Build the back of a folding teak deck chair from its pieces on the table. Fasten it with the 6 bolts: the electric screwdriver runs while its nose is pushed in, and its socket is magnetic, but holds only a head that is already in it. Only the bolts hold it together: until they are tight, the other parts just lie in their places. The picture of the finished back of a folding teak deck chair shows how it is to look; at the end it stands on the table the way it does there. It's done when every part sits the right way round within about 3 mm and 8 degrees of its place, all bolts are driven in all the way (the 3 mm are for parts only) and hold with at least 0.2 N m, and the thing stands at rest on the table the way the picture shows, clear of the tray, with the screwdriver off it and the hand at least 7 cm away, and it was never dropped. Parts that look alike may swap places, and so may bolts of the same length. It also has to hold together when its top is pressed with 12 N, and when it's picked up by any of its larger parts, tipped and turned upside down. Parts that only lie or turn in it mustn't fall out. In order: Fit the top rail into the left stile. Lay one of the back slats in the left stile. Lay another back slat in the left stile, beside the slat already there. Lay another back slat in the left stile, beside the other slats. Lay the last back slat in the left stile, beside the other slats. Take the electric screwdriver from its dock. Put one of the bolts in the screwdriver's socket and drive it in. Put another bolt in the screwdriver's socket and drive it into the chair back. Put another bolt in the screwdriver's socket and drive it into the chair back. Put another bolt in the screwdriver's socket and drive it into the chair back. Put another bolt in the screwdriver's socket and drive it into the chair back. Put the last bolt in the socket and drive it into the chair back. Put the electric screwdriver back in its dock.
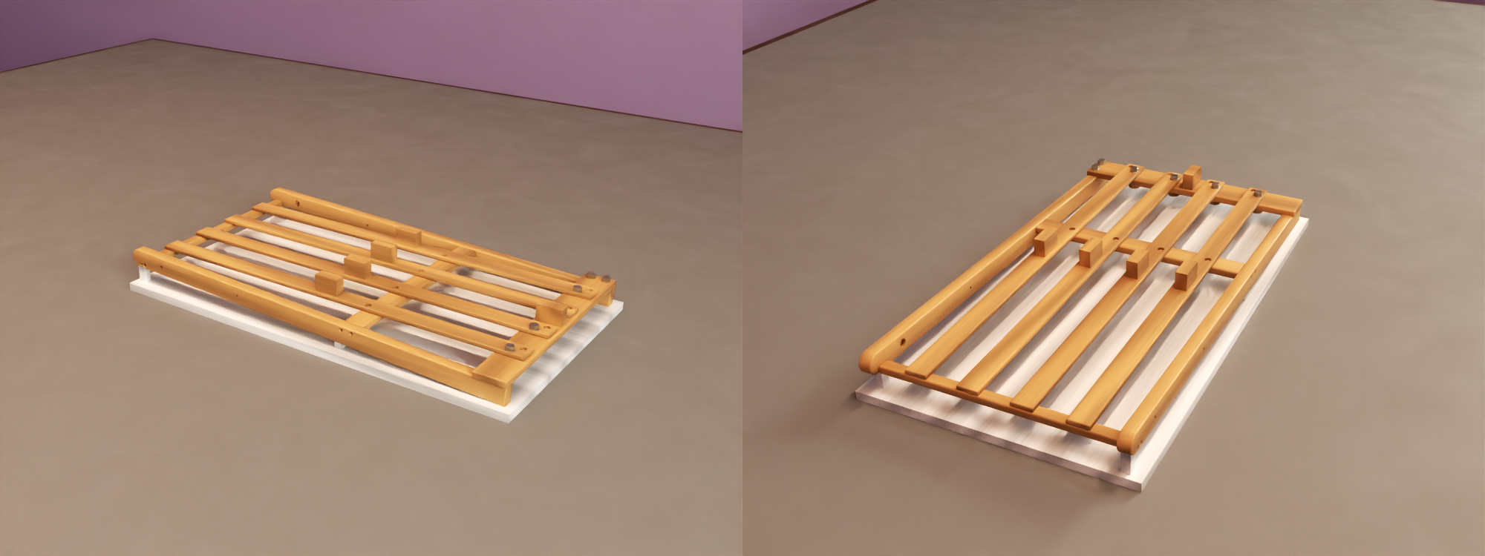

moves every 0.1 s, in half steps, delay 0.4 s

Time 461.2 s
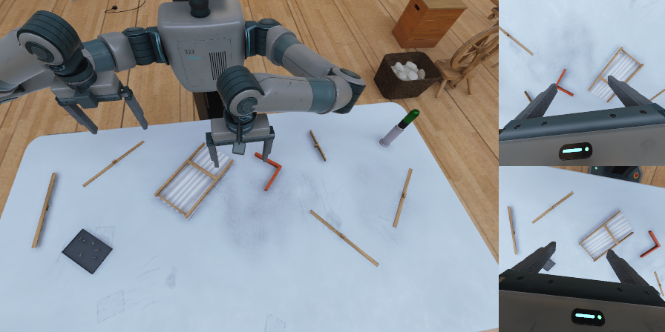C562 R409634351500600500599500514128e336605367 L496643329500600500401500486128e564610368

R501498503 L501498503
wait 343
R501494503 L501494503
R501484503 L501484503
R501470503e503472497 L501470503e498474499
R503454503e501454498 L501454503e501456498
R503438503e501438496 L501440503e501440498
R503426505e499428496 L503428503e501430496
R501418503e500420494 L503418503e501422496
R501412503e500414494 L501412503e501416496
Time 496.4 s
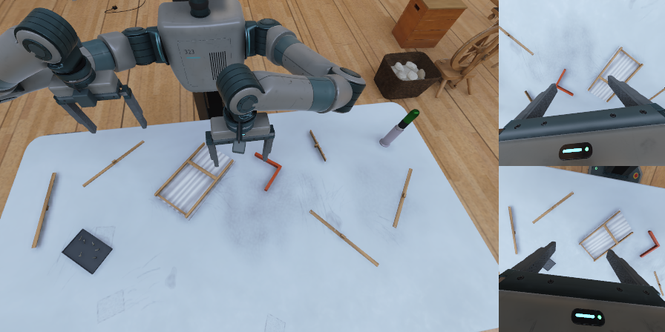C562 R409632351500600500599500514128e337604367 L496641329500600500401500486128e564608368

R501410503e499412491 L501410503e502412494
R501412503e497412489 L501412504e503414492
R501416503e496414486 L501416503e504418489
R501424503e494422485 L501426503e504426487
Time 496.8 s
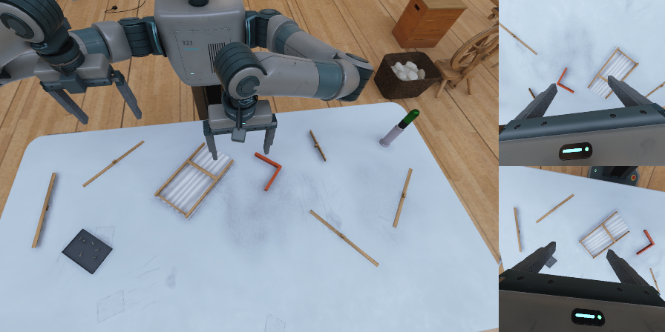C562 R409621351500600500599500514128e337593367 L496630329500600500401500486128e564597368

R501438503e495434484 L501438503e507438485
R501454503e493448483 L501454503e507452485
R501470503e493464483 L501470503e507470485
Re495480484
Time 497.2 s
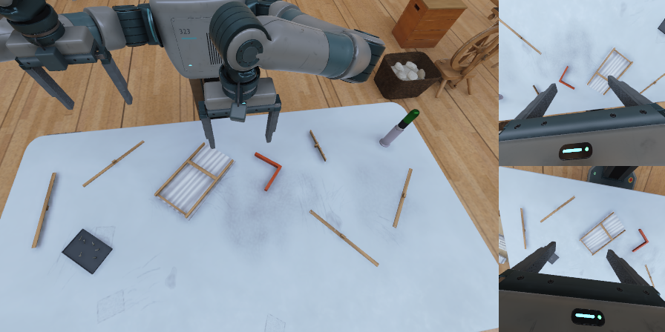C562 R409607351500600500599500514128e337579368 L496616329500600500401500486128e563583369

Le504496489
hold
hold
hold
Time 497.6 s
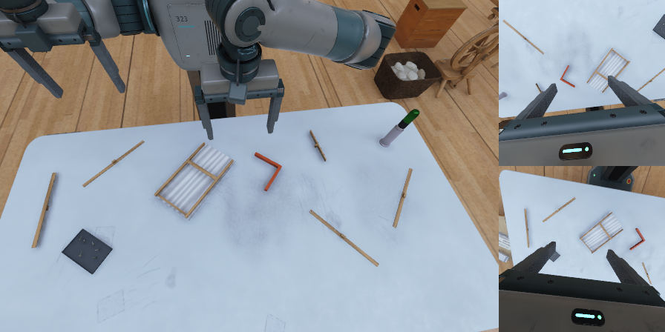C562 R409598351500600500599500514128e337570368 L496608329500600500401500486128e563574369

hold
hold
hold
hold
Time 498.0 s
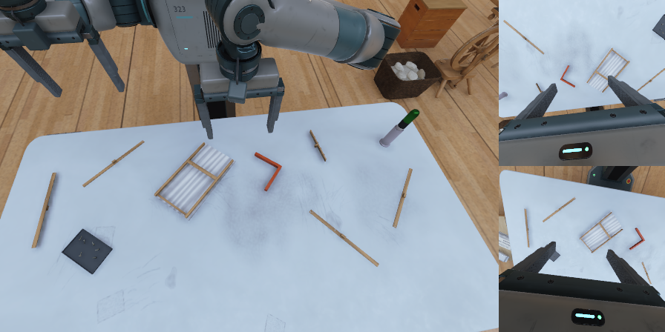C562 R409598351500600500599500514128e336569367 L496607329500600500401500486128e564573368

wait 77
L508504507
L518512510500500500493e520498509
R503498503 L532528517500498500500e543490523
L549542523500498500492e563480538
L567560533500496500500e582478552
L581574542499496502492e592478564
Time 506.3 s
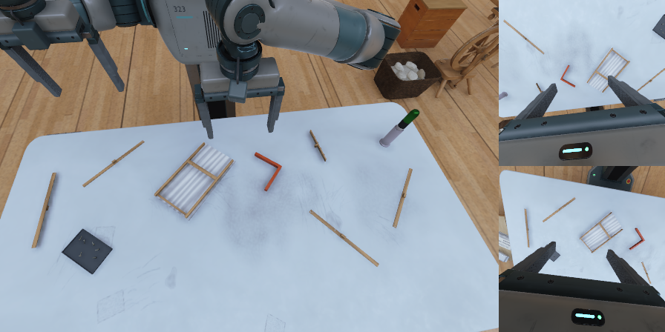C562 R409597351500600500599500514128e336569367 L497607330500600500401500487128e564574368

L588584546499496502500e596500568
L594588548499496502492
L594588548502496501500
L596588549502496501492
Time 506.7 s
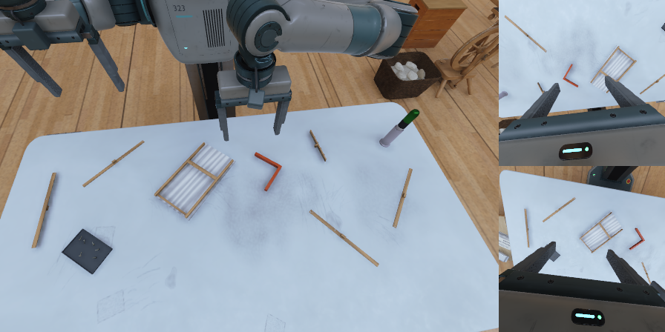C562 R409598351500600500599500514128e336568367 L505615333501600500401501485105e573571373

L596588549502496501500e582556563
L596588549500496500492
L594586548500496500500
L592588547500496500492
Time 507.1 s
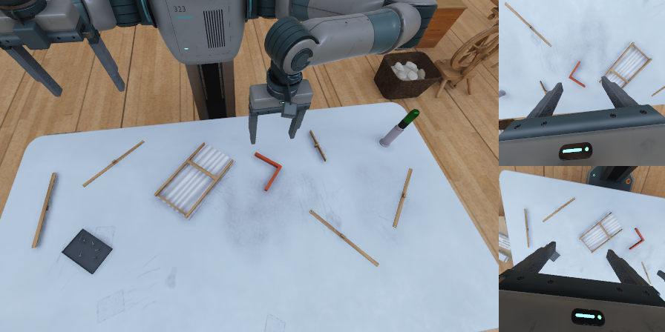C562 R410597351500600500599500514128e336569367 L520630340500600500401500483089e589573384

L592588545500496500500
L593590544501496498492
L592590546501496498500
L594590548500494500492e549544586
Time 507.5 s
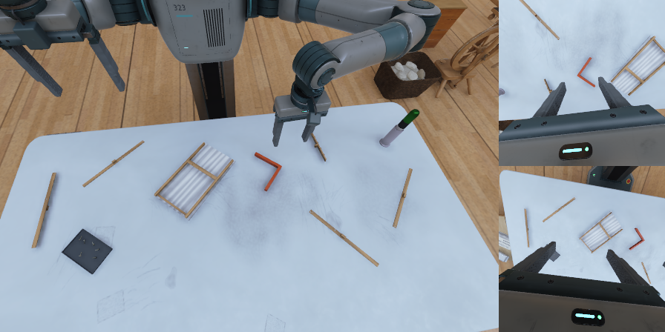C562 R410597351500600500599500514128e336568367 L535645348500600500402499481073e603582396

Re504508495 L594590548
L596590549500496500492e541536592
L594590548500496500500
L592586547499496497493
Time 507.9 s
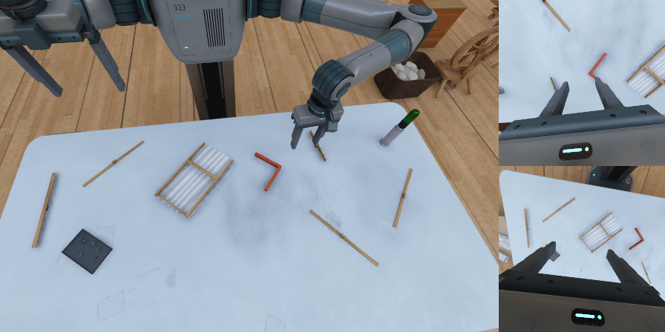C562 R410597351500600500599500514128e336568367 L551660355500600500402500478057e614592409

L589588549499496497500
L587586548498496499494
L582582546500496500500
L577578542500496500497
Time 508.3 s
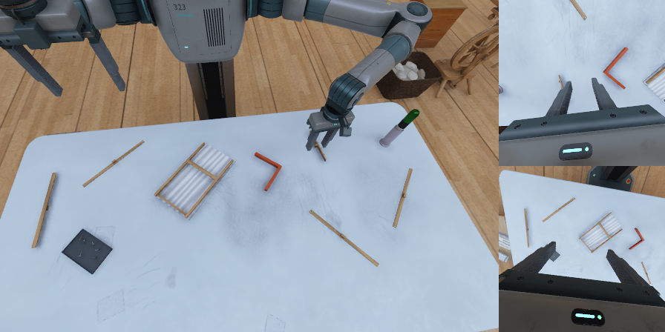C562 R410597351500600499599500514128e336569367 L566675362499600500403499476042e621598425

L563574533
L547568524
L527558513
L513548506
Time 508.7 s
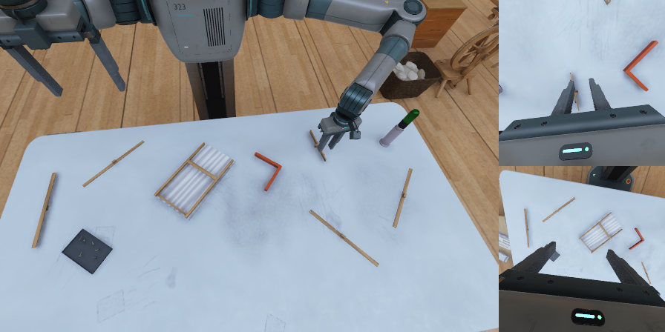C562 R410597351500600500599500514128e336569367 L581689370499600500404499473034e625603439

L503536503
L499524504
hold
L499504502
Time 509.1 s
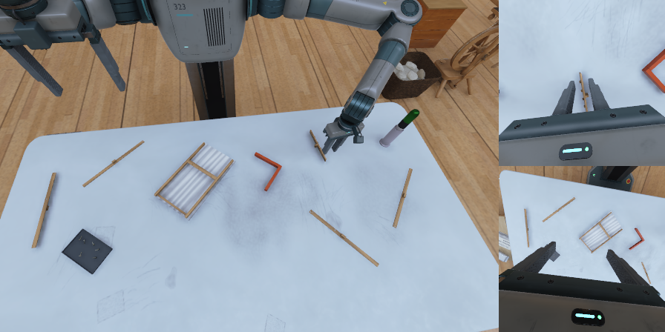C562 R410597351500600500599500514128e336569367 L588701373499600500404499473034e626605445

hold
hold
hold
hold
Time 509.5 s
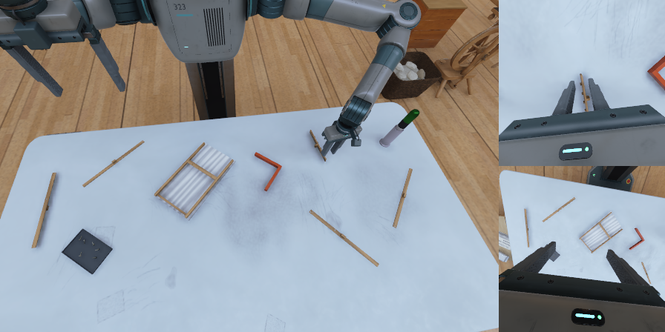C562 R410597351500600500599500514128e336569366 L588705374500600500404500473034e626607444

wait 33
L499500502
L499508502500498500500
L499522502
L498538499
L498548499
L497546501e495512477
L499540502
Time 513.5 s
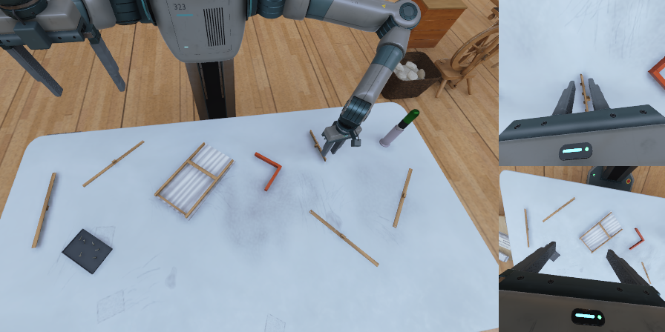C562 R410597351500600500599500514128e336569366 L589706374500600500404500472034e626607444

L499526502499500497500
L500516500
hold
hold
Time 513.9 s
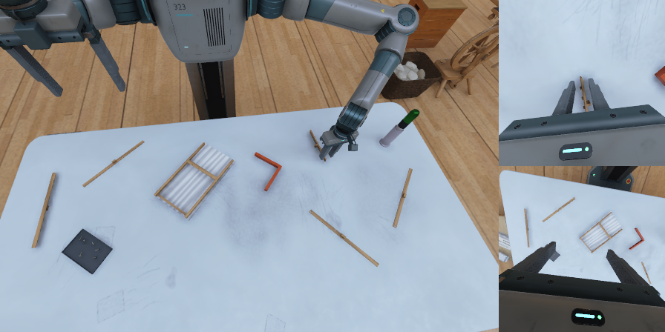C562 R410597351500600500599500514128e336569366 L588713374499600500404500472034e625609442

hold
L497498501500500500466
hold
hold
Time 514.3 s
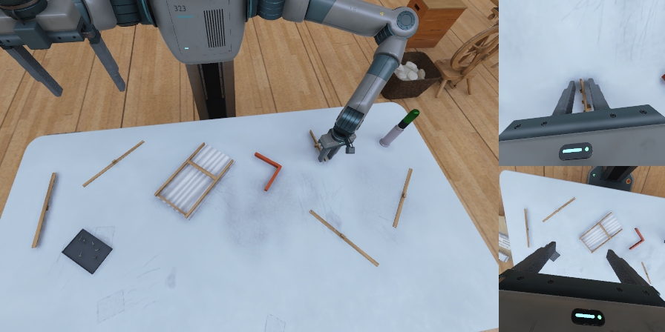C562 R410597351500600500599500514128e336569366 L589717373500600500404500472034e625610440

hold
hold
hold
hold
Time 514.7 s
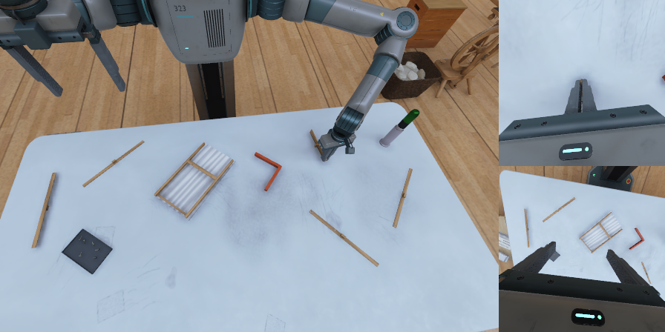C562 R410597351500600500599500514128e336569366 L589717373500600500404500472004e625610440

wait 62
R499502502500502500500 L499494502
R504506499501506498500e497496503 L499486502
R511512497500512494492e493492508 L500468500
R519518494501520490500e489488513 L500446500
R526526492503526486492e487494513 L491424495499500502500
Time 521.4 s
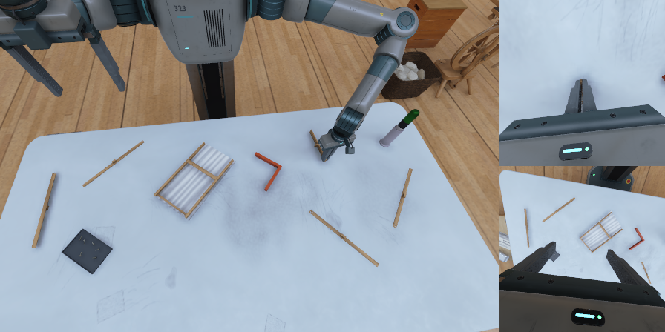C562 R410597351500600500599500514128e336569366 L589717373500600500404500472004e625610440

R534534488504534482500 L475406487498500506500
R544542483507540479488 L449404475499502510500
R553552480510548476500 L422418457499504516500
R559560473513554475488 L399438443499504523500
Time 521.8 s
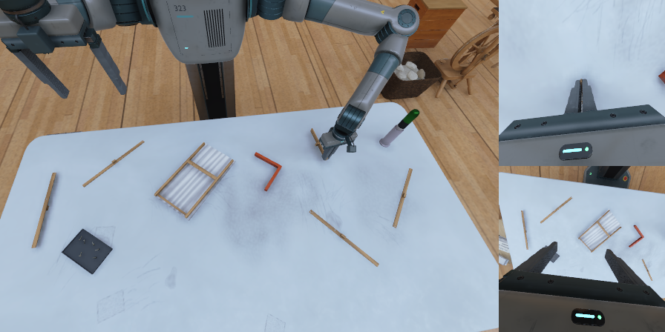C562 R412599350502600500600498508120e335568368 L589713373500600500404500472004e625609441

R563562470513558473500 L387454435497506527500
R564562471516558472489e494542494 L383462434495506528500
R566560473520558471500 L380462435495506528500e476502427
R565560475522558472488 L382462436493504527500
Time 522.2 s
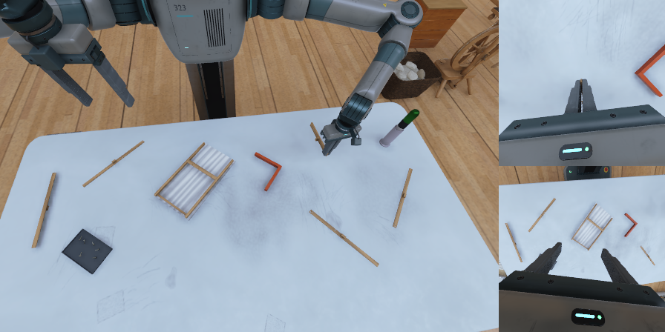C562 R419606348513599502598487486100e334570368 L582698370496600499404495473004e625605441

R565560475524558472500 L382462436495504528500
R563562475527556471488 L381466433495504528500
R564560473530554472500 L382464429493504527500e465510423
R564560473532554473489 L380464430493504527500
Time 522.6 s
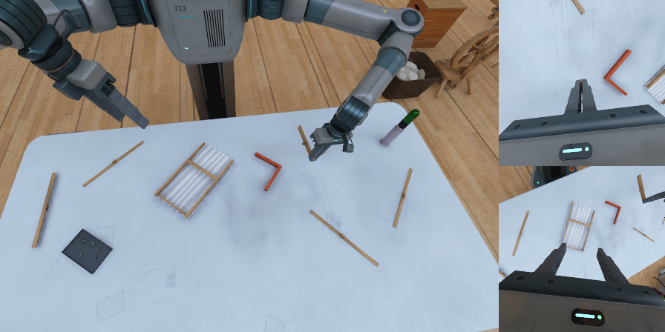C562 R430616342529596504586476454077e333577366 L564692358481598498405481476004e622606429

R564558473534552473500 L382462431493504527500
R565558475534550475490 L380462435493506527500
R564558479535546476500 L380464435493506527500
R561560482533540477494 L382464436492504529500e452520429
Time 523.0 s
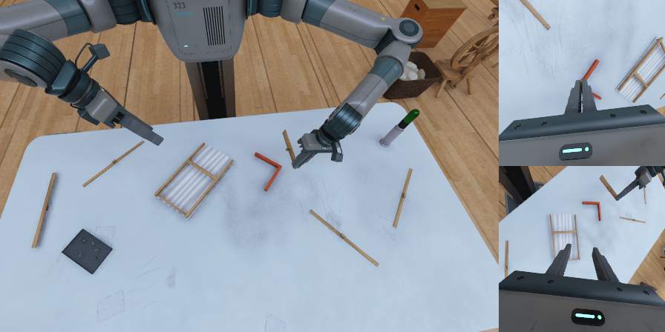C562 R440627338545589506562474426053e333584365 L544686347466594496408466479004e617607417

R558558484530534480500e518550485 L382464436492504529500
R554554489524526485496 L384462436491504527500
R551548494518520489500 L384460436491504527500
R547544499513514492500 L390462438492502525500
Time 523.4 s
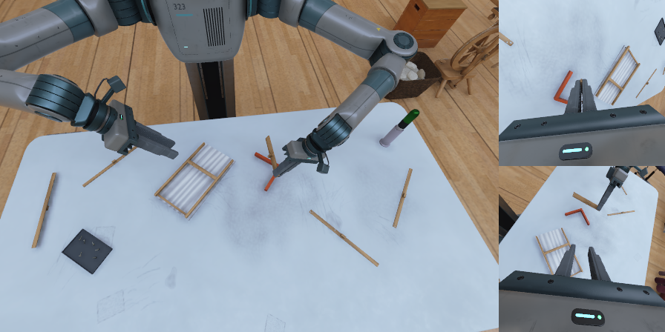C562 R451637333559581509535485408032e335593363 L525680336452588494414452483004e611610405

R543542504 L400468446493502521500
R539538504503504497500 L409470457494500517500
R534532505 L420472469496500511500e454506455
R528526505 L431472479497500508500
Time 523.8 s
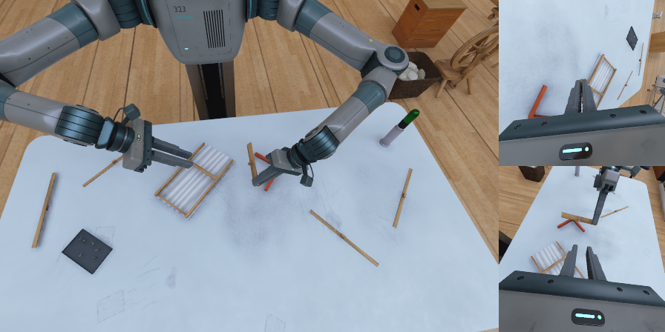C562 R460646331567573510518497402022e338600360 L506674325439579492422439487004e602613394

R522518505 L445474488
R515514505 L458480494
R513510504 L471486499
R509506505 L481492500
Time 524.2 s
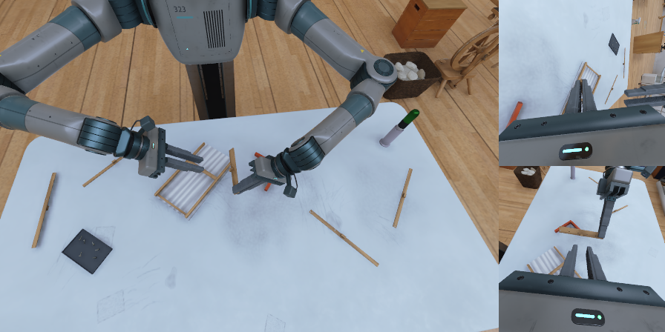C562 R467653331569571510514500401022e342605358 L490670316431572491429431490004e594616386

R507502504
hold
hold
hold
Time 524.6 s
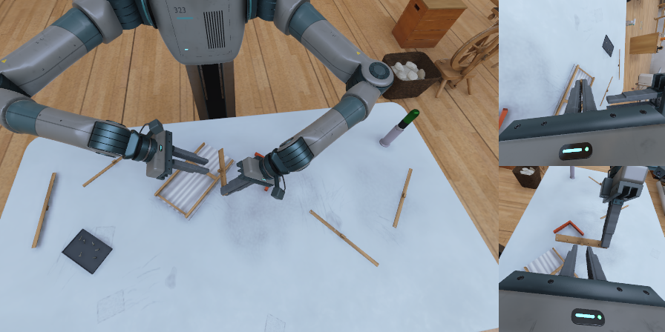C562 R470656331569571510514500401022e344606356 L482666315430571490430429490004e589615382

hold
hold
hold
hold
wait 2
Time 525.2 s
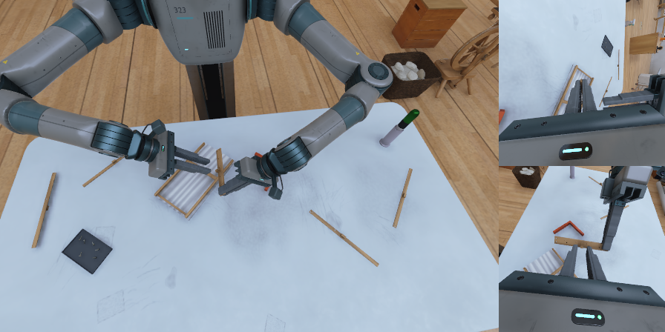C562 R471657331569571510514500401022e345607356 L481666314430571490430429490004e589615381

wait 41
R505504504
R513510504500502500500
R523520506499502502500
R532528506
R535532508
R534530507
R524520504
R515514505
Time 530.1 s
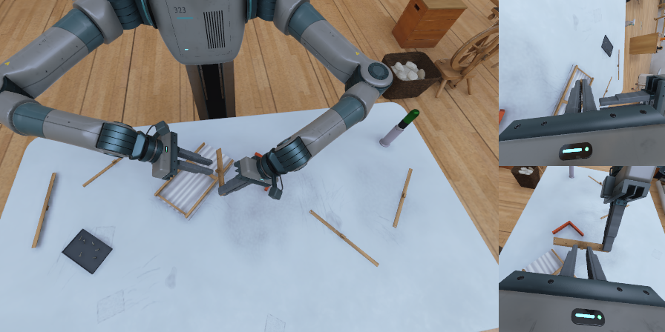C562 R473659332569572510514500401022e346607355 L481666314430571490430429490004e589615381

hold
hold
hold
hold
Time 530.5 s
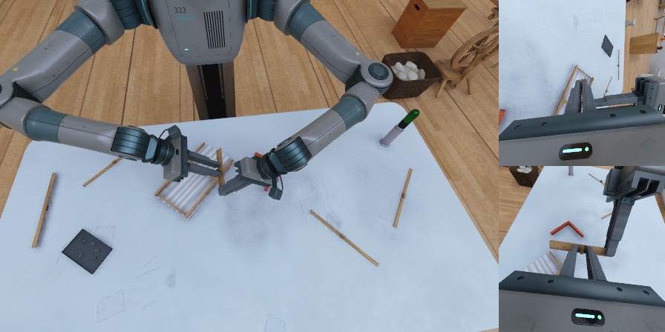C562 R478663332569572509514500401022e351610353 L481666314430571490430429490004e589615381

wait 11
R499498502500500500478
hold
hold
hold
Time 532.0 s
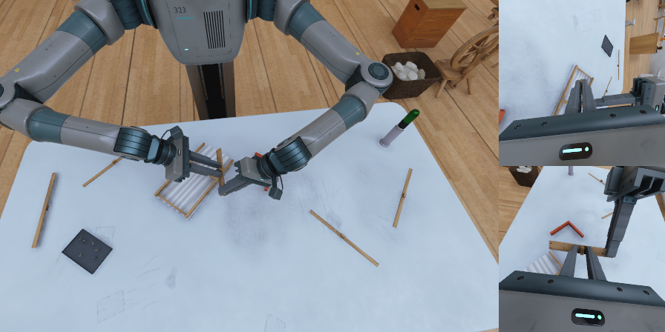C562 R479664332569572509513500401022e351610352 L481666314430571490430429490004e589615381

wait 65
L499498502500500500520
hold
L499498502
hold
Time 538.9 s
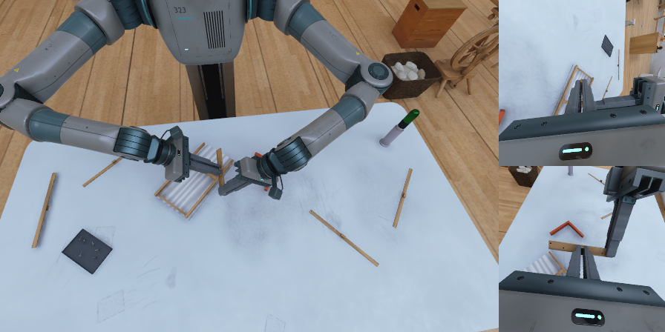C562 R479664332569572509513500401007e351610352 L481666314430571490430429490004e589615381

hold
L505494504
L511486504
L527472507
L541458509
L565452520510490495500
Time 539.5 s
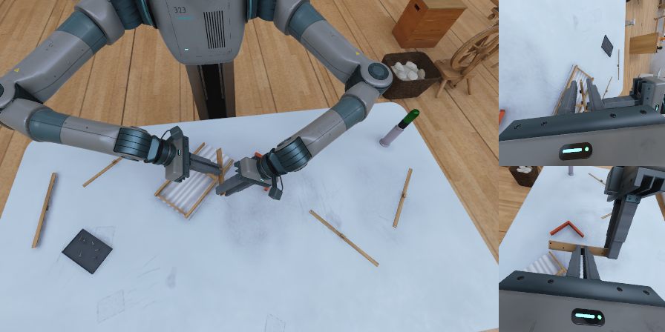C562 R479664332569572509513500401007e351610352 L481666314430571490430429490024e589615381

L584456532523476489500
L599474546538460481500
L602490555548448476500e544434540
R500502506497498503500 L601504559551438473500
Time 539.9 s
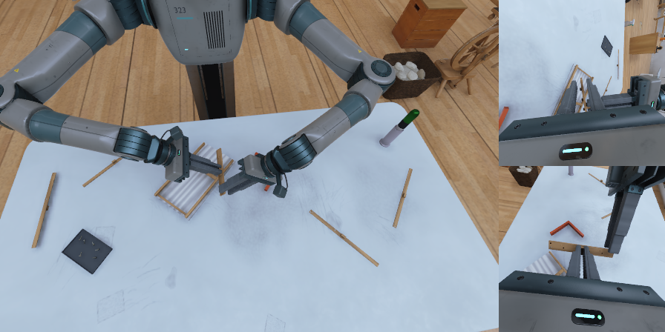C562 R479664332569572509513500401007e351610352 L484663315430571490430429490024e591613383

R497508514494496506500 L601512563552432471500
R494518532487490513500 L603514564548430470500
R490530549481482519500 L605512564544428468500
R485544571475472530500 L606512563540424467500e525450538
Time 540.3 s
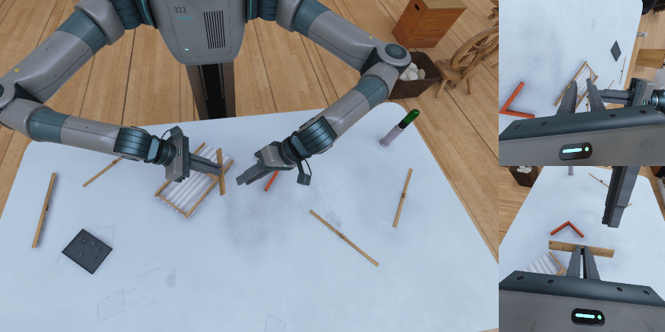C562 R479664332569572509513500401007e351610352 L499658321438578491429439465024e599604390

R480556586468464538500e549466474 L606512563537422466500
R476564597466456544500 L604512560532422466500
R474566603468450546500 L601510559528424467500
R473570605471448549500 L594508554523428470500
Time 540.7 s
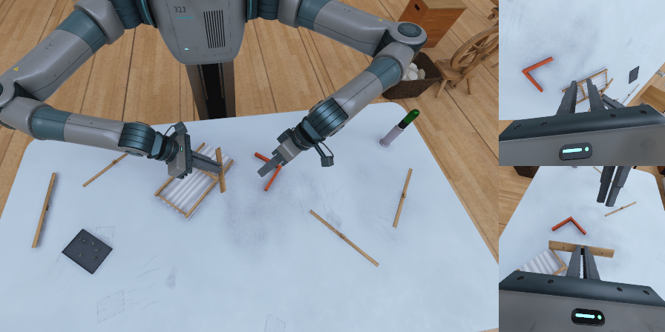C562 R478667336564576508518495402007e352608351 L516660331455589493443465426024e605595397

R473572607475446551500e625476459 L585506549518434470500
R472572602477446549500 L574504544513440473500e510484520
R472570598482448547500e645492468 L563502540510448476500
R475572587486454542500 L550504534506458481500
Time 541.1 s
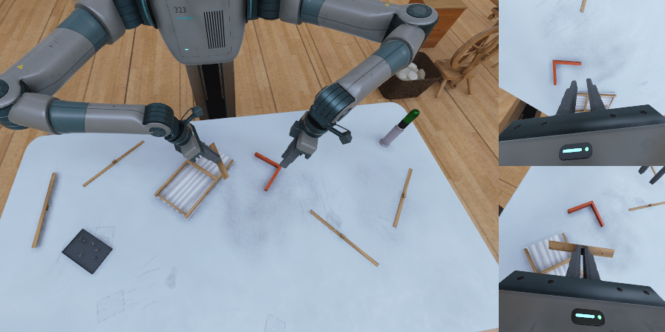C562 R475677351544590506542485411007e361603347 L534662341475597496477490403024e610588404

R479570571491464535500 L539500528505466485500
R484568547494474523500 L529500520502476488500
R489566528 L518500515501482490500
R491558514500494506500 L509498509
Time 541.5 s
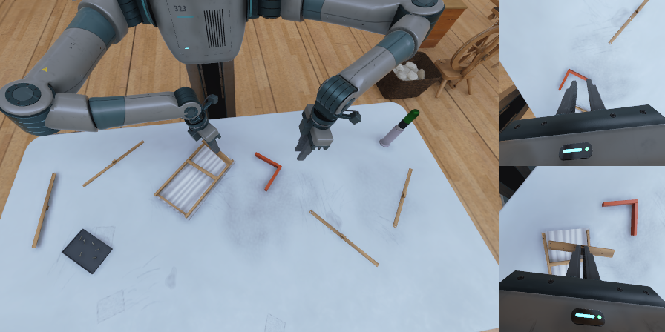C562 R471690368517599502571490430007e382601341 L547664348491600498512499401024e612585409

R496548507
R496536505
R499524504
hold
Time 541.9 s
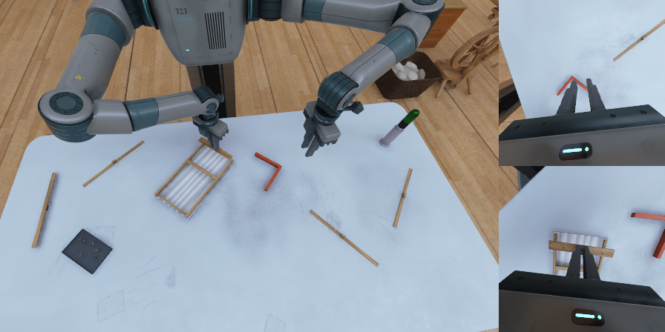C562 R469701377500600499583499444007e398606339 L553664352499600499528500404024e613585411

R497506501
hold
hold
hold
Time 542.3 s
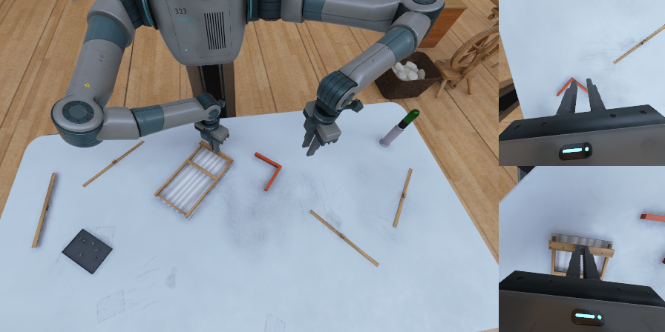C562 R468708378499600500583501444007e399611339 L554664352500600500530500405024e613585411

hold
hold
hold
hold
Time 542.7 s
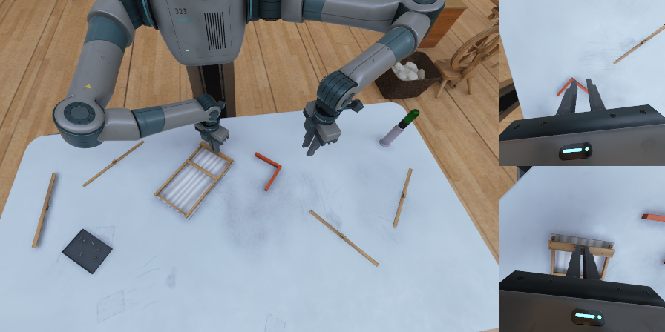C562 R468709378499600499583500444007e399612340 L554664352500600500530500405024e613585411

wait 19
R499500504
R500502506
R504506508
R503508509501500503500
R504508508
hold
hold
hold
hold
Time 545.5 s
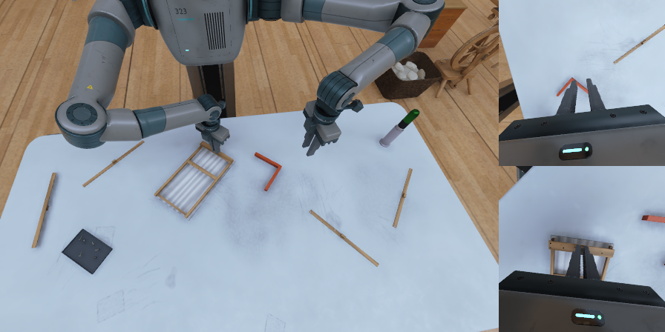C562 R469710379499600500583501444007e400613340 L554664352500600500530500405024e613585411

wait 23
R499500504500498500500
hold
R497500503
R496500501
hold
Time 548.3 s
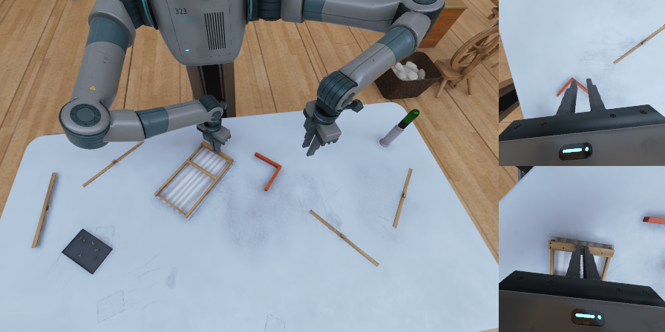C562 R469711379498600500583502444007e401613340 L554664352500600500530500405024e613585411

R498498499501502498500
R500498500
R500500500500500500500
R499500504
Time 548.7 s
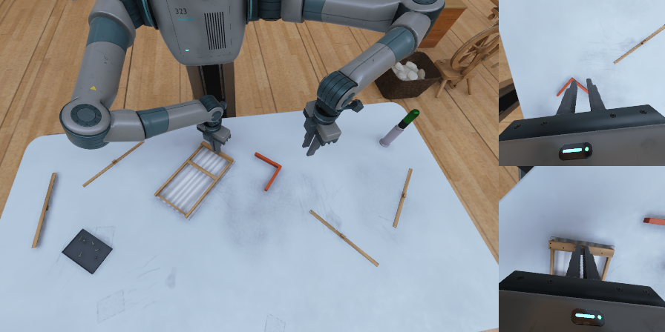C562 R469711379498600500583502445007e401613340 L554664352500600500530500405024e613585411

hold
R496500505
hold
R496500501
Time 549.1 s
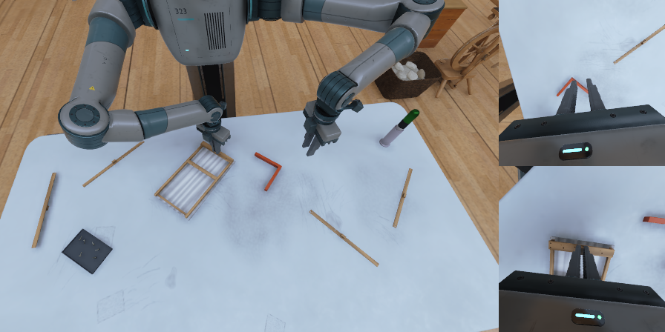C562 R469711379498600501583502444007e401614340 L554664352500600500530500405024e613585411

hold
R498500499
R500500500
R499502502
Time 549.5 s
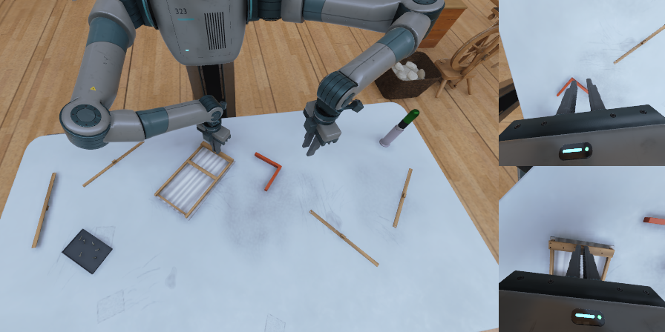C562 R469711379498600500583501445007e401614340 L554664352500600500530500405024e613585411

R499502504
R497502503500502500500
hold
R497502503
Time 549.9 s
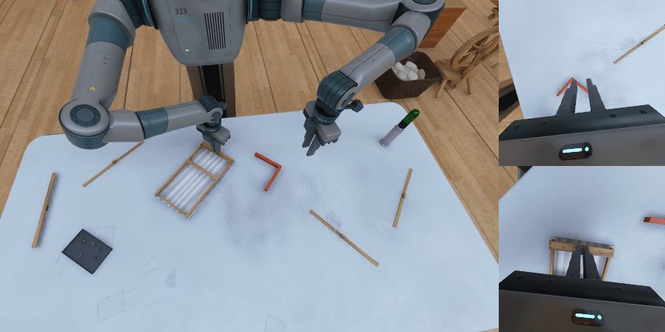C562 R469711379498600500583502445007e401614340 L554664352500600500530500405024e613585411

R497502501
R497506501500500500500
R497508501
hold
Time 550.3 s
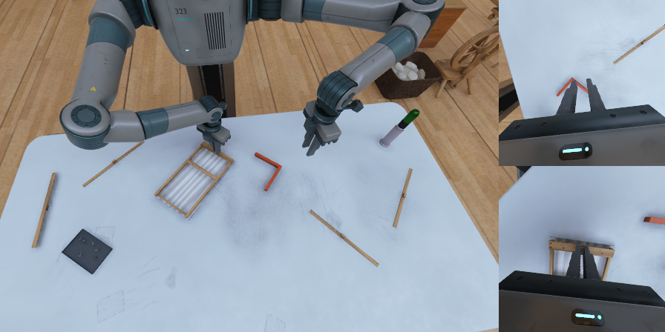C562 R469712379498600500583501444007e401614340 L554664352500600500530500405024e613585411

R497506501501498498500
R497504501
R497502501499498497500
R497500501
hold
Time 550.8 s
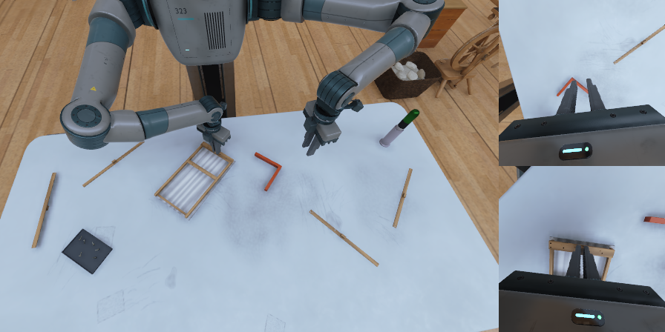C562 R469712379498600500583501444007e401615340 L554664352500600500530500405024e613585411

hold
hold
hold
hold
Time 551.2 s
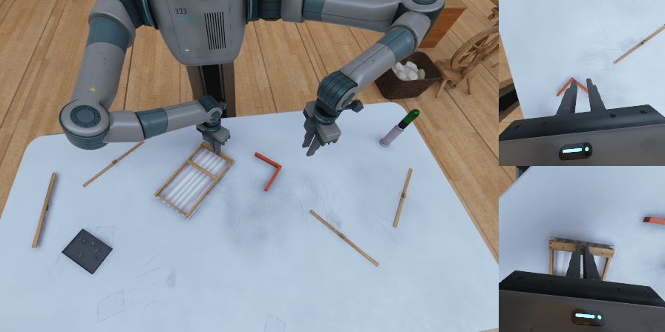C562 R469712379499600499583500445007e400615340 L554664352500600500530500405024e613585411

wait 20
R497500501500498500514
R497500501500498500510
hold
hold
hold
hold
hold
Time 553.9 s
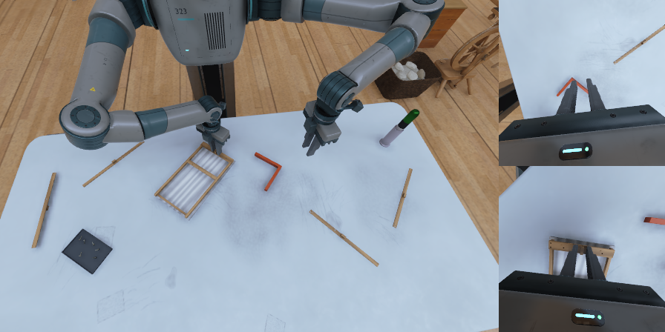C562 R469712379499600499584500445021e400615340 L554664352500600500530500405024e613585411

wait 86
R499496502
R499488504
R497470501
R497444501
R494420498
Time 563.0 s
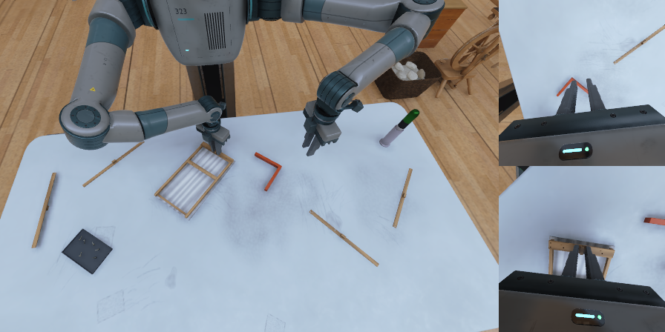C562 R469712379499600499584500445017e400615340 L554664352500600500530500405024e613585411

R489398496e480416496
R470394488500502500500 Le499502497
R441416470500504500500
R410450455
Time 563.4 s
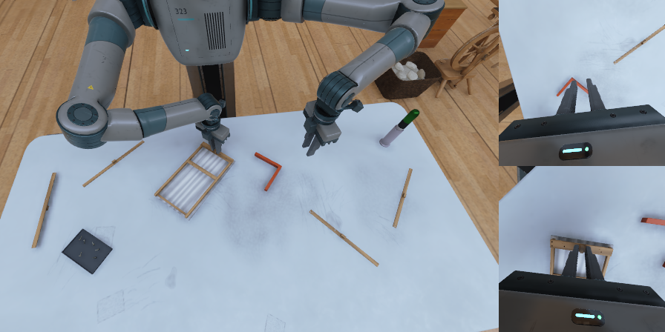C562 R469708379499600499584500445017e400612340 L554664352500600500530500405024e613585411

R391476442500504500500e359468525 L497496501
R382496437500504500500 Le499500497
R379506439500506500500
R380506441
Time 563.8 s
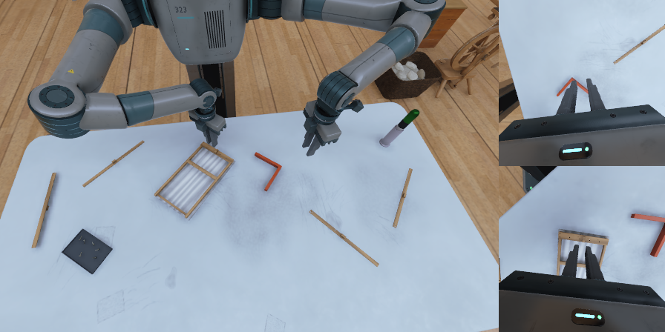C562 R465692377500600499583500445017e394599339 L554664352500600500530500405024e613585411

R377510446499506502500
R372510453499506502500
R367510464e368498574
R363510475500506500500
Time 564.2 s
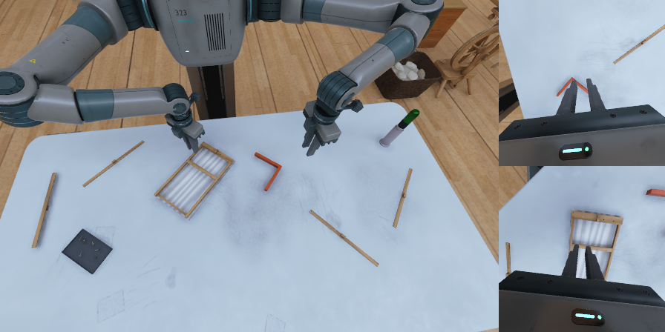C562 R447690367500600499582499443017e370594344 L554664352500600500530499405024e614585411

R361510487
R361510498499506502505
R361510511e386506609
R360510521499506502503 Le497502495
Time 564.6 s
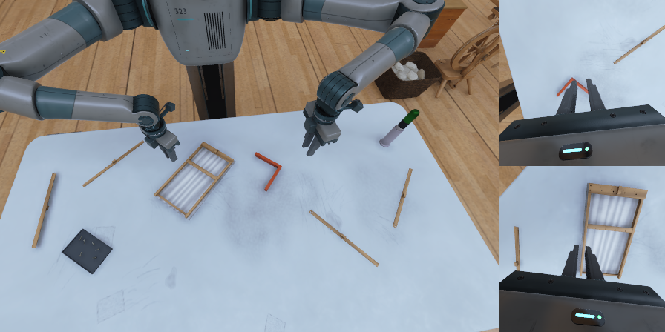C562 R426692358500600499580500440017e347595354 L554664352500600500530500405024e614585411

R362510530
R363508537500506500500e400524642
R368510542e410538649
R376508543499504502500
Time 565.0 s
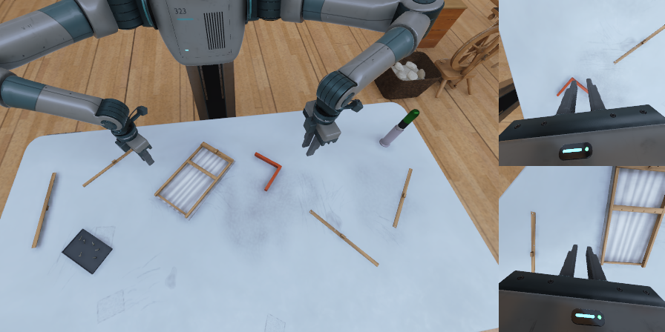C562 R403694357500600499578500438022e325595371 L553664352500600500530500405024e614585411

R387510541499504502500
R401514537499504502505
R420524530
R442534523
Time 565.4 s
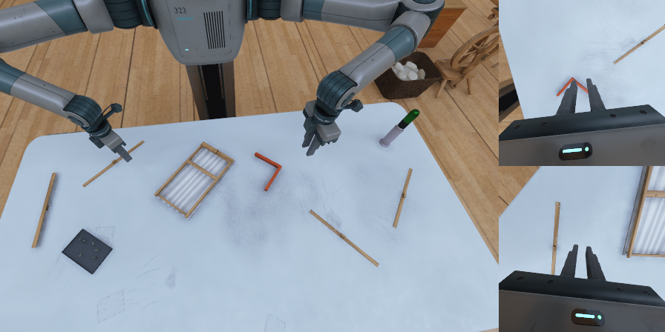C562 R381695362500600500577500436020e308598395 L553664352500600500530500405024e614585411

R466540514499502502497
R485538508
R495530503
R499518502
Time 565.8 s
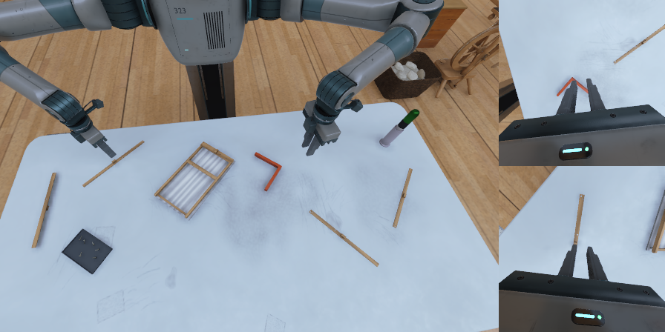C562 R364698368500600499575500434025e299603416 L553664352500600500530500405024e614585411

R500508500
hold
hold
hold
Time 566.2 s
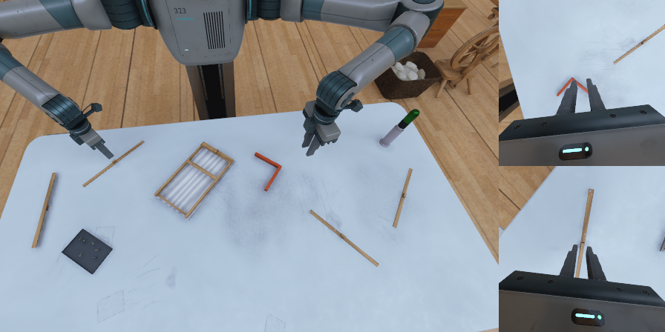C562 R359704370499600499575500434022e298604419 L553664352500600500530500405024e613585411

hold
hold
hold
hold
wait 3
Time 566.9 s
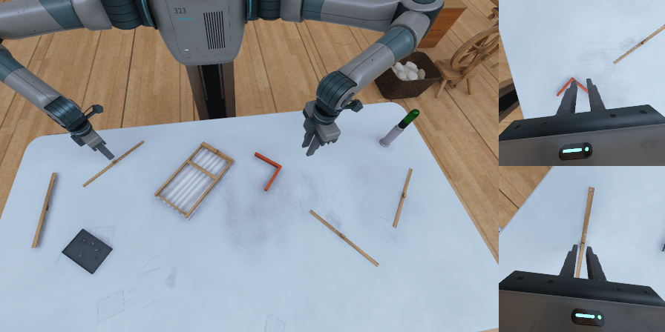C562 R359706369499600499575500434022e298604418 L553664352500600500530500405024e613585411

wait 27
R501502503
R501508503
R502520501
R503534499
R503544499
R502546501e509514473
R502538501
R499528502500500500500
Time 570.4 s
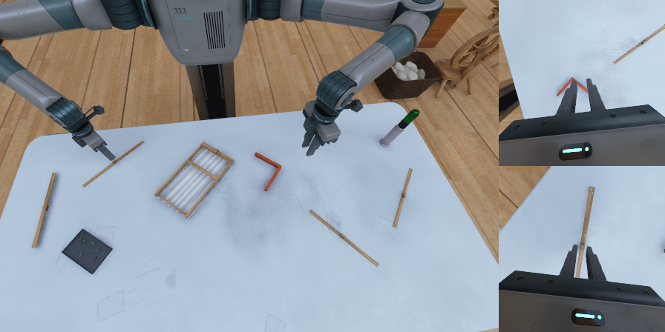C562 R359708369499600499575500434022e299604417 L553664352500600500530500405024e613585411

R500516500
hold
hold
hold
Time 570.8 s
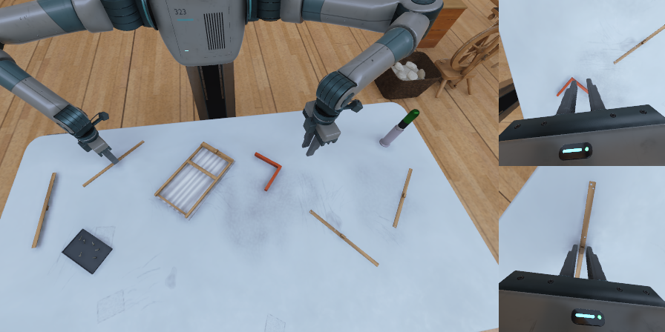C562 R360715369499600499575500434022e300606413 L553664352500600500530500405024e614585411

R501500503500500500478
hold
hold
hold
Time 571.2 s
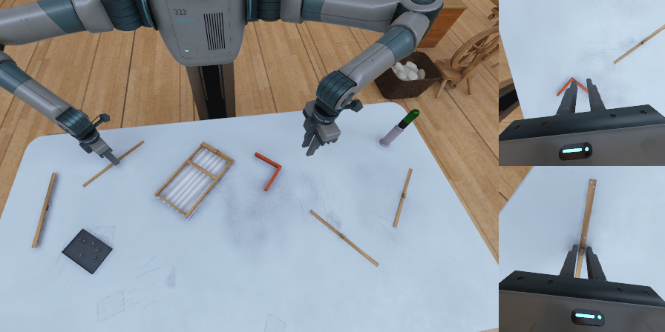C562 R359717369499600499575500434022e300606412 L553664352500600500530500405024e614585411

hold
hold
hold
hold
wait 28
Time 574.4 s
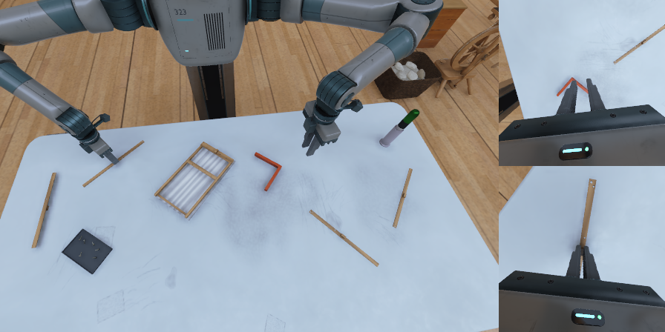C562 R360717369499600500575500434007e300606412 L553664352500600500530500405024e614585411

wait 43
R499496502
R499488502
R499476502
R502452501
R508432501
R540424494500498500500
R576428487500496500500
R608446481502494501500
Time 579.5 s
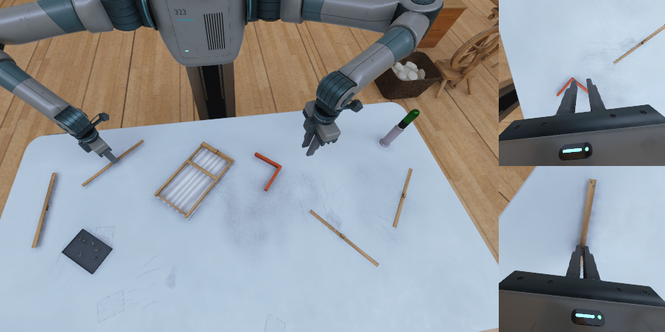C562 R359715369499600500575500434007e300606413 L553664352500600500530500405024e614585411

R625466478502494501500
R633478479500494500500
R637484480500494500500
R637484480499494497500
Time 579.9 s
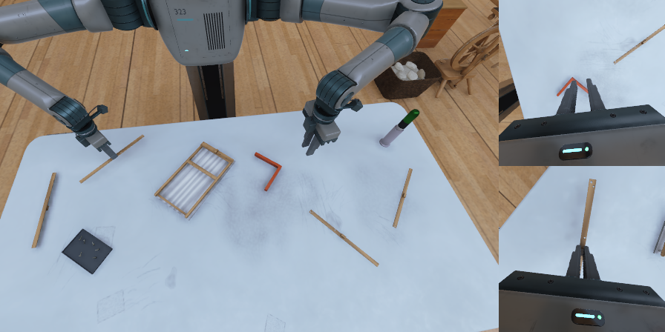C562 R367703368499600499576500434007e300605413 L553664352500600500530499405024e614585411

R637484482499494497500
R637482482501494498500
R637482480501492498500e618498379
R637484476 Le497498495
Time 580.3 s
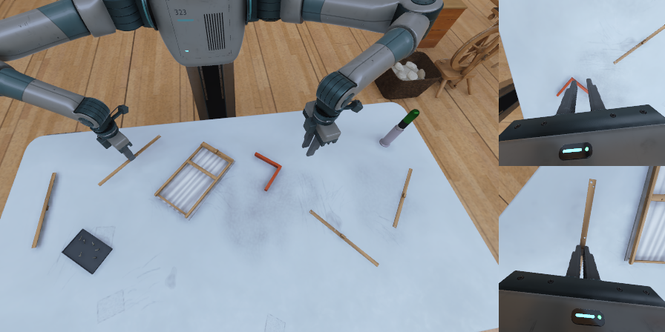C562 R388700363498600500578501437007e310604390 L553664352500600500530500405024e613585411

R636484471498494499500
R635484473498494499500
R632488477498494499500
R623496480501494498500
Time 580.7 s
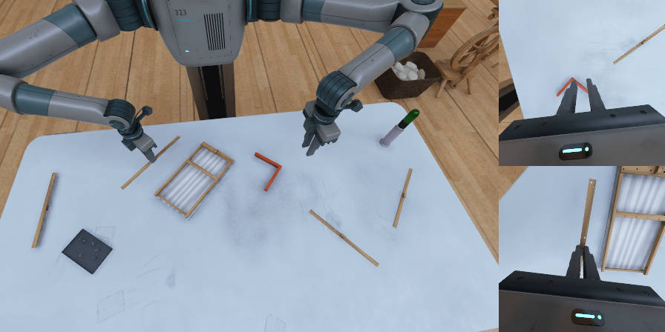C562 R411697360499600500580501440007e328605369 L553664352500600500530500405024e613585411

R609510484501494498500
R580530489
R548548495
R522554499
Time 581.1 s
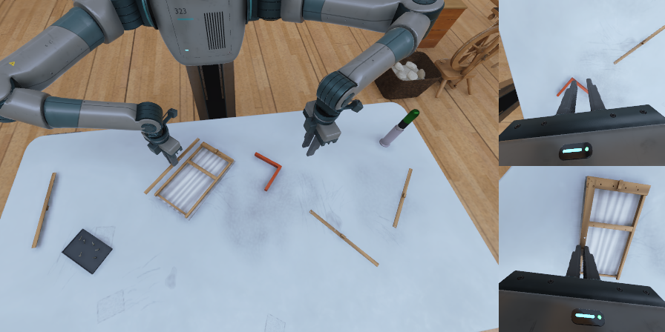C562 R433695355499600499582501443007e350604353 L554664352500600500530500405024e614585411

R506550500
R499538502
R499524502
R499512502
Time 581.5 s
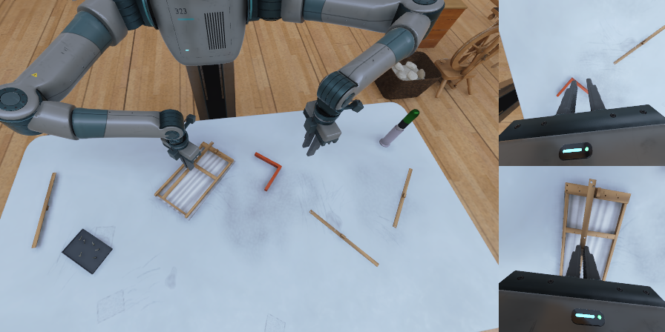C562 R446700353499600500583501444007e364608346 L554664352500600500530500405024e614585411

hold
hold
hold
hold
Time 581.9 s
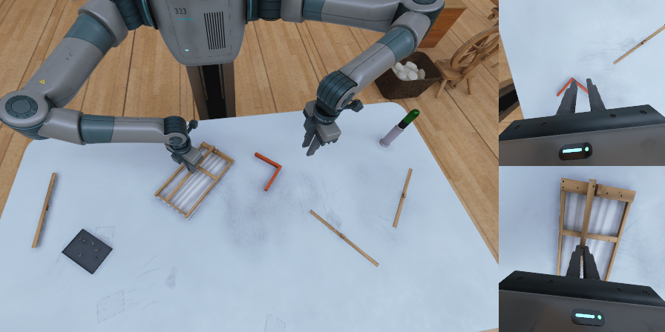C562 R446706353499600500583500444007e366613346 L554664352500600500530500405024e614585411

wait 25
R499502502
R498508499
R498512499498500499500
R498512499
R497512501
R497510501
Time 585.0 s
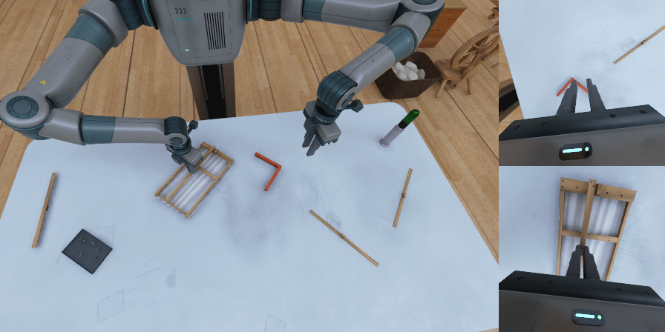C562 R446707353500600500583500444007e366613346 L554664352500600500530500405024e614585411

R497508501
Re505496497
hold
R499498502
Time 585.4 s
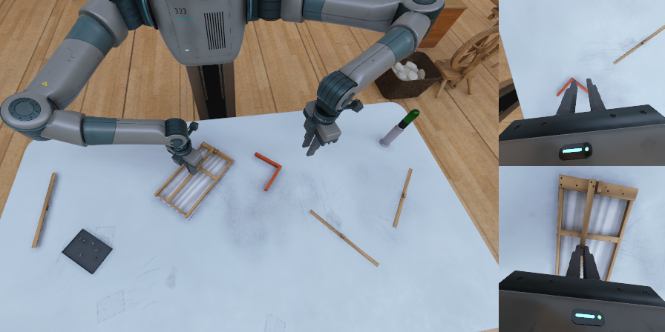C562 R446709353500600499583500444007e366615346 L554664352500600500530500405024e614585411

hold
hold
hold
hold
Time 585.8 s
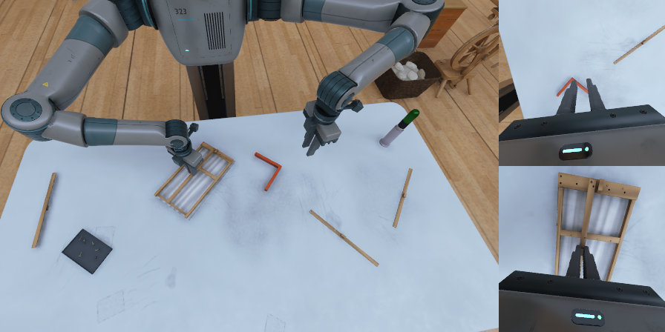C562 R446710353500600499583500444007e366615346 L554664352500600500530500405024e614585411

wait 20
R497502501
R497504501
R497506501
R499506502
hold
R499502502
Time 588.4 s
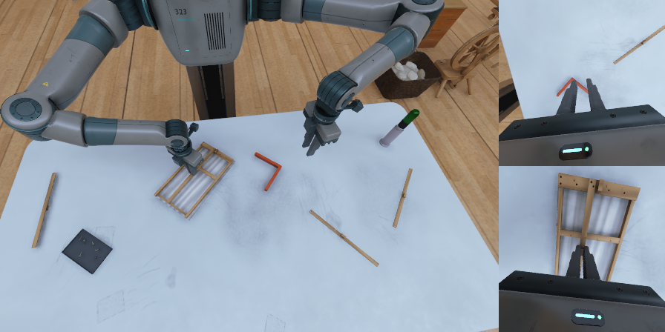C562 R446710353500600499583500444007e367614346 L554664352500600500530500405024e614585411

hold
hold
hold
hold
hold
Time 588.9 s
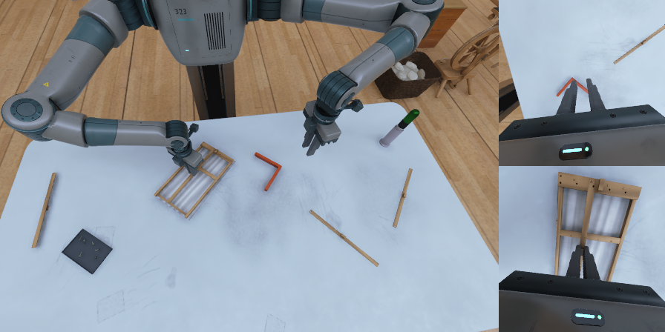C562 R446711353500600499583500445007e367615346 L554664352500600500530500405024e614585411

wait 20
R499502502500500500514
R499502502500500500510
hold
hold
hold
hold
hold
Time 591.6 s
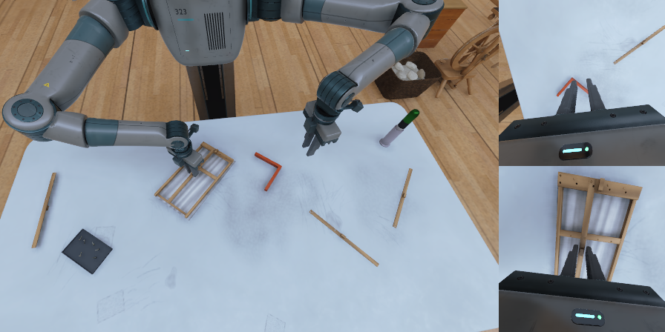C562 R446711353500600499583500444017e367615346 L554664352500600500530500405024e614585411

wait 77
R497492501
R497482501
R497462501
R501438504
R495412503500502500500
R485392501500506500506
R455398496500520500500
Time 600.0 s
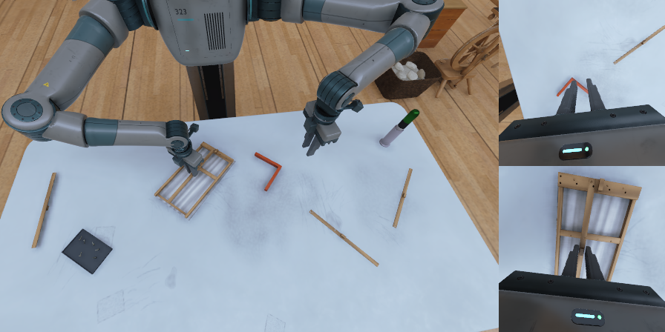C562 R446710353500600499583500444017e367615346 L554664352500600500530500405024e614585411

R418426487500540500503e414450537
R386458481500556500500
R368482479500564500500
R361496479502566501500
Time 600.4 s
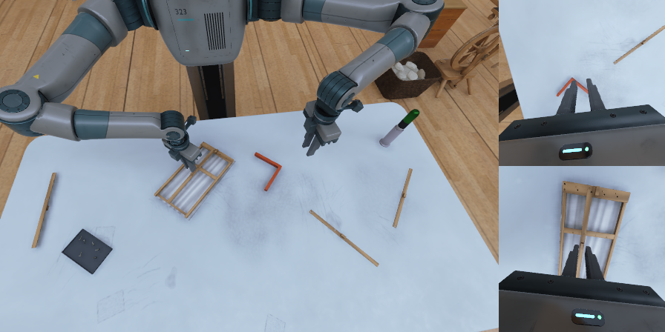C562 R446698353500600499583500444018e364607346 L554664352500600500530500405024e614585411

R361500481502568501504
R361502481500568500500e388498589
R363502480499568502500
R361502479499568502500
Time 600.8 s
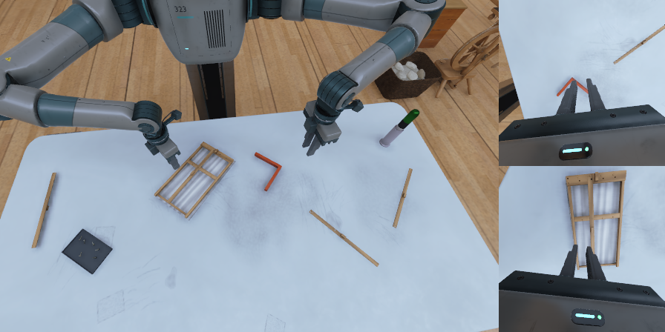C562 R430689350500600499565499424021e348601354 L554664352500600500530500405024e614584411

R360500479499568502504
R358504478500568500500
R357508480500568500500
R358508478500568500500e441500588
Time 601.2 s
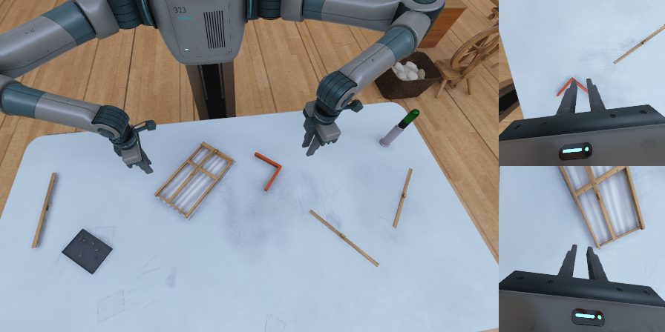C562 R407689346500600500531500405025e328601369 L553664352500600500530500405024e614585411

R361508479499566502504
R361504479499566502500
R363504482499568502500
R361502481499568502500
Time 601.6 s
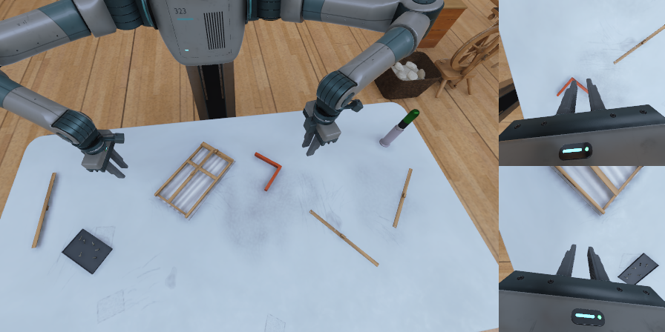C562 R384690342500600500492500400029e313602385 L553664352500600500530500405024e614585411

R361504481499568502504
R363504480499568502500
R365506480499568502500
R366504479499566502500
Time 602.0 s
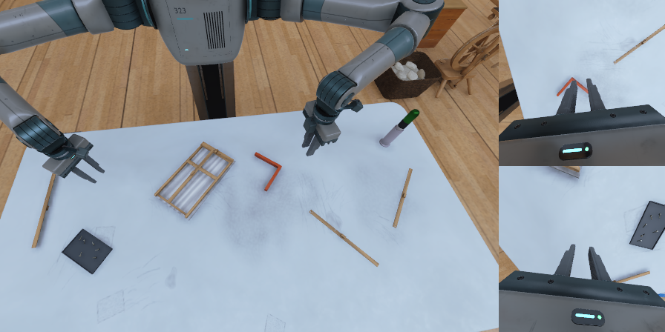C562 R361691339500600500455500410033e305602399 L553664352500600500530500405024e614585411

R365504476499566502504
R370504478499564502500
R380504481499558502500
R399512485499550502500
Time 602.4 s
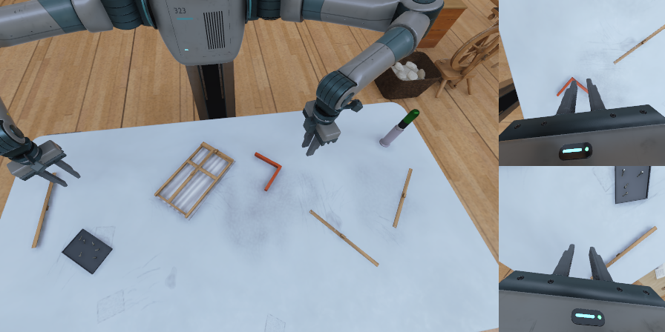C562 R338692335500600501425500434037e301602409 L553664352500600500530500405024e614585411

R418522487499542502500
R444532490499530502500
R470538494e506502481
R490534499
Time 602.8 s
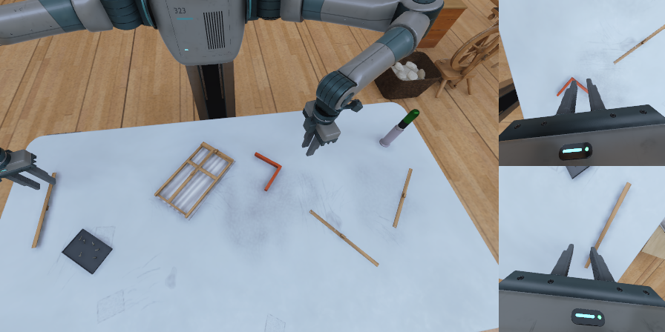C562 R317693331500600501406501466041e300603411 L553664352500600500530500405024e614585411

R497526501
hold
R501506503
hold
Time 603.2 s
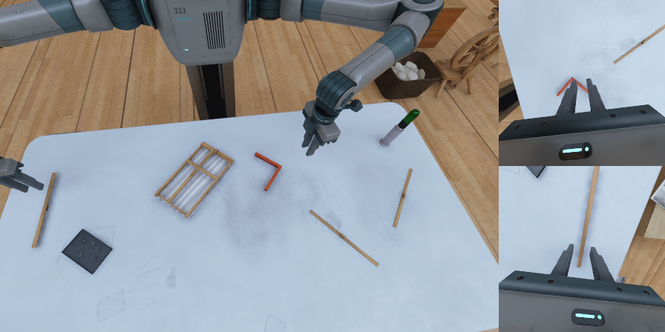C562 R306698329500600501401501485041e301604410 L553664352500600500530500405024e614585411

hold
hold
hold
hold
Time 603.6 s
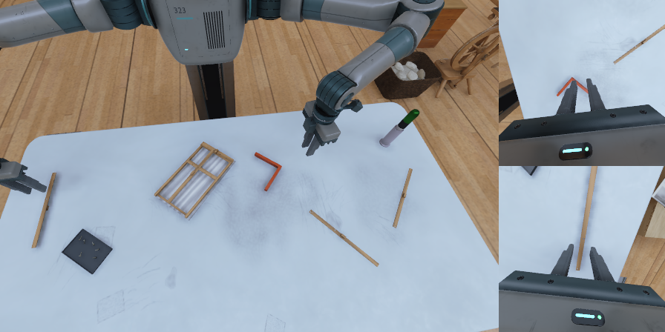C562 R305702329500600501401500486041e301604409 L553664352500600500530500405024e614585411

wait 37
R501500503
R502506501
R502516501
R501532498
R501546498
R501554498498502499500
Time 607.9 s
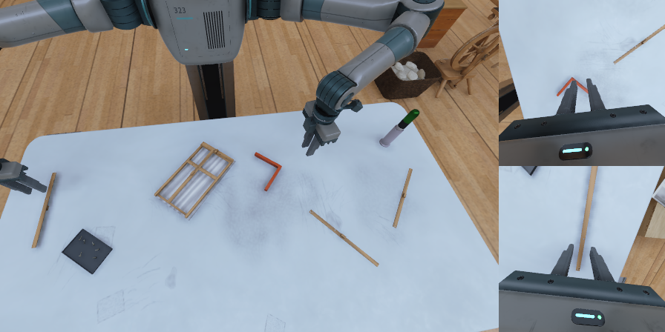C562 R305702329500600501401500485041e301604408 L553664352500600500530500405024e614585411

R501552498
R500544500
R502534501
R501522503
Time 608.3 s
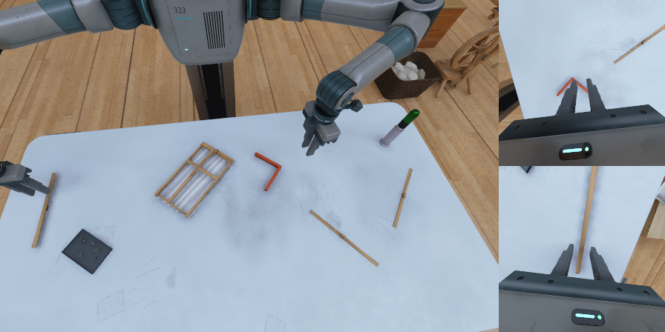C562 R305707329500600501401500485041e302605406 L553664352500600500530500405024e614585411

R502512501
hold
R502500501
hold
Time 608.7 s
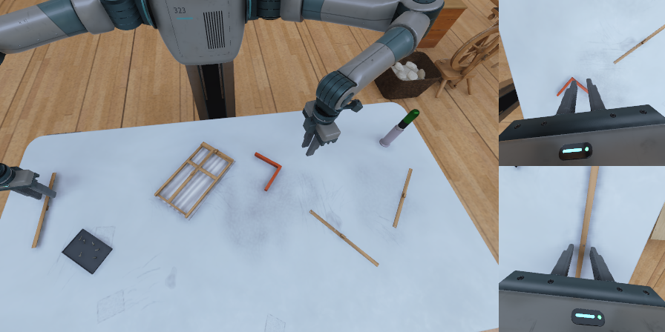C562 R305715328500600501401500486041e304608404 L553664352500600500530500405024e614585411

R501498503499500502460
hold
hold
hold
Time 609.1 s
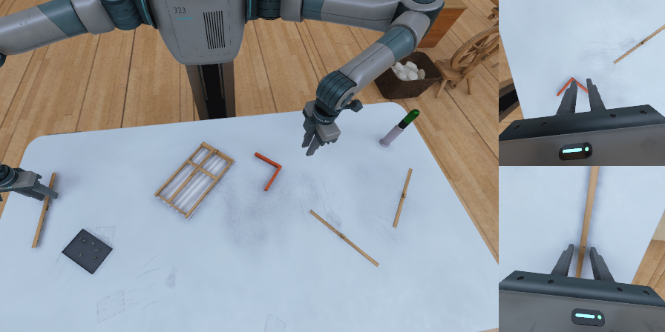C562 R305717328500600500401500486041e304608403 L553664352500600500530500405024e614585411

hold
hold
hold
hold
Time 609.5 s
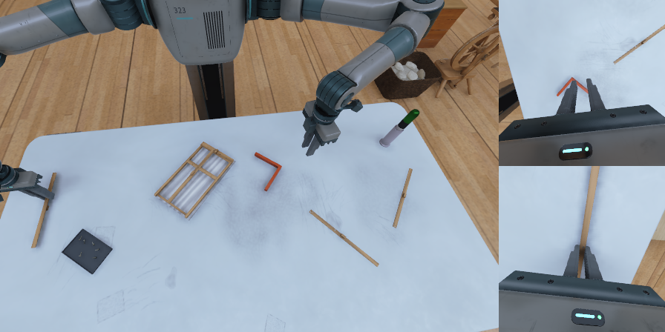C562 R305717328500600500401500486013e304608403 L553664352500600500530500405024e614585411

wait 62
R502488501 L497498501501496504500
R502476501 L494498500500494506500
R502450501 L490496499499490510500
R506428502501502498500 L486496497497486514500
R525406502502512494500 L478494495497482520500
R548398501504524487500 L473494493497478527500
R584412501508544477500 L465492491500474532500
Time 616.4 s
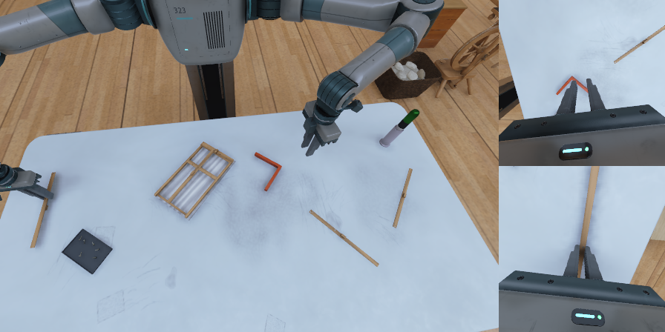C562 R305715328499600500401500486013e304608404 L552664352498600500532500405024e614585411

R612432499510558470500e503484492 L461492489501470536500
R633448498515568467500 L456490485503466541500
R644456497520572465500 L454490487504464544503
R648460499525574464500 L452488486506464544500
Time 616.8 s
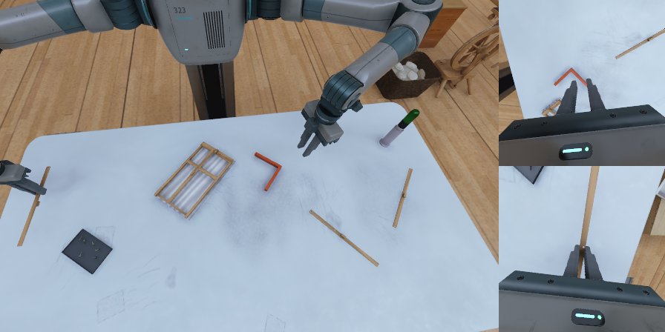C562 R310701328504600501400504495013e302605407 L549663351487599498542504409024e615587413

R648462499527574465500 L452486486508464545496
R647462496531574464500e512498470 L450484485512466546500
R645460496535572465500 L452484486513466549500
R643456495539570465500 L453484484516468547500
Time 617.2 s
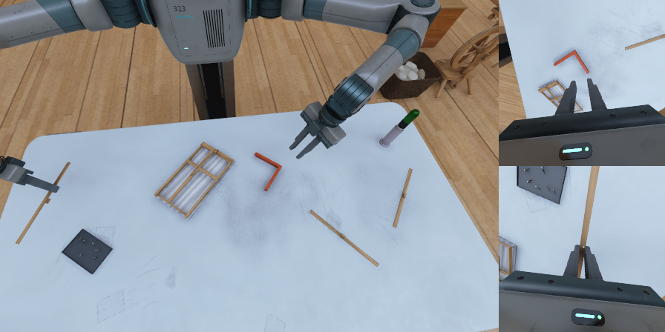C562 R331693327523597504408520533013e302603406 L541662348466594496556517419027e617590417

R643454495543568466500 L453482484516470547500
R642456497547564467500 L452482486518472548500
R642460497549562468500e520502458 L454482487520472549500
R642460497553560467500 L456480487522474547500e500540500
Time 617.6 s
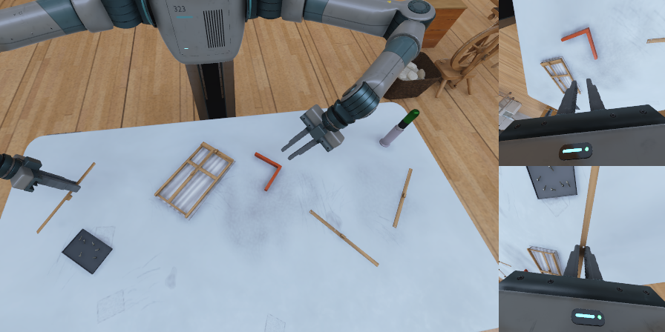C562 R355687326544590507435526571013e304603402 L533660346444582493564538433023e619595420

R641458494557558468500 L456480485524476548500
R641456494559554469500e530508449 L454478485526478549500
R642456492561552470500 L454480487528480549500
R642456492565548469500 L454480485528482549500
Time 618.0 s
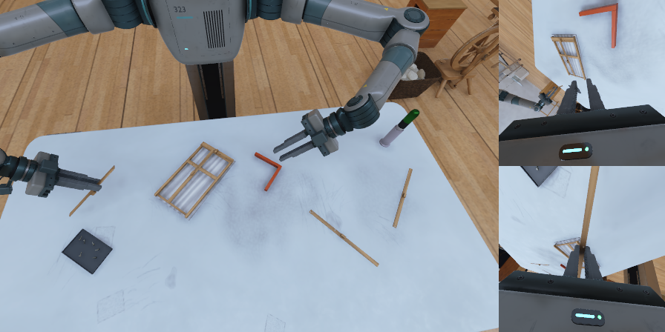C562 R379680326562578509470513594013e307603397 L525657343425566490560561449023e620601422

R640456492567546470500 L456480485528484547500
R640454492569542470500 L457478484530486548500
R638454491571538471500 L457478484528488547500
R635454492573534470500 L452480486527492545500
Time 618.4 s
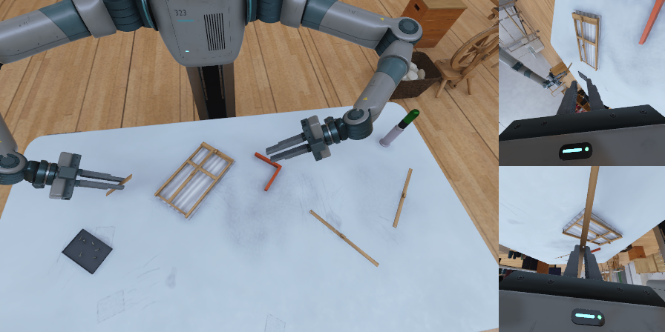C562 R402674324577562511500482598013e311604389 L517654340411545489546582466023e619608421

R635454494575530470500 L449482487525494540503
R635456494577526471500 L445482488522496535500
R637454495579522472500 L442484489519498532495
R634454496578518473500 L446488492514498521500
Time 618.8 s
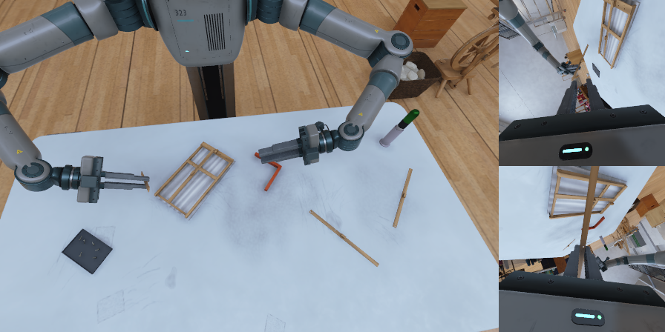C562 R425666323589544513516444581013e317607380 L510651338403522487524596484023e617617419

R629456499576514475500 L451492494508498513500e476522471
R619458497567510476500 L455496496
R608462498556508478500 L459498497
R592468501541504484500 L463500498
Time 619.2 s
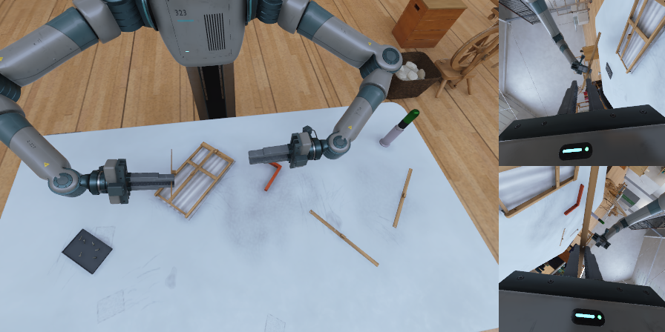C562 R448659321596522514514412546013e327612371 L501648335401504487504600497022e613626415

R579472503528502491500 L466498499
R563476506516502495500 L473498499
R552478509 L478498501
R535484508 L483498501
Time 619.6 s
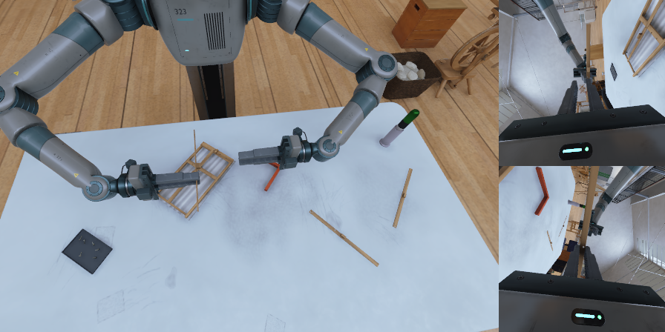C562 R467652321599505514503401510013e338618362 L494648334401500486500600500022e610629411

R523488506 L487498502
hold
hold
R501498503
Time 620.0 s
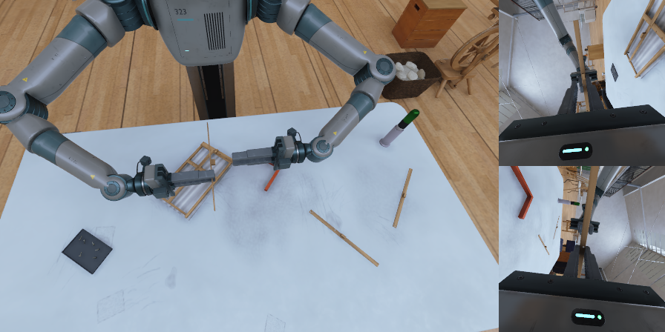C562 R478649321599500513500400500013e344621358 L489648334401500486500600500022e608630408

hold
hold
hold
hold
hold
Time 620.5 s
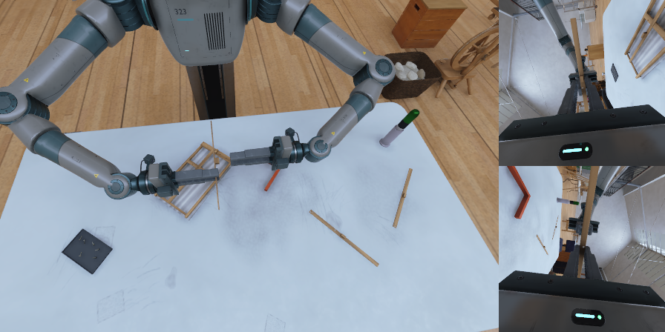C562 R480648321599500513500400500013e346620357 L488648334401501486501600500022e608630407

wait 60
L496498501
L487498500
L475498498501500498500
L462498494499500496500
L454500493
L454500493
L461500496
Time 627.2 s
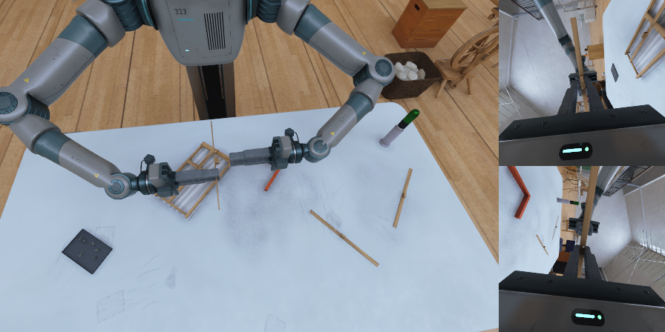C562 R480648321599500513500400500013e346621357 L487648333401501486501600500022e608630407

L473498497
L484498499
hold
hold
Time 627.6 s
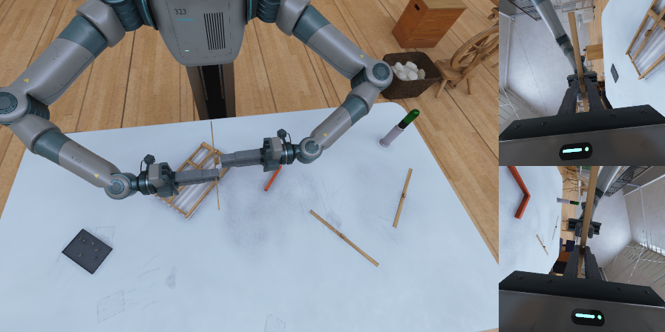C562 R480648321599500513500400500013e346621357 L480648332401502486502600500022e605630403

hold
hold
hold
L499498504
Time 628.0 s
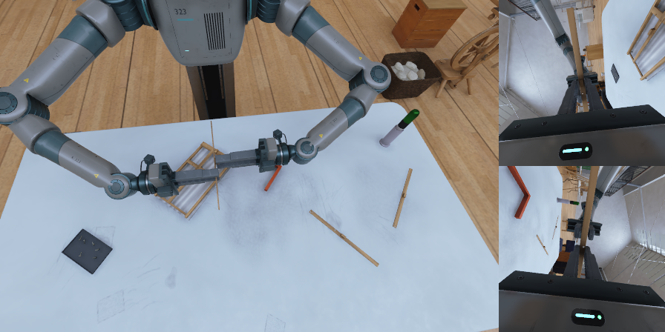C562 R480648321599500513500400500013e346621357 L478648331401502486502600500022e603631401

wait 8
L499498502500500500478
hold
hold
hold
hold
hold
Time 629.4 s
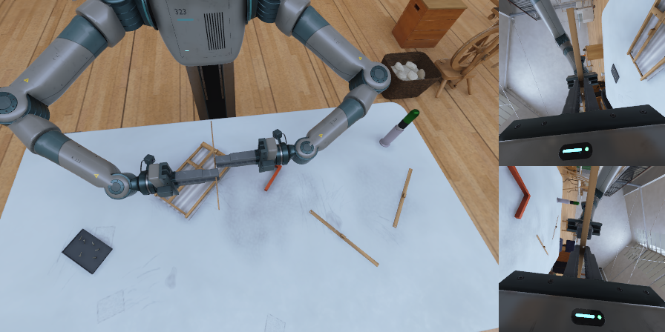C562 R480648321599500513500400500013e346621357 L478648331401502486502600500007e603631401

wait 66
R499498502500500500537
hold
hold
hold
hold
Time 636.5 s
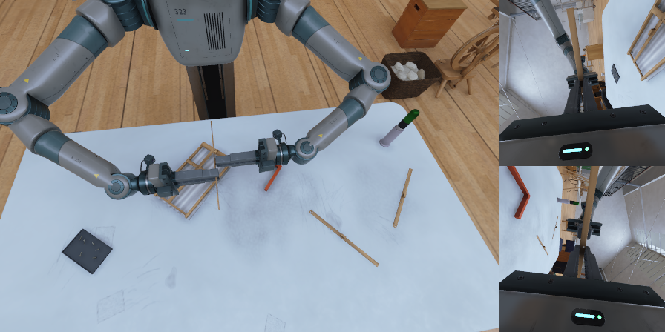C562 R480648321599500513500400500013e346621357 L478648331401502486502600500007e603631401

R489498503
R475498500
R451498496497500501500
R426500494492498504500
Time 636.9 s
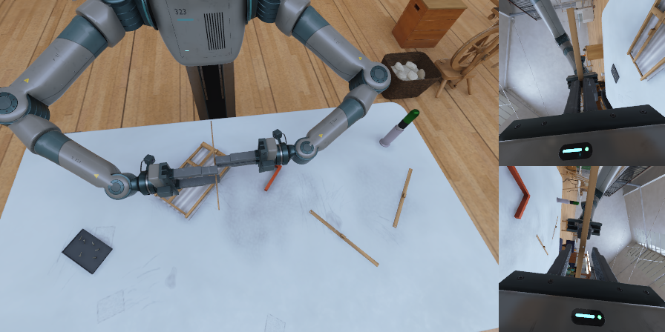C562 R480648321599500513500400500050e346621357 L477648331401502486502600500007e603631401

R400506496479498514500
R382514499461496527500
R375520507442492540500
R374522513431486549500 L499498504499500497500
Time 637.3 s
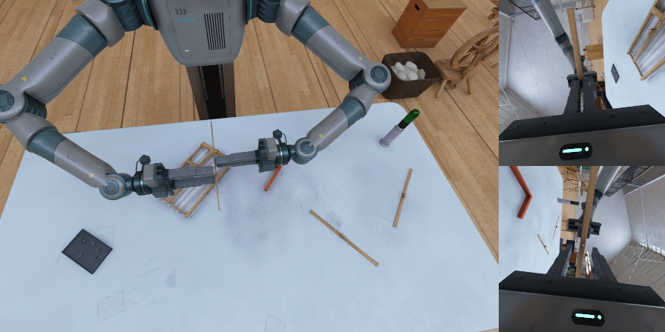C562 R475648321599500513500400501050e344620358 L478648331401502486502600500007e603631401

R372524516425480553500 L499502504493500496500
R373526515425474555500 L496508505484500491500
R371526514427466556500 L494514506472502484500
R369526513430460557500 L489518509460504476500
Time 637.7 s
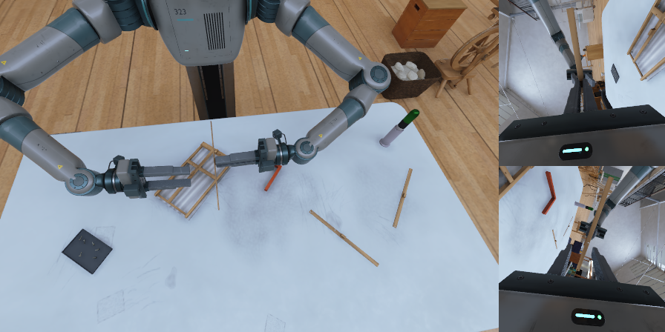C562 R457651321597518513515404524050e333611364 L477648331401502486502600500007e603631401

R367526513434456558500e477420537 L484524511445506469500
R367526515438452559500 L479528512433510461500
R367522515442446561500 L479534514426516456500
R366520516448442561500e487460527 L479536514422520455500
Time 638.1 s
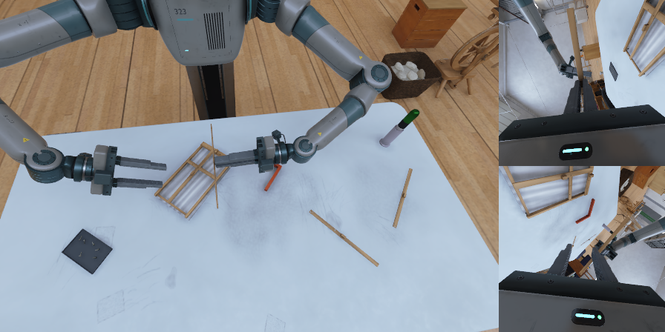C562 R436655323585551511534430563050e324595373 L477650332401507486508599489007e603630400

R367518515454438561500 L479536514423524453500
R369518513461438561500e490486518 L479536514425528454500e477422454
R379516510467438556500e492498512 L479534514425532454500
R388514507474442553500 L480536515427536454500
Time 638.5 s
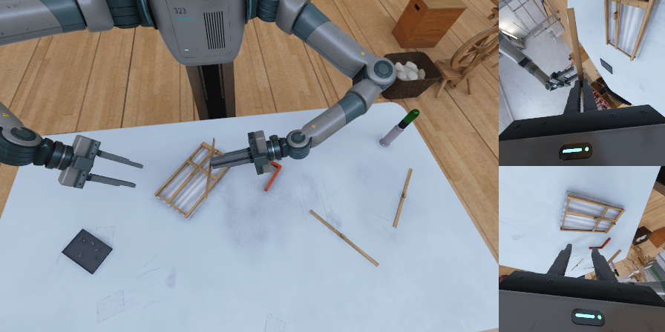C562 R414659325561579508529469591050e319583380 L473655334404523487527584453007e602624397

R401510507482450547500 L483536513429540455500
R416506506486456542500 L482536515430544456500
R434502508491464535500 L482536515433548454500
R449500506493472527500 L482534515435550455500
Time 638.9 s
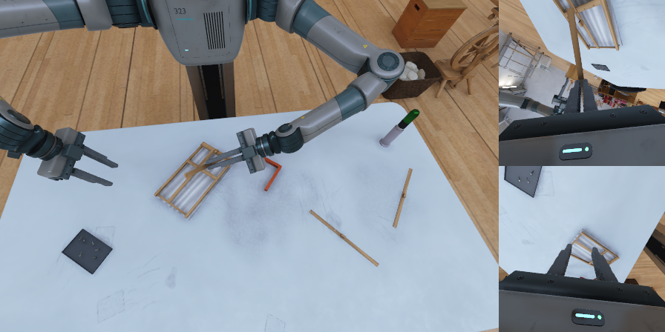C562 R393663327530595504501496600050e316581385 L469661336410542487533548419007e599613391

R464498507496480520500 L484532516439554456500e427410448
R475500504497486514500e502506494 L484532516441556455500
R486498504 L484534516445560456500
L482534515447562457500
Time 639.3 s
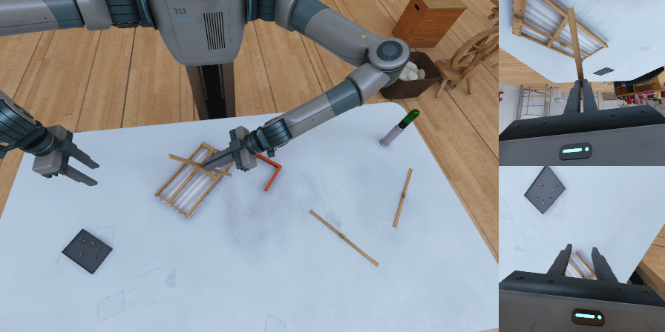C562 R379664328508600501477501597050e315580386 L466668338420559489517504401007e592599383

L482534515451566458500
L485534514453568459500
L486532516457572458500
L486532516459574459500
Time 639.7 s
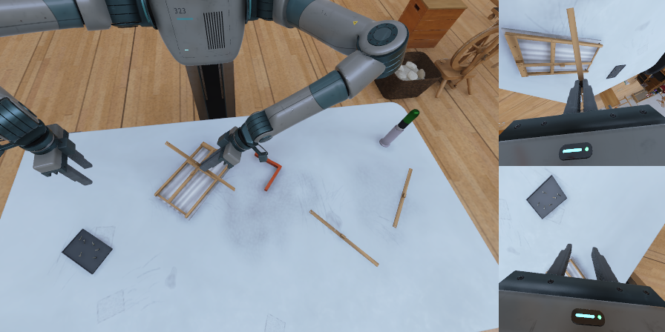C562 R375664328501600500470500595050e315580387 L463674340433574491481471406007e580584374

R501498503 L485532518463576460500
L484532518466578461500e403480470
L484530516471580461500
L484530516475580462500
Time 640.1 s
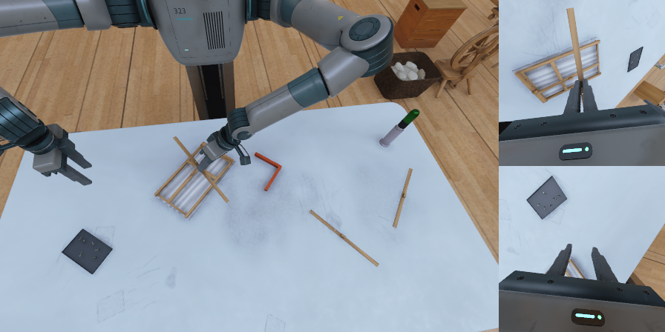C562 R375664328500600500469500595050e315581387 L460679342449585493440458432007e566578368

L486530516481582462500
L489530515485582463500
L488530517489582465500e403508482
L488530517492580466500
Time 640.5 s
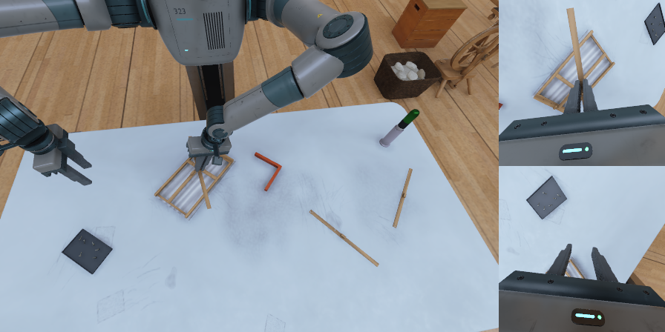C562 R375664328500600500470500595050e315581387 L457685344466594495409466474007e551574363

L489538515495574471500
L491548514498564474500
L495558509499546483500
L496562505499526489500
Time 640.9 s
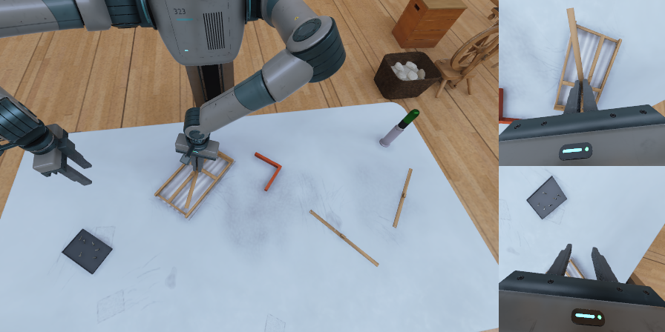C562 R375664328500600500470500595050e315581387 L455690346485599499403486521007e536574360

L499558504
L501548504
L501534503e487524496
L502522501
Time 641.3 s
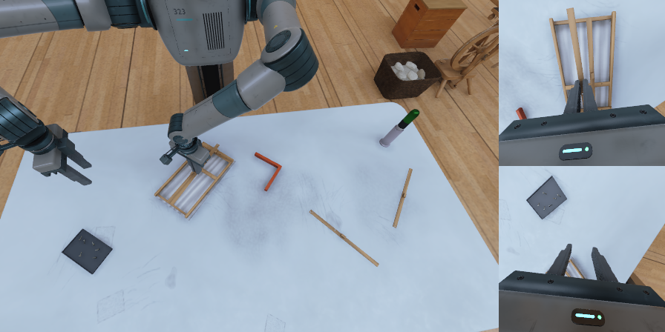C562 R375664328500600500470500595050e315581387 L453698348499600501415499553007e523579357

hold
hold
hold
hold
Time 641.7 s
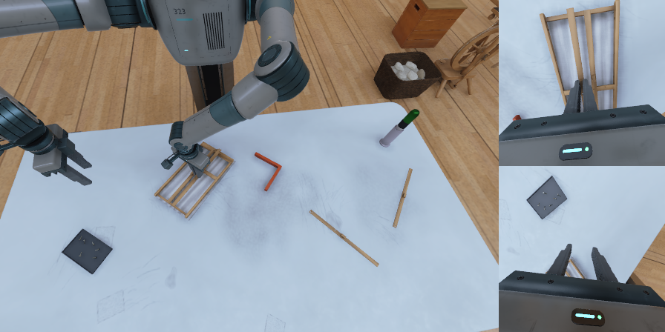C562 R375664328500600500470500595050e315581387 L453706348500600500417500555007e520586356

hold
hold
hold
hold
hold
L501498503
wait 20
L501500503
L501504503
L501510503497502501500
L501512503
L501514503
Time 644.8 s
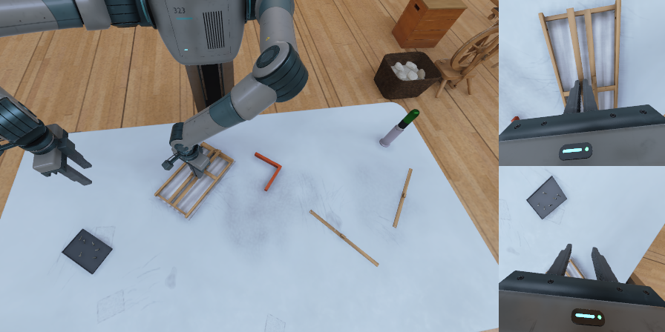C562 R375664328500600500470500595050e315580386 L453707348500600500417500555007e519586356

L501512503
hold
hold
hold
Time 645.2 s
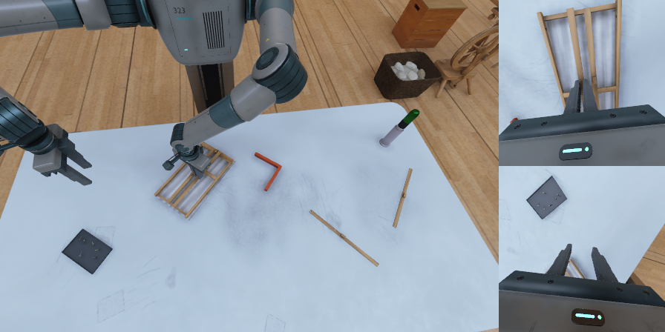C562 R375664328500600500470500595050e315580386 L453709348500600499417500556007e519587356

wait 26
L501502503
L501504503
L501506503
L501504503e507520498
hold
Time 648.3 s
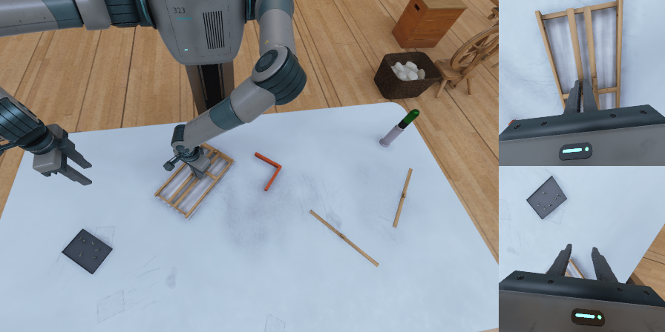C562 R375664328500600500470500595050e315580386 L453710348499600499417500556007e518588356

hold
hold
hold
hold
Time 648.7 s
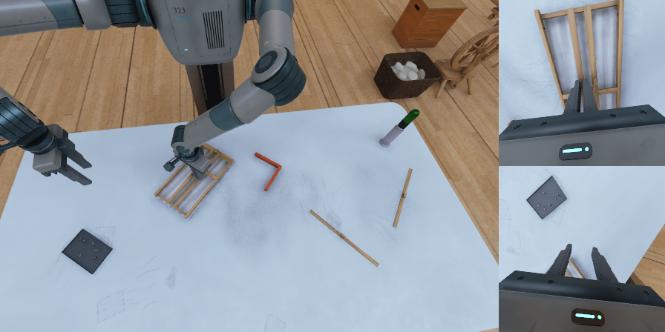C562 R375664328500600500470500595050e315580386 L453711348500600499417500556007e518589356

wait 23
L501502503
L501504503
hold
hold
hold
hold
hold
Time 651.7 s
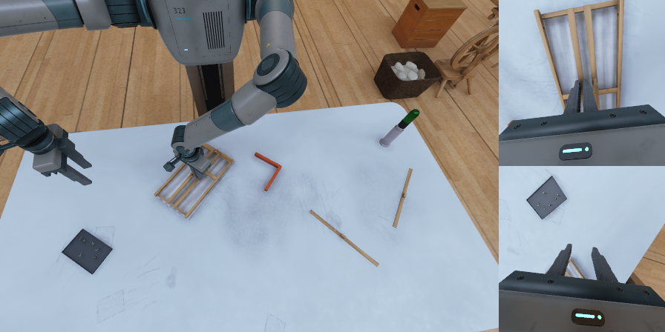C562 R375664328500600500470500595050e315580386 L453711348500600500417500556007e519590356

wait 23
L501504503500500500514
L501504503500500500510
hold
hold
hold
hold
hold
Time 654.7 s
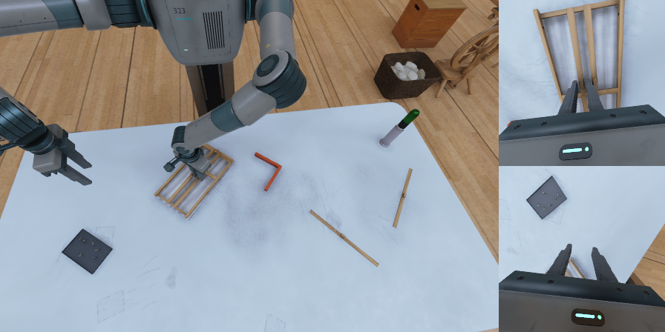C562 R375664328500600500470500595050e315580386 L453712348500600500417500556017e519591356

L501500503
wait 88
L501492503
L501484503
L503466503
L503448503
L502430501
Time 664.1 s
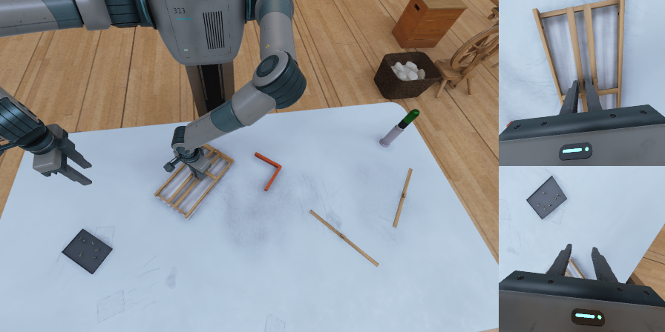C562 R375664328500600500470500595050e315580386 L453712348500600500417500556017e519591356

L499422502
L502424501
L501430503
L501440503
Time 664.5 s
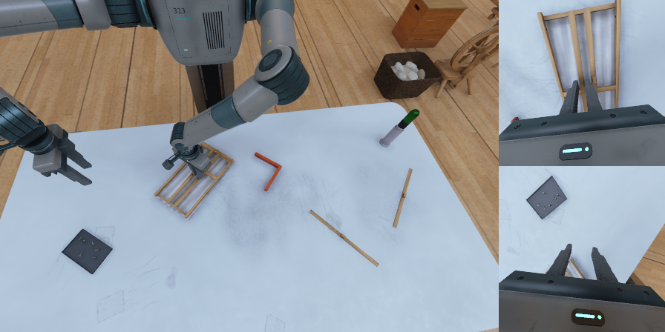C562 R375664328500600500470500595050e315580386 L453707348500600499417500556017e520588356

L501450503
L502464501
L502474501e501484504
hold
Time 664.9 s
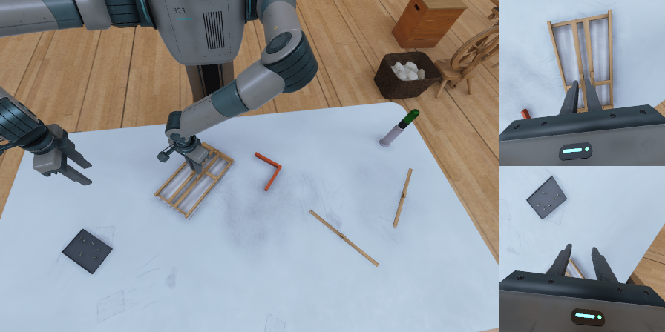C562 R375664328500600500470500595050e315580386 L453695348500600499417500556017e523580357

hold
hold
hold
L501498503
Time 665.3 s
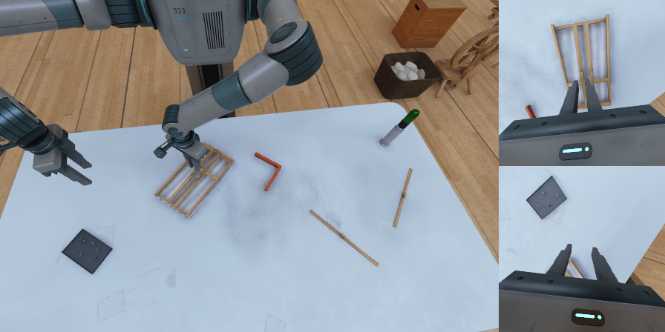C562 R375664328500600500470500595050e315580386 L453689348500600500417500556017e524576358

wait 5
B500504500
B500515500
B500529500
B500541500
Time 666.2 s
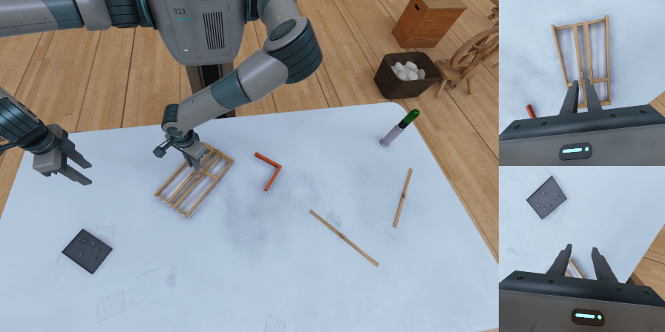C562 R375664328500600500470500595050e315581387 L453688348500600500417500556017e524575358

B500551500
B500558501
B500561501
B500559500
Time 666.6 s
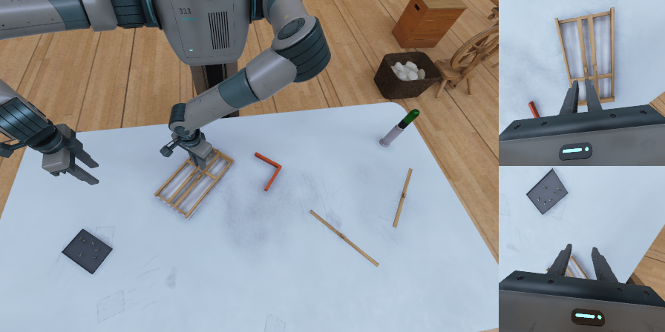C562 R382665329501600500470500595050e321581387 L460689349500600500417500556017e530574359

B500554500
B500546500
B500534500
B500521500
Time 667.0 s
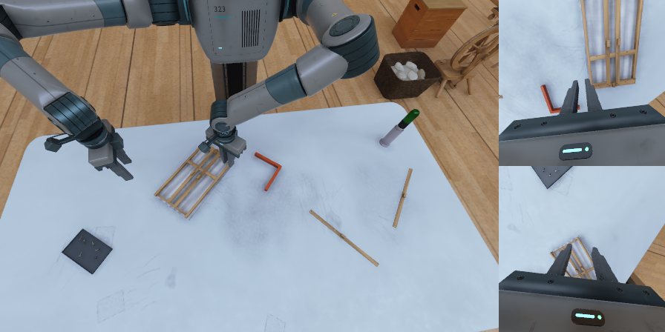C562 R409664333500600500469500595050e345580390 L487688353500600500417500556017e555574363

hold
hold
hold
hold
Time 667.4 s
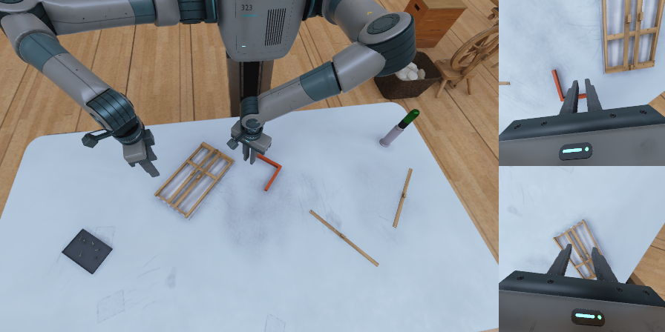C562 R427664335500600500469500595050e365581394 L505688355499600500417500556017e574575365

hold
hold
hold
hold
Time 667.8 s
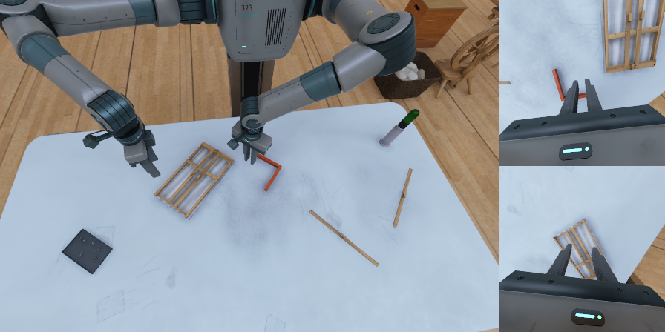C562 R426665335501600500469500595050e367581394 L504689355500600500417500556017e576575366

hold
hold
hold
hold
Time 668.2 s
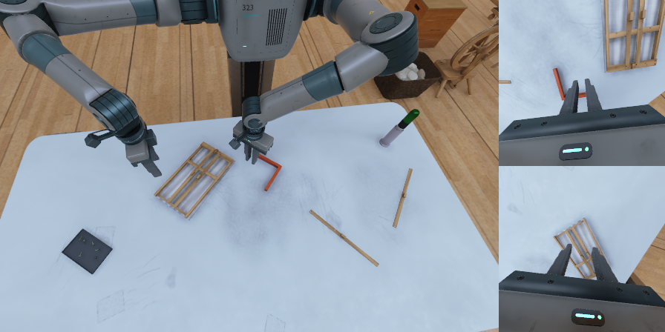C562 R427664335500600500469500595050e367581393 L505688355500600500417500556017e576574366

hold
hold
hold
hold
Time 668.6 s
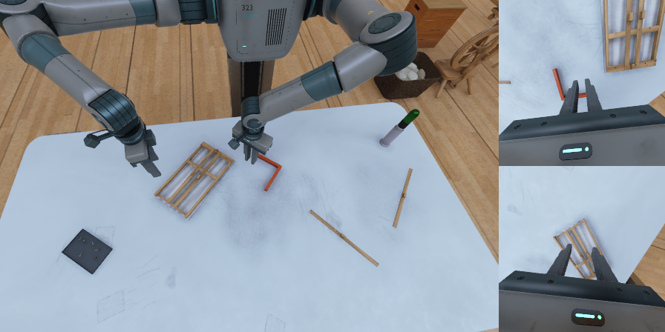C562 R427664335500600500469500595050e367581394 L505688355500600500417500556017e576575366

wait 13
L510498501500494500500
L523500499500488500500
L546500496500476500500
L568500493500462500500
L593502487500448500500
L613504483500436500500e588486515
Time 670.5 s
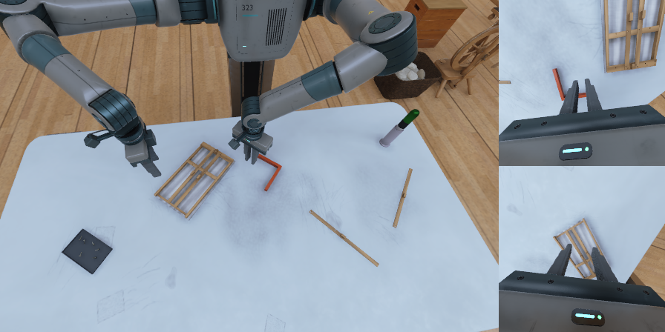C562 R427664335500600500469500595050e367581394 L505688355500600500417500555017e576574366

L628506482500428500500
L635508482500424500505e616510524
L637508481500422500500e627524530
L639510481500420500497e638544536
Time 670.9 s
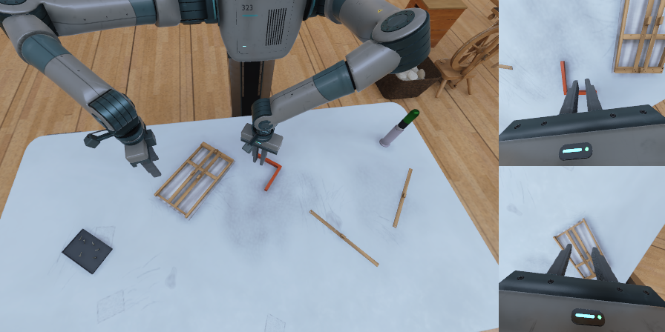C562 R427664335501600500469500595050e367581394 L515689354500600500408500539017e584573367

L642508480500420500500
L643508482500420500500e625538548
L643508482500422500500
L640506484500422500500e617546560
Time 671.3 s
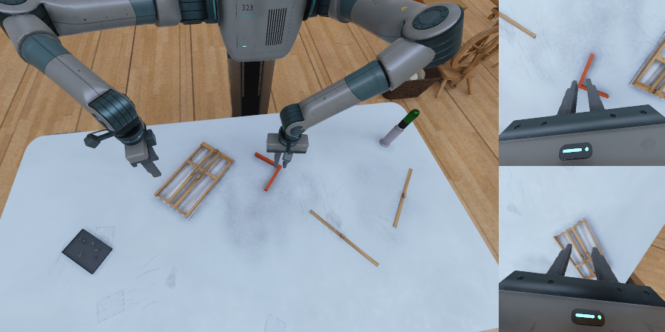C562 R427664335501600500469500595050e367581394 L536690350500600500400500498022e603573371

L639506481501422498500
L640506479501420498500
L639504477501420498504
L636502478500422500500
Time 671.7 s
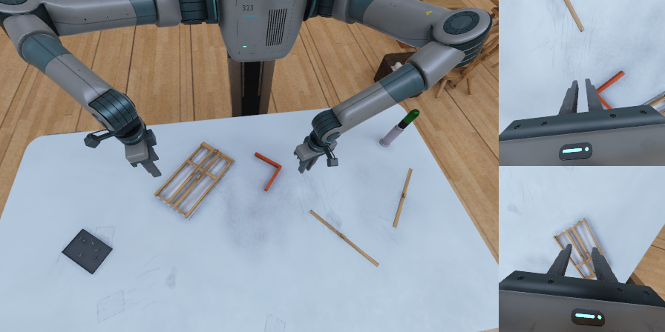C562 R427664335501600500469500595050e367581394 L559692347499600500411499454019e625579378

L635502480500422500497e573534560
L637502481500422500500
L639504481501420498500
L642506480499422497500
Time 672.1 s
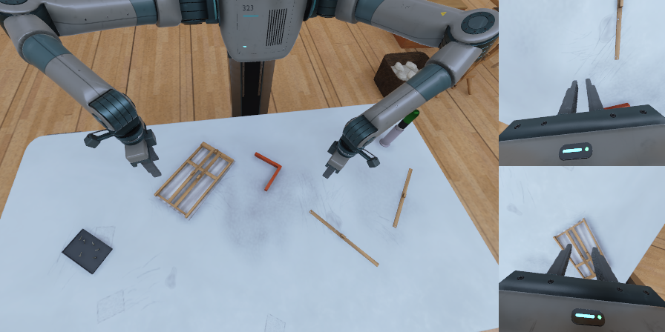C562 R427664335500600500469500595050e367581394 L582693343500600500441500419023e641584389

L639506481499422497500
L639504483498422499500
L638504485498422499500
L635504486500420500505
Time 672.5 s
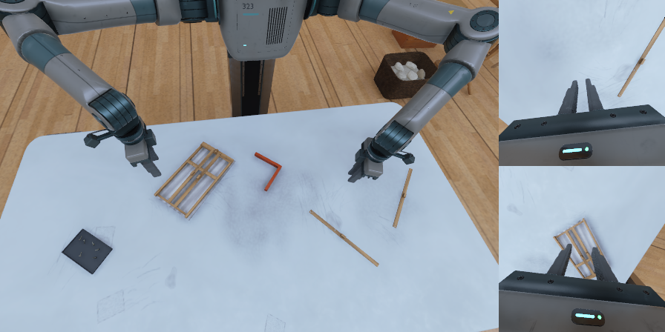C562 R427664335500600500469500595050e367580394 L604693339499600501482500402020e653588399

L634504484501422498500
L631504481501422498497
L623508478499428497500e500516500
L614514481498434499500
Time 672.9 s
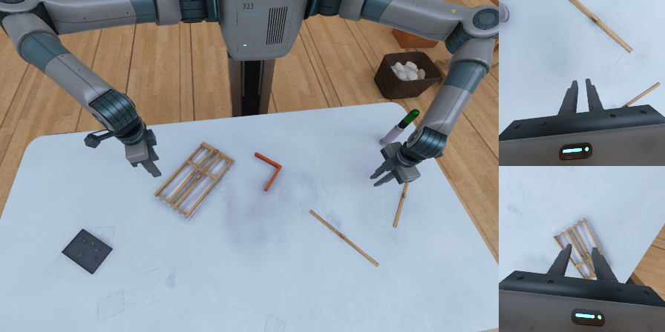C562 R427664335500600500469500595050e367580394 L627695336499600500527500404020e659591407

L596522484499444497500
L576528487499454497500
L549536493499470497500
L527540496
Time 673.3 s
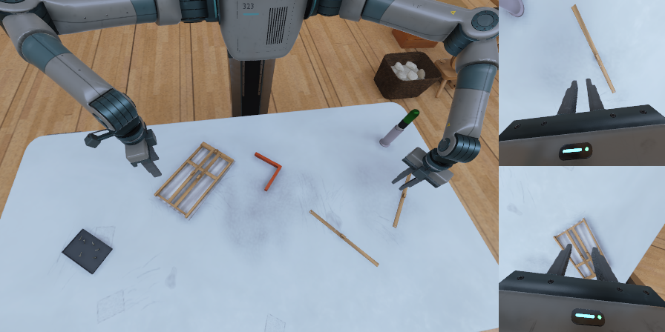C562 R427664335500600500469500595050e367580394 L649696333499600501566501425022e662594410

L513536500
L504526501
L501514503
hold
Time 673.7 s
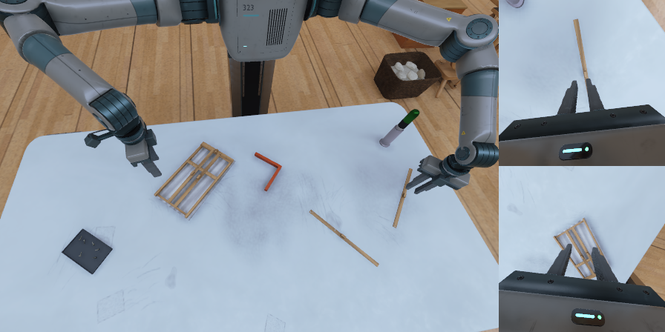C562 R427664335500600500469500595050e367581394 L663700330500600501584501446022e661598408

hold
hold
hold
hold
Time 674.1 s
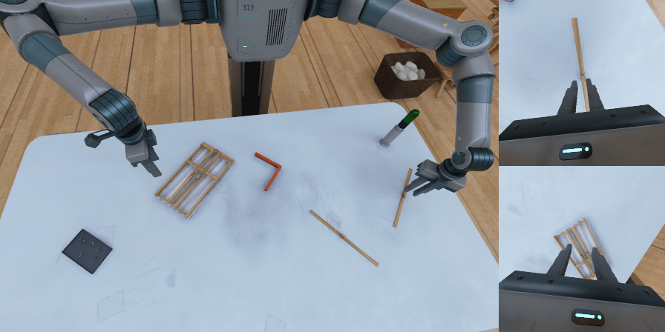C562 R427664335500600500469500595050e367581394 L664706330500600500585500448022e660601407

hold
L499498502
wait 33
L499500502
L499506502
L502516501500498500500
L503530499
L505542497
L505544497
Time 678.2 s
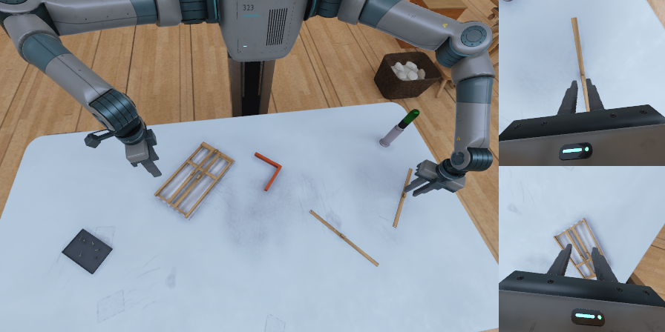C562 R427664335500600500469500595050e367581394 L664706330500600500585500448022e660602407

L503540499
L500530500
L499520502
hold
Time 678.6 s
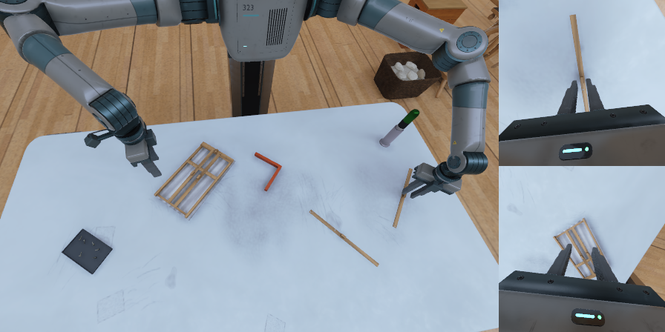C562 R427664335500600500469500595050e367581394 L665711330500600500586500448022e659604406

hold
L499500502
L499500502500500500478
hold
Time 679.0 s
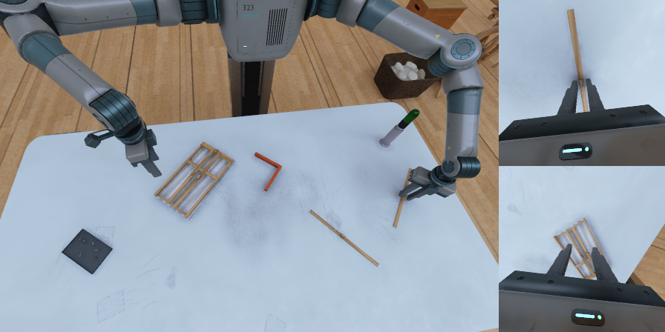C562 R427664335500600500469500595050e367581394 L665717329500600500586500448022e657608404

hold
hold
hold
hold
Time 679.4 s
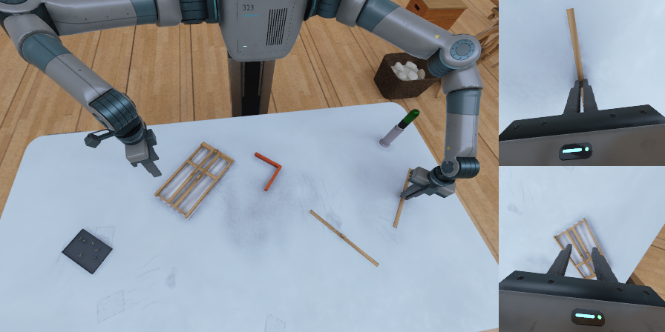C562 R427664335500600500469500595050e367581394 L665717329500600500586500448007e657609404

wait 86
L499494502
L501484503
L501470503
L501448504e506468506
L501432504
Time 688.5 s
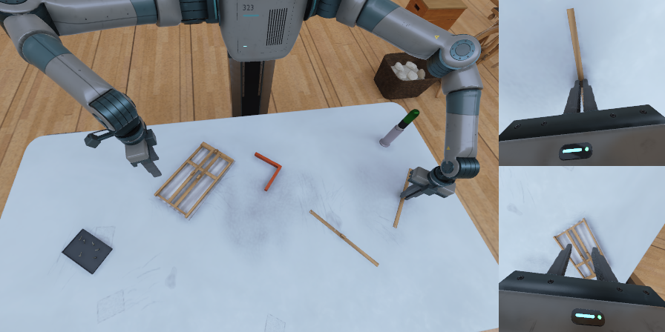C562 R427664335500600500469500595050e367581394 L665717329500600500586500448007e657609404

L501424504
L499428502
L498436499
L498450499
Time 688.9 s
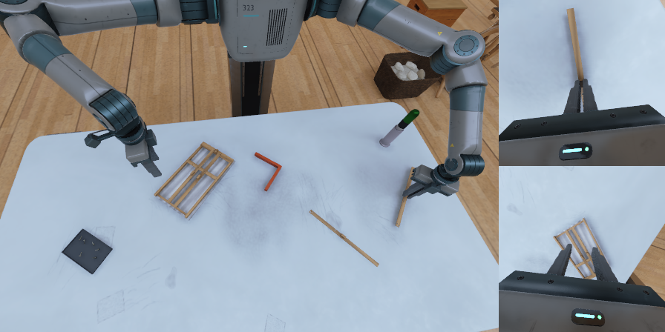C562 R427664335500600500469500595050e367581394 L665712329500600500586500449007e658606405

L497464501
L497476501
hold
hold
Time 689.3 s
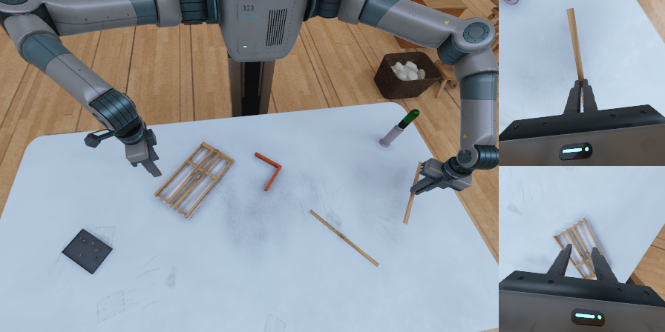C562 R427664335500600500469500595050e367581394 L665701329500600500586500449007e660600407

hold
hold
hold
hold
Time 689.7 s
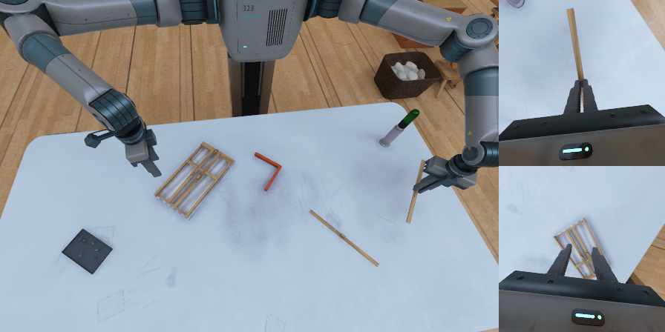C562 R427664335500600500469500595050e367581394 L665697329500600500586500449007e660597408

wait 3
B500498500
B500490500
B500478500
L495494503 B500464500
B500452500
B500444500
B500440499
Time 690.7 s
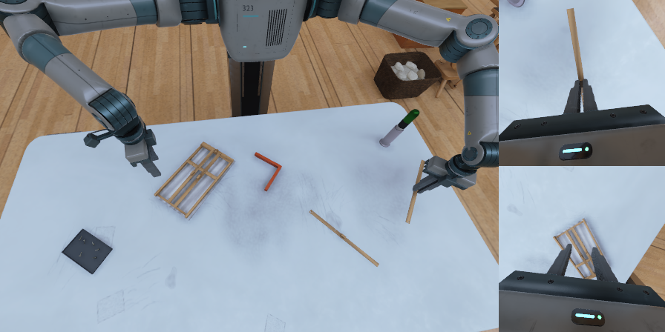C562 R426664335500600500469500595050e365581394 L664698329500600500586500448007e659597408

B500440499
B500444500
B500451500
B500461500
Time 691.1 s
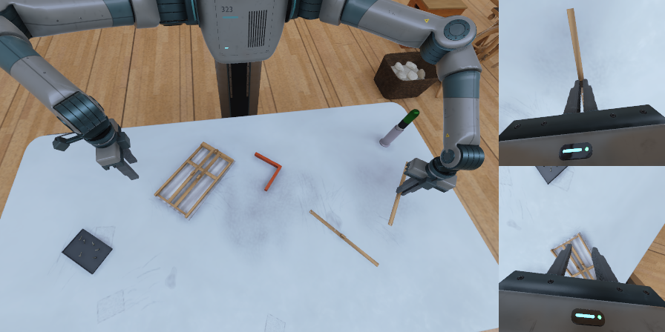C562 R406664332500600500469500595050e346581391 L644697326500600500586500448007e640597405

B500474500
L505502504499500502500 B500488500
hold
hold
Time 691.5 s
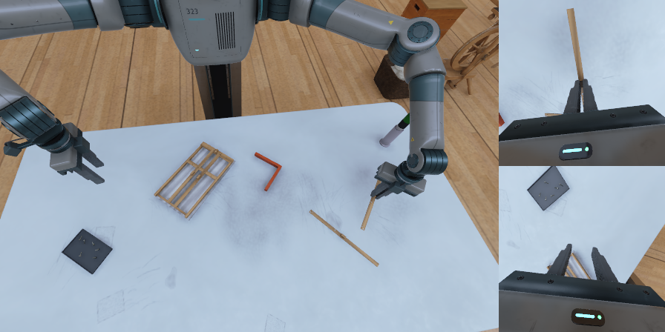C562 R382665329501600500470500595050e322581388 L619697323501600500586500448007e615597402

hold
hold
hold
hold
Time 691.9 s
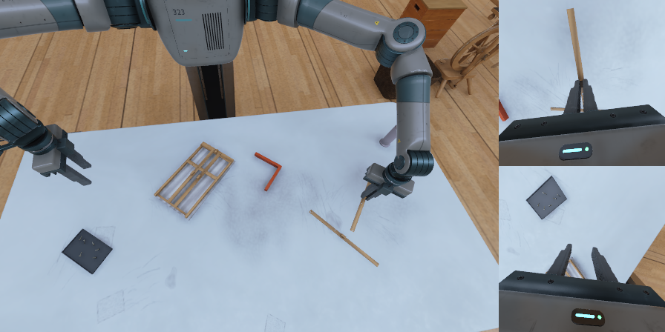C562 R375664328501600500470500595050e315581387 L613697322500600500586500448007e609598401

hold
hold
hold
hold
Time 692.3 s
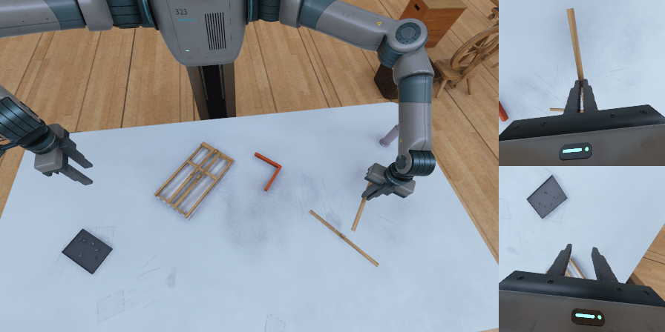C562 R375664328500600500470500595050e315581387 L613697322500600500586500448007e609597401

hold
hold
hold
hold
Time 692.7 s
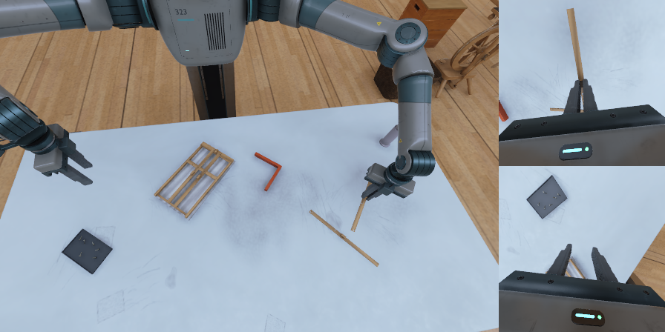C562 R375664328500600500470500595050e315581387 L613697322500600500586500448007e609597401

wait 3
L497498503
R497498501500494500500 L488498504500506500500
R496498501500484500500 L474496508500514500500
R491500501500468500500 L451496513500526500500
R485500501500454500500 L431494517500536500500
R481500500500436500500 L406496522500548500500
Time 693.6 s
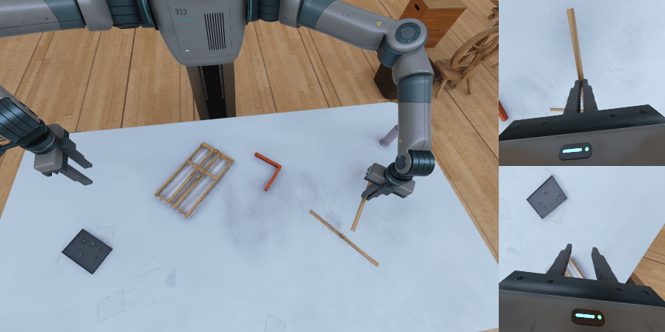C562 R375664328500600500469500595050e315581387 L613697322500600500586500448007e609597401

R477500499500422500500 L388498526499558502500
R475498498500412500500e496504507 L375498528499566502500
R475498498498408499500 L368496528499570502500e487484483
R475496498498406499500 L365494527502570501500
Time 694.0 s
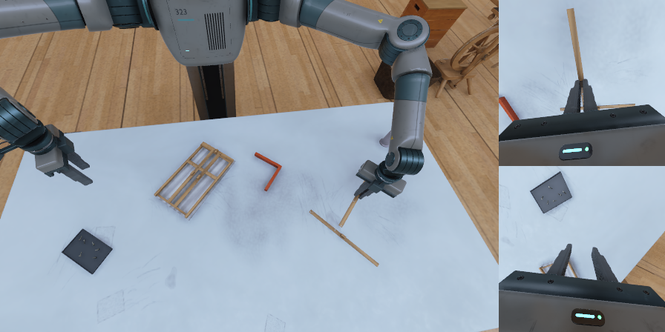C562 R374664328500600500452500588050e315582387 L605697324500600500577500436007e609596402

R475498498500406500500 L364494529502570501500
R475500498500408500500 L362496528502570501500
R478500497499412502500 L367496527499570502500
R479498499499418502500e497502503 L367498527499572502500e461494453
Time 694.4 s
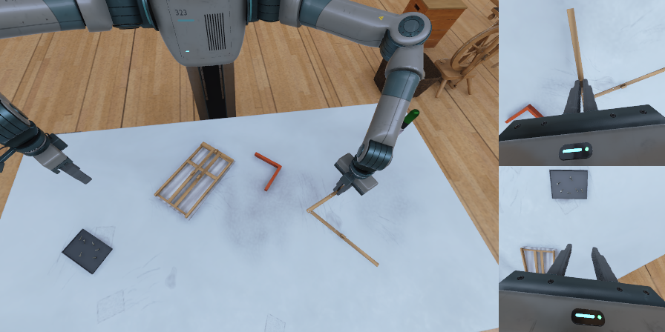C562 R370664327500600500416500554050e313583389 L585697328500600500548499412007e609594402

R481498500500424500500 L367498527501572503500
R483496501500434500500 L367496527501572503500
R485498501500442500500 L366496529501570503500
R489498501498454499500 L365494531500570500500e438492439
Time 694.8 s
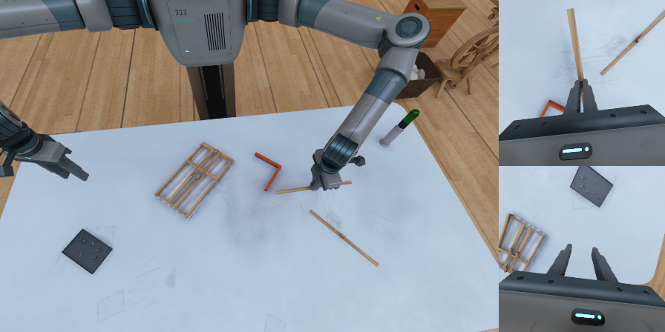C562 R366665326500600500400500506050e312585391 L562696332501600500510500400007e605592397

R492498499498464499500 L367492532500570500500
R494498500500474500500 L365490531500570500500
R496498501500482500500 L365490533499570502500
L363494532499570502500e411496437
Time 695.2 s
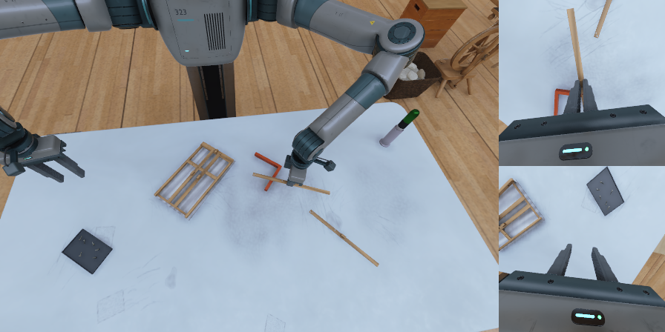C562 R363665326500600501405500468050e311585392 L540696336500600500469500405007e598591388

Re504496495 L363496532499572502500
L364494528502572501500
L367494527502570501500
L367496527499570502500
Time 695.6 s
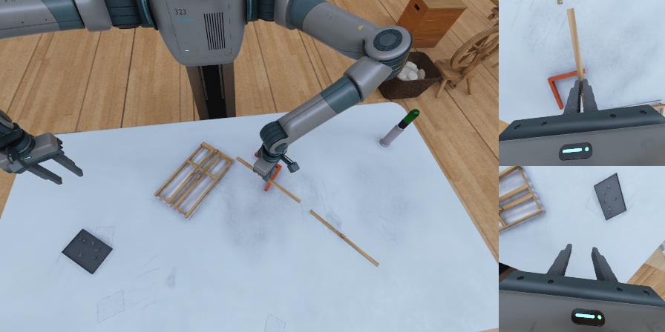C562 R362665326500600500411500455050e310586393 L518695341500600500434500425007e586589378

L366498529499570502500
L368498530499570502500
L370496530499570502500e380508460
Re504500495 L368496530499570502500
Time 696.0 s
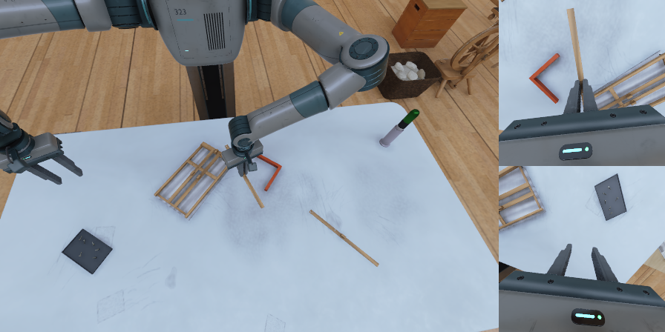C562 R362665326500600500411500454050e310586393 L495694345501600501410501457007e570588368

L365492531499572502500
L370496530500570500500
L374496530500568500500e377510484
L383508528499562502500
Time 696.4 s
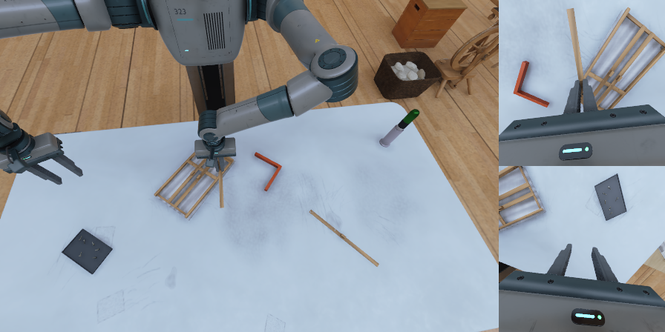C562 R362665326500600500411500454050e310585393 L473694349500600500400500496007e551590360

L397520525499554502500
L426540520499540502500
L454554512499524502500
L481558506
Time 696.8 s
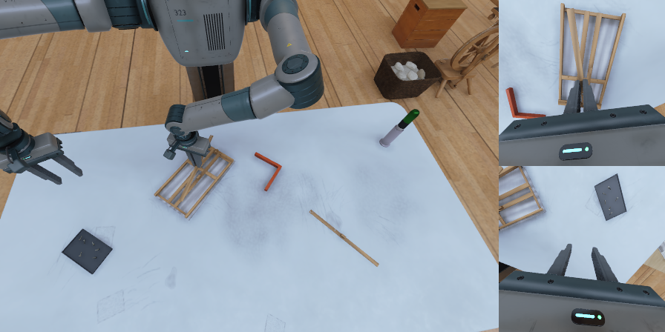C562 R362665326500600500411500454050e310585393 L451694354501600501406500535007e531592356

L494550504
L501536503
L501522504
L501512503
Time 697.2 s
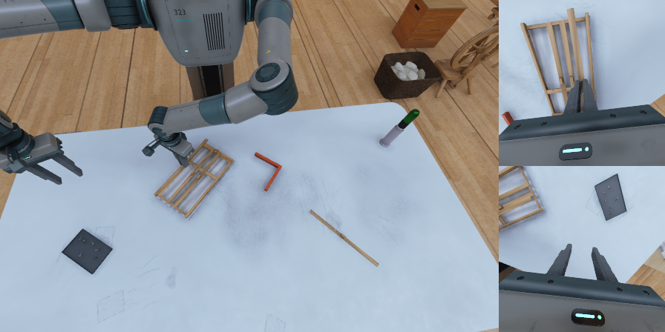C562 R362665326500600500411500454050e310585393 L439701356500600501416500555007e517597355

hold
hold
hold
hold
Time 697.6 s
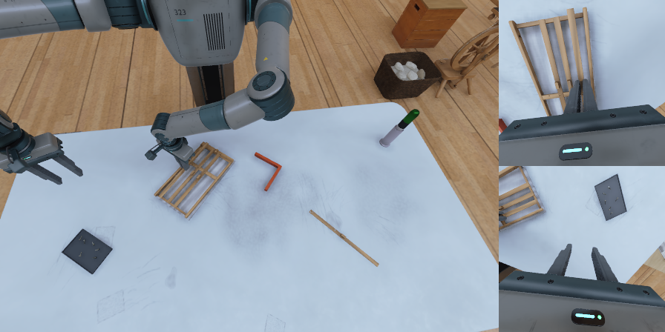C562 R362665326500600500411500454050e310585393 L439707357500600501417499555007e516602355

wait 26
L501500503
L503504503498502499500
L503508505
L503510505
L503510505
L503510505
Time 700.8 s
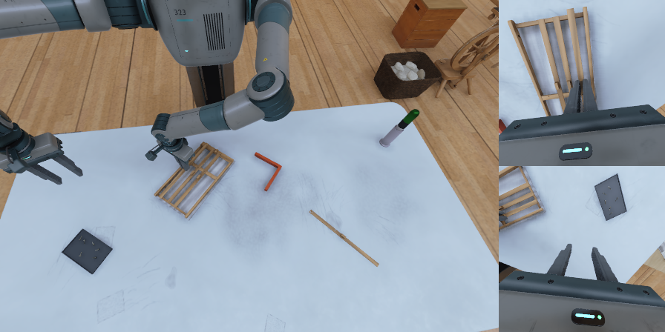C562 R362665326500600500411500454050e310585393 L439707357500600500417500555007e515603355

L503508505
hold
hold
hold
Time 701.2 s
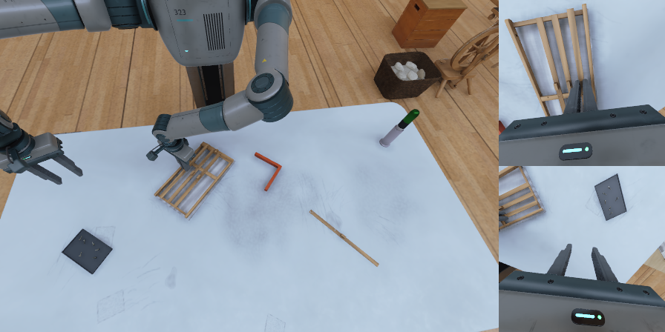C562 R362665326500600500411500454050e310585393 L439709357500600500417500556007e515604355

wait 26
L501502503
L502504501
L502506501
L502506501
L501504503
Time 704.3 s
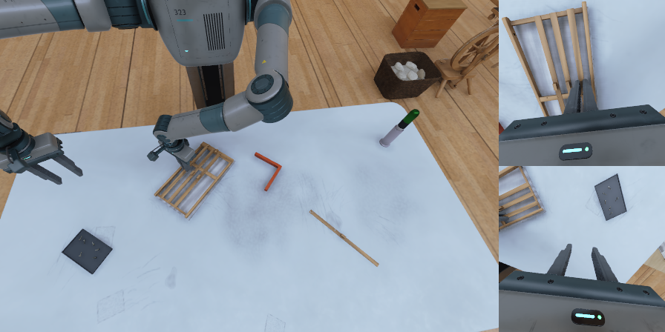C562 R362665326500600500411500454050e310585393 L439710357500600500417500556007e515604356

hold
hold
hold
hold
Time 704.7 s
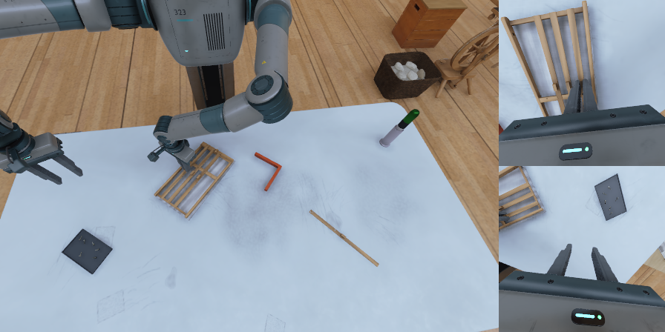C562 R362665326500600500411500454050e310585393 L439711357500600500417500556007e515605356

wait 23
L501502503499500502514
L501502503499500502510
hold
hold
hold
hold
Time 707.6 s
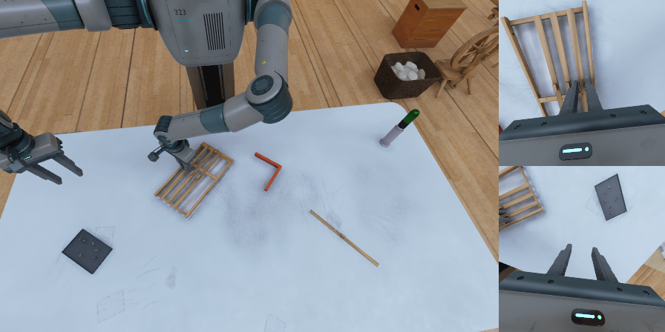C562 R362665326500600500411500454050e310585393 L439712357500600500417500556021e515605356

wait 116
L501496503
L501490503
L501476503
L502456501
L502440501
L501428503
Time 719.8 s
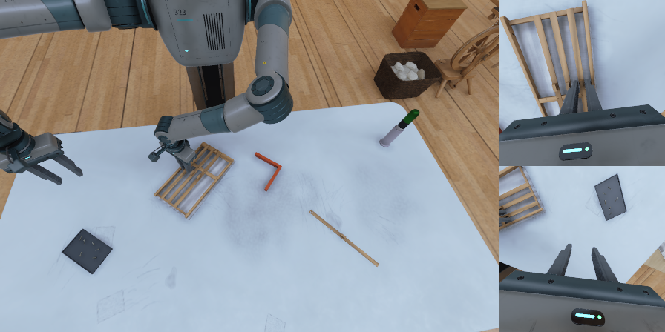C562 R362665326500600500411500454050e310585393 L439712357499600499417500556017e515605356

L501422504e504446501
L501426504
L499432504
L499446502
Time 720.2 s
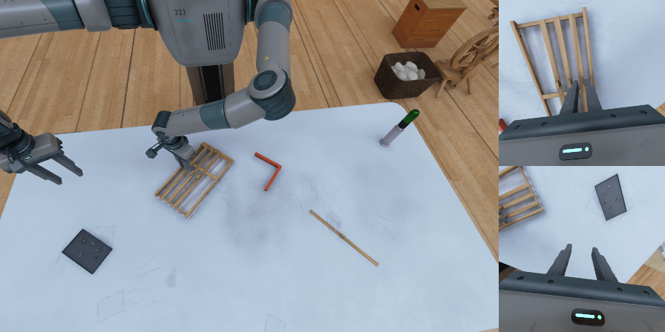C562 R362665326500600500411500454050e310585393 L439705357499600499417500556017e516602355

L502456501
L502470501
L501480503
hold
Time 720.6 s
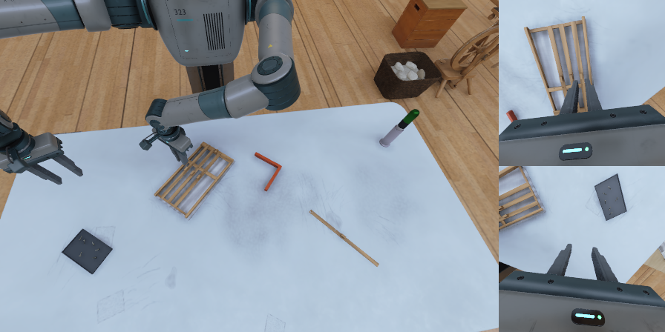C562 R362665326500600500411500454050e310585393 L439693357499600499417500556017e517593356

L501494503
hold
hold
hold
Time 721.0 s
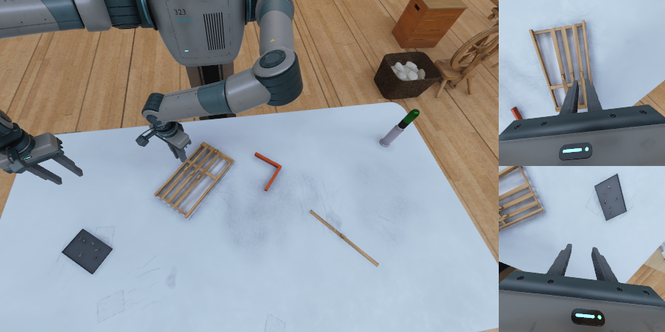C562 R362665326500600500411500454050e310585393 L439688357499600499417500556017e518589356

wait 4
B500502500
B500509500
B500522500
L508498503500500500500 B500536500
B500548500
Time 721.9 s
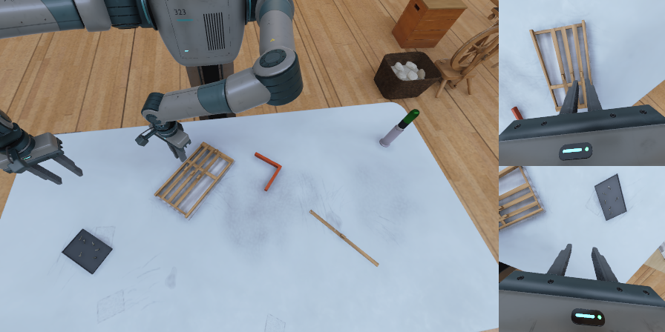C562 R362665326500600500411500454050e310585393 L439688357499600499417500556017e518589356

B500556500
B500560499
B500560499
B500556500
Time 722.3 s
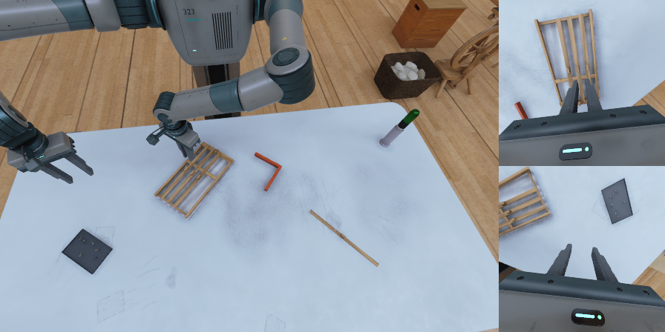C562 R372665327500600500411501454050e319585394 L449688359500600500417500556017e527589357

B500549500
B500539500
B500527500
B500514500
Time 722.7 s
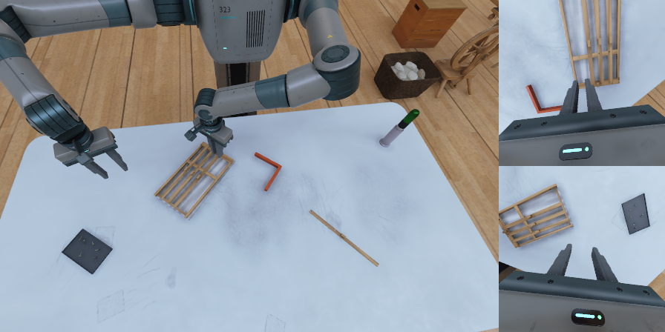C562 R399664331500600500411500454050e344585398 L476688362500600500417500556017e552589361

hold
hold
hold
hold
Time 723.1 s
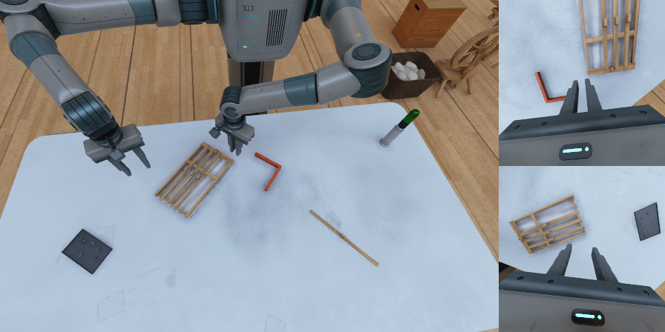C562 R414664333500600500411500454050e361585400 L491688365499600500417500556017e569589363

hold
hold
hold
hold
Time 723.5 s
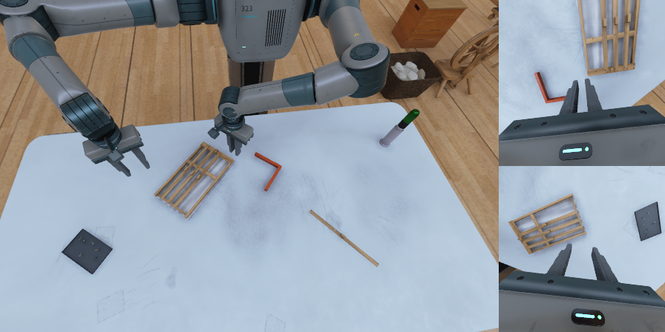C562 R413665333500600500411500454050e362585401 L490688364500600500417500556017e570589363

hold
hold
hold
hold
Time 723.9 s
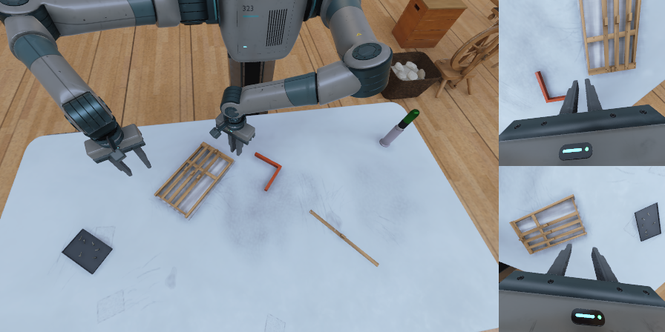C562 R414665333500600500411500454050e363585400 L491688364500600500417500556017e570589363

hold
hold
hold
hold
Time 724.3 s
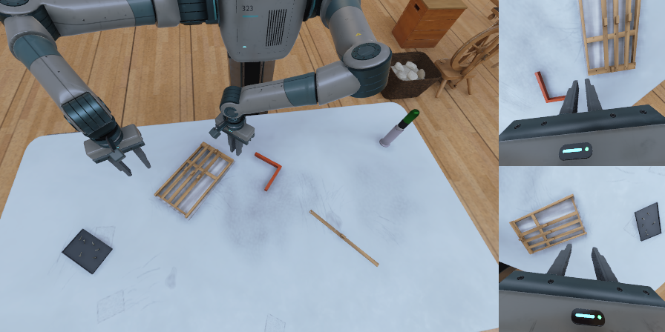C562 R414665333500600500411500454050e363585400 L491688365500600500417500556017e570589363

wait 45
L506498500500498500500
L515500494500496500500
L531502483500488500500
L549504468500480500500
L569506449500472500504
L587506434500466500500
L601508424500460500497
L607508419500456500500
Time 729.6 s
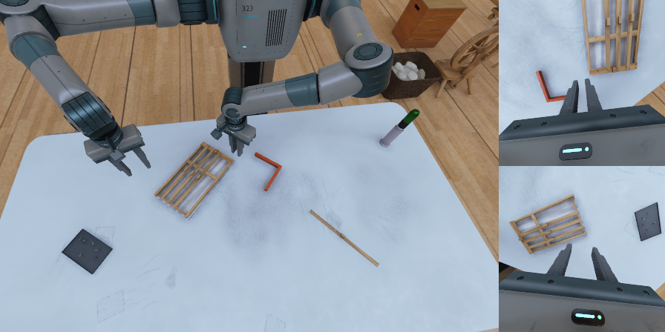C562 R414665333500600500411500454050e363585400 L493688363500600500416500554017e572589363

L610508421500456500500
L612506421500456500500e582504514
L612506421498456499500
L613506419498454499500
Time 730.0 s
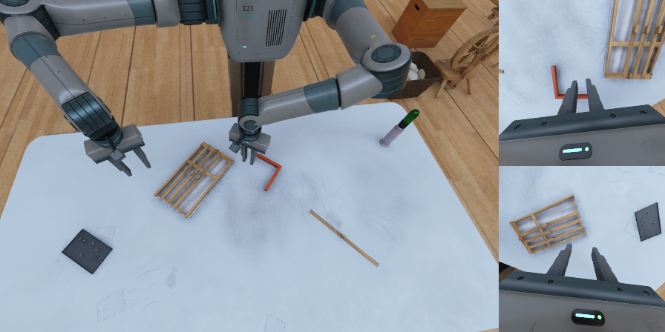C562 R414665333500600500411500454050e363585400 L505690353500600500408500538018e584590363

L612508421498454499505
L615508420500454500500
L615508420500456500496
L613508419500456500500
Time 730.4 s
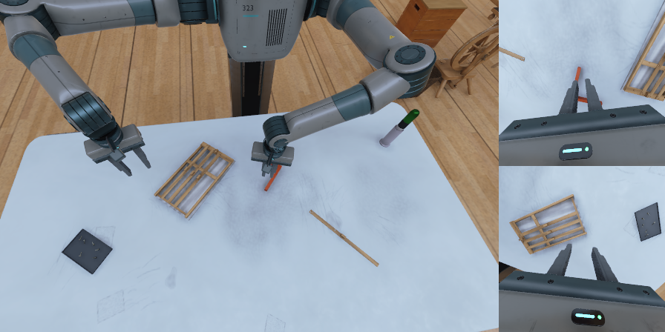C562 R414665333500600500411500454050e362585400 L523691340500600500401500514018e598591366

L611508419498456499500
L613508419498456499500
L615506420498454499500
L616508423498454499500e513522504
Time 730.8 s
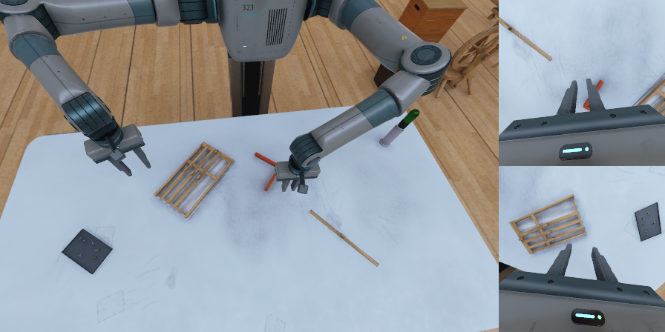C562 R414665333500600500411500454050e362585400 L542693326500600500401500488019e609593369

Re504504495 L616510423498456499505
L614508424498456499500
L606506428498458499497
L597512435498462499500
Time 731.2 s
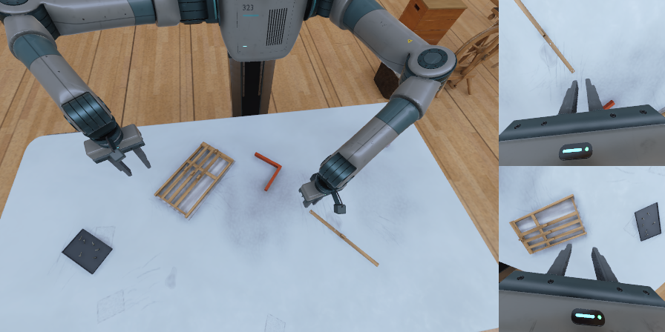C562 R414665333500600500411500454050e362585401 L560694312500600500407500463019e615597371

L584516444498466499500
L568526455498472499500
L549532468499480497500
L527540483
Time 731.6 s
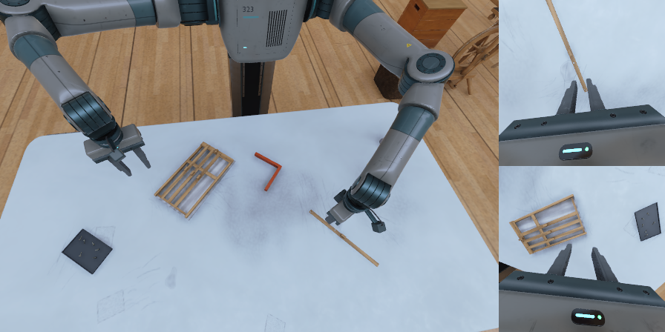C562 R414665333500600500411500454050e362585401 L579696300499600500419500441022e616600371

L511536493
L504530501
L501516503
L501508504
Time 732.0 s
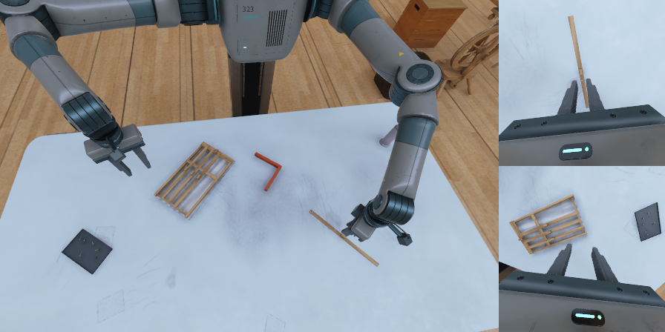C562 R414665333500600500411500454050e362585401 L591700291499600500431500428022e613607370

hold
hold
hold
hold
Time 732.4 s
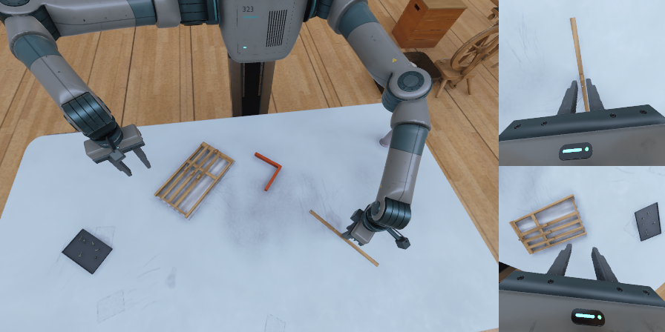C562 R414665333500600500411500454050e362585401 L592705290500600500432500427022e610611369

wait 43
L501504503
L501514503
L501528503499500502500
L501542503
L499546502
L499544502
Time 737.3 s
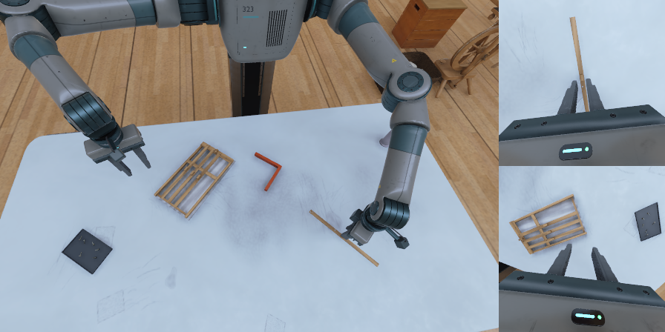C562 R414665333500600500411500454050e362585401 L592706290500600500432500427022e610611369

L501534503
L501524504
L501514504500500500500
hold
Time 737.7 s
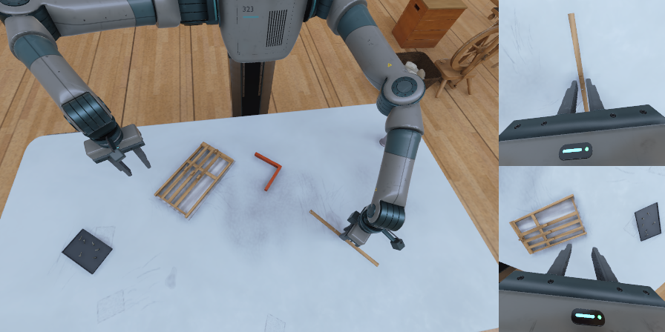C562 R414665333500600500411500454050e362585401 L592712290500600500432500427022e608616369

hold
hold
L501498504500500500478
hold
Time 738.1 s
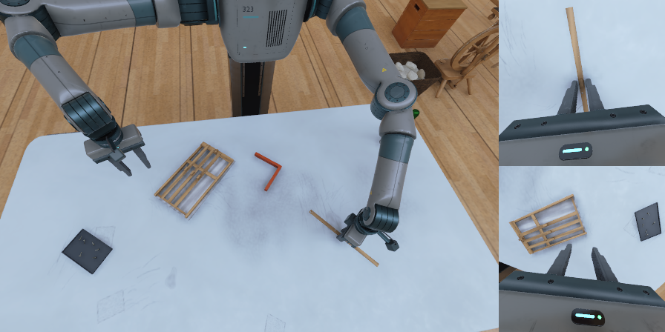C562 R414665333500600500411500454050e362585401 L592717290500600500432500427022e606619369

hold
hold
hold
hold
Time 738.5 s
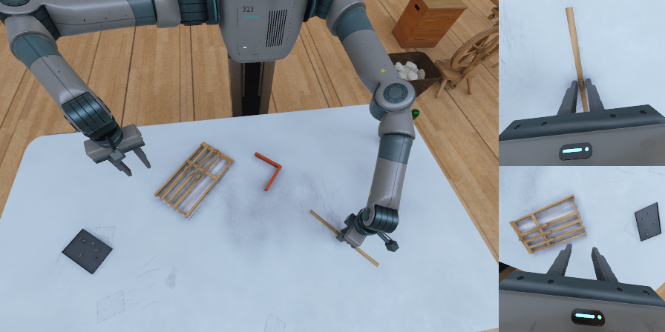C562 R414665333500600500411500454050e362585401 L592717290500600500432500427017e606620369

hold
hold
hold
hold
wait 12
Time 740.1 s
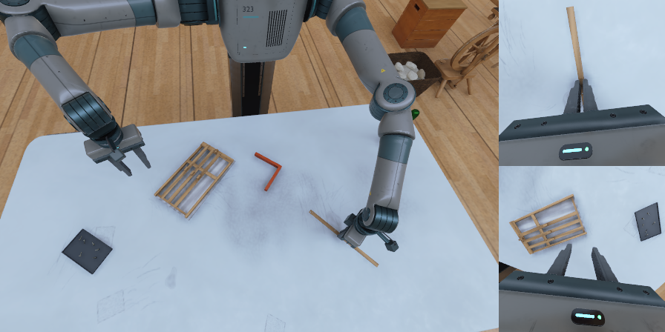C562 R414665333500600500411500454050e362585401 L592717290500600500432500427007e605620369

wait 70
L501494503
L501486503
L501472503
L501452503
L501434503
L501424503
L501426503
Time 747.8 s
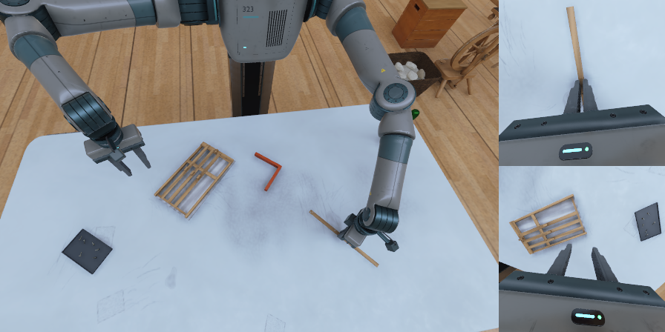C562 R414665333500600500411500454050e362585401 L591717290500600500432500427007e606619369

L501436504
L501448504
L501462504
L503474503
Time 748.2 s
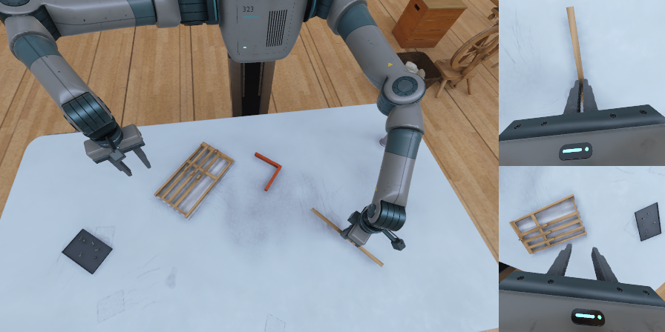C562 R414665333500600500411500454050e362585401 L591708289500600500432500427007e609613369

hold
hold
hold
hold
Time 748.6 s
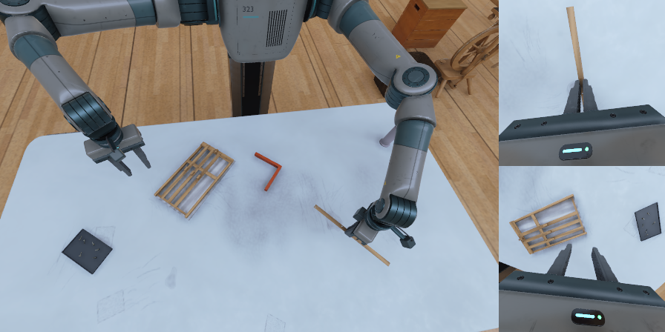C562 R414665333500600500411500454050e362585401 L591699289500600500432500427007e612607370

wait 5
B500499500
B500490500
B500475500
B500460501
B500452500
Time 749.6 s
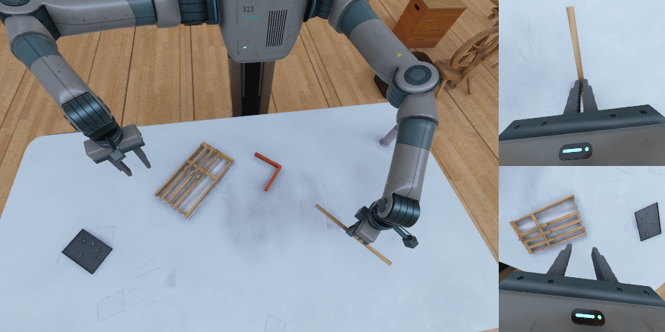C562 R414665333500600500411500454050e362585401 L592697290500600500432500427007e612606370

B500451500
B500458500
B500472500
B500489500
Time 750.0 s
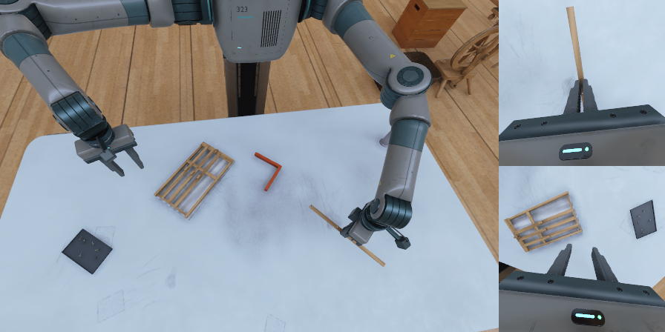C562 R406664332499600500411499454050e353585399 L584698289499600500432499426007e603606369

hold
hold
hold
hold
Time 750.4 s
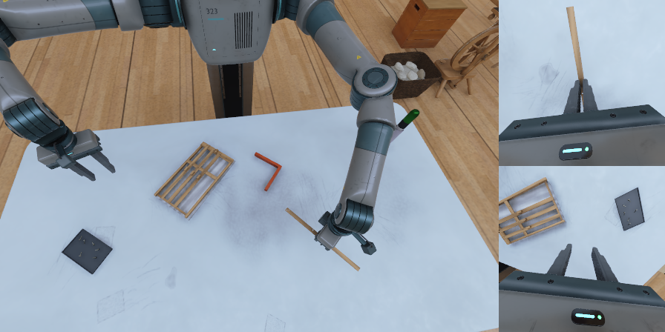C562 R385665329501600500411501454050e335585397 L563697286501600500432501427007e584606366

hold
hold
hold
hold
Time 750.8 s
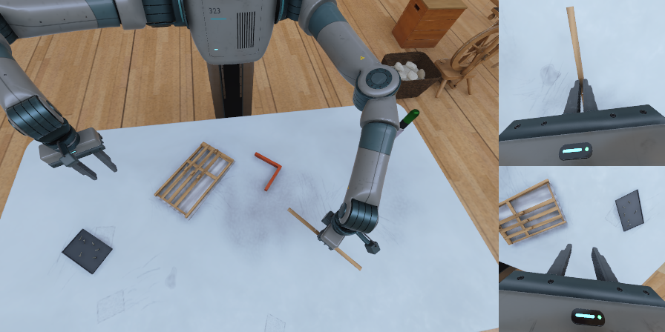C562 R388664329500600500411500454050e335585397 L566698286499600500432499426007e585606366

hold
hold
hold
hold
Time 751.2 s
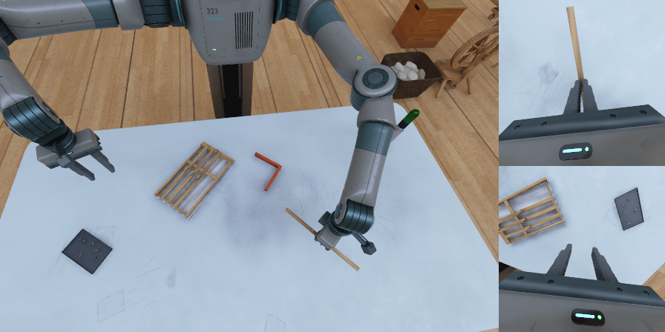C562 R386665329500600500411500454050e335585397 L564697286500600500432500427007e584606366

hold
hold
hold
hold
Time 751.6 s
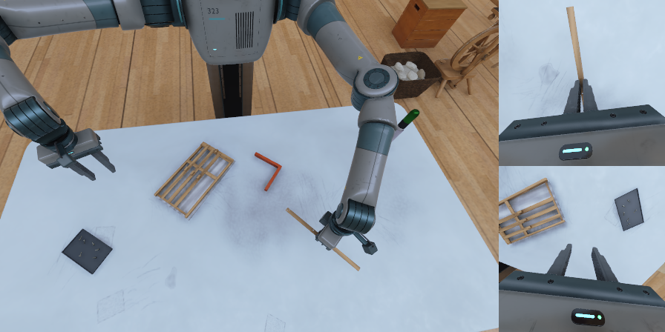C562 R386665329500600500411500454050e335585397 L564698286500600500432500426007e584606366

hold
L494498506500502500500
L485498512500506500500
L465496522500514500500
L444496534500522500500
L421494548500532500500
L402496560499538502500
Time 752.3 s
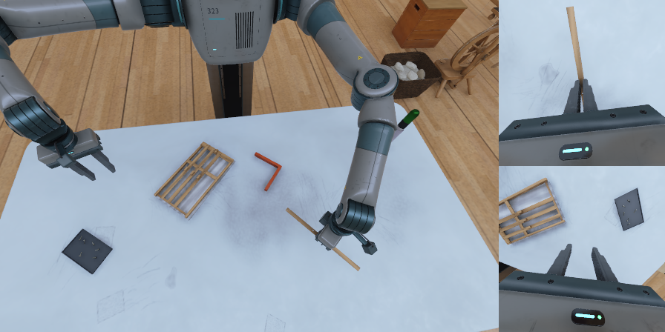C562 R386665329500600500411500454050e335585397 L564698286500600500432500427007e584606366

L389496568499542502500
L382496570501544503500
L382494570502546501500
L381494568502548501500
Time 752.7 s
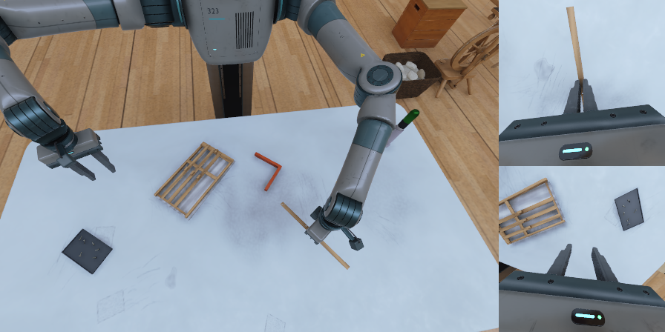C562 R386665329500600500411500454050e335585397 L556697290500600500425500434007e586604367

L382494568502548501500e457486484
Re504500495 L382492568502546501500
L385490567499546502500e447488482
L387494568499546502500
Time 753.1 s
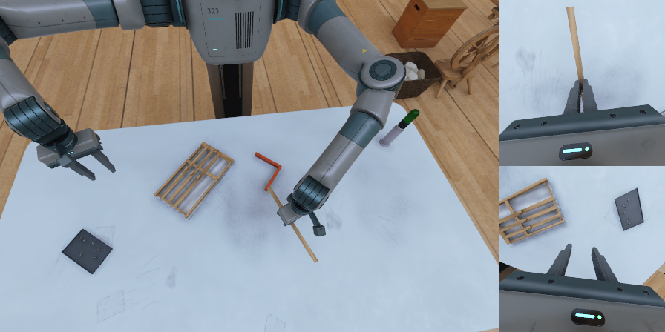C562 R386665329500600500411500454050e335585397 L537697301500600500411500455007e585601366

L386492565500546500500
L382496568502546501500
L381498568502546501500
L379496565500546500500
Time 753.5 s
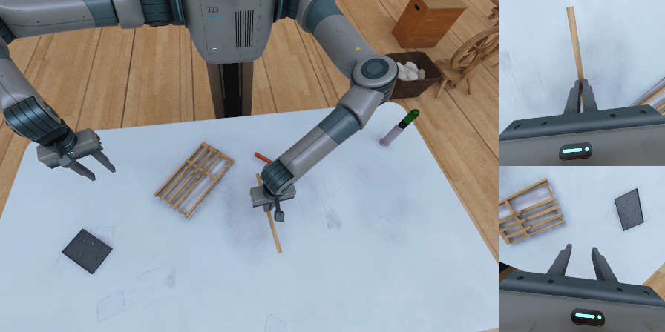C562 R386665329500600500411500454050e335585397 L518696312500600500402500480007e578598364

L379494565499548502500
L381492568499546502500
L382492568499546502500e406500492
Re504494495 L386494565500544500500
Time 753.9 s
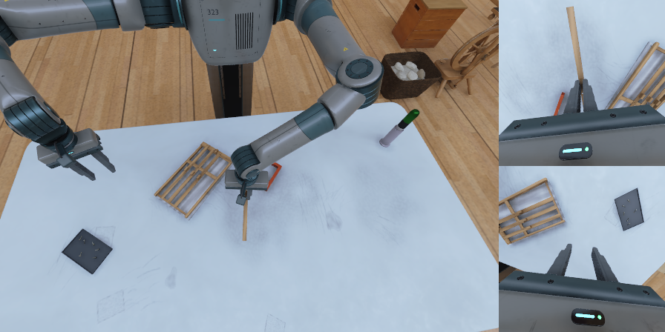C562 R386665329500600500411500454050e335586397 L498696322500600500400500507007e568597361

L396502560500542500500
L410514554500536500500
L436536542499528502500
L460550527
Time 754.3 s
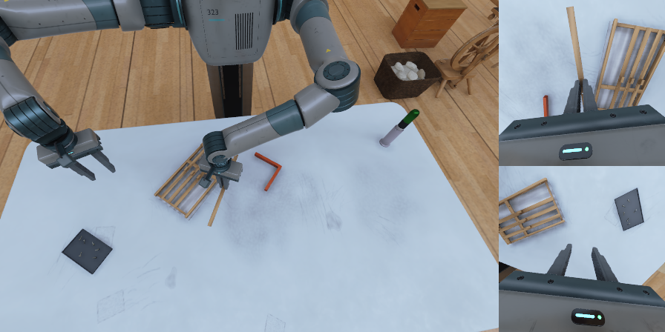C562 R386665329500600500411500454050e335586397 L478695333500600500406500533007e554597359

L481554513499508502500
L493550508
L498538506
L501524504
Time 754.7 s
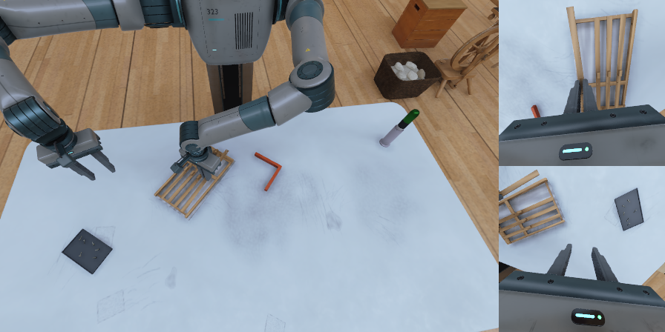C562 R386665329500600500411500454050e335585397 L462697342500600500415500553007e540599359

L501514504
hold
hold
hold
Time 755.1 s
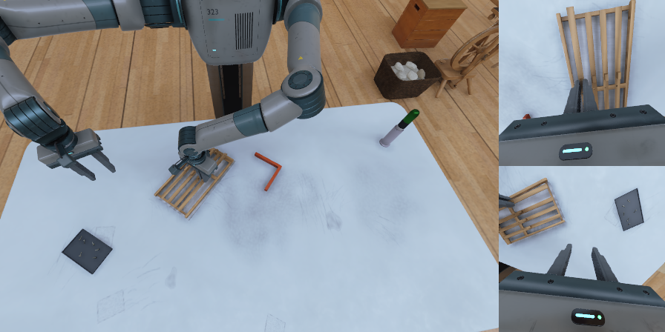C562 R386665329500600500411500454050e335585397 L460706343500600500417500555007e537605359

hold
hold
hold
hold
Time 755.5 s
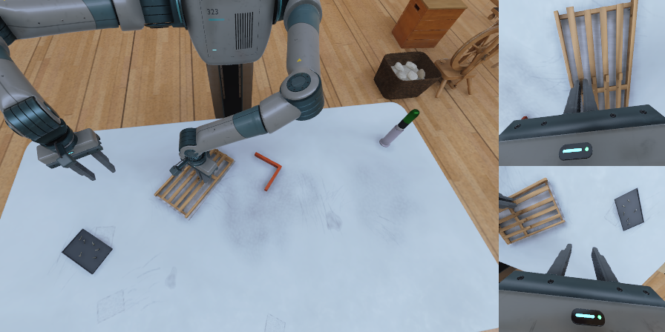C562 R386665329500600500411500454050e335585397 L459708343500600500417500555007e537606359

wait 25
L504500501
L506504502
L505510504
L504512506
L504512506499502497500
L505508504
L503506503
L501502503500500500500
hold
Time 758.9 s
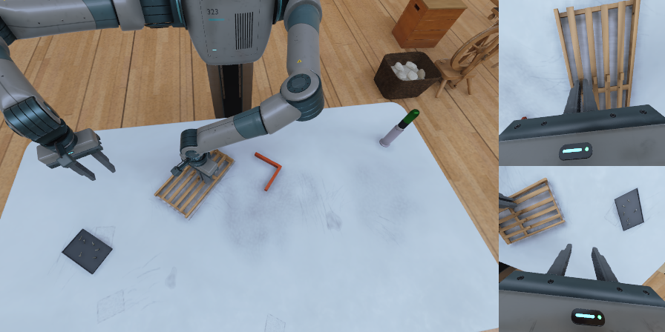C562 R386665329500600500411500454050e335585397 L460709343500600500417500555007e537607359

L501498503
hold
hold
hold
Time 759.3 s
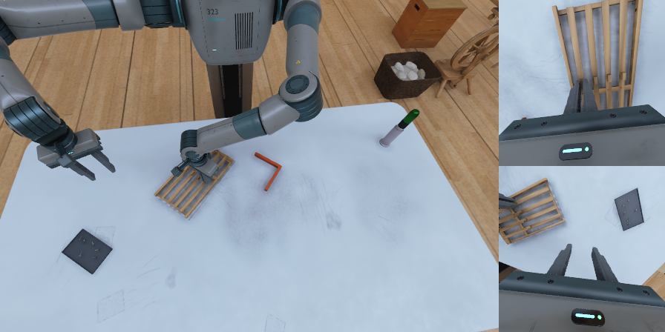C562 R386665329500600500411500454050e335585397 L460711344501600500417501556007e536608359

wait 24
L499498502499500502500
hold
hold
hold
hold
hold
hold
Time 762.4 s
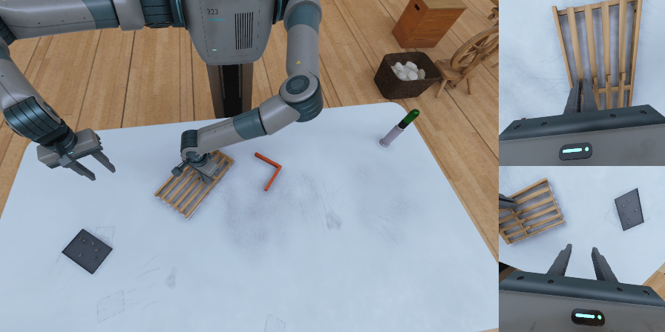C562 R386665329500600500411500454050e335585397 L460711344500600500417500556007e536608359

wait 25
L501502503
L501504503
L501506503
L502504501
hold
hold
hold
hold
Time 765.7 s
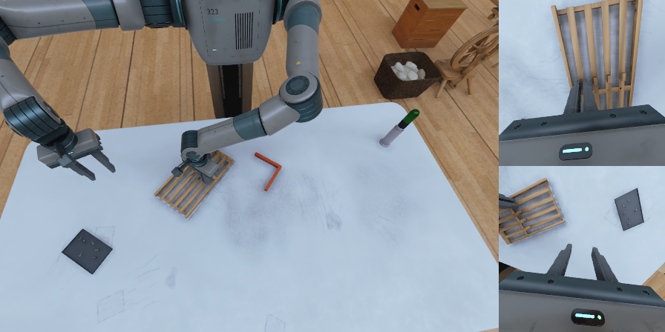C562 R386665329500600500411500454050e335585397 L460711344500600500417500556007e536608359

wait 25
L502500501498500499514
L502500501498500499510
hold
L501498503
hold
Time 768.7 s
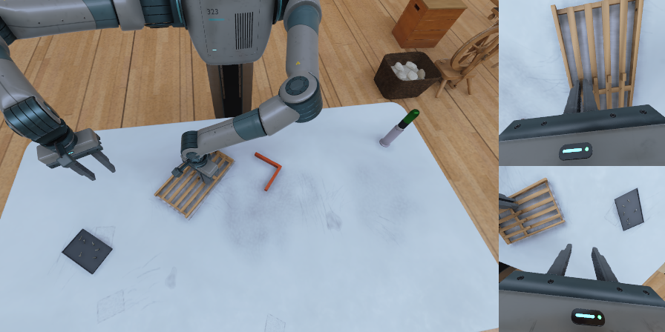C562 R386665329500600500411500454050e335585397 L460712344500600500417500556007e536609359

hold
hold
hold
hold
hold
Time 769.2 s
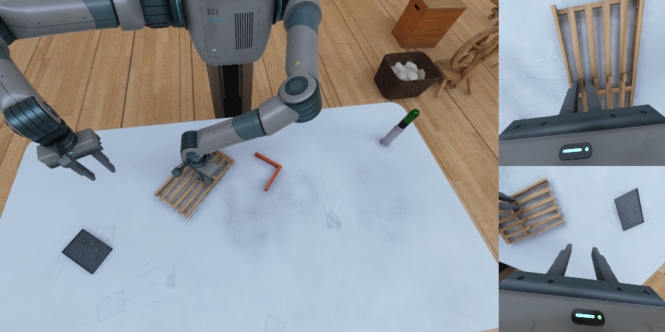C562 R386665329500600500411500454050e335585397 L460712344500600500417501556017e536609359

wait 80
L501494503
L501484503
L499466502
L499440502
L503414503499498502500
L513390504
L534386511500492500503
L565398520500486500500
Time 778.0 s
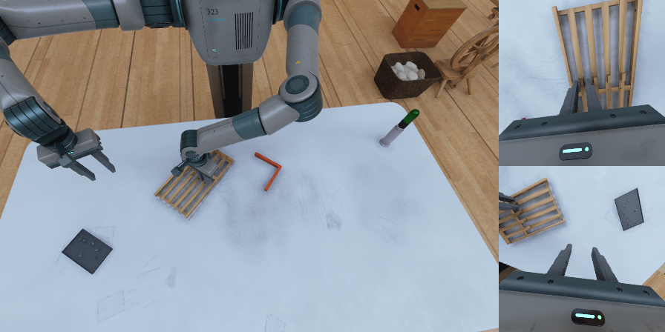C562 R386665329500600500411500454050e335585397 L460710344500600499417501556017e536607359

L595420532502478501505
L618440537502474501500
L630454539502470501503e623452518
L633462538503470499500
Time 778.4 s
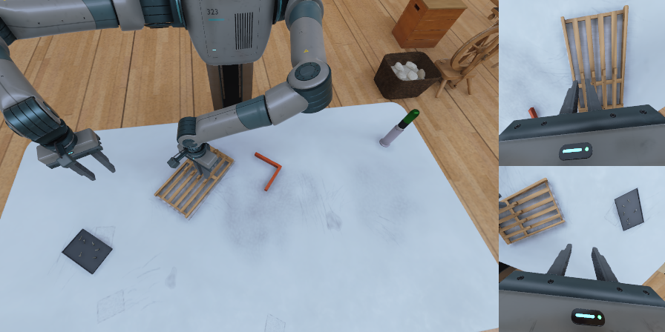C562 R386665329500600500411500454050e335585397 L462694344500600499416500555018e541597359

L633466538503468499503
L631466537503468499500
L631466537501468498503
L630464535501470498500e620468552
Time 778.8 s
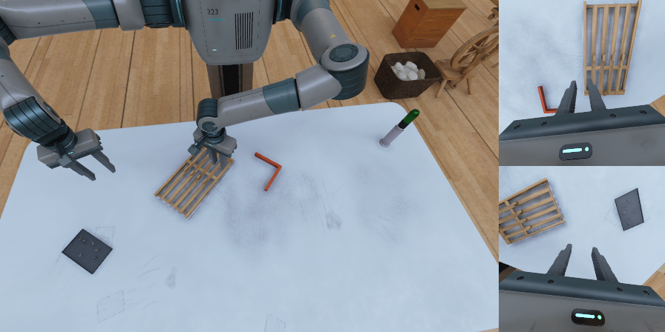C562 R386665329500600500411500454050e335585397 L479683349499600499410500543026e559587361

L632466533501470498503
L634466534502470501500
L635466537502468501503e624478577
L637468537502468501500
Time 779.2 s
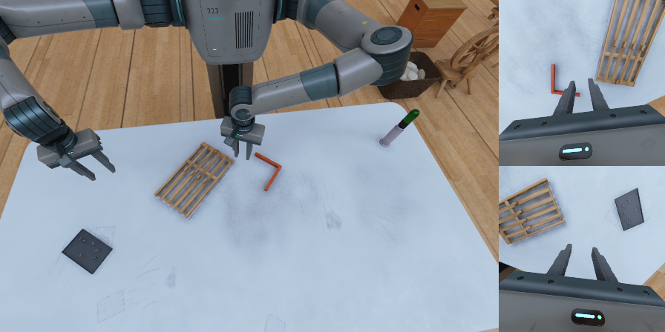C562 R386665329500600500411500454050e335585397 L500677355500600499403500526032e580581366

L635470537503470499503
L634468534501470498500e611488598
L633466536501470498503
L632464540501470498500
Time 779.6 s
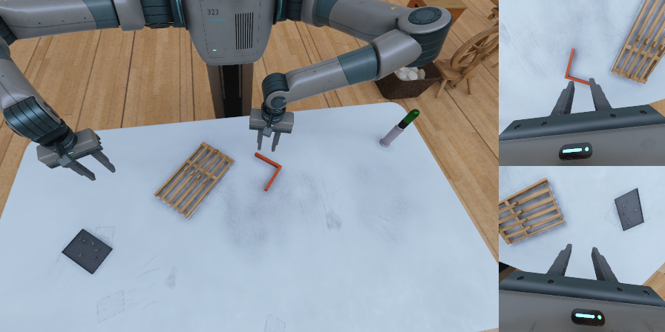C562 R386665329500600500411500454050e335585397 L522672360499600499400499509038e601576378

L632466542503470499504e597502621
L632466542503470499500
L632466540501468498500
L633466538500468500500e576520633
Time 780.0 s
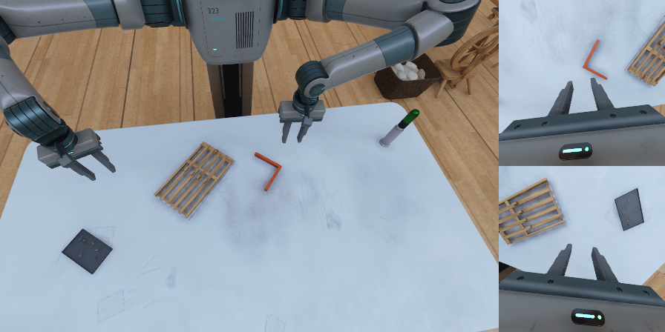C562 R386665329500600500411500454050e335585397 L544666365499600499400499491044e620574394

L633466538500468500506
L632468535501470498500
L629468537501470498500
L629468537503470499500
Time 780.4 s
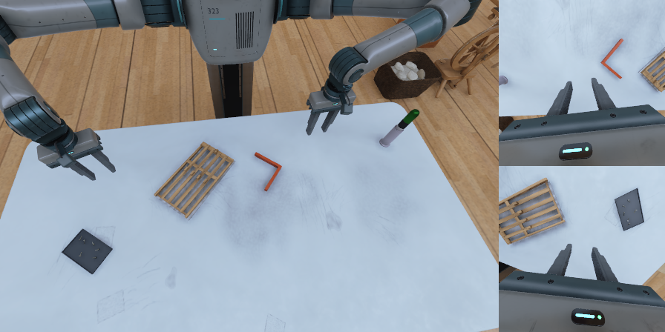C562 R386665329500600500411500454050e335585397 L565661371500600500403499474048e637575415

L630468539503472499505
L633470538501474498500
L635476538501478498500
L635482538501482498500
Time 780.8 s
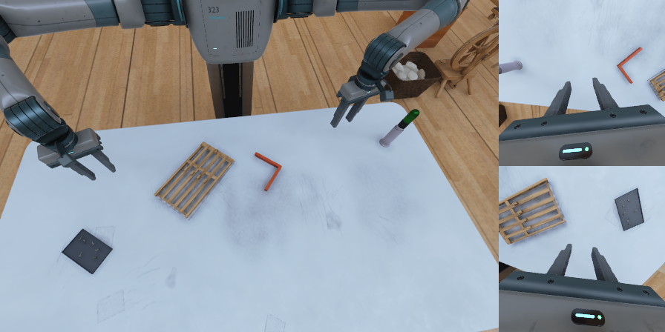C562 R387665329500600500411500454050e335584397 L587656377499600499409499457054e647581438

L635488537501486498500
L636492535501490496500
L636496535
L636500535
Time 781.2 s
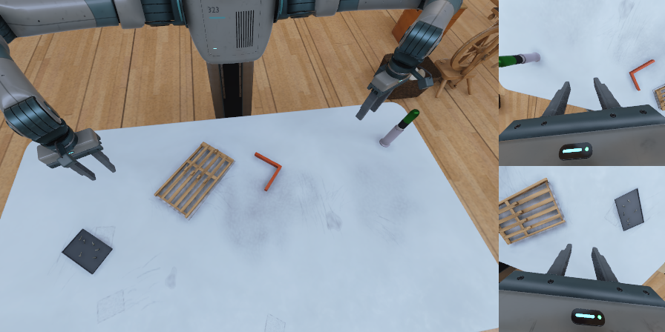C562 R387665329500600500411500454050e335584396 L608651383499600499417499444059e652589457

L630502535
L621504534e498530533
L608502531
L594502529
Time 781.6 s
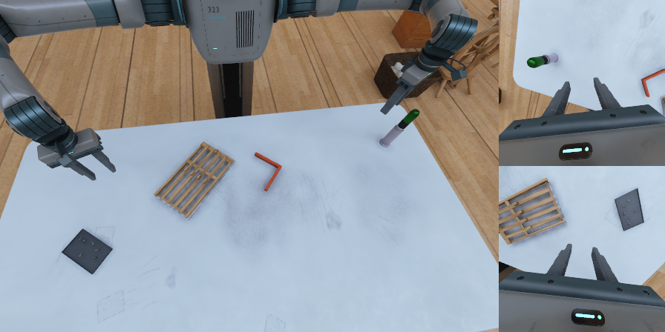C562 R387664329500600500411500454050e335584396 L630650389499600500421499439059e653597470

L579498522
L563500519
L548500514
L533500509
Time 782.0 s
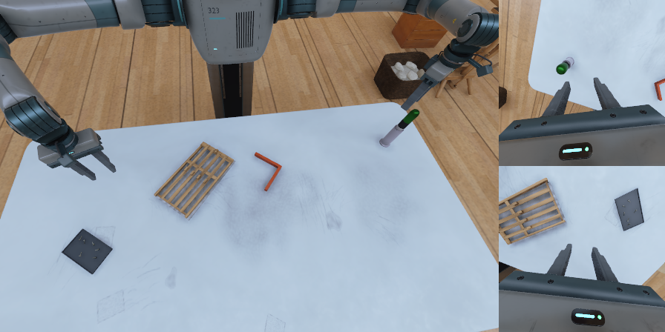C562 R387665330500600500411500454050e335585396 L650651394499600500421499439059e652603477

L521498507
L509498503
L503498503
hold
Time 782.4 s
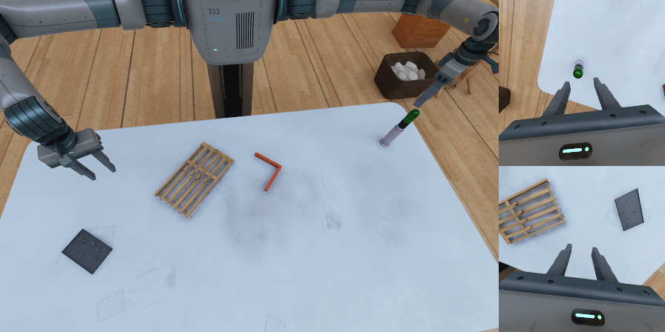C562 R387664329500600500411500454050e335585396 L662651397499600500421500439059e652604479

hold
hold
hold
hold
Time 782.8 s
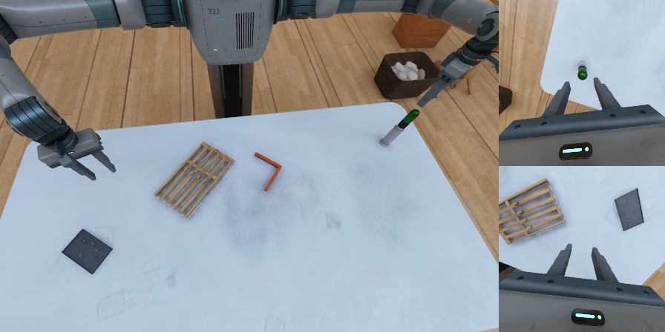C562 R387664329500600500411500454050e335585396 L665651398500600500421500439059e652604480

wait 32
L499502502
L500510500
L500528500
L499548496
L499566496
L499576496
L499580497
L498582499
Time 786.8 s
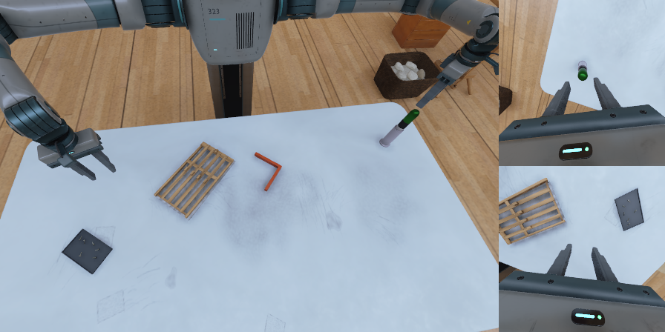C562 R387664329500600500411500454050e335585396 L665653398500600500421500439059e652604480

L497580501
L497576501
L497568501
L499556502
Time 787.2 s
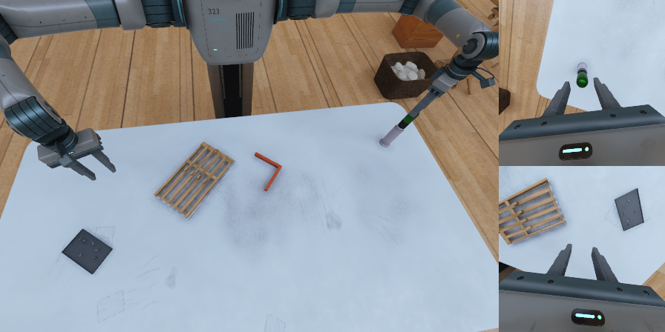C562 R387664329500600500411500454050e335585396 L665665397500600501421501439059e652605480

L499542502
L499528502
L499518502
hold
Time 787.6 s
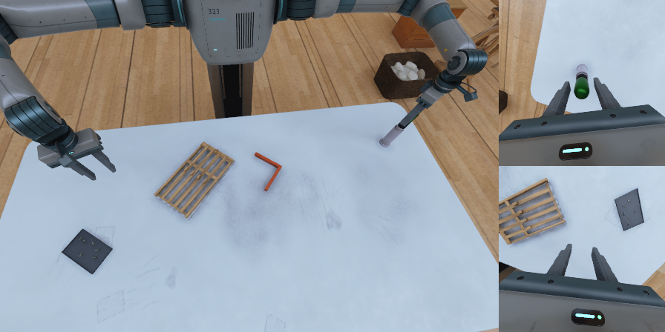C562 R387664329500600500411500454050e335585396 L665678397500600501421500439059e652606480

hold
hold
L499498502500500500460
L499498502500500500460
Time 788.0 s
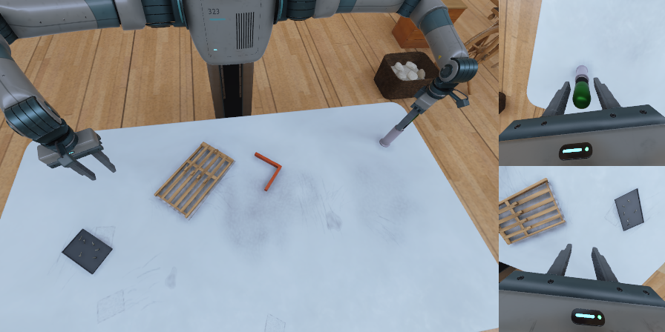C562 R387664329500600500411500454050e335585396 L665684397500600500421500439059e652606480

L499498502500500500460
L499498502500500500490
L499498502500500500490
L499498502500500500490
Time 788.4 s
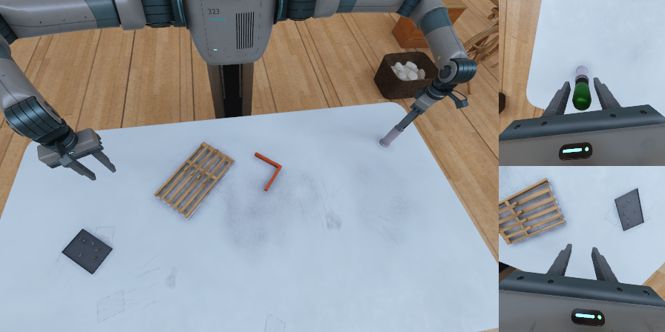C562 R387664329500600500411500454050e335585396 L665685397500600500421500439051e652606480

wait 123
L499490502
L499480504
L499458504
L497434501
L497412501
L498400499
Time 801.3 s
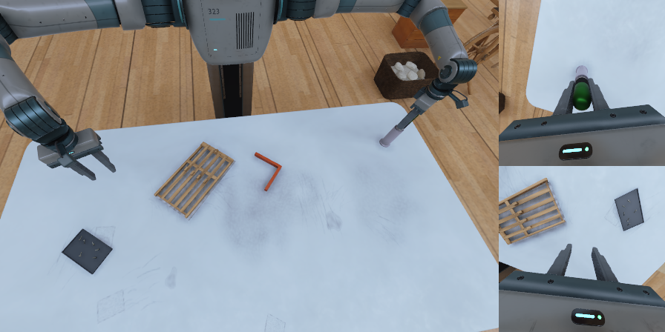C562 R387664329500600500411500454050e335585396 L665685397500600500421500439033e652606480

L497394501
L499392502
L499388504
L497382503
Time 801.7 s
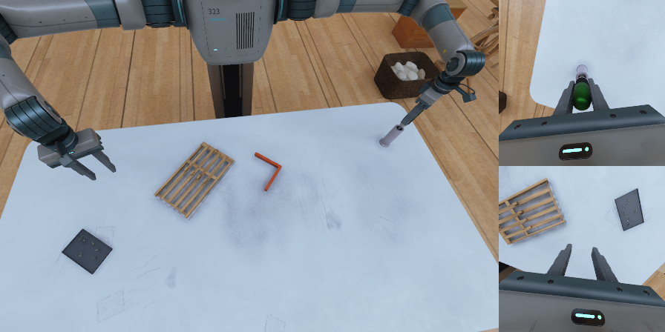C562 R387664329500600500411500454050e335585396 L665676397500600500421500439033e652605481

L497382503
L497384503500500500500
L497394501
L499408502
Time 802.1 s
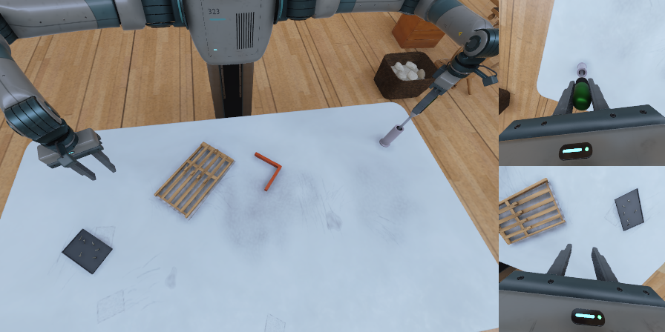C562 R387664329500600500411500454050e335585396 L665659397500600500421500439033e652604480

L499430502
L497454501
L497472503
L497482501
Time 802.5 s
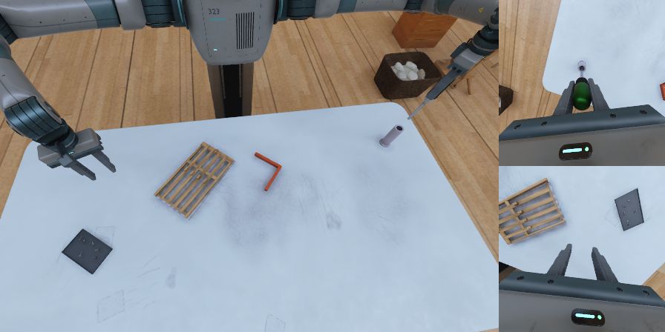C562 R387664329500600500411500454050e335585396 L665641397500600500421500439033e652601477

L497484501
L498484499
L497484501
L497484501
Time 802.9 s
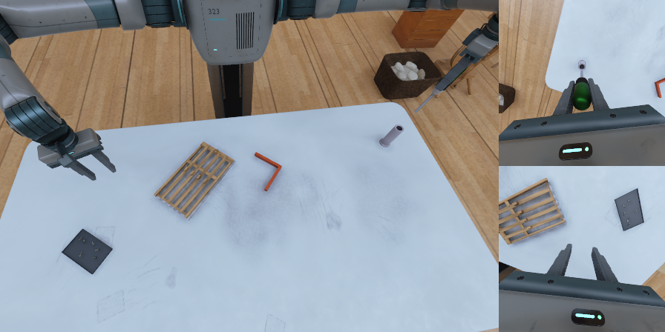C562 R387664329500600500411500454050e335585396 L665632397500600500421500439033e653599474

L497484501e499488497
L497486501
L499486504
hold
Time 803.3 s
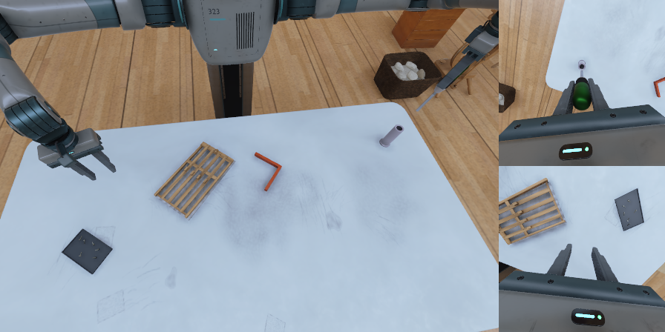C562 R387664329500600500411500454050e335585396 L665630397500600500421500439033e653598473

hold
hold
hold
hold
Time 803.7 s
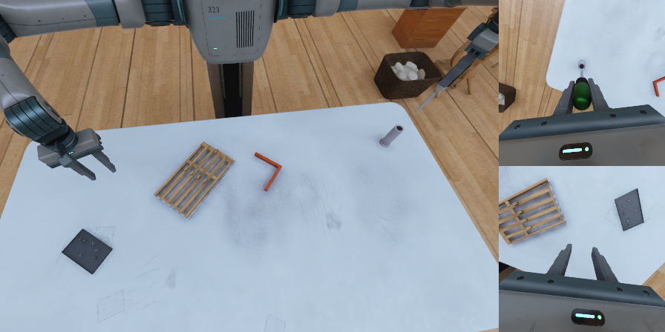C562 R387664329500600500411500454050e335584396 L665628397500600500421500439033e653597473

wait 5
B500494500
B500480500
B500465500
B500454500
B500451499
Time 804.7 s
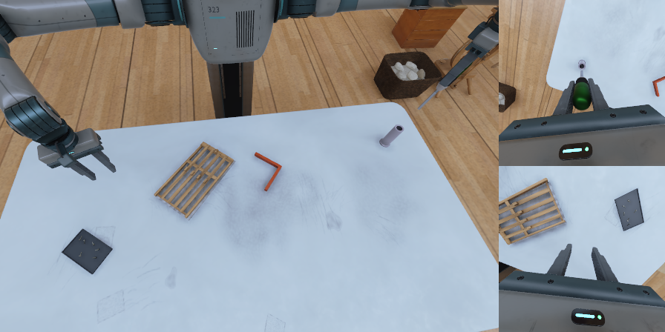C562 R387664329500600500411500454050e335584396 L665628397500600500421500439033e653597473

B500455499
B500467500
B500484501
hold
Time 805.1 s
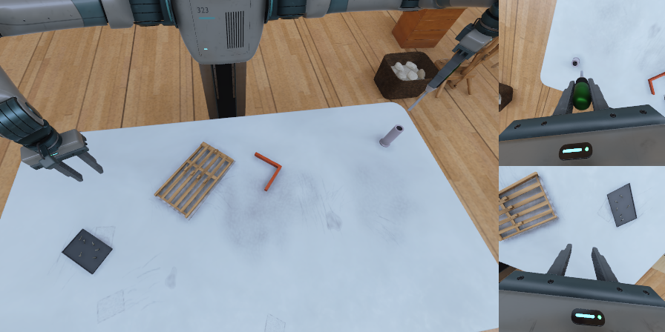C562 R374664328499600500411500454050e322585395 L652628395499600500421499439033e640597471

hold
hold
hold
hold
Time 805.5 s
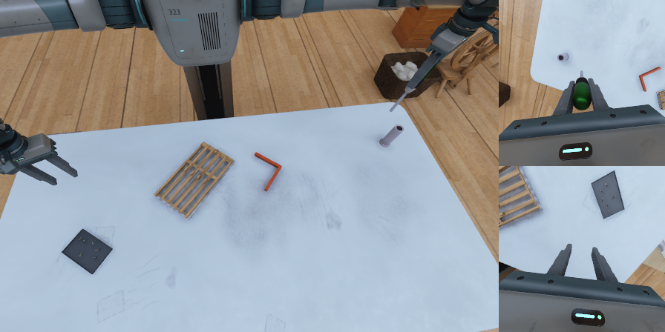C562 R357665325501600500411501454050e308584393 L635627393501600500421501439033e625597469

hold
hold
hold
hold
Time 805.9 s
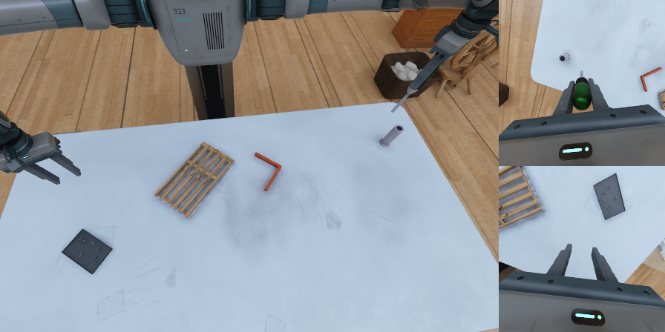C562 R360664326500600500411500454050e308584393 L639628393499600500421499439033e626597469

hold
hold
hold
hold
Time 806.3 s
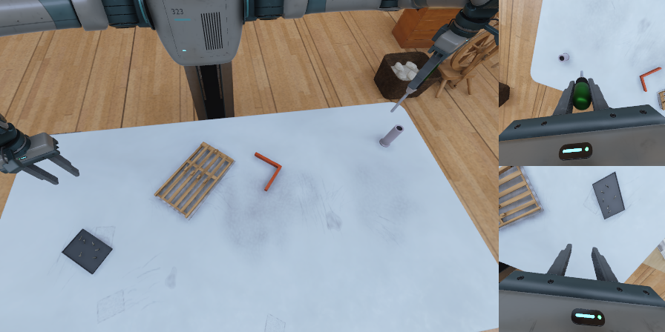C562 R359665326500600500411500454050e308584393 L638628393500600500421500439033e625597469

hold
hold
hold
hold
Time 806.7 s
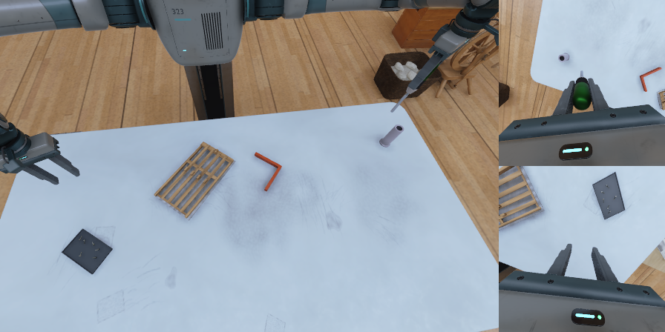C562 R359664326500600500411500454050e308584393 L638628393500600500421500439033e625597469

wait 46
R499498502500500500503
R499502497500502500500 L492498499
R497508491500504500492 L480500498500502500500
R494520475500508500500 L461502491500504500500
R493536458500512500491 L443502487500506500500
R490550436500518500500 L423506479500508500500
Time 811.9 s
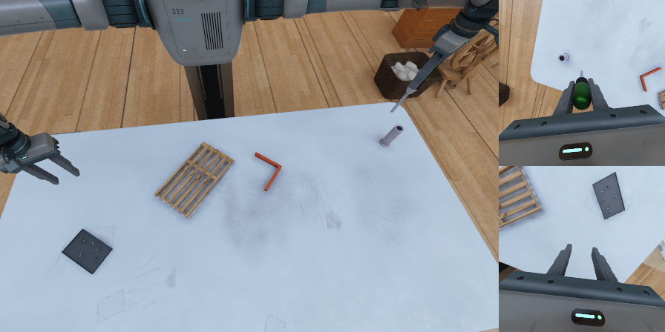C562 R359664326500600500411500454052e308584393 L638628393500600500421500439033e625597469

R487560418498524499493 L400508471500510500500
R485570405498528499500 L385512466499510502500
R485576398497530501493e560520421 L375514465499512502500
R484578396497530501500 L370516465499512502500
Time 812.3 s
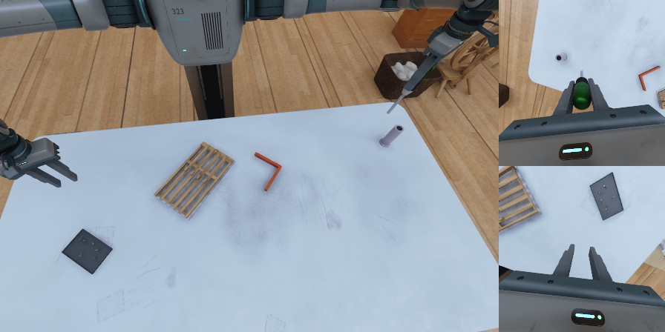C562 R359667322500600501410500457037e310585390 L633628392500600500420500440033e625597468

R486576396497530501494 L368516465499512502500e497474446
R486574396497530501500 L369514463499512502500
R488574397497528501495 L369514463499512502500
R489576406497526501500 L369514463499514502500
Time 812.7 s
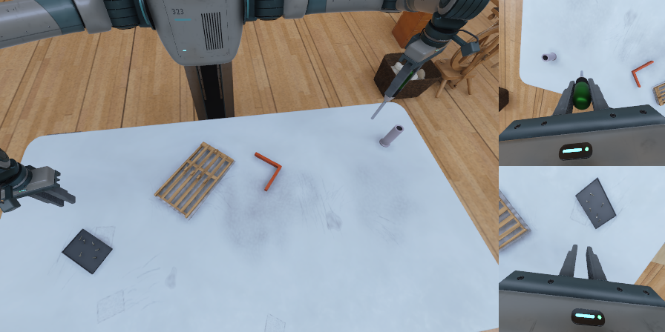C562 R357678307500600501404501471023e317587379 L616631386500600500417500445033e626596464

R492576417496524501500 L370514461499514502500
R493574439496518501500 L370514461499514502500e482466403
R492570460497512501500 L369512463499512502500
R493562477497508501500 L371512464499512502500
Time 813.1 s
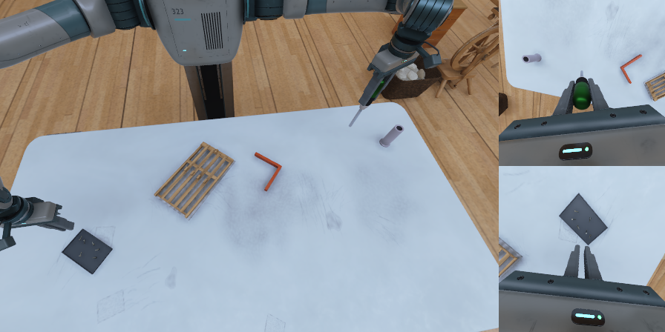C562 R355691290500600502401500487012e329593365 L595634380501600500413500451033e625592455

R496552488 L372514466499512502500e463466391
R497538495 L372514466499512502500
R501526498 L372516466500512500500
R500514500 L372516466500514500500
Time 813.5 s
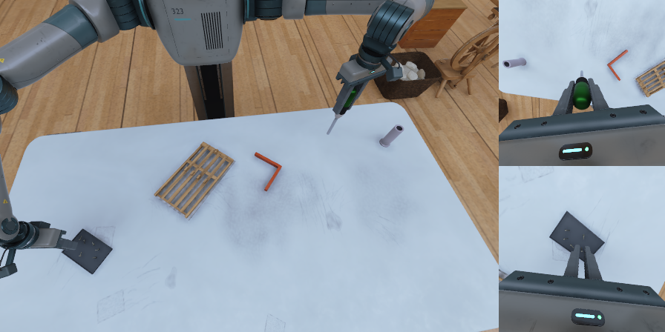C562 R354704279500600501400500499012e341603356 L574637373500600500409500458033e623586441

L371516464499514502500e435476379
L371516464499514502500
L369514463499512502500
L372516462499512502500e411484386
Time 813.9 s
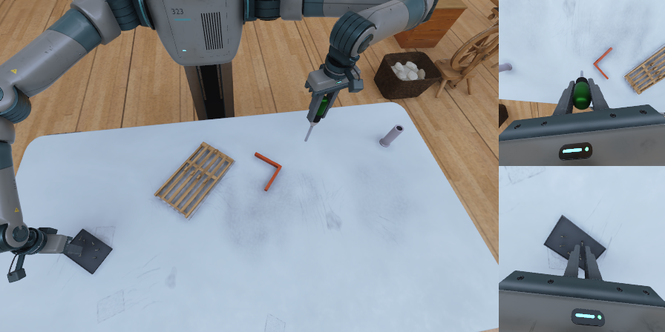C562 R354711277500600501400500501012e344609354 L553640367500600500407500464033e616581423

L372516460499512502500
L376516461499512502500
L376516461497512501500
R501496504 L383516465497512501500e401500412
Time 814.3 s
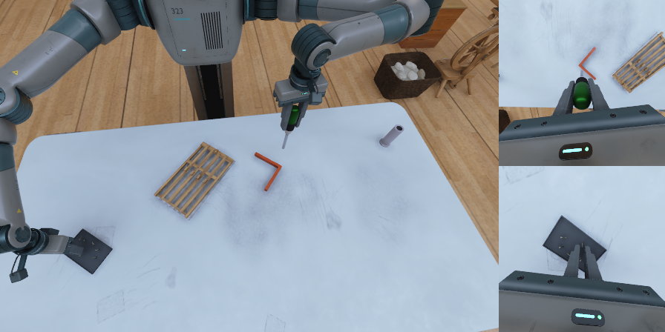C562 R354712277500600501400500501012e345610354 L532643361500600500404501471033e605578403

L392516470497512501500
L407512475500510500500
L421508478500508500500
L437506481499506502500
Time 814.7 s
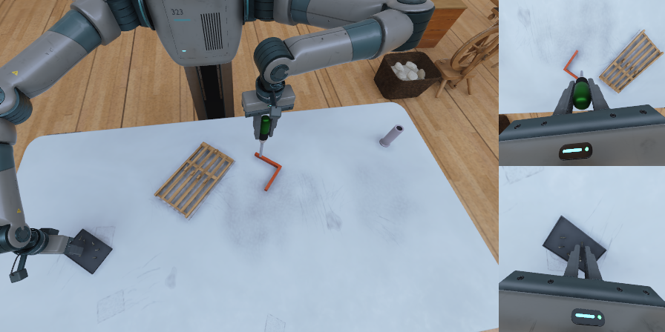C562 R353712277500600501400500501012e344610354 L511646354500600500403500478033e590576386

L452504486
L465502492497504501500
L472500495
L480500498
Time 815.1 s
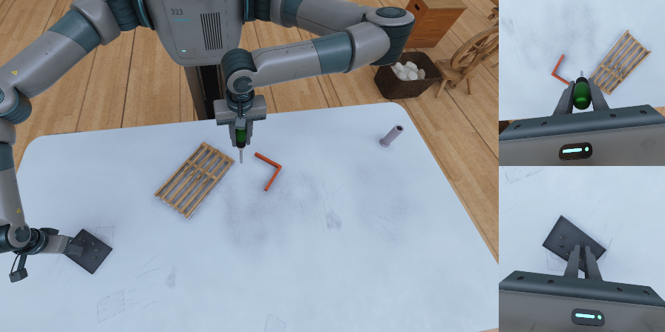C562 R353712277500600501400500501012e344610355 L494649349501600500401501484033e575576374

hold
L496498501
hold
hold
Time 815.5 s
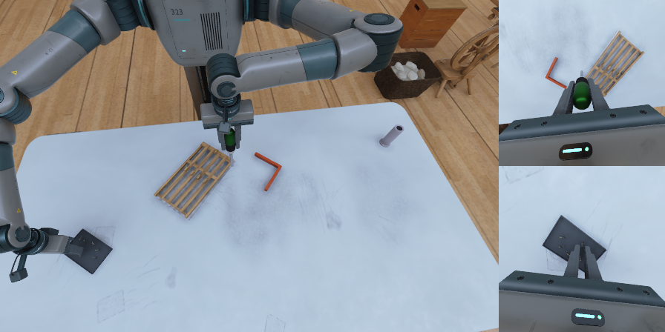C562 R353712277500600501400500501012e344610355 L487650346500600500401500486033e569577370

hold
hold
hold
hold
hold
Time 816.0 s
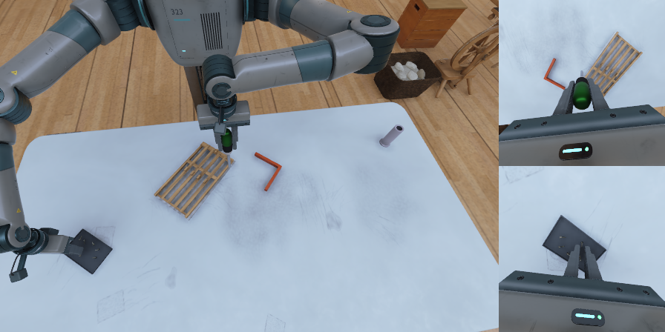C562 R353712277500600501400500501012e344610355 L485650346500600500401500486033e567577370

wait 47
R501496503500498500500
R501498503500496500500
R501502503500494500500
R501506504500488500500
R501510504498484499500
R501512504498484499500
R501512503498486499500
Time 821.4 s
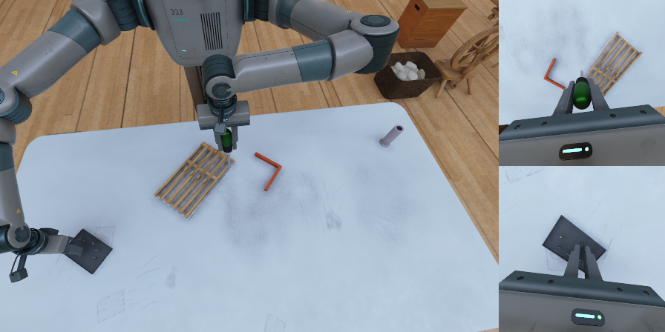C562 R353713277500600501400500499012e344610355 L485650346500600500401500486033e567577370

R501514503500490500500
R501516503
R501514504
R501510503
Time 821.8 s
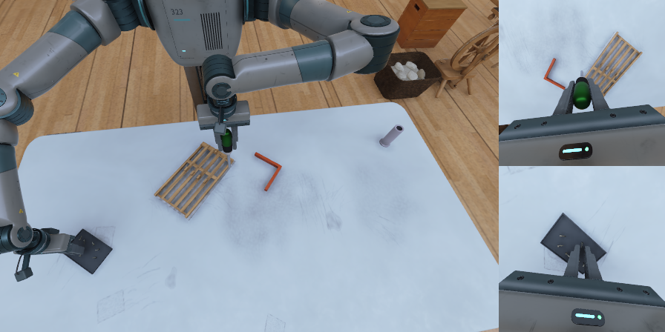C562 R353715277500600500400500491012e344611355 L485650346500600500401500486033e567577370

hold
hold
hold
hold
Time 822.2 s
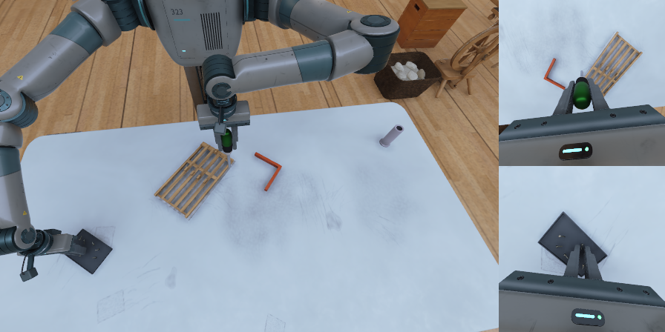C562 R353718277500600501401500488012e345613354 L485650346500600500401500486033e567577370

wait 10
R501502503500498500488
hold
hold
hold
hold
R503502503500500500500
hold
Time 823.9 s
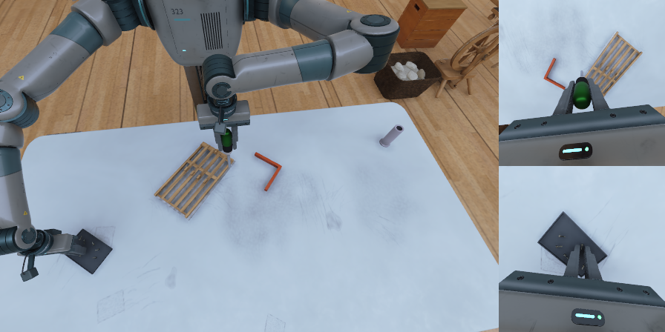C562 R353718277500600501401500488012e346614354 L486650346500600499401500486033e567577370

hold
hold
hold
hold
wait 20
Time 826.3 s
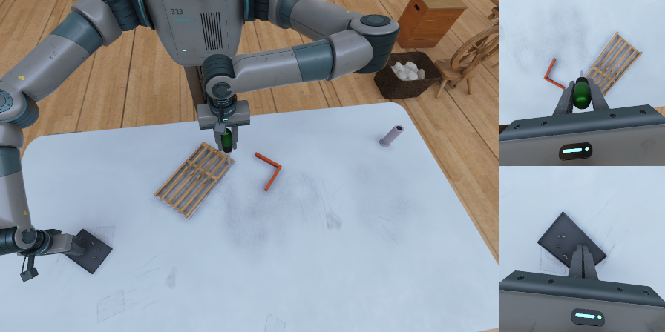C562 R353718277500600500401500488002e346614354 L485650346500600500401500486033e567577370

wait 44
R503498503
R503490503
R503476503
R505450504
R512428508501496498500
R539420523504486489500
R569424540508472477500e477462511
R600446554509458467500 Le496496499
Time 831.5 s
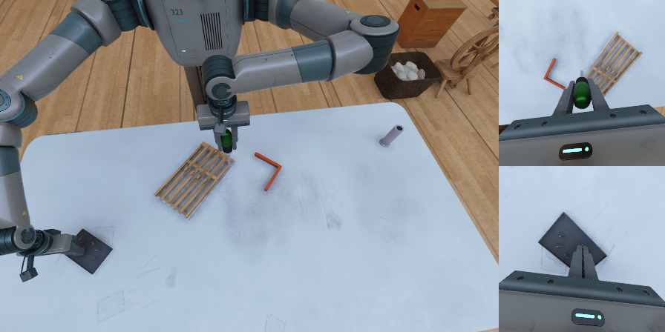C562 R353716277500600501401500487002e345613354 L485651346500600500401500486033e567577370

R620468565509450461500
R630482571508446456500
R634486574505446453500
R634484574502446450500
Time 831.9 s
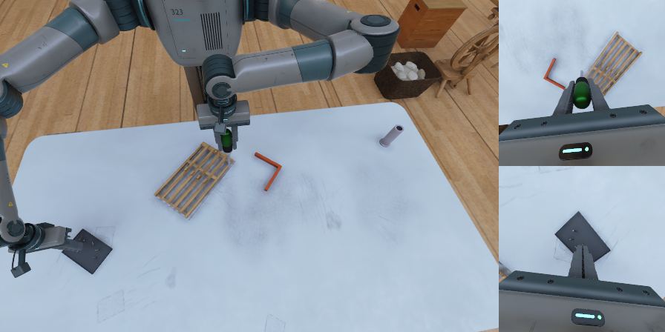C562 R360705280507600503403507478002e341606357 L485650346500600500401500486033e567577370

R632484573500446449500
R630482571496448448500
R630480571492450447500
R631478569489452444500
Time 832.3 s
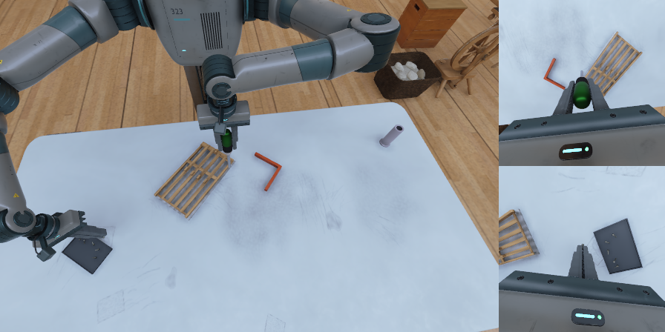C562 R381701291528595512418530451002e337605359 L485650346500600500401500486033e567576370

R630480571487454443500e505552504
R632480573485458442500
R634480574481460443500
R632480573480462441500
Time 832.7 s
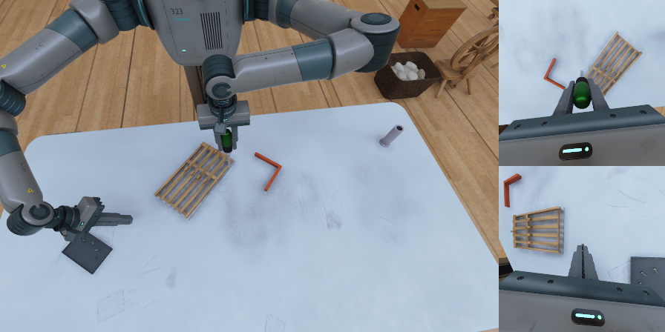C562 R402699302549585521447548430002e335611361 L485650346500600500401500486033e567576370

R630482571478464440500
R629484568476468439500
R628482570474472439500e532582506
R628478570472476438500
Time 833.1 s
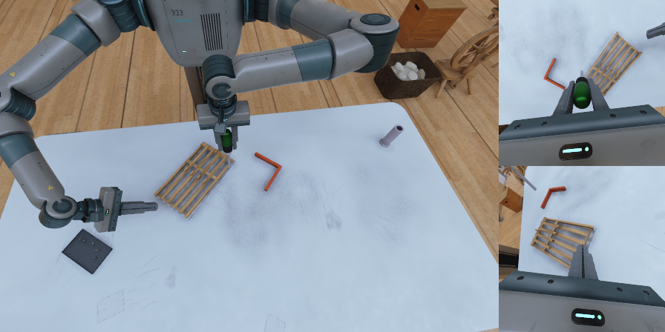C562 R423696313567568528483552416002e335620363 L485650346500600500401500486033e567577370

R628474572470478437500
R623474568470482439500
R615474566469484441500
R605480558473490449500
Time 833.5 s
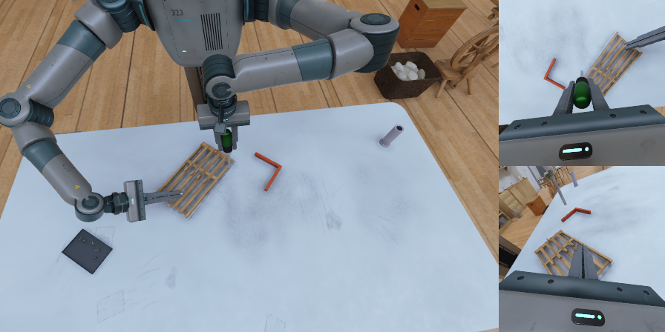C562 R444693324581547535515540410002e338632364 L485650346500600500401500486033e567577370

R596486553478494457500
R584494545485496470500e550558508
R574500537490498480500
R559502530
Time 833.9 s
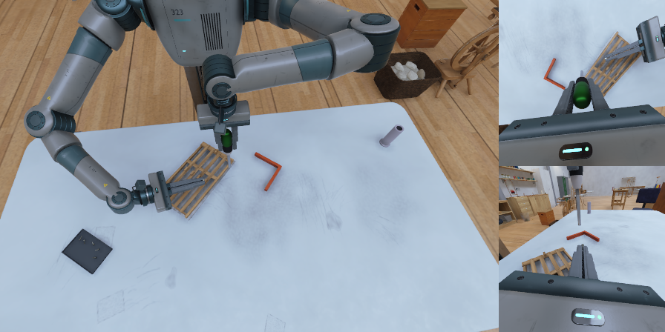C562 R464689335589524538535515408002e344647366 L486650346500600500401500486033e567577370

R546504526
R532502517
R521502513
hold
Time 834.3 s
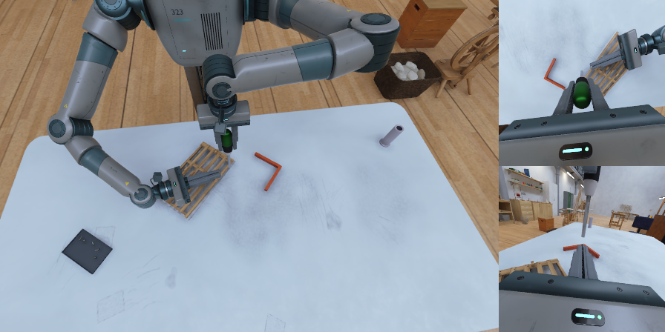C562 R478689342591512539539501408002e352658368 L486650346500600500401500486033e567577370

hold
hold
R501498503
hold
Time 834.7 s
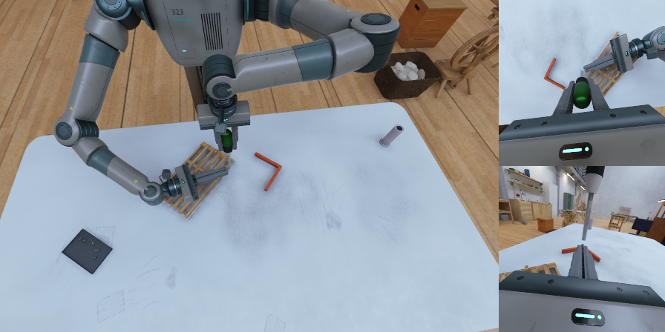C562 R483689345592511539539500408002e355660368 L486650346500600500401500486033e567577370

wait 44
R505496504
R509496505
R513494506
R515494507
R511496506499500502500
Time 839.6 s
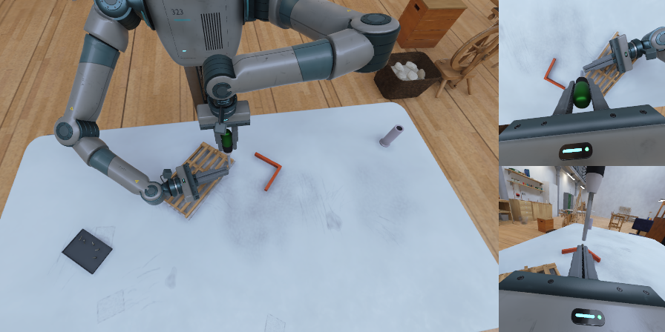C562 R484689345592511539539500408002e356660368 L486650346500600500401500486033e567577370

hold
hold
R501498503
hold
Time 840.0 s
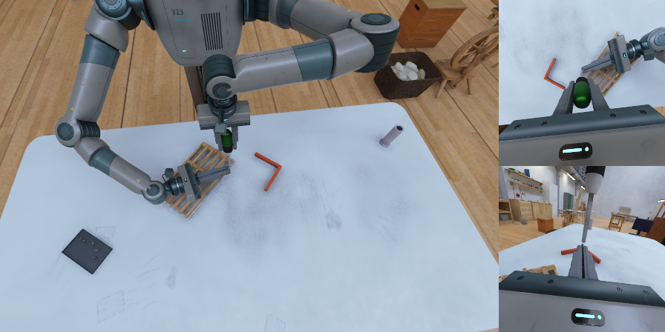C562 R486689346592511539539500408002e356660368 L486650346500600500401500486033e567577370

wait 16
L501502503
L499506502
L499508502
L499506502
L501506503
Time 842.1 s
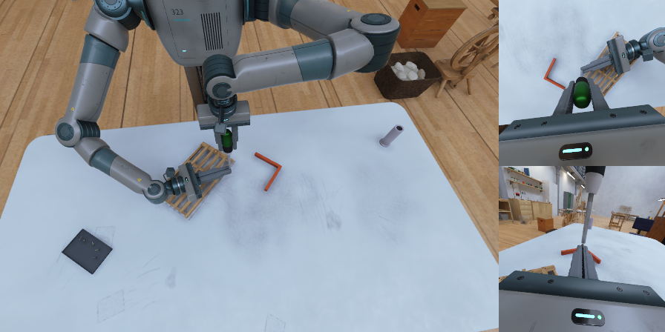C562 R486689346591512539539500408002e357660368 L486650346500600500401500486033e567577370

hold
L501506503
hold
L501506504
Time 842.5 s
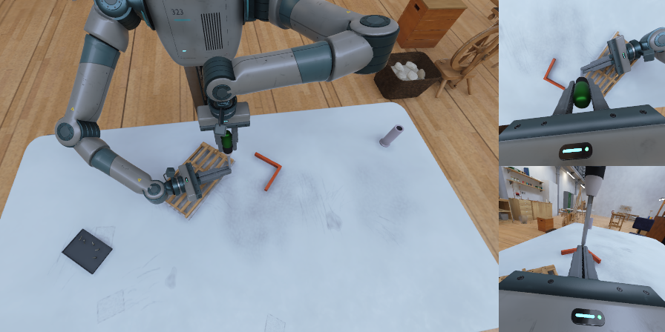C562 R486689346591512539539500408002e357660368 L486652346500600500401500486033e567577369

L501506504
hold
hold
L501506503
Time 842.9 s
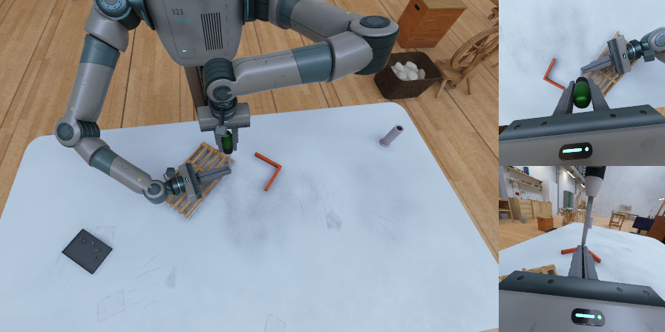C562 R486689346591513538539500408002e357660367 L486652346500600500401500486033e567578369

L501508503
hold
L501508503
hold
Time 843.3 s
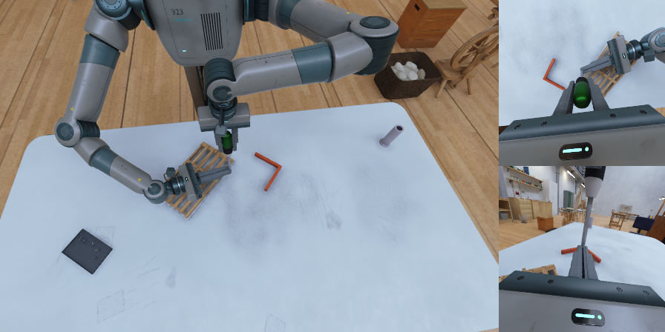C562 R486689346591513539539500408002e357660367 L486652346500600499401500486033e567578369

hold
hold
hold
hold
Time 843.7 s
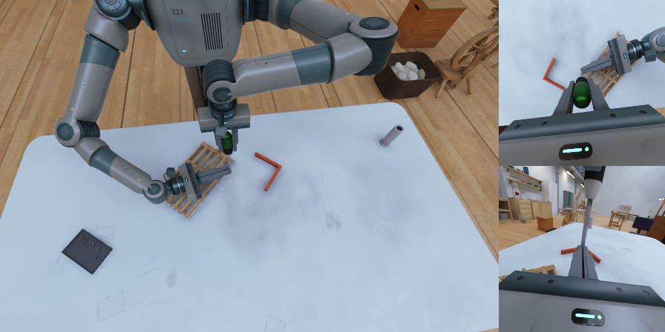C562 R486689346591513538539500408002e357660367 L486653346500600500401500486033e567578369

hold
hold
hold
hold
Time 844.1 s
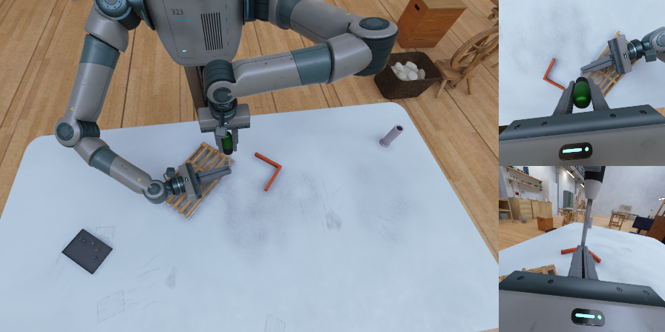C562 R486689346591513538539500408002e357660367 L486653346500600500401500486033e567578369

hold
hold
hold
hold
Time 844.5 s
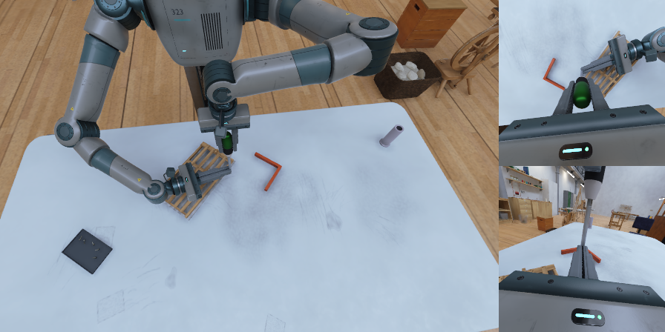C562 R486689346591513538539500408002e357660367 L486653346500600500401500486033e567578369

hold
hold
hold
hold
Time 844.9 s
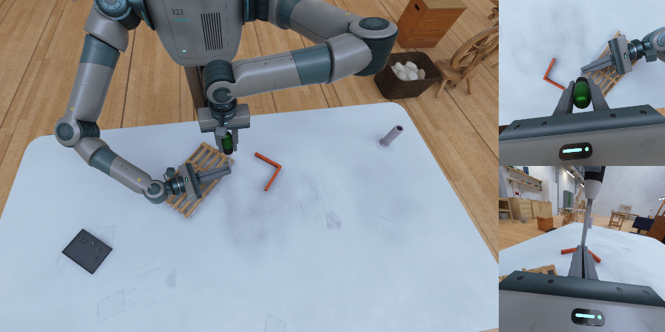C562 R486689346591513538539500408002e357660367 L486653346500600500401500486033e567578369

hold
hold
hold
hold
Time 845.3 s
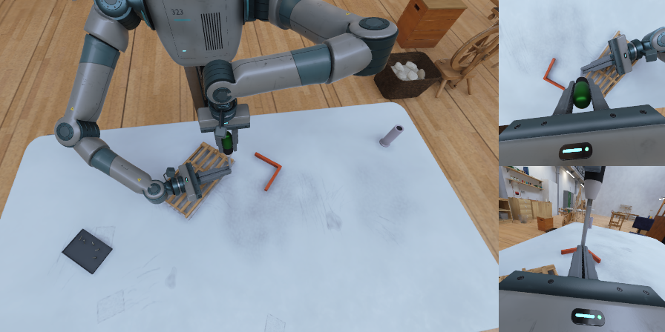C562 R486689346591513538539500408002e357660367 L486653346500600500401500486033e567578369

hold
hold
hold
hold
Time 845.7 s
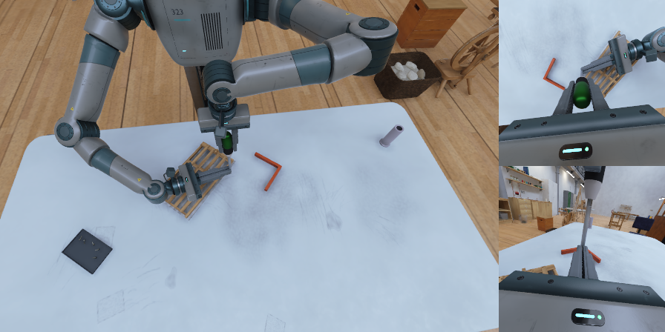C562 R486689346591513538539500408002e357660367 L486653346500600500401500486033e567578369

hold
L499500502
R501494503501500498515 L497496501
R501494503501500498508 L497492501
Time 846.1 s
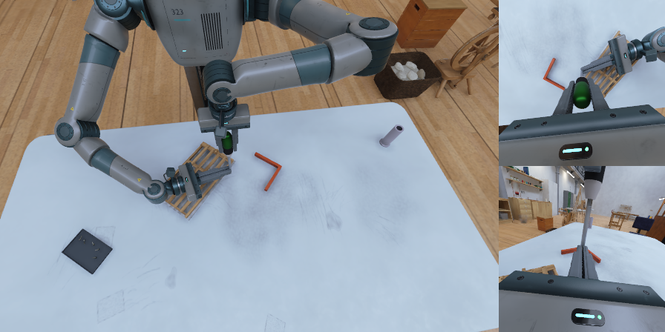C562 R486689346591513538539500408002e357660367 L486653346500600500401500486033e567578369

L497490501
hold
L501492503
L501494504
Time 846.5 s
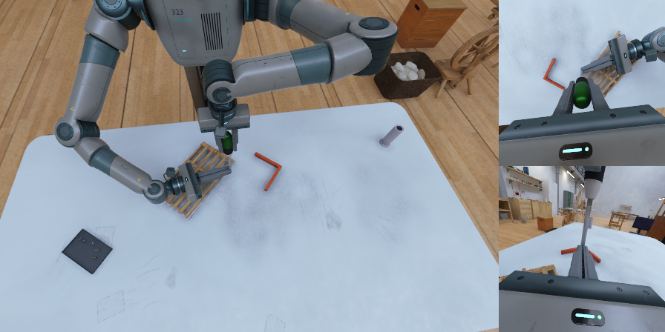C562 R486689346591513538539500408006e357660367 L486653346500600500401500486033e567578369

hold
hold
hold
hold
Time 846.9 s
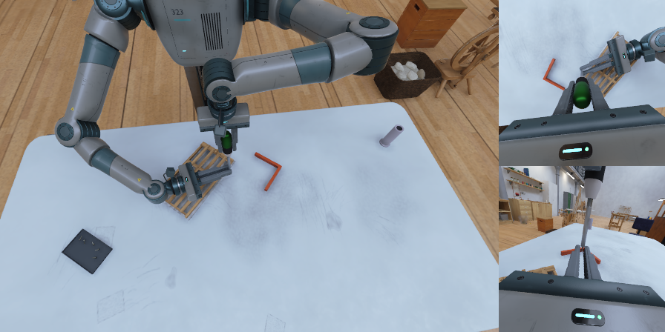C562 R486689346592512538539500408010e357660368 L485652346500600500401500486033e567578369

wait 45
R496498501 L501492503
R490496499 L501484503
R476496496 L497474509
R457496496497500501500 L486466523
R441504512496500505503 L480468529
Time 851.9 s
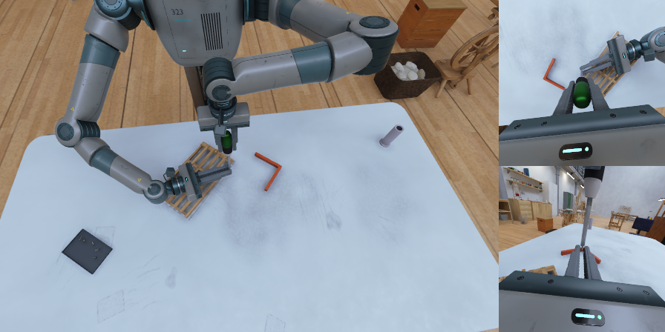C562 R486689346592512538539500408010e357660368 L485652346500600500401500486033e567578369

R430516544494500511503
R428528577495498515497e419472534
R428534596492498518500 L498494506
R430534603491498520500 L490502518e491496497
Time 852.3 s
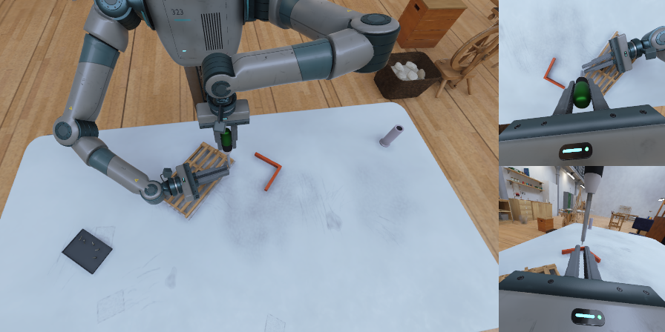C562 R483689345592512538539500408010e354659368 L485649347500600500401500486033e567576370

R432534604491500520500 L467514548
R436534599494500519500 L443524578
R441532590494500517500 L427530598
R450530576495498515494 L423532605
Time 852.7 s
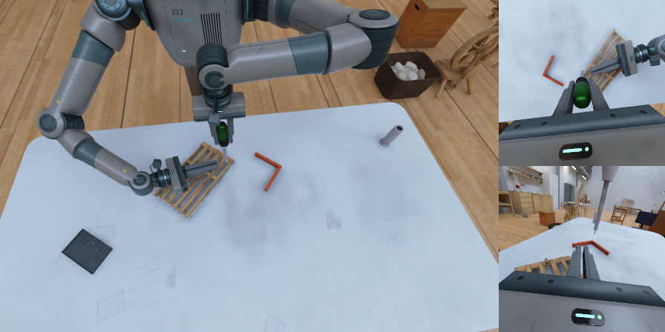C562 R471692354590520538539500408006e342655374 L483647350500600500401500486033e565575369

R458532562496498511500 L423534605e416504468
R470534545497498509500 L424534608
R484534530 L426534610
R495530515 L431534606502502501500
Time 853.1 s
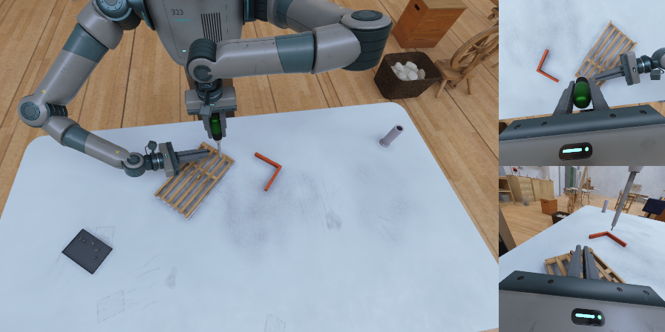C562 R460698370588532536538500408006e329649381 L475650359500600499401500486033e559574367

R497524508 L439538596e402514478
R499516502 L451544577
R501508503 L470554553
L485556533
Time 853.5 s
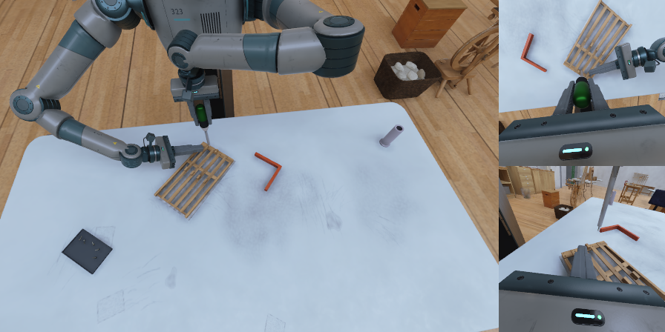C562 R455704379585537536539500408000e324648386 L462657376500600499401500486033e544574361

L494552517
L499542508
L501530504
L501518503
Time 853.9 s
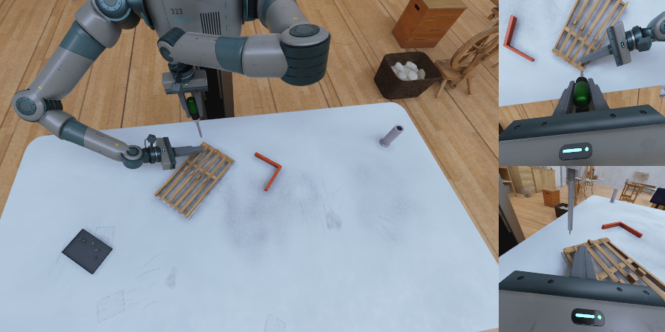C562 R454708379585537536539500408000e325649386 L453664390500600499401500487033e529577358

hold
hold
hold
hold
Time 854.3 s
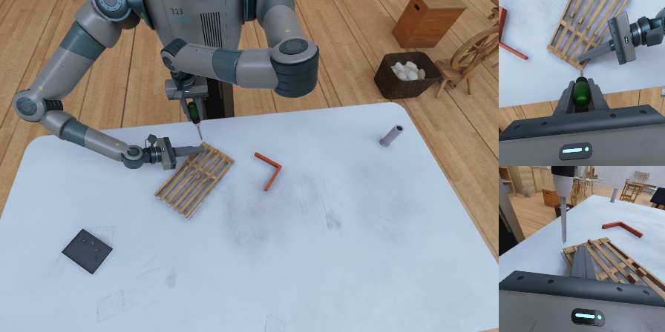C562 R454708379585538536539500408000e325649386 L452672391500600500401500487033e526584357

hold
hold
hold
hold
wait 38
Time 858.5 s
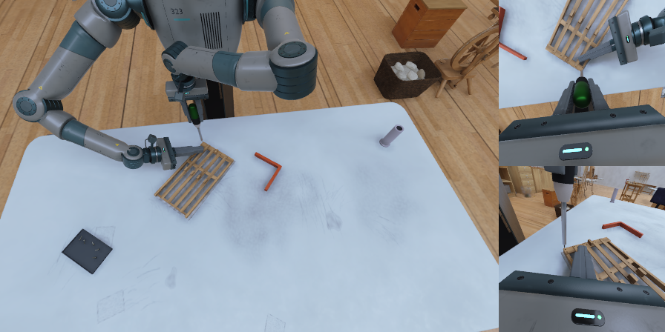C562 R454708379585538536539500408000e325649386 L452674391500600500401500487033e526585356

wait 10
R501500503 L503500503
R501504503 L506506502
R501508503 L506508502
R503510503498500499500 L506510502
R503508503
R503506503
hold
hold
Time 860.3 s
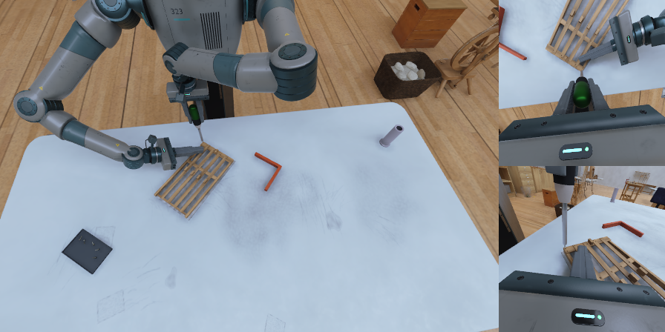C562 R454709379585538536539500408000e325650386 L453675391500600500401500487033e526586356

hold
R502504501
hold
hold
hold
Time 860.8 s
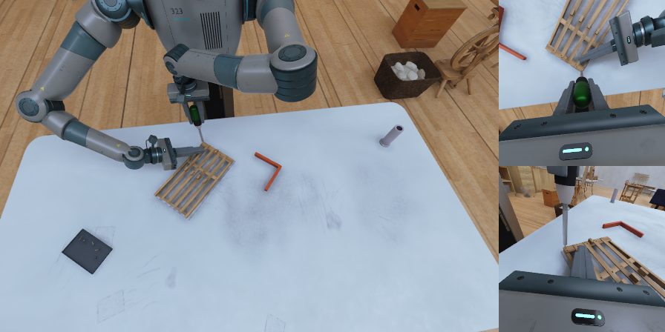C562 R454709380586537536539499408000e326651387 L453676391500600500401500487033e526586356

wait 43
L504498501
hold
L504496501
hold
L502496501
hold
hold
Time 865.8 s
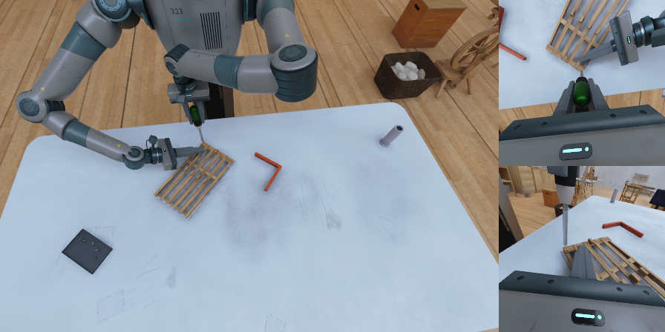C562 R455709380586537536539499408000e326651387 L453676391500600500401500487033e527587356

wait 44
L501500503
hold
L501502503
L501502503
hold
hold
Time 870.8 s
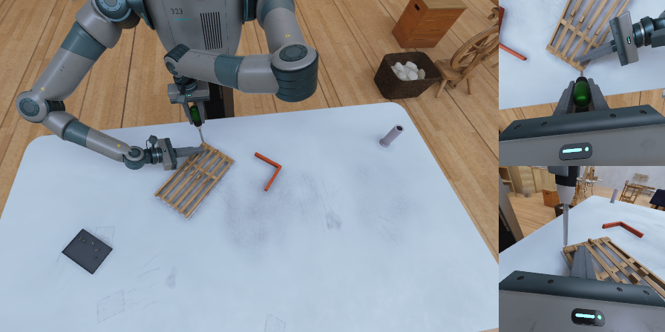C562 R455709380586537536539499408000e326651387 L453676391500600500401500487033e527586356

hold
hold
hold
hold
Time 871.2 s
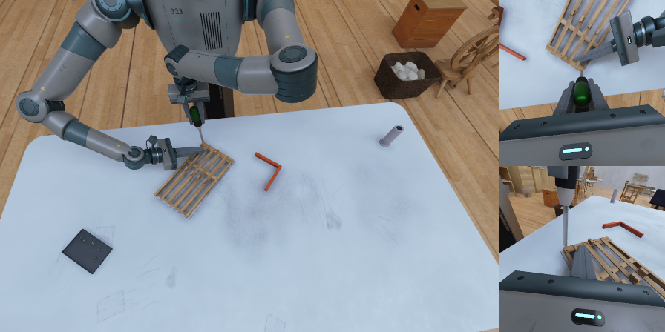C562 R455709380586537536539499408000e326651387 L453676391500600500401500487033e527587356

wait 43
L501500503
L502502501
L502504501
L502504501
L502506501
L502506501
L502508501
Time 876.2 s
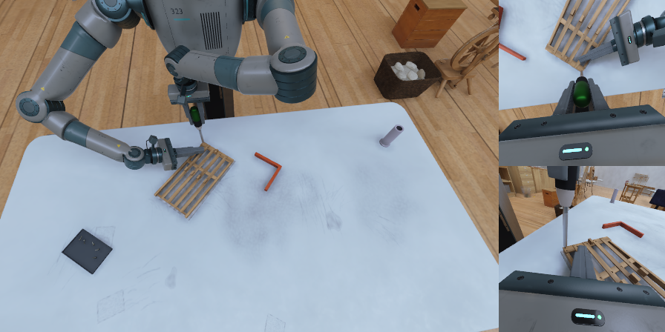C562 R455709380586537536539499408000e326651387 L453677391500600500401500487033e526587356

L501510503e498502499
hold
hold
hold
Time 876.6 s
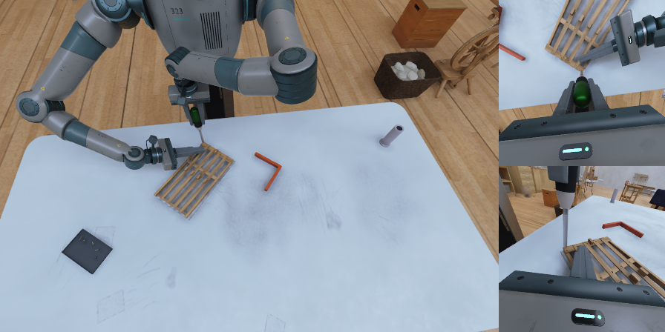C562 R455709380586537536539499408000e326651387 L453678391500600500401500487033e527588356

hold
L502506501
hold
L501506503
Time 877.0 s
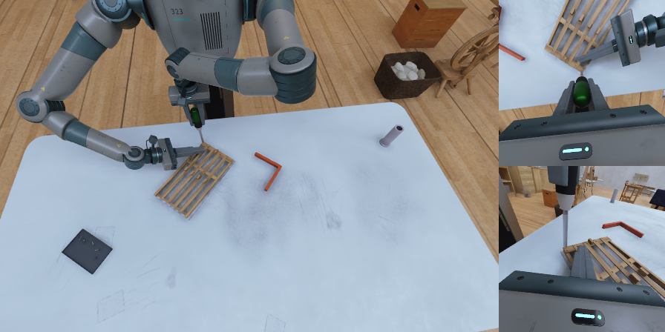C562 R455709380586537536539499408000e326651387 L453678391500600500401500487033e526588356

L501506503
hold
hold
hold
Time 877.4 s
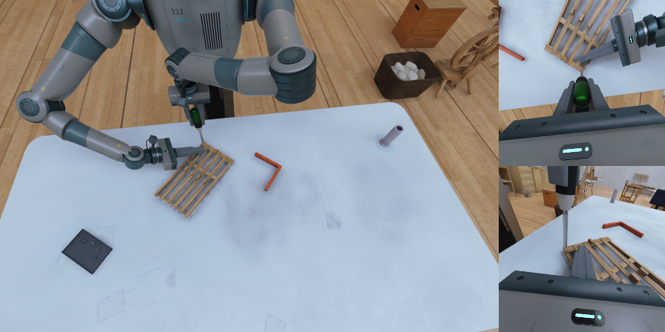C562 R455709380586537536539499408000e326651387 L453678391500600500401500487033e526588356

hold
hold
hold
hold
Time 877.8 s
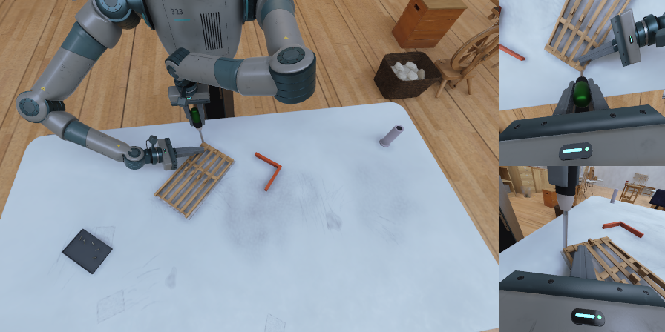C562 R455709380586537536539499408000e326651387 L453679391500600500401500487033e526588356

L502506501
hold
hold
L501506503
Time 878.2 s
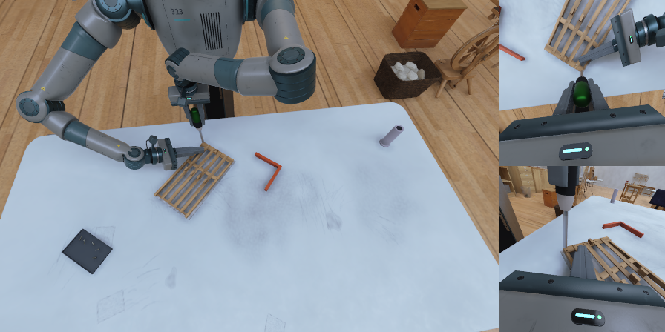C562 R455709380586537536539499408000e326651387 L453679391500600500401500487033e526588356

hold
hold
hold
hold
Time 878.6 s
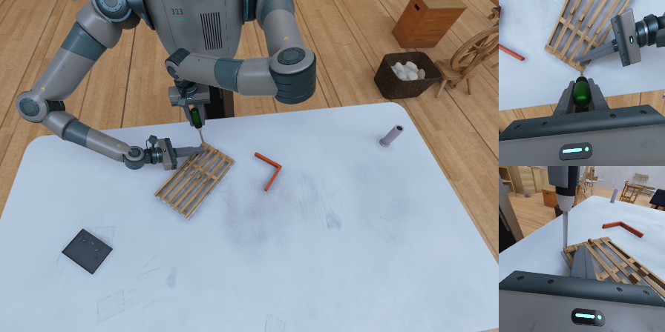C562 R455709380586537536539499408000e326651387 L453679391500600500401500487033e526588356

hold
hold
L504506501
hold
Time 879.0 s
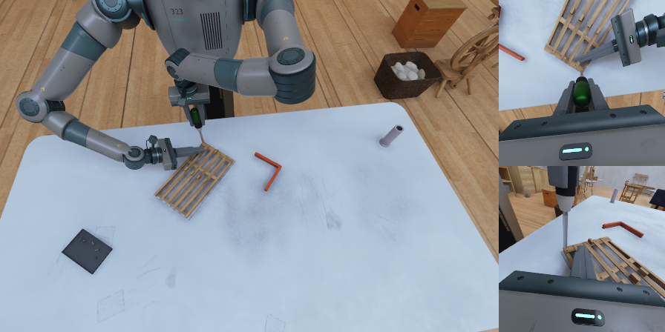C562 R455709380586537536539499408000e326651387 L453679391500600500401500487033e526588356

hold
hold
hold
L502506501
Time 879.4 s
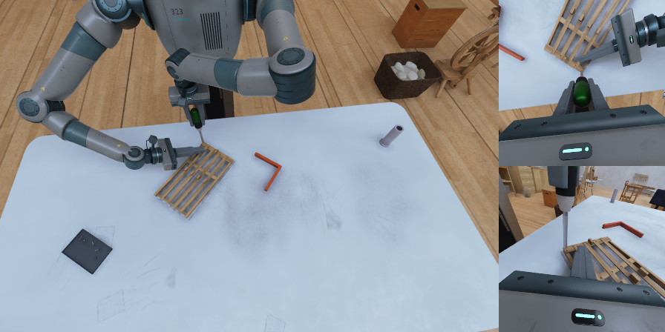C562 R455709380586537536539499408000e326651387 L453679391500600500401500487033e526588356

hold
hold
hold
hold
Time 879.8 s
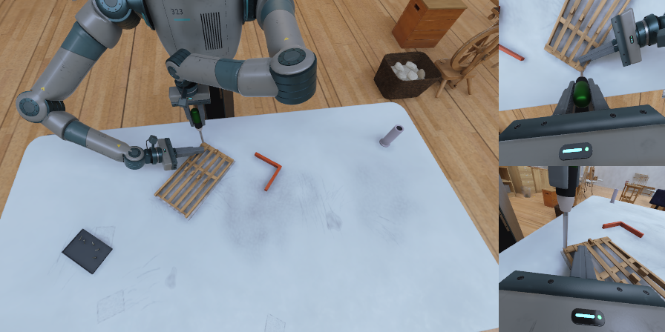C562 R455709380586537536539499408000e326651387 L453679391500600500401500487033e527589356

hold
hold
L501504503
hold
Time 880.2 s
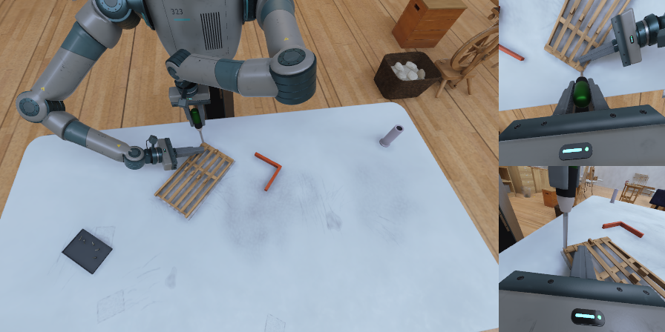C562 R455709380586537536539499408000e326651387 L453679391500600500401500487033e527589356

L501506503
hold
hold
hold
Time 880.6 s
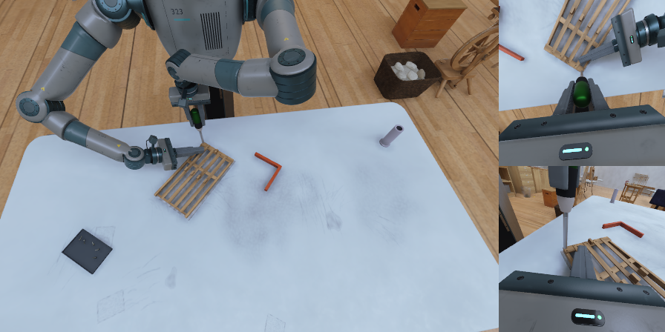C562 R455709380586537536539499408000e326651387 L453679391500600500401500487033e527589356

hold
hold
hold
hold
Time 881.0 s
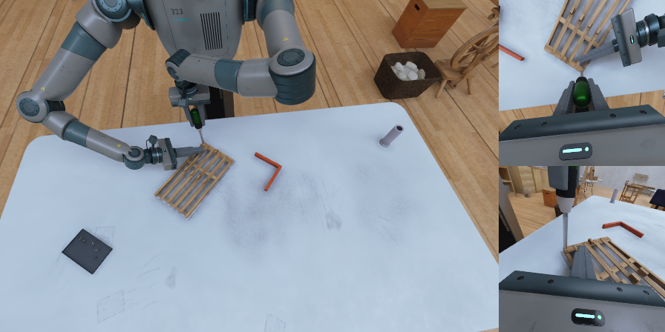C562 R455709380586537536539499408000e326651387 L453679391500600500401500487033e526589356

L501506503
hold
hold
hold
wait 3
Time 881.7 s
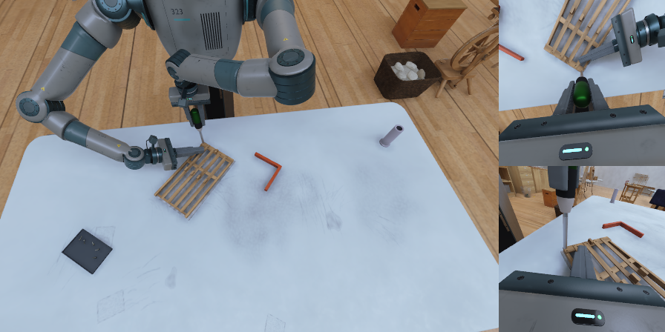C562 R455709380586537536539499408000e326651387 L453680391500600500401500487032e526589356

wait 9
L503504503
L503498503
L503490503
L501484503
L501480503
L502468501
L502464501
L502468501
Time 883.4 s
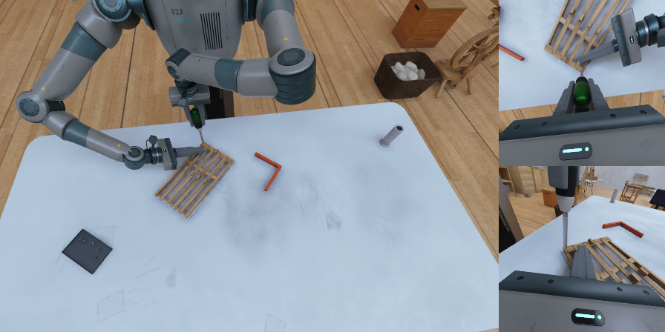C562 R455709380586537536539499408000e326651387 L453679391500600500401500487032e526588356

L501478503
L501486503
hold
hold
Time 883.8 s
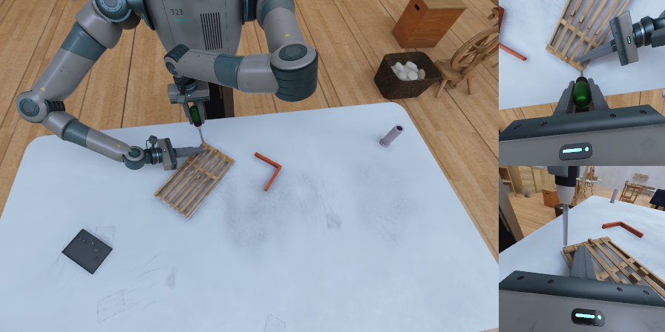C562 R455709380586537536539499408000e326651387 L453675391500600500401500487032e527586356

hold
hold
hold
hold
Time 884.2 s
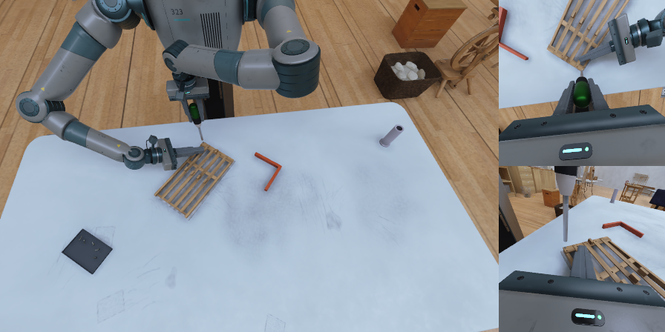C562 R455709380586537536539499408000e326651387 L453673391500600500401500487032e527584357

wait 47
R499500502
R497492501
R489478496e489476494
R476456490
R454440480 L503492503
R428438470499500502500 L503486503
R411442458499500504500 L503474503
R401452442499502510500 L501462503
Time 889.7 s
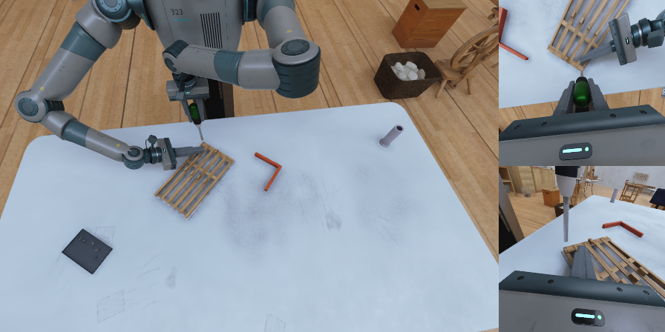C562 R454708379585537536539500408000e325650386 L453673391500600500401500487032e527584357

R402468427498502518514 L501452503
R406484410496504526507 L503450503
R413498395495504534500e497448476 L503456503
R417506388494504538500 L501468503
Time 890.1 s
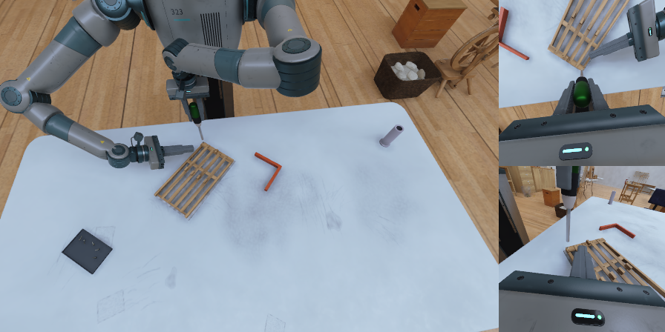C562 R444699375585539536539499408000e318641389 L453671391500600500401500487032e527583357

R420510385493506540500 L501480503
R418512384492506542500
R418512386491508541500
R420510387491508541504 L501496503
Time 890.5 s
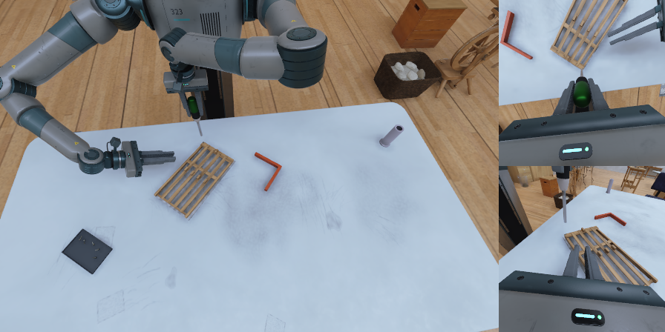C562 R428696361580550533537502407014e313631390 L453664391500600500401500487032e529577358

R422508386491508541500e532468449
R421506383491508541500
R421506383489508540503
R420506385489510540500
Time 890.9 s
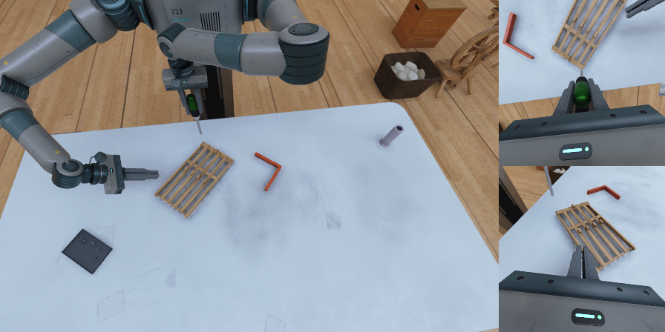C562 R414698341568567529533507406004e316625384 L453662391500600500401500487032e529576358

R420506385489510540500
R419504382488510542500
R419504382486510542500
R419502382486510542500
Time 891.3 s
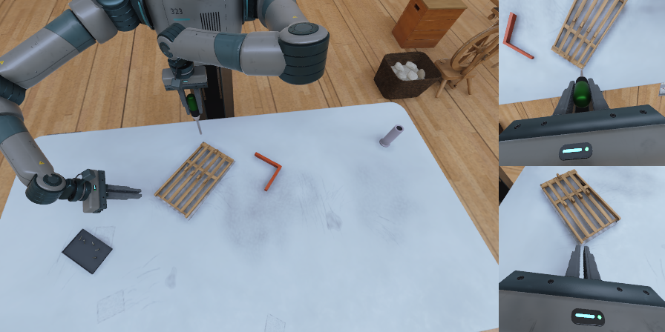C562 R401699322553582522527509404008e321620376 L453661391500600500401500487032e529576358

R418502384487510540505
R420498385485510539500
R425502391486510537500
R430508399486508535500
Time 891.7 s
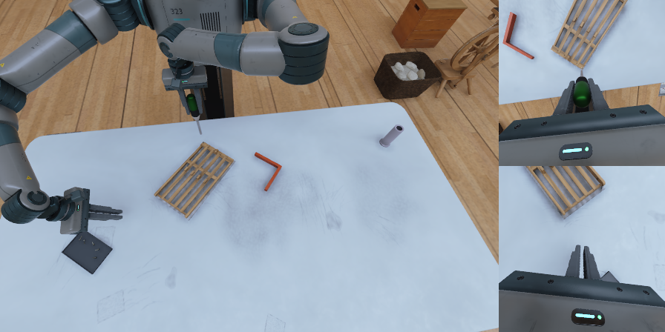C562 R387700303534593515519508402008e328617368 L453661391500600500401500487032e529576358

R442520415488506530500
R458536437489504522500
R474546464491502514503
R486548485495502509500
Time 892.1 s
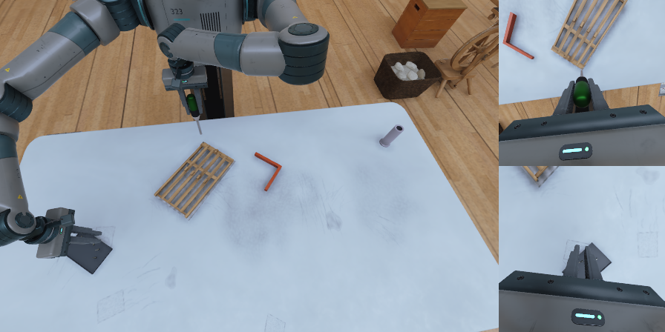C562 R374701284515599507512505401013e339615359 L453661391500600500401500487032e529576358

R493542496496500505494
R497530501
R499518502
hold
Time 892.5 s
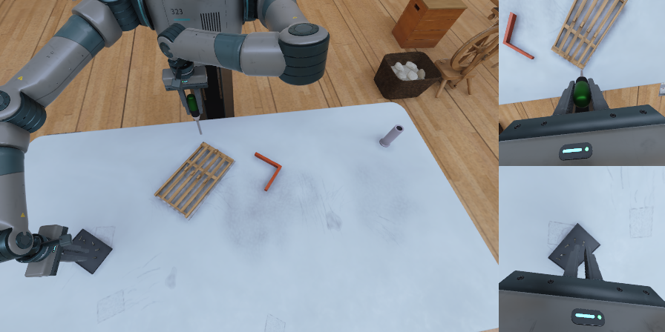C562 R365706272502600501508501400016e349617353 L453662391500600500401500487032e529576358

R503502505
hold
hold
hold
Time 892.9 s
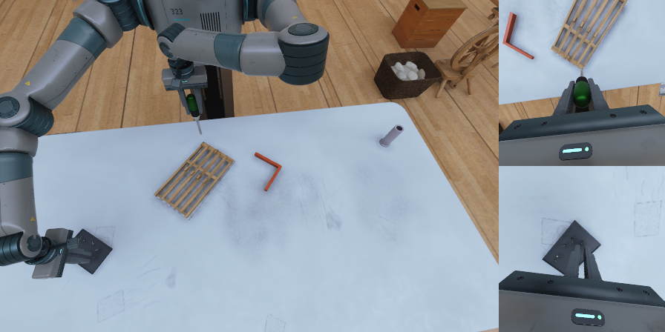C562 R364712271500600500508500400010e351620352 L453661391500600500401500487032e529576358

hold
hold
hold
hold
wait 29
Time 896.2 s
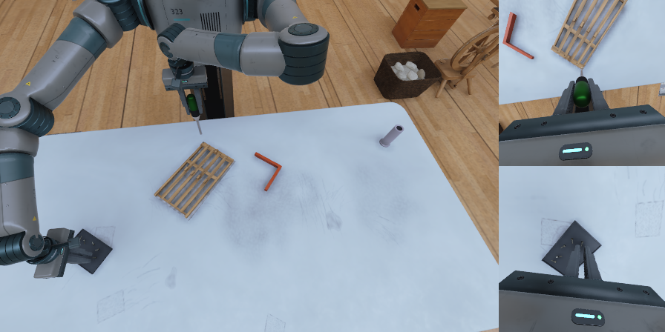C562 R364712271500600500508500400010e351620352 L453662391500600500401500487032e529576358

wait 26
R501498503
R501500504500504500500
R501506504500506500500
R500512506500508500500
R502518507500508500500
R501518504500508500500
R501518503
R501514503
R503510505
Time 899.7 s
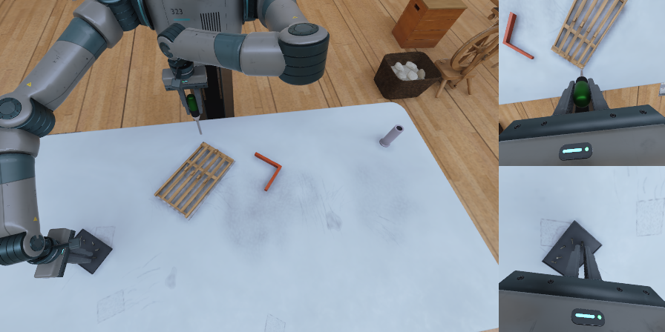C562 R364714271500600500505500400010e352621352 L453661391500600500401500487032e529576358

hold
hold
hold
hold
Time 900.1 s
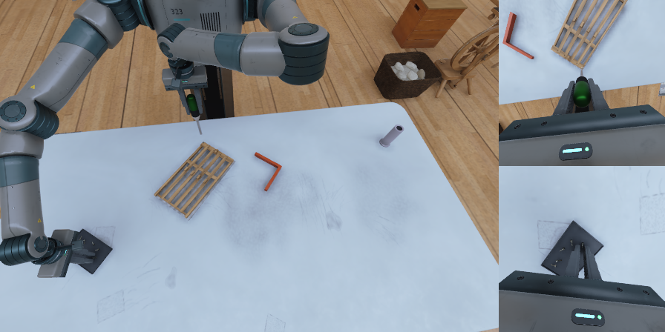C562 R364717271500600500502500400010e353623352 L453662391500600500401500487032e529576358

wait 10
R503500505500500500489
hold
hold
hold
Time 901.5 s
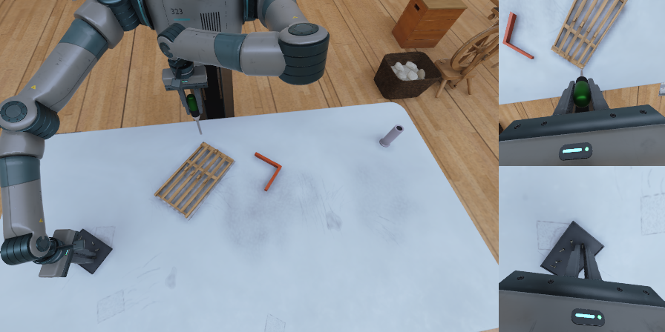C562 R364718271500600500502500400011e353624352 L453661391500600500401500487032e529576358

hold
hold
hold
hold
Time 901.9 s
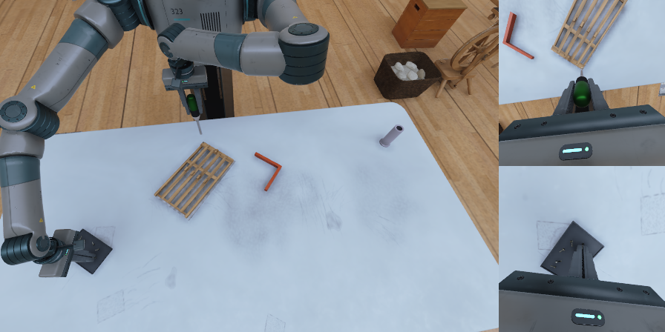C562 R364718271500600500502500400002e353624352 L453661391500600500401500487032e529576358

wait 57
R501498504 L502496501
R501490504 L506494494
R503474505 L514492484
R503446503e491468497 L527488469e546496509
R511424510501498496500 L541482453
R537418527506496487500 L556476434
R571428547510492476500 L565470418
R599450564514490465500 L570468409e597496526
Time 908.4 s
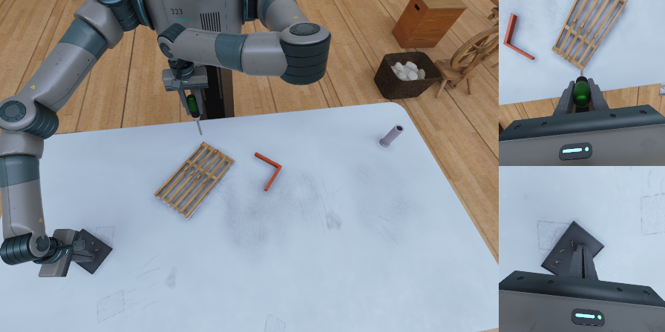C562 R364717272500600500502500400002e352623353 L454661390500600500401500487032e530576358

R618468575516490457500 L571468406
R626480584518488453500 L570470403
R629484587518488453500 L567472406
R630484590516488453500 L562476413
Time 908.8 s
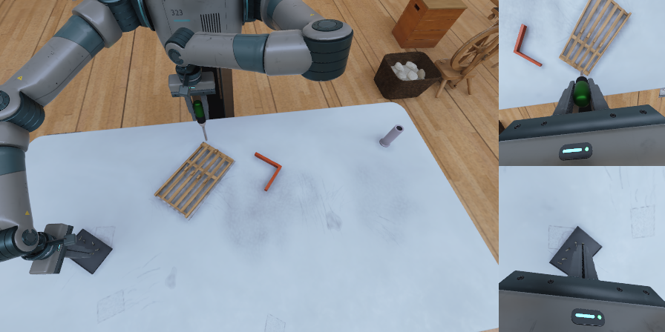C562 R369705275505600502504502400002e346616354 L461658380500600500401500487032e543575361

R630482590516488453500 L557478422e548500520
R629480587514488450500 L551480435
R629480583514490450500 L544480445
R629480581513490449500 L535484457498498499500
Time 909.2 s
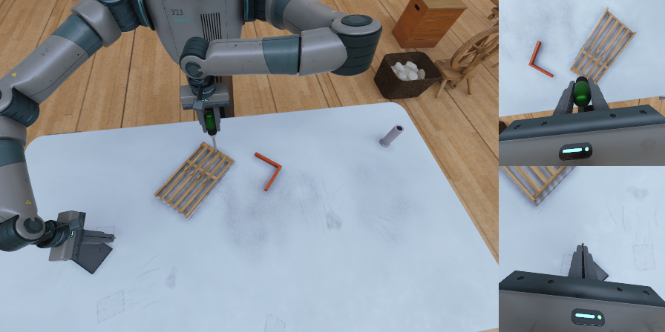C562 R388701287528595512512509401002e341617358 L473653364500600500401500487032e557575365

R630478579513490449500 L528486467
R630478579511492449500e511556510 L522488478
R632478579511492449500 L515490486498500499500
R629478581510492451500
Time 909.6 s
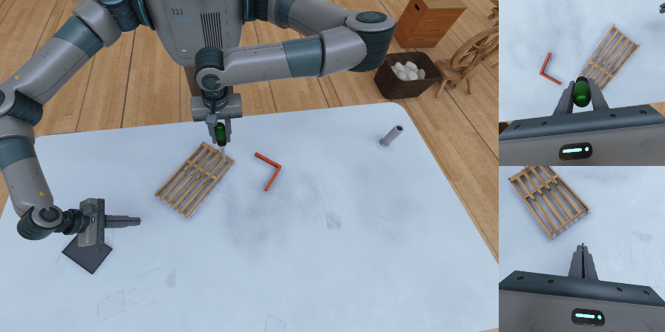C562 R409699301551584521521512403002e338623361 L481651352500600500401500487032e564575369

R627478580510494451500
R625480581510494451500
R623480581510496451500
R620478582508496450500
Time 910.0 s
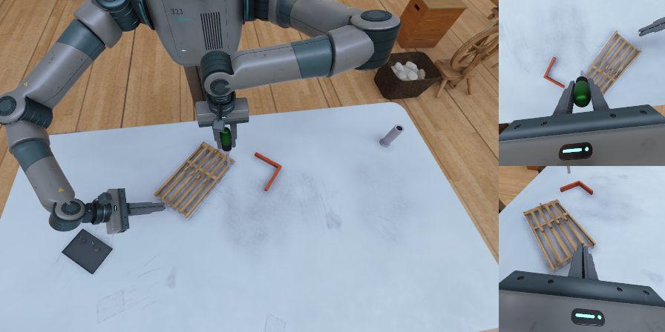C562 R430696313570565530530511405002e338632364 L485649347500600500401500486032e567575370

R616476581508498452500e539584521
R610478574506498458500
R603482566506498464500
R588488552504500474500
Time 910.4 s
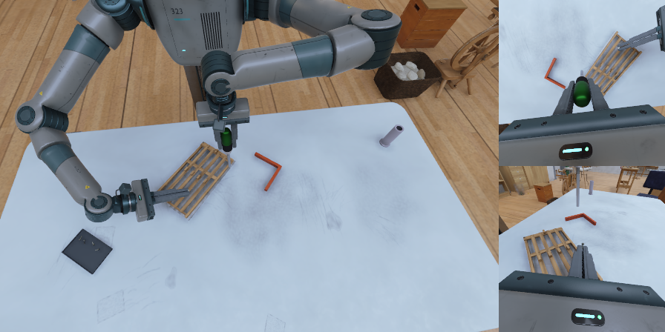C562 R451693326583542536536507407002e342644367 L485649346500600499401500486032e567575370

R577494542503500484500
R563498532501500492500
R551502523
R537504516
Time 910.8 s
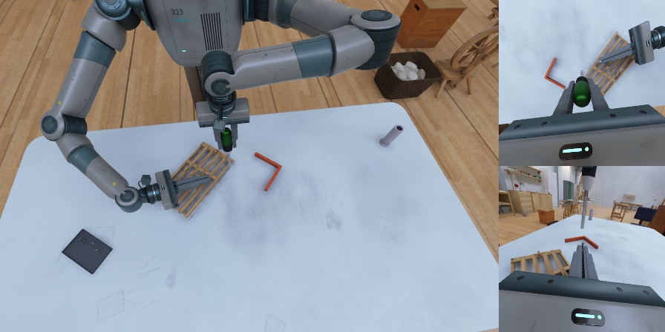C562 R469689338590519538539502408002e348657370 L485649346500600499401500486032e567575370

R523504512
hold
hold
R501498503
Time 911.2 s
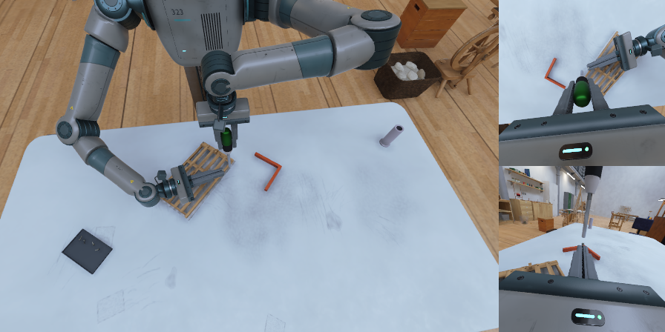C562 R481689344591511539539500408002e355663371 L485649346500600499401500486032e567575370

hold
hold
hold
hold
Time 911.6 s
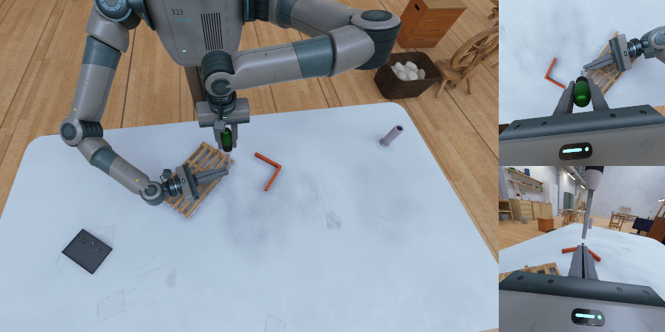C562 R483690345591512539539500408002e356664371 L485649346500600499401500486032e567575370

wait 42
R503496503
R507496504
R512494508
R514494509
R512494508
R510494508
hold
R503496503
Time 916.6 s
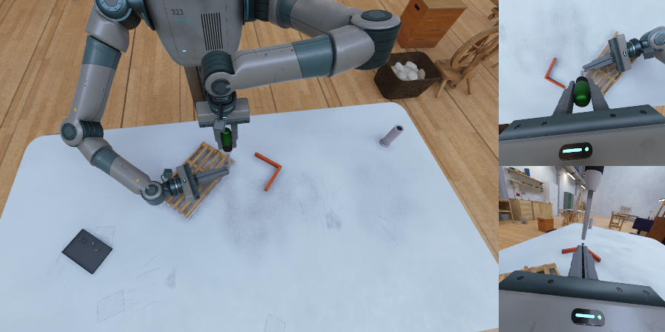C562 R484690345591512539539500408002e357664371 L485649346500600499401500486032e567575370

hold
hold
hold
hold
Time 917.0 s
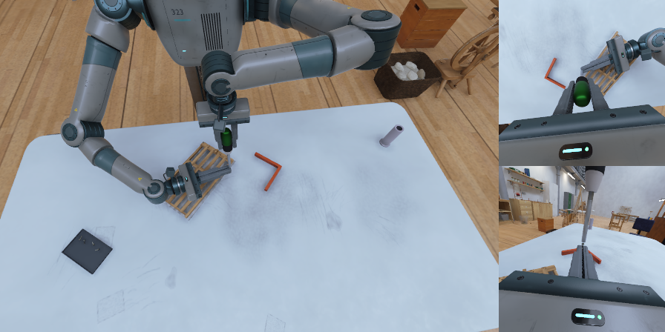C562 R486689346591512539539500408002e357664370 L485649346500600499401500486032e567575370

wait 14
L501498503
L501502503
L499506502
L500508500
L500508500
hold
L501506503
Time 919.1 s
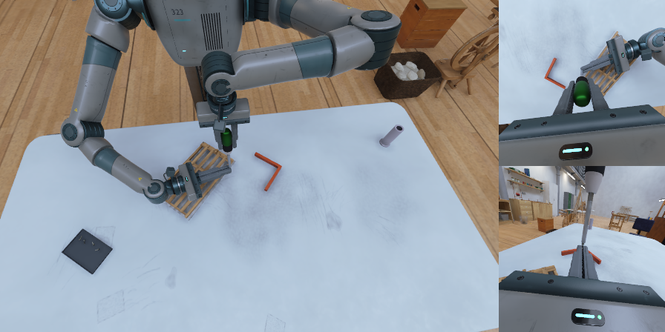C562 R486689346591512539539500408002e357664370 L486649346500600499401500486032e567575370

L501506503
L501506503
L499506502
L499508502
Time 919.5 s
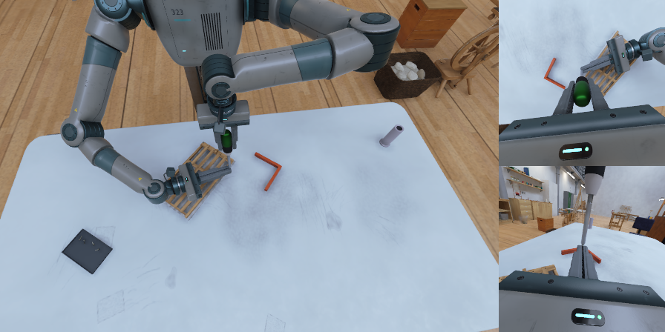C562 R486689346591512539539500408002e357664370 L485650346500600500401500486032e567576370

hold
L501508503
L503508503
L503508503
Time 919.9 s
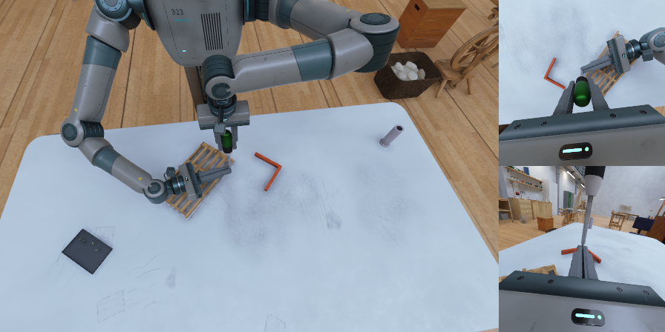C562 R486689346591513539539500408002e357664370 L485651346500600500401500486032e567576370

L503508503
hold
hold
hold
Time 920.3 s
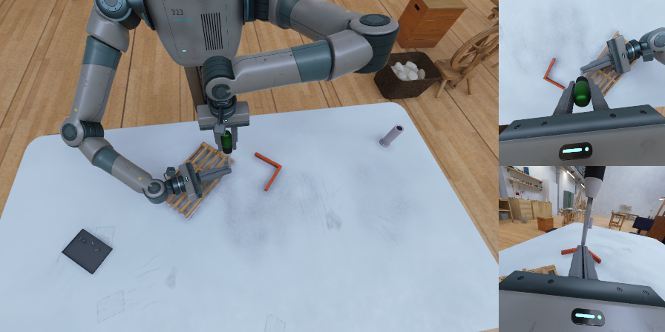C562 R486689346591513539539500408001e357664370 L485652346500600500401500486032e567577369

hold
hold
hold
hold
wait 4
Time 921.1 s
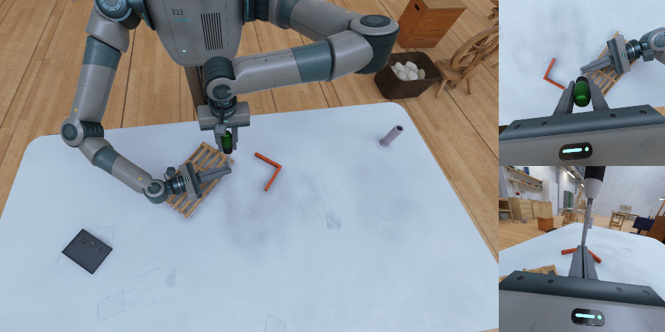C562 R486689346591513539539500408001e357664370 L485652346500600500401500486032e567577370

hold
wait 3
L501506503
hold
hold
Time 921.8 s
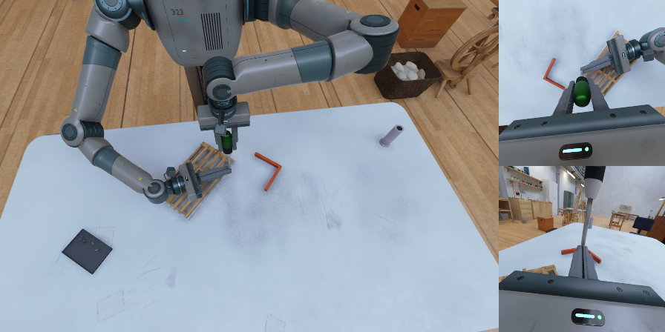C562 R486689346591513539539500408001e357664370 L485652346500600500401500486032e567577370

hold
hold
hold
hold
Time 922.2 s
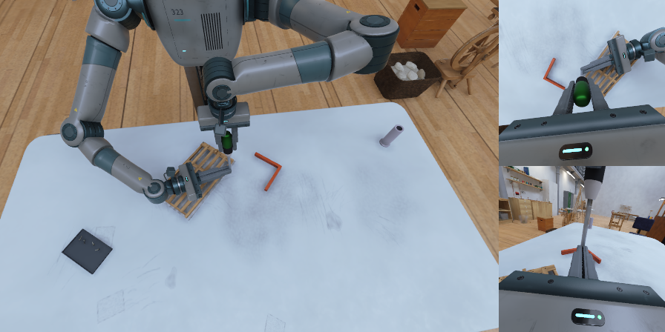C562 R486689346591512538539500408002e357664370 L486652346500600500401500486032e567577369

hold
hold
hold
hold
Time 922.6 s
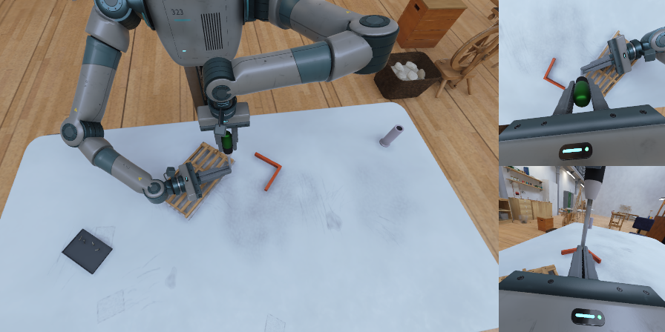C562 R486689346591512538539500408002e357664370 L486652346500600500401500486032e567577369

hold
L499500502
R501494503501500498514 L499494502
R501494503501500498508 L499492502
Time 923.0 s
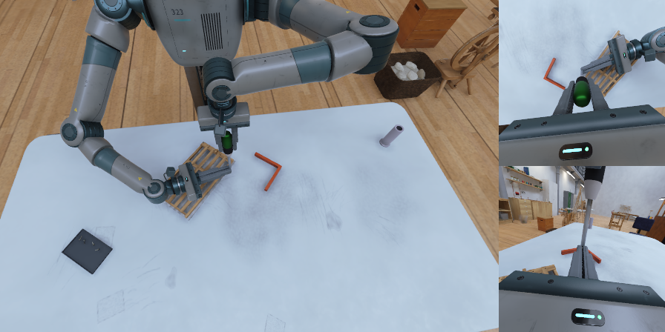C562 R486689346591512539539500408002e357664370 L486652346500600500401500486032e567577369

L501490504
R499502504 L501488503
hold
hold
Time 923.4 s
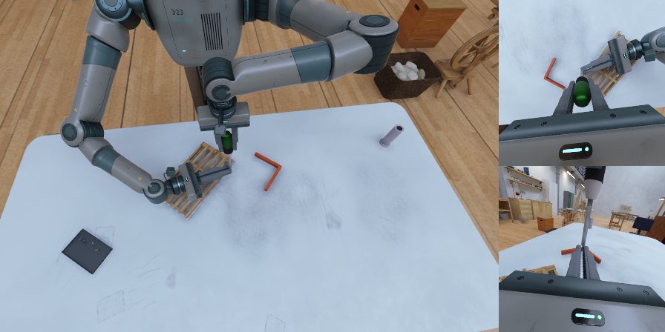C562 R486689346591512539539500408016e357664370 L486652346501600499401501486032e567577369

hold
hold
hold
hold
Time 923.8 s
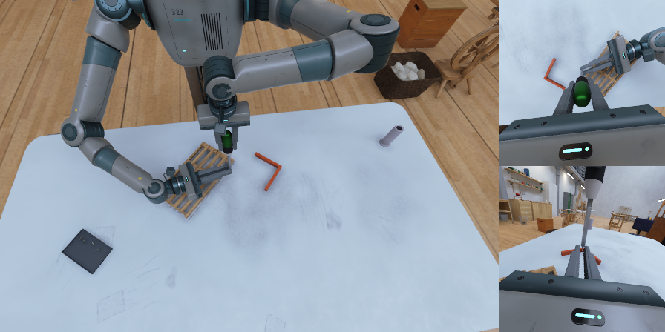C562 R486689346592511539539500408010e357664370 L486651346500600499401500486032e567577370

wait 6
R494498500 L501488503
R484496497 L501478504
R466496495 L491468514
R448496499499500502503 L481466525e485476499
R435506525496500507500e442476517 L481474525
R427518556494500513495 L485482518
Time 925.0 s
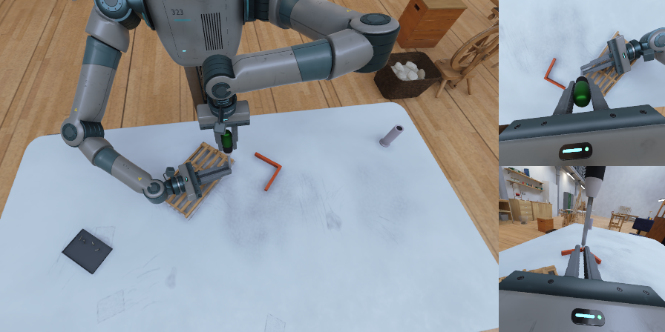C562 R486689346592512539539500408010e357664370 L486650346500600499401500486032e567577370

R425528580492500518500
R425534593491500520500 L497496508
R427536594491498520500 L479508531
R431536593493498521500 L452520562
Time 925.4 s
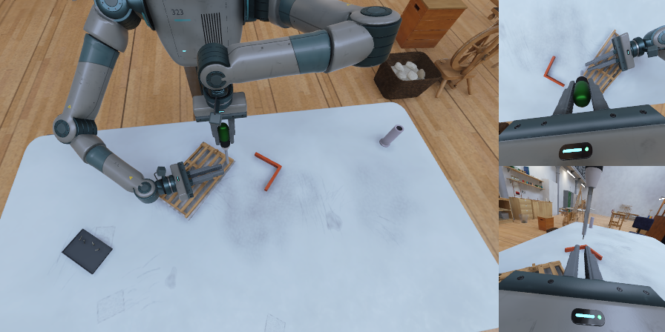C562 R477689347591514538539500408013e352662372 L483646349500600499401500487032e565573370

R436532584494498519500 L431528587e442500472
R441528577494498517494 L423530599
R449530565494498513500 L422530603502500501500
R460534552494500511500 L422532601
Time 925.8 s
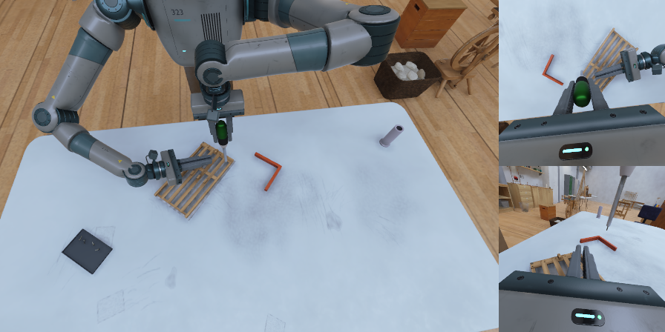C562 R465695362589526537538499408006e336657379 L481647352500600499401500486032e564573370

R474538534 L422532601e406504473
R487536519 L424532601
R495530509 L431536595
R499520504 L439544581
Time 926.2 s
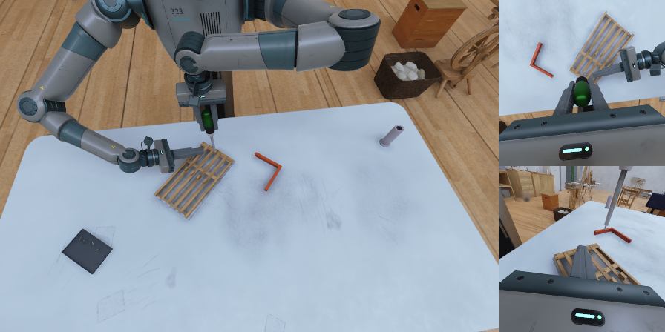C562 R455700374586535536539500408000e326651386 L468652367501600499401501486032e553572365

L455554559
R502504501 L474560540
Re505494491 L489556522
L496548511
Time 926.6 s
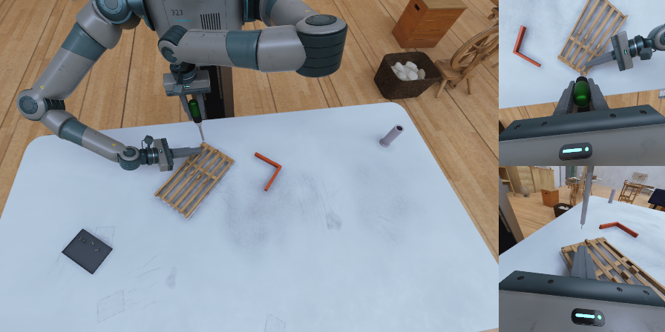C562 R452706377586537536539499408000e324652389 L456658383501600499401501486032e537573360

L499536504
L501524503
L501512503
hold
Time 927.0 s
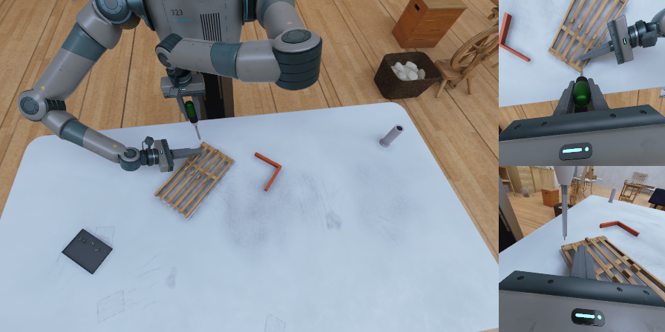C562 R453707377586537536539499408000e324652389 L451668389500600500401500486032e526579358

hold
hold
hold
hold
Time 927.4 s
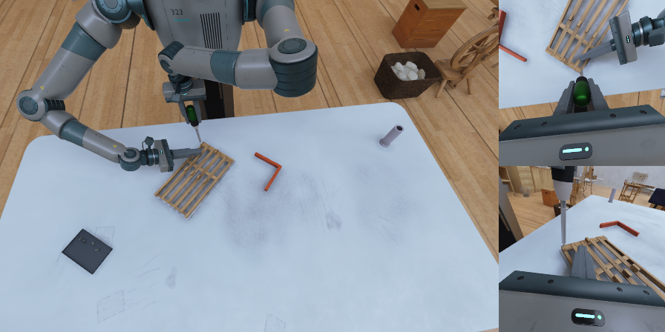C562 R452707376586537536539499408000e324652389 L451672389500600500401500486032e525583357

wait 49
R501500503 L501498503
R501504503 L502502501
R501506503 L504506501
R503508503499498502500 L504508501
R503510503 L506508502
R503508503 L505508504
R503506503
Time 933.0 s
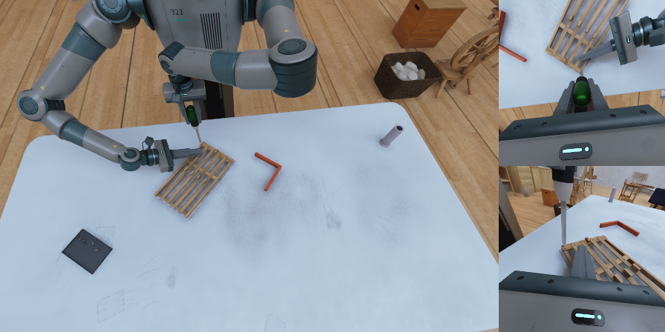C562 R452708377586537536539499408000e324652389 L451673389500600500401500486032e525583357

L501502503
hold
hold
hold
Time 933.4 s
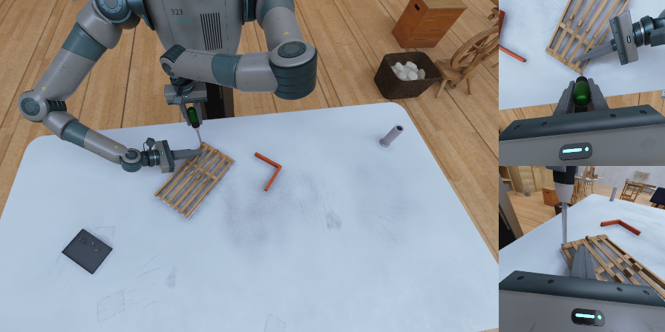C562 R453709377585538536539500408000e325652388 L451675389500600500401500486032e526585356

hold
hold
hold
hold
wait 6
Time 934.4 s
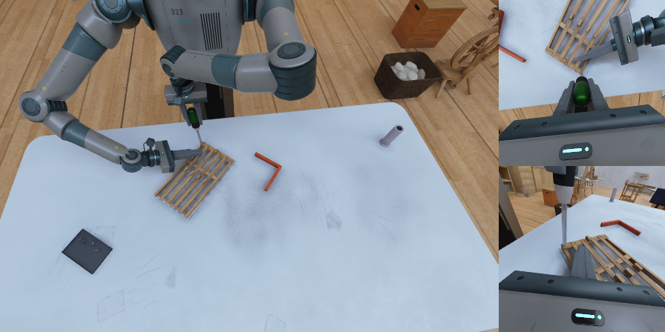C562 R453709377585537536539500408000e325653389 L451675389500600500401500486032e526585356

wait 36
L503496503
L506494502e504492501
hold
L504496501
hold
L501498503
hold
hold
hold
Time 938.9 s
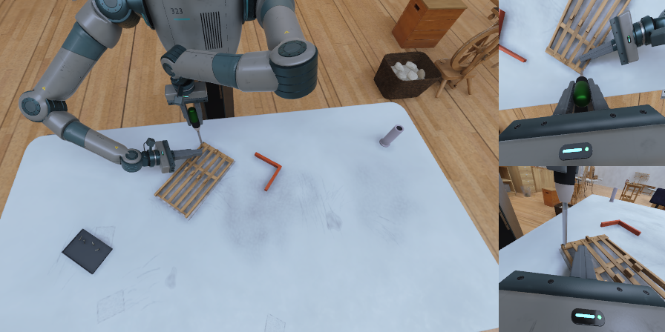C562 R453709377585537536539499408000e326653389 L452675389500600500401500486032e526584356

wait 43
L501500503
L501502503
L501504504
hold
L501504503
L501504503
hold
hold
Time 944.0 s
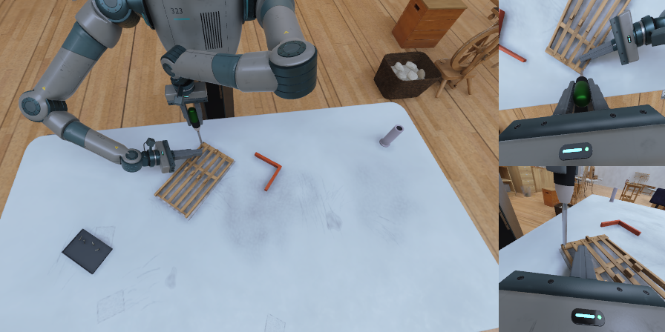C562 R453709377585537536539499408000e326653389 L452675389500600500401500486032e526584356

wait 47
L501500503
L501498503
L501496503
L501496503
L501496503
hold
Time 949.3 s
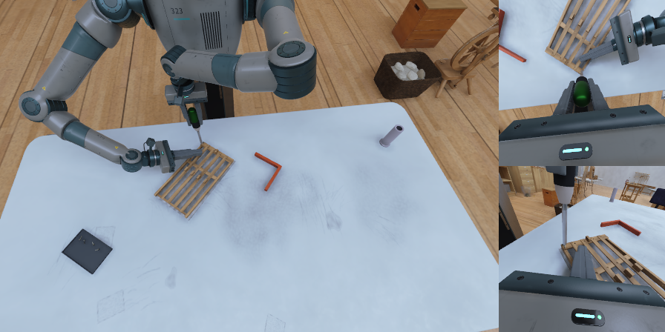C562 R453709377585537536539499408000e326653389 L452675389501600499401500486032e525585356

hold
hold
hold
hold
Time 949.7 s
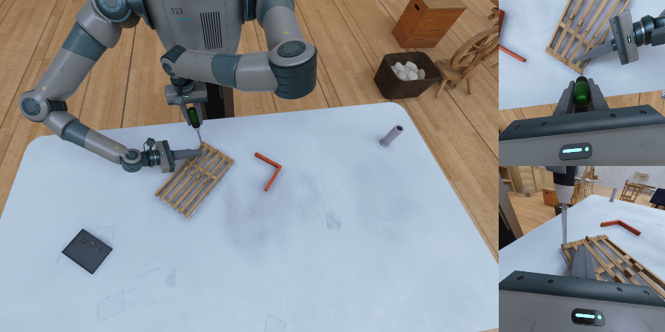C562 R453709377585537536539499408000e326653389 L451675389500600500401500486032e526585356

hold
hold
hold
hold
hold
hold
hold
hold
hold
hold
hold
hold
hold
hold
hold
hold
hold
hold
hold
hold
hold
hold
hold
hold
hold
hold
hold
hold
hold
hold
hold
hold
hold
hold
hold
hold
hold
hold
hold
hold
hold
hold
hold
hold
hold
L502498501
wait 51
L502500501
hold
L502502501
L501502503
hold
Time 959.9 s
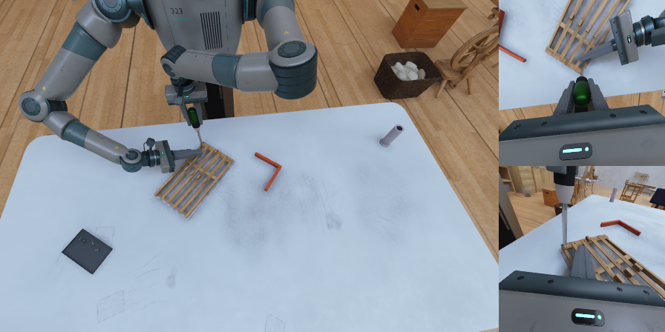C562 R453709377585537536539499408000e326653389 L451675389500600500401500486032e526585356

hold
hold
hold
hold
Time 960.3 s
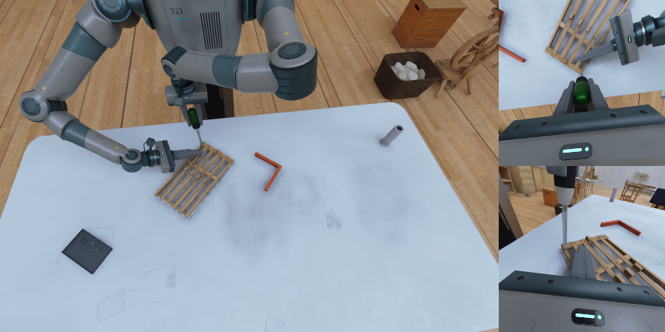C562 R453709377585537536539499408000e326653389 L451676389500600500401500486032e526585356

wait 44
L504500501
L503502503
L501504503
L501504503
L501506503
L502506501
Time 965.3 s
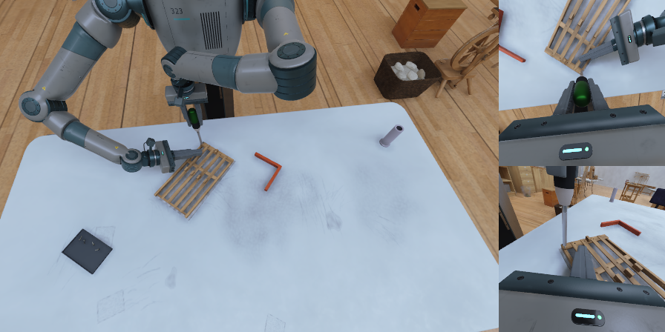C562 R453709377585537536539499408000e326653389 L451676389500600500401500486032e526585356

L502508501
L502510501
R499504502
L501508503
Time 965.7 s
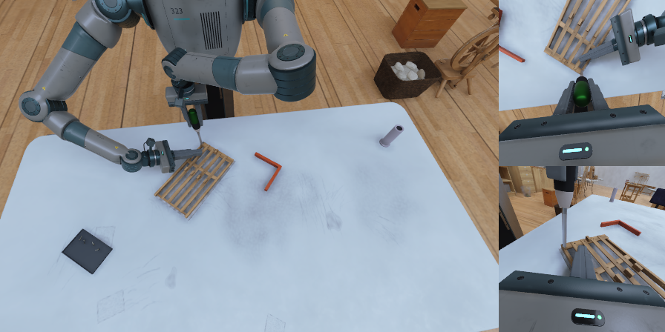C562 R453709377585537536539499408000e326653389 L451677389500600500401500486032e526586356

hold
hold
hold
hold
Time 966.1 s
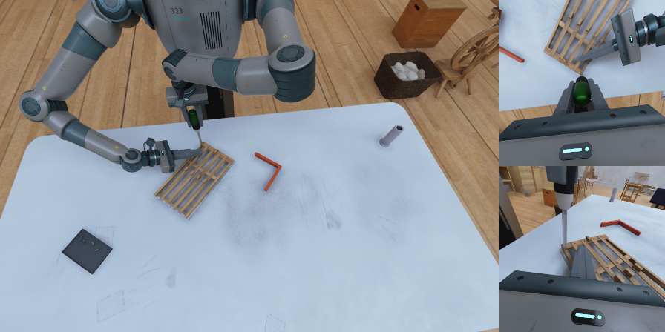C562 R453709377585537536539499408000e326653389 L451678389500600500401500486032e526587356

hold
hold
hold
L502506501
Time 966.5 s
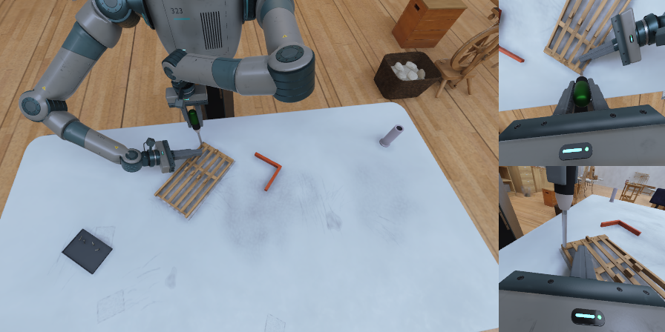C562 R453709377585537536539499408000e326653389 L451678389500600500401500486032e525587356

hold
hold
hold
hold
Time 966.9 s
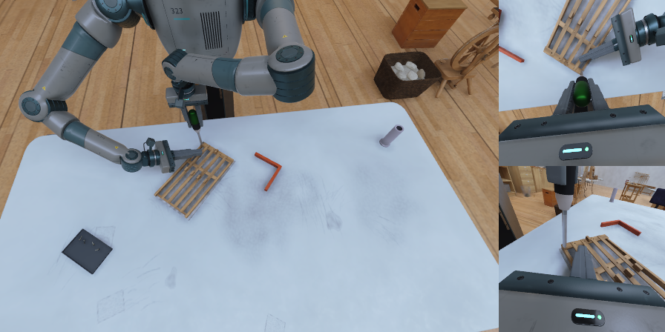C562 R453709377585537536539499408000e326653389 L451678389500600500401500486032e525587356

hold
hold
L501506503
hold
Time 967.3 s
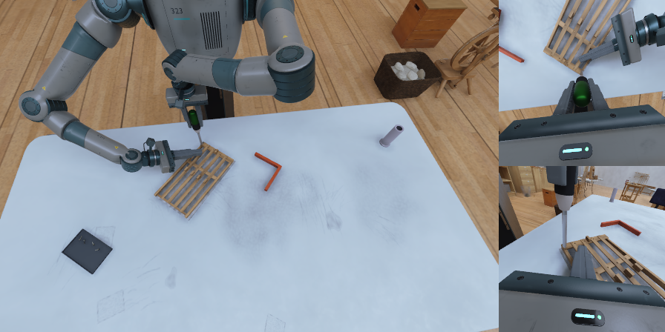C562 R453709377585537536539499408000e325653389 L451678389500600500401500486032e525587356

L502506501
hold
L502506501
hold
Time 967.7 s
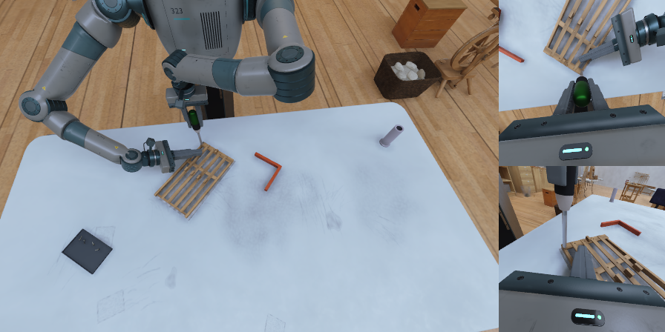C562 R453709377585537536539499408000e325653389 L451678389500600500401500486032e525587356

hold
L503506503
hold
hold
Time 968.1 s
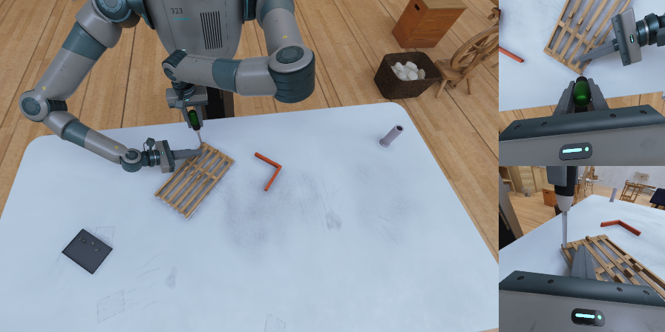C562 R453709377585537536539499408000e325653389 L451678389500600500401500486032e525587356

hold
hold
hold
hold
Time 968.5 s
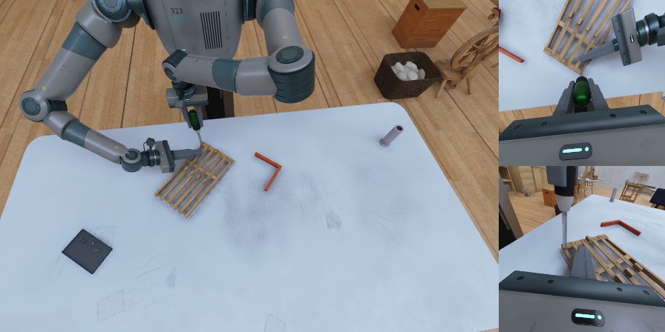C562 R453709377585537536539499408000e325653389 L451679389500600500401500486032e525587356

hold
L501506503
hold
hold
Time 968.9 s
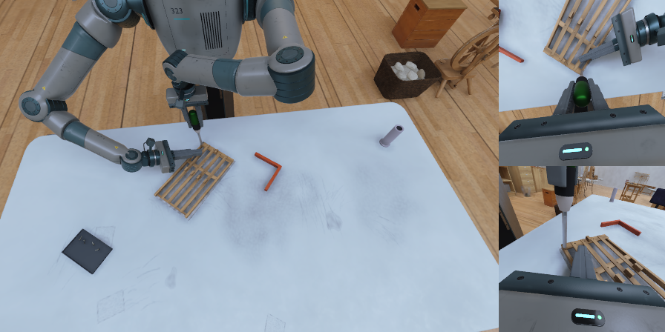C562 R453709377585537536539499408000e325653389 L451679389500600500401500486032e525587356

L502506501
hold
hold
L501506503
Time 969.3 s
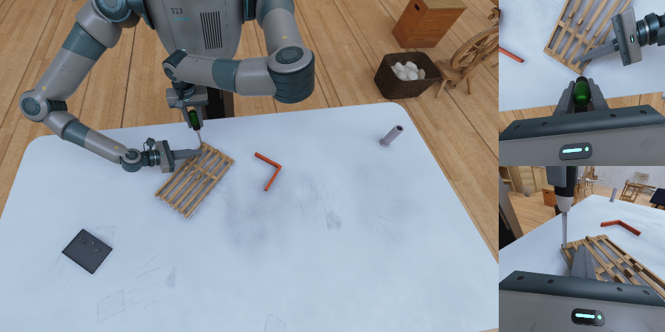C562 R453709377585537536539499408000e325653389 L451679389500600500401500486032e525588356

hold
hold
hold
hold
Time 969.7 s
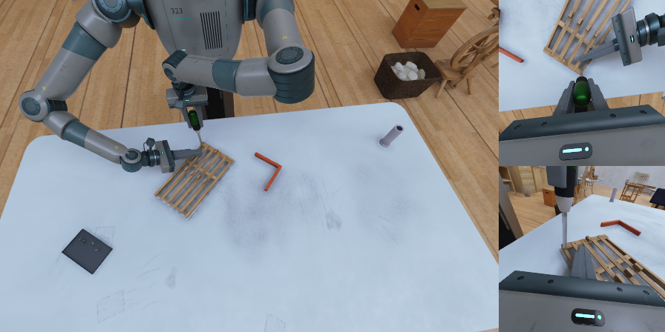C562 R453709377585537536539499408000e325653389 L451679389500600500401500486032e525588356

L503506503
hold
hold
hold
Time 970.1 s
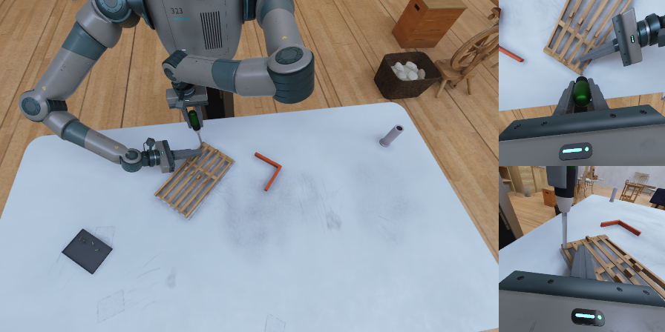C562 R453709377585537536539499408000e325653389 L451679389500600500401500485032e525588356

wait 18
L501500503
L501494503
L501488503
L502482501
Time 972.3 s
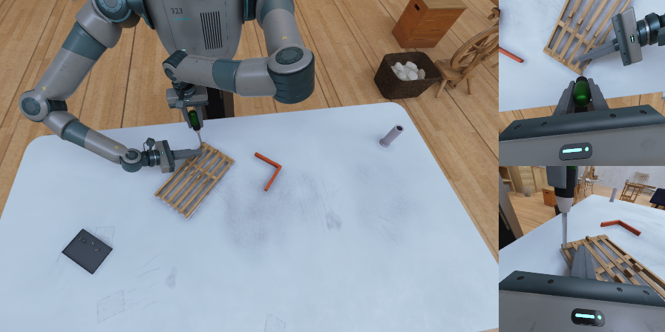C562 R453709377585537536539499408000e325653389 L451679389500600500401500486032e525588356

L502474501
L502462501
L504466501
L504476501
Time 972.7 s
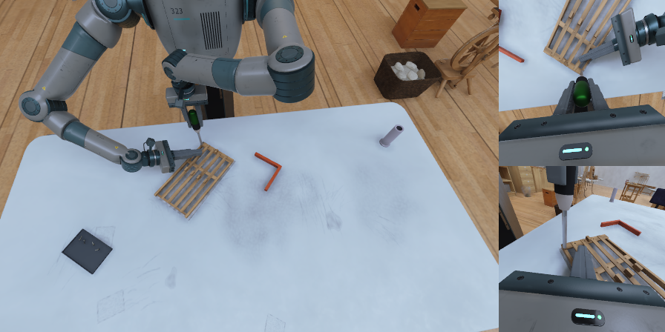C562 R453709377585537536539499408000e325653389 L451678389500600500401500486032e525587356

L502486501
hold
hold
L501496503
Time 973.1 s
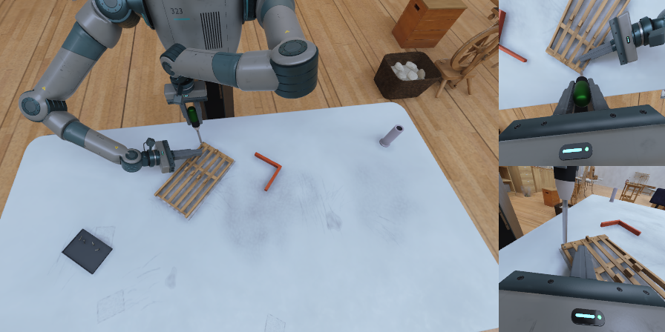C562 R453709377585537536539499408000e325653389 L451673389500600500401500486032e526584356

hold
hold
hold
hold
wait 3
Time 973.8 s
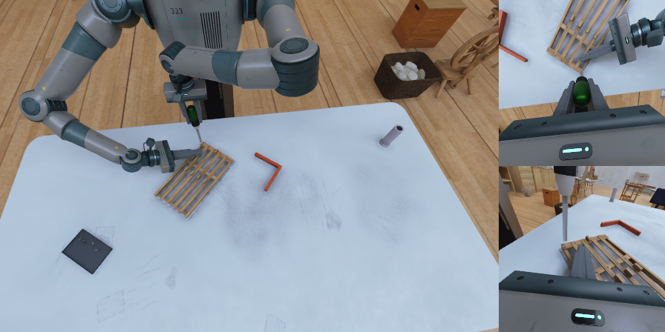C562 R453709377585537536539499408000e325653389 L451672389500600500401500486032e526583357

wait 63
R497496501 L503490503
R492486499 L503480503
R481466494 L501464503e506470506
R465446486 L501452503
R437438475 L501448504
R413438463499500502500 L501452503
R400448446497500508500 L499464502
R399460429495500515514 L500476500
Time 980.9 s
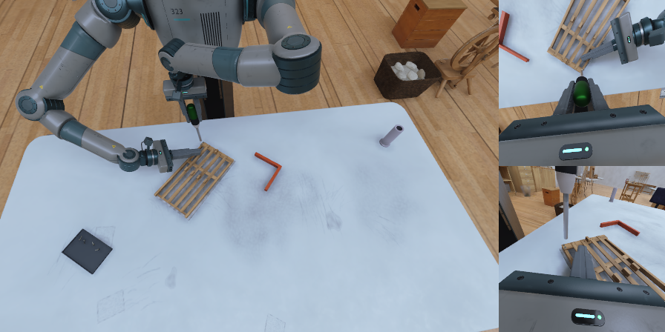C562 R451706376585538536539500408000e324651389 L452669389500600500401500486032e527581357

R405478412492500525507 L500486500
R410492396489502532500
R414504391487502538500
R414508389487502540500
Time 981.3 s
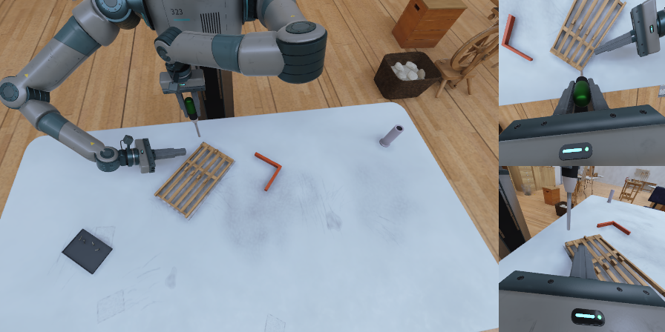C562 R437697369584541536539500408000e317642392 L451662389500600500401500486032e528575358

R415510388486502542500e517460455
R415510388486502544504
R416510386486504544500
R416510384484504543500
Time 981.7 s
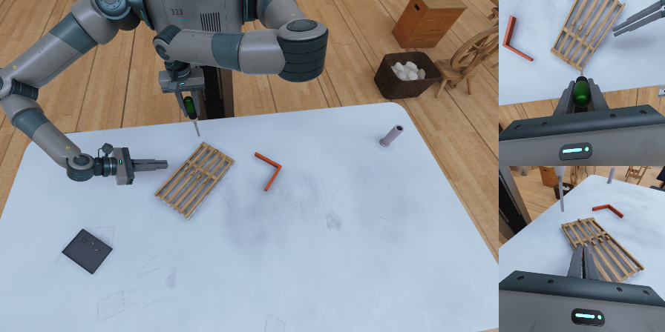C562 R422696352576557532538501408004e314634390 L451661388500600500401500486032e528575359

R416508384484504543500
R416506384484502543503
R412506384484502543500
R408506383484504543500
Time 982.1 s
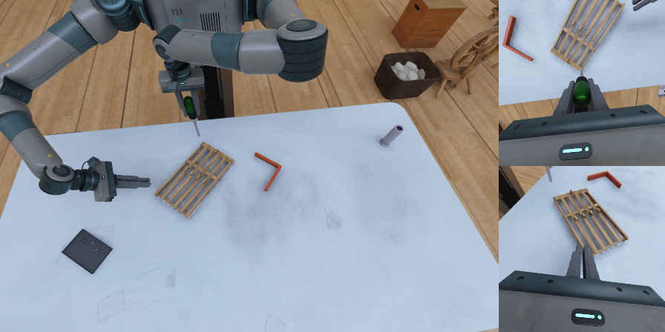C562 R407698333561575526536503407006e317627383 L451661388500600500401500486032e528574359

R406506384482504542500
R407506387482504542500e550474445
R409504388482504542500
R413502389482504542503
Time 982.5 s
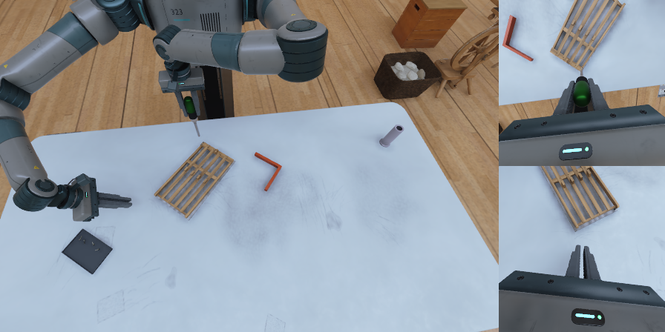C562 R393700314542589518534503406008e322624375 L451661388500600500401500486032e528574359

R421504396483502539500
R430510407484502535500
R446526427489502528500
R462540449491502520500
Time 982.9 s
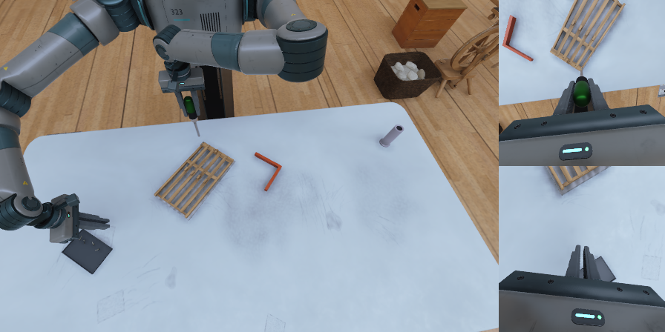C562 R377701295521597509531502405008e329620367 L451661388500600500401500486032e528574359

R480548472494500513500
R492548491
R500538500
R501526503
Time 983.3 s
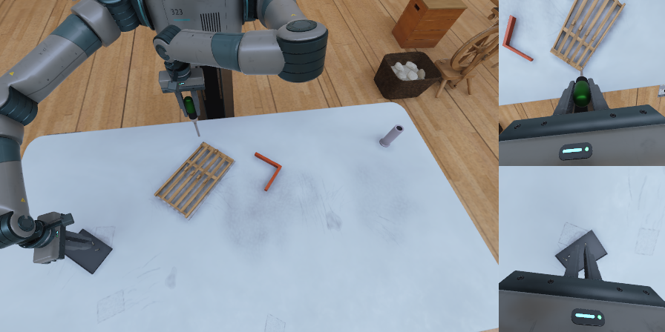C562 R366703280504600502529501404011e339618360 L451661388500600500401500486032e528574359

hold
hold
R503500503
hold
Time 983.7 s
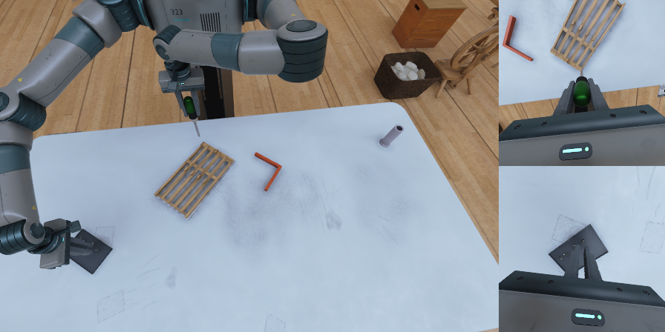C562 R364711278500600501529501404011e343622357 L451661388500600500401500486032e528574359

hold
hold
R501496503
hold
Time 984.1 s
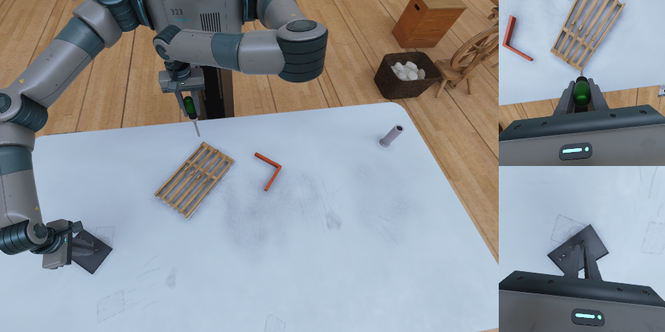C562 R364712277500600500530500404011e343622357 L451661388500600500401500486032e528574359

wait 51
R501498503
R503506503500504500500
R503514503500506500500
R505522504500506500500
R503524503500506500500
R503520503
R501514503
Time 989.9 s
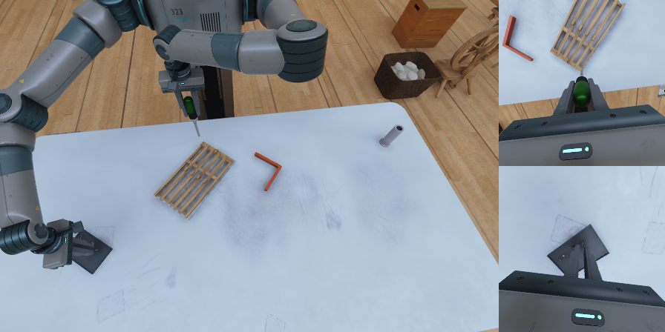C562 R364713277500600500529500404011e343623357 L451661388500600500401500486032e528574359

hold
hold
hold
hold
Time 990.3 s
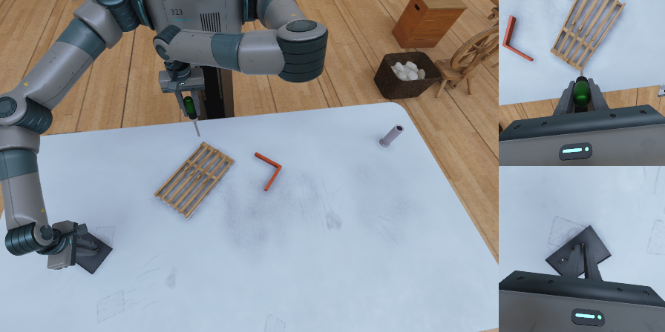C562 R365717278500600501526501403011e345625357 L451661388500600500401500486032e528574359

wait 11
R501498503500500500489
hold
hold
hold
hold
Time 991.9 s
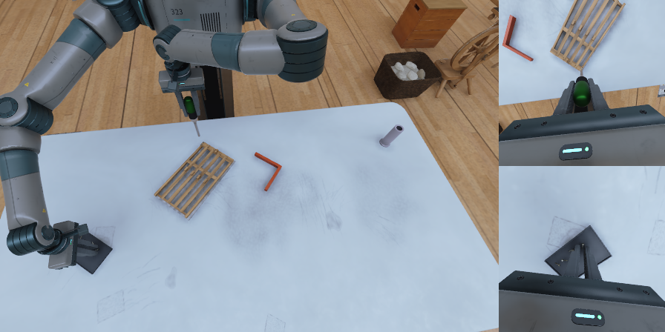C562 R365718277500600500526500403011e345625357 L451661388500600500401500486032e528574359

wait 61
R503496503 L504496501
R503488503 L508494496
R503474503 L515492486
R503450503 L528486471
R510430508501500498500 L542480457
R539422523504498489500 L556474439
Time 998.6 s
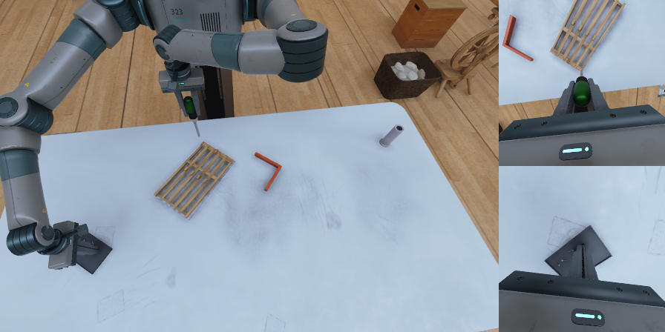C562 R365718278500600500526500403002e345625357 L451661388500600500401500486032e528574359

R568426544510498476500 L566470423e592496520
R597444562514496465500 L573470413
R613464573518496459500 L575470407
R623478579519494456500 L575470409
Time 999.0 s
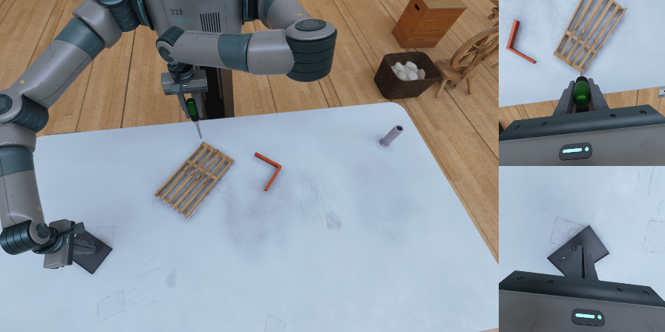C562 R365712278500600500526500403002e343622358 L455660384500600500401500486032e534574359

R628484578520494454500 L571470414e573498526
R630484579518496451500 L566472421
R630486579518496451500 L559476429
R632484579518496451500 L552478439
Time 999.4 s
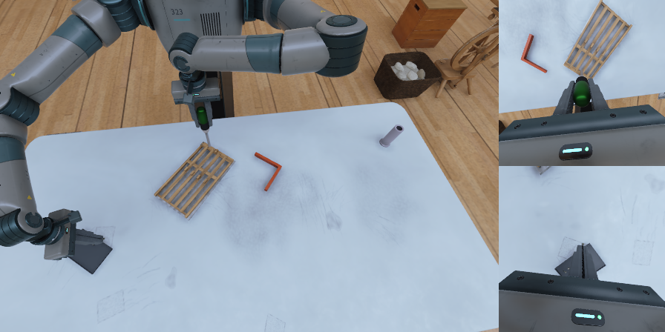C562 R378702286516599506527502404002e338620360 L466655370500600500401500486032e549574363

R634484578518496451500e508544509 L547482448
R637482577518496451500 L539484458
R634482578518496453500 L530488468
R634480578516496453500 L522490478
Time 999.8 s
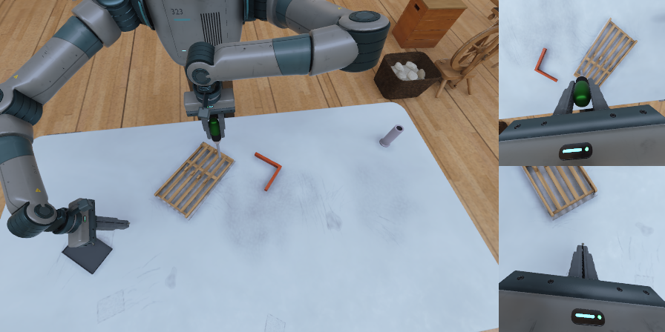C562 R399700298539590516531504405002e336625363 L477651356500600500401500486032e560574367

R630480577516498453500 L515492486
R629478576516498451500
R627478576516498451500
R623478574516498453500 L502496501
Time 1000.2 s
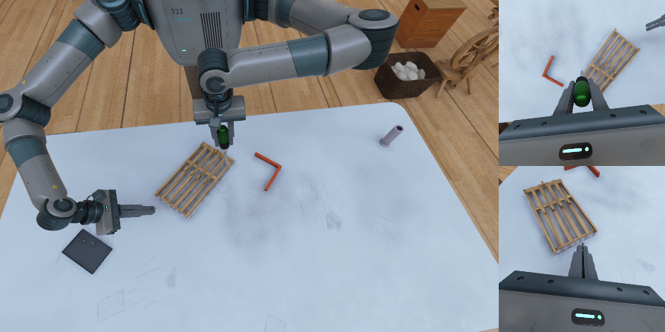C562 R421697310561575526534505406002e336632365 L483649348500600500401500486032e565574369

R621476574516498453500e539576515
R619476573516500453500
R616476570515500454500
R607478565513500460500
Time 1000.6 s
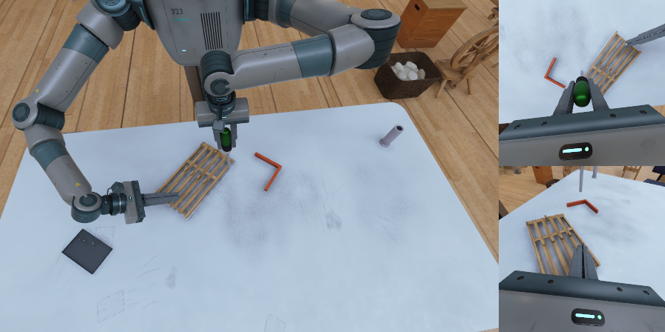C562 R442695323578554533537503407002e339643368 L485648346500600500401500486032e566574370

R599482558511500468500
R587490548508500477500
R575496540504500487500
R560502528
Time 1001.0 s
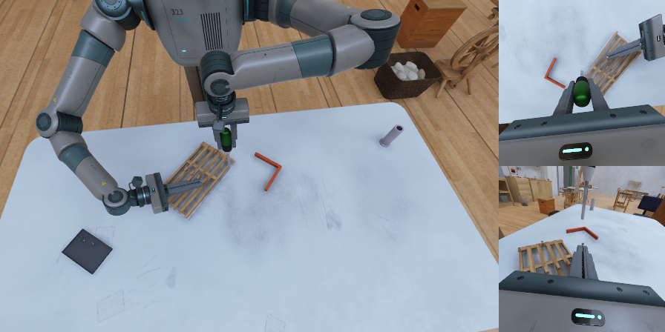C562 R461691334588528537539501408002e346655371 L485648346500600500401500486032e566575370

R547504522
R534502513
R522500509
hold
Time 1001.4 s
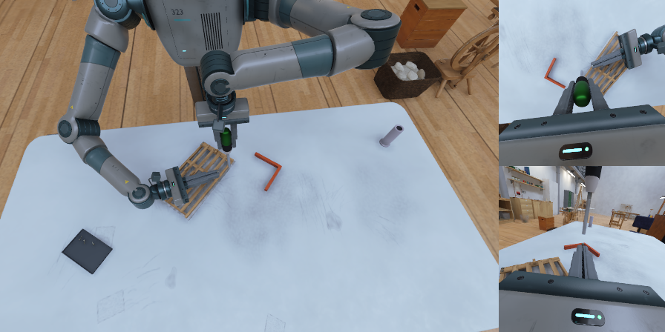C562 R476689342591513539539500408002e354665374 L485648346500600500401500486032e566575370

R505498504
hold
hold
hold
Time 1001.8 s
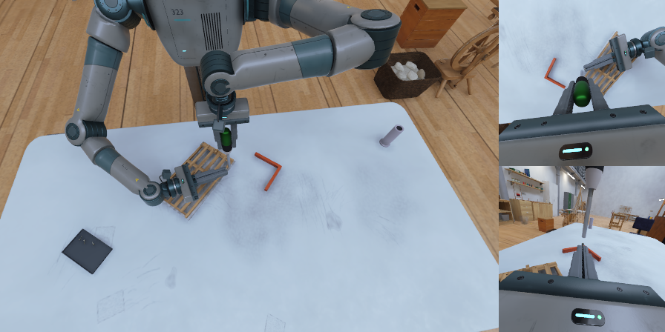C562 R483690345591512539539500408002e357668373 L485648346500600500401500486032e566575370

hold
hold
hold
R501498503
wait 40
R503496503
R505494504
R509490505499500497500
R510490508
R508490507
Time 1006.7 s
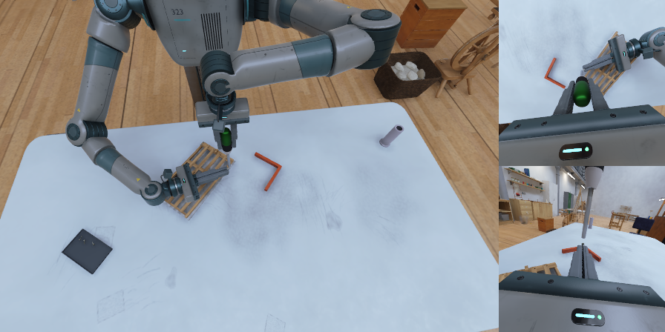C562 R484690345591512539539500408002e358668373 L485648346500600500401500486032e566575370

R506492506
R504494506
R503494503
hold
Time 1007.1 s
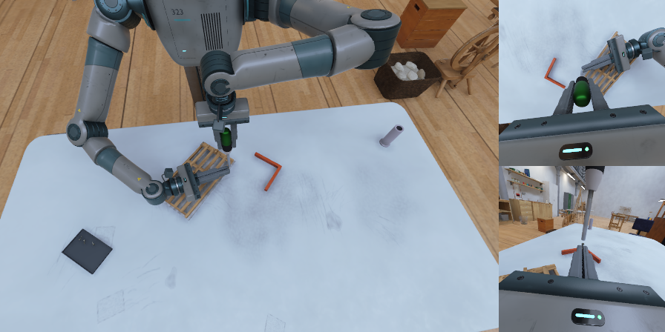C562 R485689346592511539539500408002e358668373 L485648346500600500401500486032e566575370

hold
hold
hold
hold
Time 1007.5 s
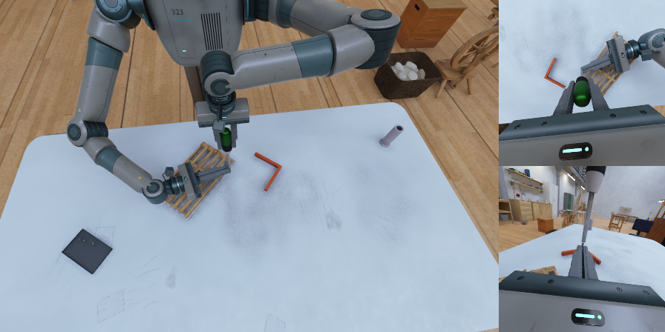C562 R486688346592511539539499408002e358668373 L485648346500600500401500486032e566575370

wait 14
L499498502
hold
L497498501
hold
hold
hold
hold
hold
hold
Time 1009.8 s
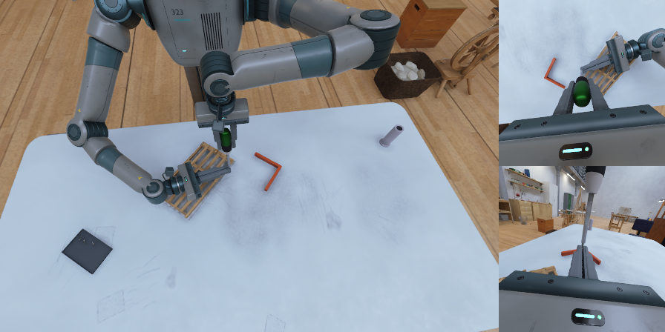C562 R486688346592511539539499408002e358668373 L485649346500600500401500486032e566575370

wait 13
L501498503
L501500503
L501502504
L501504504
L501506503
L501506503
L501506503
L501506503
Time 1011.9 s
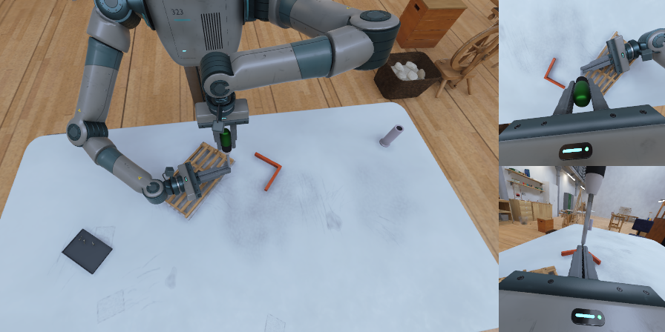C562 R486688346592511539539499408002e358668373 L485649346500600500401500486032e566575370

L501508503
hold
L501508503
hold
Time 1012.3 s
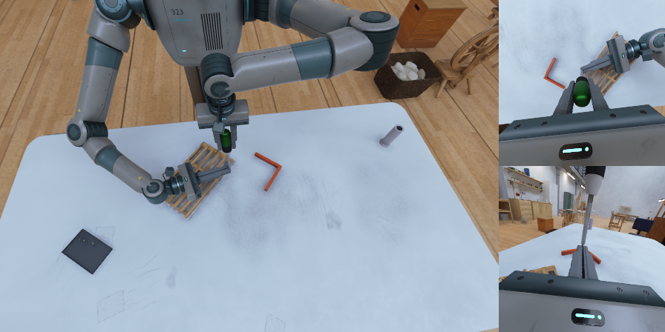C562 R486688346592512539539500408002e358668373 L485650346500600500401500486032e566575370

L501508503
L501508503
Le496502499
Re501496496 L501506503
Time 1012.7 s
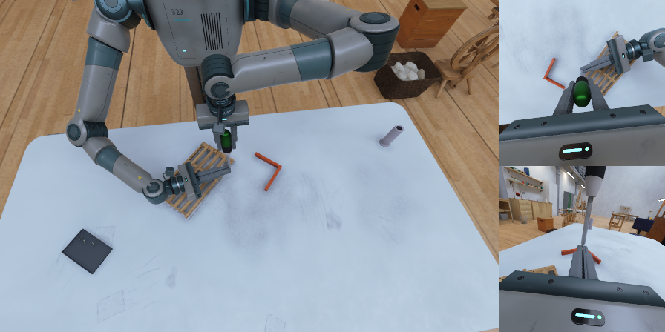C562 R486689346592512539539499408002e358668373 L485650346500600500401500486032e566576369

L499506502
hold
hold
hold
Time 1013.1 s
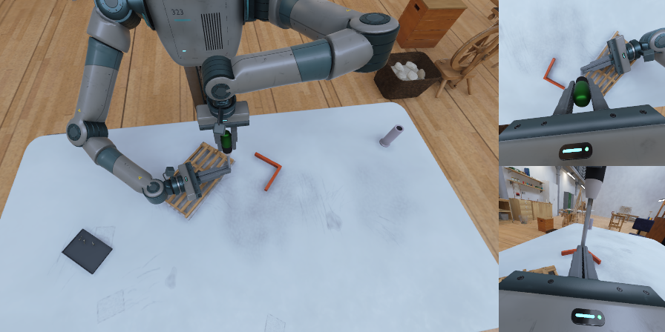C562 R486688346591512539539499408002e358668373 L485651346500600500401500486032e566576369

hold
hold
hold
hold
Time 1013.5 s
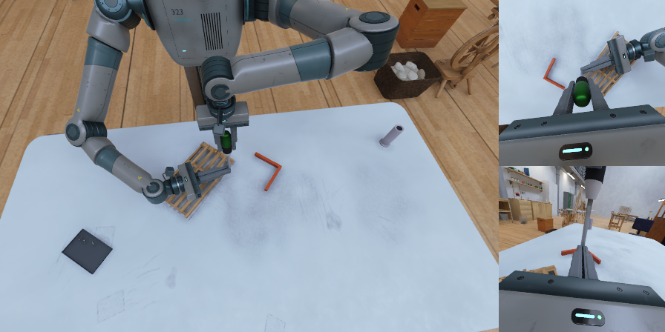C562 R486688346592512538539499408002e358667373 L485651346500600500401500486032e566576369

hold
hold
hold
hold
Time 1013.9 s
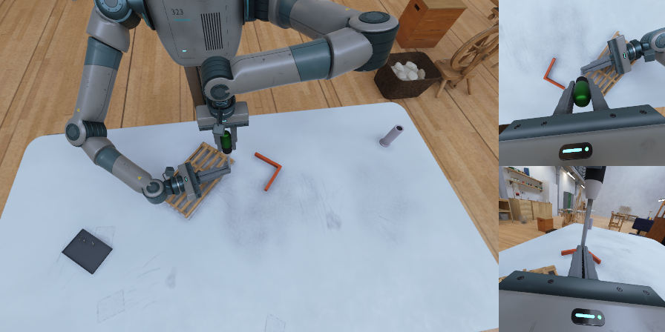C562 R486688346592512538539499408002e358667372 L485651346501600500401501486032e566576369

hold
hold
hold
hold
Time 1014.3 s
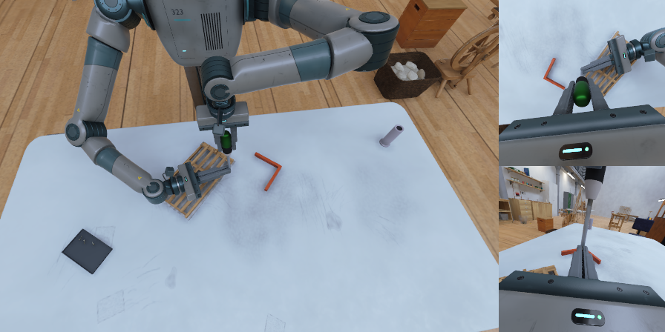C562 R486688346592512538539499408002e358667372 L485651346501600500401501486032e566576369

hold
hold
hold
hold
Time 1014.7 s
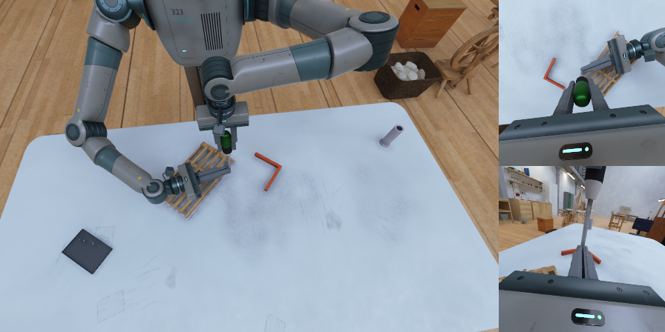C562 R486688346592512539539500408002e358667372 L485651346501600500401501486032e566576369

hold
hold
hold
hold
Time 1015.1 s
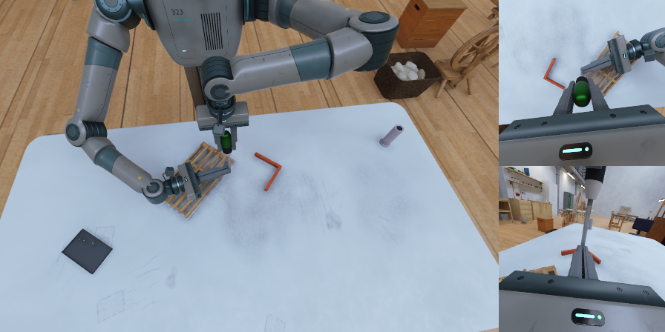C562 R486688346592512539539500408002e358667372 L485651346501600500401500486032e566576369

hold
hold
hold
L501500503
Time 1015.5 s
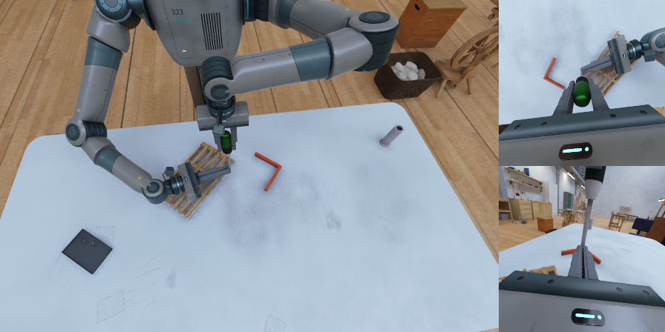C562 R486688346592512538539500408002e358667372 L485651346501600500401501486032e566576369

R501496503501500498515 L501496503
R501496503500500500508 L501492503
L499492504
R499502504500500500500
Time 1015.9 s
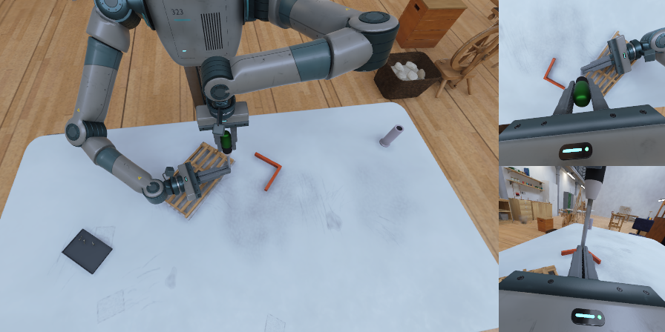C562 R486688346592512539539499408002e358667372 L485651346501600500401501486032e566576369

hold
L499494502
hold
hold
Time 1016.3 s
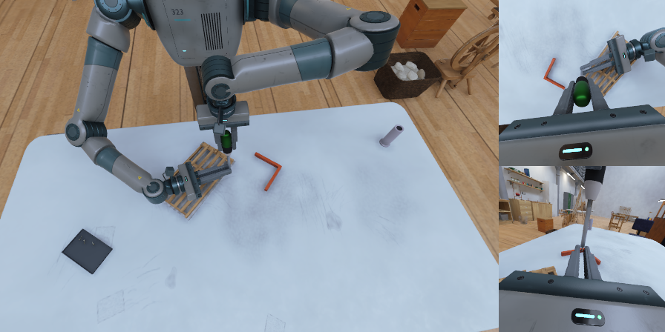C562 R486688346592512539539499408010e358667372 L485651346500600500401500486032e566575370

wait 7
R499498502 L501494503
R492496497 L501486503
R480496496 L500478506
R461498496499500502500 L490472518
R446504505498500506503 L481470532
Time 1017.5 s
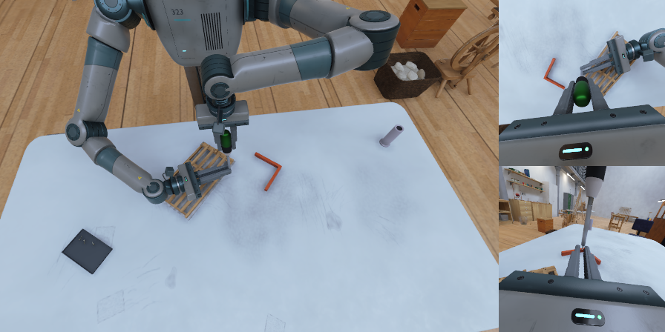C562 R486688346592511539539499408010e358667373 L485650346500600500401500486032e566575370

R436516536494500513503 L482478530
R431528568492500518503
R432540589491500522494 L497494509
R435544594490500524500 L497498509
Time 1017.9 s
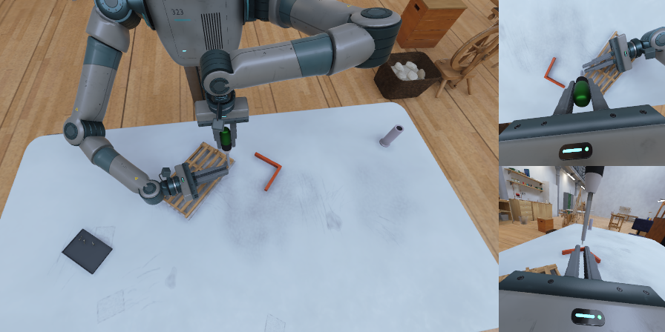C562 R482688345592512538539500408010e356667373 L484647347500600500401500486032e566574370

R440542592491498522500 L477510539
R446538585491498520495e437464530 L455524573
R455538573494498517500 L438536599
R464540558495498515500 L430540610e432502471
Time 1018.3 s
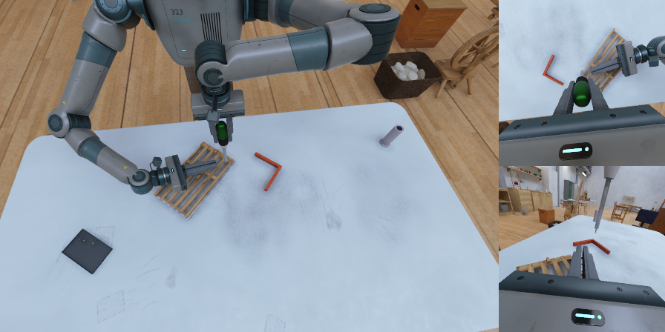C562 R471693355590523537538499408004e344663378 L482646350500600500401500486032e565572370

R477542539 L430540610
R487540521498500506500 L431540606
R495532509 L436544599
R498522506 L443548589e414520474
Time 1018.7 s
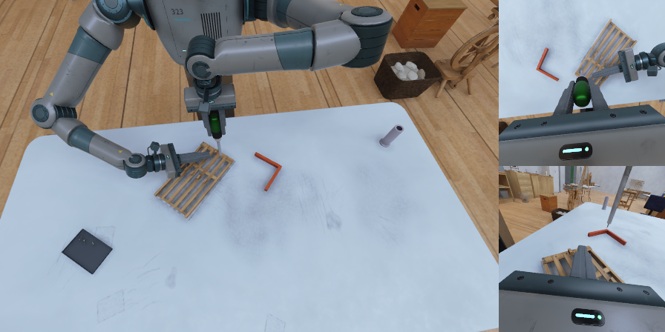C562 R462700368587534536539499408000e332657384 L475650361500600499401500486032e560572367

R501512503 L458556568
R501504503 L474560548
L487558527
L494548513
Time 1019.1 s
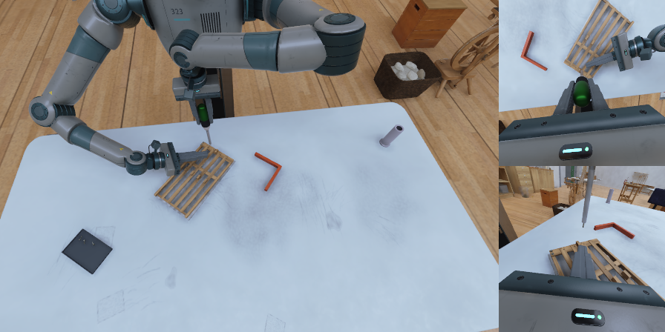C562 R460706372586537536539500408000e330657387 L463658378501600499401501486032e546573362

L498536506
L499524502
hold
hold
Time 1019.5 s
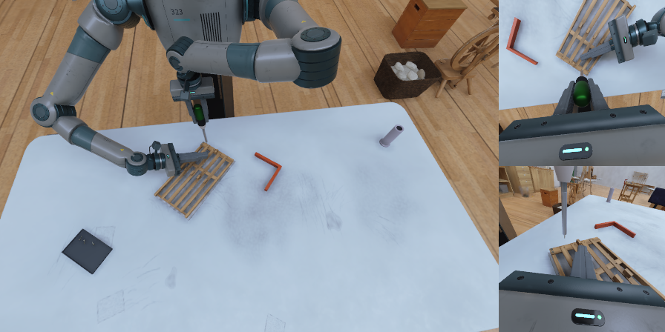C562 R459708372585538536539500408000e331658387 L458668385500600500401500486032e536579359

hold
hold
hold
hold
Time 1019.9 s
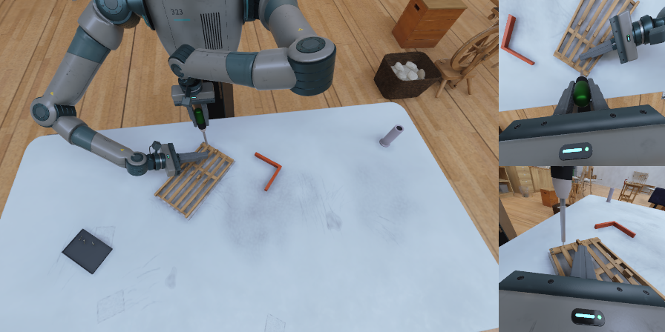C562 R459708372585538536539500408000e331658387 L458672385500600500401500486032e535583358

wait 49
R501502503 L501500503
R501506503 L503504503
R504510501 L503508503
R504512501 L503510503
R502510501
R502506501 L501502503
R499506502499500502500
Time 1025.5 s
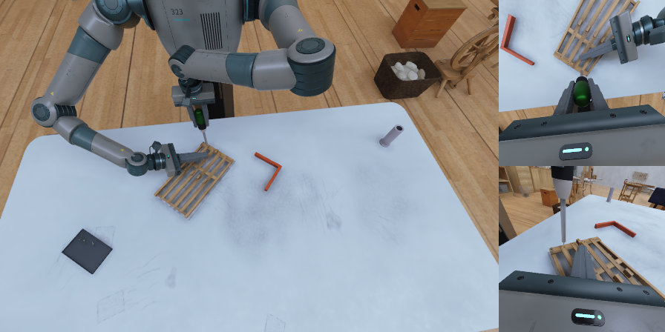C562 R459708372585538536539500408000e331658387 L458673385500600500401500486032e535583358

hold
R501506503
hold
hold
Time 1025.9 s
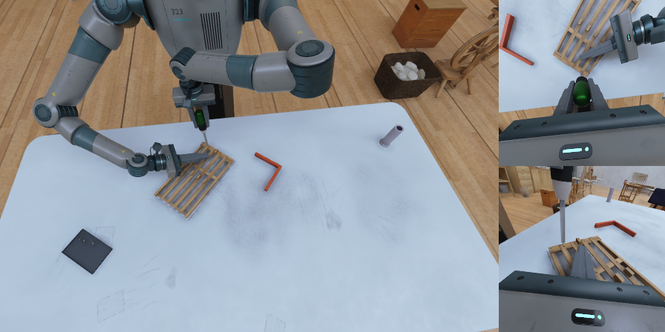C562 R460709372586537536539500408000e331659388 L458674385500600500401500486032e535585357

hold
hold
hold
hold
hold
hold
hold
hold
hold
hold
hold
hold
hold
hold
hold
hold
hold
hold
hold
hold
hold
hold
hold
hold
hold
hold
hold
hold
hold
hold
hold
hold
hold
hold
hold
hold
hold
hold
hold
hold
hold
hold
hold
hold
L502498501
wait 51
L504500501
L504502501
L504504501
hold
L501502503
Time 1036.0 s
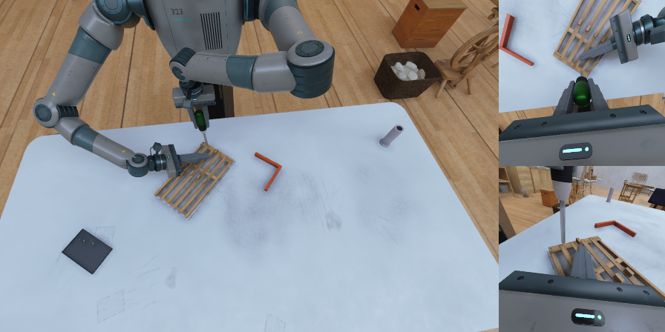C562 R460709372586537536539500408000e331659388 L458674385500600500401500486032e535585357

hold
hold
hold
hold
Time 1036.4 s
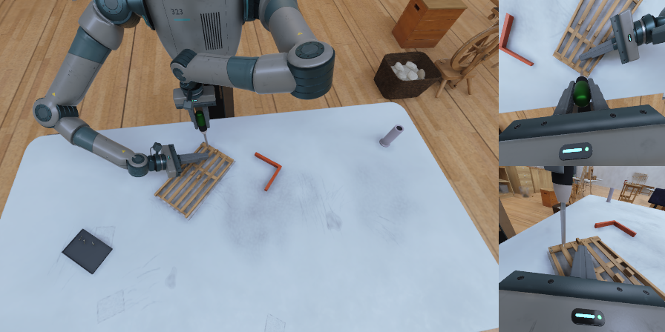C562 R460709372586537536539500408000e331659388 L459675385500600500401500486032e535585357

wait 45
L501500503
L501504503
hold
L501504503
L501504503
L501506503
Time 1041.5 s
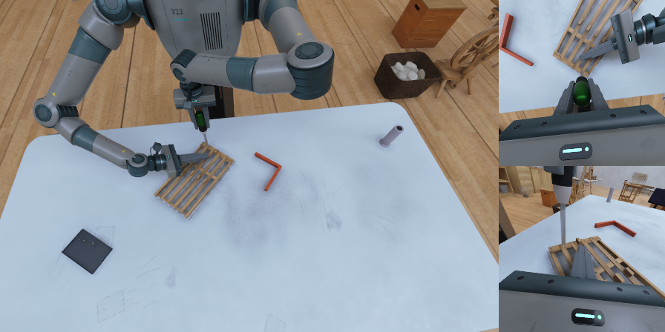C562 R460709372586537536539500408000e331659388 L459675385500600500401500486032e535586357

L502508501
L502508501e500502500
hold
hold
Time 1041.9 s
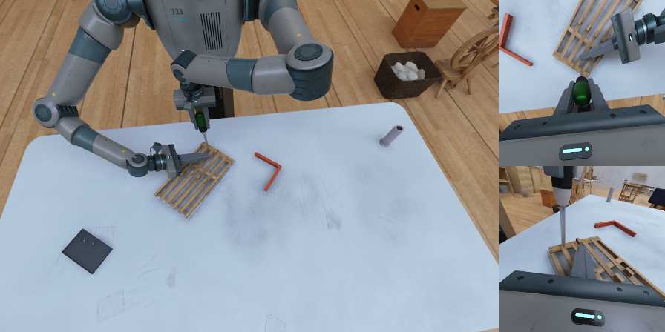C562 R460709372586537536539500408000e331659388 L458676385500600500401500486032e535586357

hold
hold
L501506503
hold
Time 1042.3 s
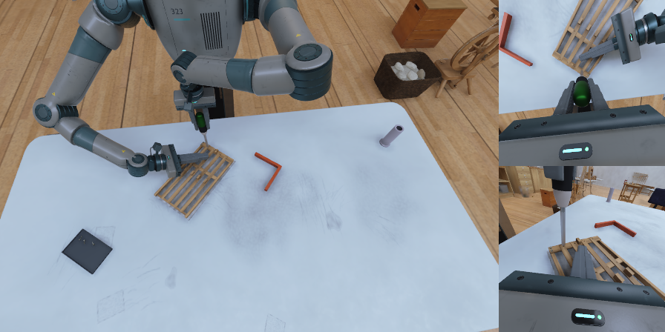C562 R460709372586537536539500408000e331659388 L458677385500600500401500486032e535586357

hold
hold
hold
hold
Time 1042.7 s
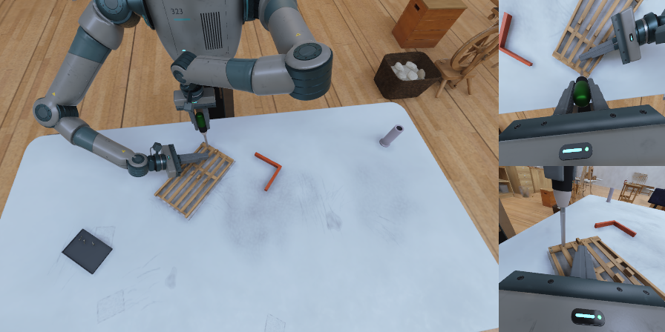C562 R460709372586537536539500408000e331659388 L458677385500600500401500486032e534586357

hold
hold
hold
hold
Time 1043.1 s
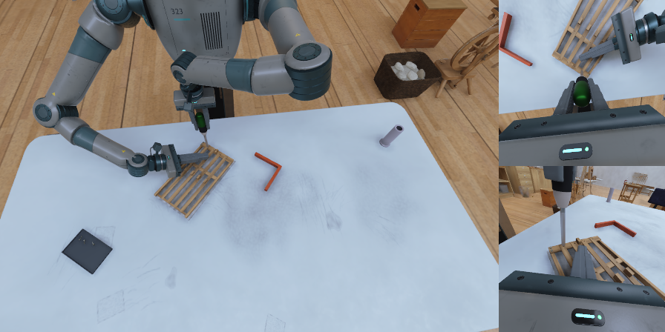C562 R460709372586537536539500408000e331659388 L458677385501600500401500486032e534586357

hold
L504506501
hold
hold
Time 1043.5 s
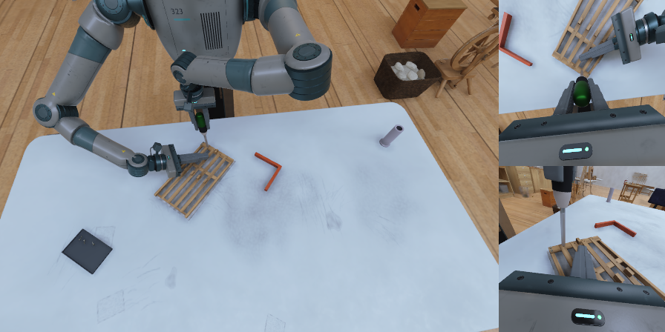C562 R460709372586537536539500408000e331659388 L458677385501600500401500486032e534586357

hold
hold
hold
hold
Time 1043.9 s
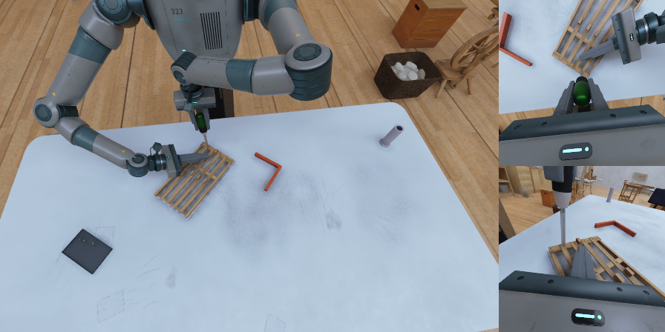C562 R460709372586537536539500408000e331659388 L458677385500600500401500486032e535587357

hold
hold
hold
hold
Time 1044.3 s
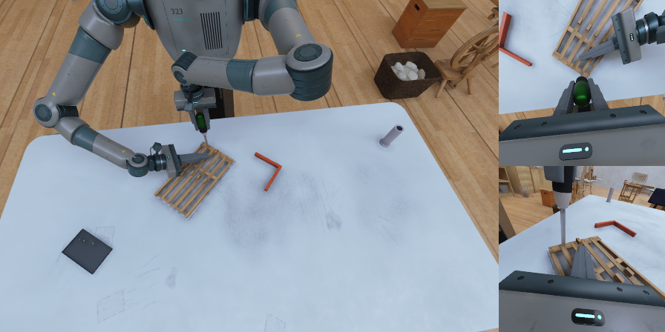C562 R460709372586537536539500408000e331659388 L459678385500600500401500486032e535587357

L503506503
hold
hold
L502504501
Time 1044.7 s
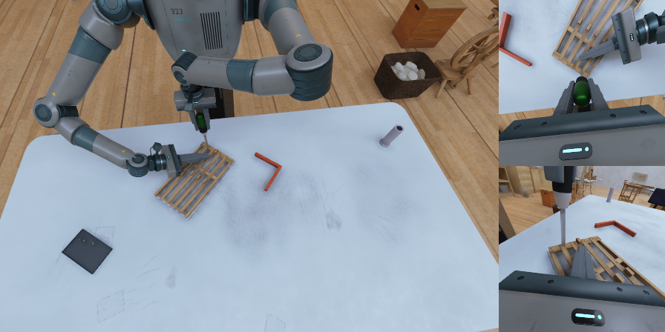C562 R460709372586537536539500408000e331659388 L459678385500600500401500486032e535587357

hold
hold
hold
L503506503
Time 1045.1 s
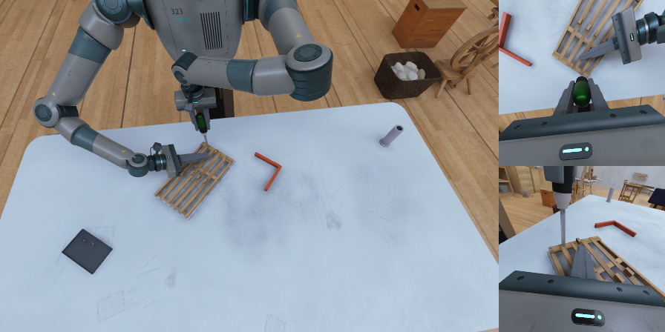C562 R460709372586537536539500408000e331659388 L459678385500600500401500486032e535587357

hold
hold
hold
hold
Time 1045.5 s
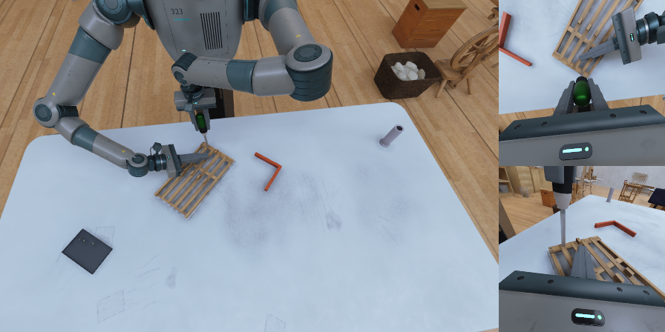C562 R460709372586537536539500408000e331659388 L459678385500600500401500486032e535587357

L502504501
hold
hold
hold
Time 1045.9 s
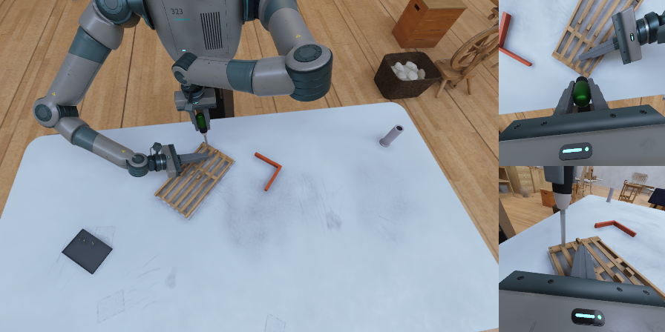C562 R460709372586537536539500408000e331659388 L459678385500600500401500486032e535587357

L501506503
hold
L501508503
L501506503
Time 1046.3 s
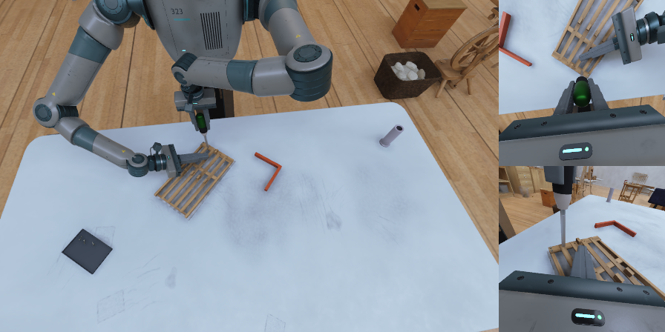C562 R460709372586537536539500408000e331659388 L459678385500600500401500486032e535587357

hold
hold
hold
hold
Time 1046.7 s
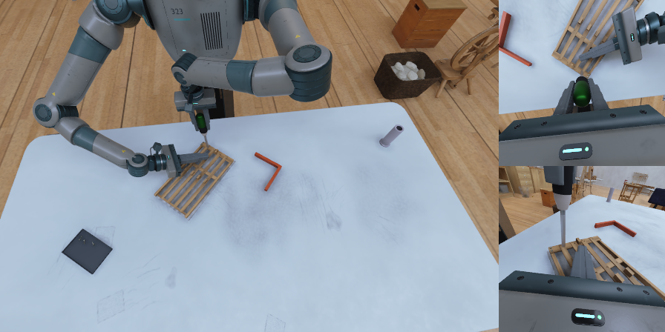C562 R460709372586537536539500408000e331659388 L459678385500600500401500486032e534587357

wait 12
L503504503
L503498503
L503492503
L503486503
L503480503
L501468503
L501462503
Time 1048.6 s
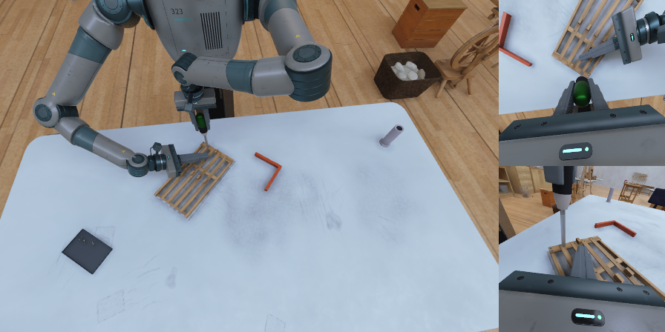C562 R460709372586537536539500408000e331659388 L459678385500600499401500486032e534587357

L499468502
L501476503
hold
hold
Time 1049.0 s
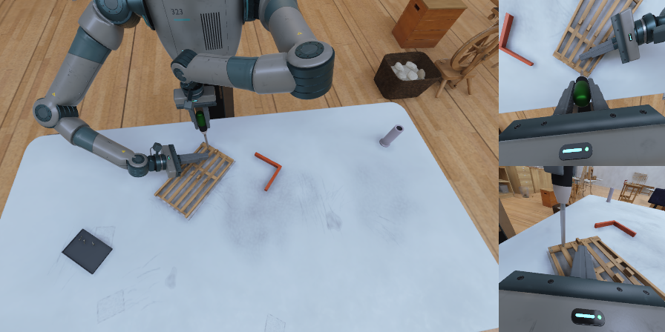C562 R460709372586537536539500408000e331659388 L459675385500600500401500486032e535585357

hold
hold
hold
hold
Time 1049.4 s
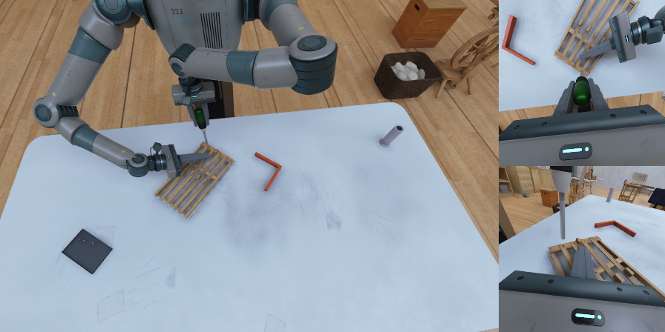C562 R460709372586537536539500408000e331659388 L459671385500600500401500486032e535582358

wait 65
R499502502 L502494501
R496494501 L500486500
R488480498 L500476500
R475458492 L501462503
R453442482 L501452504
R428434470 L501450503
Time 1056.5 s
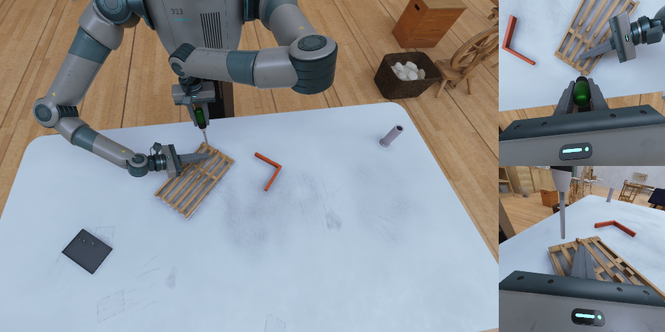C562 R460709372586537536539500408000e331659388 L459671385500600500401500486032e535582358

R409440457501500504500 L501456503e508466509
R398452445504504514500 L502466501
R396468432509508524514 L502478501
R401484419513512536507
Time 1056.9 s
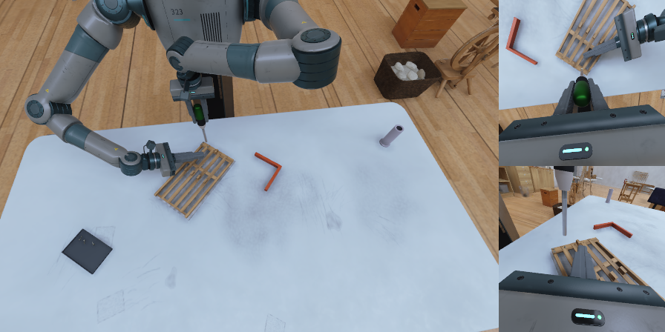C562 R455703370585538536539500408000e328655388 L458665385500600500401500486032e536579359

R404498407517516546500e489434471 L503494503
R407506400517522550500
R408510398516526554500
R405510399516528554500
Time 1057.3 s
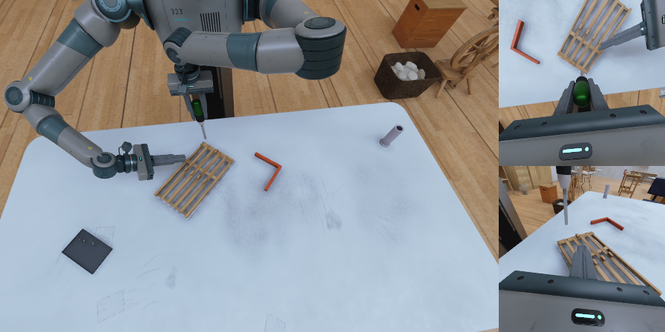C562 R438696360583544534536506407013e320645390 L458660385500600500401500486032e537574360

R404510401513530555504
R402510400511532554500
R404510396508534553500
R402508394506536552500
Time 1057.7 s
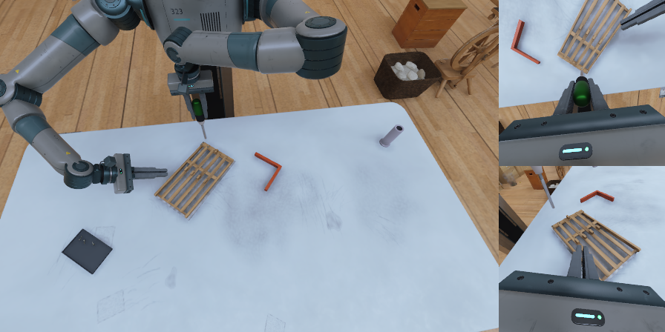C562 R422697343572563530520523405004e318635385 L459660385500600500401500486032e537574360

R402508394504538552503e528462454
R400508395502540551500
R398506395500542551500
R400504395498542550500
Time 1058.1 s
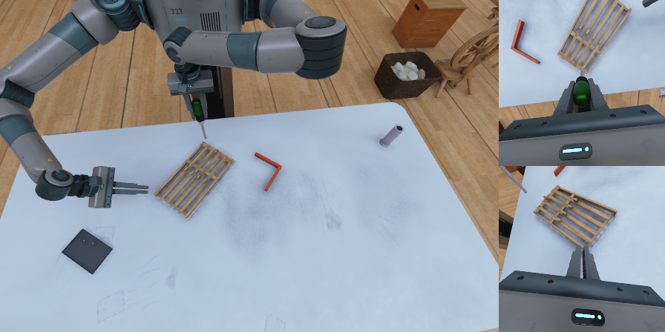C562 R406699326555580524494532405006e320628380 L459660385500600500401500486032e537574360

R400502395494542549500
R402502396493542546500
R404504401490542543503
R414510410489538539500
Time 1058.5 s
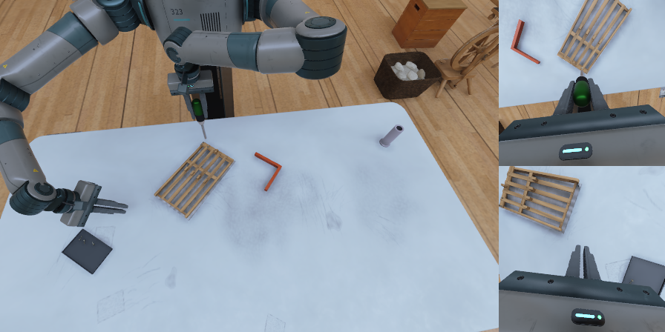C562 R389700309535592515464528411008e324622373 L459660385500600500401500486032e537574360

R428518424489532534500
R447532444491524527500
R465542465492516516500
R482546484
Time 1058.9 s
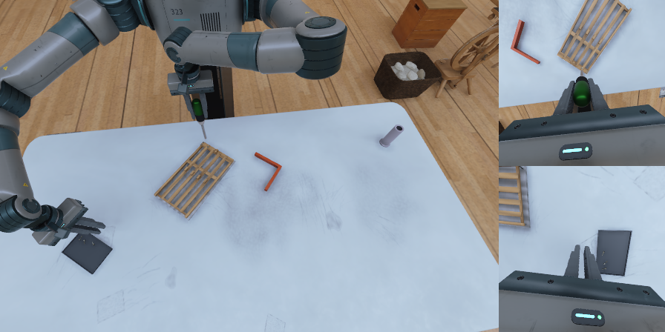C562 R373701292514599507438514422011e330618366 L459660385500600500401500486032e537574360

R493542496496504505500
R497532501
R499520502
hold
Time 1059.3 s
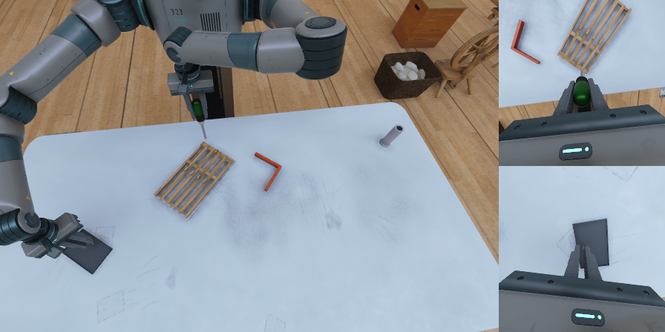C562 R364707282501600502427502431011e337619361 L459660385500600500401500486032e537574360

hold
hold
hold
hold
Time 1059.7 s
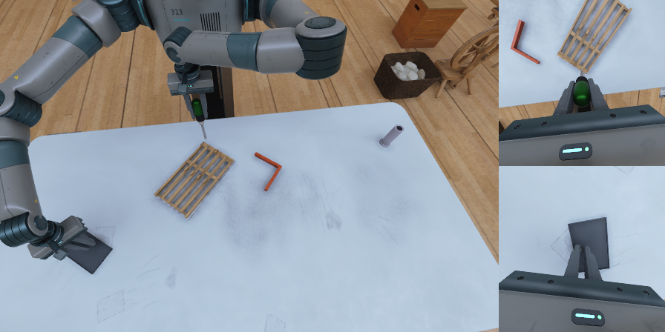C562 R363712282500600500426500432011e338622361 L459660385500600500401500486032e537574360

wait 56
R504502501
R504510501
R504518501
R503522503
R503520503
R501514503
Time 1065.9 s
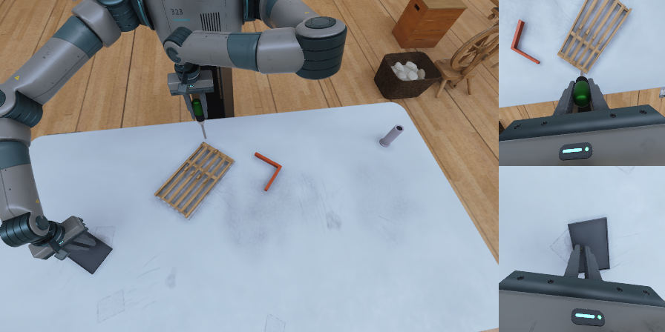C562 R363713282500600500426500432011e338622361 L459660385500600500401500486032e537574360

R502508501
hold
hold
hold
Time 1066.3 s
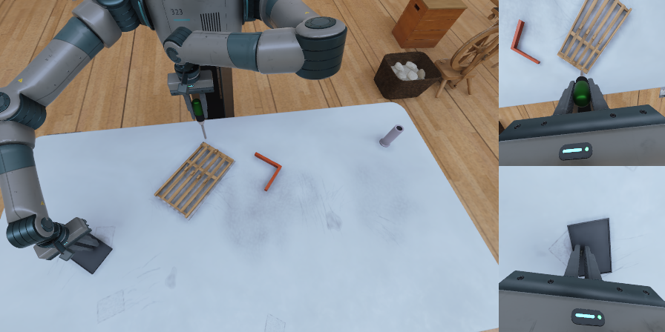C562 R363717282500600500426500432011e340624360 L459660385500600500401500486032e537574360

R501496503500498500489
hold
hold
hold
hold
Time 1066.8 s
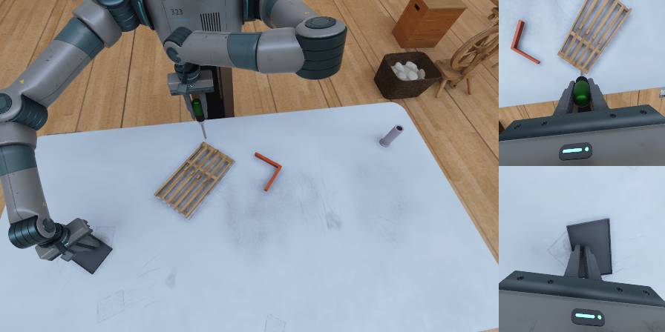C562 R363718281500600500426500432011e340625360 L459660385500600500401500486032e537574360

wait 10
R501490503
R502484501
R503482491
R504486480
R505496478
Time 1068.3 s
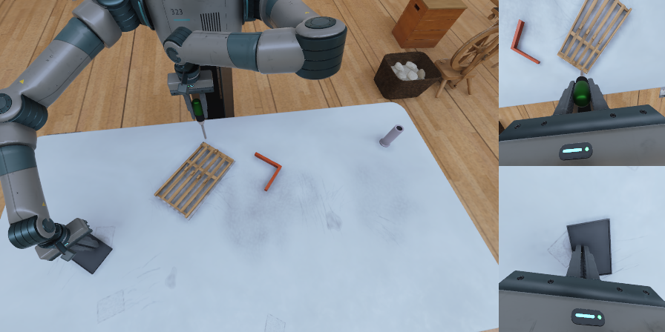C562 R363718281500600500427500432006e340625360 L459660385500600500401500486032e537574360

R504506482
R503510492
R503508497
R502504501
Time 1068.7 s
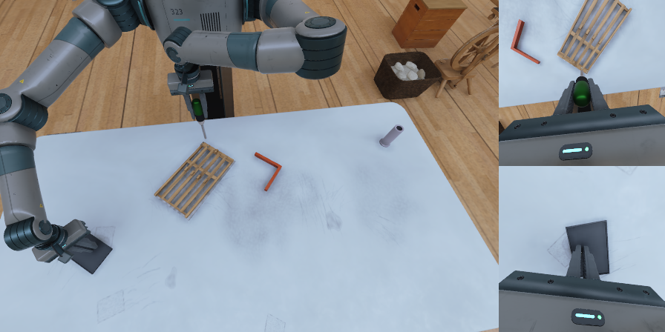C562 R363716279500600501427500432006e341624359 L459660385500600500401500486032e537574360

R501500503498500499515
R501498503500500500505
hold
hold
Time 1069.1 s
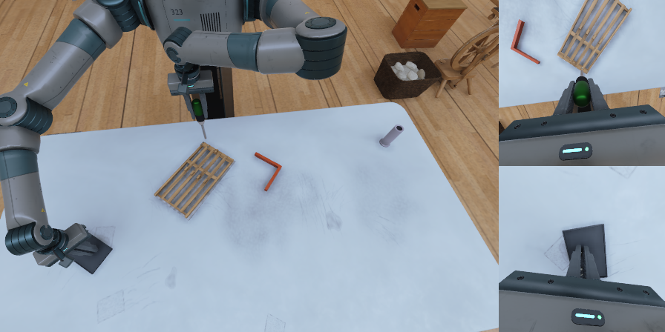C562 R364718277500600501427500432006e344625357 L459660385500600500401500486032e537574360

hold
hold
hold
hold
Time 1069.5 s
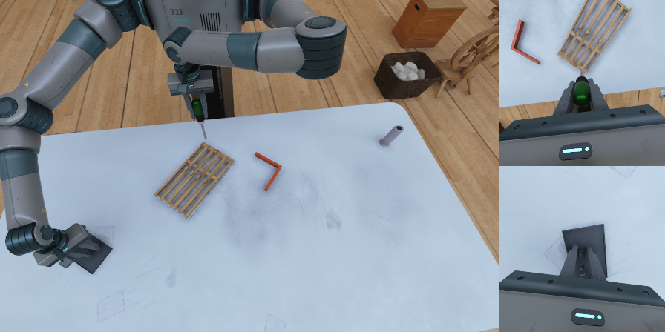C562 R364718277500600501427500432021e345626357 L459660385500600500401500486032e537574360

hold
R501492503
R501484504
R494474511
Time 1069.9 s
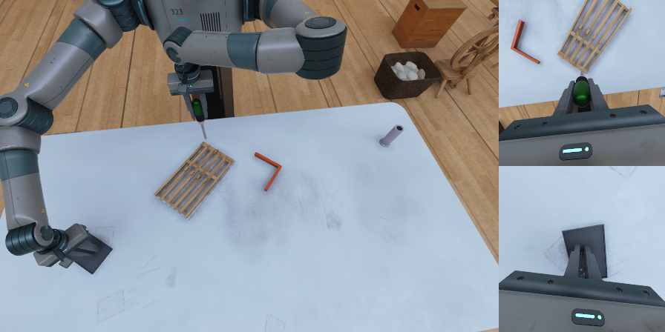C562 R364718277500600501427500432011e345626357 L459660385500600500401500486032e537574360

R488468517
R482470522
R482478523
R487488519500502500500
hold
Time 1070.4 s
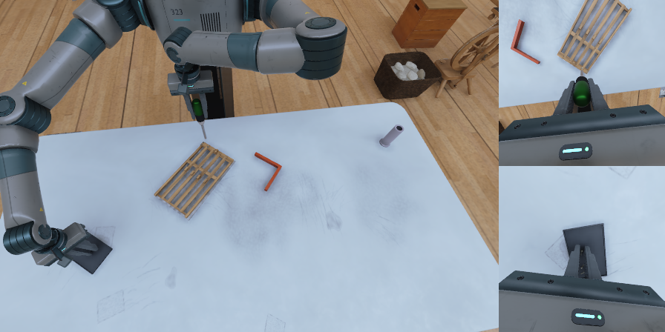C562 R363716278500600501427500432011e344625358 L459660385500600500401500486032e537574360

R500496506
hold
hold
hold
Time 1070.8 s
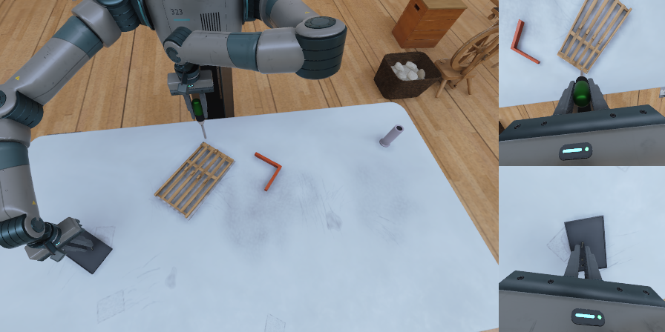C562 R360713281500600500427500432011e339623361 L459660385500600500401500486032e537574360

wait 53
R501504503
R499512502
R499520502499502502500
R501522503
R501518503
R501514503498500499500
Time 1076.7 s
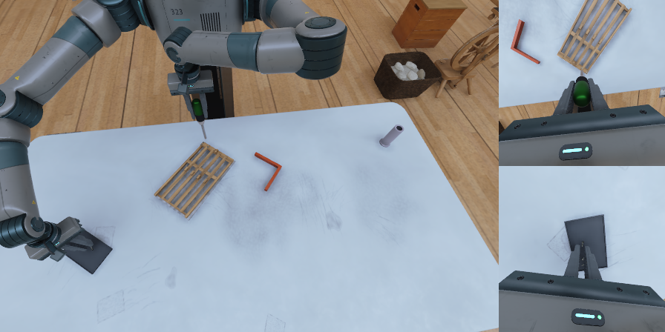C562 R360713281500600501426500432011e338623361 L459660385500600500401500486032e537574360

hold
hold
hold
hold
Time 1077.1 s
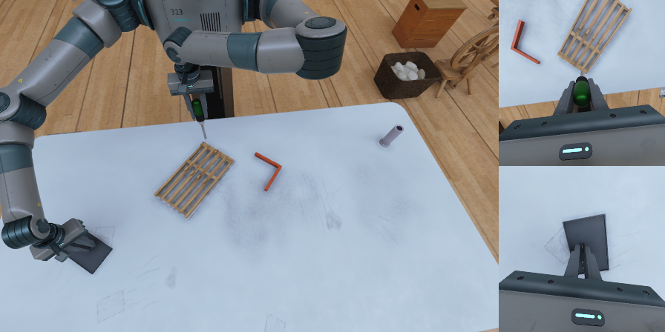C562 R360717281499600500426500433011e339624361 L459660385500600500401500486032e537574360

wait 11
R501498503500500500489
hold
hold
hold
hold
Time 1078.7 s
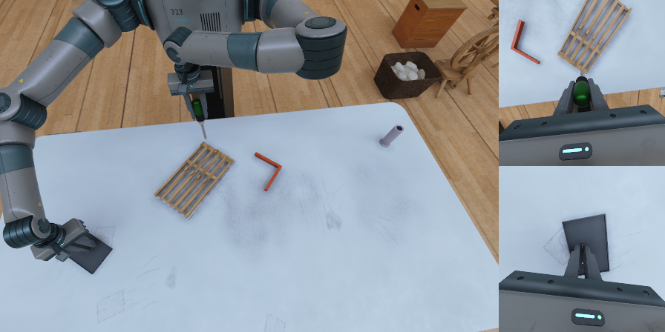C562 R360718281500600500426500433011e339625361 L459660385500600500401500486032e537574360

hold
hold
hold
hold
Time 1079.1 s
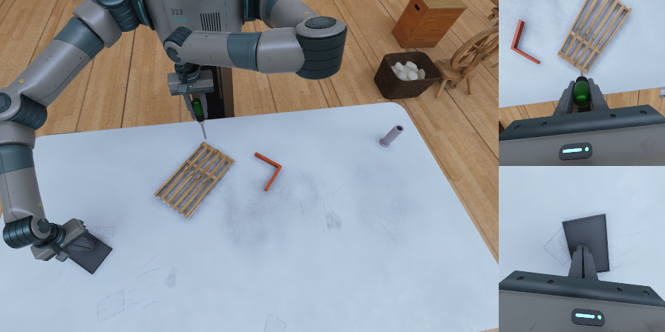C562 R360718281500600500426500433002e339625361 L459660385500600500401500486032e537574360

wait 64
R501496503 L502496501
R501488503 L506496494
R501474503 L514492484
R503448503 L526486466
R515428507501498498500e491464497 L540480450
R544420521504488487500 L553474429
R575428540510478476500 L562470415
R605448558512468464500 L567468406
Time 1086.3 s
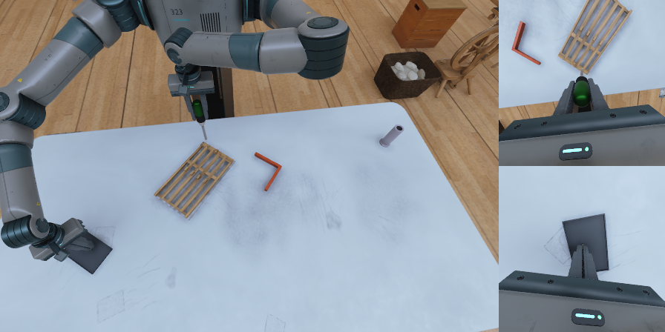C562 R360716281500600500426500433002e339625361 L460660383500600500401500486032e538574360

R623468568514464458500 L568468404498500499500e573498526
R632482573511462453500 L565470412
R635486574510460451500 L560472421
R636486573507462447500 L552474431
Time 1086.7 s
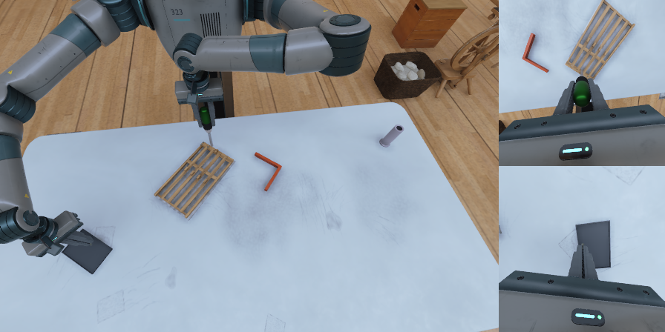C562 R368704285507600503431507428002e335619362 L468656371500600500401500486032e549574363

R637484571505462447500 L545476441
R637482569501464446500 L537480451
R637482569499464445500 L529484463
R634480572497466444500 L521488475
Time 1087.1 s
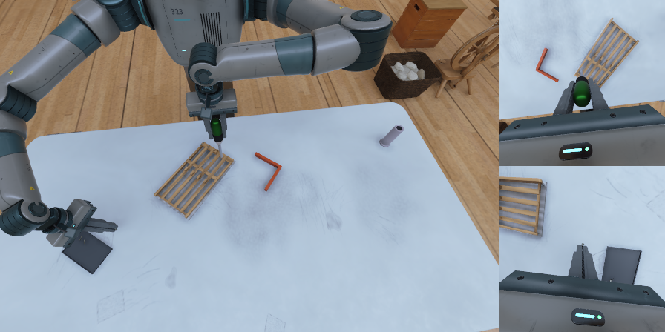C562 R389701296530594513453526416002e333621364 L478652356500600500401500486032e561574367

R634478574496468442500e516556508 L514492484
R632476573494472441500 L509494492e503496503
R632476573492474442500
R630476573490476442500
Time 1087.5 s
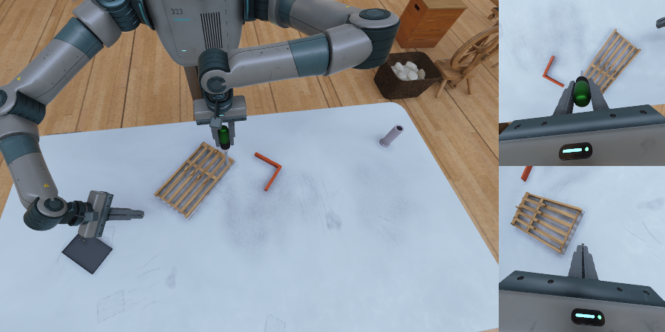C562 R411699307553582522481537409002e334628366 L484649348500600500401500486032e565574369

R628476572488478441500
R628478570486480441500
R628478570484482440500
R627478569484484440500
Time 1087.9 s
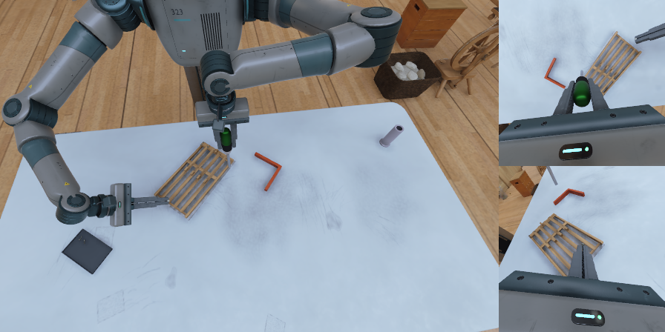C562 R432696319572562530509535407002e336637368 L485648346500600500401500486032e566574370

R621480568485488442500
R610482562485492449500
R599484556489494458500e559570520
R585488547491498470500
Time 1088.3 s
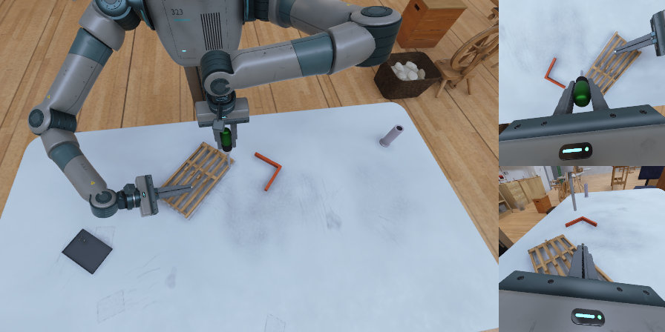C562 R453692330585539536530521407002e342650371 L485648346500600500401500486032e566573370

R573494539494498481500
R561500531
R549502525
R534502518
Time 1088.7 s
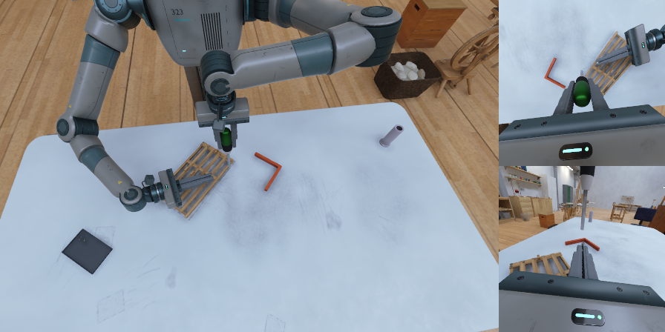C562 R471690340591517539538504408002e351665375 L485648346500600500401500486032e566573370

R522500511
hold
R505498504
hold
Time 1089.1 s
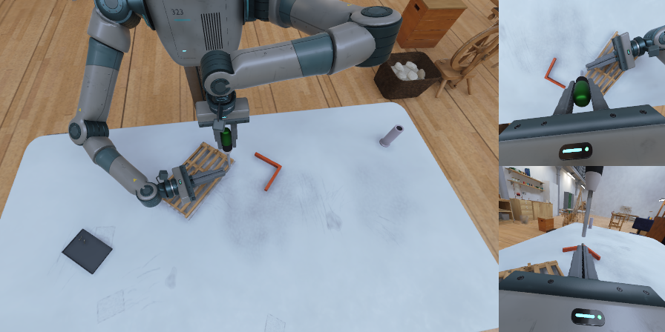C562 R481690344591512539539500408002e357670376 L485648346500600500401500486032e566573370

hold
hold
hold
hold
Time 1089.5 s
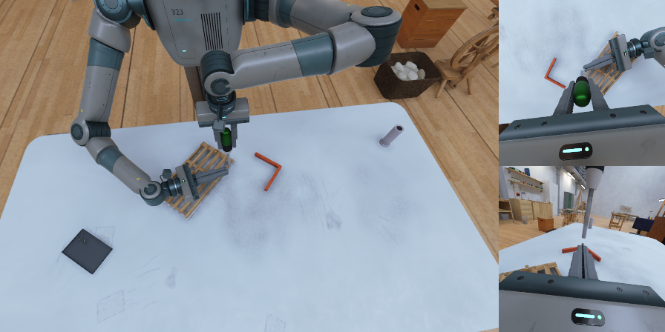C562 R483690345591512539539500408002e359671376 L485648346500600500401500486032e566573370

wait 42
R503496505
R506494506
R510492508
R512490508
R513490506
R511490506
R507492504501500498500
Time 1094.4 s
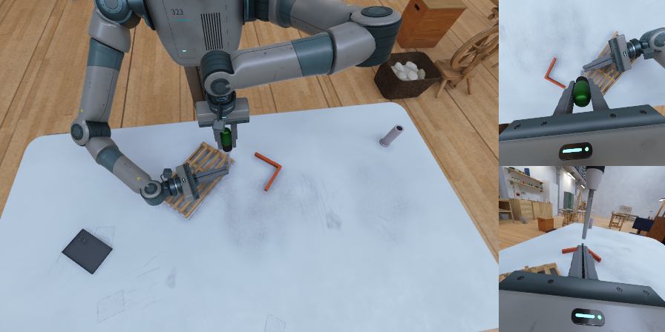C562 R484689346591512539539500408002e359671376 L485648346500600500401500486032e566573370

hold
hold
hold
hold
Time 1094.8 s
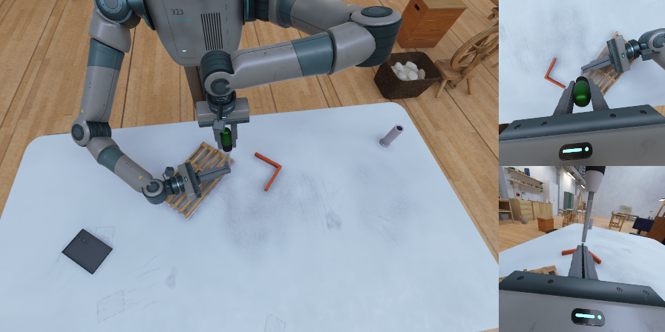C562 R486688346591512539539500408002e359671375 L485648346500600500401500486032e566573370

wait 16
L499500502
L499502502
L499506502
L499506502
L499506502
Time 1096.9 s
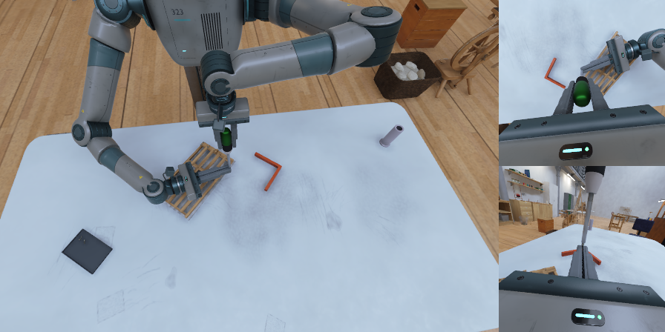C562 R486688346591511539539500408002e360671375 L485648346500600500401500486032e566573370

L501506503
hold
L501506503
hold
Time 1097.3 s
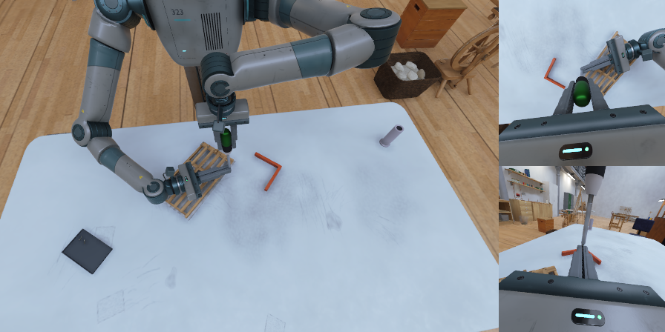C562 R486688346591511539539500408002e360671375 L485650346500600500401500486032e566574370

L501506503
L501508504
L501508504
L501508504
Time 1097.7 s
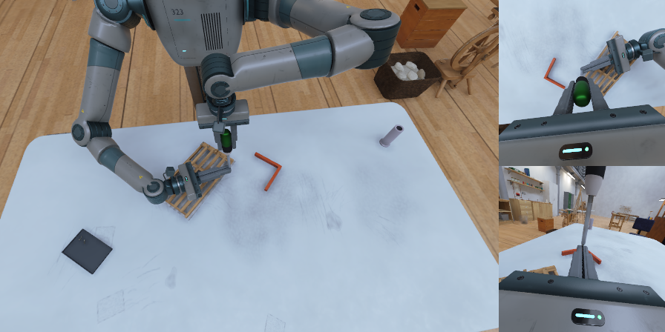C562 R486689346591512539539500408002e360671375 L485650346500600500401500486032e566574370

L501508503
L501508503
L501508503
hold
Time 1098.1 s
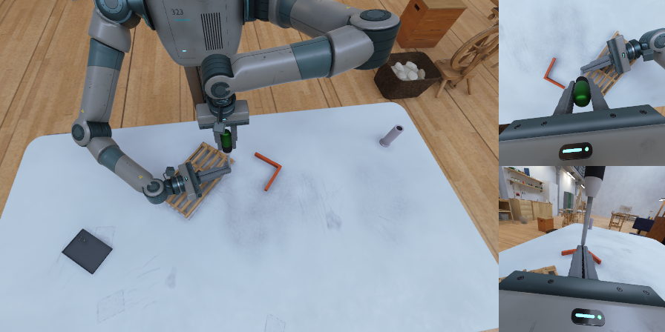C562 R486688346591512539539500408002e360671375 L485651347501600500401500486032e566575370

hold
hold
hold
hold
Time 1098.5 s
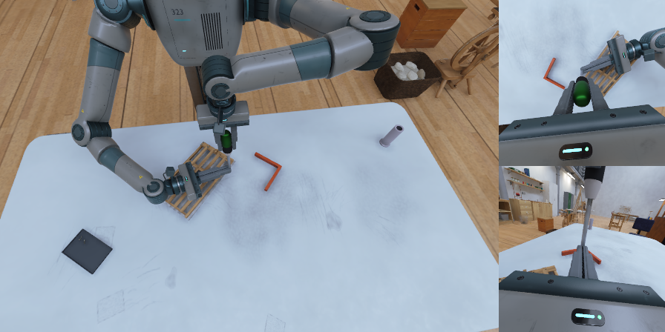C562 R486688346591512539539500408002e360671375 L485651346500600500401500486032e566575370

hold
hold
hold
hold
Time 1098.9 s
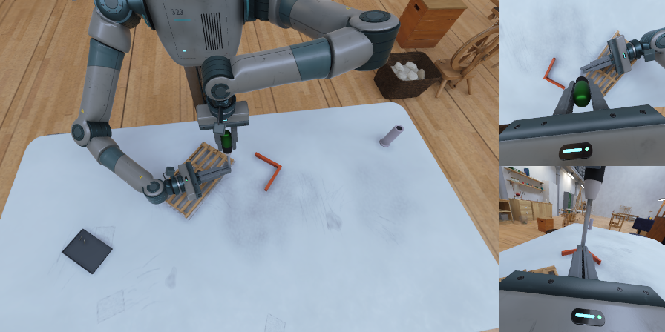C562 R486688346591512539539500408002e360671375 L485651346501600500401501486032e566575370

hold
hold
hold
hold
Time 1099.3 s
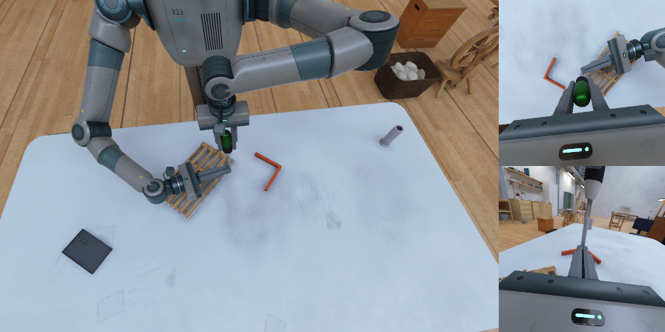C562 R486688346591512539539500408002e360671375 L485651346501600500401501486032e566575370

hold
hold
hold
hold
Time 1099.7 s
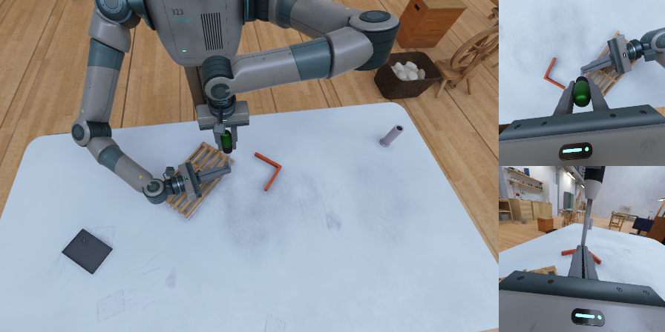C562 R486688346591512539539500408002e360671375 L485651346501600500401501486032e566575370

hold
hold
hold
hold
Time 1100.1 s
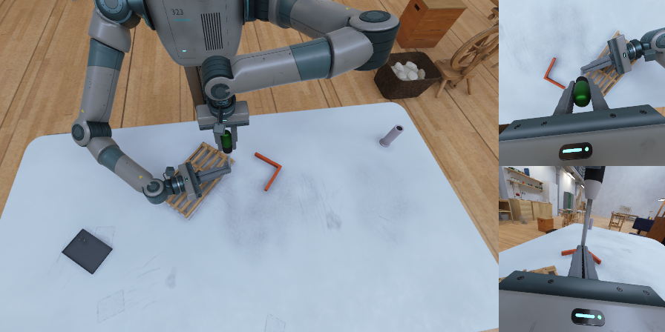C562 R486688346591512539539500408002e360671375 L485651346501600500401501486032e566575370

hold
hold
hold
hold
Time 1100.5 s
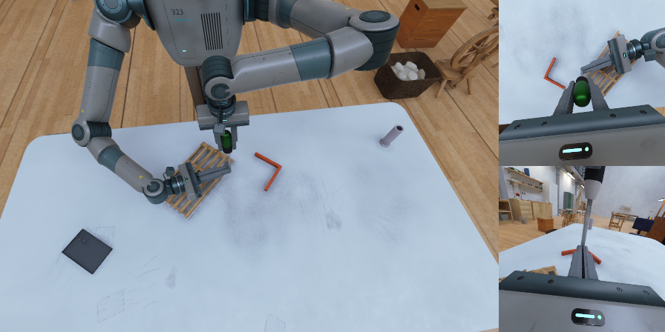C562 R486688346591512539539500408002e360671375 L485651346501600500401501486032e566575370

hold
L499502502
L499498502
R501494503501500498514 L499494502
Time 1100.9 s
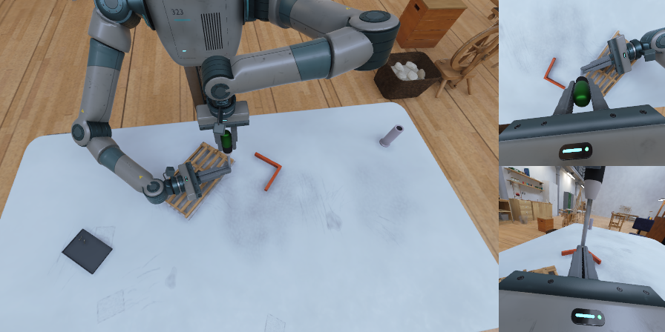C562 R486688346591512539539500408002e360671375 L485651346501600500401501486032e566575370

R501496503500500500508 L499492502
L501492503
hold
R499502502500500500500 L501494503
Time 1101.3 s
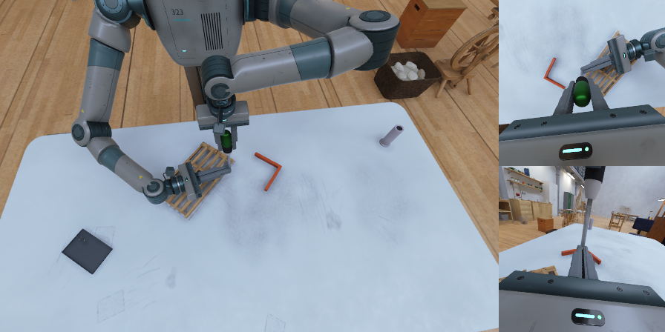C562 R486688346591512539539500408004e360671375 L485651346501600500401501486032e566575370

L499496502
L499496502
hold
hold
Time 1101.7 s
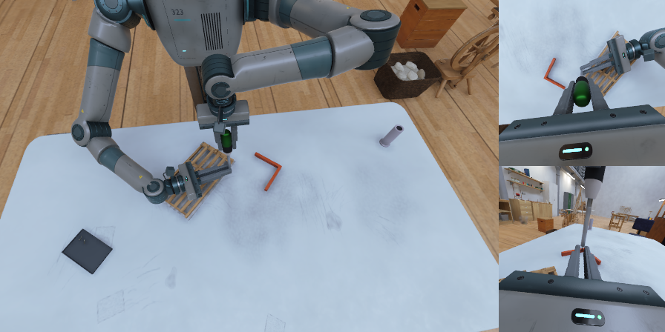C562 R486688346591512539539500408010e360671375 L485650346500600500401500486032e566575370

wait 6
R496496501 L501492503
R487496496 L501482503
R470498496499500502500 L497472509
R451504503496500505500 L489466522
R440516529494500513503 L475478544
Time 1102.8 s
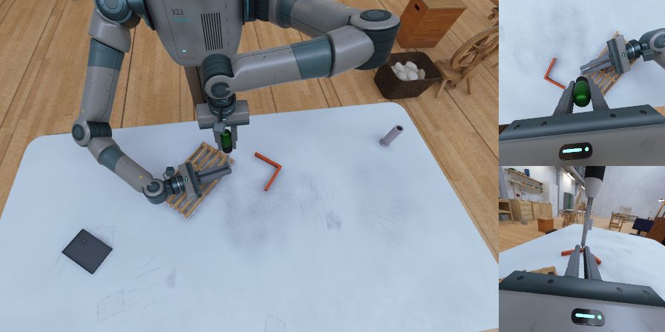C562 R486688346591511539539500408010e360671375 L485650346500600500401500486032e566575370

R439534562491500520500 L460500571e473488491
R443546584489500526497 L446522592
R448550592489500528500e423466529 L441536603
R453550584489500526488 L440542604
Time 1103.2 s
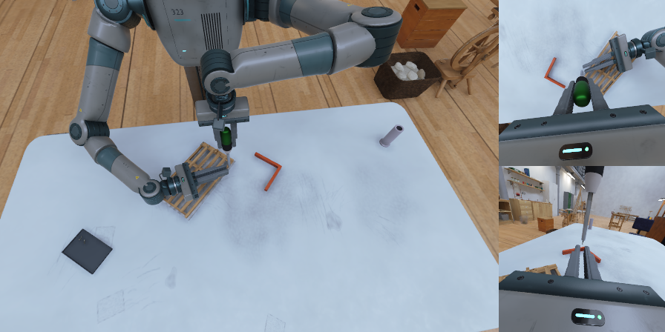C562 R482688346591512539539500408010e357670376 L485647347500600500401500486032e566573370

R461550573491498522500 L443546601
R471550556494498517500 L450548595
R482546534 L455552584e437524473
R492538518 L466556565
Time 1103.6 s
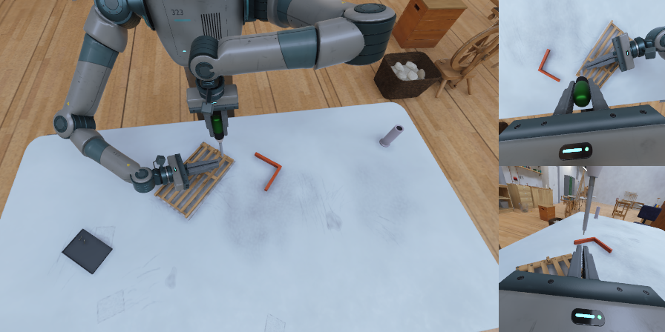C562 R472695357589526537538500408004e344666381 L477649360501600499401500486032e560571368

R499528508 L477560543
R503518505 L488556523
L498550512
L502538507
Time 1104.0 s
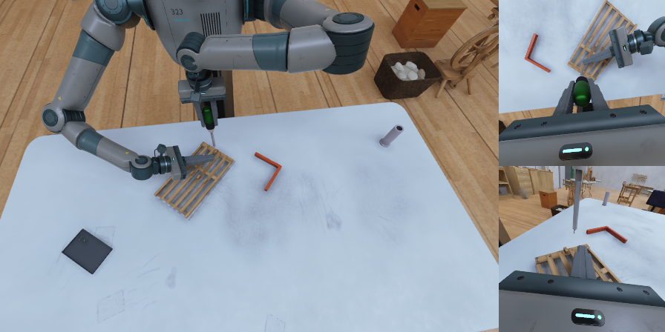C562 R467703366586537536539500408000e337663384 L468658375501600499401500486032e549574363

L503526505e499518496
L501516503
hold
hold
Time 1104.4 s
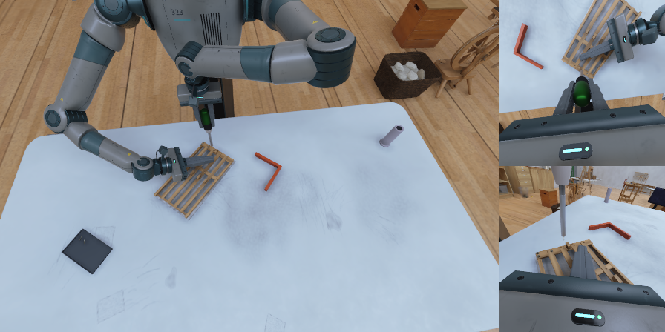C562 R466707367585537536539500408000e338664385 L465668380501600499401500486032e544580360

hold
hold
hold
hold
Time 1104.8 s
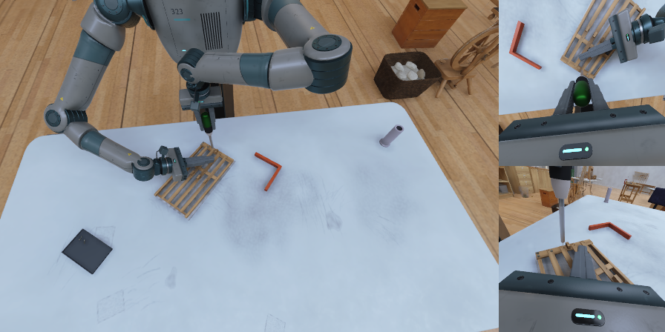C562 R466707367585537536539500408000e338664386 L465672381500600500401500486032e543583359

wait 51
R501500503 L501500503
R501504503 L503504503
R501508503497500501500 L503508503
R501510503 L505510504
R501510503 L505508504
R503508503
R501506503
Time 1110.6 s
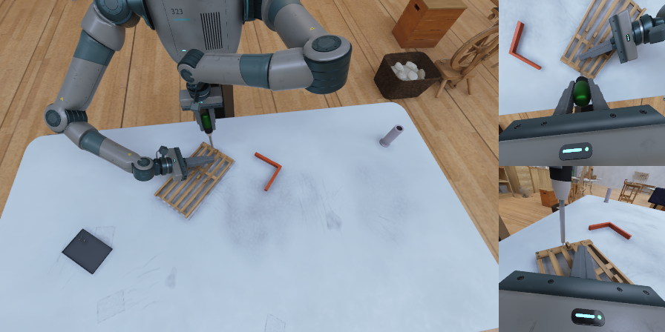C562 R466708367585537536539500408000e338664386 L465672380500600499401500486032e543583359

hold
hold
hold
hold
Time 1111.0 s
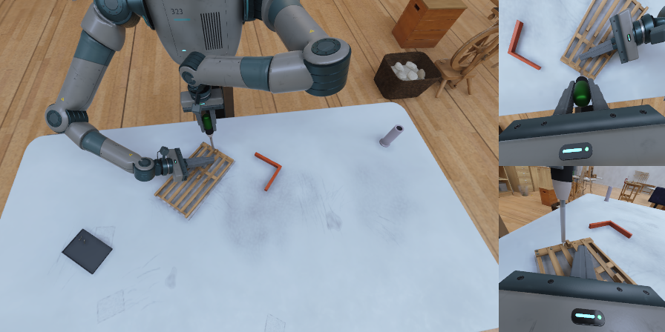C562 R467709367585538536539499408000e338665386 L465674381500600500401500486032e544584359

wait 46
L501498503
L501500503
L502502501
L502504501
hold
hold
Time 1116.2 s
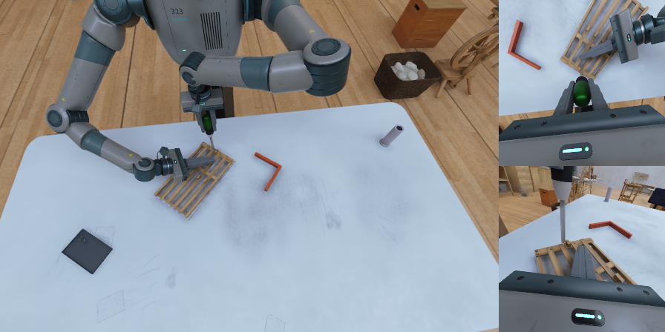C562 R467709367585537536539499408000e338665386 L465674381500600499401500486032e544585359

R501504503
L502502501
hold
hold
hold
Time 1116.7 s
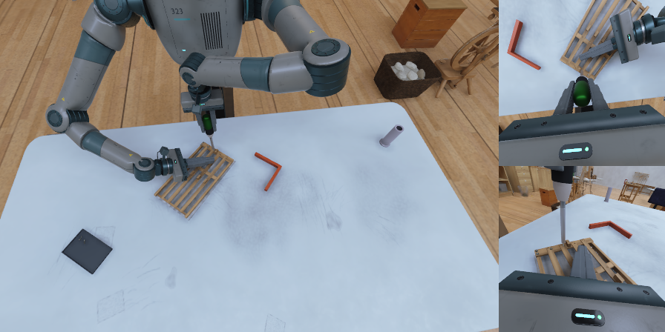C562 R467709367585538536539499408000e338665386 L465675381500600500401500486032e544585359

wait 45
L502506501
L501508503
L501510503
L503510503
L503510503
L503506503
L501508503
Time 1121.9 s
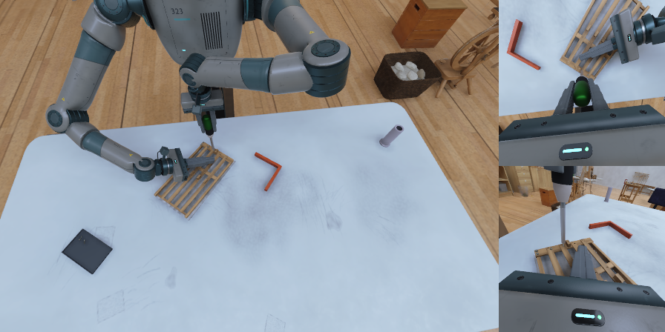C562 R467709367585538536539499408000e338665386 L465675381500600500401500486032e544585359

L501510503
hold
hold
hold
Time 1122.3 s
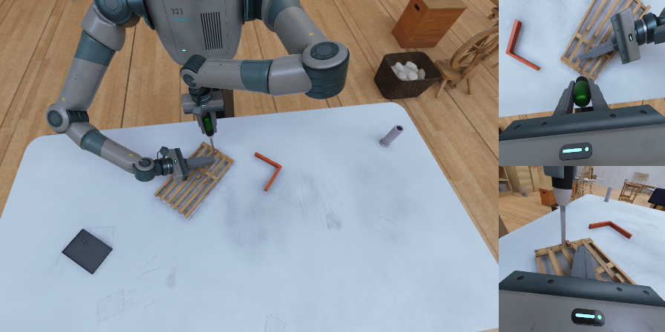C562 R467709367585538536539499408000e338665386 L465677381500600499401500486032e544586359

hold
L503506503
hold
hold
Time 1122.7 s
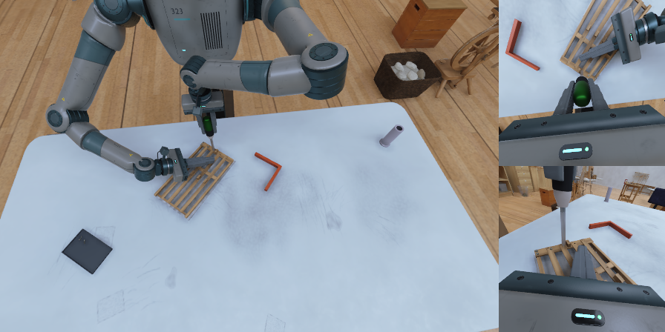C562 R467709367585538536539499408000e338665386 L465677381501600499401500486032e543587359

hold
L501506503
hold
hold
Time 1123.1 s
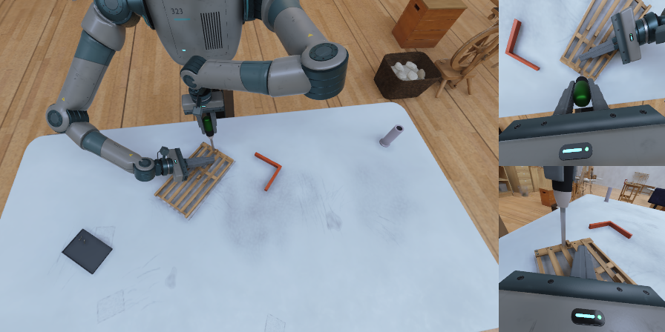C562 R467709367585538536539499408000e338665386 L465677381500600499401500486032e543587359

hold
hold
hold
hold
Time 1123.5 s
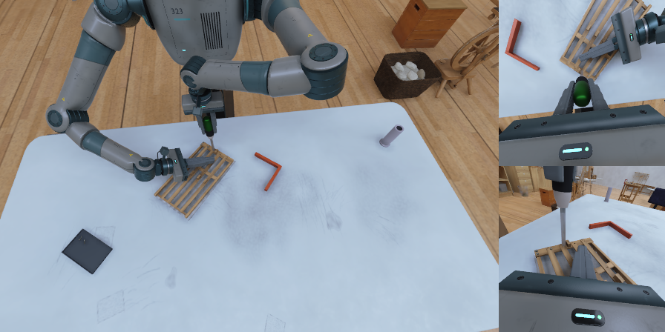C562 R467709367585538536539499408000e338665386 L465677381501600499401500486032e543587359

hold
L502506501
hold
hold
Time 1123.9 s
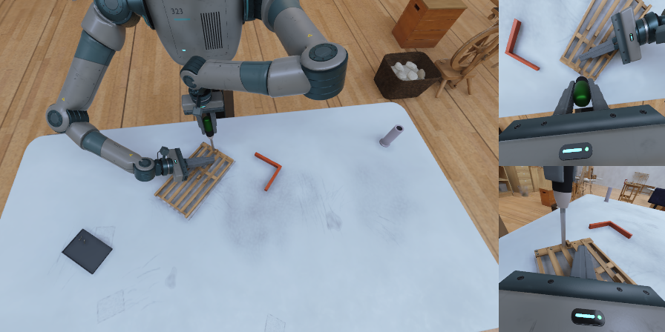C562 R467709367585538536539499408000e338665386 L465677381501600499401501486032e543587359

hold
hold
hold
L501506503
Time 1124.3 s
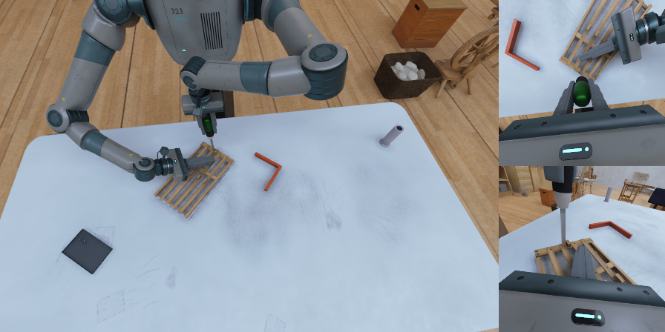C562 R467709367585538536539499408000e338665386 L465678381501600499401501486032e543587359

hold
hold
hold
L503506503
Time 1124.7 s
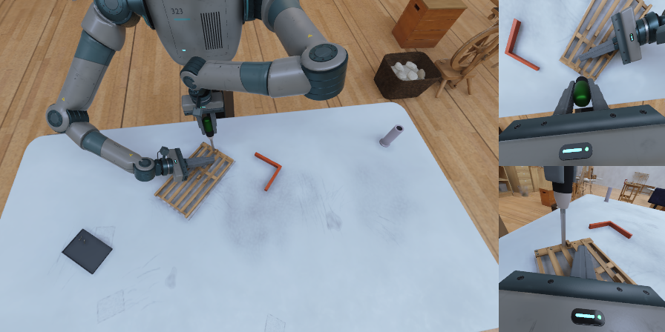C562 R467709367585538536539499408000e338665386 L465678381501600500401501486032e543587359

hold
hold
hold
L501506503
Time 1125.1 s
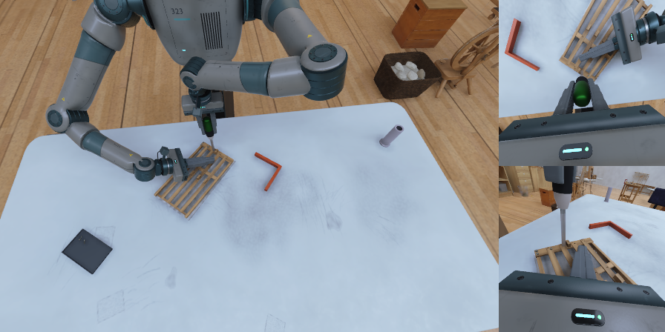C562 R467709367585538536539499408000e338665386 L465678381501600499401501486032e543588359

hold
hold
hold
hold
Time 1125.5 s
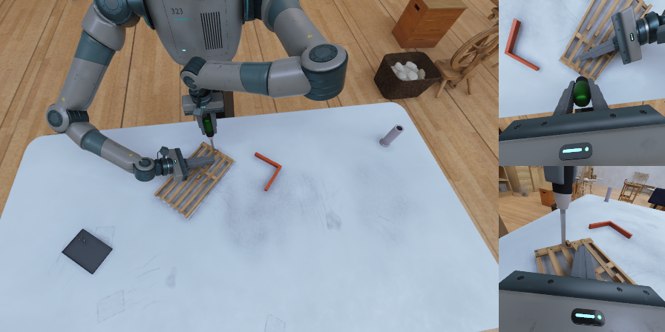C562 R467709367585538536539499408000e338665386 L465678381500600499401500486032e543588359

hold
hold
L503506503
hold
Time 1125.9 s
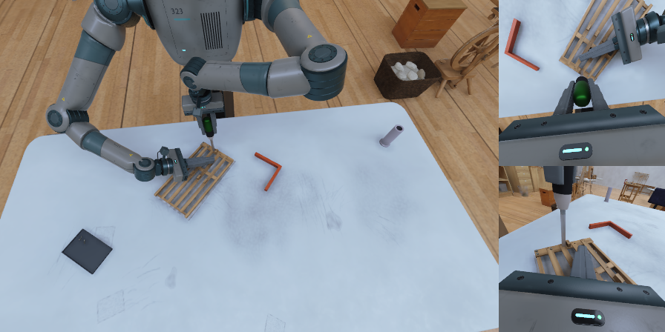C562 R467709367585538536539499408000e338665386 L465678381501600499401501486032e543588359

hold
hold
L501506503
hold
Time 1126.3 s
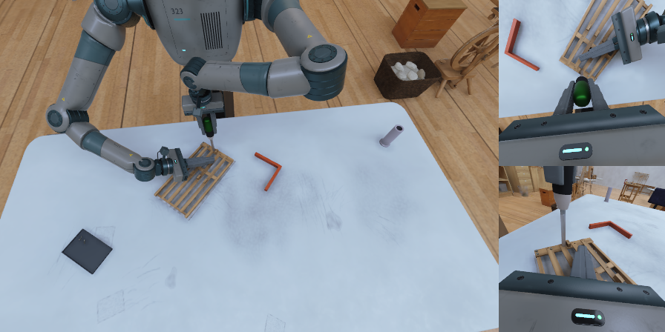C562 R467709367585538536539499408000e338665386 L465678381501600499401500486032e543588359

L501506503
hold
hold
hold
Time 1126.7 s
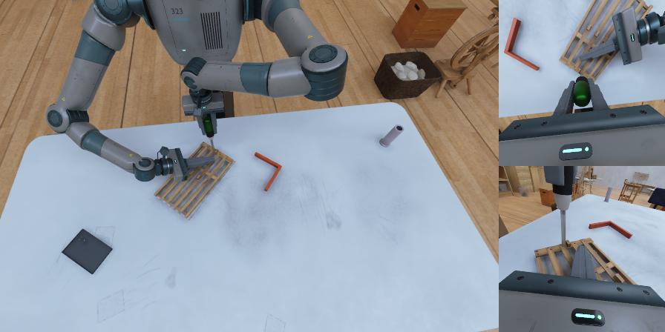C562 R467709367585538536539499408000e338665386 L465678381500600499401500485032e543588359

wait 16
L501504503
L501498503
L502492501
L503486503
L503480503
L503470503
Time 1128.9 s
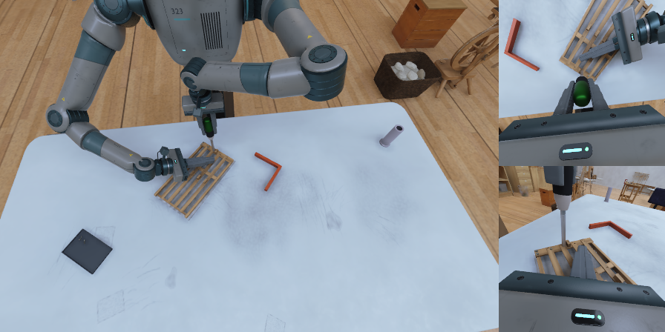C562 R467709367585538536539499408000e338665386 L465678381501600499401501486032e543588359

L501462503
L501466503
L501476503e504480506
hold
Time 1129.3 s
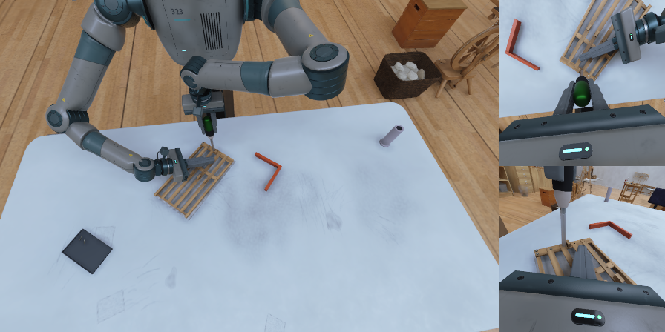C562 R467709367585537536539499408000e338665386 L465677381500600499401500486032e544587359

hold
hold
hold
hold
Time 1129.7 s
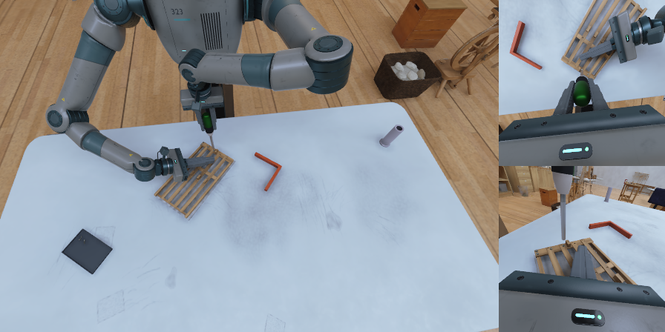C562 R467709367585537536539499408000e338665386 L466672381500600499401500486032e544583360

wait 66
R499500502 L502492501
R496492501 L501486503
R488478498e489478496 L499472502
R473456493 L499458502
R454440485 L499448502
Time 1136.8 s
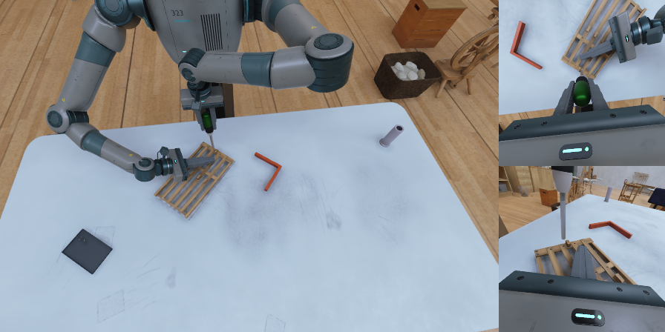C562 R467709367585537536539499408000e338666386 L466671381500600500401500486032e544582360

R430438477 L501450503
R411442464503502505500 L501458503
R398454451506506513500 L501468503
R394468439513510523514 L502478501
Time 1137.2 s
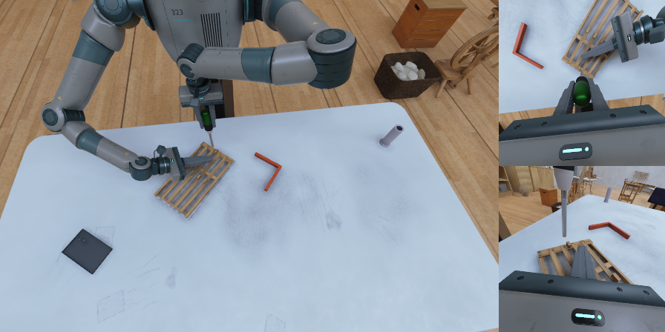C562 R464705366585538536539499408000e336663386 L465667380500600499401500486032e544580360

R393482429518514533507
R394494420523520544500
R396502415523524550500
R396506413525528552500e489432469
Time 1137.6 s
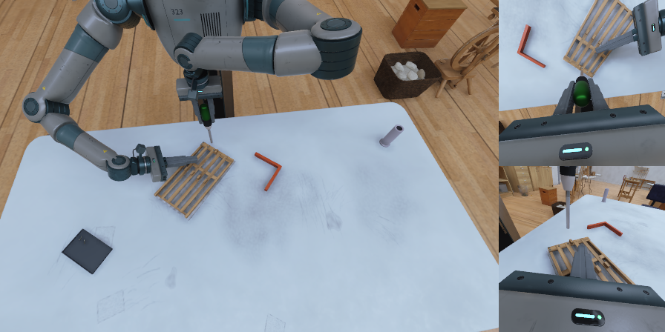C562 R449697360584541535537503407000e327654387 L465661380500600499401500486032e545575362

R394508412522532554500
R392508412522536554504
R390508413520538553500
R387508414518540552500
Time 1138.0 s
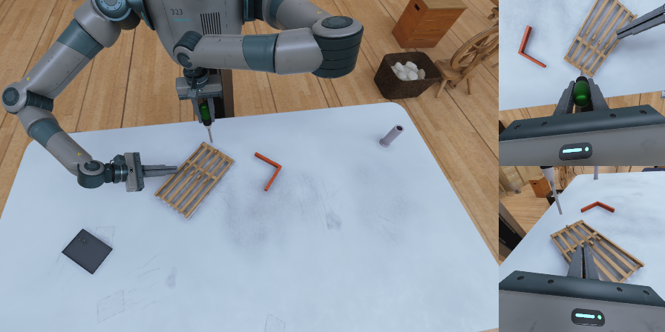C562 R432696346576556532523522405004e322643385 L465660380500600500401500486032e546574362

R389508415515540551500
R390506413513542551503
R390506413511544550500
R390506411509546549500
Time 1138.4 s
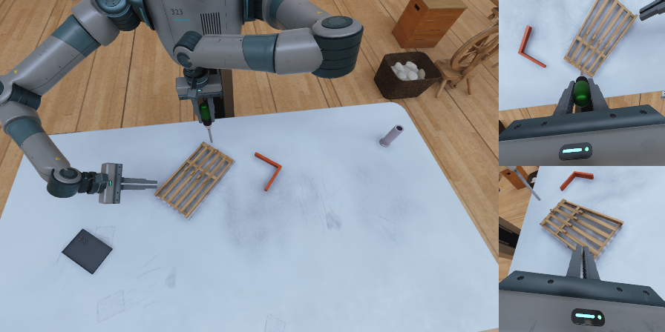C562 R413698332563573526495538407006e320633381 L465660380500600499401500486032e545574362

R390506411505548548500
R390506413501550547500
R388506412499550546500e524472466
R387504414498550546505
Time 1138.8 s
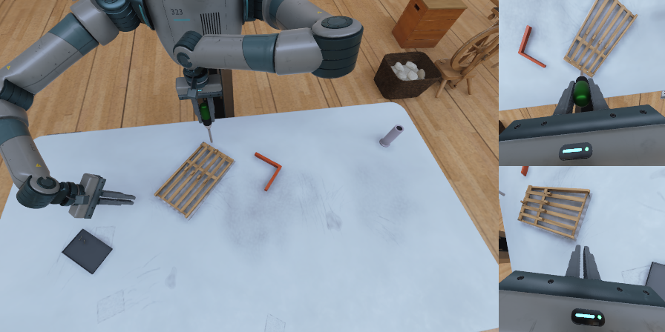C562 R395699317546587520462539416008e321627377 L465660380500600499401500486032e545574362

R392502414494550542500
R399502418493548540497 L501496503
R409508426491544535500
R425520439490536530500
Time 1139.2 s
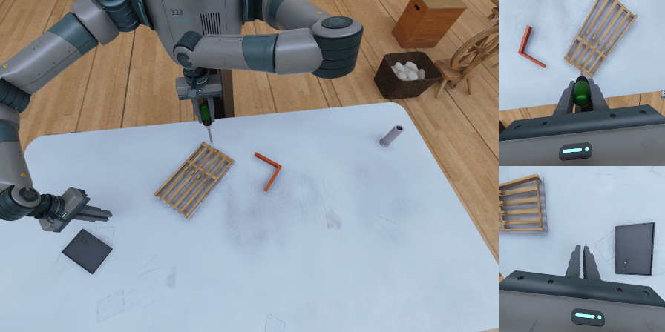C562 R376701302527596512432527432010e324622373 L465660380500600499401500486032e545574362

R447536457491526522500
R466544474493516515500
R485546489
R495538496499504504504
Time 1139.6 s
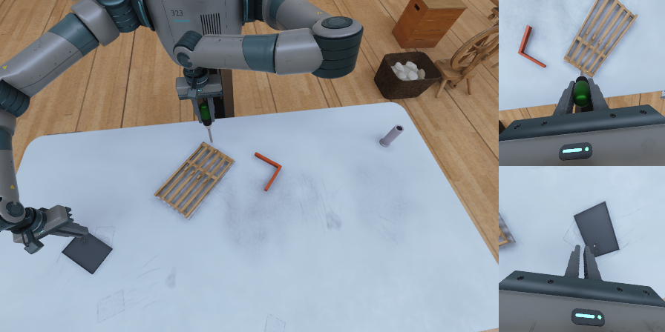C562 R359702289508600504412509453010e329619368 L465660380500600500401500486032e546574362

R500530500
R502518501
R501508503497500501497
hold
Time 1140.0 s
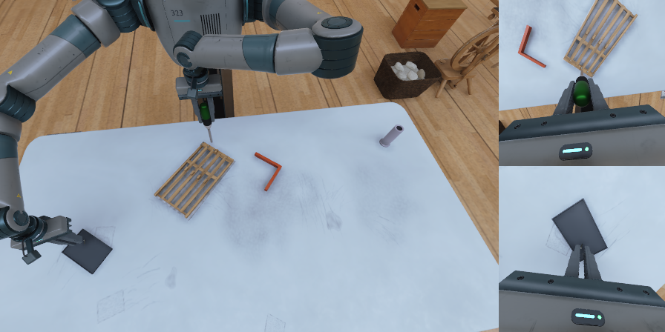C562 R353709284500600501408501462010e332621365 L465660380500600500401500486032e545574362

hold
R501498503500500500500
hold
hold
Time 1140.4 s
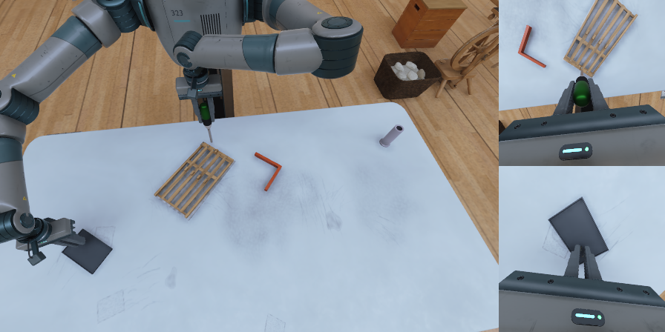C562 R353712284500600501407500462011e333623364 L465660380500600500401500486032e545574362

hold
hold
hold
hold
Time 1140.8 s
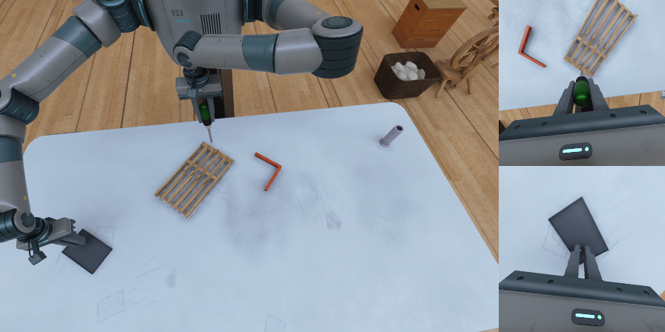C562 R353712284500600500407500462011e333623365 L465660380500600500401500486032e545574362

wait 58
R503498503
R503504503500496500500
R503512503500494500500
R503520503500494500500
R503522503500494500500
R503520503
R501514503
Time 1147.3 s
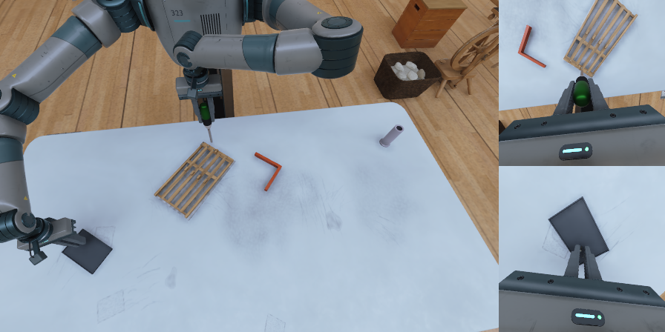C562 R353713284500600500408500461011e333624365 L465660380500600500401500486032e545574362

hold
hold
hold
R501496503500500500489
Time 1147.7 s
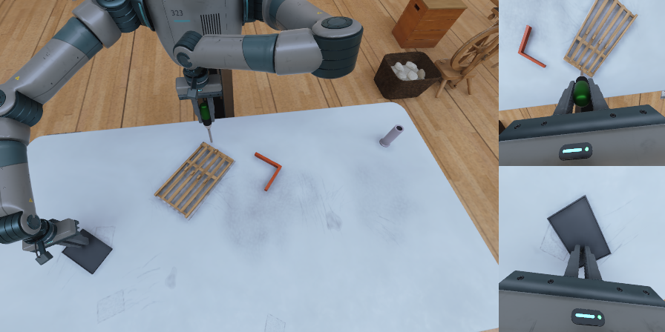C562 R354717284500600501409500458011e335625364 L465660380500600500401500486032e545574362

hold
hold
hold
hold
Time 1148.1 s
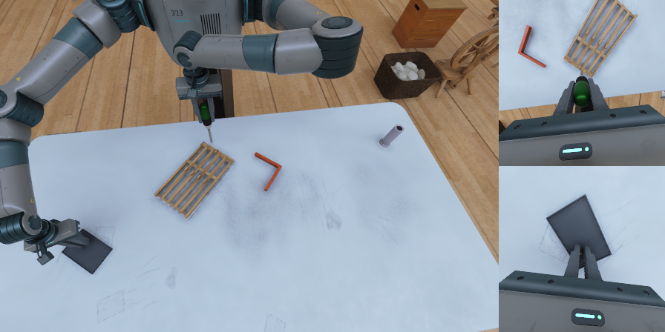C562 R354718284500600501409500458010e335626364 L465660380500600500401500486032e545574362

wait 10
R501490503497502501500
R501482503497504501500
R502482501500514500500
R500486500500526500500
R503492499500542500500
R501494498500554500500
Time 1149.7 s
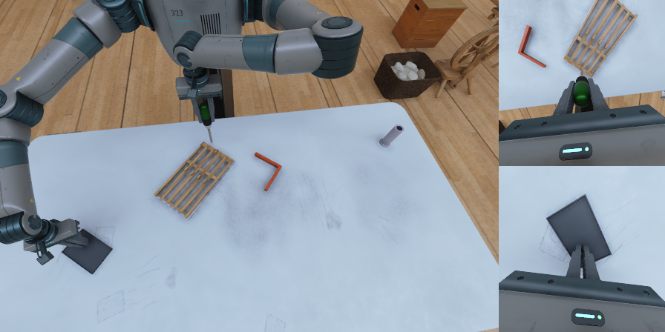C562 R354717284500600500409500459006e335626364 L465660380500600500401500486032e545574362

R501496498500562500500
R500496500500566500500
R502498501500568500500
R502498501499570502500
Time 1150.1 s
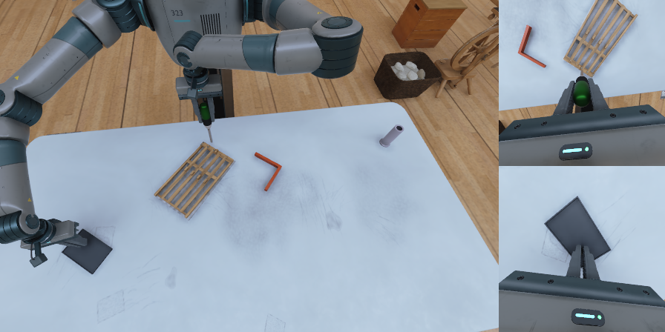C562 R354716284500600500403500474006e334625364 L465660380500600500401500486032e545574362

R502498501499566502500
R503496499500562500500
R502496501500556500500
R502496501500550500500
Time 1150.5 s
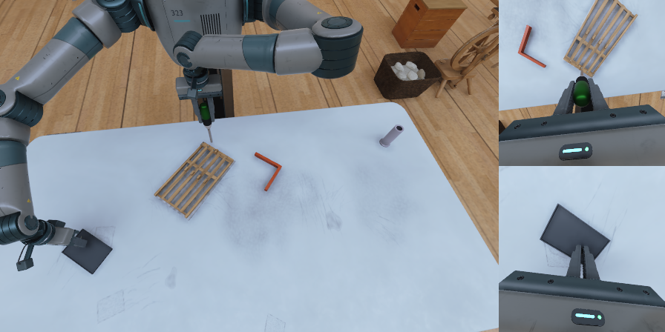C562 R353715283500600500401500512006e335626364 L465660380500600500401500486032e545574362

R502496501500542500500
R502498501500534500500
R504502501500526500500
R503506503500518500500
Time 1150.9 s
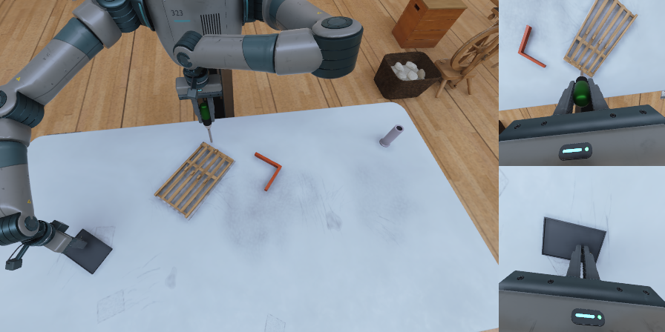C562 R353715283500600501411500545006e335626364 L465660380500600500401500486032e545574362

R501508503
R501508503
R501506503
R501502503499500502514
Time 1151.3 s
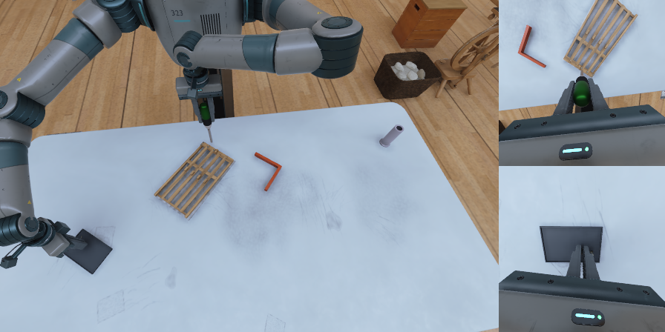C562 R354716283500600501421500561006e336626363 L465660380500600500401500486032e545574362

R501498503499500502505
R501496503
R501492503
R499486502
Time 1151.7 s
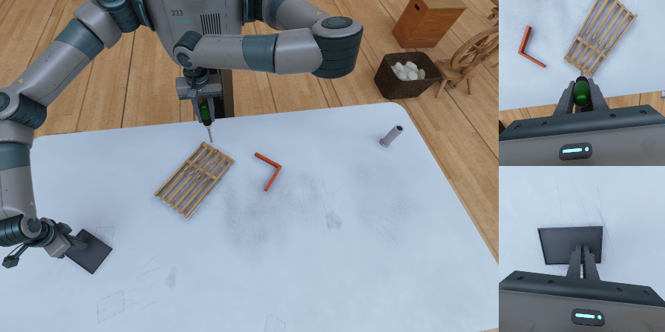C562 R354718283500600501423500564007e336627363 L465660380500600500401500486032e545574362

R499476502
R501472503
R501476503
hold
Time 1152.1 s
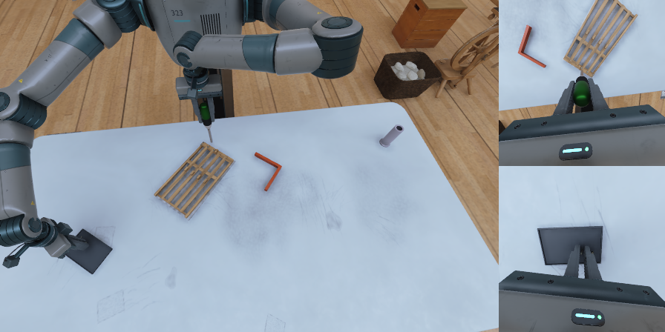C562 R354717283500600501423499564011e336627363 L465660380500600500401500486032e545574362

hold
hold
hold
hold
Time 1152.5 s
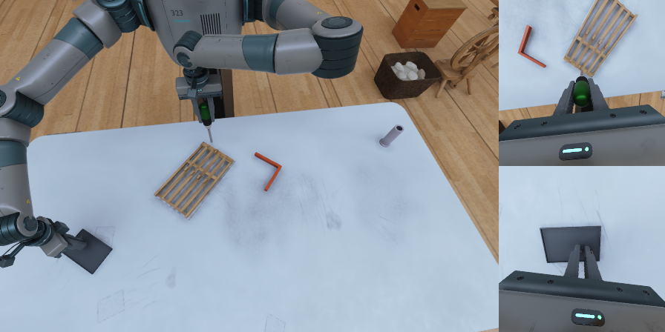C562 R353714283500600500423499564011e335626364 L465660380500600500401500486032e545574362

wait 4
R501496503500498500500
R502496501500492500500
R502496501500480500500
R502496501498466499500
R501494503498450499500
R501494504500432500500e506494496
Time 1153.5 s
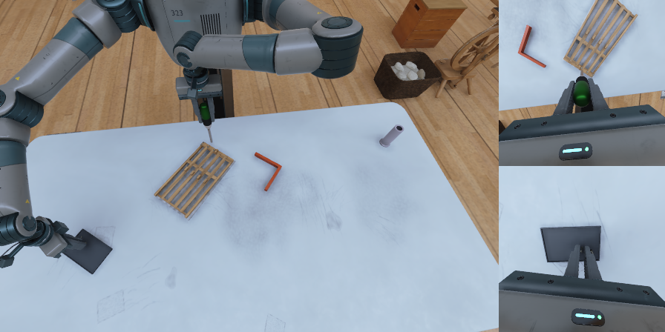C562 R353714283500600501423499563011e335625364 L465660380500600500401500486032e545574362

R501496503500418500500
R501496503500410500500
R502496501500406500500
R499496502500406500500
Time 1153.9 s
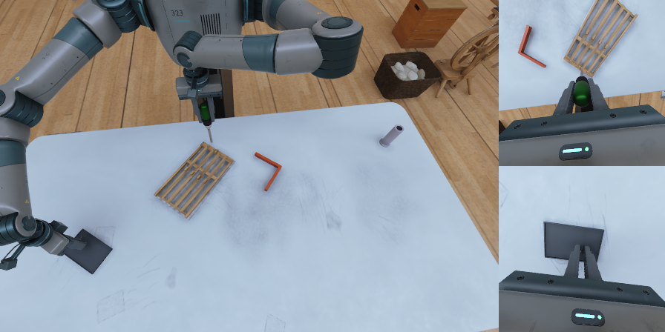C562 R353714282500600500411500546011e335625364 L465660380500600500401500486032e545574362

R499496502500406500500
R499496502500406500500
R501494503500404500500
R501494503500404500500
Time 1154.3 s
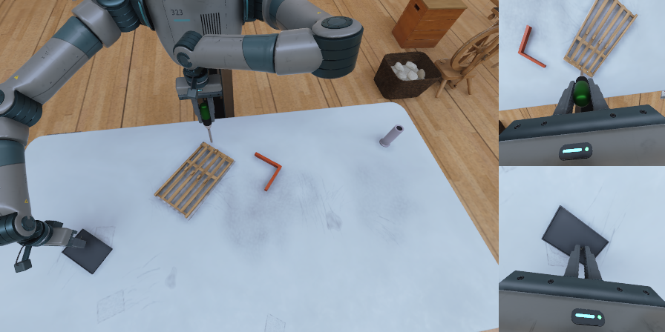C562 R353713282500600500400500497011e335624363 L465660380500600500401500486032e545574362

R501494503500404500500
R499496502500404500500
R500496500500406500500
R500496500500406500500
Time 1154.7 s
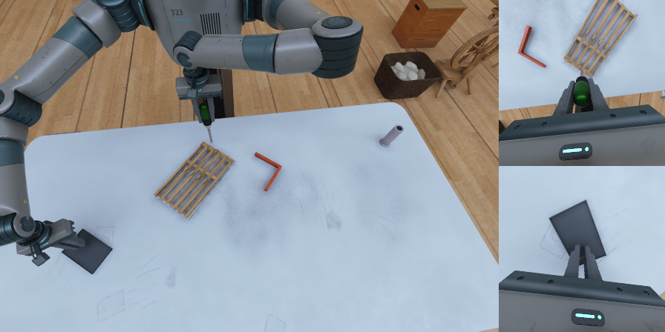C562 R353713282500600500416500446011e335624363 L465660380500600500401500486032e545574362

R502494501500406500500
R501494503500404500500
R501496503500404500500
R499496502500406500500
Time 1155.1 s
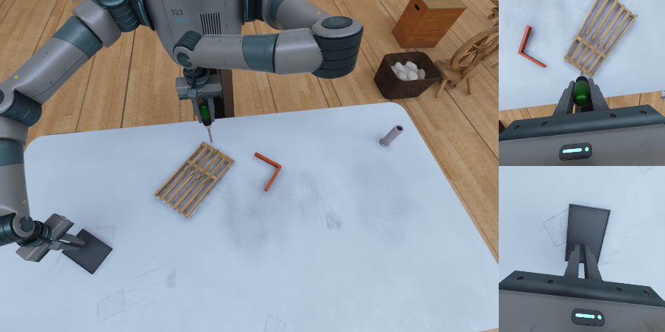C562 R353713282500600500456500410011e336624363 L465660380500600500401500486032e545574362

R499496502500410500500
R501496503500416500500
R501496503500424500500
R501496503500434500500
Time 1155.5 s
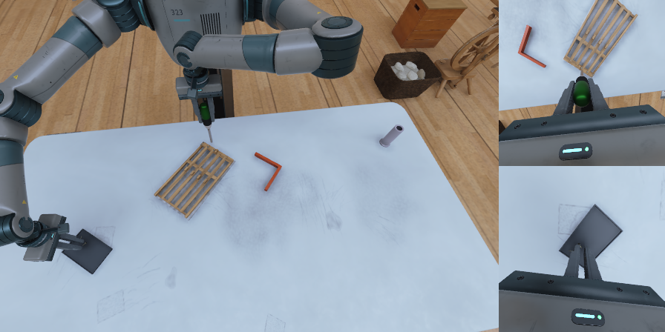C562 R353713282499600500509500400011e336624363 L465660380500600500401500486032e545574362

R499496502500446500500
R499496502500458500500
R501496503500468500500
R501496503500474500500
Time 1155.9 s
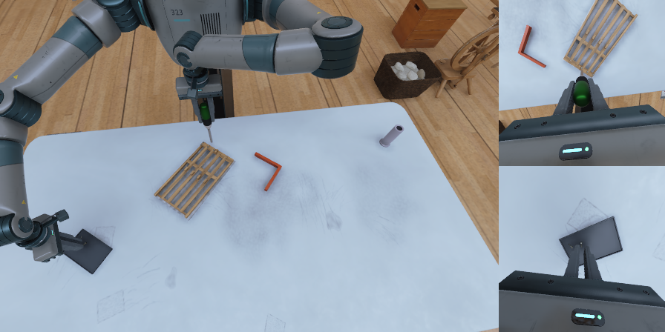C562 R353713282500600500554500416011e336623363 L465660380500600500401500486032e545574362

R501496503500482500500
hold
hold
R502496501498498499500
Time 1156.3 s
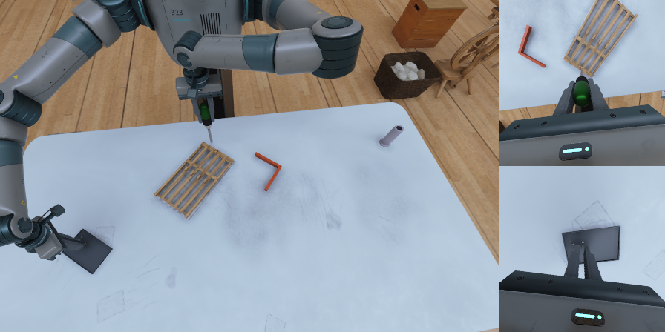C562 R353713282500600500572500431011e336623363 L465660380500600500401500486032e545574362

hold
R501496503
hold
hold
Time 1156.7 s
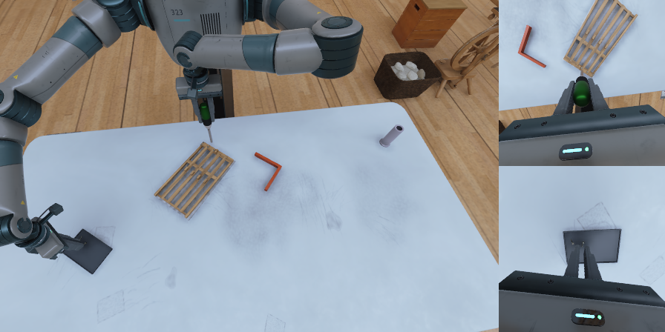C562 R353713282500600500577500436011e336623363 L465660380500600500401500486032e545574362

hold
hold
hold
hold
hold
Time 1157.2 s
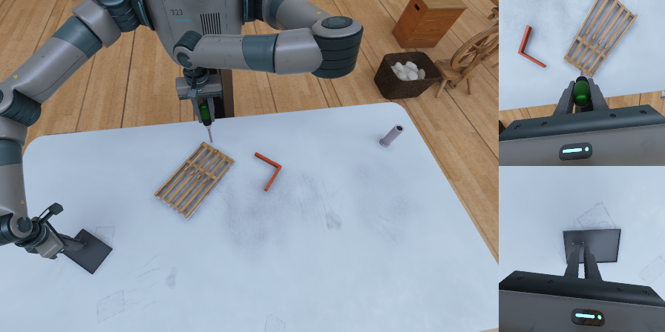C562 R353712282500600500577500436011e336623363 L465660380500600500401500486032e545574362

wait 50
R501498503499504502500
R501498503499508502500
R501500503499514502500
R501500504500518500500
R503502505500518500500
R501506504500516500500
R501512503500512500500
R501518503500508500500
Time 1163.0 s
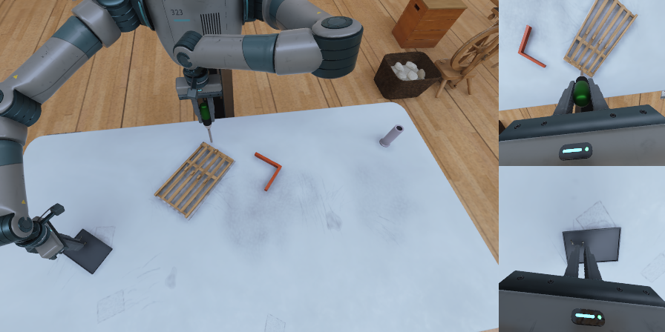C562 R353713282499600500574500432011e336623363 L465660380500600500401500486032e545574362

R501518503
R501516503
R501510503
R501506503
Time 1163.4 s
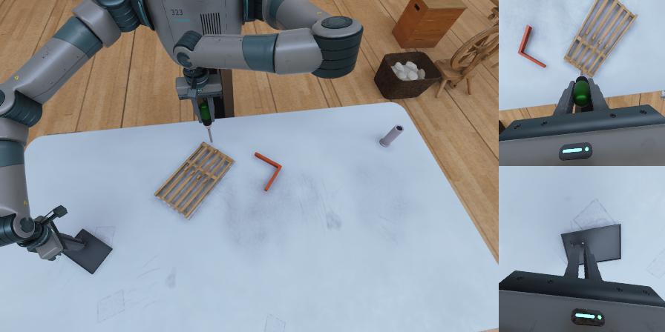C562 R353714282500600500567500426011e336624363 L465660380500600500401500486032e545574362

hold
hold
hold
hold
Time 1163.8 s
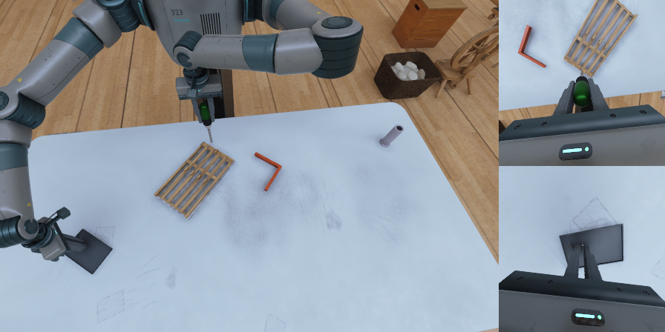C562 R353718282500600500566500425011e337626363 L465660380500600500401500486032e545574362

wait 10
R501498503500500500489
hold
hold
hold
hold
hold
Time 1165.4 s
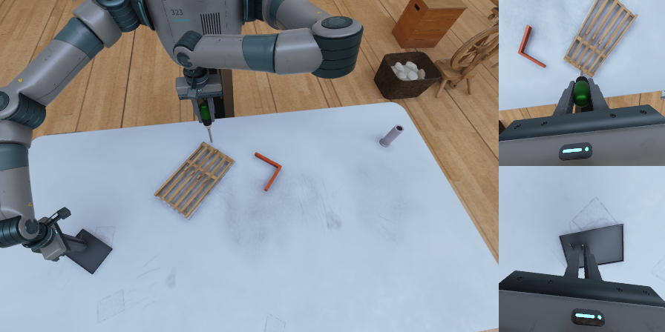C562 R353718282500600500566500425002e337626363 L465660380500600500401500486032e545574362

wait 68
R501492503 L505496497
R501482503 L510494489
R501460503e497478495 L518488470
R501436503 L532480449
R523422514502502494500 L545472427e560494522
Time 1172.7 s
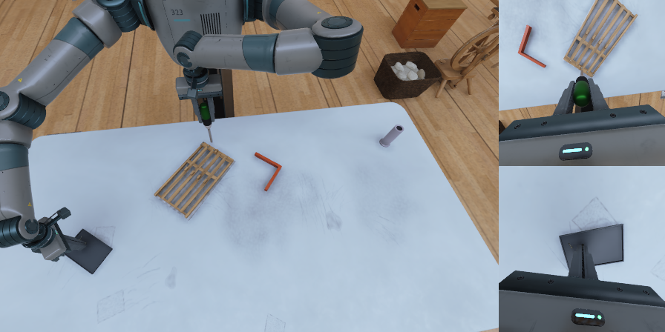C562 R353718282500600500566500425002e337626363 L465660380500600500401500486032e545574362

R558420530508504484500 L557464409
R592436545513506473500 L561462404
R614456557518508466500 L558464408
R626476565520510460500 L550468418
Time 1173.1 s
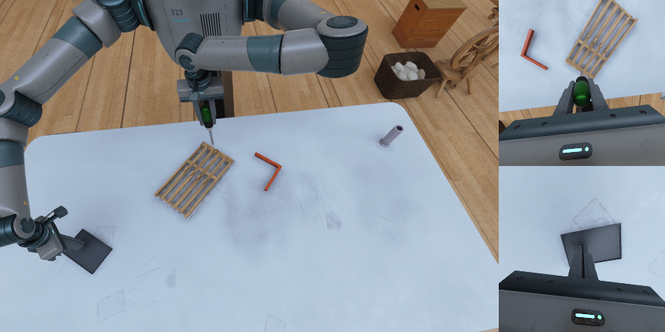C562 R352713282500600500566500425002e335623363 L468659376500600500401500487032e549574363

R628484566520510458500 L545470427e533496515
R632486567520510458500 L538474441
R634488567522510459500 L533476452
R635486568522510459500 L526484466
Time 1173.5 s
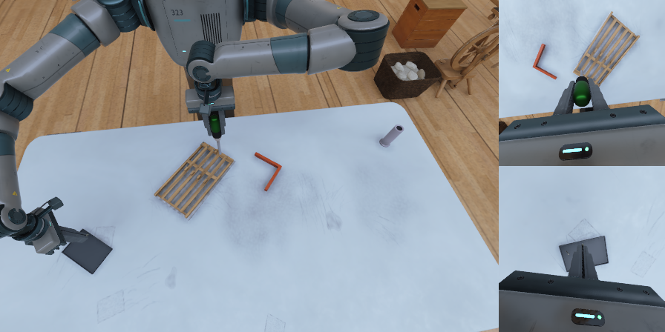C562 R364702287511599505564496423002e332619365 L477653361500600500401500486032e560574367

R635486568523508457500 L518488477
R635486568525508458500 L509492486
R634486567525508458500 L504494495
R632484567524508459500e516544501
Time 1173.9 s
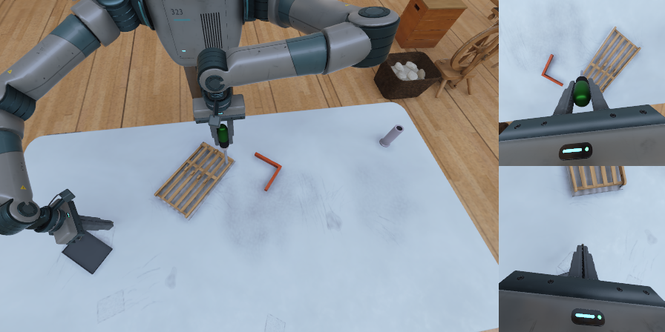C562 R385700298533593514558491419002e331623366 L483649350500600500401500486032e565573370

R630480564524508459500
R630478564524508459500
R632478567526508460500
R629478568526506460500
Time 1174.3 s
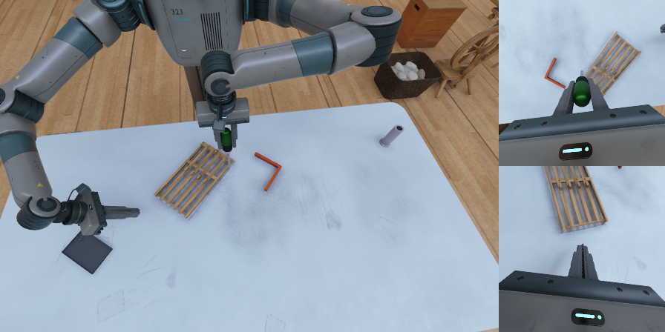C562 R407698308554581523552490415002e332629368 L485648346500600500401500486032e566573370

R628478566526506460500
R625478562526506460500e539564504
R625478562525504462500
R623478562525504462500
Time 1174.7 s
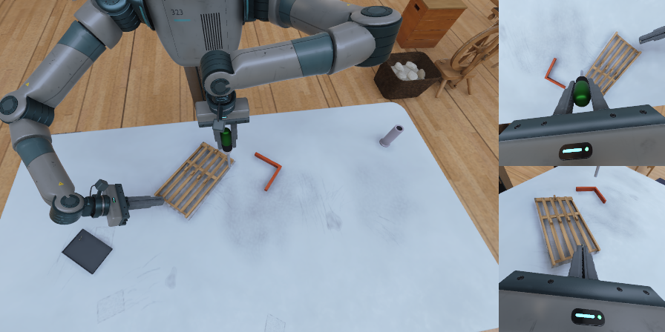C562 R428696319572563530546491412002e335637369 L485648346500600500401500486032e566573370

R623480562525504464500
R614482557521504467500
R604484555518502472500
R589488549513502479500
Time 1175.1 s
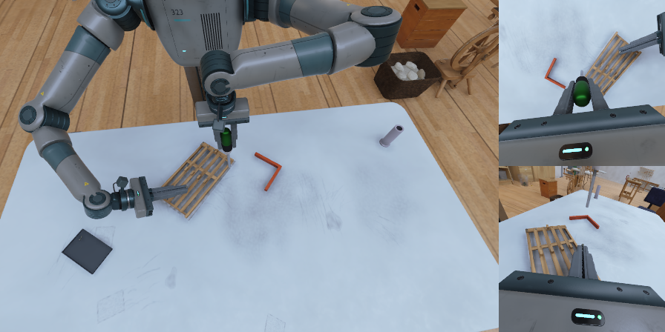C562 R449692329584540536542494409002e340647370 L485648346500600500401500486032e566573370

R579490541509502486500
R567496533
R555500525503500497500
R541502518
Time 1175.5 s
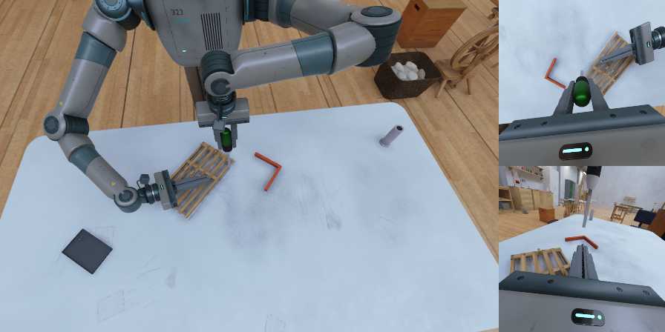C562 R468690338590519538540498408002e349659372 L485648346500600500401500486032e566573370

R527502513
hold
R506500506
hold
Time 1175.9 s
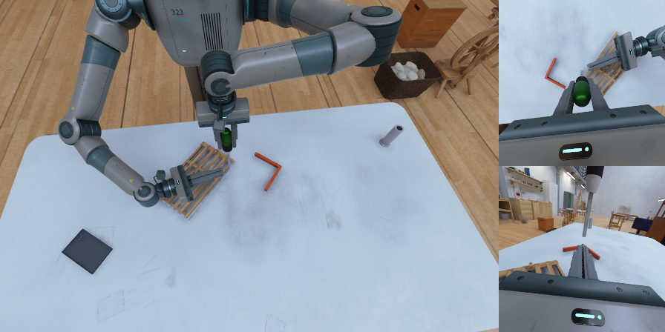C562 R480689344591512539539500408002e355665372 L485648346500600500401500486032e566573370

R501498503
hold
hold
hold
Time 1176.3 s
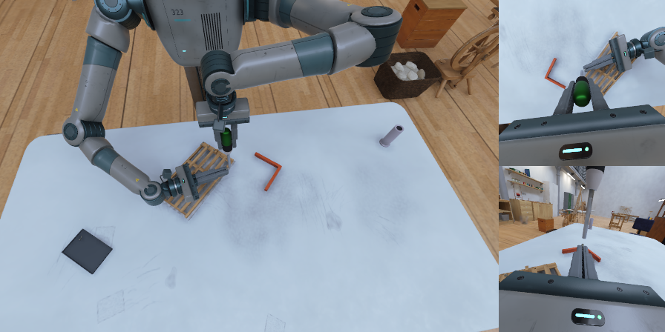C562 R483690345591511539539500408002e357666372 L485648346500600500401500486032e566573370

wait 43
R503496503
R507494504
R511492506
R511490506
R511490506e505494491
R509492505
R507494504
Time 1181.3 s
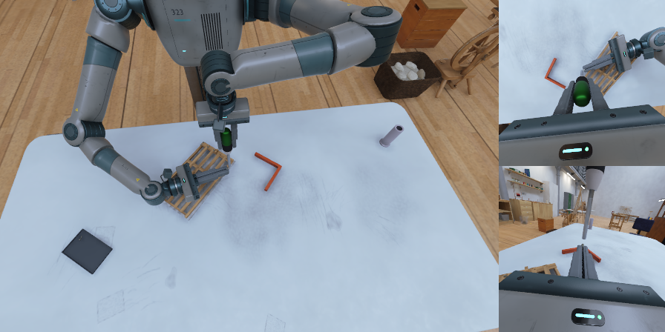C562 R484689345591511539539500408002e357666372 L485648346500600500401500486032e566573370

R503496503
hold
hold
hold
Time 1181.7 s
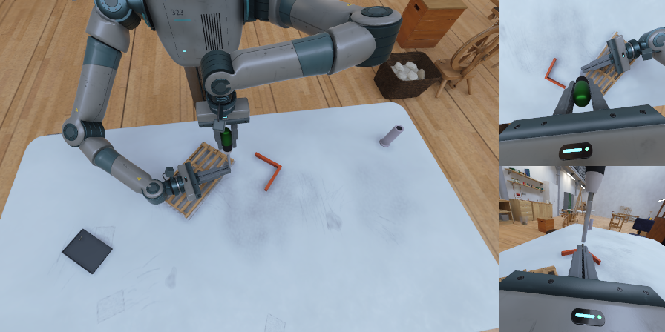C562 R486688346591511539539500408002e357665371 L485648346500600500401500486032e566573370

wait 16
L501500503
L499504502
L499508504
L499508504
L499506504
L499506504
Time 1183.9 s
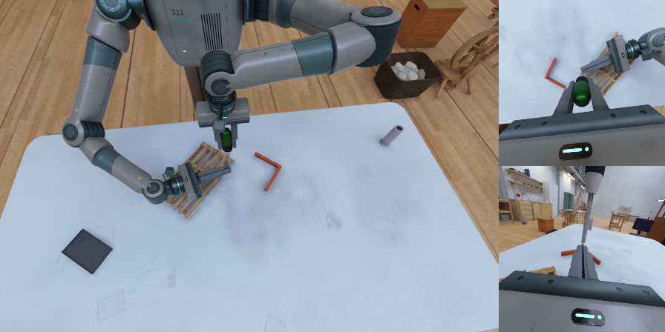C562 R486688346591511539539500408002e358665371 L485648346500600500401500486032e566573370

hold
L501506503
L501506503
L501506503
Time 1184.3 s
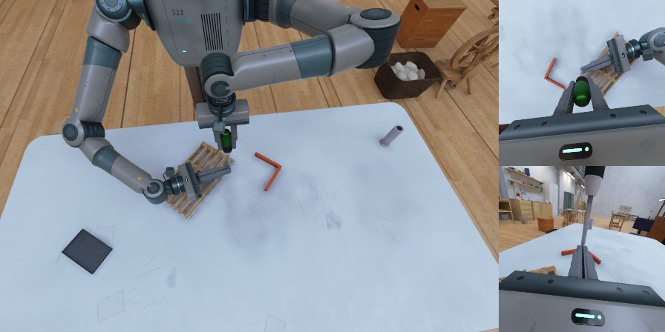C562 R486688346591512539539500408002e357665371 L485650346501600499401500486032e566574370

L501506503
L501506504
L501506504
L501508503
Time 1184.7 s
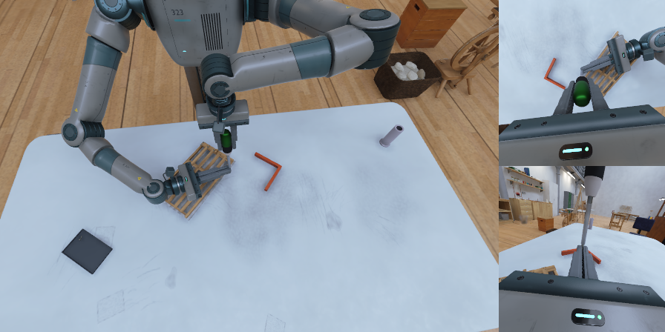C562 R486688346591512539539500408002e357665371 L485650346501600499401500486032e566575370

hold
L501508503
hold
hold
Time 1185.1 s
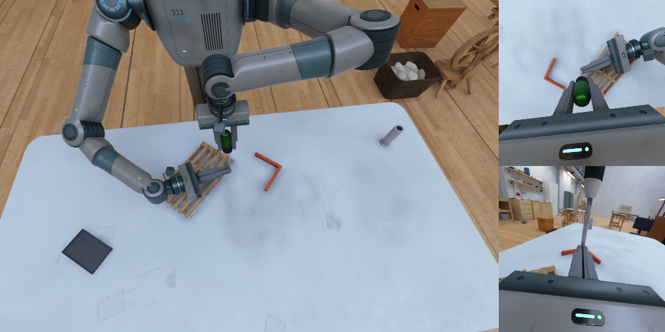C562 R486688346591512539539500408002e357665371 L485651346500600499401500486032e566575370

hold
hold
L501504503
hold
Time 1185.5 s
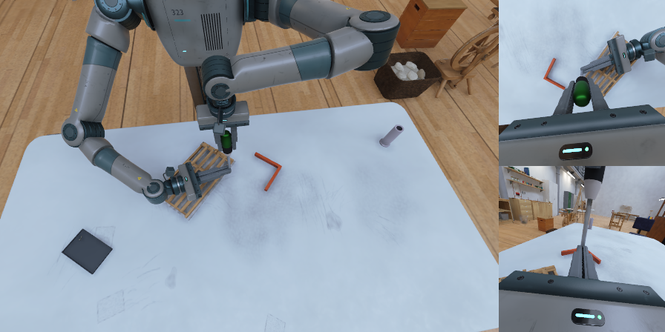C562 R486688346591512539539500408002e357665371 L485651346500600499401500486032e566575370

hold
R501494503
hold
hold
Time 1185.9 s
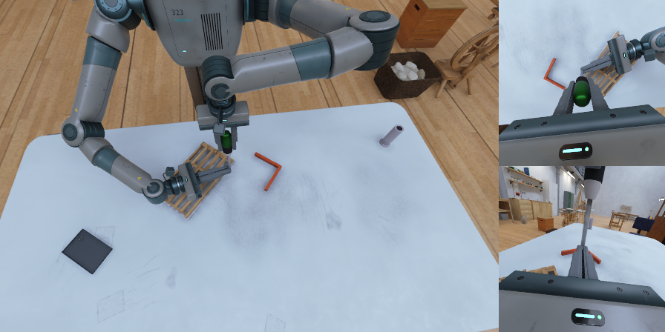C562 R486688346591512539539500408002e357665371 L485651346501600499401500486032e566575370

hold
hold
hold
hold
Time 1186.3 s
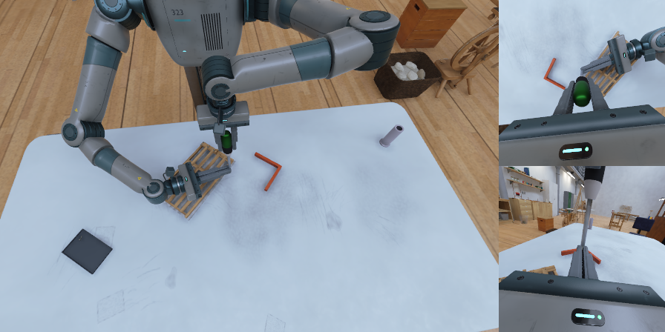C562 R486688346591512539539500408002e357665371 L485651346501600500401501486032e566575370

hold
hold
hold
hold
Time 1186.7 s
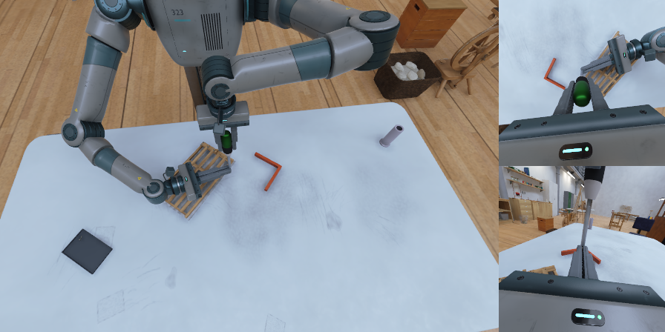C562 R486688346591512539539500408002e357665371 L485651346501600500401501486032e566575370

hold
hold
hold
hold
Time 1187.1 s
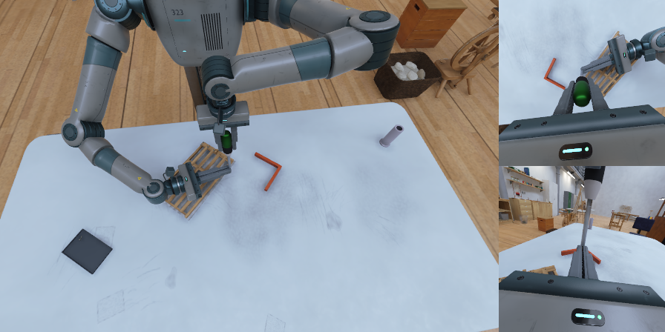C562 R486688346591512539539500408002e357665371 L485651346501600500401501486032e566575370

hold
hold
hold
hold
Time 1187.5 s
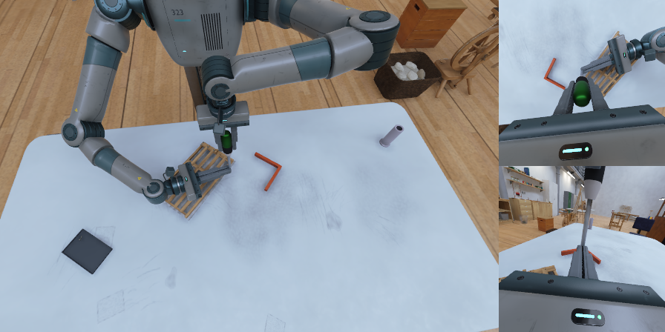C562 R486688346591512539539500408002e357665371 L485651346501600500401501486032e566575370

L501502504
L499498504
R501496503501500498514 L499494504
R501496503501500498508 L499492502
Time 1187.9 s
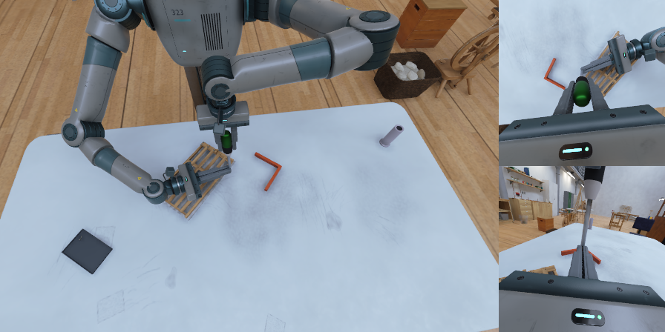C562 R486688346591512539539500408002e357665371 L485651346501600500401501486032e566575370

L499492502
hold
hold
hold
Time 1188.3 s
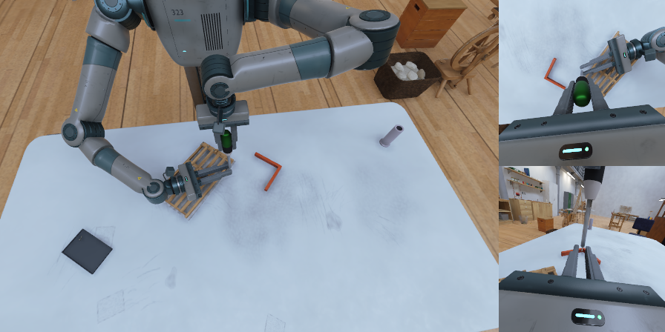C562 R486687346591512539539500408013e357665371 L485651346501600499401501486032e566575370

hold
hold
hold
hold
hold
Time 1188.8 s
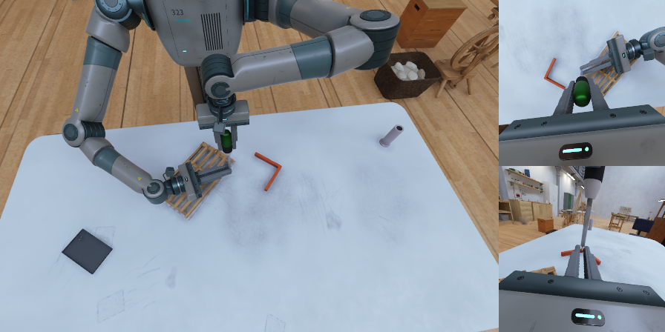C562 R486688346591511539539500408010e358665371 L485650346500600499401500486032e566575370

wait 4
R496498501 L499492504
R488498498 L499482504e499488502
R474498496497500501500 L496474511
R457502496496500505500 L489470526
R456502500 L479486550
R470500501499500504500 L467510580
R487500502 L457534599e472504484
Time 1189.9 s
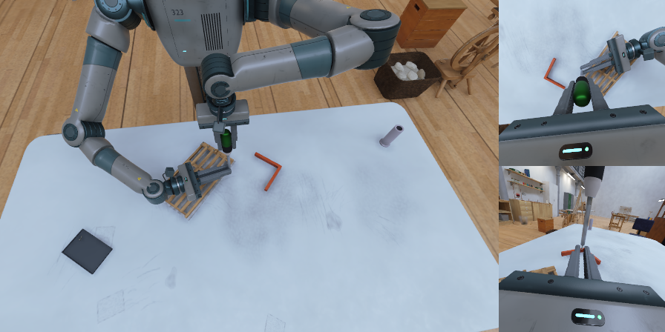C562 R485688346591511539539500408010e357665371 L485650346500600500401500486032e566574370

L451548608
R494510519498500506503 L455556605
R486530548492500516503 L460560594
R478548573489500526494 L471564575e459534476
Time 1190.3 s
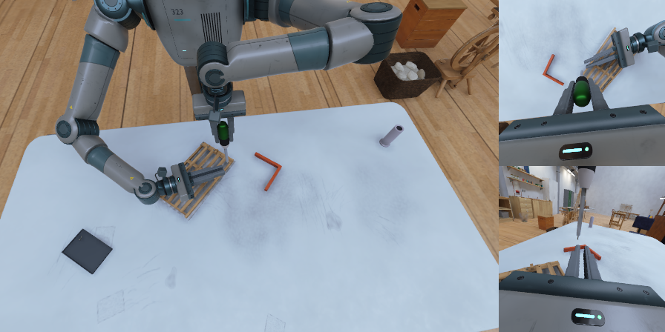C562 R479688345591514538539499408010e353663372 L482647353500600499401500486032e565571370

R475556582486500529500 L480564553
R477556577489500526495 L489560532
R484554562491500522500 L494554517
R489550545494500517500 L499544508
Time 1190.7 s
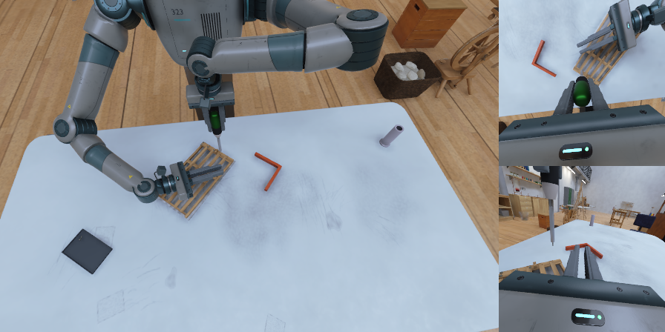C562 R478690347591517538539500408013e351662373 L474657369501600499401500486032e557574366

R496544526e500498500 L501532504
R497536514 L501518503
R500526506
R501514503
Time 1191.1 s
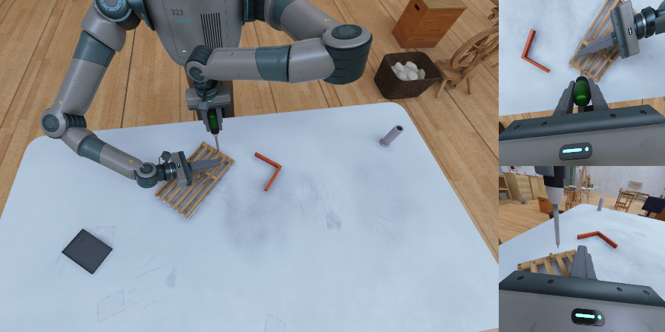C562 R474700360587533536539500408000e343658375 L472667376500600499401500486032e552580363

hold
hold
R501500503
hold
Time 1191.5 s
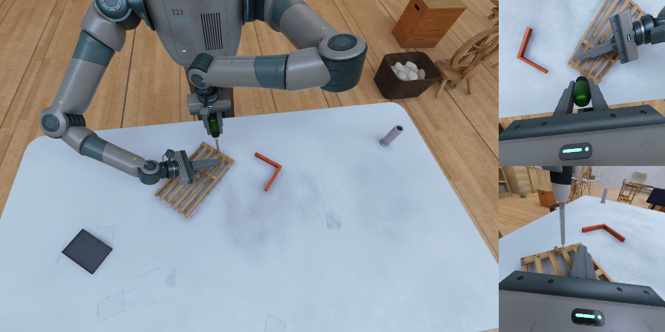C562 R473706363586537536539500408000e343659376 L472672376500600500401500486032e552584362

hold
hold
hold
hold
hold
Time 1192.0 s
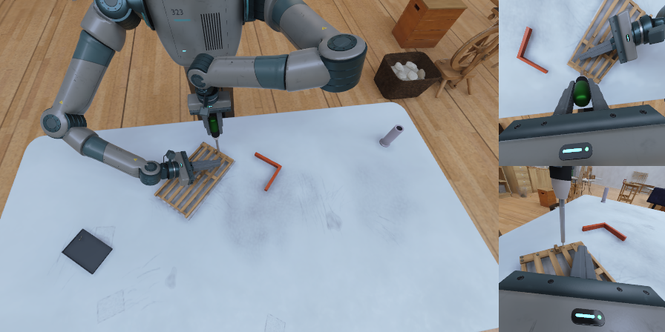C562 R473707363585537536539500408000e343659376 L472672376500600500401500486032e552584362

hold
hold
hold
hold
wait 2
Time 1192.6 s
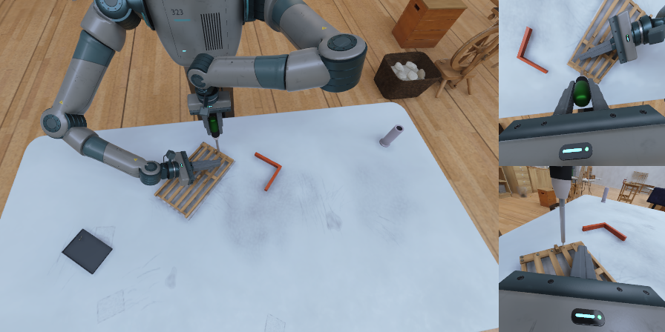C562 R473708363585537536539500408000e343659376 L472672376500600500401500486032e552584362

hold
hold
hold
hold
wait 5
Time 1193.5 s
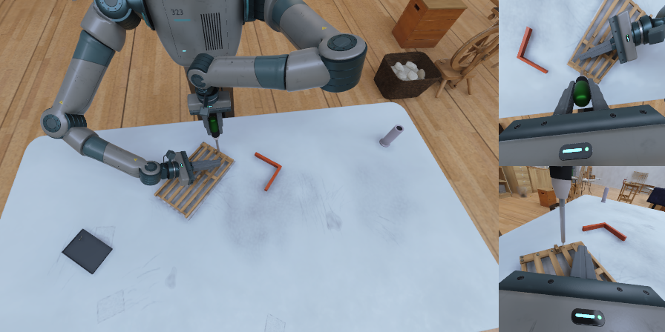C562 R473708363585537536539500408000e343659376 L472672376500600500401500486032e552584362

hold
hold
hold
hold
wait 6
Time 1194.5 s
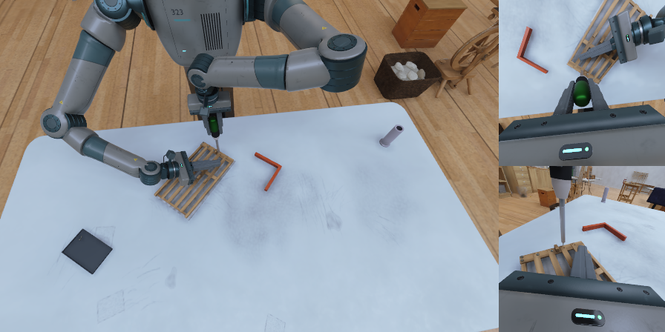C562 R473708363585537536539500408000e343659376 L472672376500600500401500486032e552584362

hold
hold
hold
hold
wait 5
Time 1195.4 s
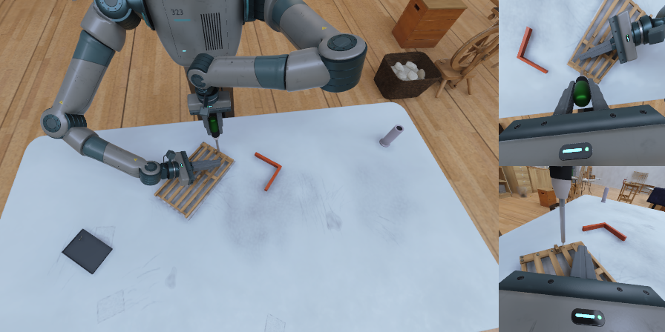C562 R473708363585537536539500408000e343659376 L472672376500600500401500486032e552584362

hold
hold
hold
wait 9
L501498503
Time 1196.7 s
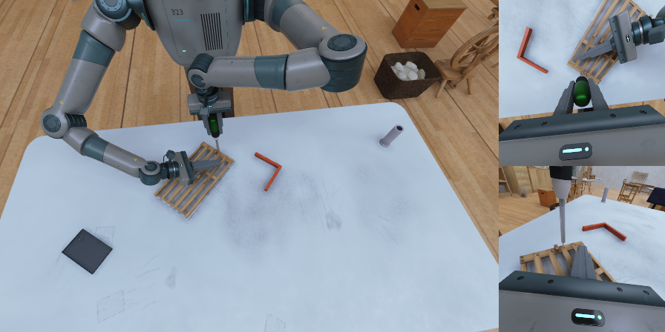C562 R473708363585537536539500408000e343659376 L472672376500600500401500486032e552584362

R501504503 L503502503
R503508503 L505508504
R504512501497498501500 L505510504
R504510501 L506510502
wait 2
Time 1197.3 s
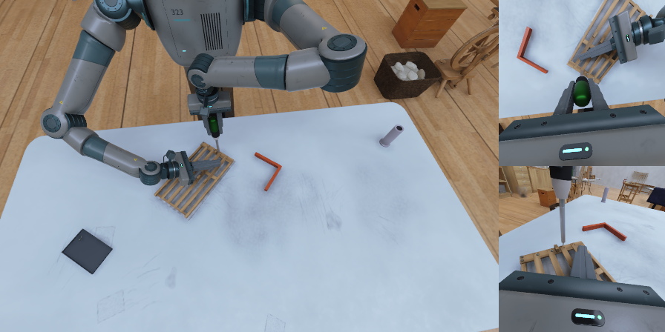C562 R473708363585537536539500408000e343659376 L472672376500600499401500486032e552584362

L501498503
hold
hold
hold
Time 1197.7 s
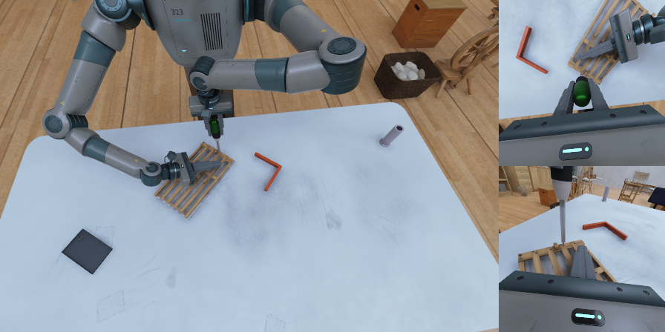C562 R474709363585538536539499408000e344660376 L472674376500600500401500486032e552585362

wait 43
L501498503
L503500503
L503502503
L501504503
hold
hold
hold
hold
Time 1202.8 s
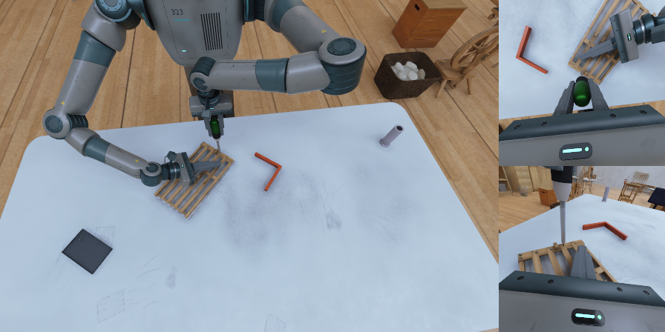C562 R474709363585538536539499408000e344660376 L472675376500600499401500486032e553586362

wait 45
R499504502 L501498503
L502500501
L502504501
R501506504 L502504501
L501504503
L501504503
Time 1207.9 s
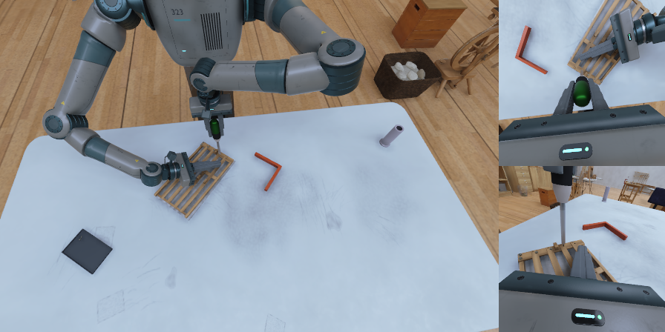C562 R474709363585538536539499408000e344660376 L472675376500600499401500486032e552586362

L501504503
L501508503
L501510503
hold
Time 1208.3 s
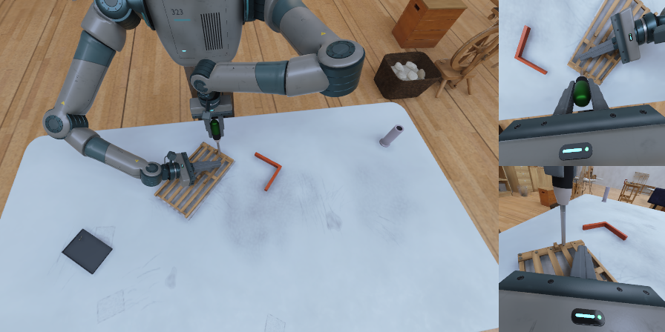C562 R474709363585538536539499408000e344660376 L472676376500600500401500486032e553587361

L501508503
hold
hold
hold
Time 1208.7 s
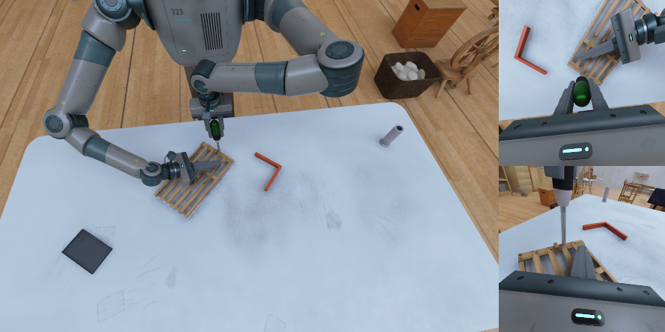C562 R474709363585537536539499408000e344660376 L472677376500600499401500486032e552588361

hold
hold
hold
hold
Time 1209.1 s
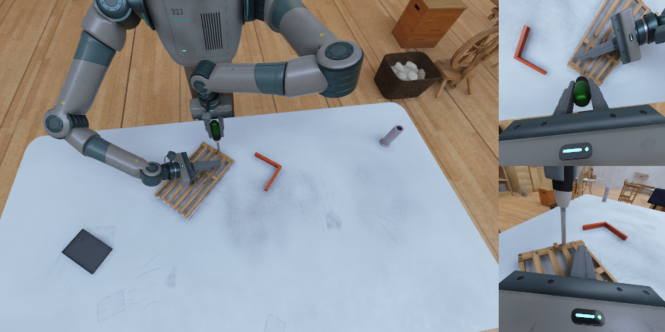C562 R474709363585537536539499408000e344660376 L472677376501600499401500486032e552588361

L501506503
hold
hold
L501506503
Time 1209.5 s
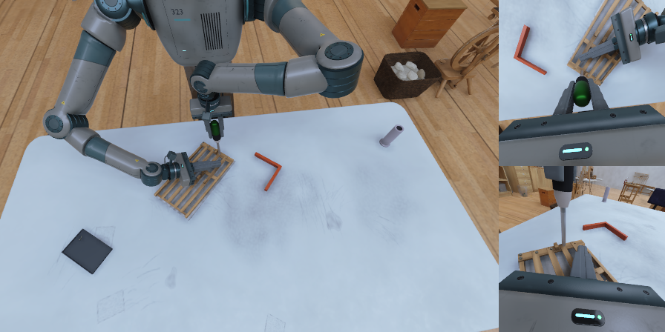C562 R474709363585537536540499408000e344660376 L472677376501600499401500486032e552588361

hold
hold
L503506503
Le502502501
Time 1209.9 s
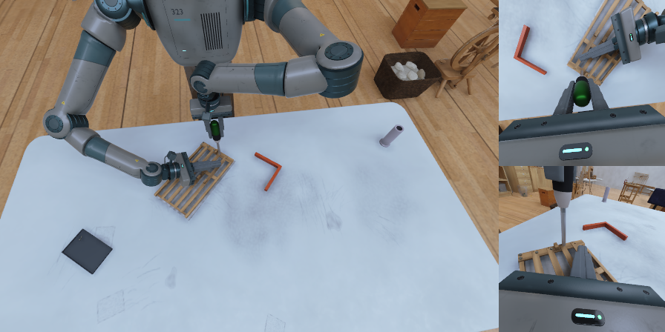C562 R474709363585537536539499408000e344660376 L472677376501600499401500486032e552588361

L504506501
hold
hold
L501506503
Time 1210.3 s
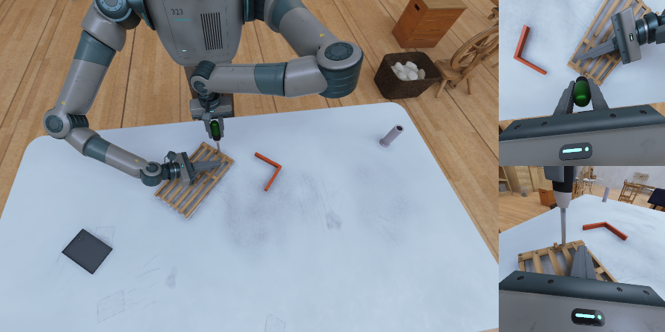C562 R474709363585537536539499408000e344660376 L472677376501600499401500486032e552588361

hold
L501506503
hold
hold
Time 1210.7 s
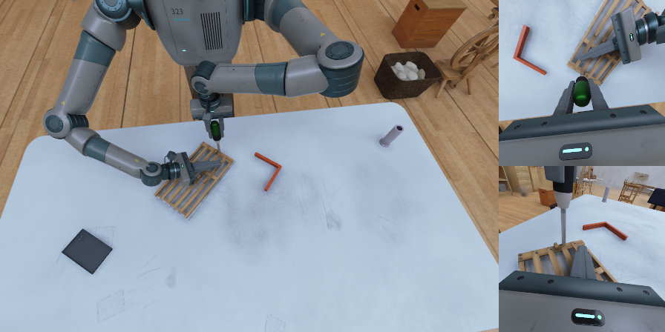C562 R474709363585537536539499408000e344660376 L472678376500600499401500486032e552588361

L501506503
hold
hold
L501506503
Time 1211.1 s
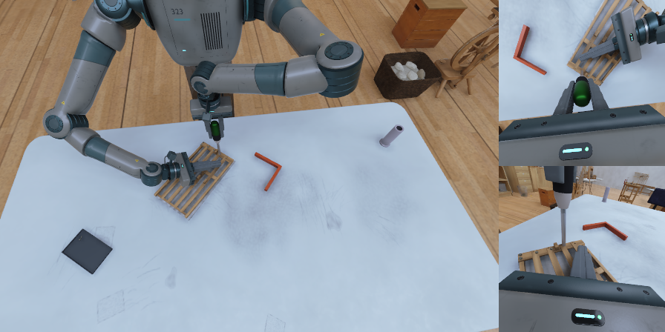C562 R474709363585537536539499408000e344660376 L472678376500600499401500486032e552588361

hold
hold
hold
hold
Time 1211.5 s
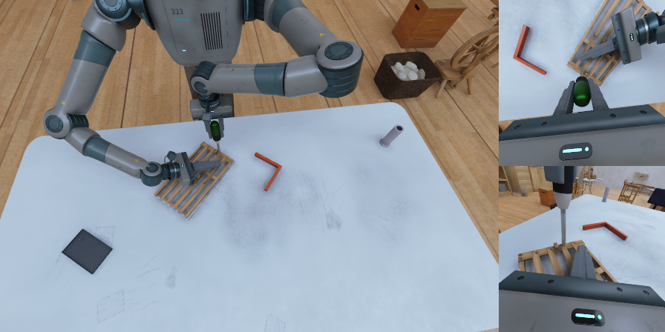C562 R474709363585537536539499408000e344660376 L472678376500600499401500486032e552588361

L501506503
hold
hold
hold
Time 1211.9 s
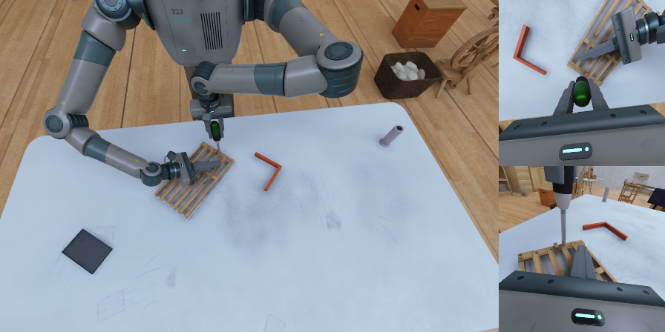C562 R474709363585537536539499408000e344660376 L472678376500600499401500486032e552588361

L501506503
hold
hold
hold
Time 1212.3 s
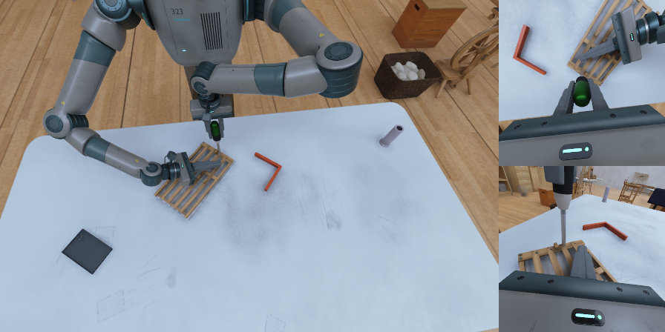C562 R474709363585537536539499408000e344660376 L472678376501600499401500486032e552588361

hold
hold
L501506503
hold
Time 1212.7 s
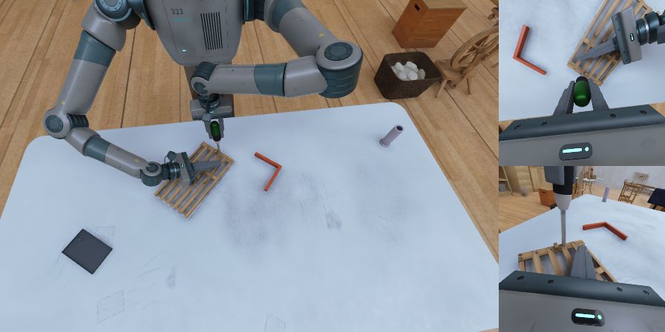C562 R474709363585537536539499408000e344660376 L472678376501600499401500486032e552588361

L503506503
hold
hold
hold
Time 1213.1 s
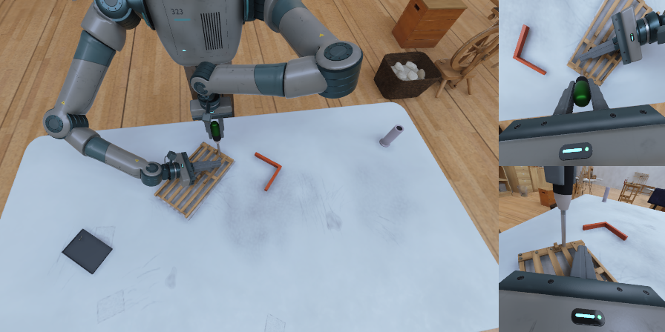C562 R474709363585537536539499408000e344660376 L472678376501600499401500486032e552588361

hold
hold
hold
hold
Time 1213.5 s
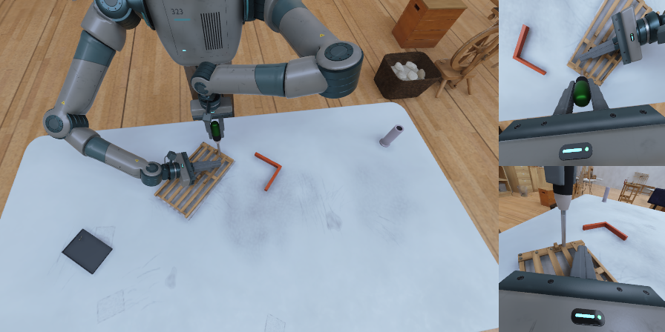C562 R474709363585537536539499408000e344660376 L472678376500600499401500486032e552588361

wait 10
L501502503
L501496503
L501490503
L501484503
L501476503
R499504502 L501464503
L501464503
L501470503
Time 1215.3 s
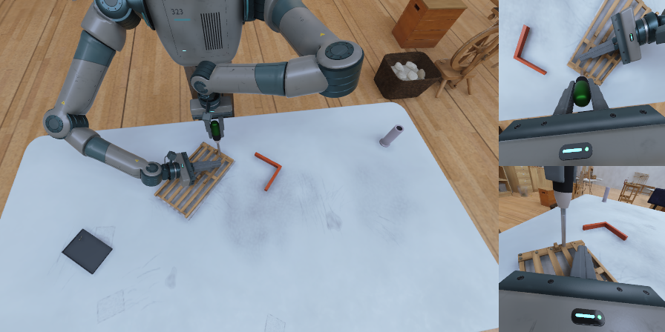C562 R474709363585537536540499408000e344660376 L472677376500600499401500486032e552588361

L502480501
hold
hold
hold
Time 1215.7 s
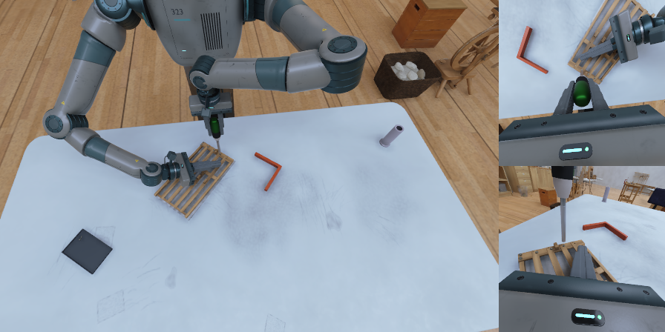C562 R474709363585537536539499408000e344660376 L472673376500600499401500486032e553585362

hold
hold
hold
hold
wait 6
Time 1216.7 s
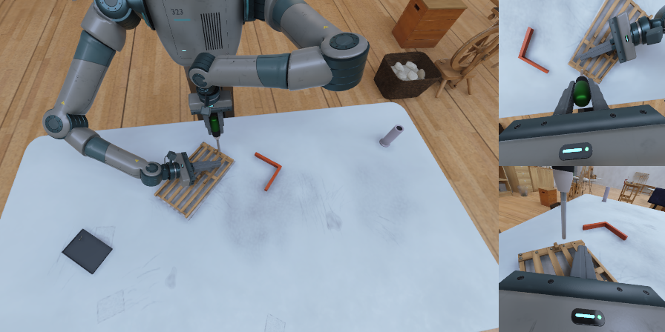C562 R474709363585538536540499408000e344660376 L472671376500600500401500486032e553583362

hold
hold
hold
hold
hold
hold
hold
hold
hold
hold
hold
hold
hold
hold
hold
hold
hold
hold
hold
hold
hold
hold
hold
hold
hold
L501496503
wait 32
R497498501 L501492503
R494488500 L501484503
R481468494 L501468503
R466448487 L501454503e506466508
R443438475 L501450504
R419440465501502503500 L501452504
R399448454508506509500 L501462504
R391458447515510520514 L501472503
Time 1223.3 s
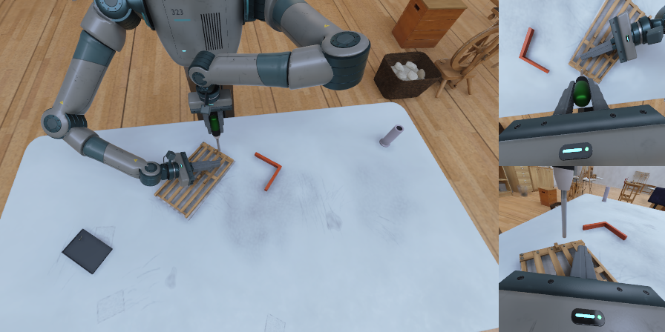C562 R473708362585538536539500408000e343659376 L473669376500600499401500486032e553582363

R385472439523516533507 L501482503
R383488434532522544500e459418491
R380500429535530552500
R380506424536534556500
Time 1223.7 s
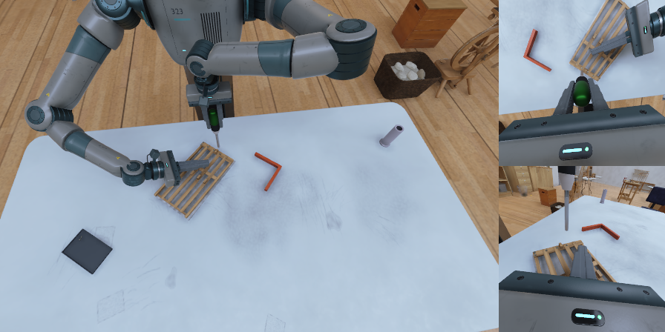C562 R461699357585539535538501408000e334651378 L472662376500600499401500486032e554576364

R378508422536540556500
R377510419534544558504
R379510420532546557500
R380508422530548556500e497440482
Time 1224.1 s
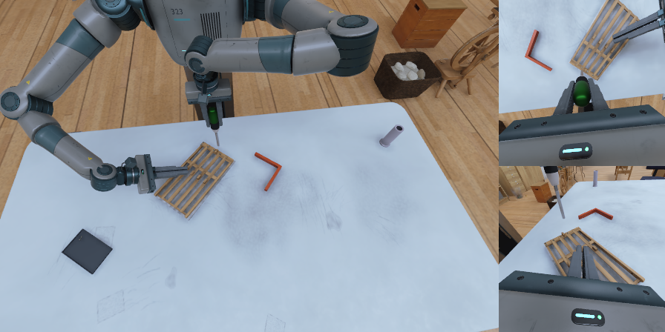C562 R441696346579552533525523406004e326638377 L472660376500600499401500486032e554575364

R382506423526552555500
R380504422524554554503
R377504421520556553500
R374504422518558552500
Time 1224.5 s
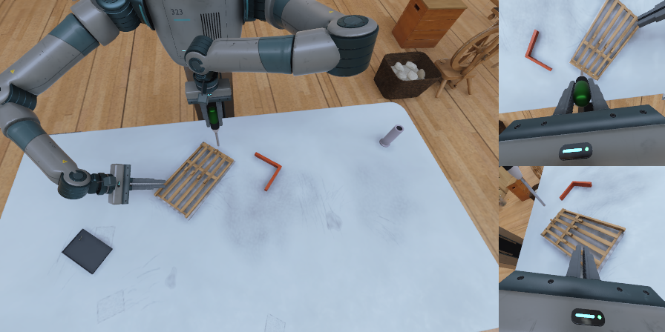C562 R421698333567569528491544411006e323627376 L472660376500600499401500486032e554575364

R377504421515560551500
R378506422511562550500
R381506420507564549500e519470475
R378506422503566547505
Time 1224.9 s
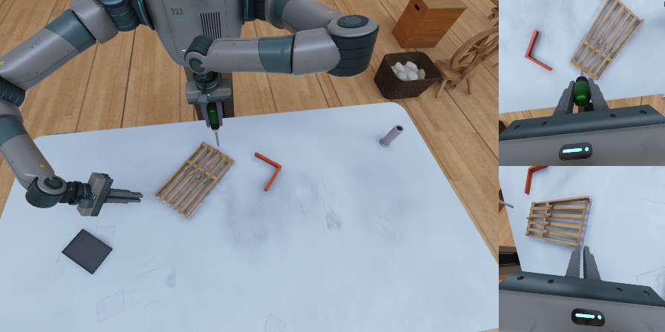C562 R401699319551583522452548427008e322618374 L472660376500600500401500486032e554575364

R380502422500566544500
R379500426496566543500
R388504431496562539500
R400510439492556535500
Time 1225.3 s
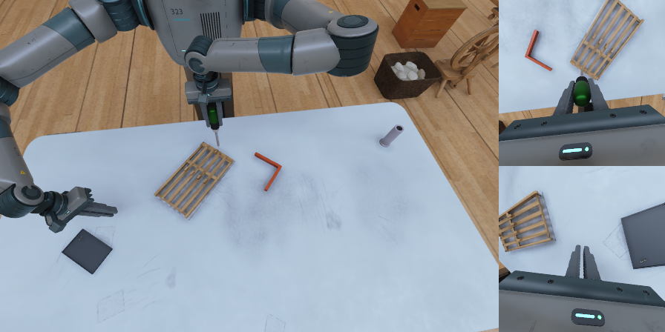C562 R380700306532594514419535453008e323613372 L472660376500600499401500486032e554575364

R423526451493544527500
R446542465493532521503
R471550480
R484548491496508507495
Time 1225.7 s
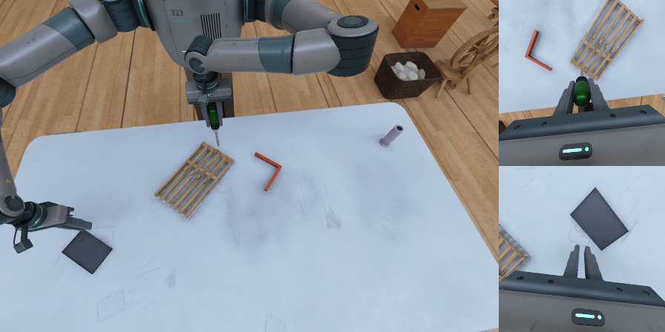C562 R360701294513599506402514488013e326610368 L472660376500600500401500486032e554575364

R494536498
R498524499
R502512501
hold
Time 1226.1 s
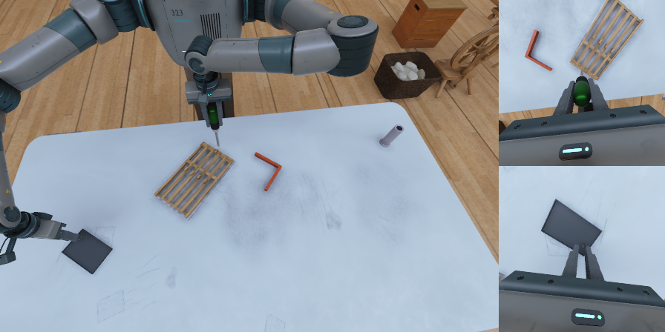C562 R349707287501600502400501509016e330612365 L472660376500600499401500486032e554575364

hold
hold
hold
hold
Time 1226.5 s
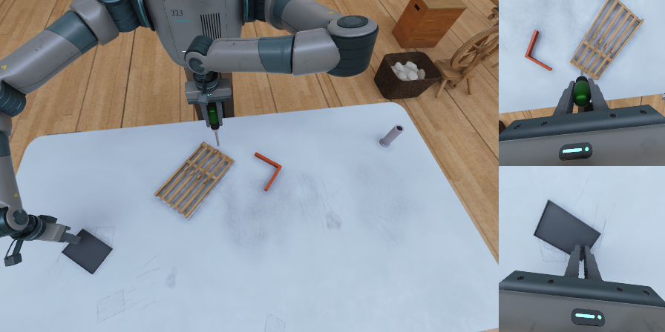C562 R348712286500600501401500510011e331615364 L472660376500600500401500486032e554575364

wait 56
R501502503
R501510503
R501518503
R502520501
R502518501
R501516503
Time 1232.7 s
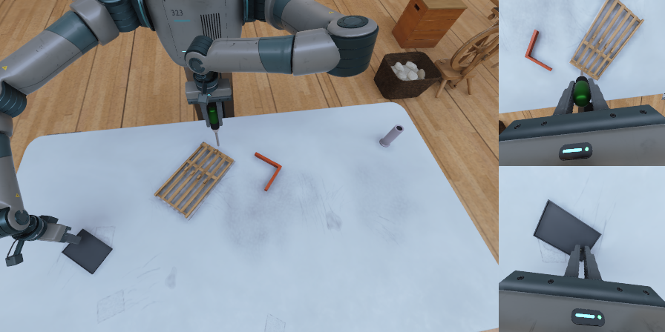C562 R348713286500600500401500510011e331615364 L472660376500600500401500486032e554575364

hold
hold
hold
R501498503500500500489
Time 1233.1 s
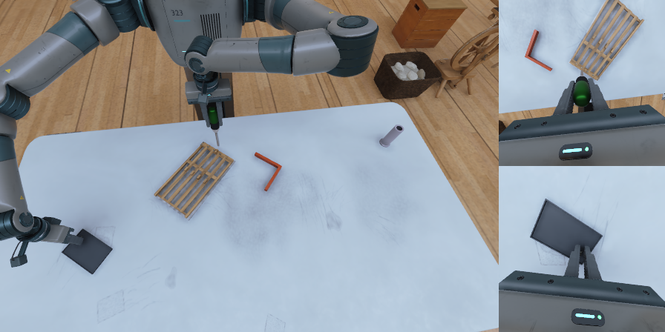C562 R348717286500600500401500510011e332617364 L472660376500600500401500486032e554575364

hold
hold
hold
hold
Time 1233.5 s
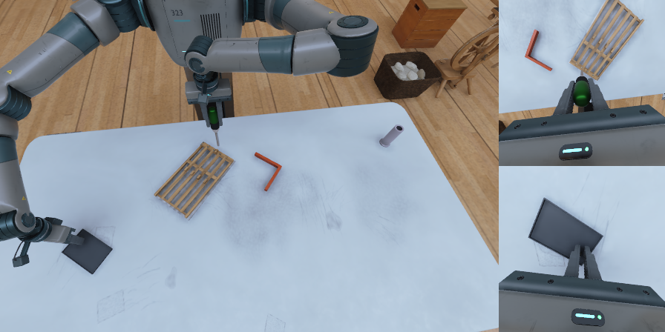C562 R348718286500600500401500510011e333618364 L472660376500600500401500486032e554575364

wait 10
R501492503
R502484501
R504482495
R509484484e525496481
R511492480
R510502482
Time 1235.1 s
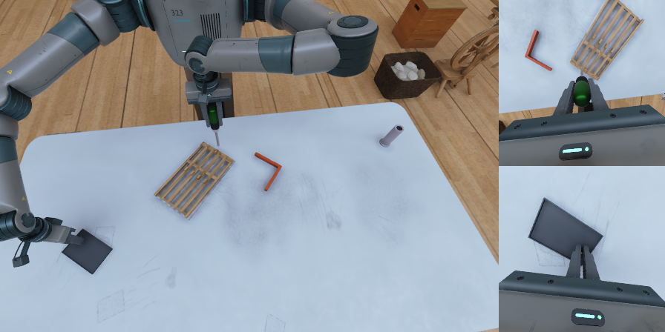C562 R348718286500600501401500510006e333618364 L472660376500600500401500486032e554575364

R507508492
R505510497
hold
R501500503498500499515
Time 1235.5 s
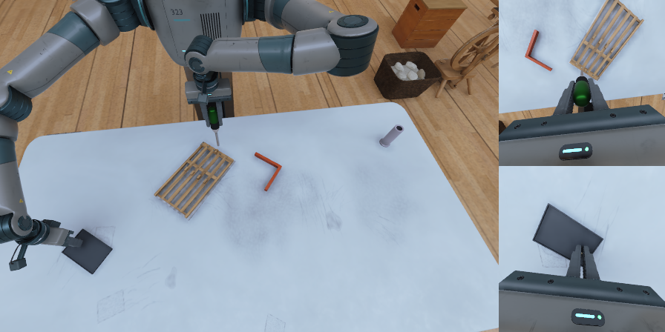C562 R349716283500600501401500510006e335617362 L472660376500600499401500486032e554575364

R501498503500500500505
hold
hold
hold
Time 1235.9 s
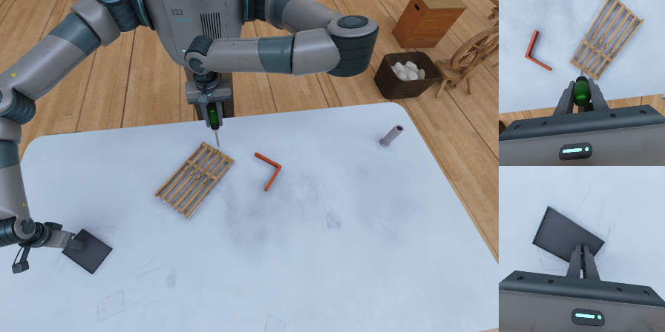C562 R350718282500600501401500510008e337618361 L472660376500600500401500486032e554575364

R501492503
R501486503
R501478509
R503472518
R504472527
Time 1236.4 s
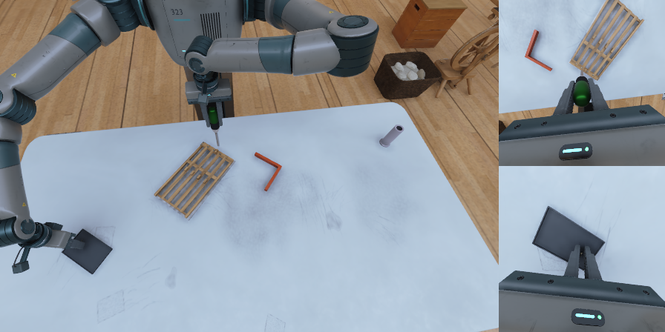C562 R350718282500600501401500510011e337618360 L472660376500600500401500486032e554575364

R504476531
R504482527
R503488518
hold
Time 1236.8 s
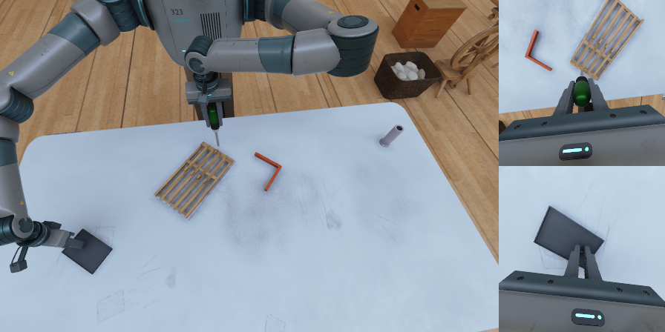C562 R350715283500600501401500510011e336616361 L472660376500600500401500486032e554575364

hold
hold
hold
hold
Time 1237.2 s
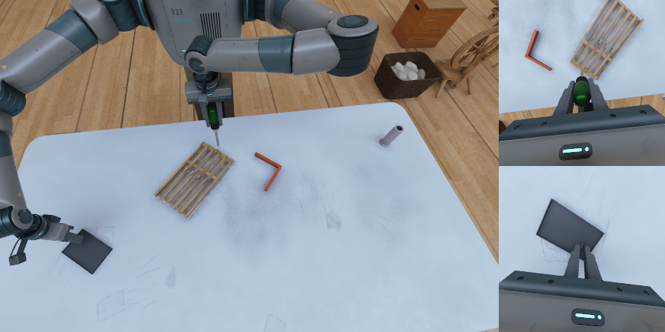C562 R350712287500600501401500510011e331614364 L472660376500600500401500486032e554575364

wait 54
R503500503498502499500
R503504503498504499500
R503512505497508501500
R503516505499510502500
R503518503500510500500
R504518501
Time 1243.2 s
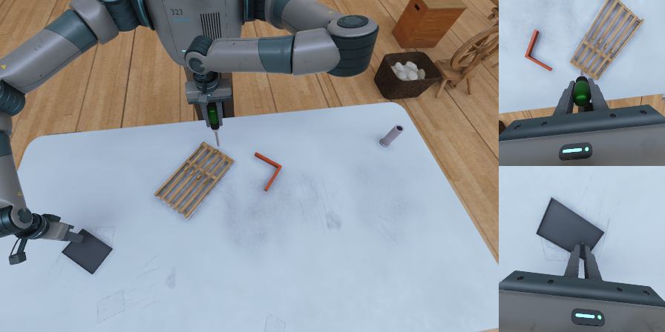C562 R350712287500600501401500510011e331614365 L472660376500600500401500486032e554575364

R501516503
R501512503
R501506503
hold
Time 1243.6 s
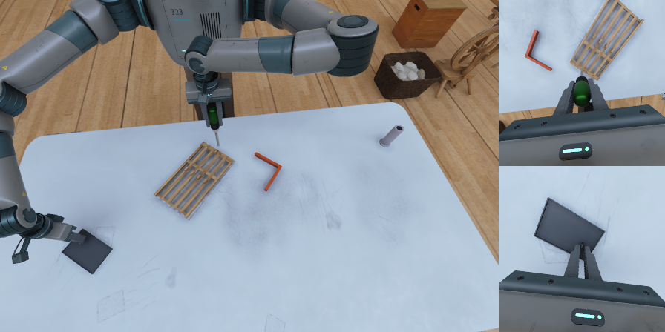C562 R350715287500600500401500515011e331615365 L472660376500600500401500486032e554575364

R501500503
hold
hold
hold
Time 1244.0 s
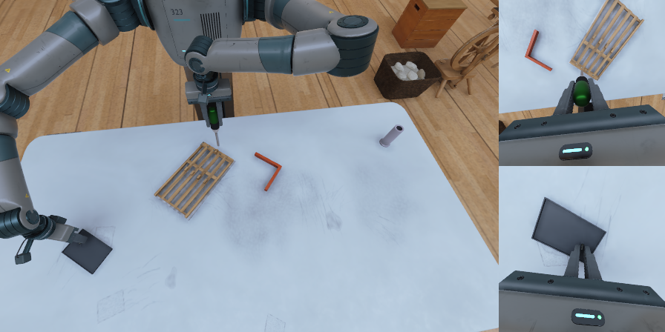C562 R350718287500600500401500517011e332617364 L472660376500600500401500486032e554575364

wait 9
R501500503499500502489
hold
hold
hold
hold
hold
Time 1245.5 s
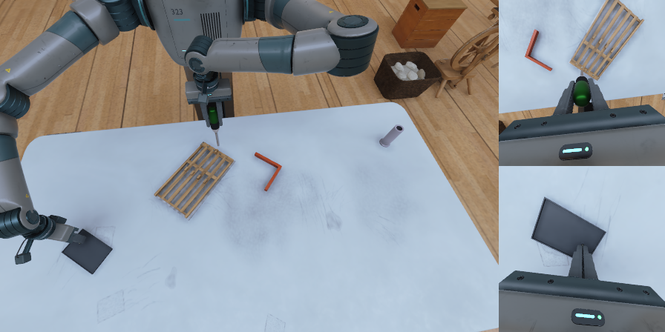C562 R350718287500600500401500517001e332617364 L472660376500600499401500486032e554575364

hold
hold
hold
hold
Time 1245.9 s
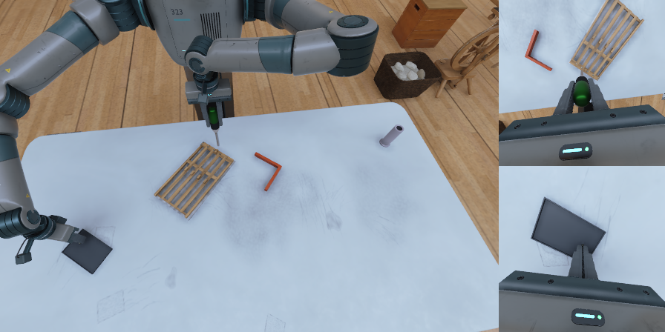C562 R350718287499600500401499517002e332617364 L472660376500600500401500486032e554575364

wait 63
R503498503 L503496499
R503490503 L506494494
R503476505 L510490482
R503450505 L520482466
R510430508501496496500 L528474448e537494516
R540418520504482487500 L537468428
R573424535508466477500 L538464416
R604444549509450467500e492486506 L537464413e534494518
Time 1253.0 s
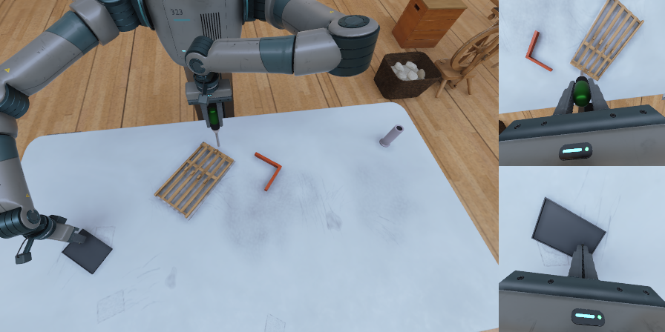C562 R351717287499600500401499516002e332616364 L473660375500600500401500486032e555575365

R622466557509442459500 L535466421
R632480561507438454500 L531470432
R634484561503436453500 L527474444
R635484562498438449500 L521478454
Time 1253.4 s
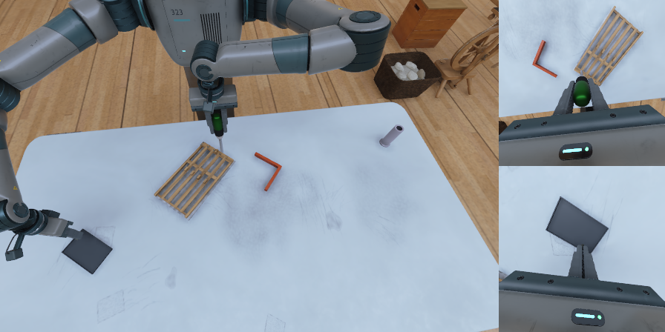C562 R355705290505600502400505508002e328611367 L478656364500600500401500486032e561574368

R637484562494438448500 L518482466
R637486564491440444500 L512486477
R635486562489442446500 L507488485
R637484558485444444500e519548494 L504492493
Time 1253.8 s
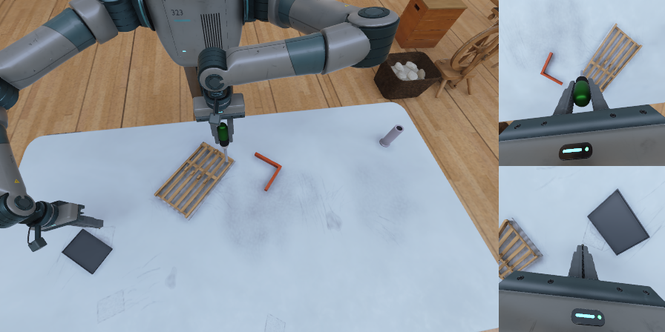C562 R376701299526596511407528476002e327612368 L483651352500600500401500486032e565573370

R638484554482448441500
R635482555478450440500
R633482557476454439500
R632480561472456438500
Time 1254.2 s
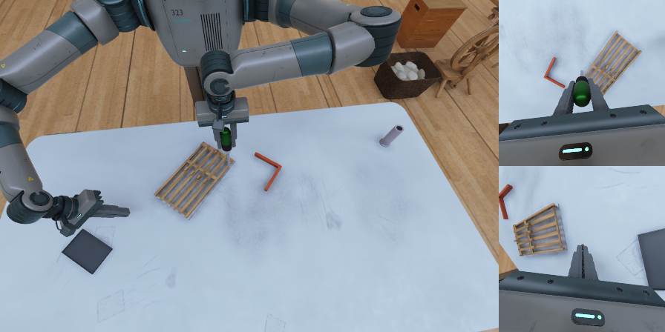C562 R398699308547586520432550446002e327618369 L485649347500600500401500486032e566573370

R632480561470460437500
R629476562468464437500
R629476562466466436500e543578504
R628476559464470436500
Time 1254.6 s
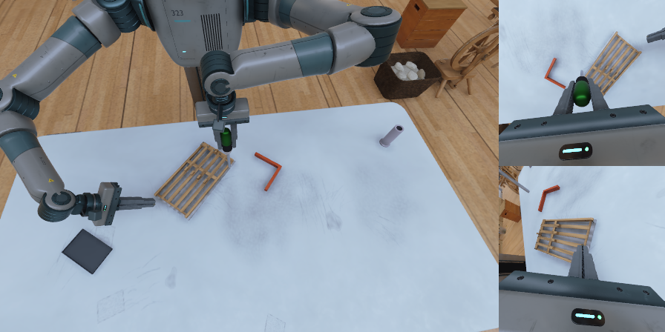C562 R420697317566570528470558424002e331627368 L485648346500600500401500486032e566573370

R628476557463474435500
R625478556462480437500
R619478554463484439500
R609482553467488447500
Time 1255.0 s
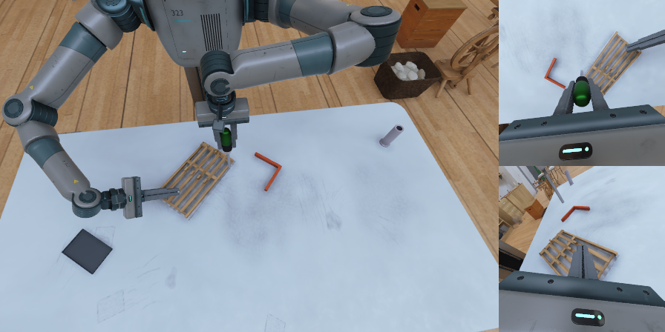C562 R441694327580549534508548412002e336640369 L485648346500600500401500486032e566573370

R598486547472492457500
R584492540480496470500
R572496532489498482500
R558500528
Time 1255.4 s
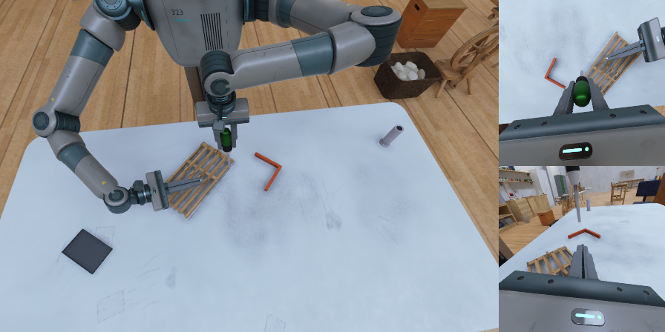C562 R462690336589526538533520408002e345654371 L485648346500600500401500486032e566573370

R546502521
R533502515
R522502511e513500494
hold
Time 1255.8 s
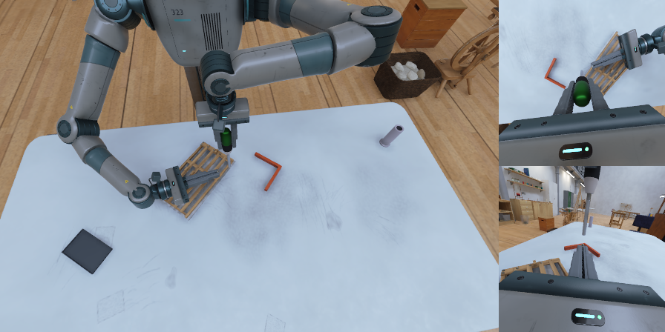C562 R477689342591512539539501408002e353665373 L485648346500600500401500486032e566573370

hold
hold
hold
hold
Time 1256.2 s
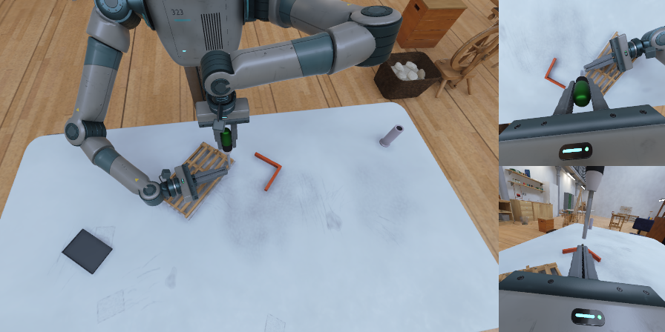C562 R483689345591511539539500408002e357667373 L485648346500600500401500486032e566573370

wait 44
R503496503498500499500
R507494504
R511492506
R513490504
R511490504
R509492503
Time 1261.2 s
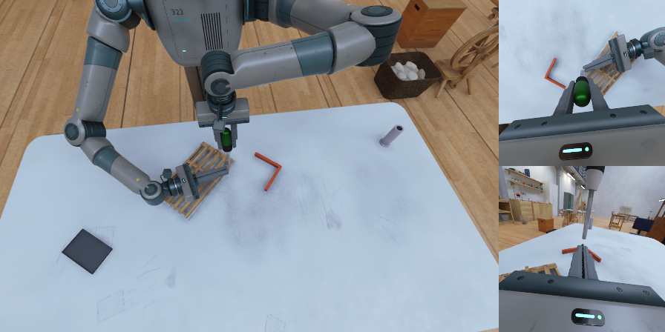C562 R484689345591511539539500408002e357667373 L485648346500600500401500486032e566573370

R507492504
hold
hold
hold
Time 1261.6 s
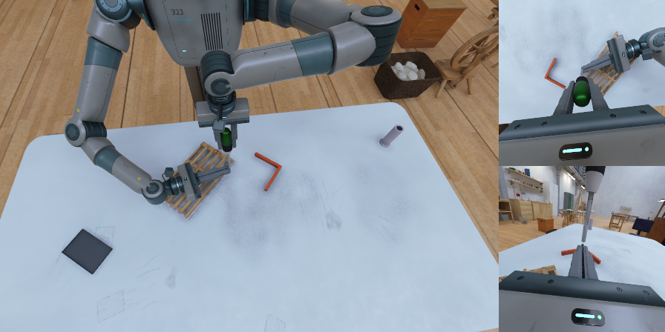C562 R485688346591511539539500408002e358667372 L485648346500600500401500486032e566573370

R499498502
hold
hold
hold
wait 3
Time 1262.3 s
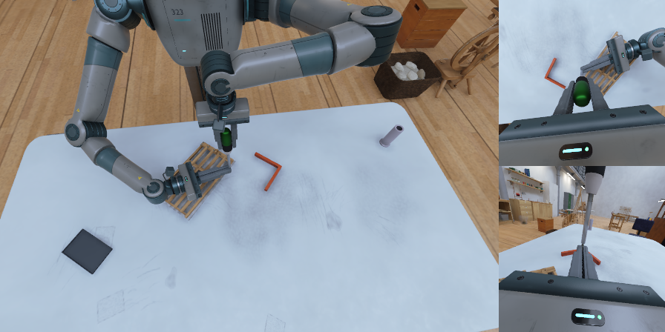C562 R486688346591511539539499408002e358666372 L485648346500600500401500486032e566573370

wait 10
L501500503
L501504503
L501506503
L499506502
L499506504
L499506504
L501506504
hold
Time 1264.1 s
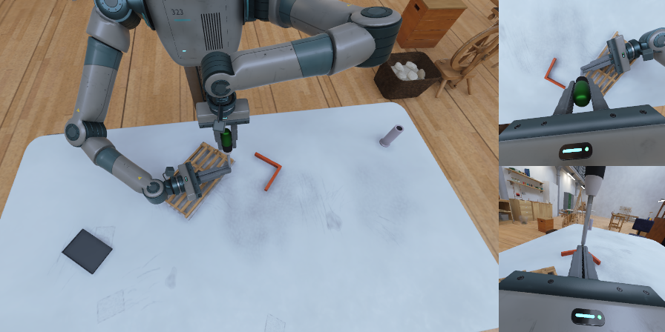C562 R486688346591512539539500408002e358666372 L485649346500600500401500486032e566574370

L501506503
L501506503
hold
L501506504
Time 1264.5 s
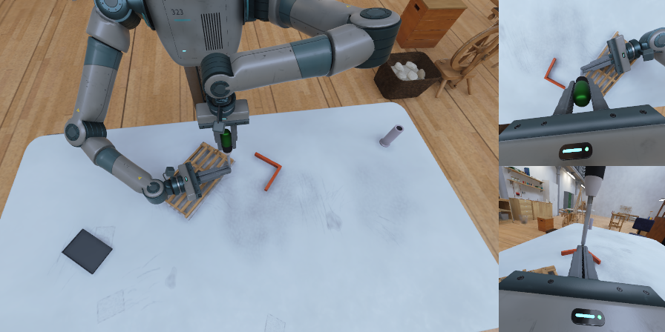C562 R486688346591512539539500408002e358666372 L485650346501600499401501486032e566574370

L501506504
L501508504
hold
L501506503
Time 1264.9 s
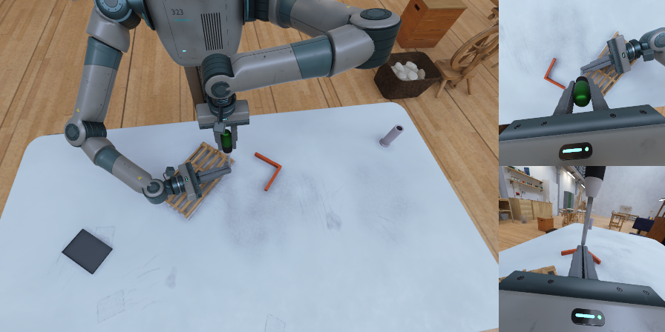C562 R486688346591512539539499408001e358666372 L485650346500600500401500486032e566574370

hold
hold
hold
hold
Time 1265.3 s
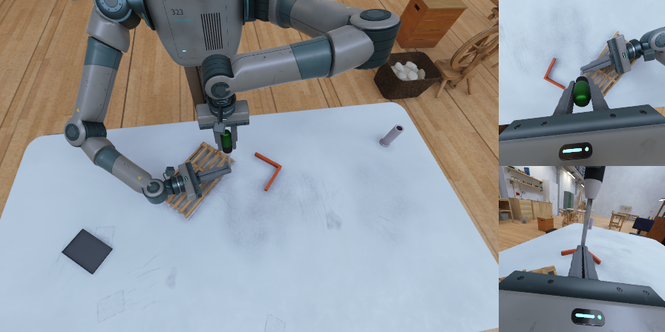C562 R486688346591512539539499408002e358666372 L485651346500600499401500486032e566575370

hold
hold
hold
hold
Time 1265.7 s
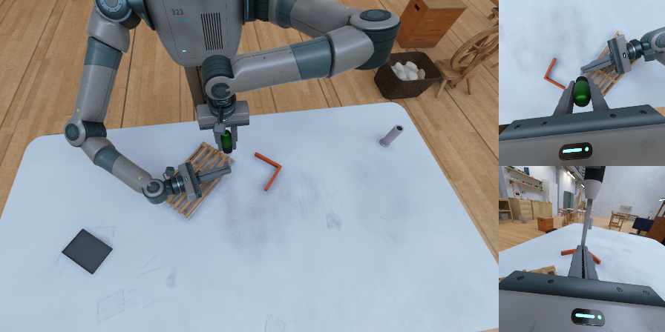C562 R486688346591512539539500408002e358666372 L485651346500600500401500486032e566575370

hold
hold
hold
hold
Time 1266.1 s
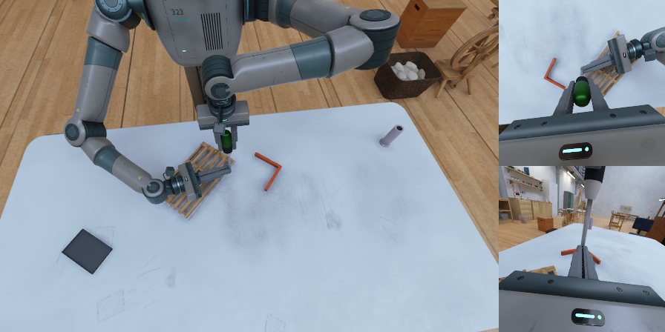C562 R486688346591512539539499408002e358666372 L485651346501600500401501486032e566575370

hold
hold
hold
hold
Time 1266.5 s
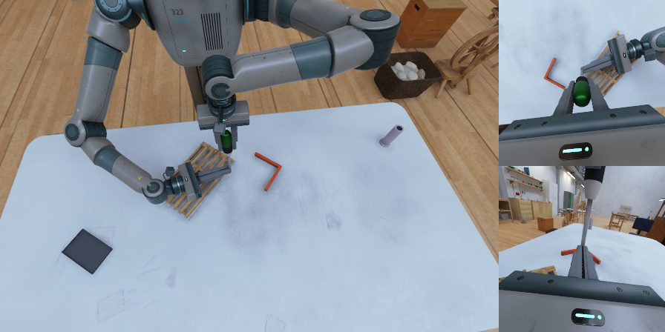C562 R486688346591512539539499408002e358666372 L485651346501600500401501486032e566575370

hold
hold
hold
hold
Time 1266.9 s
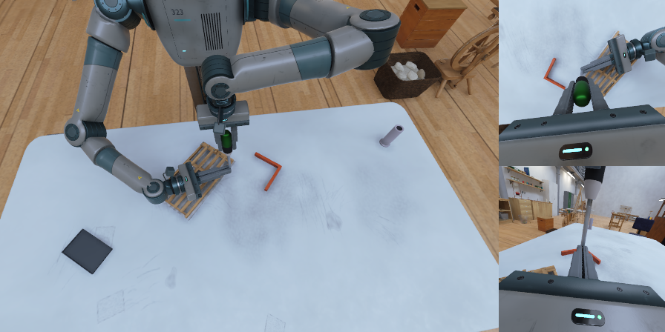C562 R486688346591512539539499408002e358666372 L485651346501600500401501486032e566575370

hold
hold
hold
hold
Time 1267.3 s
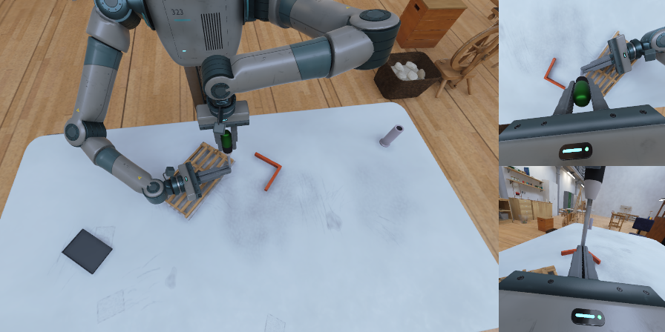C562 R486688346591512539539499408002e358666372 L485651346501600500401501486032e566575370

hold
hold
L499500502
R501496503501500498514 L499496504
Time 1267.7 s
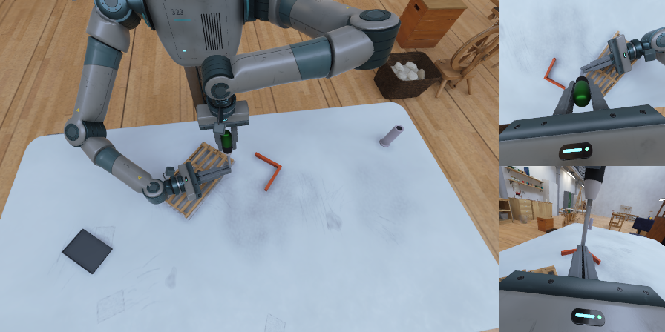C562 R486688346591512539539499408002e358666372 L485651346501600500401501486032e566575370

R501496503501500498508 L499494504
L499492504
L499488502e501494503
hold
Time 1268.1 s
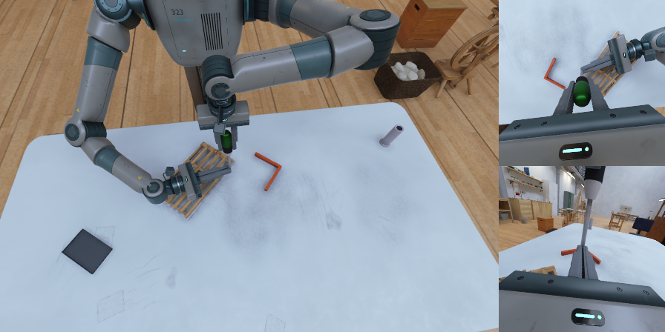C562 R486688346591512539539499408002e358666372 L485651346501600500401501486032e566575370

hold
hold
hold
hold
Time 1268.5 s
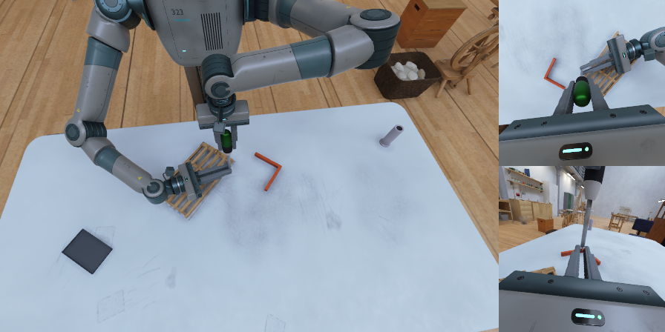C562 R486687346592511539539499408010e358667372 L485650346500600499401500486032e566574370

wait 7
R494496500 L501490503
R486496497 L501480504
R470498494499500502500 L498472512
R453500497499500504503 L496472526
R446514522494500511500 L488496549
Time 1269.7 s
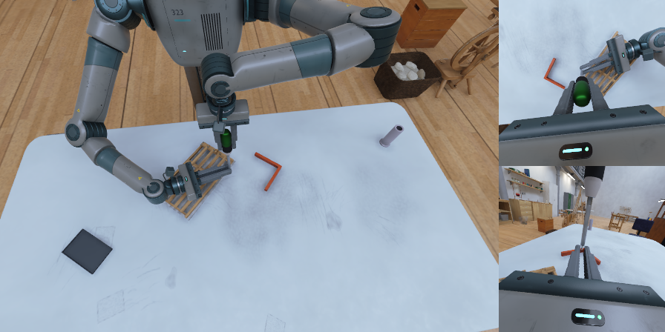C562 R486688346592511539539500408010e358667372 L485650346500600500401500486032e566574370

R448530556492500516494 L481524576e493504496
R455542584491500522500 L475548593
R460546596490500524500 L477556600
R465544594490500524500 L480560592502500501500
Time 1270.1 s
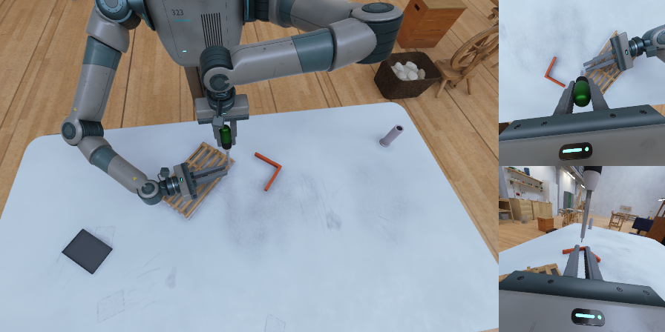C562 R481688345591513538539500408013e355666373 L485647348500600499401500486032e566572371

R470540585491500522495e453468516 L485564577e481532481
R475540570494498519500 L488566555
R479542556495498515500 L494564536
R487542540 L497558520
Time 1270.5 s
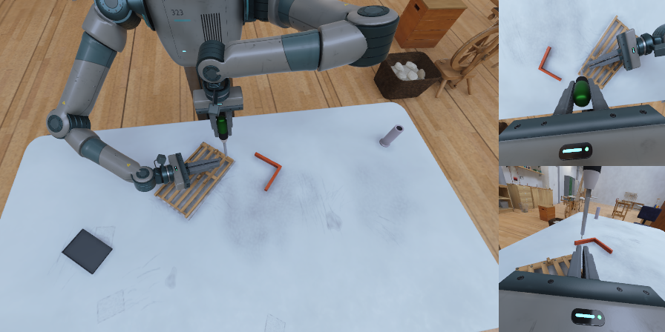C562 R473695358589526537539499408004e344662377 L481654363501600499401500486032e564573370

R494538523498500506500 L501548511
R498528512 L501534504
R501520504 L501522503
hold
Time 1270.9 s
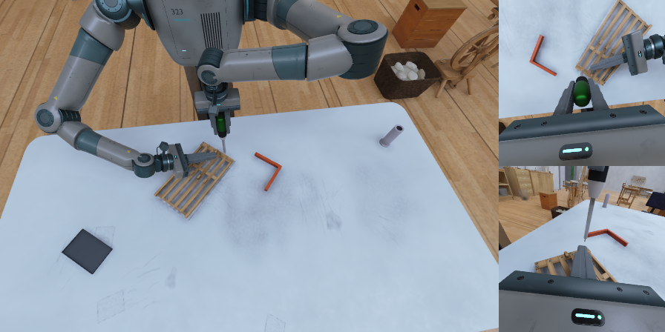C562 R469702369586536536539500408000e337658380 L479665371500600500401500486032e561579366

hold
hold
hold
hold
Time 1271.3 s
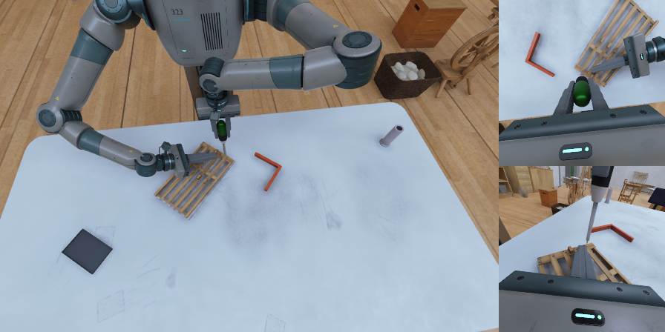C562 R469707371585538536539500408000e337659382 L479672372500600500401500486032e561584365

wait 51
R501500503 L501498503
R502504501 L502502501
R502506501 L502508501
R502510501 L504510501
R502510501 L504508501
R501510503 L504504501
R501508503
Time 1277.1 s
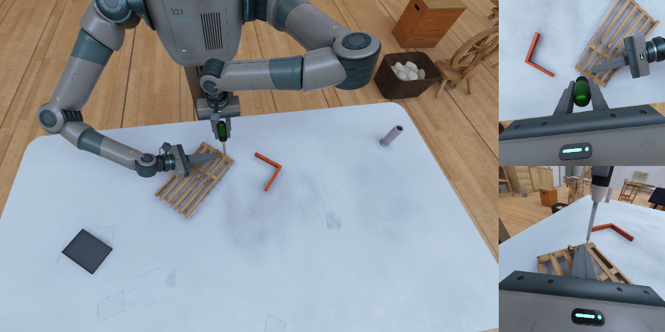C562 R469708370585538536539500408000e337660382 L479672372500600500401500486032e561585365

hold
hold
hold
hold
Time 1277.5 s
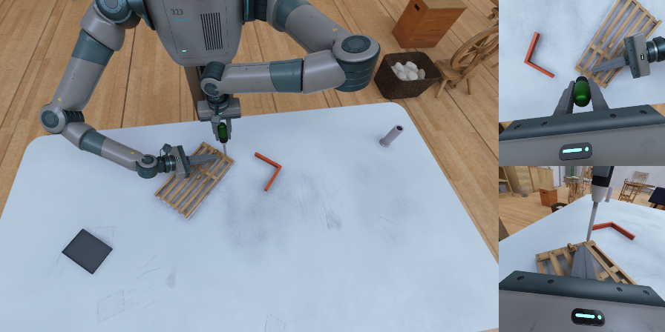C562 R469709370585538536539500408000e338661382 L479674371500600500401500486032e561586365

hold
hold
hold
hold
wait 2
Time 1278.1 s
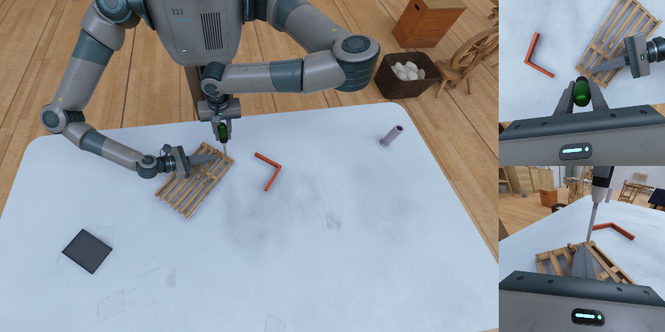C562 R469709370586537536539500408000e338661383 L479674371500600500401500486032e561586365

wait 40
L501498503
L499500502
L499502502
L499504502
L499504502
hold
hold
hold
hold
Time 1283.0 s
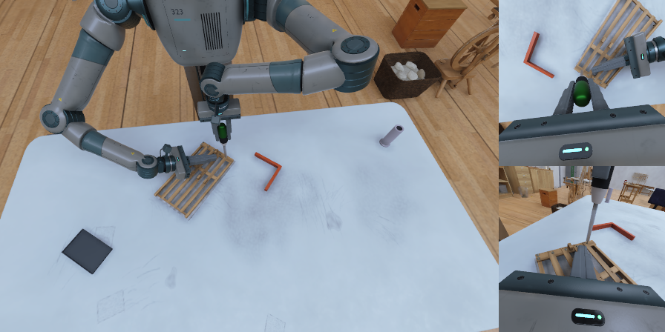C562 R469709370586537536539500408000e338661383 L479675371500600500401500486032e561587365

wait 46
L501498503
L501500503
L501502503e500500500
L499504502
L499504502
L499506502
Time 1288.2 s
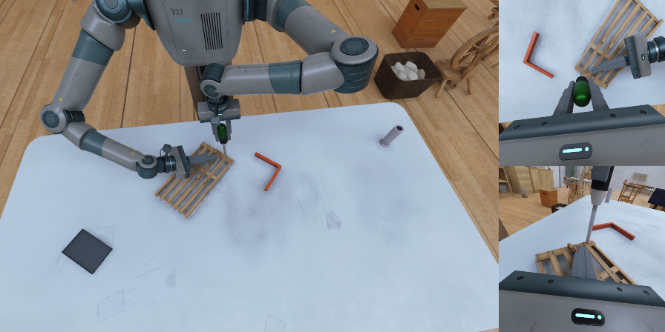C562 R469709370586537536539500408000e338661383 L479675371501600500401500486032e560587364

L501506503
L501508503
L501508503
hold
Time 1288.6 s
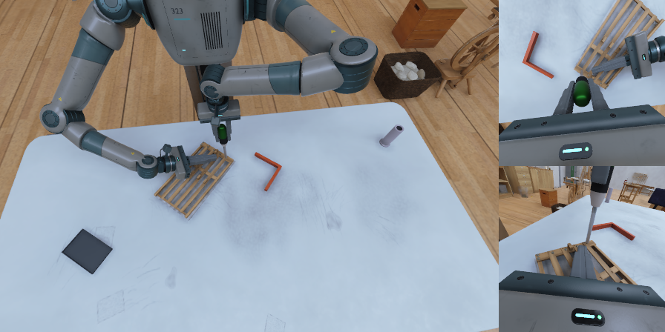C562 R469709370586537536539500408000e338661383 L479676371501600500401501486032e560587364

hold
hold
L500506500
hold
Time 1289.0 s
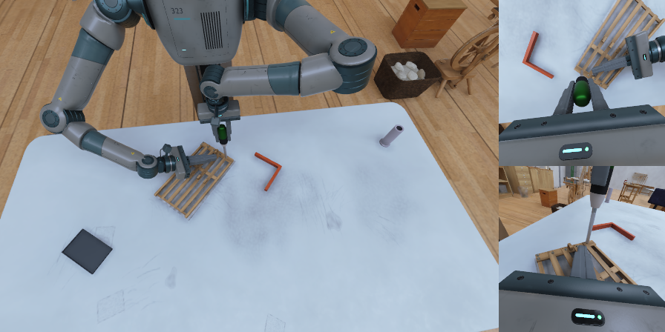C562 R469709370586537536539500408000e338661383 L479677371501600500401501486032e560588364

hold
hold
hold
L501506503
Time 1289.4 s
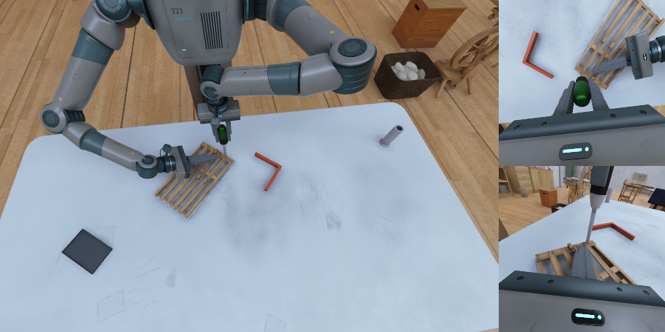C562 R469709370586537536539500408000e338661383 L479677371501600500401501486032e560588364

hold
hold
hold
hold
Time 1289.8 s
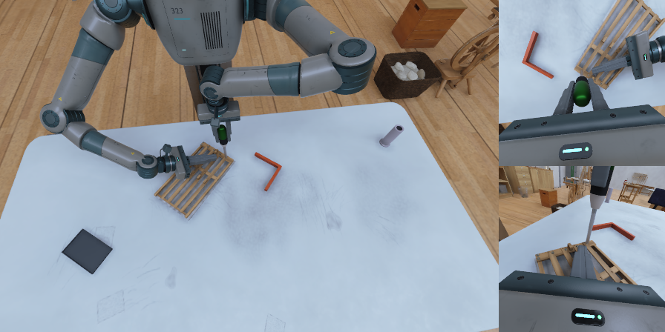C562 R469709370586537536539500408000e338661383 L479677371501600500401501486032e560588364

hold
hold
hold
L501506503
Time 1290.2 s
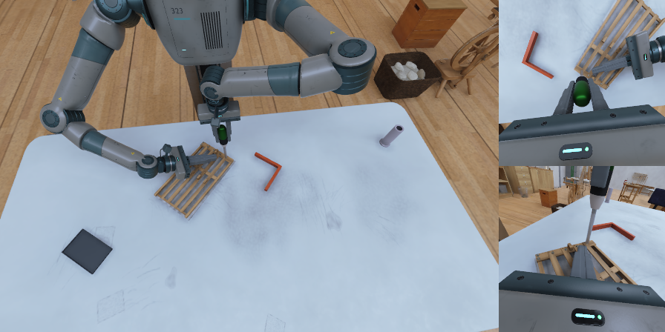C562 R469709370586537536539500408000e338661383 L479677371501600500401501486032e560588364

hold
hold
hold
hold
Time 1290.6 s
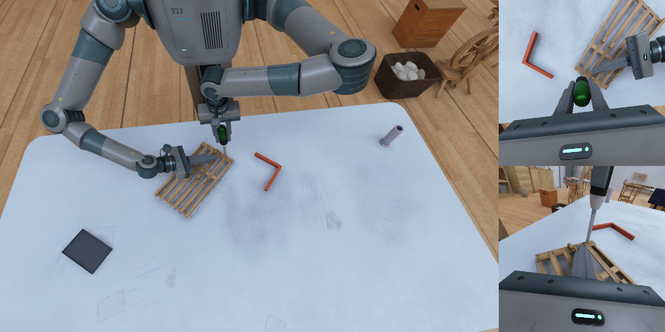C562 R469709370586537536539500408000e338661383 L479677371501600500401501486032e560588364

hold
hold
hold
hold
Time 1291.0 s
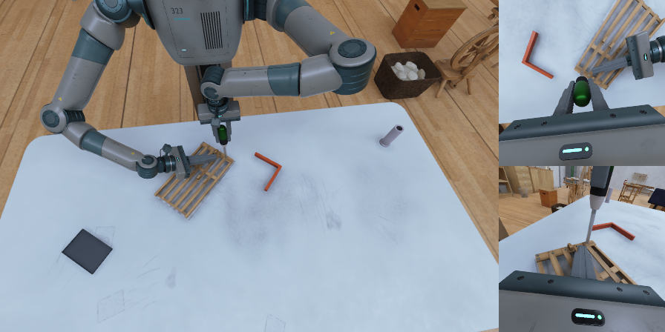C562 R469709370586537536539500408000e338661383 L479678371501600500401501486032e560588364

hold
L499506502
hold
hold
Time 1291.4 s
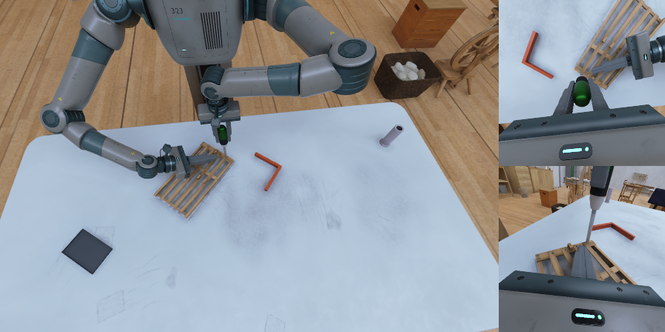C562 R469709370586537536539500408000e338661383 L479678371501600500401501486032e560588364

L501506503
hold
L502506501
hold
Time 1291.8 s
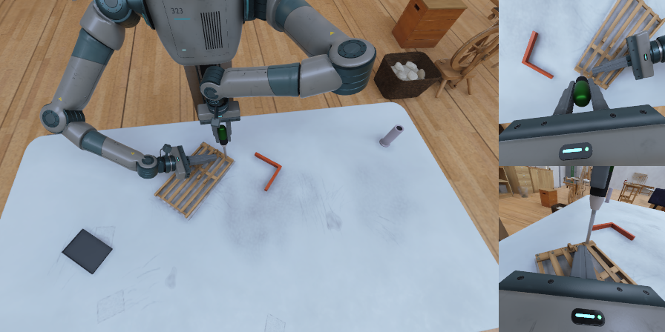C562 R469709370586537536539500408000e338661383 L479678371501600500401501486032e560588364

hold
hold
hold
hold
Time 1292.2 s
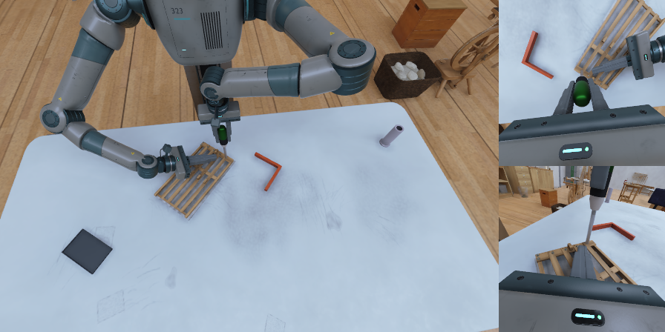C562 R469709370586537536539500408000e338661383 L479678371501600500401501486032e560588364

hold
hold
hold
hold
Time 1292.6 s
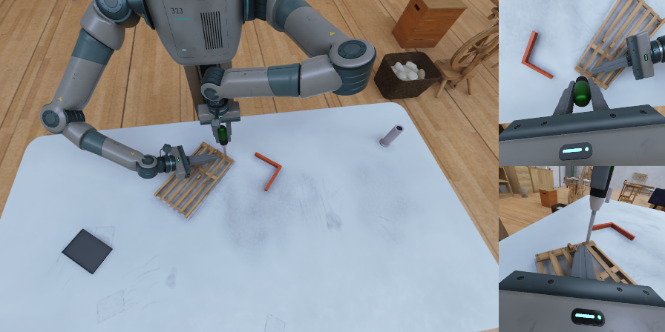C562 R469709370586537536539500408000e338661383 L479678371501600500401501486032e560589364

L499506502
hold
hold
hold
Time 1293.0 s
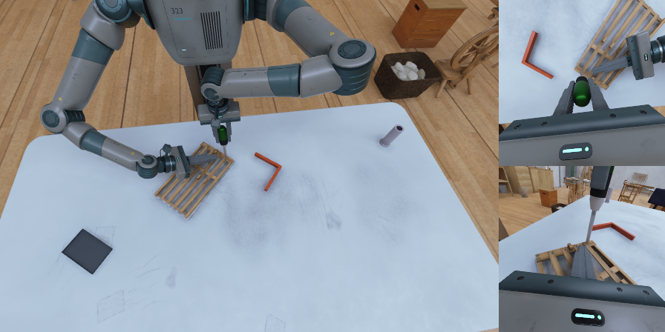C562 R469709370586537536539500408000e338661383 L479678371501600500401501486032e560589364

hold
hold
hold
hold
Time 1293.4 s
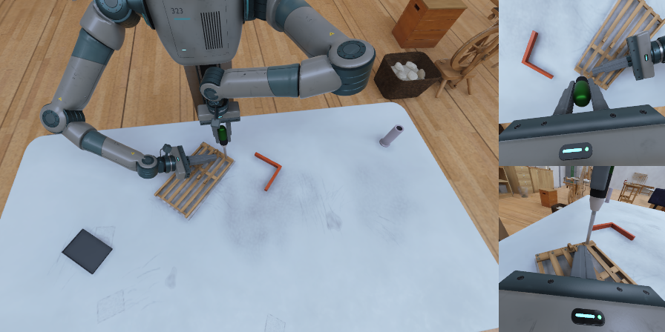C562 R469709370586537536539500408000e338661383 L479678371501600500401501486032e560589364

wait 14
L501500503
L501494503
L501488503
L501482503
L501474503
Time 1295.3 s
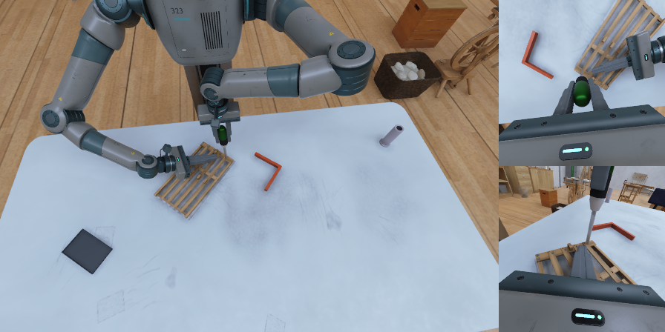C562 R469709370586537536539500408000e338661383 L479678371501600500401501486032e560589364

L501464503
L501466503
L501472503
L499482502
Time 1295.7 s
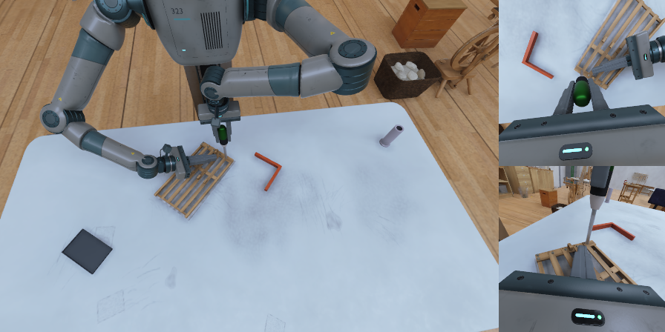C562 R469709370586537536539500408000e338661383 L479677371501600500401501486032e560588364

hold
hold
hold
hold
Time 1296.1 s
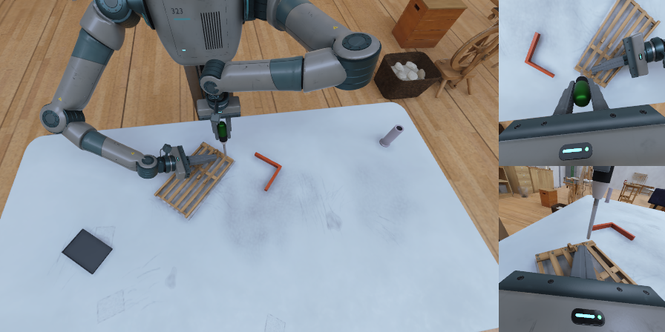C562 R469709370586537536539500408000e338661383 L479672371500600500401500486032e561585365

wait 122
R497498501 L502490501
R494488500499500502514 L502478501e503482505
R481468494499500502507 L506456500
R465446486 L513434500500498500500
R437434475497500501508 L543428497500494500500
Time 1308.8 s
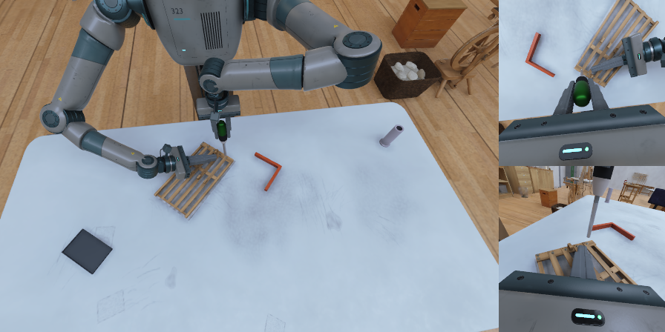C562 R469709370586537536539500408000e338661383 L479671371500600500401500486032e561584365

R415430465500500500514 L578436492500488500500e585464554
R397432460 L611450488500482500500
R394434458500498500505 L626460487500480500500
R397438460e447442520 L633466485500478500500e621496593
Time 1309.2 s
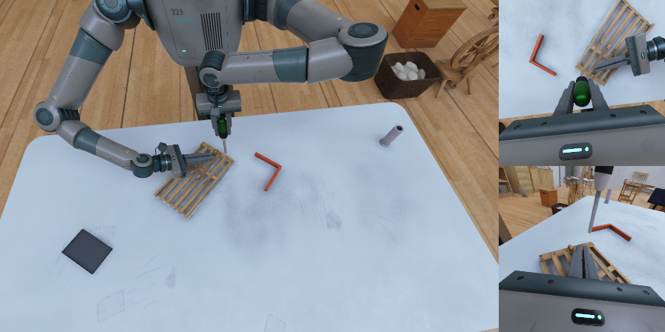C562 R465704369585538536539500408004e335658382 L480664371500600500401500486032e562580366

R403442462500498500504 L637468488500478500500
R415448465 L637470493500478500500
R426454469 L637468501501480498500e603504610
R441460476 L633470519501480498500
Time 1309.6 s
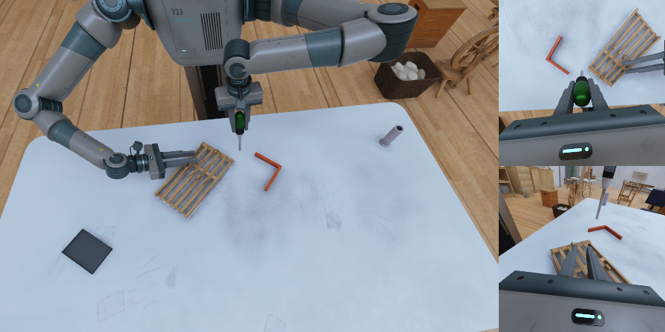C562 R448693362585538536539500408023e325649386 L497656369500600500403500477032e578575377

R453466482500500500503 L628472534499480497500
R465474486 L622474551499480497500e585516625
R477482492 L620478563501480498500
R487490496 L622482564501478498500
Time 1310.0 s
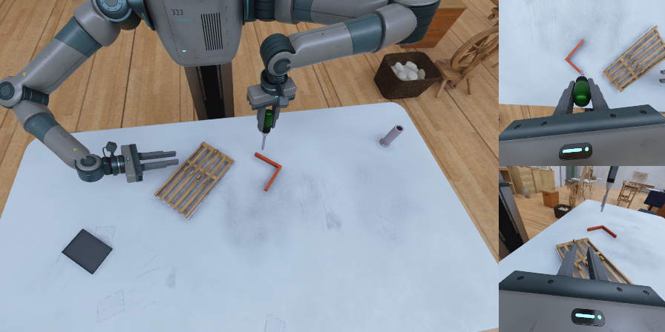C562 R434685356585538536539500408027e318641389 L520651367499600500406499465032e598576394

L625488556501478498500e563536639
L630492545501478498500
L634496536501478498500
L634500528501478498500
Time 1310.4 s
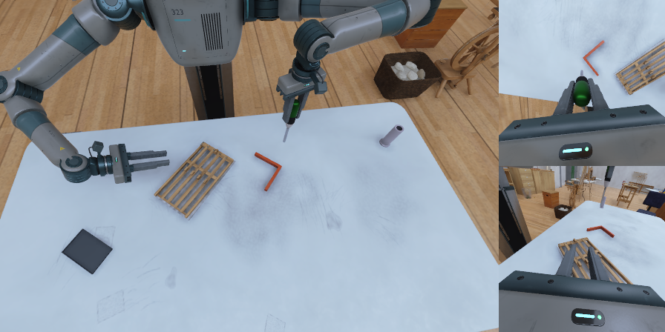C562 R428681353585538536539500408030e315637391 L540648375500600499411500454032e612578415

L633502523501478498500
L633502523501478498500
L635502524501478498500
L638502523501476498500
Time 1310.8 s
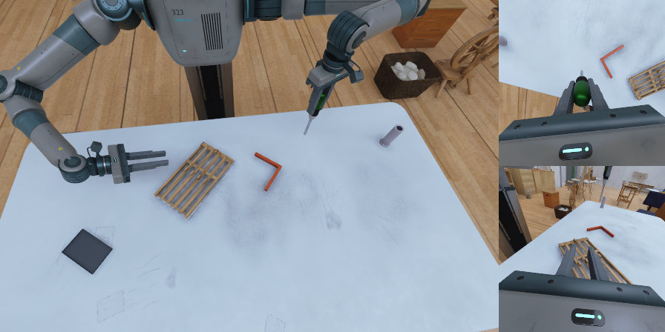C562 R428681353585538536539500408030e315637391 L562647382500600500417499444032e622585439

L638504523501476498500
L638502523499478497500
L638498523499478497500
L638496523499478497500
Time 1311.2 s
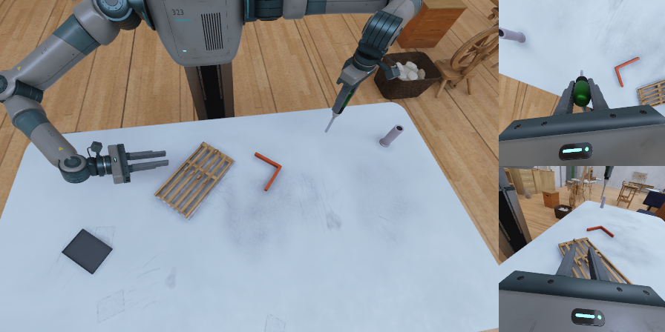C562 R428681353585538536539500408030e315637391 L584648386499600500425500434032e625594457

L637496520501478498500
L637498518501478498500
L637500514501478498500
L637500514499476496500
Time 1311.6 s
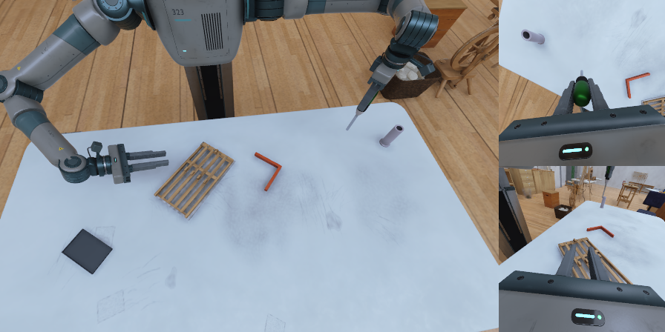C562 R428681353585538536539500408030e315637391 L606648389499600500434499425032e625599469

L634498515499478496500
L627496517499478496500
L617494516501480498500
L602494515501484498500
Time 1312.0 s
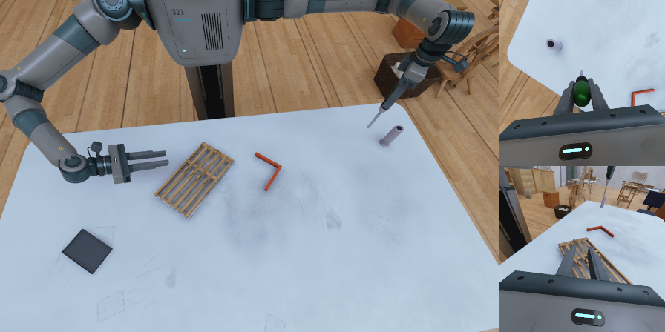C562 R428681353585538536539500408030e315637391 L629649392499600500444499417032e625601474

L587496512501486498500
L568496510499488496500
L553496507
L539496504501494498500
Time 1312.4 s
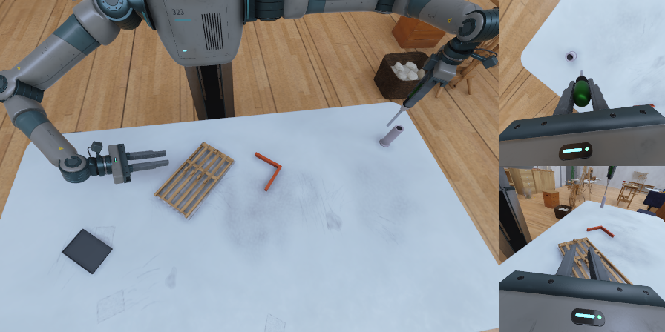C562 R428681353585538536539500408030e315637391 L650649395499600500455499411032e625601474

L528496503501496498500
L516496501
hold
hold
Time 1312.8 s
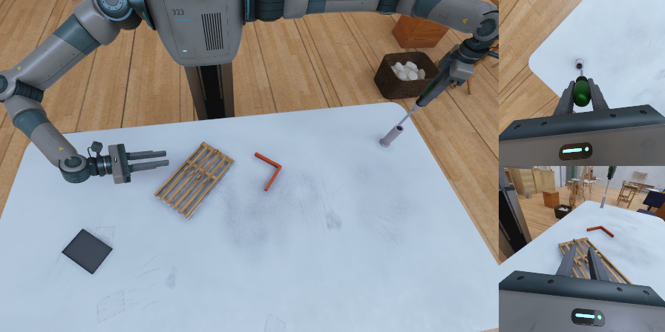C562 R428681353585538536539500408030e315637391 L661649396500600500460500408032e625600472

hold
hold
hold
hold
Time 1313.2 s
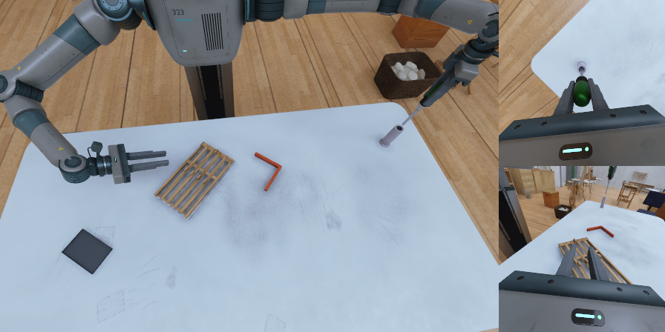C562 R428681353585538536539500408030e315637391 L664649396500600500462500408032e625600470

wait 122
L499500504
L499508502
L497526503500498500500
L495548503
L495570503
L495584503
L497586503
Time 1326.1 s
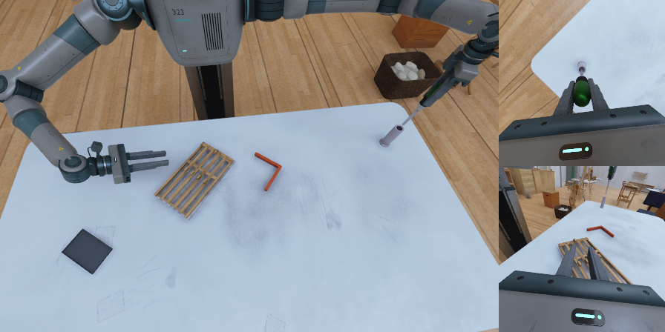C562 R428681353585538536539500408030e315637391 L664650396500600500462500408032e625600470

L497580503
L497570503
L497558503
L497544503
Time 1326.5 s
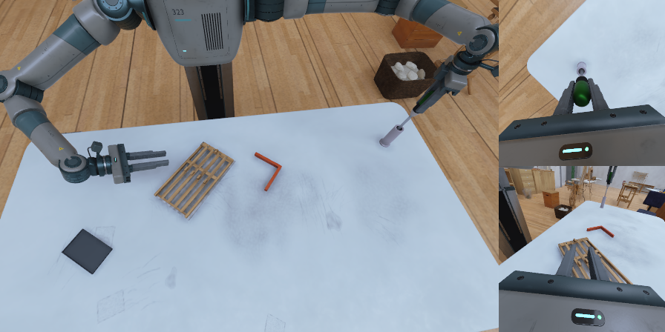C562 R428681353585538536539500408030e315637391 L664661397500600500462500407032e625601472

L497528501
L499516502
hold
hold
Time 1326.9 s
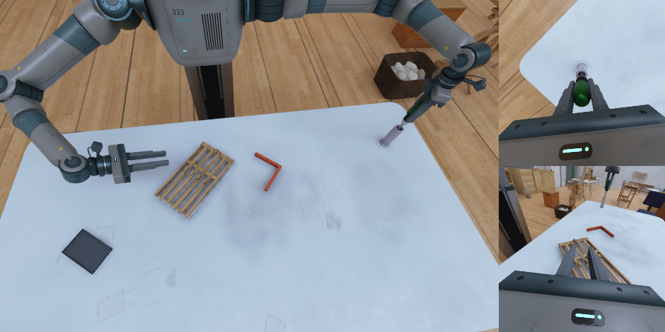C562 R428681353585538536539500408030e315637391 L664674397500600500463500407032e625602473

hold
hold
hold
hold
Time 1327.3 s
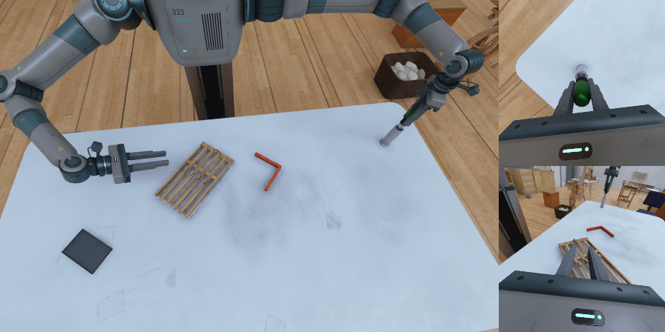C562 R428681353585538536539500408030e315637391 L664678397500600500463500407032e625602472

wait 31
L497498501
L497502501
L499506504
L499506504
L499508502
L497508501
L497510501
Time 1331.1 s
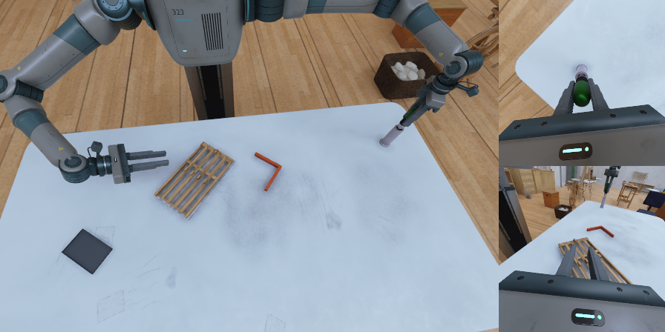C562 R428681353585538536539500408030e315637391 L664679397500600500463500407032e625602472

L497508501
L497504501
hold
hold
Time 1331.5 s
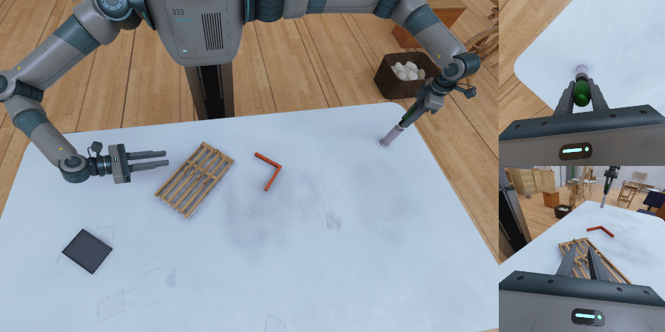C562 R428681353585538536539500408030e315637391 L665681397500600500463500407032e625602472

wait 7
L495500503500500500523
hold
hold
hold
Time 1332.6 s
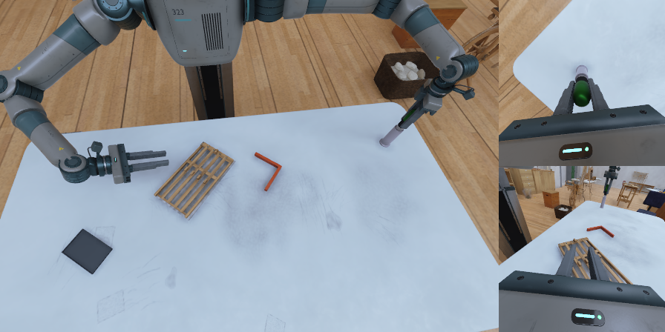C562 R428681353585538536539500408030e315637391 L665682397500600500462500407032e625603472

L499492502
L499484502
L499466502
L497444501
L497422501
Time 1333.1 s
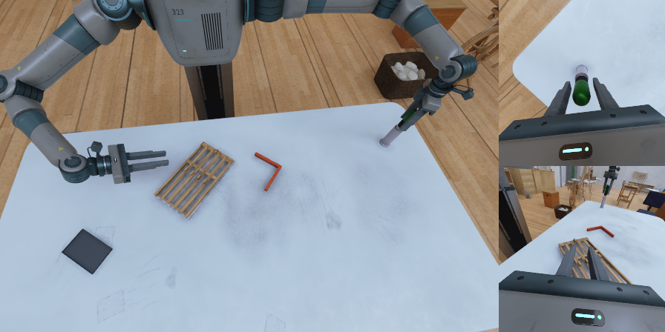C562 R428681353585538536539500408030e315637391 L664683397501600500462500407055e625603472

L497408501
L499404502
L499410502
L501420503
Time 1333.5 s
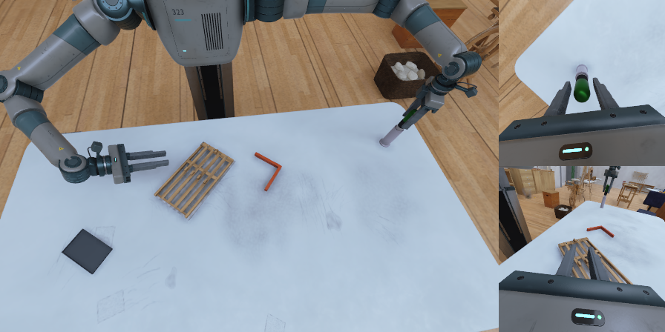C562 R428681353585538536539500408030e315637391 L664679397500600500462500407055e625602473

L499436502
L497450501
L497466501
L497476501
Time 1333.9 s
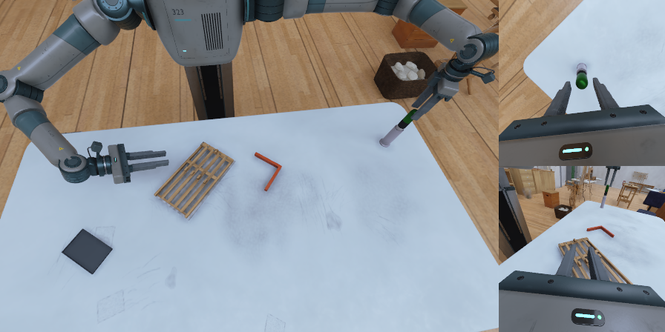C562 R428681353585538536539500408030e315637391 L664664397500600500462500407055e625601473

hold
hold
hold
hold
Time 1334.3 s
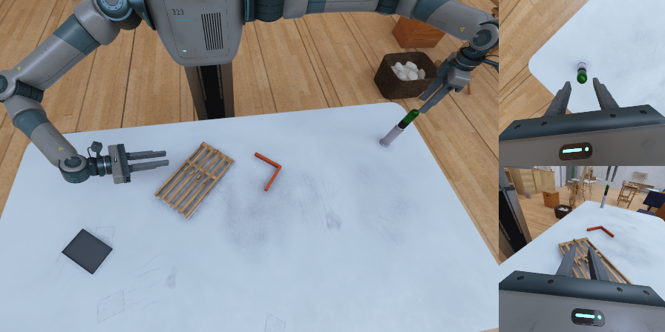C562 R428681353585538536539500408030e315637391 L665655397500600500462500407055e625600472

hold
hold
hold
hold
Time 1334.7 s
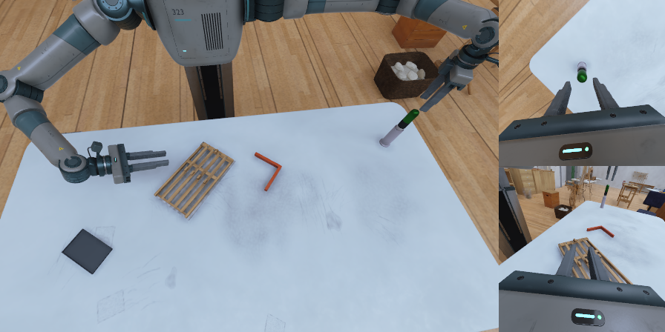C562 R428681353585538536539500408030e315637391 L665654397500600500462500407055e625600471

hold
hold
hold
hold
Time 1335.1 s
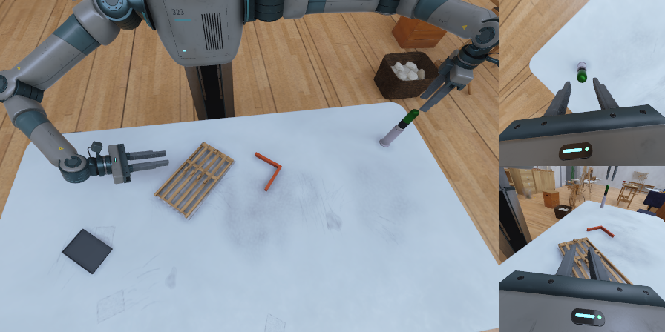C562 R428681353585538536539500408030e315637391 L665654397500600500462500407055e625600471

hold
hold
hold
hold
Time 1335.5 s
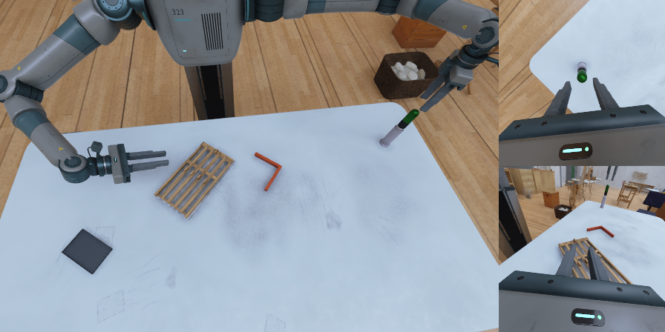C562 R428681353585538536539500408030e315637391 L665654397500600500462500407055e625600471

done
